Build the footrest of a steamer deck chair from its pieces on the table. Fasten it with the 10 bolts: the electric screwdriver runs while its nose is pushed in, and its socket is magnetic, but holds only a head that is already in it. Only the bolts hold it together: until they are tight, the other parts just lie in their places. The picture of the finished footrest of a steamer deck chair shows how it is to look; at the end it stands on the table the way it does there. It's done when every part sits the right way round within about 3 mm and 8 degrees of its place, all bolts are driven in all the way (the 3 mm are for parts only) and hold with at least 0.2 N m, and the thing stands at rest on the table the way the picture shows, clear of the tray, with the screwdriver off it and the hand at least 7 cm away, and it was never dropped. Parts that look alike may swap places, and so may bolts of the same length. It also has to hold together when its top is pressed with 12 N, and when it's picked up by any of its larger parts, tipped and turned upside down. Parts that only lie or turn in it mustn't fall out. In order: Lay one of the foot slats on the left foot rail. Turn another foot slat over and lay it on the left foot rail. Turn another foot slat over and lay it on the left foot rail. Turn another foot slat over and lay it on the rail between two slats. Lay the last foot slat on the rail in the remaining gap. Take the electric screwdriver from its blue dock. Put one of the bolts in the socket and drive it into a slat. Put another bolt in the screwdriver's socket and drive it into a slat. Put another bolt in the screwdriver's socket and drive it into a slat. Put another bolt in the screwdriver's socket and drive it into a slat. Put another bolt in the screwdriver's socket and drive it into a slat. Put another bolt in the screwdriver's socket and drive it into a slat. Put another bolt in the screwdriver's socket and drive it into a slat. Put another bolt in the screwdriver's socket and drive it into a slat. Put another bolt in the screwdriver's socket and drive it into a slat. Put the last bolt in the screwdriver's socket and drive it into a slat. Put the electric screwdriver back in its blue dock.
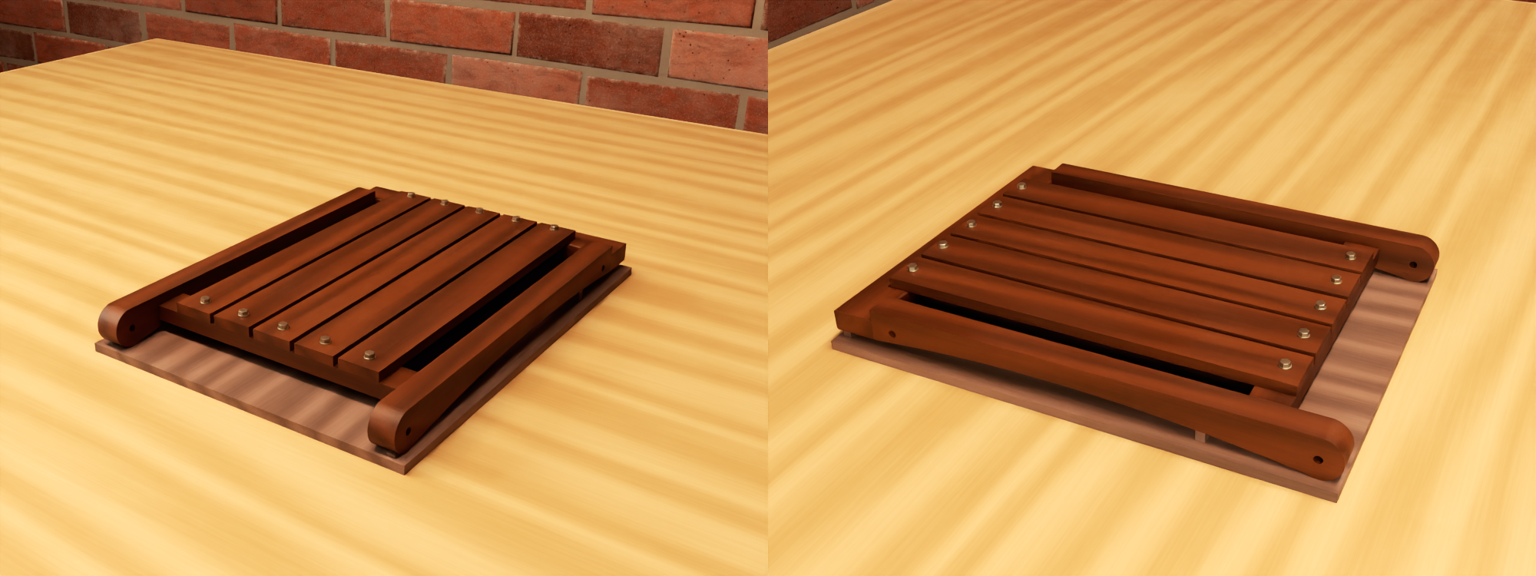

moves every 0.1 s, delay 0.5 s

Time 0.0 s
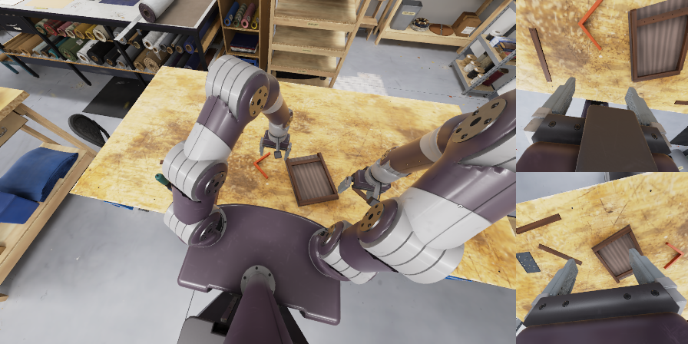C564 R588654309500600500402500521094e567536281 L516661356499600500597501478094e489551320

R499499499 L499499499
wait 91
R499500499 L499500499
R499505499e500506500 L499505499e500506500
R499513499e500514499 L499513499e500514500
R499520499e499522499 L499521499e499522499
R499524499e499525499 L499524499e499525499
R499523499e499524499 L499523499e499524499
R499518499e499519499 L499518499e500519500
R499510499 L499511499
R499503499
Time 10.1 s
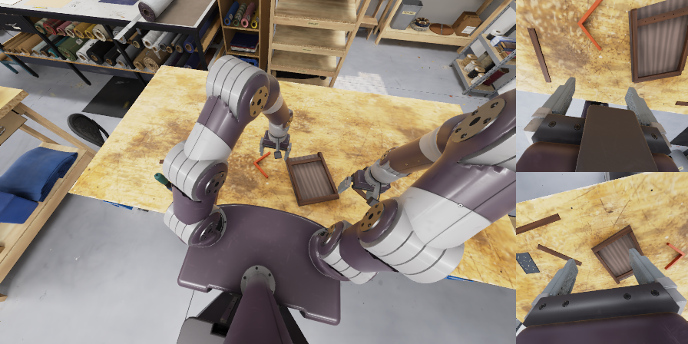C564 R588654309500600500402500521094e567538281 L516662356499600500597501478094e489552320

hold
hold
hold
hold
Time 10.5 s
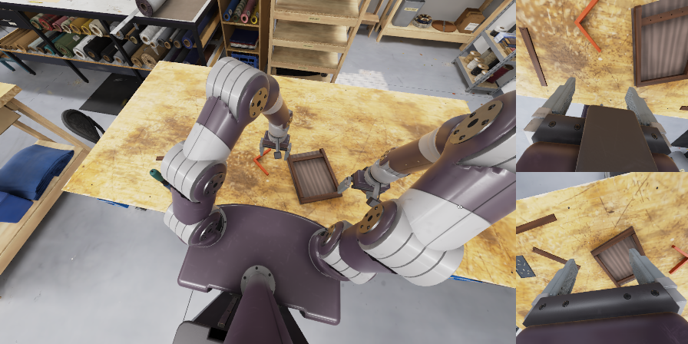C564 R588654309500600500402500521094e567537281 L516662355498600500597501478094e489551320

L499499499
hold
hold
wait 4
R502502497500502500500 L494499500
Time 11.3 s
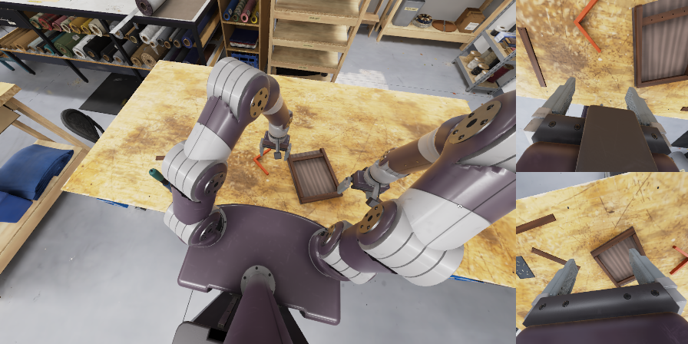C564 R588655309500600500402500521094e567537282 L516662356499600500597501478094e489552320

R508508493500507500500 L486499500
R516515489500512500493 L474498501
R525521484500517499500 L462497502
R530526482500521499495 L456496503
R533528481500523499500 L453496503
R534528480500524499495 L452497504
R534528479500524499500 L452498505
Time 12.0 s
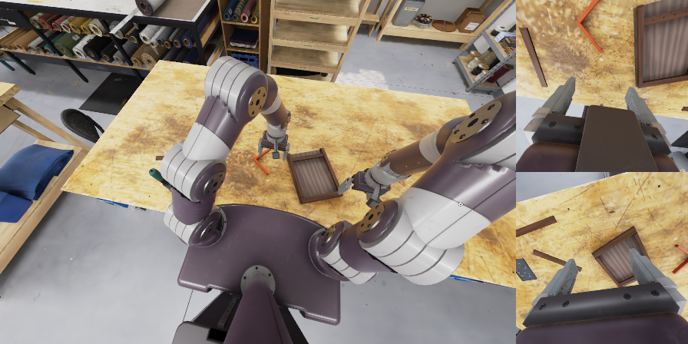C564 R591658307500600500404500527093e572539283 L512662356499600500597501478094e486550320

R534528479500524498495 L451498505
R535528479500525498500 L450498504
R535528479499525499495 L449498504
R534527479499524499500 L451497505
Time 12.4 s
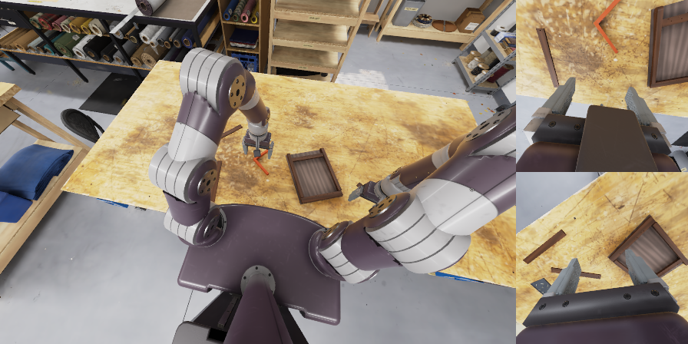C564 R604669300499600500417499555077e587548285 L493661358500600500597500478094e475547321

R535529478500524498495 L452497505
R536530478500524498500 L452498505
R536529479500524499495 L457499504
R536528479500524499500 L463499504
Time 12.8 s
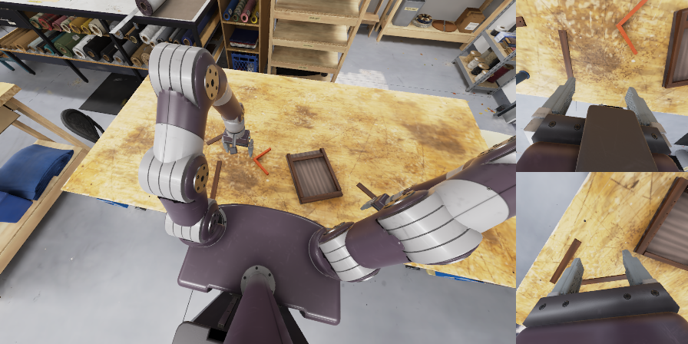C564 R619682291500600500442499582067e602559282 L473661360500600499597500478094e464546322

R535529480499523499496 L471499503
R532531482499521498500 L480499502
R523533486500516498500 L488499501
R512532493500509499500 L494499500
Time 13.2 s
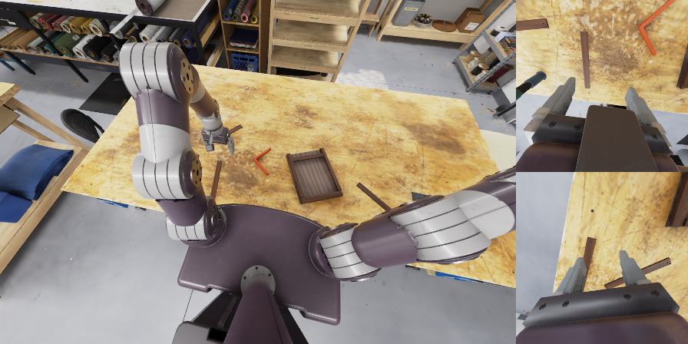C564 R634695283500600500474500597057e614573276 L453660362500600499597500478094e454546323

R504527497
R501518499
R500508499
R499502500
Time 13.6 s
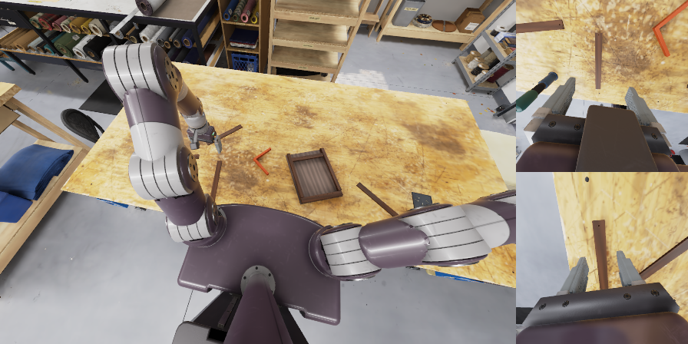C564 R648708275500600500506500600053e622588270 L443660364500600499597500478094e449547323

hold
hold
hold
hold
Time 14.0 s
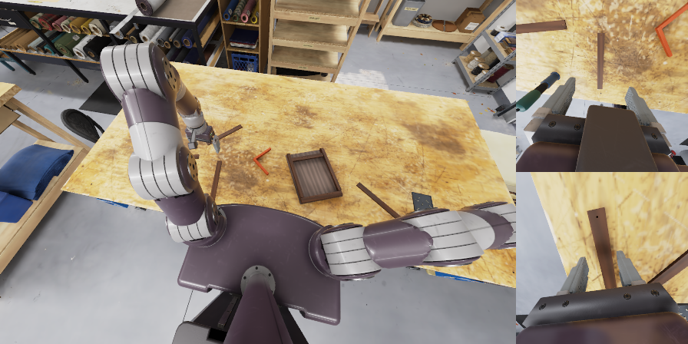C564 R650719274500600500511500599053e624597270 L442659364499600499597501478094e449547323

R499499499
hold
R499502500500500500493
R499508502
R499511503500500499496
R498510502
R498506501
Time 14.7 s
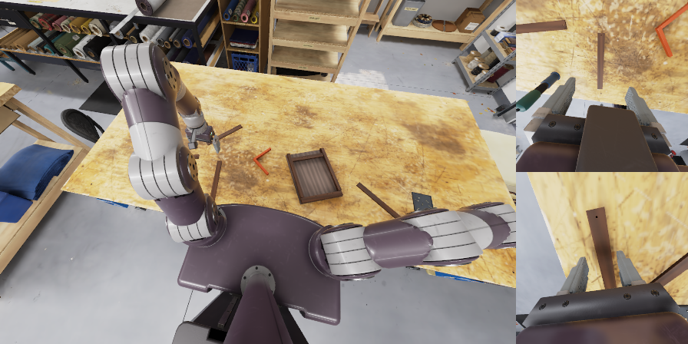C564 R650719274500600500511500599053e624597270 L442659364499600499597501478094e449547323

hold
hold
hold
hold
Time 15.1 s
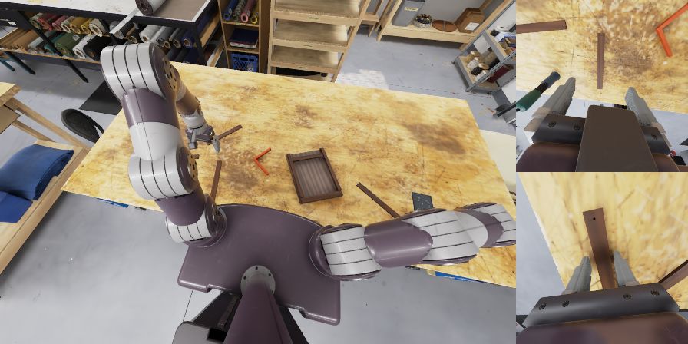C564 R650723275501600500511500599042e624601271 L442659364499600499597501478094e449547323

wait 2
R500500500
R500501499
R499501499
R499500499
R499499499
hold
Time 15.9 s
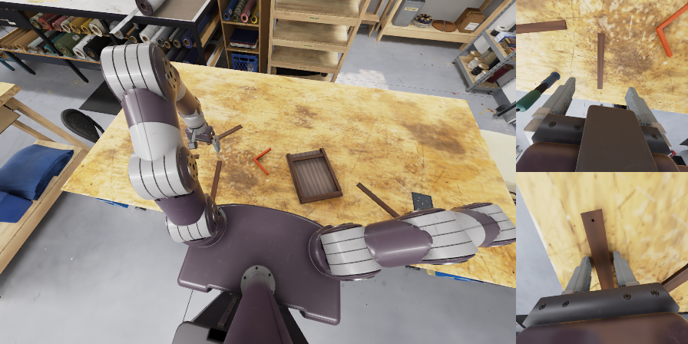C564 R650724275501600500511500599042e624602271 L442659364499600499597501478094e449547323

hold
hold
hold
hold
hold
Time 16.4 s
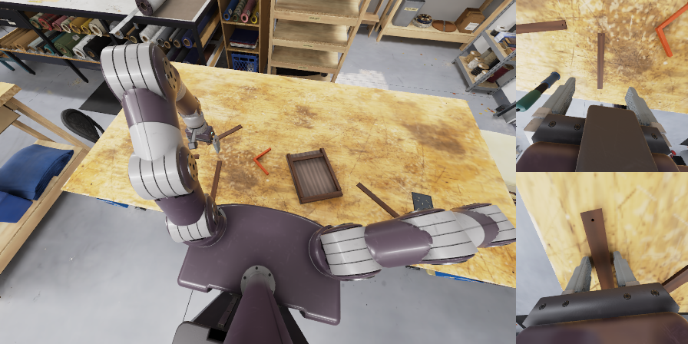C564 R650725275501600500511500599042e625602271 L442659364499600499597501478094e449547323

hold
R500498500
R499497500
R499497499
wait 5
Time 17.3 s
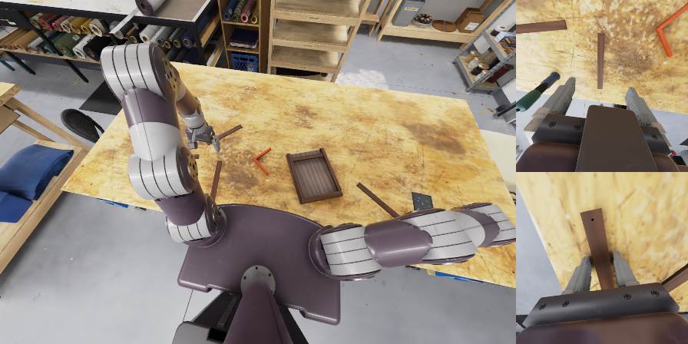C564 R650724275501600500511500599042e624601271 L442659364499600499597501478094e449547323

R499499500500500500460
R499499500500500500460
R499499499500500500460
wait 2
R499499500500500500490
R499499500500500500490
R499499500500500500490
hold
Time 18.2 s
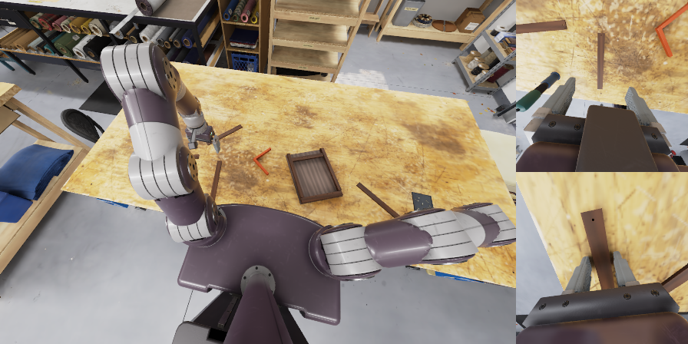C564 R650724275501600499511500599028e625601271 L442659364499600499597501478094e449547323

hold
hold
hold
hold
hold
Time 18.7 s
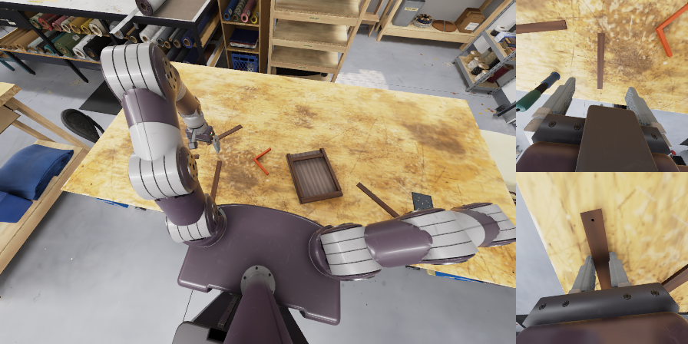C564 R650724275501600499511501599028e624601271 L442659364499600499597501478094e449547323

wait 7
R499493499
R499485499
R499474500
R499463500
R499461500
R499465499
R499474499
R500483499
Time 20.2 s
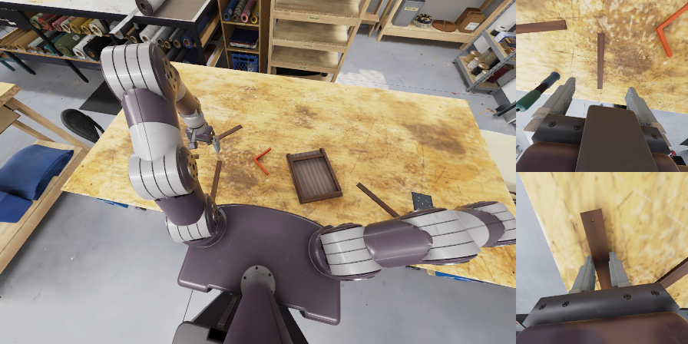C564 R650718275501600499511500599028e624596271 L442659364499600499597501478094e449547323

R500491500
hold
R499498499
hold
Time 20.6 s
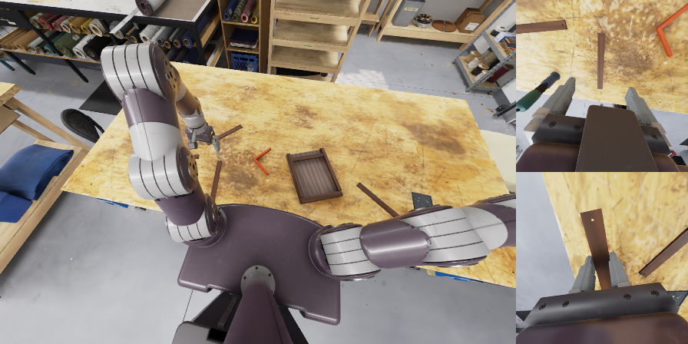C564 R650704275501600499511500599028e621583270 L442659364499600499597501478094e450547323

hold
B501500500
B509500500
B522499500
R500500503500500500500 B537498499
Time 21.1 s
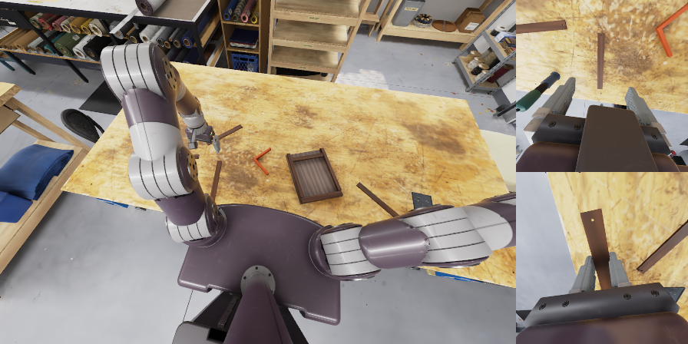C564 R650702275501600499511501599028e620581270 L442659364499600499597501478094e449547323

B548498499
B553498499
B551498499
B543499499
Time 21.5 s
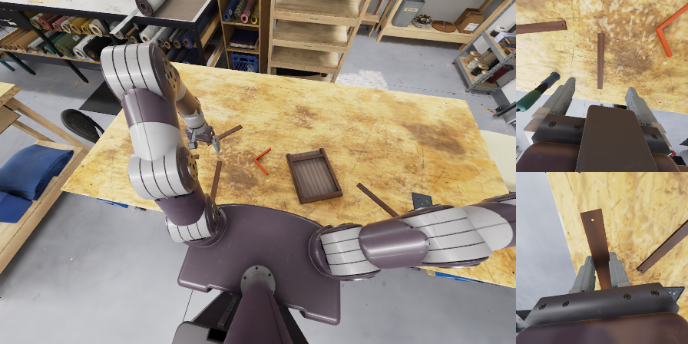C563 R650702276501600500511500599028e621581274 L442659365499600500597501478094e450546327

R498497495 B530499499
B515499500
hold
hold
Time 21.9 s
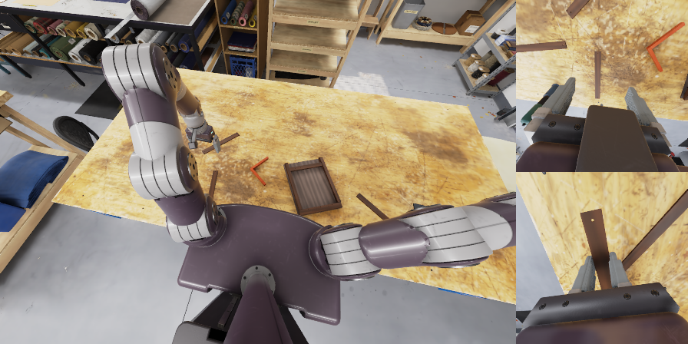C564 R650702275500600499511501599028e620581272 L442660363499600499597501478094e450547325

hold
hold
hold
hold
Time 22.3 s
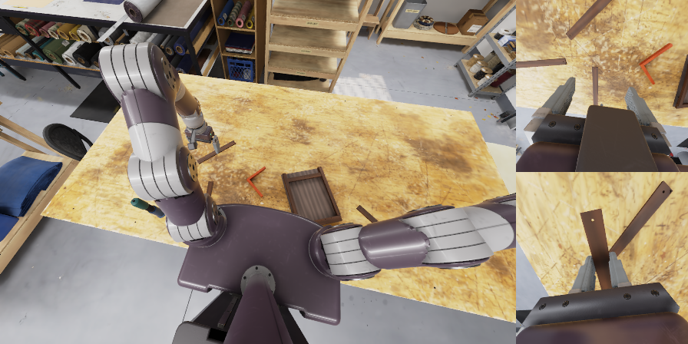C564 R649702273501600499511500599028e620581268 L442660362499600499597501478094e449546321

hold
hold
hold
hold
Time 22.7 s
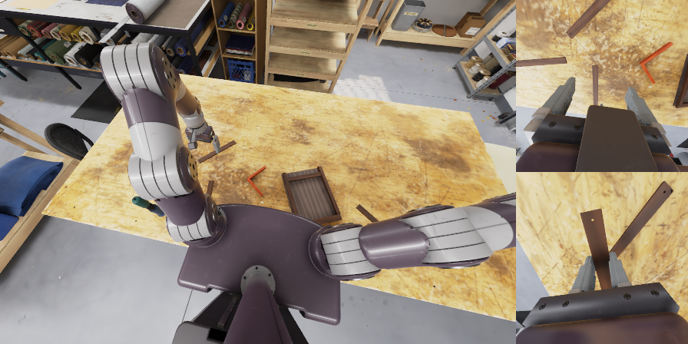C564 R650702275501600500511500599028e620581270 L442659364499600499597501478094e449547324

hold
R499499500
R494499505500503500500
R487499512500507500500
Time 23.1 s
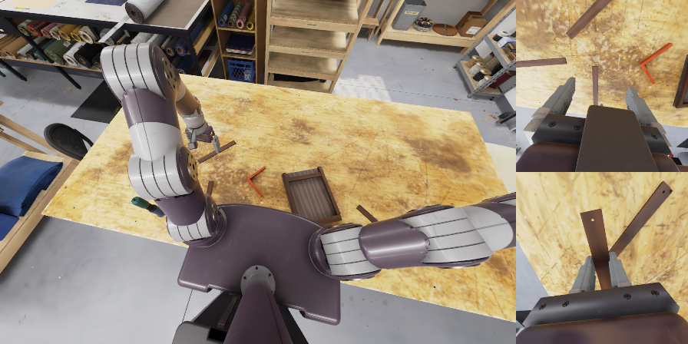C564 R650702275501600500511500599028e620581270 L442659364499600499597501478094e449547324

R478499521500512500500
R470501528500516500500
R465501533500518500500
R463501536501519500500
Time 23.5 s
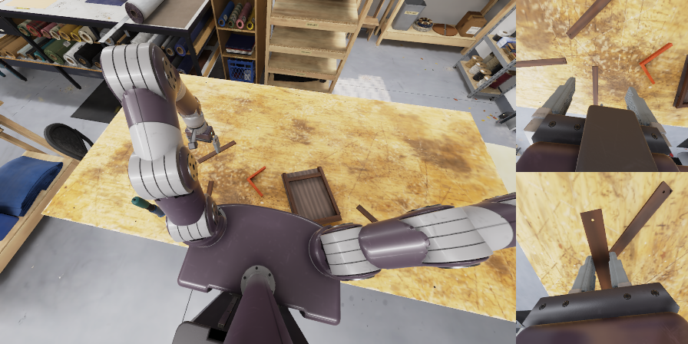C564 R649702275501600500511500599028e620581271 L442659364499600499597501478094e449547323

R462500536501520500500
R462500535501520501500
R462499535501520501500
R460499536501520501500
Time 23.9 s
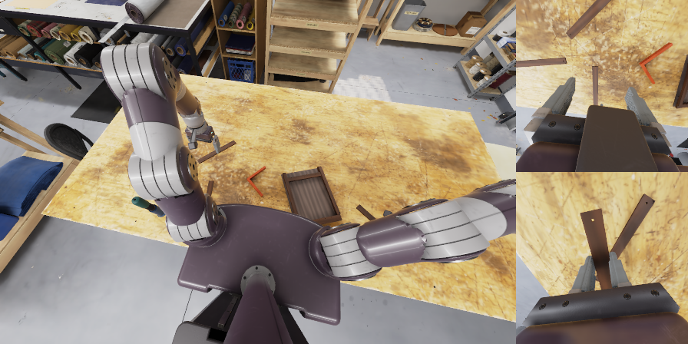C564 R640702285501600499530501595028e615579281 L442659364499600499597501478094e449547323

R460499538500520500500
R462501537500520500500
R462502536501520501500
R462502535501519501500
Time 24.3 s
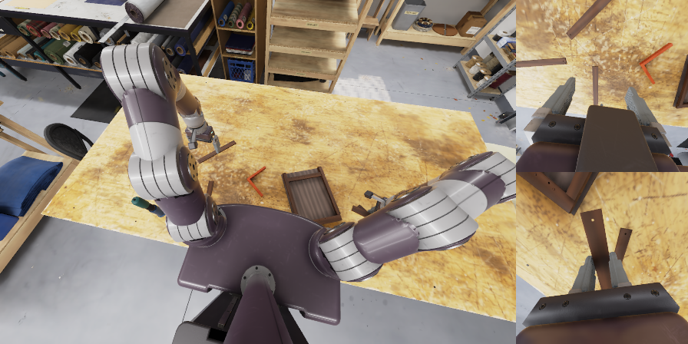C564 R624703301500600499557500582028e607578294 L442659364499600499597501478094e450546323

R462501536500520500500
R463501536500520500500
R463502534501519501500
R463503534501519501500
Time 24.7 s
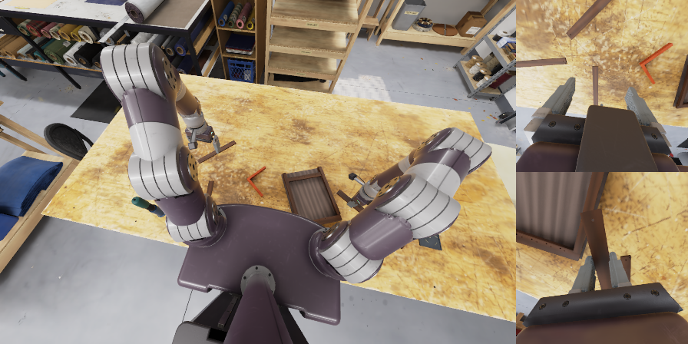C564 R608703317500600499579500562028e595578308 L442660363499600499597501478094e450546323

R473510526501515500500
R485520515501509500500
R494521507501504501500
R499515502
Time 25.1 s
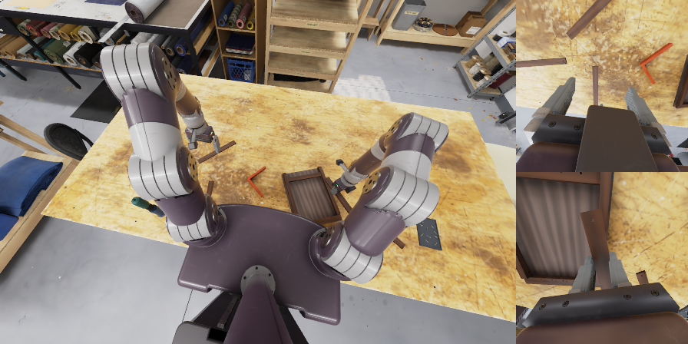C564 R592704333500600499593501536028e582579319 L442659363499600499597501478094e450546323

R501507500
hold
hold
hold
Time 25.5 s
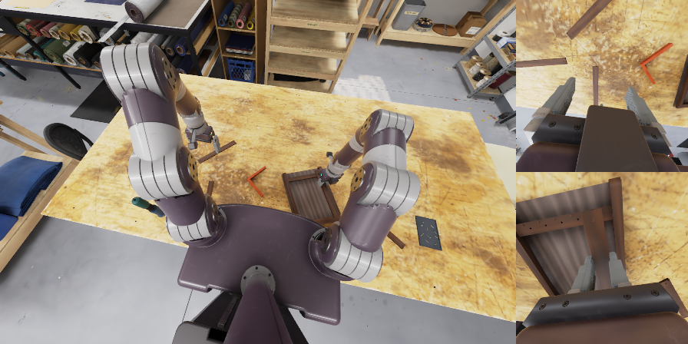C564 R582710342499600499598501518028e576587325 L442660363499600499597501478094e450546323

hold
hold
hold
hold
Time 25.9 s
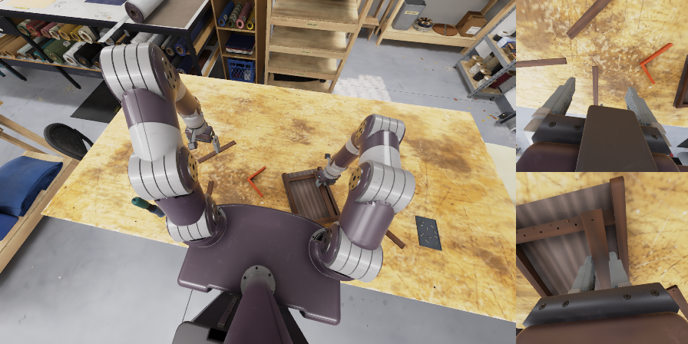C564 R582713342499600500598501518028e576588325 L442659363499600499597501478094e450546323

R500502498
R500506497
R500508497500500499500
R500507498
R500505499
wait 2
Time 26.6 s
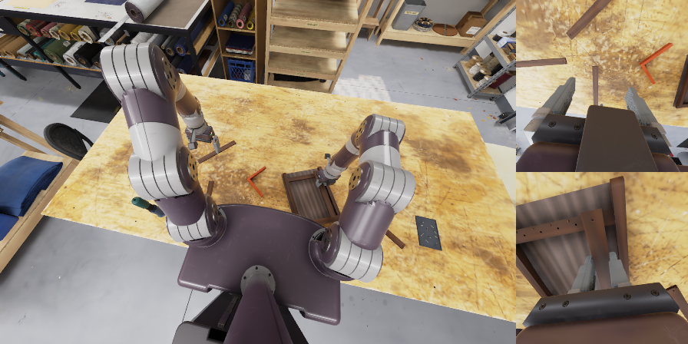C564 R582714342499600500598501518028e577590326 L442660363499600499597501478094e450546323

R500499499501500500500
hold
hold
R500499499
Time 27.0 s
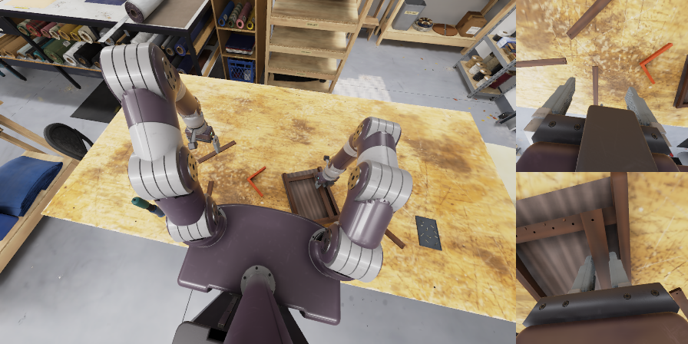C564 R582717342500600500598500518028e576592326 L442660363499600499597501478094e450546323

hold
hold
hold
R500500499
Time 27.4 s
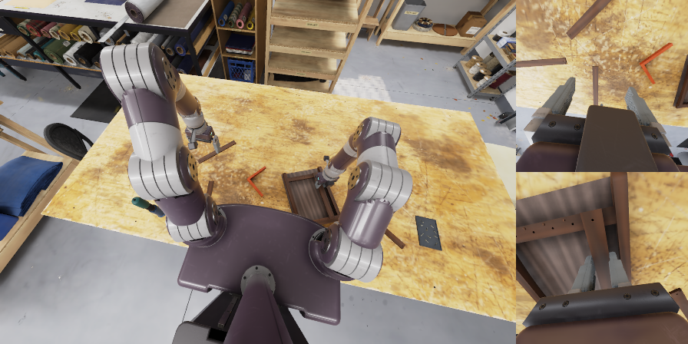C564 R582717342500600500598500518028e577592326 L442660363499600499597501478094e450546323

R499502499
R499503499501500501500
R499503500
R499502500501501500500
hold
R500501500501500500500
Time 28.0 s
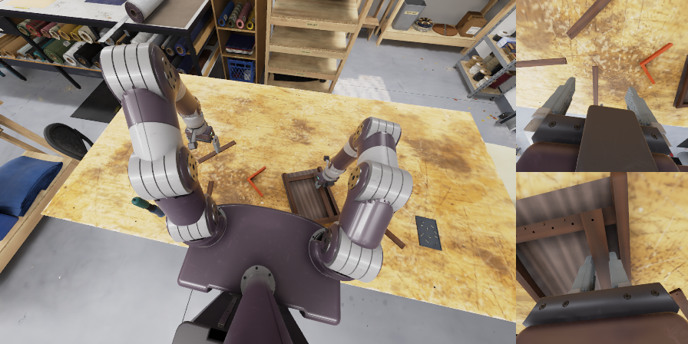C564 R582717342500600500598500518028e577592326 L442660363499600499597501478094e450546323

hold
hold
hold
hold
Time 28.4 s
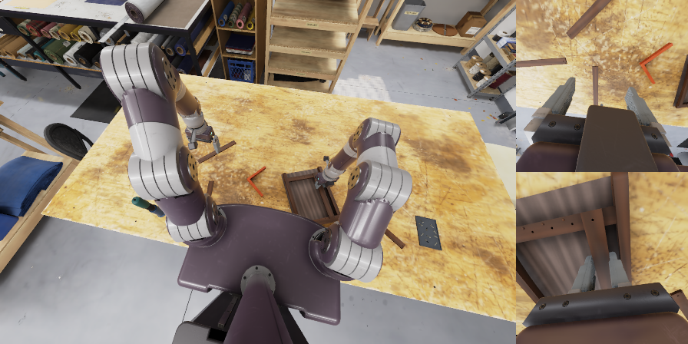C564 R582718342500600501598500518028e577593327 L442659363499600499597501478094e450546323

hold
hold
hold
hold
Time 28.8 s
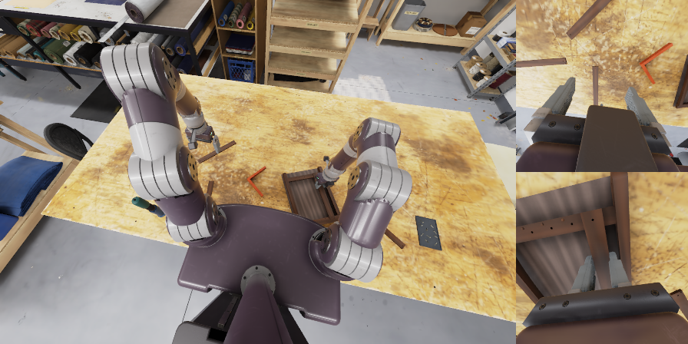C564 R583718342500600501598500518028e577593326 L442660363499600499597501478094e450546323

R500501499500500501515
R500501499500500501508
hold
R500499500
R500498500
R500492499
R500483499500500500513
R500471498
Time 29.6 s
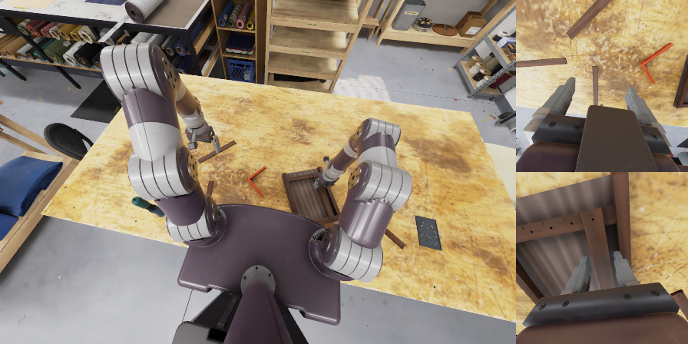C564 R582718341499600500598501518036e577593326 L442660363499600499597501478094e450546323

R500461496500500499526
R500456495
R499455495499500500509
R499460495
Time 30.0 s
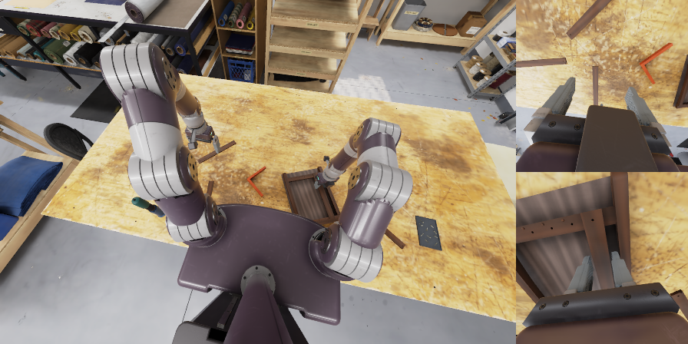C564 R582716342499600501598501518036e577590325 L442659363499600499597501478094e450546323

R500468496499500500504
R501478497
R500487498
R500493499
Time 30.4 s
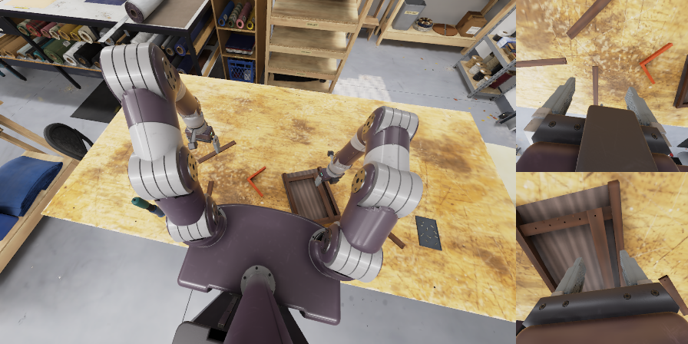C564 R582700340500600501598500518073e575573320 L442660363499600499597501478094e450546323

hold
hold
hold
hold
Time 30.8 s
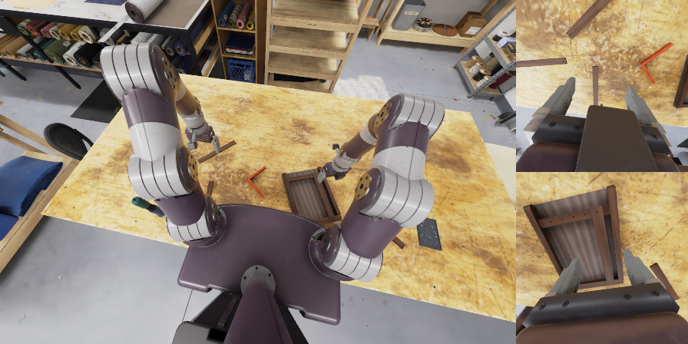C564 R582688339500600500598500518077e573565316 L442660363499600499597501478094e450546323

hold
hold
hold
hold
R500499499
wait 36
R502500498500500500503
R508502494500498500500
R516505489500496500492
R526508483500494500500
R534511478500492500497
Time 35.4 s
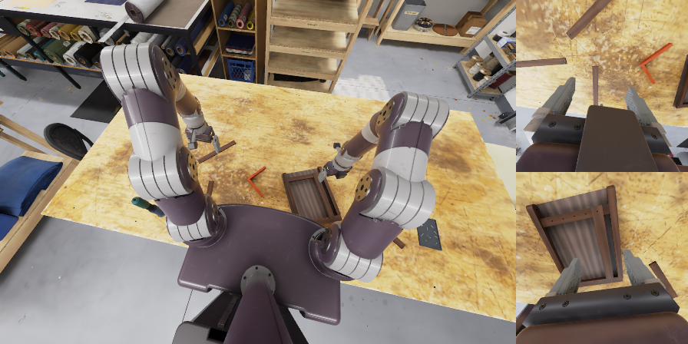C564 R582687339500600500598500518077e573564315 L442660363499600499597501478094e450546323

R538512474500491500500
R538511473500491500497
R538511472500491499500
R538512472500490499496
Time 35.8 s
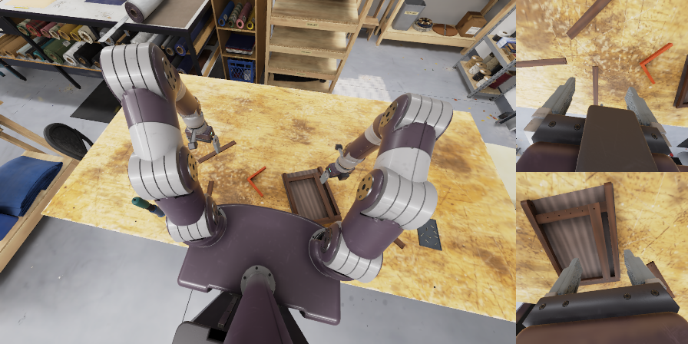C564 R587688336500600500597500522071e579566314 L442660363499600499597501478094e450546323

R538512472500490499500
R540511472500491499497
R541513472500491499500
R540514472500490499497
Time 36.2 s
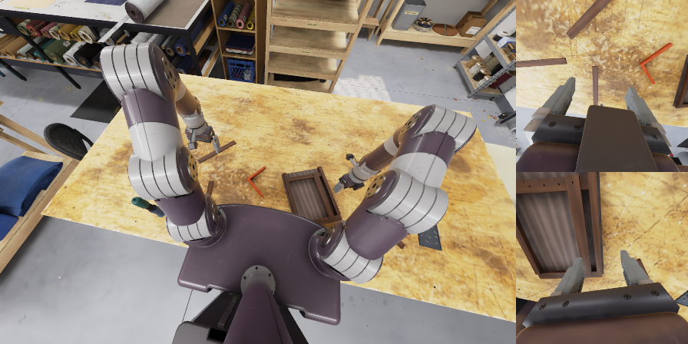C564 R603694326499600500594501535065e592570308 L442659363499600499597501478094e450546323

R539513472500490499500
R539513473500491499497
R538517475499492499500
R533521479499493499500
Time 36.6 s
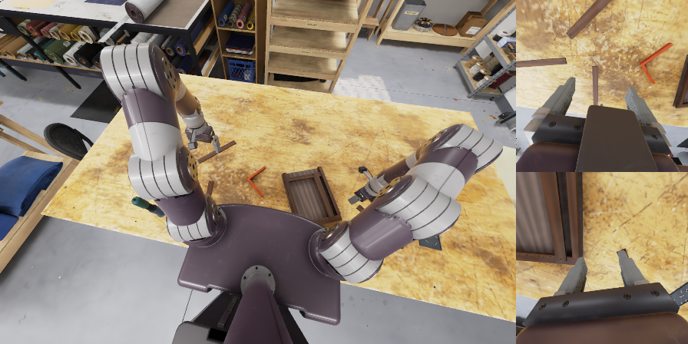C564 R620699314500600500588500548058e605576299 L442659363499600499597501478094e450546323

R520525488500495499500
R507526495
R500519499
R499510500
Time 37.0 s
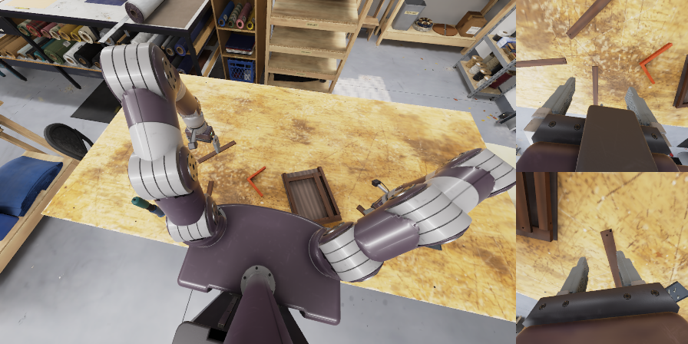C564 R636706303500600500580500560052e615585290 L442659364499600499597501478094e449546323

R499504500
hold
hold
hold
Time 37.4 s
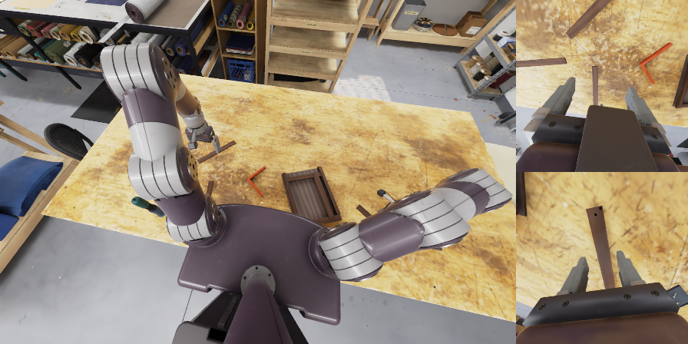C564 R643717298499600500577501564052e619595288 L442659364499600499597501478094e449547323

hold
hold
hold
R499500499500500500493
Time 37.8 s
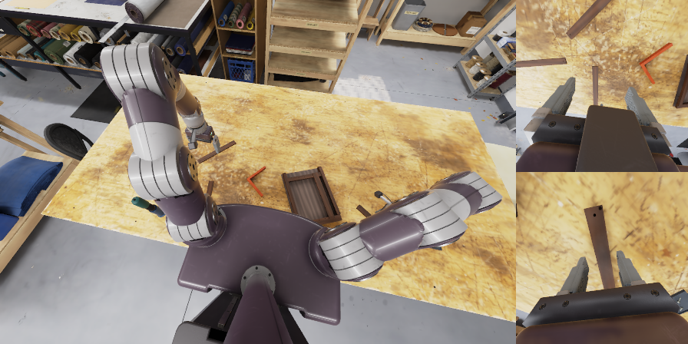C564 R643719298500600500577500564052e619596288 L442659364499600499597501478094e449546323

R499506501
R498512502500500500491
R498512502
R498509502
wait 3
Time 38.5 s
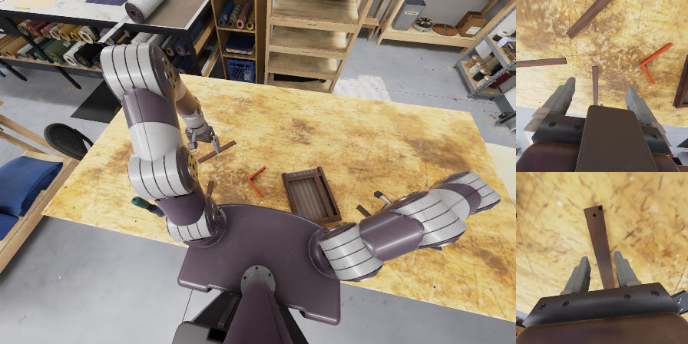C564 R643721299500600500577500564042e619599289 L442659364499600499597501478094e449546323

hold
hold
hold
R500499499500500500460
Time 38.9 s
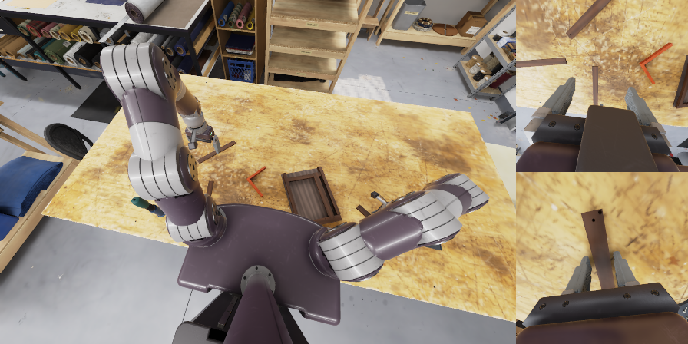C564 R643724300500600500577500564042e619602289 L442659364499600499597501478094e449546323

R500499499500500500460
R499499499500500500472
hold
R499499500
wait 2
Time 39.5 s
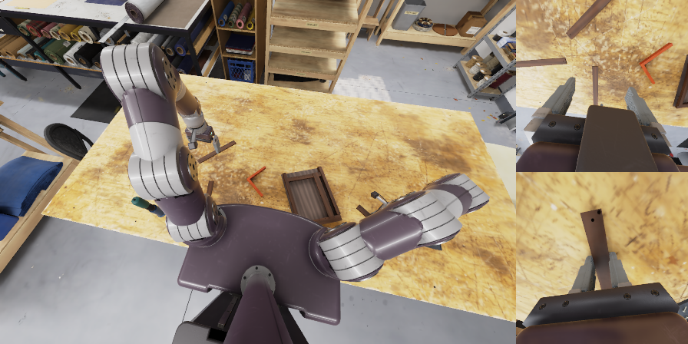C564 R643724299500600500577500564028e619602289 L442659364499600499597501478094e449546323

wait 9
R499495499 L503500499500500499495
R499487499 L511500497499500496500
R498475500 L522501495498500492490
R495463500 L535502493498500488500
R488457503500498502500 L545503492498500485489
R475463509501496505500 L549502492497500483500
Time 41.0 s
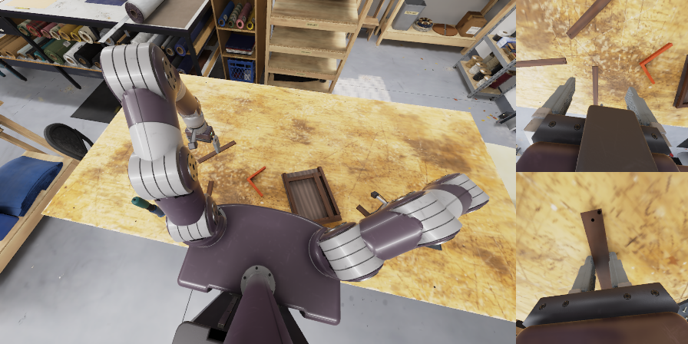C564 R643724300500600500577500564028e619601289 L442659364499600499597501478093e450547323

R463472515502494508500 L551502492496500482489
R455481519502492510500 L552502492497500482500
R451487521503492511500 L553501492497500482489
R450490521504492510500 L553499492497500482500
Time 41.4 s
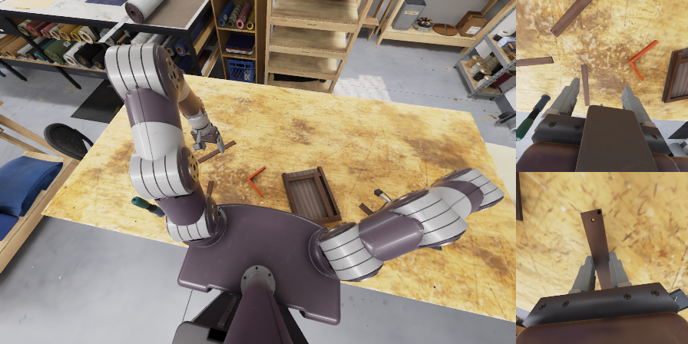C564 R642712300500600500576500565028e616588289 L454660361512599496597488478068e452547324

R449489521504492510500 L552499493497500482489
R449488521504492510500 L551499493497500482500
R447487521504491511500 L548500492497500483494
R448487521505492511500 L539499493498500485500
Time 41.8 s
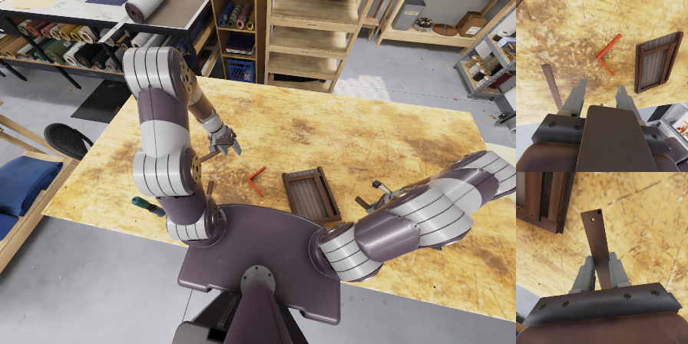C564 R626701307490599502570506572028e609578294 L477662358535593491591463479046e457550327

R449487521505492510500 L529499494498500488497
R448487521506492510500 L519499495499499492500
R448487521506492510500 L512499496500499495500
R449488520506493510500 L504499498500500497500
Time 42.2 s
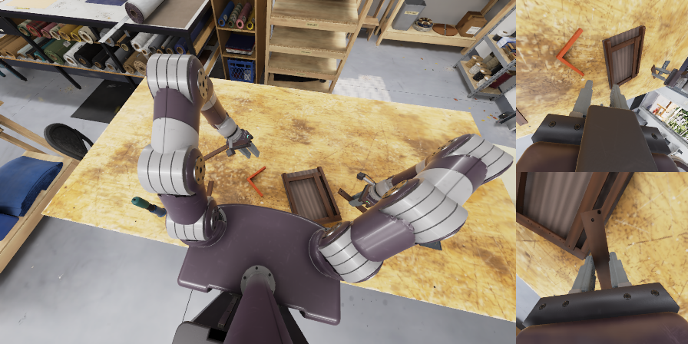C564 R605697316476597505559511580028e600574301 L500662355557581486579442482029e463555330

R449489519506493510500
R450489520507493510500
R449488521507493510500 L500499499
R450488521507493510500
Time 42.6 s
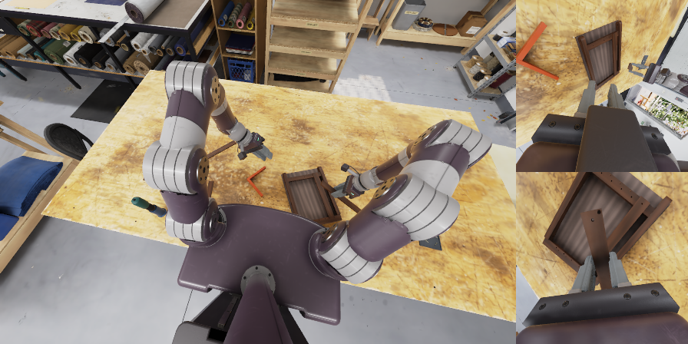C564 R583692326463592507548512587028e590572306 L511662353568572484570431484026e466559331

R450488521508493510500
R450488522508494510500 L499499499
R453489521507494509500
R461490517506495508500
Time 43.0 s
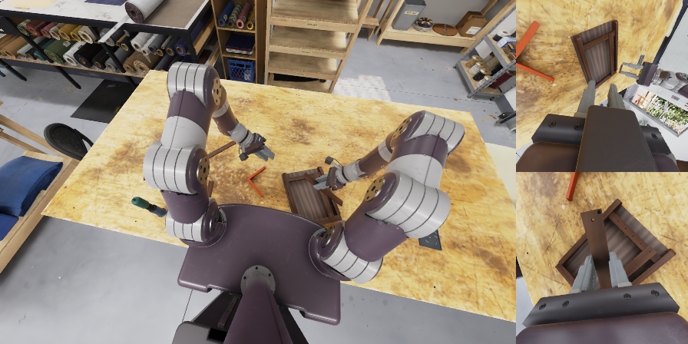C564 R562687334450586510537511592028e580571311 L512662353569571484569429484026e466559332

R471492511505497506500
R479494508504498505500
R486495505503498503500
R493497502
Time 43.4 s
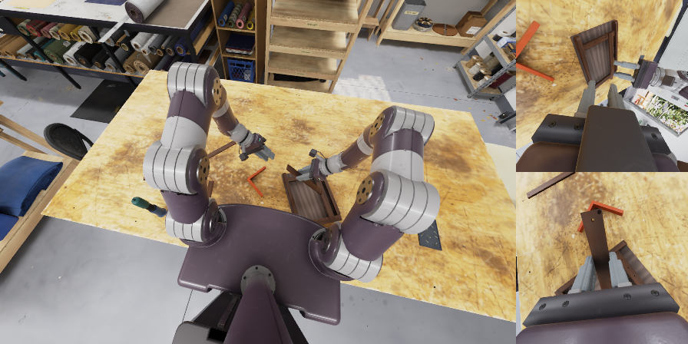C564 R541683344438578513526505596028e569573316 L512662352569571484569429484026e466559332

hold
hold
hold
hold
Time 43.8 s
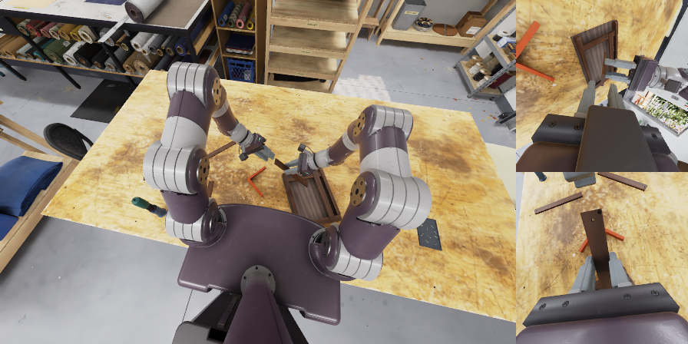C564 R530680349432572514521501598028e564574318 L512662352569571484569429484026e467559332

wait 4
L503502499
L507507498
L510511498
L512512498
L511510498
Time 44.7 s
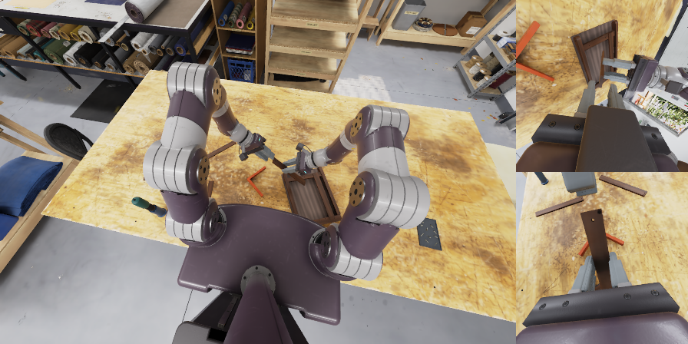C564 R529680349432571514520500598028e564574318 L512662352569571484569429484026e467559332

L507507498
L503503498
hold
hold
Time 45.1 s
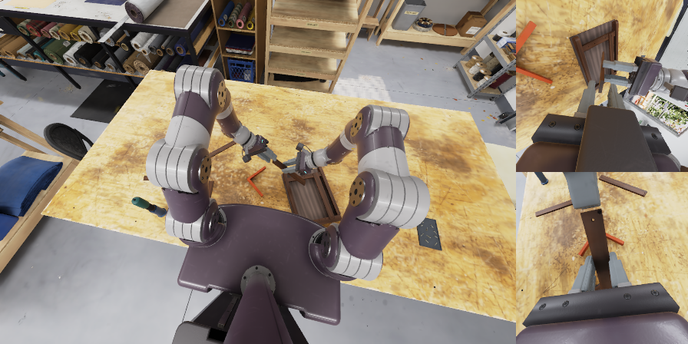C564 R529680349432572514520500598028e564574318 L516666352569571483569429484026e470563333

L499499499500500500474
hold
hold
hold
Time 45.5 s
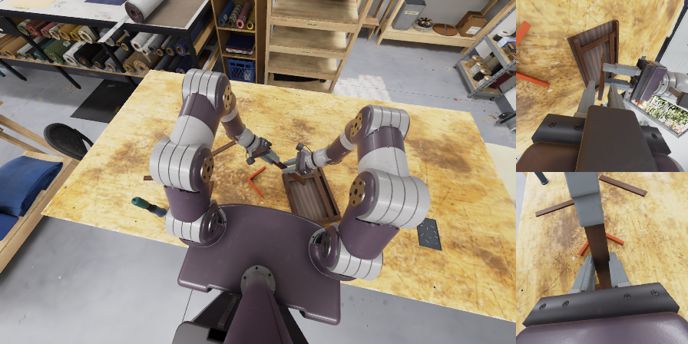C564 R529680349432571514520500598028e564574318 L518668352569571484569429484026e471564334

hold
hold
hold
hold
hold
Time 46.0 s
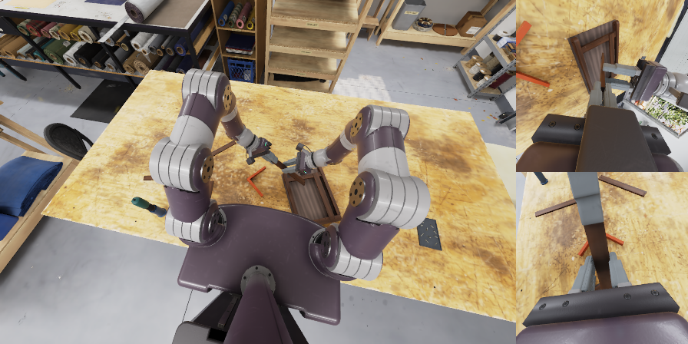C564 R529680349432572515521500598028e564574317 L518668352569571484569429484007e471564334

hold
R500499499500500501522
hold
hold
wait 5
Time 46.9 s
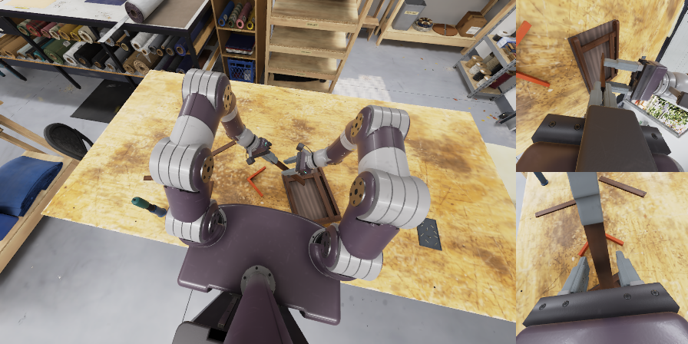C564 R529680350431571515521500598050e564574318 L518668352569571484569429484007e471564334

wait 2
L500499499495495501500
L500499499487487502500
L500499499479478504500
L500499499472470506500
L500499499467465507500
L500499499464463507500
L500500499463463507500
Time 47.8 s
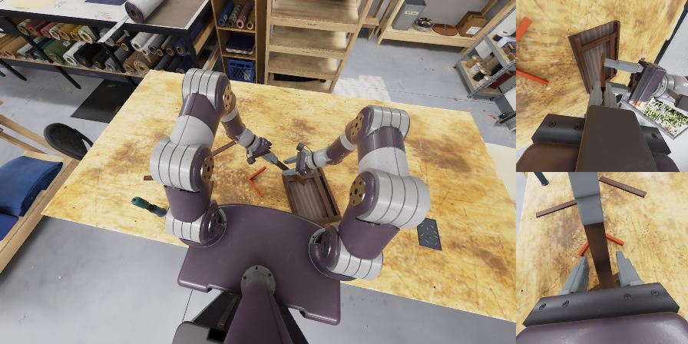C564 R529680350431571514521500598050e564574318 L518668352569570483571430496007e471564335

L500500499463462507500
L500499499463462507500
L499498499463462507500
L499499499464463508500
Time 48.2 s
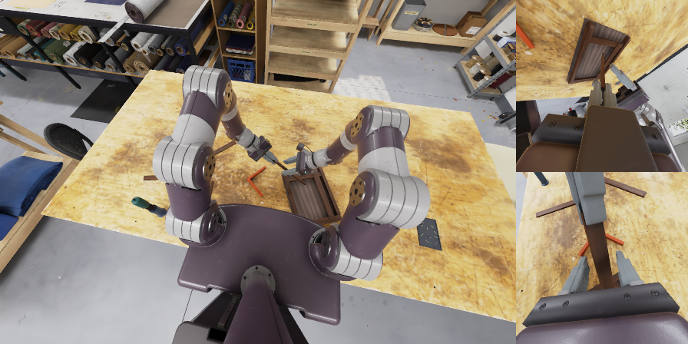C564 R529680350431571514521500598050e564574318 L518668352569571484564451560007e472563336

L500499499464463508500
L501499499463462507500
L500499499463462507500
L500499499464462508500
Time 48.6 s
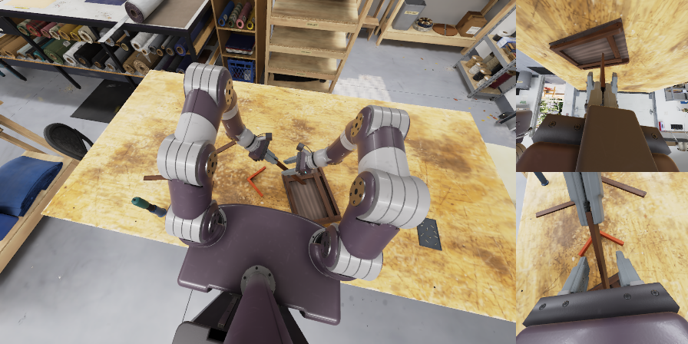C564 R529680349431571514521500598050e564574318 L518668352569570484519504598007e472563337

L500499499465464508500
L500499499470469506500
L499499499477476504500
L499499499485485503500
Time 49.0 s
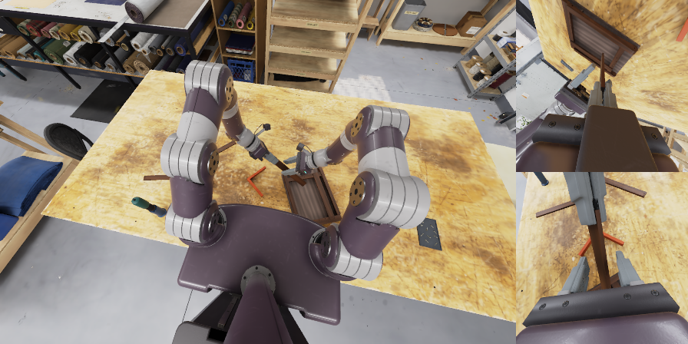C564 R529680349431571514521500598050e564574318 L518668352570570484464554576007e472563339

hold
hold
hold
hold
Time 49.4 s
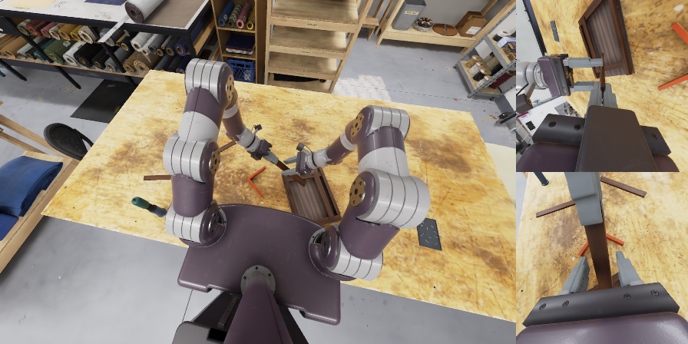C564 R529680349431571514521500598050e564574318 L518668352570570484434571523007e472562339

hold
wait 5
R499499499500500499488
R500499498
R500498497500500500500
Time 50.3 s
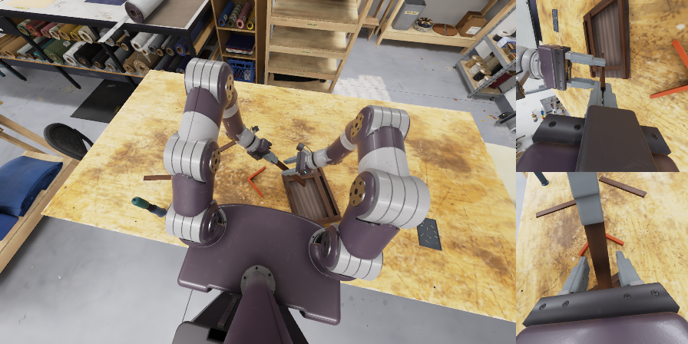C564 R529680349431571514521500598050e564574318 L518668352569570484432571517007e472562339

hold
hold
R500499499500500500462
hold
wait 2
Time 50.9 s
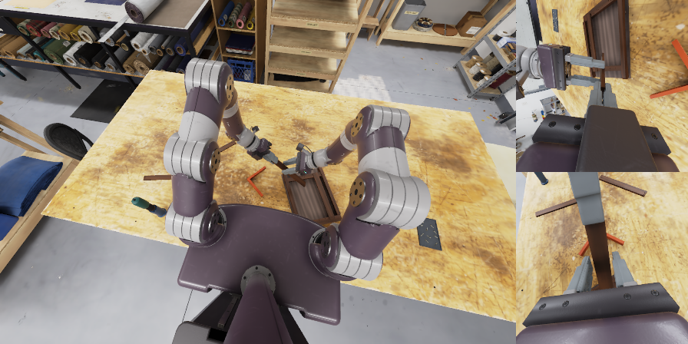C564 R529680349431571514521500598038e564573317 L518668352569570484432571517007e472562339

hold
hold
hold
hold
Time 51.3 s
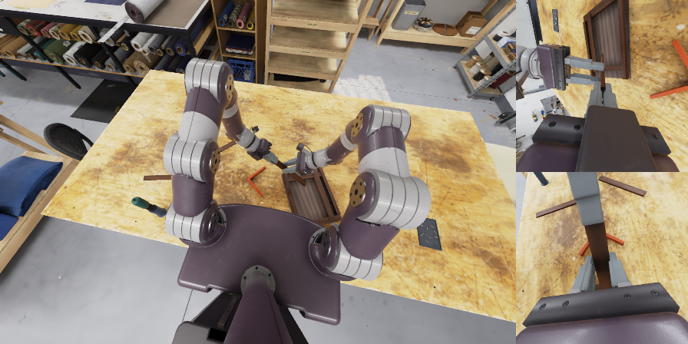C564 R529680349431571515521501598028e564573317 L518668352569570484432571516007e472562339

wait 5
L500499500500499500519
hold
L500499499500500500500
hold
hold
L497497499
L493493500
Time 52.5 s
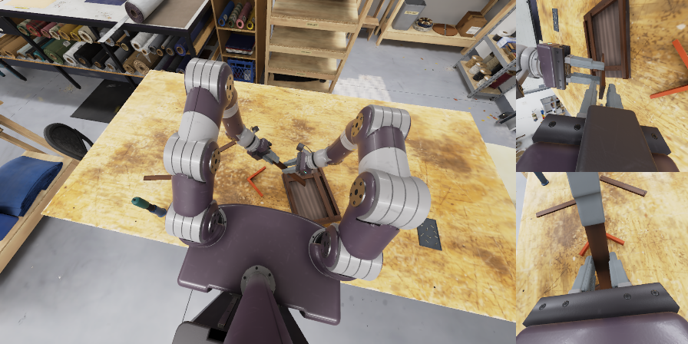C564 R529680349431571514521500598028e564573317 L519668352570570484432571516026e472562339

L489489501
L486486502
L489488501
L493492501
L497495500
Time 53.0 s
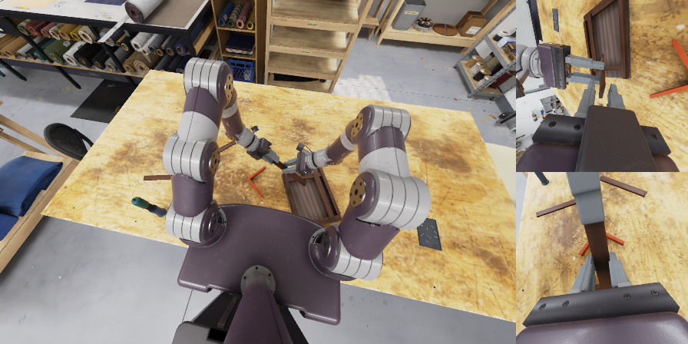C564 R529680349431571514521500598028e564573317 L517667352569570484432571516026e471561339

hold
hold
hold
hold
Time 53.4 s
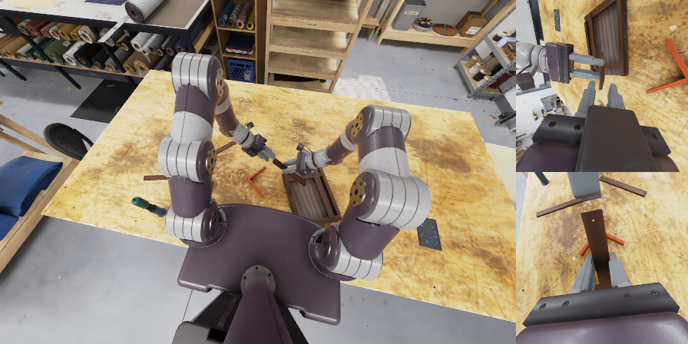C564 R529679349431571514521500598028e564573317 L513662353569570484432571516026e468557337

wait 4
L499499499
R504502498498502498500 L493499500503503502500
R508505497494505496500 L485499501507507503500
R513509496490510494500 L476500502512511505500
R517513494487513491500 L468500503515516508500
R520515493486515489500 L463499504517519509500
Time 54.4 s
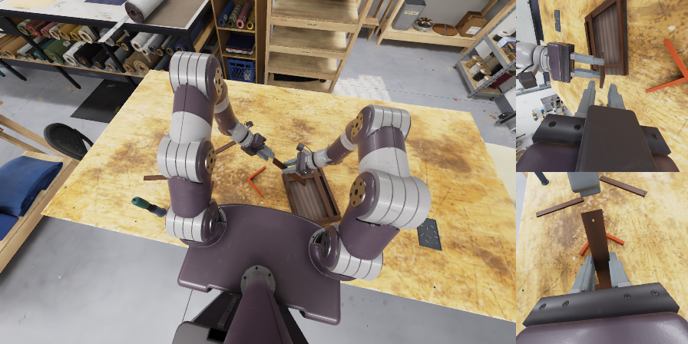C564 R529680349431571514521500598028e564573317 L512662353569570484432571516026e467557337

R522516494486517488500 L461498505517520510500
R522516494486518488500 L460498505516521510500
R522516493487518488500 L459498505515522511500
R522515494489519488500 L460498505514522511500
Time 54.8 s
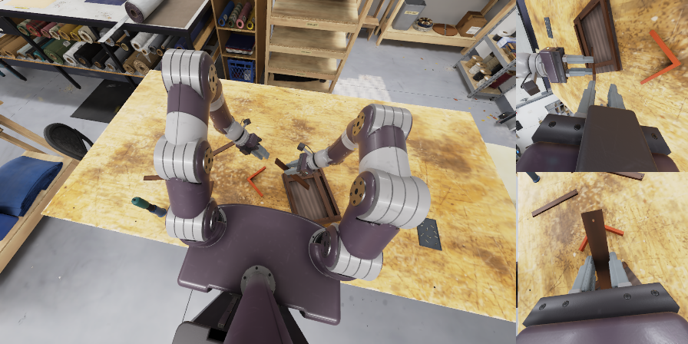C564 R535684347439578513534511594028e565573318 L503662354562577485431562538026e463554335

R523515493489519487500 L461498506513523511500
R522515493490519487500 L462498506512524512500
R522516494491520487500 L462498505511524512500
R523515494492521486500 L461497505509524512500
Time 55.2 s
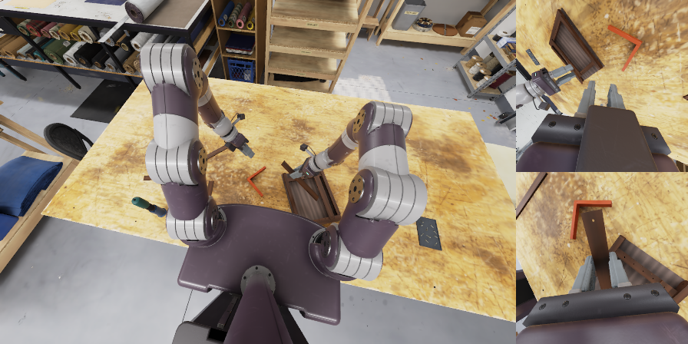C564 R544691345456589509559521578028e565573320 L486661357547588489441540570026e458550331

R523515492493521486500 L460497505508524513500
R522516492495520486500 L461497505507525513500
R521517493496519487500 L463497503506524512500
R515521495497514491500 L468498503505520511500
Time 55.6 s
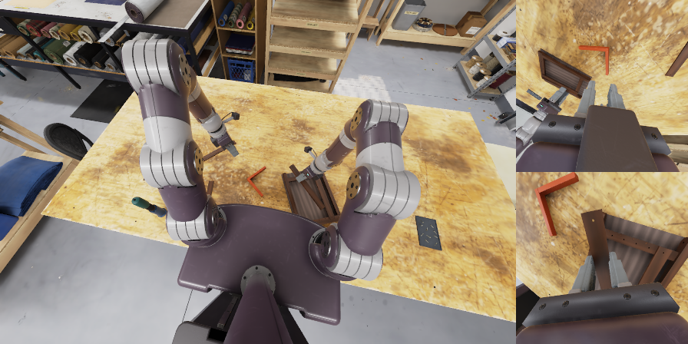C564 R554697343474597505582519554028e565574323 L469661360529595493465517592026e454547327

R508525497498507495500 L474498502503517509500
R504521498 L480498502502513507500
R501513499 L486498501501509505500
R500505499501500499500
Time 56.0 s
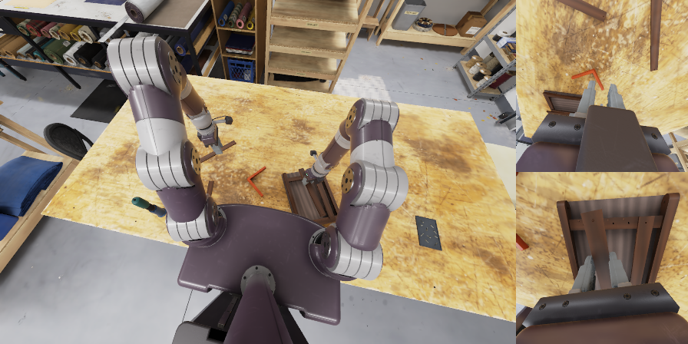C564 R564704340494600501597505525028e565578328 L452660362511599497499503600026e451545325

L498499499500501502500
hold
hold
hold
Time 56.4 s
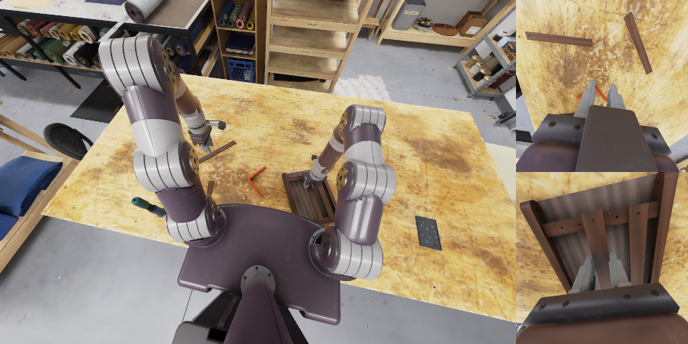C564 R566713339499600499598501519028e565587331 L443659364501600499518501598026e449545324

hold
hold
hold
R501502498
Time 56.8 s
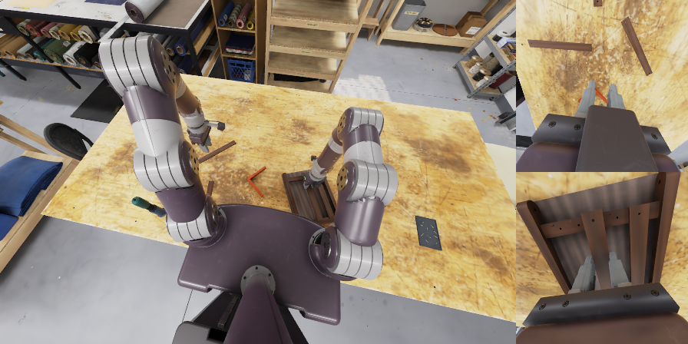C564 R566714340499600500598501519028e564587331 L442659364499600499519501598026e450545325

R503506497
R503507496
R502506496501501500500
R501504498
R501501498 L500499498
hold
R500499499
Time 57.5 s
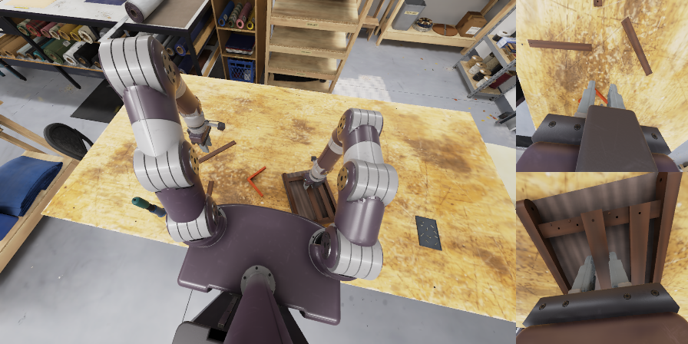C564 R566715339499600500598501519028e565589330 L442659364499600499519501598026e450545325

hold
hold
hold
R500500499500499500500
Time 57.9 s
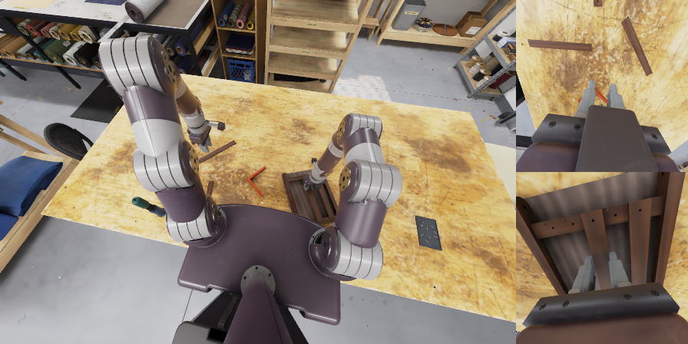C564 R567717339499600501598500518028e565590329 L442659364499600499519501598026e450545325

R500502500
R500503499
R500503499
hold
R500501499501500500500
hold
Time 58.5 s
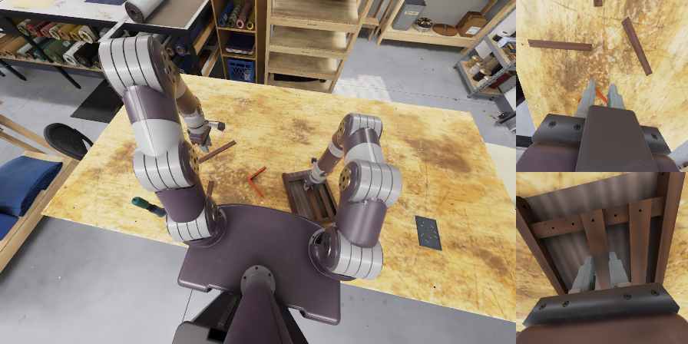C564 R567717339499600500598500519028e565591329 L442659364499600499519501598026e450545325

R500502499500498500500
R500501500
R500501500500499500500
hold
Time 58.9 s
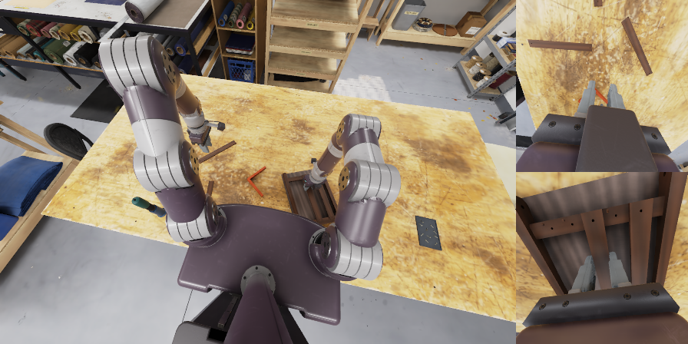C564 R567718339500600501598500519028e565591329 L442659364499600499519501598026e450545325

hold
hold
hold
hold
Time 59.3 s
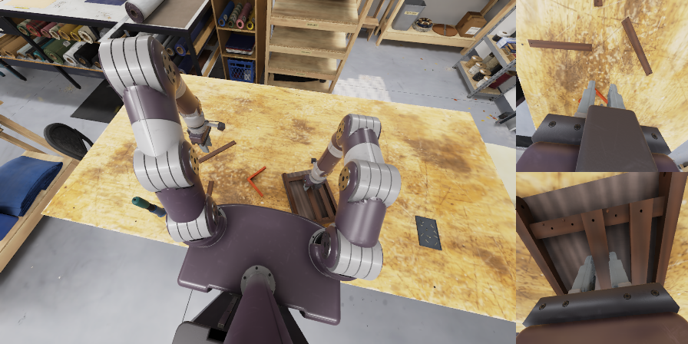C564 R567718339500600501598500519028e565591330 L442659364499600499519501598026e450545325

hold
R500501499501499500515
R500501499501499500508
hold
R501499500500500500500
R500497499
R500490499
R500481498500500500513
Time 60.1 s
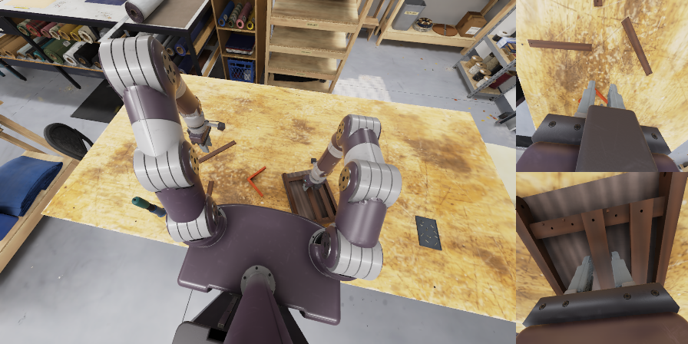C564 R567718339500600501598500520039e565592328 L442659364499600499519501598026e450545325

R500469497
R499465495
R499478495
R500493497
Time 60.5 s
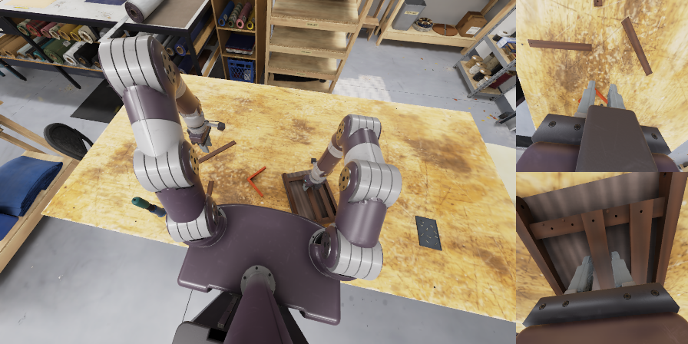C564 R567717339500600501598500519036e565590329 L442659364499600499519501598026e450545325

hold
hold
hold
hold
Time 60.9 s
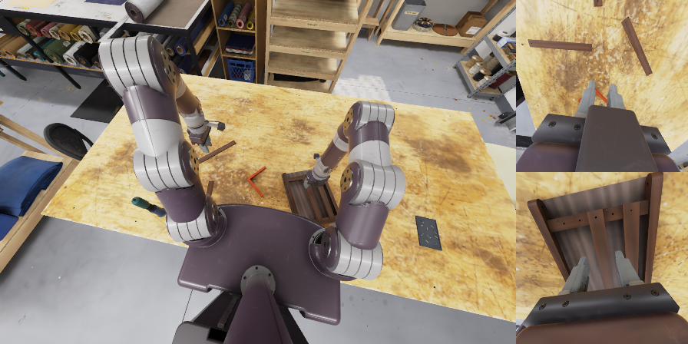C564 R567705338500600501598500519049e565578328 L442659364499600499519501598026e450545325

Re498501496
Re498501493
Re497502489
R500492498500500500515e496496484
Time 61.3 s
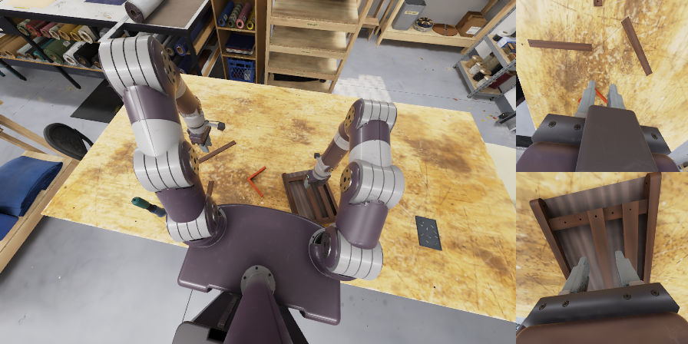C564 R567705338500600501598500519049e565578328 L442659364499600499519501598026e450545325

R500475495e495480477 Le499499502
R501459492499501499509
R502458493
R500471494498501499503
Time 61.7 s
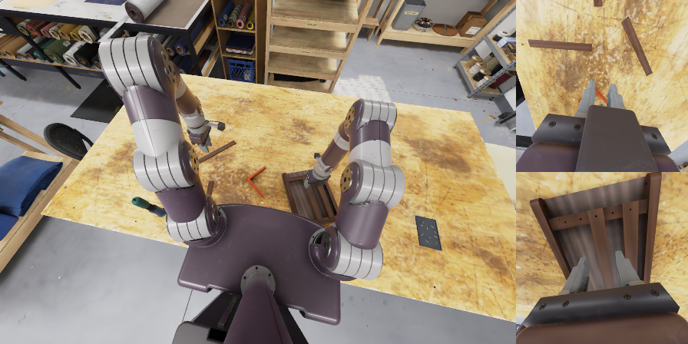C564 R567705338500600501598500519049e565578328 L442659364499600499519501598026e450545325

R500481498
R501490499
R501496499
hold
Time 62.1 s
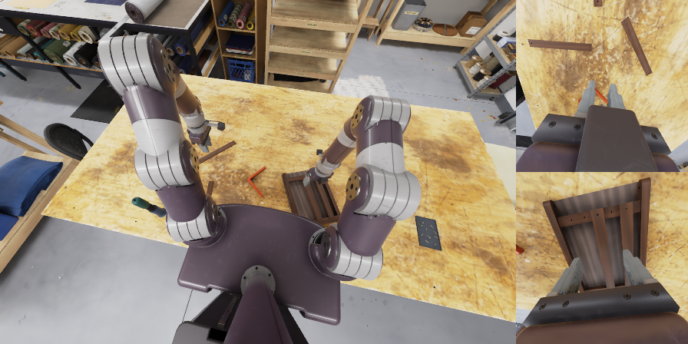C564 R567692337500600501598500519073e563567320 L442660364499600499519501598026e450545326

hold
R500499499
hold
R500499499
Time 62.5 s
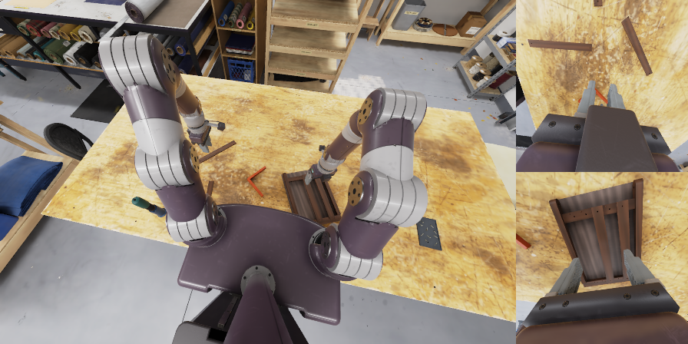C564 R567687336500600500598500518076e563563317 L442659364499600499519501598026e450545325

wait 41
R502498499500498500500 L498501499500500500505
R508493498500492500500 L491506498
R515486497500484500500 L482513497500498500500
R524479495500475500500 L472521496500497500500
R531473494500469500500 L465527494500497500504
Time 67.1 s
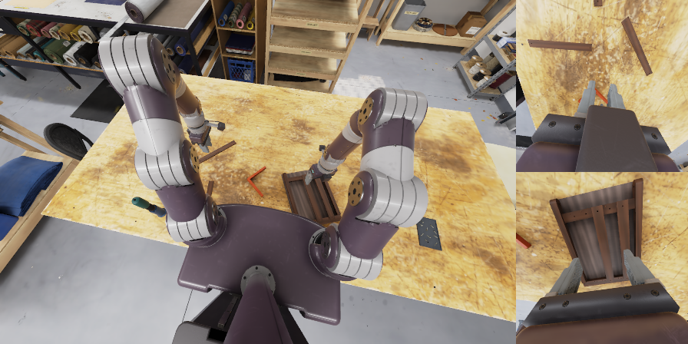C564 R566687336500600500598500518076e563562317 L442659364499600499519501598026e450545325

R534471494500466500500 L462529494501496500500
R535470494500464500500 L461529495501496500504
R535469493499464500500 L460529496500496501500
R535469494499466499500 L460530497500496501503
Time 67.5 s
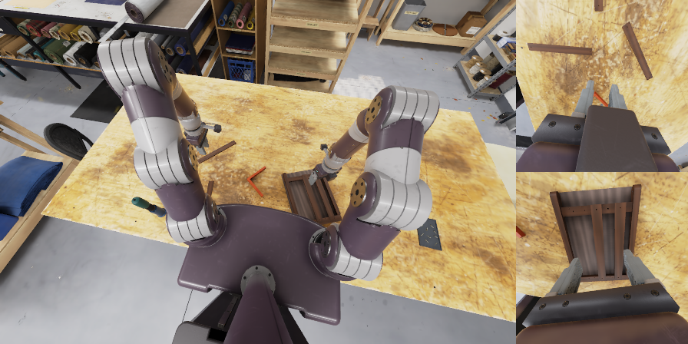C564 R573682335500600500592500540076e566558313 L435665363499600498517502599031e445548328

R530475495500470499500 L461530497501496501500
R523481496500476500500 L461529496501496501504
R517487497499484500500 L460529495500496501500
R510492498499491499500 L460530494500496501503
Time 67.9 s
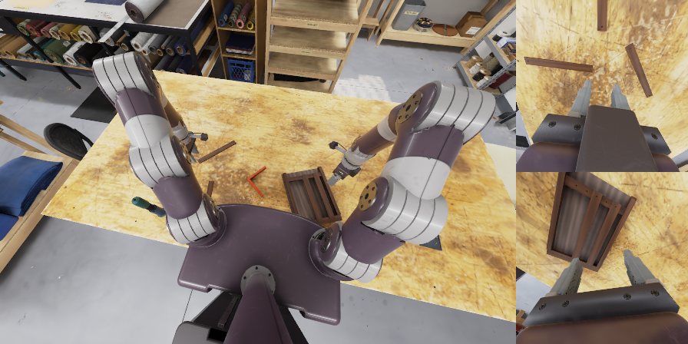C564 R587669333500600501559500580076e573550303 L419678362501600498511501599039e432559334

R505497498 L459530495501496501500
R501499499500499500500 L460530496501496501503
L463533495500497501500
L470535496500498502500
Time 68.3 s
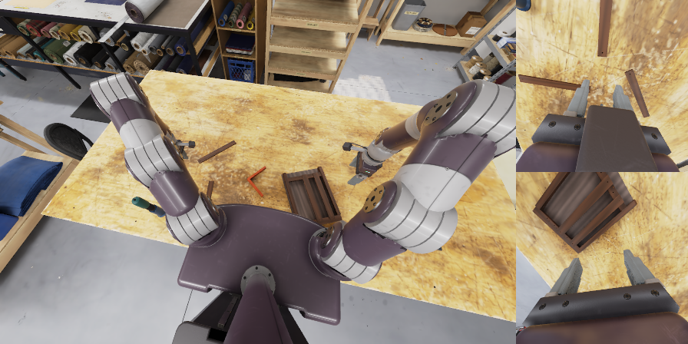C564 R598660332500600501527499596076e576546297 L402691361501600498506501600046e419571336

L482534497501498502500
L494529499
L499520499
L500510500
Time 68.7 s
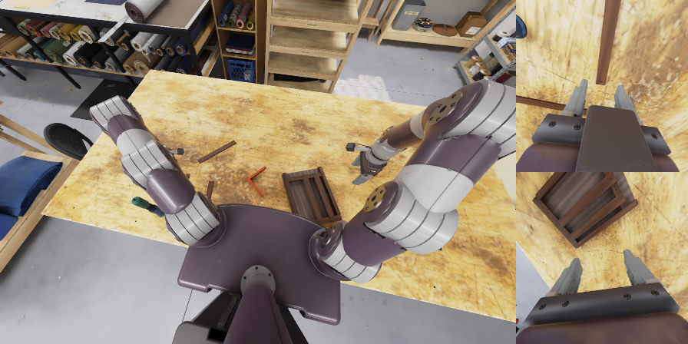C564 R599659331500600500524500597076e576546297 L386705359501600498500502600052e407587334

L500504500
L501501499500500500500
L501499499
hold
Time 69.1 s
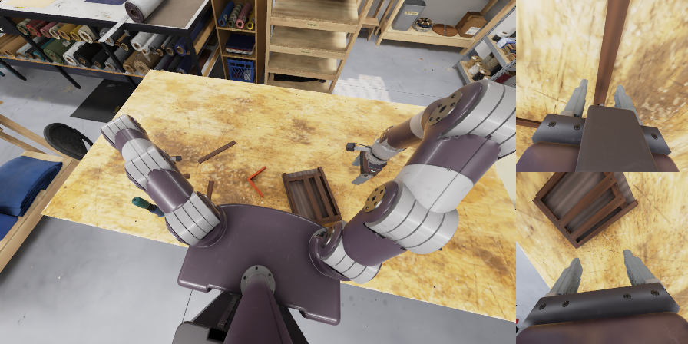C564 R599660331500600500524500597076e576546297 L381718358500600499499501600052e404599334

hold
hold
hold
L500501499500500500494
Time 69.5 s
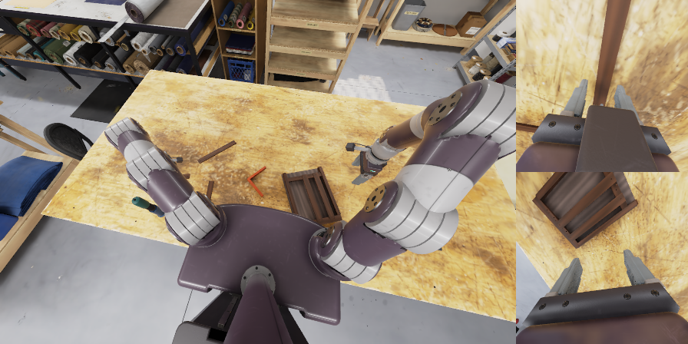C564 R599660331500600500524500597076e576546297 L381719359500600499499501600052e404601335

L500506500500499500500
L500510500500498500497
L500510500
L500507500
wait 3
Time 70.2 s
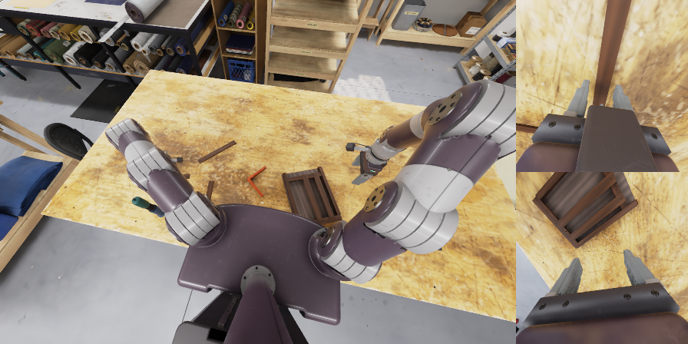C564 R599660331500600500524500597076e576546297 L381721359500600499497501600042e404604335

hold
hold
hold
L501500499
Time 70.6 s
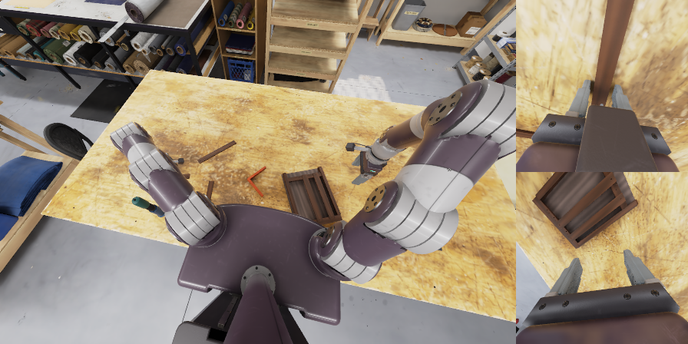C564 R599660331500600500524500597076e576546297 L380724359500600499497502600042e404606335

L501501499
hold
L501500499
hold
L501499499
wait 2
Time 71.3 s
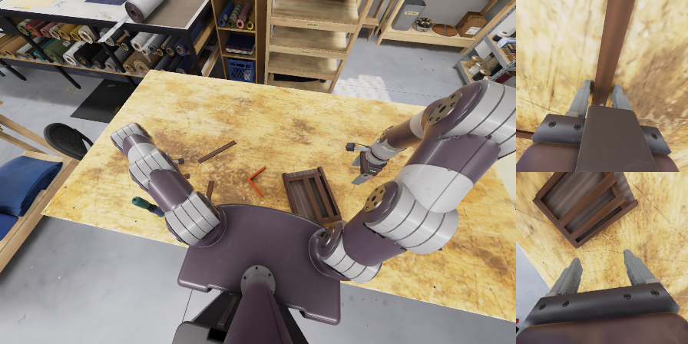C564 R599660332500600500524500597076e576546297 L381724359500600499497501600042e404606335

hold
hold
hold
hold
L501498499
L501497499
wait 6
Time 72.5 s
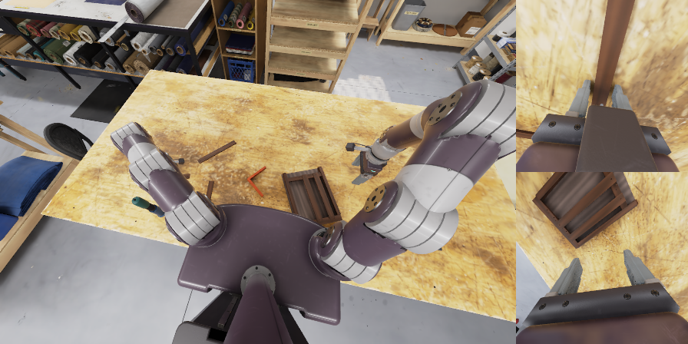C564 R599660331500600500524500597076e576546297 L381724359500600499497501600042e404606335

L500499499500499500460
L500499499500499500460
L501499499500500500466
L501499499
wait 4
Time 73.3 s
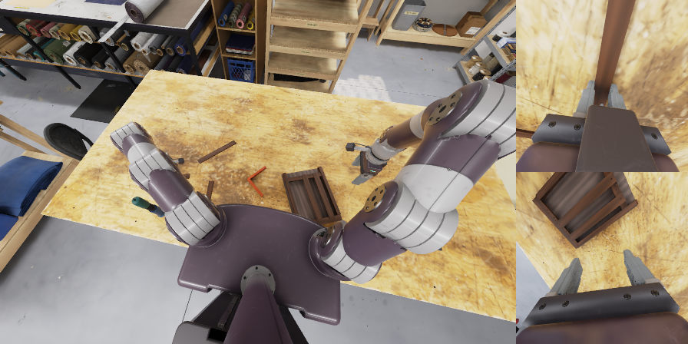C564 R599660331500600500524500597076e576546297 L381724359500600499496501600028e404606335

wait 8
R501499499500500500497
R496500500501497502507 L500493499
R489500502501492504494 L500484499
R481500504502486506500 L502471499
R472501506503480509495 L505460498
R465502508505477511500 L518460497500501497500
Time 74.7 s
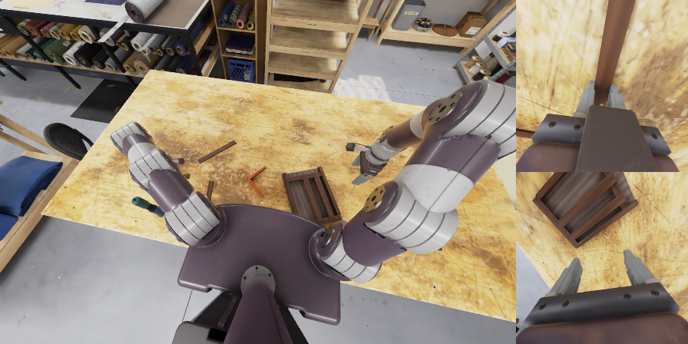C564 R599660331500600500524500597075e576546297 L381724359500600498496502600028e404606335

R462502509507475512494 L535468497499502494500
R462501509508474513500 L546479497498503492500
R461500509509474513494 L551485497498503491500
R461500509510475512500 L553488497498503490500
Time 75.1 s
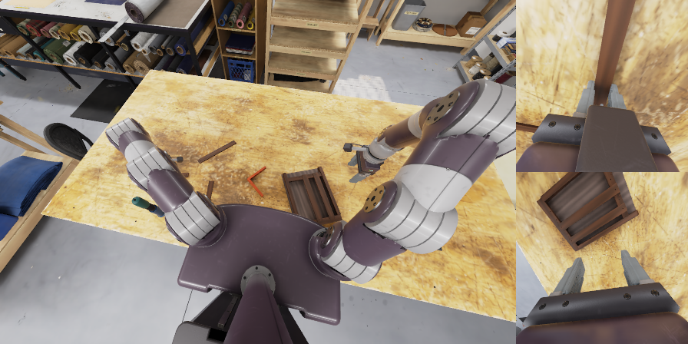C564 R593660333494600502509499600062e575546298 L381715359500600499496501600028e405595334

R462500509512475512493 L554489497498503490500
R462500509513476512500 L554490497499503490500
R462500509514477511494 L554490498499503490500
R462500509515477511500 L553489498499503490500
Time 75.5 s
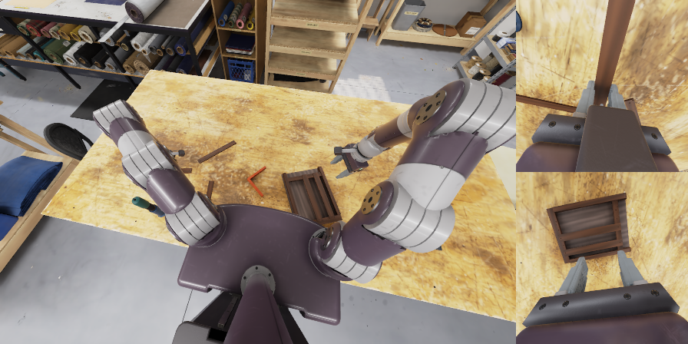C564 R576661338476597505473488595050e572548300 L396704358508600497499503600028e412583336

R462500508516477511495 L553489497499503490500
R463500508517478510500 L554488497499503489500
R464499508518479510496 L556488496499503489500
R468499507517482509500 L555488497500503490500
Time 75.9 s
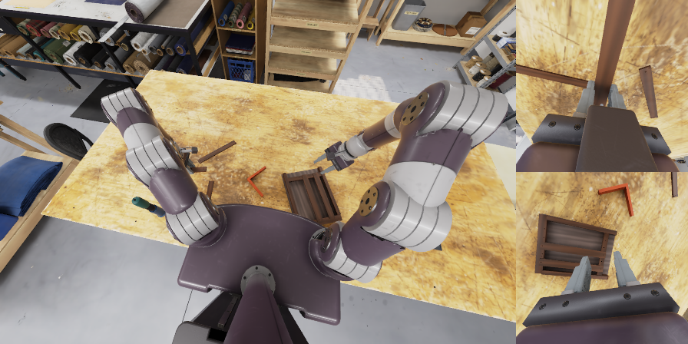C564 R559661342458591509444467576037e569551303 L418699357521598495504505600028e421578339

R472500506515486508500 L555488497500503490500
R479500505511490506500 L554488497499503490500
R485499503508493504500 L555487497499503490500
R492499501505496503500 L554487497500502490500
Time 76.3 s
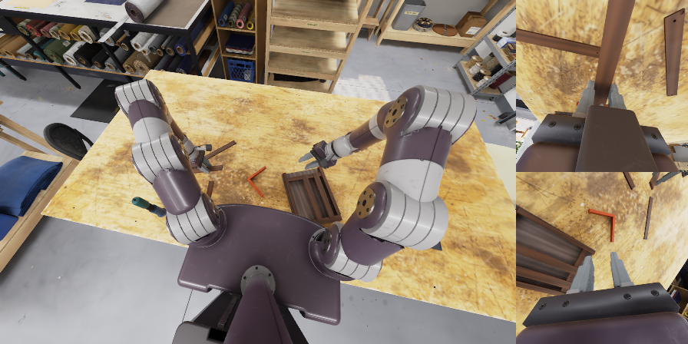C564 R543662346443581512430444545028e566555307 L441695357533594492509506599028e431574342

R497499499502498502503 L553489496500502489500
L552489495500503489500
R501499499501500500495 L552488496500503490500
L553488496500502490500
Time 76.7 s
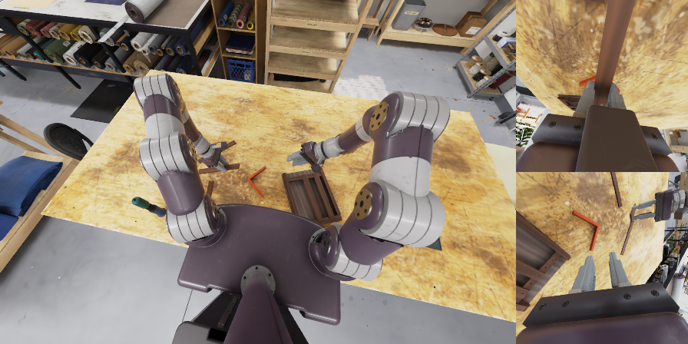C564 R532662349433573514429432519028e563559309 L464690356545589489514505599028e444572343

L552488496501502490500
L546488496501502491500
L537490496500501492500
L528492498500501494500
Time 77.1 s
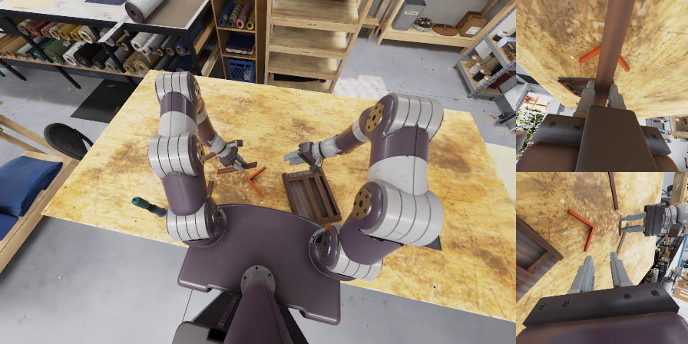C564 R530662349431571514430430515031e563560309 L486685354556581486519504598028e456571344

L521494499500501495500
L513496499
L505498499
hold
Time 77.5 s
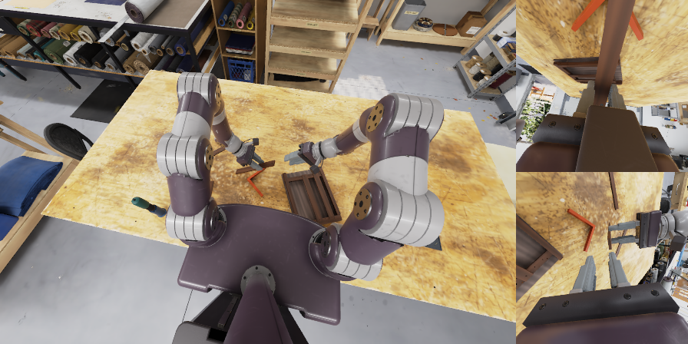C564 R530662349431571515430430514026e563560309 L506681353565574485522501598028e466572343

L500499499
hold
hold
hold
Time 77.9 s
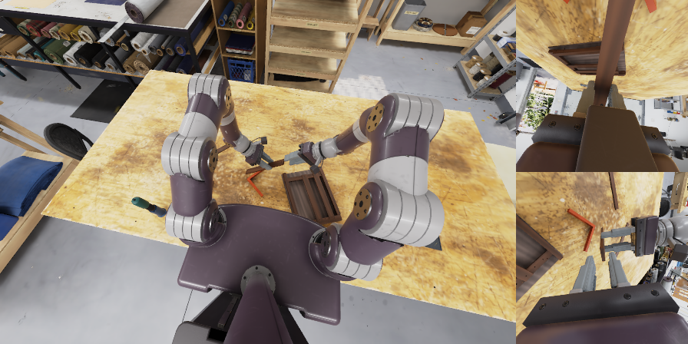C564 R531662349431571515430430514026e563560309 L514679352569570484523500597028e470572343

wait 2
R499500499
R495504500
R491508501
R488510502
R488511502
R490509501
R494505500
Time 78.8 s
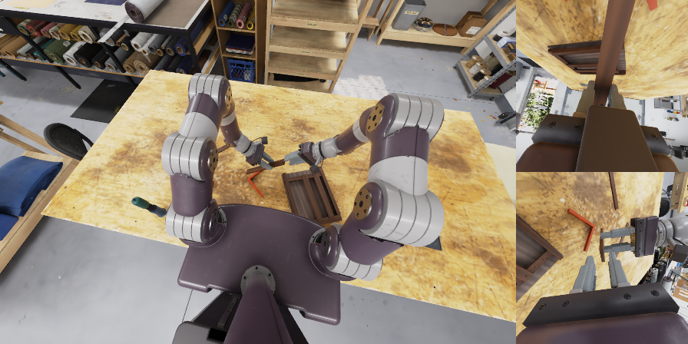C564 R530662349431571515430430514026e563560310 L514679352569570484523500597028e470572343

R497502500
hold
R500499499
R500499499500500500474
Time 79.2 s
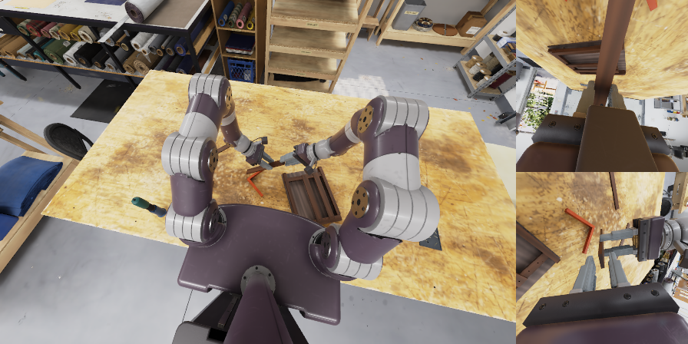C564 R525667350431571514430430514026e560564313 L514679352569570484523500597028e470572343

R500499499
hold
hold
hold
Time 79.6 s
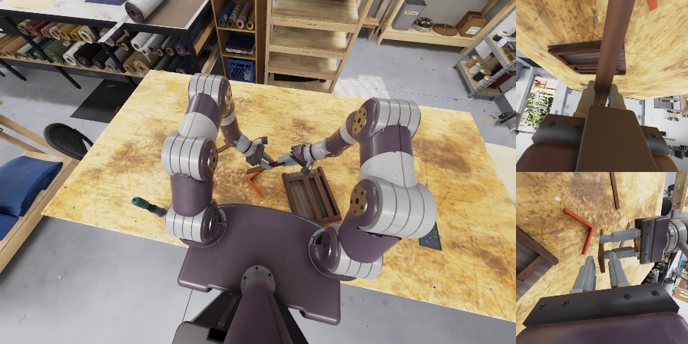C564 R524668351431571514430430514026e560565313 L514679352569570484523500597028e470572343

R500499499500500500500
hold
hold
hold
hold
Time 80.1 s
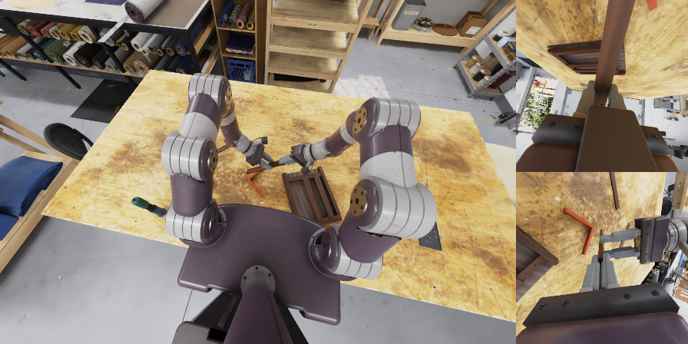C564 R524668351431571514430430515007e560565313 L514679352569570484523500597028e470572342

L500499499500500500522
hold
hold
hold
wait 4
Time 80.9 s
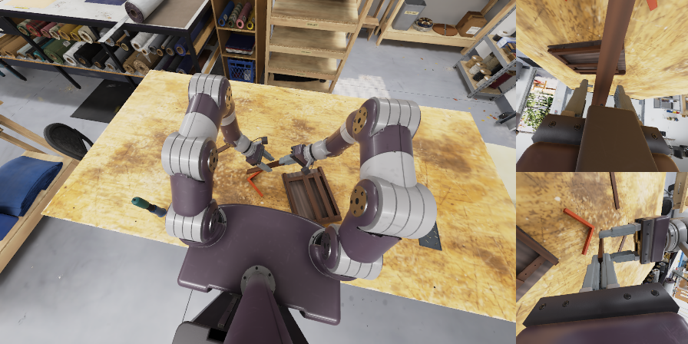C564 R524668351431571514430430515007e560565313 L514679352569570484523500597050e470572343

hold
R500499499500501500500
R500499499494507501500
R500499499485515503500
R500499499477524505500
R500499498470530507500
R500499498466535508500
R500499499464537508500
R499499499463538507500
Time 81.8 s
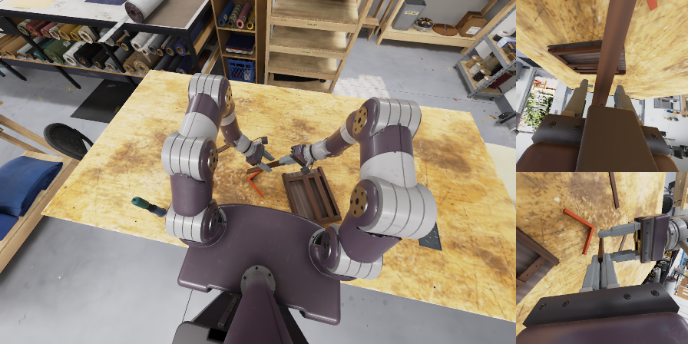C564 R524668351432572515432430524007e560564313 L514679352569570484523500597050e470572343

R499499499463538507500
R499499499463538508500
R500499499464538508500
R500499499463538508500
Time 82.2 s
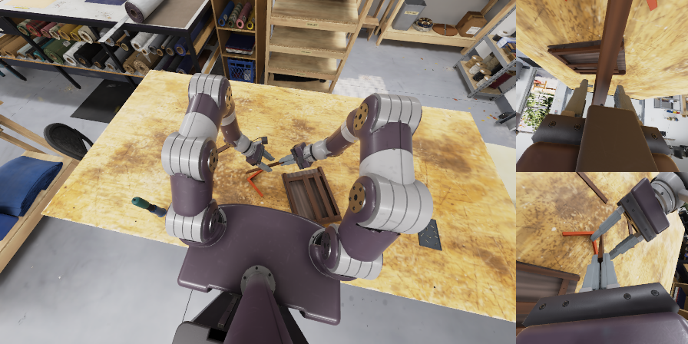C564 R524668351431571514464449578007e560563315 L514679352569570484523500597050e470572342

R500499500463538508500
R500499500464538508500
R500499499463538508500
R500500499464537507500
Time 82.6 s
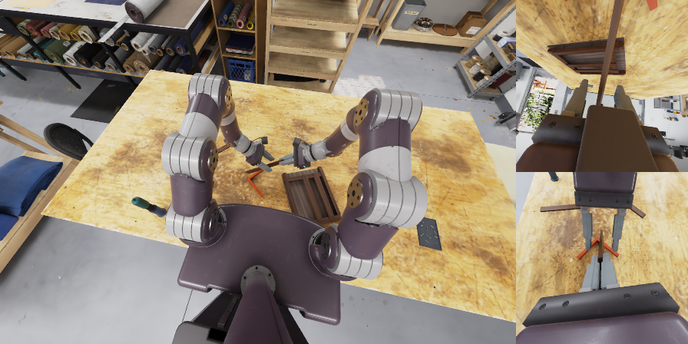C564 R524668351431571514519499598007e560563317 L514679352569570484523500597050e470572343

R499500499465535507500
R499499499472529506500
R500499498478522504500
R500499498487513502500
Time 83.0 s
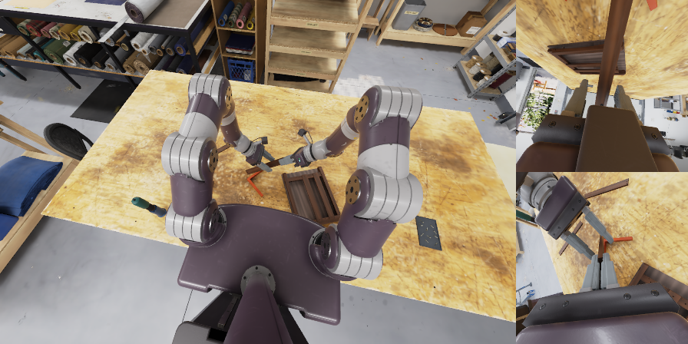C564 R524668351431571515564550559007e561562319 L514679352569570484523500597050e470572342

R500499499
hold
hold
hold
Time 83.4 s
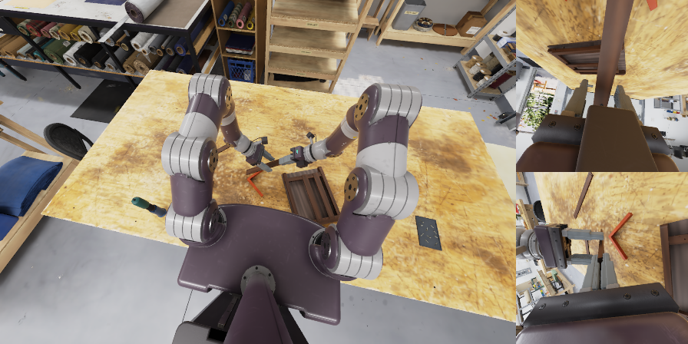C564 R524668351431571515571570496007e561562319 L514679352569570484523500597050e470572342

hold
hold
hold
hold
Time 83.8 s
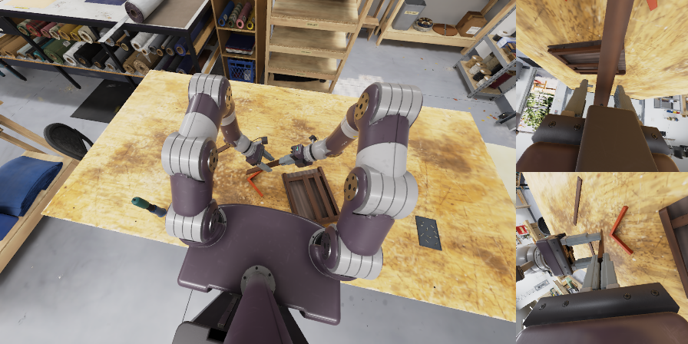C564 R524668351431571514570570486007e561562319 L514679352569570484523500597050e470572342

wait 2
L499499499500500500488
L499499500
L499499501
L500499501
L500499500
hold
L500499499501500500462
hold
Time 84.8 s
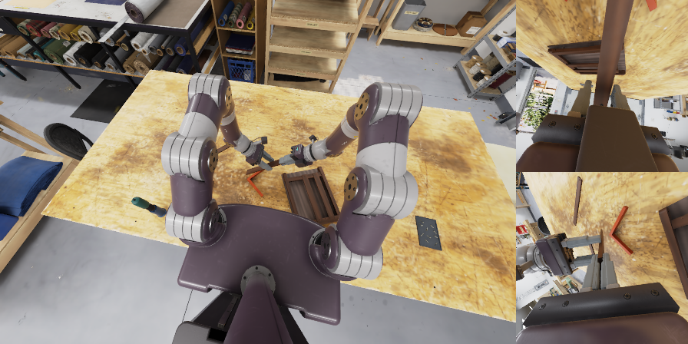C564 R524668351431571514570570486007e561562319 L514679353569570484523500597038e470572343

hold
hold
hold
hold
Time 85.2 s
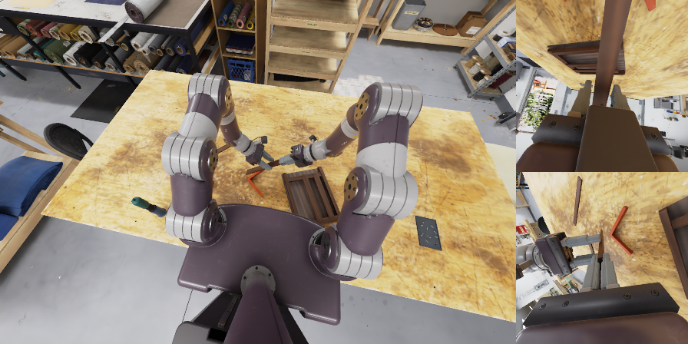C564 R524668351431571514570570486007e561562319 L514679353569570484523500597030e470572343

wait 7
R500499499500500500519
hold
hold
hold
hold
R503496499
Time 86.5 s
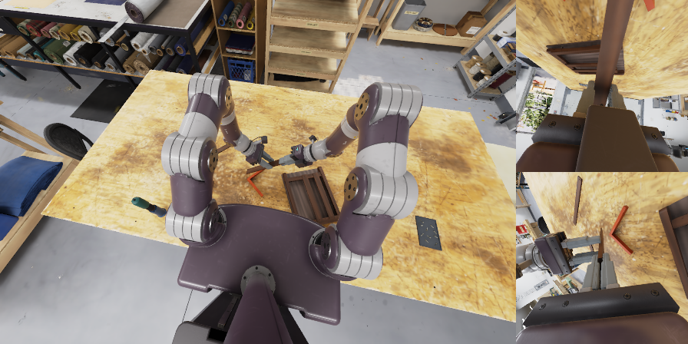C564 R524668351431571514570570486007e561562319 L514679353569570484522500598028e470572343

R507492498
R510488497
R512485496
R511487496
R507492497
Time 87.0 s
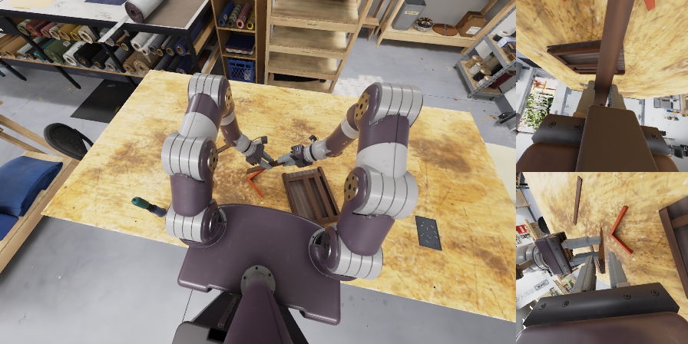C564 R524668351431571514570570486026e561561319 L514679353569570484523499597028e470572343

R503496498
hold
hold
hold
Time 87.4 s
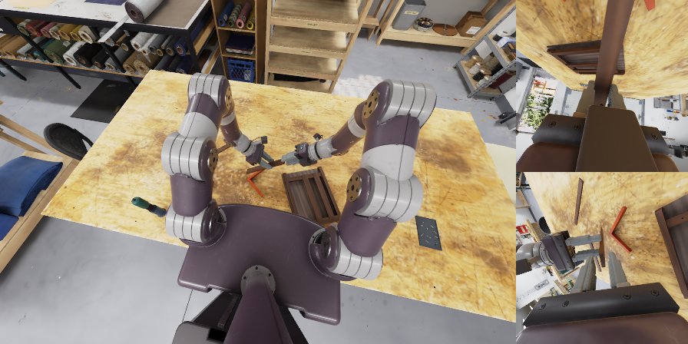C564 R529663350431571515570570486026e564557316 L514679353569570484523500597028e470572343

hold
hold
hold
hold
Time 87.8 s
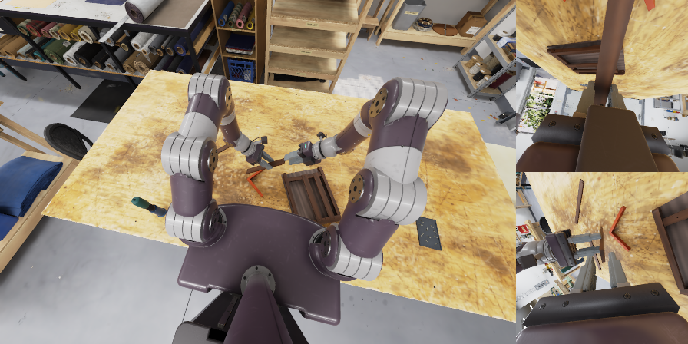C564 R530662349431571514570570486026e564556315 L514679353569570484523500597028e470572343

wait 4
R503499499501499499500 L500500499502503500500
R510499497504496496500 L502502497507508500500
R519499494507491493500 L505503496513513501500e509499500
R527499491510486489500 L507504495518517501500
R533499490512483486500 L509505494520521501500
R537499489512481484500 L510506494522524502500
R538498488511479484500 L510506493523526502500
R537498488510478485500 L509506494522527502500
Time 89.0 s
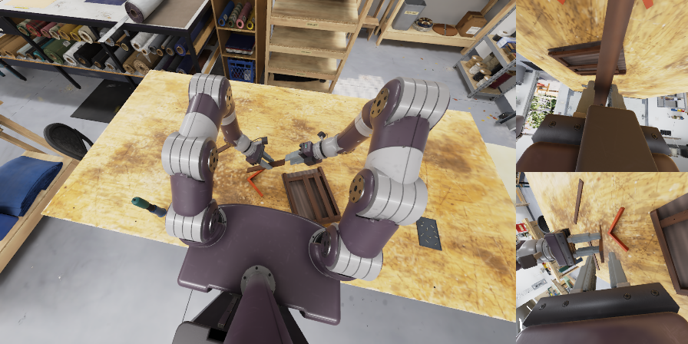C564 R533662349434573514573568491026e566555314 L515680353568571484531492595028e472572342

R538499489509478485500 L509507494521527502500
R538500490508478484500 L510507494521528502500
R537500490507477484500 L509506494520528502500
R538498490505476485500 L509506494520529502500
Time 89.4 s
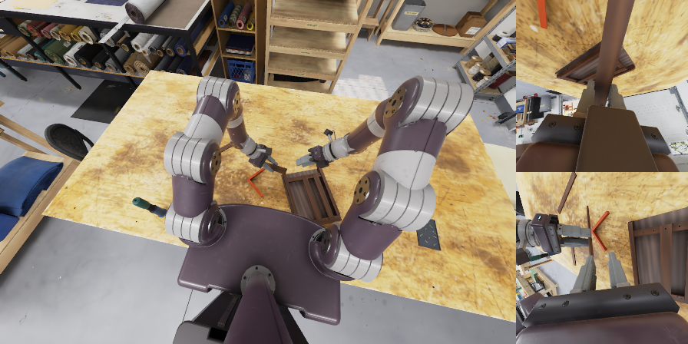C564 R548662345446583512583551522026e569551308 L519684351562577486559466573028e477573339

R539497490504476485500 L509506494519530502500
R538498489504475485500 L509506494518530503500
R538499488503475485500 L509506494518529503500
R538498489501476486500 L510506494517530502500
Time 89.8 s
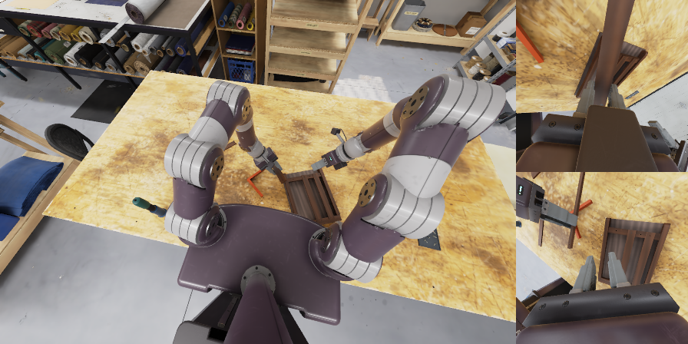C564 R564662340462592509579527554026e572548304 L523687349555583487582450530028e483574335

R535497490500478487500 L510505495516531503500e515502494
R529498492499481489500e503501496 L510506495516531503500
R522499494499485491500 L510506495515531503500
R515498495499490494500 L509506494514531503500
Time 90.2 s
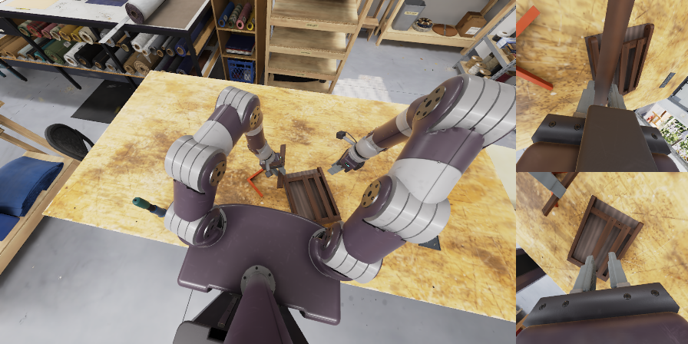C564 R581662336480598505558508581026e574546300 L528690346547588488585452477028e488575331

R510497497499494496500 L509505495513532503500
R504498498499497498500 L508507495513532504500
R500499499 L509507495512532504500
L509506495511532504500
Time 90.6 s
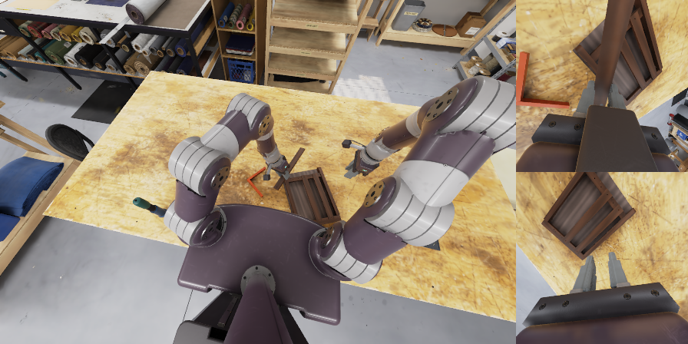C564 R595661333495600501532500595026e576546298 L532693344539592491564466431028e494576328

L509506495510532504500e517503498
Re500500500 L509505495510533503500
L509506495509534504500
L508507494508533504500
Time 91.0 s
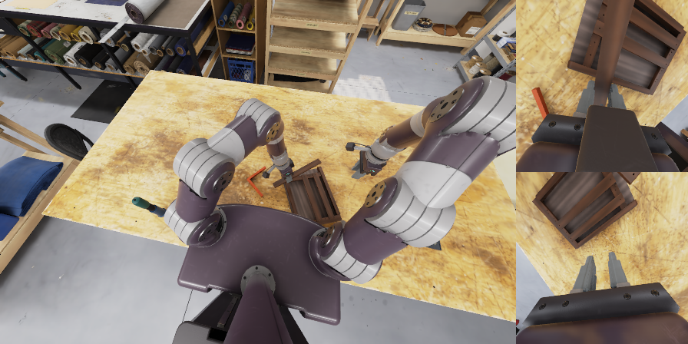C564 R598660332500600500524500597026e576546298 L536696343529595493524485404028e500578325

L510505495508533504500
L509506494507534505500
L509505494506534505500
L509505494505534505500
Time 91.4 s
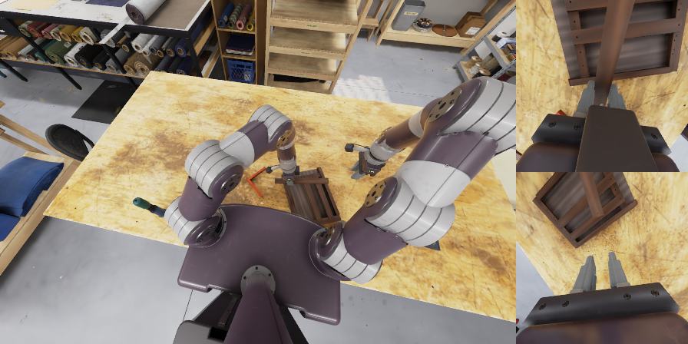C564 R598661332500600500524500597026e576546298 L540699341521598494475500403028e507581323

L509505495504534505500
L508505495503534505500
L507510496503528504500
L504520496502519503500
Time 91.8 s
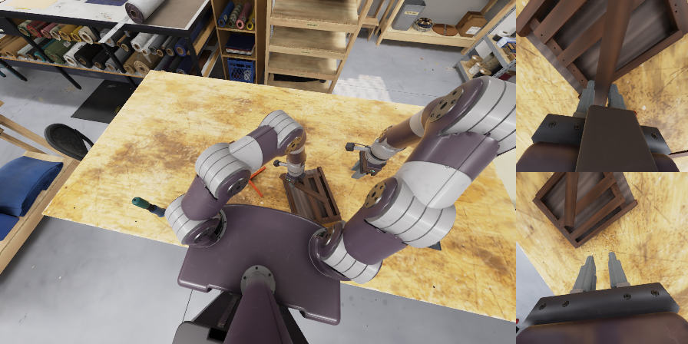C564 R598660332500600500524500597026e576546298 L545702339511599497431505428028e513583320

L502523497501511501500
L500519499
L499511499
L498504499
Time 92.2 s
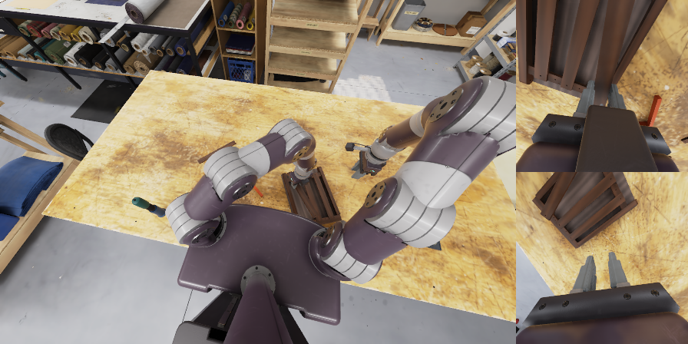C564 R598660332500600500524500597026e576546298 L549705337502600499404502471028e518588318

hold
hold
hold
hold
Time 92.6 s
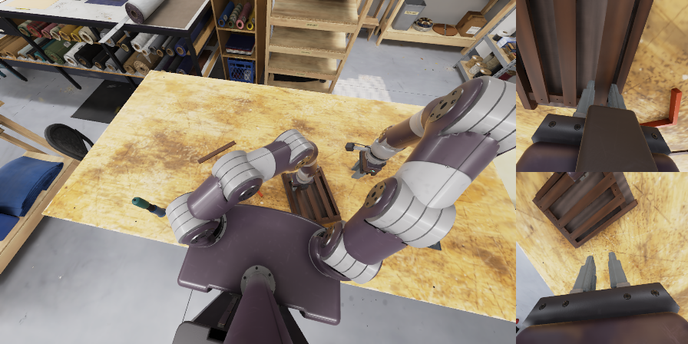C564 R598660332500600500524500597026e576546298 L550714337500600500401500484028e520596318

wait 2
L499500499
L501503498500499500500
L502505498500498500500
L502505498
L501504498500499500500
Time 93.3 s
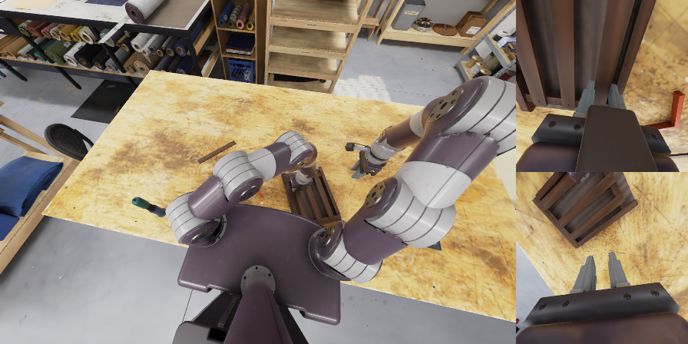C564 R598660332500600500524500597026e576546298 L549714336500600500401500484028e520596318

hold
hold
hold
hold
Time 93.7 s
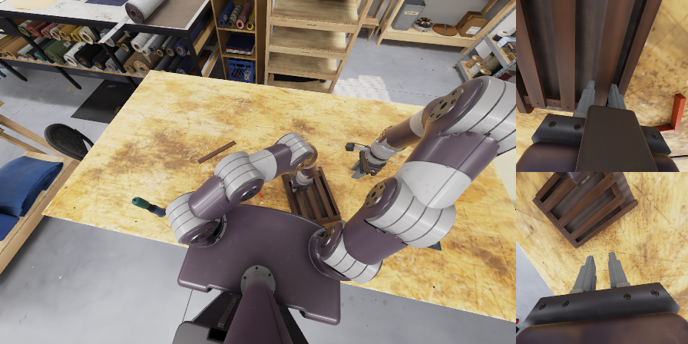C564 R598660332500600500524500597026e576546298 L550716336500600500402500482028e521598317

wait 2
L499500500
L499501500
L499502500501500499500
L499503500
hold
L498502499
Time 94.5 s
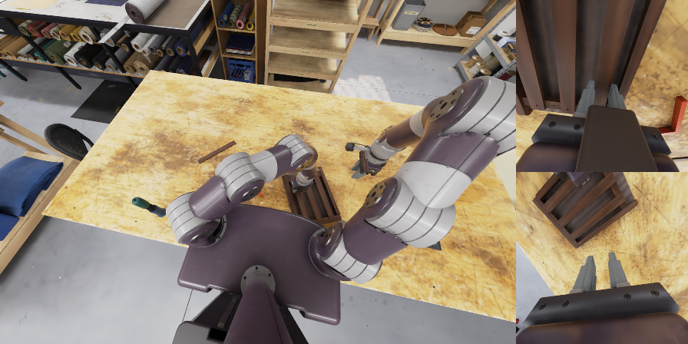C564 R598660332500600500524500597026e576546298 L551717336499600500402500482028e521599317

hold
L499502499
hold
hold
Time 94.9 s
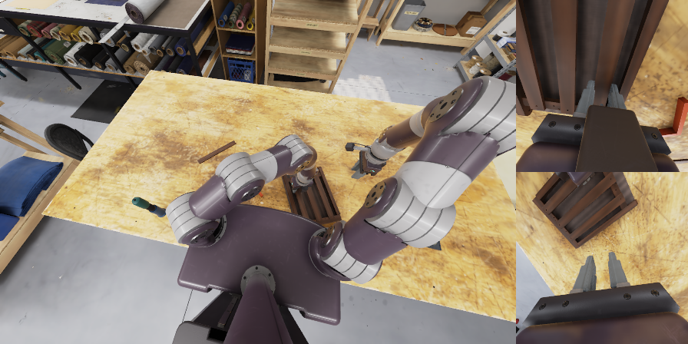C564 R598660332500600500524500597026e576546299 L551718336500600501402501482028e521600318

hold
hold
hold
hold
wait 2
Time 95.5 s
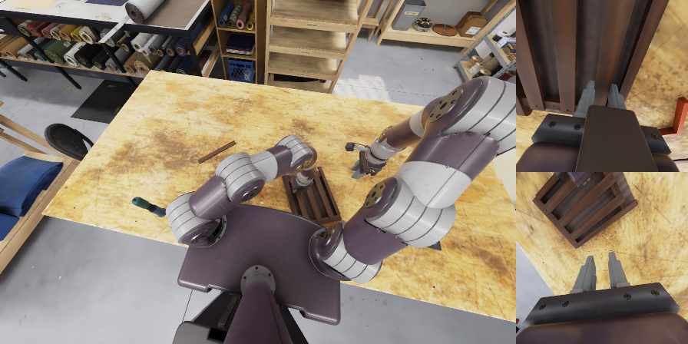C564 R598660332500600500524500597026e576546298 L551718336501600501402501482028e521600318

hold
L498502499
hold
L498502498
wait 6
L498502498500500501515
L498502498500500501508
L498502499501500500500
hold
L498495499
L498487499
L499476499500500500513
L500465497
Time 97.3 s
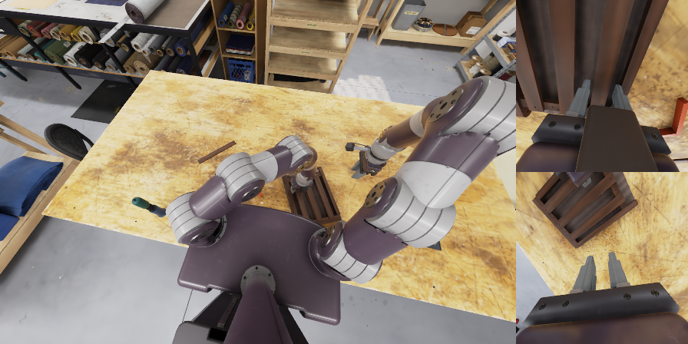C564 R598660332500600500524500597026e576546298 L550718336500600501402500482036e521600317

L501459496499500501528
L500455495
L499458495499500501509
L499464497
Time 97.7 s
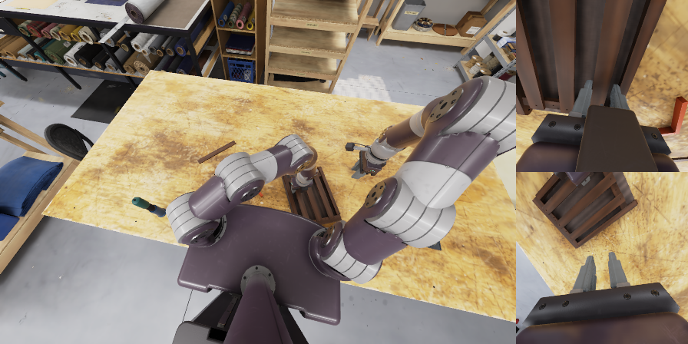C564 R598660332500600500524500597026e576546298 L550715336500600501402500481036e520595317

L500473498500500500503
L499482498
L499489498
L499495498499500501500
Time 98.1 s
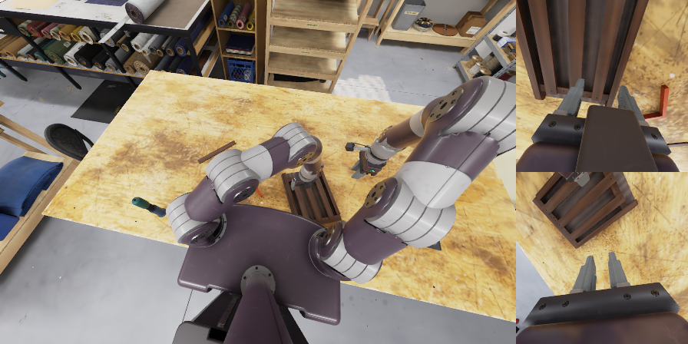C564 R598660332500600500524500597026e576546298 L551697334500600501402500481073e517580314

L499499499
hold
hold
hold
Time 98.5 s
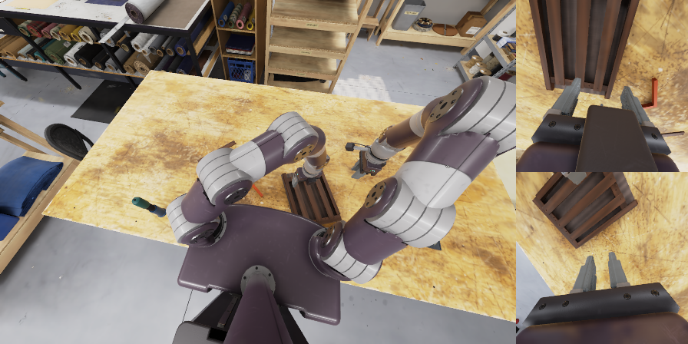C564 R598660332500600500524500597026e576546298 L551687334500600501402500481076e515573312

hold
hold
hold
L499502501500500500488
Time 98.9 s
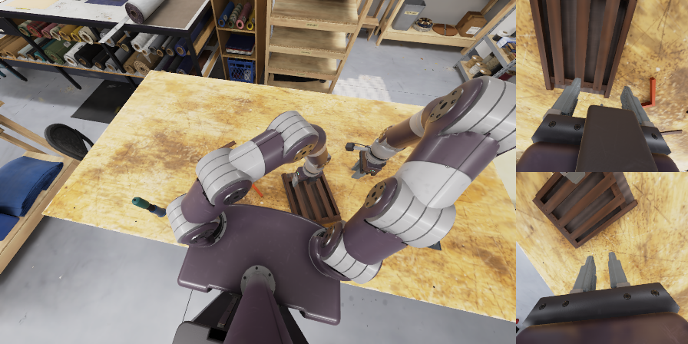C564 R598660332500600500524500597026e576546298 L551687333499600500402499481076e515574312

L498508504
L497517509500500500470
L496528513
L495536516501500499474
L495538519
L496536519501500499496
L497531513
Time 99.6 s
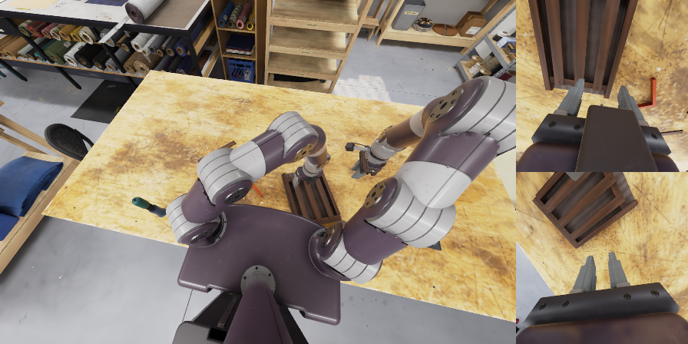C564 R598660332500600500524500597026e576546299 L550690335499600500402499481050e516577314

L498525506
L499516502
L499509500
hold
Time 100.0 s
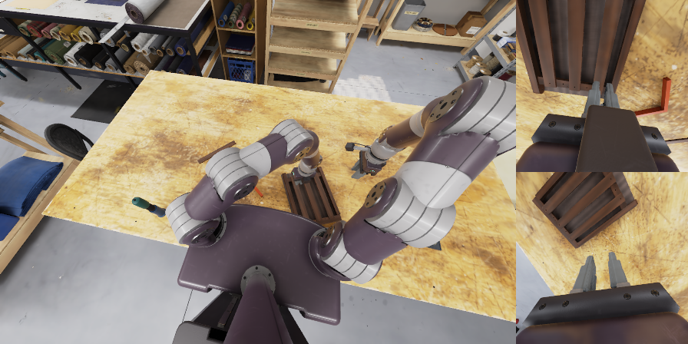C564 R598660332500600500524500597026e576546298 L549705342499600500402499482004e517592321

L499500500500500500500
L499499500
hold
hold
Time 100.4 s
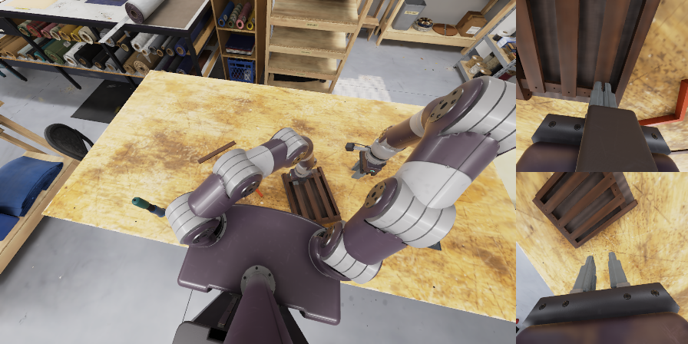C564 R598660332500600500524500597026e576546298 L549715345499600500402499482005e518599322

L499500499
hold
L499500500
L499500500
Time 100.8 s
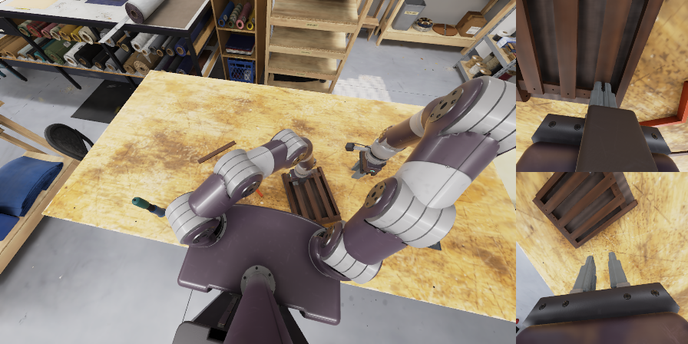C564 R598660332500600500524500597026e576546298 L549715345499600500402499481005e518600322

L499501500
hold
L499500500
L499501500
hold
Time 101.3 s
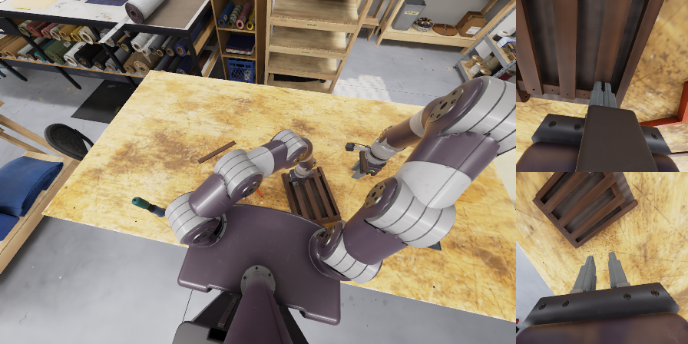C564 R598660332500600500524500597026e576546298 L549716345499600500402499482005e518600323

L499500499
L499499499
hold
hold
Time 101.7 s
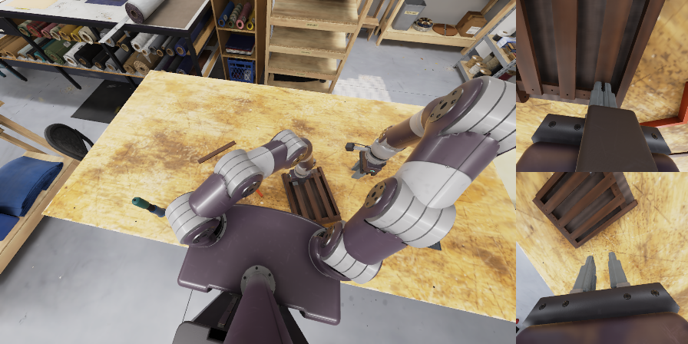C564 R598660332500600500524500597026e576546298 L549716346499600500402499482005e518601323

hold
hold
hold
hold
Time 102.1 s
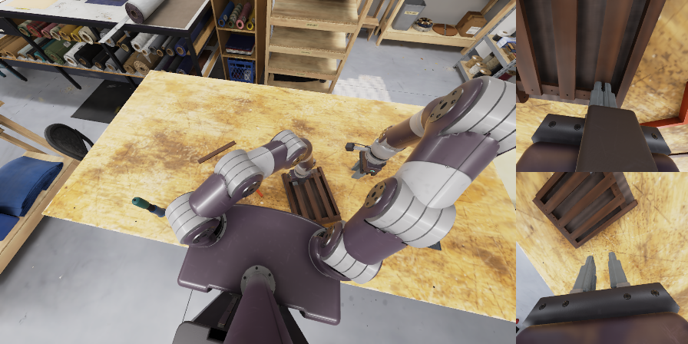C564 R598660332500600500524500597026e576546298 L549717346499600500402499482005e518601323

L498500499
L497501499
hold
L496501498
hold
L499500498
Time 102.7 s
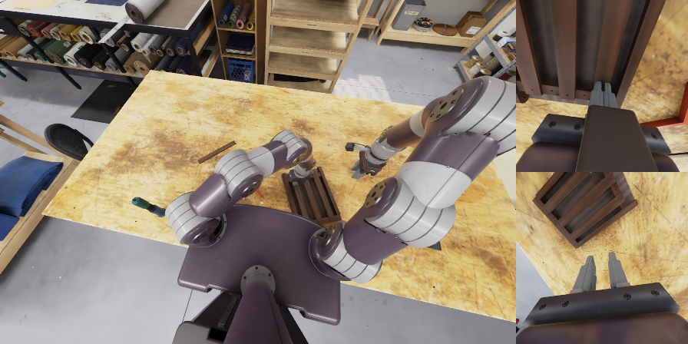C564 R598660332500600500524500597026e576546298 L549717345499600500402499482005e518601323

L501499498
L501499499
L501499500
L500499501
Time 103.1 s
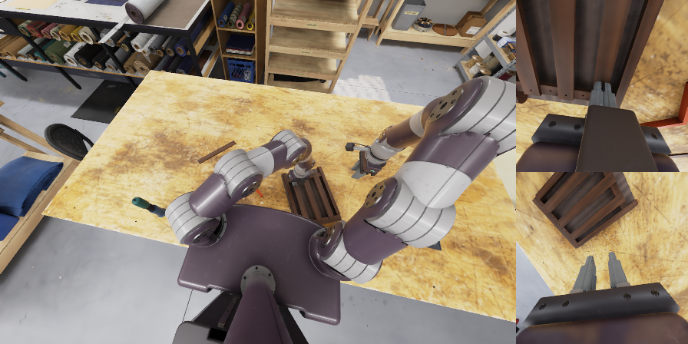C564 R598660332500600500524500597026e576546298 L548717345499600500402499482005e518601323

L499499501
L499499501
L498499501
L497499500
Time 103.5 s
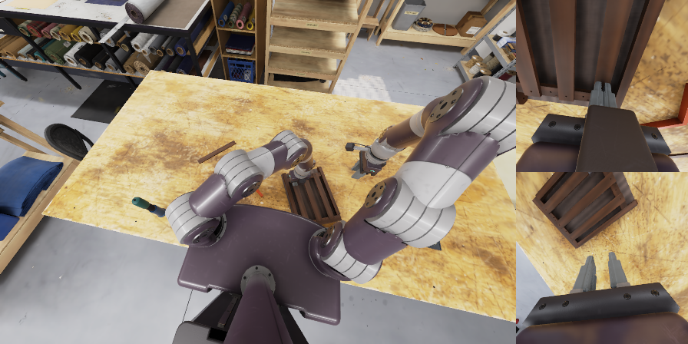C564 R598660332500600500524500597026e576546298 L549717345499600500402499482005e518601322

L497499498
hold
L500499498
hold
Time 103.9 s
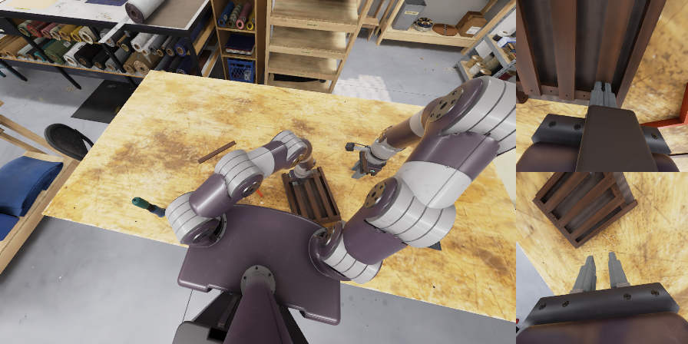C564 R598660332500600500524500597026e576546298 L548717346499600500402499482005e518601323

L500495499
L500491499
L499492499
hold
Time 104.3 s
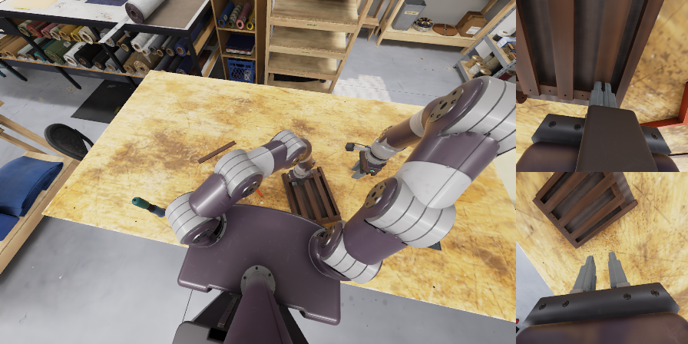C564 R598660332500600500524500597026e576546298 L548717345499600500402499482005e518601323

hold
hold
hold
L499498499
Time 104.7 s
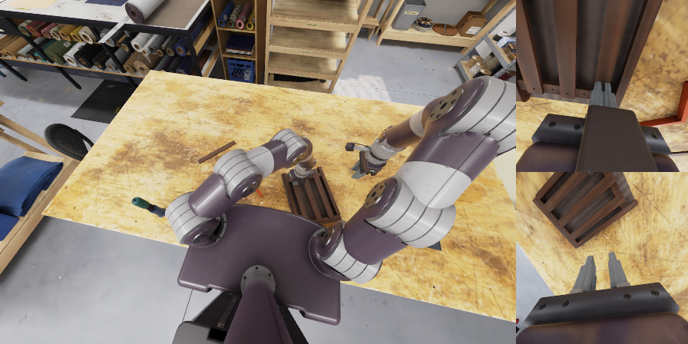C564 R598660332500600500524500597026e576546298 L548715345499600501402499482005e518599322

L499491499
L499481498500500500521
L501470492
L502464485500500500531
L503461481
L503461479500500500517
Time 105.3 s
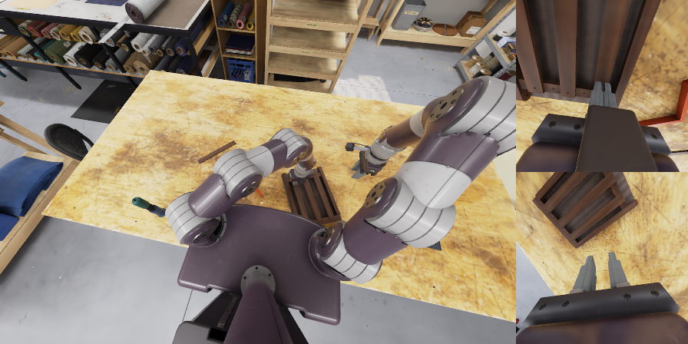C564 R598660332500600500524500597026e576546298 L548713345499600500402499482005e518598322

L502468481
L503474485499500501506
L502482490
L501489494
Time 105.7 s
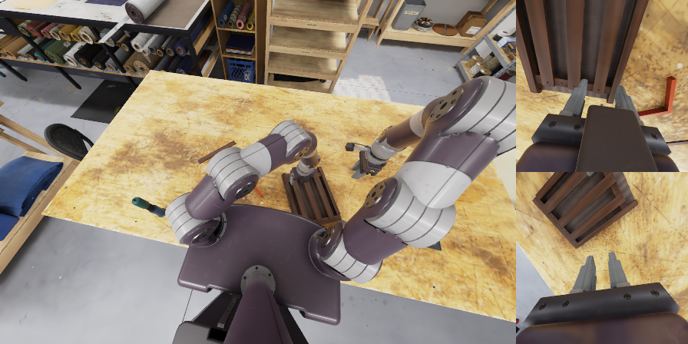C564 R598660332500600500524500597026e576546298 L549699340500600501402500482053e517584317

hold
hold
hold
L499499499
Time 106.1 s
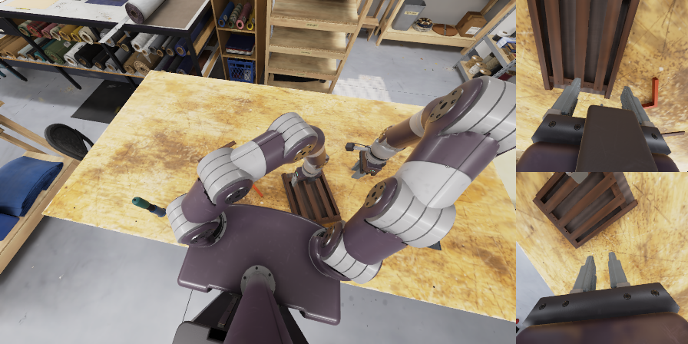C564 R598660332500600500524500597026e576546299 L551688334499600501402499481076e515575313

hold
hold
hold
hold
hold
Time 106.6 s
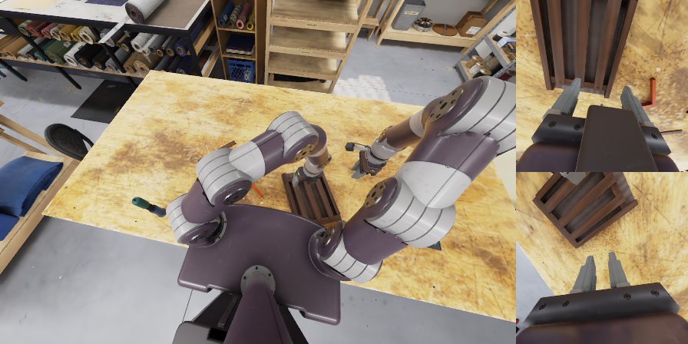C564 R598660332500600500524500597026e576546298 L551687333499600500402499481076e515574312

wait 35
B505500500
B516500500
B525500500
B524501500
B514501500
hold
hold
hold
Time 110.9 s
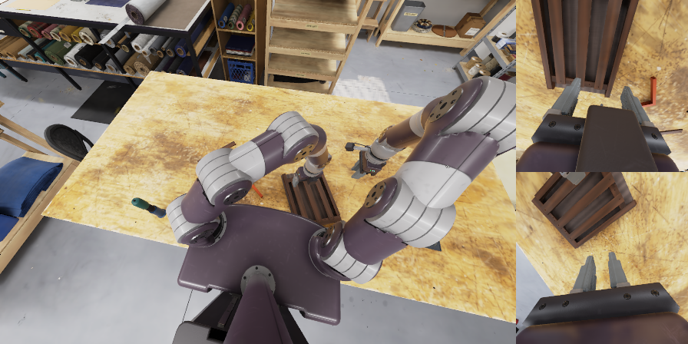C563 R598660333500600500524500597026e577546302 L551686334499600501402499481076e516574316

hold
hold
hold
hold
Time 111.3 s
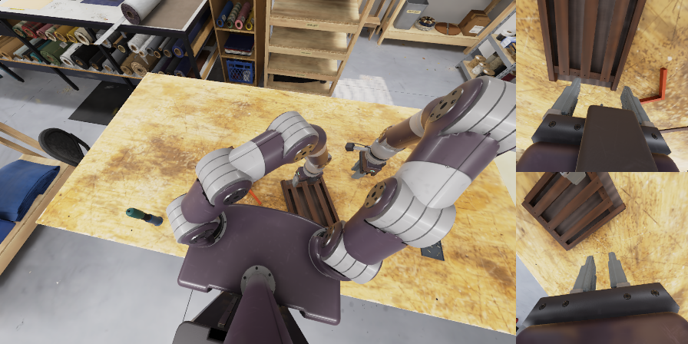C564 R598660331500600500524500597026e575545296 L551687332499600500402499481076e515573309

hold
hold
hold
hold
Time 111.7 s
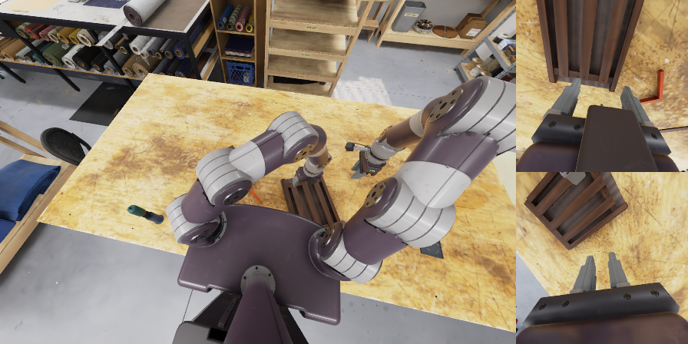C564 R598660332500600500524500597026e576546298 L551687333499600500402499481076e515574312

hold
hold
L496499501500496500500
L490500504500488500500
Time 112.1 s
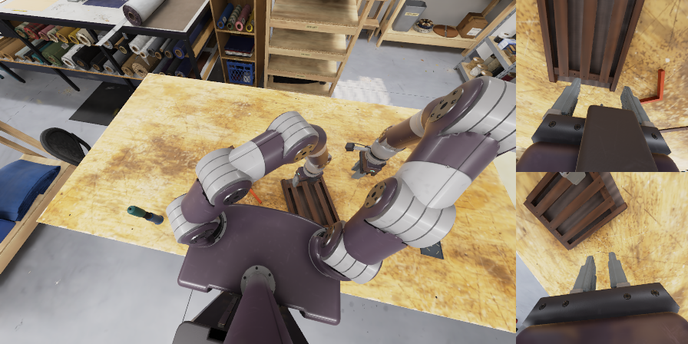C564 R598660332500600500524500597026e576546299 L551687333499600501402499481076e515574312

L483501508500480500503
L479503511500474500500
L477504513500469500495
L475504514500466500500
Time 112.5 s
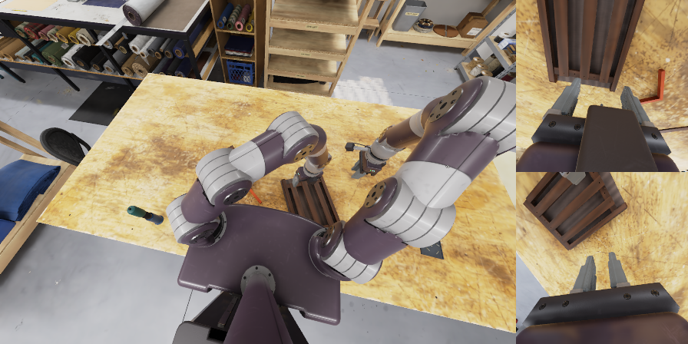C564 R598660332500600500524500597026e576546298 L551687333499600500402499481076e515574312

L473504515500464500500
L472504516501464500500
L471504516501463501500
L472504516500463501500
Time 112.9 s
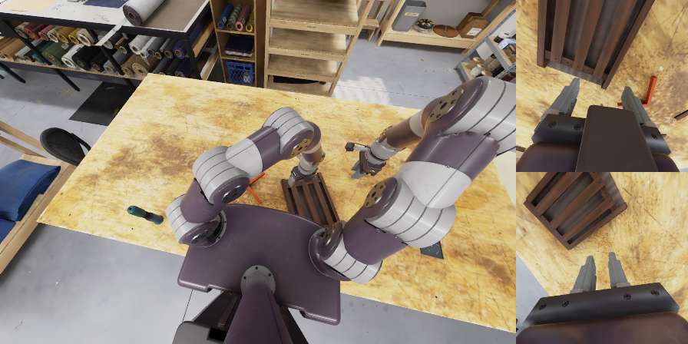C564 R598660332500600500524500597026e576546298 L544688337499600500413499451077e512573316

L472504515500464500496
L472504515500464500500
L472504516500464500500
L473505515500464501500
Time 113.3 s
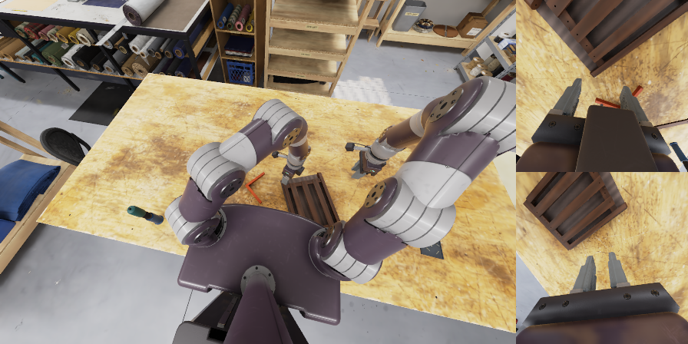C564 R598660332500600500524500597026e576546298 L533690344499600500451500413073e506573322

L473505516501463501500
L473505516501464500500
L473505515500464500497
L473505515500464500500
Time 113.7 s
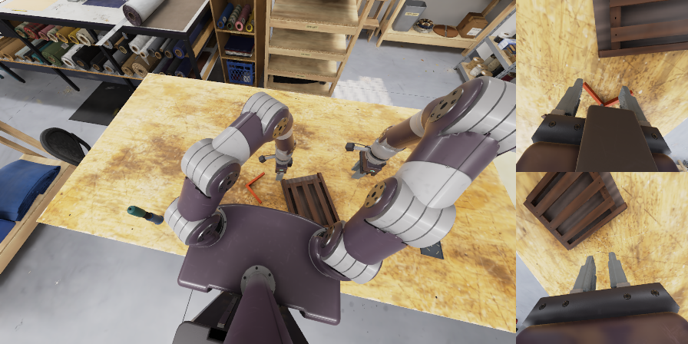C564 R598660332500600500524500597026e576546298 L521692351500600499504499400069e499573328

L473505516501463501500
L473504515501464501500
L473504516500464500497
L473503516500463500500
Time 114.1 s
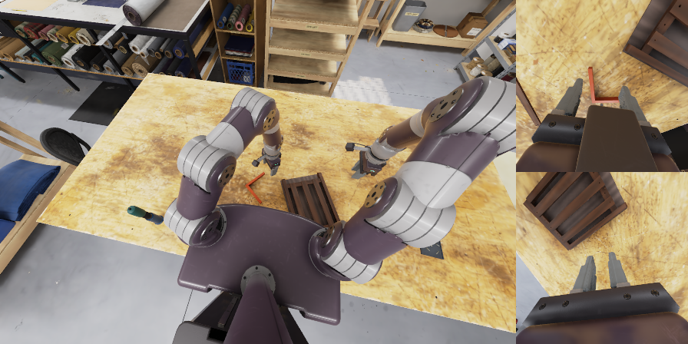C564 R598660332500600500524500597026e576546298 L510695358500600499556500417067e492575334

L472503516500463500500
L472504515501464500500
L472504515501464501500
L473504516500464501500
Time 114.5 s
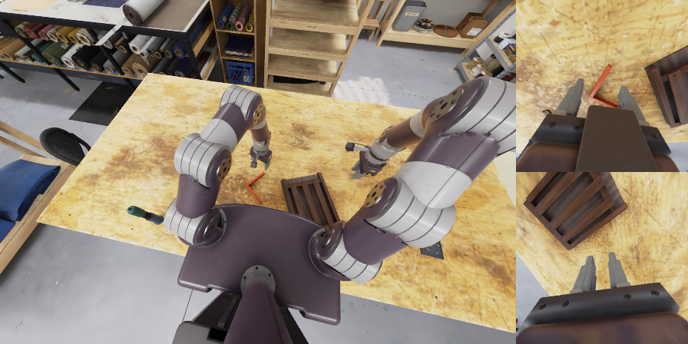C564 R598660332500600500524500597026e576546298 L499697365499600499591500458063e485577339

L473504516500463500496
L473504515501463500500
L472504515501463501500
L471504515500464501500
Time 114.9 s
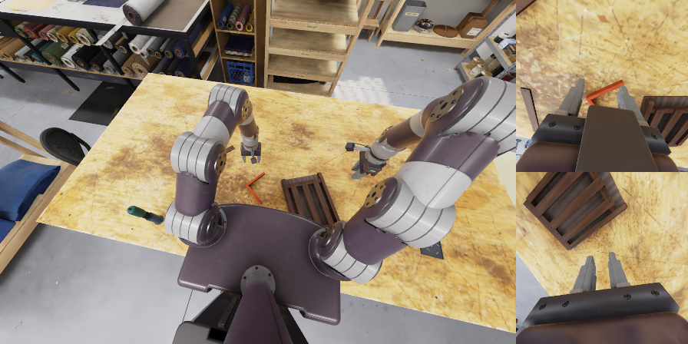C564 R598660332500600500524500597026e576546298 L487699372500600499599500512063e477580343

L471503515500464500500
L472503516501463500500
L474503516501464500496
L474504515500464501500
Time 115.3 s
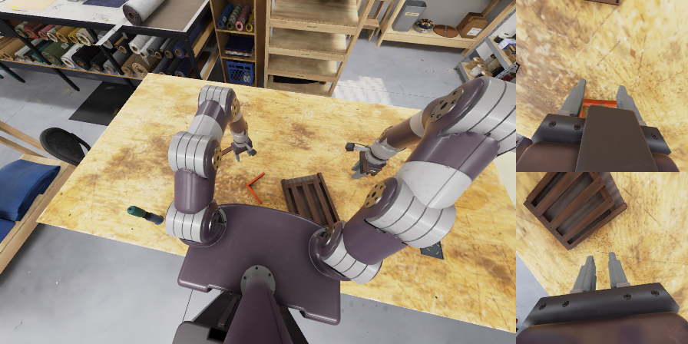C564 R598660332500600500524500597026e576546298 L476701379500600499578501563059e469583347

L474504515500464501500
L474506515501463500500
L474507516501464500500
L473509516501464501500
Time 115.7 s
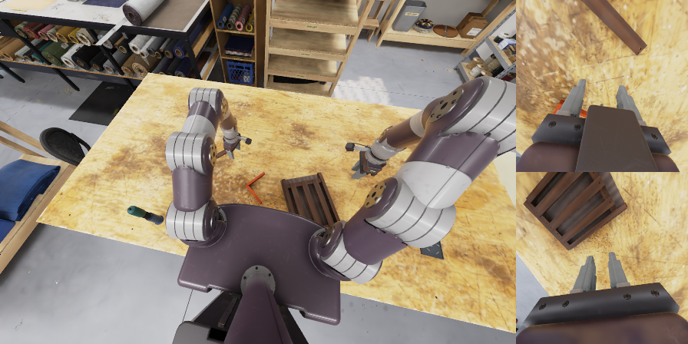C564 R599660332500600500524500597026e577546298 L464703387500600499533501594059e460588350

L477515514501470501503
L487525508500483500500
L495527502500493500496
L499520500501498501500
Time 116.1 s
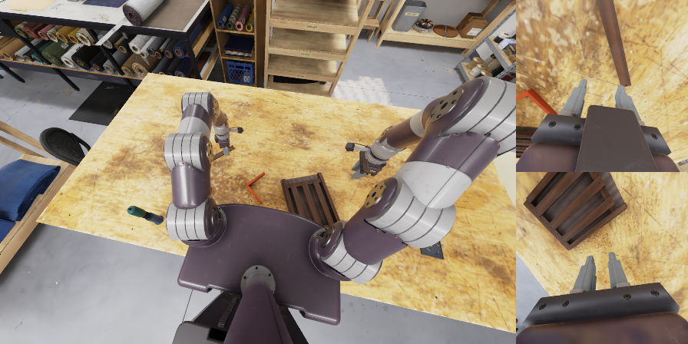C564 R599660332500600500524500597026e577546298 L452706393500600499479501598055e453594352

L500511499
hold
hold
hold
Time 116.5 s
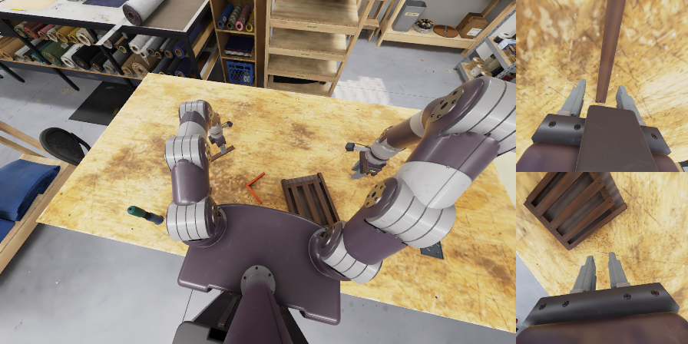C564 R599660332500600500524500597026e577546298 L445714398499600498445501584054e449606354

hold
hold
hold
hold
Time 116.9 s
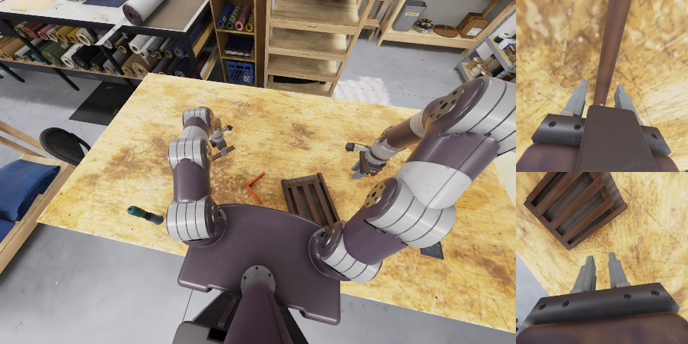C564 R599660332500600500524500597026e577546298 L444719398499600499445500583052e450608354

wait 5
L500501500500500500494
L500508501500499500500
L500513501500498500490
L500512500
L501508500
L501504499
hold
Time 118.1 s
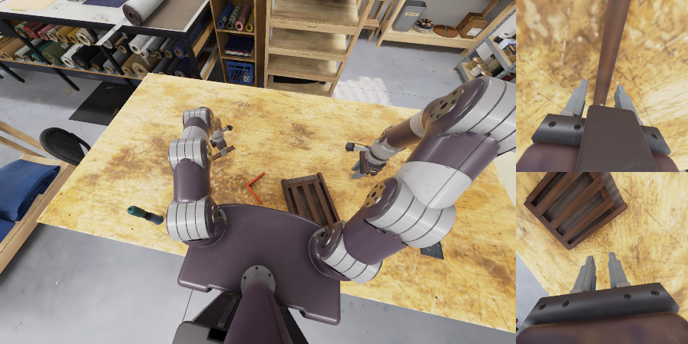C564 R599660332500600500524500597026e577546298 L444720399498600499444500583046e450610354

hold
hold
hold
hold
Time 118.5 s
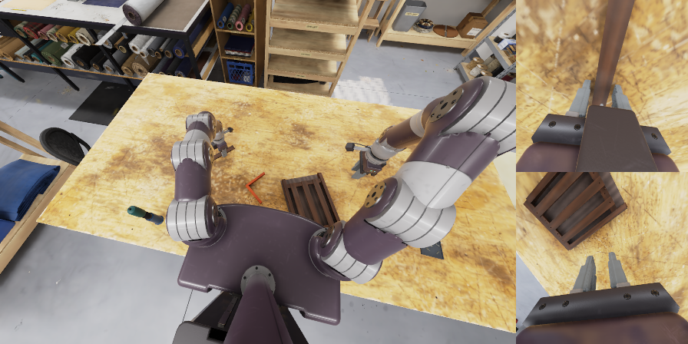C564 R599660332500600500524500597026e577546298 L445724399498600499443500583042e450615354

L500499499500500500460
L500499499500500500460
L500499499500500500466
hold
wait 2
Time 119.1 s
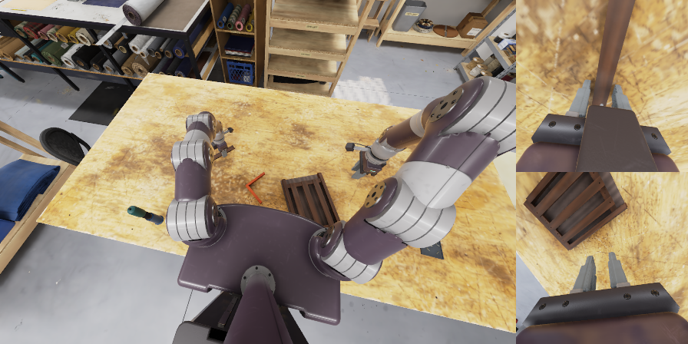C564 R599660332500600500524500597026e577546298 L445724399498600499444500583034e450615354

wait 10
R497499500500498501500 L499495500
R490500501501493503500 L499486500
R481500504502487506500 L500475499
R471500507503481509500 L503463497500501499500
R465501508505477511500 L511460493499503496500
R462502508507475512500 L522462485498507493500
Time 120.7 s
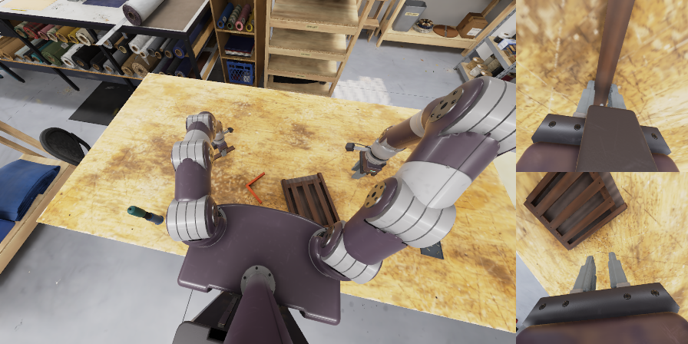C564 R598660332499600500523500597026e576546298 L444724399498600499444500583028e450614354

R461502509508475512500 L533469478498511489500
R461501509509475512500 L541476474498513487500
R461501509510475512500 L544482471498514486500
R461501509511475512500 L543485470499514485500
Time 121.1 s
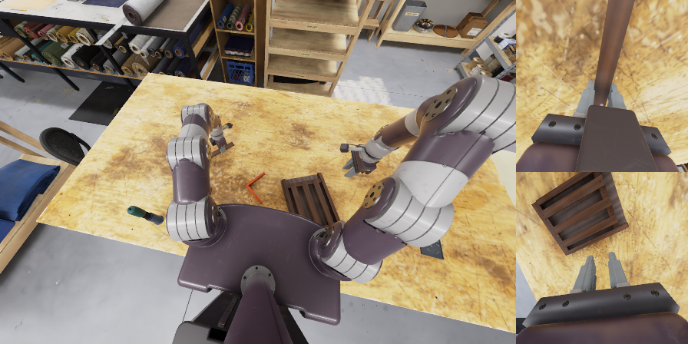C564 R587661335488599502497497600026e574546299 L446711398501600500445501584028e450600353

R461500509512475511500 L542484469500514485500
R460499509514476511500 L541483469501514484500
R461499509515477511500 L541482470502514484500
R462499510516478511500 L542482470502514485500
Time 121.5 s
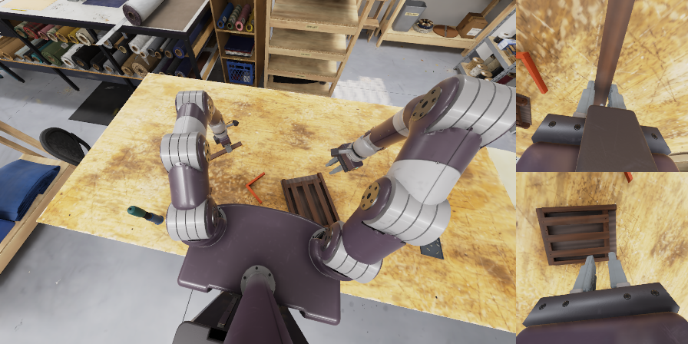C564 R570662339470595506462483591026e572548302 L462700388517598496462510592028e454587350

R462499510517478511500 L544482469503513484500
R464500510518479510500 L543482471503513484500
R466500509517481509500 L542482472504513484500
R470499506515485508500 L542482471505512484500
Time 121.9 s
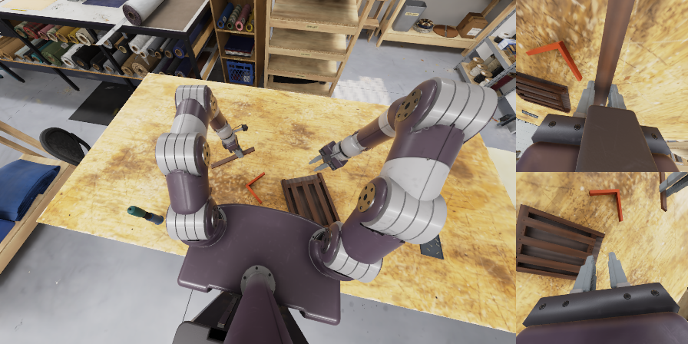C564 R554662343454588509438460568026e569551306 L480693375537593492484514598028e458580345

R477499504512489507500 L538484473505510485500
R485499502509492505500 L531486477504508487500
R491499501506495503500 L523489482503507490500
R495499500 L515492488502505493500
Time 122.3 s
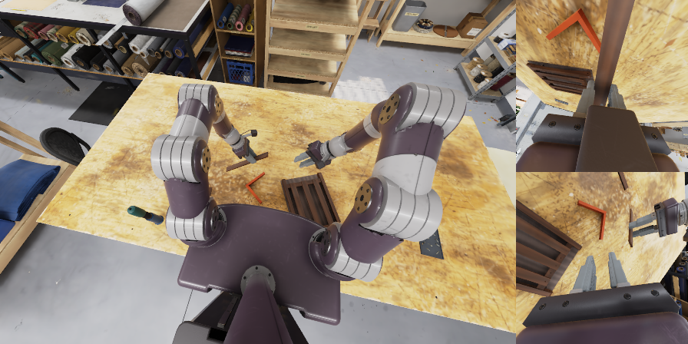C564 R538662348439578512429439534026e565556310 L498686363554583487507511599028e463576340

R498499499 L510495493502503496500
L505497497501501498500
hold
hold
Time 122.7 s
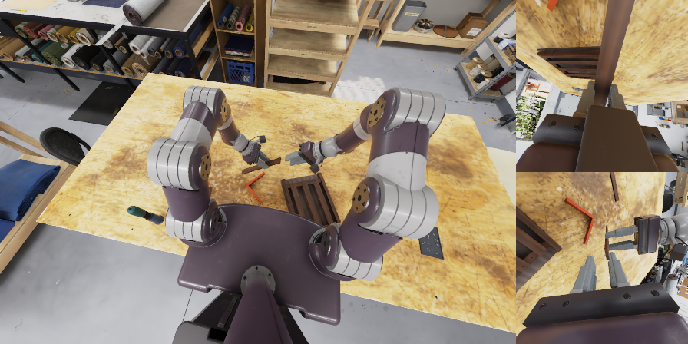C564 R531662350432572514430430516026e563559312 L512680354567573485520502598028e468575335

L499500499
hold
hold
hold
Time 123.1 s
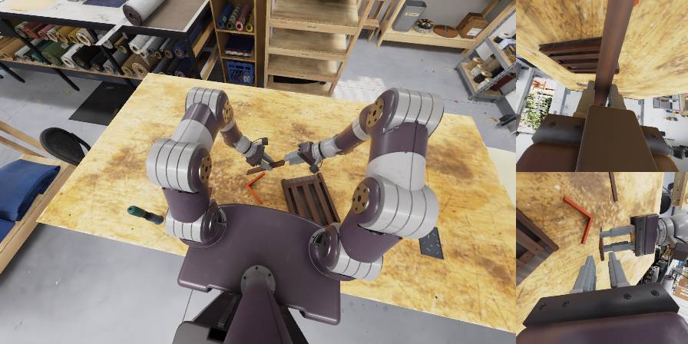C564 R530662350431571514430430515026e563559311 L515679352569570484523500597028e469575335

hold
R499500499
R496504499
R492508500
R489510500
R489510500
R491508499
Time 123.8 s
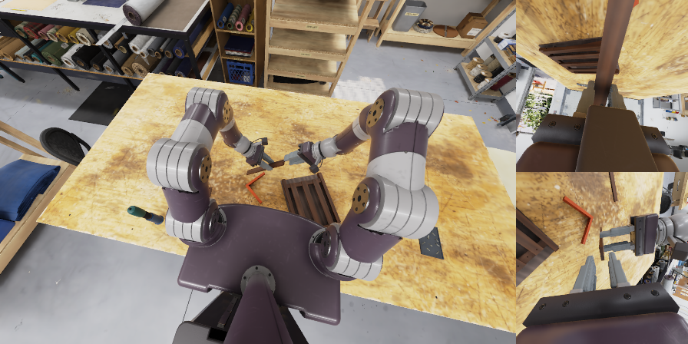C564 R530662350431571514430430515026e563559312 L514679352569570484523500597028e468575335

R494505499
hold
hold
hold
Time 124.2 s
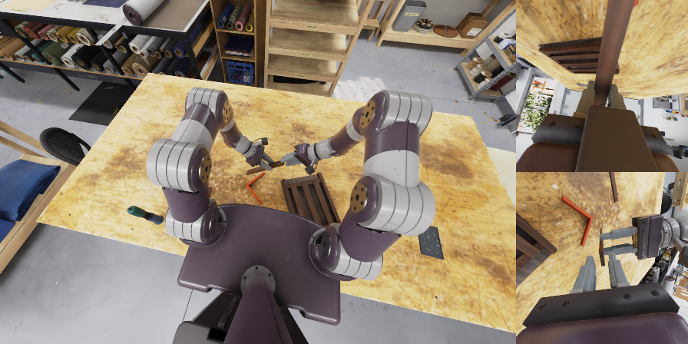C564 R526667350431571514430430515026e561562314 L514679352569570484523500597028e469575335

R499499499500500500474 L500499499
hold
hold
hold
hold
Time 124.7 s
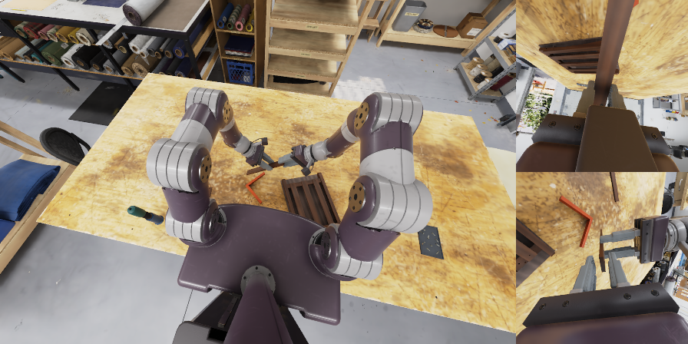C564 R525668350431571514430430515026e560563315 L514679352569570484523500597028e469575335

hold
R500499499501499500500 L500499499499501500500
hold
hold
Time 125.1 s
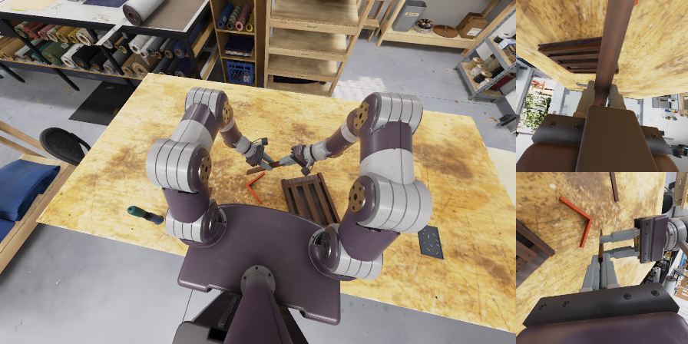C564 R524668350432572514430430516007e560563315 L514679352569571485522499597028e469575334

L500499498500500500522
hold
hold
hold
hold
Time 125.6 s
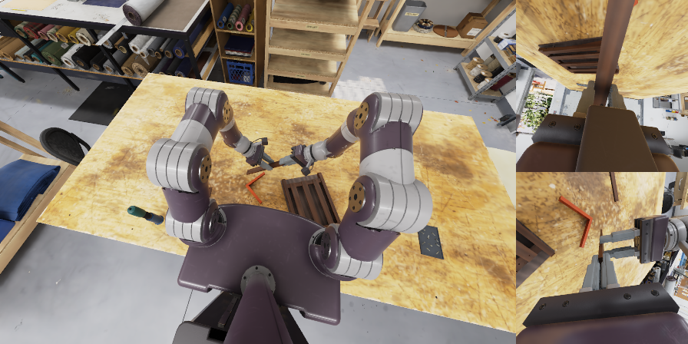C564 R525668350432571514430430516007e560563315 L514679352569570484523499597028e469575334

hold
hold
hold
hold
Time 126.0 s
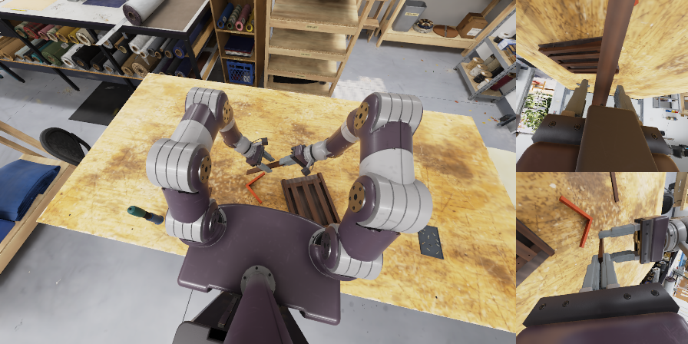C564 R525668350432571514430430515007e560563315 L514679352569570484523499597050e469575334

hold
R500500499497503501500
R500500499490511502500
R500499499481519504500
R500499499473527506500
R500499499468533507500
R499499498466536507500
R499499499464537507500
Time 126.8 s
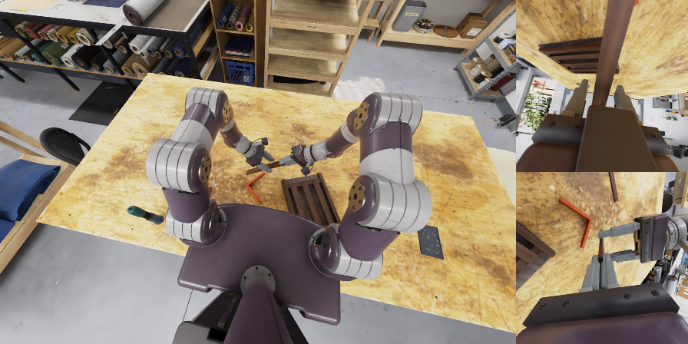C564 R525668350432571514433430525007e560563315 L514679352569570484523499597050e469575334

R500500499463538508500
R500500499463538508500
R500499499464538508500
R500499499463538508500
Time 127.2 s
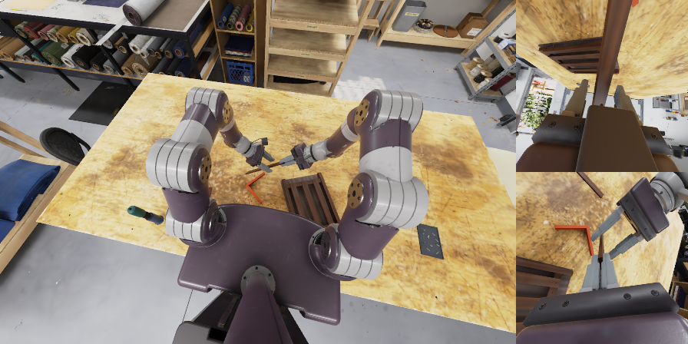C564 R524668350431571514463449578007e561563316 L514679352569571484523499597050e469575334

R500499499463538508500
R500499499463538508500
R500499499463538507500
R500499499464537507500
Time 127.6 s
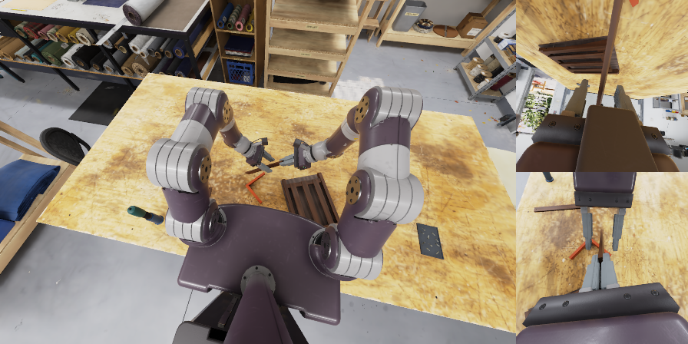C564 R524668350431571514520499598007e561562318 L514679352569570484523499597050e469575334

R499499499464536507500
R500499499468532507500
R500499499475526505500
R500499499483518503500
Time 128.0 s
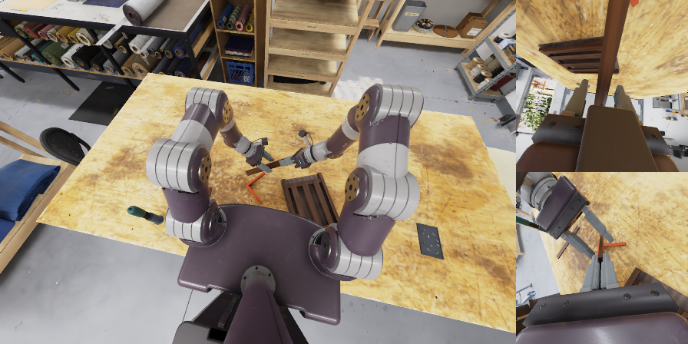C564 R525668350431571514564550559007e561562319 L514679352569570484523499597050e469575334

R499499499492509502500
hold
hold
hold
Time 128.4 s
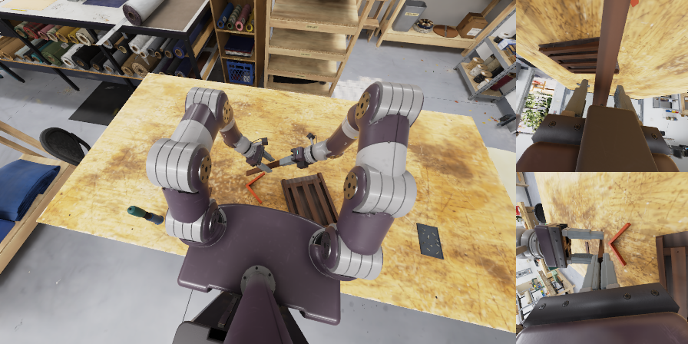C564 R525668350431571514571570496007e561562320 L514679352569570484523499597050e469575334

hold
hold
hold
hold
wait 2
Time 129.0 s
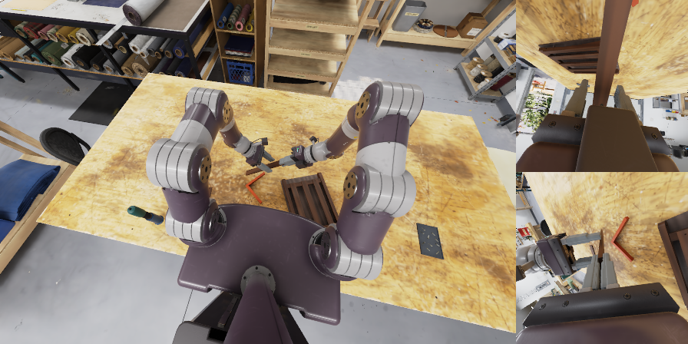C564 R524668350431571515569571485007e561562320 L514679352569570484523499597050e469575334

L500499499500500500488
L499499500
hold
L499498500
L499498500500500500462
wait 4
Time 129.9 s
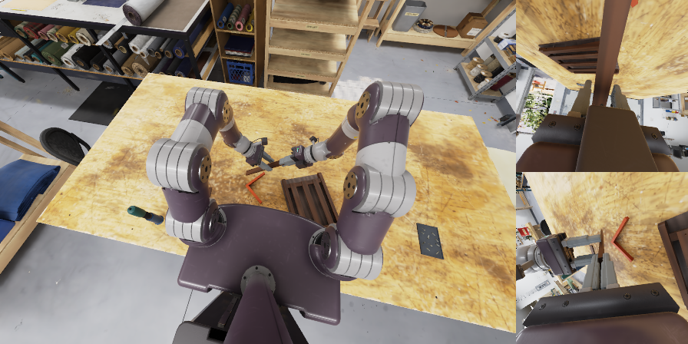C564 R524668350431571515569571485007e561562320 L514679352569570484523500597038e468575334

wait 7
R501499499500500500519
hold
L500499499
hold
R500499499
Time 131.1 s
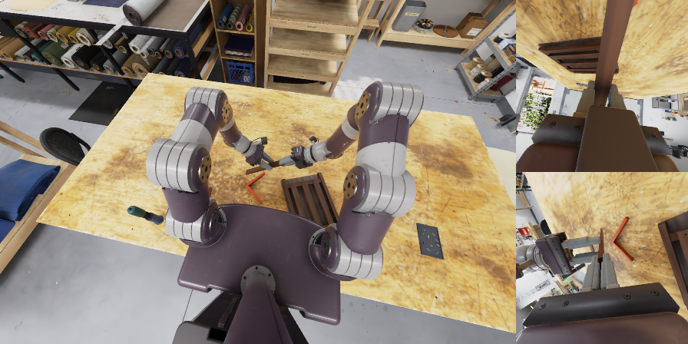C564 R524668350431571515569571485007e561562320 L514679352569570484522500598028e468575335

R504495498
R508491497
R511488496
R512487496
R509490497
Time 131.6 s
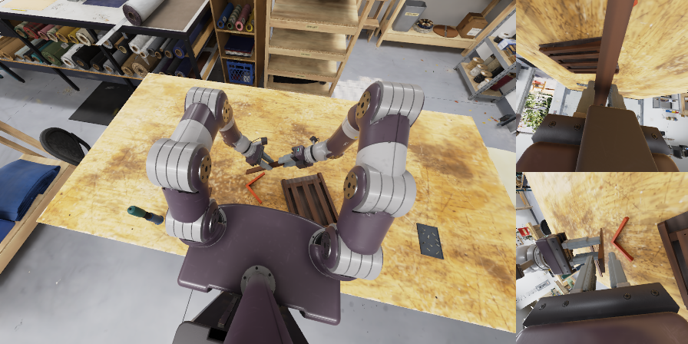C564 R525668350431571515569571485026e562562320 L514679352569570484523500597028e468575335

R506493499
hold
hold
R500499499
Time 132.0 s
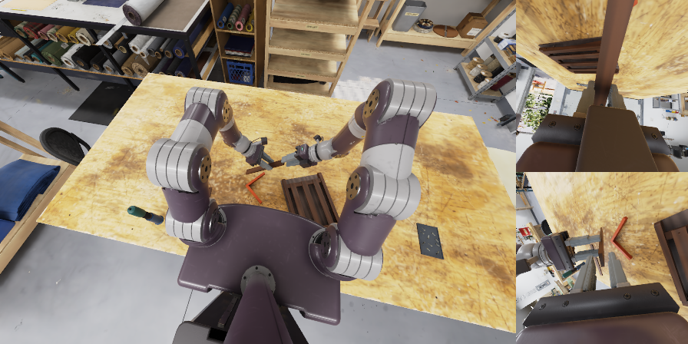C564 R529664349431571515569571485026e564558317 L514679352569570484523500597028e468575335

hold
hold
hold
hold
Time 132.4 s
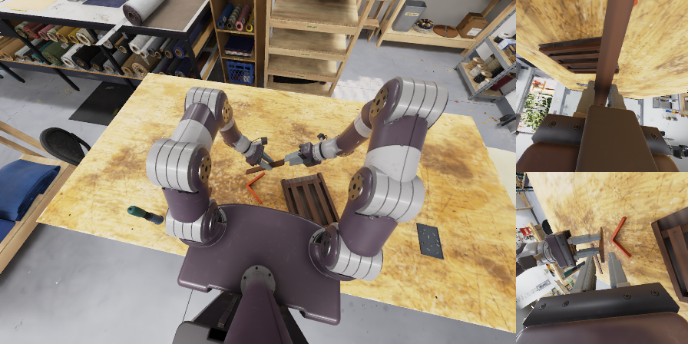C564 R531662349431571515569571485026e565557316 L514679352569570484523500597028e468575335

L500498499
L500494499
L499488498
L499484498
L500483498
L500486499
L500491499
hold
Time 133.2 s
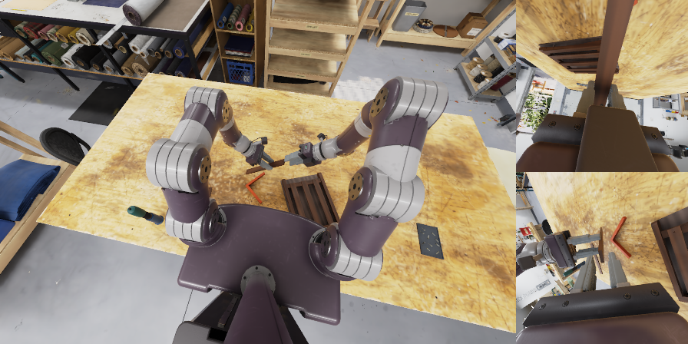C564 R531662349431571515569571485026e565557316 L514677352569571484523500597028e468573333

hold
hold
L500496499
hold
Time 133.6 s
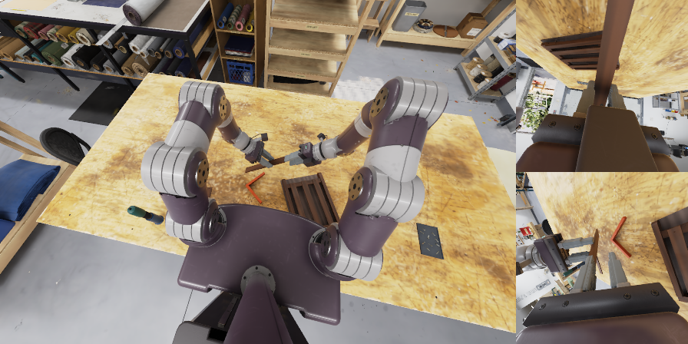C564 R531662349431570515569571486026e565557316 L514672352568571484522500597028e468568331

B498497500
B492487500
B484474500
B476463500
B471456500
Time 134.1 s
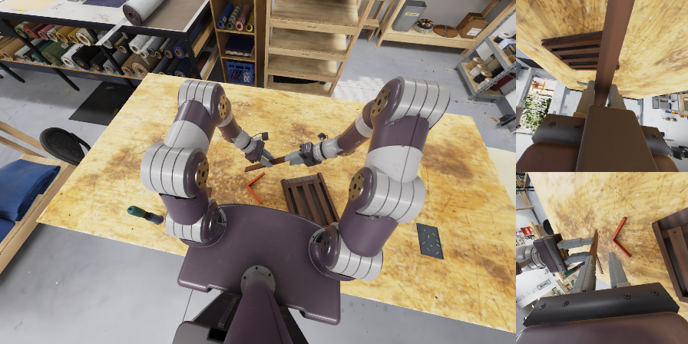C564 R531661349430570515569571486026e566556315 L514671352568572484522500597028e468568331

B470454500
L500498500 B471456500
B476463500
B485475500
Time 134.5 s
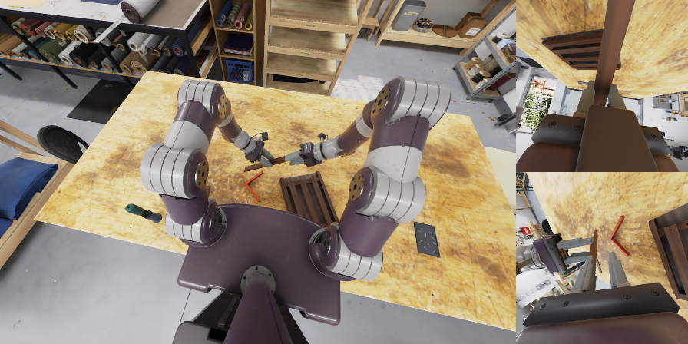C564 R532662348431570515569571485026e570556311 L515672351568571484522500597028e472568327

B493488500
hold
hold
hold
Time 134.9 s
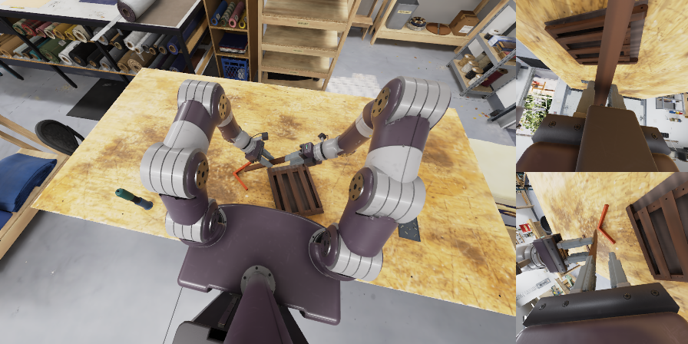C564 R531661349430570516568572486026e566557316 L513671353568572485522500597028e468568331

hold
hold
hold
hold
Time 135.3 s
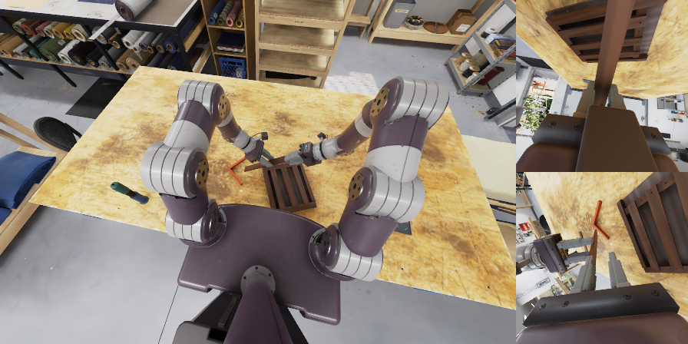C564 R530662349430570515569571486026e565557316 L513671352568571484522500597028e467568332

hold
hold
hold
hold
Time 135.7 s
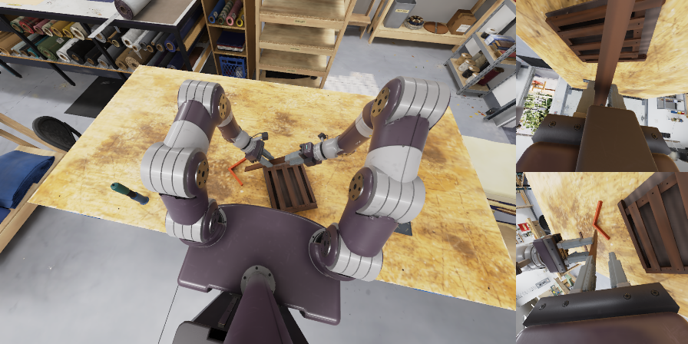C564 R531661349430570515569571486026e565556316 L514671352568572484522500597028e468568331

hold
hold
hold
R500502498500499498500 L501498498501501499500
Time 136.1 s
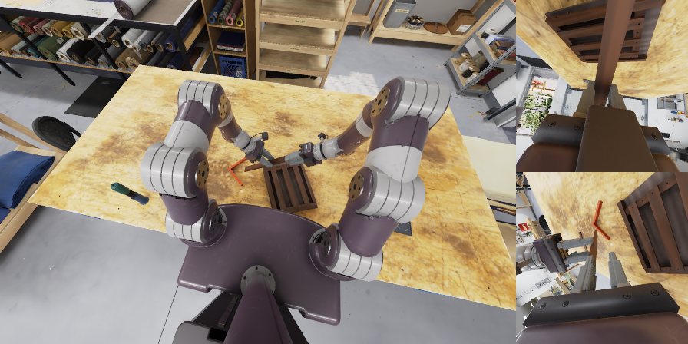C564 R531662349430570515569571486026e566557315 L514671352568571484522500597028e468568331

R506502497502496496500 L505502496503503500500
R514501495505493493500 L511507493506507503500
R525500493509488489500 L517513489510511507500
R532499491511484486500 L520517488514513509500
R537499490512481485500 L523519486515515510500
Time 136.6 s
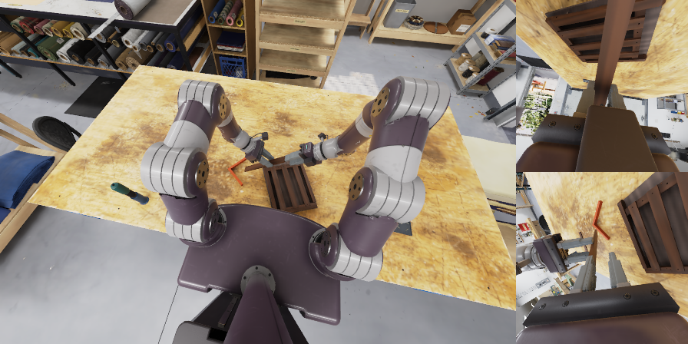C564 R531662349431570515569571486026e566556315 L514672352568572485523500597028e468568331

R538500489511479484500 L523519485515517511500
R538500489510478484500 L523520484514518512500
R538499489509478484500 L523520485513518512500
R537498489508478485500 L523520486512518511500
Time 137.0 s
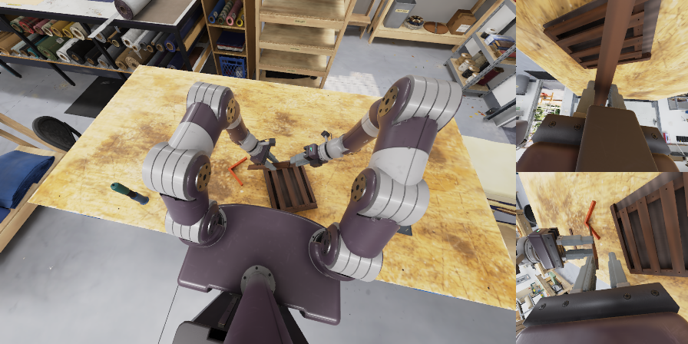C564 R541662346439578513579561506026e568553312 L521677348560579486537489592028e475569328

R538497489508477485500 L523520485511519511500
R537497490506477485500 L522519485510519512500
R538498490505476484500 L523519485509520512500
R539498490504475485500 L523519486508520512500
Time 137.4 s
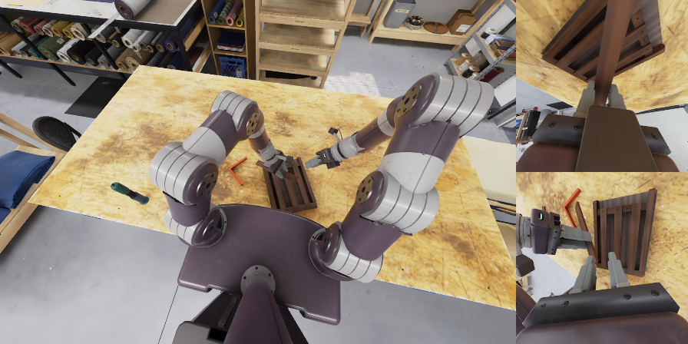C564 R557662342454588510583539540026e571549307 L531686343542590490562479575028e489572324

R538498490503475486500 L522518485506520513500
R537498491501476486500 L522519485505520512500
R536498491500477486500 L520521487505518511500
R530498492500480488500 L513524492503512507500
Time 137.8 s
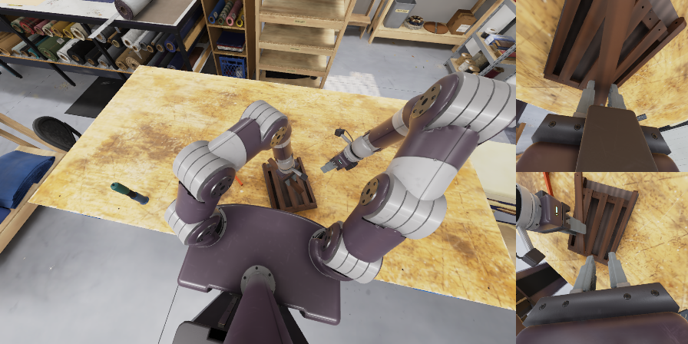C564 R574661338472596506570516570026e573547302 L541695337523597494585483551028e506576321

R524498493499484490500 L506526496502506503500
R516498495499488493500 L501520499501502501500
R510498496499492495500 L499512500
R505499497 L499505500
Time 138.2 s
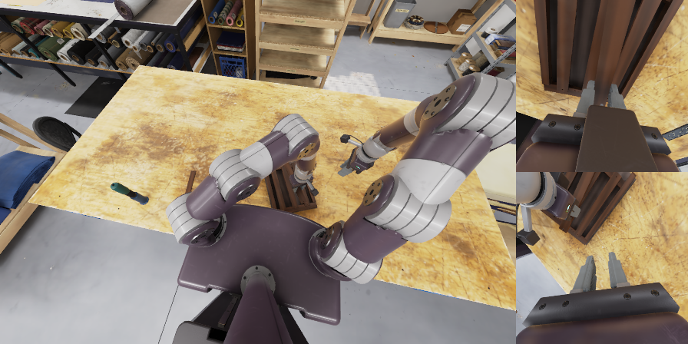C564 R590661334489599502542503591026e575546300 L550704331503600499597498523028e521584316

hold
R499499499
hold
hold
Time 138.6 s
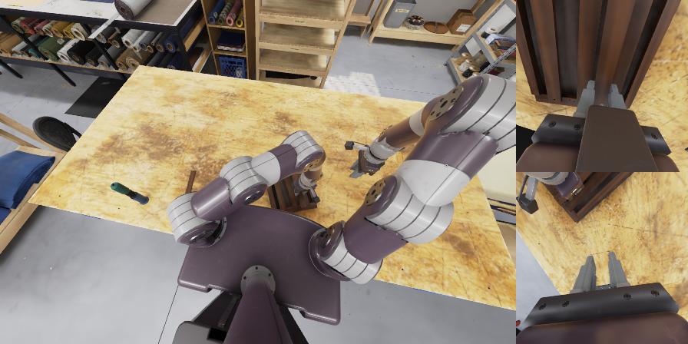C564 R598660332499600500525500597026e576545299 L552713330499600501598501518028e525593315

hold
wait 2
L498501501
L496504502499500499500
L496506503498500499500
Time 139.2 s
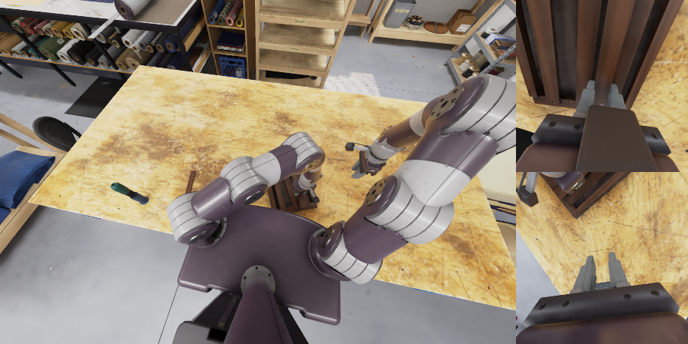C564 R598660332500600500524500597026e576545299 L552714330499600501598501518028e525594315

L497505503
L498502502
L498500500
hold
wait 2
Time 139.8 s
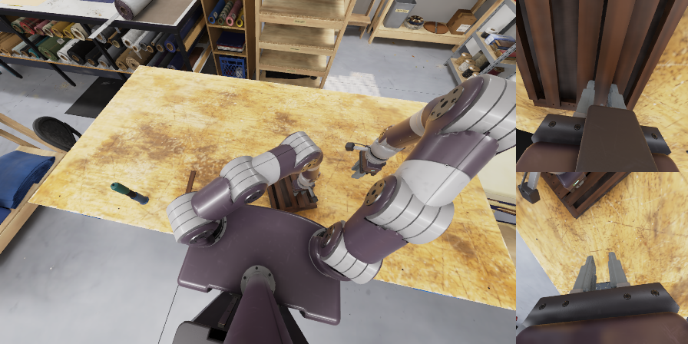C564 R598660332500600500524500597026e576545299 L551716331500600499598501518028e524596317

hold
hold
L499500500499499500500
L498500500498499499500
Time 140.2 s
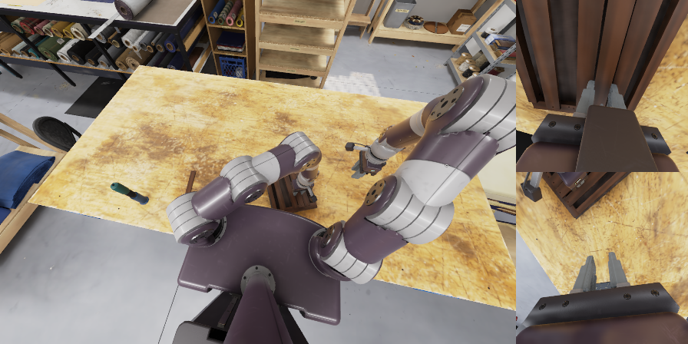C564 R598660332500600500524500597026e576545299 L551717332500600499598500518028e524596317

L498500500498500499500
L499500500498500500500
L499500499
L498499498499499500500
hold
L499500499499500500500
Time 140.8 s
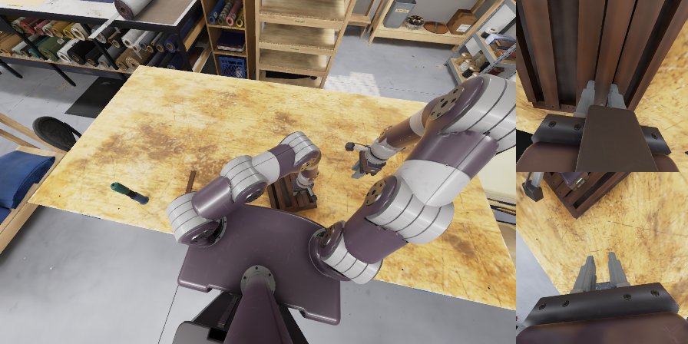C564 R598660332500600500524500597026e576545299 L550717332500600497598500519028e523597318

hold
hold
hold
hold
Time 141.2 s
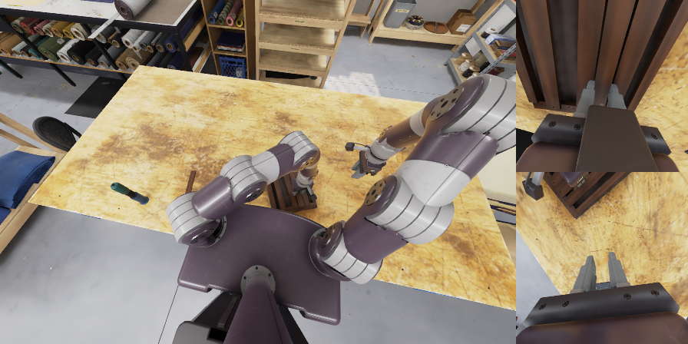C564 R598660332500600500524500597026e576545299 L550717332500600496598501518028e523597318

L499499499
hold
hold
hold
L499500499500500499514
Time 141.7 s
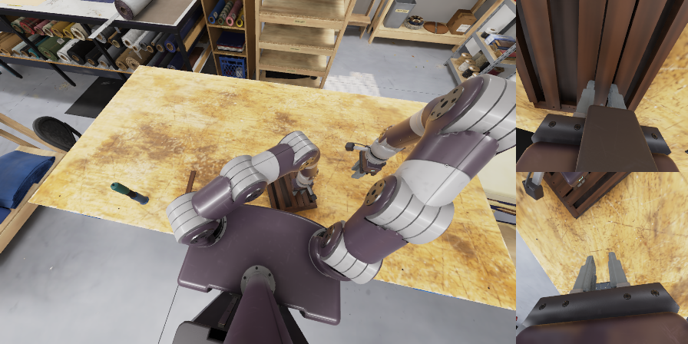C564 R598660332500600500524500597026e576545299 L550717332500600495598501518028e524597319

L499500499500500499508
L501499500
L500493499
L500484499499500500507
L498472500500500500500
L498462502502500500517
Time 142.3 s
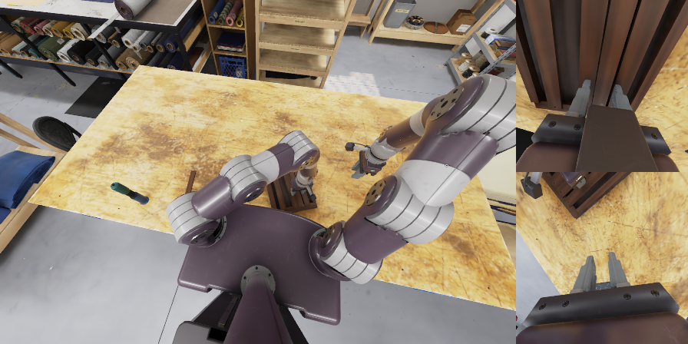C564 R598660332500600500524500597026e577545299 L550717332501600496598500518042e524597319

L498457503503500501500
L499457502502500501509
L500462502502500501500
L500469503502500501503
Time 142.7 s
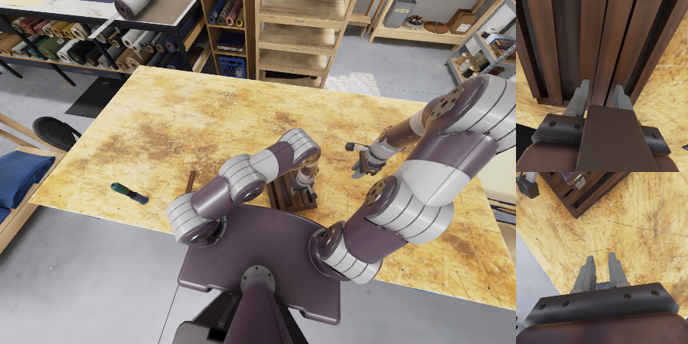C564 R598660332500600500524500597026e576545299 L550710332501600495598500518049e522591318

L499478502
L498487501
hold
L499498500
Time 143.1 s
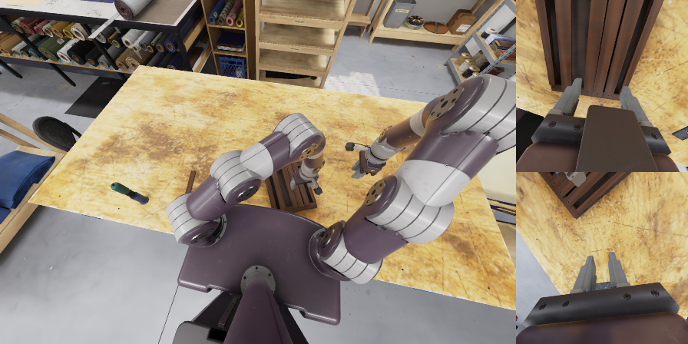C564 R598660332500600500524500597026e576545299 L550693333500600499598500518073e519576315

hold
hold
L499499499
hold
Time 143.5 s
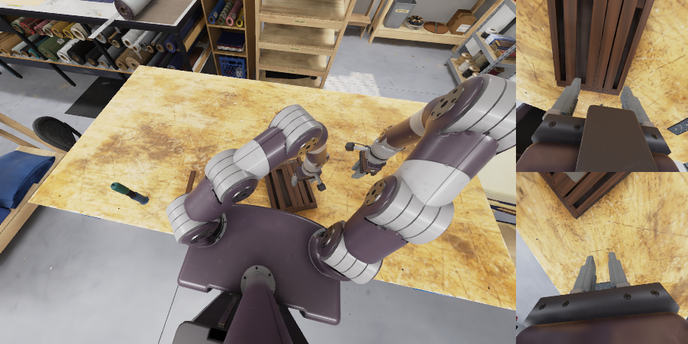C564 R598660332500600500524500597026e576545299 L550687334500600500598500518076e517571314

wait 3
B497497500
B488489500
B478480500
B473476500
B477480499
hold
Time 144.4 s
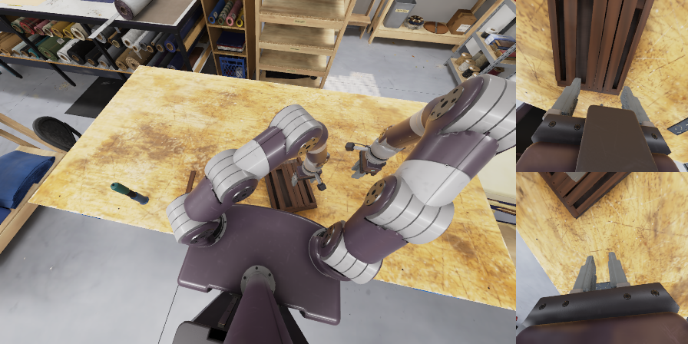C564 R599660332500600500524500597026e577545298 L550687334499600500598500518076e517572314

hold
hold
hold
hold
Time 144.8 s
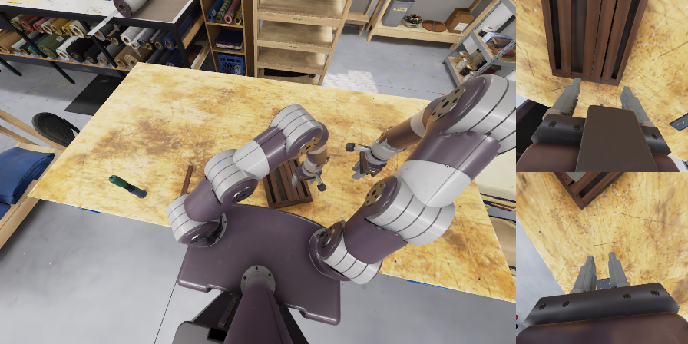C563 R598660332500600501524500597026e575545300 L550686335499600501598501518076e516571316

hold
hold
hold
hold
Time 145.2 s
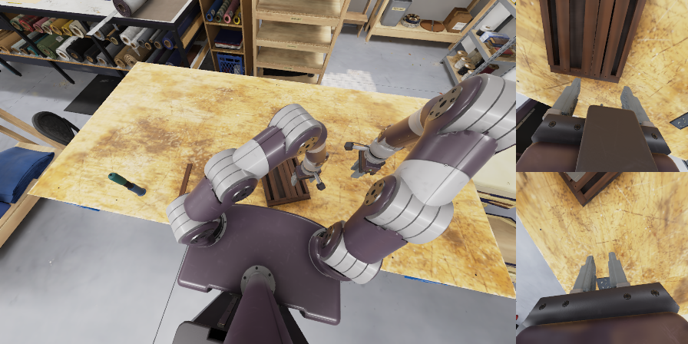C564 R598660332500600499524500597026e577545297 L550687334500600500598500519076e518571313

hold
hold
L499501498500500500488
L498508499
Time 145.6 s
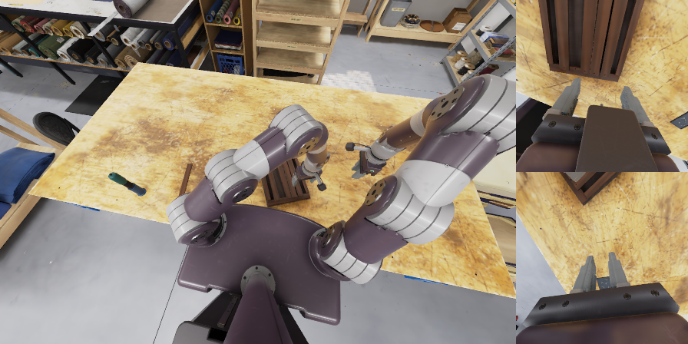C564 R598660333500600500524500597026e576545300 L550687335499600500598501518076e517572315

L496517500500500500463
L494527500
L492535499500500500473
L491538499
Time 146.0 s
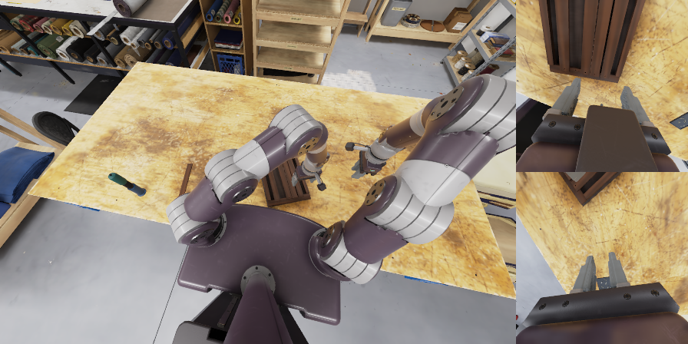C564 R598660332500600500524500597026e576545299 L550687334499600500598501519075e517572314

L491538499501500499500
L493533499501500499497
L496526499
L498516499
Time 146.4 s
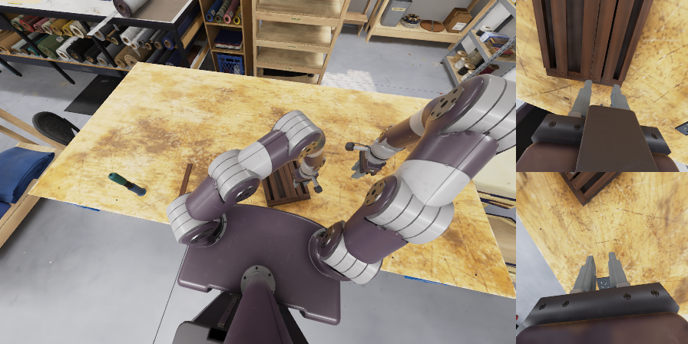C564 R598660332500600500524500597026e576545299 L548698334499600500598501519010e520580317

L499508499
L499503499
hold
L499499500
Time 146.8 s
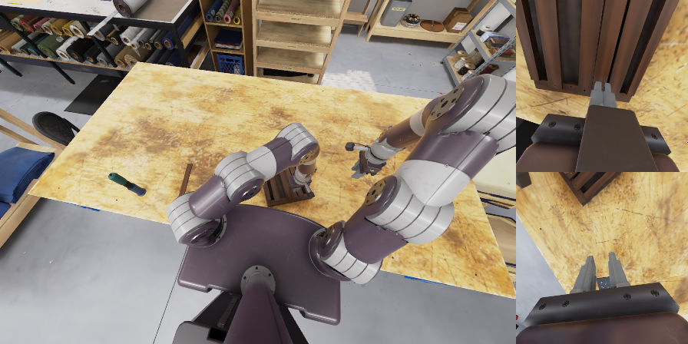C564 R598660332500600500524500597026e576545299 L546713334499600500598501518004e522592319

hold
hold
hold
L499500499
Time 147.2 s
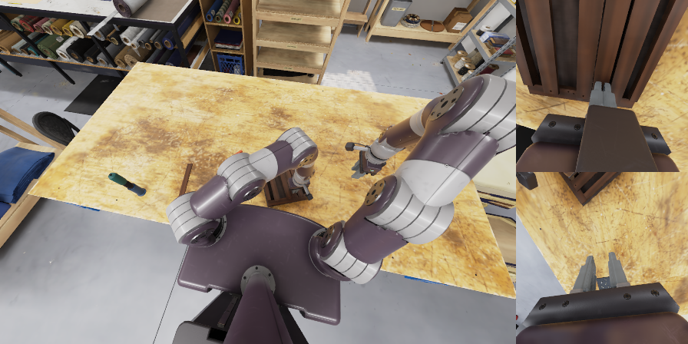C564 R598660332500600500524500597026e576545299 L546716334500600500598500518004e522594319

hold
L499500500
L499500500
L499501500
hold
L499500499
L499501499
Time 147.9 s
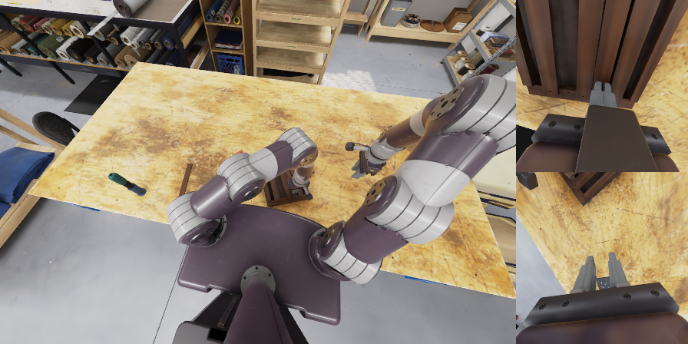C564 R598660332500600500524500597026e576545299 L546716334500600500598500518004e522595319

hold
L499499499
hold
hold
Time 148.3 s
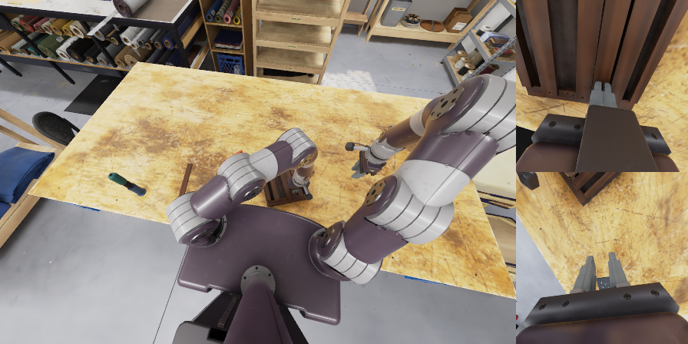C564 R598660332500600500524500597026e576545299 L546716334500600500598500518004e522595319

hold
hold
hold
hold
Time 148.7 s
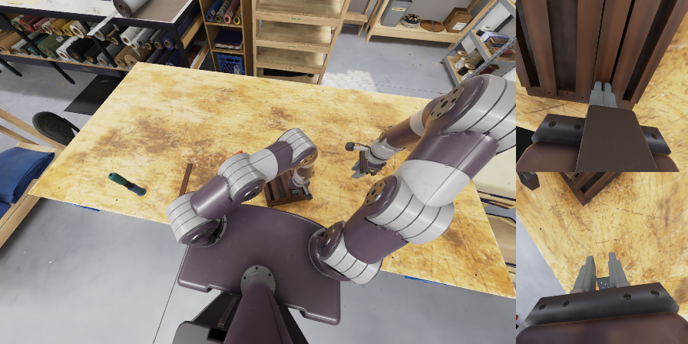C564 R598660332500600500524500597026e576545299 L546717334500600500598500518004e522595319

hold
L500500500
L501500500
L500500499
L498500499
L498499498
L499499498
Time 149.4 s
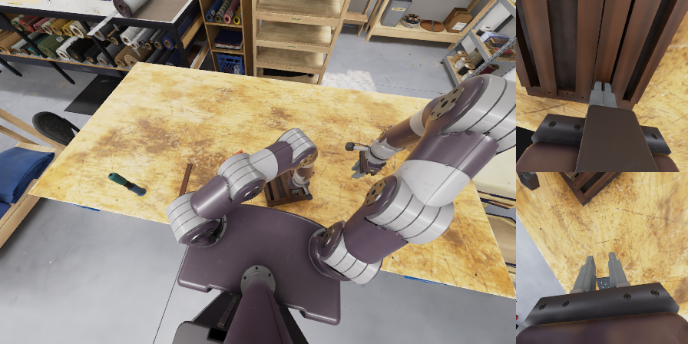C564 R598660332500600500524500597026e576545299 L546717334499600500598500518004e522595319

L500499499
hold
L500499500
L500499501
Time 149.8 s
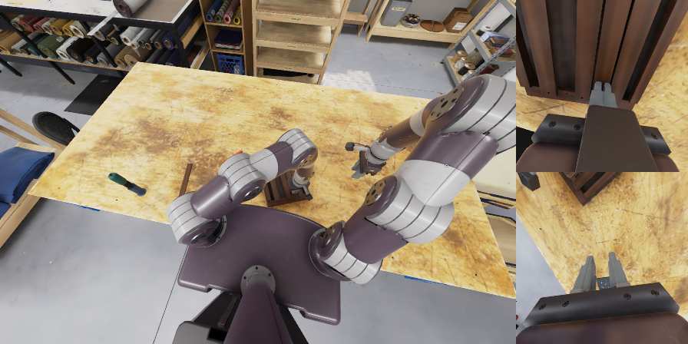C564 R598660332500600500524500597026e576545299 L546717334500600500598500518004e522595319

L499499501
L498499501
L497499500
hold
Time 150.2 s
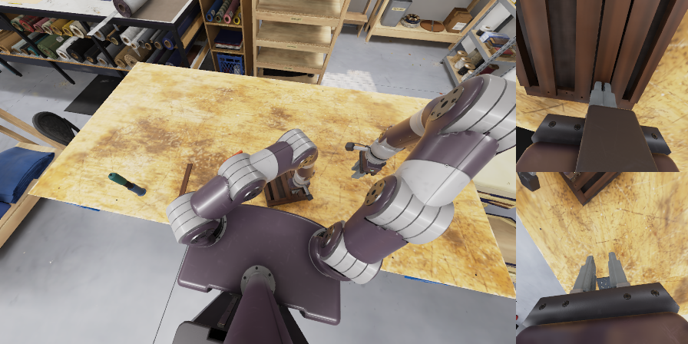C564 R598660332500600500524500597026e576545299 L546717334500600500598500518004e522596319

L498499499
L498499498
hold
L500498499
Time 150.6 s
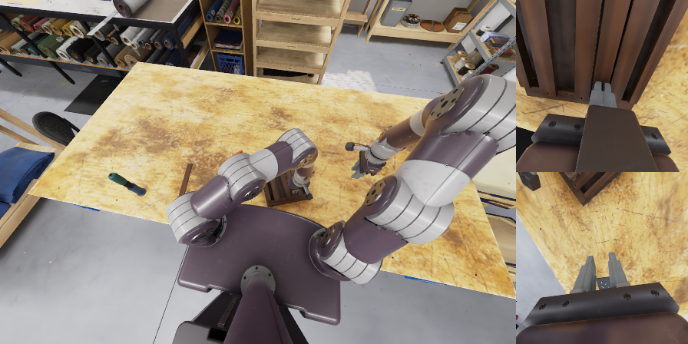C564 R598660332500600500524500597026e576545299 L546717335500600500598500518004e522596319

L500495500
L500492500
hold
hold
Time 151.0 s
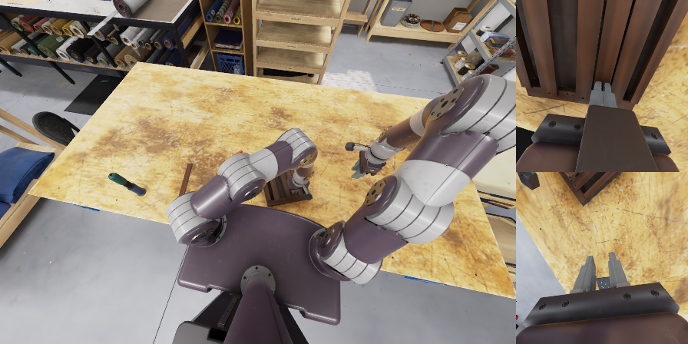C564 R598660332500600500524500597026e576545299 L546717334500600500598500518004e522595319

L499499499
hold
hold
L499494500
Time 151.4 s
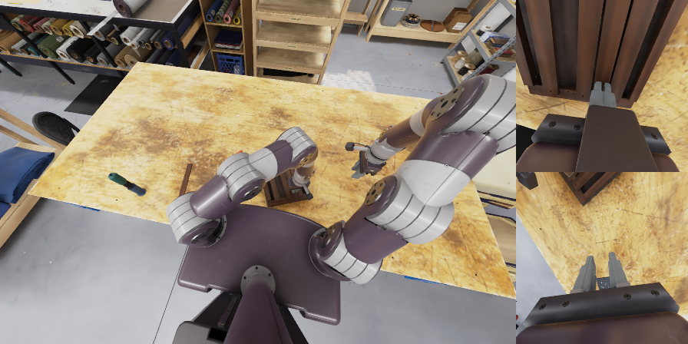C564 R598660332500600500524500597026e576545299 L546715334500600500598500518004e522594319

L499486500500500500521
L499477503
L497468509500500500540
L496462516500500500528
L496461519500500500518
L495465518
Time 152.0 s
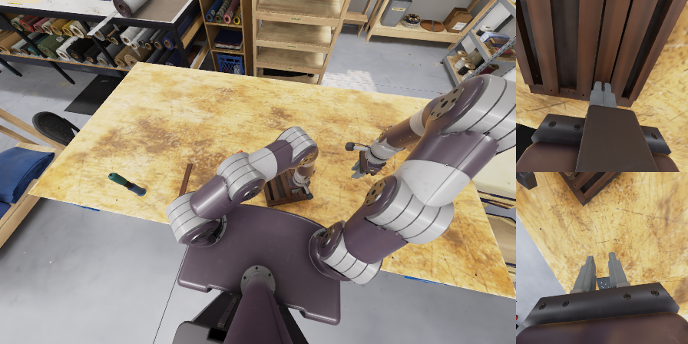C564 R598660332500600500524500597026e576545299 L546713335500600500598500518004e521591319

L495471515500500501506
L496478512
L497485507
L498492503
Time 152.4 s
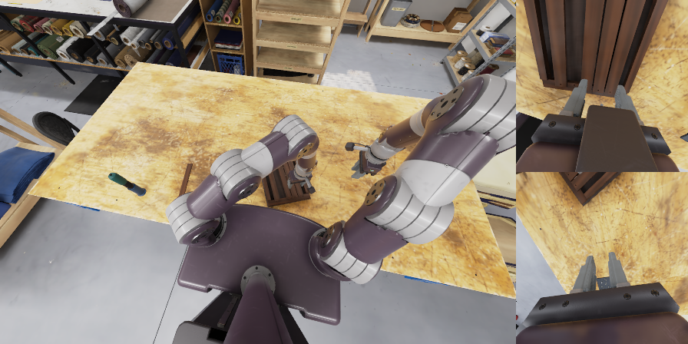C564 R598660332500600500524500597026e576545299 L545699340500600500598500519067e516579320

hold
hold
hold
L499499499
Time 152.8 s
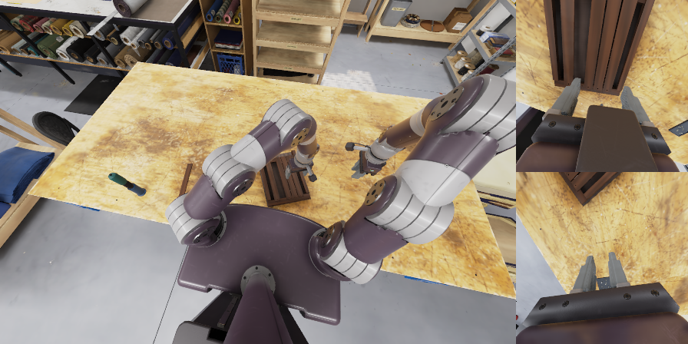C564 R598660332500600500524500597026e576545299 L544688346499600500598500519076e513573321

hold
hold
hold
hold
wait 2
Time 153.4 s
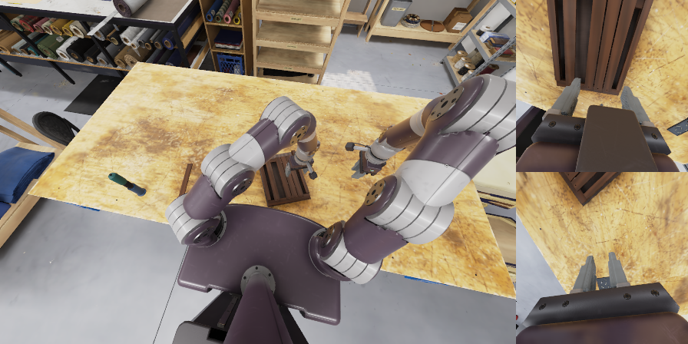C564 R598660332500600500524500597026e576545299 L544687346499600500598501519076e512573321

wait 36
L493500499500500500503
L484501498500501500500
L471502497500502499494
L459504496500502499500
L451506495500502500500
L449506494500503501500
L447506496500503501497
L446507499500503500507
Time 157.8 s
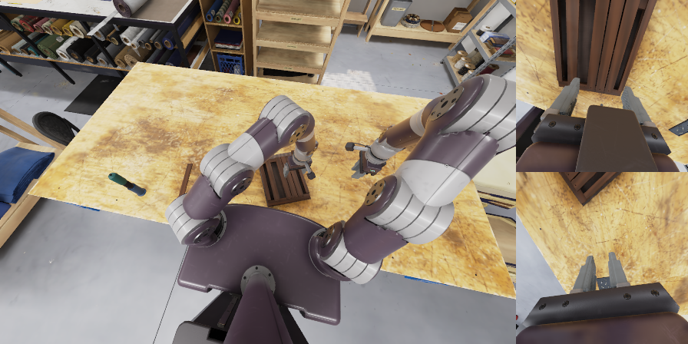C564 R598660332500600500524500597026e576545299 L539688346499600500598501518077e510571322

L445508502500503500500
L444508506500503501500
L445507508500502501496
L445506510500503501500
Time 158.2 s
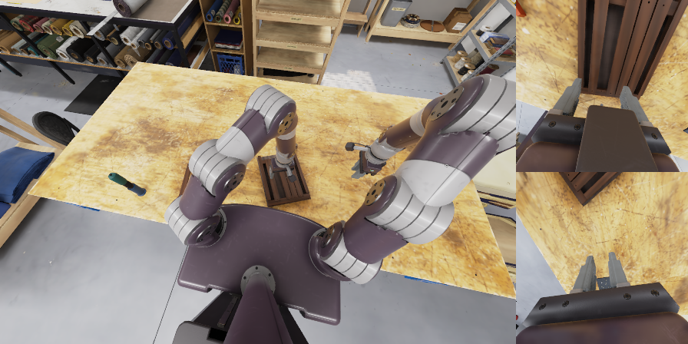C564 R598660332500600500524500597026e577545299 L519690344500600500599500514070e501567327

L446506510500503500500
L447506508500503500500
L448506505501503500497
L447507502501502500507e456507504
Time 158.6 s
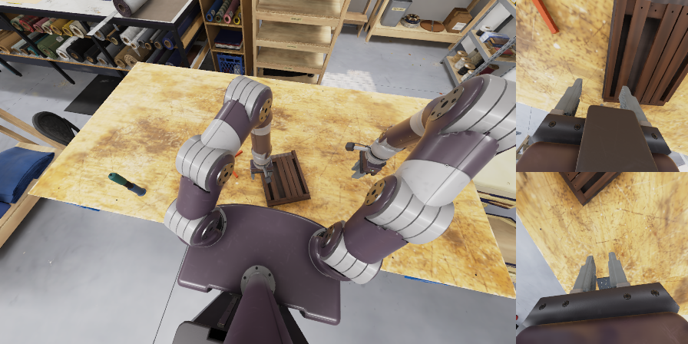C564 R599660332500600500524500597026e577545299 L497694346501600499600499509069e487568335

Re500500501 L447507498500502500500
L448506495500502500500e456507498
Re502498504 L448505495500503500496
L446507493500503500500e455508492
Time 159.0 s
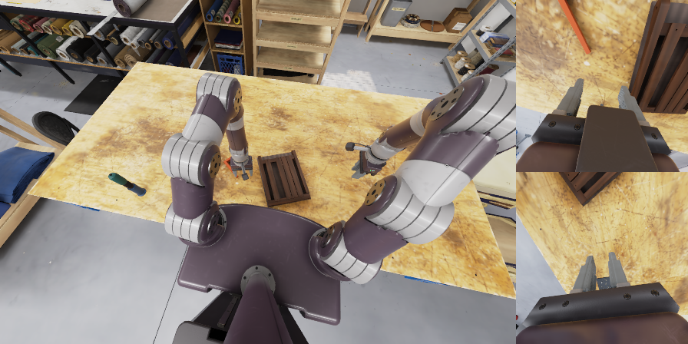C564 R599660332500600500524500597026e577545299 L475696350500600499600500505063e469570340

Re502497503 L445506493
L447507492500502500500e458509486
Re502497503 L449505491500503500497
L449507485500503500507e461509481
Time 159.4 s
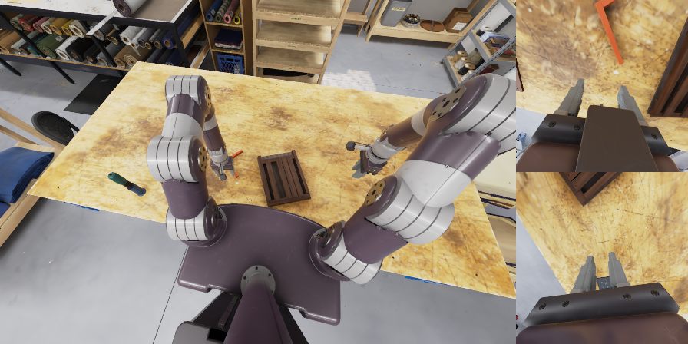C564 R599659332500600500524500597026e577544298 L453697350500600499600500502062e451571340

Re502498503 L450505483501503500500
L450507481500503501500
L450507483500503501496
L452513482500503501500
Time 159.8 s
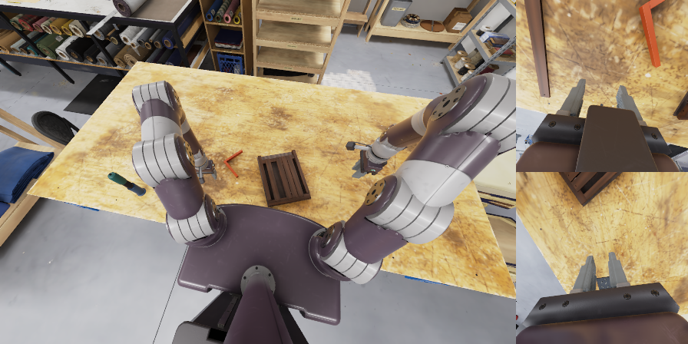C564 R599659332500600500524500597026e577544298 L430701347501600499600499498056e432575336

L461518487
L478526492500501501500
L491526497
L497519499
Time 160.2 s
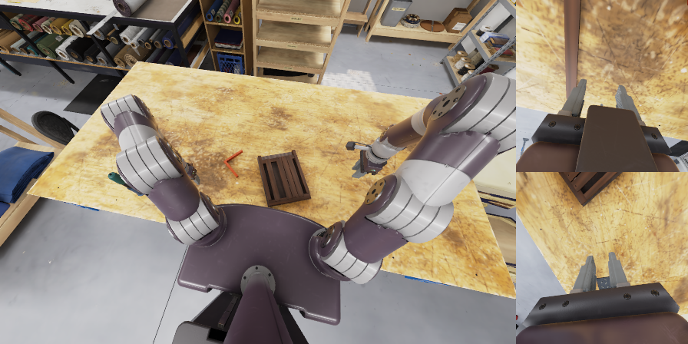C564 R599660332500600500524500597026e577545299 L409705340501600499600499493056e415580328

L499510499
hold
hold
hold
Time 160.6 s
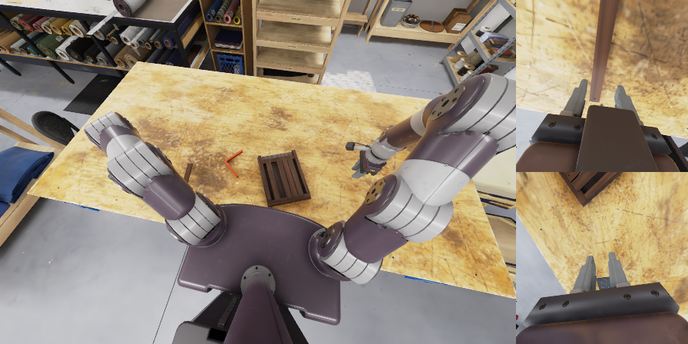C564 R599660332500600500524500597026e578545299 L396714336502600499600498490052e407590325

hold
hold
hold
hold
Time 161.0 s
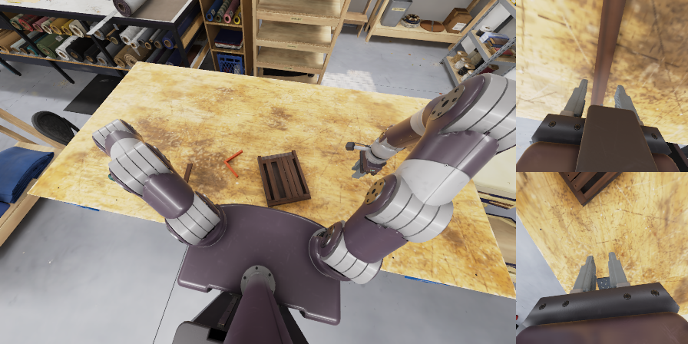C564 R599660332500600500524500597026e577545299 L395718335501600499600499491052e406593325

L500503499500500500493
L499510500500499500500
L498513501500498500497
L498511501
L499507500500499501500
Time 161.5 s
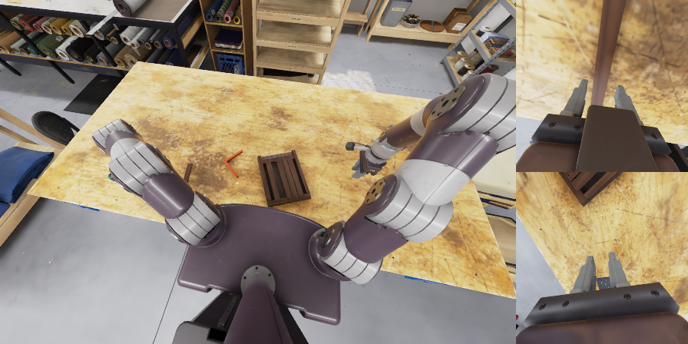C564 R599660332500600500524500597026e577545299 L395718336501600499600499491052e406593325

Le502504498
hold
hold
L500499499
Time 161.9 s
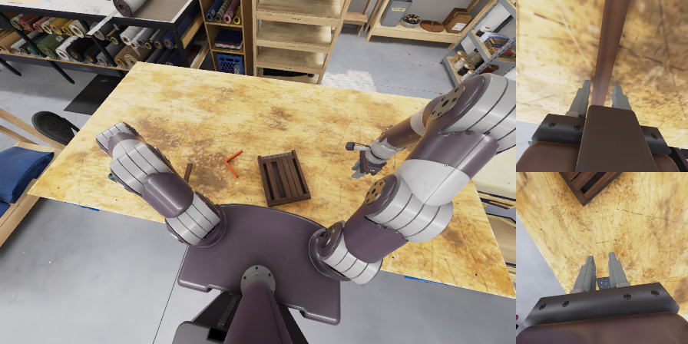C564 R599660332500600500524500597026e577545299 L395723336501600499600499492042e406598326

hold
hold
hold
hold
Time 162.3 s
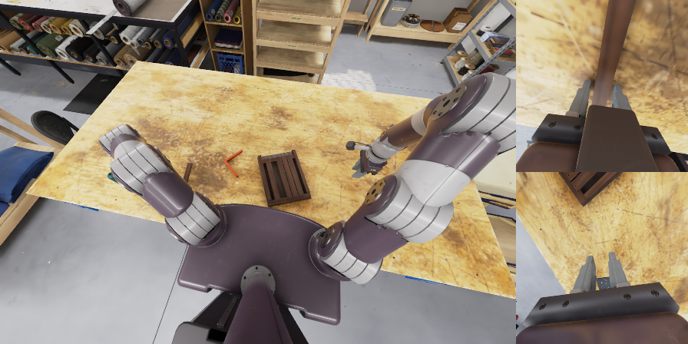C564 R599659332500600500524500597026e577544298 L395723336500600499600500493042e406597326

hold
L501498499
hold
hold
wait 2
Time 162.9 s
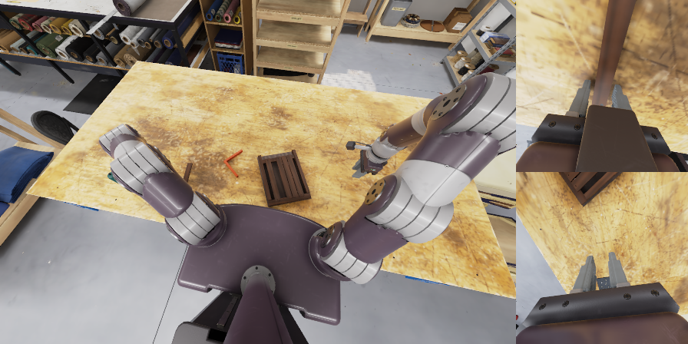C564 R599659332500600500524500597026e577545298 L395723336500600499600500493042e406598326

hold
hold
L500499499500500500460
L500499499501500500460
L500499499501500500466
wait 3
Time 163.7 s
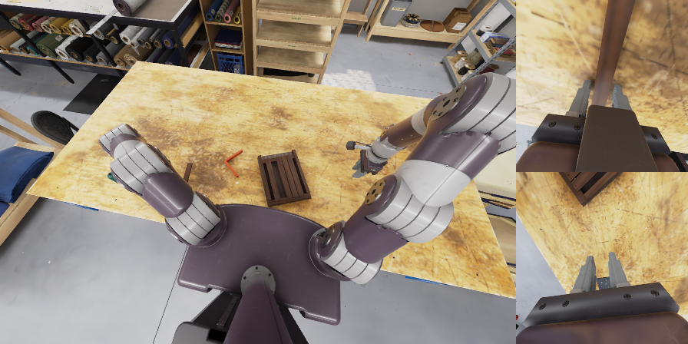C564 R599659332500600500524500597026e577545298 L395723336500600499600500493034e406597326

L501499499500500500500
hold
hold
hold
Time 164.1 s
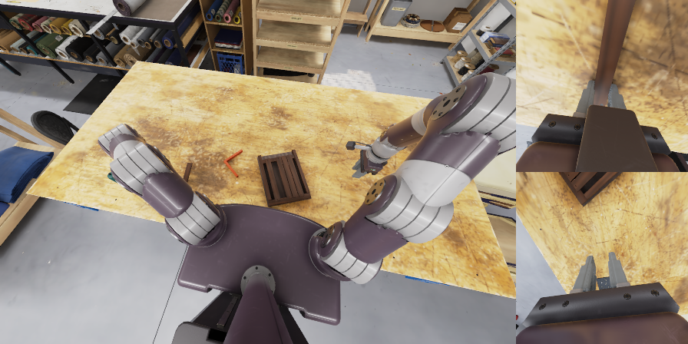C564 R599659332500600500524500597026e577545298 L395723336501600499600499493028e406597326

hold
hold
hold
hold
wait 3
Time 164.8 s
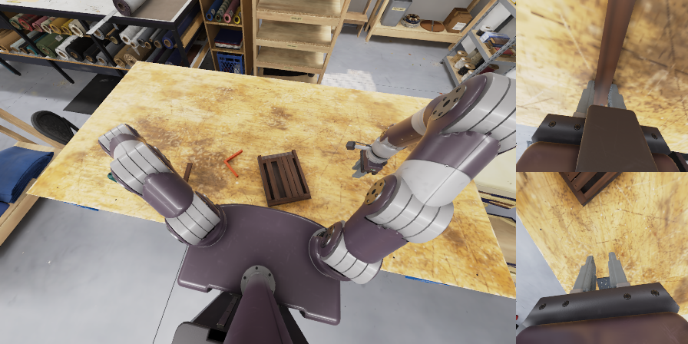C564 R599659332500600500524500597026e577545298 L395723336501600499600499493028e406597326

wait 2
L500496499
L500489500
L500480500
L501468499
L501462498
L501463499
L500471499
L500480499
L500488499
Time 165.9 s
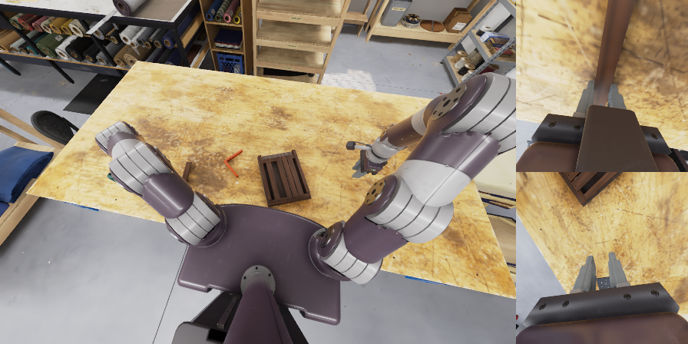C564 R599659332500600500524500597026e577545298 L395717336500600499600500493028e408590325

L500494499
hold
hold
hold
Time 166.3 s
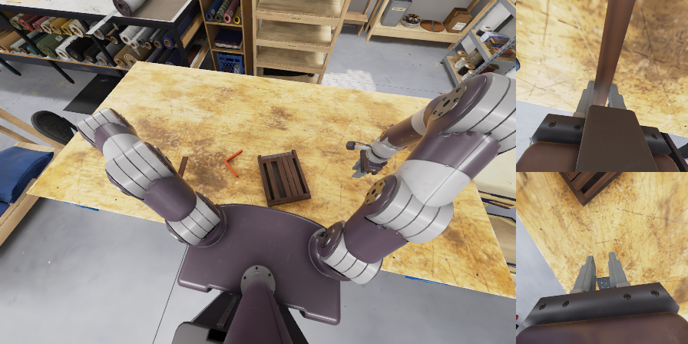C564 R599659332500600500524500597026e577545299 L394703336500600499600500493028e410578322

hold
B506503500
B518508500
B532514500
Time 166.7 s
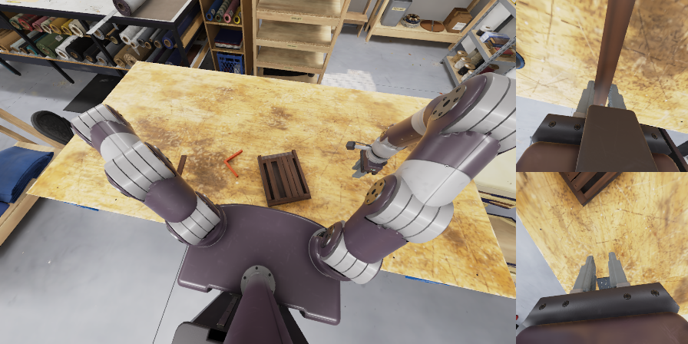C564 R599659332500600500524500597026e577545298 L395701336500600499600499493028e410577322

B540518500
B541519499
B533515499
B517507500
hold
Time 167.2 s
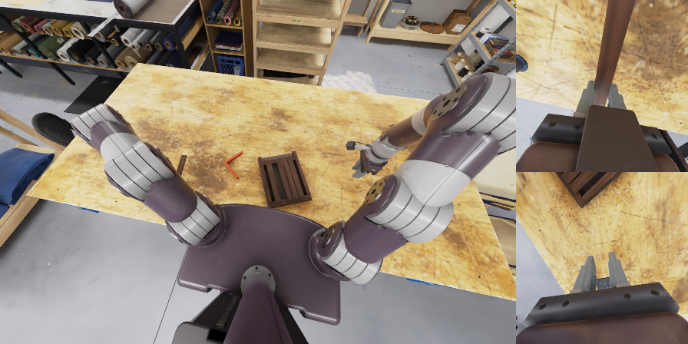C563 R599658333500600501524499597026e576545301 L394700337500600500600500493028e410577325

hold
hold
hold
hold
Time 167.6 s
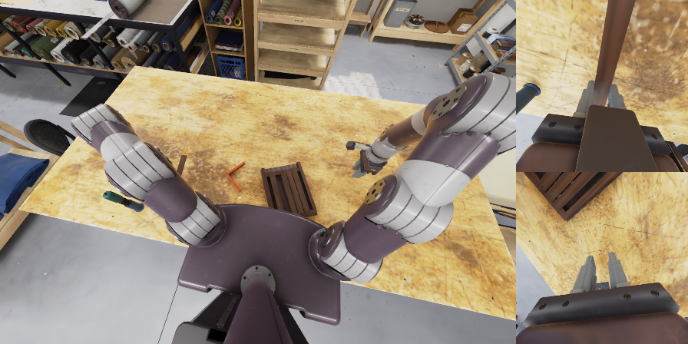C564 R599659330500600499524501597026e578544294 L395702334501600498600499493028e411577317

hold
hold
hold
hold
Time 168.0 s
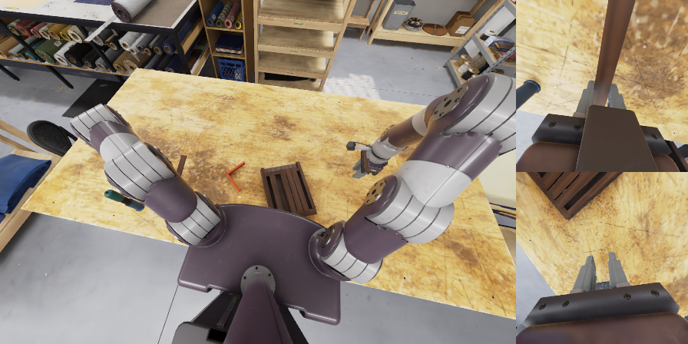C564 R599659333500600500524500597026e577545300 L394701337500600499600500493028e410577323

hold
hold
hold
L507499501500504500500
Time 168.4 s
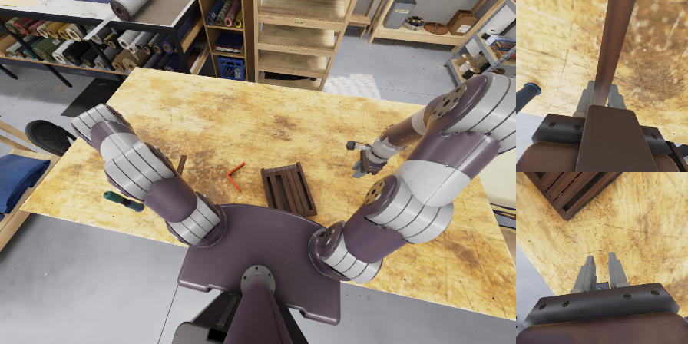C564 R599659332500600500524500597026e577544298 L394701336500600499600499493028e410577322

L515499503500510500500
L528500507500519500500
L539500510500526500500
L546500512501530500500
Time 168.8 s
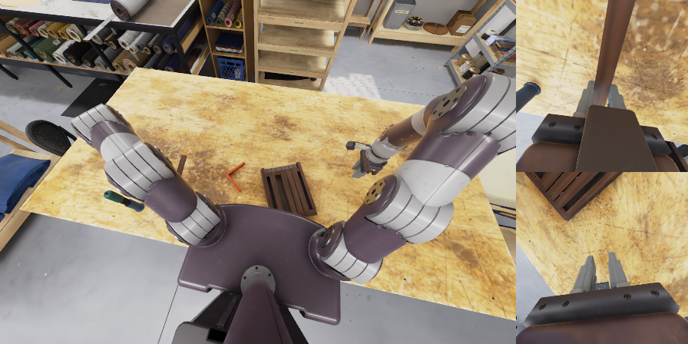C564 R599659332500600500524500597026e577545298 L395701336500600499600499493028e410577322

L548499513501532499500
L549499512500532499500
L550499512500532500500
L549499512500530500500
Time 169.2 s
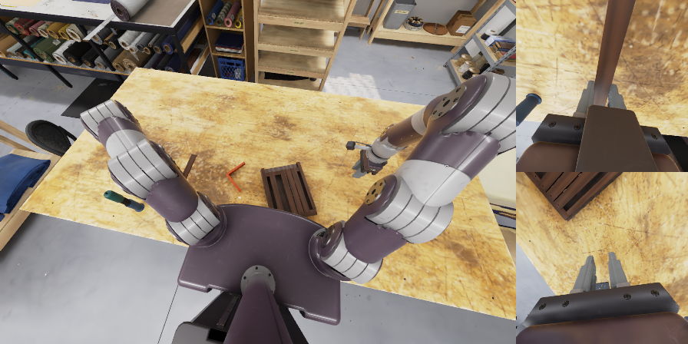C564 R599659332500600500524500597026e577545299 L406701339500600498594500467028e417576327

L550499510500529499500
L551500509501528499500
L552501509501528499500
L551501507500528499500
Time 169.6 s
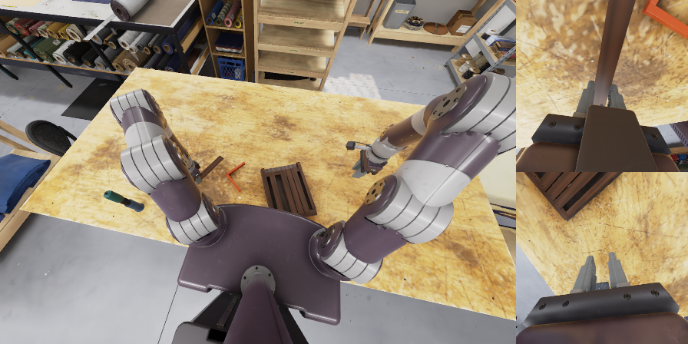C564 R599659332500600500524500597026e577545298 L426701345499600499569500428028e432575334

L550502503500528499500
L550503497500529499500
L549503492500530500500
L549503486500531500500
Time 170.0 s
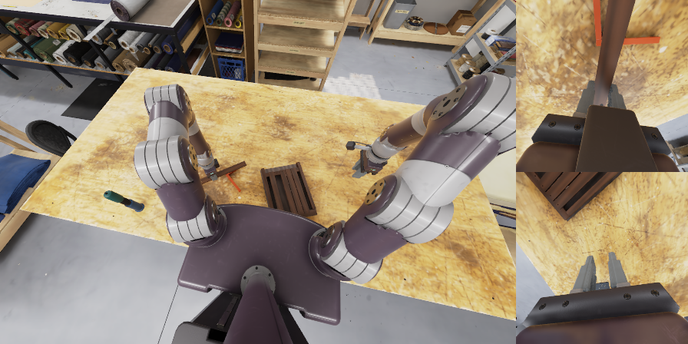C564 R599659332500600500524500597026e577545298 L447701350499600499533500406028e449575338

L549502481500531499500
L550501482500531499500
L551501484500531499500
L551502488500531499500
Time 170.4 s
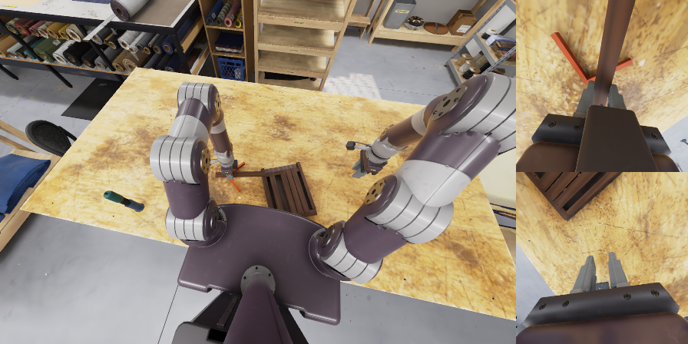C564 R599659332500600500524500597026e576544298 L468702351498600499490499400028e467576338

L550502494500531499500
L549502498499532499500
L549503499499532499500
L549503500500531499500
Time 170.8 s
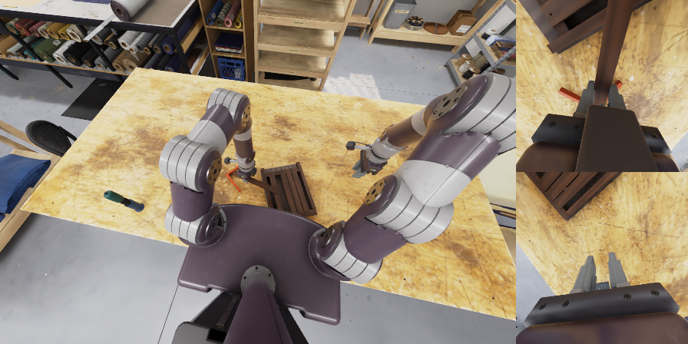C564 R599659332500600500524500597026e576545298 L490702345497600500447499415028e485576333

L549502502500530499500
L538509503500523499500
L522519502500514499500
L509521501
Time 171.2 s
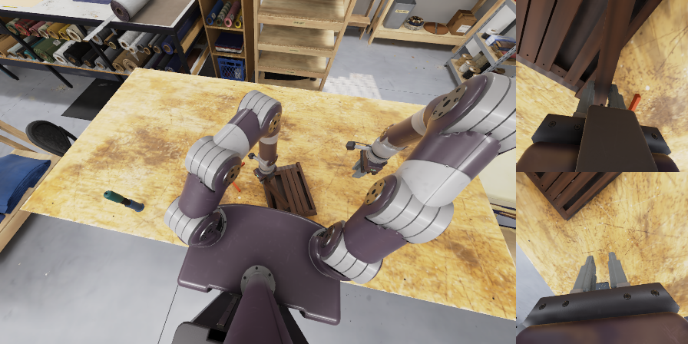C564 R599659332500600500524500597026e576545298 L512703344497600500414498449028e502578332

L501515500500502499500
L499508499
hold
hold
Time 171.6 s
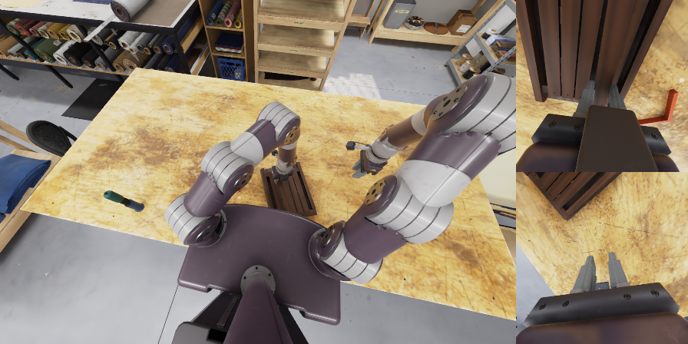C564 R598659332500600500524500597026e576544298 L527708345497600500402497480028e511585329

hold
hold
hold
hold
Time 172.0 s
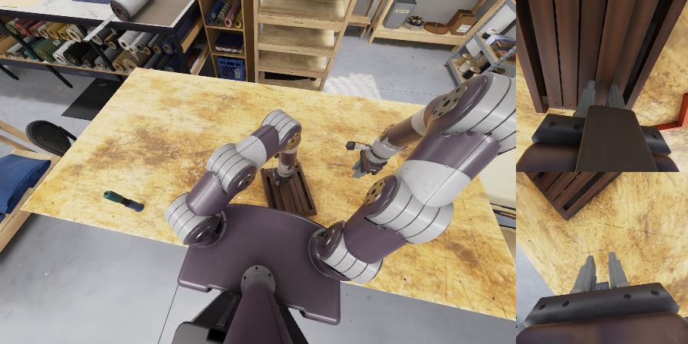C564 R598659332500600500524500597026e576544298 L528712345498600500402498482028e512589329

hold
L498500499
L498504499501499499500
L497506499
L498505499
L498503499
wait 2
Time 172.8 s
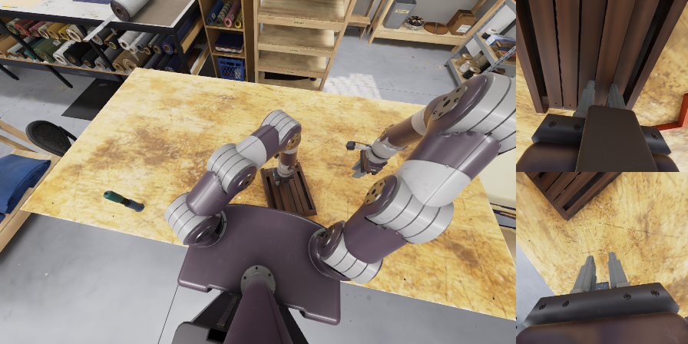C564 R598659332500600500524500597026e576544298 L528713345498600501402498482028e512590329

hold
hold
hold
hold
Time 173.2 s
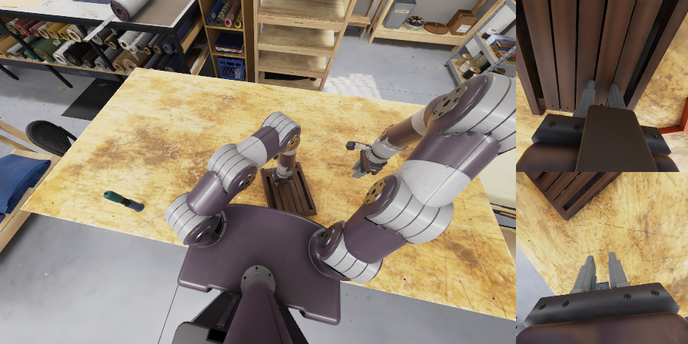C564 R598659332500600500524500597026e576544298 L528715345499600501402499481028e512591329

hold
L500500499501500500500
L500501499502500500500
L500500499502500500500
L499499499
L498500499501501500500
L498500500501500500500
L499499500501499500500
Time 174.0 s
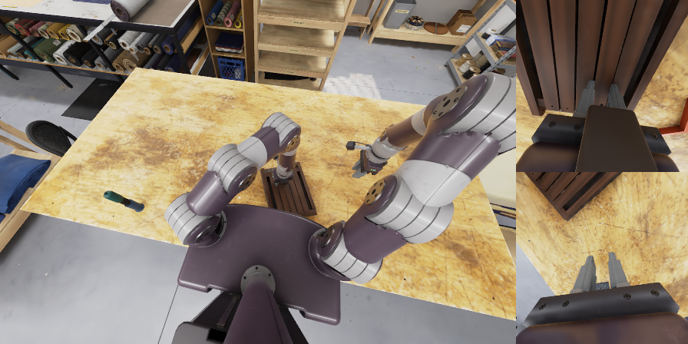C564 R598659332500600500524500597026e576544298 L528716345499600503402499481028e513591329

hold
hold
hold
hold
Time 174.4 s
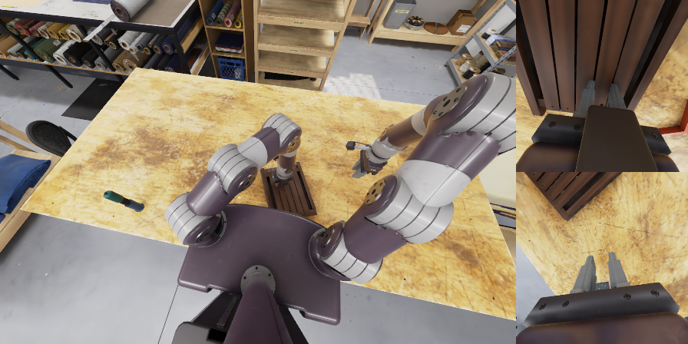C564 R598659332500600500524500597026e576544298 L528716344499600504402500481028e513591329

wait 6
L500500501
hold
hold
hold
hold
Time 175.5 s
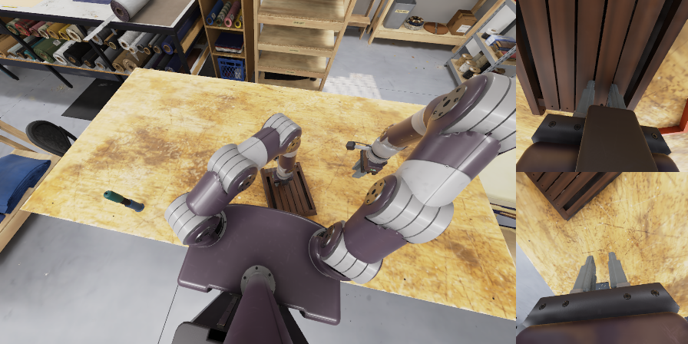C564 R598659332500600500524500597026e576545298 L528715344499600504402500481028e513591329

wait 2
L500500500500500500514
L500500500500500500508
L501499501
L499494500
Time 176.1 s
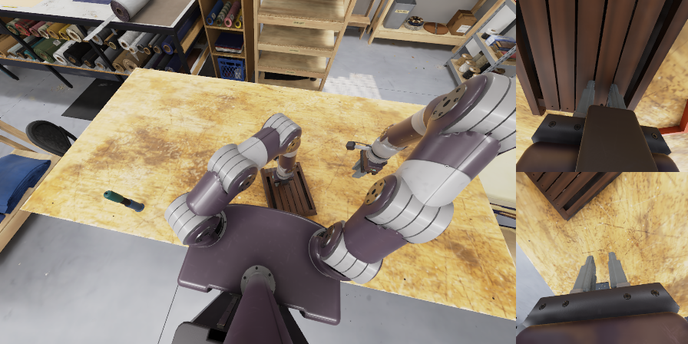C564 R599659332500600500524500597026e576545298 L528716345499600504402499481028e513591329

L499486500501500500513
L498475498500500500500
L498464495499500500523
L499458495498500500500
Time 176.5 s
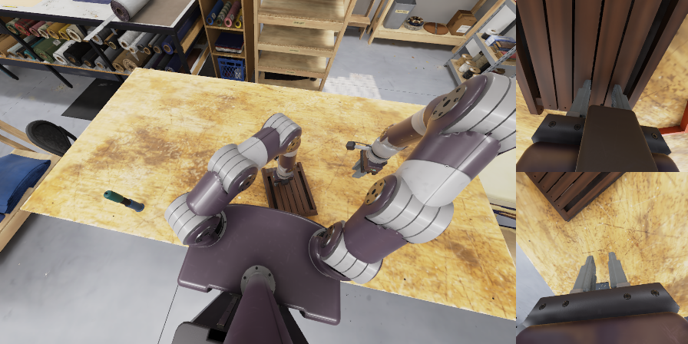C564 R599659332500600500524500597026e576545298 L528715345499600503402499481036e513591329

L499457495498500500509
L499462495498500500500
L500468495498500500504
L500478496
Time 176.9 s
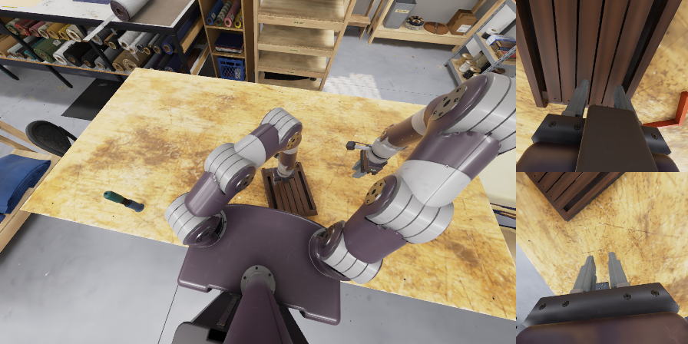C564 R598659332500600500524500597026e576544298 L528705344499600503402500481064e511582327

L500486497
L500492498
hold
hold
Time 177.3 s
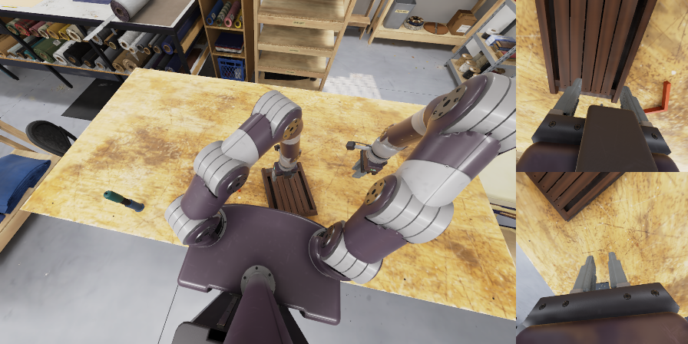C564 R598659332500600500524500597026e576545298 L528689342499600501402500481077e507568323

hold
hold
hold
hold
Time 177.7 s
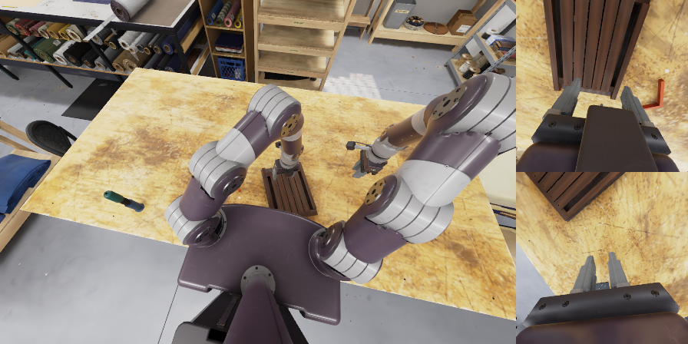C564 R598659332500600500524500597026e576545298 L528686342499600501402499481077e506565321

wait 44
L499494500
L500485500
L496474500500498500500
L488463499500495500500
L474466501500489500500
L457479503499482500500
L447490506499477501503
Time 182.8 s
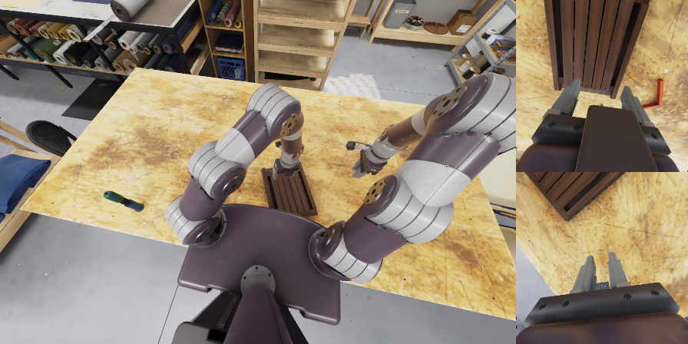C564 R598659332500600500524500597026e576545298 L528683342499600501402499481077e505563320

L445495507499475501500
L446496506500475501500
L446495504500476501500
L446495503500477501497
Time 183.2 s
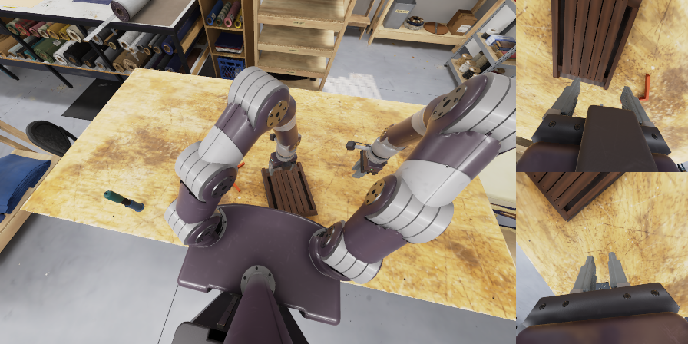C564 R598659332500600500524500597026e576545299 L518670343500600501406500466077e495552318

L447497502500478501500
L447499500500480501500
L446499499500481501500
L445499499500482501500
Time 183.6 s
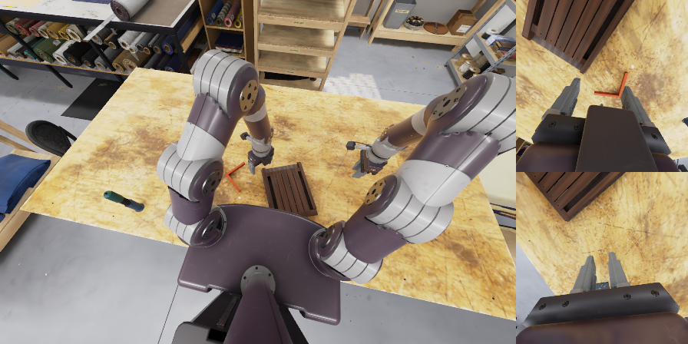C564 R599659332500600500524500597026e576545298 L495668346500600500424500434080e481548320

L444498498500482502500
L445497497500482502500
L446497498500482501500
L447497499500482501500
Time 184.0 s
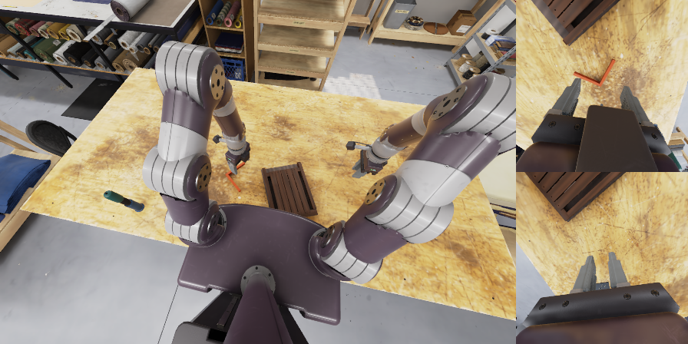C564 R599659332500600500524500597026e576545298 L474668346500600499447500415075e467545322

L447498498500483502500
L448499495500482502500
L448498490500480501500
L450496482499479501500
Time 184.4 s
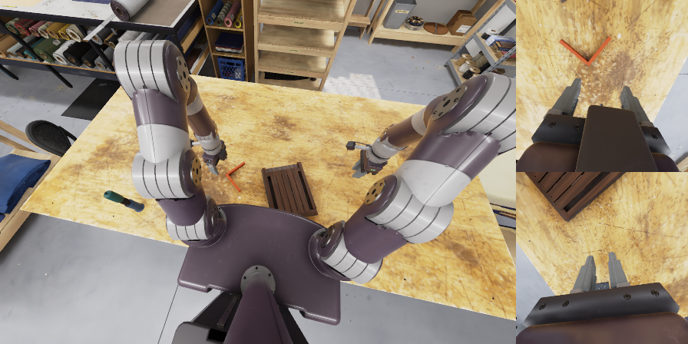C564 R599659332500600500524500597026e577545298 L451667346501600499471500404075e453544321

L451495476499478502500
L454495473500478502503
L454496472500478501500
L455496471499478501497
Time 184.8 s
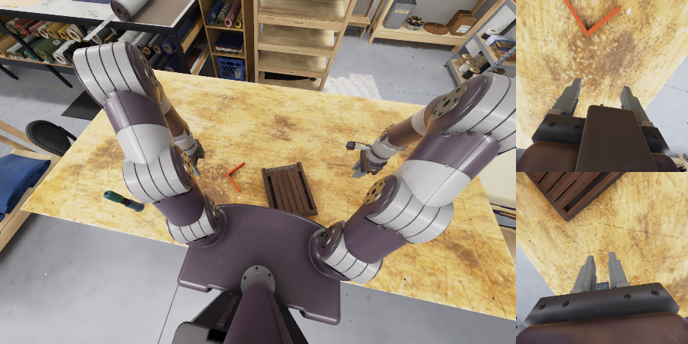C564 R599659332500600500524500597026e577545298 L429666344501600499498499400075e440545319

L456497469499477501500
L455497471499477501500
L452498475499477501500
L449498479499478501500
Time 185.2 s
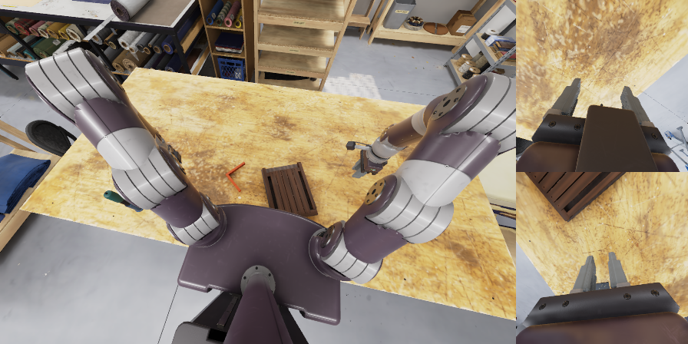C564 R599659332500600500524500597026e577545299 L409664334501600500530499405078e429544311

L449496484499478501500
L448495488499477501500
L448497490499478501500
L447498491500478501500
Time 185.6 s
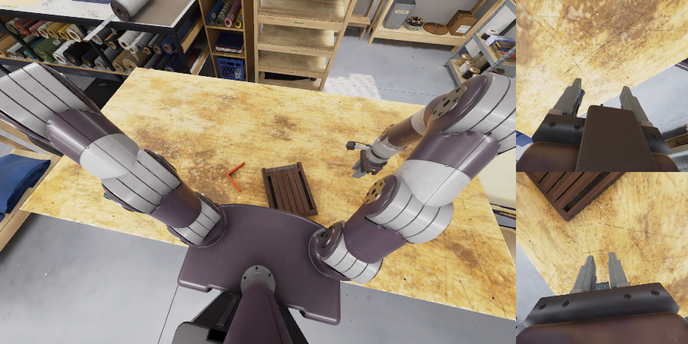C564 R599659332500600500524500597026e577545299 L390663323501600499561499420073e419546304

L447497491500478501500
L451497491500479501500
L459497492499482501500
L471500494499488502500
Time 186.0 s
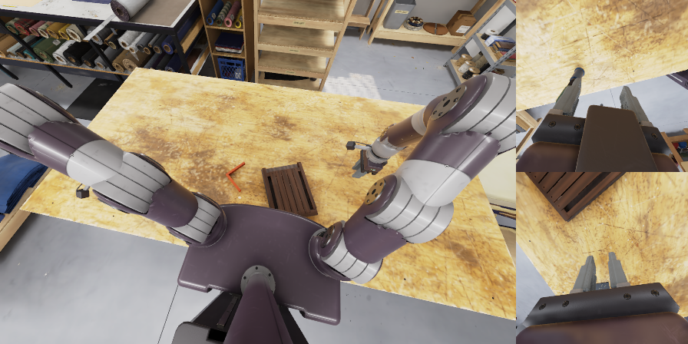C564 R599659332500600500524500597026e577545299 L368662317501600498583498444073e408551300

L485504497500494502500
L494505498500497501500
L499503499
hold
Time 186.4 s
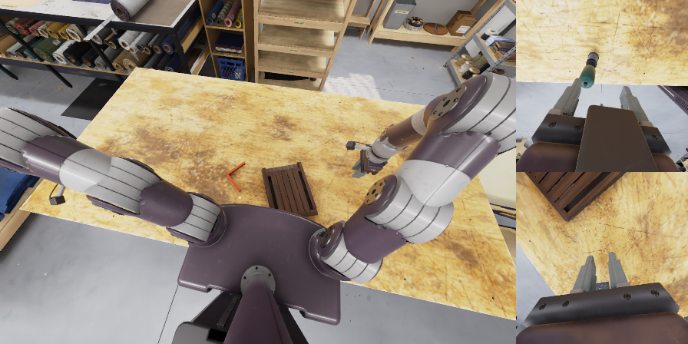C564 R599659332500600500524500597026e577545299 L348661314502600498596498472073e398560298

hold
hold
hold
hold
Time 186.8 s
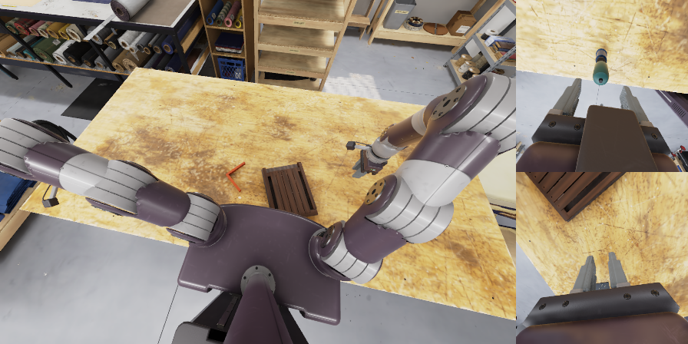C564 R599659332500600500524500597026e577545299 L343662313501600498597499478073e396564298

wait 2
L501500499501500500492
L500507500
L500516501500500500490
L500528502
L500536503
L501536502
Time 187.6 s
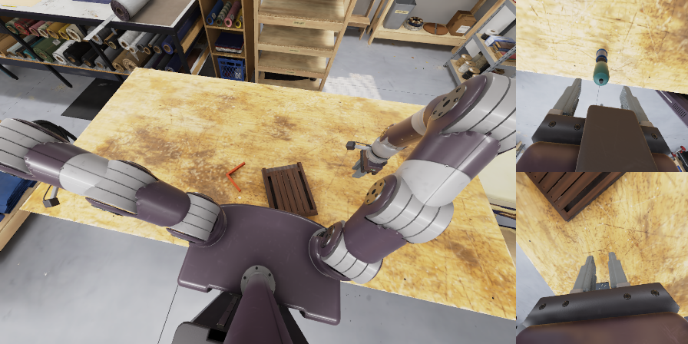C564 R599659332500600500524500597026e577545299 L343663313500600498597499478066e395564298

L502533500
L502523499
L501513499
L501505499
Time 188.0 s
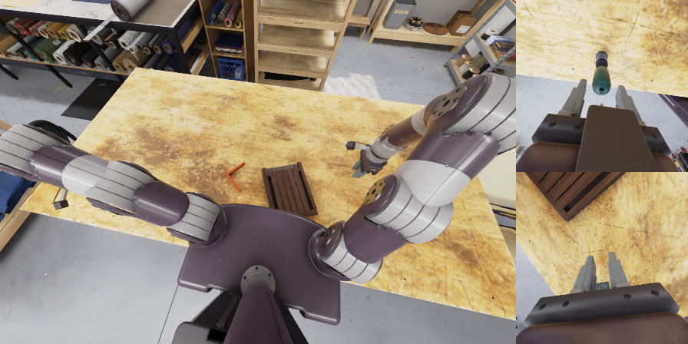C564 R599659332500600500524500597026e577545299 L343674315501600498597499478056e392571300

L501501499
hold
L501499499500500500460
L501499499500500500460
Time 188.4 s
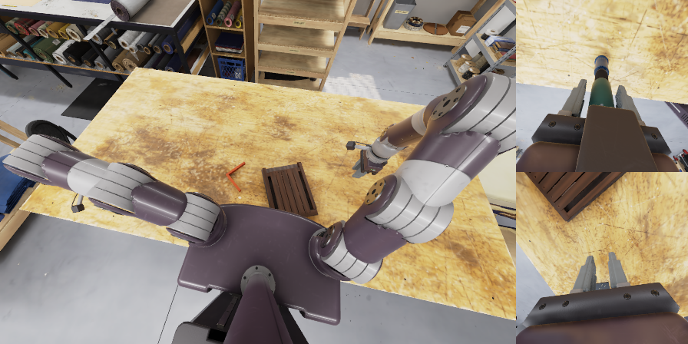C564 R599659332500600500524500597026e577545299 L343685315501600498597499477056e389578301

L501499499500500500460
L502499499500500500490
L502499499500500500490
L502499499500500500490
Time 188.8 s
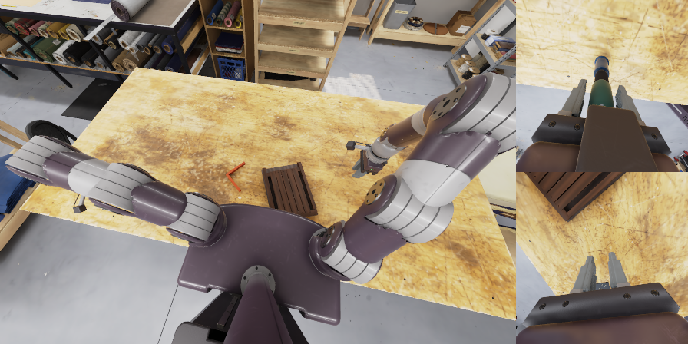C564 R599659332500600500524500597026e577545299 L343685315501600498597499477052e389578301

hold
hold
L501499499
hold
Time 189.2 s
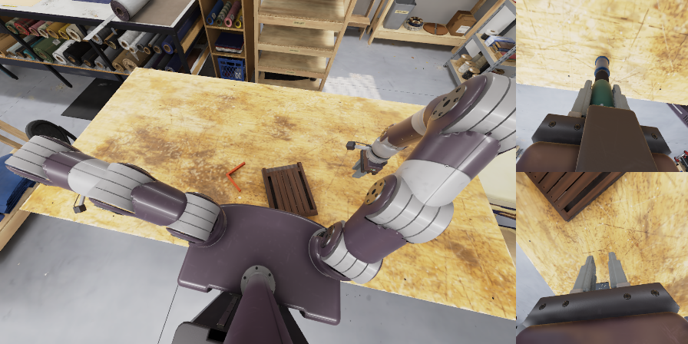C564 R599659332500600500524500597026e577545299 L343685315500600498597500477037e389578301

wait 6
L501497499
L501491499
L501481499
L501470500
L501462500
L501460500
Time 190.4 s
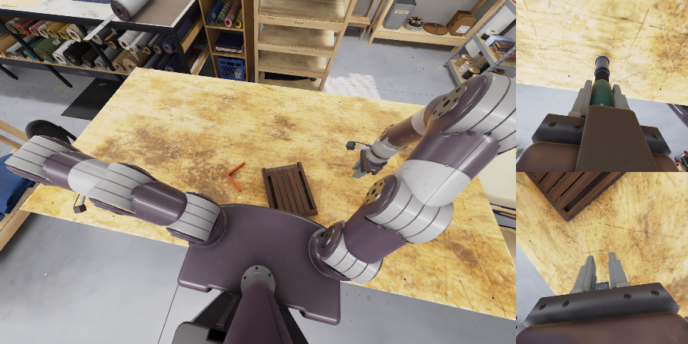C564 R599659332500600500524500597026e577545299 L343685315500600498597500477037e389578301

L500462499
L499465500
L499471500
L500480500
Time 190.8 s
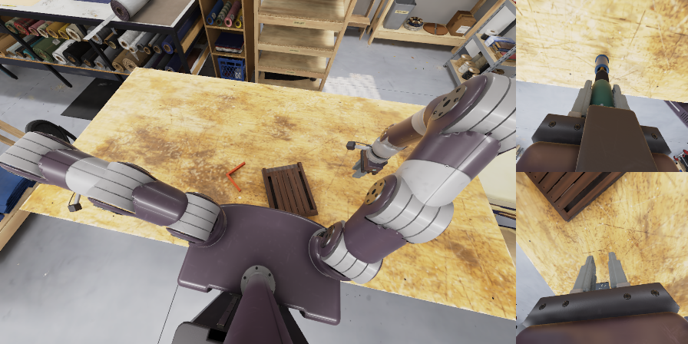C564 R599659332500600500524500597026e578545299 L343677315500600498597499477037e392571300

L500487500
L501493499
hold
hold
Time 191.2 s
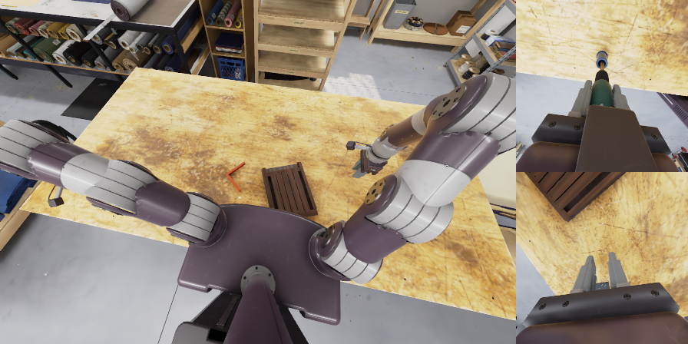C564 R599659332500600500524500597026e577545299 L343662315500600498597499478037e396563299

hold
hold
hold
hold
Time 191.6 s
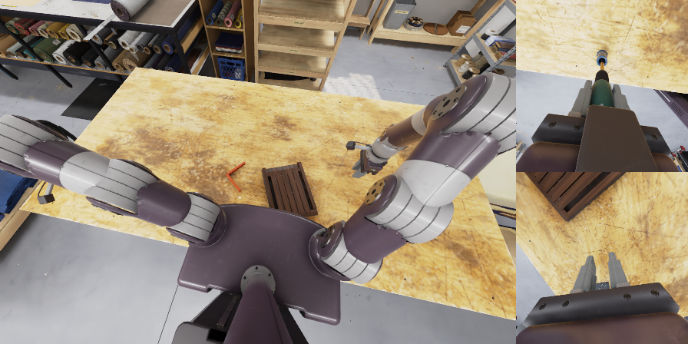C564 R599659332500600500524500597026e577545299 L343658315500600498597499478037e397562298

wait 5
B500499500
B498491500
B494477500
B491463501
B489452501
B487445501
B486443500
B487447500
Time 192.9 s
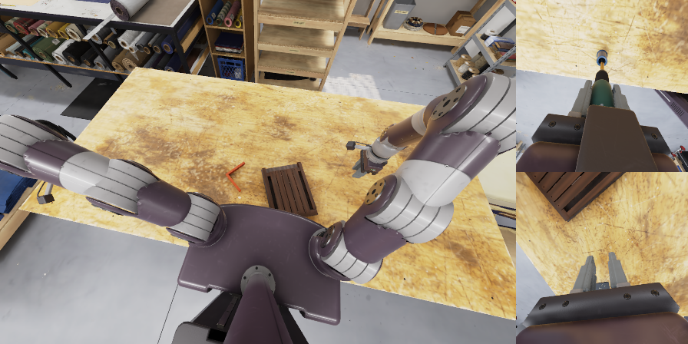C564 R600658332501600500524500597026e581545297 L344659314501600498597499478037e401561296

B489456501
B492468501
B496483500
hold
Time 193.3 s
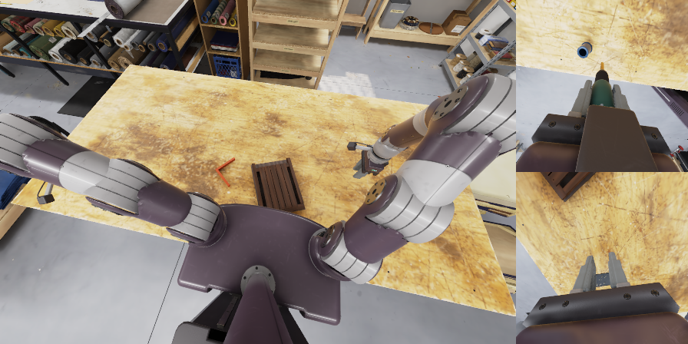C564 R599659332500600500524500597026e580545297 L343658315500600498597500478037e400561297

hold
hold
hold
hold
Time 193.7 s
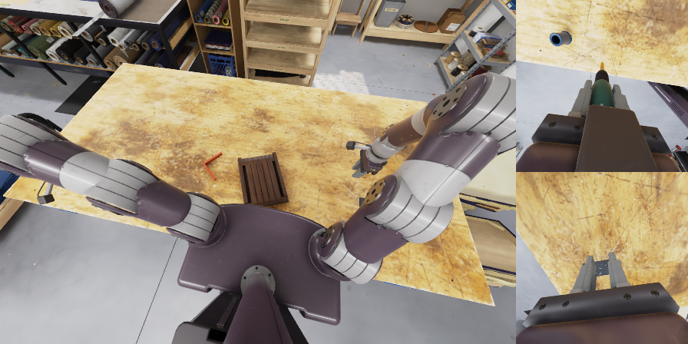C564 R598659333500600500524500597026e576545299 L342657315500600498597500478037e396562299

hold
hold
hold
hold
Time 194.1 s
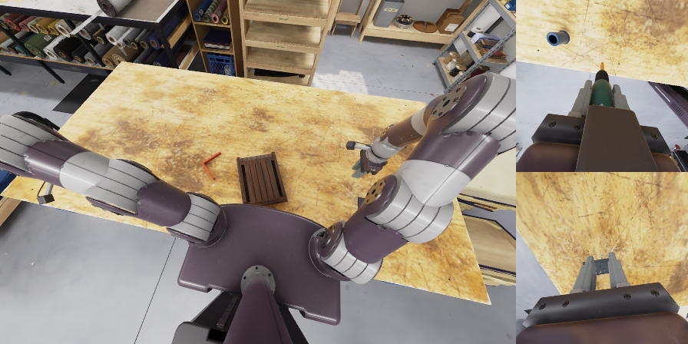C564 R599658332500600500524500597026e578545298 L343659315501600498597499478037e398562298

hold
hold
hold
hold
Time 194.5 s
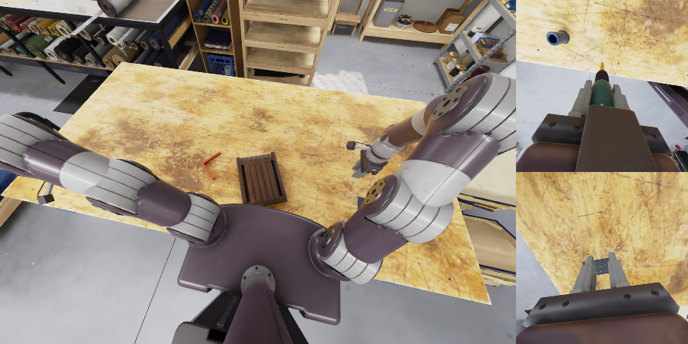C564 R599659332500600500524500597026e577545299 L343658315500600498597499478037e397562298

hold
R502500499 L502497499
R507505496 L507493501
R514511492500500500503 L515490503500500499500
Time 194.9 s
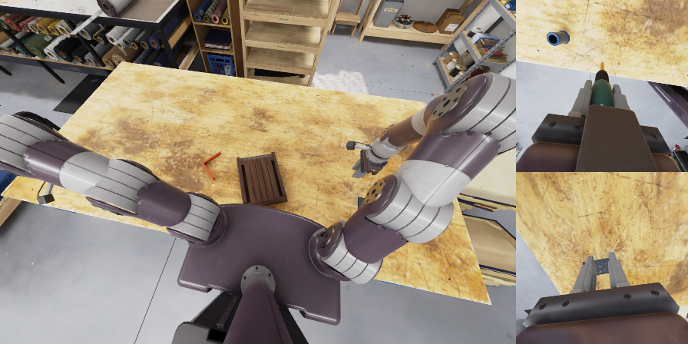C564 R599659332500600500524500597026e577545299 L343658315500600498597499478037e397562298

R523518487 L530493506499500497500
R530523484500500500493 L542498508499500495500
R533527482 L548499509499500495500
R534529481 L551499510499500495500
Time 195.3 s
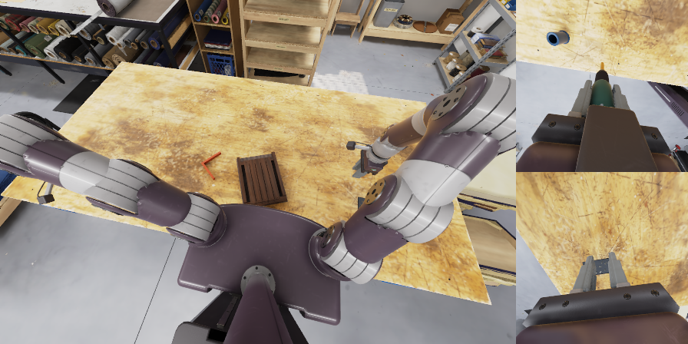C564 R600659332500600500524500597026e579545299 L344658315500600498597499478037e398561298

R535529480 L552500510499500494500
R536528480501501499495 L553502509499500493500
R535528480 L552502510499500494500
R535530479 L554502511499500494500
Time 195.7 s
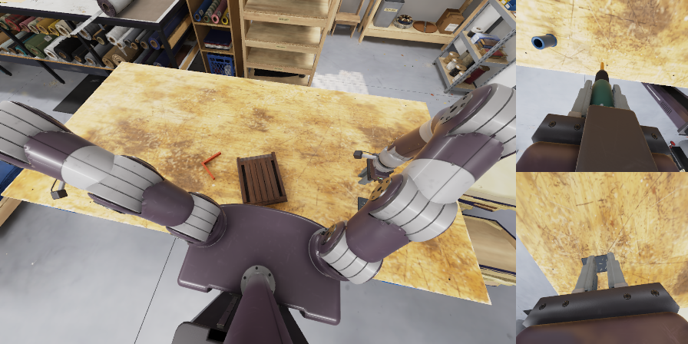C564 R611669326500600500524500597022e588552300 L359657319505600497597494478037e405554300

R535530479 L553501510499500494500
R536529479500500499496 L552501509499500494500
R535528480 L551501509499500494500
R532527481 L552501510499500493500
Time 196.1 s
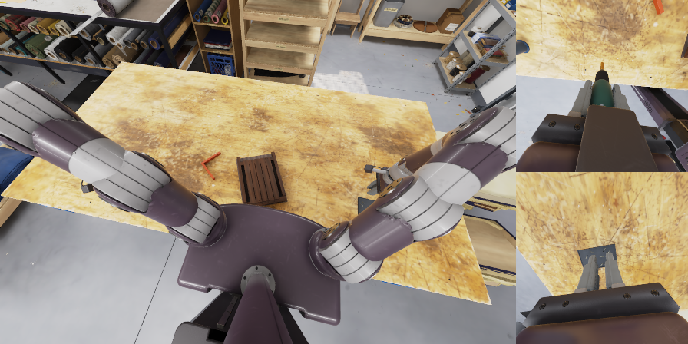C564 R626682317499600500525500597017e601562298 L381658323513599495597487478037e413549304

R527523484 L552501511499500493500
R522518487 L552502511499500494500
R516512491 L550501510499500494500
R510508494500500499503 L550501510499500494500
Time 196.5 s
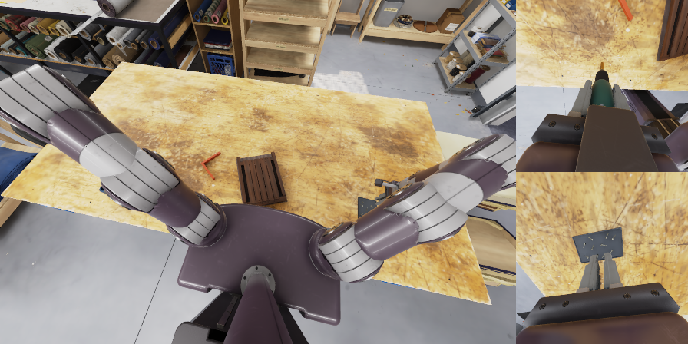C564 R640695309499600500525500597013e613575293 L403659328520598493595479478037e421546307

R505503497 L551500511499500494500
R502500499500500499495 L552500511499500493500
L552500511500500493500
L552500510500500493500
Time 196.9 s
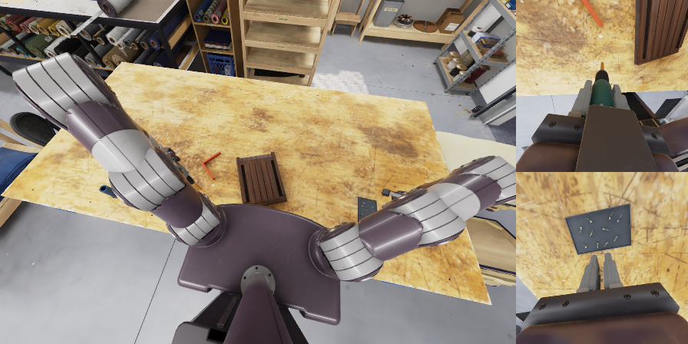C564 R649703304500600500525500597013e619585289 L425661333527596491593471478037e430545312

L552500510499500494500
L550499510499499494500
L550499510499499493500
L549499510499500493500
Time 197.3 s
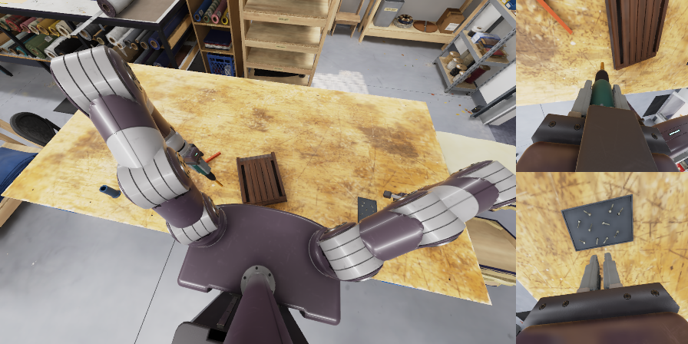C564 R651704303500600500525500597011e620586289 L448662338535593490591464478037e439545317

L549500510499500493500
L549501510499500494500
L550500511499500494500
L550499512499500493500
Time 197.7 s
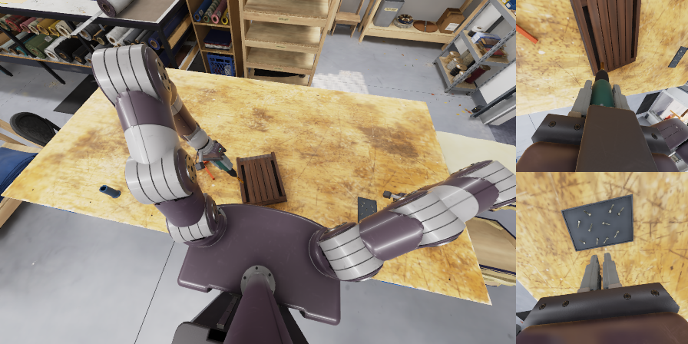C564 R651704303500600500525500597011e619586289 L470662342542590488588457479037e450547322

L549499512500500493500
L546499510500500494500
L537499508499499495500
L529499506499499496500
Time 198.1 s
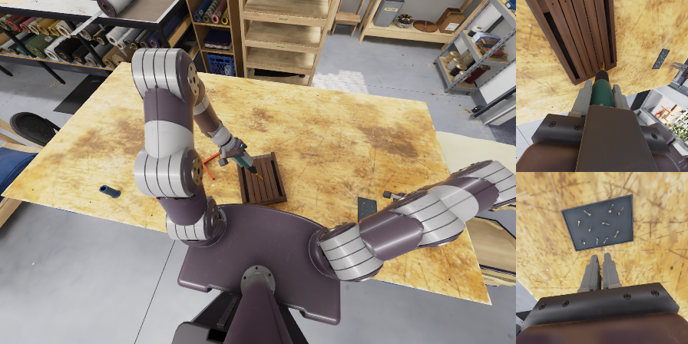C564 R651704303500600500525500597011e619586289 L492663347548586486584450480037e461550327

L523500505500500496500
L518500504500500497500
L510499502500500498500
hold
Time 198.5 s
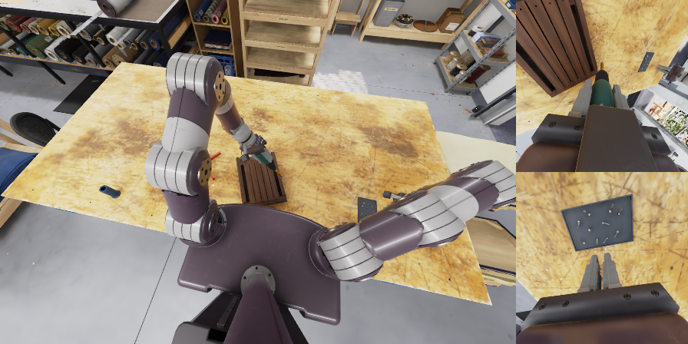C564 R651704303500600500525500597011e619586289 L511664351554583485580444481037e471554329

hold
hold
hold
hold
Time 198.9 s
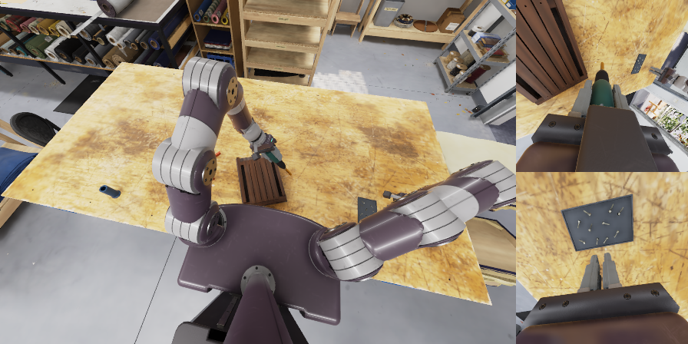C564 R651704303500600500525500597011e619586289 L520664353557581485579441481037e475557331

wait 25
R496500498499504499500
R492502494497509498500
R487505490495516495500
R482509487494522492500
R479511486494526490500
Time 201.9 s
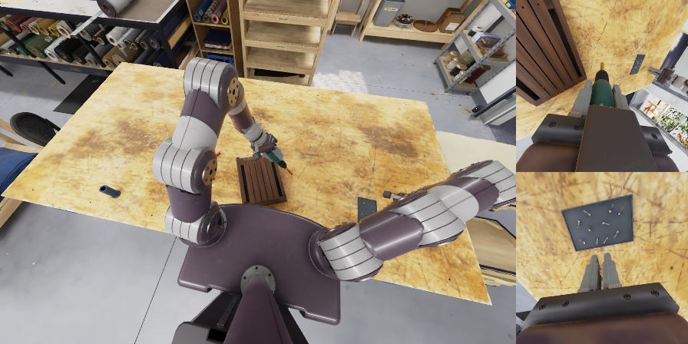C564 R651704303500600500525500597011e619586289 L520664353557581485578441481037e475557331

R477511484494528489500 L499498499500500499500
R480513485495525490500
R485517488496518492500
R490519492498512495500
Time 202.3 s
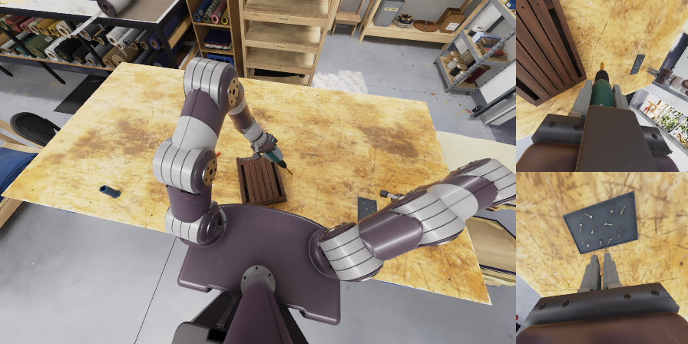C564 R647706300505600495542503591011e617586291 L520664353557581485578441481037e475557331

R496515497499505497500
R498509499
hold
hold
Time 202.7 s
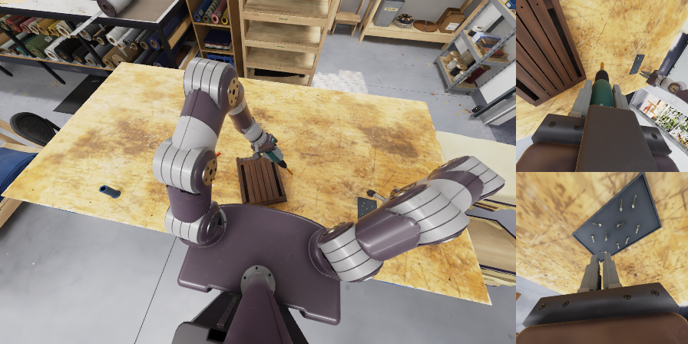C564 R639713294514598483572501569011e610592293 L520664353558580485578440481037e475557331

hold
R499499499
hold
hold
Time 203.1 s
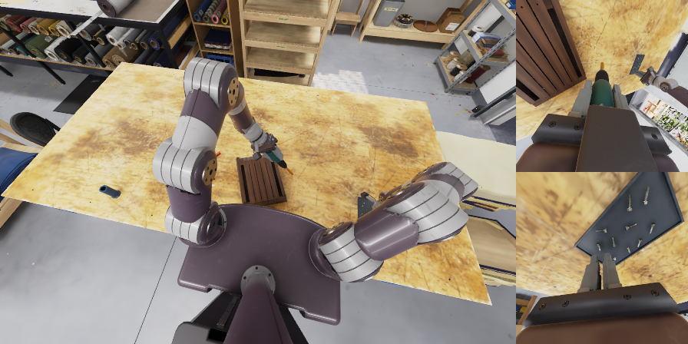C564 R637719293517597480577500564011e609596293 L520664353558580485578440481037e475557331

hold
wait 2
R498500500
R497503502500499500500
R496506503500498500500
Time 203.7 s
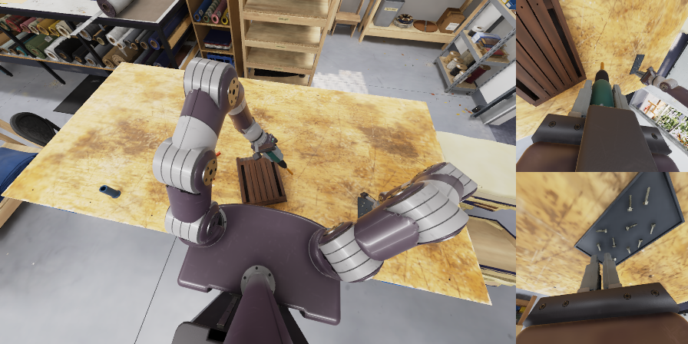C564 R637718293517597481577500564011e609596293 L520664353558580485578440481037e475557331

R496506502
R497504500
hold
hold
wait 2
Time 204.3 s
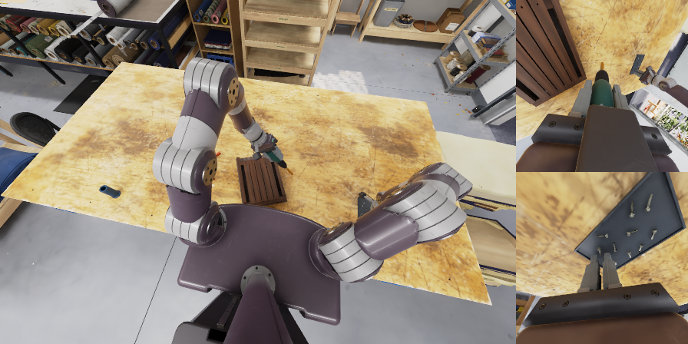C564 R636721294517597481576500566011e608599294 L520664353558580485578440481037e475557331

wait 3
R499500499
hold
R499500499
R499500499
R498501499
hold
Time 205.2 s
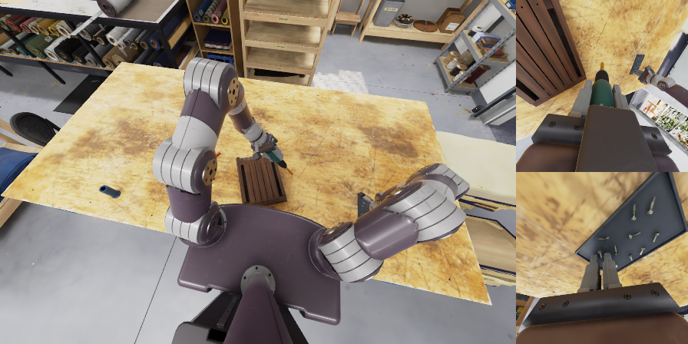C564 R636722294517597481576500566011e608599294 L520664353558580485578440481037e475557331

R499499499
hold
hold
hold
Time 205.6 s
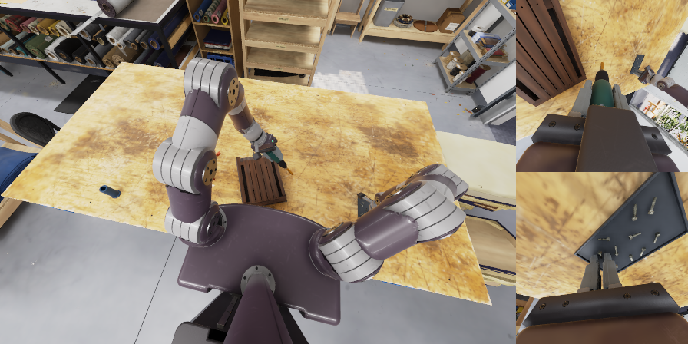C564 R636722294517597481576500566011e608600294 L520664353558580485578440481037e475557331

hold
hold
hold
hold
R499499500500500500489
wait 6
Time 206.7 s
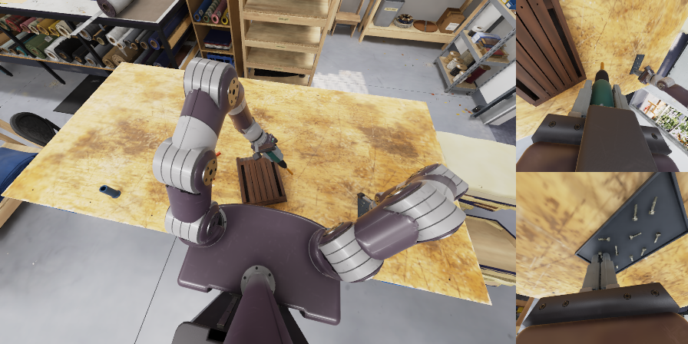C564 R636722294517597481576500565002e608600295 L520664353558580485578440481037e475557331

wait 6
R499496499 L499498499
R499487499 L501496499500500500500
R494479503501499502500 L502495498
R481478512501498507500 L502494498
R469482520502496512500 L504495499501500501500
R459492526503494516500 L508500498501500502500
R453501530504494518500 L512504497500500502500
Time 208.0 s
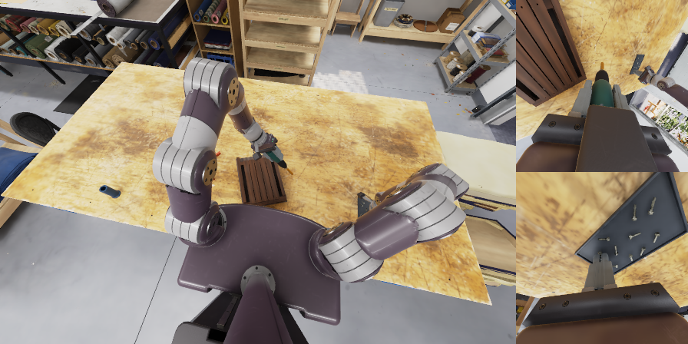C564 R636720294517597481575500566002e608598294 L520664353557580485578441481037e475557330

R451504531504494518500 L513505496500500502500
R451503531505494518500 L512505496501500502500
R451501532506494519500 L512505496501500502500
R451501533507494519500 L513505496501500502500
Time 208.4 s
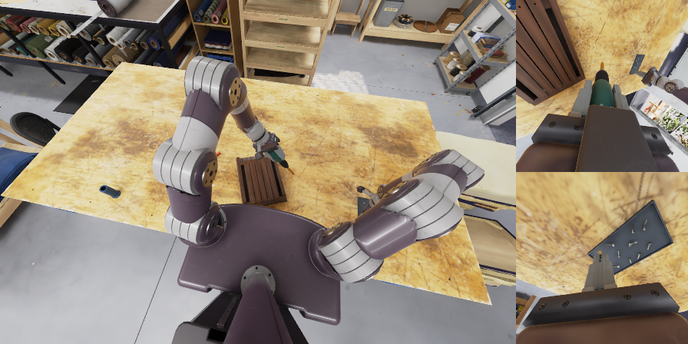C564 R625713302504599484571508570002e608589301 L523663353556582486579443481037e478556329

R452501533508494519500 L513505497501500503500
R453501533508494519500 L512506496
R453500533508494519500 L510504497500500502500
R453499533509495518500 L509502497
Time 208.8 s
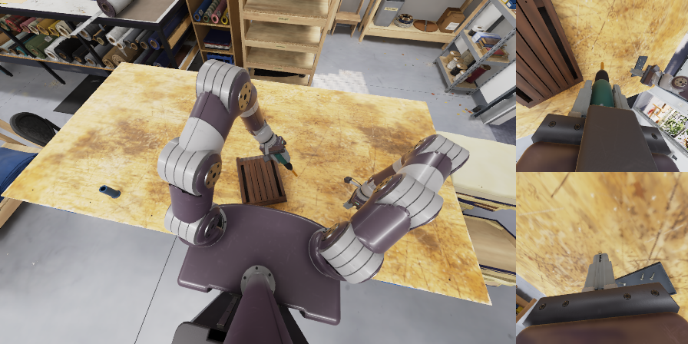C564 R605714316480597488561521577002e604591311 L529666351552584486582446480037e483558328

R452499533509495518500 L508502498501500501500
R454496529508496516500 L507502498501500501500
R462489522506498512500 L505501498500500501500
R473484513504499507500 L503500498
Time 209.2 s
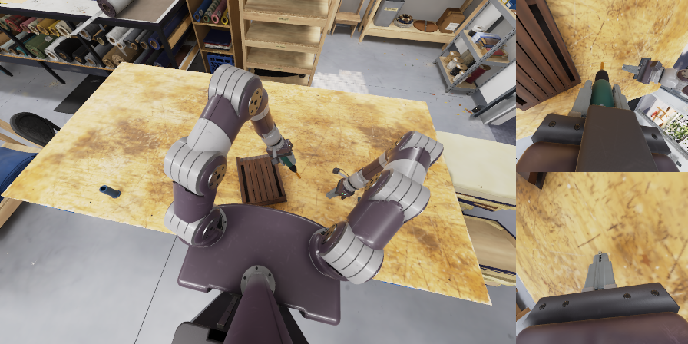C564 R585715330456590494547528584002e598597318 L535669350549586487584449480037e488560328

R484484505 L502499498
R492488501 L502499498501500500500
R497494499
L499498499500500500500
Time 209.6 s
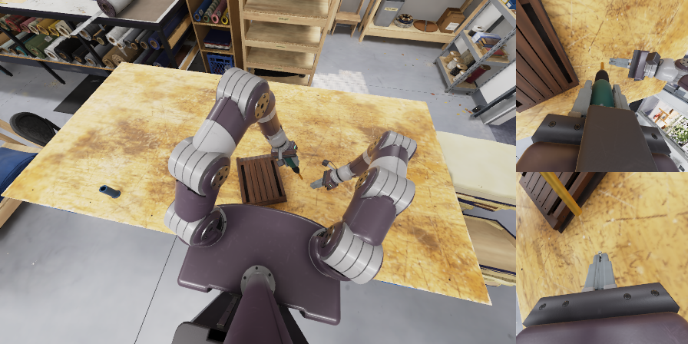C564 R567713342439579500535528589002e591602323 L539671349547588487585452479037e491561327

hold
hold
hold
L499498499
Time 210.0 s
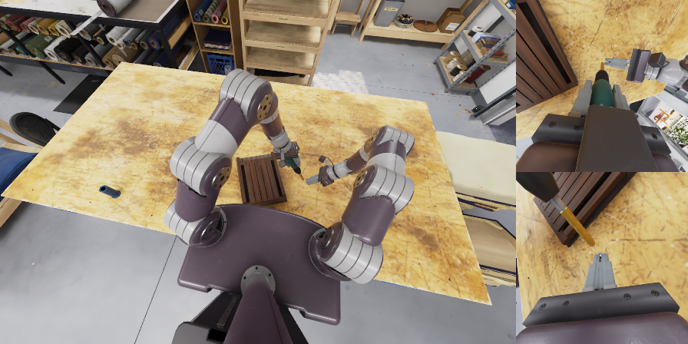C564 R563709344437577501534527590002e589598324 L540672349546588488585452479037e492561327

hold
hold
hold
hold
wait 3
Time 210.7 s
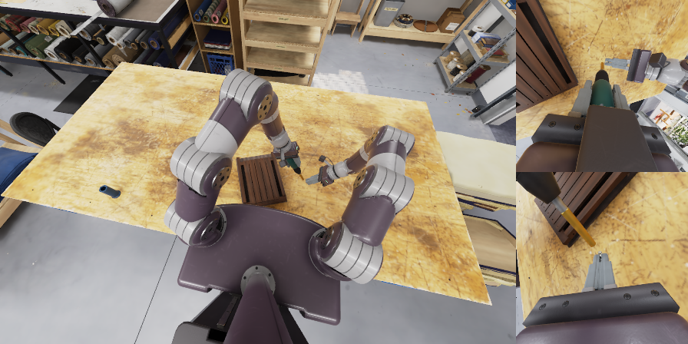C564 R563709343437577501534527590002e589598324 L540671349546588488585452479037e492561327

R496499500
R492498499
R491497499
R492497499
R494497500
R496497500
R498495500
R498495499
hold
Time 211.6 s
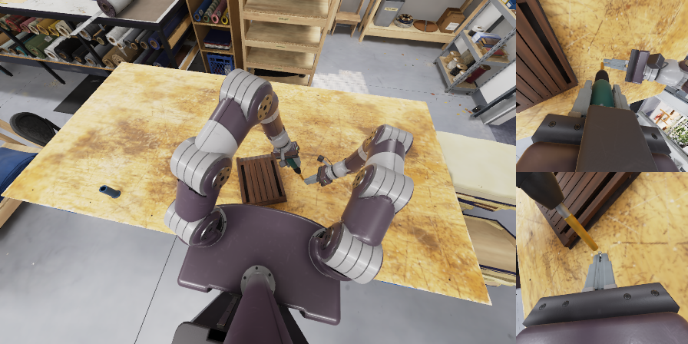C564 R560708343437577501534527590002e587597325 L540671349546588488585452479037e492561327

R498498498
R499498497
R499498497
R499498498503498500500
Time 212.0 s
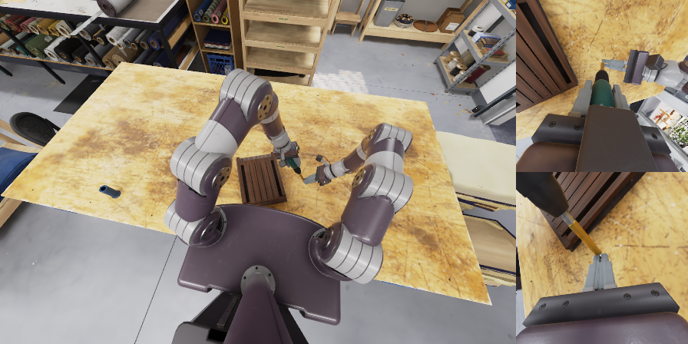C564 R559707344437578501534527590002e586596325 L540671349546588488585452479037e492561327

R499498500508495499500
R499498502512494498500
R499498502513493498500
R500498502512493498500
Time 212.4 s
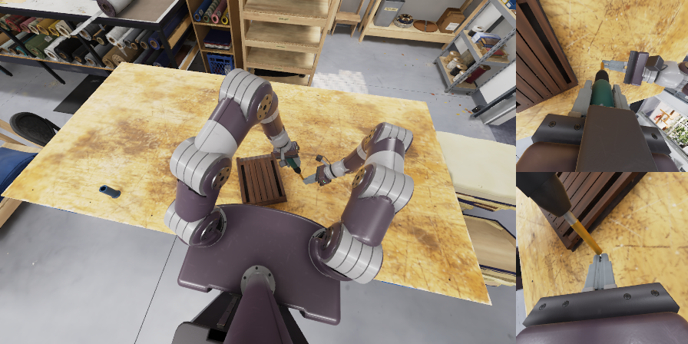C564 R559707343437578501534527590002e586596325 L540671349546588487585452479037e492561327

R500498502512493498500
R500498501509495499500
R499498500
hold
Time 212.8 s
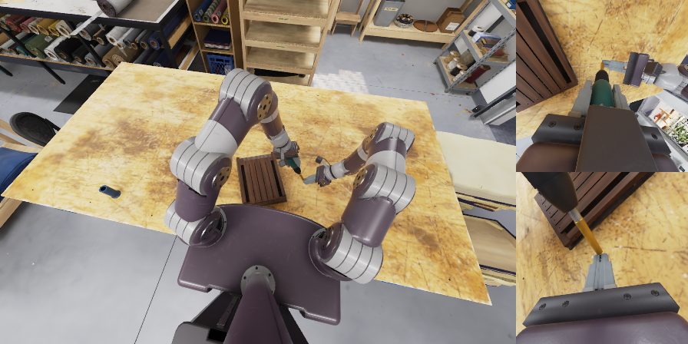C564 R559707343439579506529515595002e586595324 L540671349546588487585452479037e492561327

hold
hold
hold
hold
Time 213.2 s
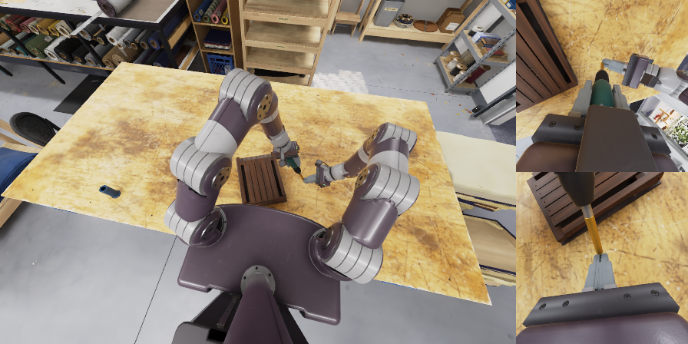C564 R560707344440579512520500598002e587594323 L540671349546588487585452479037e492561327

hold
R498497499
R497496499
hold
R498496500
R498496500
R497496499
R497496499
R497496499
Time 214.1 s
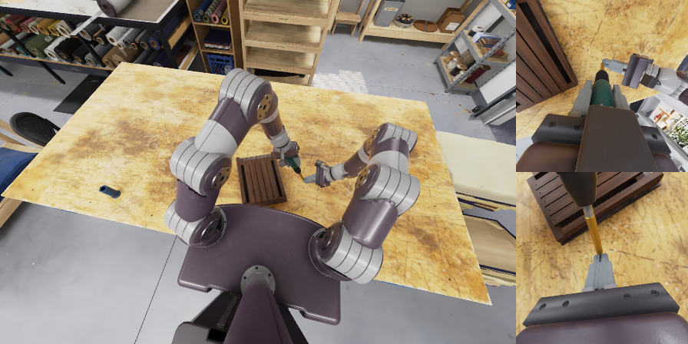C564 R559707344440579512521500598002e586594323 L540671349546588487585452479037e492561327

hold
hold
hold
hold
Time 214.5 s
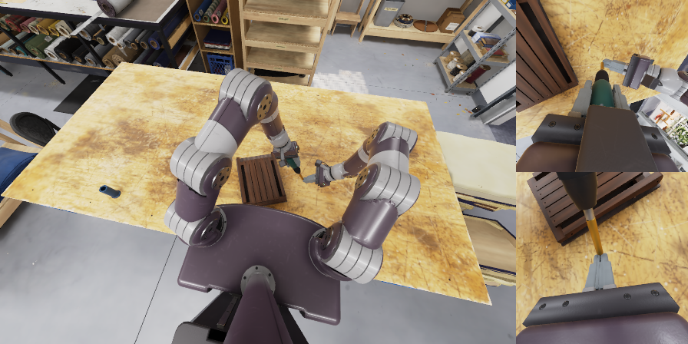C564 R559706344440579512521500598001e586593323 L539671349546588487586453479037e492561327

hold
hold
hold
R498499499500500500514
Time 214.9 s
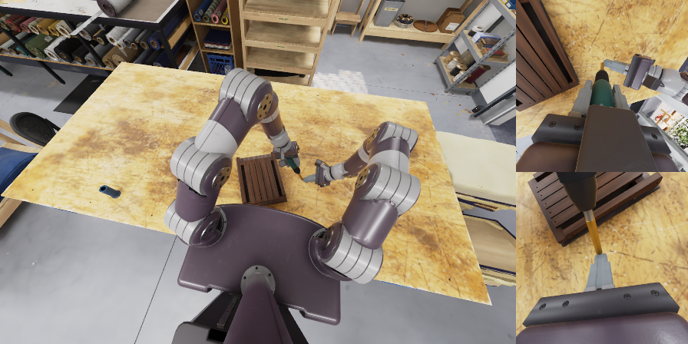C564 R559706345440579512521500598000e586593323 L539671349545588488586453479037e492561327

R498499499500500500511
R498499499
R499500499
R500501499
R502504499
R505509499
R506510498
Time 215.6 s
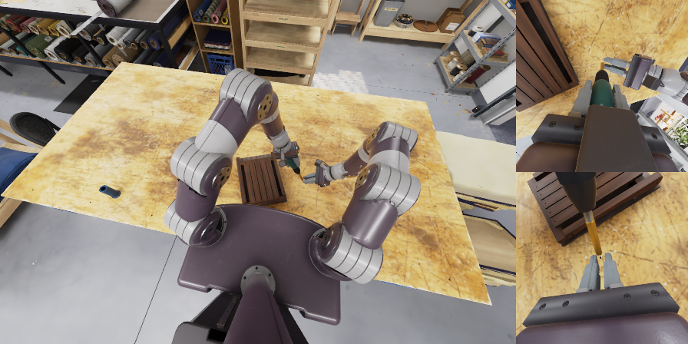C564 R559706345440579512521500598011e586593323 L540672349546588488586453479037e492561327

R504509498
R502505498
hold
hold
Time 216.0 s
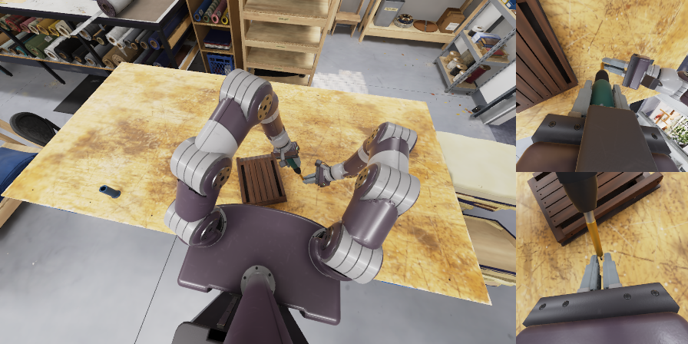C564 R560708345440579512520500598011e587595323 L540671349546588488585452479037e492561327

hold
hold
hold
hold
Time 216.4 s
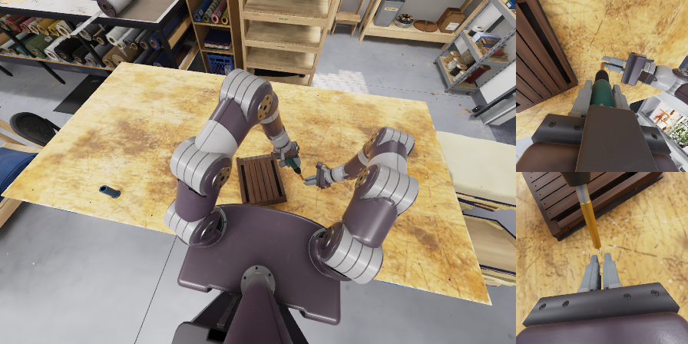C564 R561711344440579512521501598011e588598322 L540671349546588488585452479037e492561327

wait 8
R506499497502498498500 L498498497500500501500
R516499494505495495500 L496497495500500502500
R528499489507491490500 L495496492501500503500
R538499485509488486500 L494495490502500505500
R545499482510486484500 L493495488501500506500
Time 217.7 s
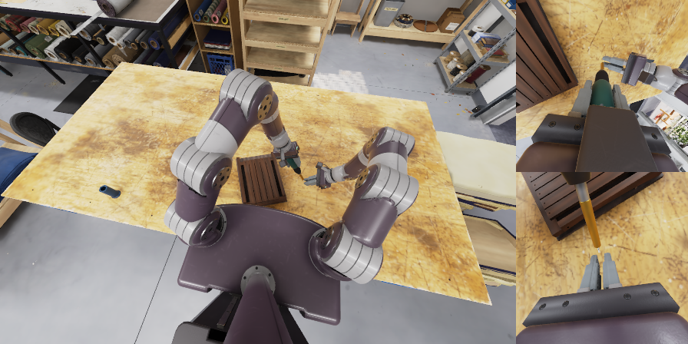C564 R561711344440579512521500598011e588598322 L540671349546588488585452479037e492561327

R548500481510484483500 L492495488501500506500
R548500481508483482500 L492495488501500506500
R547500480507483482500 L492495488501500506500
R547500479507483482500 L492495487501500506500
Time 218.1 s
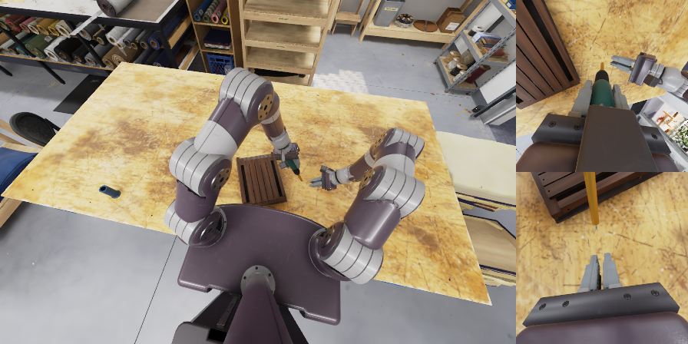C564 R573711340449585514508489599011e593595318 L538671346541590489588457479037e493559324

R547499480506483482500 L493495488501500506500
R549498481505482481500 L493494488501500506500
R548498483504482481500 L492494489501500506500
R550498482503482481500 L492494489501500506500
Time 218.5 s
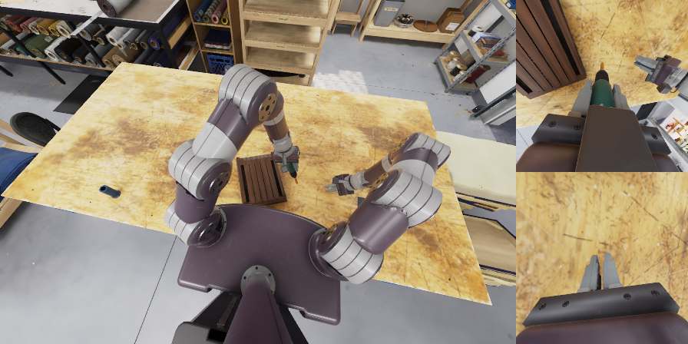C564 R594711332468593516480477595011e600590309 L535669342532594491592467478037e493555321

R550498481501482481500 L493495488501500506500
R550498480500482481500 L493495487501500506500
R548498480500483482500 L492495487501500506500
R536505484500487485500 L492494488501500506500
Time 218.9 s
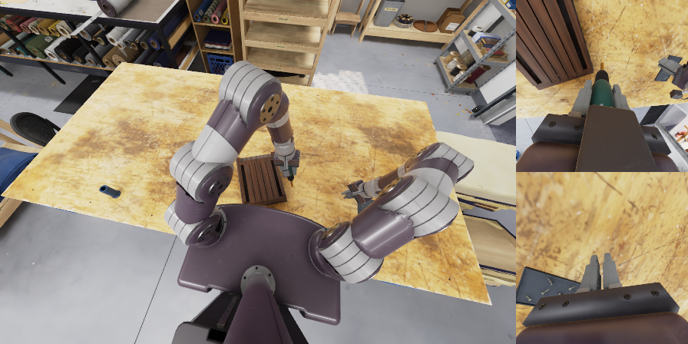C564 R615711325488598519450478584011e604589300 L532668337523597493595476478037e494551317

R522515490499492490500 L492495488501500506500
R510517495499496495500 L493495489501500506500
R503513498 L493496489501501506500
R500507499 L493497490502501505500
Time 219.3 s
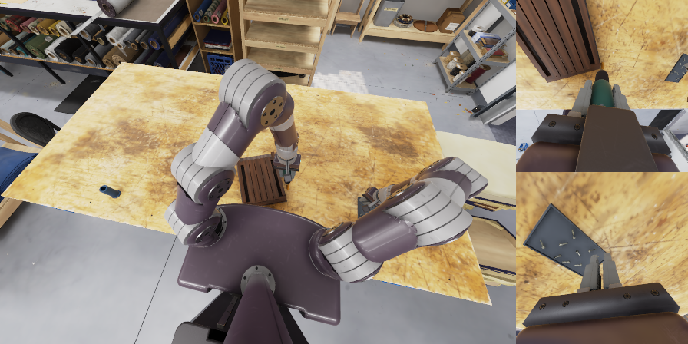C564 R636711316509598520426493567011e606591291 L529666332513599495596486477037e495548313

L494500491501500504500
L495504494500500503500
L497508497
L499506499
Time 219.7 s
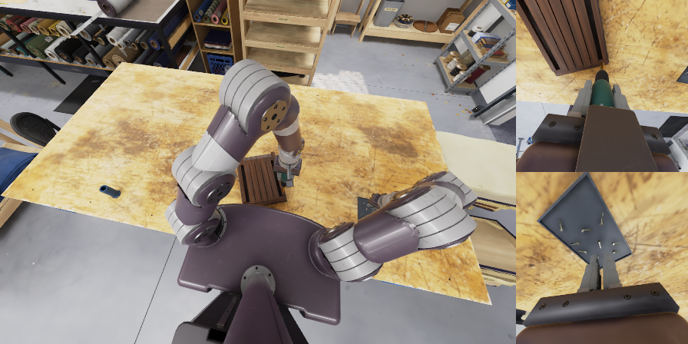C564 R643717314515597520421500561011e606599288 L526665328503600497597496477037e496546309

R499499500
hold
hold
hold
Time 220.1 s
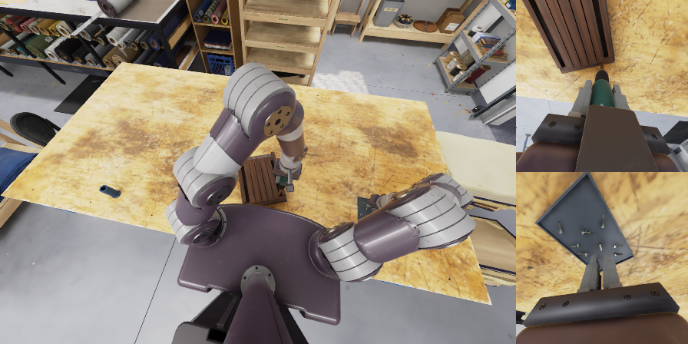C564 R643718314516597520421500561011e606599288 L525667326499600498597501476037e499548308

hold
hold
Le496503496
Le492506493
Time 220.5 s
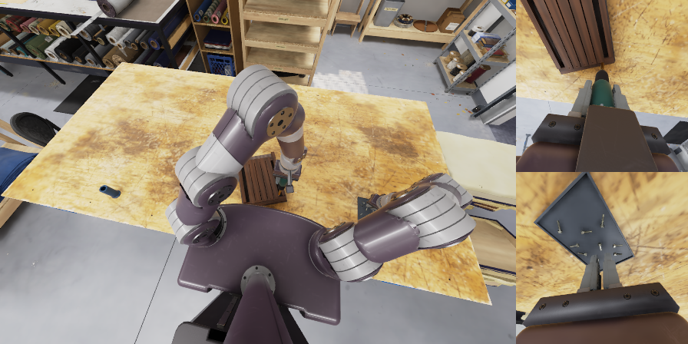C564 R642718314516597520421500561011e606599288 L525668326499600498597501477037e499548308

Le491507492
Le491507493
Re504498502 Le491508492
Le490509492
Le489510491
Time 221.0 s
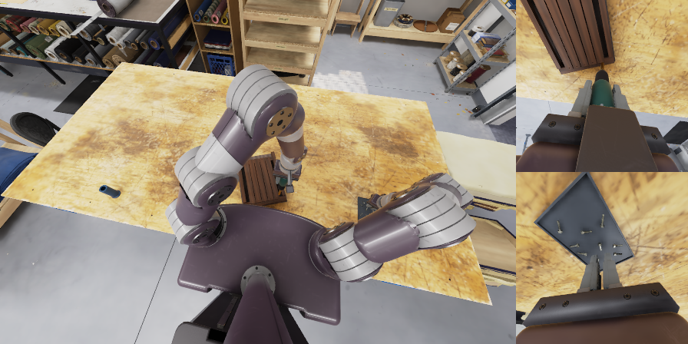C564 R642716314516597520421500561011e606598288 L525666326499600498597501477037e497547307

Le488512491
Le488513490
Le489512491
hold
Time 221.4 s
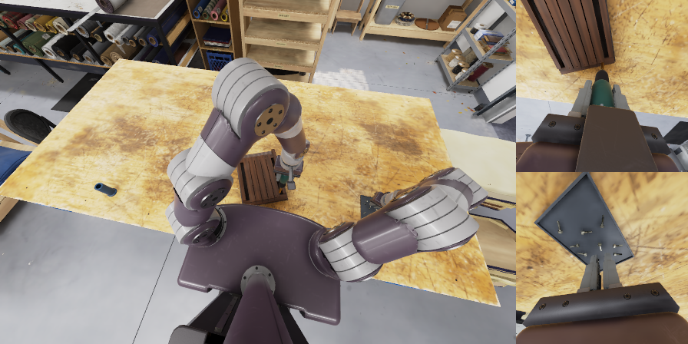C564 R643709314516597520421500561011e607590288 L525658326499600498597501477037e493543304

hold
hold
hold
hold
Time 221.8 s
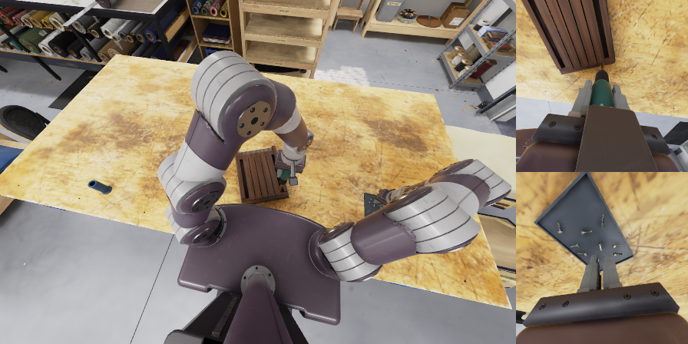C564 R643700314516597520421500561011e606581288 L524649326499600499597501477037e488539300

hold
hold
hold
hold
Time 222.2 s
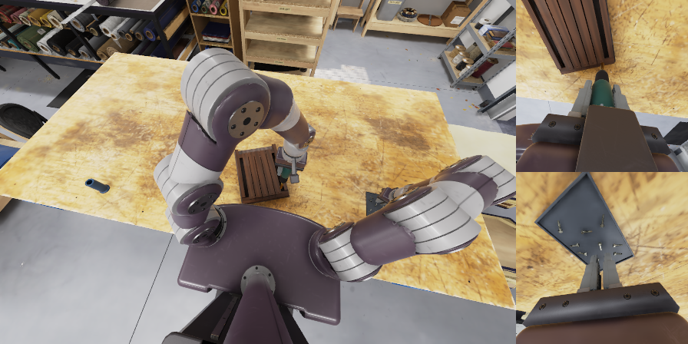C564 R643698314516597520421500561011e606580288 L524648326499600499597501477037e488538300

hold
hold
hold
hold
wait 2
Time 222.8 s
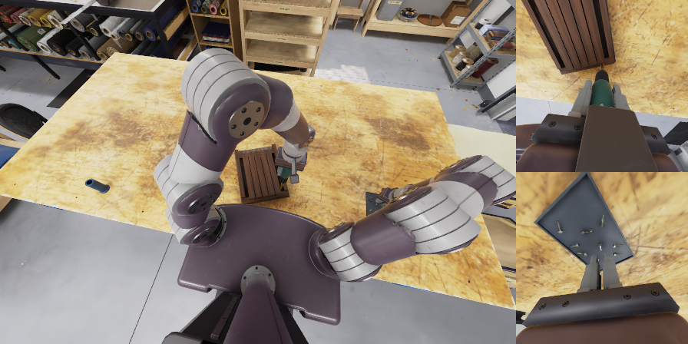C564 R643698314516597520421500561011e606580288 L524648326499600499597501477037e488538300

hold
R497501498 L498504498
R495504496 L496512496
R496505496 L496515495
R498504498 L496512496
R499503499 L497507498
R499502499
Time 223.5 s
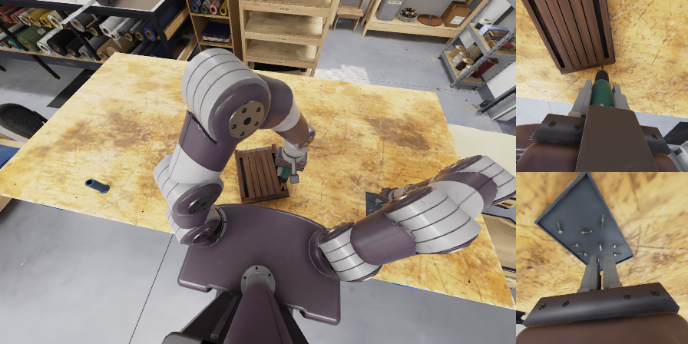C564 R643698314516597520421500561011e606580288 L525648326499600499597501477037e488538300

R499501499
hold
hold
R499499500
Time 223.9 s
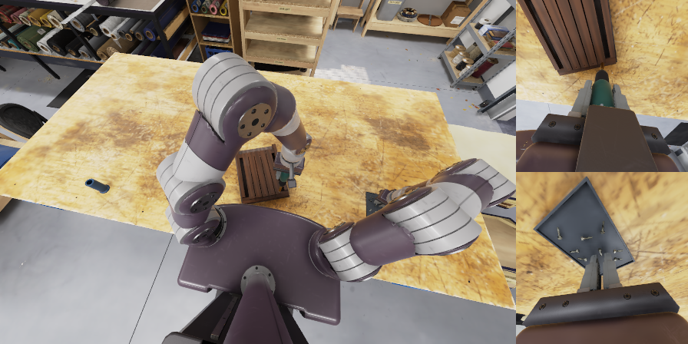C564 R641701313516597520421500561011e606582288 L523654325499600498597501477037e491541302

hold
hold
R499499499
hold
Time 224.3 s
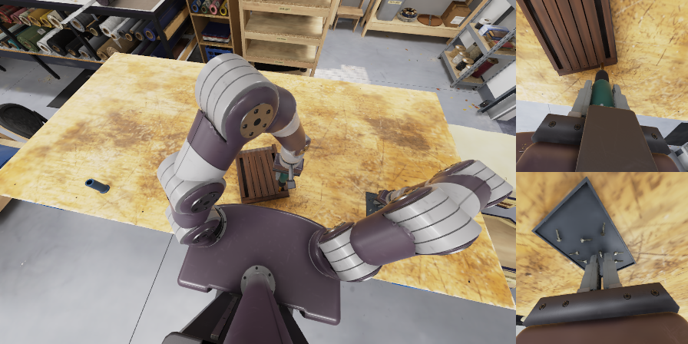C564 R641702313516597520421500561011e606583287 L523655325499600498597501477037e491541302

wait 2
R499499499500501500500
L499499499
L499500499
L499500499
L499500500
L499500500
L499501499
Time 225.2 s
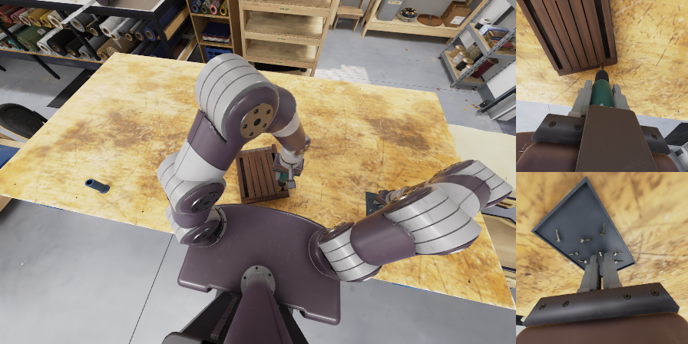C564 R641702313516597520421500562011e606583288 L523655325499600498597501477037e491541302

L499501499
L499498499
hold
hold
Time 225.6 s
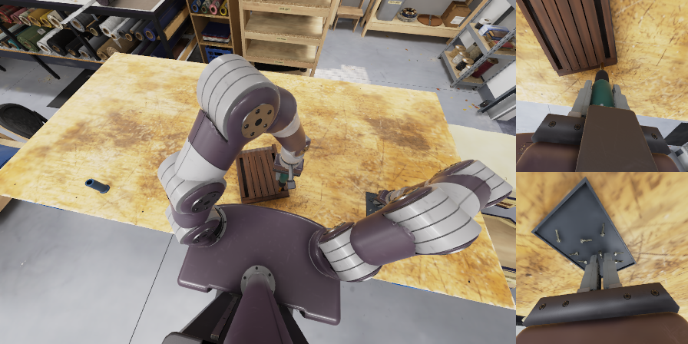C564 R641702313516597520421500562011e606583288 L523655325499600498597501477037e491541303

hold
hold
hold
hold
hold
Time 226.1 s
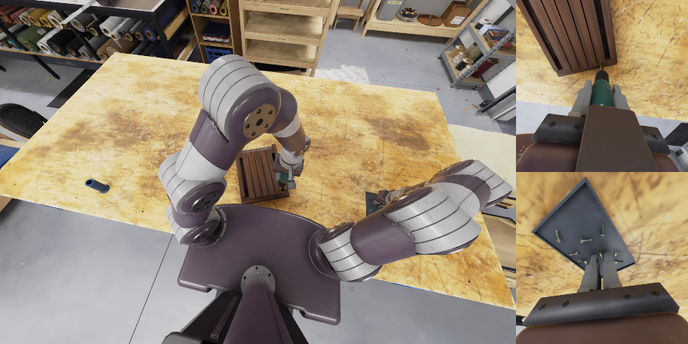C564 R641702313516597520421500562011e606583288 L524656325499600498597501477037e491541303

hold
L498499499
L497499499
L496499498
hold
L499500498
L501500497
L501500499
L501500501
L499500502
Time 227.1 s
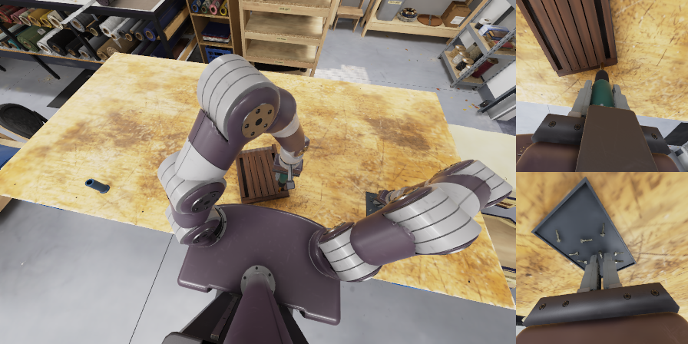C564 R641702313516597520421500562011e606583288 L523656325499600499597500477037e491541302

L497500502
L498500500
L499500498
hold
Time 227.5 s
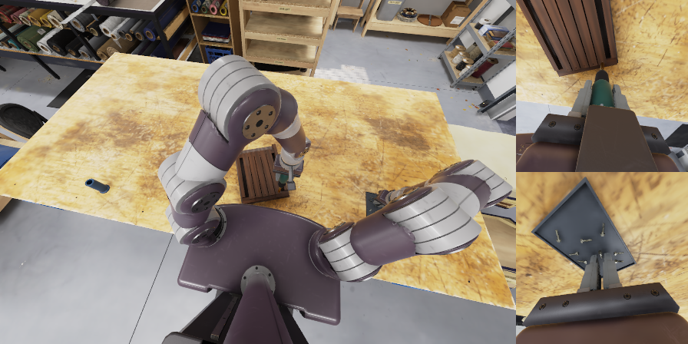C564 R642702313516597520421500562011e606583288 L523656325498600499597502477037e492541303

hold
hold
hold
hold
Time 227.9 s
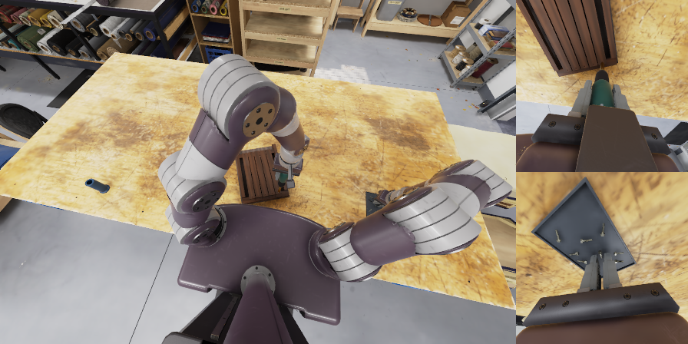C564 R642702313516597520421500562011e606583288 L523656325499600498597501477037e491541303

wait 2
L499500500
L500499501
L501499501
L501499501
L499499501
L496500501
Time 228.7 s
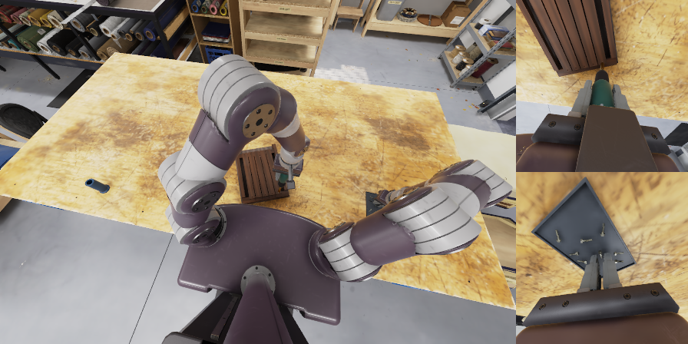C564 R642702313516597520421500562011e606583288 L523656325499600498597501477037e491541303

L495500498
L496500496
L499500496
L501500497
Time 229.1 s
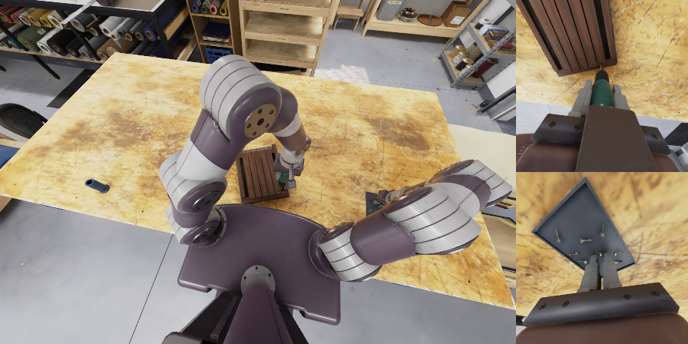C564 R641702313516597520421500562011e606583288 L524656326499600498597501477037e492542303

L500500499
L499501501
hold
hold
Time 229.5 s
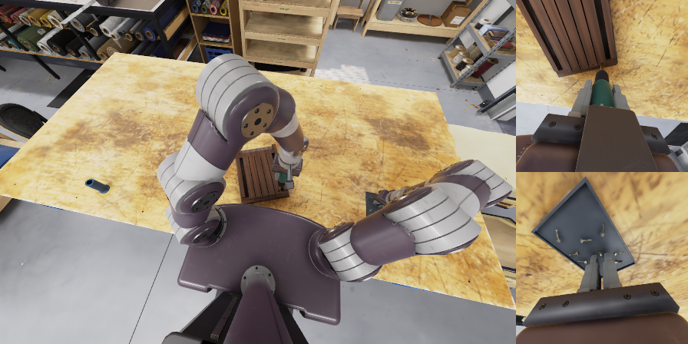C564 R642702313516597520421500562011e606583288 L523656325499600499597500477037e491541302

hold
hold
hold
hold
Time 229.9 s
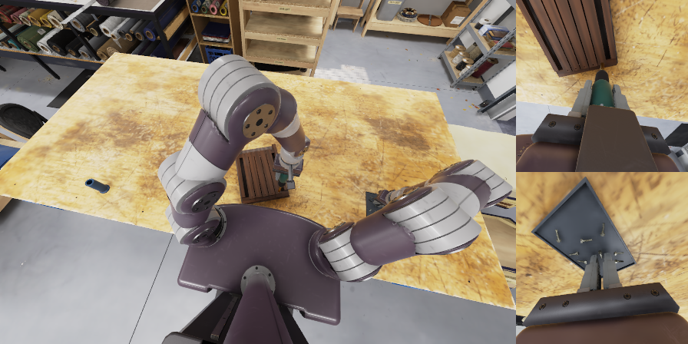C564 R642702313516597520421500562011e606583288 L523656325499600499597501477037e491541303

L498500499
L498499499
L497499498
L497499497
L499498497
L501498498
L502498500
L500499502
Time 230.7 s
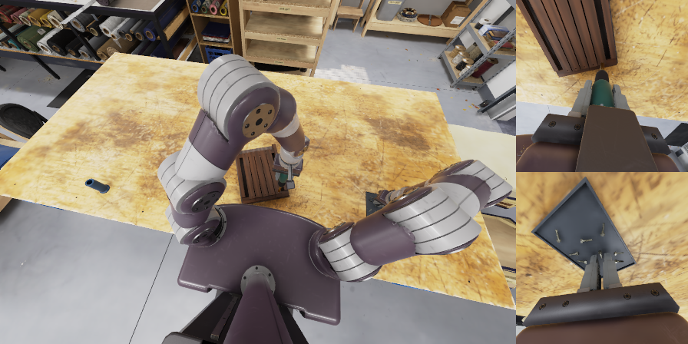C564 R641702313516597520421500562011e606583288 L523656325499600499597501477037e491541303

L498499502
L496499501
hold
L499499498
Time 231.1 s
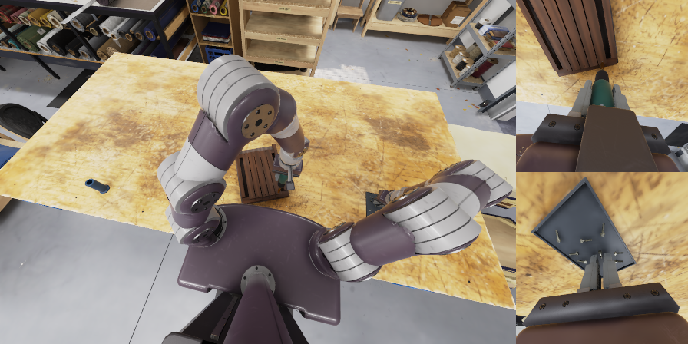C564 R642702313516597520421500562011e606583288 L523656324499600499597501477037e492541302

hold
hold
L499498499
hold
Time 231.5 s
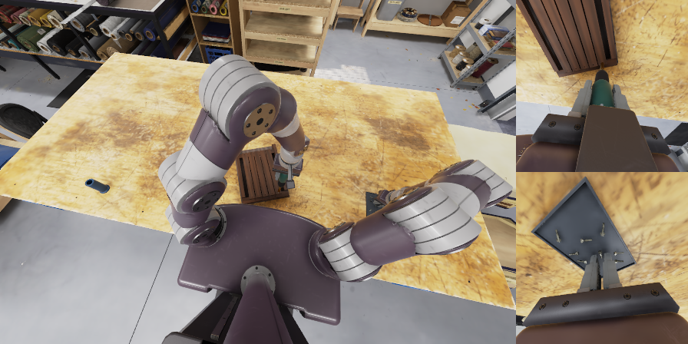C564 R641702313516597520421500562011e606583288 L523656325499600498597500477037e491541303

hold
hold
hold
hold
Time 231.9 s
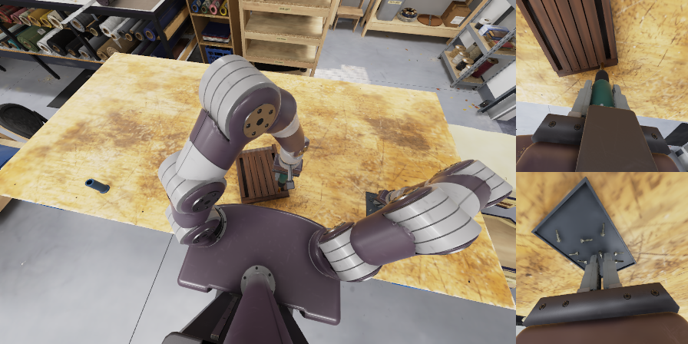C564 R641702313516597520421500562011e606583288 L523656325499600499597501477037e491542303

hold
L499500499
R499499499 L499503499
R499500499 L499505500
L499505500
R499500499 L499504499
L499504499
R499500500
R499500500
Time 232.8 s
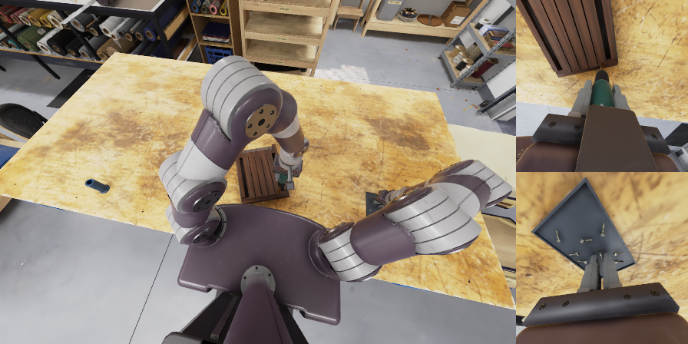C564 R642702313516597520421500562011e606583288 L523658325499600499597501477037e492542304

hold
R499500499
hold
hold
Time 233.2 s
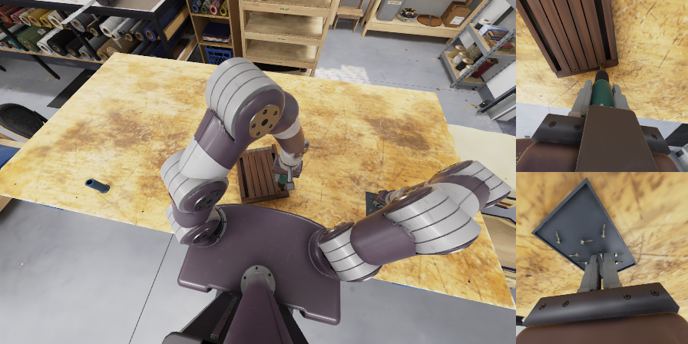C564 R642702313516597520421500562011e606584288 L523659325498600498597501477037e493543304

R499500499500500500489 L499502499
hold
L498502499
hold
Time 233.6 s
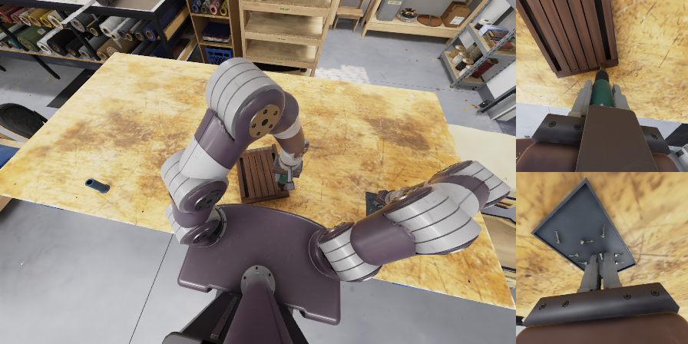C564 R642702313516597520421500562011e606584288 L523659325499600498597501477037e493543304

hold
L499502499
hold
hold
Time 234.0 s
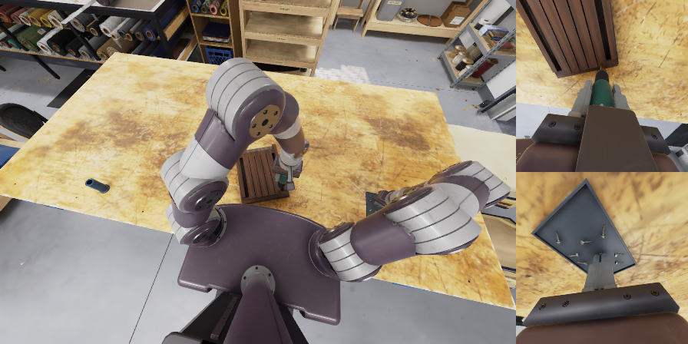C564 R642702313516597520421500562002e606584288 L523659325499600498597501477037e493543304

hold
L499502499
hold
hold
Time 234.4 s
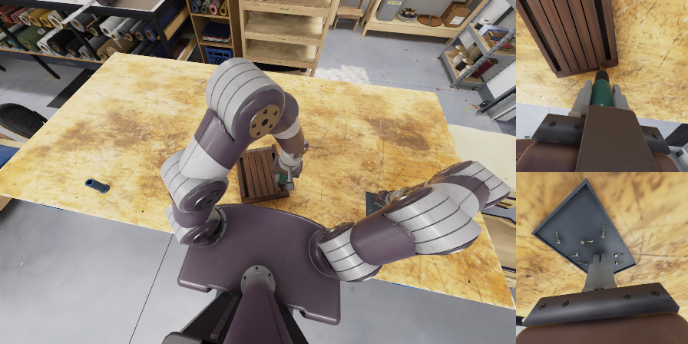C564 R642702313516597520421500562002e606584288 L523659325499600499597501477037e493543304

L499502499
hold
hold
hold
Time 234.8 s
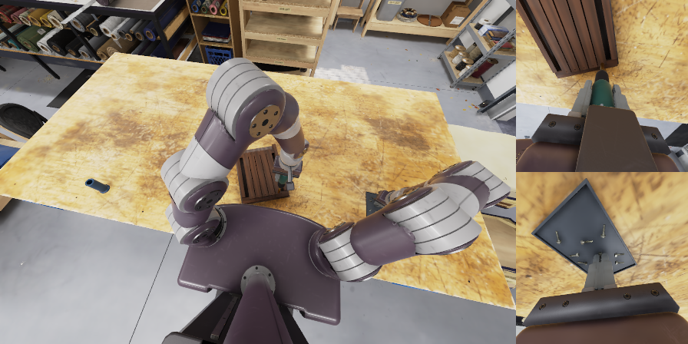C564 R642702313516597520421500562002e606584288 L523659325498600499597501477037e494543304

L499502499
hold
hold
hold
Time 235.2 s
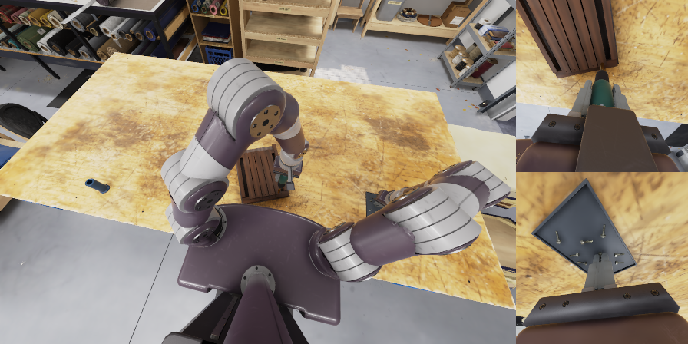C564 R642702313516597520421500562002e606584288 L523659325498600499597501477037e494543304

L499502499
hold
hold
L499502499
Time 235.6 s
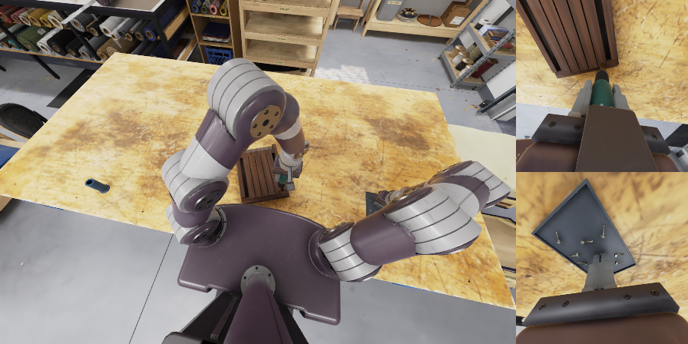C564 R642702313516597520421500562002e606584288 L523659325498600499597501477037e494543304

hold
L499502499
hold
L498503499
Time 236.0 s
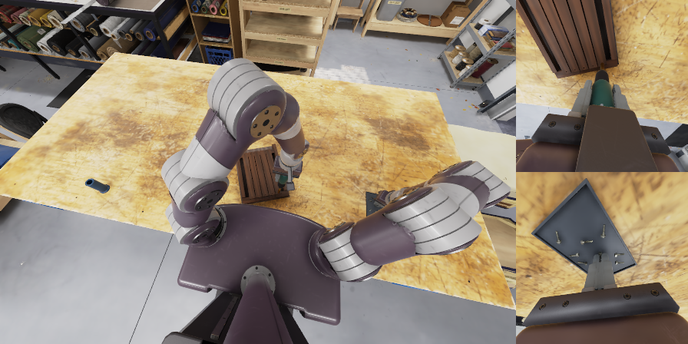C564 R642702313516597520421500562002e606584288 L523659325498600499597501477037e494543304

hold
hold
L499502499
hold
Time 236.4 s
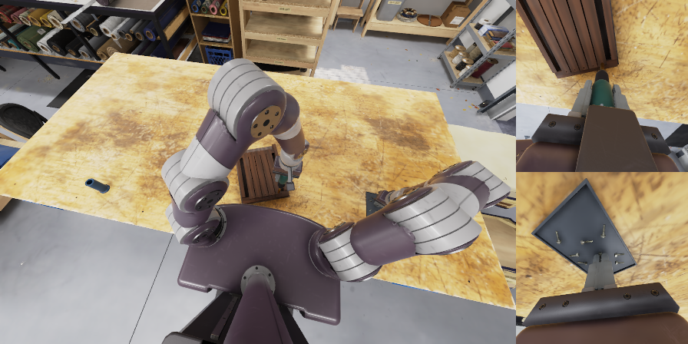C564 R642702313516597520421500562002e606584288 L523660325498600499597501477037e494543304

hold
hold
hold
L499503499500500500500
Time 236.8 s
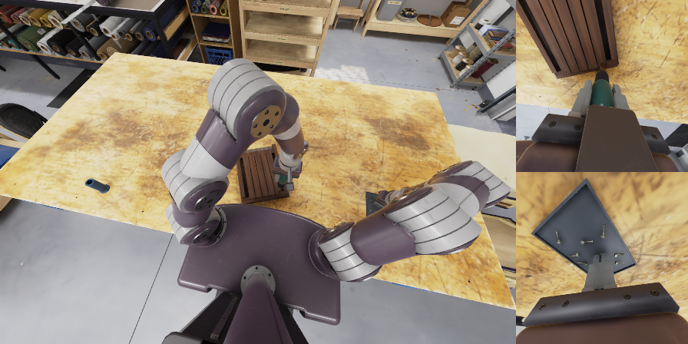C564 R642702313516597520421500562002e606584288 L523660325499600499597501477037e494544305

hold
hold
hold
hold
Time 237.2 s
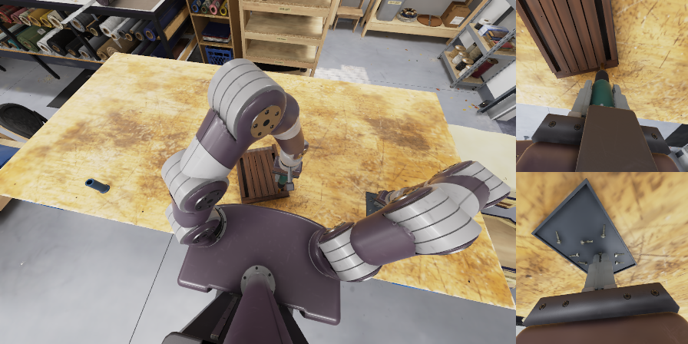C564 R642702313516597520421500562002e606584288 L523660325499600499597501477037e494543305

hold
hold
hold
hold
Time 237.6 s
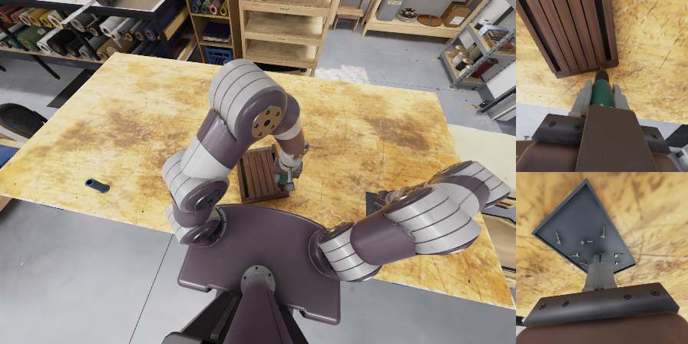C564 R642702313516597520421500562002e606584288 L523660325498600499597501477037e494544305

L498502499
L498500500500498500500
L498497500500496500500
L498494500
L498492499
hold
L498496499
hold
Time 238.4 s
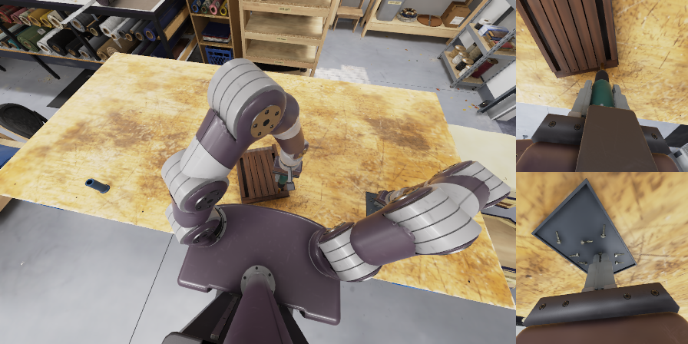C564 R642702313516597520421500562002e606584288 L523659325499600498598501480037e493543305

hold
hold
hold
hold
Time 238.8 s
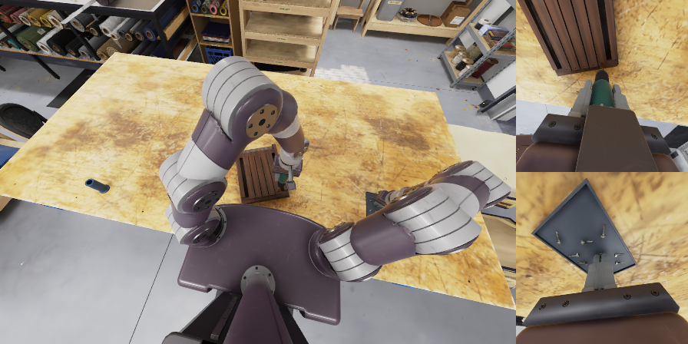C564 R642702313516597520421500562002e606584288 L523657325498600499598501480037e492542304

hold
hold
R499500500
hold
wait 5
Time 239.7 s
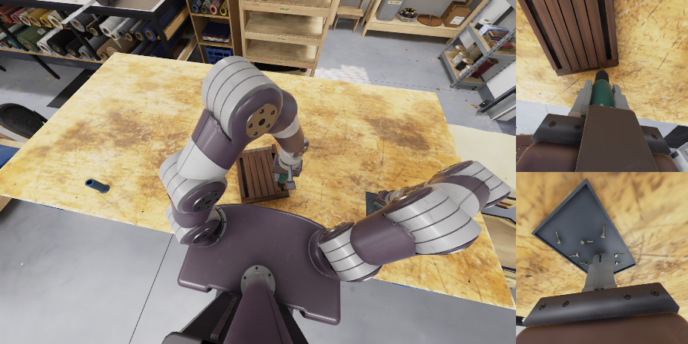C564 R642702313516597520421500562002e606584288 L523657325498600499598501480037e492542304

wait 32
R499495500 L499494500
R499486500 L500485500500500499500
R493479502500503503500 L501483501500500498500
R480477506500509508500 L503489505500500496500
R468483510499515513500 L505495509499500495500
R459494514498519517500 L506498511499501494500
R456501516497521519500 L505499511499501494500
R455502517496521518500 L505499510499500494500
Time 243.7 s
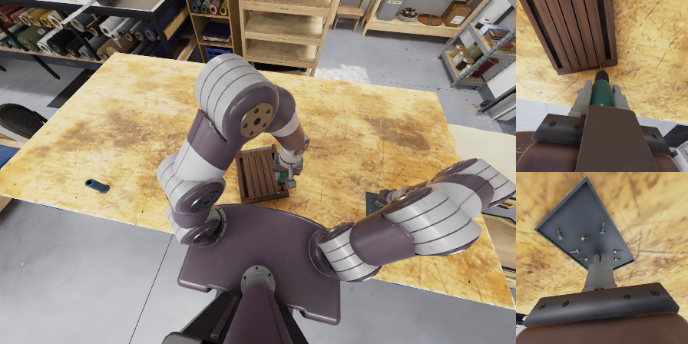C564 R640698313515597520422499563002e605579288 L523653326500600499598500480037e489540302

R454502516495521518500 L505498509499500494500
R455501516494521518500 L505498509499500494500
R455500516493521518500 L506498510499501494500
R454500516492521518500 L506498511499501494500
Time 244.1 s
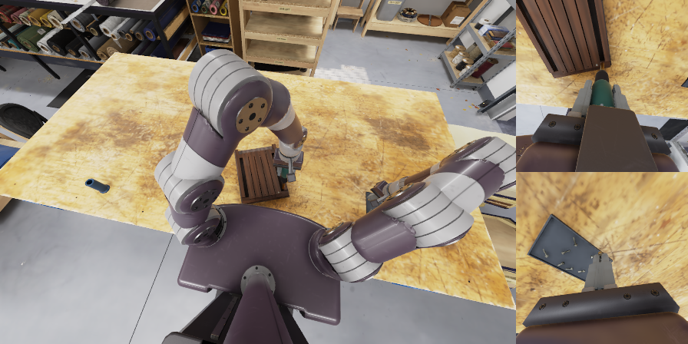C564 R626694319498599516443486581002e606572296 L526653330508600497598492480037e488540304

R453499516491521517500 L505498510499500493500
R454499516490521517500 L505498510499500493500
R454500515488521517500 L505497510499500494500
R456501516487520516500 L505498510499500494500
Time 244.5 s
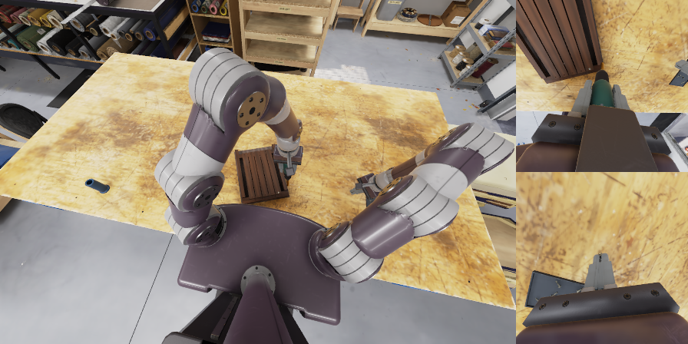C564 R607695326477597510475484595002e602573305 L529653334516598494596483479037e488542307

R456501517486519516500 L506498510500500494500
R456500516486518516500 L506497510500501494500
R460494514488515513500 L506497509499501494500
R467486510491510509500 L505498509499500493500
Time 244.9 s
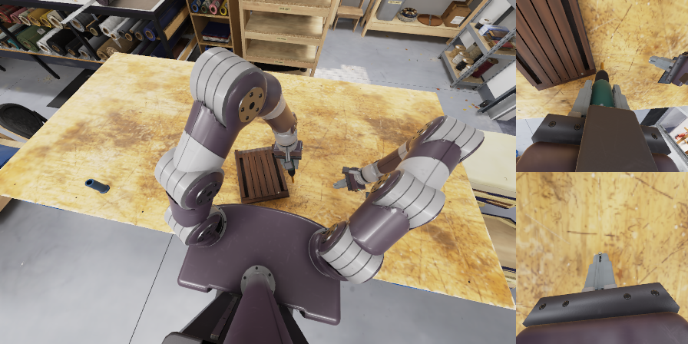C564 R588695333457590506508497600002e597577312 L532652339526596492594473479037e487543311

R476483505495506506500 L505498509499500493500
R486485502498503503500 L506497510499500494500
R493490500 L505498509499500495500
R497495500 L504498507500500495500
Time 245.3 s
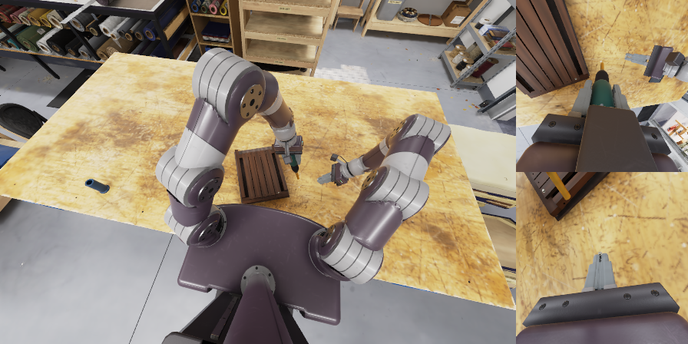C564 R570695340440580502531521593002e592583320 L535652343534594490591465479037e487545314

R499498500 L502498505500500496500
L501497503
L500498501500500498500
hold
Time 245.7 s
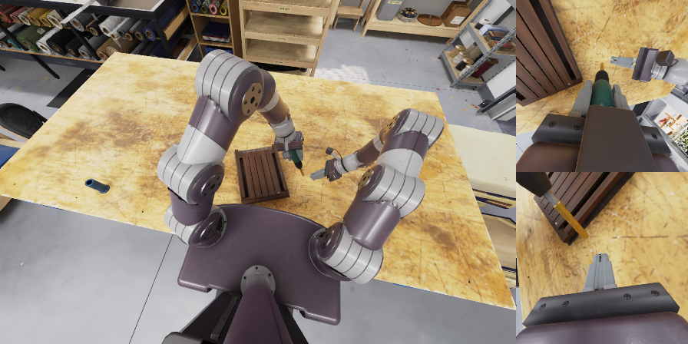C564 R563689342436577501535527590002e588580321 L538652347542590488588456479037e487548318

hold
hold
hold
hold
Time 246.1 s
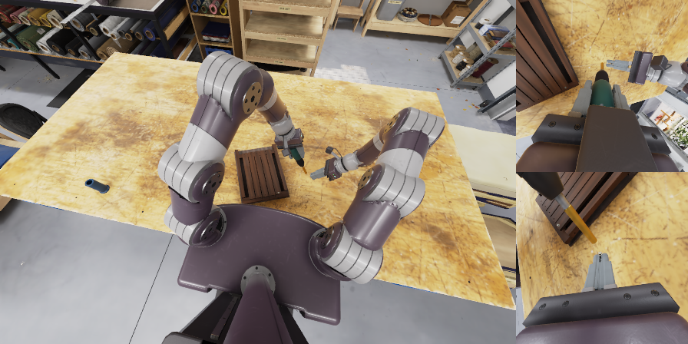C564 R563689342436577501535527590002e588579321 L539652349546588488586453479037e486549319

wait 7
R498499499
R494499501
R490499502
R490499502
R491498502
R494497501
R496496500
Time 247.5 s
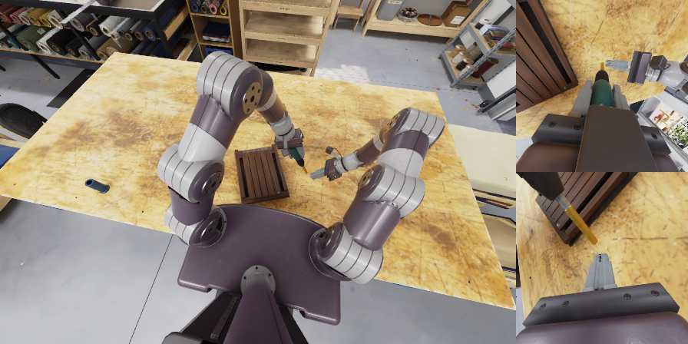C564 R563689342436577501535527590002e587579321 L539652349546588488586452480037e486549319

R497496499
R498496499
hold
R499497498
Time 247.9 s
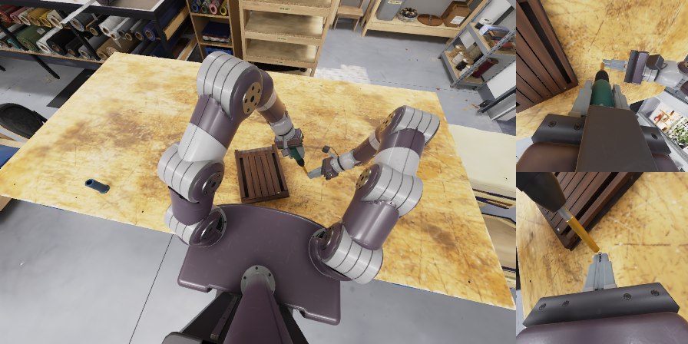C564 R559689343436577501535527590002e585579322 L539652349546588488586452480037e486549319

R498498497
R498498498501499500500 L499499499
R499498500506497499500
R500498501510495498500
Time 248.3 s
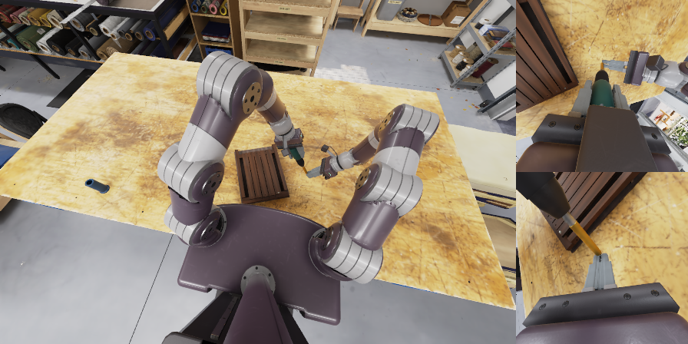C564 R559688343436577501535527590002e585578322 L539652349546588488586452479037e486549319

R500499502512493498500
R499498502512493498500
R499498502512493498500
R499498501511494498500
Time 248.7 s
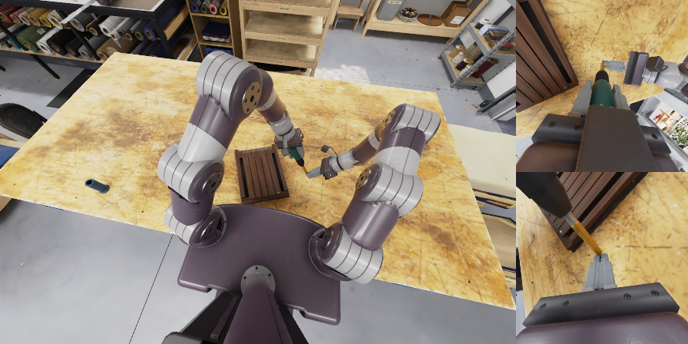C564 R558688343437578502534526590002e584577321 L539652349546588488585452480037e486549319

R499498501507497499500
hold
hold
hold
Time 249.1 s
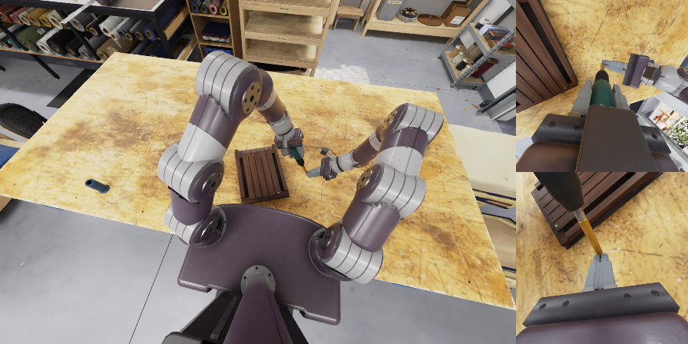C564 R559688344439579509525508596002e584576320 L539652349546588488586452480037e486549319

hold
hold
hold
hold
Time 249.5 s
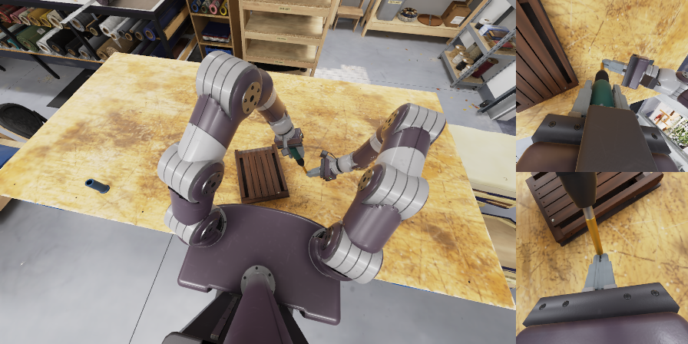C564 R559688345440579513521500598002e584575320 L539652349546588488586452479037e486549319

R498497499
R498496500
R498496500
R498496500
hold
R498496499
R497496499
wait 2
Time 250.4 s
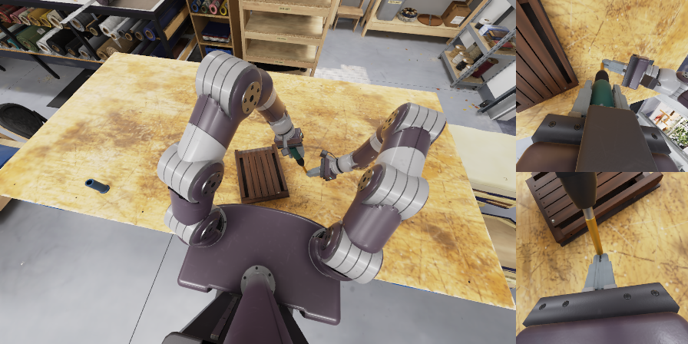C564 R559687345440579513521500598002e584575319 L539651349546588488586452479037e486548319

hold
R498497499
hold
hold
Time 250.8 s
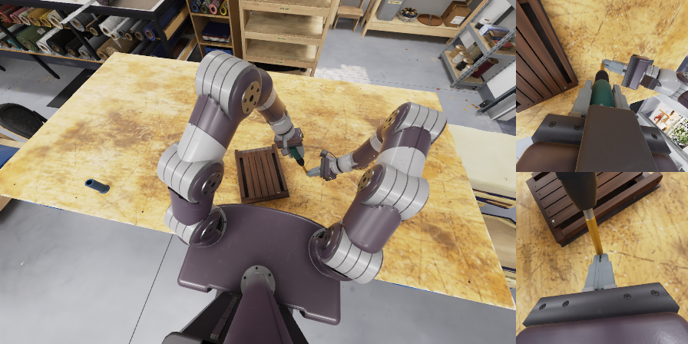C564 R558687345441579513521500598000e584574319 L539651349546588488586453480037e486548319

R497499499
hold
R498499499500500501514
R498499499500500501511
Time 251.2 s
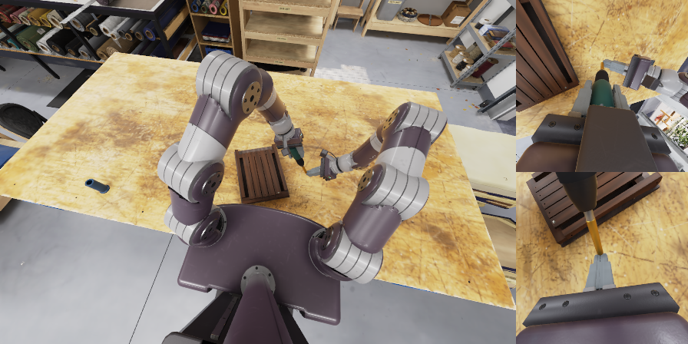C564 R558687345440579513521500598000e584574319 L539652349545588488586453479037e486548319

hold
R499500499
R500501499
R502505498
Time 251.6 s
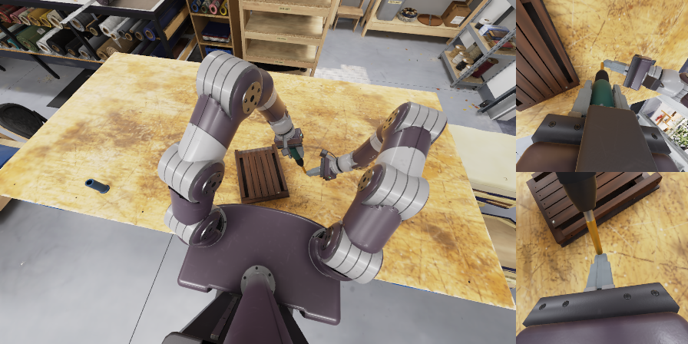C564 R558687345440579513521500598012e584574319 L539652349545589488586454479037e486548319

R505509498
R506510498
R505509498
R502505498
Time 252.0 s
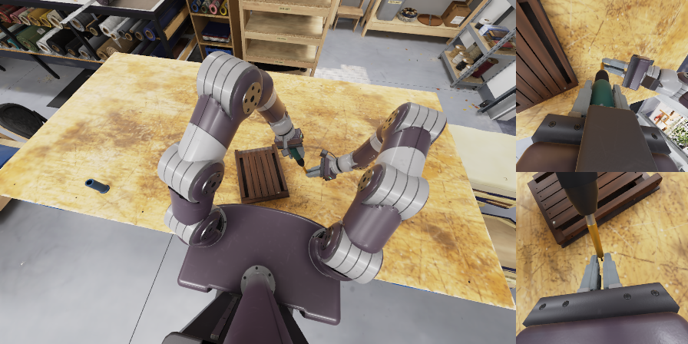C564 R558687345440579513521500598011e584575319 L539652349546588488586452480037e486549319

hold
hold
hold
hold
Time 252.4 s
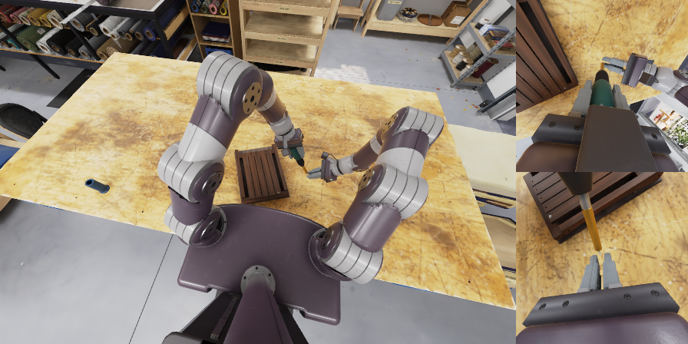C564 R561691344440579513521500598011e586579320 L539652349546588488586452480037e486549319

hold
hold
hold
hold
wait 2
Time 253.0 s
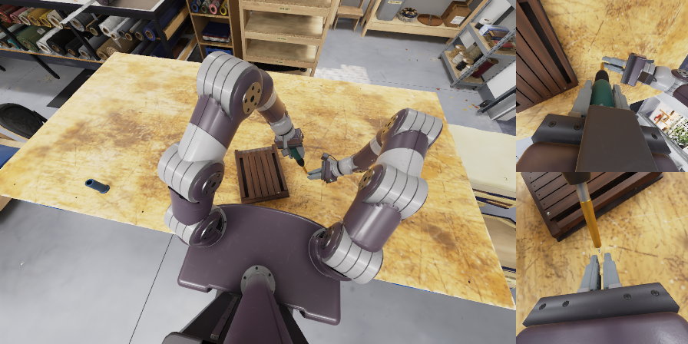C564 R561692344440579513521500598011e587579320 L539652349546588488586452480037e486549319

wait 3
R499500499 L499499499
Re502500505 Le503497505
hold
Le505494508
Le506494509
R500499500 Le506492510
Le506494509
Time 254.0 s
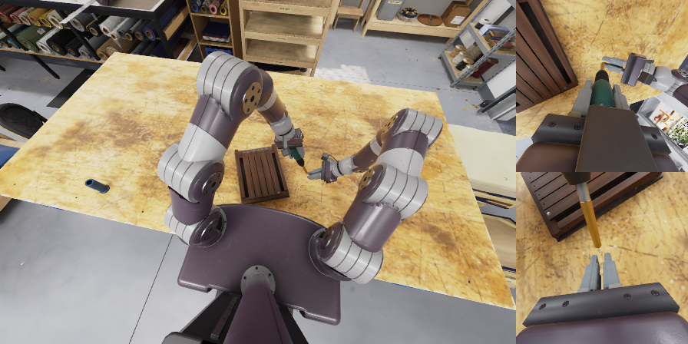C564 R561692344440579513521500598011e587580321 L539652349546588488586452480037e487549320

Le506494509
R499499499 Le506494509
Le506495509
hold
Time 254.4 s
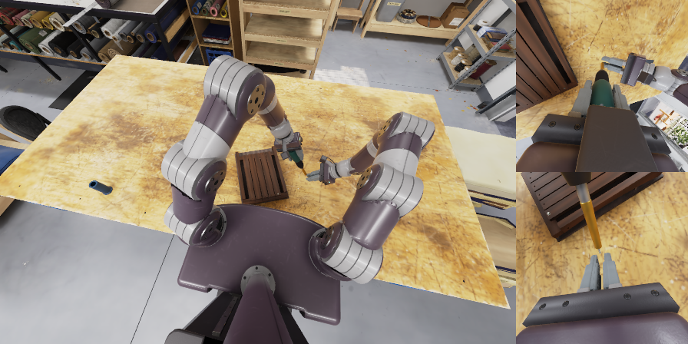C564 R561699344440579513521500598011e588586322 L540659349546588488585452479037e489552323

Le504496507
R499498499
Le503496506
L498498498
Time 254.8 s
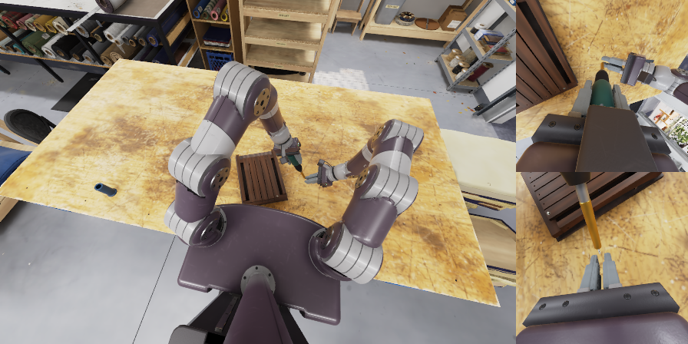C564 R561707344439579513521500598011e589594324 L540667349547588488585452479037e491557326

hold
hold
hold
R499498499
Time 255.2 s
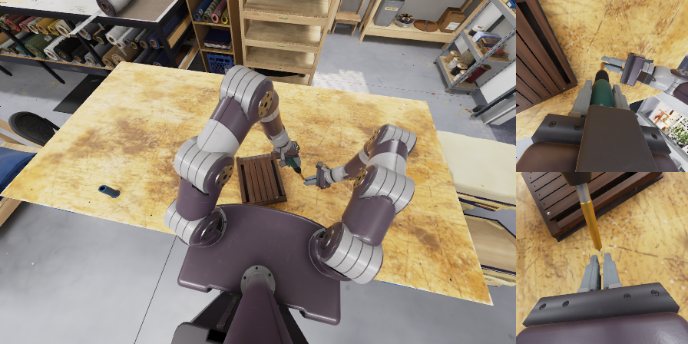C564 R561711344440579513521500598011e589598324 L540671349547588488585452479037e493560328

hold
hold
hold
hold
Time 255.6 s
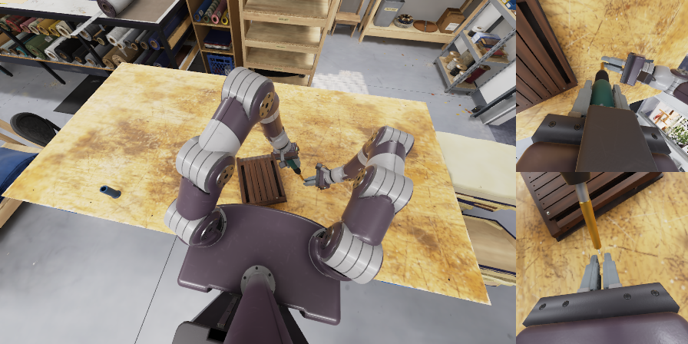C564 R561712344440579513521500598011e589599324 L540672349547588488585452480037e493561328

hold
R502499498502498499500 L498498501500500500500
R508499497505494497500 L496497503500500501500
R516498495510488495500 L494496506501500503500
R524498493514482492500 L491495509501500504500
R531499491517478490500 L489494512501500505500
R534499490519476489500 L488494514502500505500
R535499489519475488500 L488495514502500505500
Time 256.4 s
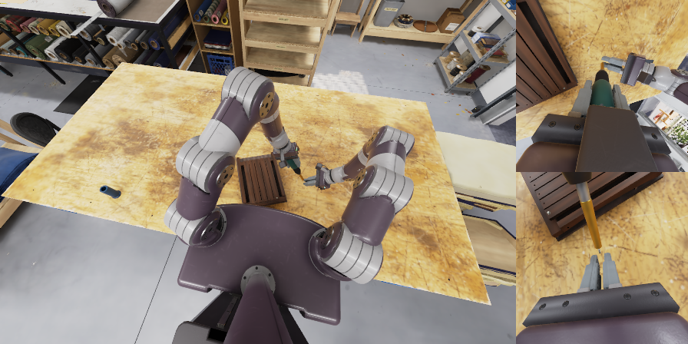C564 R562712343440579513519498598011e590598323 L539672349546588488585452480037e493561329

R534499489517474487500 L487496513501500506500
R534499489517473487500 L487496514501500506500
R534499489517473487500 L488495514502500505500
R534499489516473487500 L488495513502500505500
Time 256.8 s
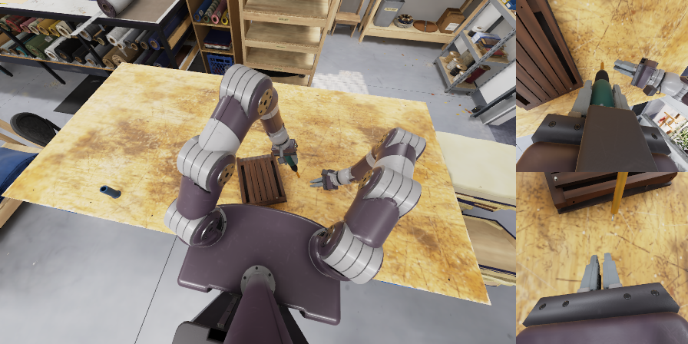C564 R573712341446583515490476596011e597596318 L536671354540591489589459479037e491559330

R535499489515473486500 L487495513502500506500
R535498489514473486500 L487495514502500506500
R534498489513473486500 L488494514501500506500
R535498490513472485500 L487495514501500506500
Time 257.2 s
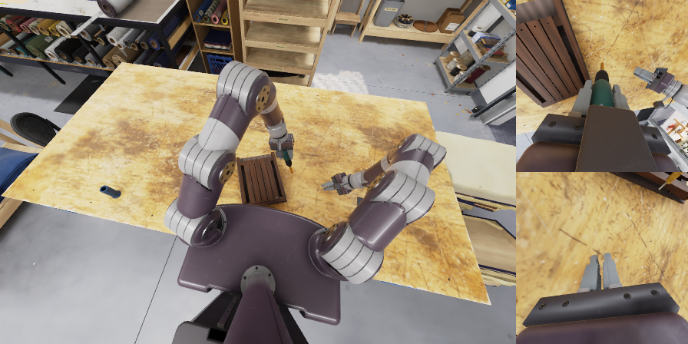C564 R588712336455587519450458576011e603595311 L530670360531595491592468478037e490559331

R536499491512472485500 L487495515502500505500
R537499491511472485500 L487495515502499505500
R536498490511472485500 L487495514502500506500
R535498490510472484500 L487495513501500506500
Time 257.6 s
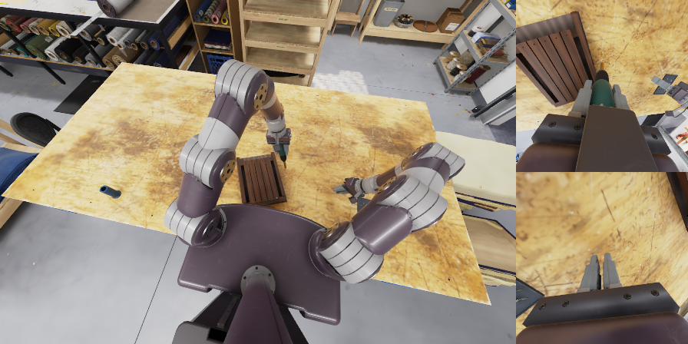C564 R604712332464590522418458539011e608594303 L525669367522597493595477477037e489559332

R534498490509473484500 L488494513501500505500
R529502491507477486500 L489494514502500505500
R519512493505484490500 L489495513502500506500
R510518495503491495500 L490497512501500505500
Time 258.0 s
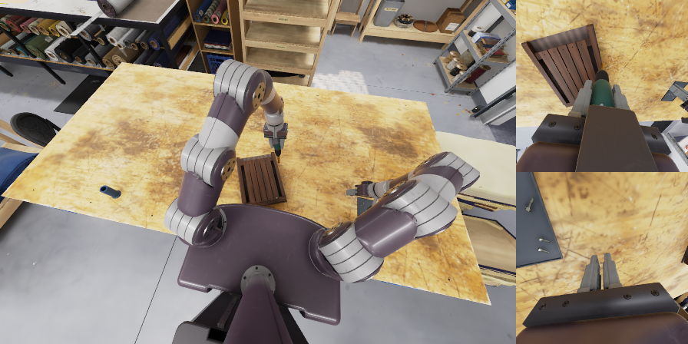C564 R620712328473593526404474494011e612594296 L520667373513599495596486477037e488560334

R503515498 L492500510501500504500
R500509499 L493503507501500503500
L496505502
R499499499500500499500 L498506499
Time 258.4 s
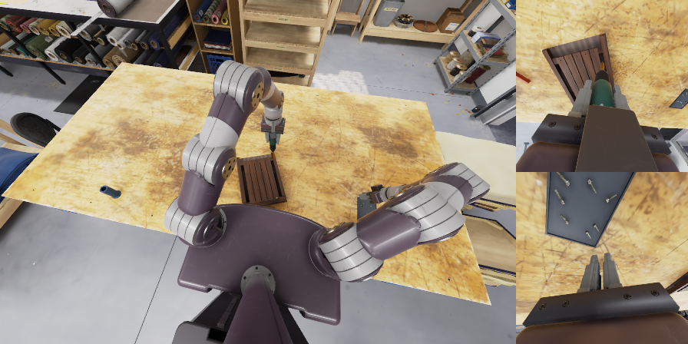C564 R634713324483594529410497457011e615598291 L515666380504600498597495477037e488562336

hold
hold
hold
hold
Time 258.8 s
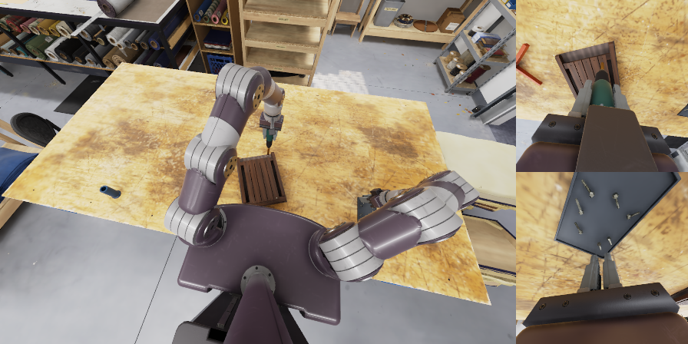C564 R635719323483594530412499452011e615603291 L512667384498600499597501477037e488565337

hold
hold
hold
hold
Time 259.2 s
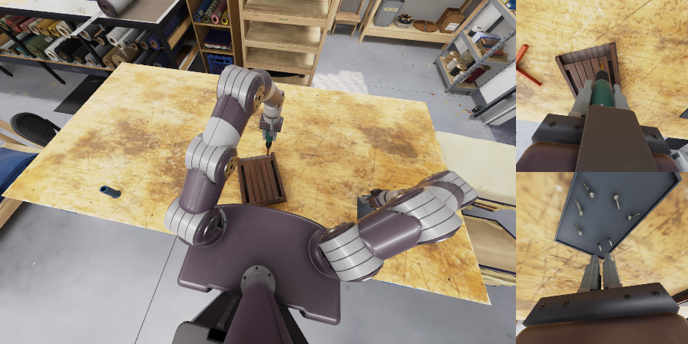C564 R635719323484594529412500452011e615603291 L512668384498600499597501477037e488565338

hold
hold
hold
hold
hold
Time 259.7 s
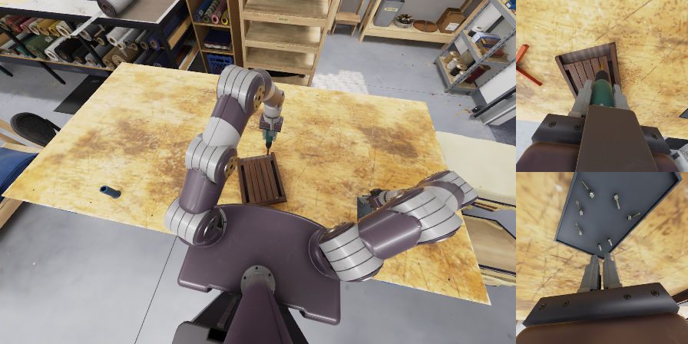C564 R635719323484594529412500452011e615603291 L512668384499600499597501477037e488565338

R499499499 L499500499
R499502497500499500500 L499507500
R500504496 L499513500
R500505497 L500513500
R499504498 L500510500
R499502499 L499504499
R499501499
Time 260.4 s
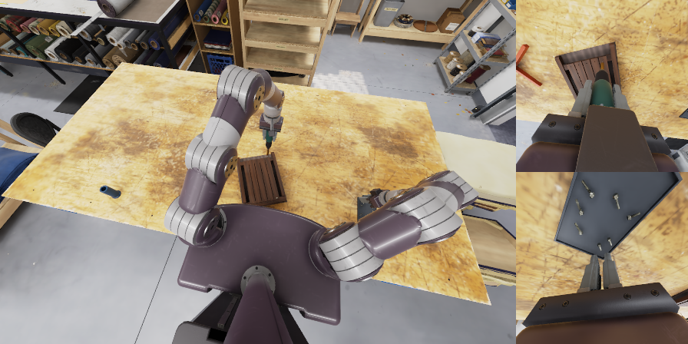C564 R635719323484594529412500452011e616603291 L512669384499600499597501477037e489566338

hold
hold
hold
hold
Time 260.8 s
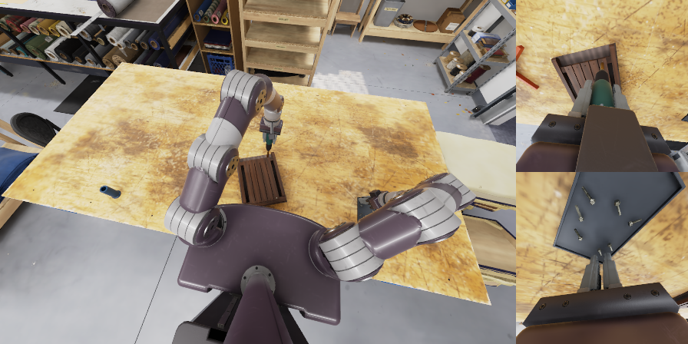C564 R635721322483594529413500451011e616605290 L512675384498600499597501477037e489570340

hold
hold
hold
hold
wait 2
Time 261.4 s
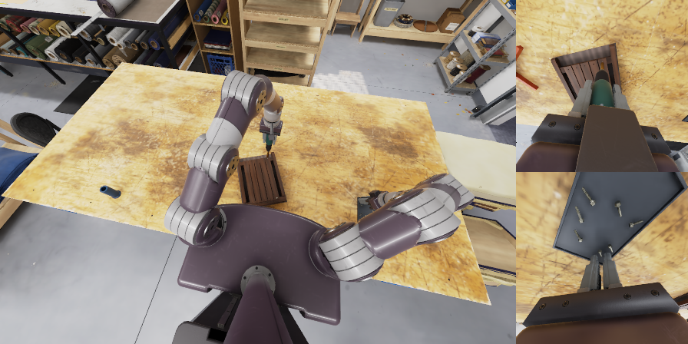C564 R636722322483594529413500451011e616606291 L512675384499600499597501477037e489570340

hold
L499499499
L499500499
L499500499
L499500499
L498500499
L498501499
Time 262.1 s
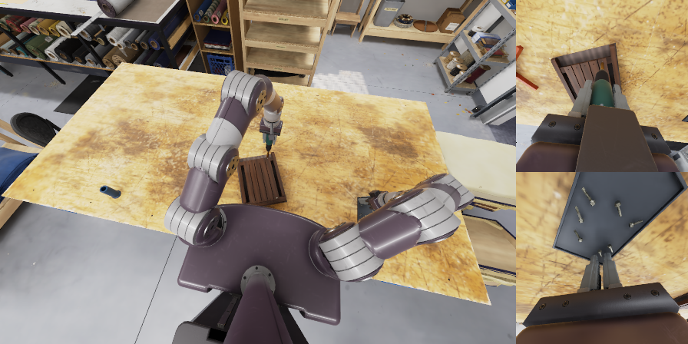C564 R636722322484594529413500451011e616606291 L512675384499600499597501477037e489570340

hold
L499498499
hold
hold
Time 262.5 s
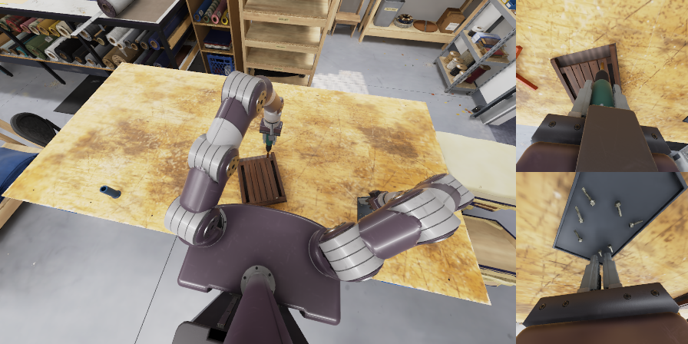C564 R636722322483594529413500451011e616606291 L512676384499600499597501477037e490570340

hold
hold
hold
hold
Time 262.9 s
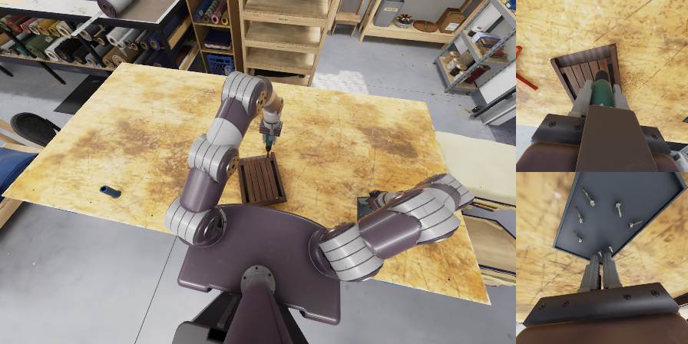C564 R636722322483594529413500451011e616606291 L512676384499600499597501477037e490570340

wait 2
L499499499
hold
L500499498
L500499499
L500498501
L498498502
L496498501
L496499498501500500500
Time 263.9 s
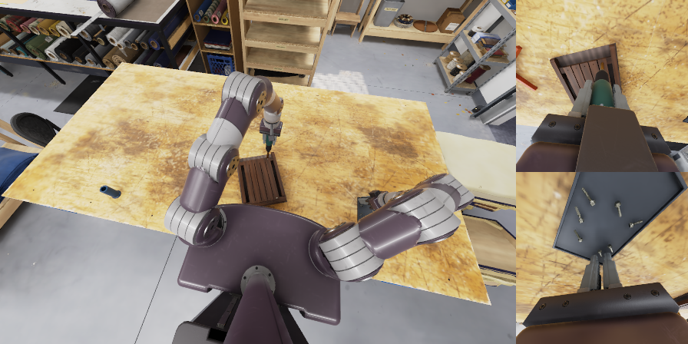C564 R636722322484594529413500451011e616606291 L513676384499600499597501477037e490571340

L497499497
L499498497
L500498498
L500499500
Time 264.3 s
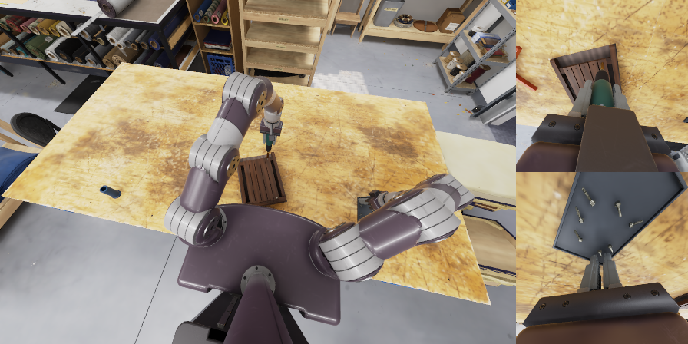C564 R636722322483594529413500451011e616606291 L512676384499600498597501477037e489571341

hold
hold
hold
hold
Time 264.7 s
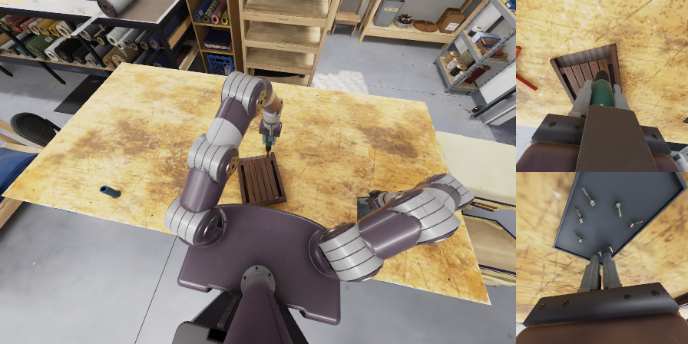C564 R636722322483594529413500451011e616606291 L512677384499600499597501477037e490570340

hold
hold
hold
hold
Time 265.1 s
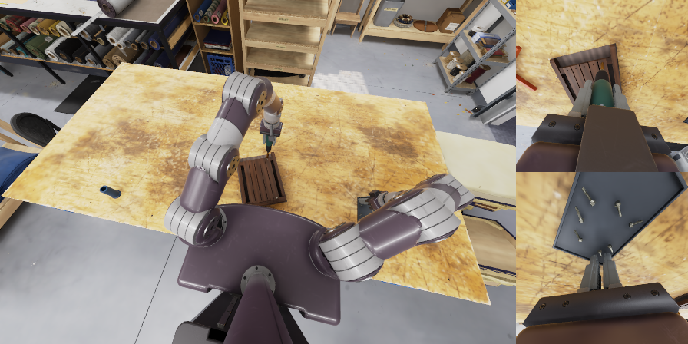C564 R636722322483594529413500451011e616606291 L512677384499600499597501477037e490571340

L499499499
L498502499
R499499499 L498504499
R500500499 L499505499
L499505499
R499500499
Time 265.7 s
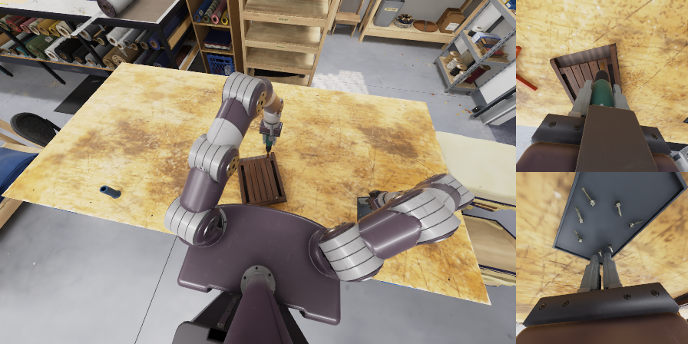C564 R636722322483594529413500451011e616606291 L512677384499600499597501477037e490571340

R498500500
hold
R499500500
hold
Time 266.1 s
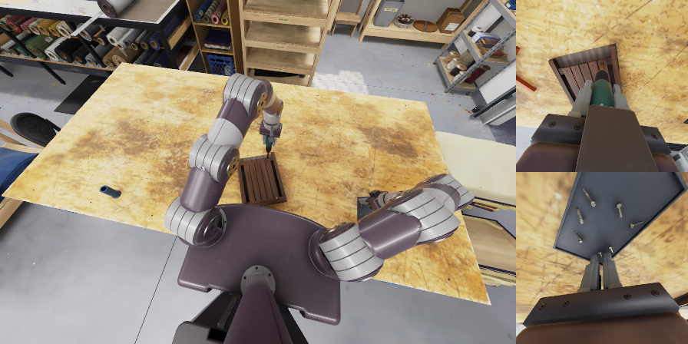C564 R636722323483594529413500451011e616606291 L513679384498600499597501477037e490573341

L499502498
hold
L499503499
hold
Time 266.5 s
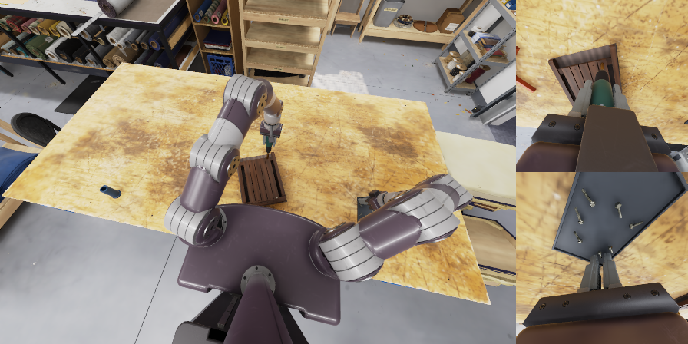C564 R636723323483594529413500451011e616607291 L513679384498600499597501477037e490573341

R499499500500500500489
hold
hold
hold
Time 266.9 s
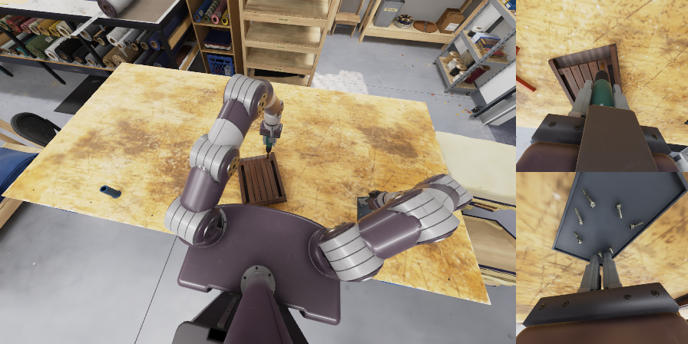C564 R636723323483594529413500451011e616607291 L513679384498600499597501477037e490573341

hold
hold
hold
hold
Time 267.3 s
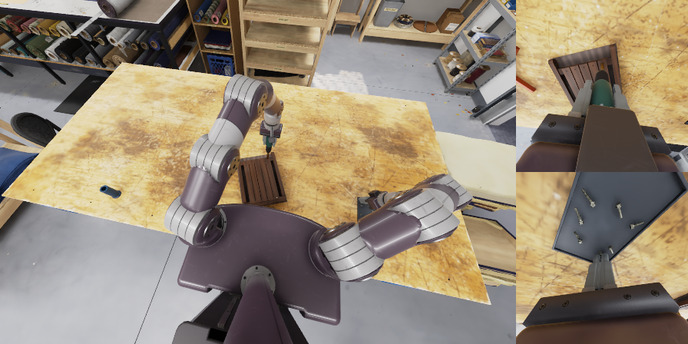C564 R636722323483594529413500451002e616607291 L513679384498600499597501477037e490573342

hold
L499503499
hold
hold
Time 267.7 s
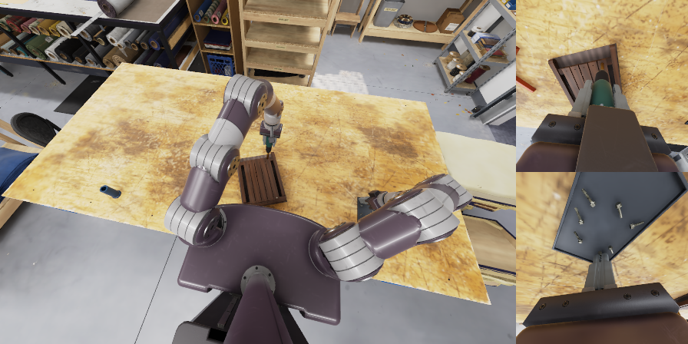C564 R636722323483594529413500451002e616607291 L513679384498600499597501477037e490573341

L498502499
hold
hold
hold
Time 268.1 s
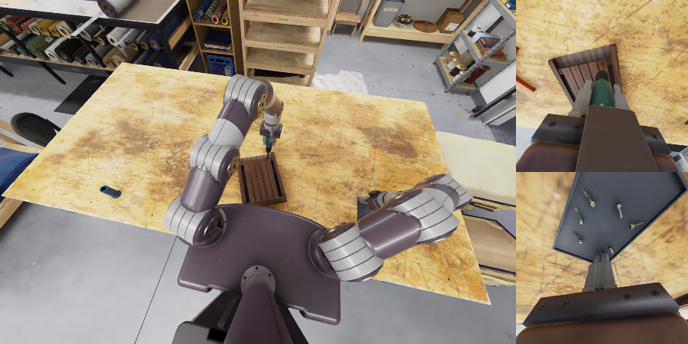C564 R636723323483594529413500451002e616607291 L513680384498600499597502477037e490573342

hold
L499503499
hold
L498502499
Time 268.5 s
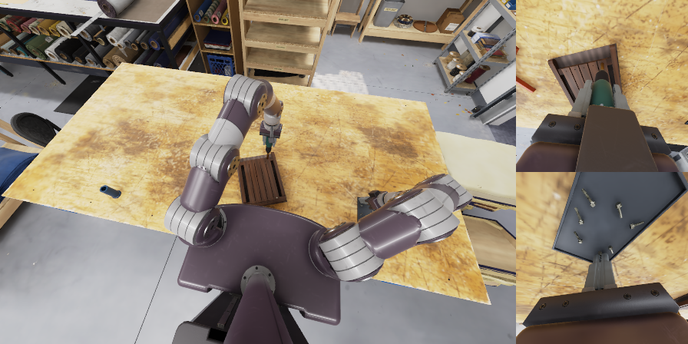C564 R636722323483594529413500451002e616607291 L513680384498600499597501477037e490573342

L498502499
hold
hold
L499502499
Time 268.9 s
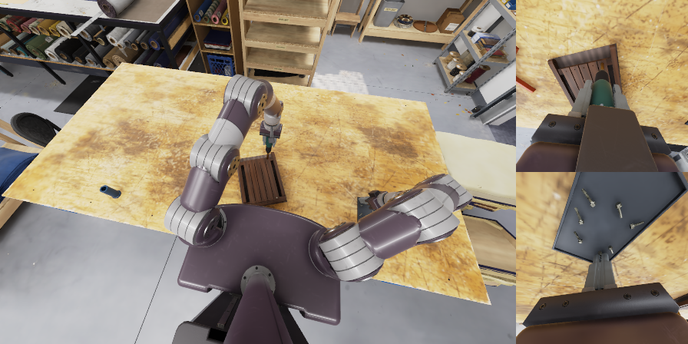C564 R636723323483594529413500451002e616607291 L513680384498600499597501477037e490573342

hold
hold
hold
hold
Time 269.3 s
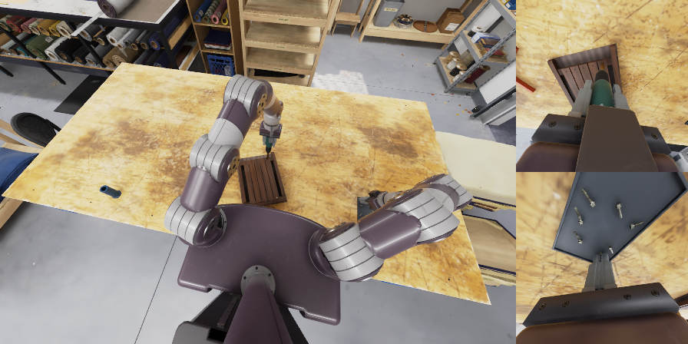C564 R636722323483594529413500451002e616607291 L513680384499600499597501477037e490573342

hold
hold
L498502499
hold
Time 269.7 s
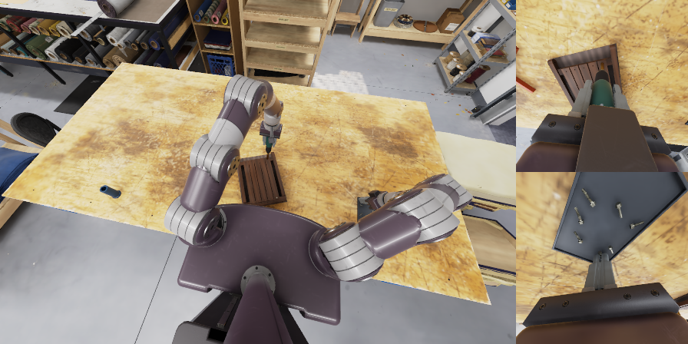C564 R636722323483594529413500451002e616607291 L513680384498600499597501477037e490573342

hold
L499503499
hold
hold
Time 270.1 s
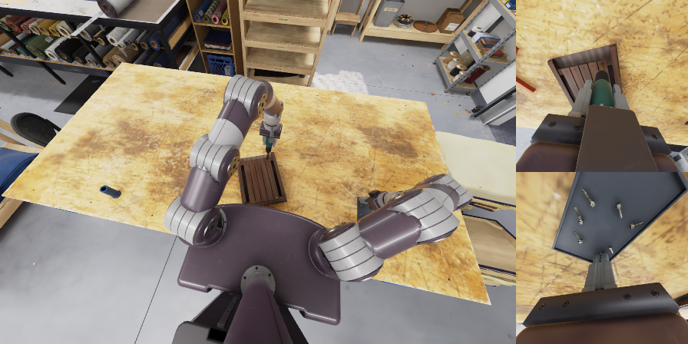C564 R636722323483594529413500451002e616607291 L513680384498600499598501478037e490573342

hold
hold
hold
hold
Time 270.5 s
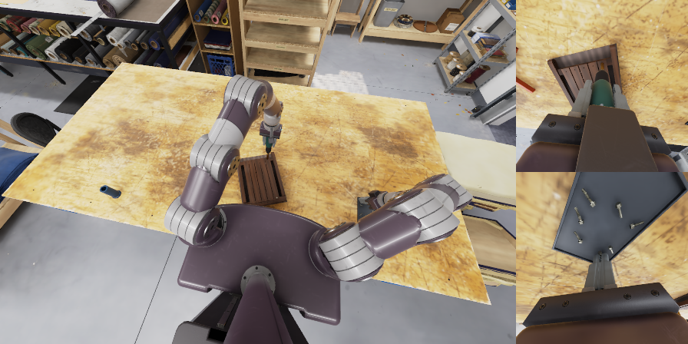C564 R636723323483594529413500451002e616607291 L513680384498600499597501477037e490573342

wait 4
L498501499501498500500
L498498498501497500500
L498494498500497500500
L498493499
L498492499
hold
R499499498
hold
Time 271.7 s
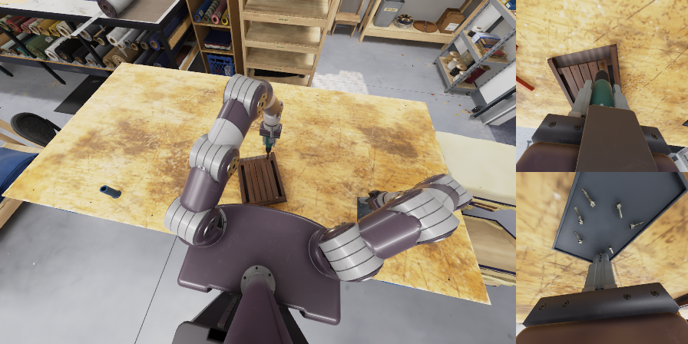C564 R636722323483594529413500451002e616607291 L512679384499600499598501481037e490572341

hold
hold
hold
hold
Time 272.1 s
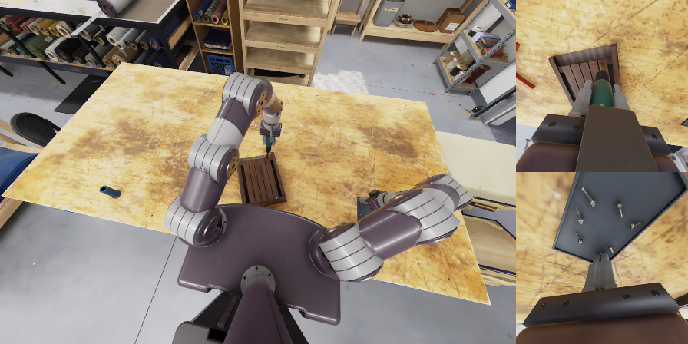C564 R636722322483594529413500451002e616607291 L512678383498600499598501481037e490571341

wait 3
R499491499 L499492499
R499482499500501500500 L500485498
R491477501497507504500 L503484495500500498500
R481478503494516509500 L506489490499501497500
R473486506492523513500 L509494487499501496500
R468496509490527515500 L512497485499500495500
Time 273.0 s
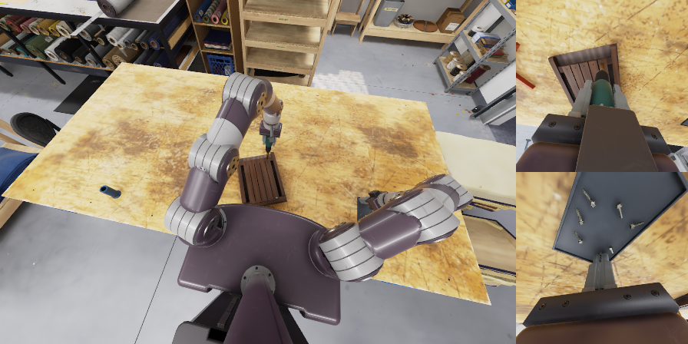C564 R636721322484594529413500451002e616605290 L512677383498600499598501481037e490571340

R466501509488529515500 L512498484499500495500
R466501508487530515500 L511498484498500495500
R466501508486530514500 L511497484499501495500
R466501508485529514500 L512497484499501495500
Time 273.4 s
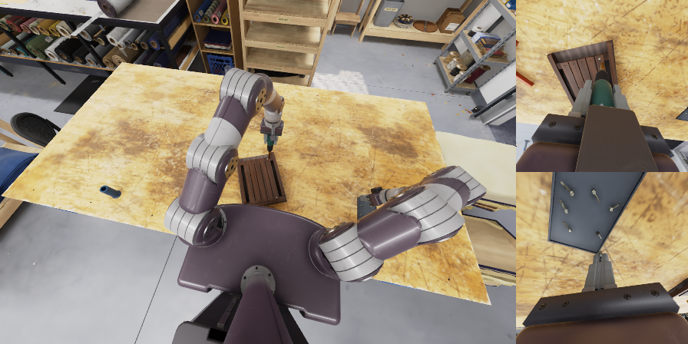C564 R629713324479594526405487471002e614597293 L515673380502600498598497480037e490567338

R467501508485529513500 L512497485499500495500
R466501508484530513500 L512497484498500494500
R466501508483529512500 L512497483499501494500
R467501508483528512500 L512497483499501495500
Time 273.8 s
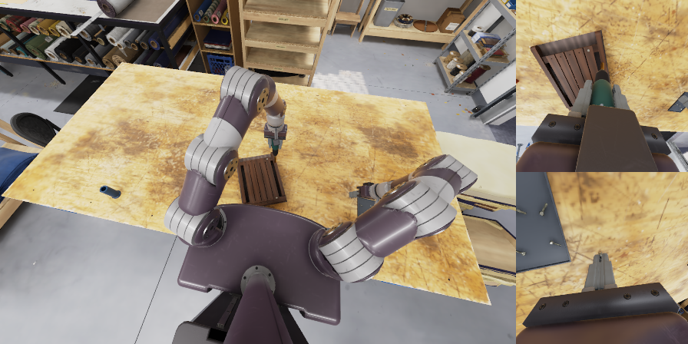C564 R615714328469593520408465519002e611596301 L521673373510599496597490479037e491564335

R468501508482528511500 L512497484499500495500
R468500508481528510500 L512497484498500495500
R467501509480528510500 L512496485499501494500
R466501510480528510500 L512496485499501494500
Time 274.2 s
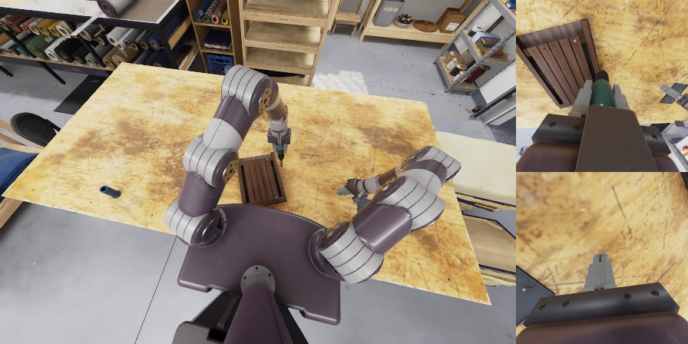C564 R601715332459590513434461564002e606598308 L527672367518598495596481479037e492562332

R467501509479527509500 L511497485499500495500
R468500508478526508500 L511497485499500495500
R469499508478525507500 L510497485499501495500
R469498508478525507500 L509497486499501495500
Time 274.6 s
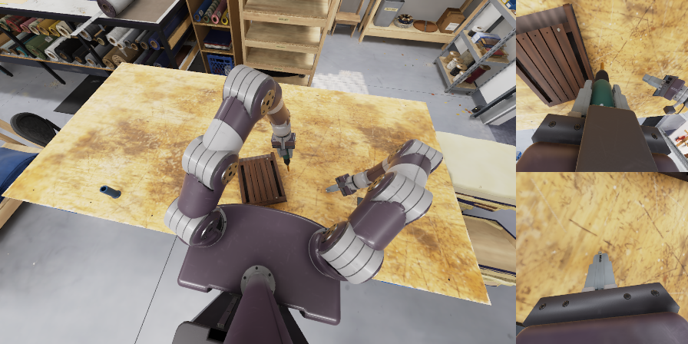C564 R587716336449586507473477593002e601601315 L533672360525596493594474479037e493561330

R471493507482520506500 L508497488499500496500
R476484506488513504500 L507497491499500497500
R483482503494507502500 L505497493499500497500
R490486501 L503498494
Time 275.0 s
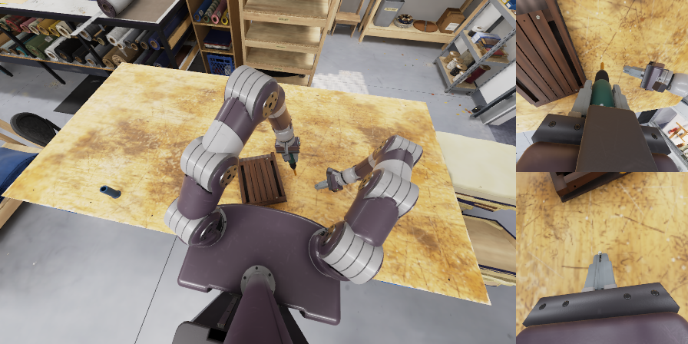C564 R574717340441581501512508599002e595604321 L538671354532594491592467478037e495560327

R495492500 L501498495
L500498498500500499500
R499498499500500500500
hold
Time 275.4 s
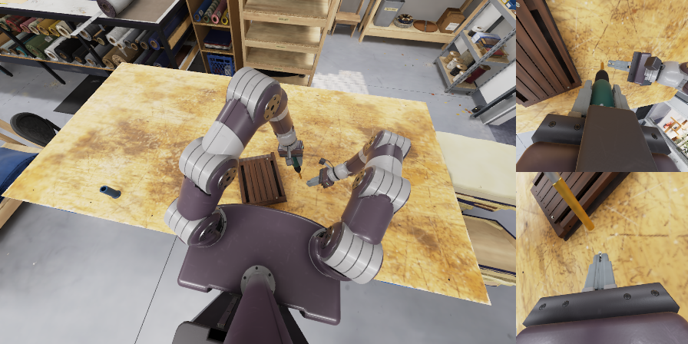C564 R563712343436577499532528590002e590602324 L542671350537592490590462479037e496560326

hold
hold
hold
hold
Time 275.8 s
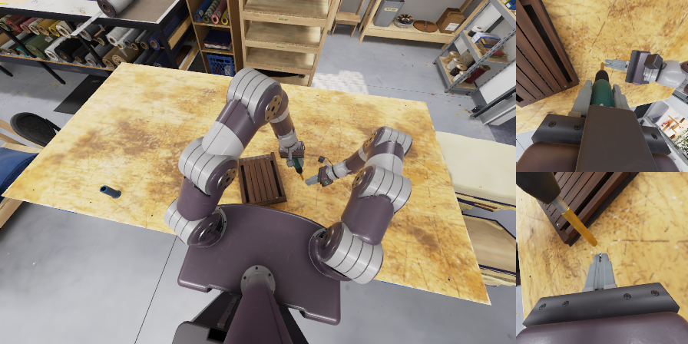C564 R562710343436577499532529590002e589600325 L543671349538592490589461479037e496560325

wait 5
R498499500
R495498501
R493496501
R492496501
R494498500
R496497500
R497495500
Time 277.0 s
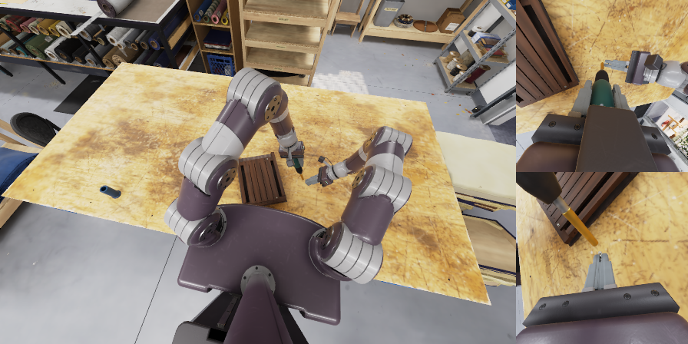C564 R562710343436577499532529590002e588600325 L543671349538592490589461479037e496560325

R498495499
R498496499
R498497498
R498498497
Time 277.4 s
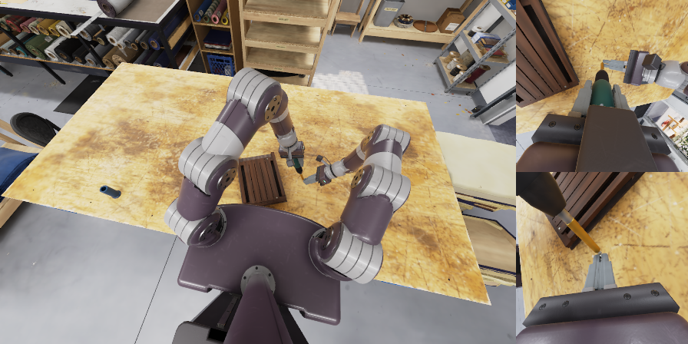C564 R560709344436577499532529590002e587599326 L543671349538592490589461479037e496560325

R498498497
R499498497501499500500
R499498499505497499500 L499500499501500500500
R500498501510495499500
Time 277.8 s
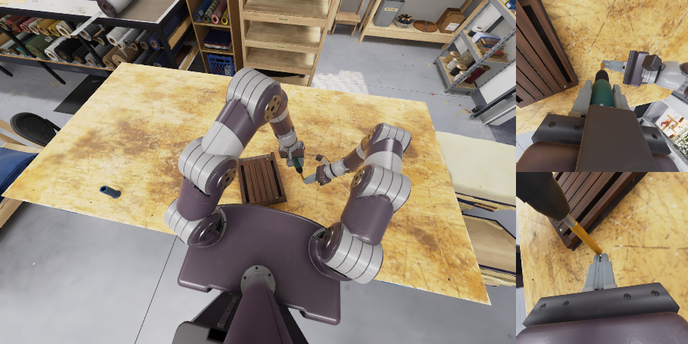C564 R559708344436577499532528590002e586597326 L543670349538592490589460479037e496559325

R500498502513494498500
R500498502513495498500
R499498502513495498500
R499498501511495498500
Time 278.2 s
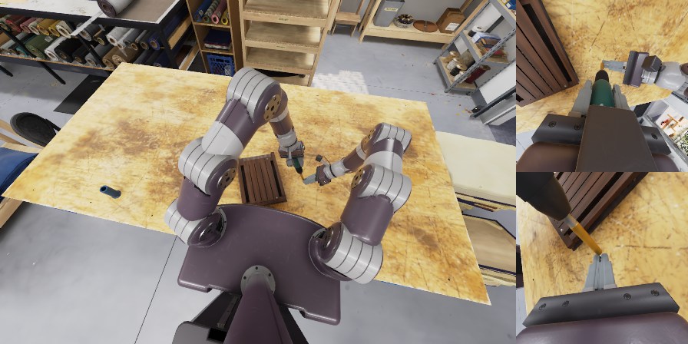C564 R559708343437577499532527591002e586597325 L543670349538592488589460479037e496560326

R500499500506497498500
R499500500502499499500
R499498500499500500500
R499498499
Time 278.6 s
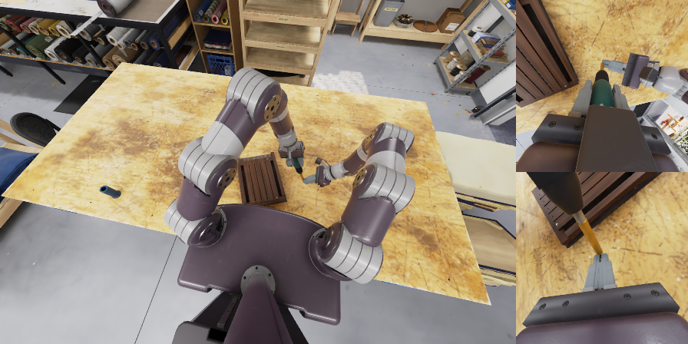C564 R559708344439579509525509596000e587595324 L543671349538592489589460479037e496560326

hold
hold
hold
hold
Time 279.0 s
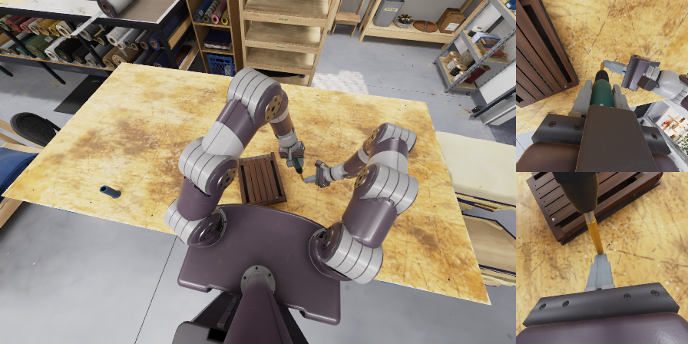C564 R559708345440579512521501598000e586595323 L543671349538592490589461479037e496560325

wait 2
R499499499500500500514
R499500499500500500511
hold
R500500499
R501503499
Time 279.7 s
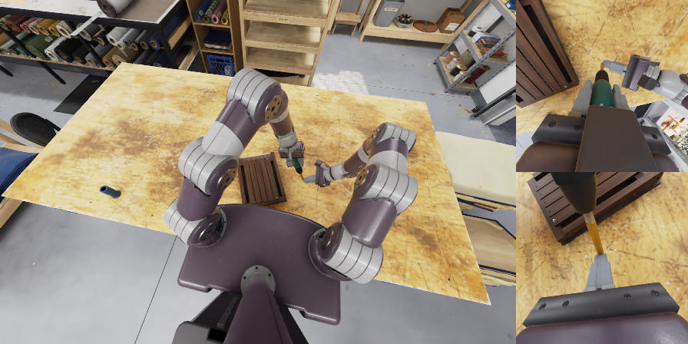C564 R559708345440579511521502598000e587595323 L543671349538592490589461479037e496560325

R503508499
R504510498
R503509498
R502506499
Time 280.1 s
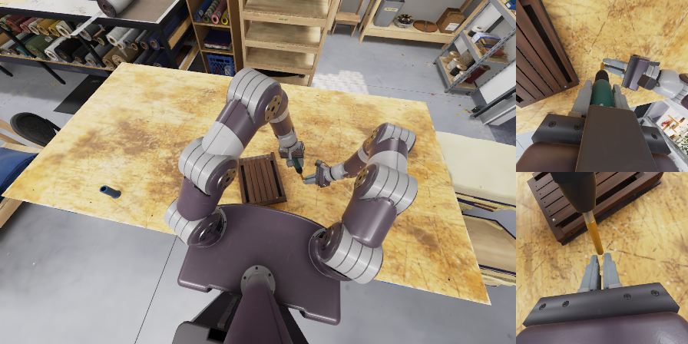C564 R560708345440579511521502598011e587595323 L543671349538592490589461479037e496560325

hold
R499500499
R499499499
hold
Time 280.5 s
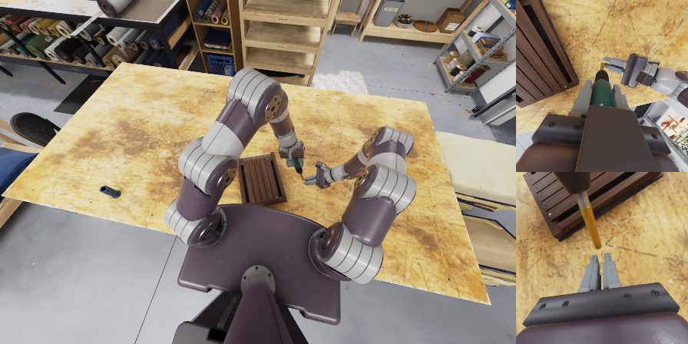C564 R561712344440579511521502598011e588599323 L543671349538592490589461479037e496560325

hold
hold
hold
hold
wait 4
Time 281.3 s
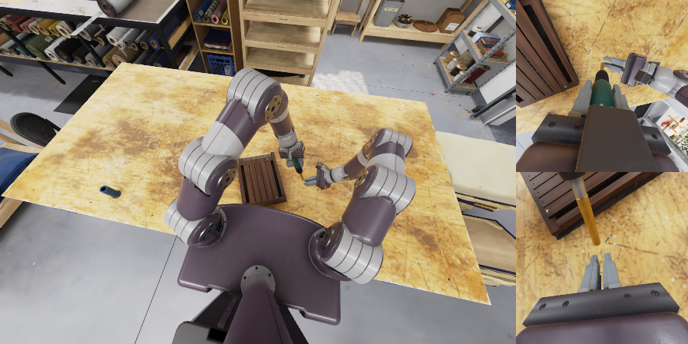C564 R562713344440579511521502598011e589600323 L543671349538592490589461479037e496560325

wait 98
R498499499499501499500 L496496499500500500500
R497499499497504497500 L489490501500500501500
R495498500494507494500 L478487503501500502500
R493497501491509491500 L462489505501500504500
R492496501489511488500 L450493507501500506500
R491497501488513487500 L445494509501500507500
R491497501489514486500 L446494509501500507500
R492497501490514486500 L446494509501500507500
R492496500490515486500 L446494509502500507500
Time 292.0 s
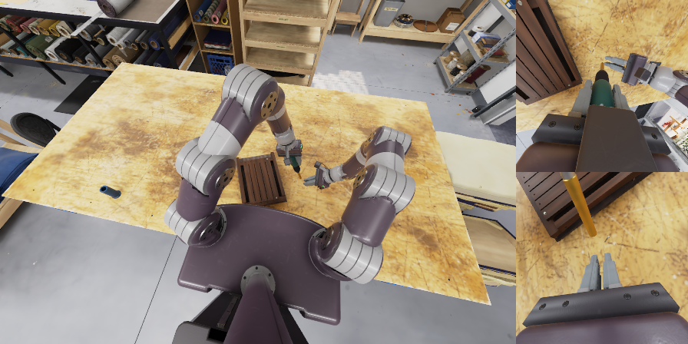C564 R560713344445583510529507596011e584596325 L536668350536593490590463478037e491555325

R493496500490515485500 L445493509502500507500
R493496501492514486500 L447493508501500507500
R494496501493514486500 L450494507501499507500
R494496501494514487500 L452494506501500507500
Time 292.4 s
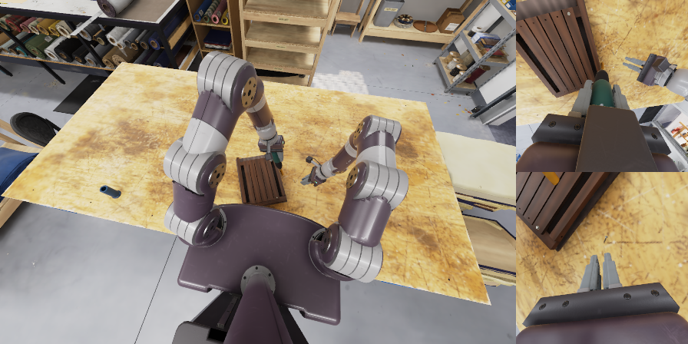C564 R558712345464593504549515586011e573589329 L514665354527596492593472478037e480551326

R494497500496514487500 L452493507501500506500
R494498499496513487500 L452492508502500506500
R496504500497511489500 L450492508502500507500
R498514500498508492500 L448492507501500507500
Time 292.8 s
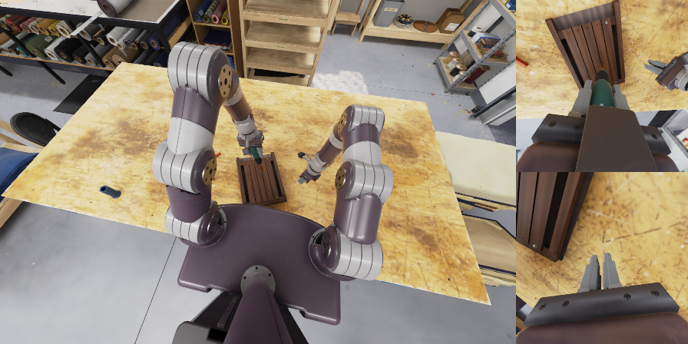C564 R555710346484599497569513571011e561585333 L491663359518598494596481477037e470547326

R500517500499504496500 L453493507501499507500
R501513500 L460494505501499507500
R501506499 L472495503501500505500
R501502498 L480495502
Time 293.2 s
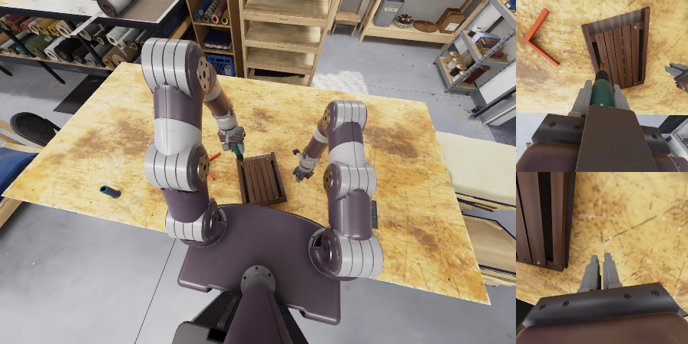C564 R552710347501600492583503556011e550585335 L471661363509600496597490477037e461546325

L489496501501500502500
hold
hold
hold
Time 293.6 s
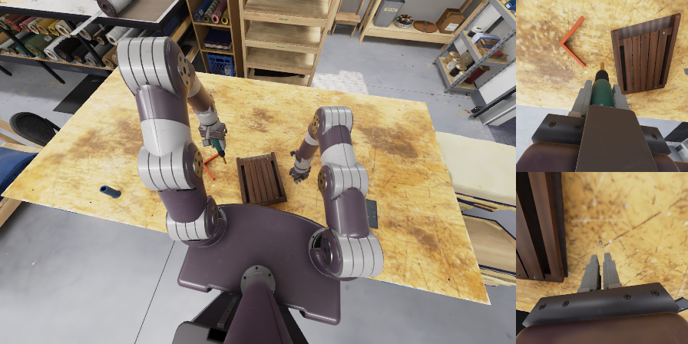C564 R552716347506599490586500551011e549591336 L452658365501600498598499478037e454545325

hold
hold
L500498498
hold
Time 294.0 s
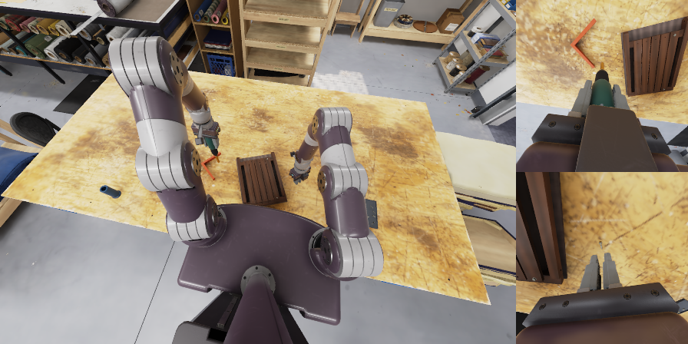C564 R552716347506599490586500551011e549591336 L448658367498600499598501478037e453545325

R500500499
R500502501500502500500
R499504502500503500500
hold
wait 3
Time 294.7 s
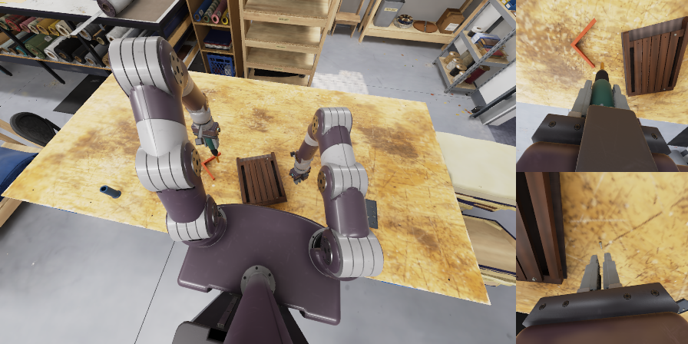C564 R552717347506599490586500551011e549592336 L448658366498600499598501478037e453545325

hold
hold
R500501499
hold
R501502499
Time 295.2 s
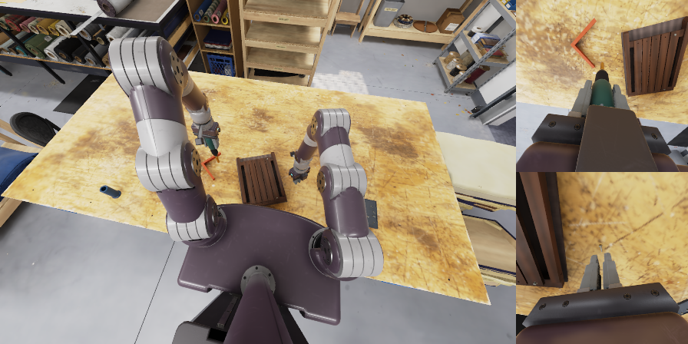C564 R552718348506599490587500549011e549593336 L448658366498600499598501478037e453545325

hold
R501501498
R500501498
R500501498
R500501499
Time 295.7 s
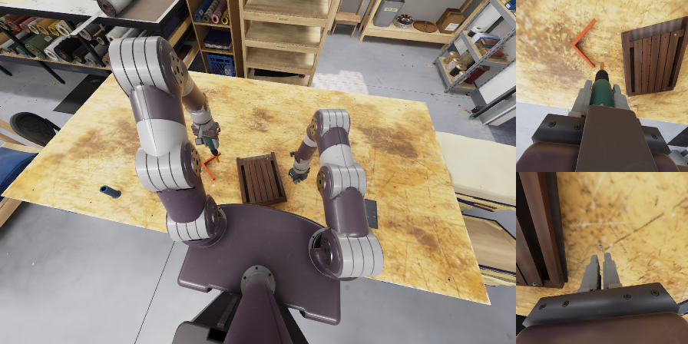C564 R552718348506599490587500549011e549594337 L448658366498600499598501478037e453545325

hold
R500500499
R501500499
R501501498
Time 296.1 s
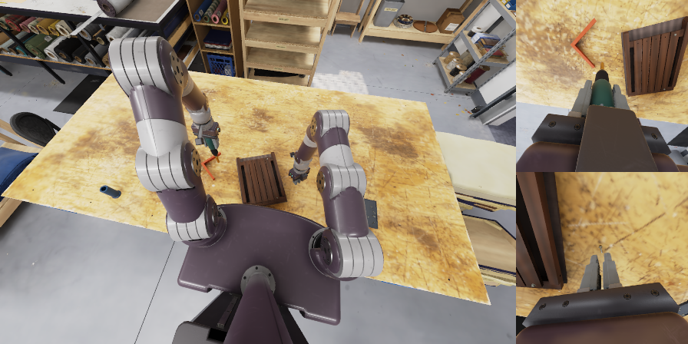C564 R552719348506599490587500549011e549594337 L448658366498600499598501478037e453545325

hold
R500501499
hold
R500500499
R501500499
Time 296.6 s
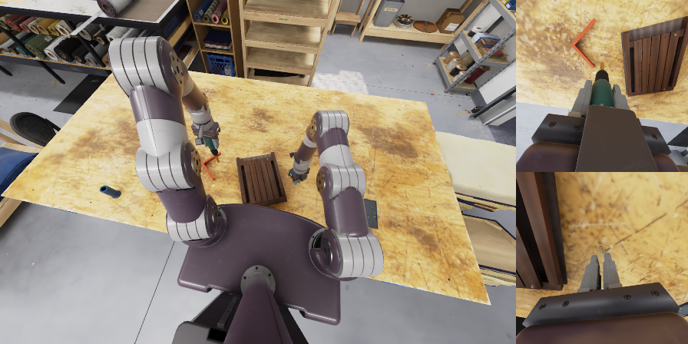C564 R552720348506599490587500549011e549595337 L448658366498600499598501478037e453545325

hold
R501500499
R501501499
hold
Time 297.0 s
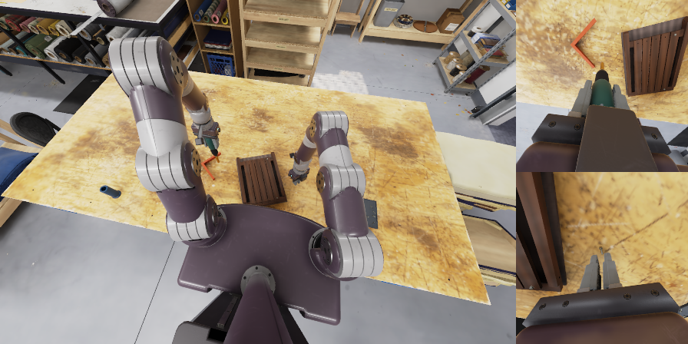C564 R552720347506599490587500549011e549595337 L448658366498600499598501478037e453545325

R500501499
R500501499
R500501499
R501501499
R501501499
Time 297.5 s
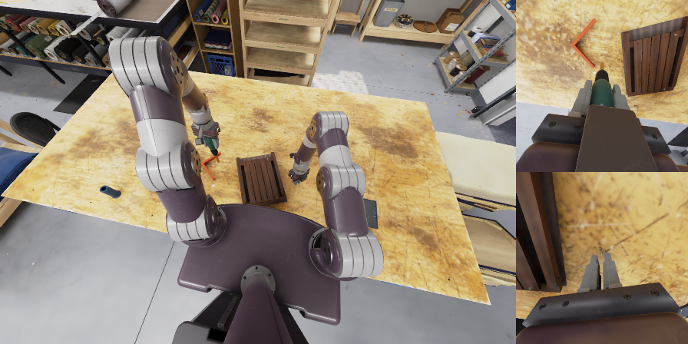C564 R552721347506599490587500549011e549596337 L448658366498600499598501478037e453545325

R500501499
hold
R500501499
hold
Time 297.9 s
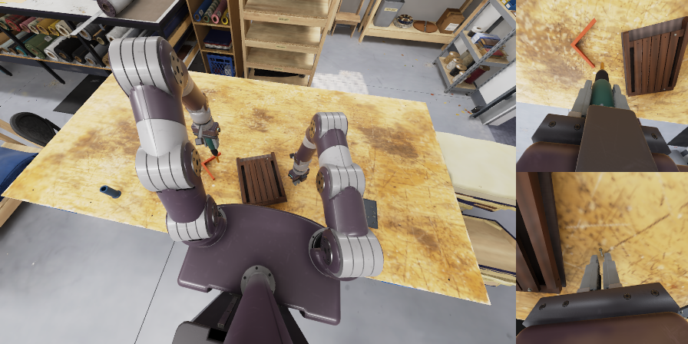C564 R552722348506599490587500549011e549597337 L448658366498600499598501478037e453545325

R501501498
hold
R500501499
R500501499
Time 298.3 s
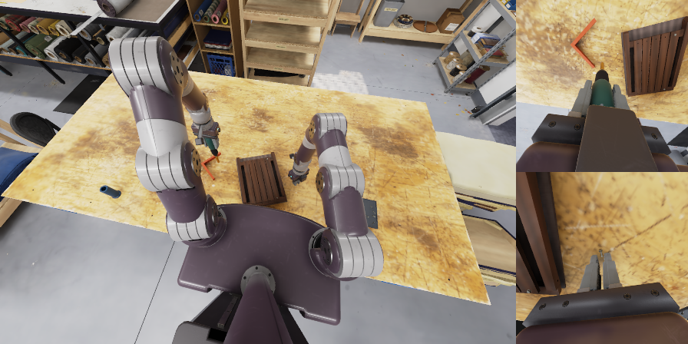C564 R552722348506599490587500549011e549598337 L448658366498600499598501478037e453545325

hold
R501500499
R501501498
R501501498
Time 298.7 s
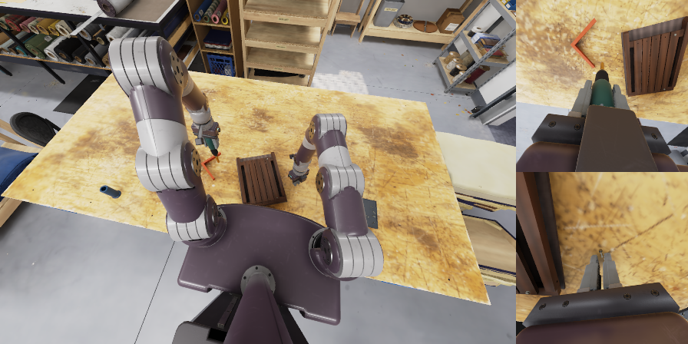C564 R552723347506599490587500549011e549598337 L448658366498600499598501478037e453545325

R501501499
R501501500
R501499499
hold
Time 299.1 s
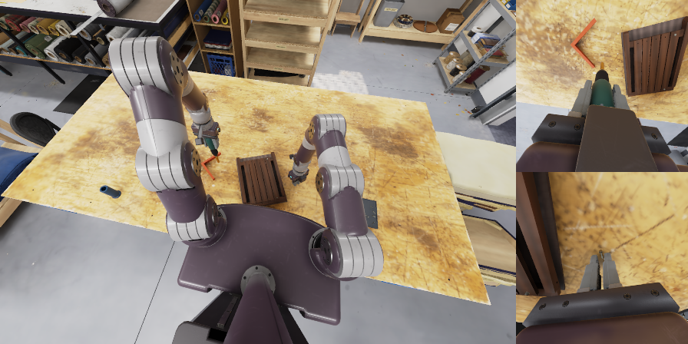C564 R552724347506599490587500549011e549599337 L448658366498600499598501478037e453545325

hold
hold
R500499499
hold
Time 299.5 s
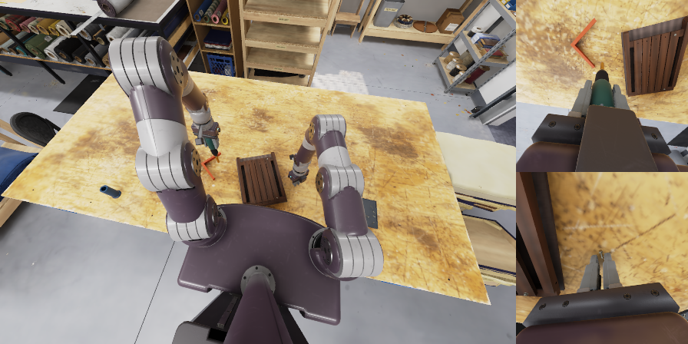C564 R552724347506599490587500549011e549599338 L448658366498600499598501478037e453545325

hold
hold
R501500499500500500489
hold
R500500499
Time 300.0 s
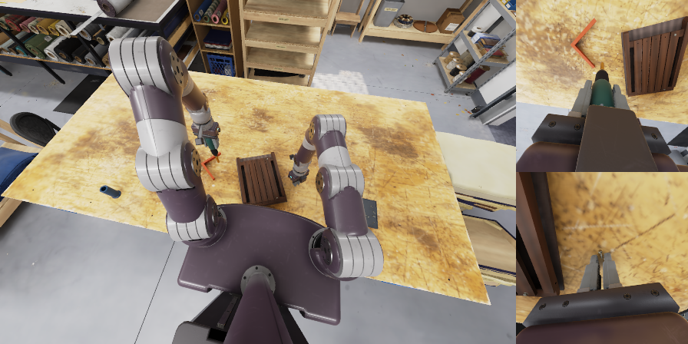C564 R552724347506599490587500549011e549599337 L448658366498600499598501478037e453545325

hold
hold
hold
hold
R500500499501500500500
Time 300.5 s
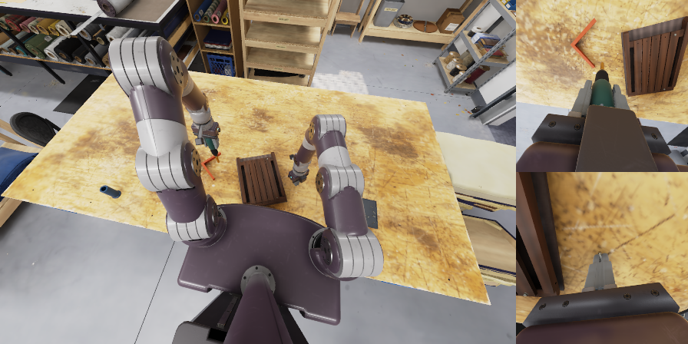C564 R552724347506599490587500549002e549599337 L448658366498600499598501478037e453545325

hold
R500500499500500500500
hold
hold
hold
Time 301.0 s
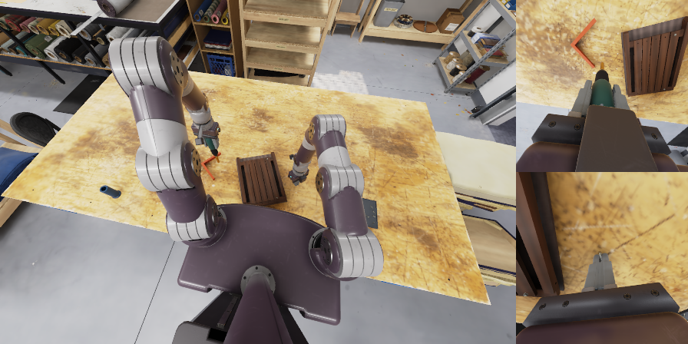C564 R552724347506599490587499549002e549599337 L448658366498600499598501478037e453545325

hold
hold
hold
hold
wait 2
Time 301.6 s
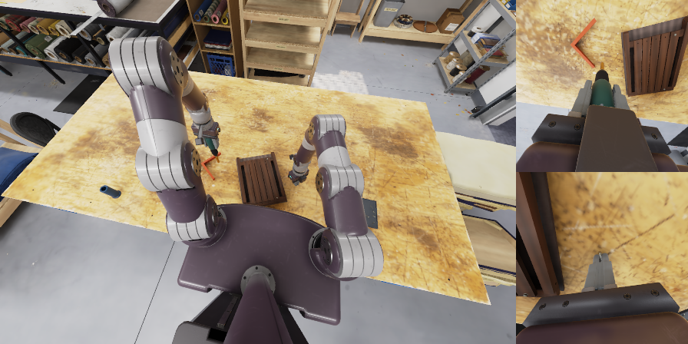C564 R552724347506599490587499549002e549599337 L448658366498600499598501478037e453545325

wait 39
R500499499
R500492500 L504494498500500499500
R500483500 L509491497500500498500
R503477498501497505500 L517494495500500497500
R507477496501494510500 L525500494499500495500
R509485495502492513500 L528504494499500495500
R510495496503490514500 L527506495499500495500
R511500496504489515500 L528506494498500494500
R512501495506489517500 L530506493498500493500
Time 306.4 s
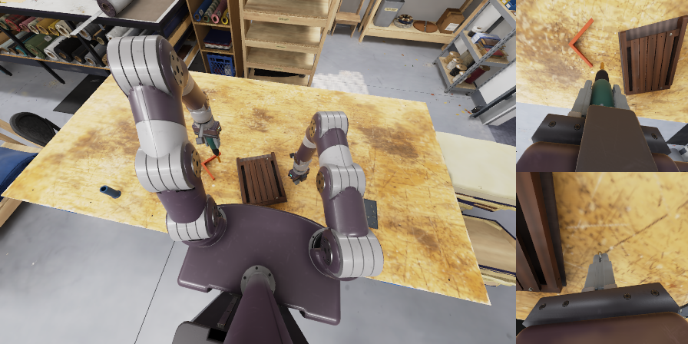C564 R552718347504600491586501550002e550593336 L452656365501600498598499478037e455544323

R511500495507488517500 L530506493499500493500
R511499495508488517500 L531506493499500493500
R511499494508489517500 L530505493499500493500
R512500495509489517500 L531505493499500493500
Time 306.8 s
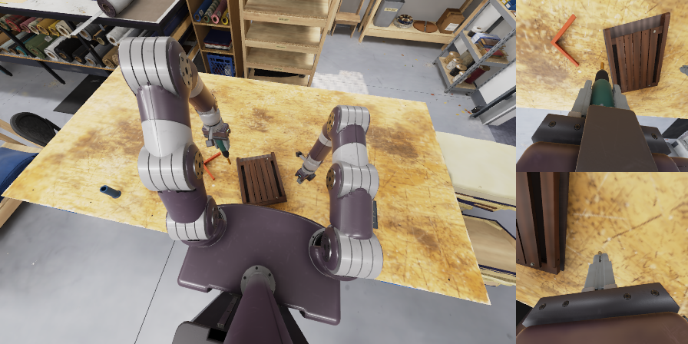C564 R556715346486599494577515562002e563590335 L463659364509600496597490478037e458545325

R512500495509489516500 L531505494499500494500
R512499495510489516500 L531505494498500493500
R507494496509492514500 L530505494499500493500
R499487498506495510500 L530506494499500493500
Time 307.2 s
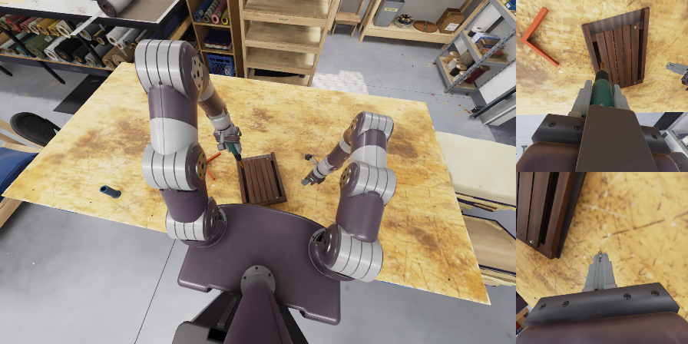C564 R561715344462592500560525576002e578593330 L476662361519598494596481478037e462547327

R493484499503497505500 L530505493499500493500
R491487499 L530505493499500493500
R494492500 L530506493498500493500
R497496500 L530506493498500493500
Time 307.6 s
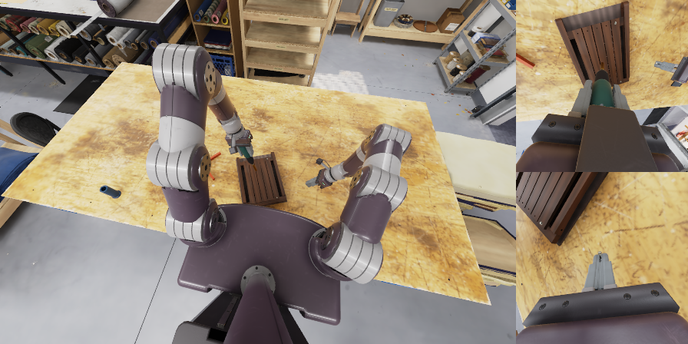C564 R565714342441581505542525587002e591600325 L490665359528596492593471479037e467550329

L531506493499500493500
L531505494499500493500
L529504494499500493500
L529504494499500493500
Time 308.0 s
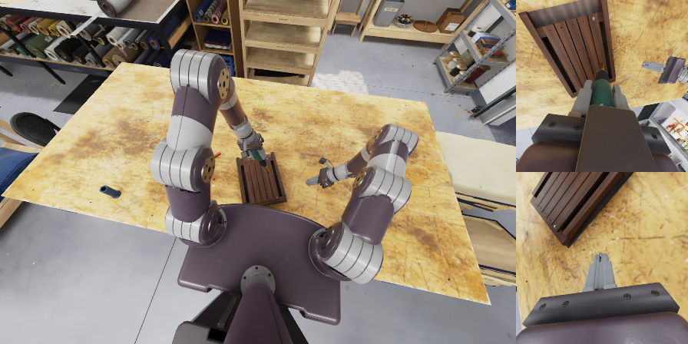C564 R563709343438578505538525589002e591597325 L504669356537592490590462479037e473554331

L528504494499500493500
L527504493498500493500
L524503494499500494500
L519502495499500495500
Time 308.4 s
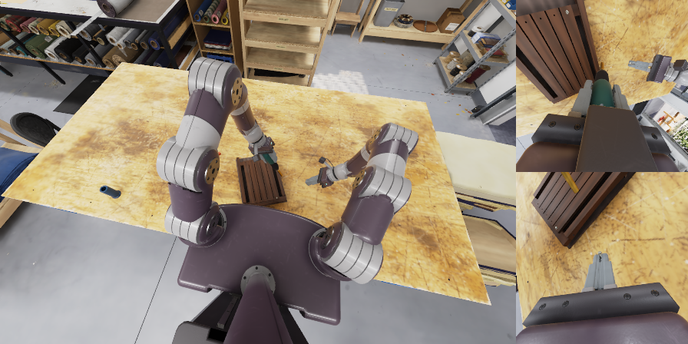C564 R563709343438578505538525589002e590597325 L517672354545588488586453480037e478559331

L515501495499500496500
L512501496499500496500
L508500497
hold
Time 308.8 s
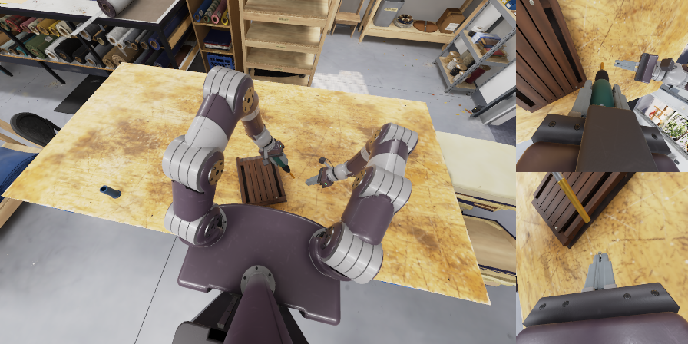C564 R563709342438578505538525589002e590597325 L529674352553584487582445481037e484563332

L500498499
hold
hold
hold
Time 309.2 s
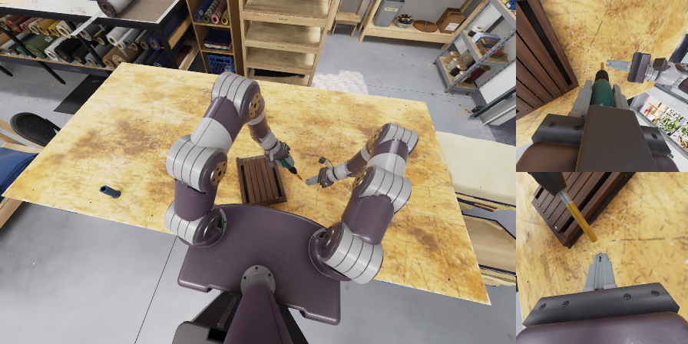C564 R563709343438578505538525589002e590597325 L535675350557581485579441482037e487566332

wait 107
R496500499
R492501500
R491502501
R492501501
R494499500
R496496500
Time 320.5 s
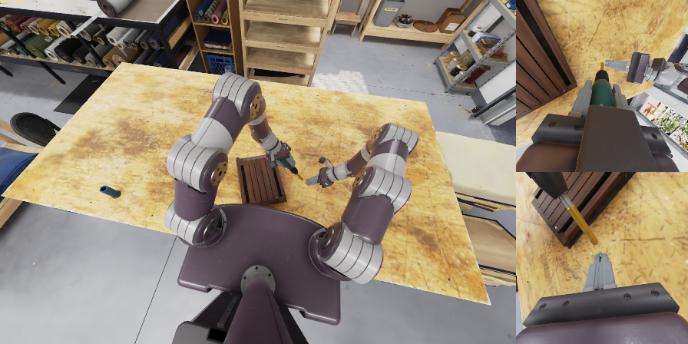C564 R562709343438578505538525589002e590597325 L535675350557581485579441482037e487566332

R497495500
R497496500
R497497499
R498498498
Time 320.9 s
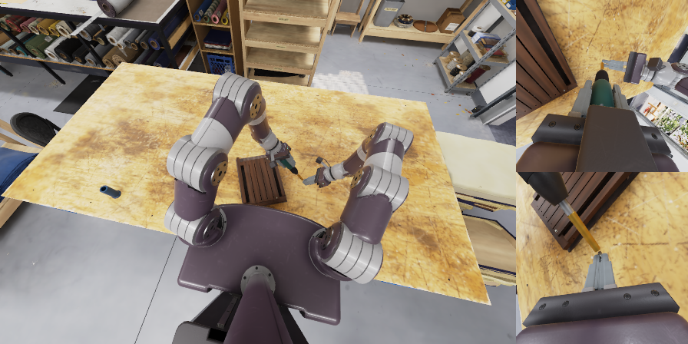C564 R559710343438578505538525589002e588597326 L535675350557581485579441482037e487566332

hold
R499498497501499500500
R499498499504497500500
R499498501508494499500
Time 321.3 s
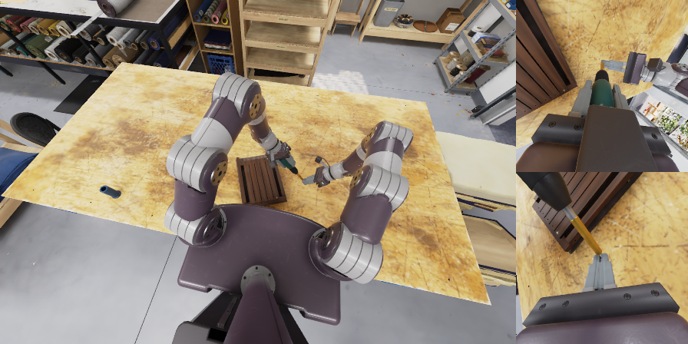C564 R558709343438578505538525589002e587596326 L535675350557581485579441482037e487566332

R499498502511492498500
R499498501512491498500
R499498502511491498500
R499498502511492498500
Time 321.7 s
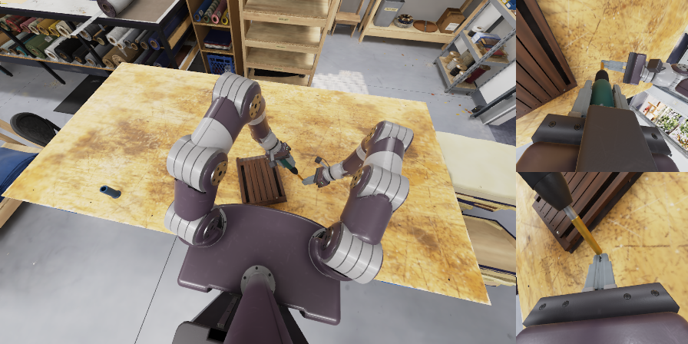C564 R558709343438578506537523590002e587596326 L535675350557581485579441482037e487566332

R499498501508495499500
R499498500
hold
hold
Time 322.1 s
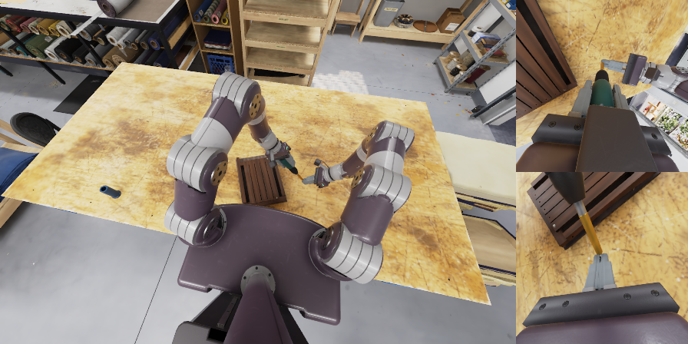C564 R558709344440579511526507596001e587595326 L535675350557581485579441482037e487566332

hold
hold
hold
hold
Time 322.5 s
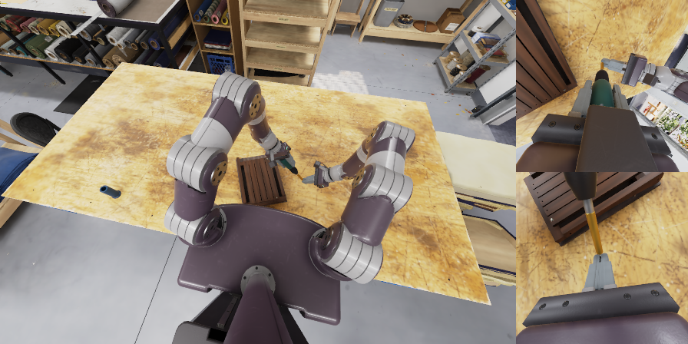C564 R559709345440579513521499598002e587595325 L535675350557581485579441482037e487566332

R498497499
R498496499
R497496500
R497496500
R498496500
R498496500
R497496500
hold
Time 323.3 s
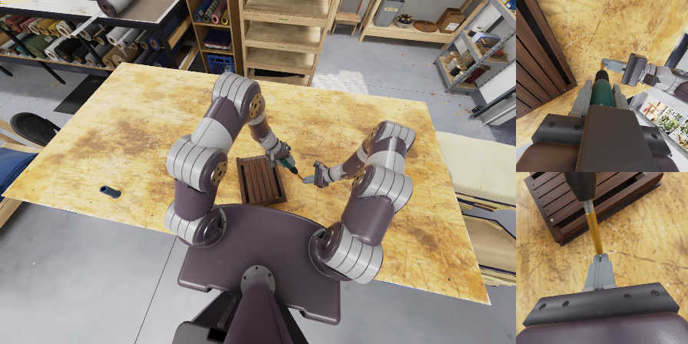C564 R558709345441579513521500598002e587595325 L535674350557581485579441482037e486566332

hold
R498497499
hold
hold
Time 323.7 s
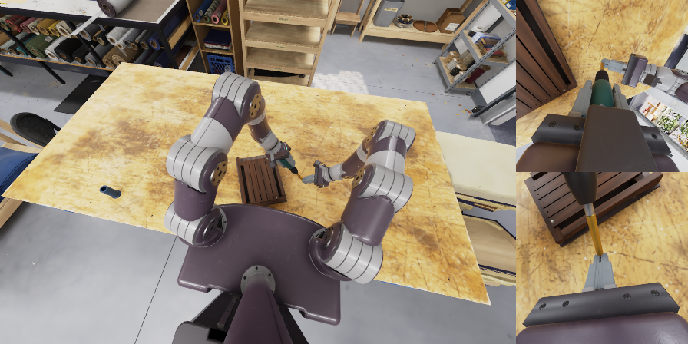C564 R558708345441579513521500598001e586594325 L535674350557581485579441482037e486566332

R498497500
hold
hold
hold
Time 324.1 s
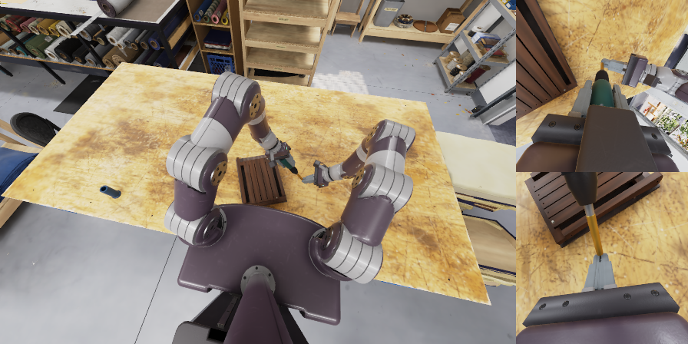C564 R558708345441579513522500598002e586594325 L535674350557581485579441482037e486566332

hold
hold
R497497499
R497496499
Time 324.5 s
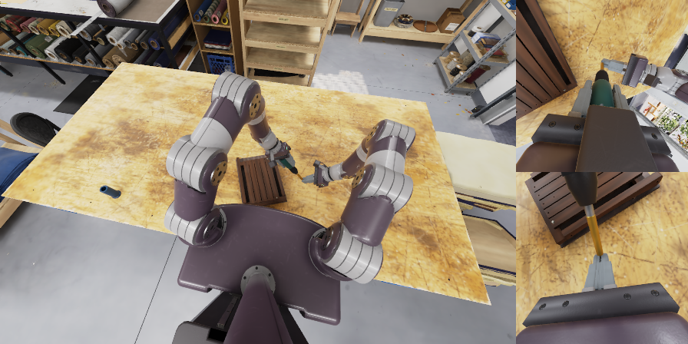C564 R558708345441579513522500598002e586594325 L535674350557581485579441482037e486566332

hold
hold
hold
hold
hold
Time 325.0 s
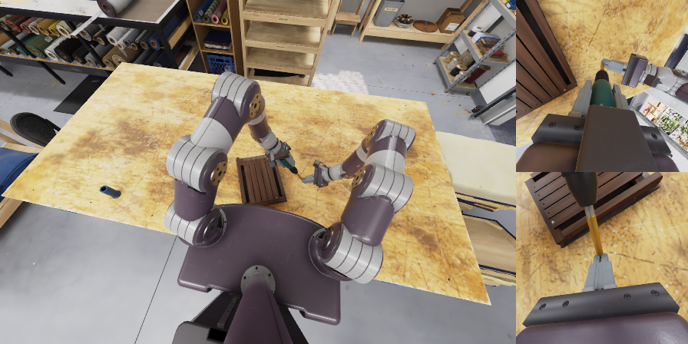C564 R558708345441579513522500598002e586594325 L535674350557581485579441482037e486565332

hold
hold
R498499500500500501511
hold
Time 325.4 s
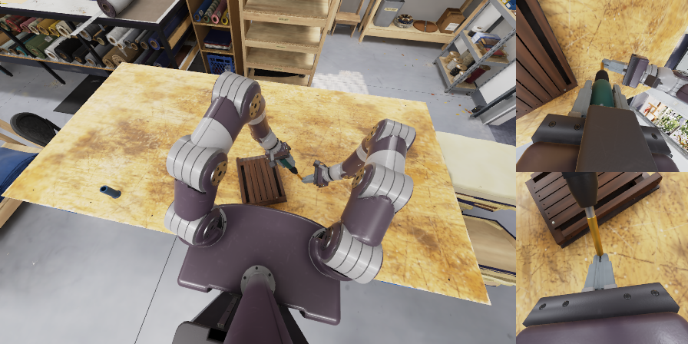C564 R558707345441579514522500598002e586593325 L535675350557581485579442482037e487565332

R498499499
R499500499 L500499499500500498500
R500501499
R503504499
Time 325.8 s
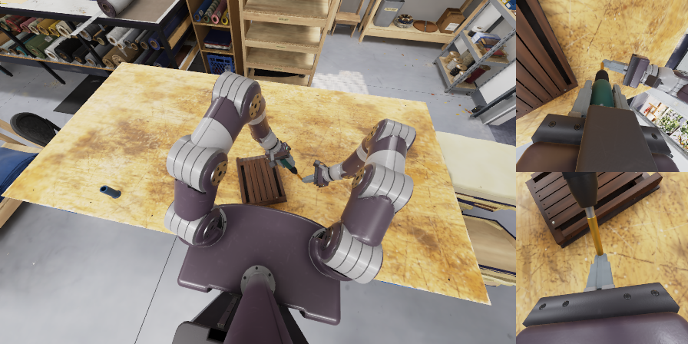C564 R558708345440579513521500598000e586594325 L535675350556581485579442482037e487565332

R506508498
R507509497
R506508497
R503504498
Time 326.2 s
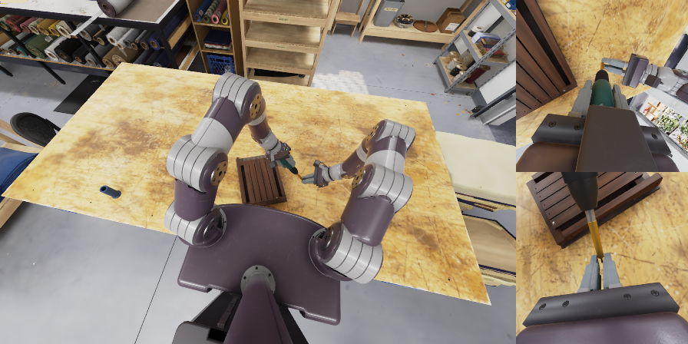C564 R558708345440579513521500598011e587594325 L535675350557581485578441482037e487566332

L499498499
hold
hold
hold
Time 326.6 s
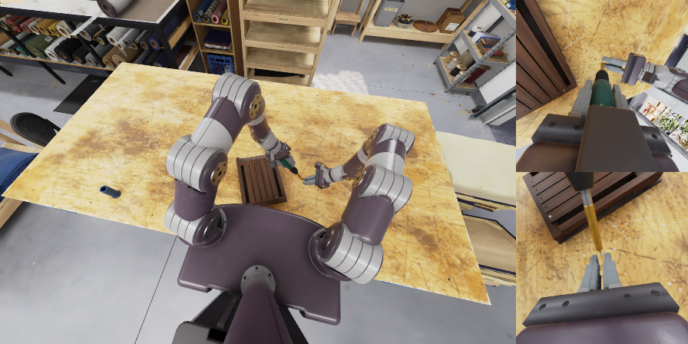C564 R560712344440579513521500598011e589598325 L535675350557581486578441482037e486566332

hold
hold
hold
hold
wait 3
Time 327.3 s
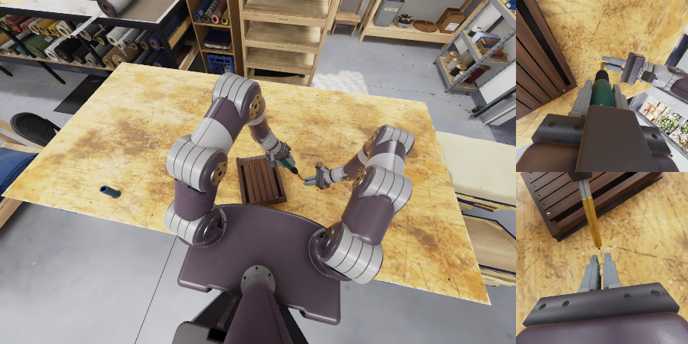C564 R561712344440579513521500598011e589598325 L535675350557581486578441482037e487566332

hold
hold
hold
hold
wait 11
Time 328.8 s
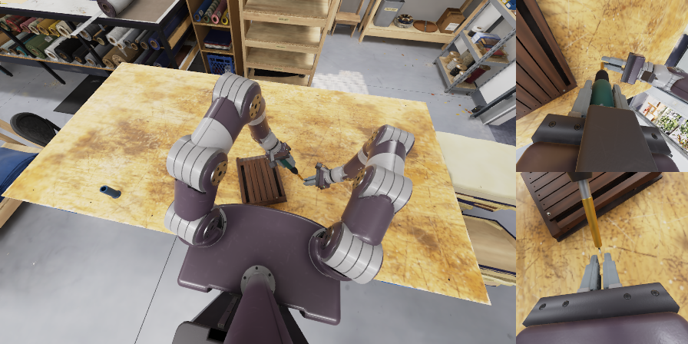C564 R561712344440579513521500598011e589598325 L535675350557581486578441482037e487566332

hold
hold
hold
hold
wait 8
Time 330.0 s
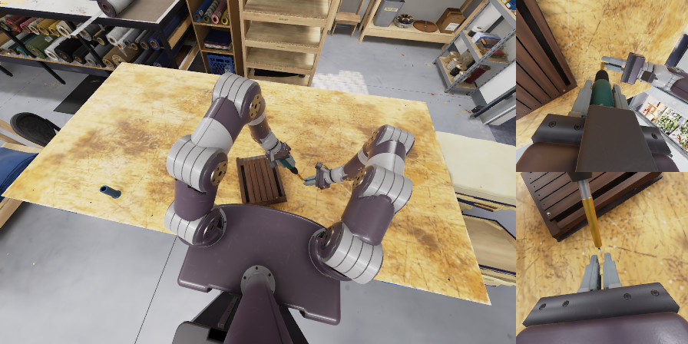C564 R561712344440579513521500598011e589598325 L535675350557581486578441482037e487566332

hold
hold
hold
hold
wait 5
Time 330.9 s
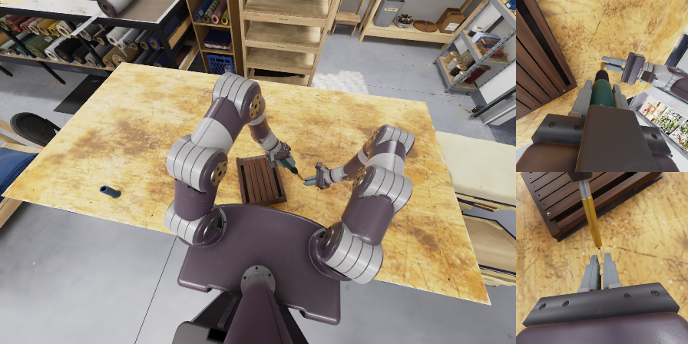C564 R561712344440579513521500598011e589598325 L535675350557581486578441482037e487566332

hold
hold
hold
hold
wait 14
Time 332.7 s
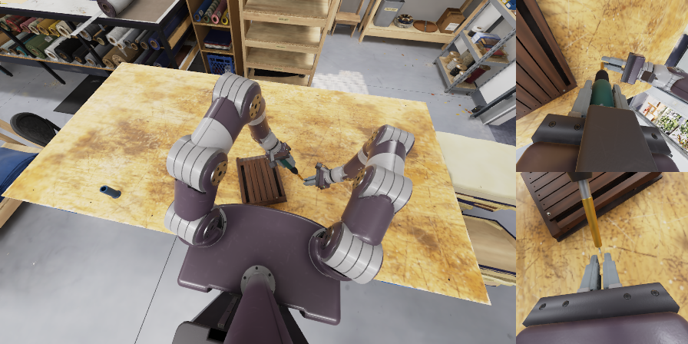C564 R561712344440579513521500598011e589598325 L535675350557581486578441482037e487566332

hold
hold
hold
hold
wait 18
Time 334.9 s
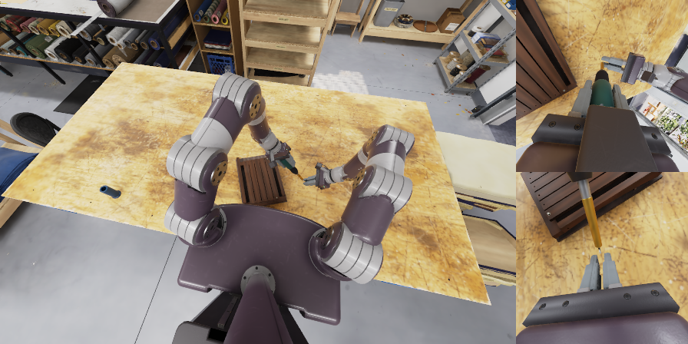C564 R561712344440579513521500598011e589598325 L535675350557581486578441482037e487566332

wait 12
R505499497499500498500 L498498500500500500500
R515500493496502496500 L496497502501500502500
R526500488493504493500 L493496505501500503500
R538500483491506489500 L492496507501500504500
R547500480490508487500 L490495509501500505500
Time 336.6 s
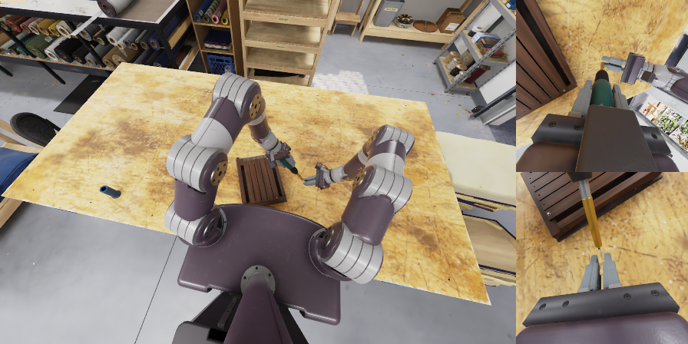C564 R561712344440579513521500598011e589598325 L535675350557581486578441482037e487566332

R552501478489509486500 L489494510501499506500
R554501478488509485500 L489494511502499506500
R555499478489509484500 L489495510502500506500
R554498479490510484500 L489495510501500506500
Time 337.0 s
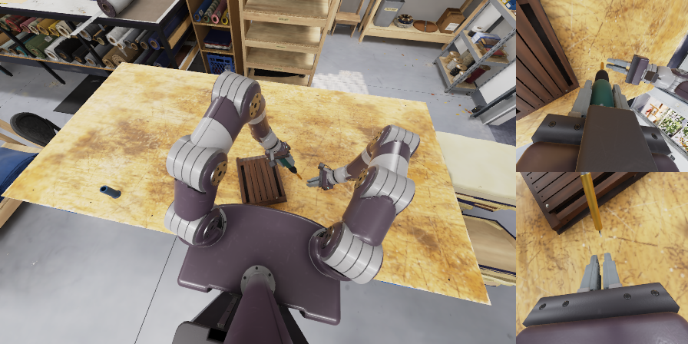C564 R569712341446584510525505597011e593595322 L533674352554583486581444481037e486565332

R555499479490510483500 L488495511501500506500
R553499480490510483500 L489495511502500506500
R553498479491510483500 L489495511502500506500
R554498479492510482500 L488495510501500506500
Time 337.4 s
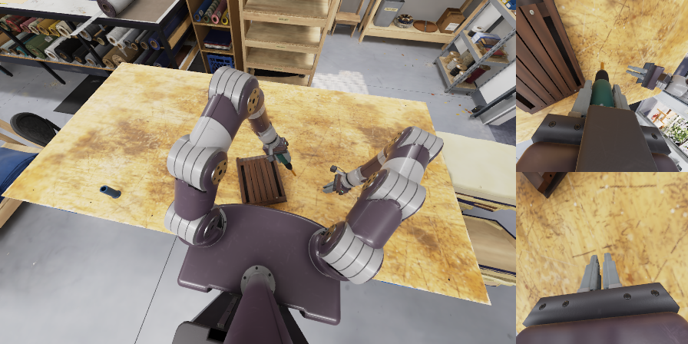C564 R591713332465593502540513591011e601591316 L529673357546588489586452480037e485562332

R552499479492510482500 L488495510501500506500
R553498479493510482500 L489495511502500506500
R553497479494510482500 L489495511502500506500
R546501482495508484504 L488494511501500506500
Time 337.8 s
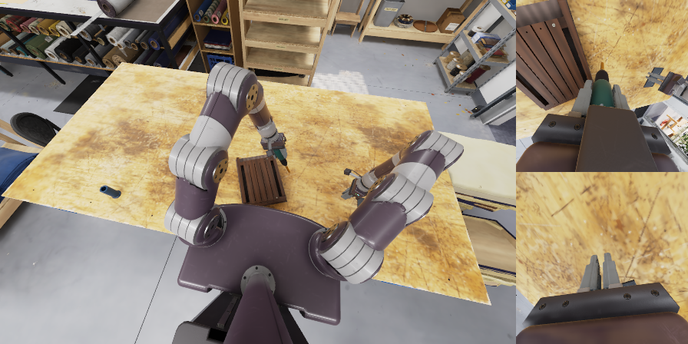C564 R615713323486599493556514582011e607590310 L524671362537592490590462479037e485560333

R535510488496506488500 L488494511501500506500
R520515493497504492500 L488494510502500506500
R508513497499501495497 L489494510502500506500
R501507499500500498500 L489494510501499506500
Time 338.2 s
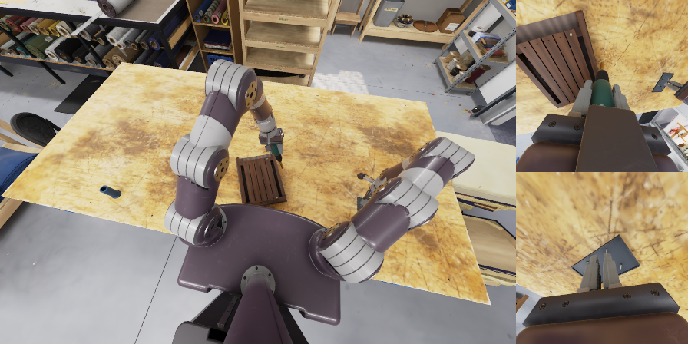C564 R637713314507598483570507571011e611592306 L519670367528596492593471478037e484560333

L488494510501500506500
L488494510502500506500
L488493511502500506500
L489494510501500506500
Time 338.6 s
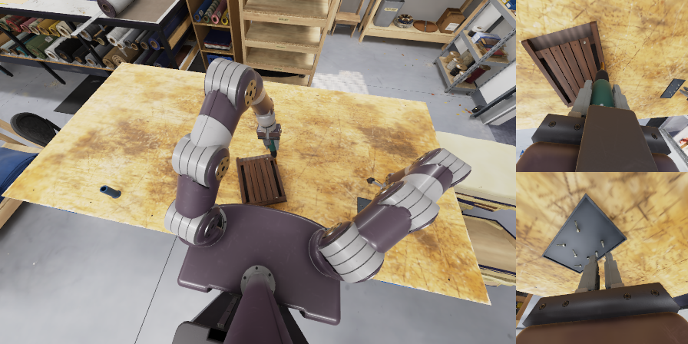C564 R650717310519595477576500565015e613600304 L514668372518598495596481478037e484559334

L489494510501500506500
L490496509502500505500
L491499508502500504500
R499499499 L493503505501500503500
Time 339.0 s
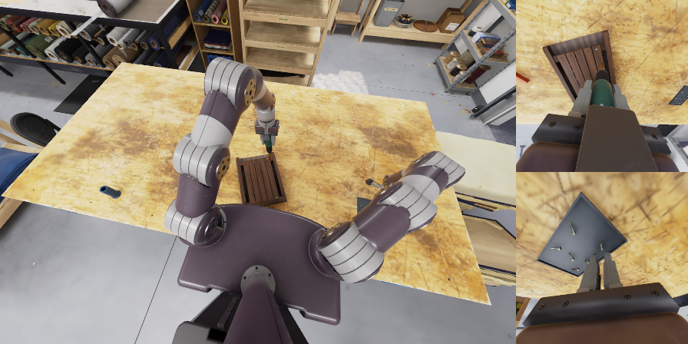C564 R650719309520595477576500565012e613601304 L510666377509600497597491478037e484560334

L496506502
L498506500
hold
L499499499500500500500
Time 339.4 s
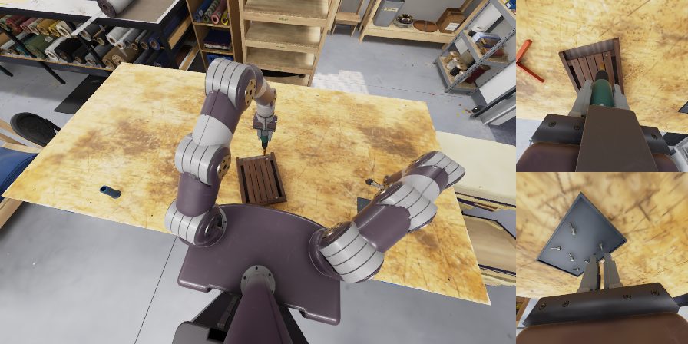C564 R650719310520595477576499565012e613601304 L506665382500600499598500478037e484561336

hold
hold
hold
hold
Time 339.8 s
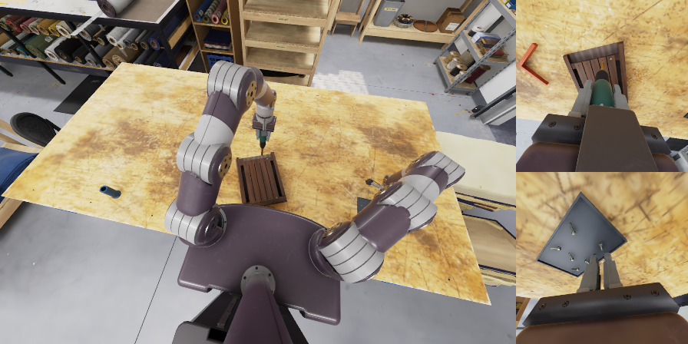C564 R650719309520595477576499565012e613601304 L504668383498600500598502478037e484563337

hold
hold
hold
hold
hold
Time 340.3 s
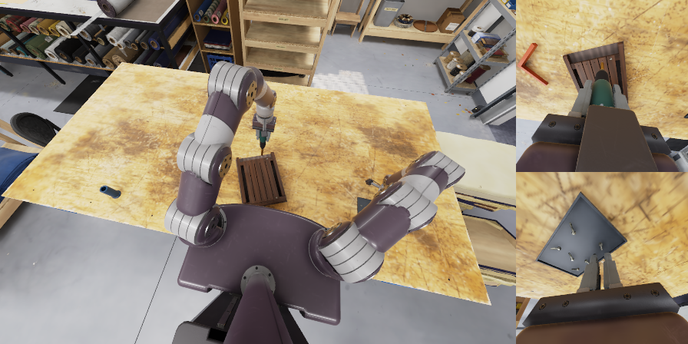C564 R650719309520595477576499565012e613601304 L505668383498600499598502478037e484563337

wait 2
R499499500 L499500498
R496501506 L499507497
R494504510 L499514497
R495505507 L499514497
R497504502 L498510497500500500500
R498502500 L498504497
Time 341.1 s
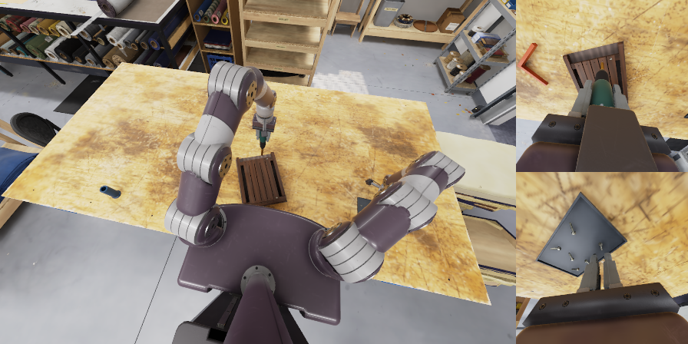C564 R650719310520595477576499565012e613601304 L505668383498600499598502478037e484563337

R498501499
L499498499
R499500499
R499500499
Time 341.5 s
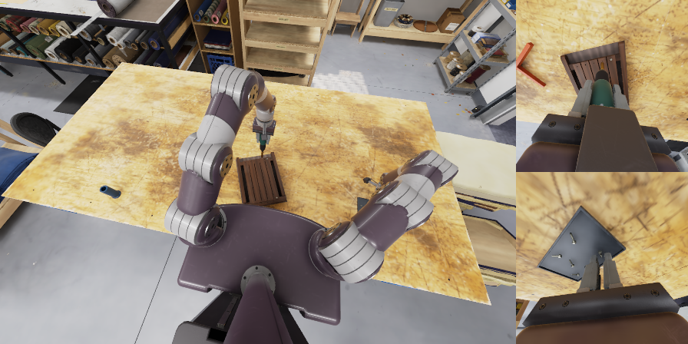C564 R649721312520595477576500565012e612604306 L505673382498600499598502478037e485566338

R499500499
hold
R499499499
R499499499500500500495
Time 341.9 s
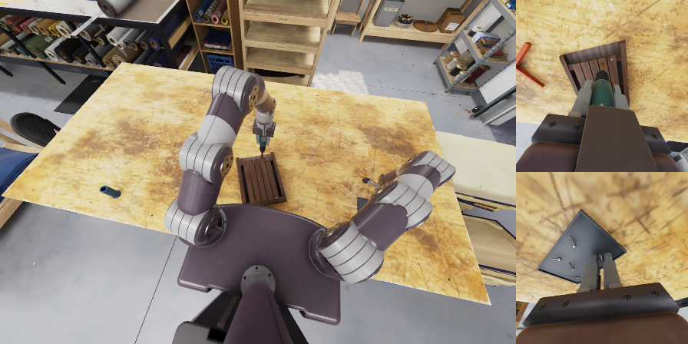C564 R648722313520595477576499565012e612605307 L505674382498600499598502478037e485567339

hold
hold
hold
hold
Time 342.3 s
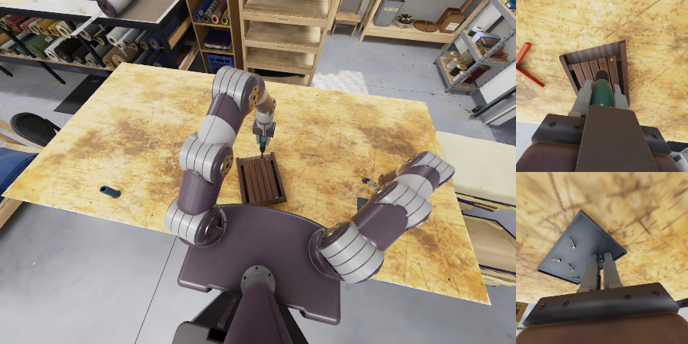C564 R648722313520595477576500565012e612605307 L505674382498600499598502478037e485566339

hold
hold
R499499499500500499497
hold
hold
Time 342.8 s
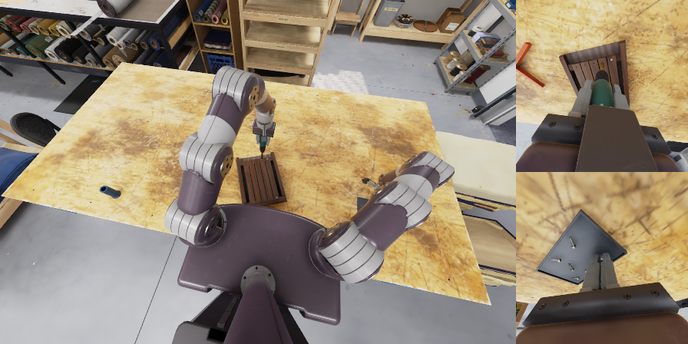C564 R648722313520595477576500565007e612605307 L505675382498600499598502478037e485566339

hold
hold
hold
hold
hold
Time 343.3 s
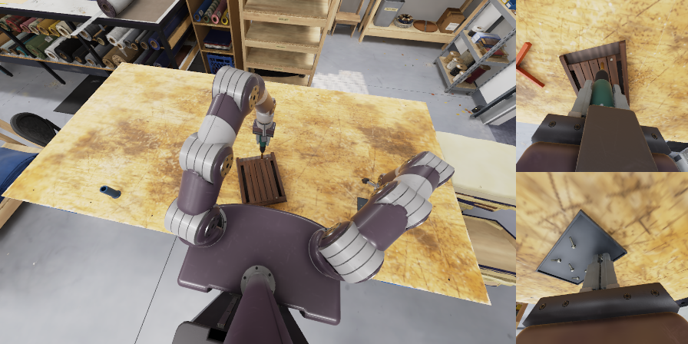C564 R648722313521595477576499565006e612605307 L505675382498600499598502478037e485566339

L499499500
L499500500
L499501500
L499501500
L499500500
L499500500
hold
L499498499
hold
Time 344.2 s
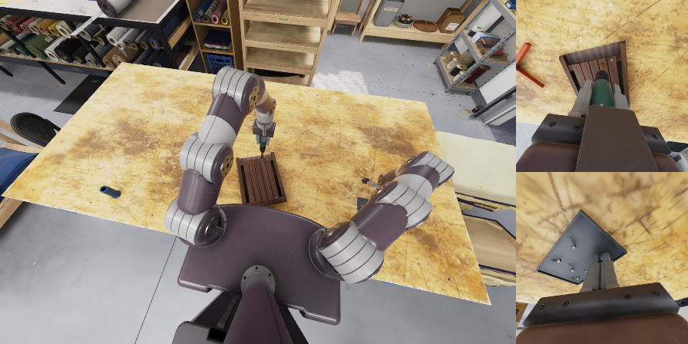C564 R648722313521595477576499565006e612605307 L505675382498600499598502478037e485567339

hold
hold
hold
hold
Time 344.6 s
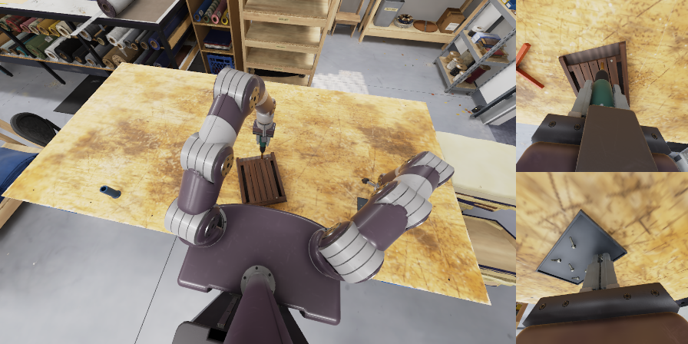C564 R648722313521595477576499565006e612605307 L505676382498600499598502478037e486568339

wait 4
L498499500
hold
L498499500
L498499498
L499499496
L501499497
L502498500
L501498502
L498498502
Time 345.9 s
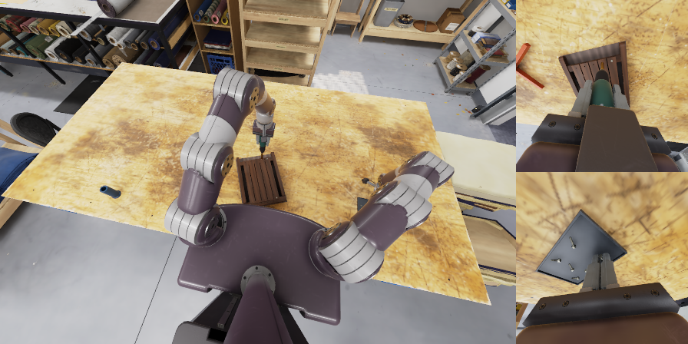C564 R648722313521595477576499565006e612605307 L504676383498600499598501478037e485568340

L497499500
L498499498
L499499498
hold
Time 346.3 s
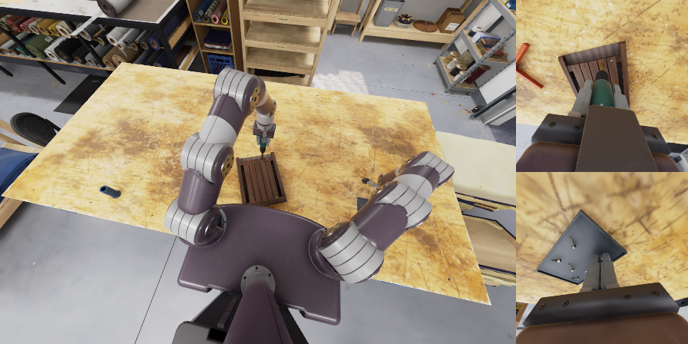C564 R648722313521595477576499565006e612605307 L505676382498600499598502478037e486568340

hold
hold
hold
hold
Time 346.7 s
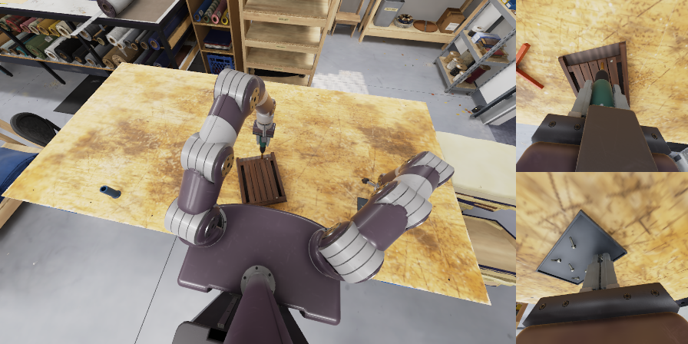C564 R648722313521595477576499565006e612605307 L505677382498600499598502478037e486568340

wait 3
L499501499
L499504499
L499505500
L499504500
L498505499
hold
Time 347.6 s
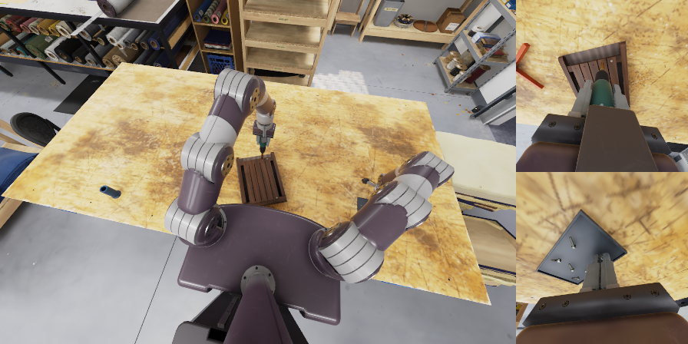C564 R648722313521595477576499565006e612605307 L505677382498600499598502478037e486569340

L499502500
L499502500
hold
hold
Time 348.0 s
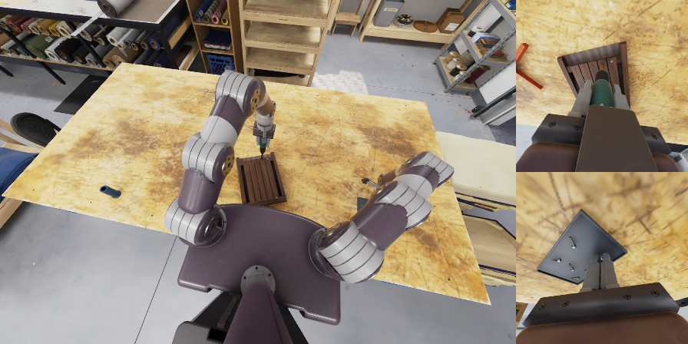C564 R648723313521595477576499565006e612605307 L505679383498600499598502478037e486570341

L499502499
hold
hold
hold
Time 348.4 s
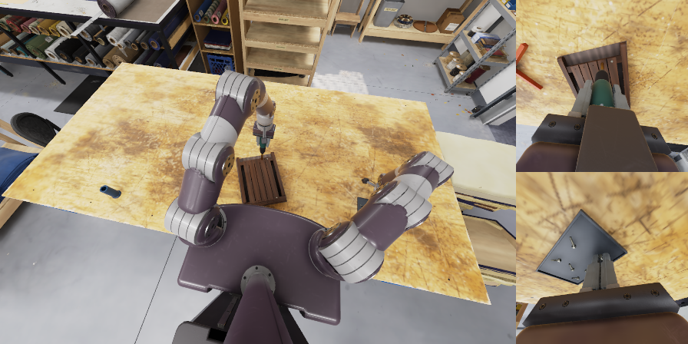C564 R648722313521595477576499565006e612605307 L505679383498600499598502478037e486570341

L499503499
hold
hold
hold
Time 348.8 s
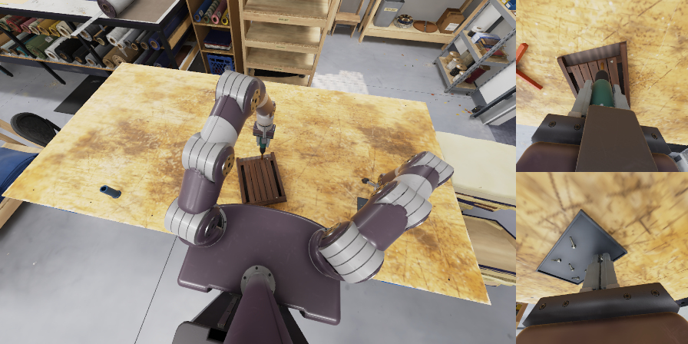C564 R648722313521595477576499565006e612605307 L505679383498600499598502478037e486570341

hold
hold
hold
hold
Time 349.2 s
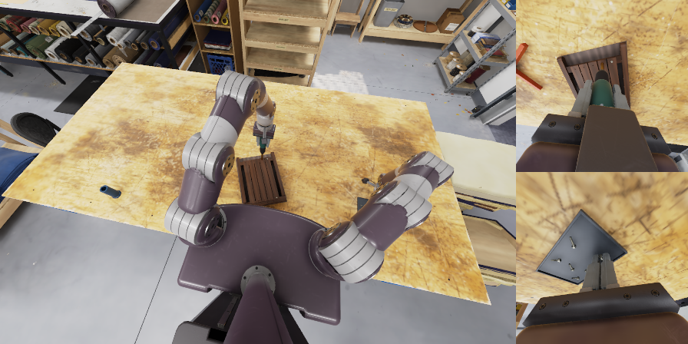C564 R648722313521595477576499565006e612605307 L505679383498600499598502478037e486570341

hold
L499503499
hold
hold
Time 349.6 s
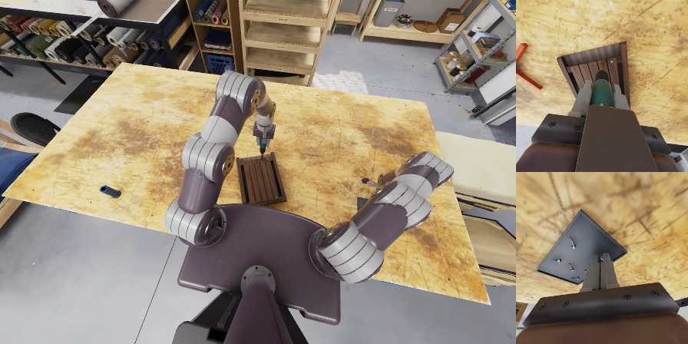C564 R648722313521595477576499565006e612605307 L505679383498600499598502478037e486570341

hold
hold
hold
hold
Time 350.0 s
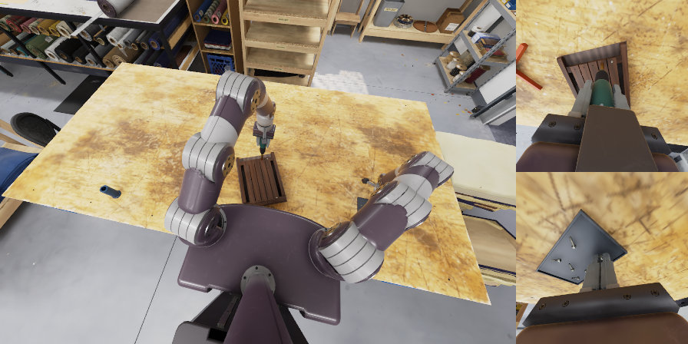C564 R648722313521595477576499565006e612605307 L505679383498600499598502478037e486570341

hold
hold
L499502500
L499503499
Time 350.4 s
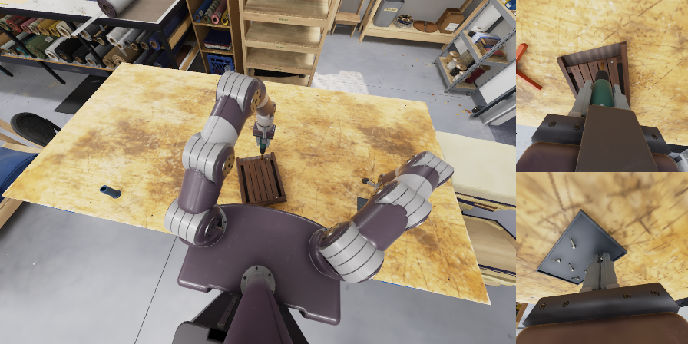C564 R648722313521595477576499565006e612605307 L505679383498600499598502478037e486571341

hold
L499502499
hold
hold
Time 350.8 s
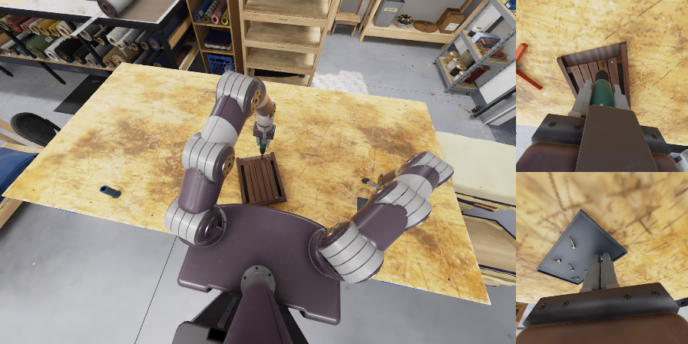C564 R648722313521595477576499565006e612605307 L505680383498600499598502478037e486571341

hold
L499502499
hold
L499503499
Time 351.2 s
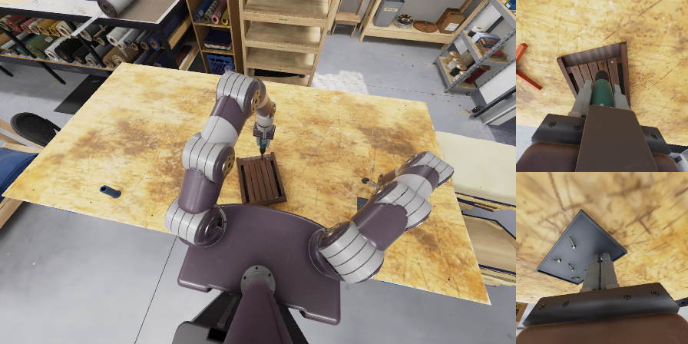C564 R648722313521595477576499565006e612605307 L505680383498600499598502478037e486571341

hold
hold
hold
hold
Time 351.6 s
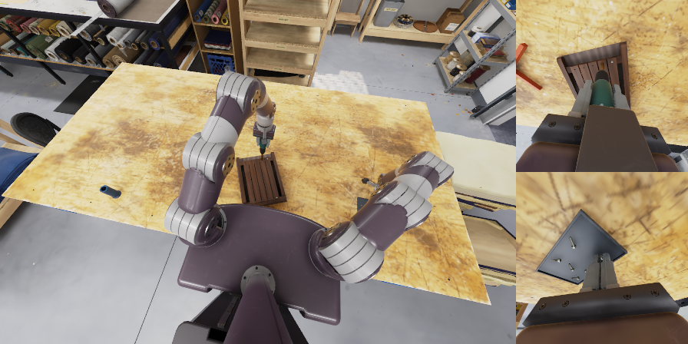C564 R648722313521595477576499565006e612605307 L505680383498600499598502478037e486571341

L499503499
hold
hold
hold
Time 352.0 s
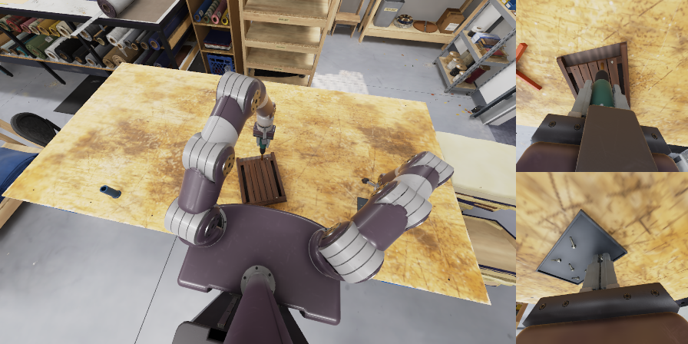C564 R648722313521595477576499565006e612605307 L505680383498600499598502478037e486571341

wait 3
R497498500 L499502498
R492498501 L499499498501498499500
R488498502 L498497498500496499500
R487499501 L498494498
R491499500500500500506 L498492498
R495499499
hold
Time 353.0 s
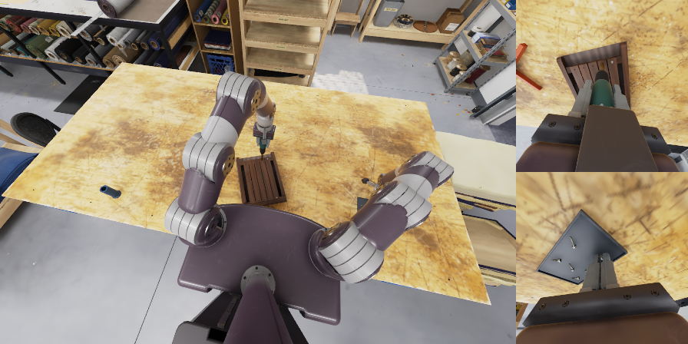C564 R648722313521595477576499565006e611605308 L505680382497600499598502478037e486570341

L499498499
R499498499
R500493498502500502500
R501490496505500504503
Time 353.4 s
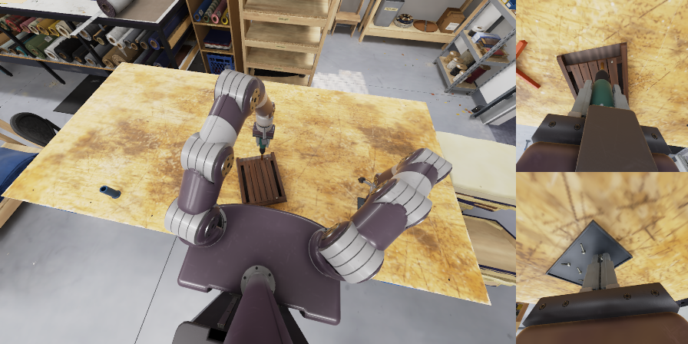C564 R644722313521595477576499565012e610604308 L505678382498600499598501482037e486569339

R502492493508500507500
R503495492509500508496
R504497494508500506500
R503498496505500504500
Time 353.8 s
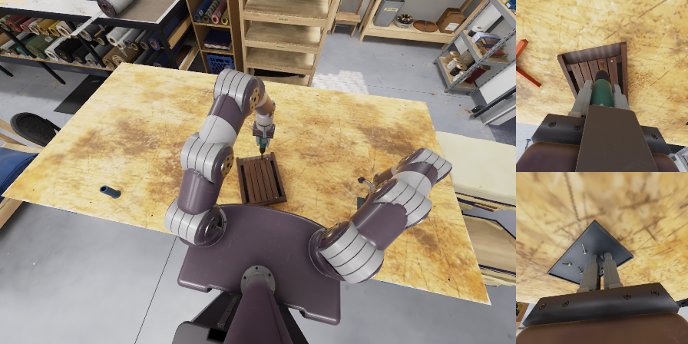C564 R644722313520595477576499565012e610602308 L504678382498600499598502482037e486569340

hold
hold
hold
hold
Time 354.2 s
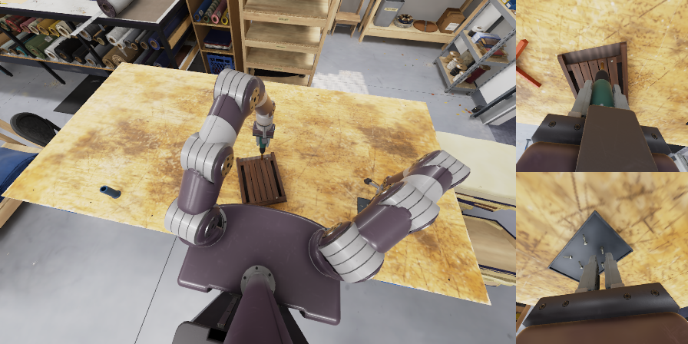C564 R645719311511599488576499565011e615598301 L504678382498600499598502482037e486569340

hold
hold
hold
hold
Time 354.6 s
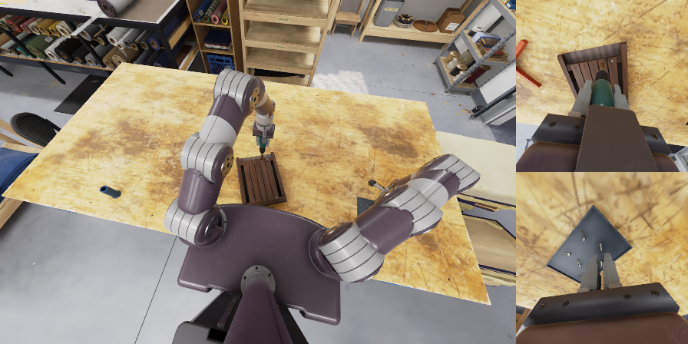C564 R646719310509599491576499565011e616598300 L504678382498600499598502482037e486569340

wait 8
R498500500
R497503503500504500500
R496506504500506500500
R497505503
R498504501
R499502500
R499500500
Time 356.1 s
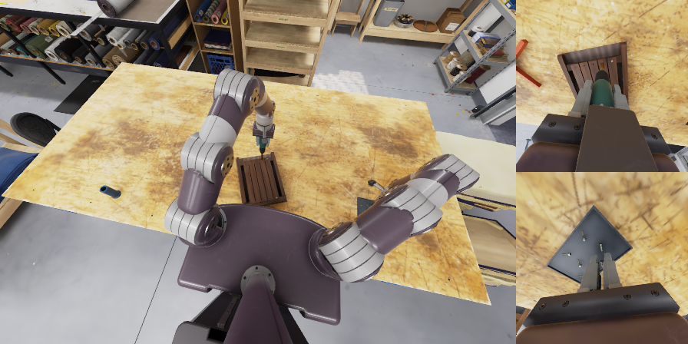C564 R645720311508599491577499563011e616599301 L504678382498600499598502482037e486569340

R499499500
hold
R499500499
hold
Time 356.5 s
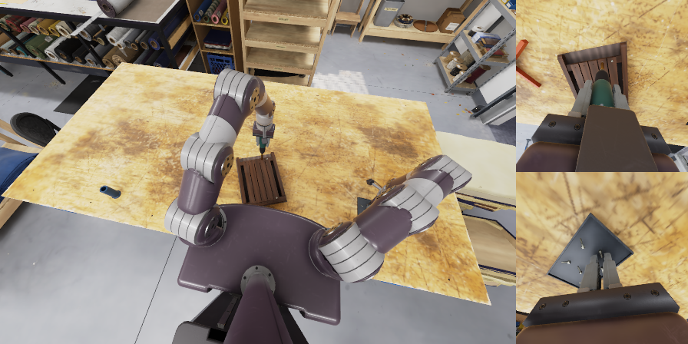C564 R645722312508599490579500561011e616602301 L504678382498600499598502482037e486569340

hold
hold
hold
hold
hold
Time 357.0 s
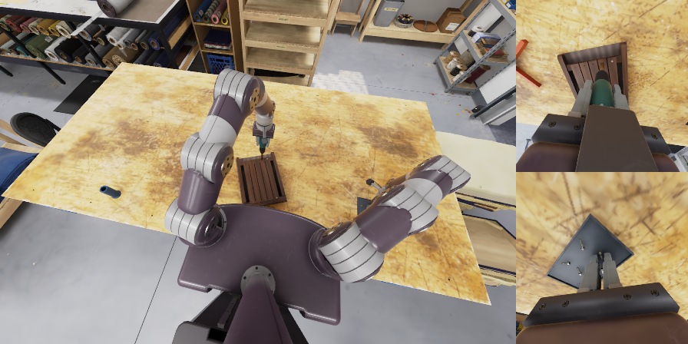C564 R645723312508599491579499561011e616602302 L504678382498600499598502482037e486569340

hold
hold
R500499499
R500500499
hold
R499500499
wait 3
R499500500
hold
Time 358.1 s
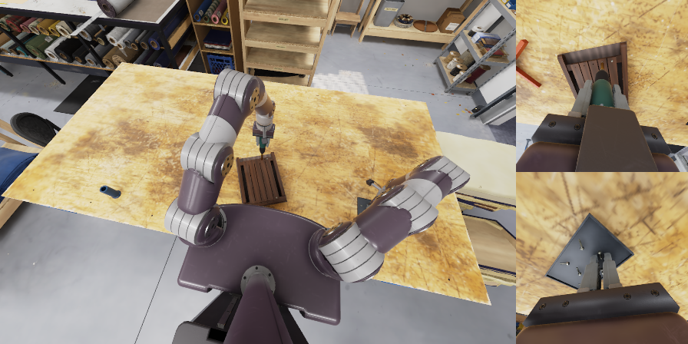C564 R645723312508599491579499561011e616603301 L504678382498600499598502482037e486569340

R499500499501500500489
hold
R500500500
hold
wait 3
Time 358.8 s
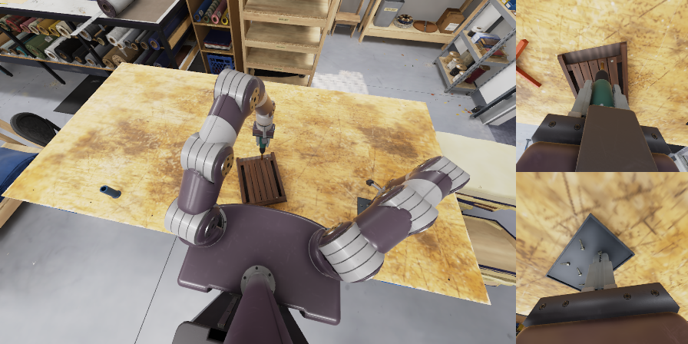C564 R645723312508599491579499561002e616603301 L505678382498600499598501482037e486569340

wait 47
R499493499 L499492499
R499484499 L500484498
R490477503500499502500 L502483496500500498500
R475477508501497507500 L506490493499500496500
R460483513502495511500 L508497490499500494500
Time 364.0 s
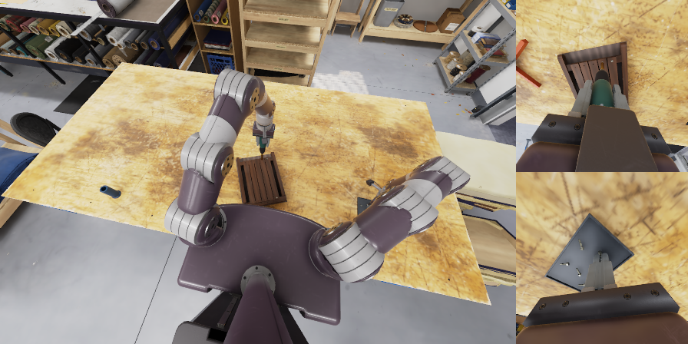C564 R645723312508599491579499561002e616603301 L504678382498600499598502482037e486569340

R451493518502493514500 L510499489499501493500
R448498519503492516500 L510499488498501494500
R447498519505492516500 L510500488498500494500
R448498518505492516500 L509500488499500493500
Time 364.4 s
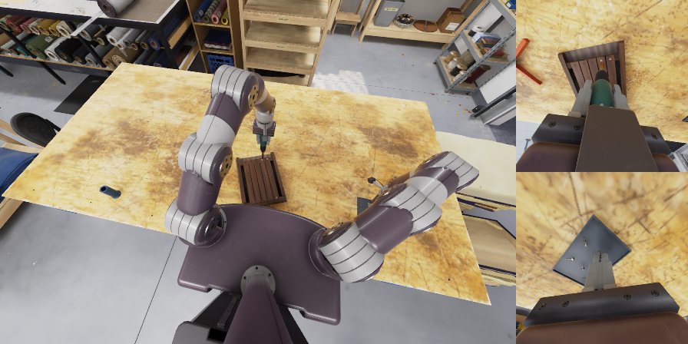C564 R641716314504600492578502563002e614594302 L506673380501600498598499482037e485565338

R447499518505492516500 L509499487499500493500
R446501518506493516500 L509499488499501493500
R446502519507493516500 L510499488499501493500
R446501520507493516500 L510499488499500493500
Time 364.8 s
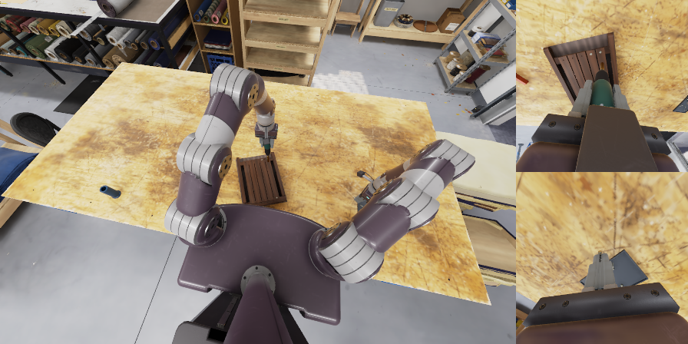C564 R620714322485599495569514571002e609592308 L511673376510599496598489481037e485564336

R445501520507493516500 L509500486498500494500
R445500519508494516500 L509499486498501494500
R446499518508494515500 L509499487499501493500
R453494515507495512500 L509499488499500493500
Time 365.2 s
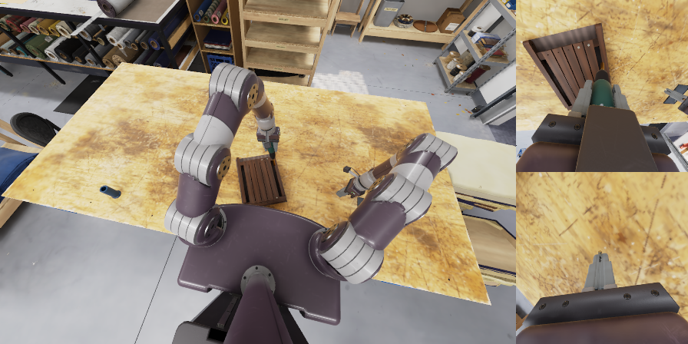C564 R598715330464593499556522580002e603595314 L516674371521598494596479480037e485563335

R464486510505497508500 L509498488499500493500
R475483506503499505500 L509498488498500493500
R485485503 L509499487498500493500
R492491501 L510499488499501493500
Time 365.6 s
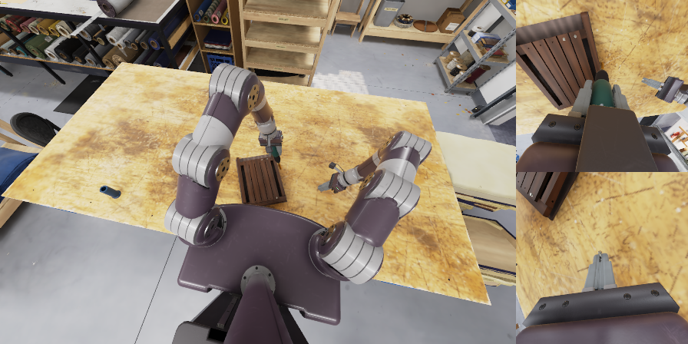C564 R575715338445583503542525587002e596600321 L521674365530595492593469480037e485562334

L510499488499501493500
L509499488499500493500
L509499488499500493500
L509499488498501494500
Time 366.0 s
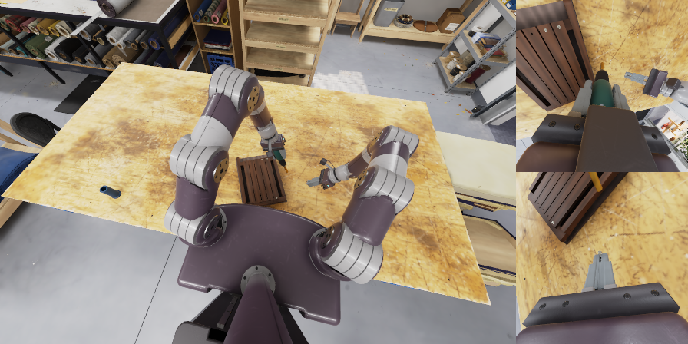C564 R564710342438579505538524589002e591597324 L526674360539591490589459481037e486563333

L508498489498501494500
L508498490499500494500
L506499492500500495500
L504499493500500496500
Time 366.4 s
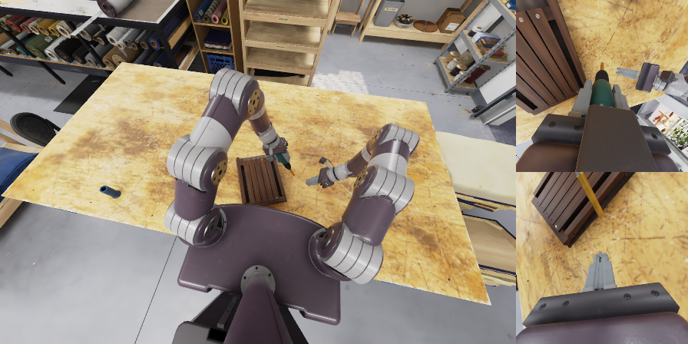C564 R563709342438578505538525589002e590596324 L530675355549587488585450481037e486564332

L502498494499500497500
L501498496499500498500
hold
hold
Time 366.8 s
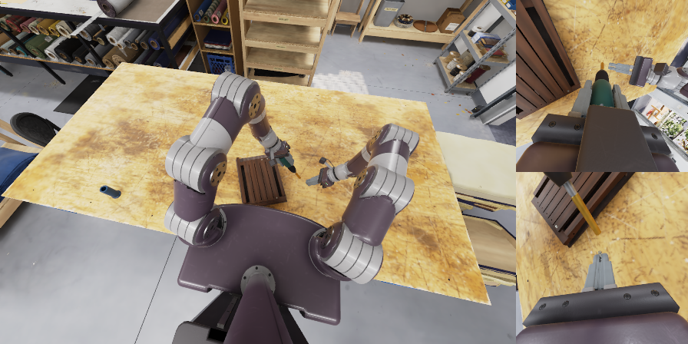C564 R563709342438578505538525589002e590596324 L534675352555582487580443481037e486566331

hold
hold
hold
hold
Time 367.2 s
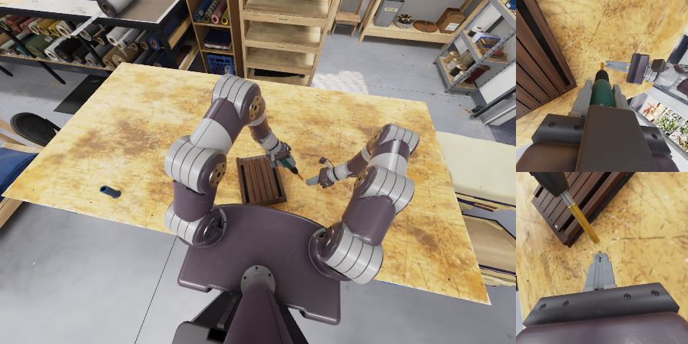C564 R563709342438578505538525589002e590596324 L535675350557581486579441482037e486566331

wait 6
R498499500
R495499502
R492499503
R491500503
R493499502
R495498501
R498496500
R498495499
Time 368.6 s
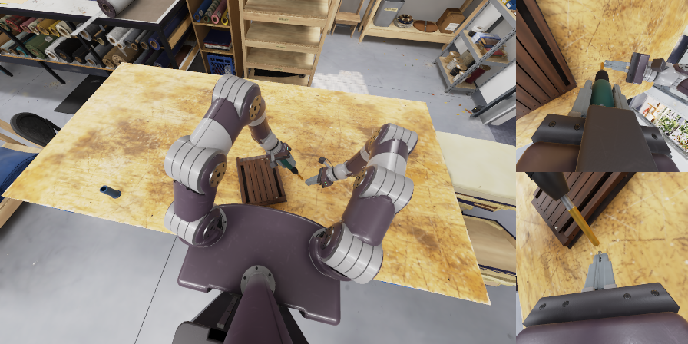C564 R561709343438578505538525589002e589596325 L535675350557581486579441482037e486566331

R498495499
R497496498
hold
R498497497
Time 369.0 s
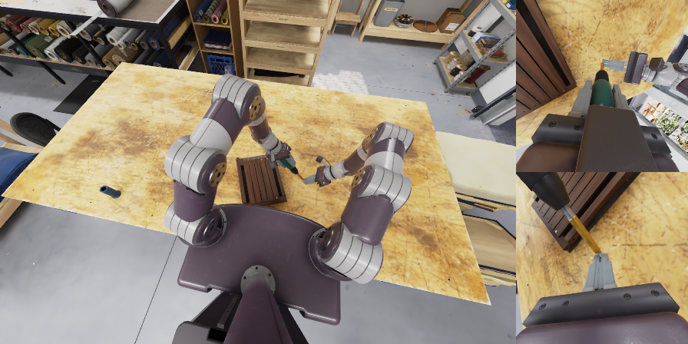C564 R560709344438578505538524589002e587596325 L535675350558581486579441482037e486566331

R499498497502499501500
R499498499506496500500
R499498501509493499500
R499498502511492498500 L499500499
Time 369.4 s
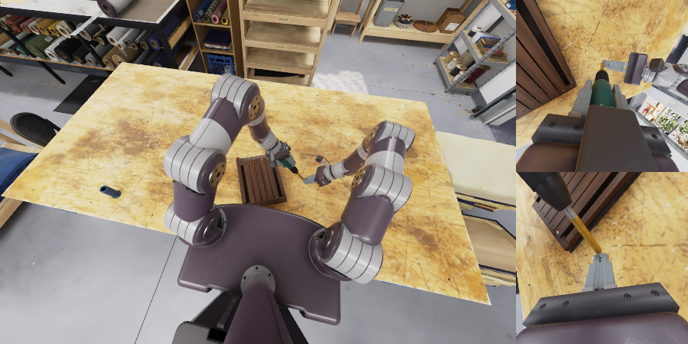C564 R559708343439579505538524589002e587595325 L535674350558580486578440482037e486566331

R500498503512491498500
R500498502511491498500
R500497502510492498500
R500497501506496499500
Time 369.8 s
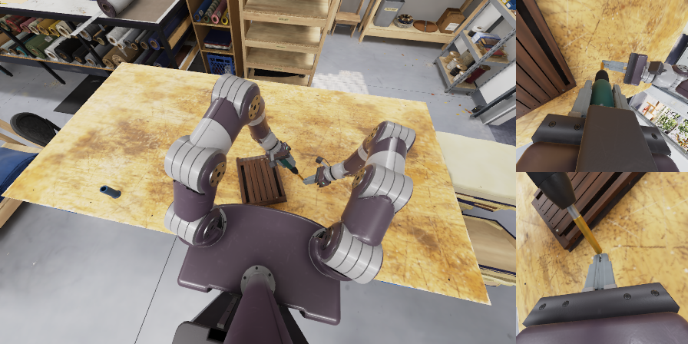C564 R559708343439579507534518592002e587595325 L535674350558580485578440482037e486566332

hold
hold
hold
hold
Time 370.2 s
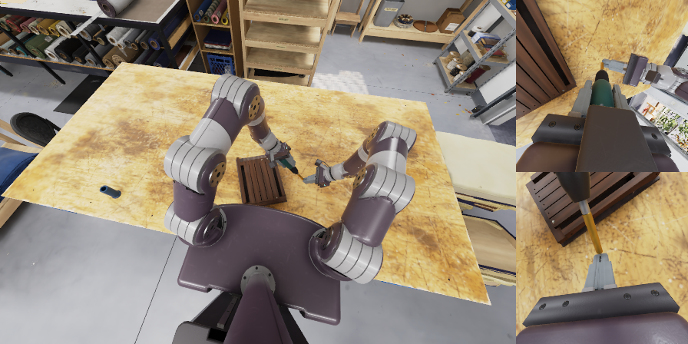C564 R560708345441580512522501598002e587594324 L535674350558580486578440482037e486566331

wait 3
R498497500
R497496500501500501500
R497496500
R497495499
hold
R498496499
R498496500
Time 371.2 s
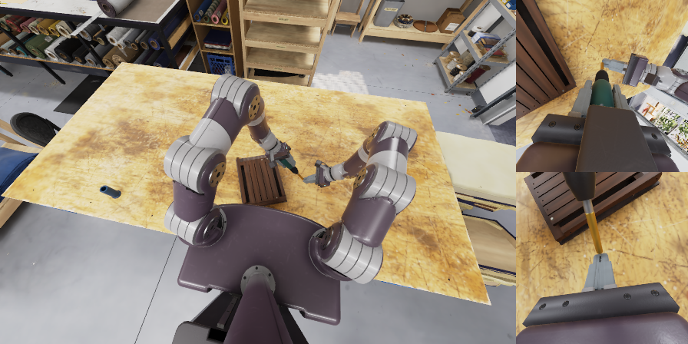C564 R560708345441580513521500598002e587594324 L535674350558580486578440482037e486566331

hold
R498496499
hold
hold
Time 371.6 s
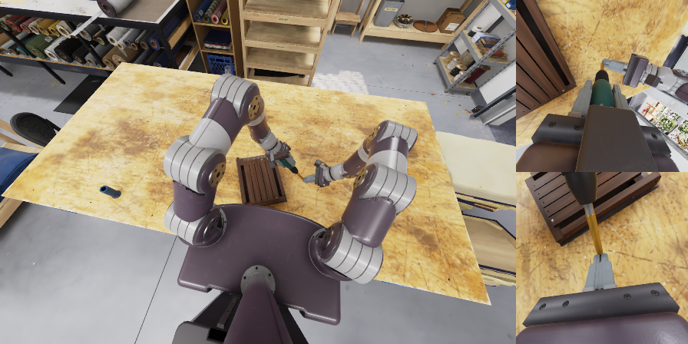C564 R559707345441580513521499598001e587593324 L535674350558580486578440482037e486566331

hold
hold
hold
hold
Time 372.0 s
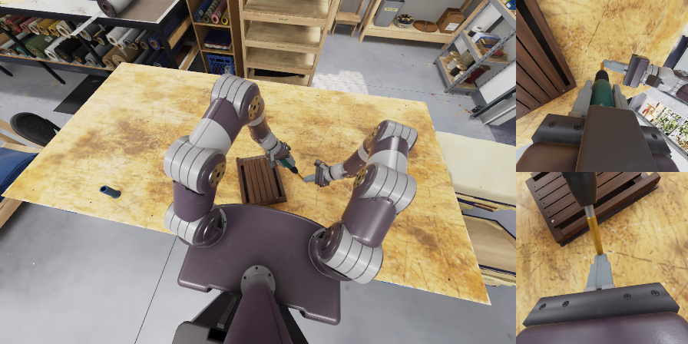C564 R559707345441580514521499598000e586593324 L535674350558580486578440482037e486566331

R498499499500500501514
R498499499500500501509
R499499499
R500500499500500500500
R501501499
R503505498
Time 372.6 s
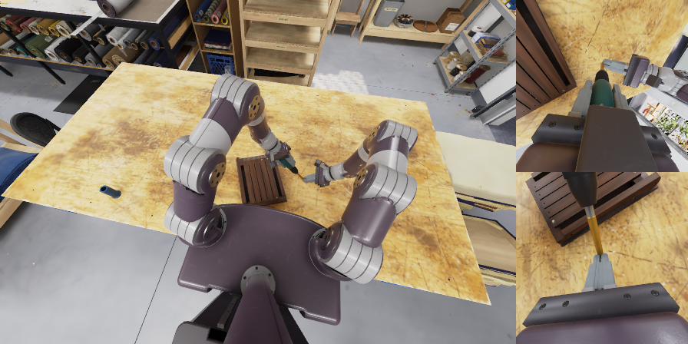C564 R559707345441579513521499598010e586593324 L535675350558581486579441482037e486566331

R507510497
R507510497
R505507498
R502503499
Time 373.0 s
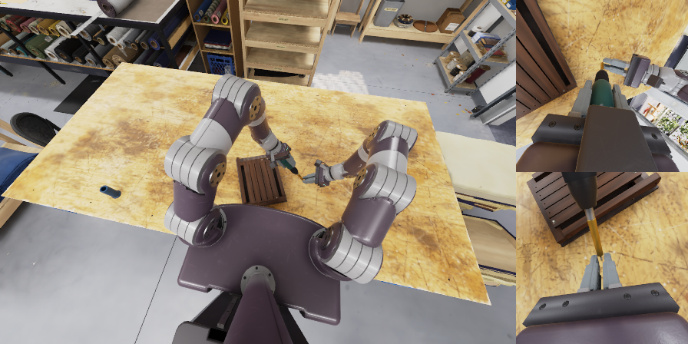C564 R559707345440579513521500598011e587594324 L535675350557581486579441482037e486566331

R500500499
hold
hold
hold
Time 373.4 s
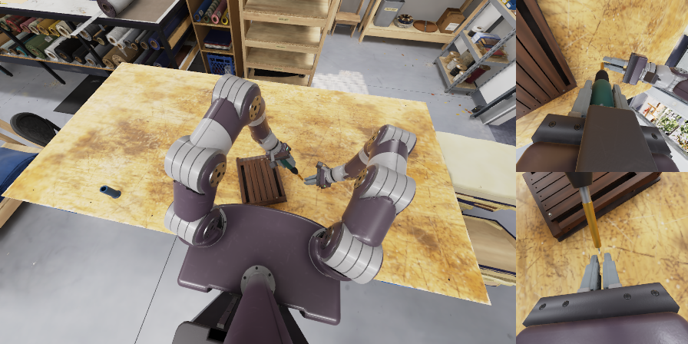C564 R562711344440579513521500598011e589598323 L535675350557581486579441482037e486566331

hold
hold
hold
hold
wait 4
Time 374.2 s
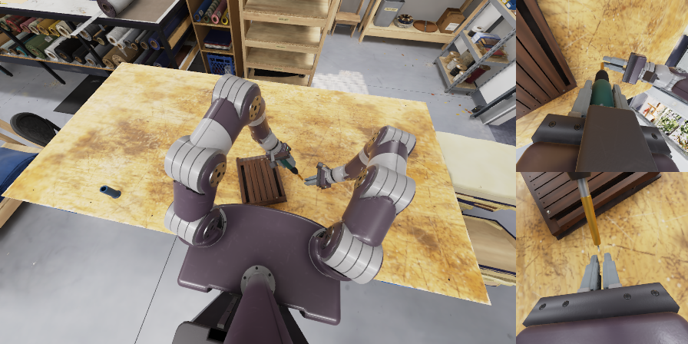C564 R562711344440579513521500598011e589598323 L535675350557581486579441482037e486566331

hold
hold
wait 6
R501499499501499499500 L498498500
R507499497505494497500 L496497502501500501500
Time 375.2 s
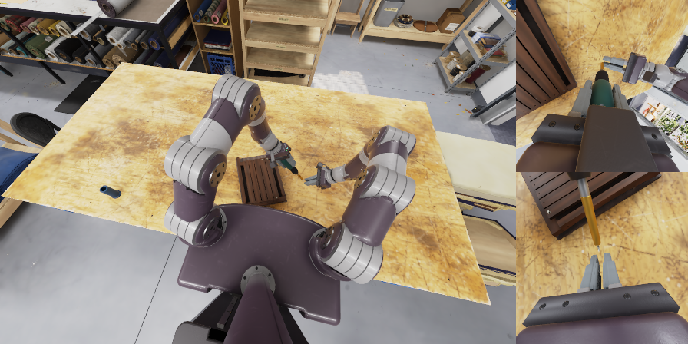C564 R562711344440579513521500598011e589598323 L535675350557581486579441482037e486566331

R514499494509488495500e509497498 L493496504501500502500
R521499490513482492500 L491495506501500504500
R527500488517477490500 L489496508501500505500
R531500487518474489500 L487497509501500506500
R532499488517473488500 L486494510502500506500
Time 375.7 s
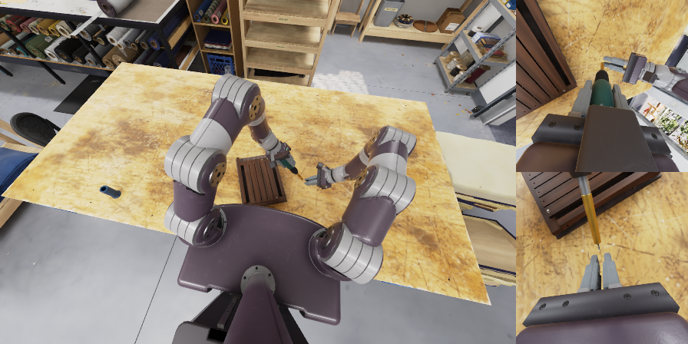C564 R564712344441580513517496598011e590598323 L535675351557581486579442482037e486566331

R531499487517472488500 L485494511502500506500
R530499487517471488500 L485495511501500506500
R531499487516470488500 L485495510501500506500
R532499487514471488500 L486495510502500506500
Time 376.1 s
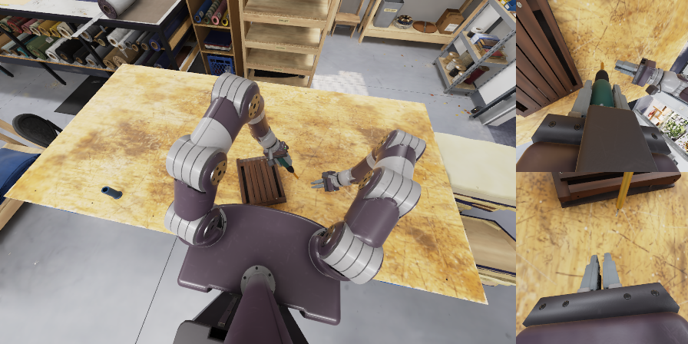C564 R575714339448584514484474595011e596598319 L530676354550586487583448481037e485566333

R534499487514470487500 L486494510502500506500
R533500486513470487500 L486494510501500506500
R532499487512470487500 L486494510501500506500
R532498488511470487500 L486494511502499506500e496500498
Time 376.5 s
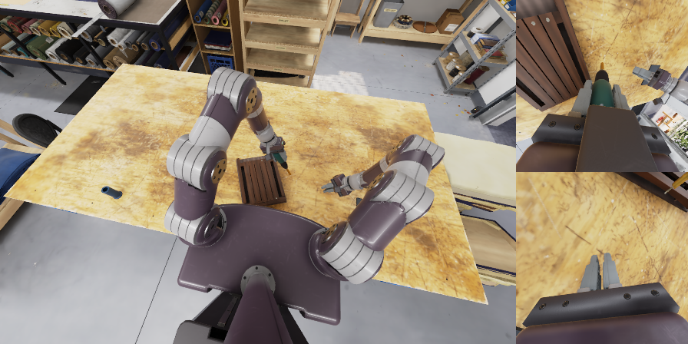C564 R588714334456588516442459570011e602596312 L524675359542590489588457480037e484563333

R532498488511469487500 L485494511502499506500
R532498488510469487500 L485493509501500506500
R532498488509469487500e510498490 L486493510502500506500
R532499488508469487500 L486495510502500506500e499499502
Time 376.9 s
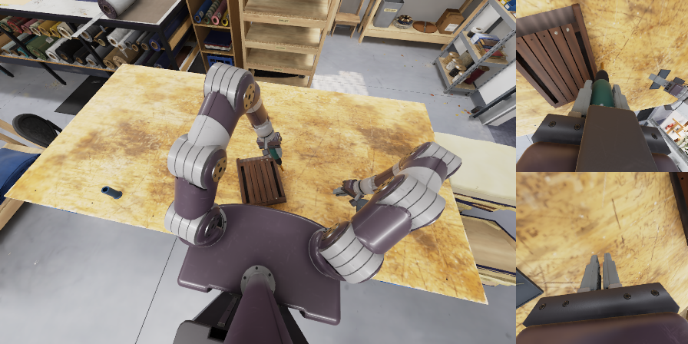C564 R603714329465592516412462529011e607595306 L518673364532594491592467479037e483561334

R532499487507468487500 L486495511502500506500
R528502487506471488504 L486495510501500506500
R522508491504479490500 L486493510501500506500
R513516494502487494497 L485495510502500506500
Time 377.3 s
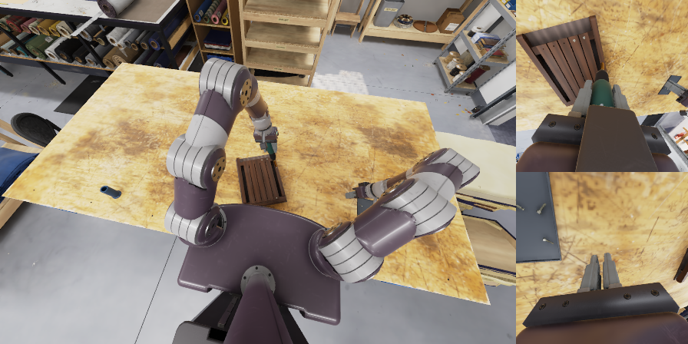C564 R617713324475595517404478481011e611593300 L512670369523597494595476479037e482559334

R505516497501494497500 L486494510502500506500
R500511499 L486494510501500506500
R499505500 L486494510501500506500
L486495509502500506500
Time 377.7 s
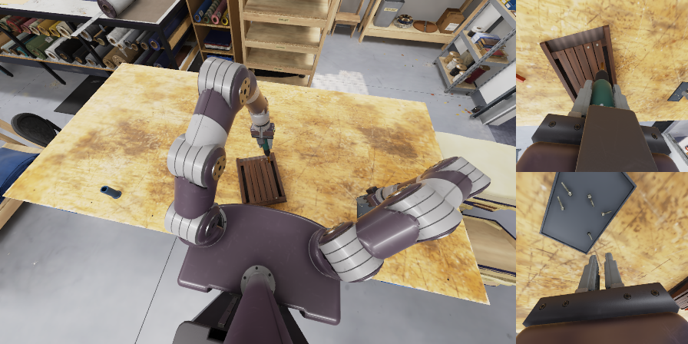C564 R630714319484597517419497442015e614595295 L506668374513599496597486478037e481559334

L488497507502500505500
L491501505501500503500
L494506503500500502500
L497507501
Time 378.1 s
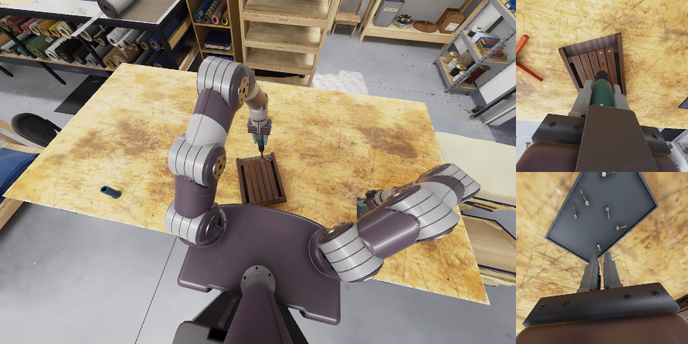C564 R631720319485597517422499438012e615600294 L500667379504600498597496478037e480559335

L499504499
hold
hold
hold
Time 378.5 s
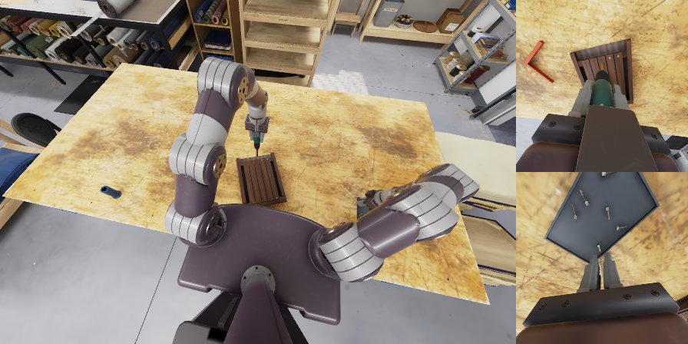C564 R631720319486597517422499438012e615600295 L497668382498600499598502478037e480561336

hold
hold
hold
hold
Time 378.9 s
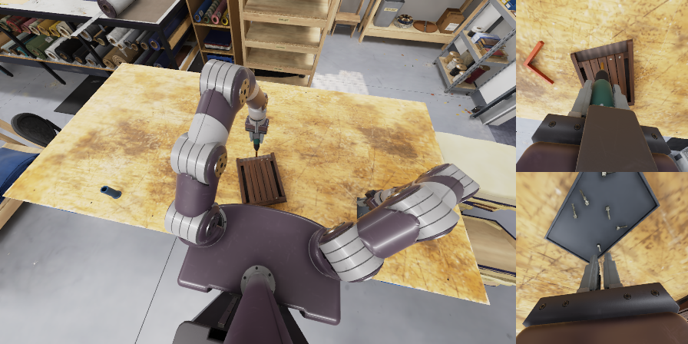C564 R631720319486597517422499438012e615600294 L497669382498600499598502478037e480562337

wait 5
R500500497 L499502499
R504503493500499500500 L498510498
R506505492500498500500 L498514497
R504506495 L499512498
R500505498 L499507499
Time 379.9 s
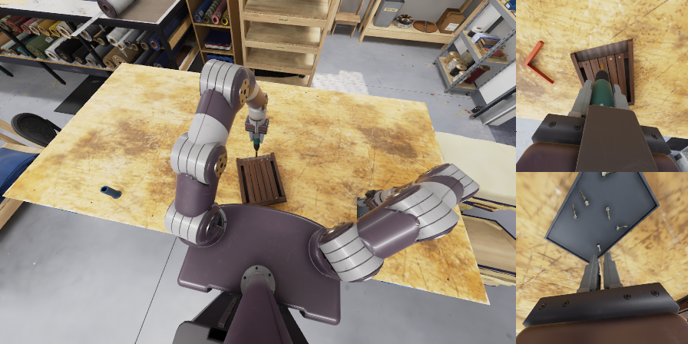C564 R631720319486597517422499438012e615600294 L497669381498600499598502478037e480562337

R499502499
R499501499
L499498499
hold
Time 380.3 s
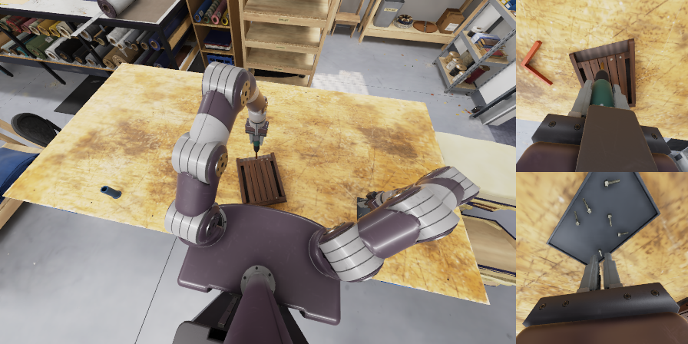C564 R633722317485597517423499436012e616603293 L497674381498600499598502478037e481565339

R499500499
hold
hold
R500499500500500500495
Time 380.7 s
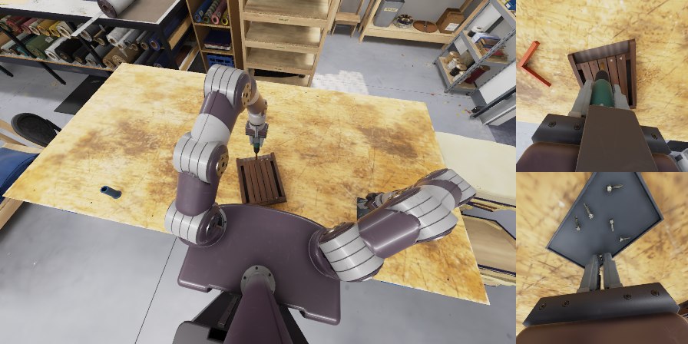C564 R633723316485597517423499436012e616604293 L497676381498600499598502478037e481566339

hold
hold
hold
R498499499500500499497
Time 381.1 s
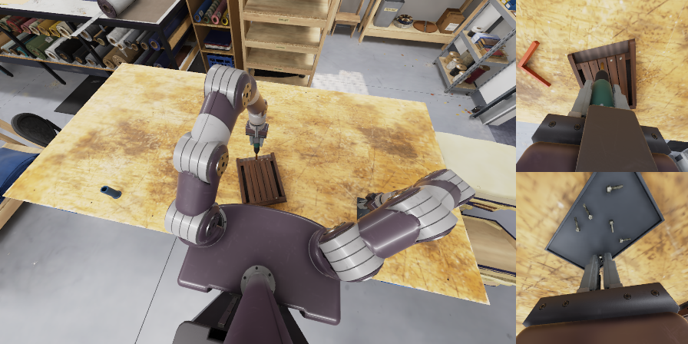C564 R633724316485597517423499436012e616604293 L497676381498600499598502478037e481566339

hold
R499499499
hold
hold
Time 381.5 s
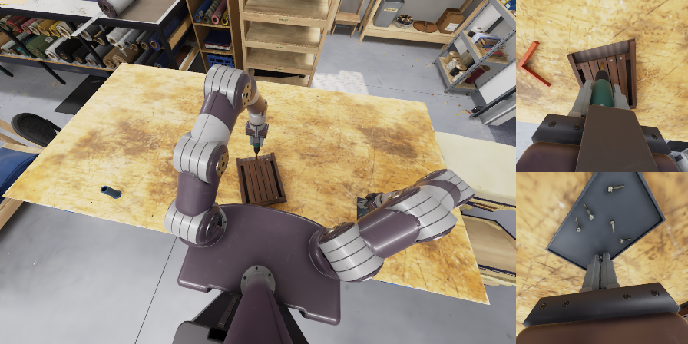C564 R634724317485597517423499436007e616604293 L497676381498600499598502478037e481566339

hold
hold
hold
hold
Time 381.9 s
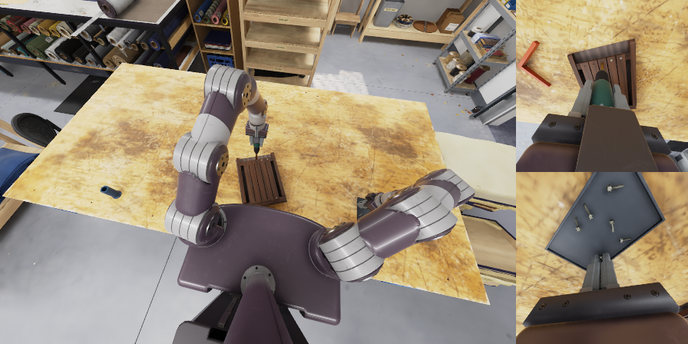C564 R634724317486598517423500436006e616604293 L497676381498600499598502478037e481566339

L499500499
L499501499
L499501499
L499501500
L498501499
L499498499
hold
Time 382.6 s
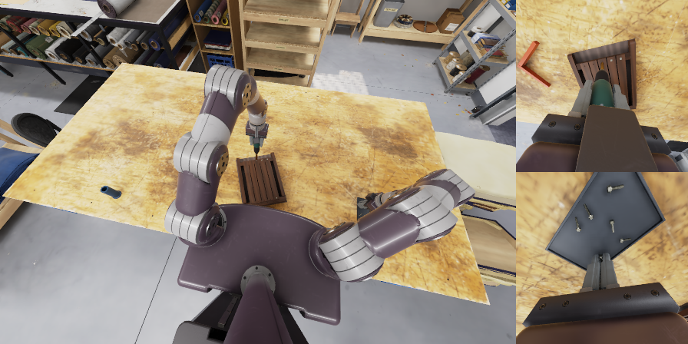C564 R634724317486598517423500436006e616604293 L497676381498600499598502478037e481566339

hold
hold
hold
hold
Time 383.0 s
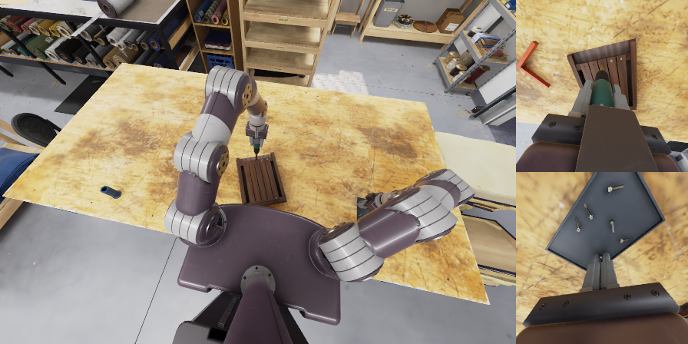C564 R634724317486598517423500436006e616604293 L497677381498600499598502478037e481567340

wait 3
L498499499
hold
L497499500
L497498500
L498498498
L500498497
L501498498
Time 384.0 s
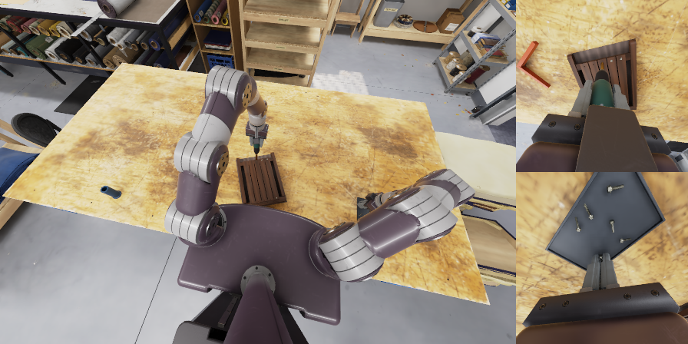C564 R634724317486598517423500436006e616604293 L497677381498600499598502478037e481567340

L502498500
L500498502
L498498502
L497499500
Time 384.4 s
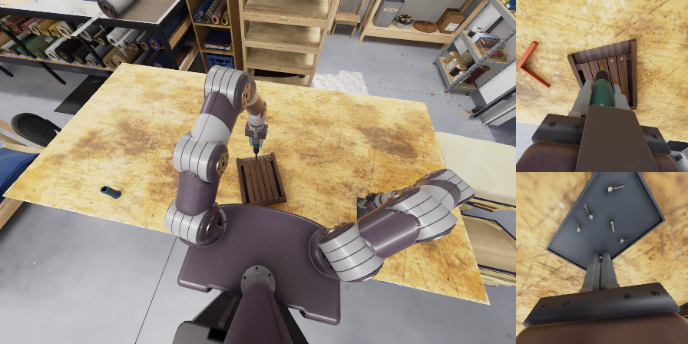C564 R634724316486598517423500436006e616604293 L497677381498600499598501478037e481566340

L498499498501500500500
L498499497
hold
hold
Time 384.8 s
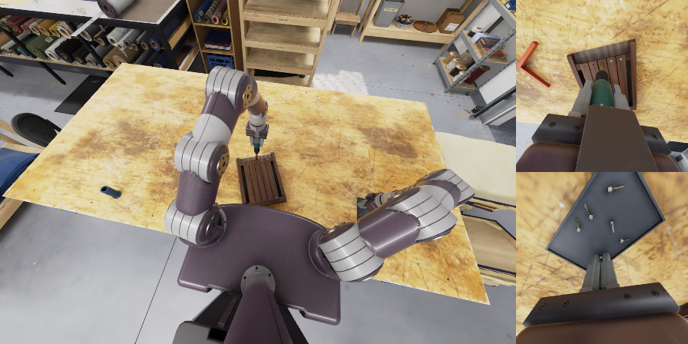C564 R634724317486598517423500436006e616604293 L497677382498600499598502478037e481567340

L499498500
hold
hold
hold
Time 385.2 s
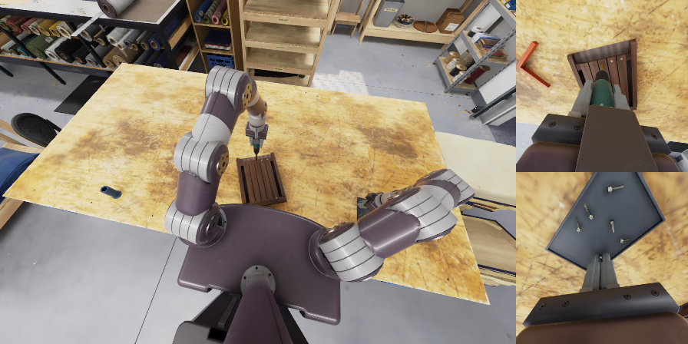C564 R634724317486598517423500436006e616604293 L497678381498600499598502478037e481567340

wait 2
L499500499
L499503500
L499505500
L498505500
L498504499
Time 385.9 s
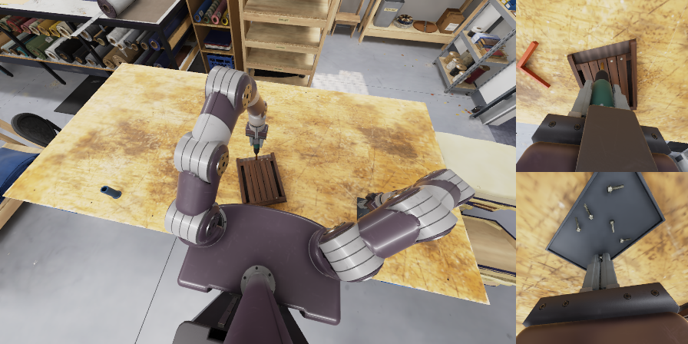C564 R634724317486598517423500436006e616604293 L497678381498600499598502478037e481567340

hold
hold
hold
hold
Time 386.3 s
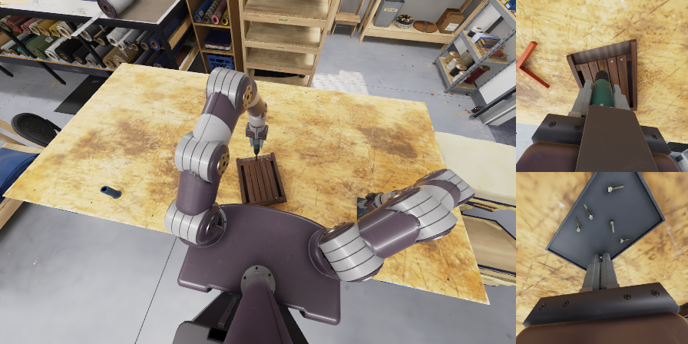C564 R633724317486598517423500436006e616604293 L497679381498600499597502478037e481568341

hold
hold
L499502499
hold
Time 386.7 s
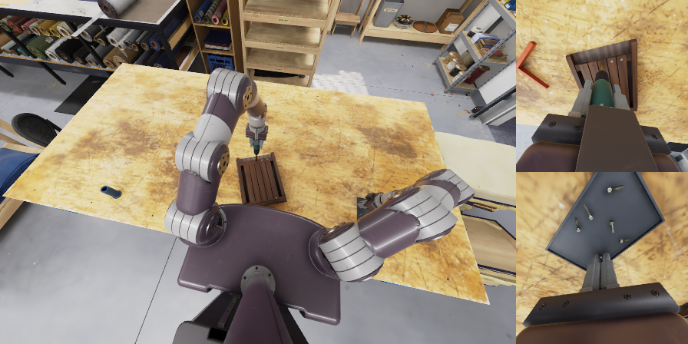C564 R633724317486598517423500436006e616604294 L497680382498600499597502478037e481569341

L499502500
hold
hold
L499502499
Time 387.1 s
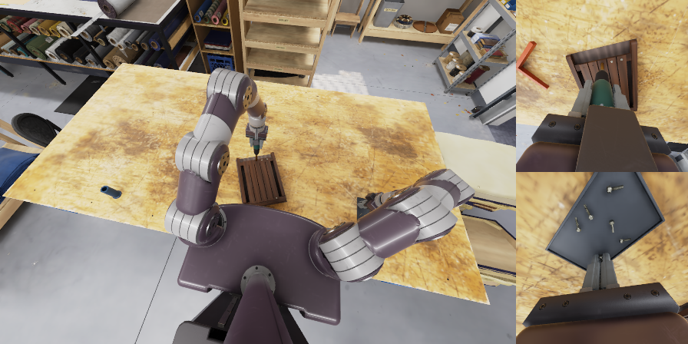C564 R633724317486598517423500436006e616604294 L497680382498600499598502478037e481569341

hold
L499502499
hold
hold
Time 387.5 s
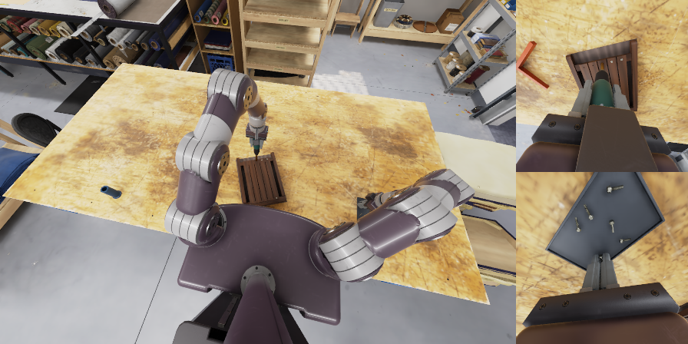C564 R634724317486598517423500436006e616604293 L497680382498600499598502478037e482569341

L498503500
hold
hold
hold
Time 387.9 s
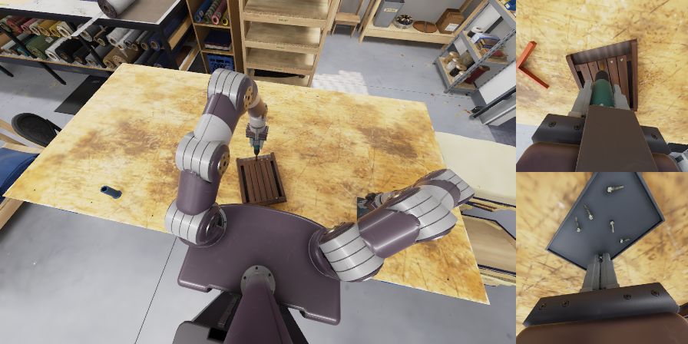C564 R634724317486598517423500436006e616604293 L497680381498600499598502478037e482569341

hold
L498502499
hold
hold
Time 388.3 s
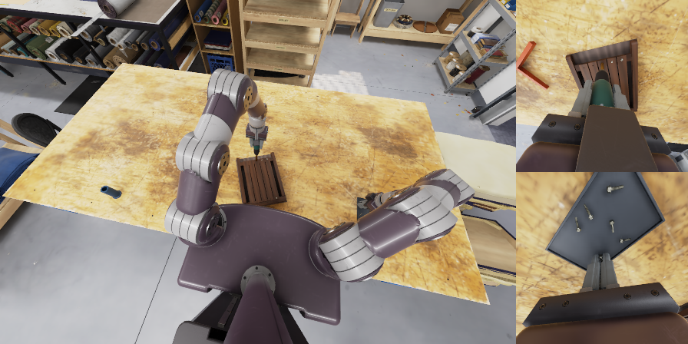C564 R633724317486598517423500436006e616604294 L497680382498600499598502478037e482569341

L499502499
hold
hold
hold
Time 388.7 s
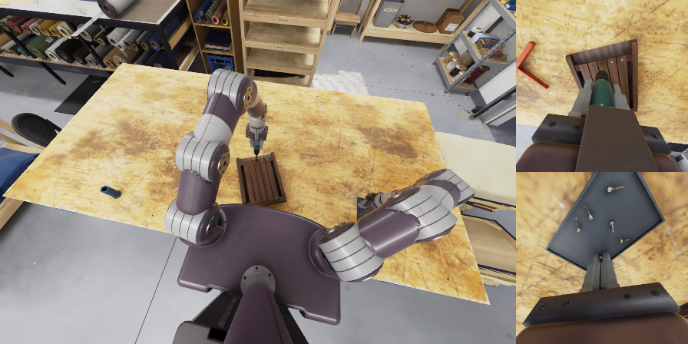C564 R633724317486598517423500436006e616604293 L497680381498600499598502478037e482569341

hold
L499502499
hold
L499502500
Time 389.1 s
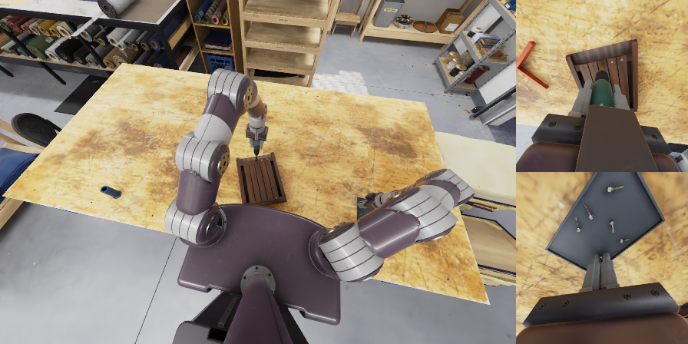C564 R633724317486598517423500436006e616604293 L497680381498600499598502478037e482569341

hold
L498503500
hold
L499502499
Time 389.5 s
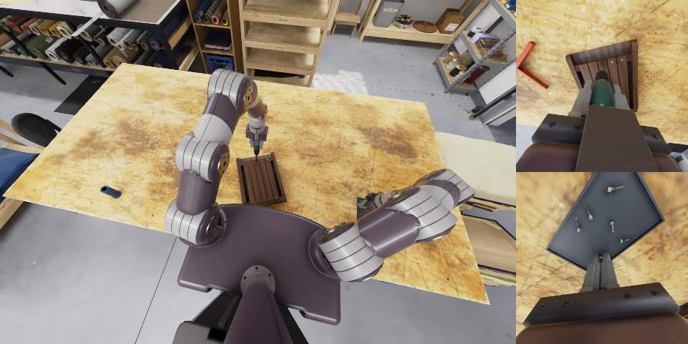C564 R634724317486598517423500436006e616604293 L497681381498600499598502478037e482569341

hold
hold
hold
hold
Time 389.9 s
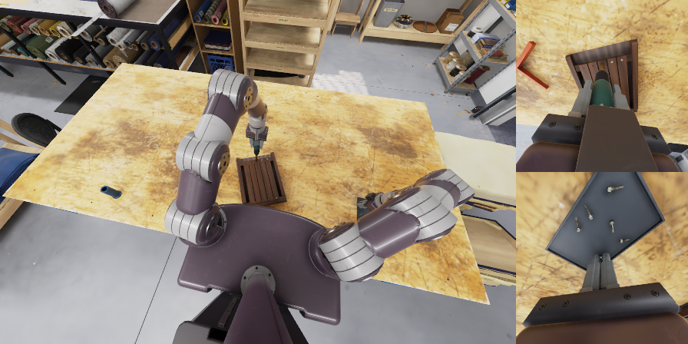C564 R633724317486598517423500436006e616604293 L497681382498600499598502478037e482570342

hold
L498502499
L498503499
hold
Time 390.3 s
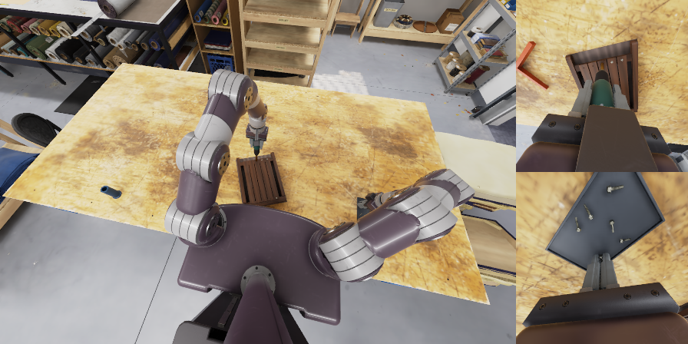C564 R634724317486598517423500436006e616604293 L497681381498600499598502478037e482570342

hold
hold
hold
hold
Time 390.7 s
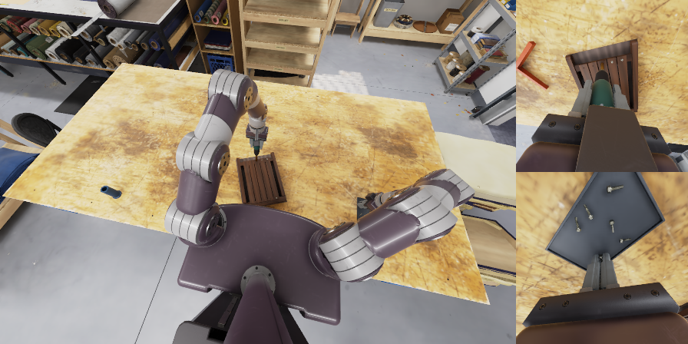C564 R633724317486598517423500436006e616604293 L497681381498600499598502478037e482569342

R500499499 L499502499
R505498498 L499500499501498500500
R510497497 L499497498501496500500
R510498497 L499494498
R507500498500500500506 L499492499
R503500498
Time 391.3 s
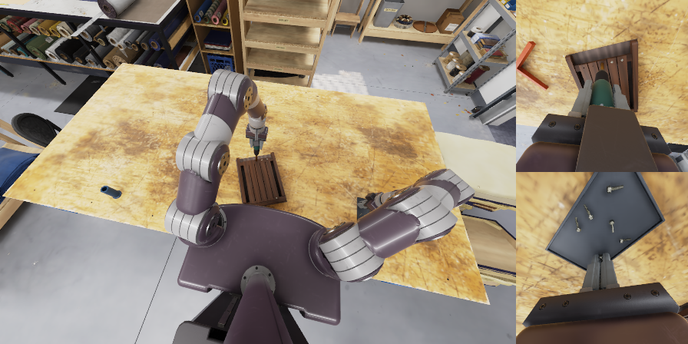C564 R634724317486598517423500436006e616604293 L497681381498600499598502478037e482570342

R500498499
R496493502498501498500
R494489504496501496500 L499498499
R494491505494501495500
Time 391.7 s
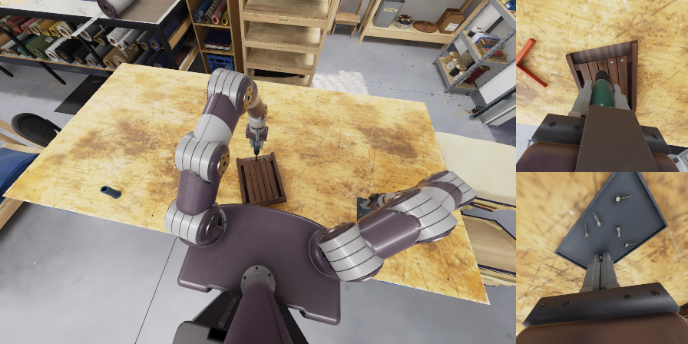C564 R637724316486598516423499436008e617605291 L497680381498600500598502481037e482568340

R494495505495501496500
R496498503497500498500
R498498500499500499500
R499499499
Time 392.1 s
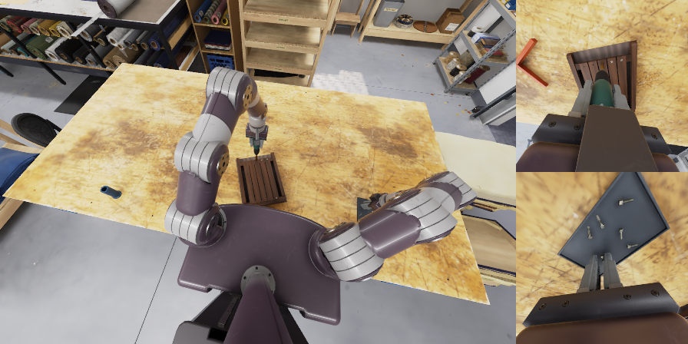C564 R637722316488598515422500437012e616602294 L497679381498600500598502481037e481567340

R499499499
hold
hold
hold
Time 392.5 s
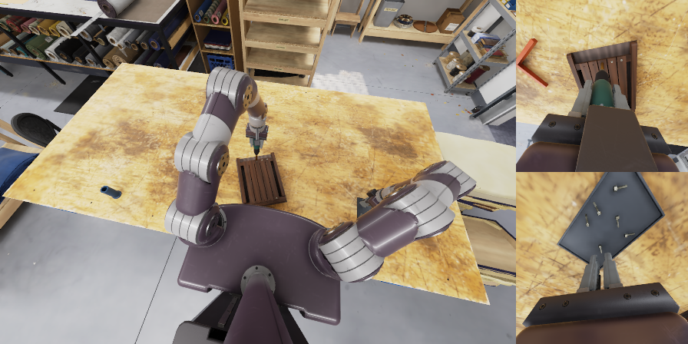C564 R636720318492599509422500438012e614600297 L497679381498600500598502481037e482567340

hold
hold
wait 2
R499500498501500501500
R499502497504500503500
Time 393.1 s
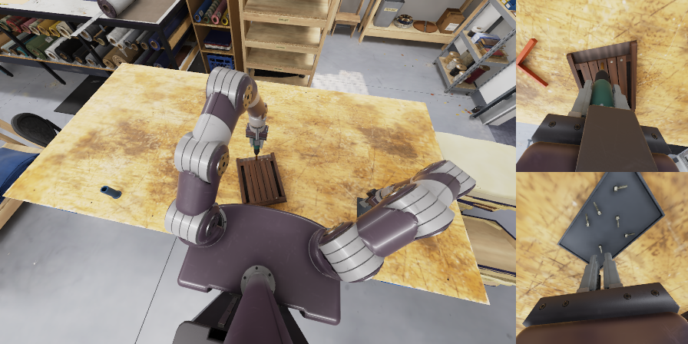C564 R636720318493599509422500438012e614600297 L497679381498600500598502481037e482567340

R500503496505500504500
R501503497
R500503499
R499502500501500500500
R498501499
hold
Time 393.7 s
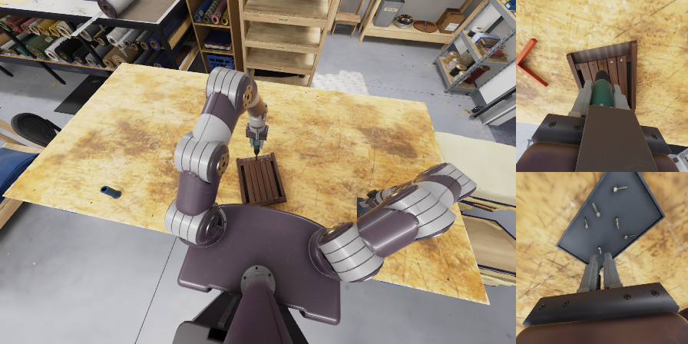C564 R636722317489599513422499438012e616602294 L497679381498600500598502481037e482567340

hold
hold
hold
hold
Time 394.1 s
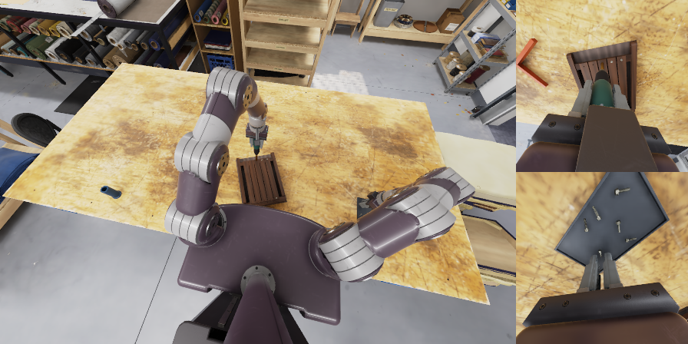C564 R636723317488598514422499438012e616604294 L497679381498600500598502481037e482567340

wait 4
R500500499
hold
R499500500
R498500500
hold
R499500499
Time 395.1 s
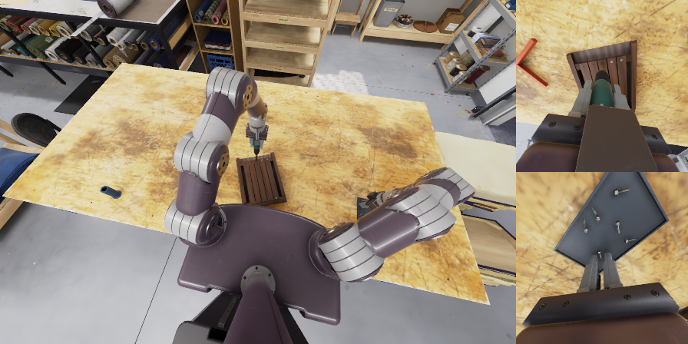C564 R636723317488598514422500438012e616604294 L497679381498600500598502481037e482567340

hold
hold
R500500499
hold
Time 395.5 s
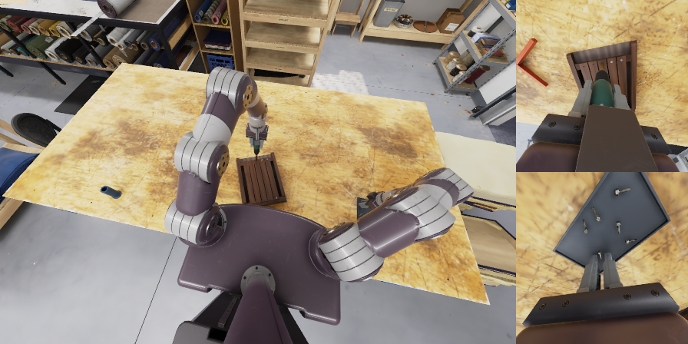C564 R636724317488598514422500438012e616604294 L497679381498600500598502481037e482567340

hold
R499500499500500500488
hold
hold
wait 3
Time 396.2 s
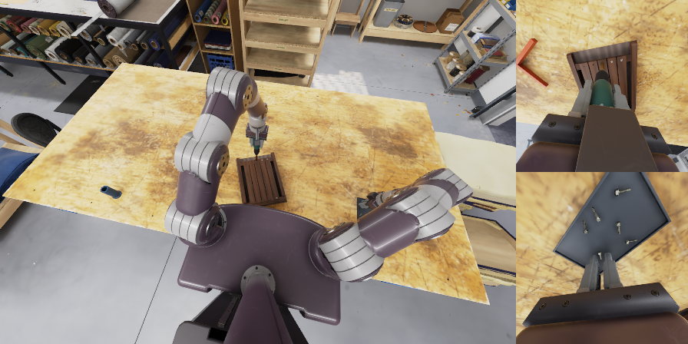C564 R636724317488598514422500438012e616605294 L497679381498600500598502481037e482567340

hold
hold
hold
hold
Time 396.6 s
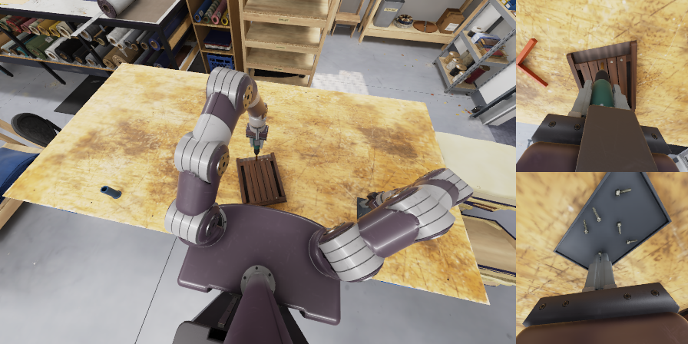C564 R636724317488598514422500438001e616605294 L497679381498600500598502481037e482567340

hold
hold
hold
hold
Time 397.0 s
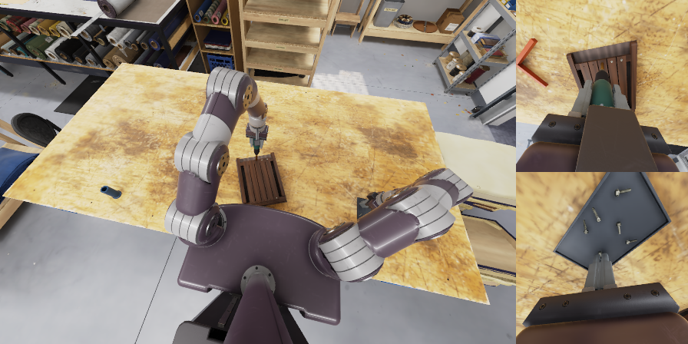C564 R636724317488598514422500438002e616605294 L497679381498600500598502481037e482567340

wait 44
R499499499 L499497499
R499492499 L499489499
R499482499500501500500 L500482498500500499500
R492476501498509503500 L504484495499500497500
R482477503496517506500 L509492490499500495500
R475485507495524509500 L513497488499500494500
R471494509494529511500 L515499488498501494500
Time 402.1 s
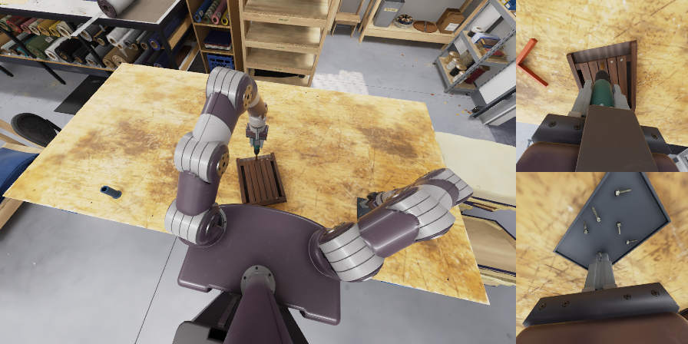C564 R636723317488598514422500438002e616604294 L497677381498600500598502481037e481566339

R470500509492531512500 L515499488498501494500
R470500510491532512500 L515499487499501494500
R469500510491531511500 L515499487499500493500
R469500510491531511500 L515499487499500493500
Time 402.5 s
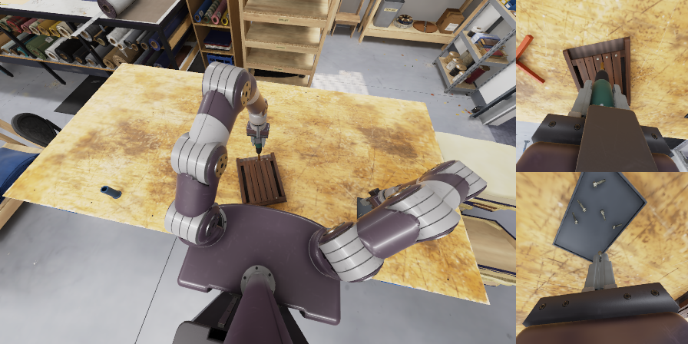C564 R630715319484598513410491457002e614595296 L501674378504600499598496481037e481563337

R469501510490530511500 L514499488499501493500
R469501510488530510500 L514499487498501493500
R470501510487530510500 L514499487498500494500
R470500510487530510500 L514499487499500494500
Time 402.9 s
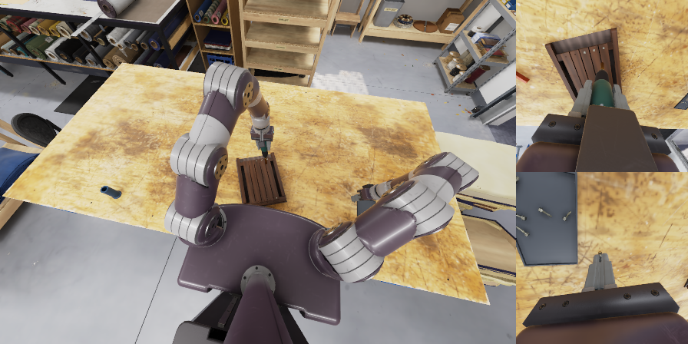C564 R618715323474596511404473504002e611595301 L508674372513599496597486481037e482562335

R470499509487529510500 L514499487499501493500
R470500509486530510500 L514499487499501493500
R471500510485529509500 L514498487499500493500
R471499510484528509500 L515497487499500493500
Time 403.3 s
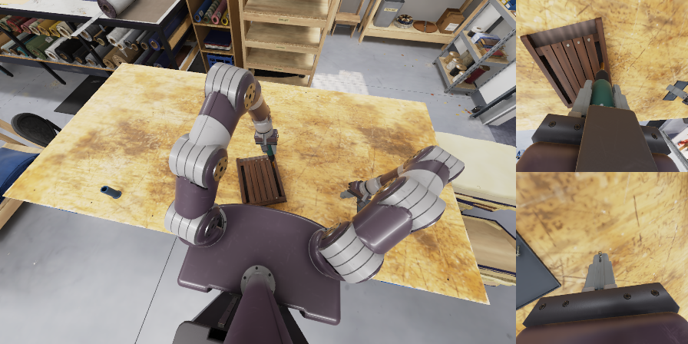C564 R605716328464593508422465551002e608597307 L515674367523597494595477480037e484562334

R470499510483528509500 L515498487498501494500
R471499510483528509500 L514499487498501494500
R471499509482527509500 L515498487499500493500
R469499509481527509500 L515498487499500493500
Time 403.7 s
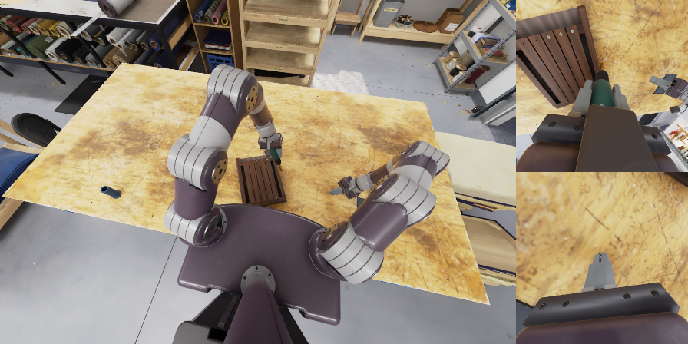C564 R592716333454589507457471585002e604599312 L522674362532594492592467480037e485562332

R470499510481526508500 L514499487499501493500
R471498509481525507500 L514499487499501493500
R474491508485519506500 L511499489499500495500
R477484506491512504500 L508498491499500496500
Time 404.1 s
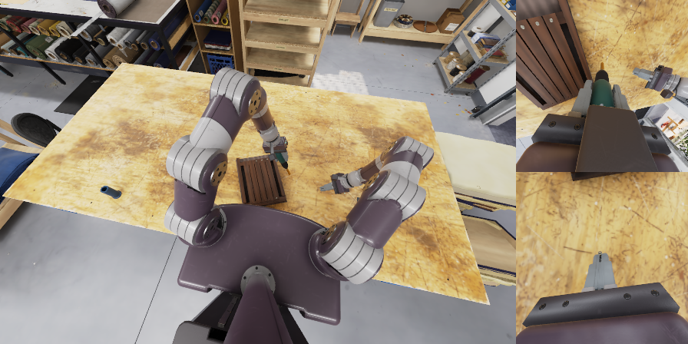C564 R580716337445584505499494600002e599602318 L529674357541591490589458480037e487563330

R484484503496506502500 L505498493499500496500
R490487501 L504497494
R495493500
L500498498500501499500
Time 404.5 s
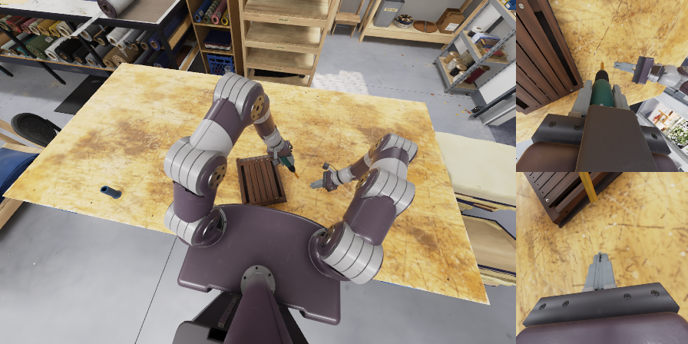C564 R568715341438579503532521592002e593603322 L535675352548587489585450481037e488564329

hold
hold
hold
hold
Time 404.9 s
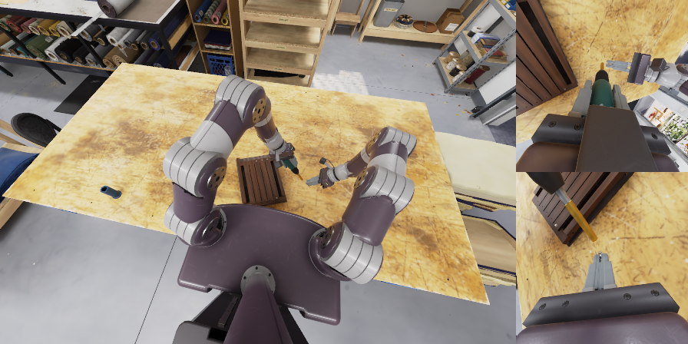C564 R563710342437578504537525590002e590599324 L537674350551585488583447481037e489565328

hold
hold
hold
hold
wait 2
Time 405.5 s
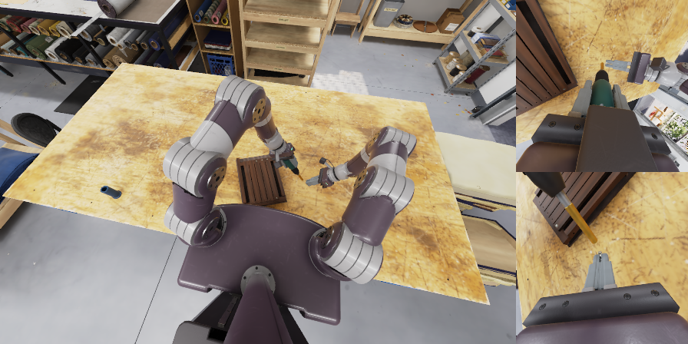C564 R563710342437577504536525590002e590599324 L537674350552585487582447481037e489565328

hold
R498499500
R494499501
R491499501
R490498501
R491498502
R494498501
R497496500
R498495499
R498495499
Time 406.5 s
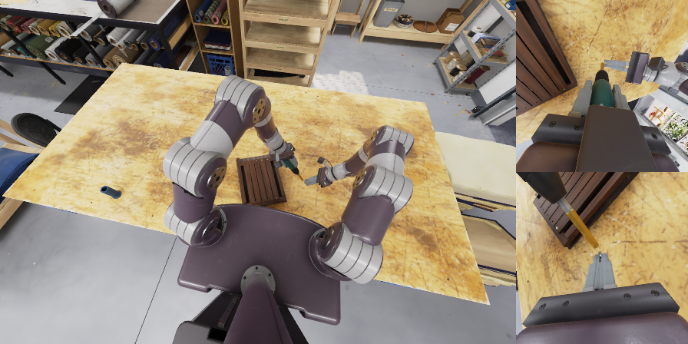C564 R561710343437578504536525590002e588599325 L537674350551585487583447481037e489565328

R498497498
R498498497
L499500499
R499498498501499500500
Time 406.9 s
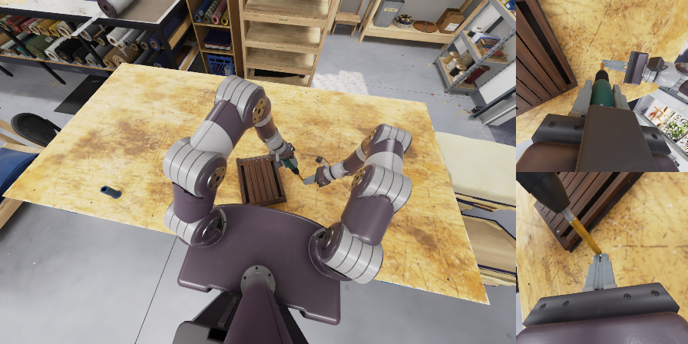C564 R559709344437578504536525590002e587597325 L537674350552585487582447481037e489565328

R499498499505497499500
R499498500509494498500 L499499500501499500500
R500498501511492498500
R499498502512492498500
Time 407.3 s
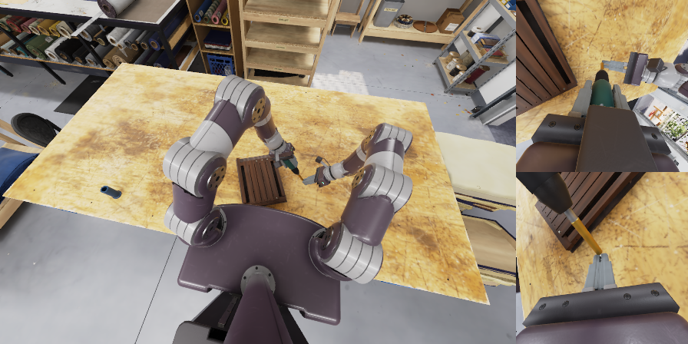C564 R559709343437578504537525590002e587597325 L537674350552584487582446481037e489565328

R499498502512492498500
R500497502511493499500 L500500499
R500497501506496500500 L500500499
hold
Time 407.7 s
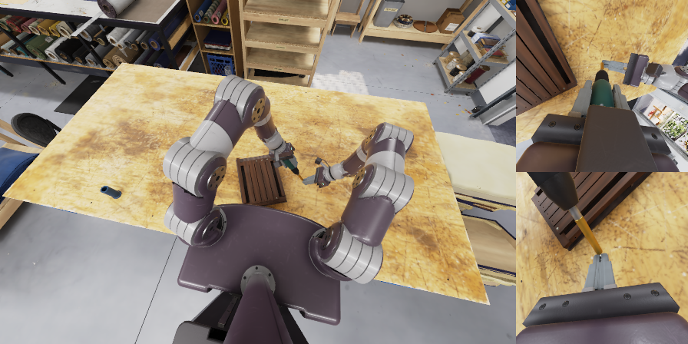C564 R559709343439579508530514594002e587596324 L537674350552584486582446481037e488565328

R498498499
hold
hold
hold
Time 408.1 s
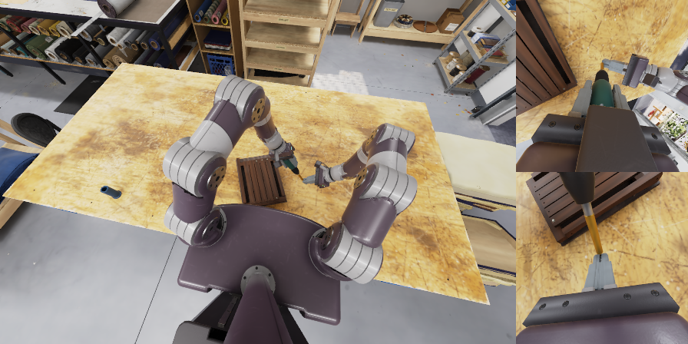C564 R559709345440579513521500598002e587596323 L537674350552584487582446481037e488565328

hold
hold
R498497499
R498496499
R497495499
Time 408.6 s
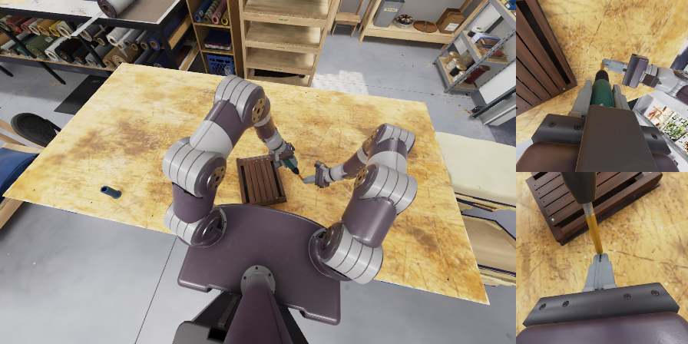C564 R559709345440579513521500598002e587596323 L537674350552584487582446481037e488565328

hold
R497496499
R498496499
R498496499
R498496499
hold
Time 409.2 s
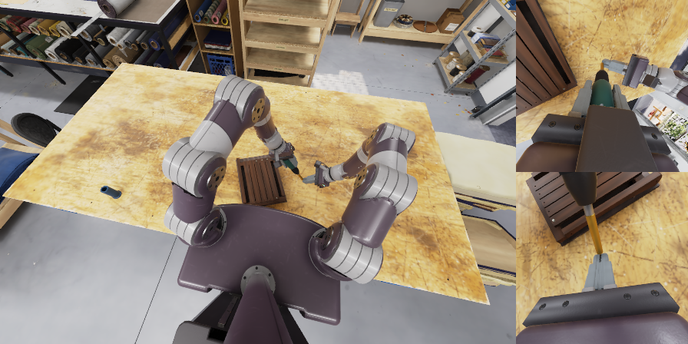C564 R559708345441579513521500598002e586595324 L537674350552584487582446481037e488565328

hold
hold
hold
hold
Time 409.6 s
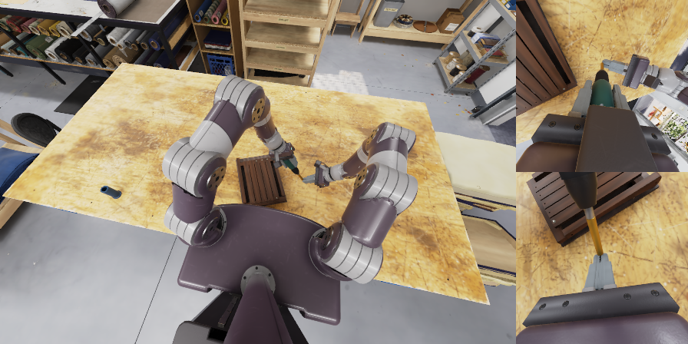C564 R559708345440579513521500598002e586594323 L537674350552584487582446481037e488565328

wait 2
R498498499501500500514
R498499499501500500509
hold
R500500499
R501501499
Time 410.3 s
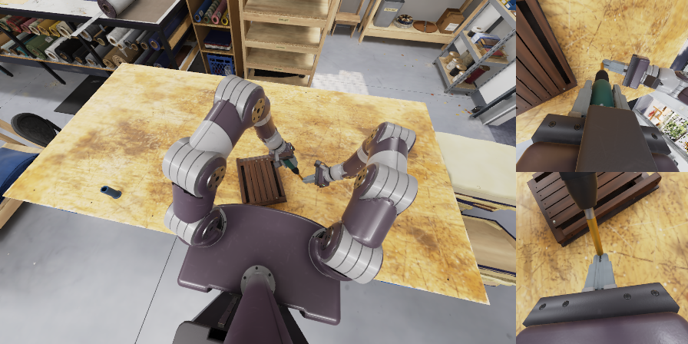C564 R559708345440579513521500598002e586594323 L537674350552584487582446481037e488565328

R503505498500500500505
R505510497
R506510497
R505507498
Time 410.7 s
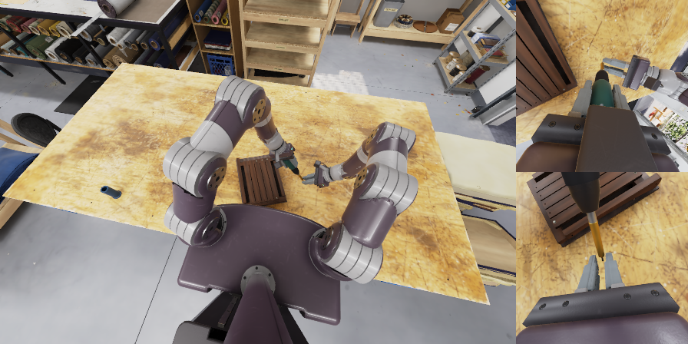C564 R559708345440579514521499598016e586594323 L537674350552585488582447481037e489565328

R502504499
hold
hold
hold
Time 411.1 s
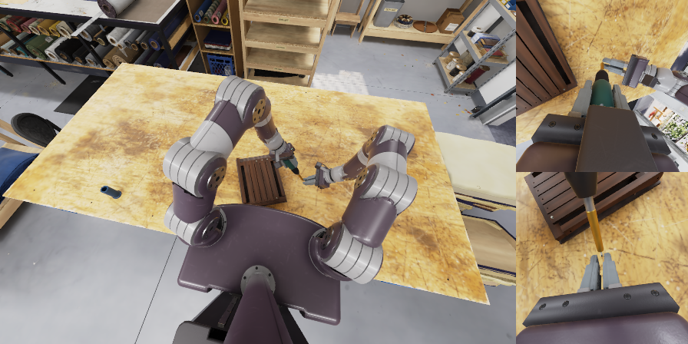C564 R561711344440579514521499598011e588598323 L537674350552585488582447481037e489565328

hold
hold
hold
hold
hold
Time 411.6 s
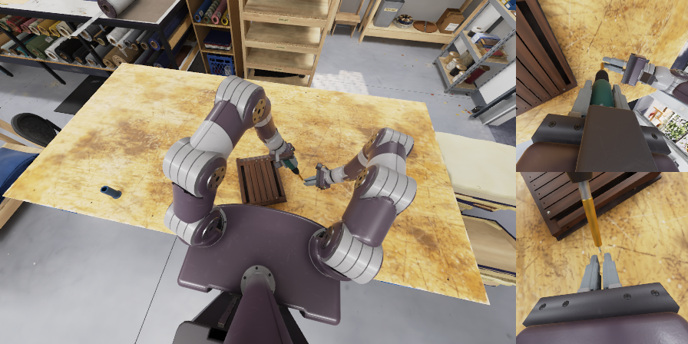C564 R561713344440579514521499598011e589599323 L537674350552585488582447481037e489565328

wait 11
R500499499
R506499496498501499500 L498498498500500500500
R514499492496502497500 L496497496500500502500
R525500487493505493500 L495496493501500503500
R536500483490507490500 L493495492501500504500
R543500479489508489500 L492495490501500505500
R547500477488509488500 L492495489501500506500
R548500476488510487500 L492495488501501506500
R547499477489510486500 L492495489501501506500
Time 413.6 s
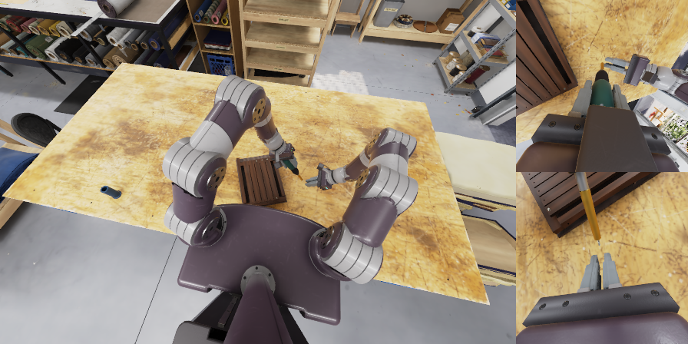C564 R566713342443581512524503597011e592597321 L537674349550586488584449481037e489563327

R547499477489510486500 L492496488501500506500
R546499477489510486504 L492495488501500505500
R547499477490511485500 L492495488501500505500
R548500478491511485497 L492495489501500506500
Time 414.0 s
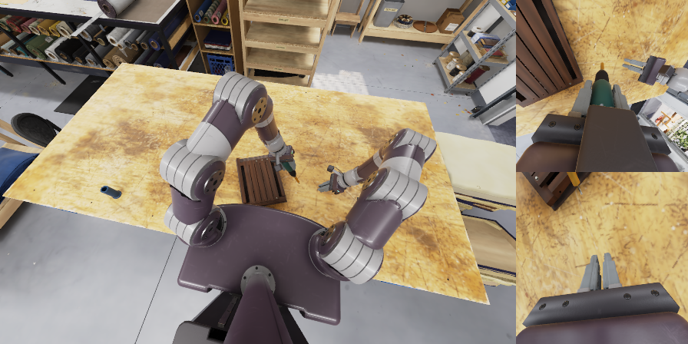C564 R585713333457590504537513592011e599593316 L534673345543590490588456480037e489559323

R548499478491510485500 L491495489501500506500
R548498477491510484500 L491495489501500506500
R549498477492511483500 L491495489501500506500
R548499478493511484500 L492495489501500506500
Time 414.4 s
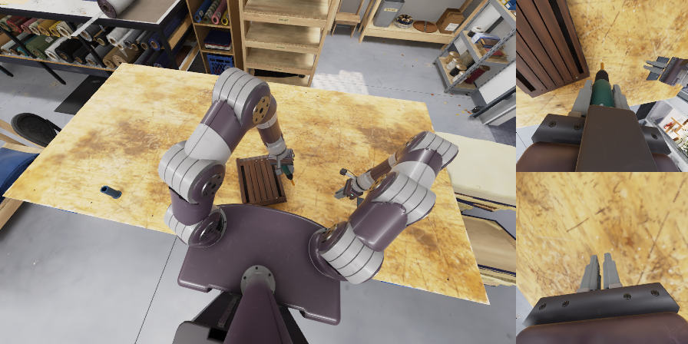C564 R605713324475597495554518583015e605591311 L530671340534594491591465479037e490555320

R548498477494511484500 L492495489501500506500
R547497477494510484500 L492495489501500506500
R537504482496508486500 L491495489501500506500
R525514488497505490500 L490495489501500506500
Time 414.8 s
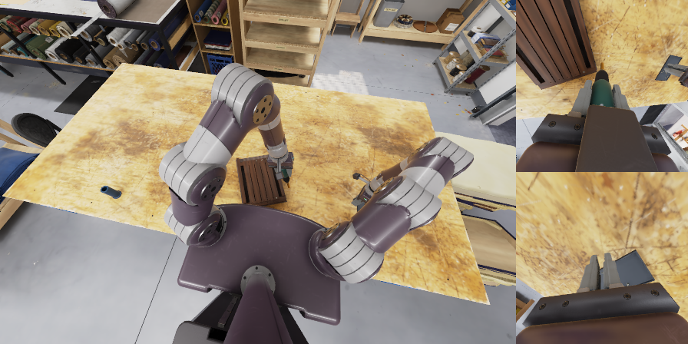C564 R626713314494599486569514571012e610591306 L527670336525597494594474479037e492551317

R511517493498502495500 L491495490501500506500
R504512497 L492495489501500506500
R500506499 L492495489501500505500
L491495489501501505500
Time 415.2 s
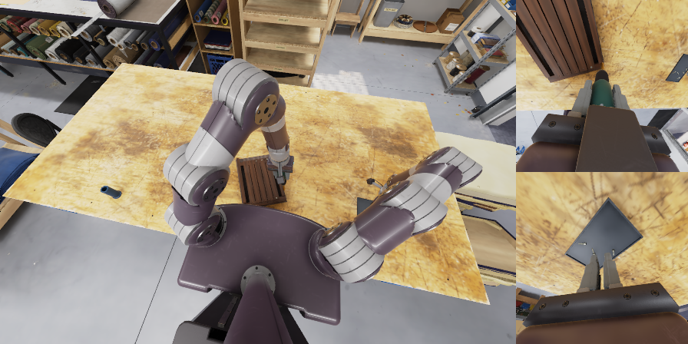C564 R646713305512597478581503558012e614595301 L524668332515599496596484478037e493548313

L492497490501501505500
L494501492501500504500
L496505495
L497507498500500501500
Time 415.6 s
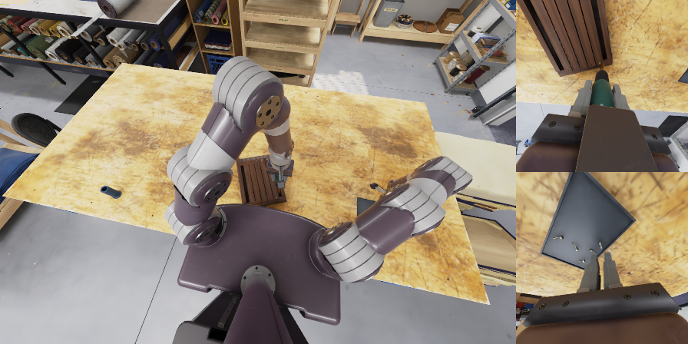C564 R650720302517595475583500555012e615602300 L520667328506600498597494478037e494546310

L498505500
hold
R499499499 L499499499
hold
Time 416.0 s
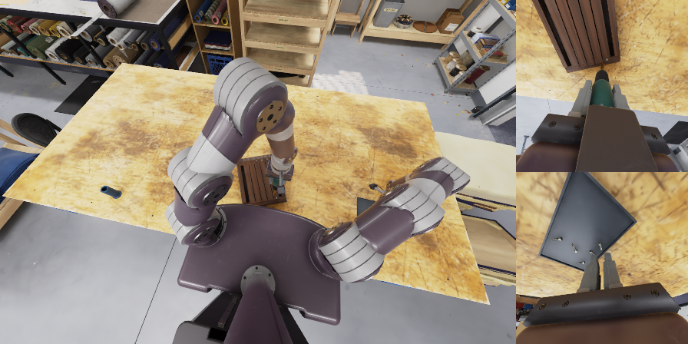C564 R650720303517595475583499556012e615602301 L518667325499600500597500478037e496546308

hold
hold
hold
Le496503496
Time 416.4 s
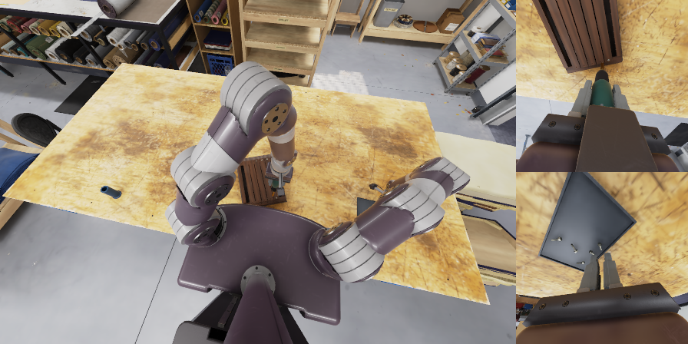C564 R650720302517595475583499556012e615602301 L517669325499600499597501477037e497547309

Re503499502 Le492505493
Le490506491
Le489507491
Le489508490
Le488509490
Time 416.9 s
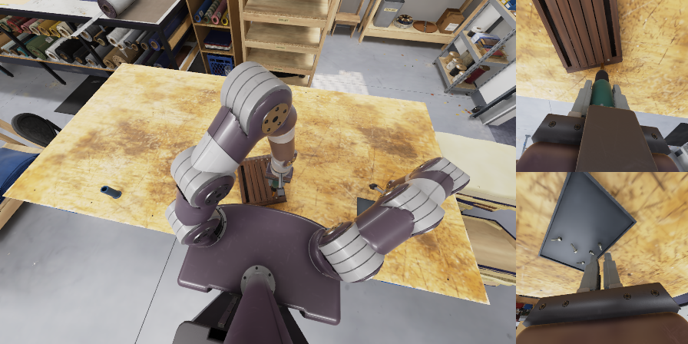C564 R650720302517595475583499556012e615602301 L517669325499600499597501477037e496547309

Re502499501 Le488510489
Le487512489
Le487513489
Re501501501 Le486515488
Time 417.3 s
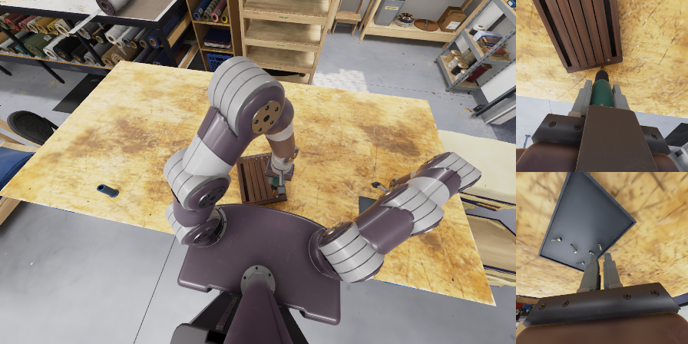C564 R650713302517595475583499556012e615595301 L517662325499600500597501478037e491543305

Le486515488
Re503499502 Le488514490
hold
hold
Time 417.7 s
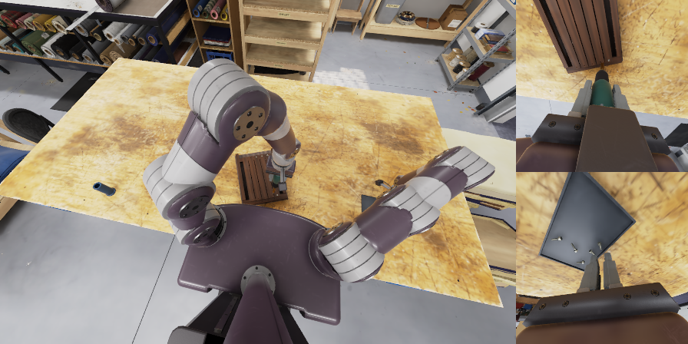C564 R650707302517595475583499556012e615589301 L517656325498600500597502478037e486542300

hold
hold
hold
hold
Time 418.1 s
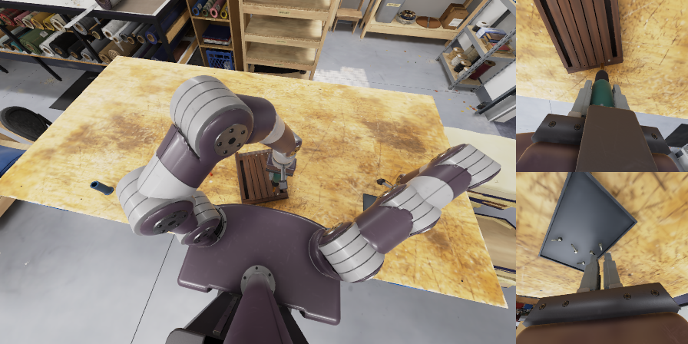C564 R651706303517595475583499556012e615589301 L517656325498600500597502478037e481547296

hold
hold
hold
hold
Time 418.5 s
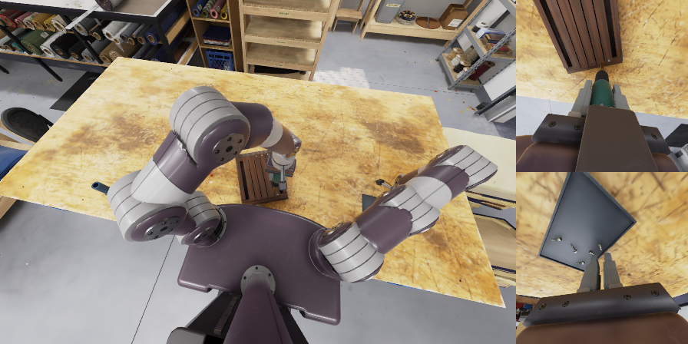C564 R651707303517595475583499556012e615589301 L517656325498600500597502478037e481548296

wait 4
R499499500
R496501505 L497504497
R493503510 L494512495e508502505
R494504509 L493515495
R497504504 L495511496
R498503499 L497505497
R499501498
R499500499
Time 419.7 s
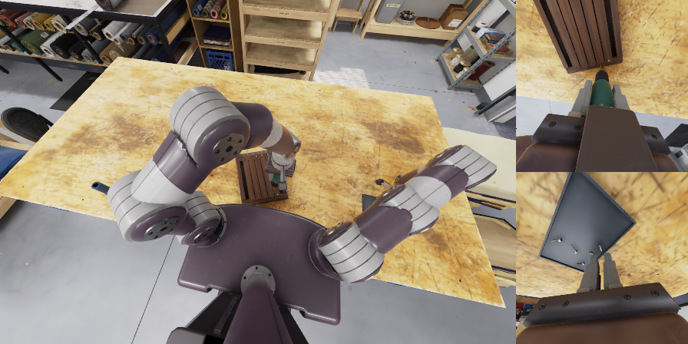C564 R650708304517595475583500556012e614590303 L517658325498600500597502478037e482548297

hold
R499500500 L499499500
hold
R499500499
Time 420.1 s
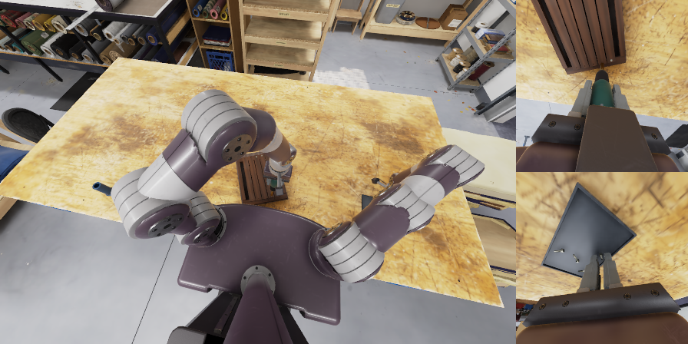C564 R649711306517595475583500556012e614593303 L515664323498600500597501478037e483550298

R499499499500501500495
hold
hold
hold
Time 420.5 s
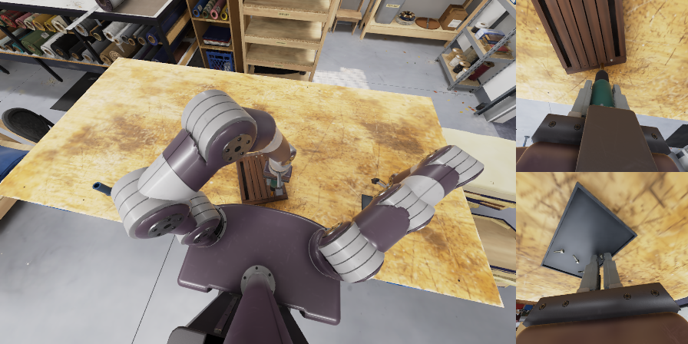C564 R649712306517595475583499556012e614593304 L515664323499600500597501478037e483550298

hold
hold
hold
hold
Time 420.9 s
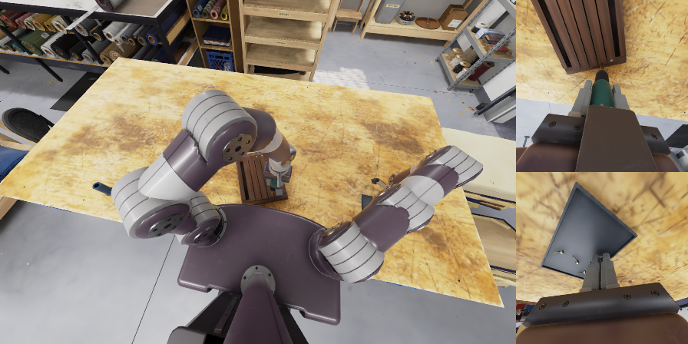C564 R649712306517595475584500555007e614594304 L515664323499600500597501478037e483550298

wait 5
L499499499
L499500499
L499500499
L499500500
L499501500
L499501499
hold
L499500499
L498501499
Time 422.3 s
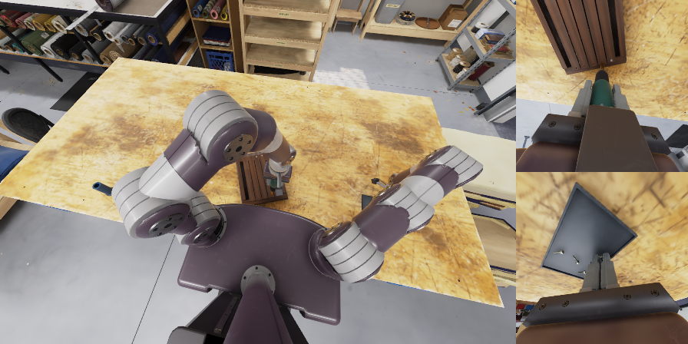C564 R649712306517595475584500555007e614594304 L515665323499600500597501478037e484551299

L498501499
L499501499
hold
L499500499
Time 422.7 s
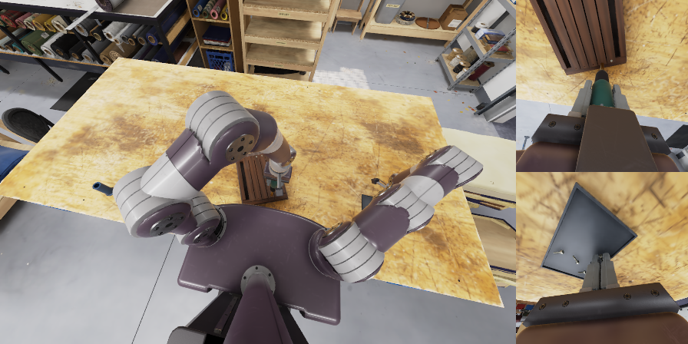C564 R649712306517595475584500555007e614594304 L515666323498600500597502478037e484551299

L498500499
L498501499
L499501499
L499498499
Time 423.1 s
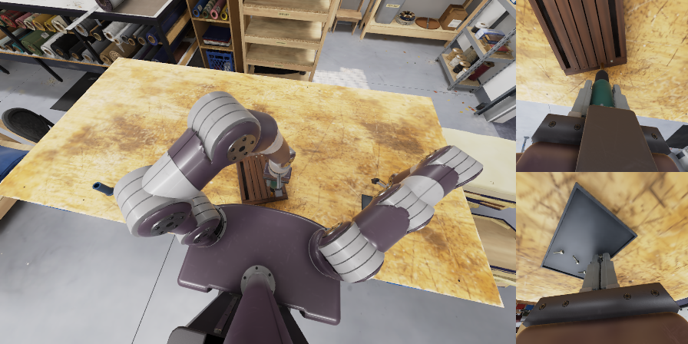C564 R649712306517595475584500555007e614594304 L515667323498600500597501478037e485552299

hold
hold
hold
hold
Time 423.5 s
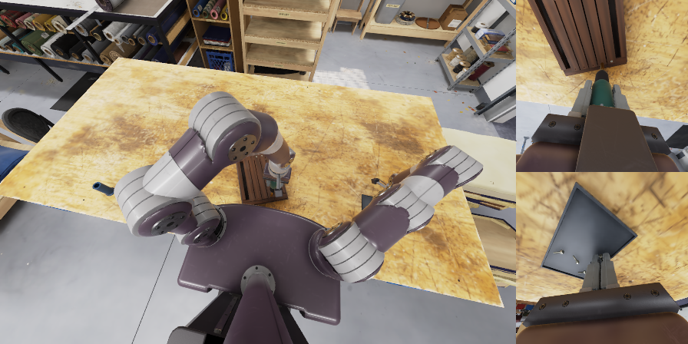C564 R649712306517595475584500555007e614594304 L515667323499600500597501478037e485552300

hold
hold
hold
hold
hold
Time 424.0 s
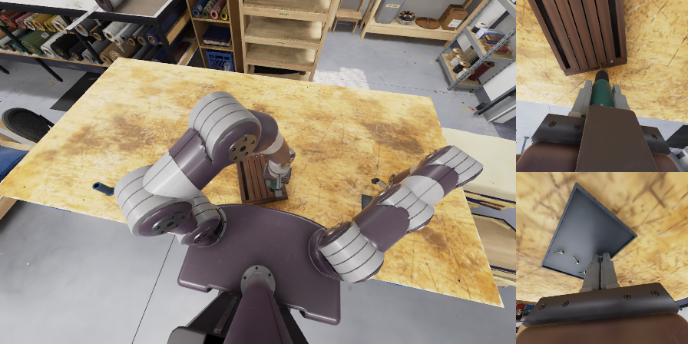C564 R649712306517595475584500555007e614594304 L515667323499600500597501478037e485552299

hold
L499501499
L499504499
hold
L498503499500500500500
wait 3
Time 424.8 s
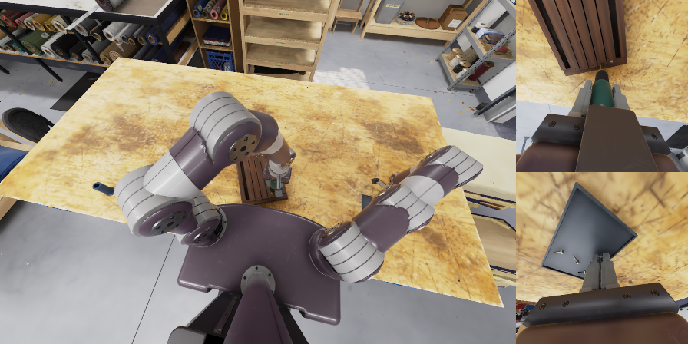C564 R649712306517595475584500555007e614594304 L515668323498600500597502478037e485553300

hold
L499502499
hold
hold
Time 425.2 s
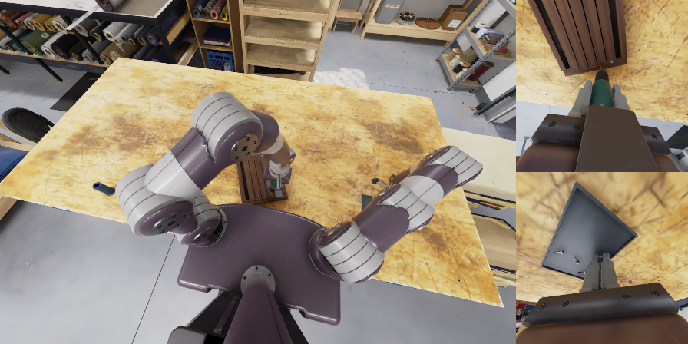C564 R649712306517595475584500555007e614594304 L515668324498600500597502478037e485553300

L498503499
hold
hold
hold
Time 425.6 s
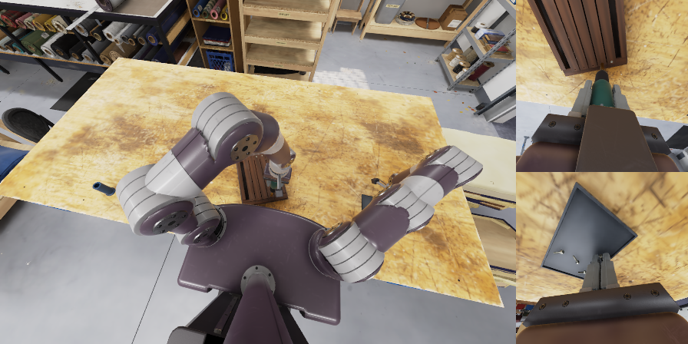C564 R649712306517595475584500555007e614594304 L515668324498600500597502478037e486553300

hold
hold
hold
hold
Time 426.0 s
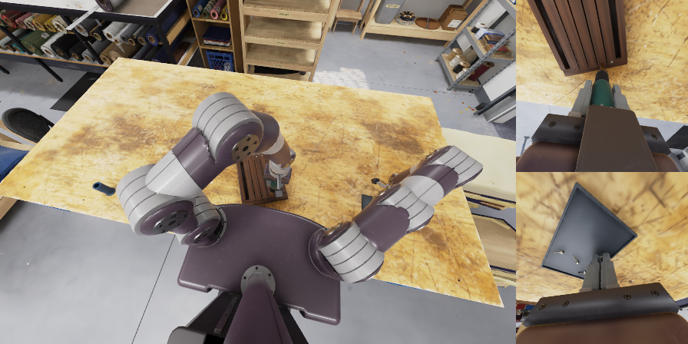C564 R649712306517595475584500555007e614594304 L515668324498600500597502478037e486553300

L498502499
hold
L498503499
hold
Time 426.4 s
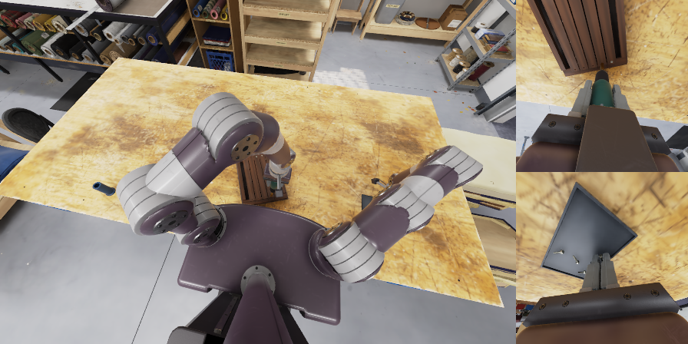C564 R649712306517595475584500555007e614594304 L515669324498600500597502478037e486553300

hold
hold
hold
hold
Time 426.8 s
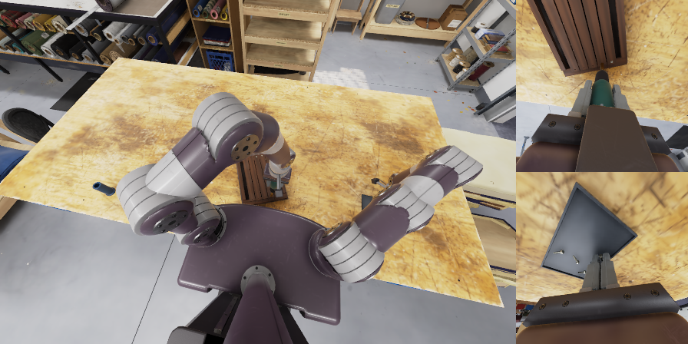C564 R649712306517595475584500555007e614594304 L515669324498600500597502478037e486553300

hold
hold
L499503499
hold
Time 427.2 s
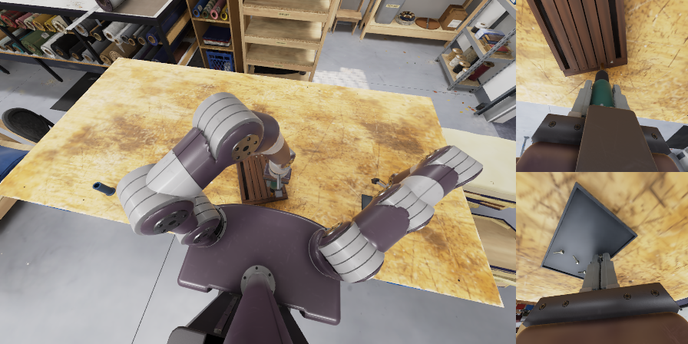C564 R649712306517595475584500555007e614594304 L515669324498600500597502478037e486553301

hold
hold
hold
hold
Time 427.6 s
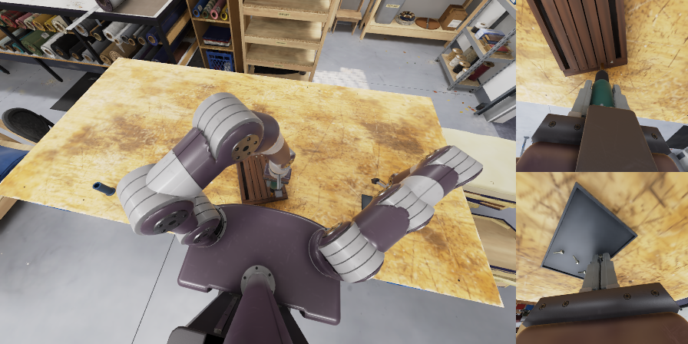C564 R649712306517595475584500555007e614594304 L515669324498600500597502478037e486553301

hold
L498503498
hold
hold
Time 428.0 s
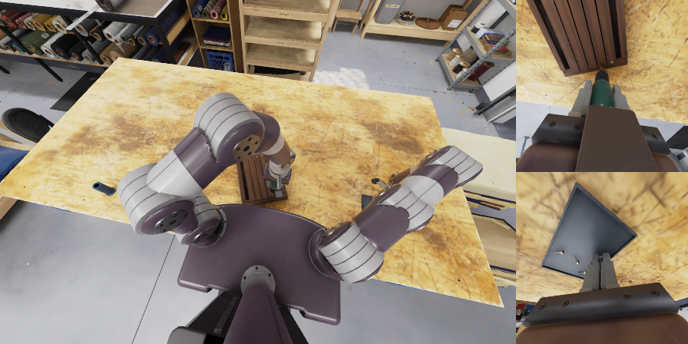C564 R649712306517595475584500555007e614594304 L515669324498600500597502478037e486553301

L499502499
hold
L499503499
hold
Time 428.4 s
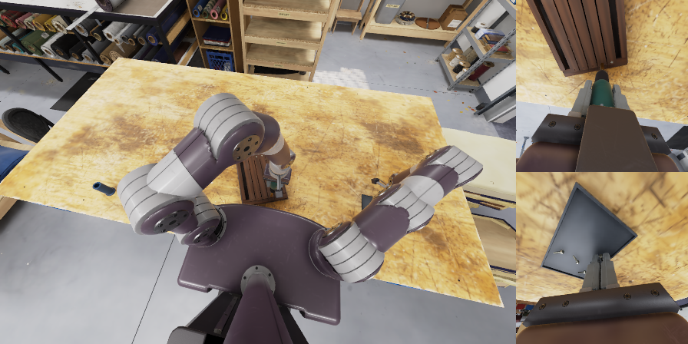C564 R649712306517595475584500555007e614594304 L515669323498600500597502478037e486553300

L499502500
hold
hold
hold
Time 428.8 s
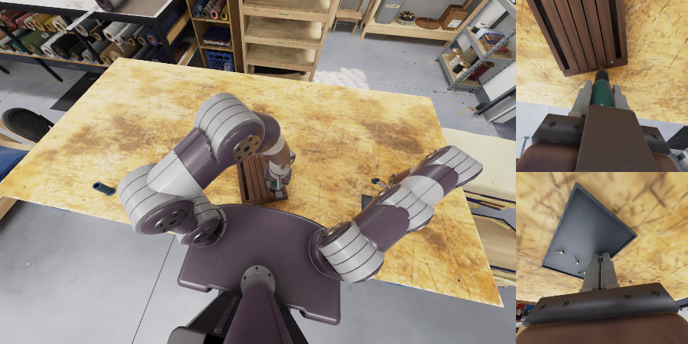C564 R649712306517595475584500555007e614594304 L515670323498600500598502479037e486554301

hold
hold
hold
hold
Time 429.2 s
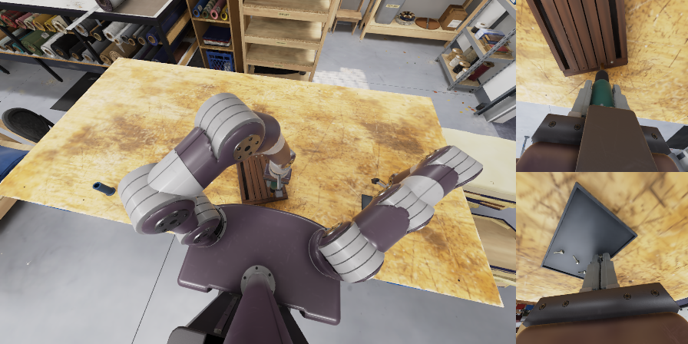C564 R649712306517595475584500555007e614594304 L515670324498600500597502478037e487554301

R498499500
R495498503 L498499499500498500500
R492497506 L498496499500496500500
R489497508 L498494498
R489498508 L498492498
R492499506 L498492498
R494500503500500500506
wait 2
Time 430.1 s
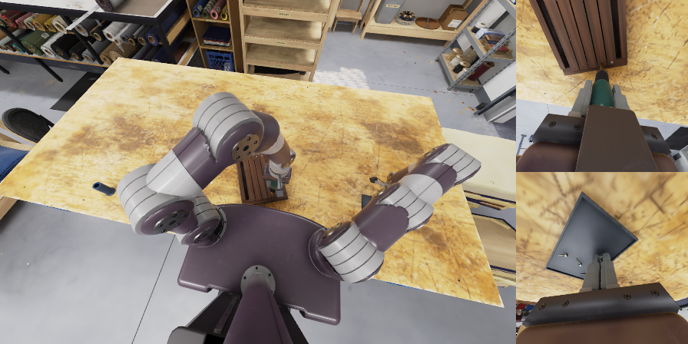C564 R646711308517595475584500555007e613593306 L515668323498600500598502481037e486553300

hold
R499498499501500500500
R500493497503500501500
R502491495505500503500
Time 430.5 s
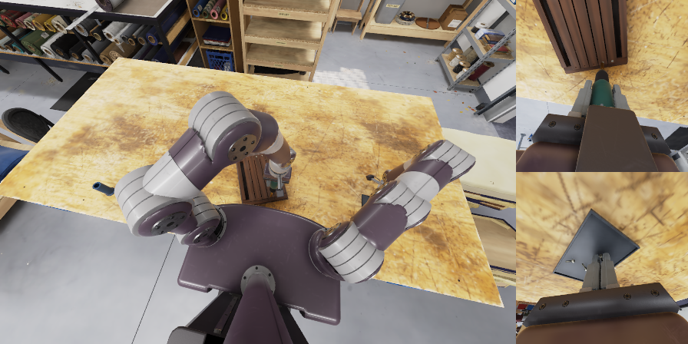C564 R644711310517595475584500555013e611593308 L515667323498600500598502481037e485552299

R503494493508500506503
R503497492510500507500
R503498493509500506495
R502497495506500503500
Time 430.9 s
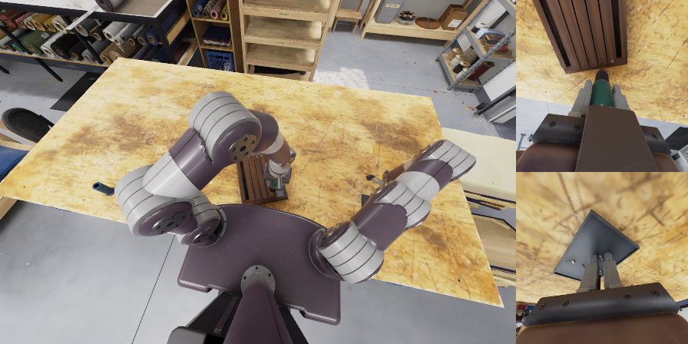C564 R644710310516596476584499555013e612591306 L515667323498600500598502481037e485552299

hold
hold
hold
hold
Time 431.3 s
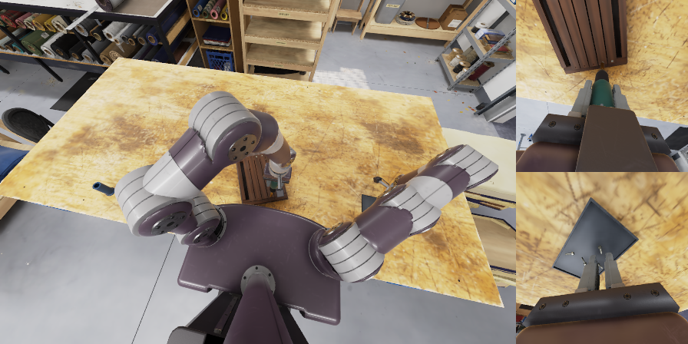C564 R645709307508599488584500555011e616588299 L515667323498600500598502481037e485552300

hold
hold
hold
hold
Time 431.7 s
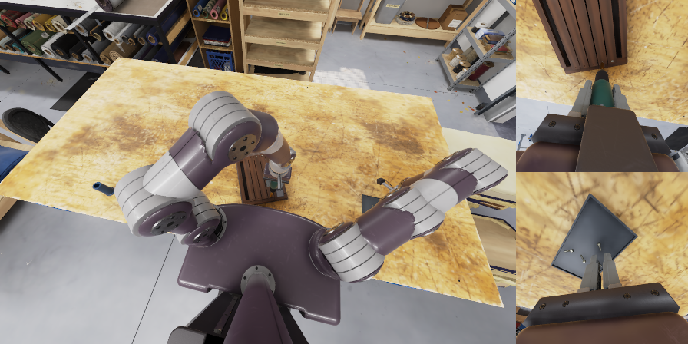C564 R646709307507599491584499555011e617588298 L515667323498600500598502481037e485552299

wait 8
R499500500
R497502503
R495504505
R496505504
R498504501
R499502499
R499501499
R500500499
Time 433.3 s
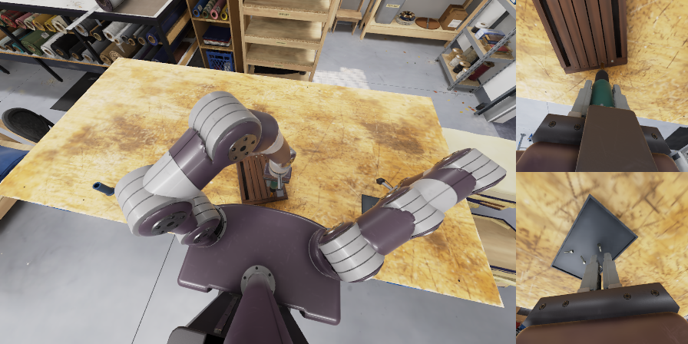C564 R645710308507599490584499555011e616589299 L515667323498600500598502481037e485552300

hold
hold
hold
hold
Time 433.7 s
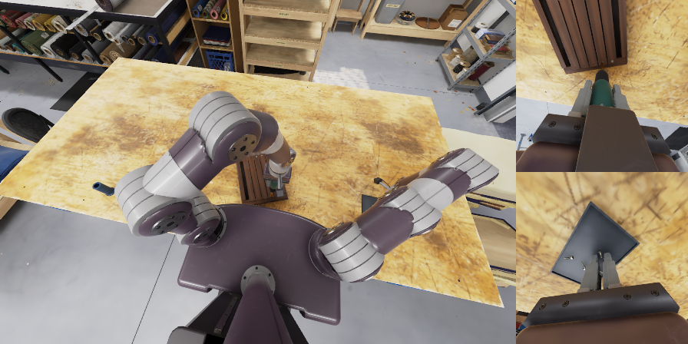C564 R645712309507599490584499555011e616591299 L515667323498600500598502481037e485552299

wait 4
R498500499
hold
R498500499
hold
hold
R499499500
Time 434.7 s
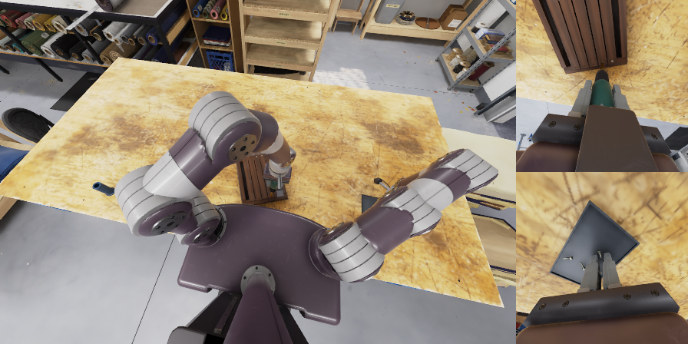C564 R645712308507599491584499555011e616591299 L515667323498600500598502481037e485552299

R499500500
hold
hold
R500500499
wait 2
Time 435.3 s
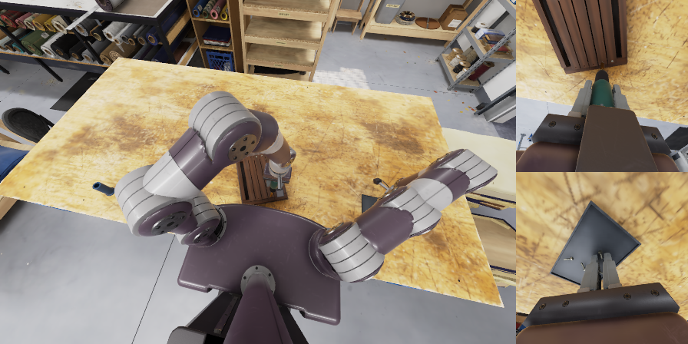C564 R645712309507599491584499555011e616591300 L515667323498600500598502481037e485552299

hold
R499500499500500500489
hold
hold
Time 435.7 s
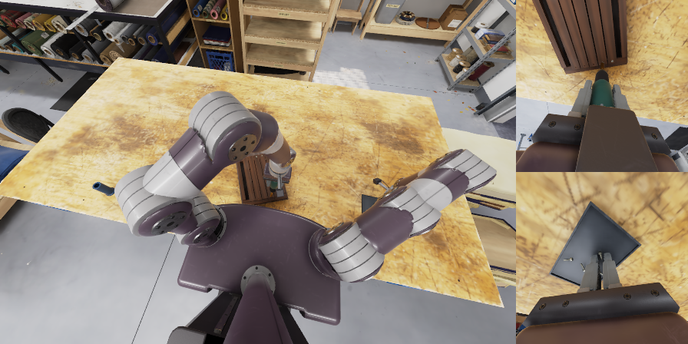C564 R645713309507599491584499555011e617592300 L515667323498600500598502481037e485552300

hold
hold
hold
hold
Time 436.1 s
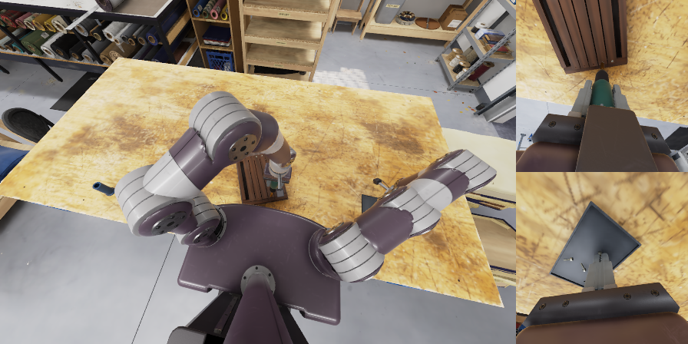C564 R645713309507599491583499555002e617592300 L515667323498600500598502481037e485552300

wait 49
R499499499 L499498500
R499492500 L499491500501500499500
R498483500 L500483500
R487477504501498504500 L501484502499500497500
R472477509501496508500 L503493505498500496500
R460485515502493512500 L505499509499500494500
R452495520503491515500 L506500510499500493500
R448500522504491516500 L506499510499501493500
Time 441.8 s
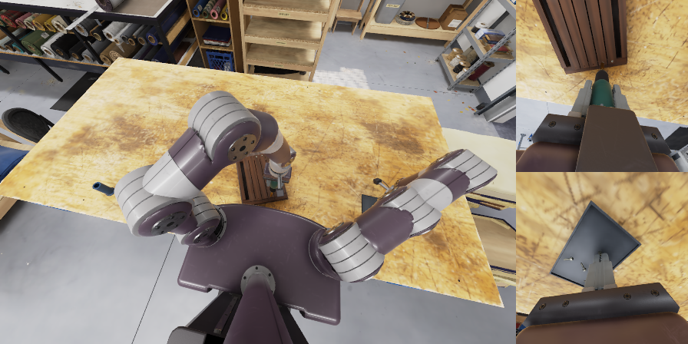C564 R645711309507599491583499555002e616588299 L515665323499600500598501481037e483550298

R448501521505491516500 L506499510499501494500
R447501521506491516500 L506499509499500494500
R447501522506491516500 L506499509500500493500
R447500523506491516500 L506499510500500493500
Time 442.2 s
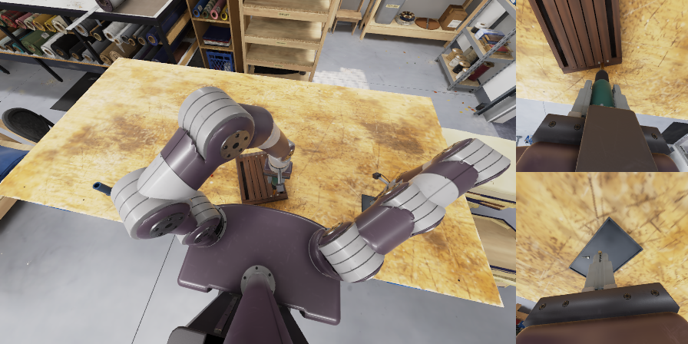C564 R633703314496600493579508561002e611582303 L517663326506600498598494481037e482550300

R448500522507492516500 L505499510499500494500
R448500522508492516500 L505499509499500494500
R446499522508492516500 L505500509499501493500
R445499522509492515500 L505500509499501493500
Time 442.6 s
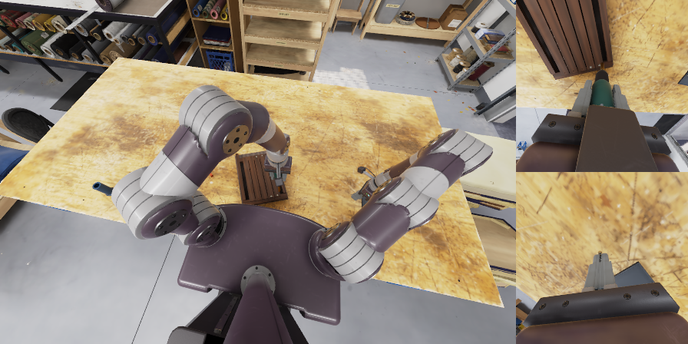C564 R611704323475597497567520572002e606583310 L521663330515599495597485481037e481552303

R447499522509493515500 L505499509499500493500
R455493518508495512500 L505498509499500493500
R465486512505497507500 L506498509499500494500
R476484506503499504500 L506498509499500494500
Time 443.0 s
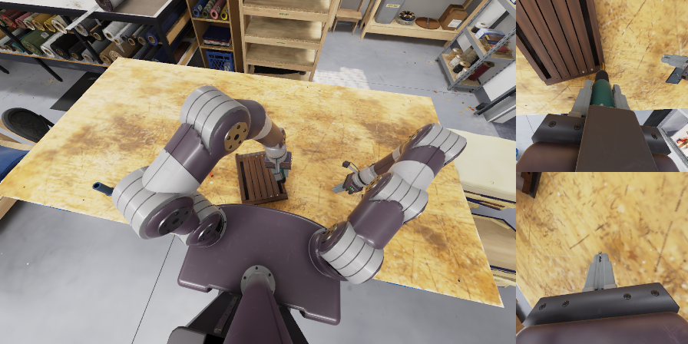C564 R589705333455589500552526582002e600588317 L524663334524597494595475481037e480554305

R485487502 L506499509499500493500
R493492500500500501500 L506499509499500493500
L506499510500500493500
L505499509499500493500
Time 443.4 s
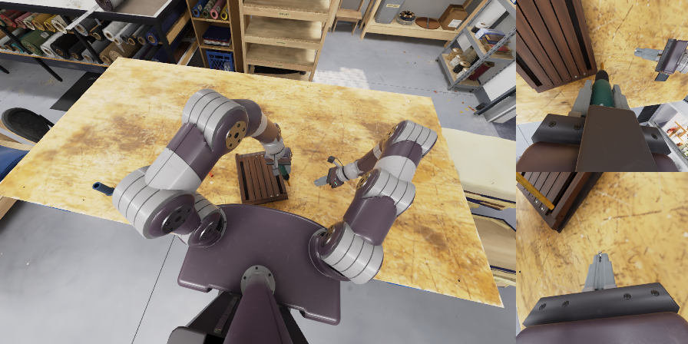C564 R569703341439579504539525589002e593590323 L527664338534594491592465481037e480557308

R499499499 L505498509499500493500
L504498509500500494500
L504499509500501494500
L504499507499501494500
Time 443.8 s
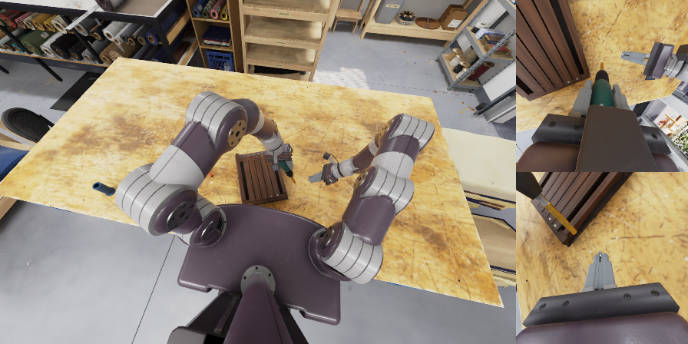C564 R564699342438578505538525589002e591587324 L530664343543590489588456481037e479561311

L504499506499500495500
L503498504
L501498503500500498500
L500498501500500498500
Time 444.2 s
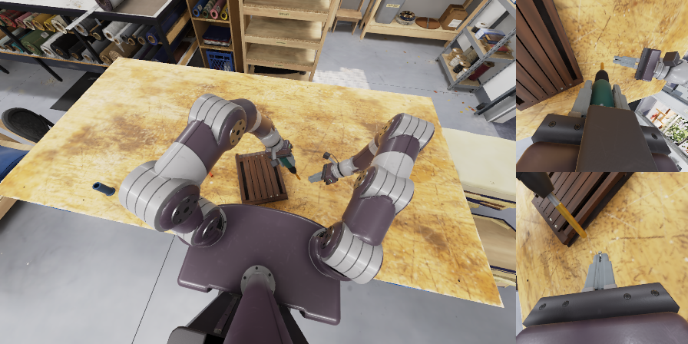C564 R564699342437578505538525589002e591587323 L533664347551585488583448481037e479565314

hold
L499498499500500499500
hold
hold
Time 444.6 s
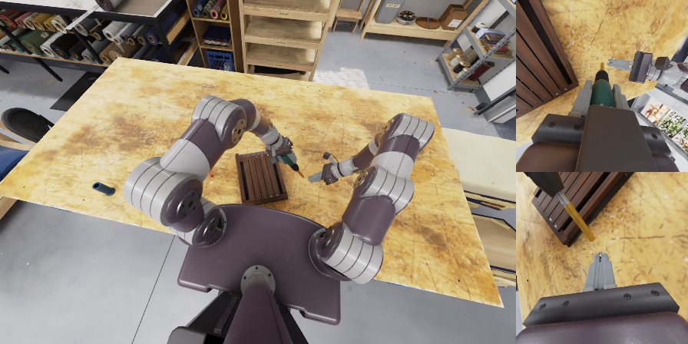C564 R564699342437578505538525589002e591587323 L535664350555582487580443481037e479567316

hold
hold
hold
hold
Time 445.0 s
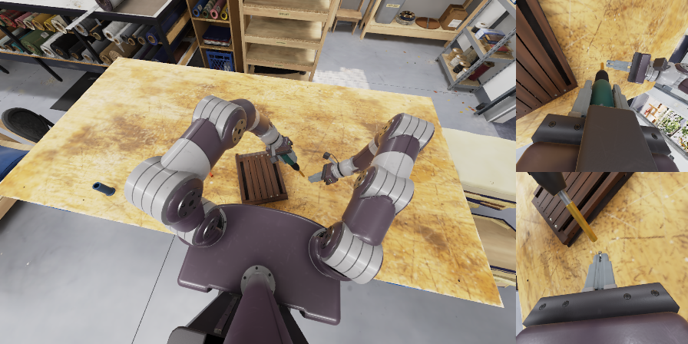C564 R564699342437578505538525589002e591587323 L535664350557581486579442482037e478567316

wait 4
R498499499
R494499501
R489499502
R488499503
R489499502
R493498500
R496497500
R498496500
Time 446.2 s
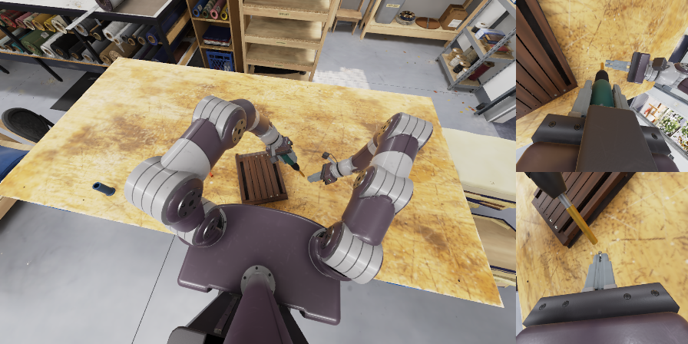C564 R561699343438578505538525589002e589586324 L535664350557581486579442482037e478567316

R498496499
hold
R498497498
R498498497
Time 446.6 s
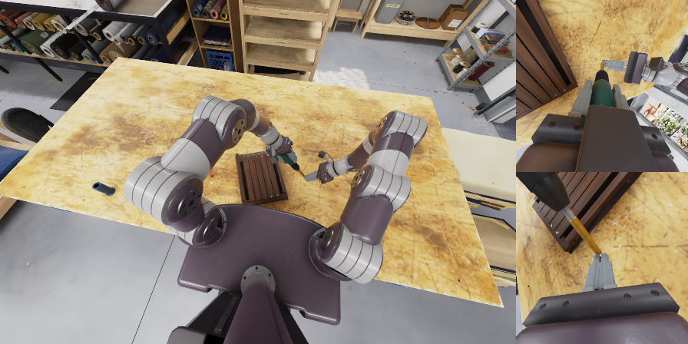C564 R559698344438578505538525589002e587586325 L535664350557581487579442482037e479567316

R498498497501499500500
R499498499505496500500
R499498501509493499500
R499498502511492498500
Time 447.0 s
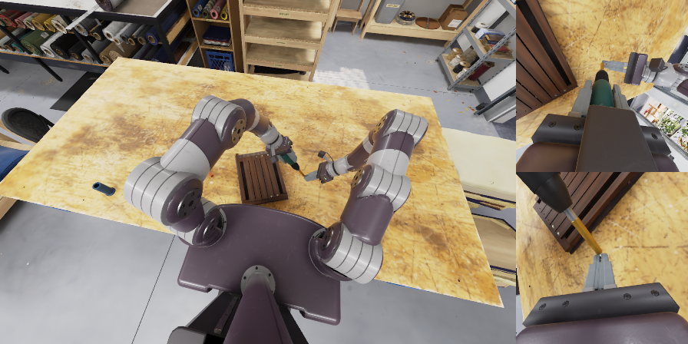C564 R558698343438578505538525589002e587585325 L535664350557581487579442481037e478567316

R499498502512491498500
R499498502511491498500
R499498502510492499500
R499498501507495500500
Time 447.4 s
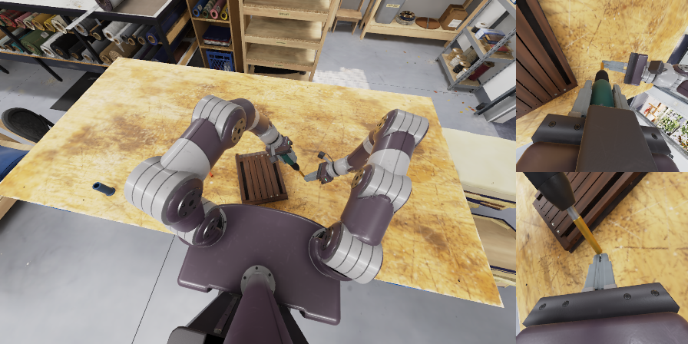C564 R558698343439579507534518592002e587585325 L535664350557581486579441482037e478567316

hold
hold
hold
hold
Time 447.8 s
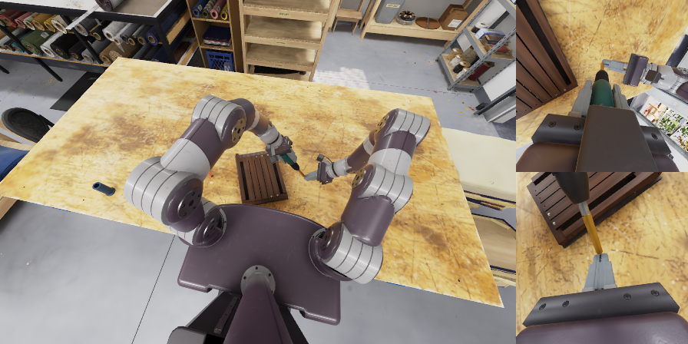C564 R559698344440579512522503597002e587584325 L535664350557581486579442482037e478567316

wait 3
R498497499
R497496500
R497496500
R497496500
R497496499
R497496499
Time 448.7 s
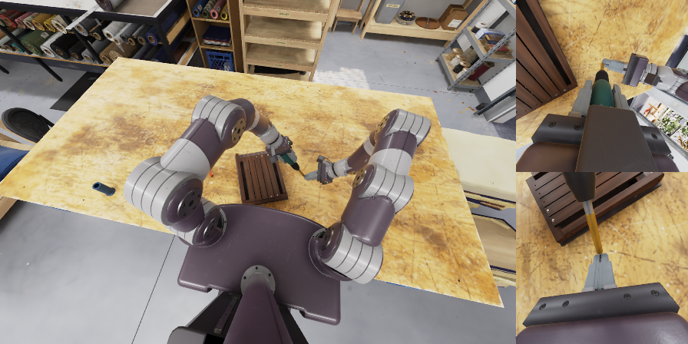C564 R559698345440579513521500598002e587584324 L535664350557581486579441482037e478567316

R497496500
hold
R497497500
hold
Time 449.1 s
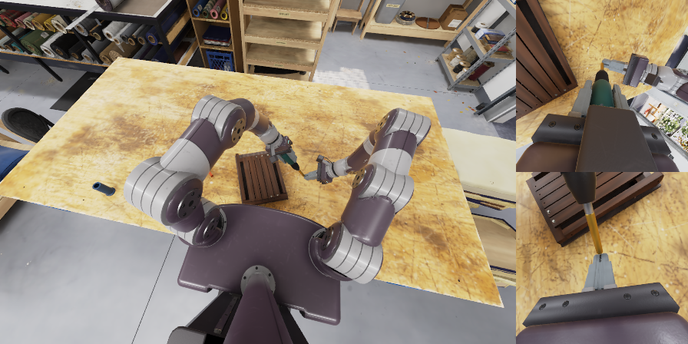C564 R558697345440579513521500598002e586583325 L534664350557581486579442482037e478567316

hold
hold
hold
hold
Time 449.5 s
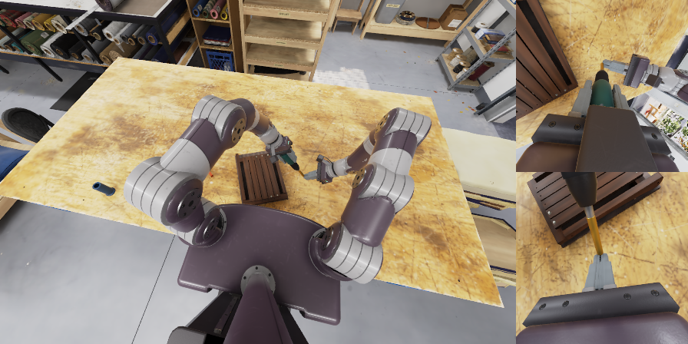C564 R558697345440579513521500598002e586583325 L534664350556582487579442481037e478567316

hold
R498498499500500500514
R498499499500500500509
hold
R500500499
R501501499
R504504498
R507508498
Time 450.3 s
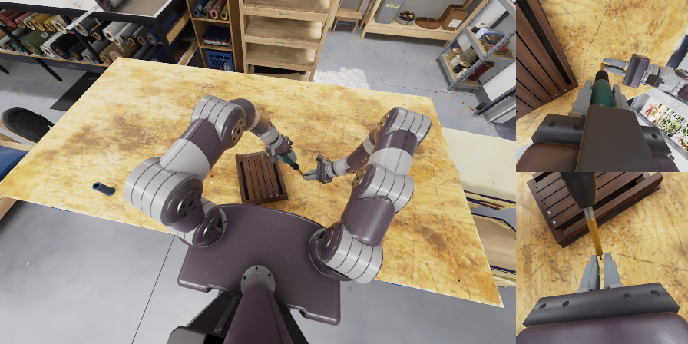C564 R558697345440579512521500598011e586583325 L535664350557581487579442482037e478567316

R507509498
R505508498
R502504499
R500501499
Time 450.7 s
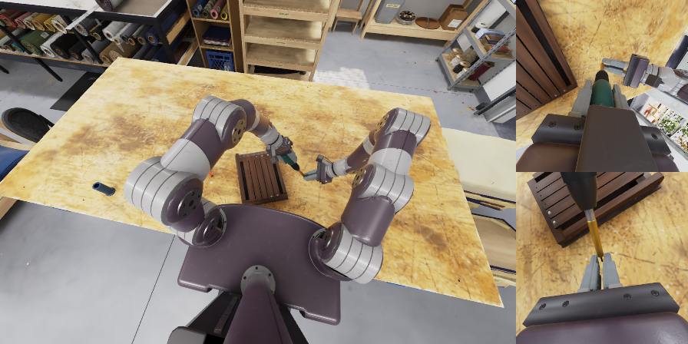C564 R558698345440579512521500598011e587584325 L535664350557581487579442482037e479567316

hold
hold
hold
hold
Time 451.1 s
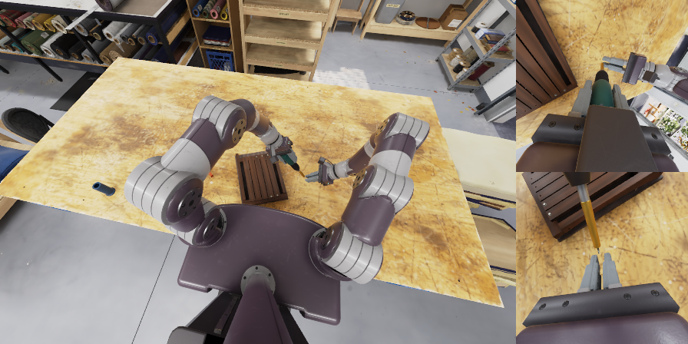C564 R561701344440579512521500598011e589588324 L535664350557581486579442482037e478567316

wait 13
R502499497 L497498500
R510500493499501497500 L494497502500500501500
R521500488497502494500 L491496504500500503500
R533500482495503491500 L488496506501500504500
R542501479494504489500 L486496508502500505500
R547501477493505488500 L484495509502500506500
R548500476492505487500 L483495509501500506500
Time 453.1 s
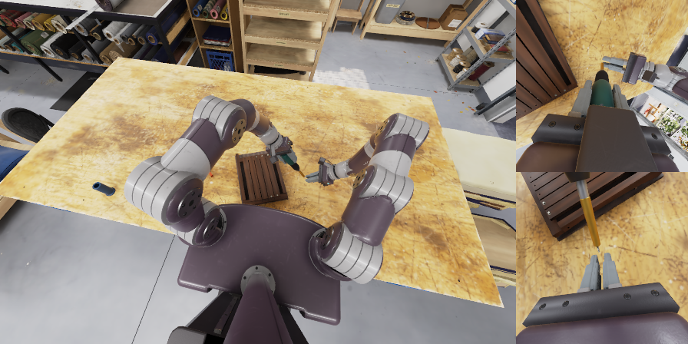C564 R562701343441579512521500598011e590587324 L534664350557581486579442482037e478567316

R547499475493505486500 L482495509501500506500
R546499475493505486500 L482494509501500506500
R546500474493505486500 L482494509502500506500
R548500474494505486504 L483495509502500506500
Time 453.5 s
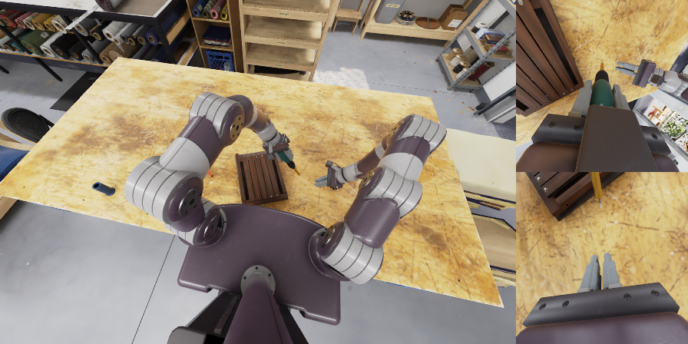C564 R577702336452587509527504596011e597583317 L529663354550586488583448480037e477564317

R550498474494506486500 L483495510501500506500
R550497475494506486497 L483495510501500506500
R549497475494505486500 L482494510502499506500
R548497474495505485500 L482494509502499506500
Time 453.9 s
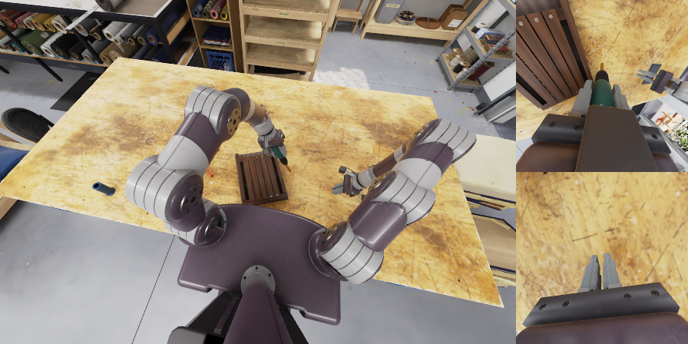C564 R597702326469595503535508593011e603580310 L522662358542590489588457480037e476562318

R549497475495506485500 L482494509501500506500
R548497476495506485500 L482495510501500506500
R547497476496506485500 L482495511502500506500
R541500479497505487500 L483495510502500506500
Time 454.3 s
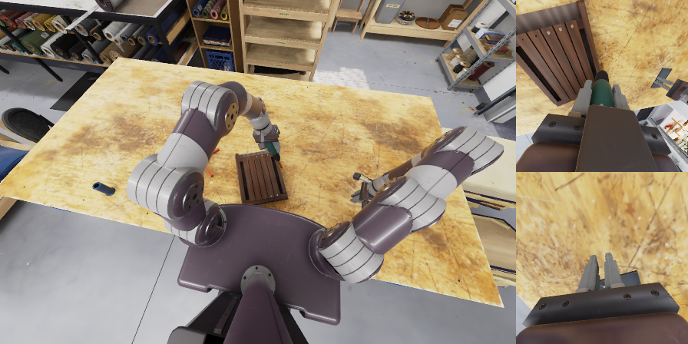C564 R618702315488599498544508589012e609578302 L514660363533594491592466479037e474560319

R530509484497503490500 L482494509502500506500
R518516490498502494500 L482494509501500507500
R508515496 L481494509501500507500
R501510499 L482495509501500506500
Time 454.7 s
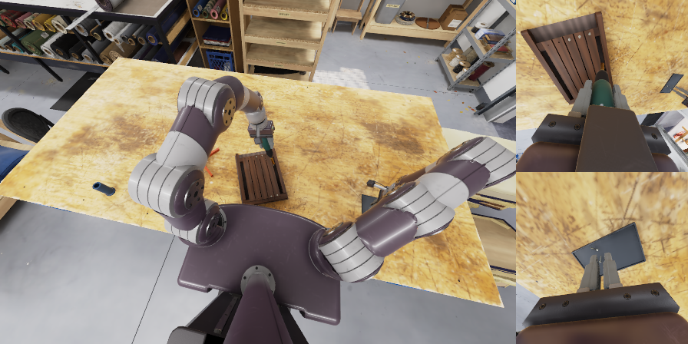C564 R639701305507599492553503585012e614579296 L507658367524597493595475479037e473559321

L482494510502500506500
L482493510502500506500
R500499499500500499500 L482494508502500506500
L483495508501500506500e500497506
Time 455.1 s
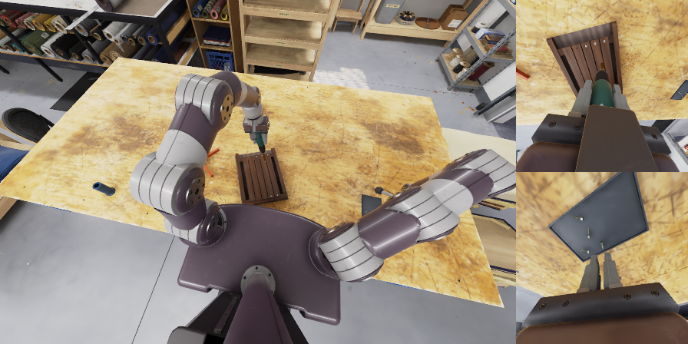C564 R650706299517598488557500582012e617586294 L500656372514599496597485479037e472558322

L486497507501500505500
L490501506501500503500
L495507502
L499507500
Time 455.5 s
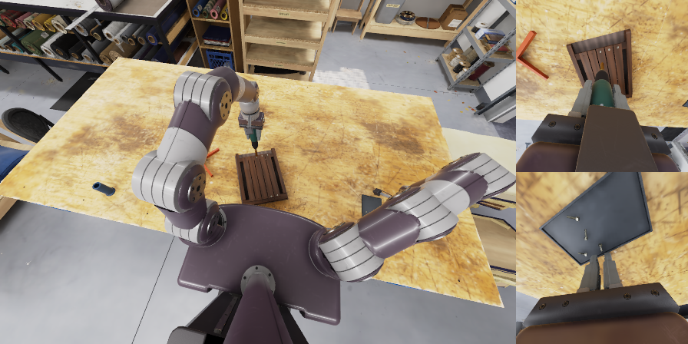C564 R650708299518598488557500582012e617587294 L492655376505600498598495479037e472558323

hold
hold
hold
hold
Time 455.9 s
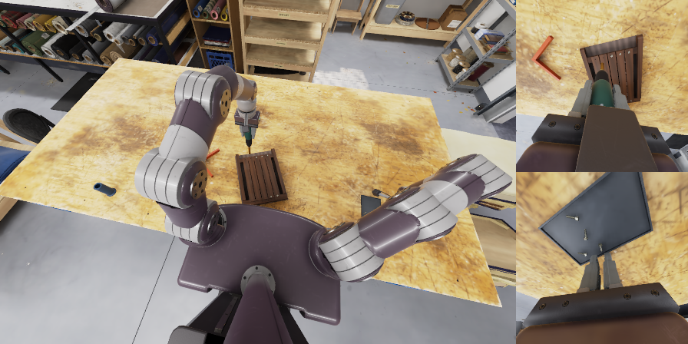C564 R650710299518598488557500582012e617588294 L487656379498600499598501479037e471560325

L499499499500500501500
hold
hold
hold
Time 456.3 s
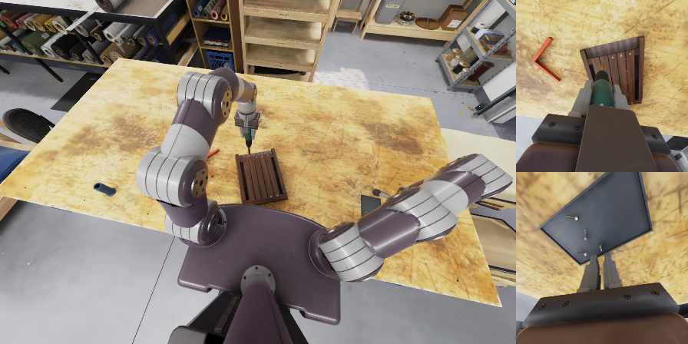C564 R650710299518598488557500582012e617588294 L487658379498600499598501479037e472560326

hold
hold
hold
hold
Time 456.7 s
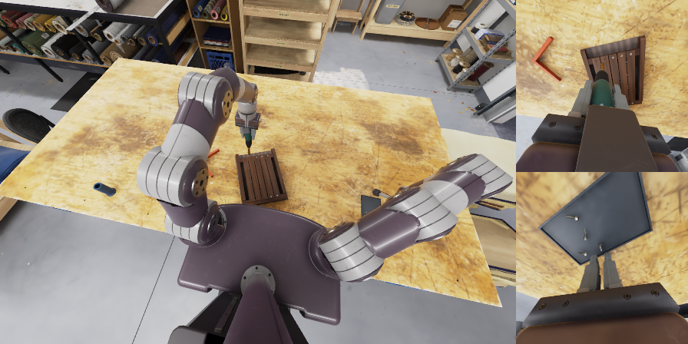C564 R650710299518598488557500582012e617588294 L487658379497600499598502479037e472561326

hold
R496500501 L499502499
R492502505 L501509500
R491504506 L503514502
R494505504 L503513502
R498505501 L501508501
R499503498
R499501498
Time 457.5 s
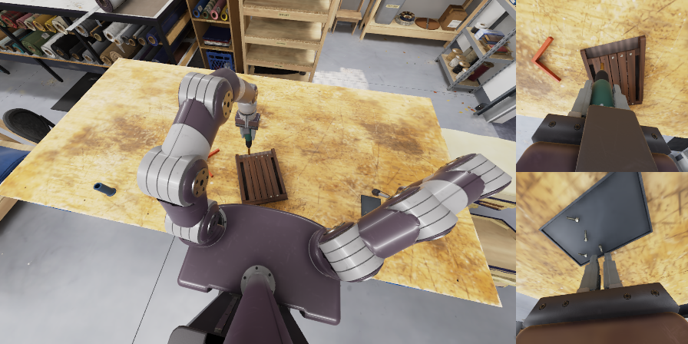C564 R649710300518598488557500582012e617589295 L488661379497600499598502479037e472562327

hold
R499500500
hold
R499500500
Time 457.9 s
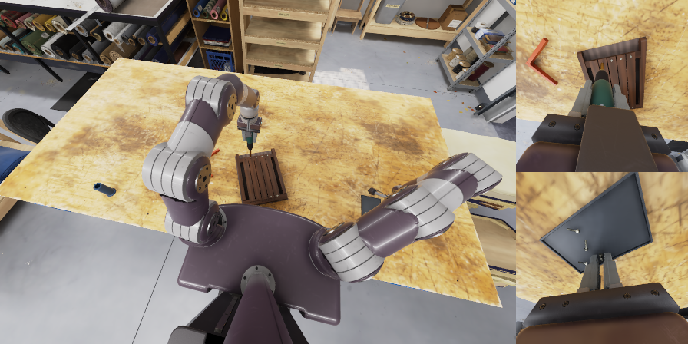C564 R647713301518598488557500582012e616591296 L489665380497600499598502479037e473565328

hold
R499499499500500500495
hold
hold
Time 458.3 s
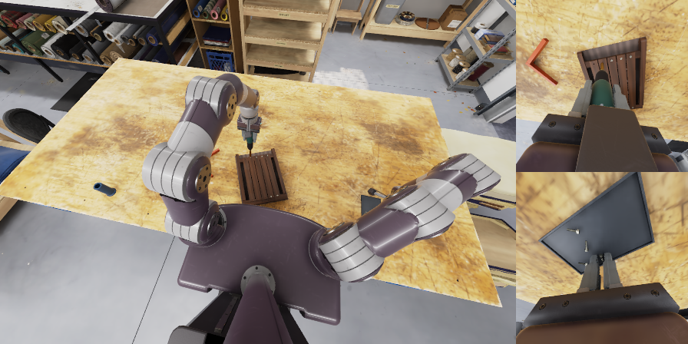C564 R648713301518598488557500582012e617591296 L489665380497600499598502479037e474565329

hold
hold
hold
hold
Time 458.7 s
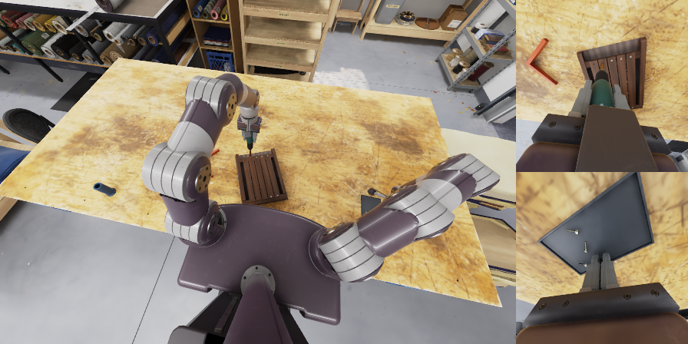C564 R648713301518598488557500582007e617591296 L489665380497600499598502479037e473565329

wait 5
L499499499
L499501500
L499502500
L500501500
L500501499
hold
L499501498
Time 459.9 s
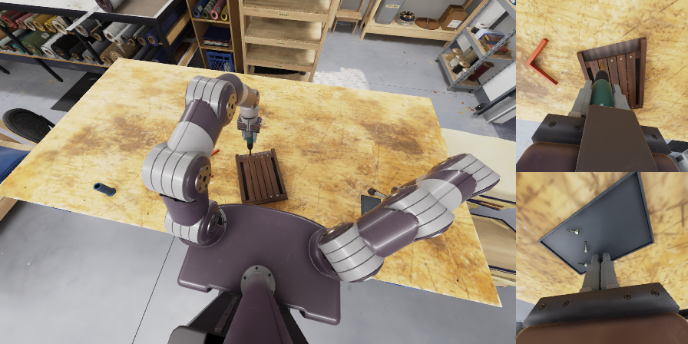C564 R648713301518598488557500582007e617591296 L489665380497600499598502479037e474565329

L499498499
hold
hold
hold
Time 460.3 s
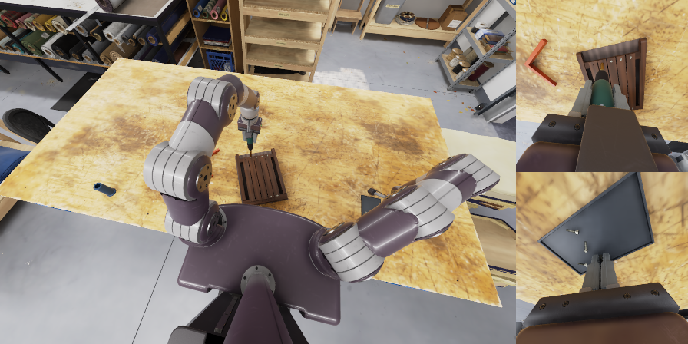C564 R648713301518598488557500582007e617591296 L489667380497600499598502479037e474566329

hold
hold
hold
hold
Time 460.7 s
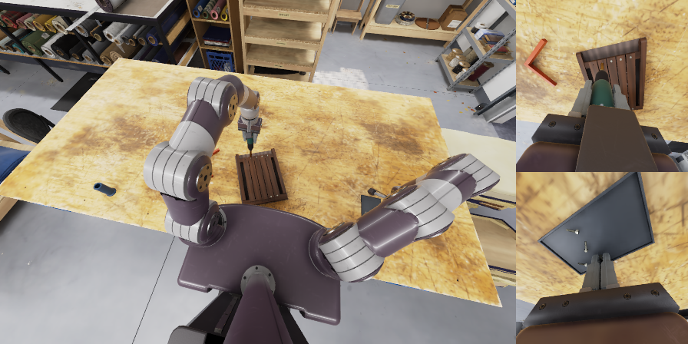C564 R648713301518598488557500582007e617591296 L489667380497600499598502479037e474566329

L498499499
hold
L497499498
L496500497
hold
L500499498
L502499500
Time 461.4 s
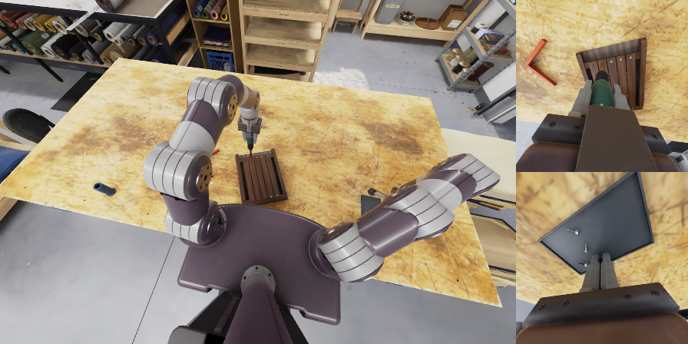C564 R648713301518598488557500582007e617591296 L489667380498600499598502479037e474566329

L502498502
L500498502
L497498501
L497498500501500499500
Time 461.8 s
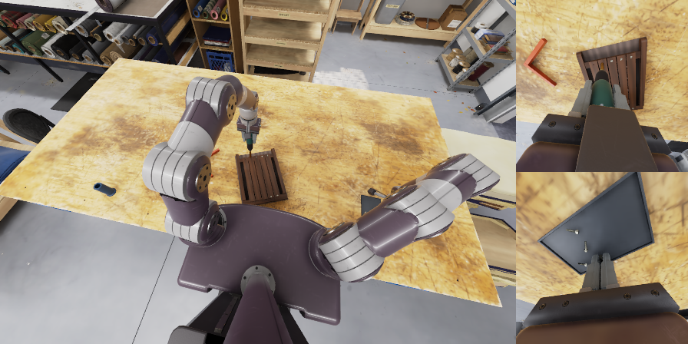C564 R648713301518598488557500582007e617591296 L489667380498600499598502479037e473565329

L498499498
hold
hold
L500498499
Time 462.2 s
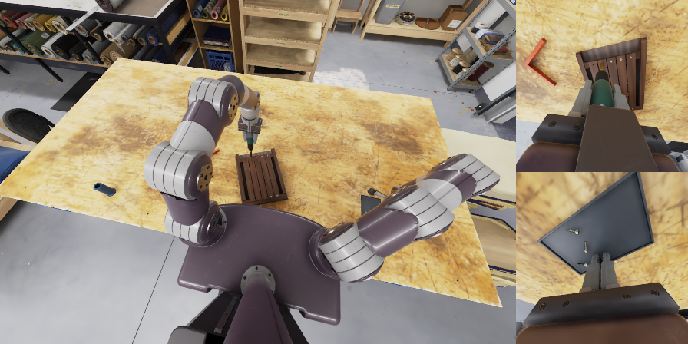C564 R648713301518598488557500582007e617591296 L489667380497600499598502479037e474566330

hold
L499498499
hold
hold
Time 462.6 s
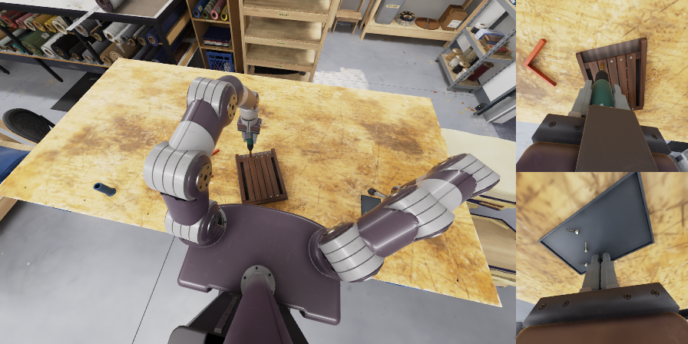C564 R648713301518598488557500582007e617591296 L489667380498600499598502479037e474566330

hold
hold
L499499499
L499502499
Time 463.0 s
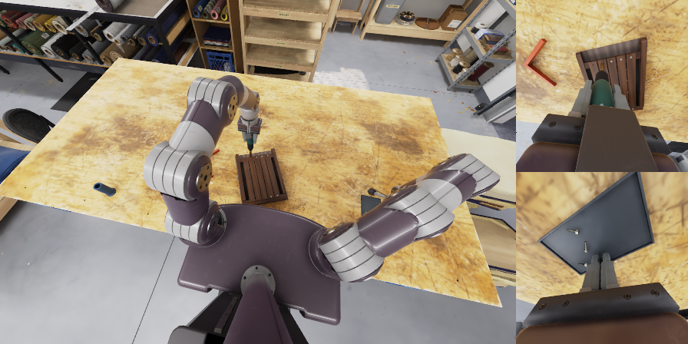C564 R648713301518598488557500582007e617591296 L489667380498600499598502479037e474566329

L499505499
L499506499
L499505500
hold
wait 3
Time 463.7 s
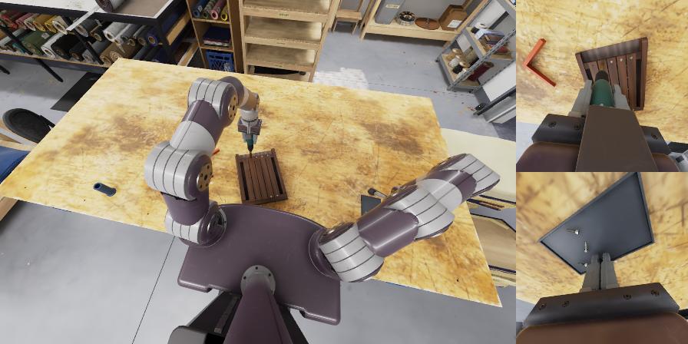C564 R648713301518598488557500582007e617591296 L489669380498600499598502479037e474567330

hold
L498503499
hold
hold
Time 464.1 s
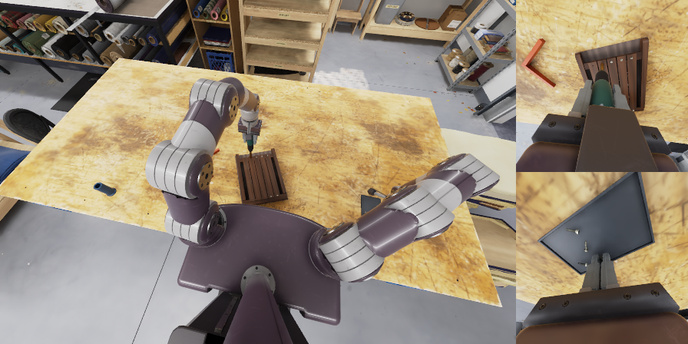C564 R648713301518598488557500582007e617592297 L489669380498600499598502479037e474567331

hold
hold
hold
hold
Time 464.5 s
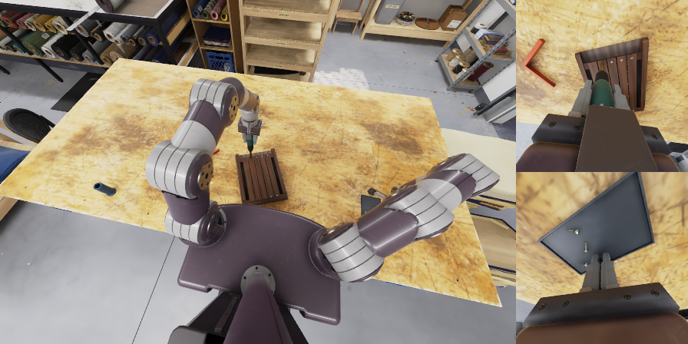C564 R648713301518598488557500582007e617591297 L489670380498600499598502479037e474567331

hold
hold
hold
L499503499
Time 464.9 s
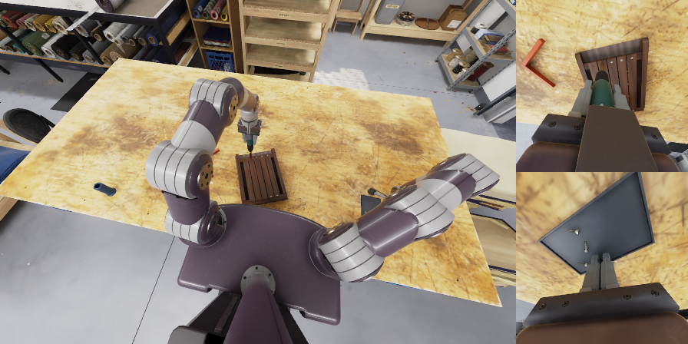C564 R648713301518598488557500582007e617591297 L489670380498600499598502479037e474567331

hold
L499503500
hold
hold
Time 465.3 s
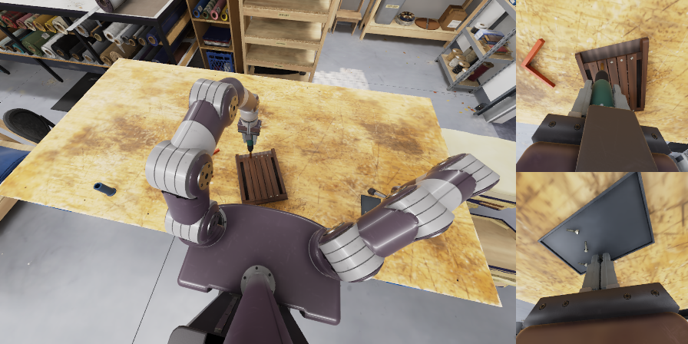C564 R648713301518598488557500582007e617591297 L489670380498600499598502479037e474567331

L498503499
hold
hold
L499503499
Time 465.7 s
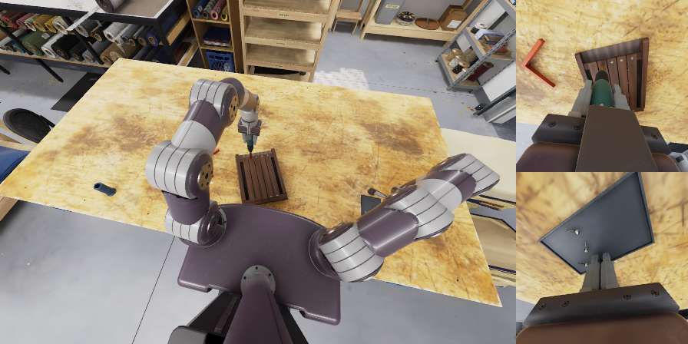C564 R648713301518598488557500582007e617591297 L489670381498600499598502479037e474568331

hold
hold
hold
hold
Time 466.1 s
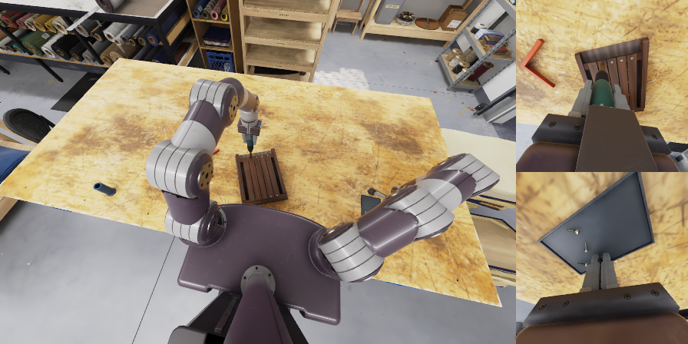C564 R648713301518598488557500582007e617591297 L489670380498600499598502479037e474568331

hold
hold
hold
hold
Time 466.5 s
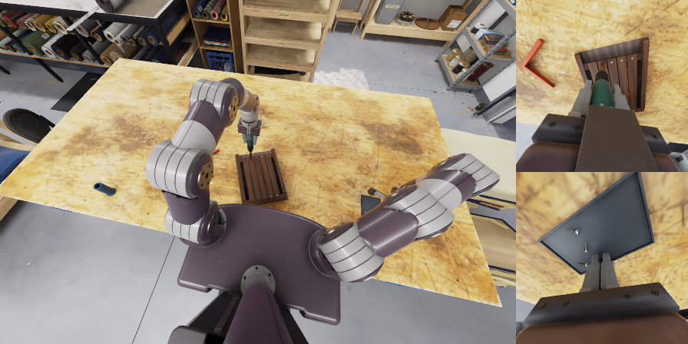C564 R648713301518598488557500582007e617591297 L489670380498600499598502479037e474568331

L499503499
hold
hold
hold
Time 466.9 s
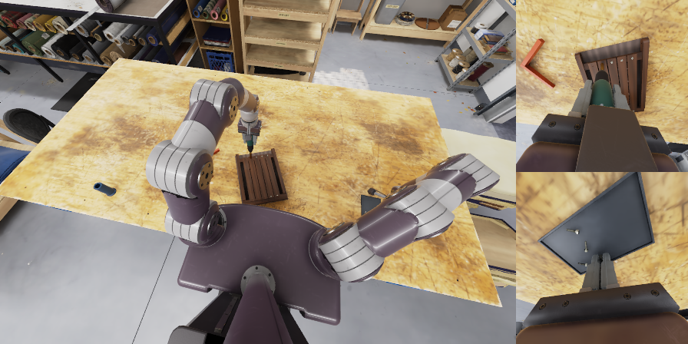C564 R648713301518598488557500582007e617591297 L489670380498600499598502479037e474568331

hold
hold
L499503499
hold
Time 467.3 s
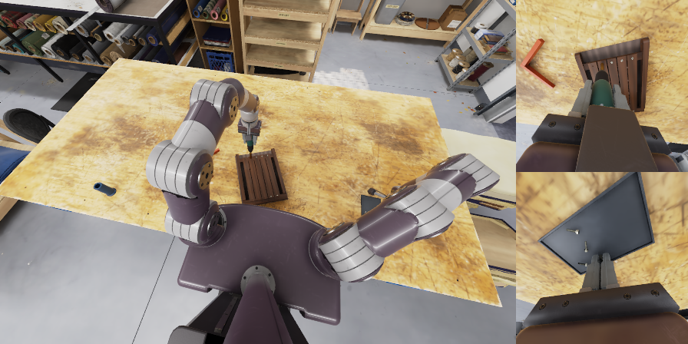C564 R648713301518598488557500582007e617591297 L489671380498600499598502479037e474568331

L500503500
hold
L499503500
hold
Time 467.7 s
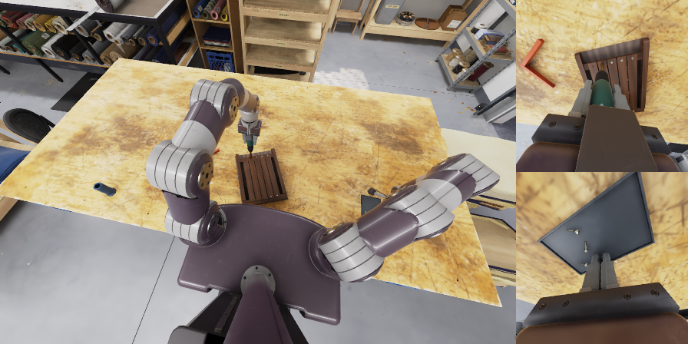C564 R648713301518598488557500582007e617591297 L489671380498600499598502479037e474568331

hold
hold
hold
hold
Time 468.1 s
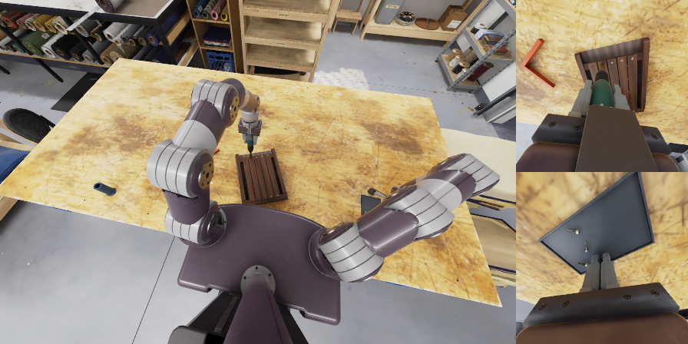C564 R648713301518598488557500582007e617591297 L489671381497600499598502479037e474568332

hold
R497498501 L499501499501499499500
R493497504 L499499498501497499500
R490496507 L499496497
R489497508 L499493498
R489500507 L499492498
R493501504500500500506 L499493498500499500500
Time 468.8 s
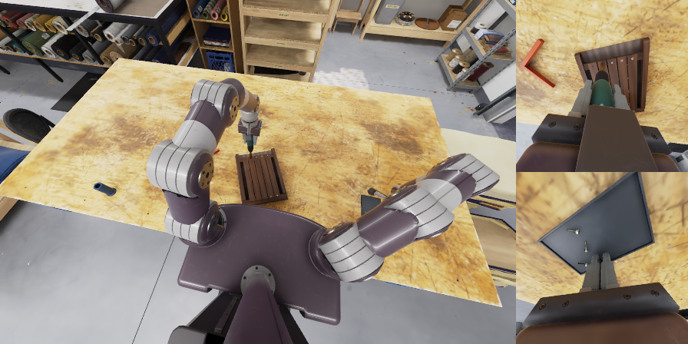C564 R647713301518598488557500582007e616591297 L489671381498600499598502479037e474568332

R496501501
L499498499500500500500
R500496498502500501500
R502490496503500504500
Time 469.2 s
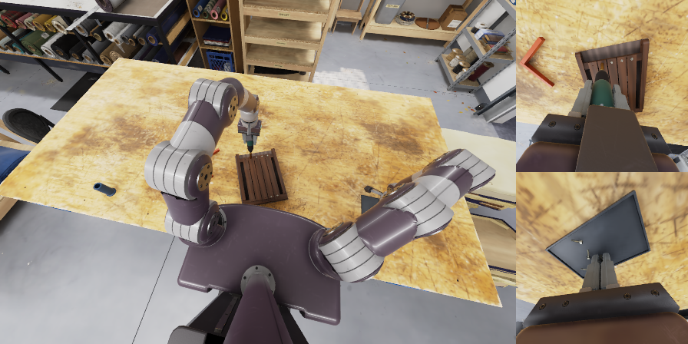C564 R643713304518598488557500582007e614590299 L489669380498600499598502481037e474566329

R505490494504500505500
R506494493504500506503
R504497496503500505500
R501498499501500502496 L499499499
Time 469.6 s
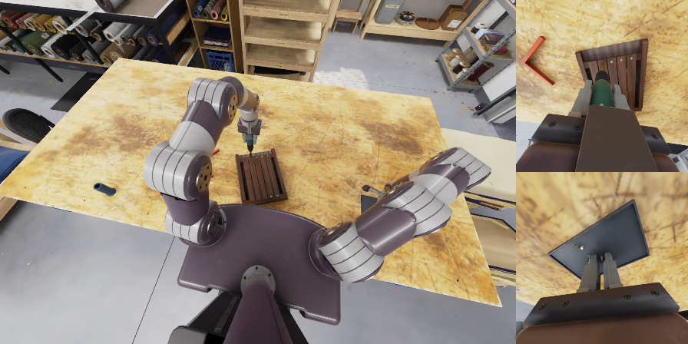C564 R643713305517598488557500582013e614590299 L489668380498600499598502482037e474566329

R499499499
hold
hold
hold
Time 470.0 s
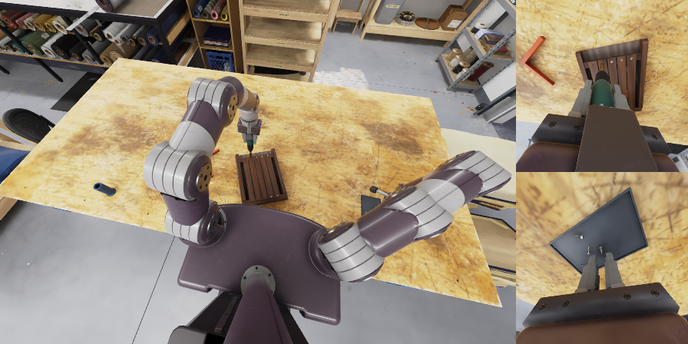C564 R645710303510599493557500582016e618588295 L489668380498600500598502482037e474566330

hold
hold
hold
hold
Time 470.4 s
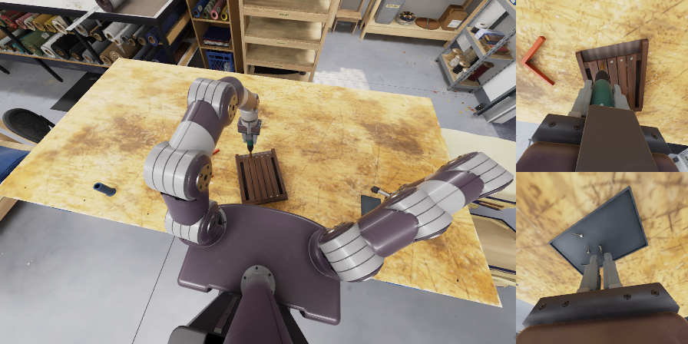C564 R645710303510599493557500582012e618588295 L489668380498600500598502482037e474566330

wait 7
R498500501
R497502502501501500500
R497504502
R498504501500501500500
R498504500
hold
R499500500
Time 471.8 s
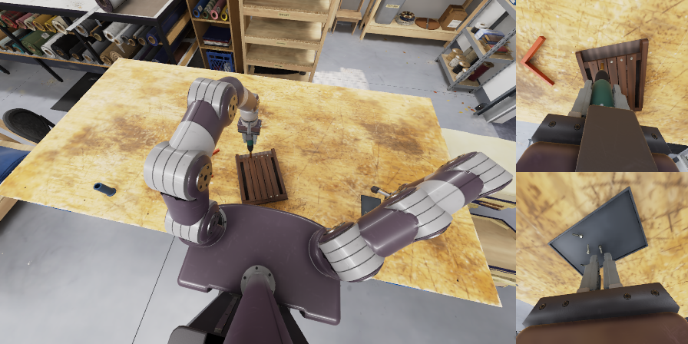C564 R645711303510599494557500582012e618588295 L489669380498600500598502482037e474566330

hold
R499499499
hold
hold
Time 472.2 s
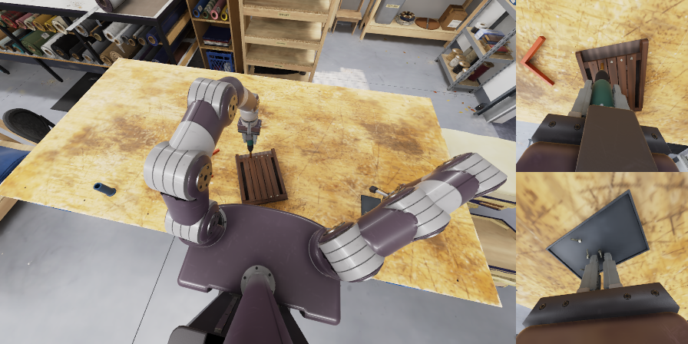C564 R644713304510599493558500581012e618590296 L489669379498600500598502482037e474566329

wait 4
R499499499
R499500499
hold
R499500499
R499500499
R499500499
R499500499
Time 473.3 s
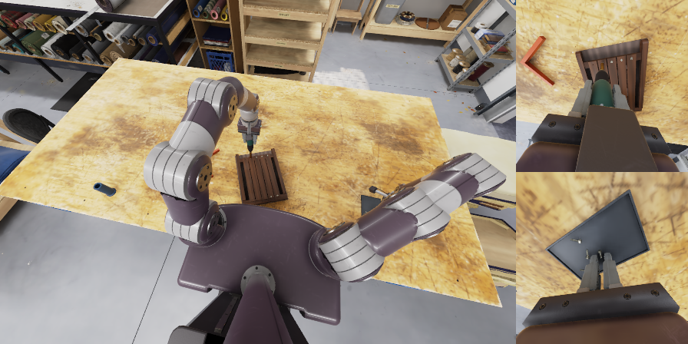C564 R645713304510599493558500581012e618590296 L489669380498600500598502482037e474566329

R499500499
R499500500
R499500500
hold
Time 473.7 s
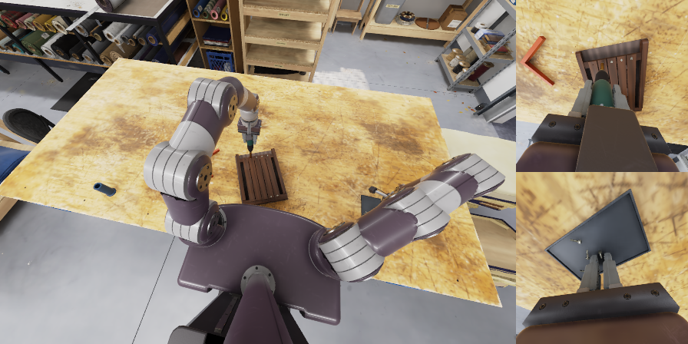C564 R645714304510599493558500581012e618591296 L489669380498600500598502482037e474566329

R499500499500500500488
hold
hold
hold
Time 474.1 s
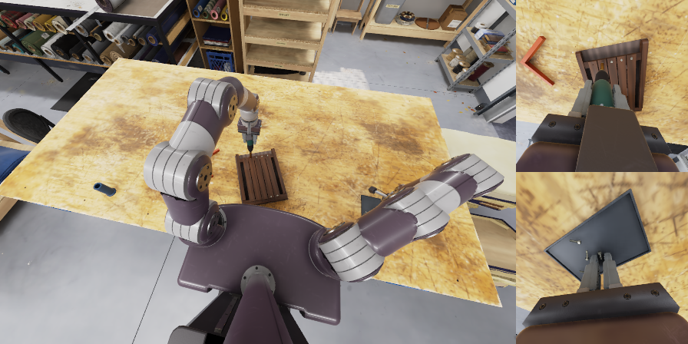C564 R645714304510599493558500581012e618591296 L489669380498600500598502482037e474566330

hold
hold
hold
hold
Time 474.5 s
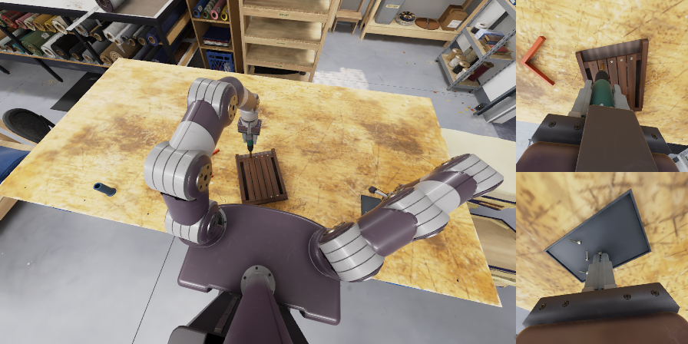C564 R645714304510599493558500581002e618591296 L489669380498600500598502482037e474566330

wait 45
R500497499 L499495499
R500489499 L500486499
R495480500500500501500 L503481498500500499500
R484476505501499504500 L508486494499500496500
R472479511501499507500 L511495491499500494500
R462488517501499511500 L513499490499501494500
R455497522502498513500 L515500489499501494500
R452502523503498514500 L516500490499500493500
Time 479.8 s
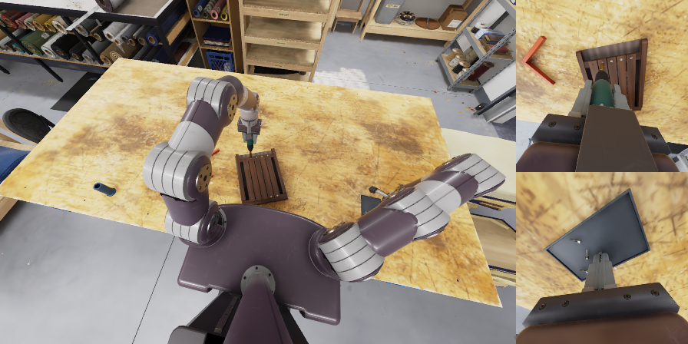C564 R645711304510599493558500581002e617587295 L489665379498600500598502482037e473564328

R451502522503498515500 L516499490498500493500
R451500522504498515500 L514499489498500493500
R450499522504498515500 L514499488499501493500
R450499522504498515500 L514499488499501493500
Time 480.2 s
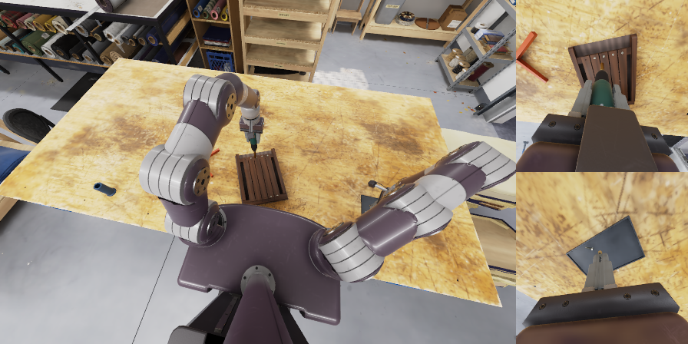C564 R633704310498600494557505582002e613582301 L495664376506600498598494481037e474562326

R452500522504498515500 L515499489499500494500
R453499523504498514500 L515500489499500494500
R453498523504499514500 L515500489498500493500
R452498522504499514500 L515499489498500493500
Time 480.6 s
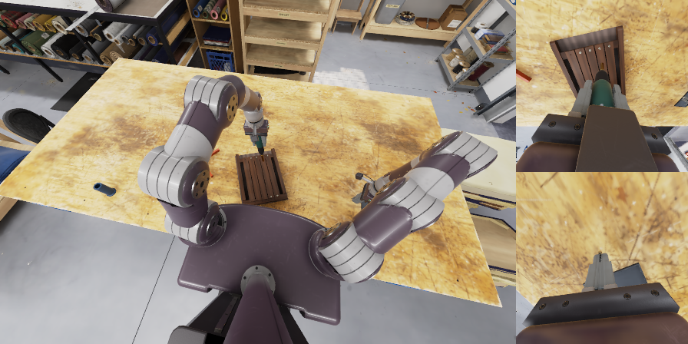C564 R612705319479598498552513584002e607583307 L502664371516599496597484481037e474562324

R452499522504499514500 L515498489499501493500
R451499522504499514500 L515498489499501493500
R455497520504499513500 L515499488499500493500
R465490514503499509500 L514500488499500493500
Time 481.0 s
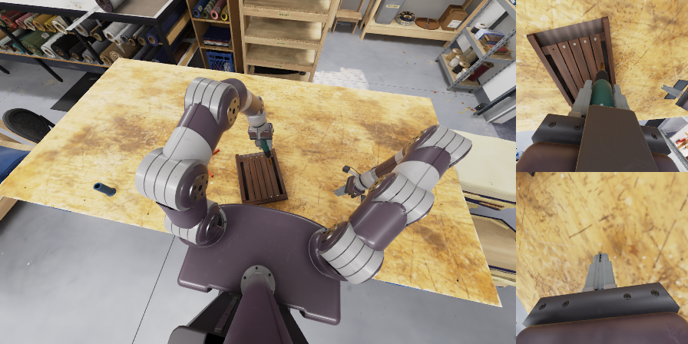C564 R592705329460591501546520587002e601586315 L509665367525597494595474481037e475562323

R476484508502500505500 L514499488499500493500
R485485504 L515499488499500493500
R492491501 L515499488499501493500
R496495500 L516499489499501493500
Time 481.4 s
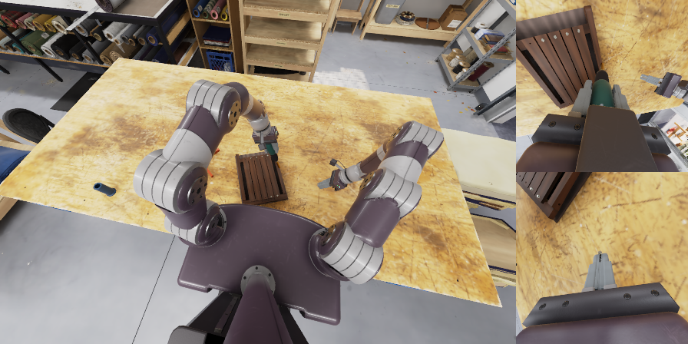C564 R572705338443582503540524588002e594592322 L516665362534593491591465481037e476563321

L516499490498500493500
L516499490499500493500
L514499489499500494500
L511498491499500495500
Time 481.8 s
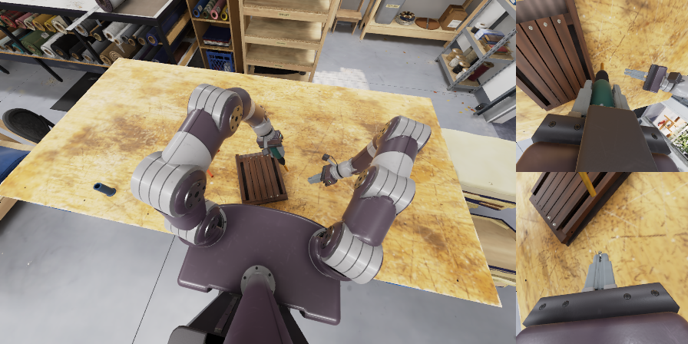C564 R563700342438578505538524589002e590588324 L523666357544589490587455481037e478564320

L508499493499501495500
L506499494
L503498495500500498500
hold
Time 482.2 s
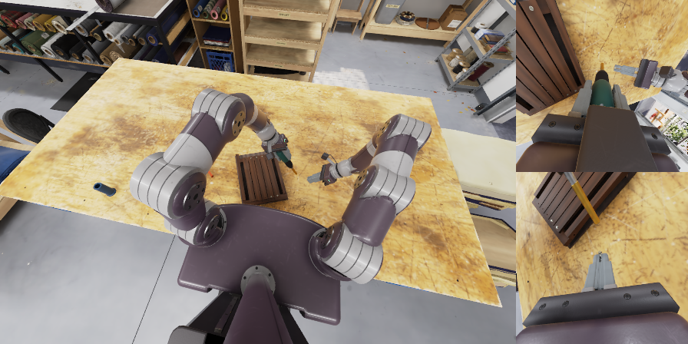C564 R562700342438578505538525589002e590588324 L531666353552585488583447481037e479566318

hold
L499498500500500499500
hold
hold
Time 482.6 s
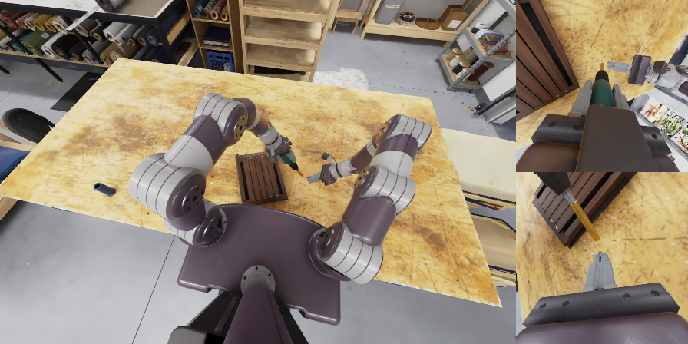C564 R562700342438578505538525589002e590588324 L534666350556582487580442481037e479567318

hold
hold
hold
hold
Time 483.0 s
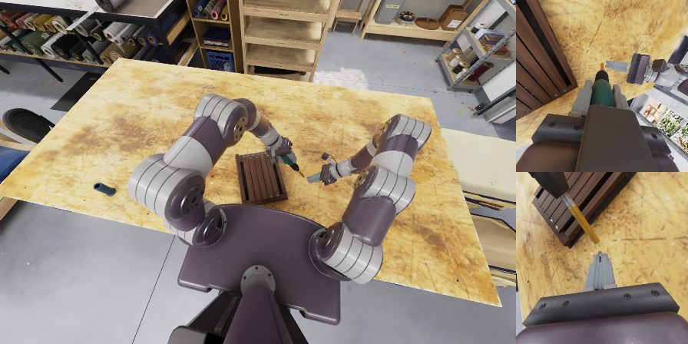C564 R562700342438578505538525589002e590588324 L535666350557581487579441482037e479567318

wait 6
R496500501
R492501503
R491501504
R492500503
R495499501
R497497500
R497496500
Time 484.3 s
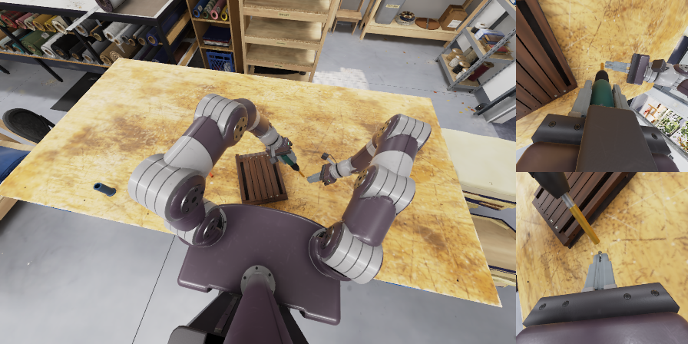C564 R561700343438578505538525589002e589588324 L535666350557581487579441482037e479567318

R498495500
R498496499
R498497498
R499498497
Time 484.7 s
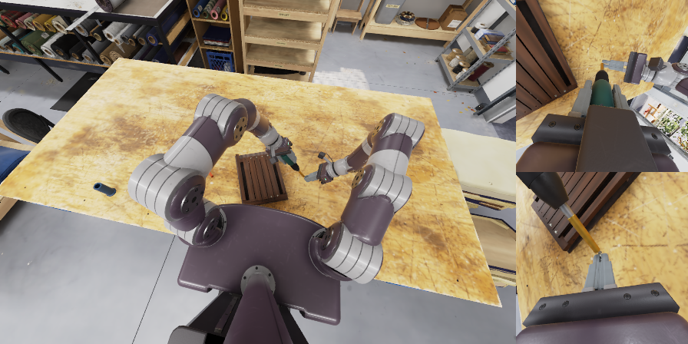C564 R559700344438578505538525589002e587588325 L535666350557581487579441482037e479567318

R499498497
R499499499504497500500
R500499501509493499500
R500498502511491498500
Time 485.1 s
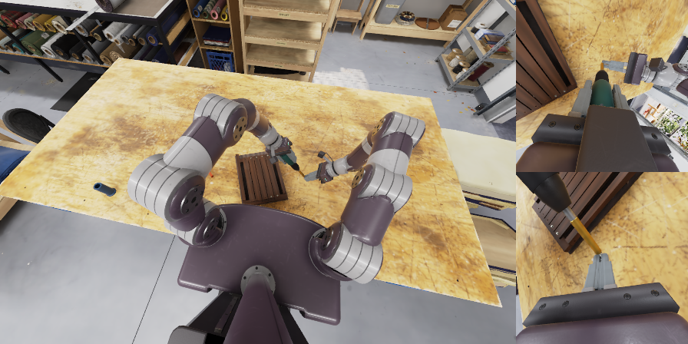C564 R558699344438578505538525589002e586587325 L535666351558581487579441482037e479567318

R500498502511491498500
R500498502511492498500 L499500499500500500500
R500498502511493498500
R500498501507495499500
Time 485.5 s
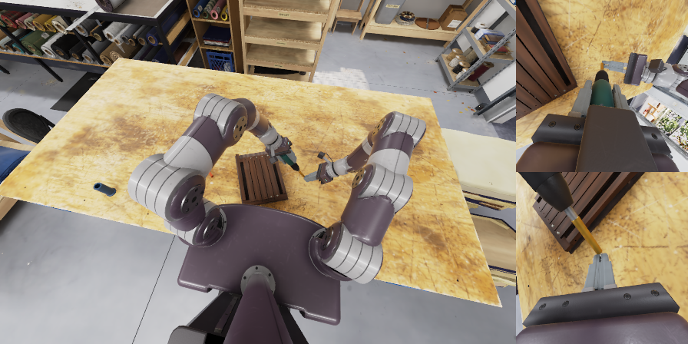C564 R558699344438578506535521591002e587587325 L535666350557581486579441482037e479567318

R499498500503498500500
R499498500
L500499498
hold
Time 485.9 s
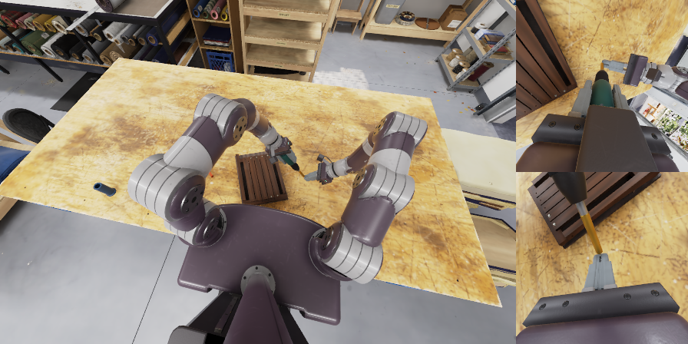C564 R559699345440579511524505597002e587586324 L535666351558580487578441482037e479567318

hold
hold
hold
R498497500
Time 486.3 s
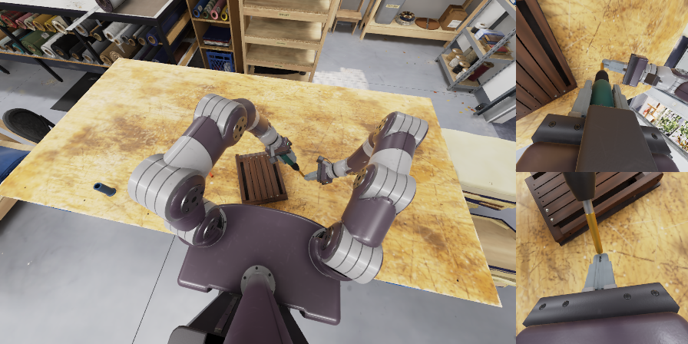C564 R559699345440579513521500598002e587586324 L535666351558580487578441482037e479567318

R497496500
R497496499
R497496499
R497495499
hold
R497496500
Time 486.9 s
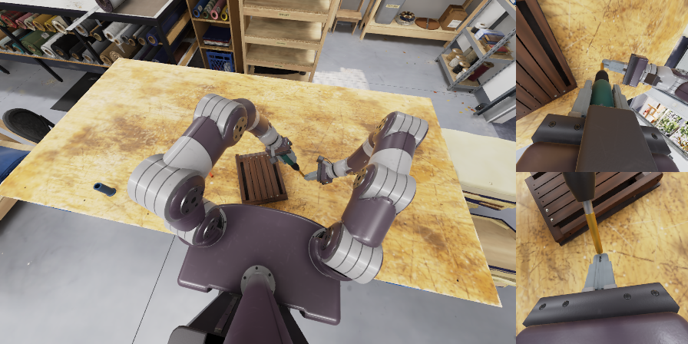C564 R559699345440579513521500598002e586586324 L535665351558581487579441482037e479567318

R497496500
hold
hold
hold
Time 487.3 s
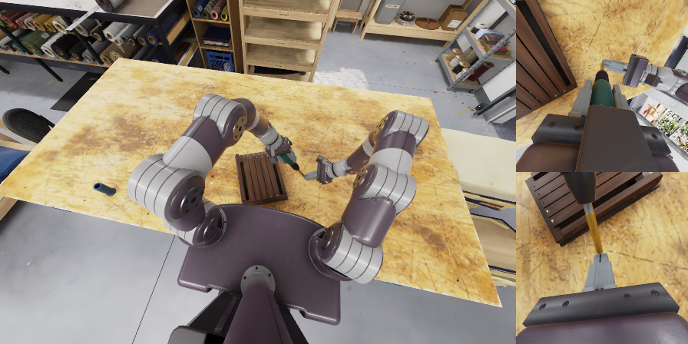C564 R559698345441579513521500598002e586585324 L535665351558581487579441482037e479567318

hold
R497498499
hold
hold
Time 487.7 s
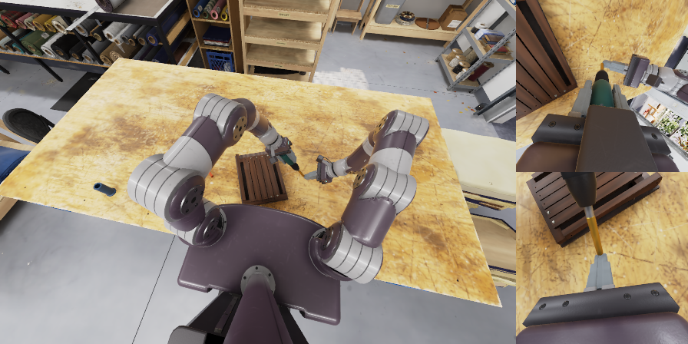C564 R558698345440579513521500598000e586585324 L535665351557581487579441482037e479567318

R498499499500499501514
R498499499500500501511
R498500499
R499500499
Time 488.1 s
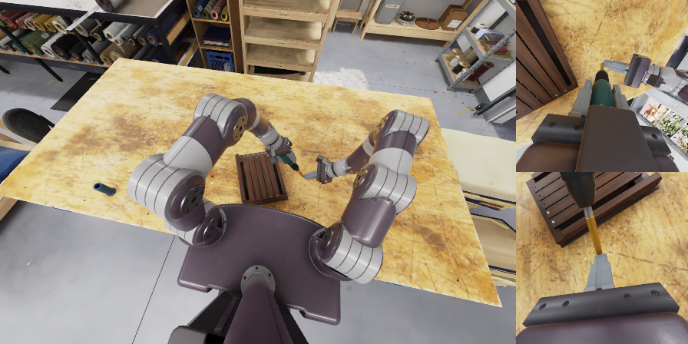C564 R558698345440579513521500598000e586584324 L534666350556582487579442482037e479567318

R499500498
R502504498
R505509497
R507510497
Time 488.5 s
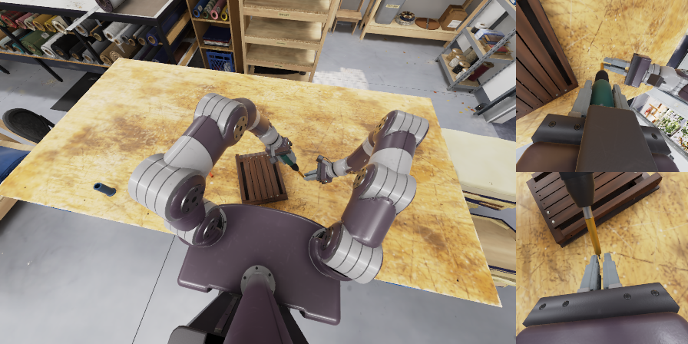C564 R558698345440579513521500598011e586585324 L534666350556581487579442482037e479567318

R506508498
R503504499
hold
hold
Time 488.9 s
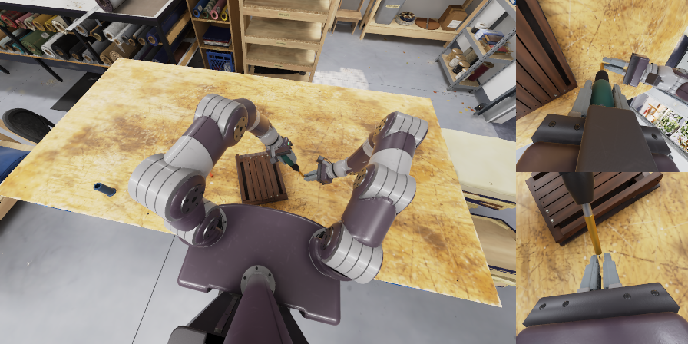C564 R560700345440579513521500598011e588587324 L535666350557581487579441482037e479567318

hold
hold
hold
hold
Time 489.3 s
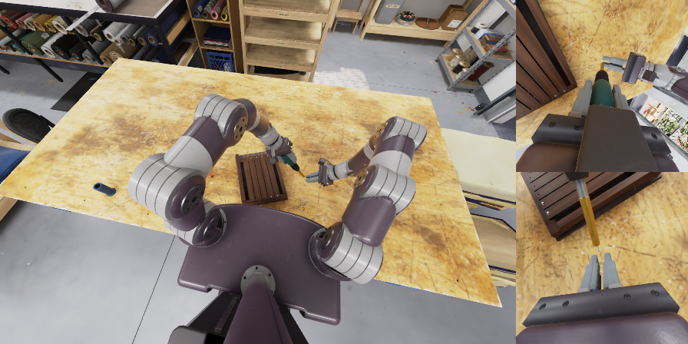C564 R561703345440579513521500598011e589590324 L535666350557581487579441482037e479567318

hold
hold
hold
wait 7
R502499498501498499500 L497498500500500500500
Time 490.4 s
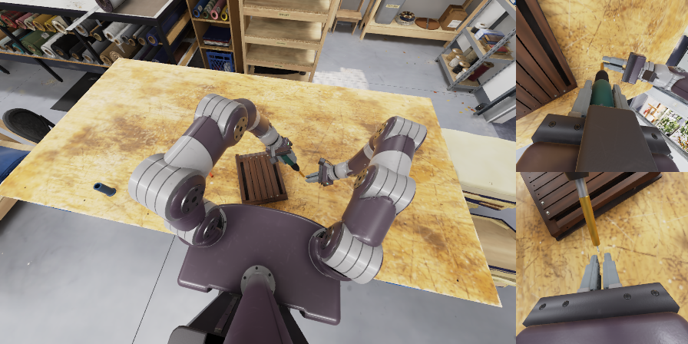C564 R561703345440579513521500598011e589590324 L535666350557581487579441482037e479567318

R507499495504494497500 L494498502500500501500
R514499491508488494500 L490497504501500503500
R521500486512482492500 L486496506501500504500
R526500483514477490500 L483495507501500505500
R529500483515475489500 L481495508501500506500
R531500483515473489500 L481495509502500506500
R531500482514472488500 L481495509502500506500
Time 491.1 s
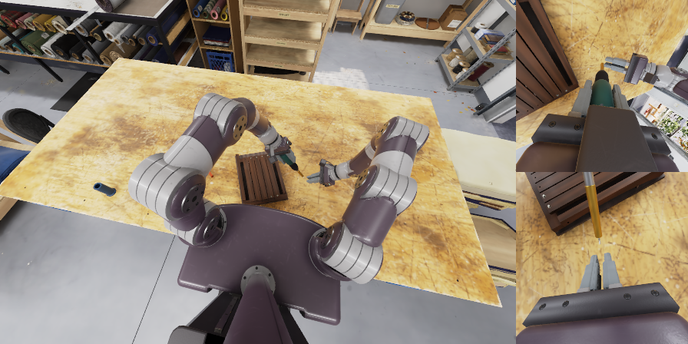C564 R565703343442581512512493599011e591589322 L533666351555582487580443482037e479566318

R531499482513472488500 L480495509501500506500
R530499482512472489500 L480495509501500506500
R531498483512471489500 L480495509502500506500
R532499483511470488500 L480495508502500506500
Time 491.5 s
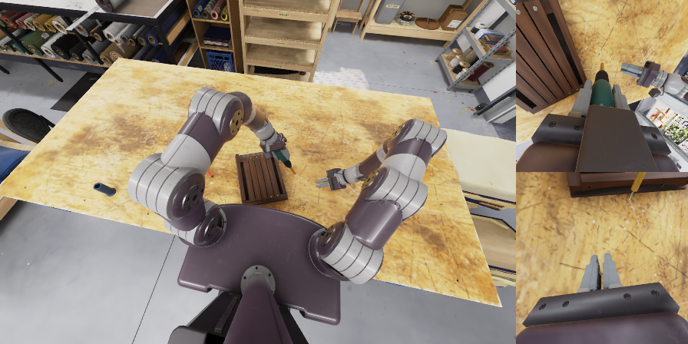C564 R577703336450586511474473593011e597586317 L525664355548587489585451480037e477564319

R532499483510470488500 L480494508501500506500
R531499483508471489500 L480494509501500506500
R532499482508470489500 L480494511501500507500
R532499482507469489500 L480494509501500507500
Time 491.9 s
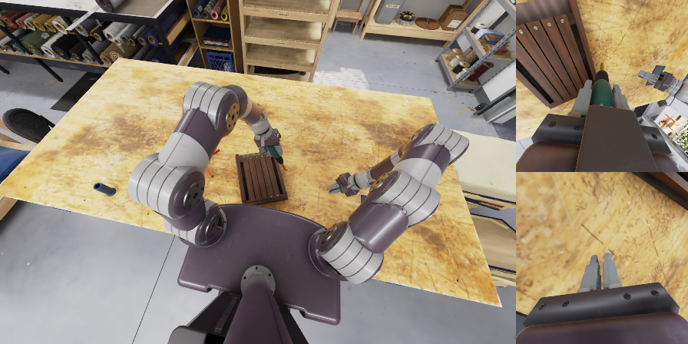C564 R591703328460591510435465567011e602583310 L517663360539592491589460479037e475561320

R532499482506469489500 L480494509502500506500
R531499481505469489500 L480494508502500506500
R531499480505469490500 L480494508502499506500
R532499480504468490500 L480495509501499506500
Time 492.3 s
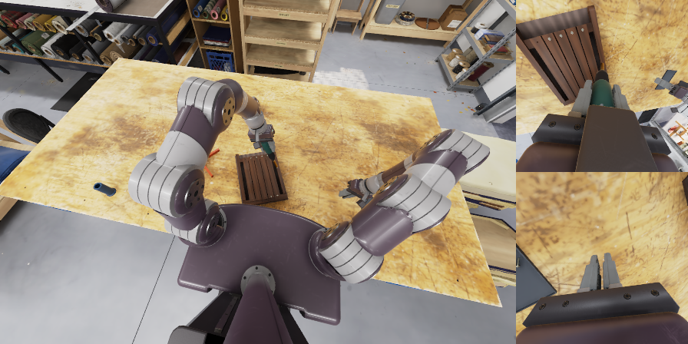C564 R605703321471596508408470527011e606581304 L509661364530595492593469479037e473559321

R531498481503469490500 L480495509501500506500
R531498482502470490500 L480495509502501507500
R527502484501472491504 L480495509502500507500
R518512488500480493500 L480495510501500506500
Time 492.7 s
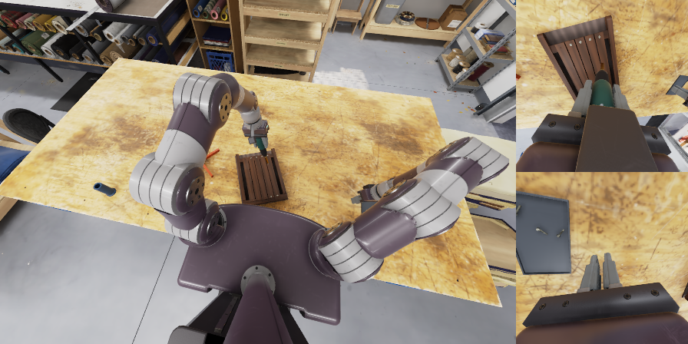C564 R619703313483598506403484480011e610580298 L500659368521598495595479479037e472558321

R510518493500489496497 L480495510501500506500
R504516497500495498500 L480495510502500506500
R501510499 L482495509502500506500
R499504499 L484497507501500505500
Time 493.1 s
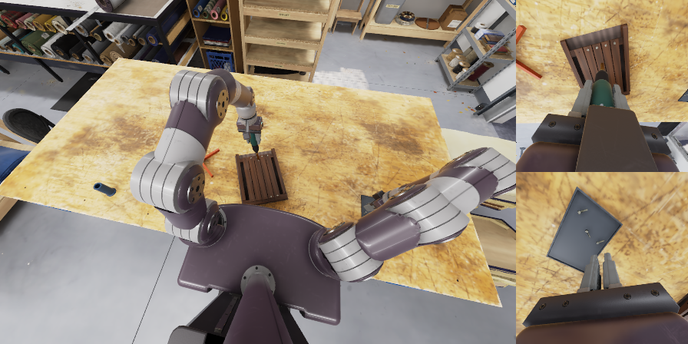C564 R632703306494600504421498439015e614581292 L492657373511599497597489478037e470557322

L487501505501500504500
L493506502
L498508500
hold
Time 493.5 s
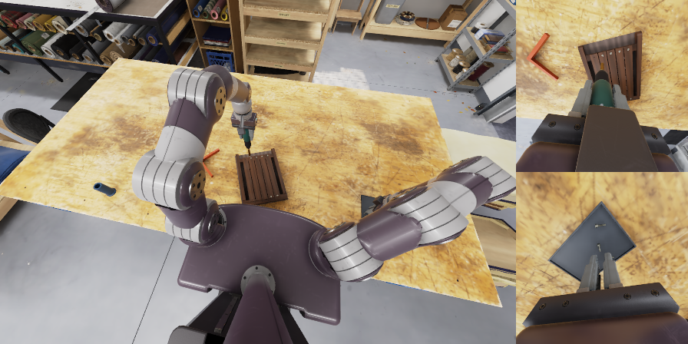C564 R635710304497600504428500431012e616587291 L484656377502600499598498478037e469557324

hold
hold
hold
hold
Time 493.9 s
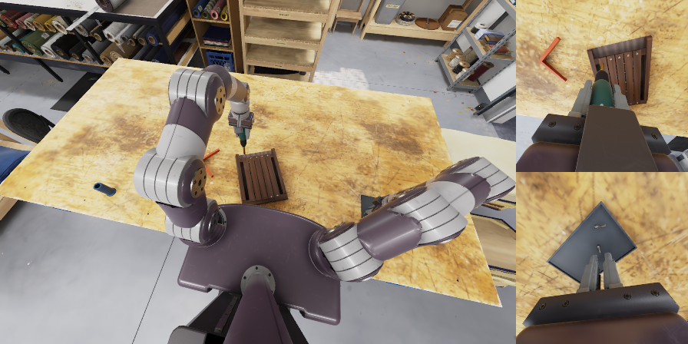C564 R635710304497600504427500431012e616587292 L481658379498600500598502478037e469559326

hold
hold
hold
hold
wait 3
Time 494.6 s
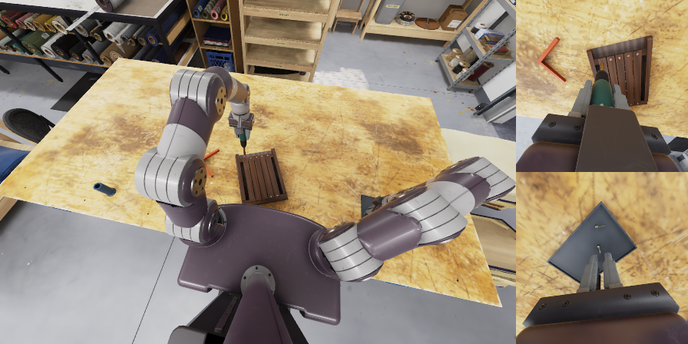C564 R635710304497600504427500431012e616587292 L481659379498600500598502478037e469559326

R502500497 L499503498
R507502494 L499511497
R508504493 L498514497
R504505496 L498512498
R500504499 L498507498
hold
R499500499
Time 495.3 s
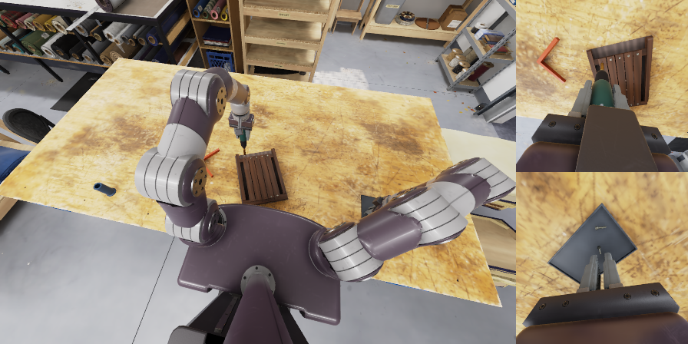C564 R636711303497600504427500431012e617588291 L481661379498600500598502478037e469560326

R499501499
hold
hold
hold
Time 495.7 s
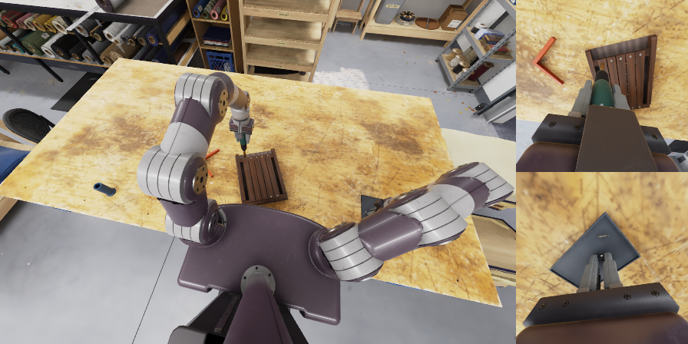C564 R637713303497600504427500431012e617590290 L481665378498600500598502478037e469562328

hold
R499499499500500500495
hold
hold
hold
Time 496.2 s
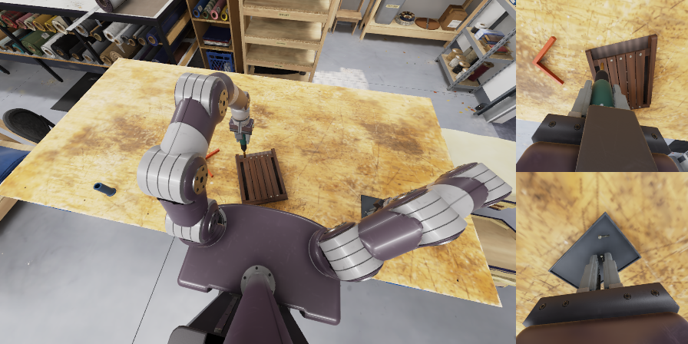C564 R637714303497600504427500431012e618591290 L481665378498600500598502478037e469562328

hold
R499499499500500500497
hold
hold
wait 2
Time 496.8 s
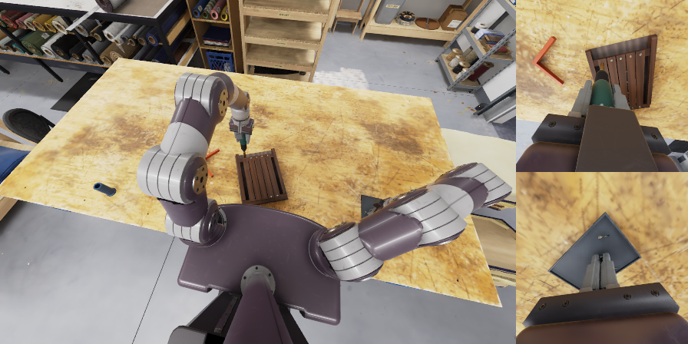C564 R637714303497600504427500431007e618591290 L481665378498600500598502478037e469562328

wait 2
L499499499
L499500499
L499501500
L499501500
L499501499
hold
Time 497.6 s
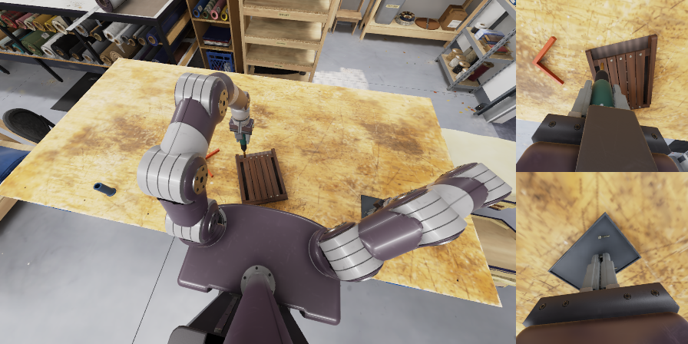C564 R638714302497600504427500431006e618591290 L481665378498600500598502478037e469562328

L499498499
hold
hold
hold
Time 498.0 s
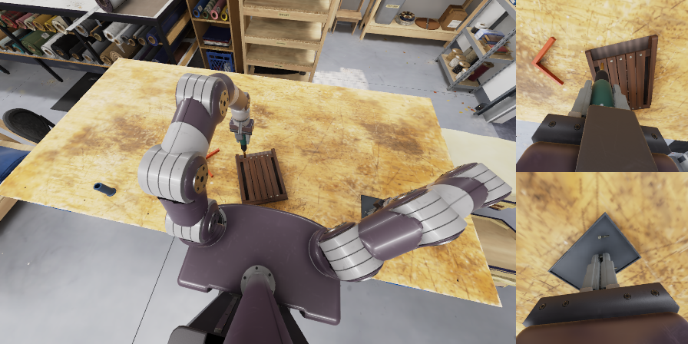C564 R638714302497600504427500431006e618591290 L481666378498600500598502478037e470563328

hold
hold
hold
hold
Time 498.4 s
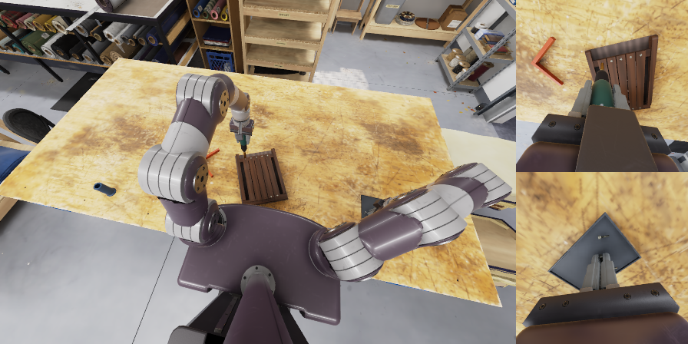C564 R638714302497600504427500431006e618591290 L481667378498600500598502478037e470563328

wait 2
L499499498
L500499497
hold
L500498499
L500499501
L499499502
L496498502
L496498499
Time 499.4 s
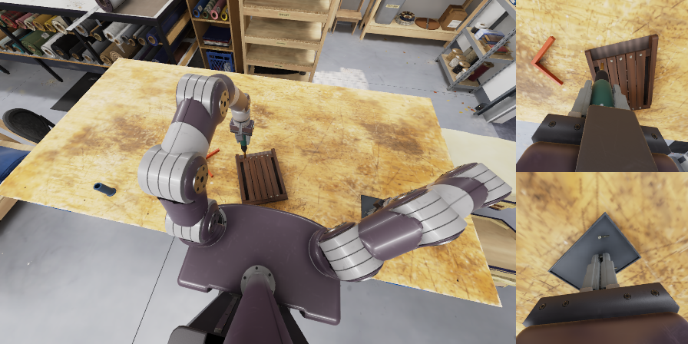C564 R638714302497600504427500431006e618591290 L481667378498600500598502478037e470563328

L497498497
hold
L500499499
hold
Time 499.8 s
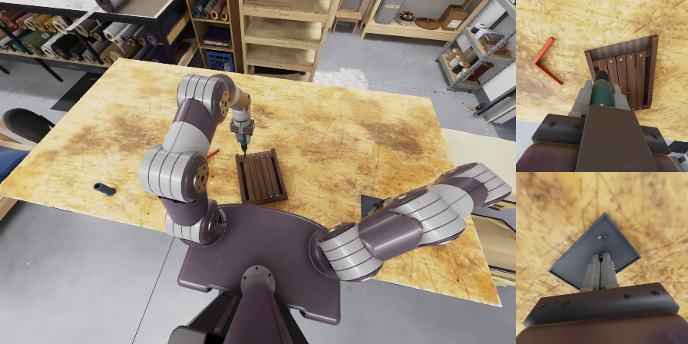C564 R637714302497600504427500431006e618591290 L481667379498600500598502478037e470563329

hold
hold
hold
hold
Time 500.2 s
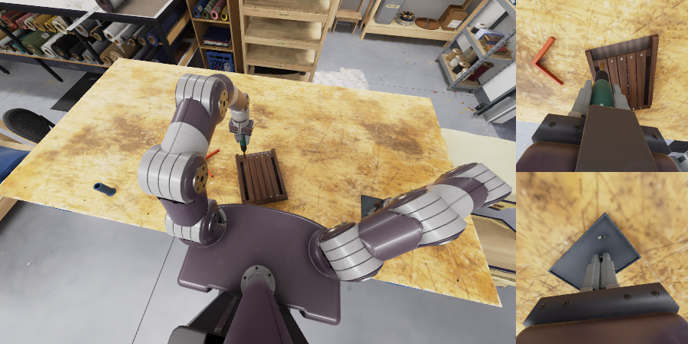C564 R638714303497600504427500431006e618591290 L481667378498600500598502478037e469563328

L499498499
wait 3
L499501499
L499504499
L499505499
L499505499
L499504499
hold
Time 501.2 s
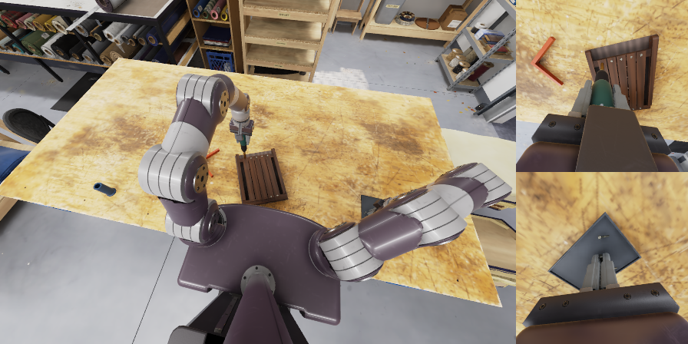C564 R638714302497600504427500431006e618591290 L481667378498600500598502478037e470563329

hold
hold
hold
hold
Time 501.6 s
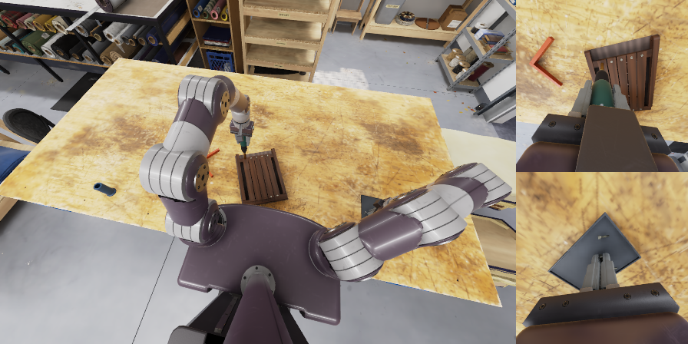C564 R637714303497600504427500431006e618591290 L481669378498600500598502478037e470564330

L499503499
hold
hold
hold
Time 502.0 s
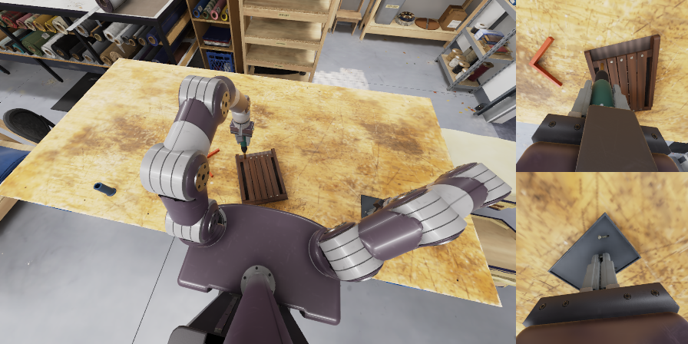C564 R637714303497600504427500431006e618591290 L481669379498600500598502478037e470565330

hold
L499503499
hold
hold
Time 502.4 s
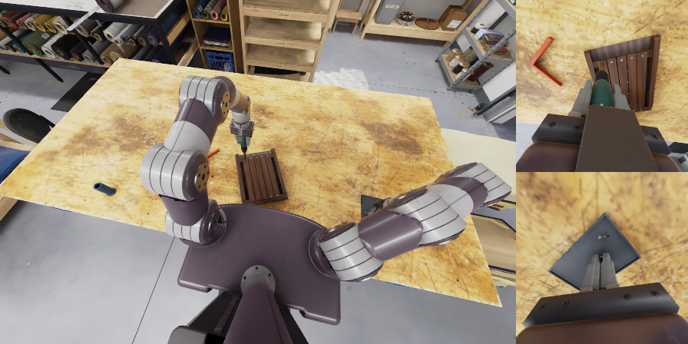C564 R637714303497600504427500431006e618591290 L481670379498600500598502478037e470565330

hold
hold
hold
L499503499
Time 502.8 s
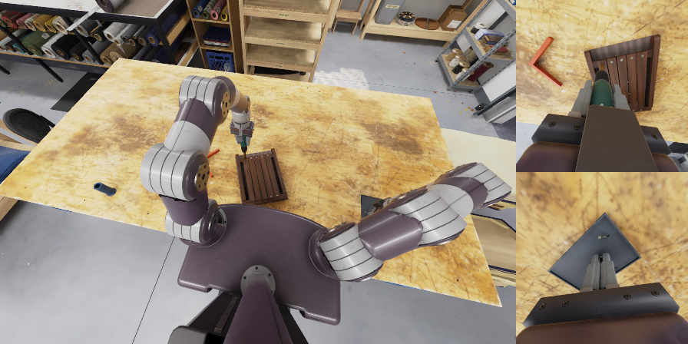C564 R637714303497600504427500431006e618591290 L481670379498600500598502478037e470565330

hold
hold
hold
hold
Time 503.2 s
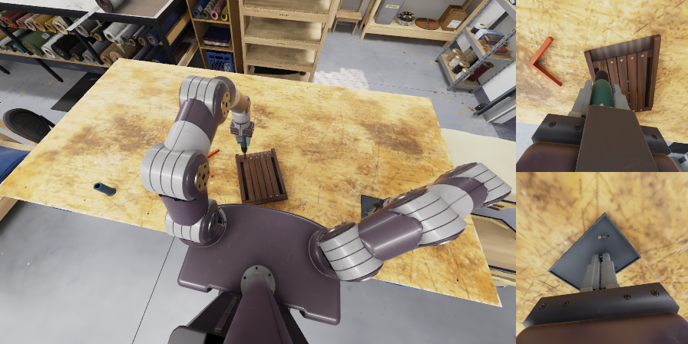C564 R637714303497600504427500431006e618591290 L481670379498600500598502478037e470565330

hold
hold
hold
hold
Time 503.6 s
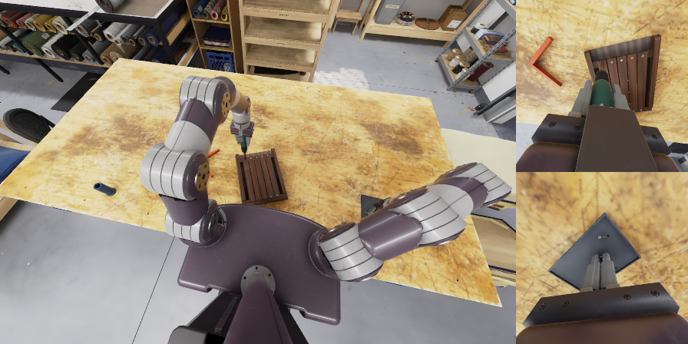C564 R637714303497600504427500431006e618591290 L481670379498600500598502478037e470565330

L499503499
hold
hold
hold
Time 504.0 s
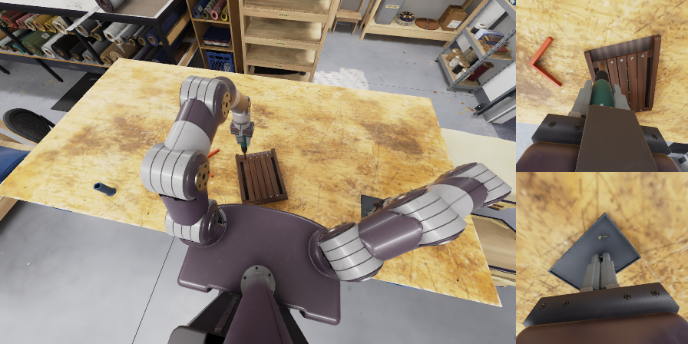C564 R638714303497600504427500431006e618591290 L481670379498600500598502478037e470565330

hold
hold
hold
L499502500
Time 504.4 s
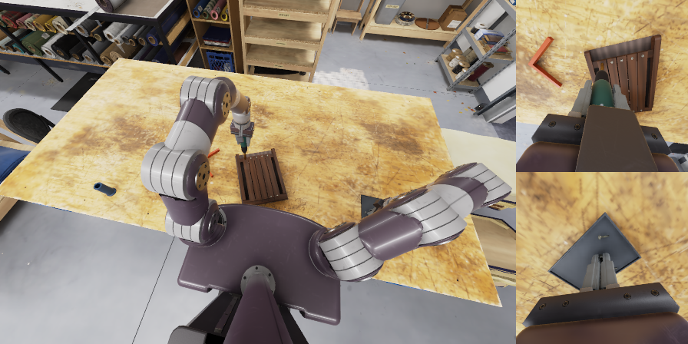C564 R638714303497600504427500431006e618591290 L481670379498600500598502478037e470565330

hold
L499502499
hold
L499503499
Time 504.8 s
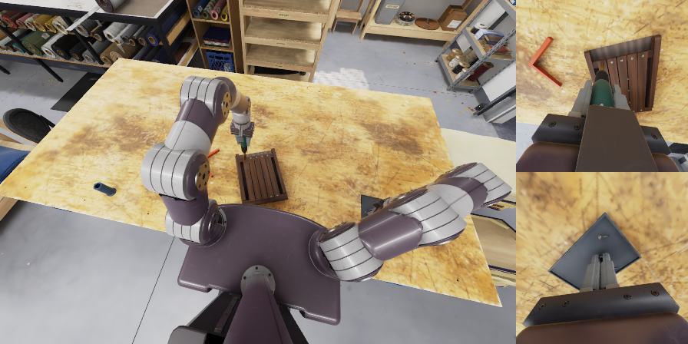C564 R638714303497600504427500431006e618591290 L481670379498600500598502478037e470565330

hold
L498502499
hold
L499503499
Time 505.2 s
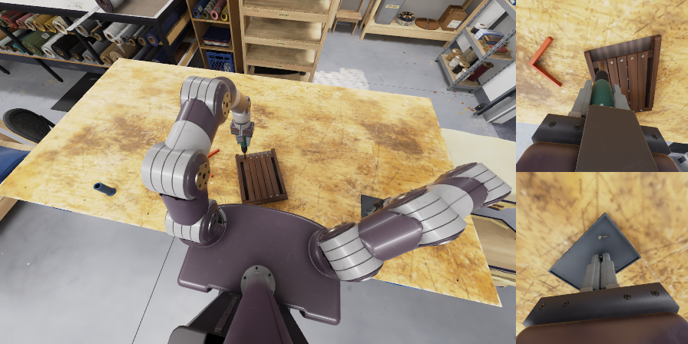C564 R638714303497600504427500431006e618591290 L481671379498600500598502478037e470565330

L499503499
hold
hold
L499503499
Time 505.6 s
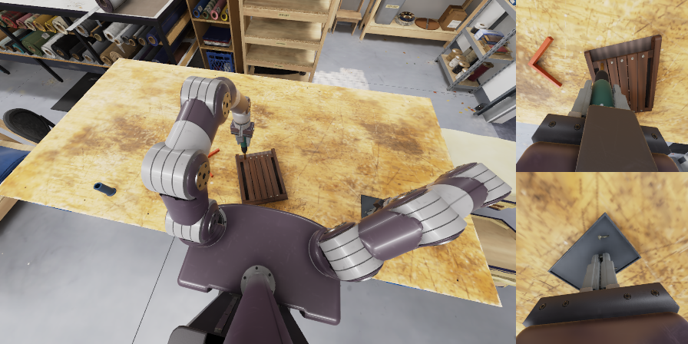C564 R638714303497600504427500431006e618591290 L481671379498600500598502479037e470565330

hold
hold
hold
R500499500 L499502499
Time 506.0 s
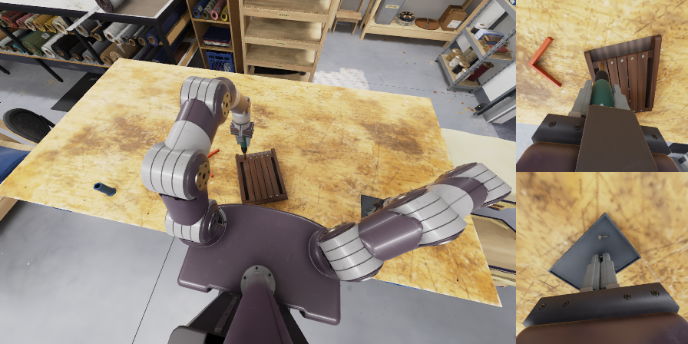C564 R638714303497600504427500431006e618591291 L481671379498600500598502478037e470565331

R503498501 L498500498500498500500
R507497502 L498498498500497500500
R507498502 L498495498500497500500
R504500501500500500506 L498493498
L498492499
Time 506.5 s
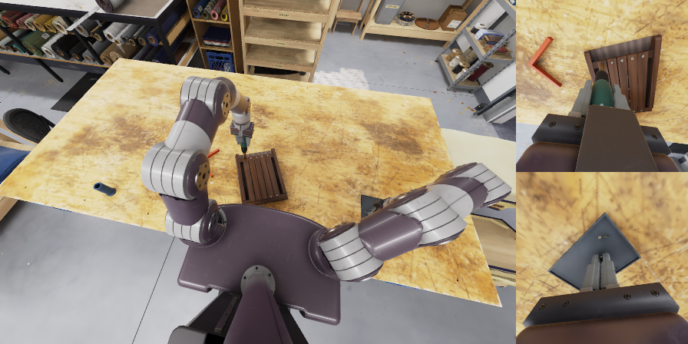C564 R638714303497600504427500431006e618591291 L481671379498600500598502478037e470565331

hold
hold
hold
R497494501501500501500
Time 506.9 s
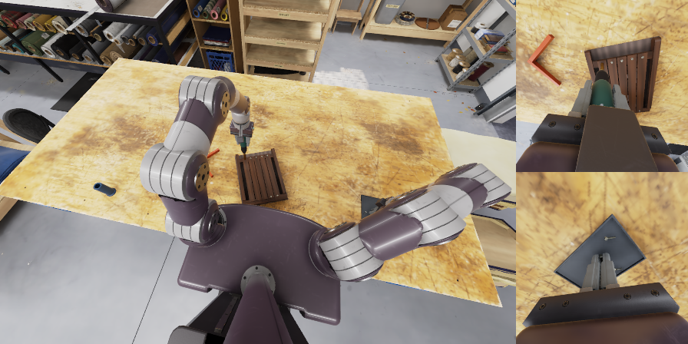C564 R640714303496600503427500431008e618591290 L481669378498600500598502482037e470564329

R494489503503500502500
R492489503504500503503
R493493503504500503500
R495496502502500502496
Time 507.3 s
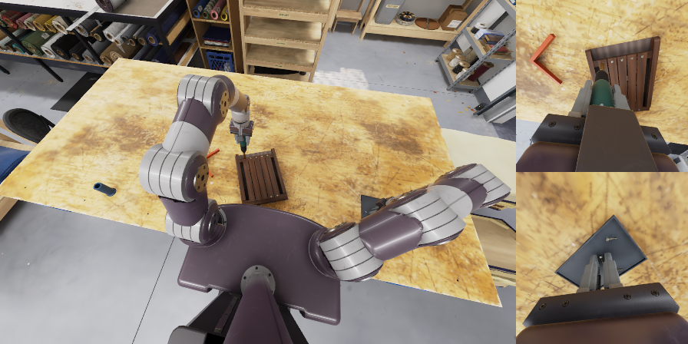C564 R640714303496600504427500431012e618592290 L481668378498600500598502482037e470564329

hold
R499499500
hold
hold
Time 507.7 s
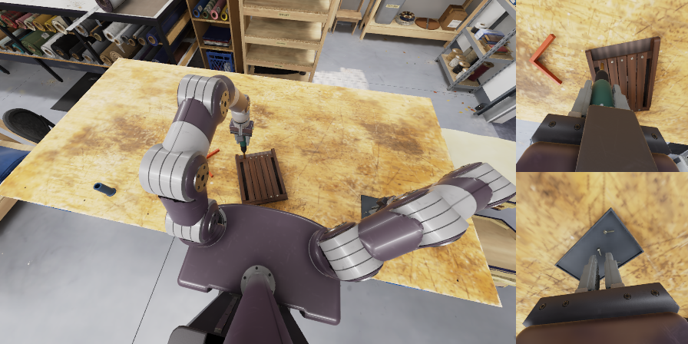C564 R638710305493599508427500431015e618589289 L481668378498600500598502482037e470564329

hold
hold
hold
hold
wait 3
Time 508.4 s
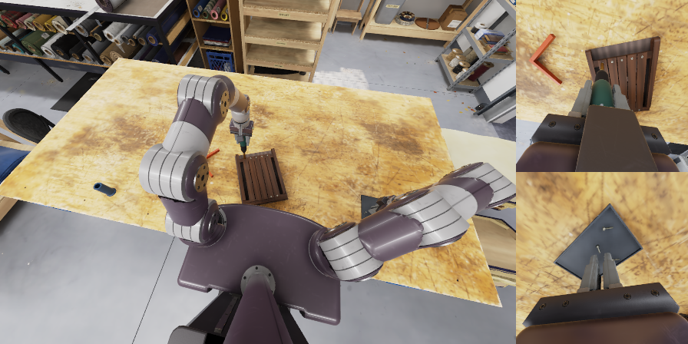C564 R638710305492599508427500431011e618588289 L481668378498600500598502482037e470564329

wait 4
R500500499500499500500
R502502499500497500500
R504504498500495500500
R503504498
R500503499
R499501500
R498501500
hold
R499500499
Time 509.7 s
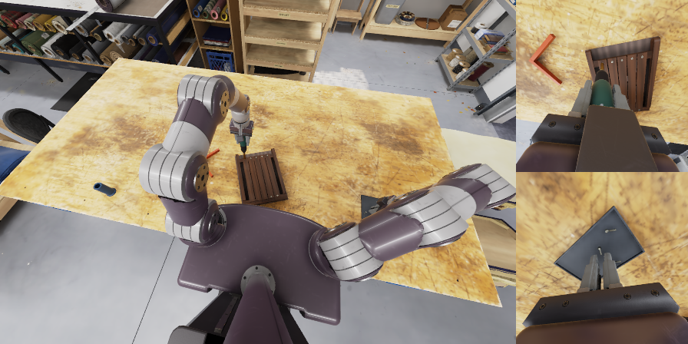C564 R639712305491599508431500428011e618591289 L481668378498600500598502482037e470564329

hold
hold
hold
hold
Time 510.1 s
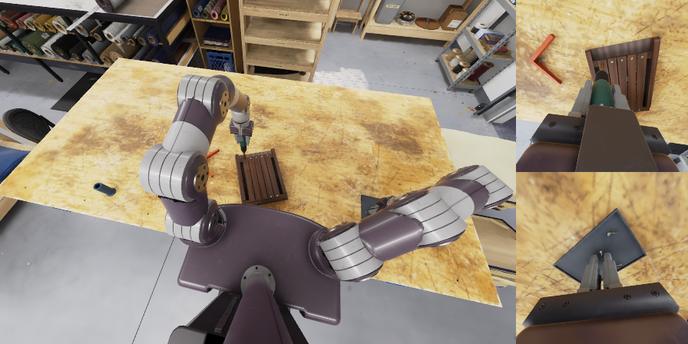C564 R639713305492599508431500428011e619592289 L481668378498600500598502482037e470564329

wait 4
R499500499
hold
R499500499
hold
R499500499
hold
R498500499
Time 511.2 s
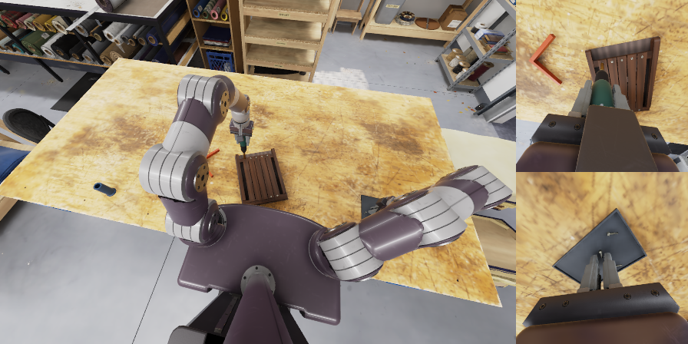C564 R639713305492599508431500428011e619592289 L481668378498600500598502482037e470564329

hold
hold
hold
R499499499501500500489
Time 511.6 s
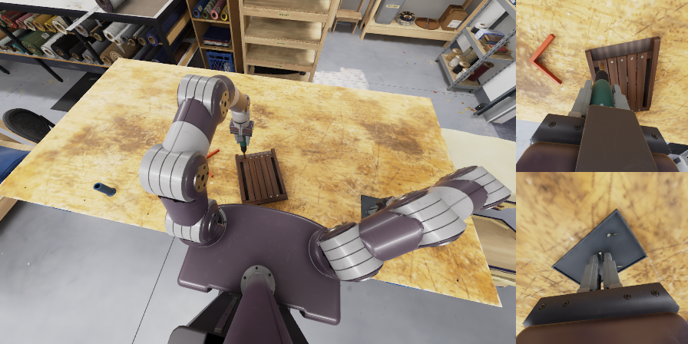C564 R639714305492599508431500428011e619592289 L481668378498600500598502482037e470564329

hold
R499499500500500500500
R499499500
hold
hold
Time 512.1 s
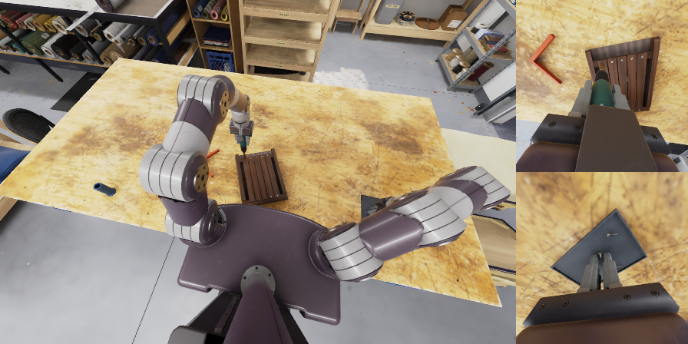C564 R639714305492599508431500428011e619593289 L481668378498600500598502482037e470564329

hold
hold
hold
hold
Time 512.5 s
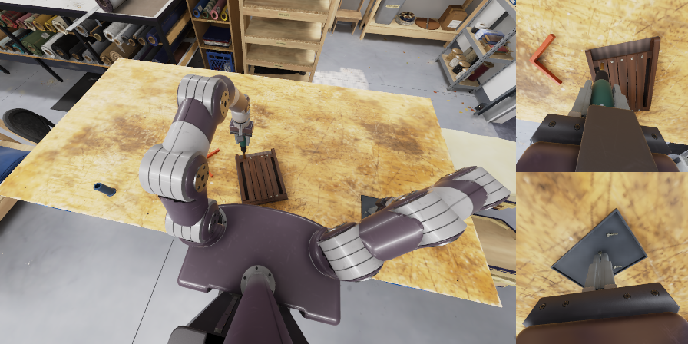C564 R639714305491599508431500428001e619593289 L481668378498600500598502482037e470564329

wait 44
R499493499 L500493499
R498483499 L500484498500500499500
R493477502499506502500 L504483496500500498500
R485476507498516505500 L511490493499500496500
R478483511497525507500 L517497490499501494500
R473493513495531509500 L519499490499501493500
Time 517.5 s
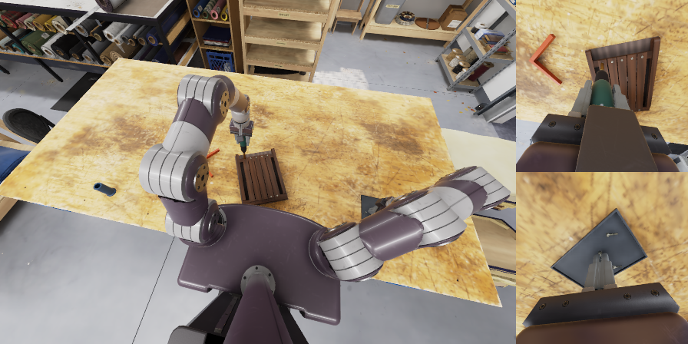C564 R639714305491599508431500428002e619592289 L481668378498600500598502482037e470563329

R470498515494533510500 L519500489498500493500
R468499515494533511500 L518499489498500493500
R469499515493533510500 L517499489499500493500
R469499514492533510500 L518499489499500493500
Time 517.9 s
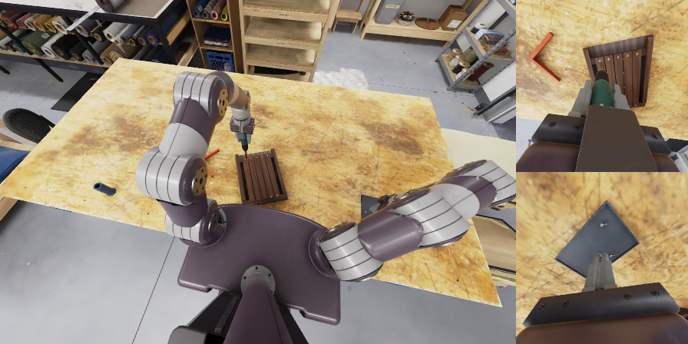C564 R635705307489599508420496440002e616584291 L485664376502600499598498482037e470560326

R469500514491533510500 L518500490499501493500
R470500514490533510500 L519499490499501494500
R470500514489532510500 L519498491498500494500
R469500514489532510500 L518498490498500493500
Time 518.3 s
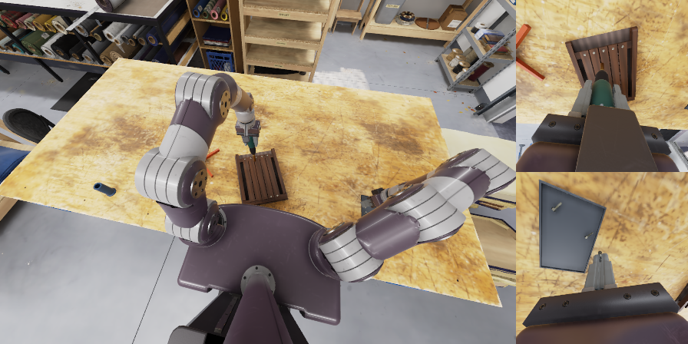C564 R622704313478597507403479485002e612584297 L493664372512599497597488481037e471560324

R468500514488532509500 L518499490499501493500
R468500513487531509500 L517500489499500493500
R469500513486531509500 L517500489499500493500
R469499514485531510500 L518499489499500493500
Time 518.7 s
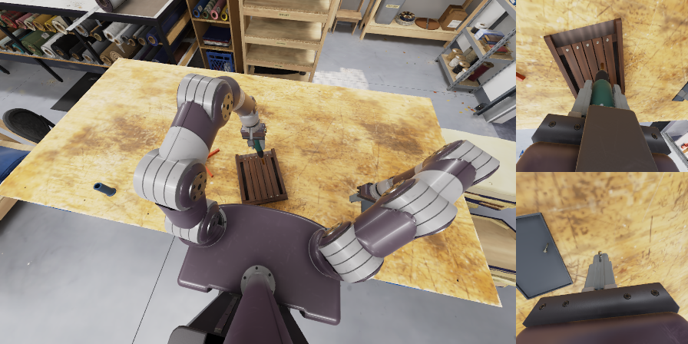C564 R610705320468595506412468536002e609585303 L502665368521598495596479480037e473560323

R469500515484531510500 L519499490498501493500
R469501515484530509500 L519499490498501493500
R469500516483529509500 L519499490499500493500
R468500516482529509500 L518498490499500493500
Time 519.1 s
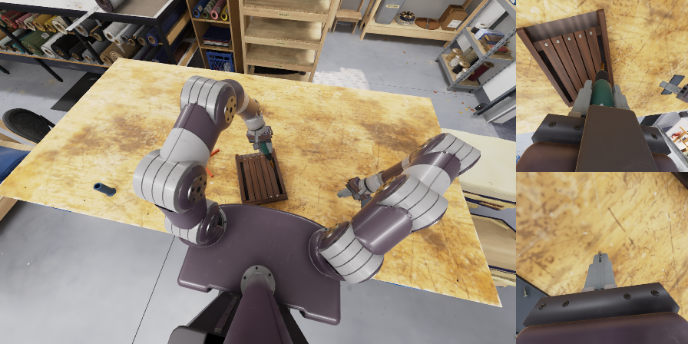C564 R596705326458591506444469577002e605587309 L510665363530595493593469481037e475561322

R469499516482528509500 L517498489499500493500
R470499515481528509500 L518499488499500493500
R472495513484523507500 L517499489499500493500
R474488510489516505500 L516499490499501493500
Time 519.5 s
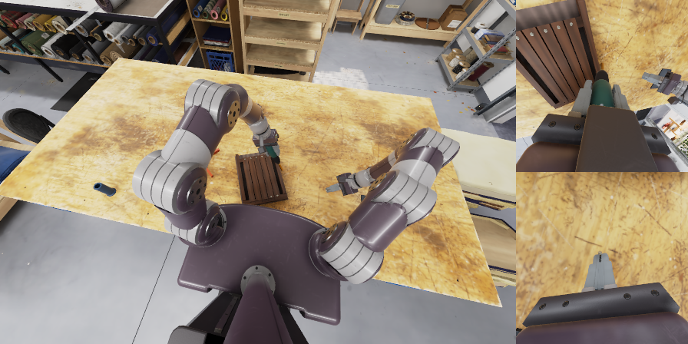C564 R583706332449586505487487598002e599590316 L519665359539591490589459481037e476562321

R479484507494509503500 L514498491499501494500
R486486503 L511498493499500495500
R493491501 L509498494499500496500
L507498494499500496500
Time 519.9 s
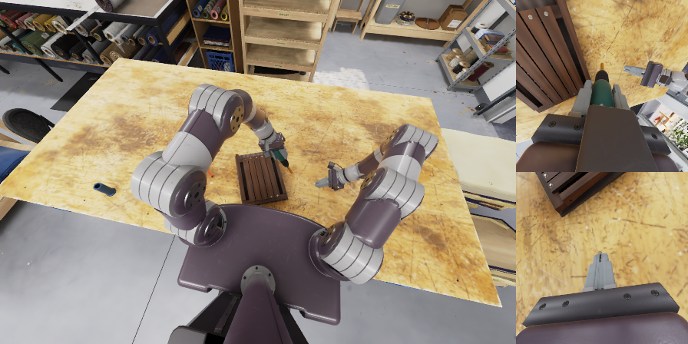C564 R571706339440580504528516595002e594593321 L527666355548587489585451481037e478564319

R499499499 L504498496
L501498498
R499499499500500500500
hold
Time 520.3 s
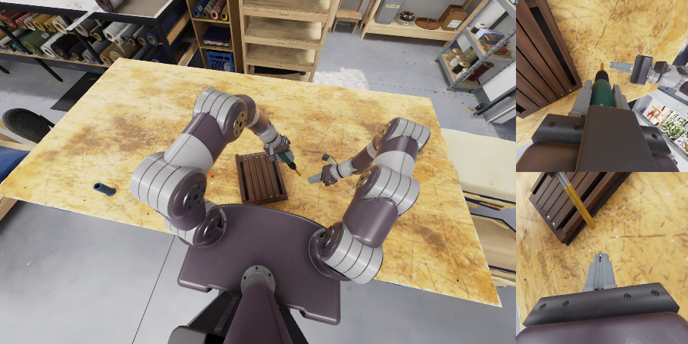C564 R563700342438578505538524589002e590588323 L533666351555583487581444482037e480566319

hold
hold
hold
hold
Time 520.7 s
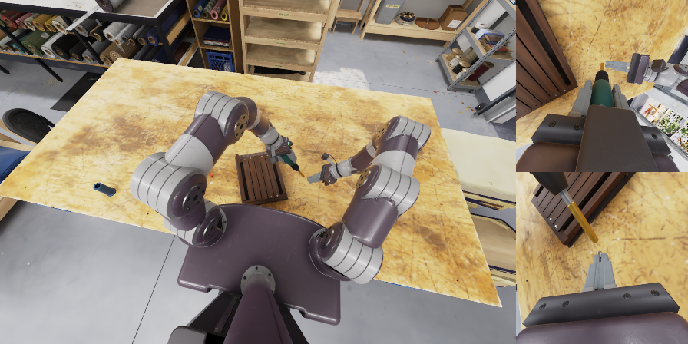C564 R563700342438578505537524589002e589588323 L535666350557581487579442482037e480566319

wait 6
R496499500
R491499502
R490499503
R491499503
R493498501
R496497500
R498495500
R498495499
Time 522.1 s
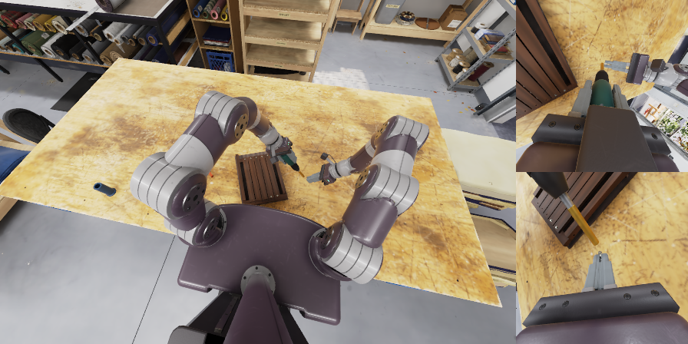C564 R561700343438578505537524590002e587588324 L535666350557581487579442482037e480566319

hold
R498497498
R499498498
R499498497
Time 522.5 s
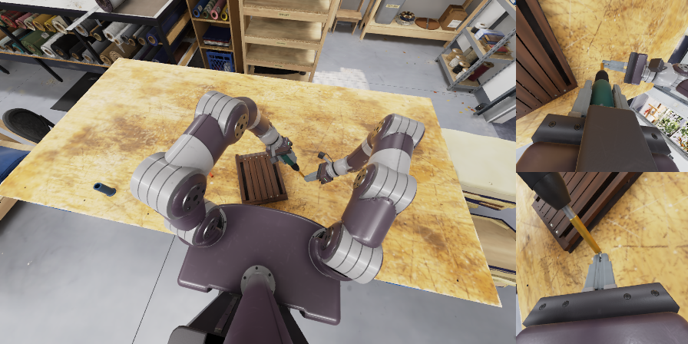C564 R559699344438578505537524590002e586587324 L535666350557581487579442482037e480566318

R499498499504497500500
R500498501508494499500
R500498502510492498500
R500499502511492498500
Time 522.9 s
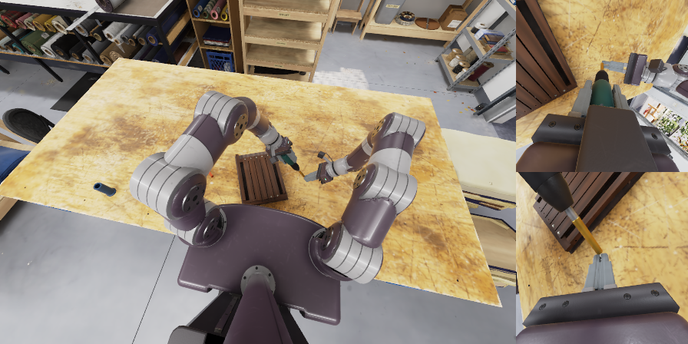C564 R558699343438578505538524589002e586587324 L535665350557581486579441482037e479566319

R500499502511492498500
R500498502511492498500
R500498501507495499500
R500498500503498500500
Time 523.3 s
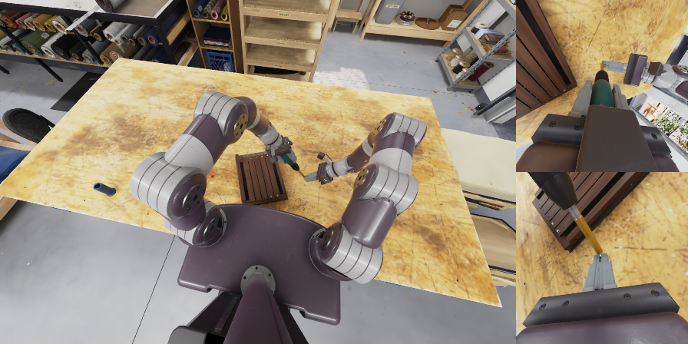C564 R559699344439579507533517593002e586586324 L535665350557581486579441482037e479566319

hold
hold
hold
hold
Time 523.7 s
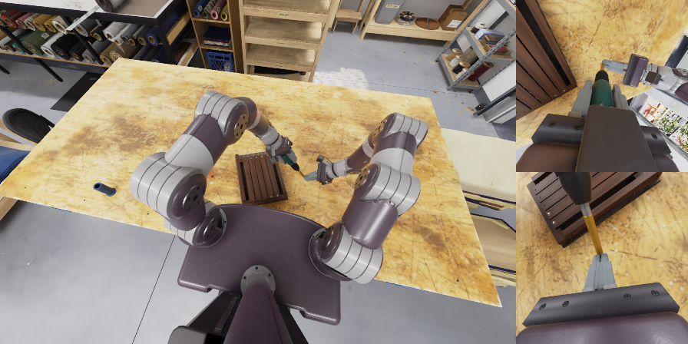C564 R559699345440579512521501598002e586586323 L535665350557581487579441482037e479566318

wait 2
R498498499
R497497499
R497496500
R498496500
R498496499
R498496499
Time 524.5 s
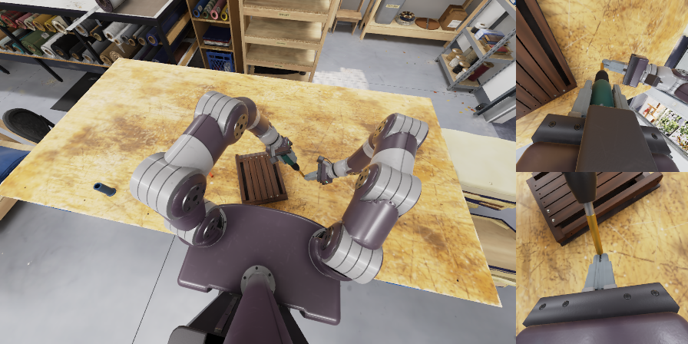C564 R559699345440579513521500598002e586586323 L535665350557581487579441482037e479566319

R497496500
R497496500
hold
hold
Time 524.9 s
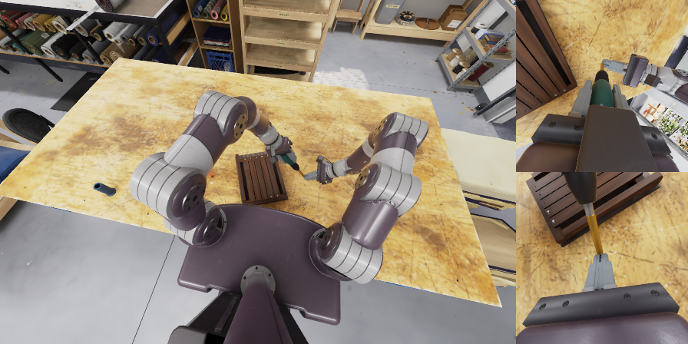C564 R558698345440579513521500598002e585585323 L535665350557581487579441482037e479566318

hold
hold
hold
hold
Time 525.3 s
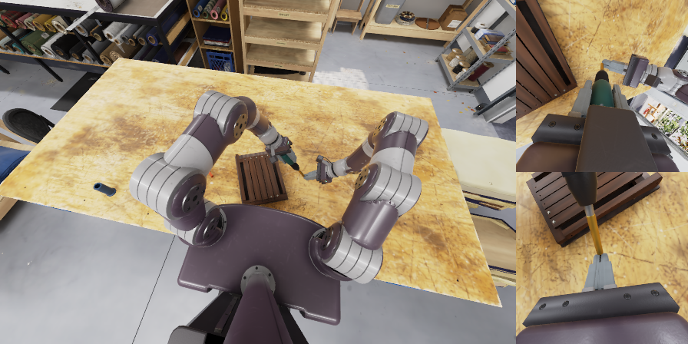C564 R558698345440579513521500598000e585585323 L535665350557581487579441482037e479566318

hold
R497499499500500500514
R498499499500500500511
hold
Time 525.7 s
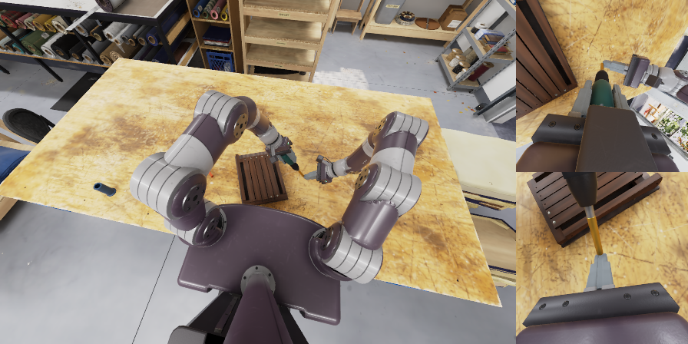C564 R558698345440579513521500598000e585584323 L534665350556581487579442482037e480566318

R500500499
hold
R503504498
R506509497
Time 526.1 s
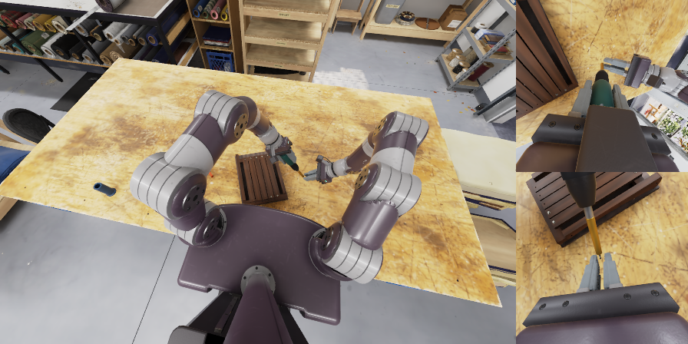C564 R558698345441579513521500598012e585584323 L535666350556581487579442482037e480566319

R507510497
R506508497
R504504498
R501501499
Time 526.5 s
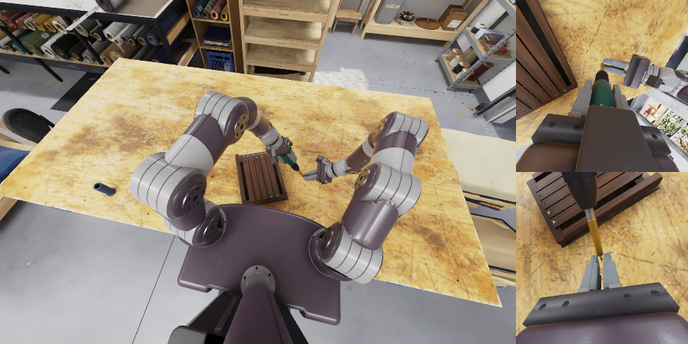C564 R559699345440579513521500598011e586585323 L535666350557581487579442482037e480566318

hold
hold
hold
hold
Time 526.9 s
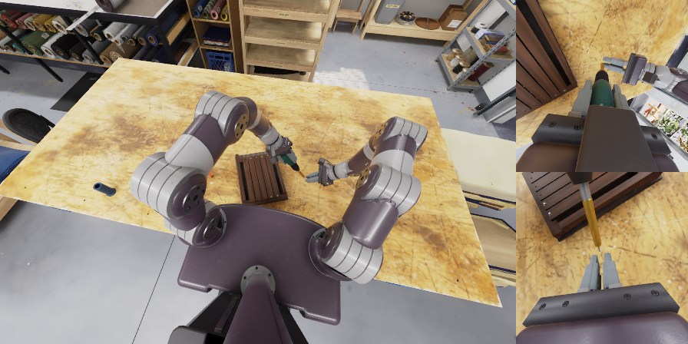C564 R561702344440579513521500598011e588589323 L535666350557581487579442482037e480566318

hold
hold
hold
hold
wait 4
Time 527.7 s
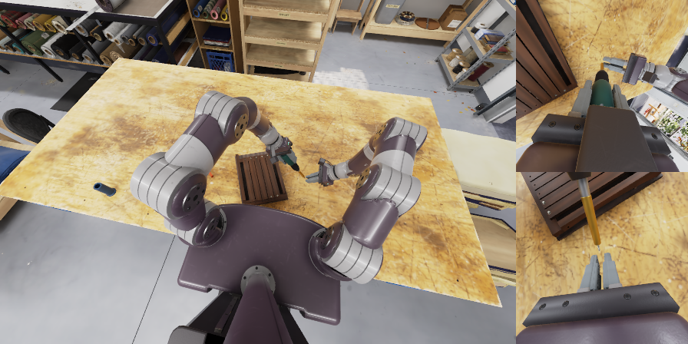C564 R561702344440579513521500598011e588589323 L535666350557581487579442482037e480566319

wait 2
R499497499
R499489498
R499482498
R499482499
R499487500
R499493499
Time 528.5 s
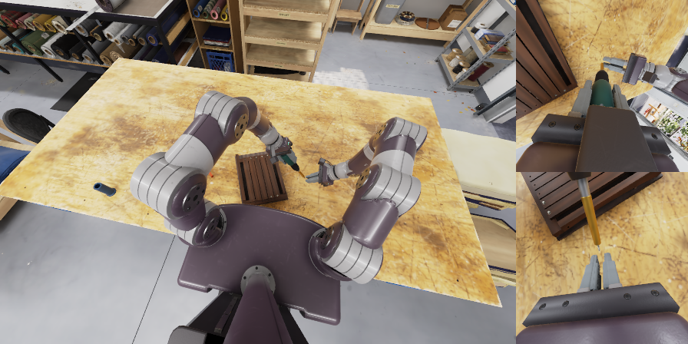C564 R561702344440579513521500598011e588589322 L535666350557581487579442482037e480566319

hold
hold
hold
hold
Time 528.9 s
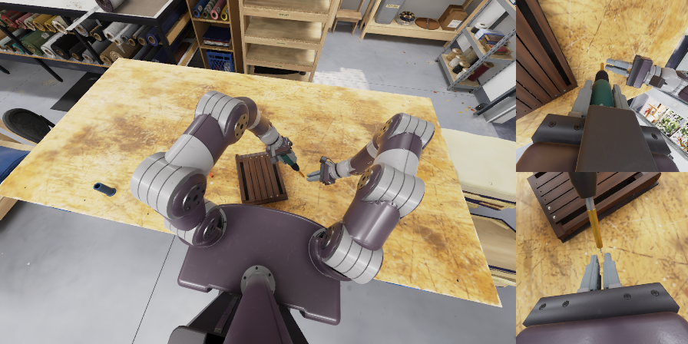C564 R561696344441579513521499598011e587583321 L535666350557581487579442482037e480566319

B497498500
B488491500
B476483500
B466475500
B458469500
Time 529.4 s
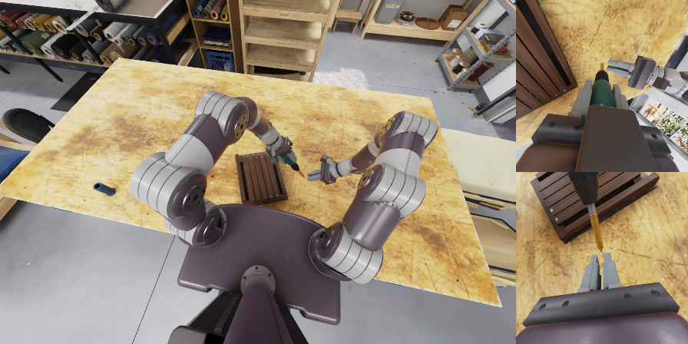C564 R561695344440579513521500598011e587582321 L535666350557581487579442482037e480566319

B453465500
B452464500
B453465500
B457469500
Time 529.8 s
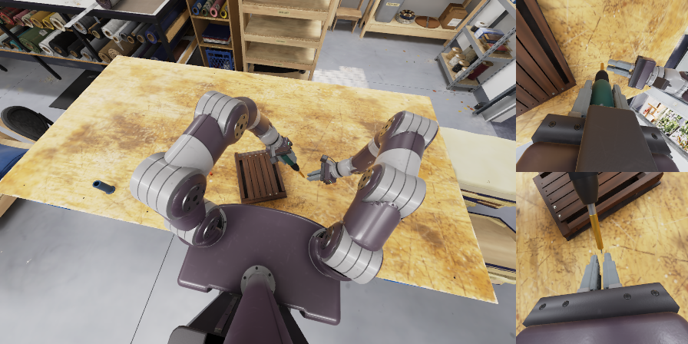C564 R562695342441579512521500598011e589582316 L535666349557581486579441482037e482566313

B465474500
B475482500
L497499502500500499500 B487490500
L497499503
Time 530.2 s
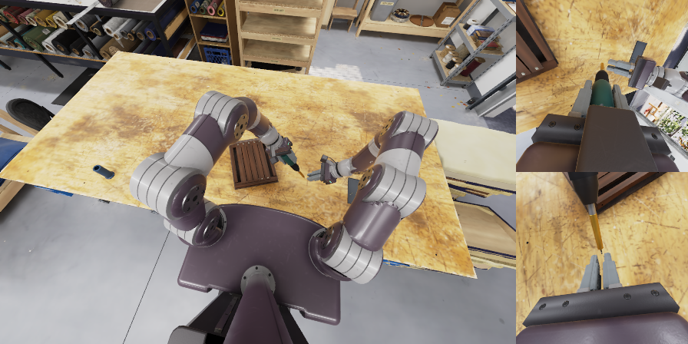C564 R561695344440579513521500598011e588582319 L535665350557581487579442482037e481566316

R498500503
hold
hold
hold
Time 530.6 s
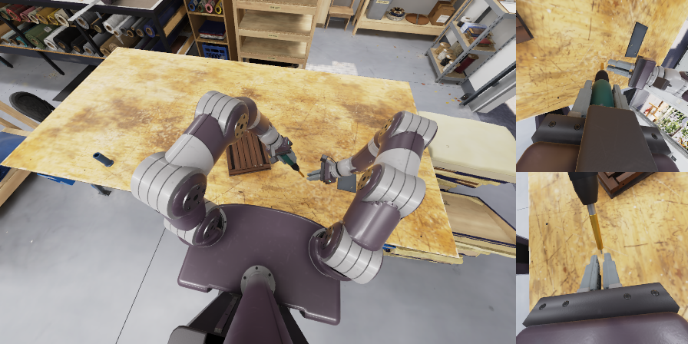C564 R561695345440579513521499598011e586582323 L534665351557581487579442482037e479566320

hold
hold
hold
hold
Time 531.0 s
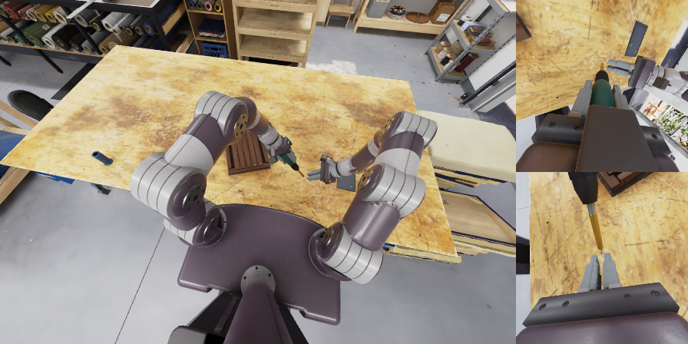C564 R562695344440579513521500598011e588582320 L535666350557581486579441482037e480566318

hold
hold
hold
hold
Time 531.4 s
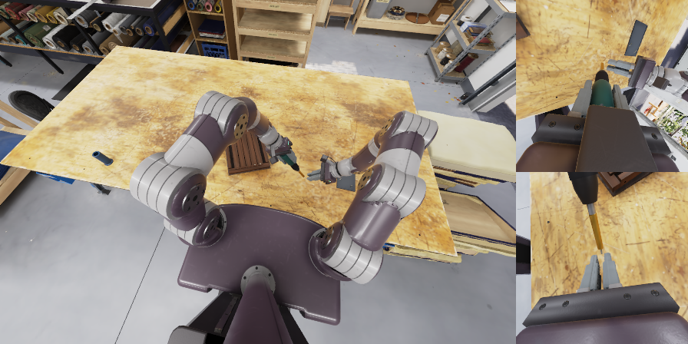C564 R561695344440579513521500598011e587582321 L535665350557581487579442482037e480566319

hold
hold
hold
hold
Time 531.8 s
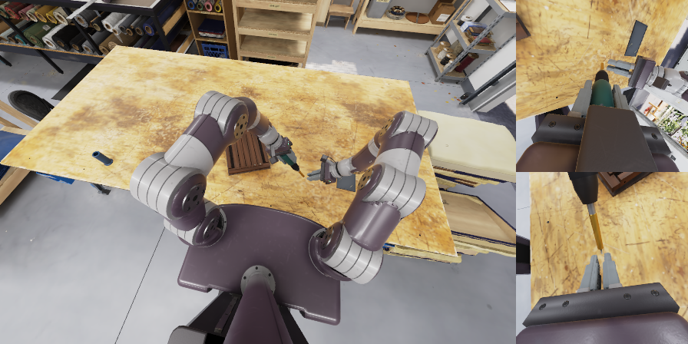C564 R561695344440579513521500598011e587582321 L535665350557581487579442482037e479566318

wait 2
R500499499501499499500 L498498499
R503500498504494498500 L496498500500500501500
R507500497508488496500 L493497501501500502500
R511500497512482494500 L490497502501500503500
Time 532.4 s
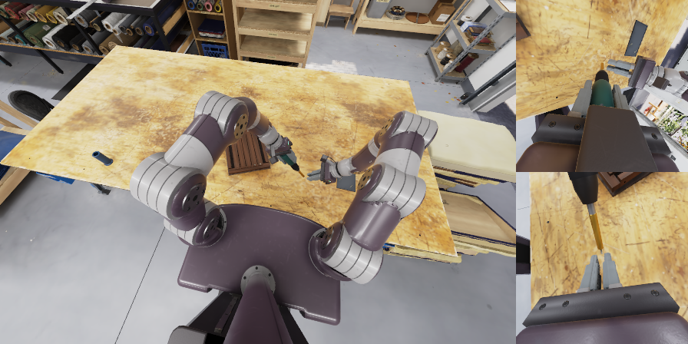C564 R561695344440579513521500598011e587582321 L535665350557581487579442482037e480566318

R514501497515477493500 L487496503501500504500
R515502497516474492500 L486496503501500505500
R516502497517472492500 L485495504501500505500
R516502497517471492500 L485495505501500505500
R517502497516471492504 L485496505501500505500
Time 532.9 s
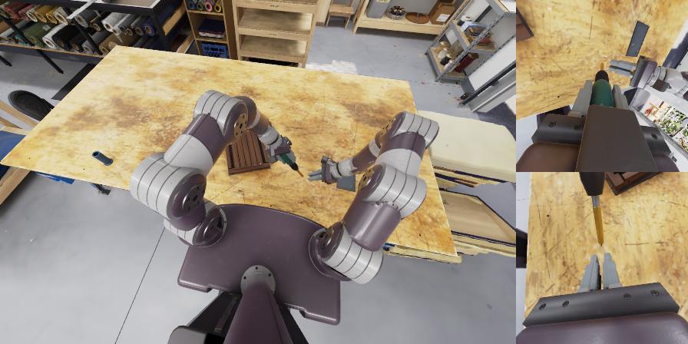C564 R564695343442581512508491599011e588582320 L533665351555583488580444481037e479565318

R517502497515470491500 L485496505501500505500
R517502497515470492500 L485495505501500505500
R516502496514470493497 L484495505502500506500
R517501497514469492500 L484495505502500506500
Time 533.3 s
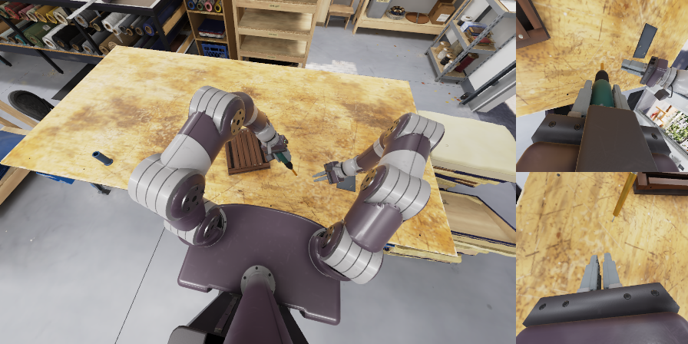C564 R571697342447584510468468589011e590582318 L527664353549587489585450481037e477562318

R517501497514469492500 L485495504501500505500
R518501497513469493500 L484494504501500505500
R517501497512469493500 L483495505501500505500
R516501497512468493500 L483495505501500505500
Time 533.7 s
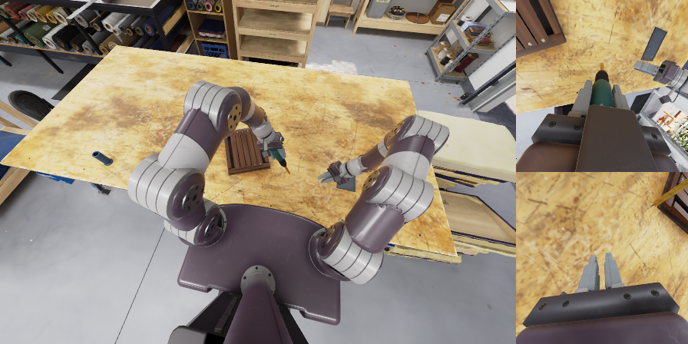C564 R579698341453588508430457557014e592582316 L521663355541591490588458480037e476559318

R516501497511468494504 L483495504501500506500
R517501497510469494500 L484495504502500506500
R517501496510468494497 L484495505502500505500
R517501496510467494500 L484495505501500505500
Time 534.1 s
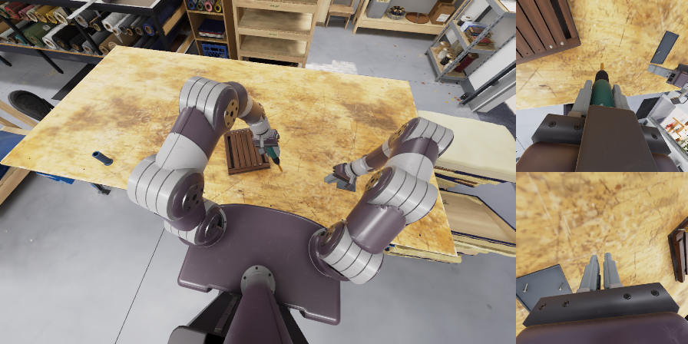C564 R587699340459591505409459509012e594582315 L514661358533594492592466479037e475557318

R516501497509467495500 L483495505501500506500
R517501497508467495500 L483495505501500506500
R517502496508468495500 L484494505501500505500
R517502496508467495500 L485494505501500505500
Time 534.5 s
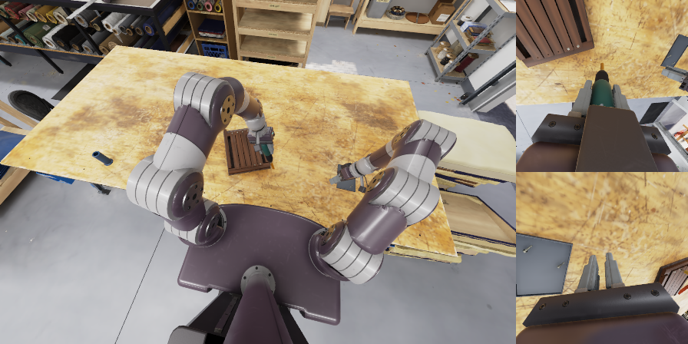C564 R594700339466594502414469460016e595583314 L507660360525597494594475479037e473555318

R517501497507467495504 L484495504502500506500
R517500497506467495500 L483495504502500506500
R517501496505467496497 L484494504501500505500
R518501496505466496500 L485494504501500505500
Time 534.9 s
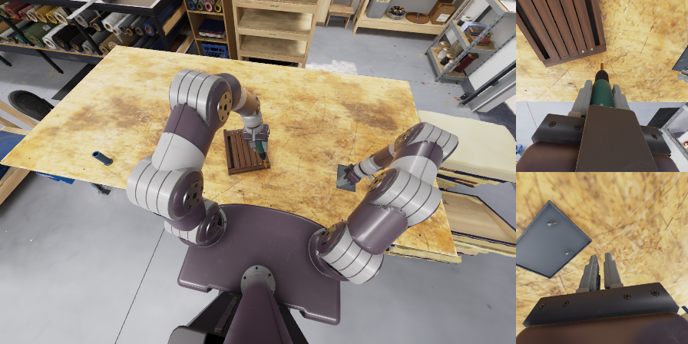C564 R602701338472596499443483420013e597584313 L500659363516599496596483479037e472554318

R517501496504466496500 L486495504501500505500
R516502496504469497500 L487497503501500505500
R512511496503477498500 L489500503501500504500
R508518498502485498500 L491502502501500503500
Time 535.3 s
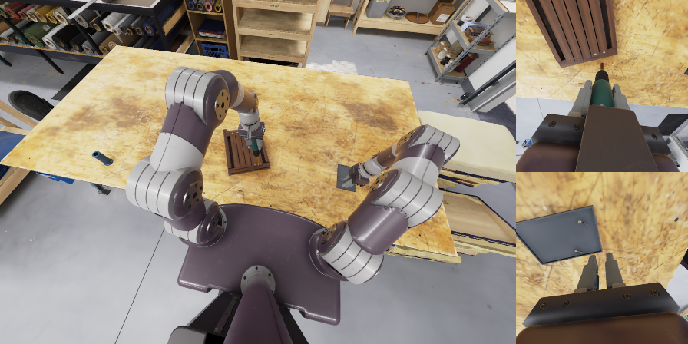C564 R609701337479598497488494401017e598586312 L493657365508600498597492478037e471553318

R503518498 L495505501
R500511499 L498506500
R499505500500500499500 L498504499
hold
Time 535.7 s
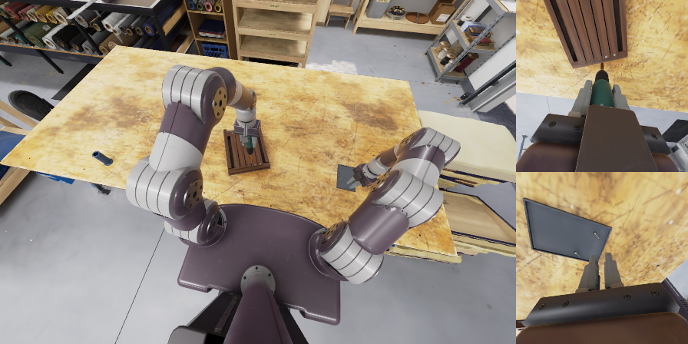C564 R617703336486599494535500406014e600588311 L488656367500600499598500478037e471553318

L499498499
hold
R499499499
hold
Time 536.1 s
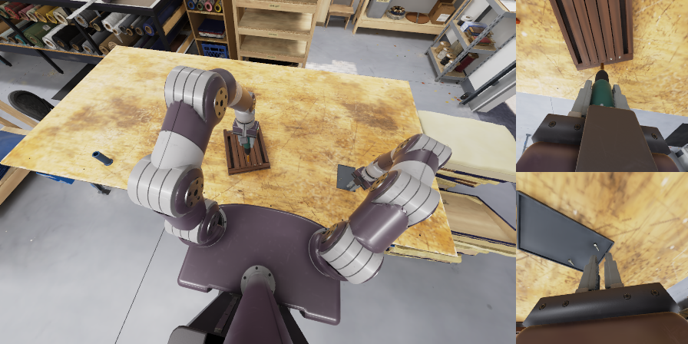C564 R618710335487599494543500410014e601594312 L486659368498600500598502478037e471554319

hold
hold
hold
hold
hold
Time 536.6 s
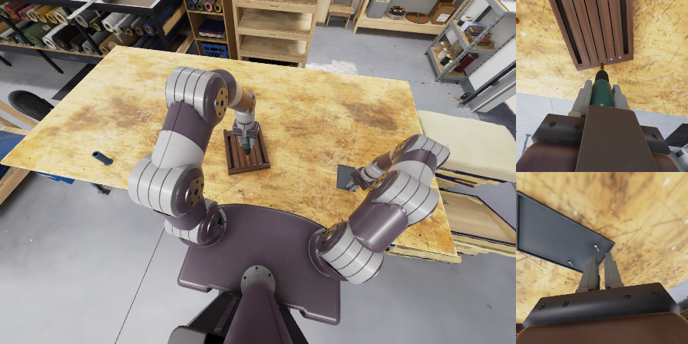C564 R618710335488599494543500410014e601594312 L486659368498600500598501478037e471554320

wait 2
R501500501500502500500 L499501499
R506502506500505500500 L499509498
R508504508500506500500 L500514498
R504504505 L500514498
R500504502 L499509498
R499502500 L499503498
R499501499
hold
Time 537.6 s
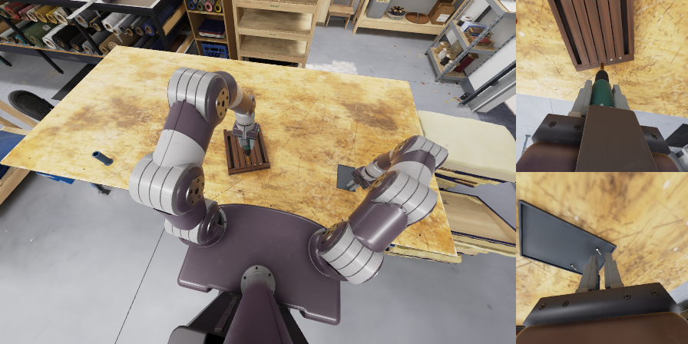C564 R621711338487599494538500408014e602596313 L486663368499600500598501478037e472556321

R499500499
R499500500
hold
hold
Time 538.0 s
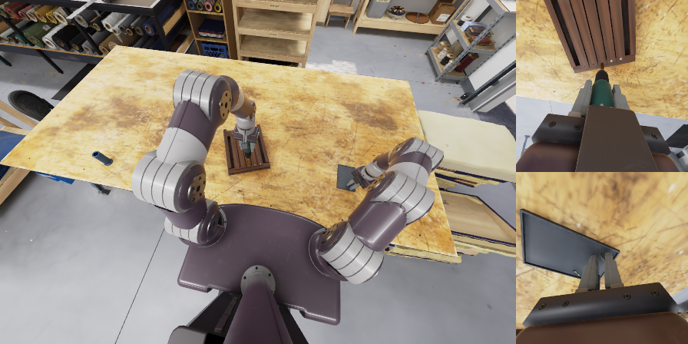C564 R621713338487599494538500407014e602598313 L487665367499600500598501478037e472558322

R499499499500500500492
hold
hold
hold
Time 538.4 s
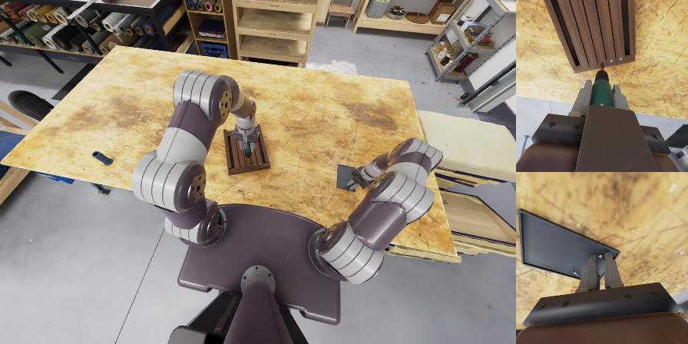C564 R621713338487599494538500407014e602598313 L487665367499600500598501478037e472558322

hold
hold
hold
hold
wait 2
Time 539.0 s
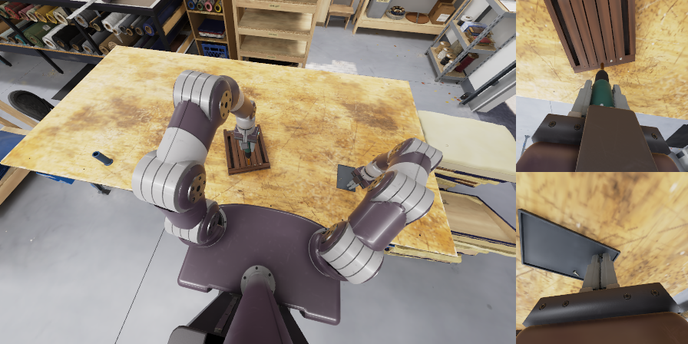C564 R621713338487599494538500407006e602599313 L487665367499600500598501478037e472558322

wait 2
L499500499
L499501499
L499501499
L499500499
L499500499
L499500499
L498500499
L498501499
L499501499
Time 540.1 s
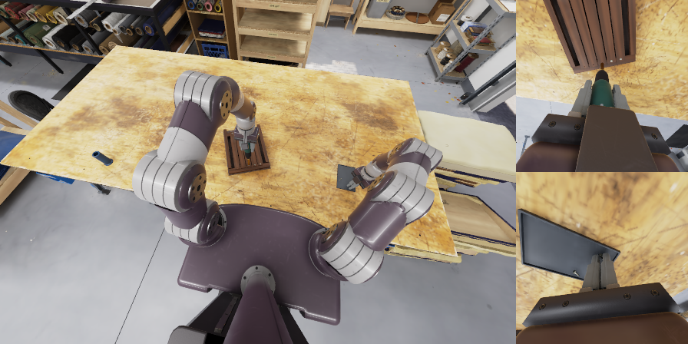C564 R621713338487599494538500407006e602599313 L487666367499600500598501478037e472558323

L499501499500500501500
hold
L498500499
L498501499
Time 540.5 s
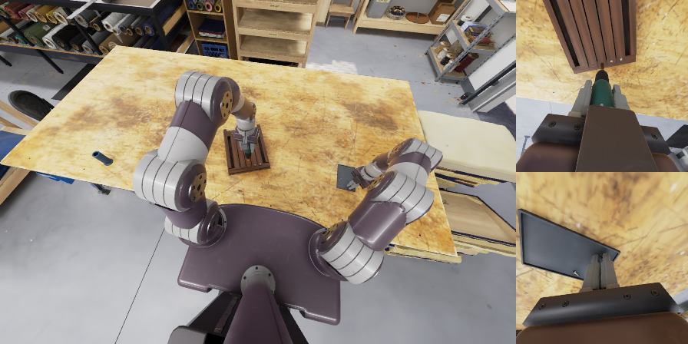C564 R621713338487599494538500407006e602599313 L486667367499600500598501478037e472559323

hold
L499498499500500500500
hold
hold
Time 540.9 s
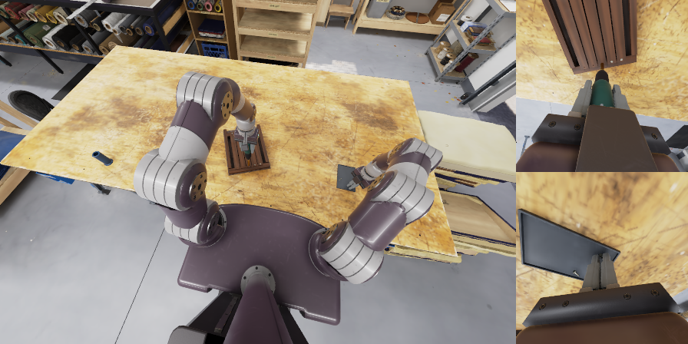C564 R621713338487599494538500407006e601598313 L486668367498600500598502478037e472559323

hold
hold
hold
hold
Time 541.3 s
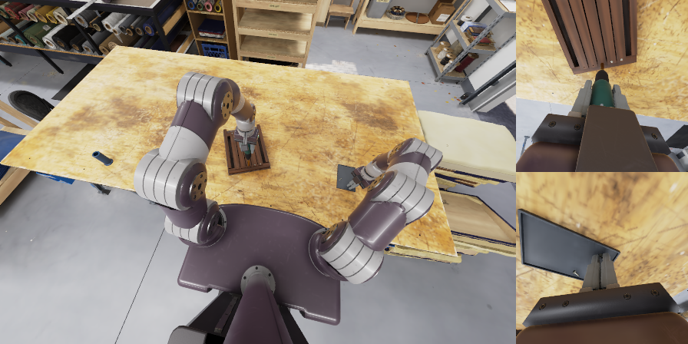C564 R621713338487599494538500407006e602599313 L486669367499600500598501478037e472559324

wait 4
L499500499500500501500
L499503499
L498504499
hold
hold
L498502499
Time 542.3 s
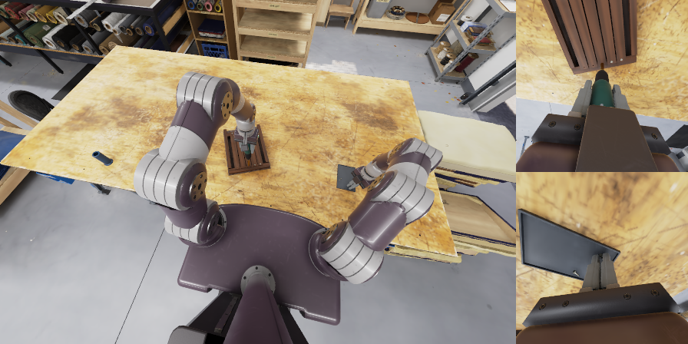C564 R621713338487599494538500407006e602599313 L487669368498600500598501478037e473559324

hold
hold
L498502499
L498503499
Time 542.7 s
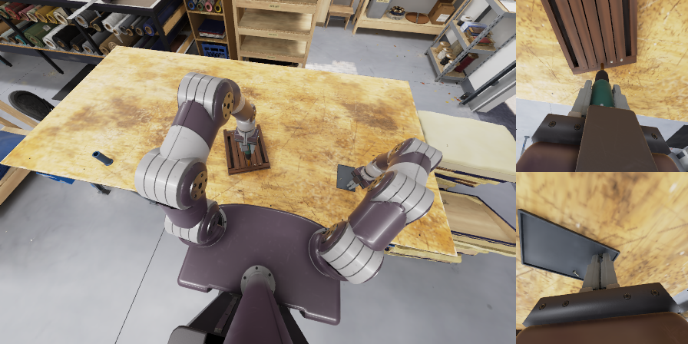C564 R621714338487599494538500407006e601599313 L487669368499600500598501478037e473560324

hold
hold
hold
hold
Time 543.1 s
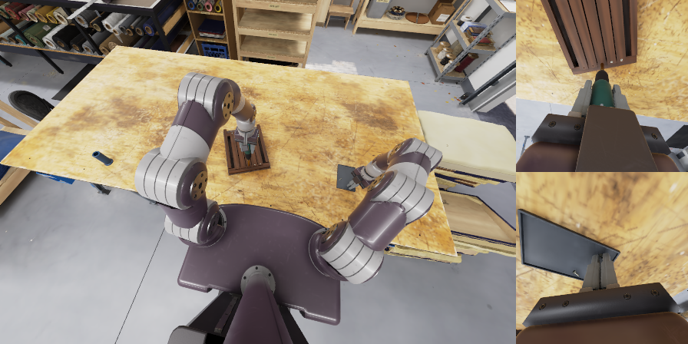C564 R621713338487599494538500407006e601599313 L487669368498600500598501478037e473560325

hold
hold
hold
L498502499
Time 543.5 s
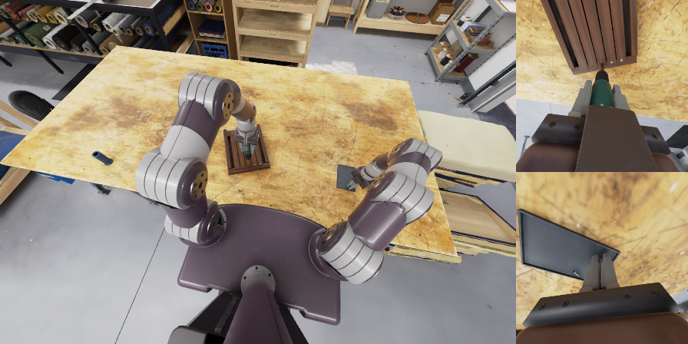C564 R621713338487599494538500407006e601599313 L487670368498600499598501478037e473560325

hold
hold
L498503499
hold
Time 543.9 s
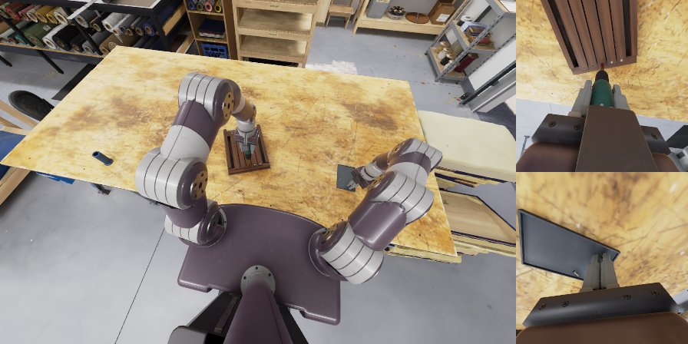C564 R621713338487599494538500407006e601599313 L487670368498600499598501478037e473560325

hold
hold
hold
hold
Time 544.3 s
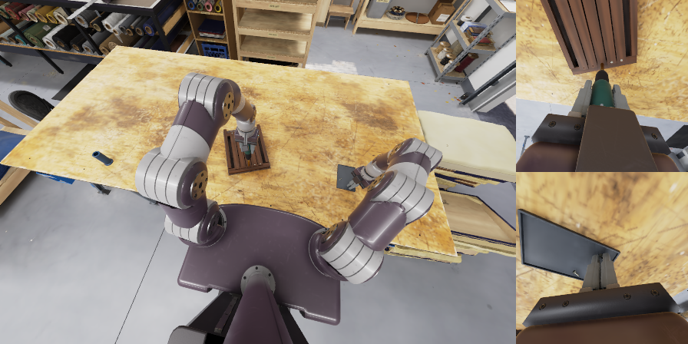C564 R621713338487599494538500407006e601599313 L487670368498600499598501478037e473560325

hold
L498502499
hold
hold
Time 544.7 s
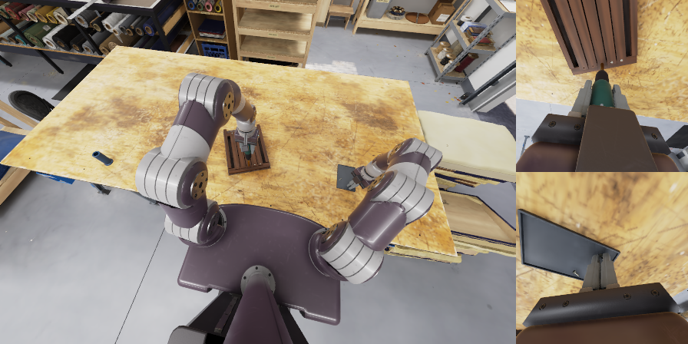C564 R621713338487599494538500407006e601599313 L487670368498600499598501478037e473560325

L498503499
hold
hold
hold
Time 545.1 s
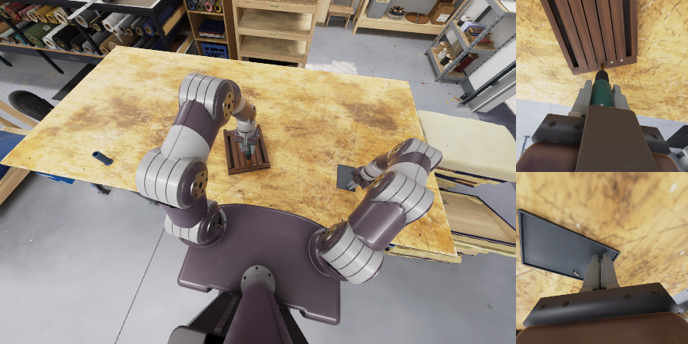C564 R621713338487599494538500407006e601599313 L487670368498600499598501478037e473560325

hold
hold
hold
hold
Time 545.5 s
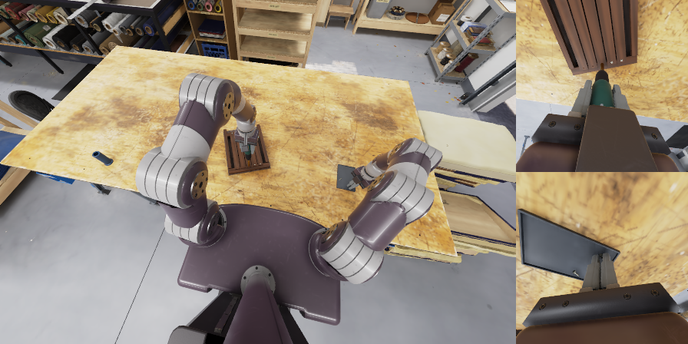C564 R621713338487599494538500407006e601599313 L487670368498600499598501478037e473561325

L498503499
hold
hold
hold
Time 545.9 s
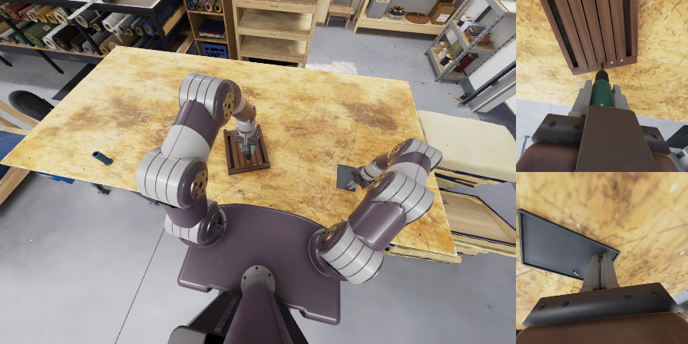C564 R621713338487599494538500407006e601599313 L487670368498600499598501478037e473561325

hold
hold
hold
L499503499
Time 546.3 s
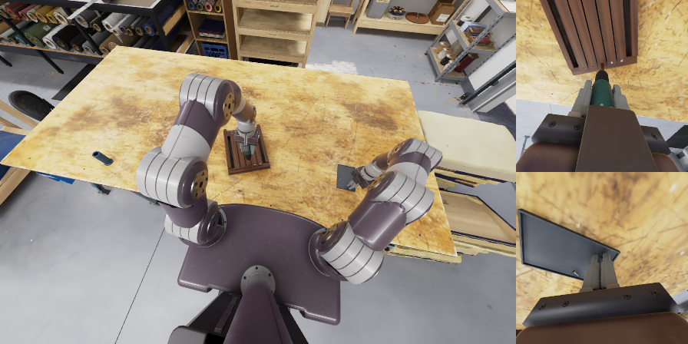C564 R621713338487599494538500407006e601599314 L487671368498600499598501478037e473561325

hold
hold
hold
hold
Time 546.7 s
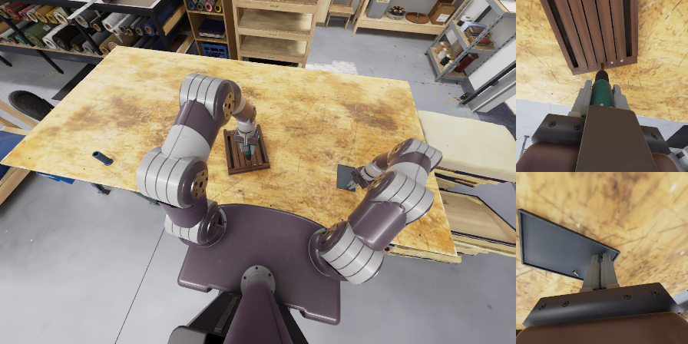C564 R621713338487599494538500407006e601599314 L487671368498600499598501479037e473561325

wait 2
R498498503 L498500498501499500500
R496497506 L497498498501497500500
R496498506 L497495498
R497499505500500500506 L498492499
L499492499
hold
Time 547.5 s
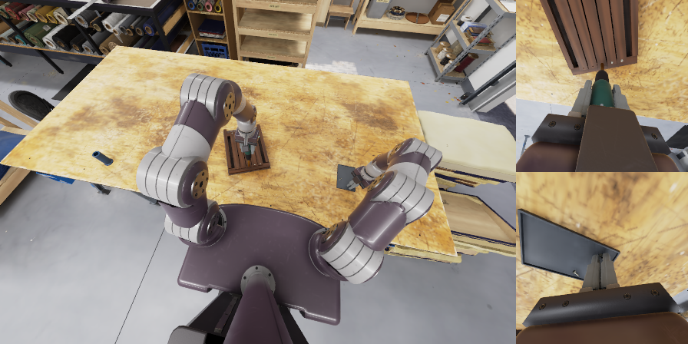C564 R620713339487599494538500407006e601599314 L487671368498600500598502479037e473561325

hold
hold
R497495498500499499500
R494490495500498499503
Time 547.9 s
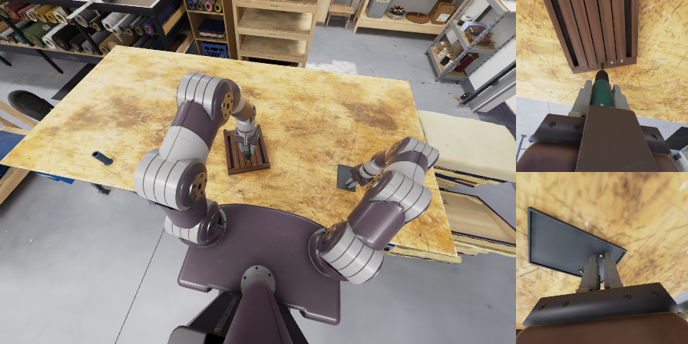C564 R620713341487599494538499407012e600599314 L486668367498600500598502481037e473559323

R492490493501498499500
R493493493501498499496
R495497495
R498499498500499500500
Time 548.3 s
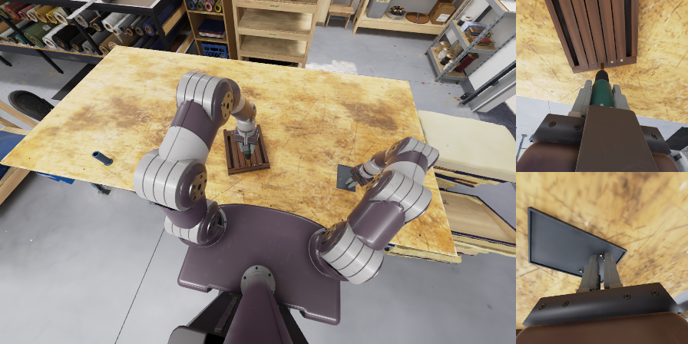C564 R619713341488599494538499408012e600598314 L486668367498600500598502481037e472559323

hold
hold
R499498499
hold
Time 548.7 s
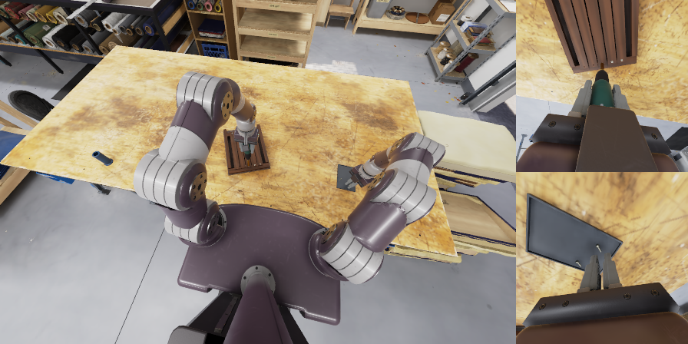C564 R617710339489599495541500409011e599594314 L486668367498600500598502481037e473559323

hold
hold
hold
hold
hold
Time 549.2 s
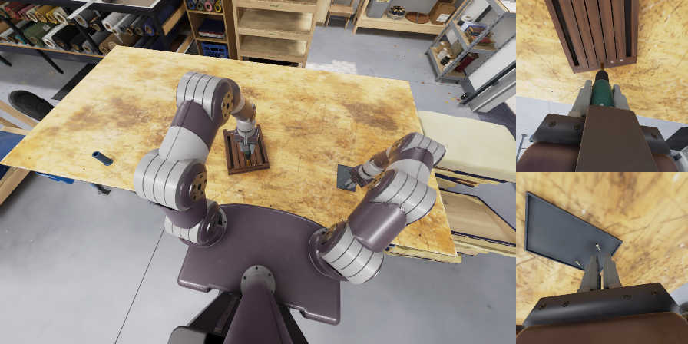C564 R617710338489599495541500409011e599593314 L486668367498600500598502481037e473559323

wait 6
R502501501498498503500
R504503503497495506500
R503505502498496505500
R501505500
R500503500
R499501500
hold
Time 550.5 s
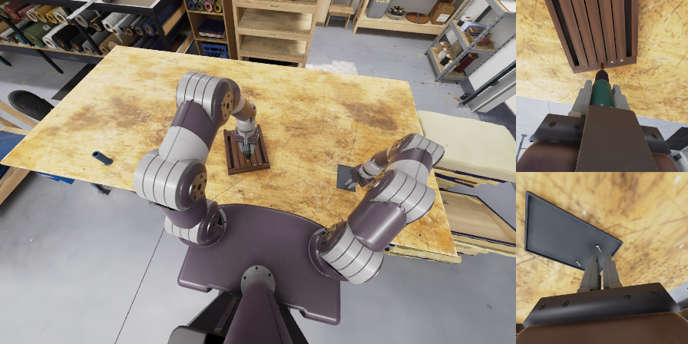C564 R618711339485599492544499410011e600597314 L486668367498600500598502481037e473559323

R499500499
hold
hold
hold
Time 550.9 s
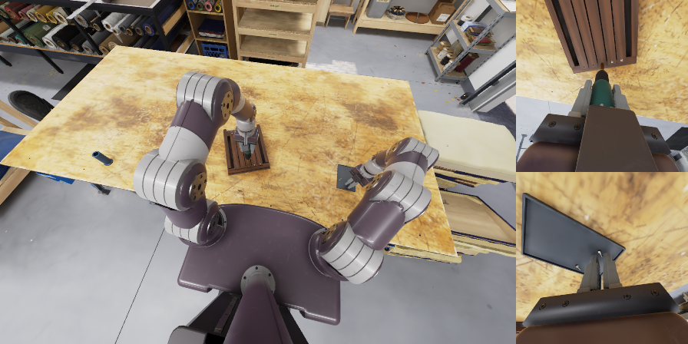C564 R618713340483598491545500411011e601600314 L486668367498600500598502481037e473559323

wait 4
R499499499
hold
R499500499
hold
hold
R499500499
hold
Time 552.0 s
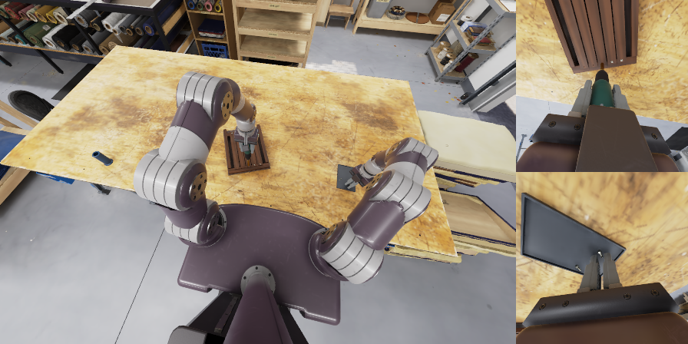C564 R618713340483598491545500411011e601600314 L486668367498600500598502481037e473559323

hold
R500499499
R500500499
hold
hold
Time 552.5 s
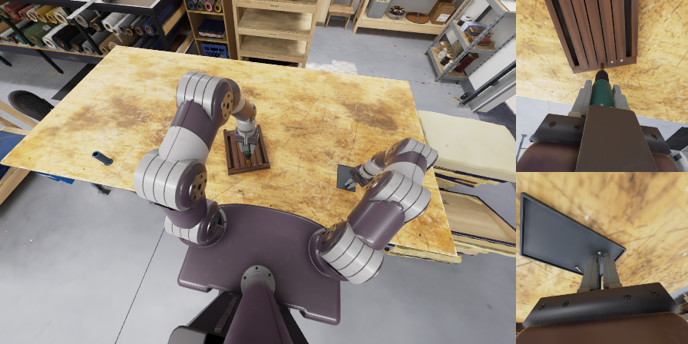C564 R618714339483598491545500411011e601600314 L486668367498600500598502481037e473559323

R499500499500500500489
hold
hold
hold
hold
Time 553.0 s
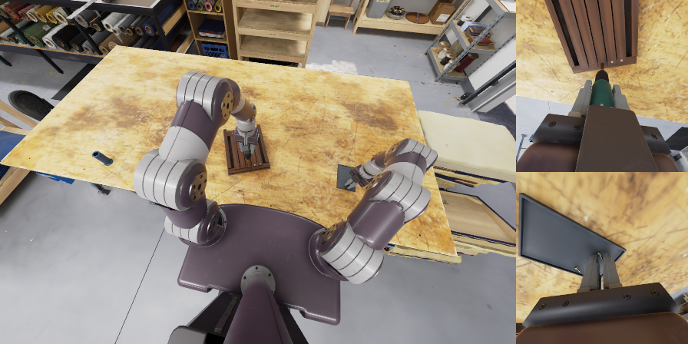C564 R618714340483598491545500411011e601601314 L486668367498600500598502481037e473559323

hold
hold
hold
hold
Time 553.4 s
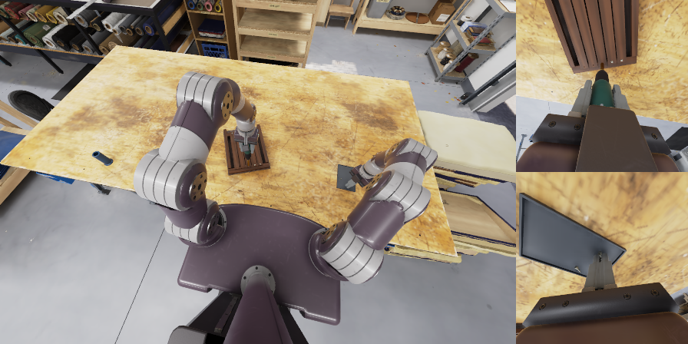C564 R618714340483598491545500411002e601601314 L486668367498600500598502481037e473559323

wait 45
R499497499 L500496499
R499488498 L500490499
R498479498499503500500 L501485499500500499500
R493475499498513501500 L504486497500500498500
R488480499496523501500 L508491495499500497500
R485489499494530502500 L512495495499500496500
R484497499493534502500 L513497495499500495500
R483500500493536502500 L514499494499500495500
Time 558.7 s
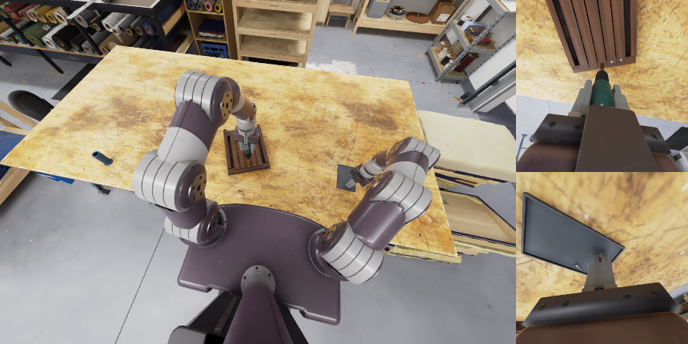C564 R618709339483598491544499410002e600596314 L487665367498600500598502481037e472557322

R483500500493535502500 L514499494499500495500
R483499500492534503500 L514499494499500495500
R483499501491534503500 L514498494499501495500
R483500501490534503500 L514499495499501495500
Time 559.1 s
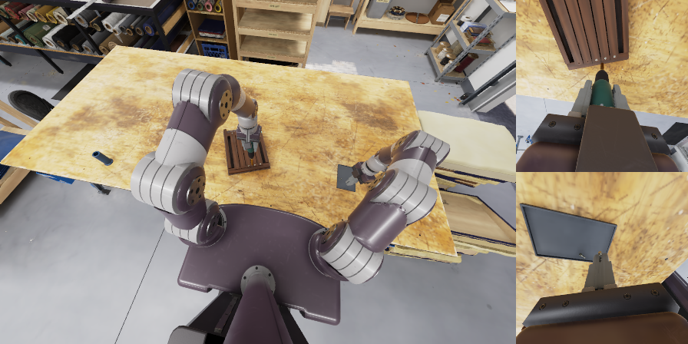C564 R613704339478597492503492400002e599591314 L492663365504600499598496481037e473556321

R483500501490535502500 L515499495499500495500
R483500500490534502500 L514498494499500495500
R483500500489533503500 L514497494500500495500
R483500499488533504500 L514498494500500495500
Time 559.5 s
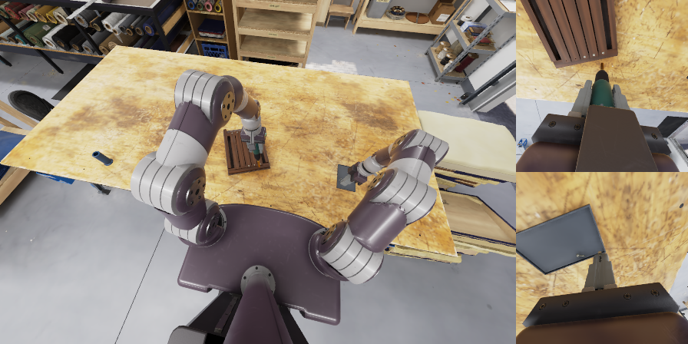C564 R606705340471595494454480413002e598591314 L498664363511599497597489481037e474556320

R484499499488533503500 L514499494499501495500
R484499499488533503500 L514499494499501494500
R484499499487533504500 L514498494499500494500
R484499500486533504500 L514498494499500495500
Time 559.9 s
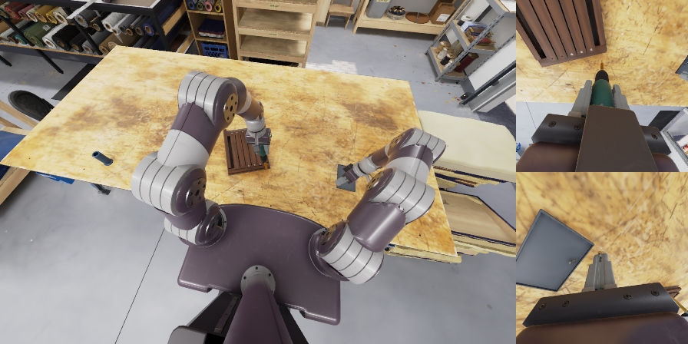C564 R598705340464593496419467452002e597591315 L505664361518598496596481481037e475557319

R484499500485532504500 L514499493499500495500
R484500500485532504500 L513499493499500495500
R483500500485532504500 L513498494499501495500
R483499500484532504500 L513498495499501495500
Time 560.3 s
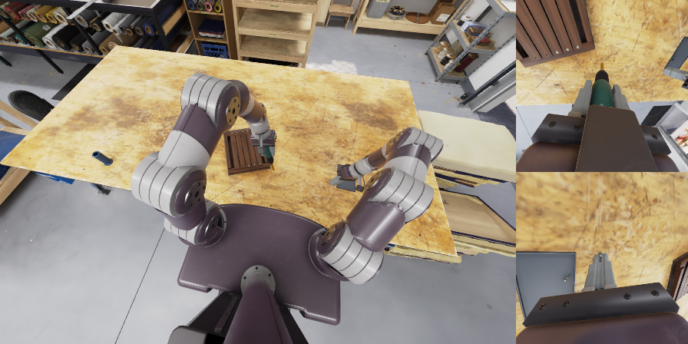C564 R592705340458591498409458503002e596591316 L512664359526596494594474480037e477558319

R484499499483531504500 L514499495499500495500
R485500499483531504500 L514499494499500495500
R484500499483531504500 L514499493499500494500
R484499500482530505500 L514498494499500494500
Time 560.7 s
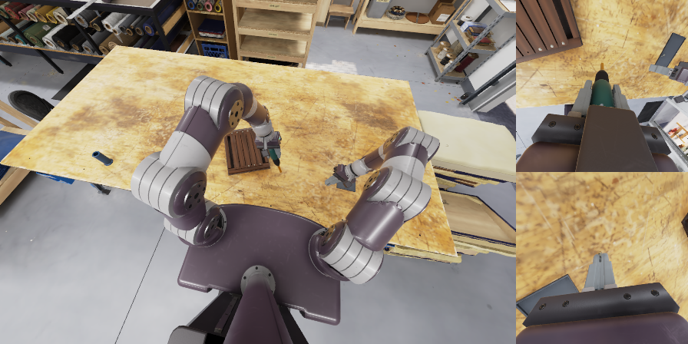C564 R585706341452588499426460554002e595592317 L518664356532594492592467480037e478559319

R483499500482530505500 L513497494500500495500
R483500500481530505500 L513498494499501495500
R484500499480529505500 L512498494499501495500
R485499500480528505500 L511498495499500496500
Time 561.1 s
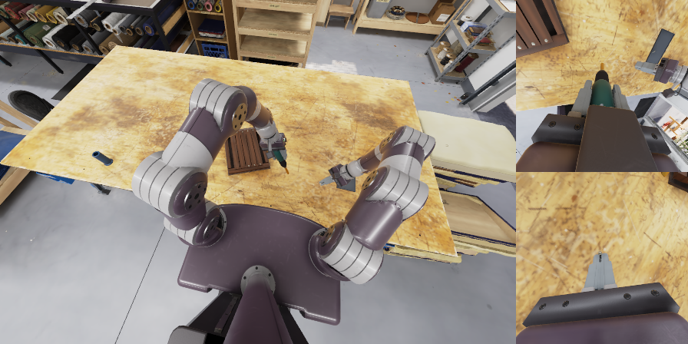C564 R578706341447585501462476589002e594593319 L525664354539591491589460481037e479560318

R484497500482525504500 L510498496500500496500
R483489501486519503500 L508498496500500496500
R484483502491513502500 L505497497500500497500
R487484501496506502500 L503497497
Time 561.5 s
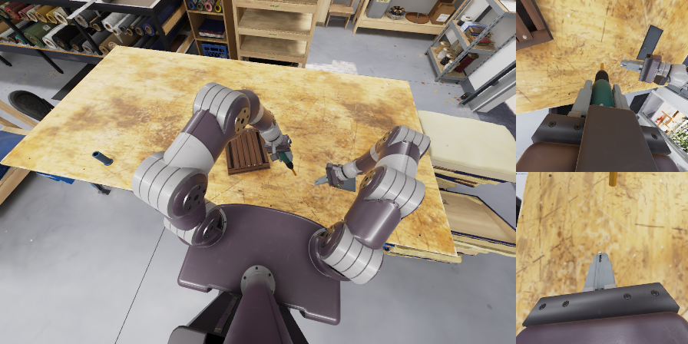C564 R572706341441581502507503600002e593594320 L531664352546588489586453481037e481562318

R491489499 L503498498499500498500
R496494499
hold
hold
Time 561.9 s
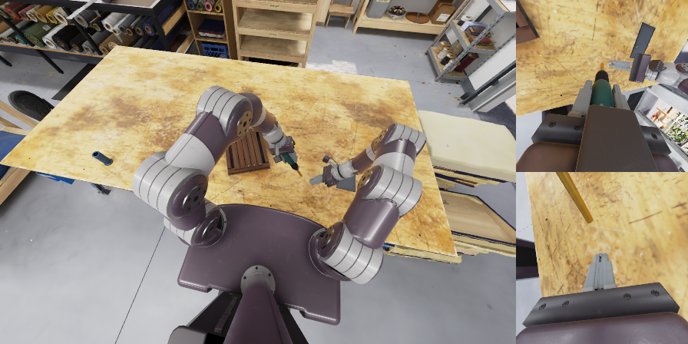C564 R565703342438579503535524590002e590591322 L535664350550586489584449481037e482563317

hold
hold
hold
hold
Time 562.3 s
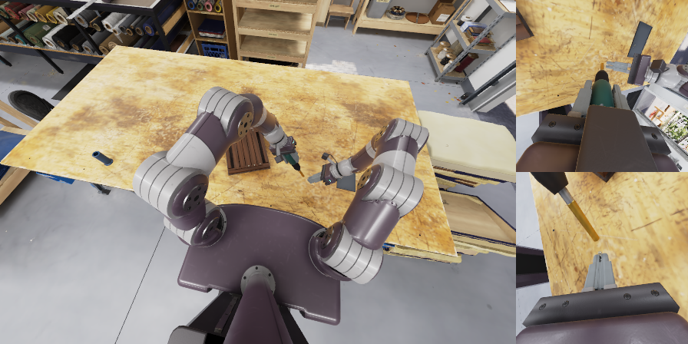C564 R563700342437578503536526590002e588589322 L537664350551585488583448481037e482563318

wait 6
R497499500
R493500502
R489501504
R488501504
R490500503
R494498501
R497496500
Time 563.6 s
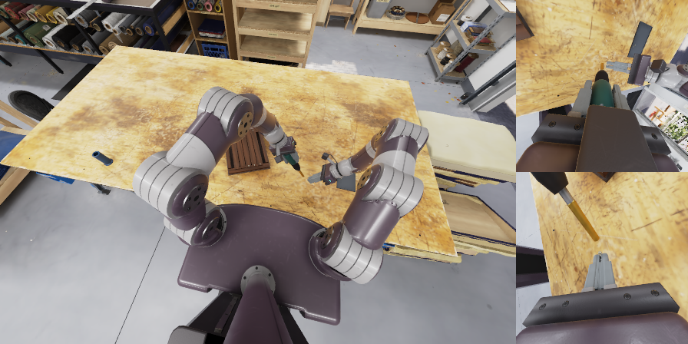C564 R562700342437578503536525590002e588589322 L537664350551585488583448481037e482563318

R498495499
R497496499
R497497499
R498498498
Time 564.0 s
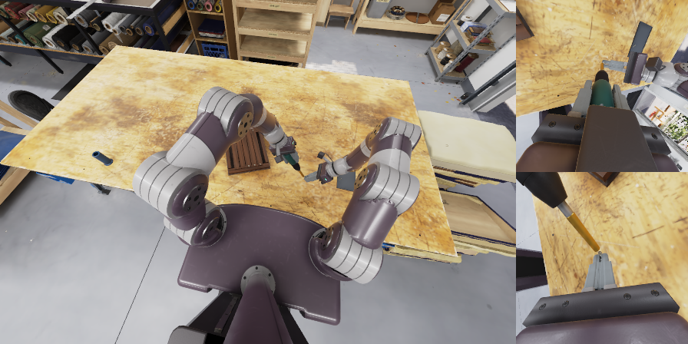C564 R558701344437578503535526590002e585589324 L537664350551585488583448481037e482563318

R499498497
R500498498502499500500
R500499500506496499500
R500499502510494498500 L499499499
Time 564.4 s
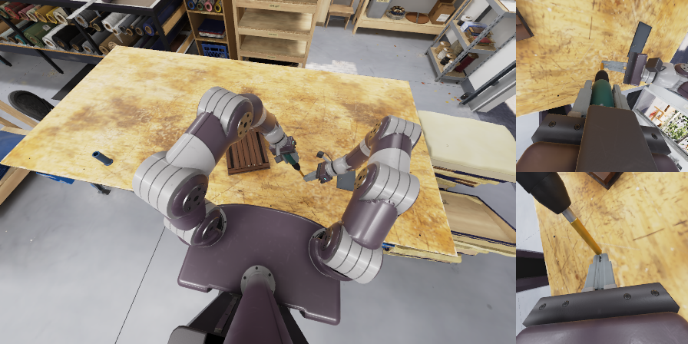C564 R558700344438578503536525590002e584588324 L536664350551585488583448481037e482563318

R500499502511493498500
R500498502512493498500
R500499503512493497500
R500499502510493498500
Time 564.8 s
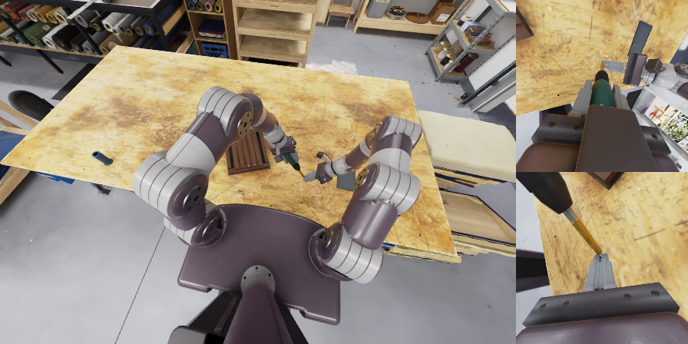C564 R558699343438578504535523591002e584588323 L536664350551585487583447481037e482563318

R499499501506496499500
hold
hold
hold
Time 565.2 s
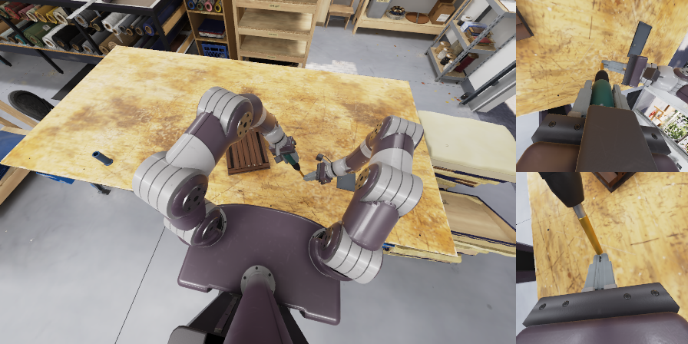C564 R558700345440579511525506597002e584587322 L536664350551585488583447481037e482563318

hold
hold
hold
R499498499
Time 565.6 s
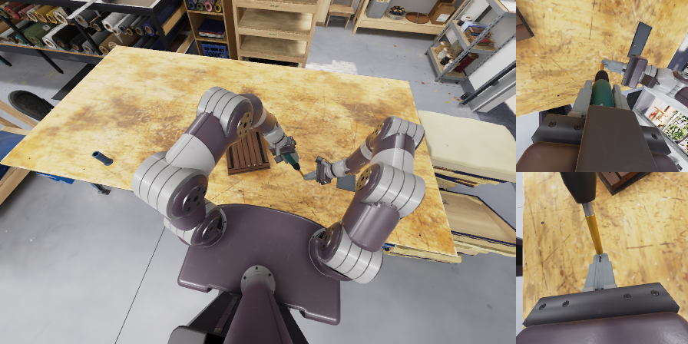C564 R558700345441579513521499598002e584587321 L536664350551585489583448481037e482563317

R498497499
R497497499
R497496499
R497496500
R497496500
R497495500
R498495499500500501500
R498495499
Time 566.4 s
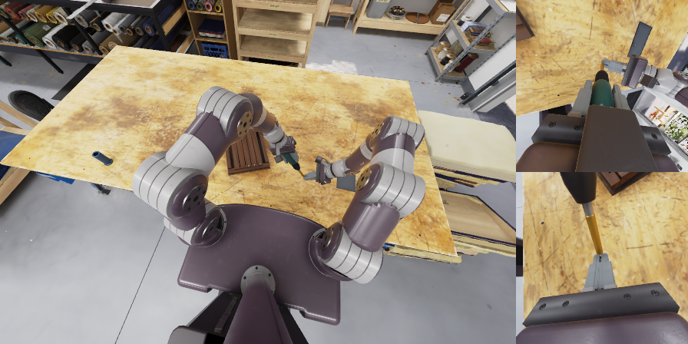C564 R558700345441580513521499598002e584586321 L536664350551585488583448481037e482563317

hold
hold
hold
hold
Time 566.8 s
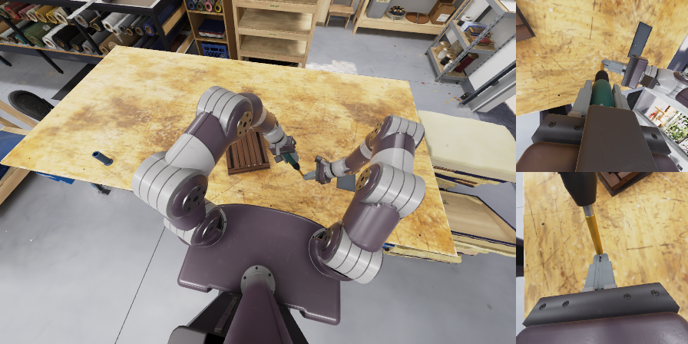C564 R557699345441580513521499598002e583586321 L536663350551585488583448481037e482563317

hold
hold
hold
R498499499500500501515
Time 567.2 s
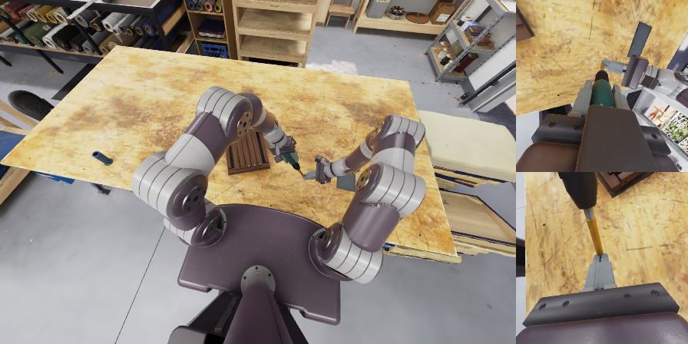C564 R557698345441580513521499598002e583585321 L536663350551585488583448481037e482563317

R498499500500500501509
R499499500
R500500499
R501501498
R504506497
R506510497
R505510498
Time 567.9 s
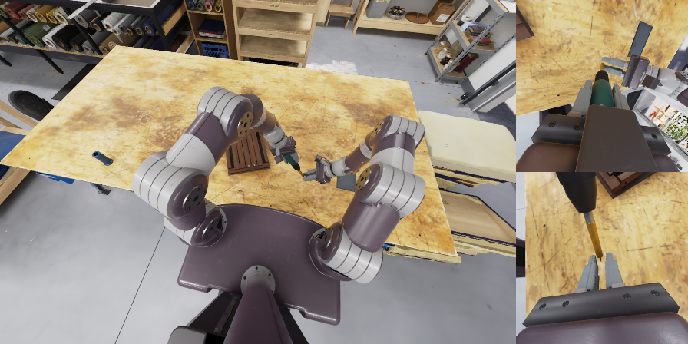C564 R557698346440579513521500598011e583586321 L537664350551585489583448481037e482563317

R504507499
hold
hold
hold
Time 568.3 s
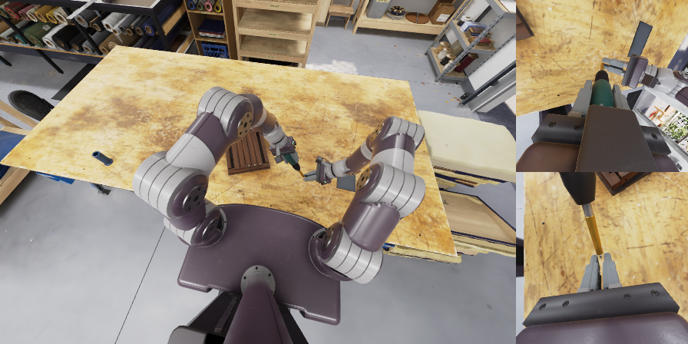C564 R559701345440579513521500598011e585588321 L537664350551585488583448481037e482563318

R499499499
hold
hold
hold
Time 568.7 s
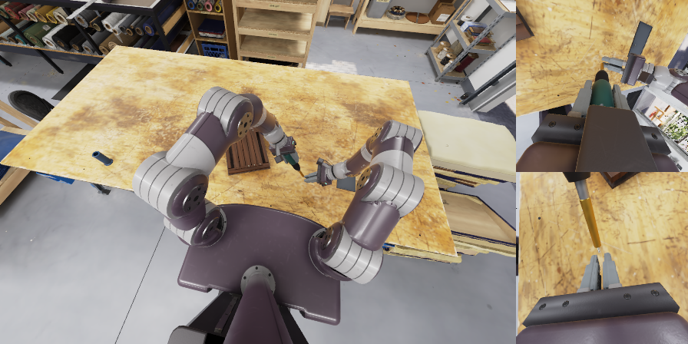C564 R560703345440579513521500598011e586590321 L536664350551585488583448481037e482563318

hold
hold
hold
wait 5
R501499499502497499500 L497498499
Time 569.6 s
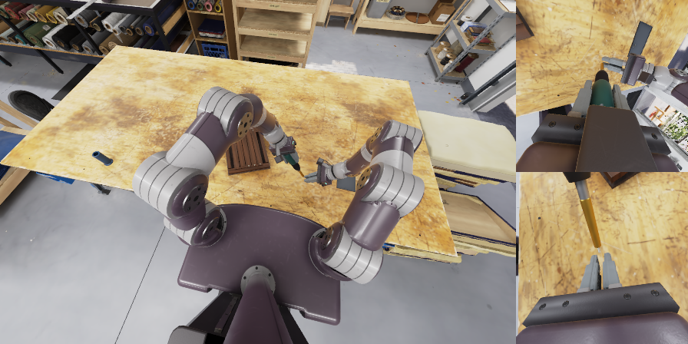C564 R560703345440579513521500598011e586590321 L536664350551585488583448481037e482563318

R504499499506492497500 L494498501501500501500
R507499499510485496500 L490497502501500502500
R510499499514479495500 L487495503501500503500
R512499500516474493504 L484495503501500504500
R514498501517471493500 L482495504501500505500
R514499501518470493497 L480495504501500505500
R514500501518470493500 L480496504501500505500
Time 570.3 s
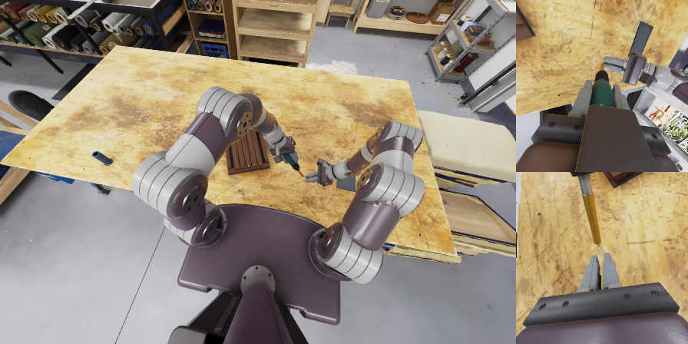C564 R561703345441580513512493599011e587590321 L535664350550586489584449481037e481563317

R515499500517470493500 L480496505501500505500
R515498500516469494500 L480497504501500505500
R515498500516469494500 L479497504501500505500
R514498500516469495500 L479496505501500505500
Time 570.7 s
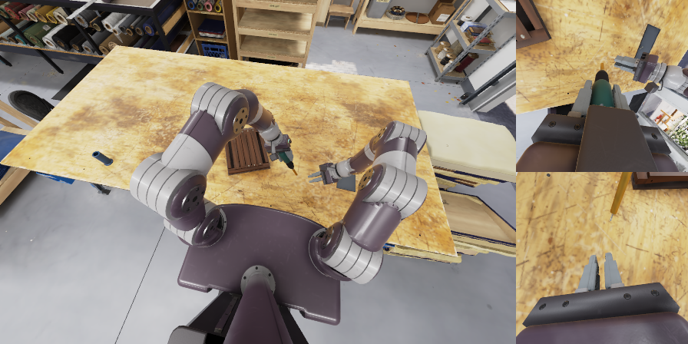C564 R567703345444583510472470591015e588590320 L528663352544589490587455480037e479560317

R514498499516468495504e505499501 L479495504501500506500
R514499499515469495500 L480495504501500506500e495496499
R515500500515468495500 L480495505501500505500
R514499500514468495497 L479496505501500505500
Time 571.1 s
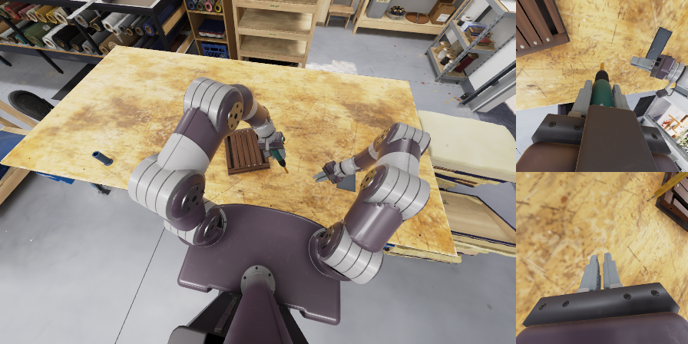C564 R574703346448585506433455559012e589590318 L520662355537593492590462479037e477557317

R515497501514467496500 L479493506502500505500
R514499500513467496500 L480495505501500505500
R514499499513467497500 L480495505501500505500
R515498499513467497500 L479495505501500506500
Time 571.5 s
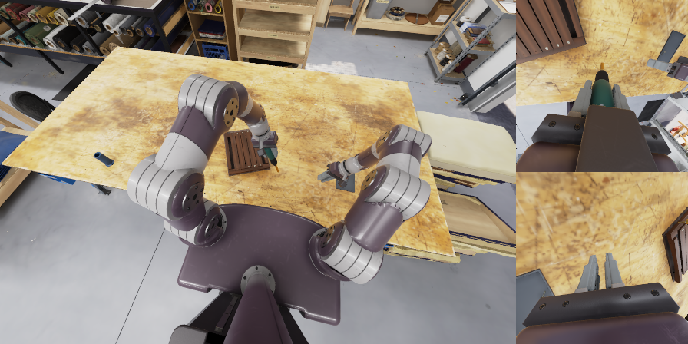C564 R580704345452588503413452510016e591591318 L511661357528596493593471479037e474556317

R515499499512467497500 L479495504502500506500
R515498500512466497500 L478495504502500505500
R515498500512466498504 L478495504501500505500
R514499500511467498500 L479495504501500505500
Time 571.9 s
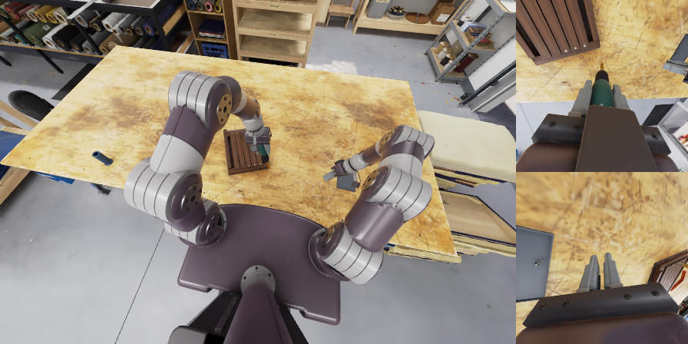C564 R587703346457590499418461458013e592591317 L503659360521598495595478479037e472554317

R514500500510466498500 L480494505501500506500
R515499500510465499500 L480494505501500506500
R514498499510466499500 L481496505501500505500
R514498499509466500500 L481496505501500505500
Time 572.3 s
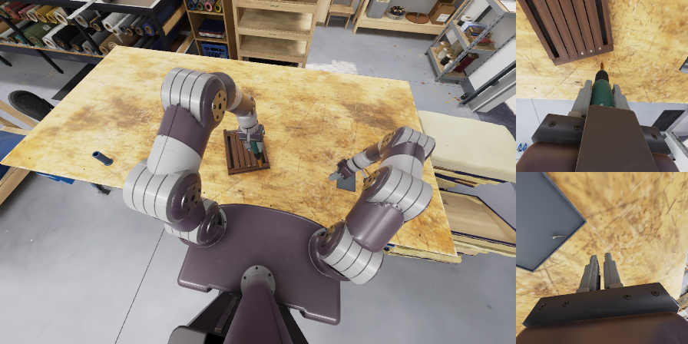C564 R594702346462592495450475417014e593592317 L494658362513599497597486478037e470552316

R512503500507471500503 L483497504501500504500
R509512499506478500500 L486500503501500503500
R506516500504486500500 L491504501501500503500
R503515499502494499495 L496506500
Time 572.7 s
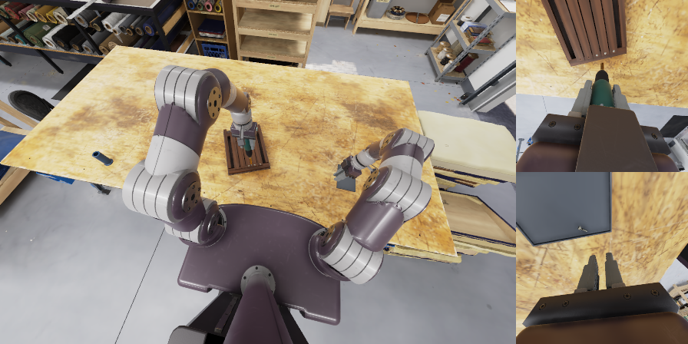C564 R601702346467594491497489401017e594594317 L485656364505600498597495478037e468551316

R500510499 L499505499
R499504499500500500500
R499500499
hold
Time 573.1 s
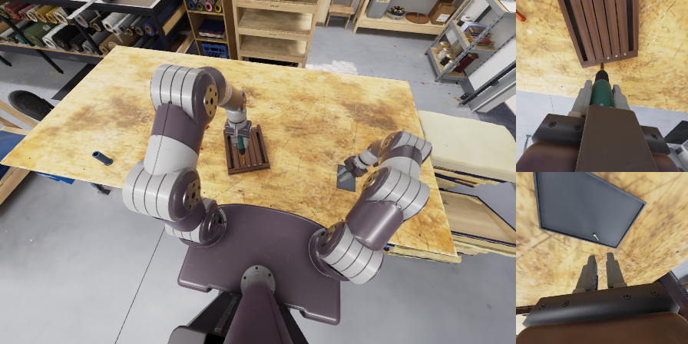C564 R605706346471595488535499406020e596599317 L479656366499600500598501478037e467552317

hold
hold
hold
hold
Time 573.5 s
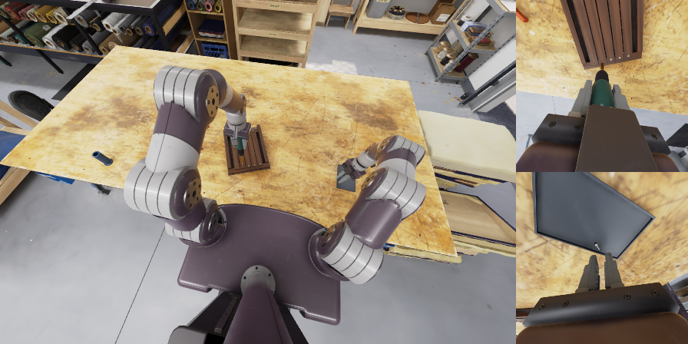C564 R606709346471595488539500408015e596602318 L479658366498600500598502478037e467553318

hold
hold
hold
hold
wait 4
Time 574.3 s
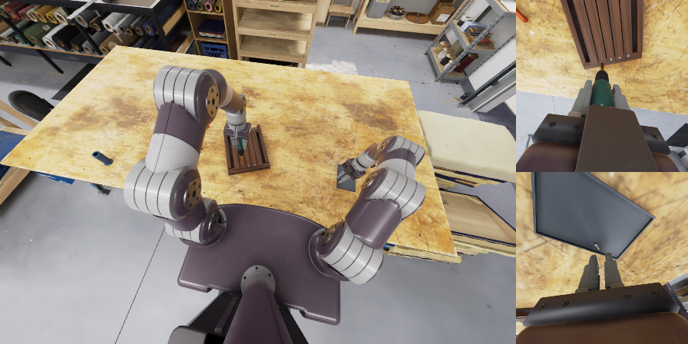C564 R606710346471595488538500408015e596602318 L479658366498600500598502478037e467553318

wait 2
R501500501500501500500 L499501499
R506502505500505500500 L499509498
R510505507500508499500 L499515497
R507505505500506499500 L500515497
R502504501 L500510498
R500503500 L499504498
R499501499501500500500
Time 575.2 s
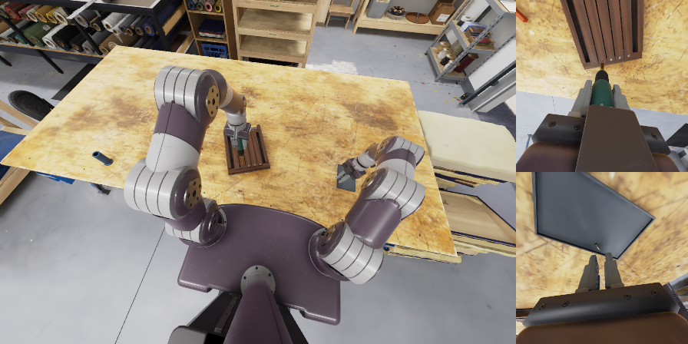C564 R607710347471595488535500407015e596603318 L479660366498600500598502478037e468554319

R499500499 L499498499
R499500499
hold
R499500499
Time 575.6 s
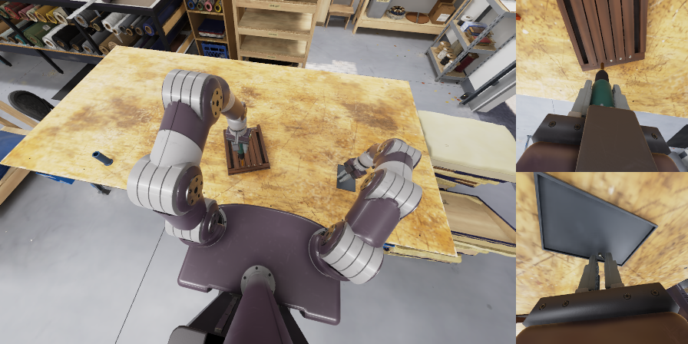C564 R609713349471595490530499405015e597607318 L479666366498600500597502478037e468556321

hold
R499499500500500500492
hold
hold
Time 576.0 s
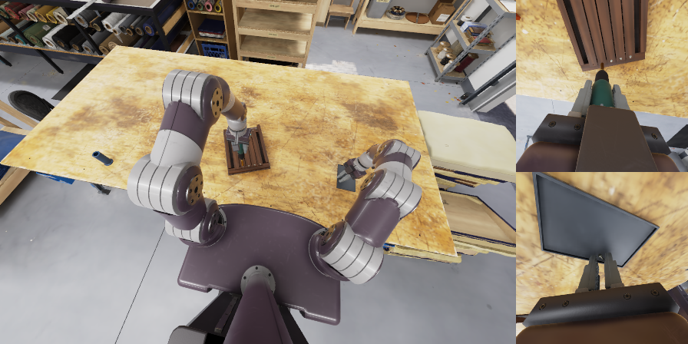C564 R609713349471595490531500405015e597607318 L479666366498600500597502478037e468556321

hold
hold
hold
hold
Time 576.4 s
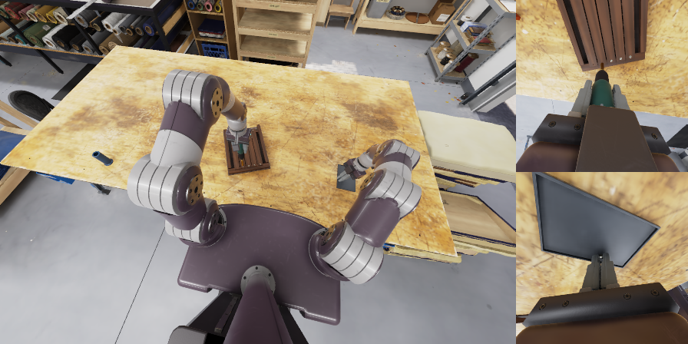C564 R609713349471595490531500405006e597607318 L479666366498600500597502478037e468556321

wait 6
L499499499
hold
L499500499
L499500499
L499501499
hold
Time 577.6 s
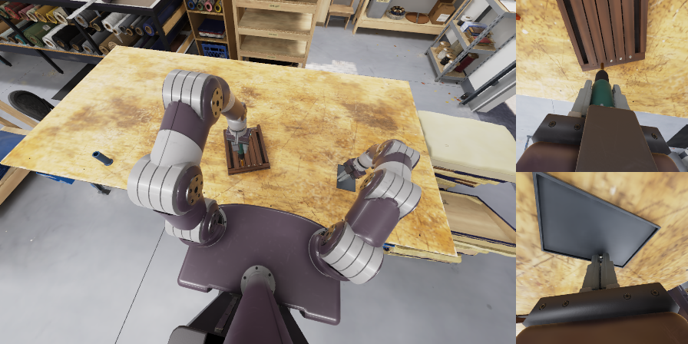C564 R609713349471595490531500405006e597607318 L479666366498600500597502478037e468556321

L499500499
L499501499
L499501499
L499500499
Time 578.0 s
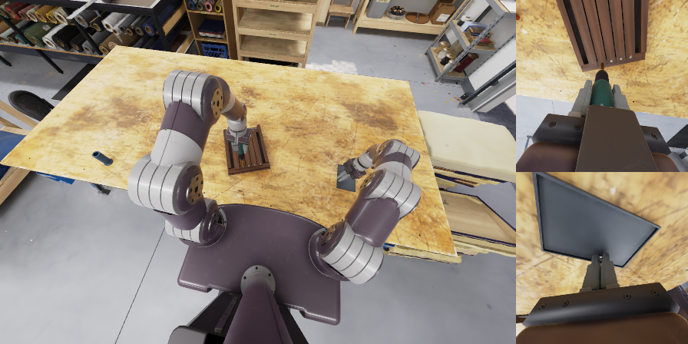C564 R609713349471595490531500405006e597607318 L479667366498600500597502478037e468557321

L499500499
L499500499
L499500499
L499501499
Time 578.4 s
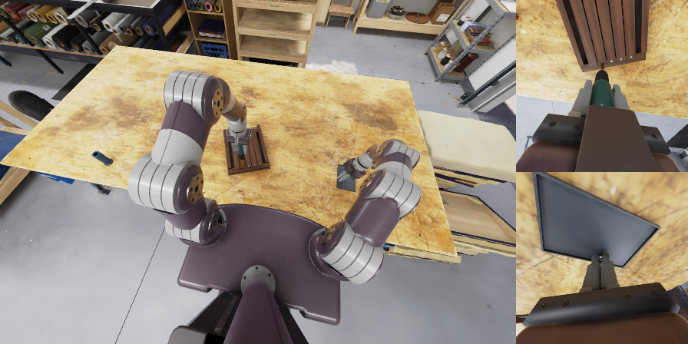C564 R609713349471595490531500405006e597607318 L479668366498600500597502478037e468557322

L499501499
L499498499
hold
hold
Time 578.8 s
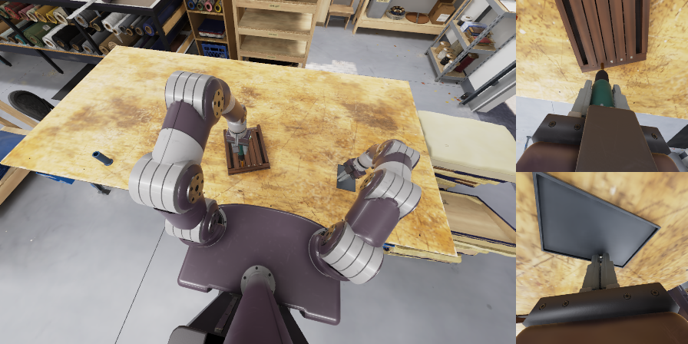C564 R609713349471595490531500405006e597607318 L478668366498600500597502478037e468558322

hold
hold
hold
hold
hold
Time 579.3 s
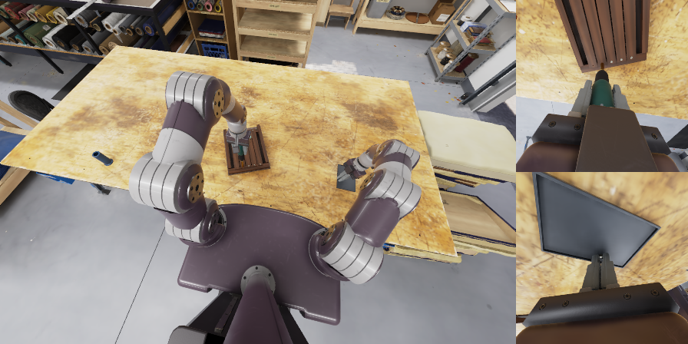C564 R609713349471595490531500405006e597607318 L478669366498600500597501478037e468558322

hold
hold
hold
L499500499
L499504499
L499505499
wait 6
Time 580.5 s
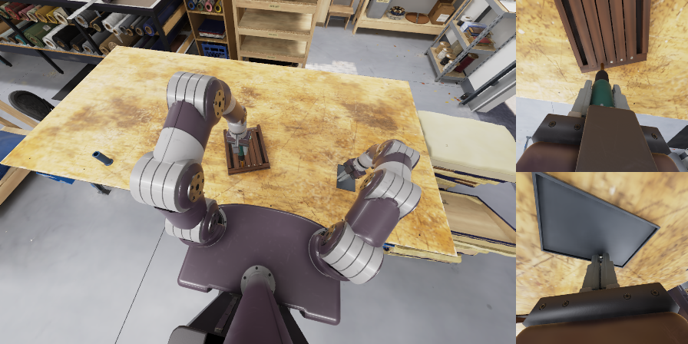C564 R609713349471595490531500405006e597607318 L478670366498600500597502478037e469559323

hold
hold
L499503499
hold
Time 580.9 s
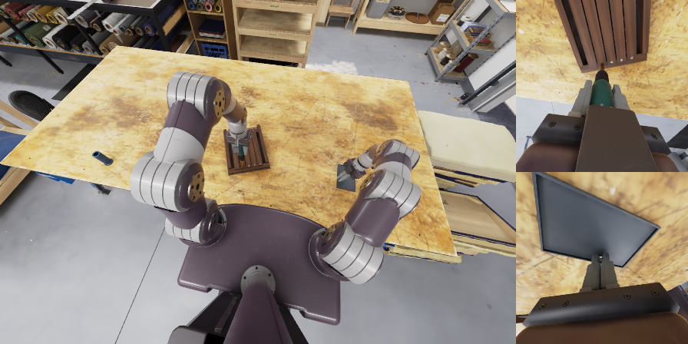C564 R609713349471595490531500405006e597607318 L479670366498600500597502478037e469559323

L498503499500500500500
hold
hold
hold
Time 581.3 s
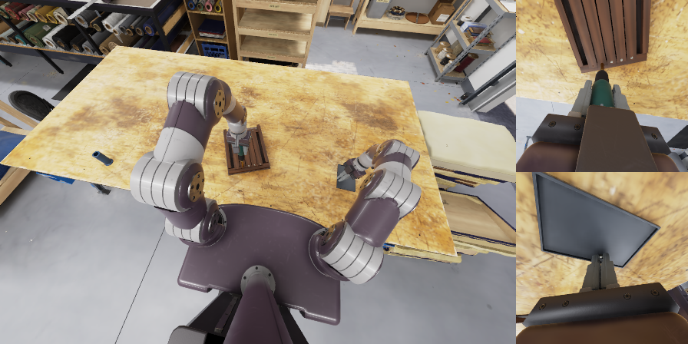C564 R609713349471595490531500405006e597607318 L479670366498600500597502478037e469559324

L499503498
hold
hold
hold
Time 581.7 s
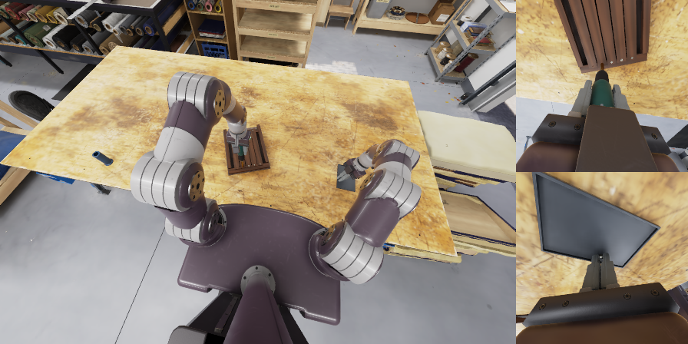C564 R609713349471595490531500405006e597607318 L478670366499600500598501478037e468559324

hold
hold
hold
L499503498
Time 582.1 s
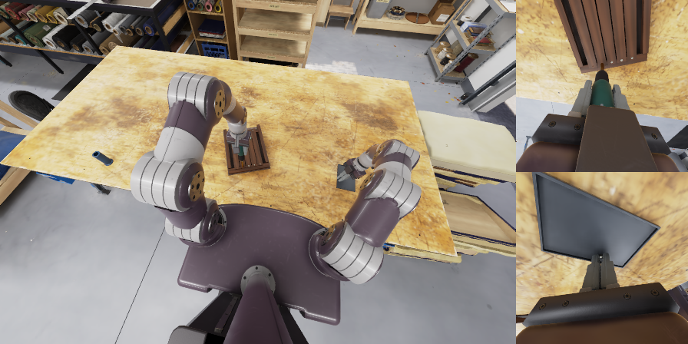C564 R609713349471595490531500405006e597607318 L478670366498600500598502478037e469559324

hold
L498503499
L498503499
hold
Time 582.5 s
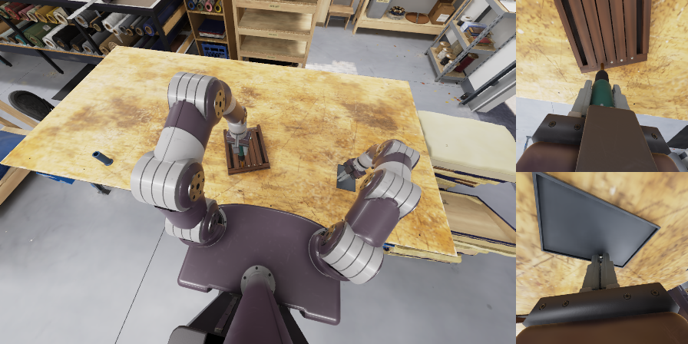C564 R609713349471595490531500405006e597607318 L478670366498600500598502478037e469559324

hold
hold
hold
L499503498
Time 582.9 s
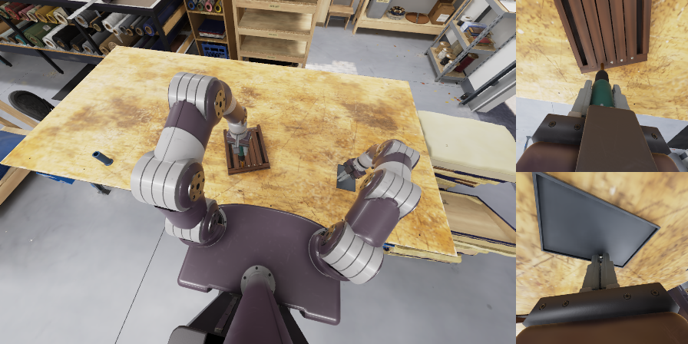C564 R609713349471595490531500405006e597607318 L478670366498600500598501478037e469559324

hold
hold
hold
L498503499
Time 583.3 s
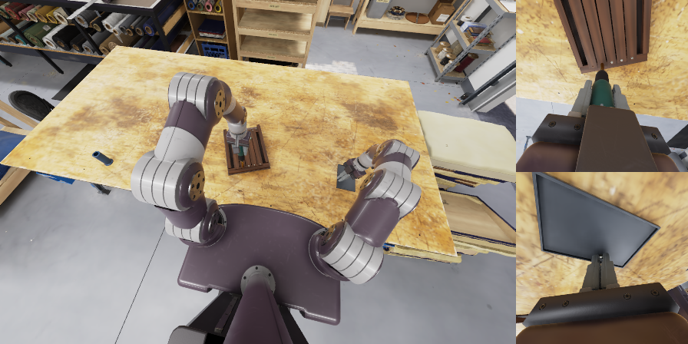C564 R609713349471595490531500405006e597607318 L478671366498600500598501478037e469559324

hold
hold
L499503499
hold
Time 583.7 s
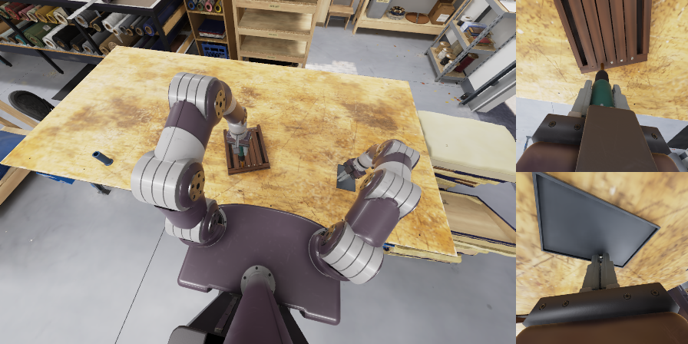C564 R609713349471595490531500405006e597607318 L479671366498600500598502478037e469559324

hold
hold
L499503498
hold
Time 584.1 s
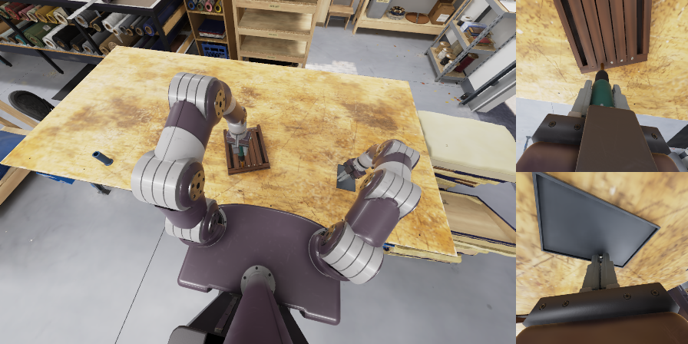C564 R609713349471595490531500405006e597607318 L478671366498600500598501478037e469559324

hold
hold
hold
hold
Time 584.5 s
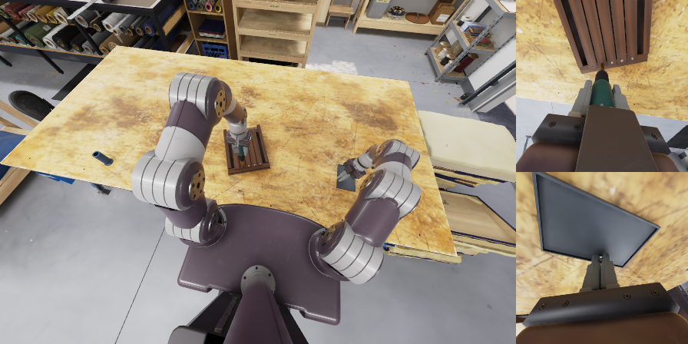C564 R609713349471595490531500405006e597607318 L478671366498600499598502478037e469560324

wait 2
R500499499
R502498497 L499501498500498500500
R505496494 L499498498500496500500
R508496491 L498495497
R509498490 L498493497
R507500492 L499493498
R503501494500500500506
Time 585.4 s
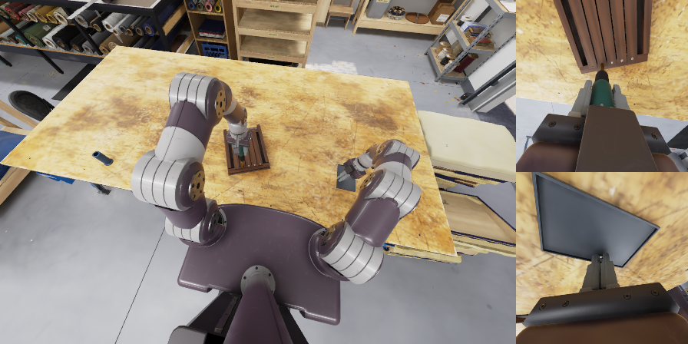C564 R609713349471595490531500405006e597607318 L479671366498600500598502479037e469559324

hold
hold
R500499500
R500498499500499499500
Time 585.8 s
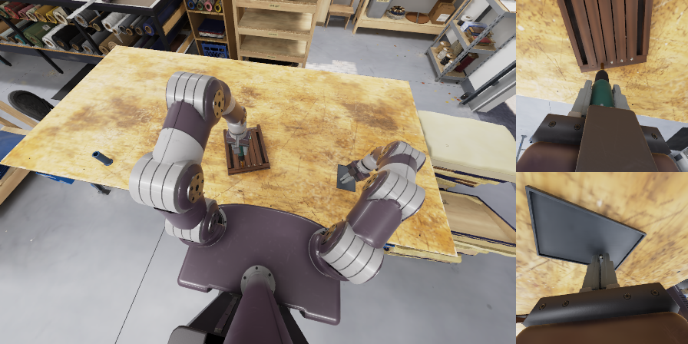C564 R613713345470595490530500405006e600606315 L478669365498600500598502481037e469558322

R498494497501497497500
R496491496503494495500
R494492495504490492503
R493494494505487489500
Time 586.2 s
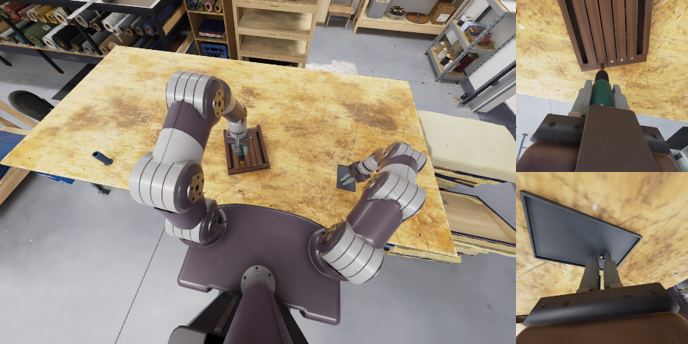C564 R613713345470595490530500405012e600607315 L478669365498600500598502481037e469558322

R494496494504489490500
R495497496502492494496
R498498498501496497500
hold
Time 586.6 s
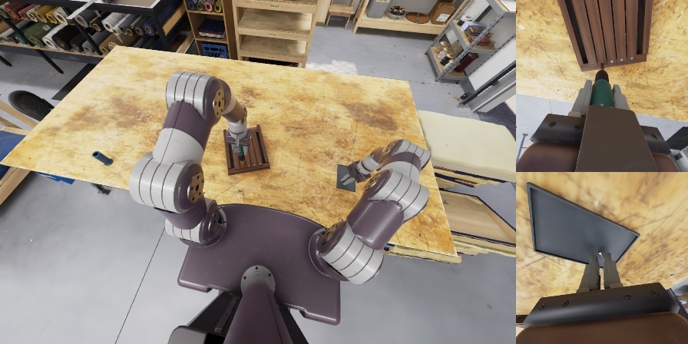C564 R612711344478597491539501408012e597600315 L478669365498600500598502481037e468558323

hold
R499499499
hold
hold
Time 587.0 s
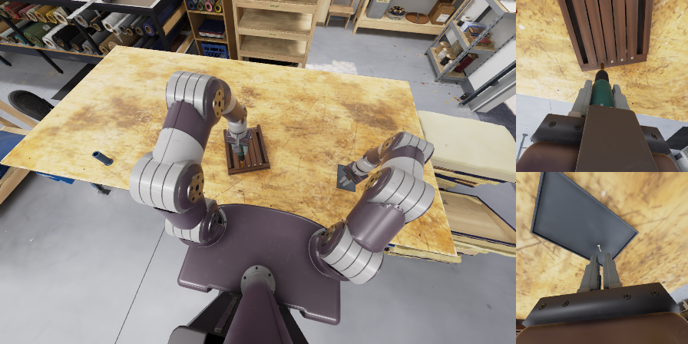C564 R611710342489599494550500413011e594594315 L479669365498600500598502481037e469558323

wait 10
R500500499
R502503501500497500500
R503506502500495500500
R502506502500496500500
R501505500
R500503499
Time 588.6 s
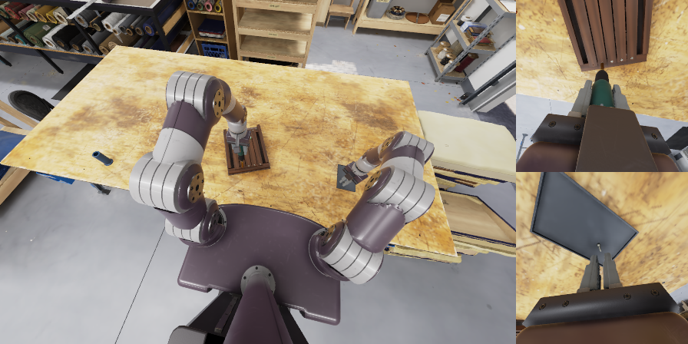C564 R611710342489599493550500413011e594594315 L478669365498600500598502481037e469558323

hold
R499500499
hold
R500500500
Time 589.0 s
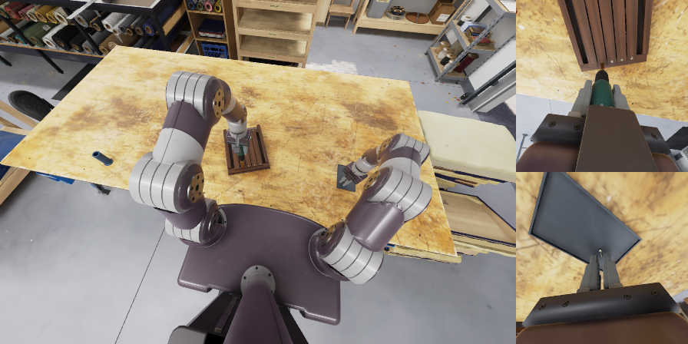C564 R612713343490599493554499416011e594598316 L478669365498600500598502481037e469558322

R500499500
hold
hold
hold
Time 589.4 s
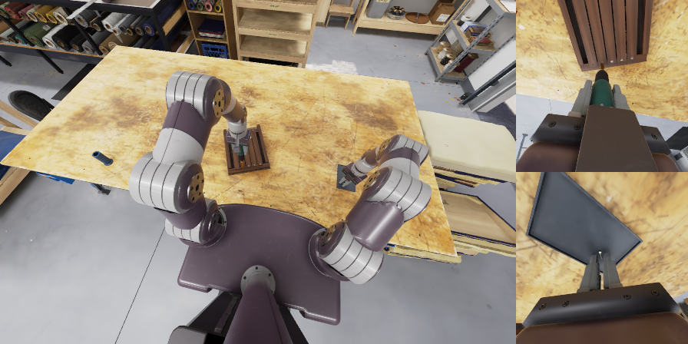C564 R612713343490599493554500416011e594598316 L478669365498600500598502481037e469558322

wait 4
R499500499
hold
hold
R500499499
hold
R499500499
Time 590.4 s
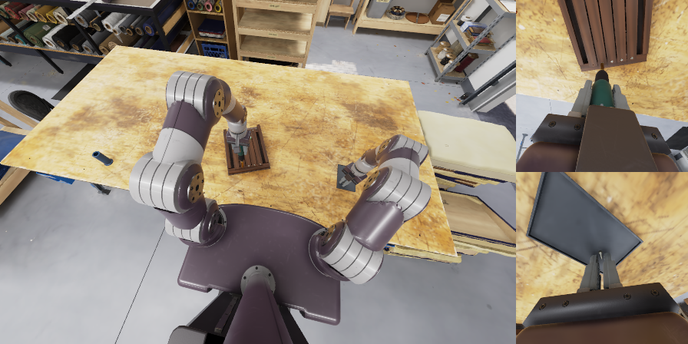C564 R612714343490599493554500416011e594599316 L478669365498600500598502481037e469558322

hold
R499500499
hold
R500500499500500500489
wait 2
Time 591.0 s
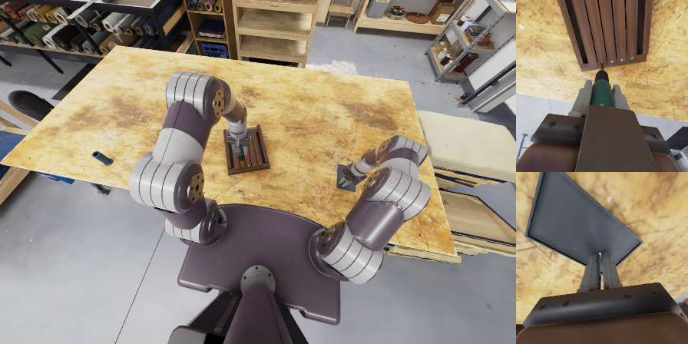C564 R612714343490599493554500416011e594599316 L478669365498600500598502481037e469558322

hold
hold
hold
hold
hold
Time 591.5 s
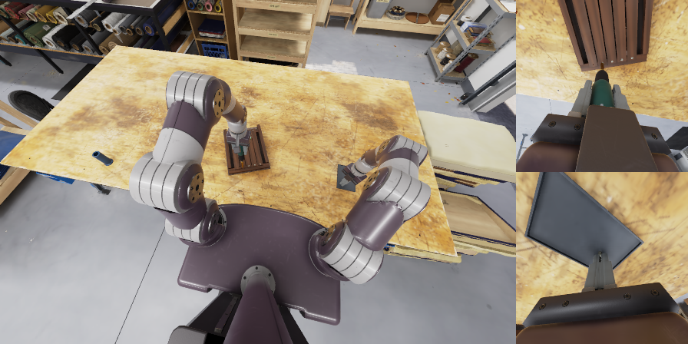C564 R612714343490599493554500416002e595599316 L479669365498600500598502481037e469558323

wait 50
R499499499
R499492499 L499493499
R499483499 L500486499500500499500
R496477499499508500500 L504485498500500498500
R492477498498518501500 L508490496500500497500
R489484498497527502500 L512494496499500496500
R488494499496532503500 L513497495499500496500
R487499499496534504500 L515498495499500495500
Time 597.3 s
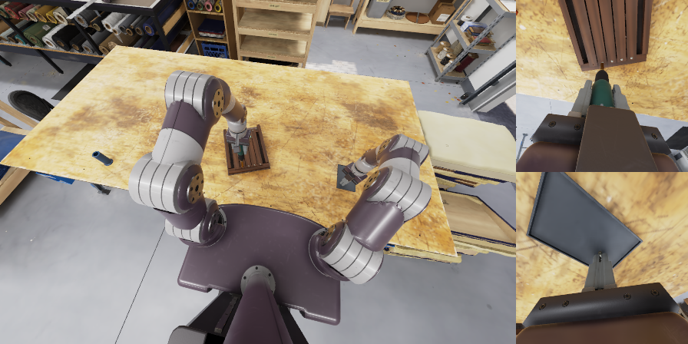C564 R612711343490599493554500416002e594596315 L478666365499600500598501481037e468556321

R487499499495534503500 L515499495499501495500
R487499498494535503500 L516499495499501495500
R487499498494534503500 L515499495499500495500
R487499498494534504500 L515499496499500494500
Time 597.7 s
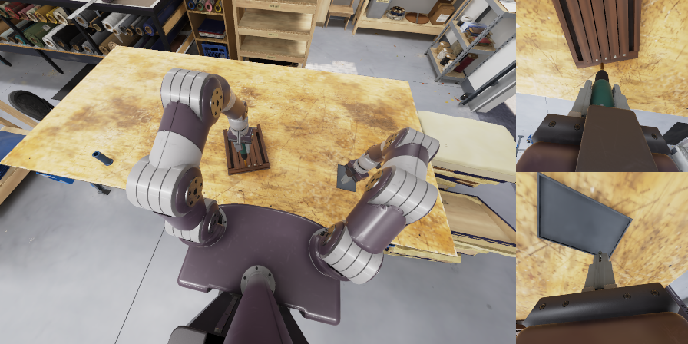C564 R608705343485599494520497402002e593590315 L483664364503600499598496481037e469555320

R486499499493534504500 L516499496499500494500
R486500499492533504500 L515499495499500495500
R486500498491533504500 L514499495499501495500
R486499498491533504500 L514499495499501495500
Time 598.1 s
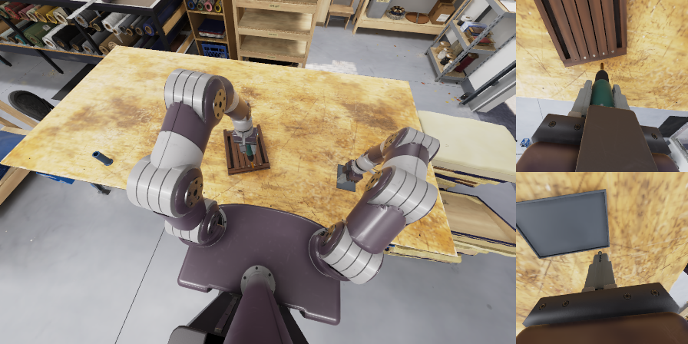C564 R603705342478597495470489405002e593590315 L490664362511599497598489481037e470555320

R486499499490533504500 L514499495499500495500
R486499499489533504500 L515499495499500494500
R486499498489532504500 L515498495499500494500
R487500499489532504500 L514498494499500495500
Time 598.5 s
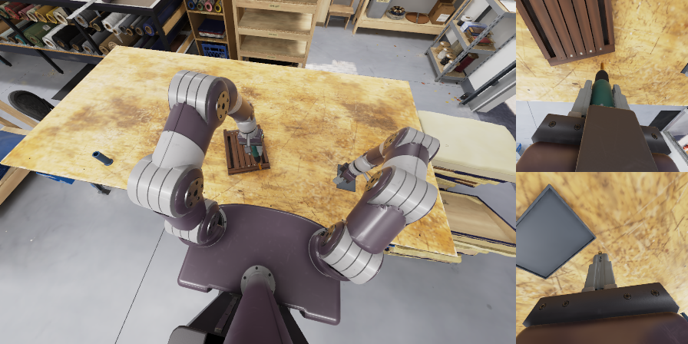C564 R597705342470595497429476434002e593590315 L497665361518598495596481481037e472556320

R487500499488532505500 L514498494500500495500
R487500499487532505500 L515499495500501495500
R487499499487532505500 L515499495499501494500
R486499499487532505500 L515499495499500494500
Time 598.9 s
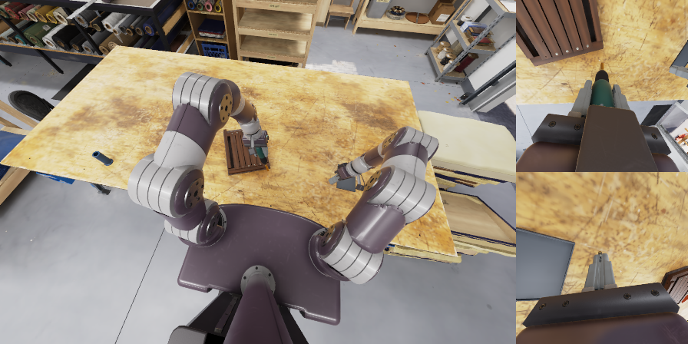C564 R591705342464593499409464480002e592590316 L504665359526596493594473481037e473557320

R486499499486531505500 L514498495499500495500
R486499498485530505500 L515498495499500495500
R486499499484530505500 L516499495499500494500
R486499499484530505500 L515499495499500494500
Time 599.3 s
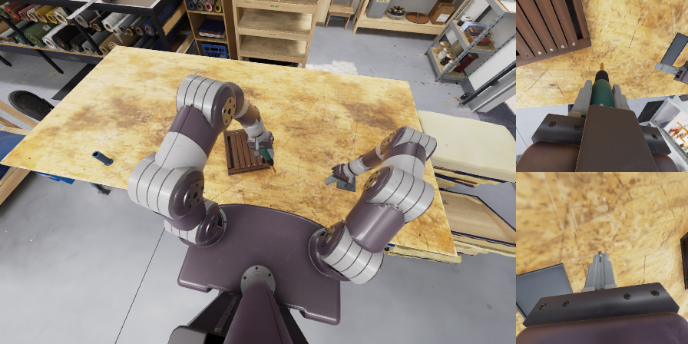C564 R586706342457590500414459532002e592591317 L511665357533594492592466480037e474558319

R486498499484530505500 L514498495499501495500
R487498499483530505500 L514498494499501495500
R487499499482529506500 L514499495499500494500
R487500498482529506500 L514498496499500494500
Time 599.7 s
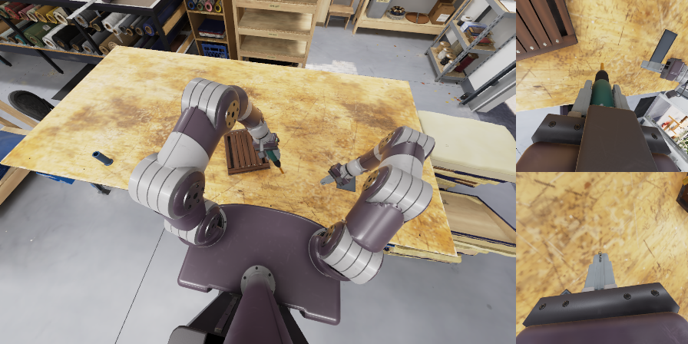C564 R580706342451587502442466574002e592592318 L518665355540591491589459481037e476560319

R487500499482529506500 L514498495499500495500
R487499499481528506500 L513498495500500495500
R486499499481527506500 L511498496500500495500
R484492500485521504500 L509498497499500496500
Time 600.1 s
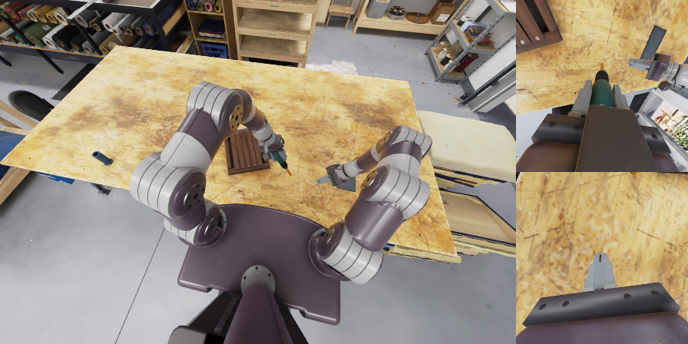C564 R574705342446584503484486598002e592593319 L525666353547588489586452481037e478562319

R482484501490514503500 L507499497499500497500
R485483501495507502500 L505498497
R490487500 L504498497500500498500
R495492500
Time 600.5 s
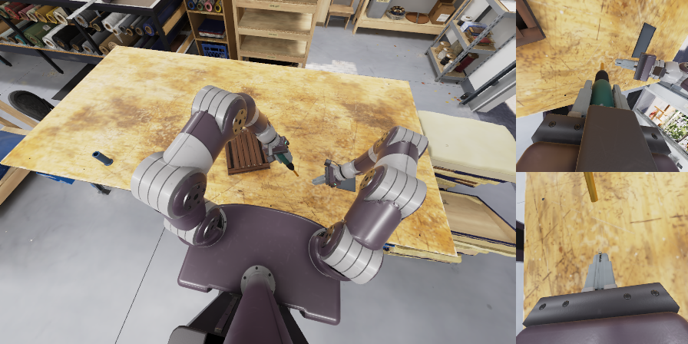C564 R569706341440580504525515596002e591594320 L531665351553584488582446481037e479564319

R498497500500500500500 L500498499
L500498500500500499500
L499498499
hold
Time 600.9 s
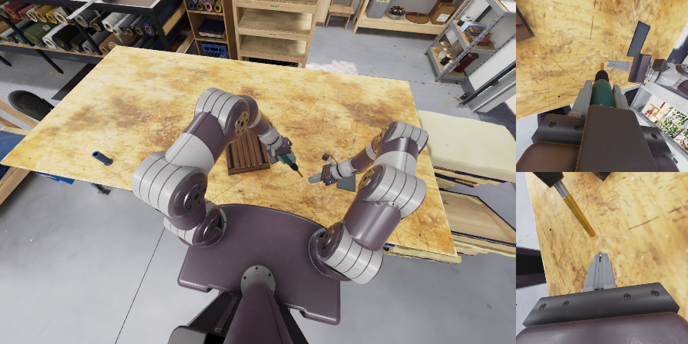C564 R563700342438578505537524590002e588589320 L535666350555582487580443482037e480565319

hold
hold
hold
hold
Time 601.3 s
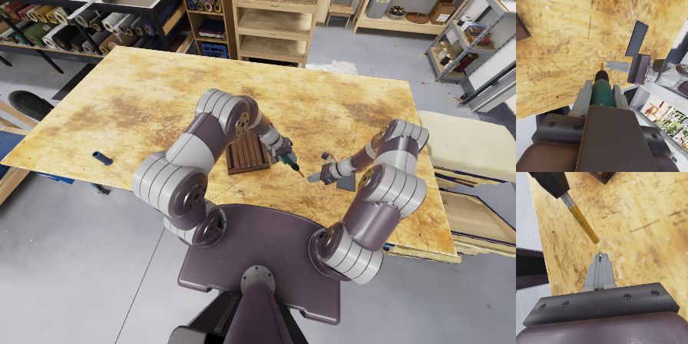C564 R563699342438578504537524590002e588588320 L535666350556582487580442482037e480565319

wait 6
R496500500
R492501502
R490501502
R491501502
R493499501
R496497500
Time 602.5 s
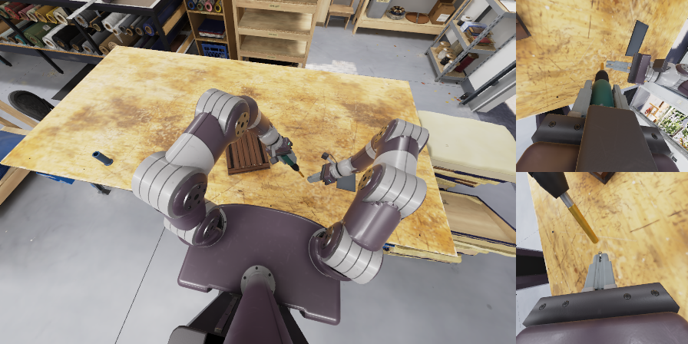C564 R562700342438578504537524590002e587589321 L535666350556582487580442482037e480565319

R497496500
R497496499
hold
R498498498
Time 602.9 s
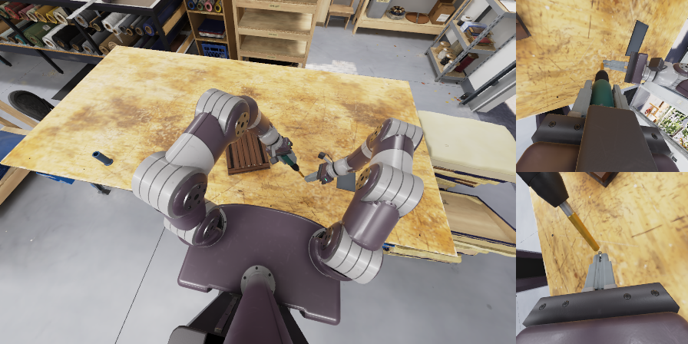C564 R559700344438578504537524590002e585589322 L535666350556582487580442482037e480565319

R499498497
hold
R500499499503498499500
R500499501508494498500
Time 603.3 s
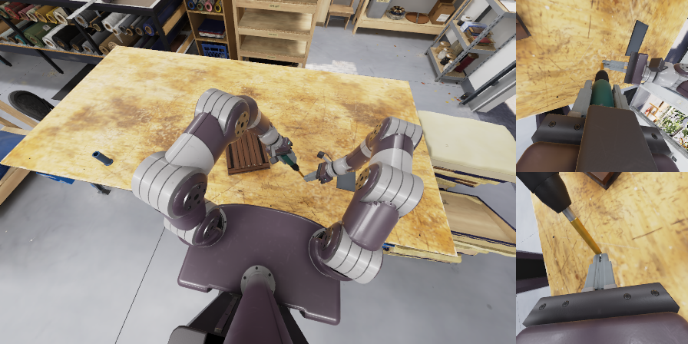C564 R558699344438578504537524590002e584588322 L535665350556582487580442482037e480565319

R500499502511492498500
R500499502511492498500
R500499502511492498500
R499499502511492498500
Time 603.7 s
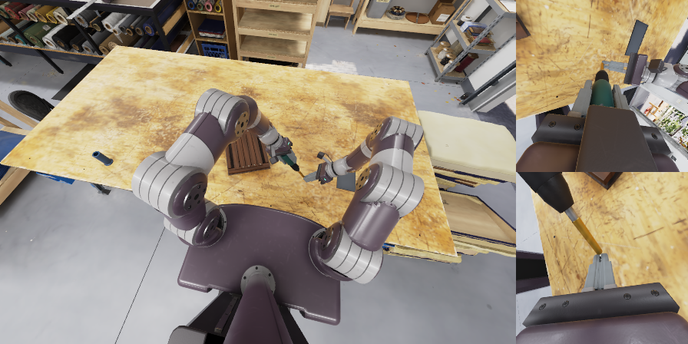C564 R558699343439579505536523590002e584588322 L535665350556581487579442482037e480565319

R499499501508494499500
hold
R500498499501500500500
hold
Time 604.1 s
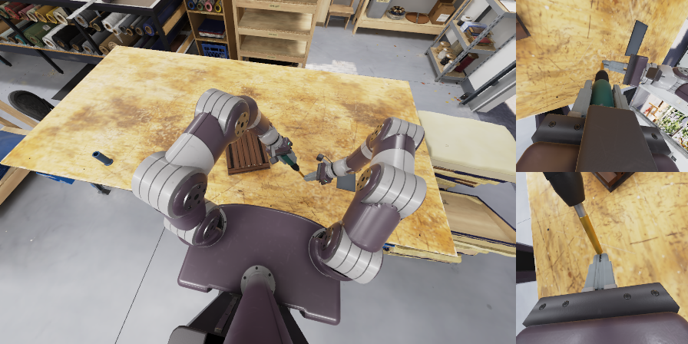C564 R558699344440579510526507596002e584587321 L535665350556581487579442482037e480565319

hold
L499499499
hold
hold
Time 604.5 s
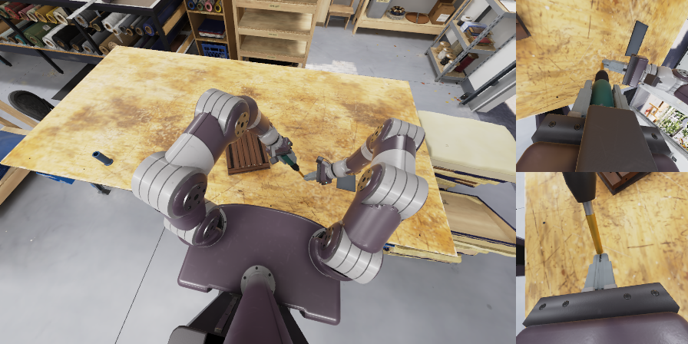C564 R558699345440579513521499598002e584587320 L535665350556582487579442482037e480565319

hold
R498498500
R497497500
R497496500
R497496499
R497496499
R497496499
R497496499
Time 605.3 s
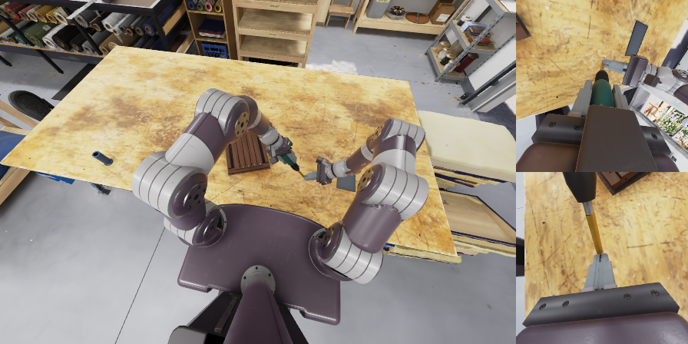C564 R558699345441580513521499598002e584587320 L535665350556582487580442482037e480565319

R497496500
R497496500
hold
hold
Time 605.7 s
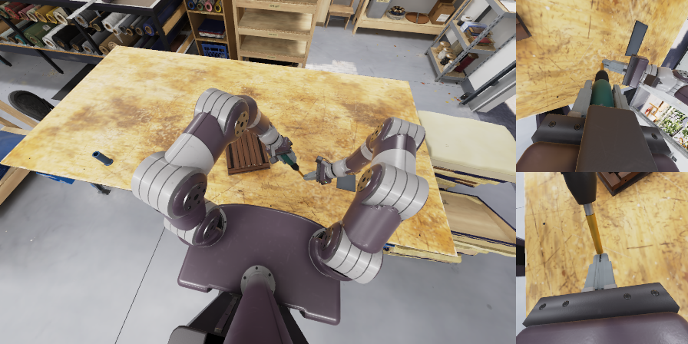C564 R558699345441580513521499598002e583586320 L534665350556582487580442482037e480565319

hold
hold
R497499499
R497499499
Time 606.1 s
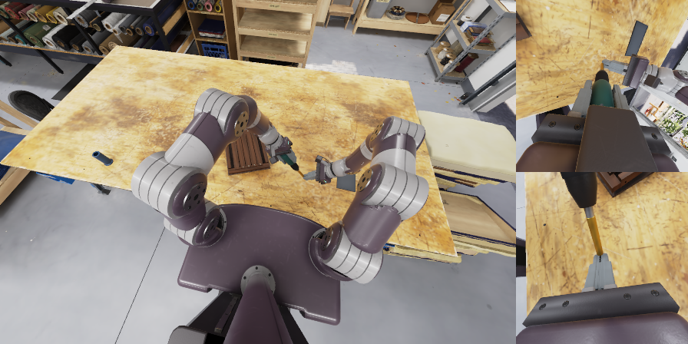C564 R557698345441580513521499598000e583585320 L534665350556582487580443482037e480565319

hold
R498498499500500501514
R499499499500500500511
hold
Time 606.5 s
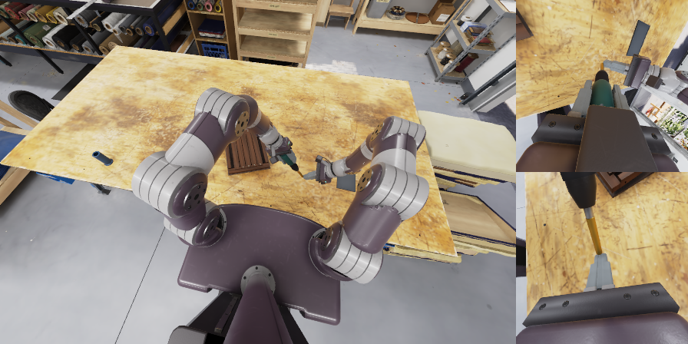C564 R557698345441580513521499598000e583585320 L534665350555583487581444482037e480565319

R499500499
R502503498
R506508498
R507510497
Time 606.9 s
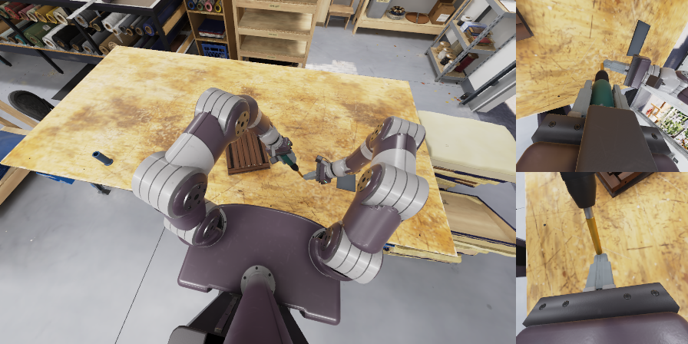C564 R558698345441580513521499598012e583586320 L534665350555582487580443482037e480565319

R506508498
R503504498500500500500
R501501499
hold
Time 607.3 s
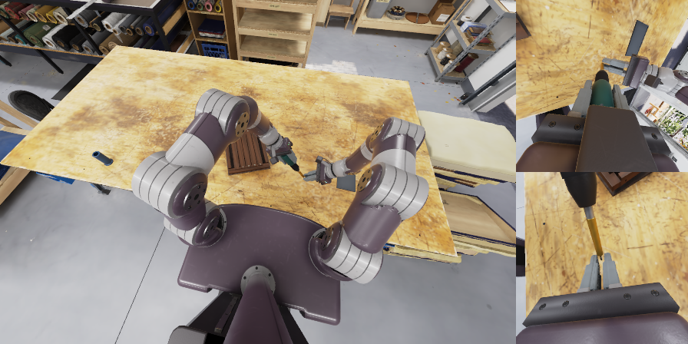C564 R559700345441580513521499598011e584587320 L535666350556582487580442482037e480565319

hold
hold
hold
hold
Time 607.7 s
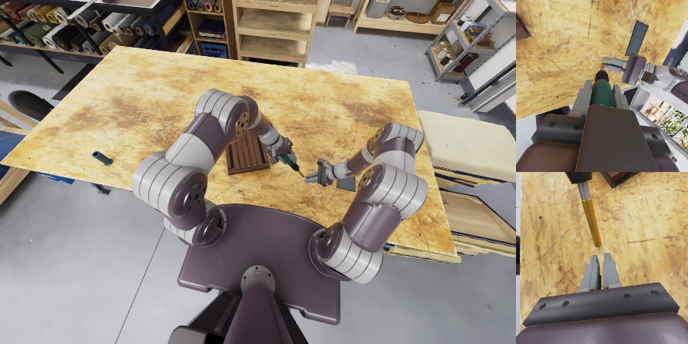C564 R561703344441579513521500598011e586590320 L535666350556582487580442482037e480565319

hold
hold
hold
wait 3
R502495498500500499500 L496498500500500500500
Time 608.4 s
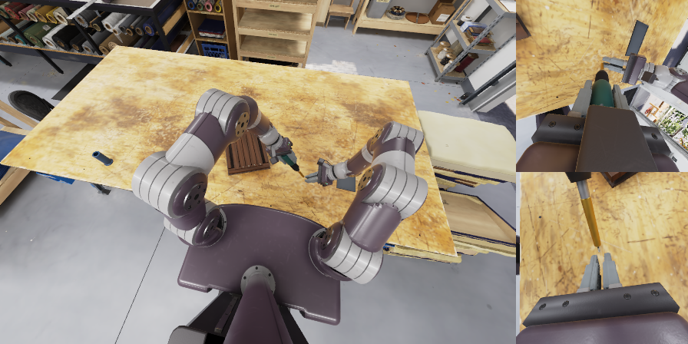C564 R561703344441580513521500598011e586590320 L535666350556582487580442482037e480565319

R507489496499500496500 L491497501500500501500
R514479494499500492500 L486496502501500503500
R521470491498500489500 L482495503501500505500
R526463489497500487500 L479494504502500505500
R528460489497500486500 L477494504502500506500
R528460490496499486500 L477494504501500506500
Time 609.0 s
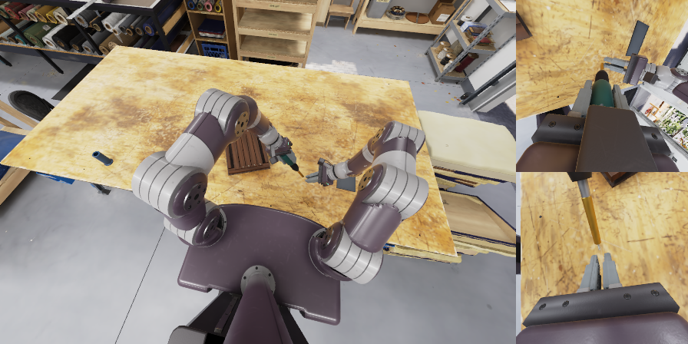C564 R562701344443581512521500598011e586587319 L533665350555582487580443482037e479565319

R528460491496499486500 L477495504501500506500
R528461491496500486500 L476496505501500506500
R530459490496500485500 L476495505501500506500
R530459489496500485500 L476495504502500506500
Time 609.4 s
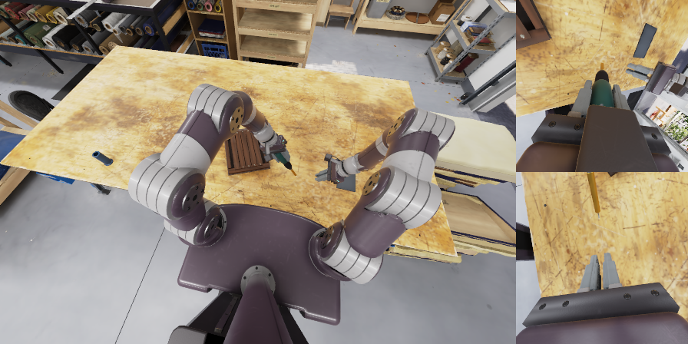C564 R573686340458590511521498598011e584569312 L525664353548587489585450481037e477561318

R528460490496500486500 L477495504502500506500
R525464491497500487500 L477495504501500506500
R522469492497500489500 L478495505501500507500
R516477493497500492500 L477495505501500507500
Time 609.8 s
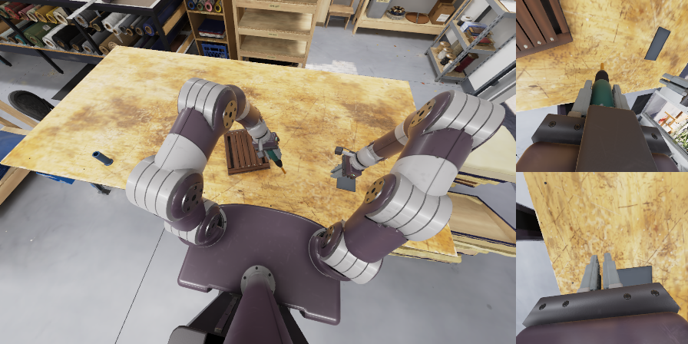C564 R586669336478597506521499598011e579553303 L515662355540591490589459480037e474558318

R510485495498500494500 L476495504502500506500
R506492497 L475496503502500506500
R502496498 L476495504501500506500
L477495504501500506500
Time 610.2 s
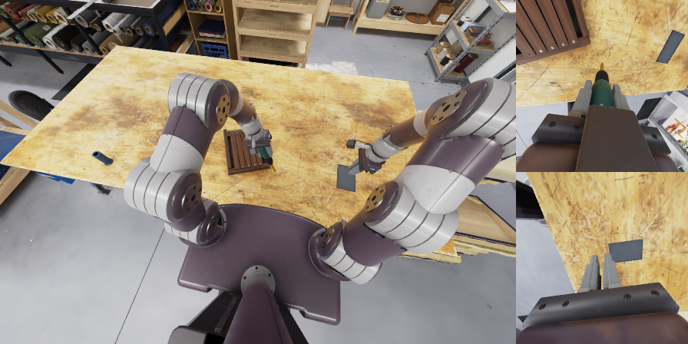C564 R597654333495600503520498598011e574543294 L505661357531595492593468479037e472555318

L477495504501500506500
L477494504502500507500
L477494504502501507500
L477494504501501506500
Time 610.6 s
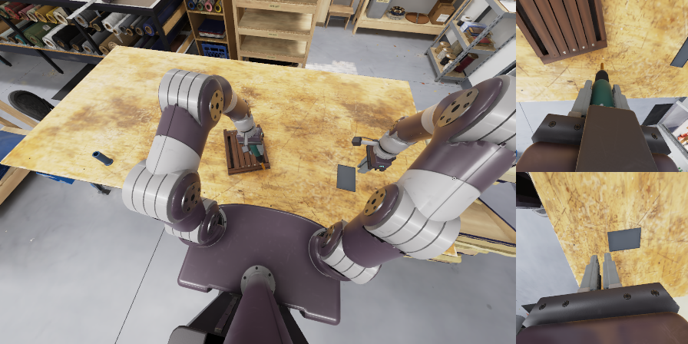C564 R600650332501600501520499598011e573541292 L495660360522597495595477479037e469553317

L477494504501500506500
L476494505502500507500
L478494505502500506500
L480496504501500505500
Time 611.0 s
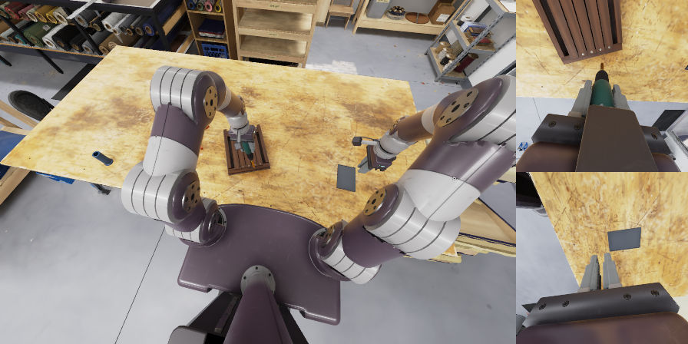C564 R600650332501600501520499598011e573541292 L485658362512599497597487478037e467551316

L483499503501500505500
L488504502
L495508500
L499507499500500501500
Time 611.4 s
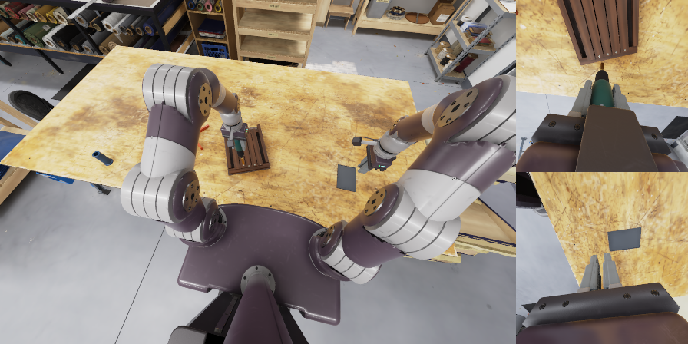C564 R600650332501600501520499598011e573541292 L476656364504600499597496478037e465550316

hold
hold
hold
hold
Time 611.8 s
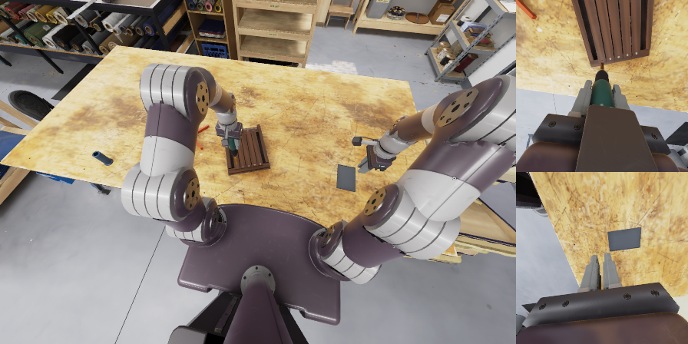C564 R600650332501600501520499598011e573541292 L471658365499600500598501478037e464551317

hold
hold
hold
hold
hold
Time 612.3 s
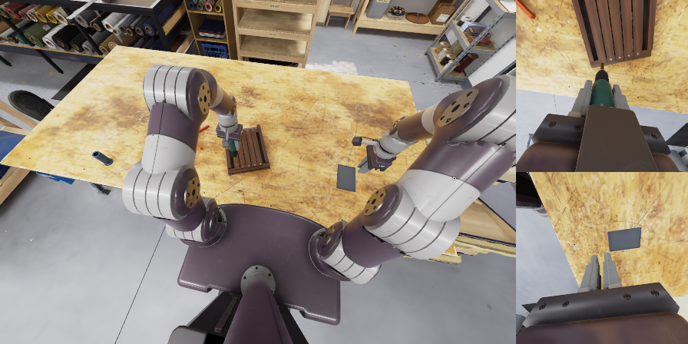C564 R600650332501600501520499598011e573541292 L471659365498600500598502478037e464552318

L499504499
L499511498
L498514498
L498511498
L499506499
hold
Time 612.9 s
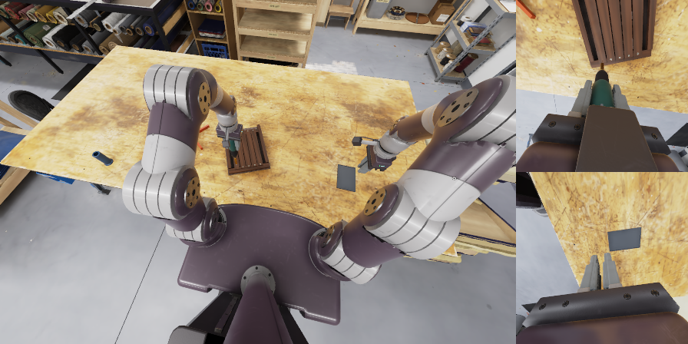C564 R600650332501600501520499598011e573541292 L471660365498600500598502478037e464552319

hold
hold
hold
hold
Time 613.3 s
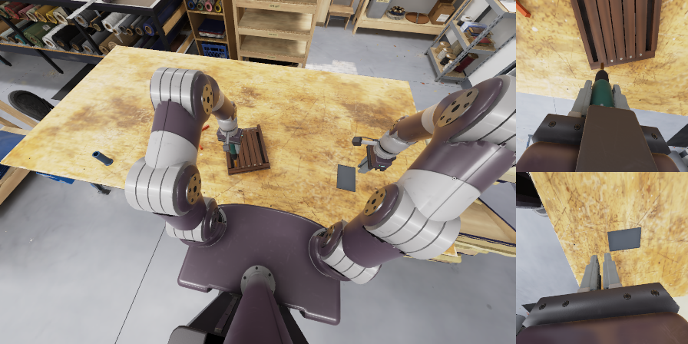C564 R600650331501600501520499598011e573541292 L470665365498600499598501478037e464555321

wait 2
L500499499
L500500499
L500501499
L500501498
L500500498
L500500498
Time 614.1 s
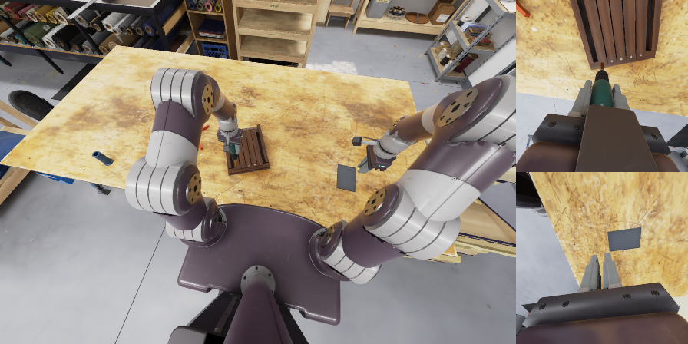C564 R600650332501600501520499598011e573541292 L470666365498600500598501478037e464555321

L500500498
L500498499
hold
hold
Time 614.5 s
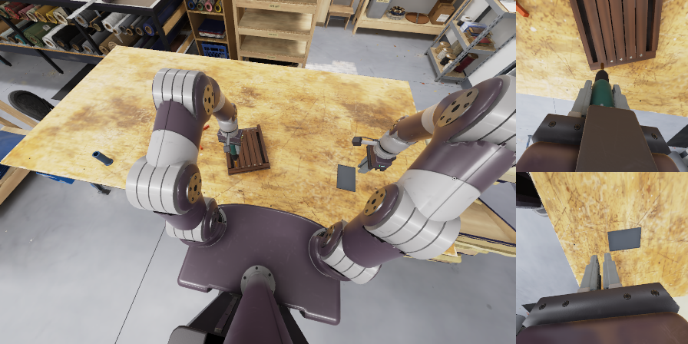C564 R600650332501600501520499598011e573541292 L471667365498600500598501478037e465556321

L499498499
hold
hold
hold
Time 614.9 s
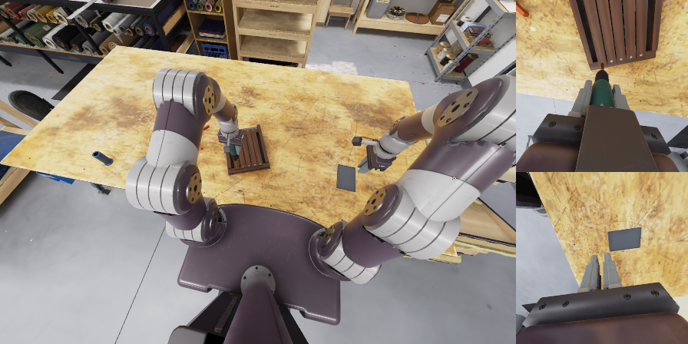C564 R600650332501600501520499598011e573541292 L471667365498600500598502478037e465556322

hold
hold
L500499499
hold
L501499499
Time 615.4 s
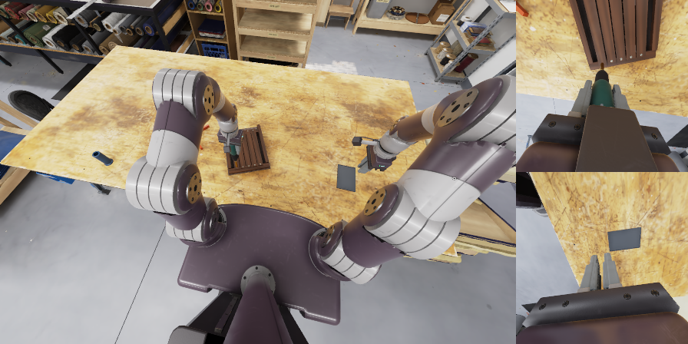C564 R600650332501600501520499598011e573541292 L471667365498600499598501478037e465556321

L501498500
L499498500
L498498500
L498498498
L499498497
L500498496
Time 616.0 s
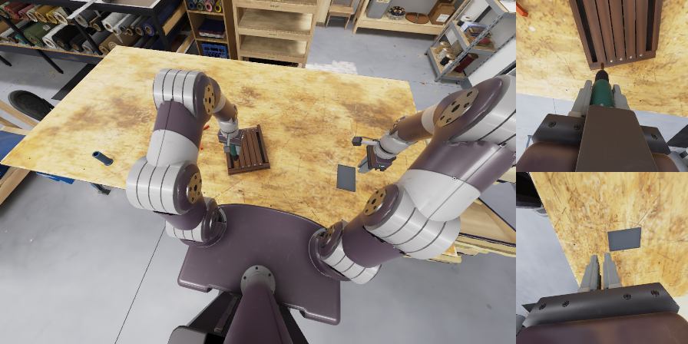C564 R600650332501600501520499598011e573541292 L471667365498600499598502478037e465556322

L501498497
L501499499
L500500500
L499499500
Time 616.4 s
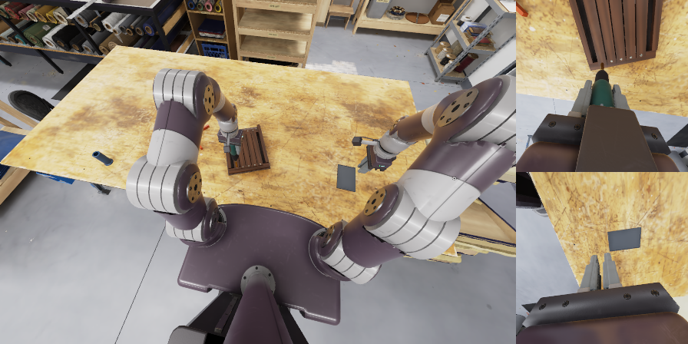C564 R600650332501600501520499598011e573541292 L471667365499600500598501478037e464556321

hold
hold
hold
hold
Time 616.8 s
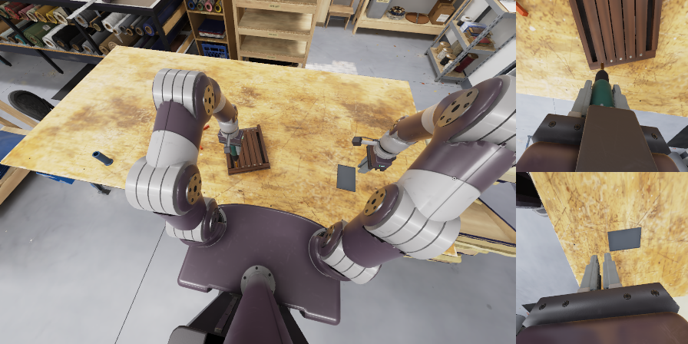C564 R600650332501600501520499598011e573541292 L471667364498600500598502478037e465556322

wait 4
L500501499
L500505498
L500506498
L500505499
L500504499
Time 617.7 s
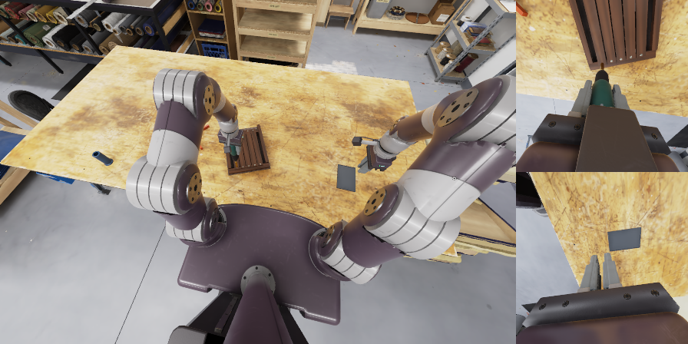C564 R600650332501600501520499598011e573541292 L471667365498600500598501478037e465556322

hold
hold
hold
L499502498
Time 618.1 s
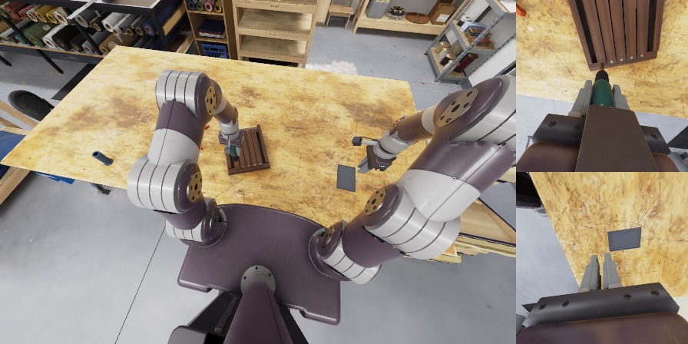C564 R600650332501600501520499598011e573541292 L471669365498600500598502478037e465557323

hold
hold
hold
hold
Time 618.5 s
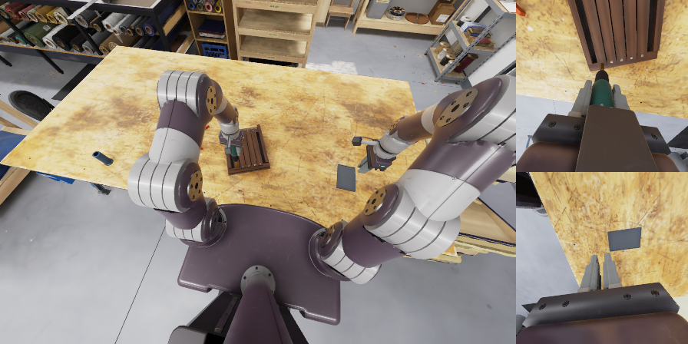C564 R600650332501600501520499598011e573541292 L471670365498600500598502478037e465557323

L499503499
hold
hold
hold
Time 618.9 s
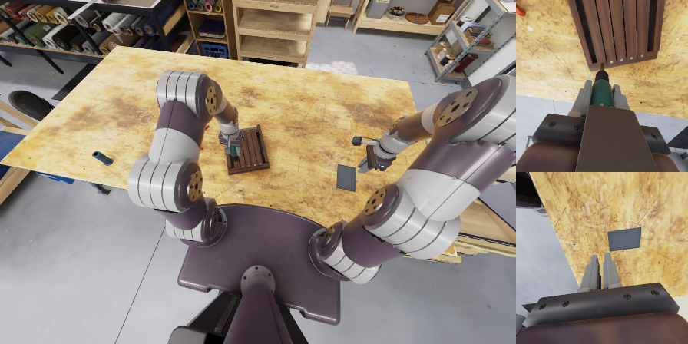C564 R600650332501600501520499598011e573541292 L471670365498600500598502478037e465557323

hold
hold
L499502498
hold
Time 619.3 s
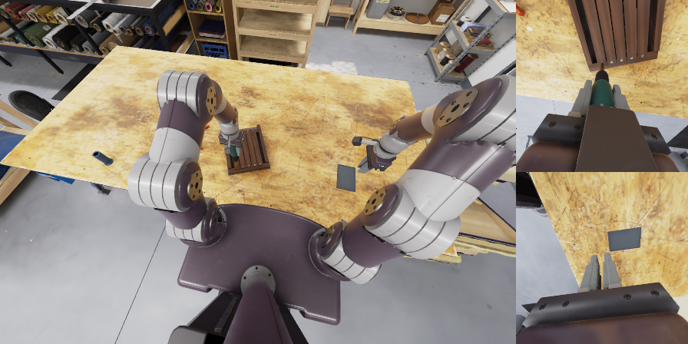C564 R600650332501600501520499598011e573541293 L471670365498600499598502478037e465558324

hold
L499503498
hold
hold
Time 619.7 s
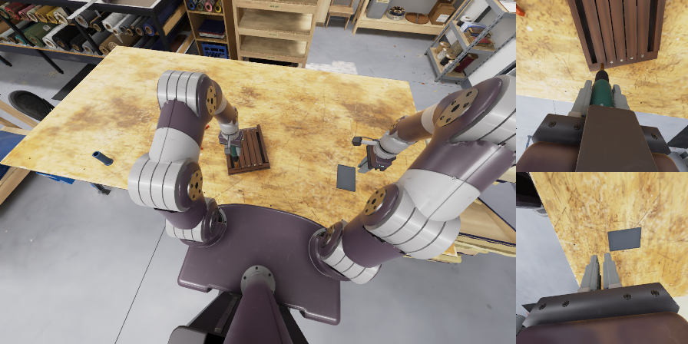C564 R600650332501600501520499598011e573541292 L471670365498600500598502478037e465558324

hold
hold
hold
hold
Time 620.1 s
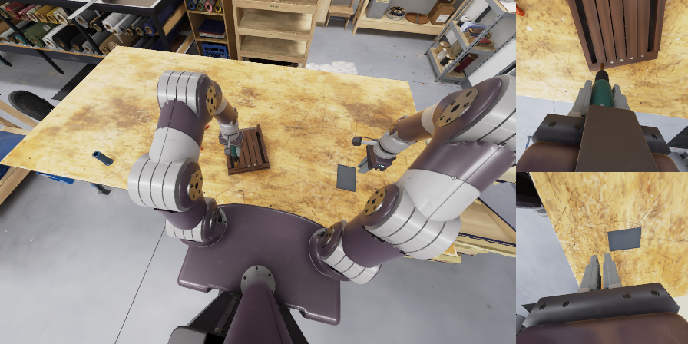C564 R600650332501600501520499598011e573541292 L471670365498600500598502478037e465558324

hold
hold
L499502498
hold
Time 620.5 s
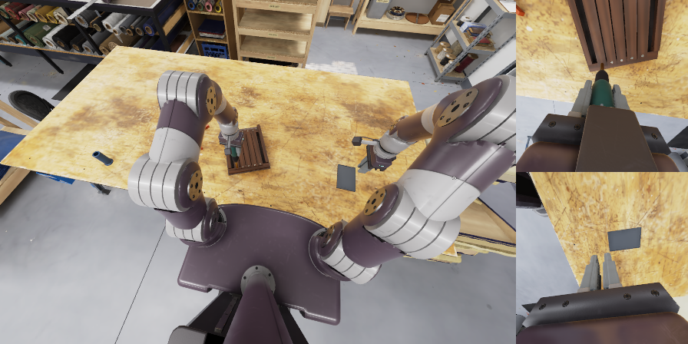C564 R600650332501600501520499598011e573541292 L471670365498600500598502478037e465558324

hold
L500502498
hold
hold
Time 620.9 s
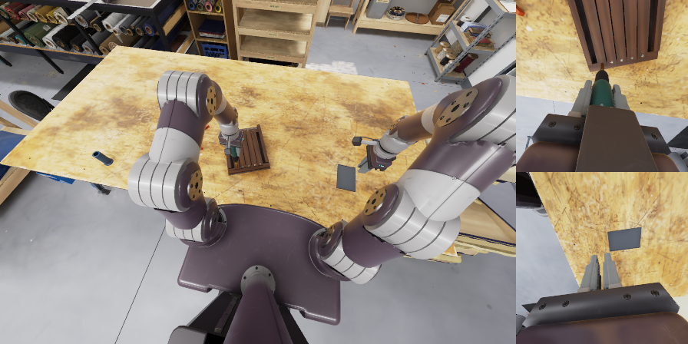C564 R600650332501600501520499598011e573541292 L471670365498600500598502478037e465558324

L499502498
hold
hold
L500503498
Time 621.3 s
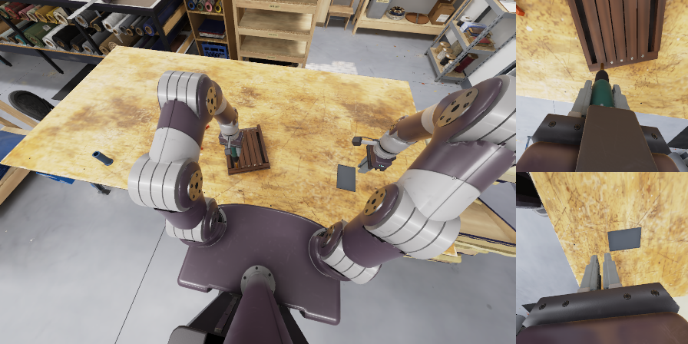C564 R600650332501600501520499598011e573541292 L471670365498600500598502478037e465558324

L500503499
hold
hold
hold
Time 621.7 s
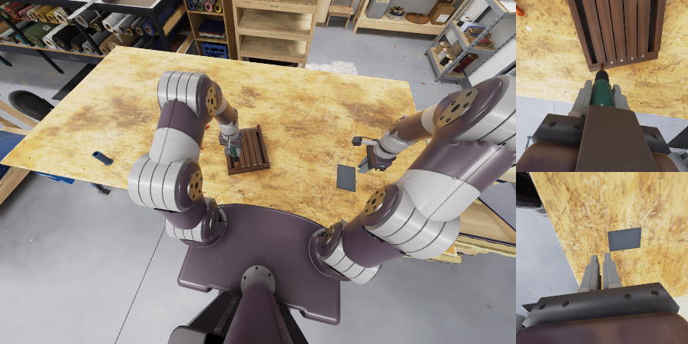C564 R600650332501600501520499598011e573541292 L471671365498600500598502478037e465558324

L499502499
hold
L499503498
hold
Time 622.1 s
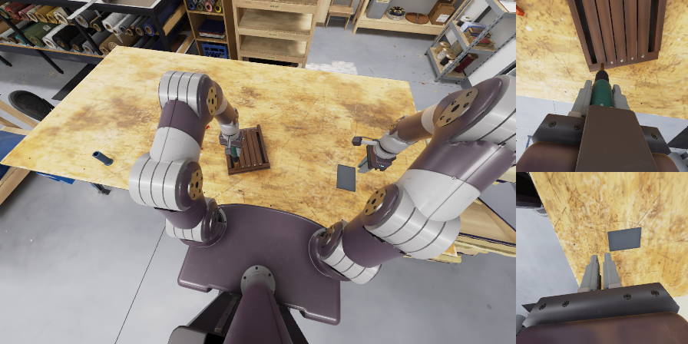C564 R600650332501600501520499598011e573541292 L471671365498600500598502478037e465558324

hold
hold
hold
hold
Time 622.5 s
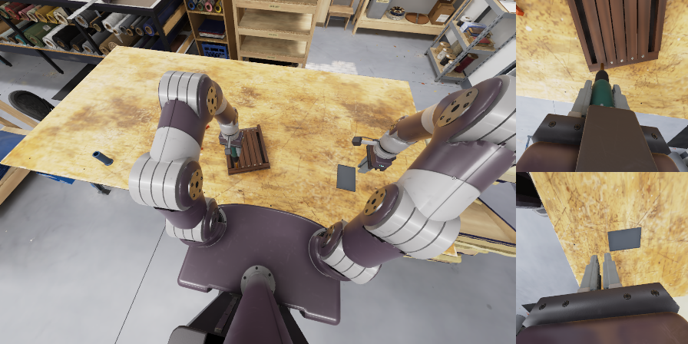C564 R600650332501600501520499598011e573541293 L471671365498600500598502478037e465558324

hold
L499499498500498500500
L499496498500496500500
L499494498
L499492498
hold
L500495498
hold
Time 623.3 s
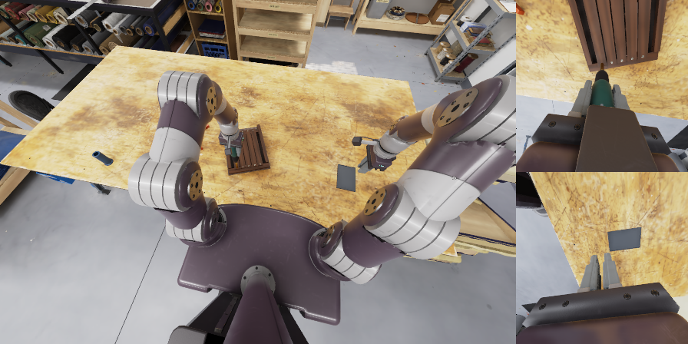C564 R600650332501600501520499598011e573541292 L471670365498600500598502481037e465558323

hold
hold
hold
hold
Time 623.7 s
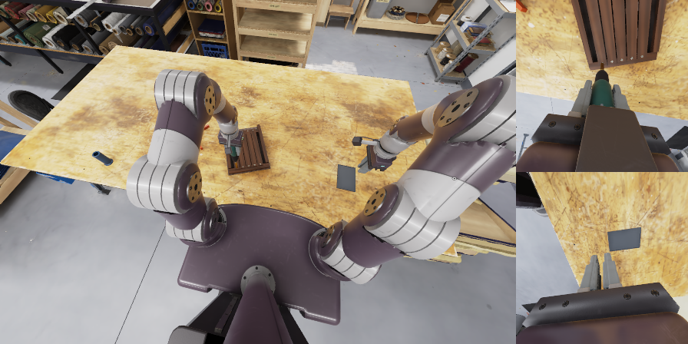C564 R600650332501600501520499598011e573541292 L471668364498600500598502481037e465556322

hold
hold
hold
hold
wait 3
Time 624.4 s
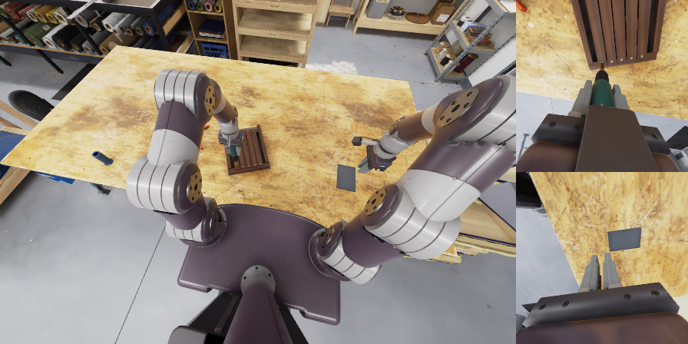C564 R600650332501600501520499598011e573541292 L471668364498600500598502481037e465556322

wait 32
L499497499
L499491499
L499485500
L499480500
L499479499
L499483499
L500489499
L500494499
hold
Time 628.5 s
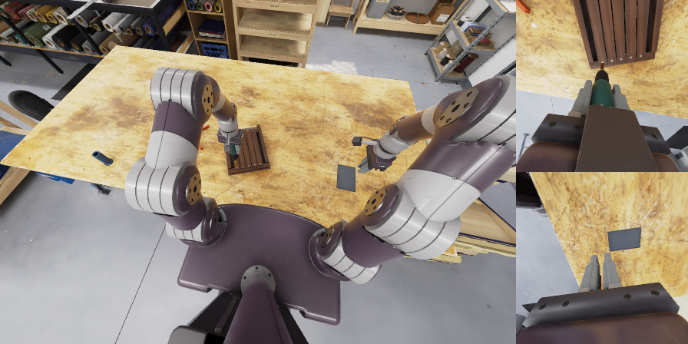C564 R600650332501600501520499598011e573541292 L470663364498600500598502481037e464553320

hold
hold
hold
B501502500
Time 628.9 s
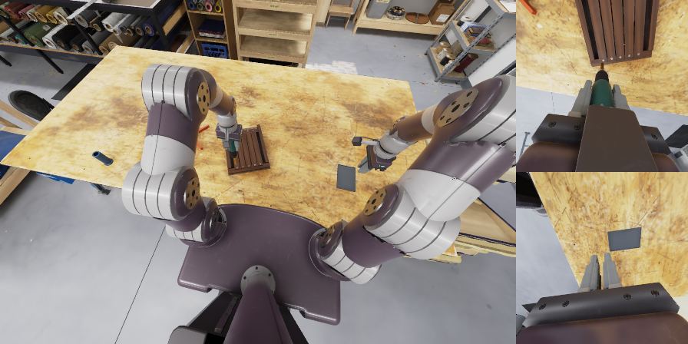C564 R600650332501600501520499598011e573541292 L470659364498600500598502482037e464551317

B503509500
B507520500
B511530500
B515538500
B518546500
B520554500
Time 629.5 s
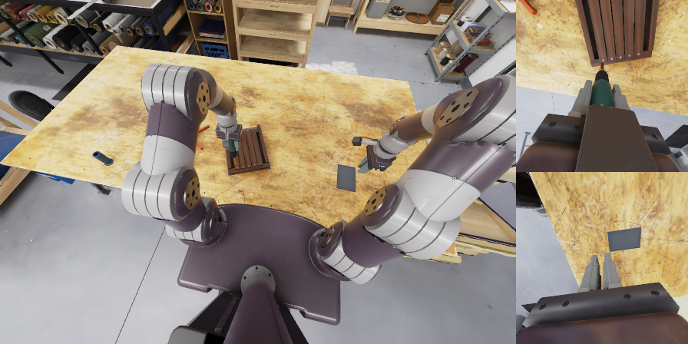C564 R599650332500600501520499598011e572541293 L470658365498600500598502482037e463551318

B521558500
B523561500
B524562500
B524564500
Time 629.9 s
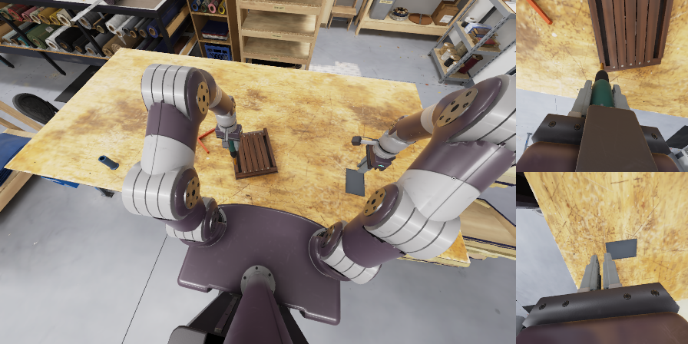C564 R599650332501600501520499598011e572541293 L470659365498600500598502482037e463551318

B522561500
B521557499
B519551499
B517544500
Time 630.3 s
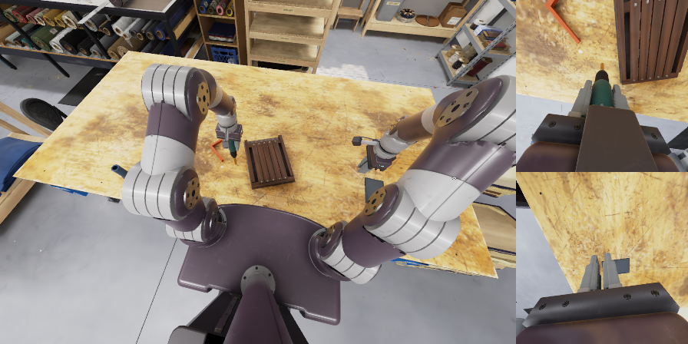C564 R600650332501600501520499598011e573541292 L470659365498600500598502481037e464551318

B514536500
B510526500
B506517500
hold
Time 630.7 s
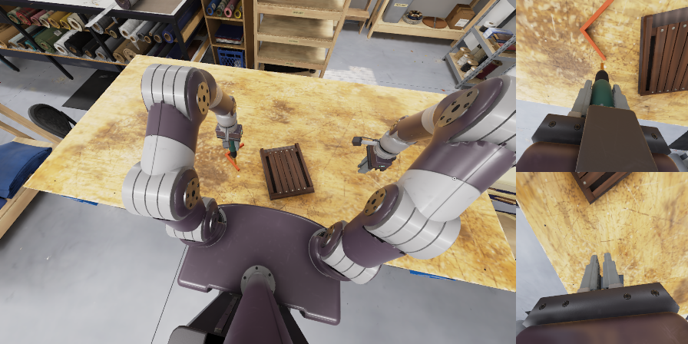C564 R600650331501600501520499598011e574541291 L471659364498600500598501481037e465551317

hold
hold
hold
hold
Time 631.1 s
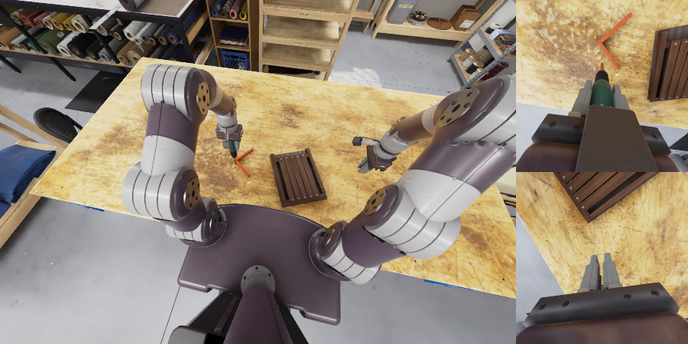C564 R600650331501600501520499598011e575541291 L471659364498600499598501481037e465551316

hold
hold
hold
hold
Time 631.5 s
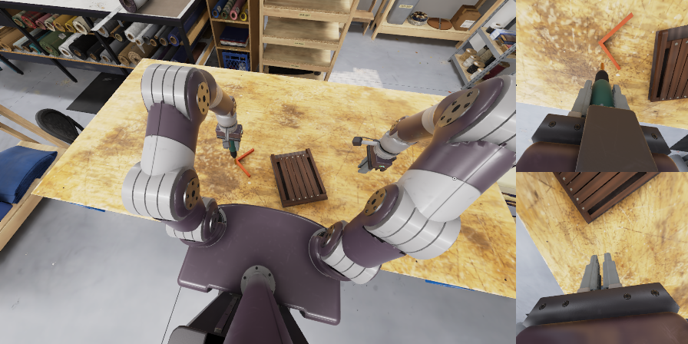C564 R600650332500600501520499598011e573541293 L470659364498600500598502481037e463551318

hold
hold
hold
R499500499 L499499499
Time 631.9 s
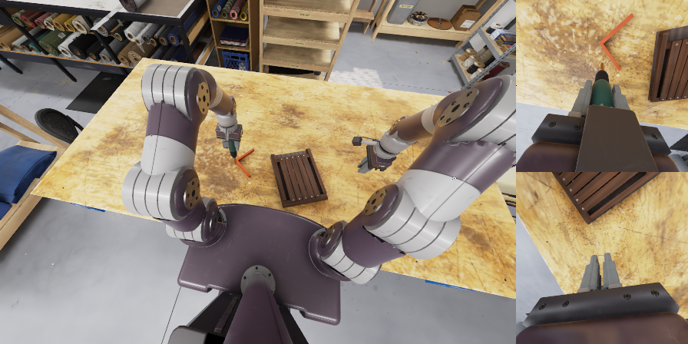C564 R600650332501600501520499598011e573541292 L470659364498600500598502482037e464551317

Re504496506 Le501496506
Re506492509 Le501493509
Re507491510 Le502492509
R500500499e506492509 L500499499e502493508
Re505492508 Le501493508
L500497498
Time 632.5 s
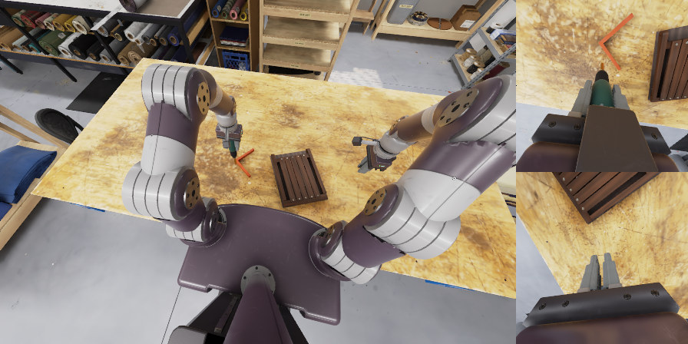C564 R600651332501600501520499598011e574541293 L470659364498600500598502481037e464551318

R499498498e502496503
hold
R500498499
L499499499
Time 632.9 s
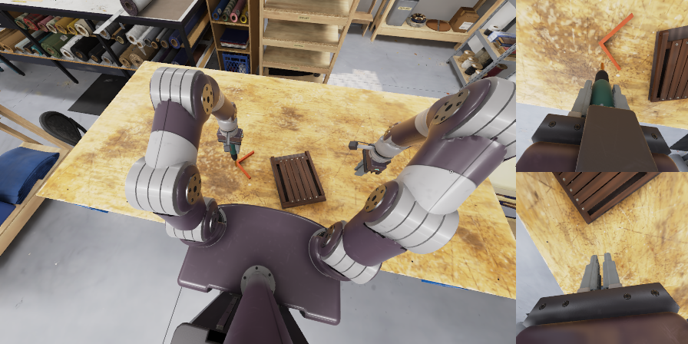C564 R600658332500600501520499598011e576545297 L470667364498600500598502481037e465555322

hold
hold
hold
hold
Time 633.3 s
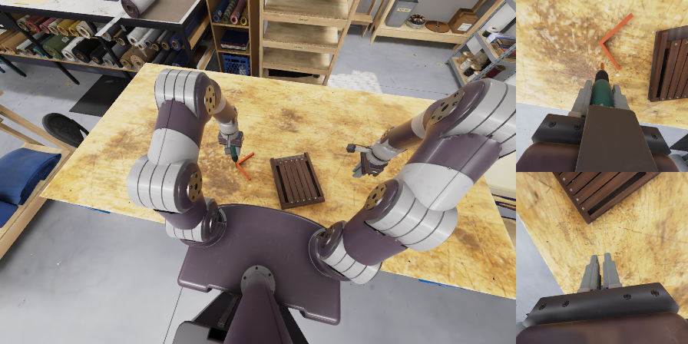C564 R600660331501600501520499598011e577546298 L471669364498600500598502481037e465557323

L497495498
L491490497
L480489494
L467492490
L458494486
R499499499 L453495484
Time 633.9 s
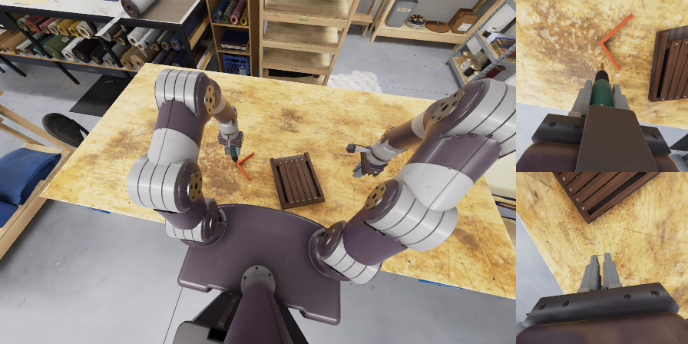C564 R600660331501600501520499598011e577546297 L470669364498600500598502481037e464556322

L451495484500501501500
L451496485
L451496486
L451496486
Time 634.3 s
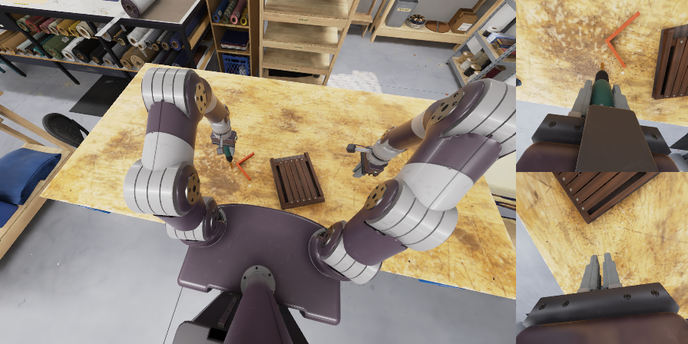C564 R600660331500600501520499598011e577546297 L460666361499600500598501481037e458553318

L450496486
L450495486
L449494485499501501500
L450494486
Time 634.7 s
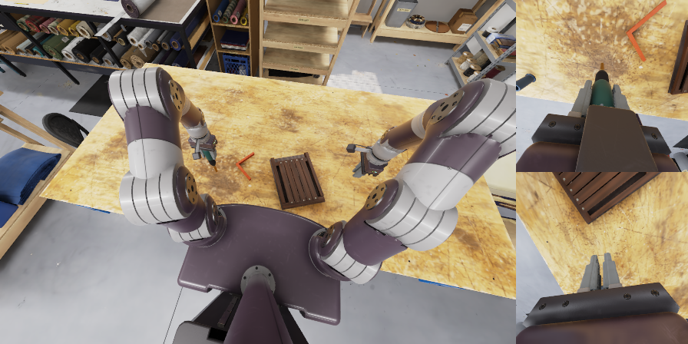C564 R600660332501600501520499598011e577546298 L439664355499600500598501480037e448551315

L450495486
L450496487
L451496486
L450495486500501501500
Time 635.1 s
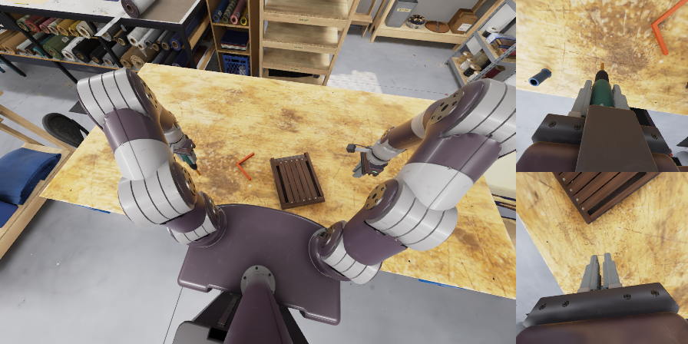C564 R600660332501600501520499598011e577546297 L418663350500600499598500480037e438551312

L450494486
L451493486
L452494486
L452495487
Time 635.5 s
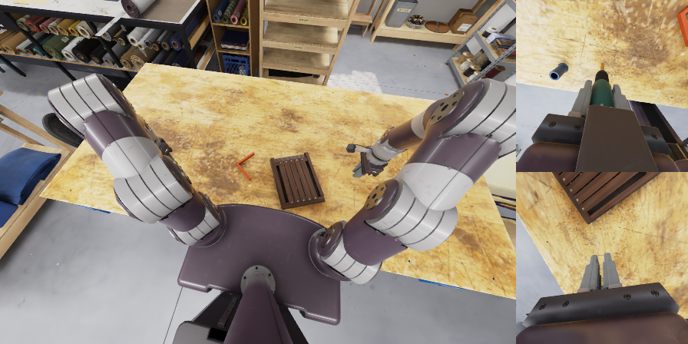C564 R600660332501600501520499598011e577546298 L397662344500600499598500479037e427553310

L454496488
L462497489
L474499492501501501500
L486503496
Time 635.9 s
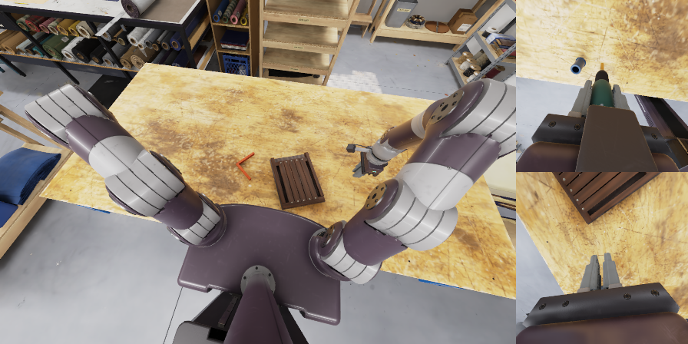C564 R600660332501600501520499598011e577546298 L376660339500600498598500479037e417557308

L495504498
hold
hold
hold
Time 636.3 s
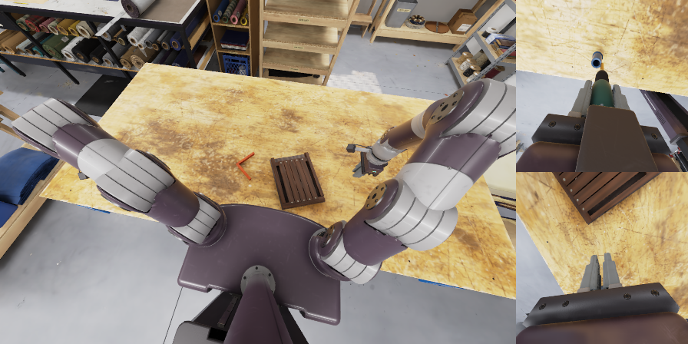C564 R600660332501600501520499598011e578546298 L359659334500600498598500479037e408563306

hold
hold
hold
hold
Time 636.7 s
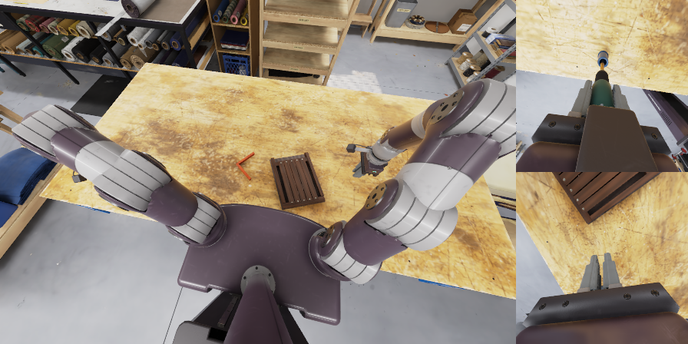C564 R600660332501600501520499598011e578546298 L356661333499600499598500478037e406564307

hold
L502503499
L503511500
L503517500
L502520499
L501523498
L501526498500500500500
L501529498
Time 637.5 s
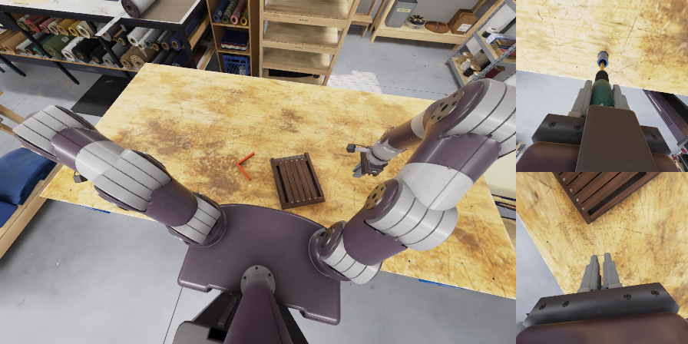C564 R600660332501600501520499598011e577546298 L356664334499600499598500478037e406566307

L501528498
L501521498
L501513498
L501504498
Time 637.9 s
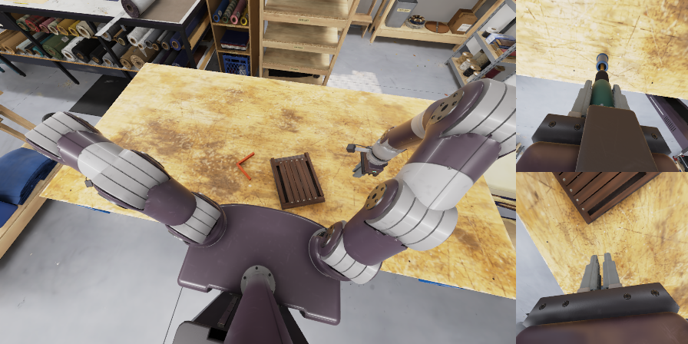C564 R600660332501600501520499598011e577546298 L357675334500600499598500478037e403572309

hold
hold
hold
L501498499
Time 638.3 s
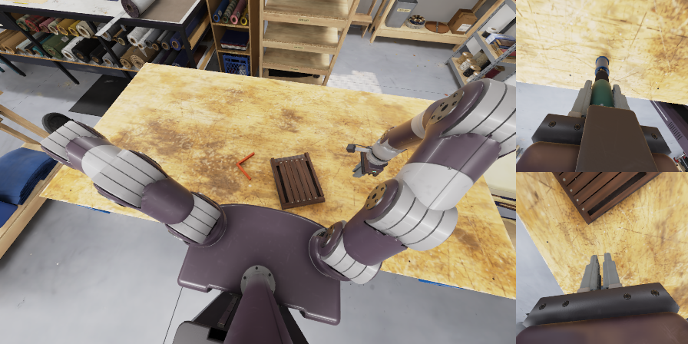C564 R600660332501600501520499598011e578546298 L357685333500600499597500478037e400579310

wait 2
L502498499
L501499500
L501499500
L501498499
hold
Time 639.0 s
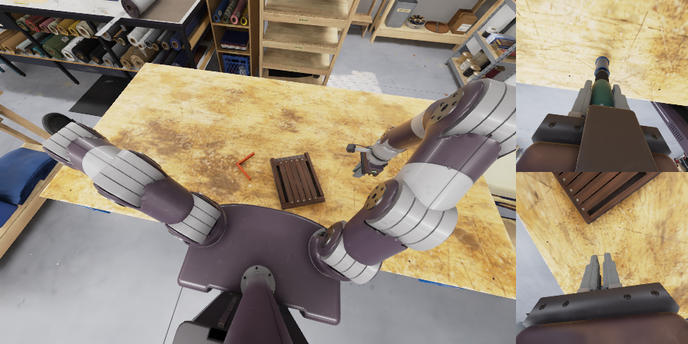C564 R600660332501600501520499598011e578546298 L357686333500600499597500478037e400579310

hold
hold
hold
hold
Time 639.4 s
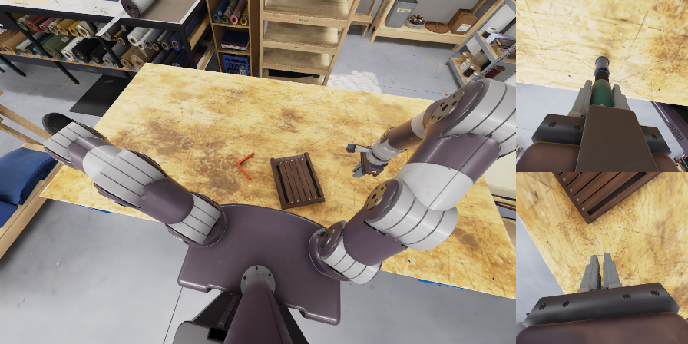C564 R600660332501600501520499598011e577546298 L357686334499600498597500478037e400580311

hold
L501498500500500500525
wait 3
L501497498
L501489499
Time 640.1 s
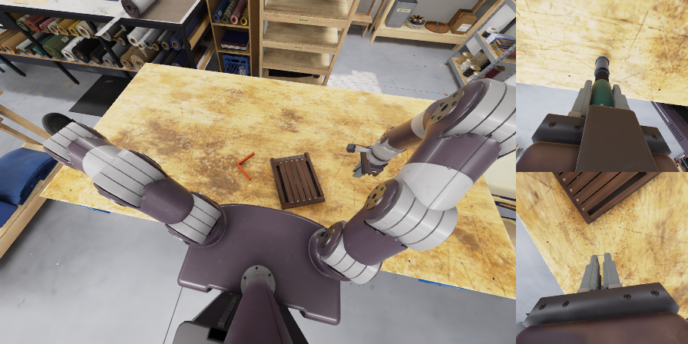C564 R600660332501600501520499598011e578546298 L357686334499600499597500478037e400580311

L501478499
L501464499
L501457498
L501458499
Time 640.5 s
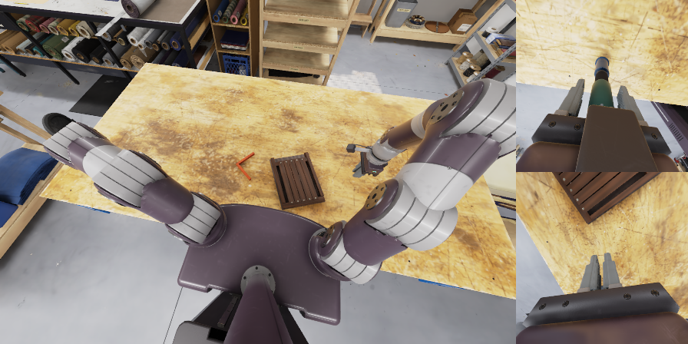C564 R600660332501600501520499598011e577546298 L357686334500600498597500478062e400579311

L500464499
L500475500
L500486500
L500493499
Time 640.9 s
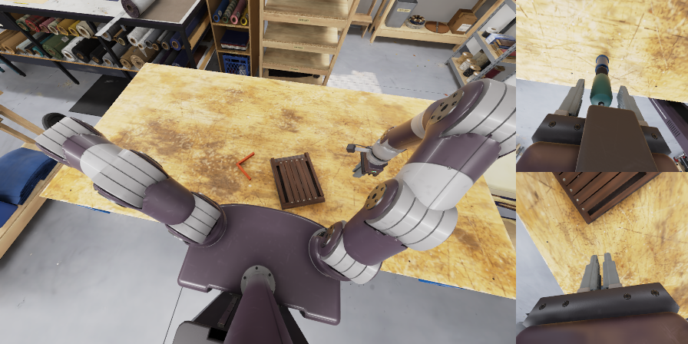C564 R600660332501600501520499598011e577546298 L357675334499600499597501478062e403570308

hold
L501499499
hold
hold
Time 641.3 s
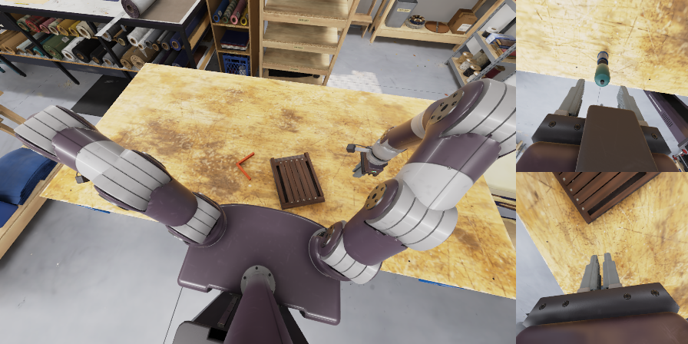C564 R600660332501600501520499598011e577546298 L356662334499600498598501478062e406564307

hold
hold
hold
hold
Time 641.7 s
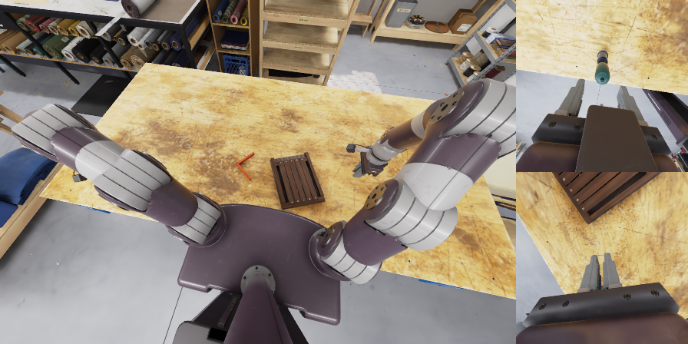C564 R600660332501600501520499598011e577546298 L356661334499600498598500478062e406564307

hold
hold
hold
hold
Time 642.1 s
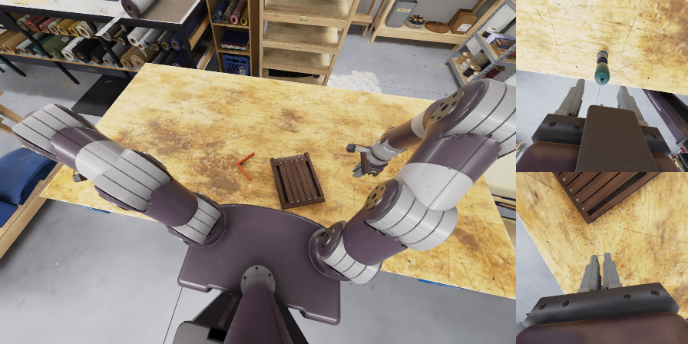C564 R600660332501600501520499598011e577546298 L356661334499600498598500478062e406564307

hold
hold
hold
hold
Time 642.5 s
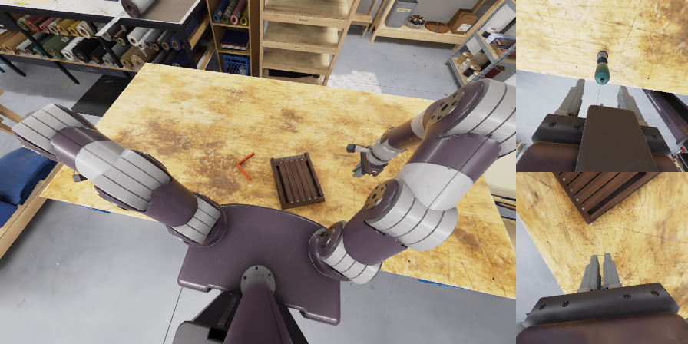C564 R600660332501600501520499598011e577546298 L356661334499600498598500478062e406564307

done
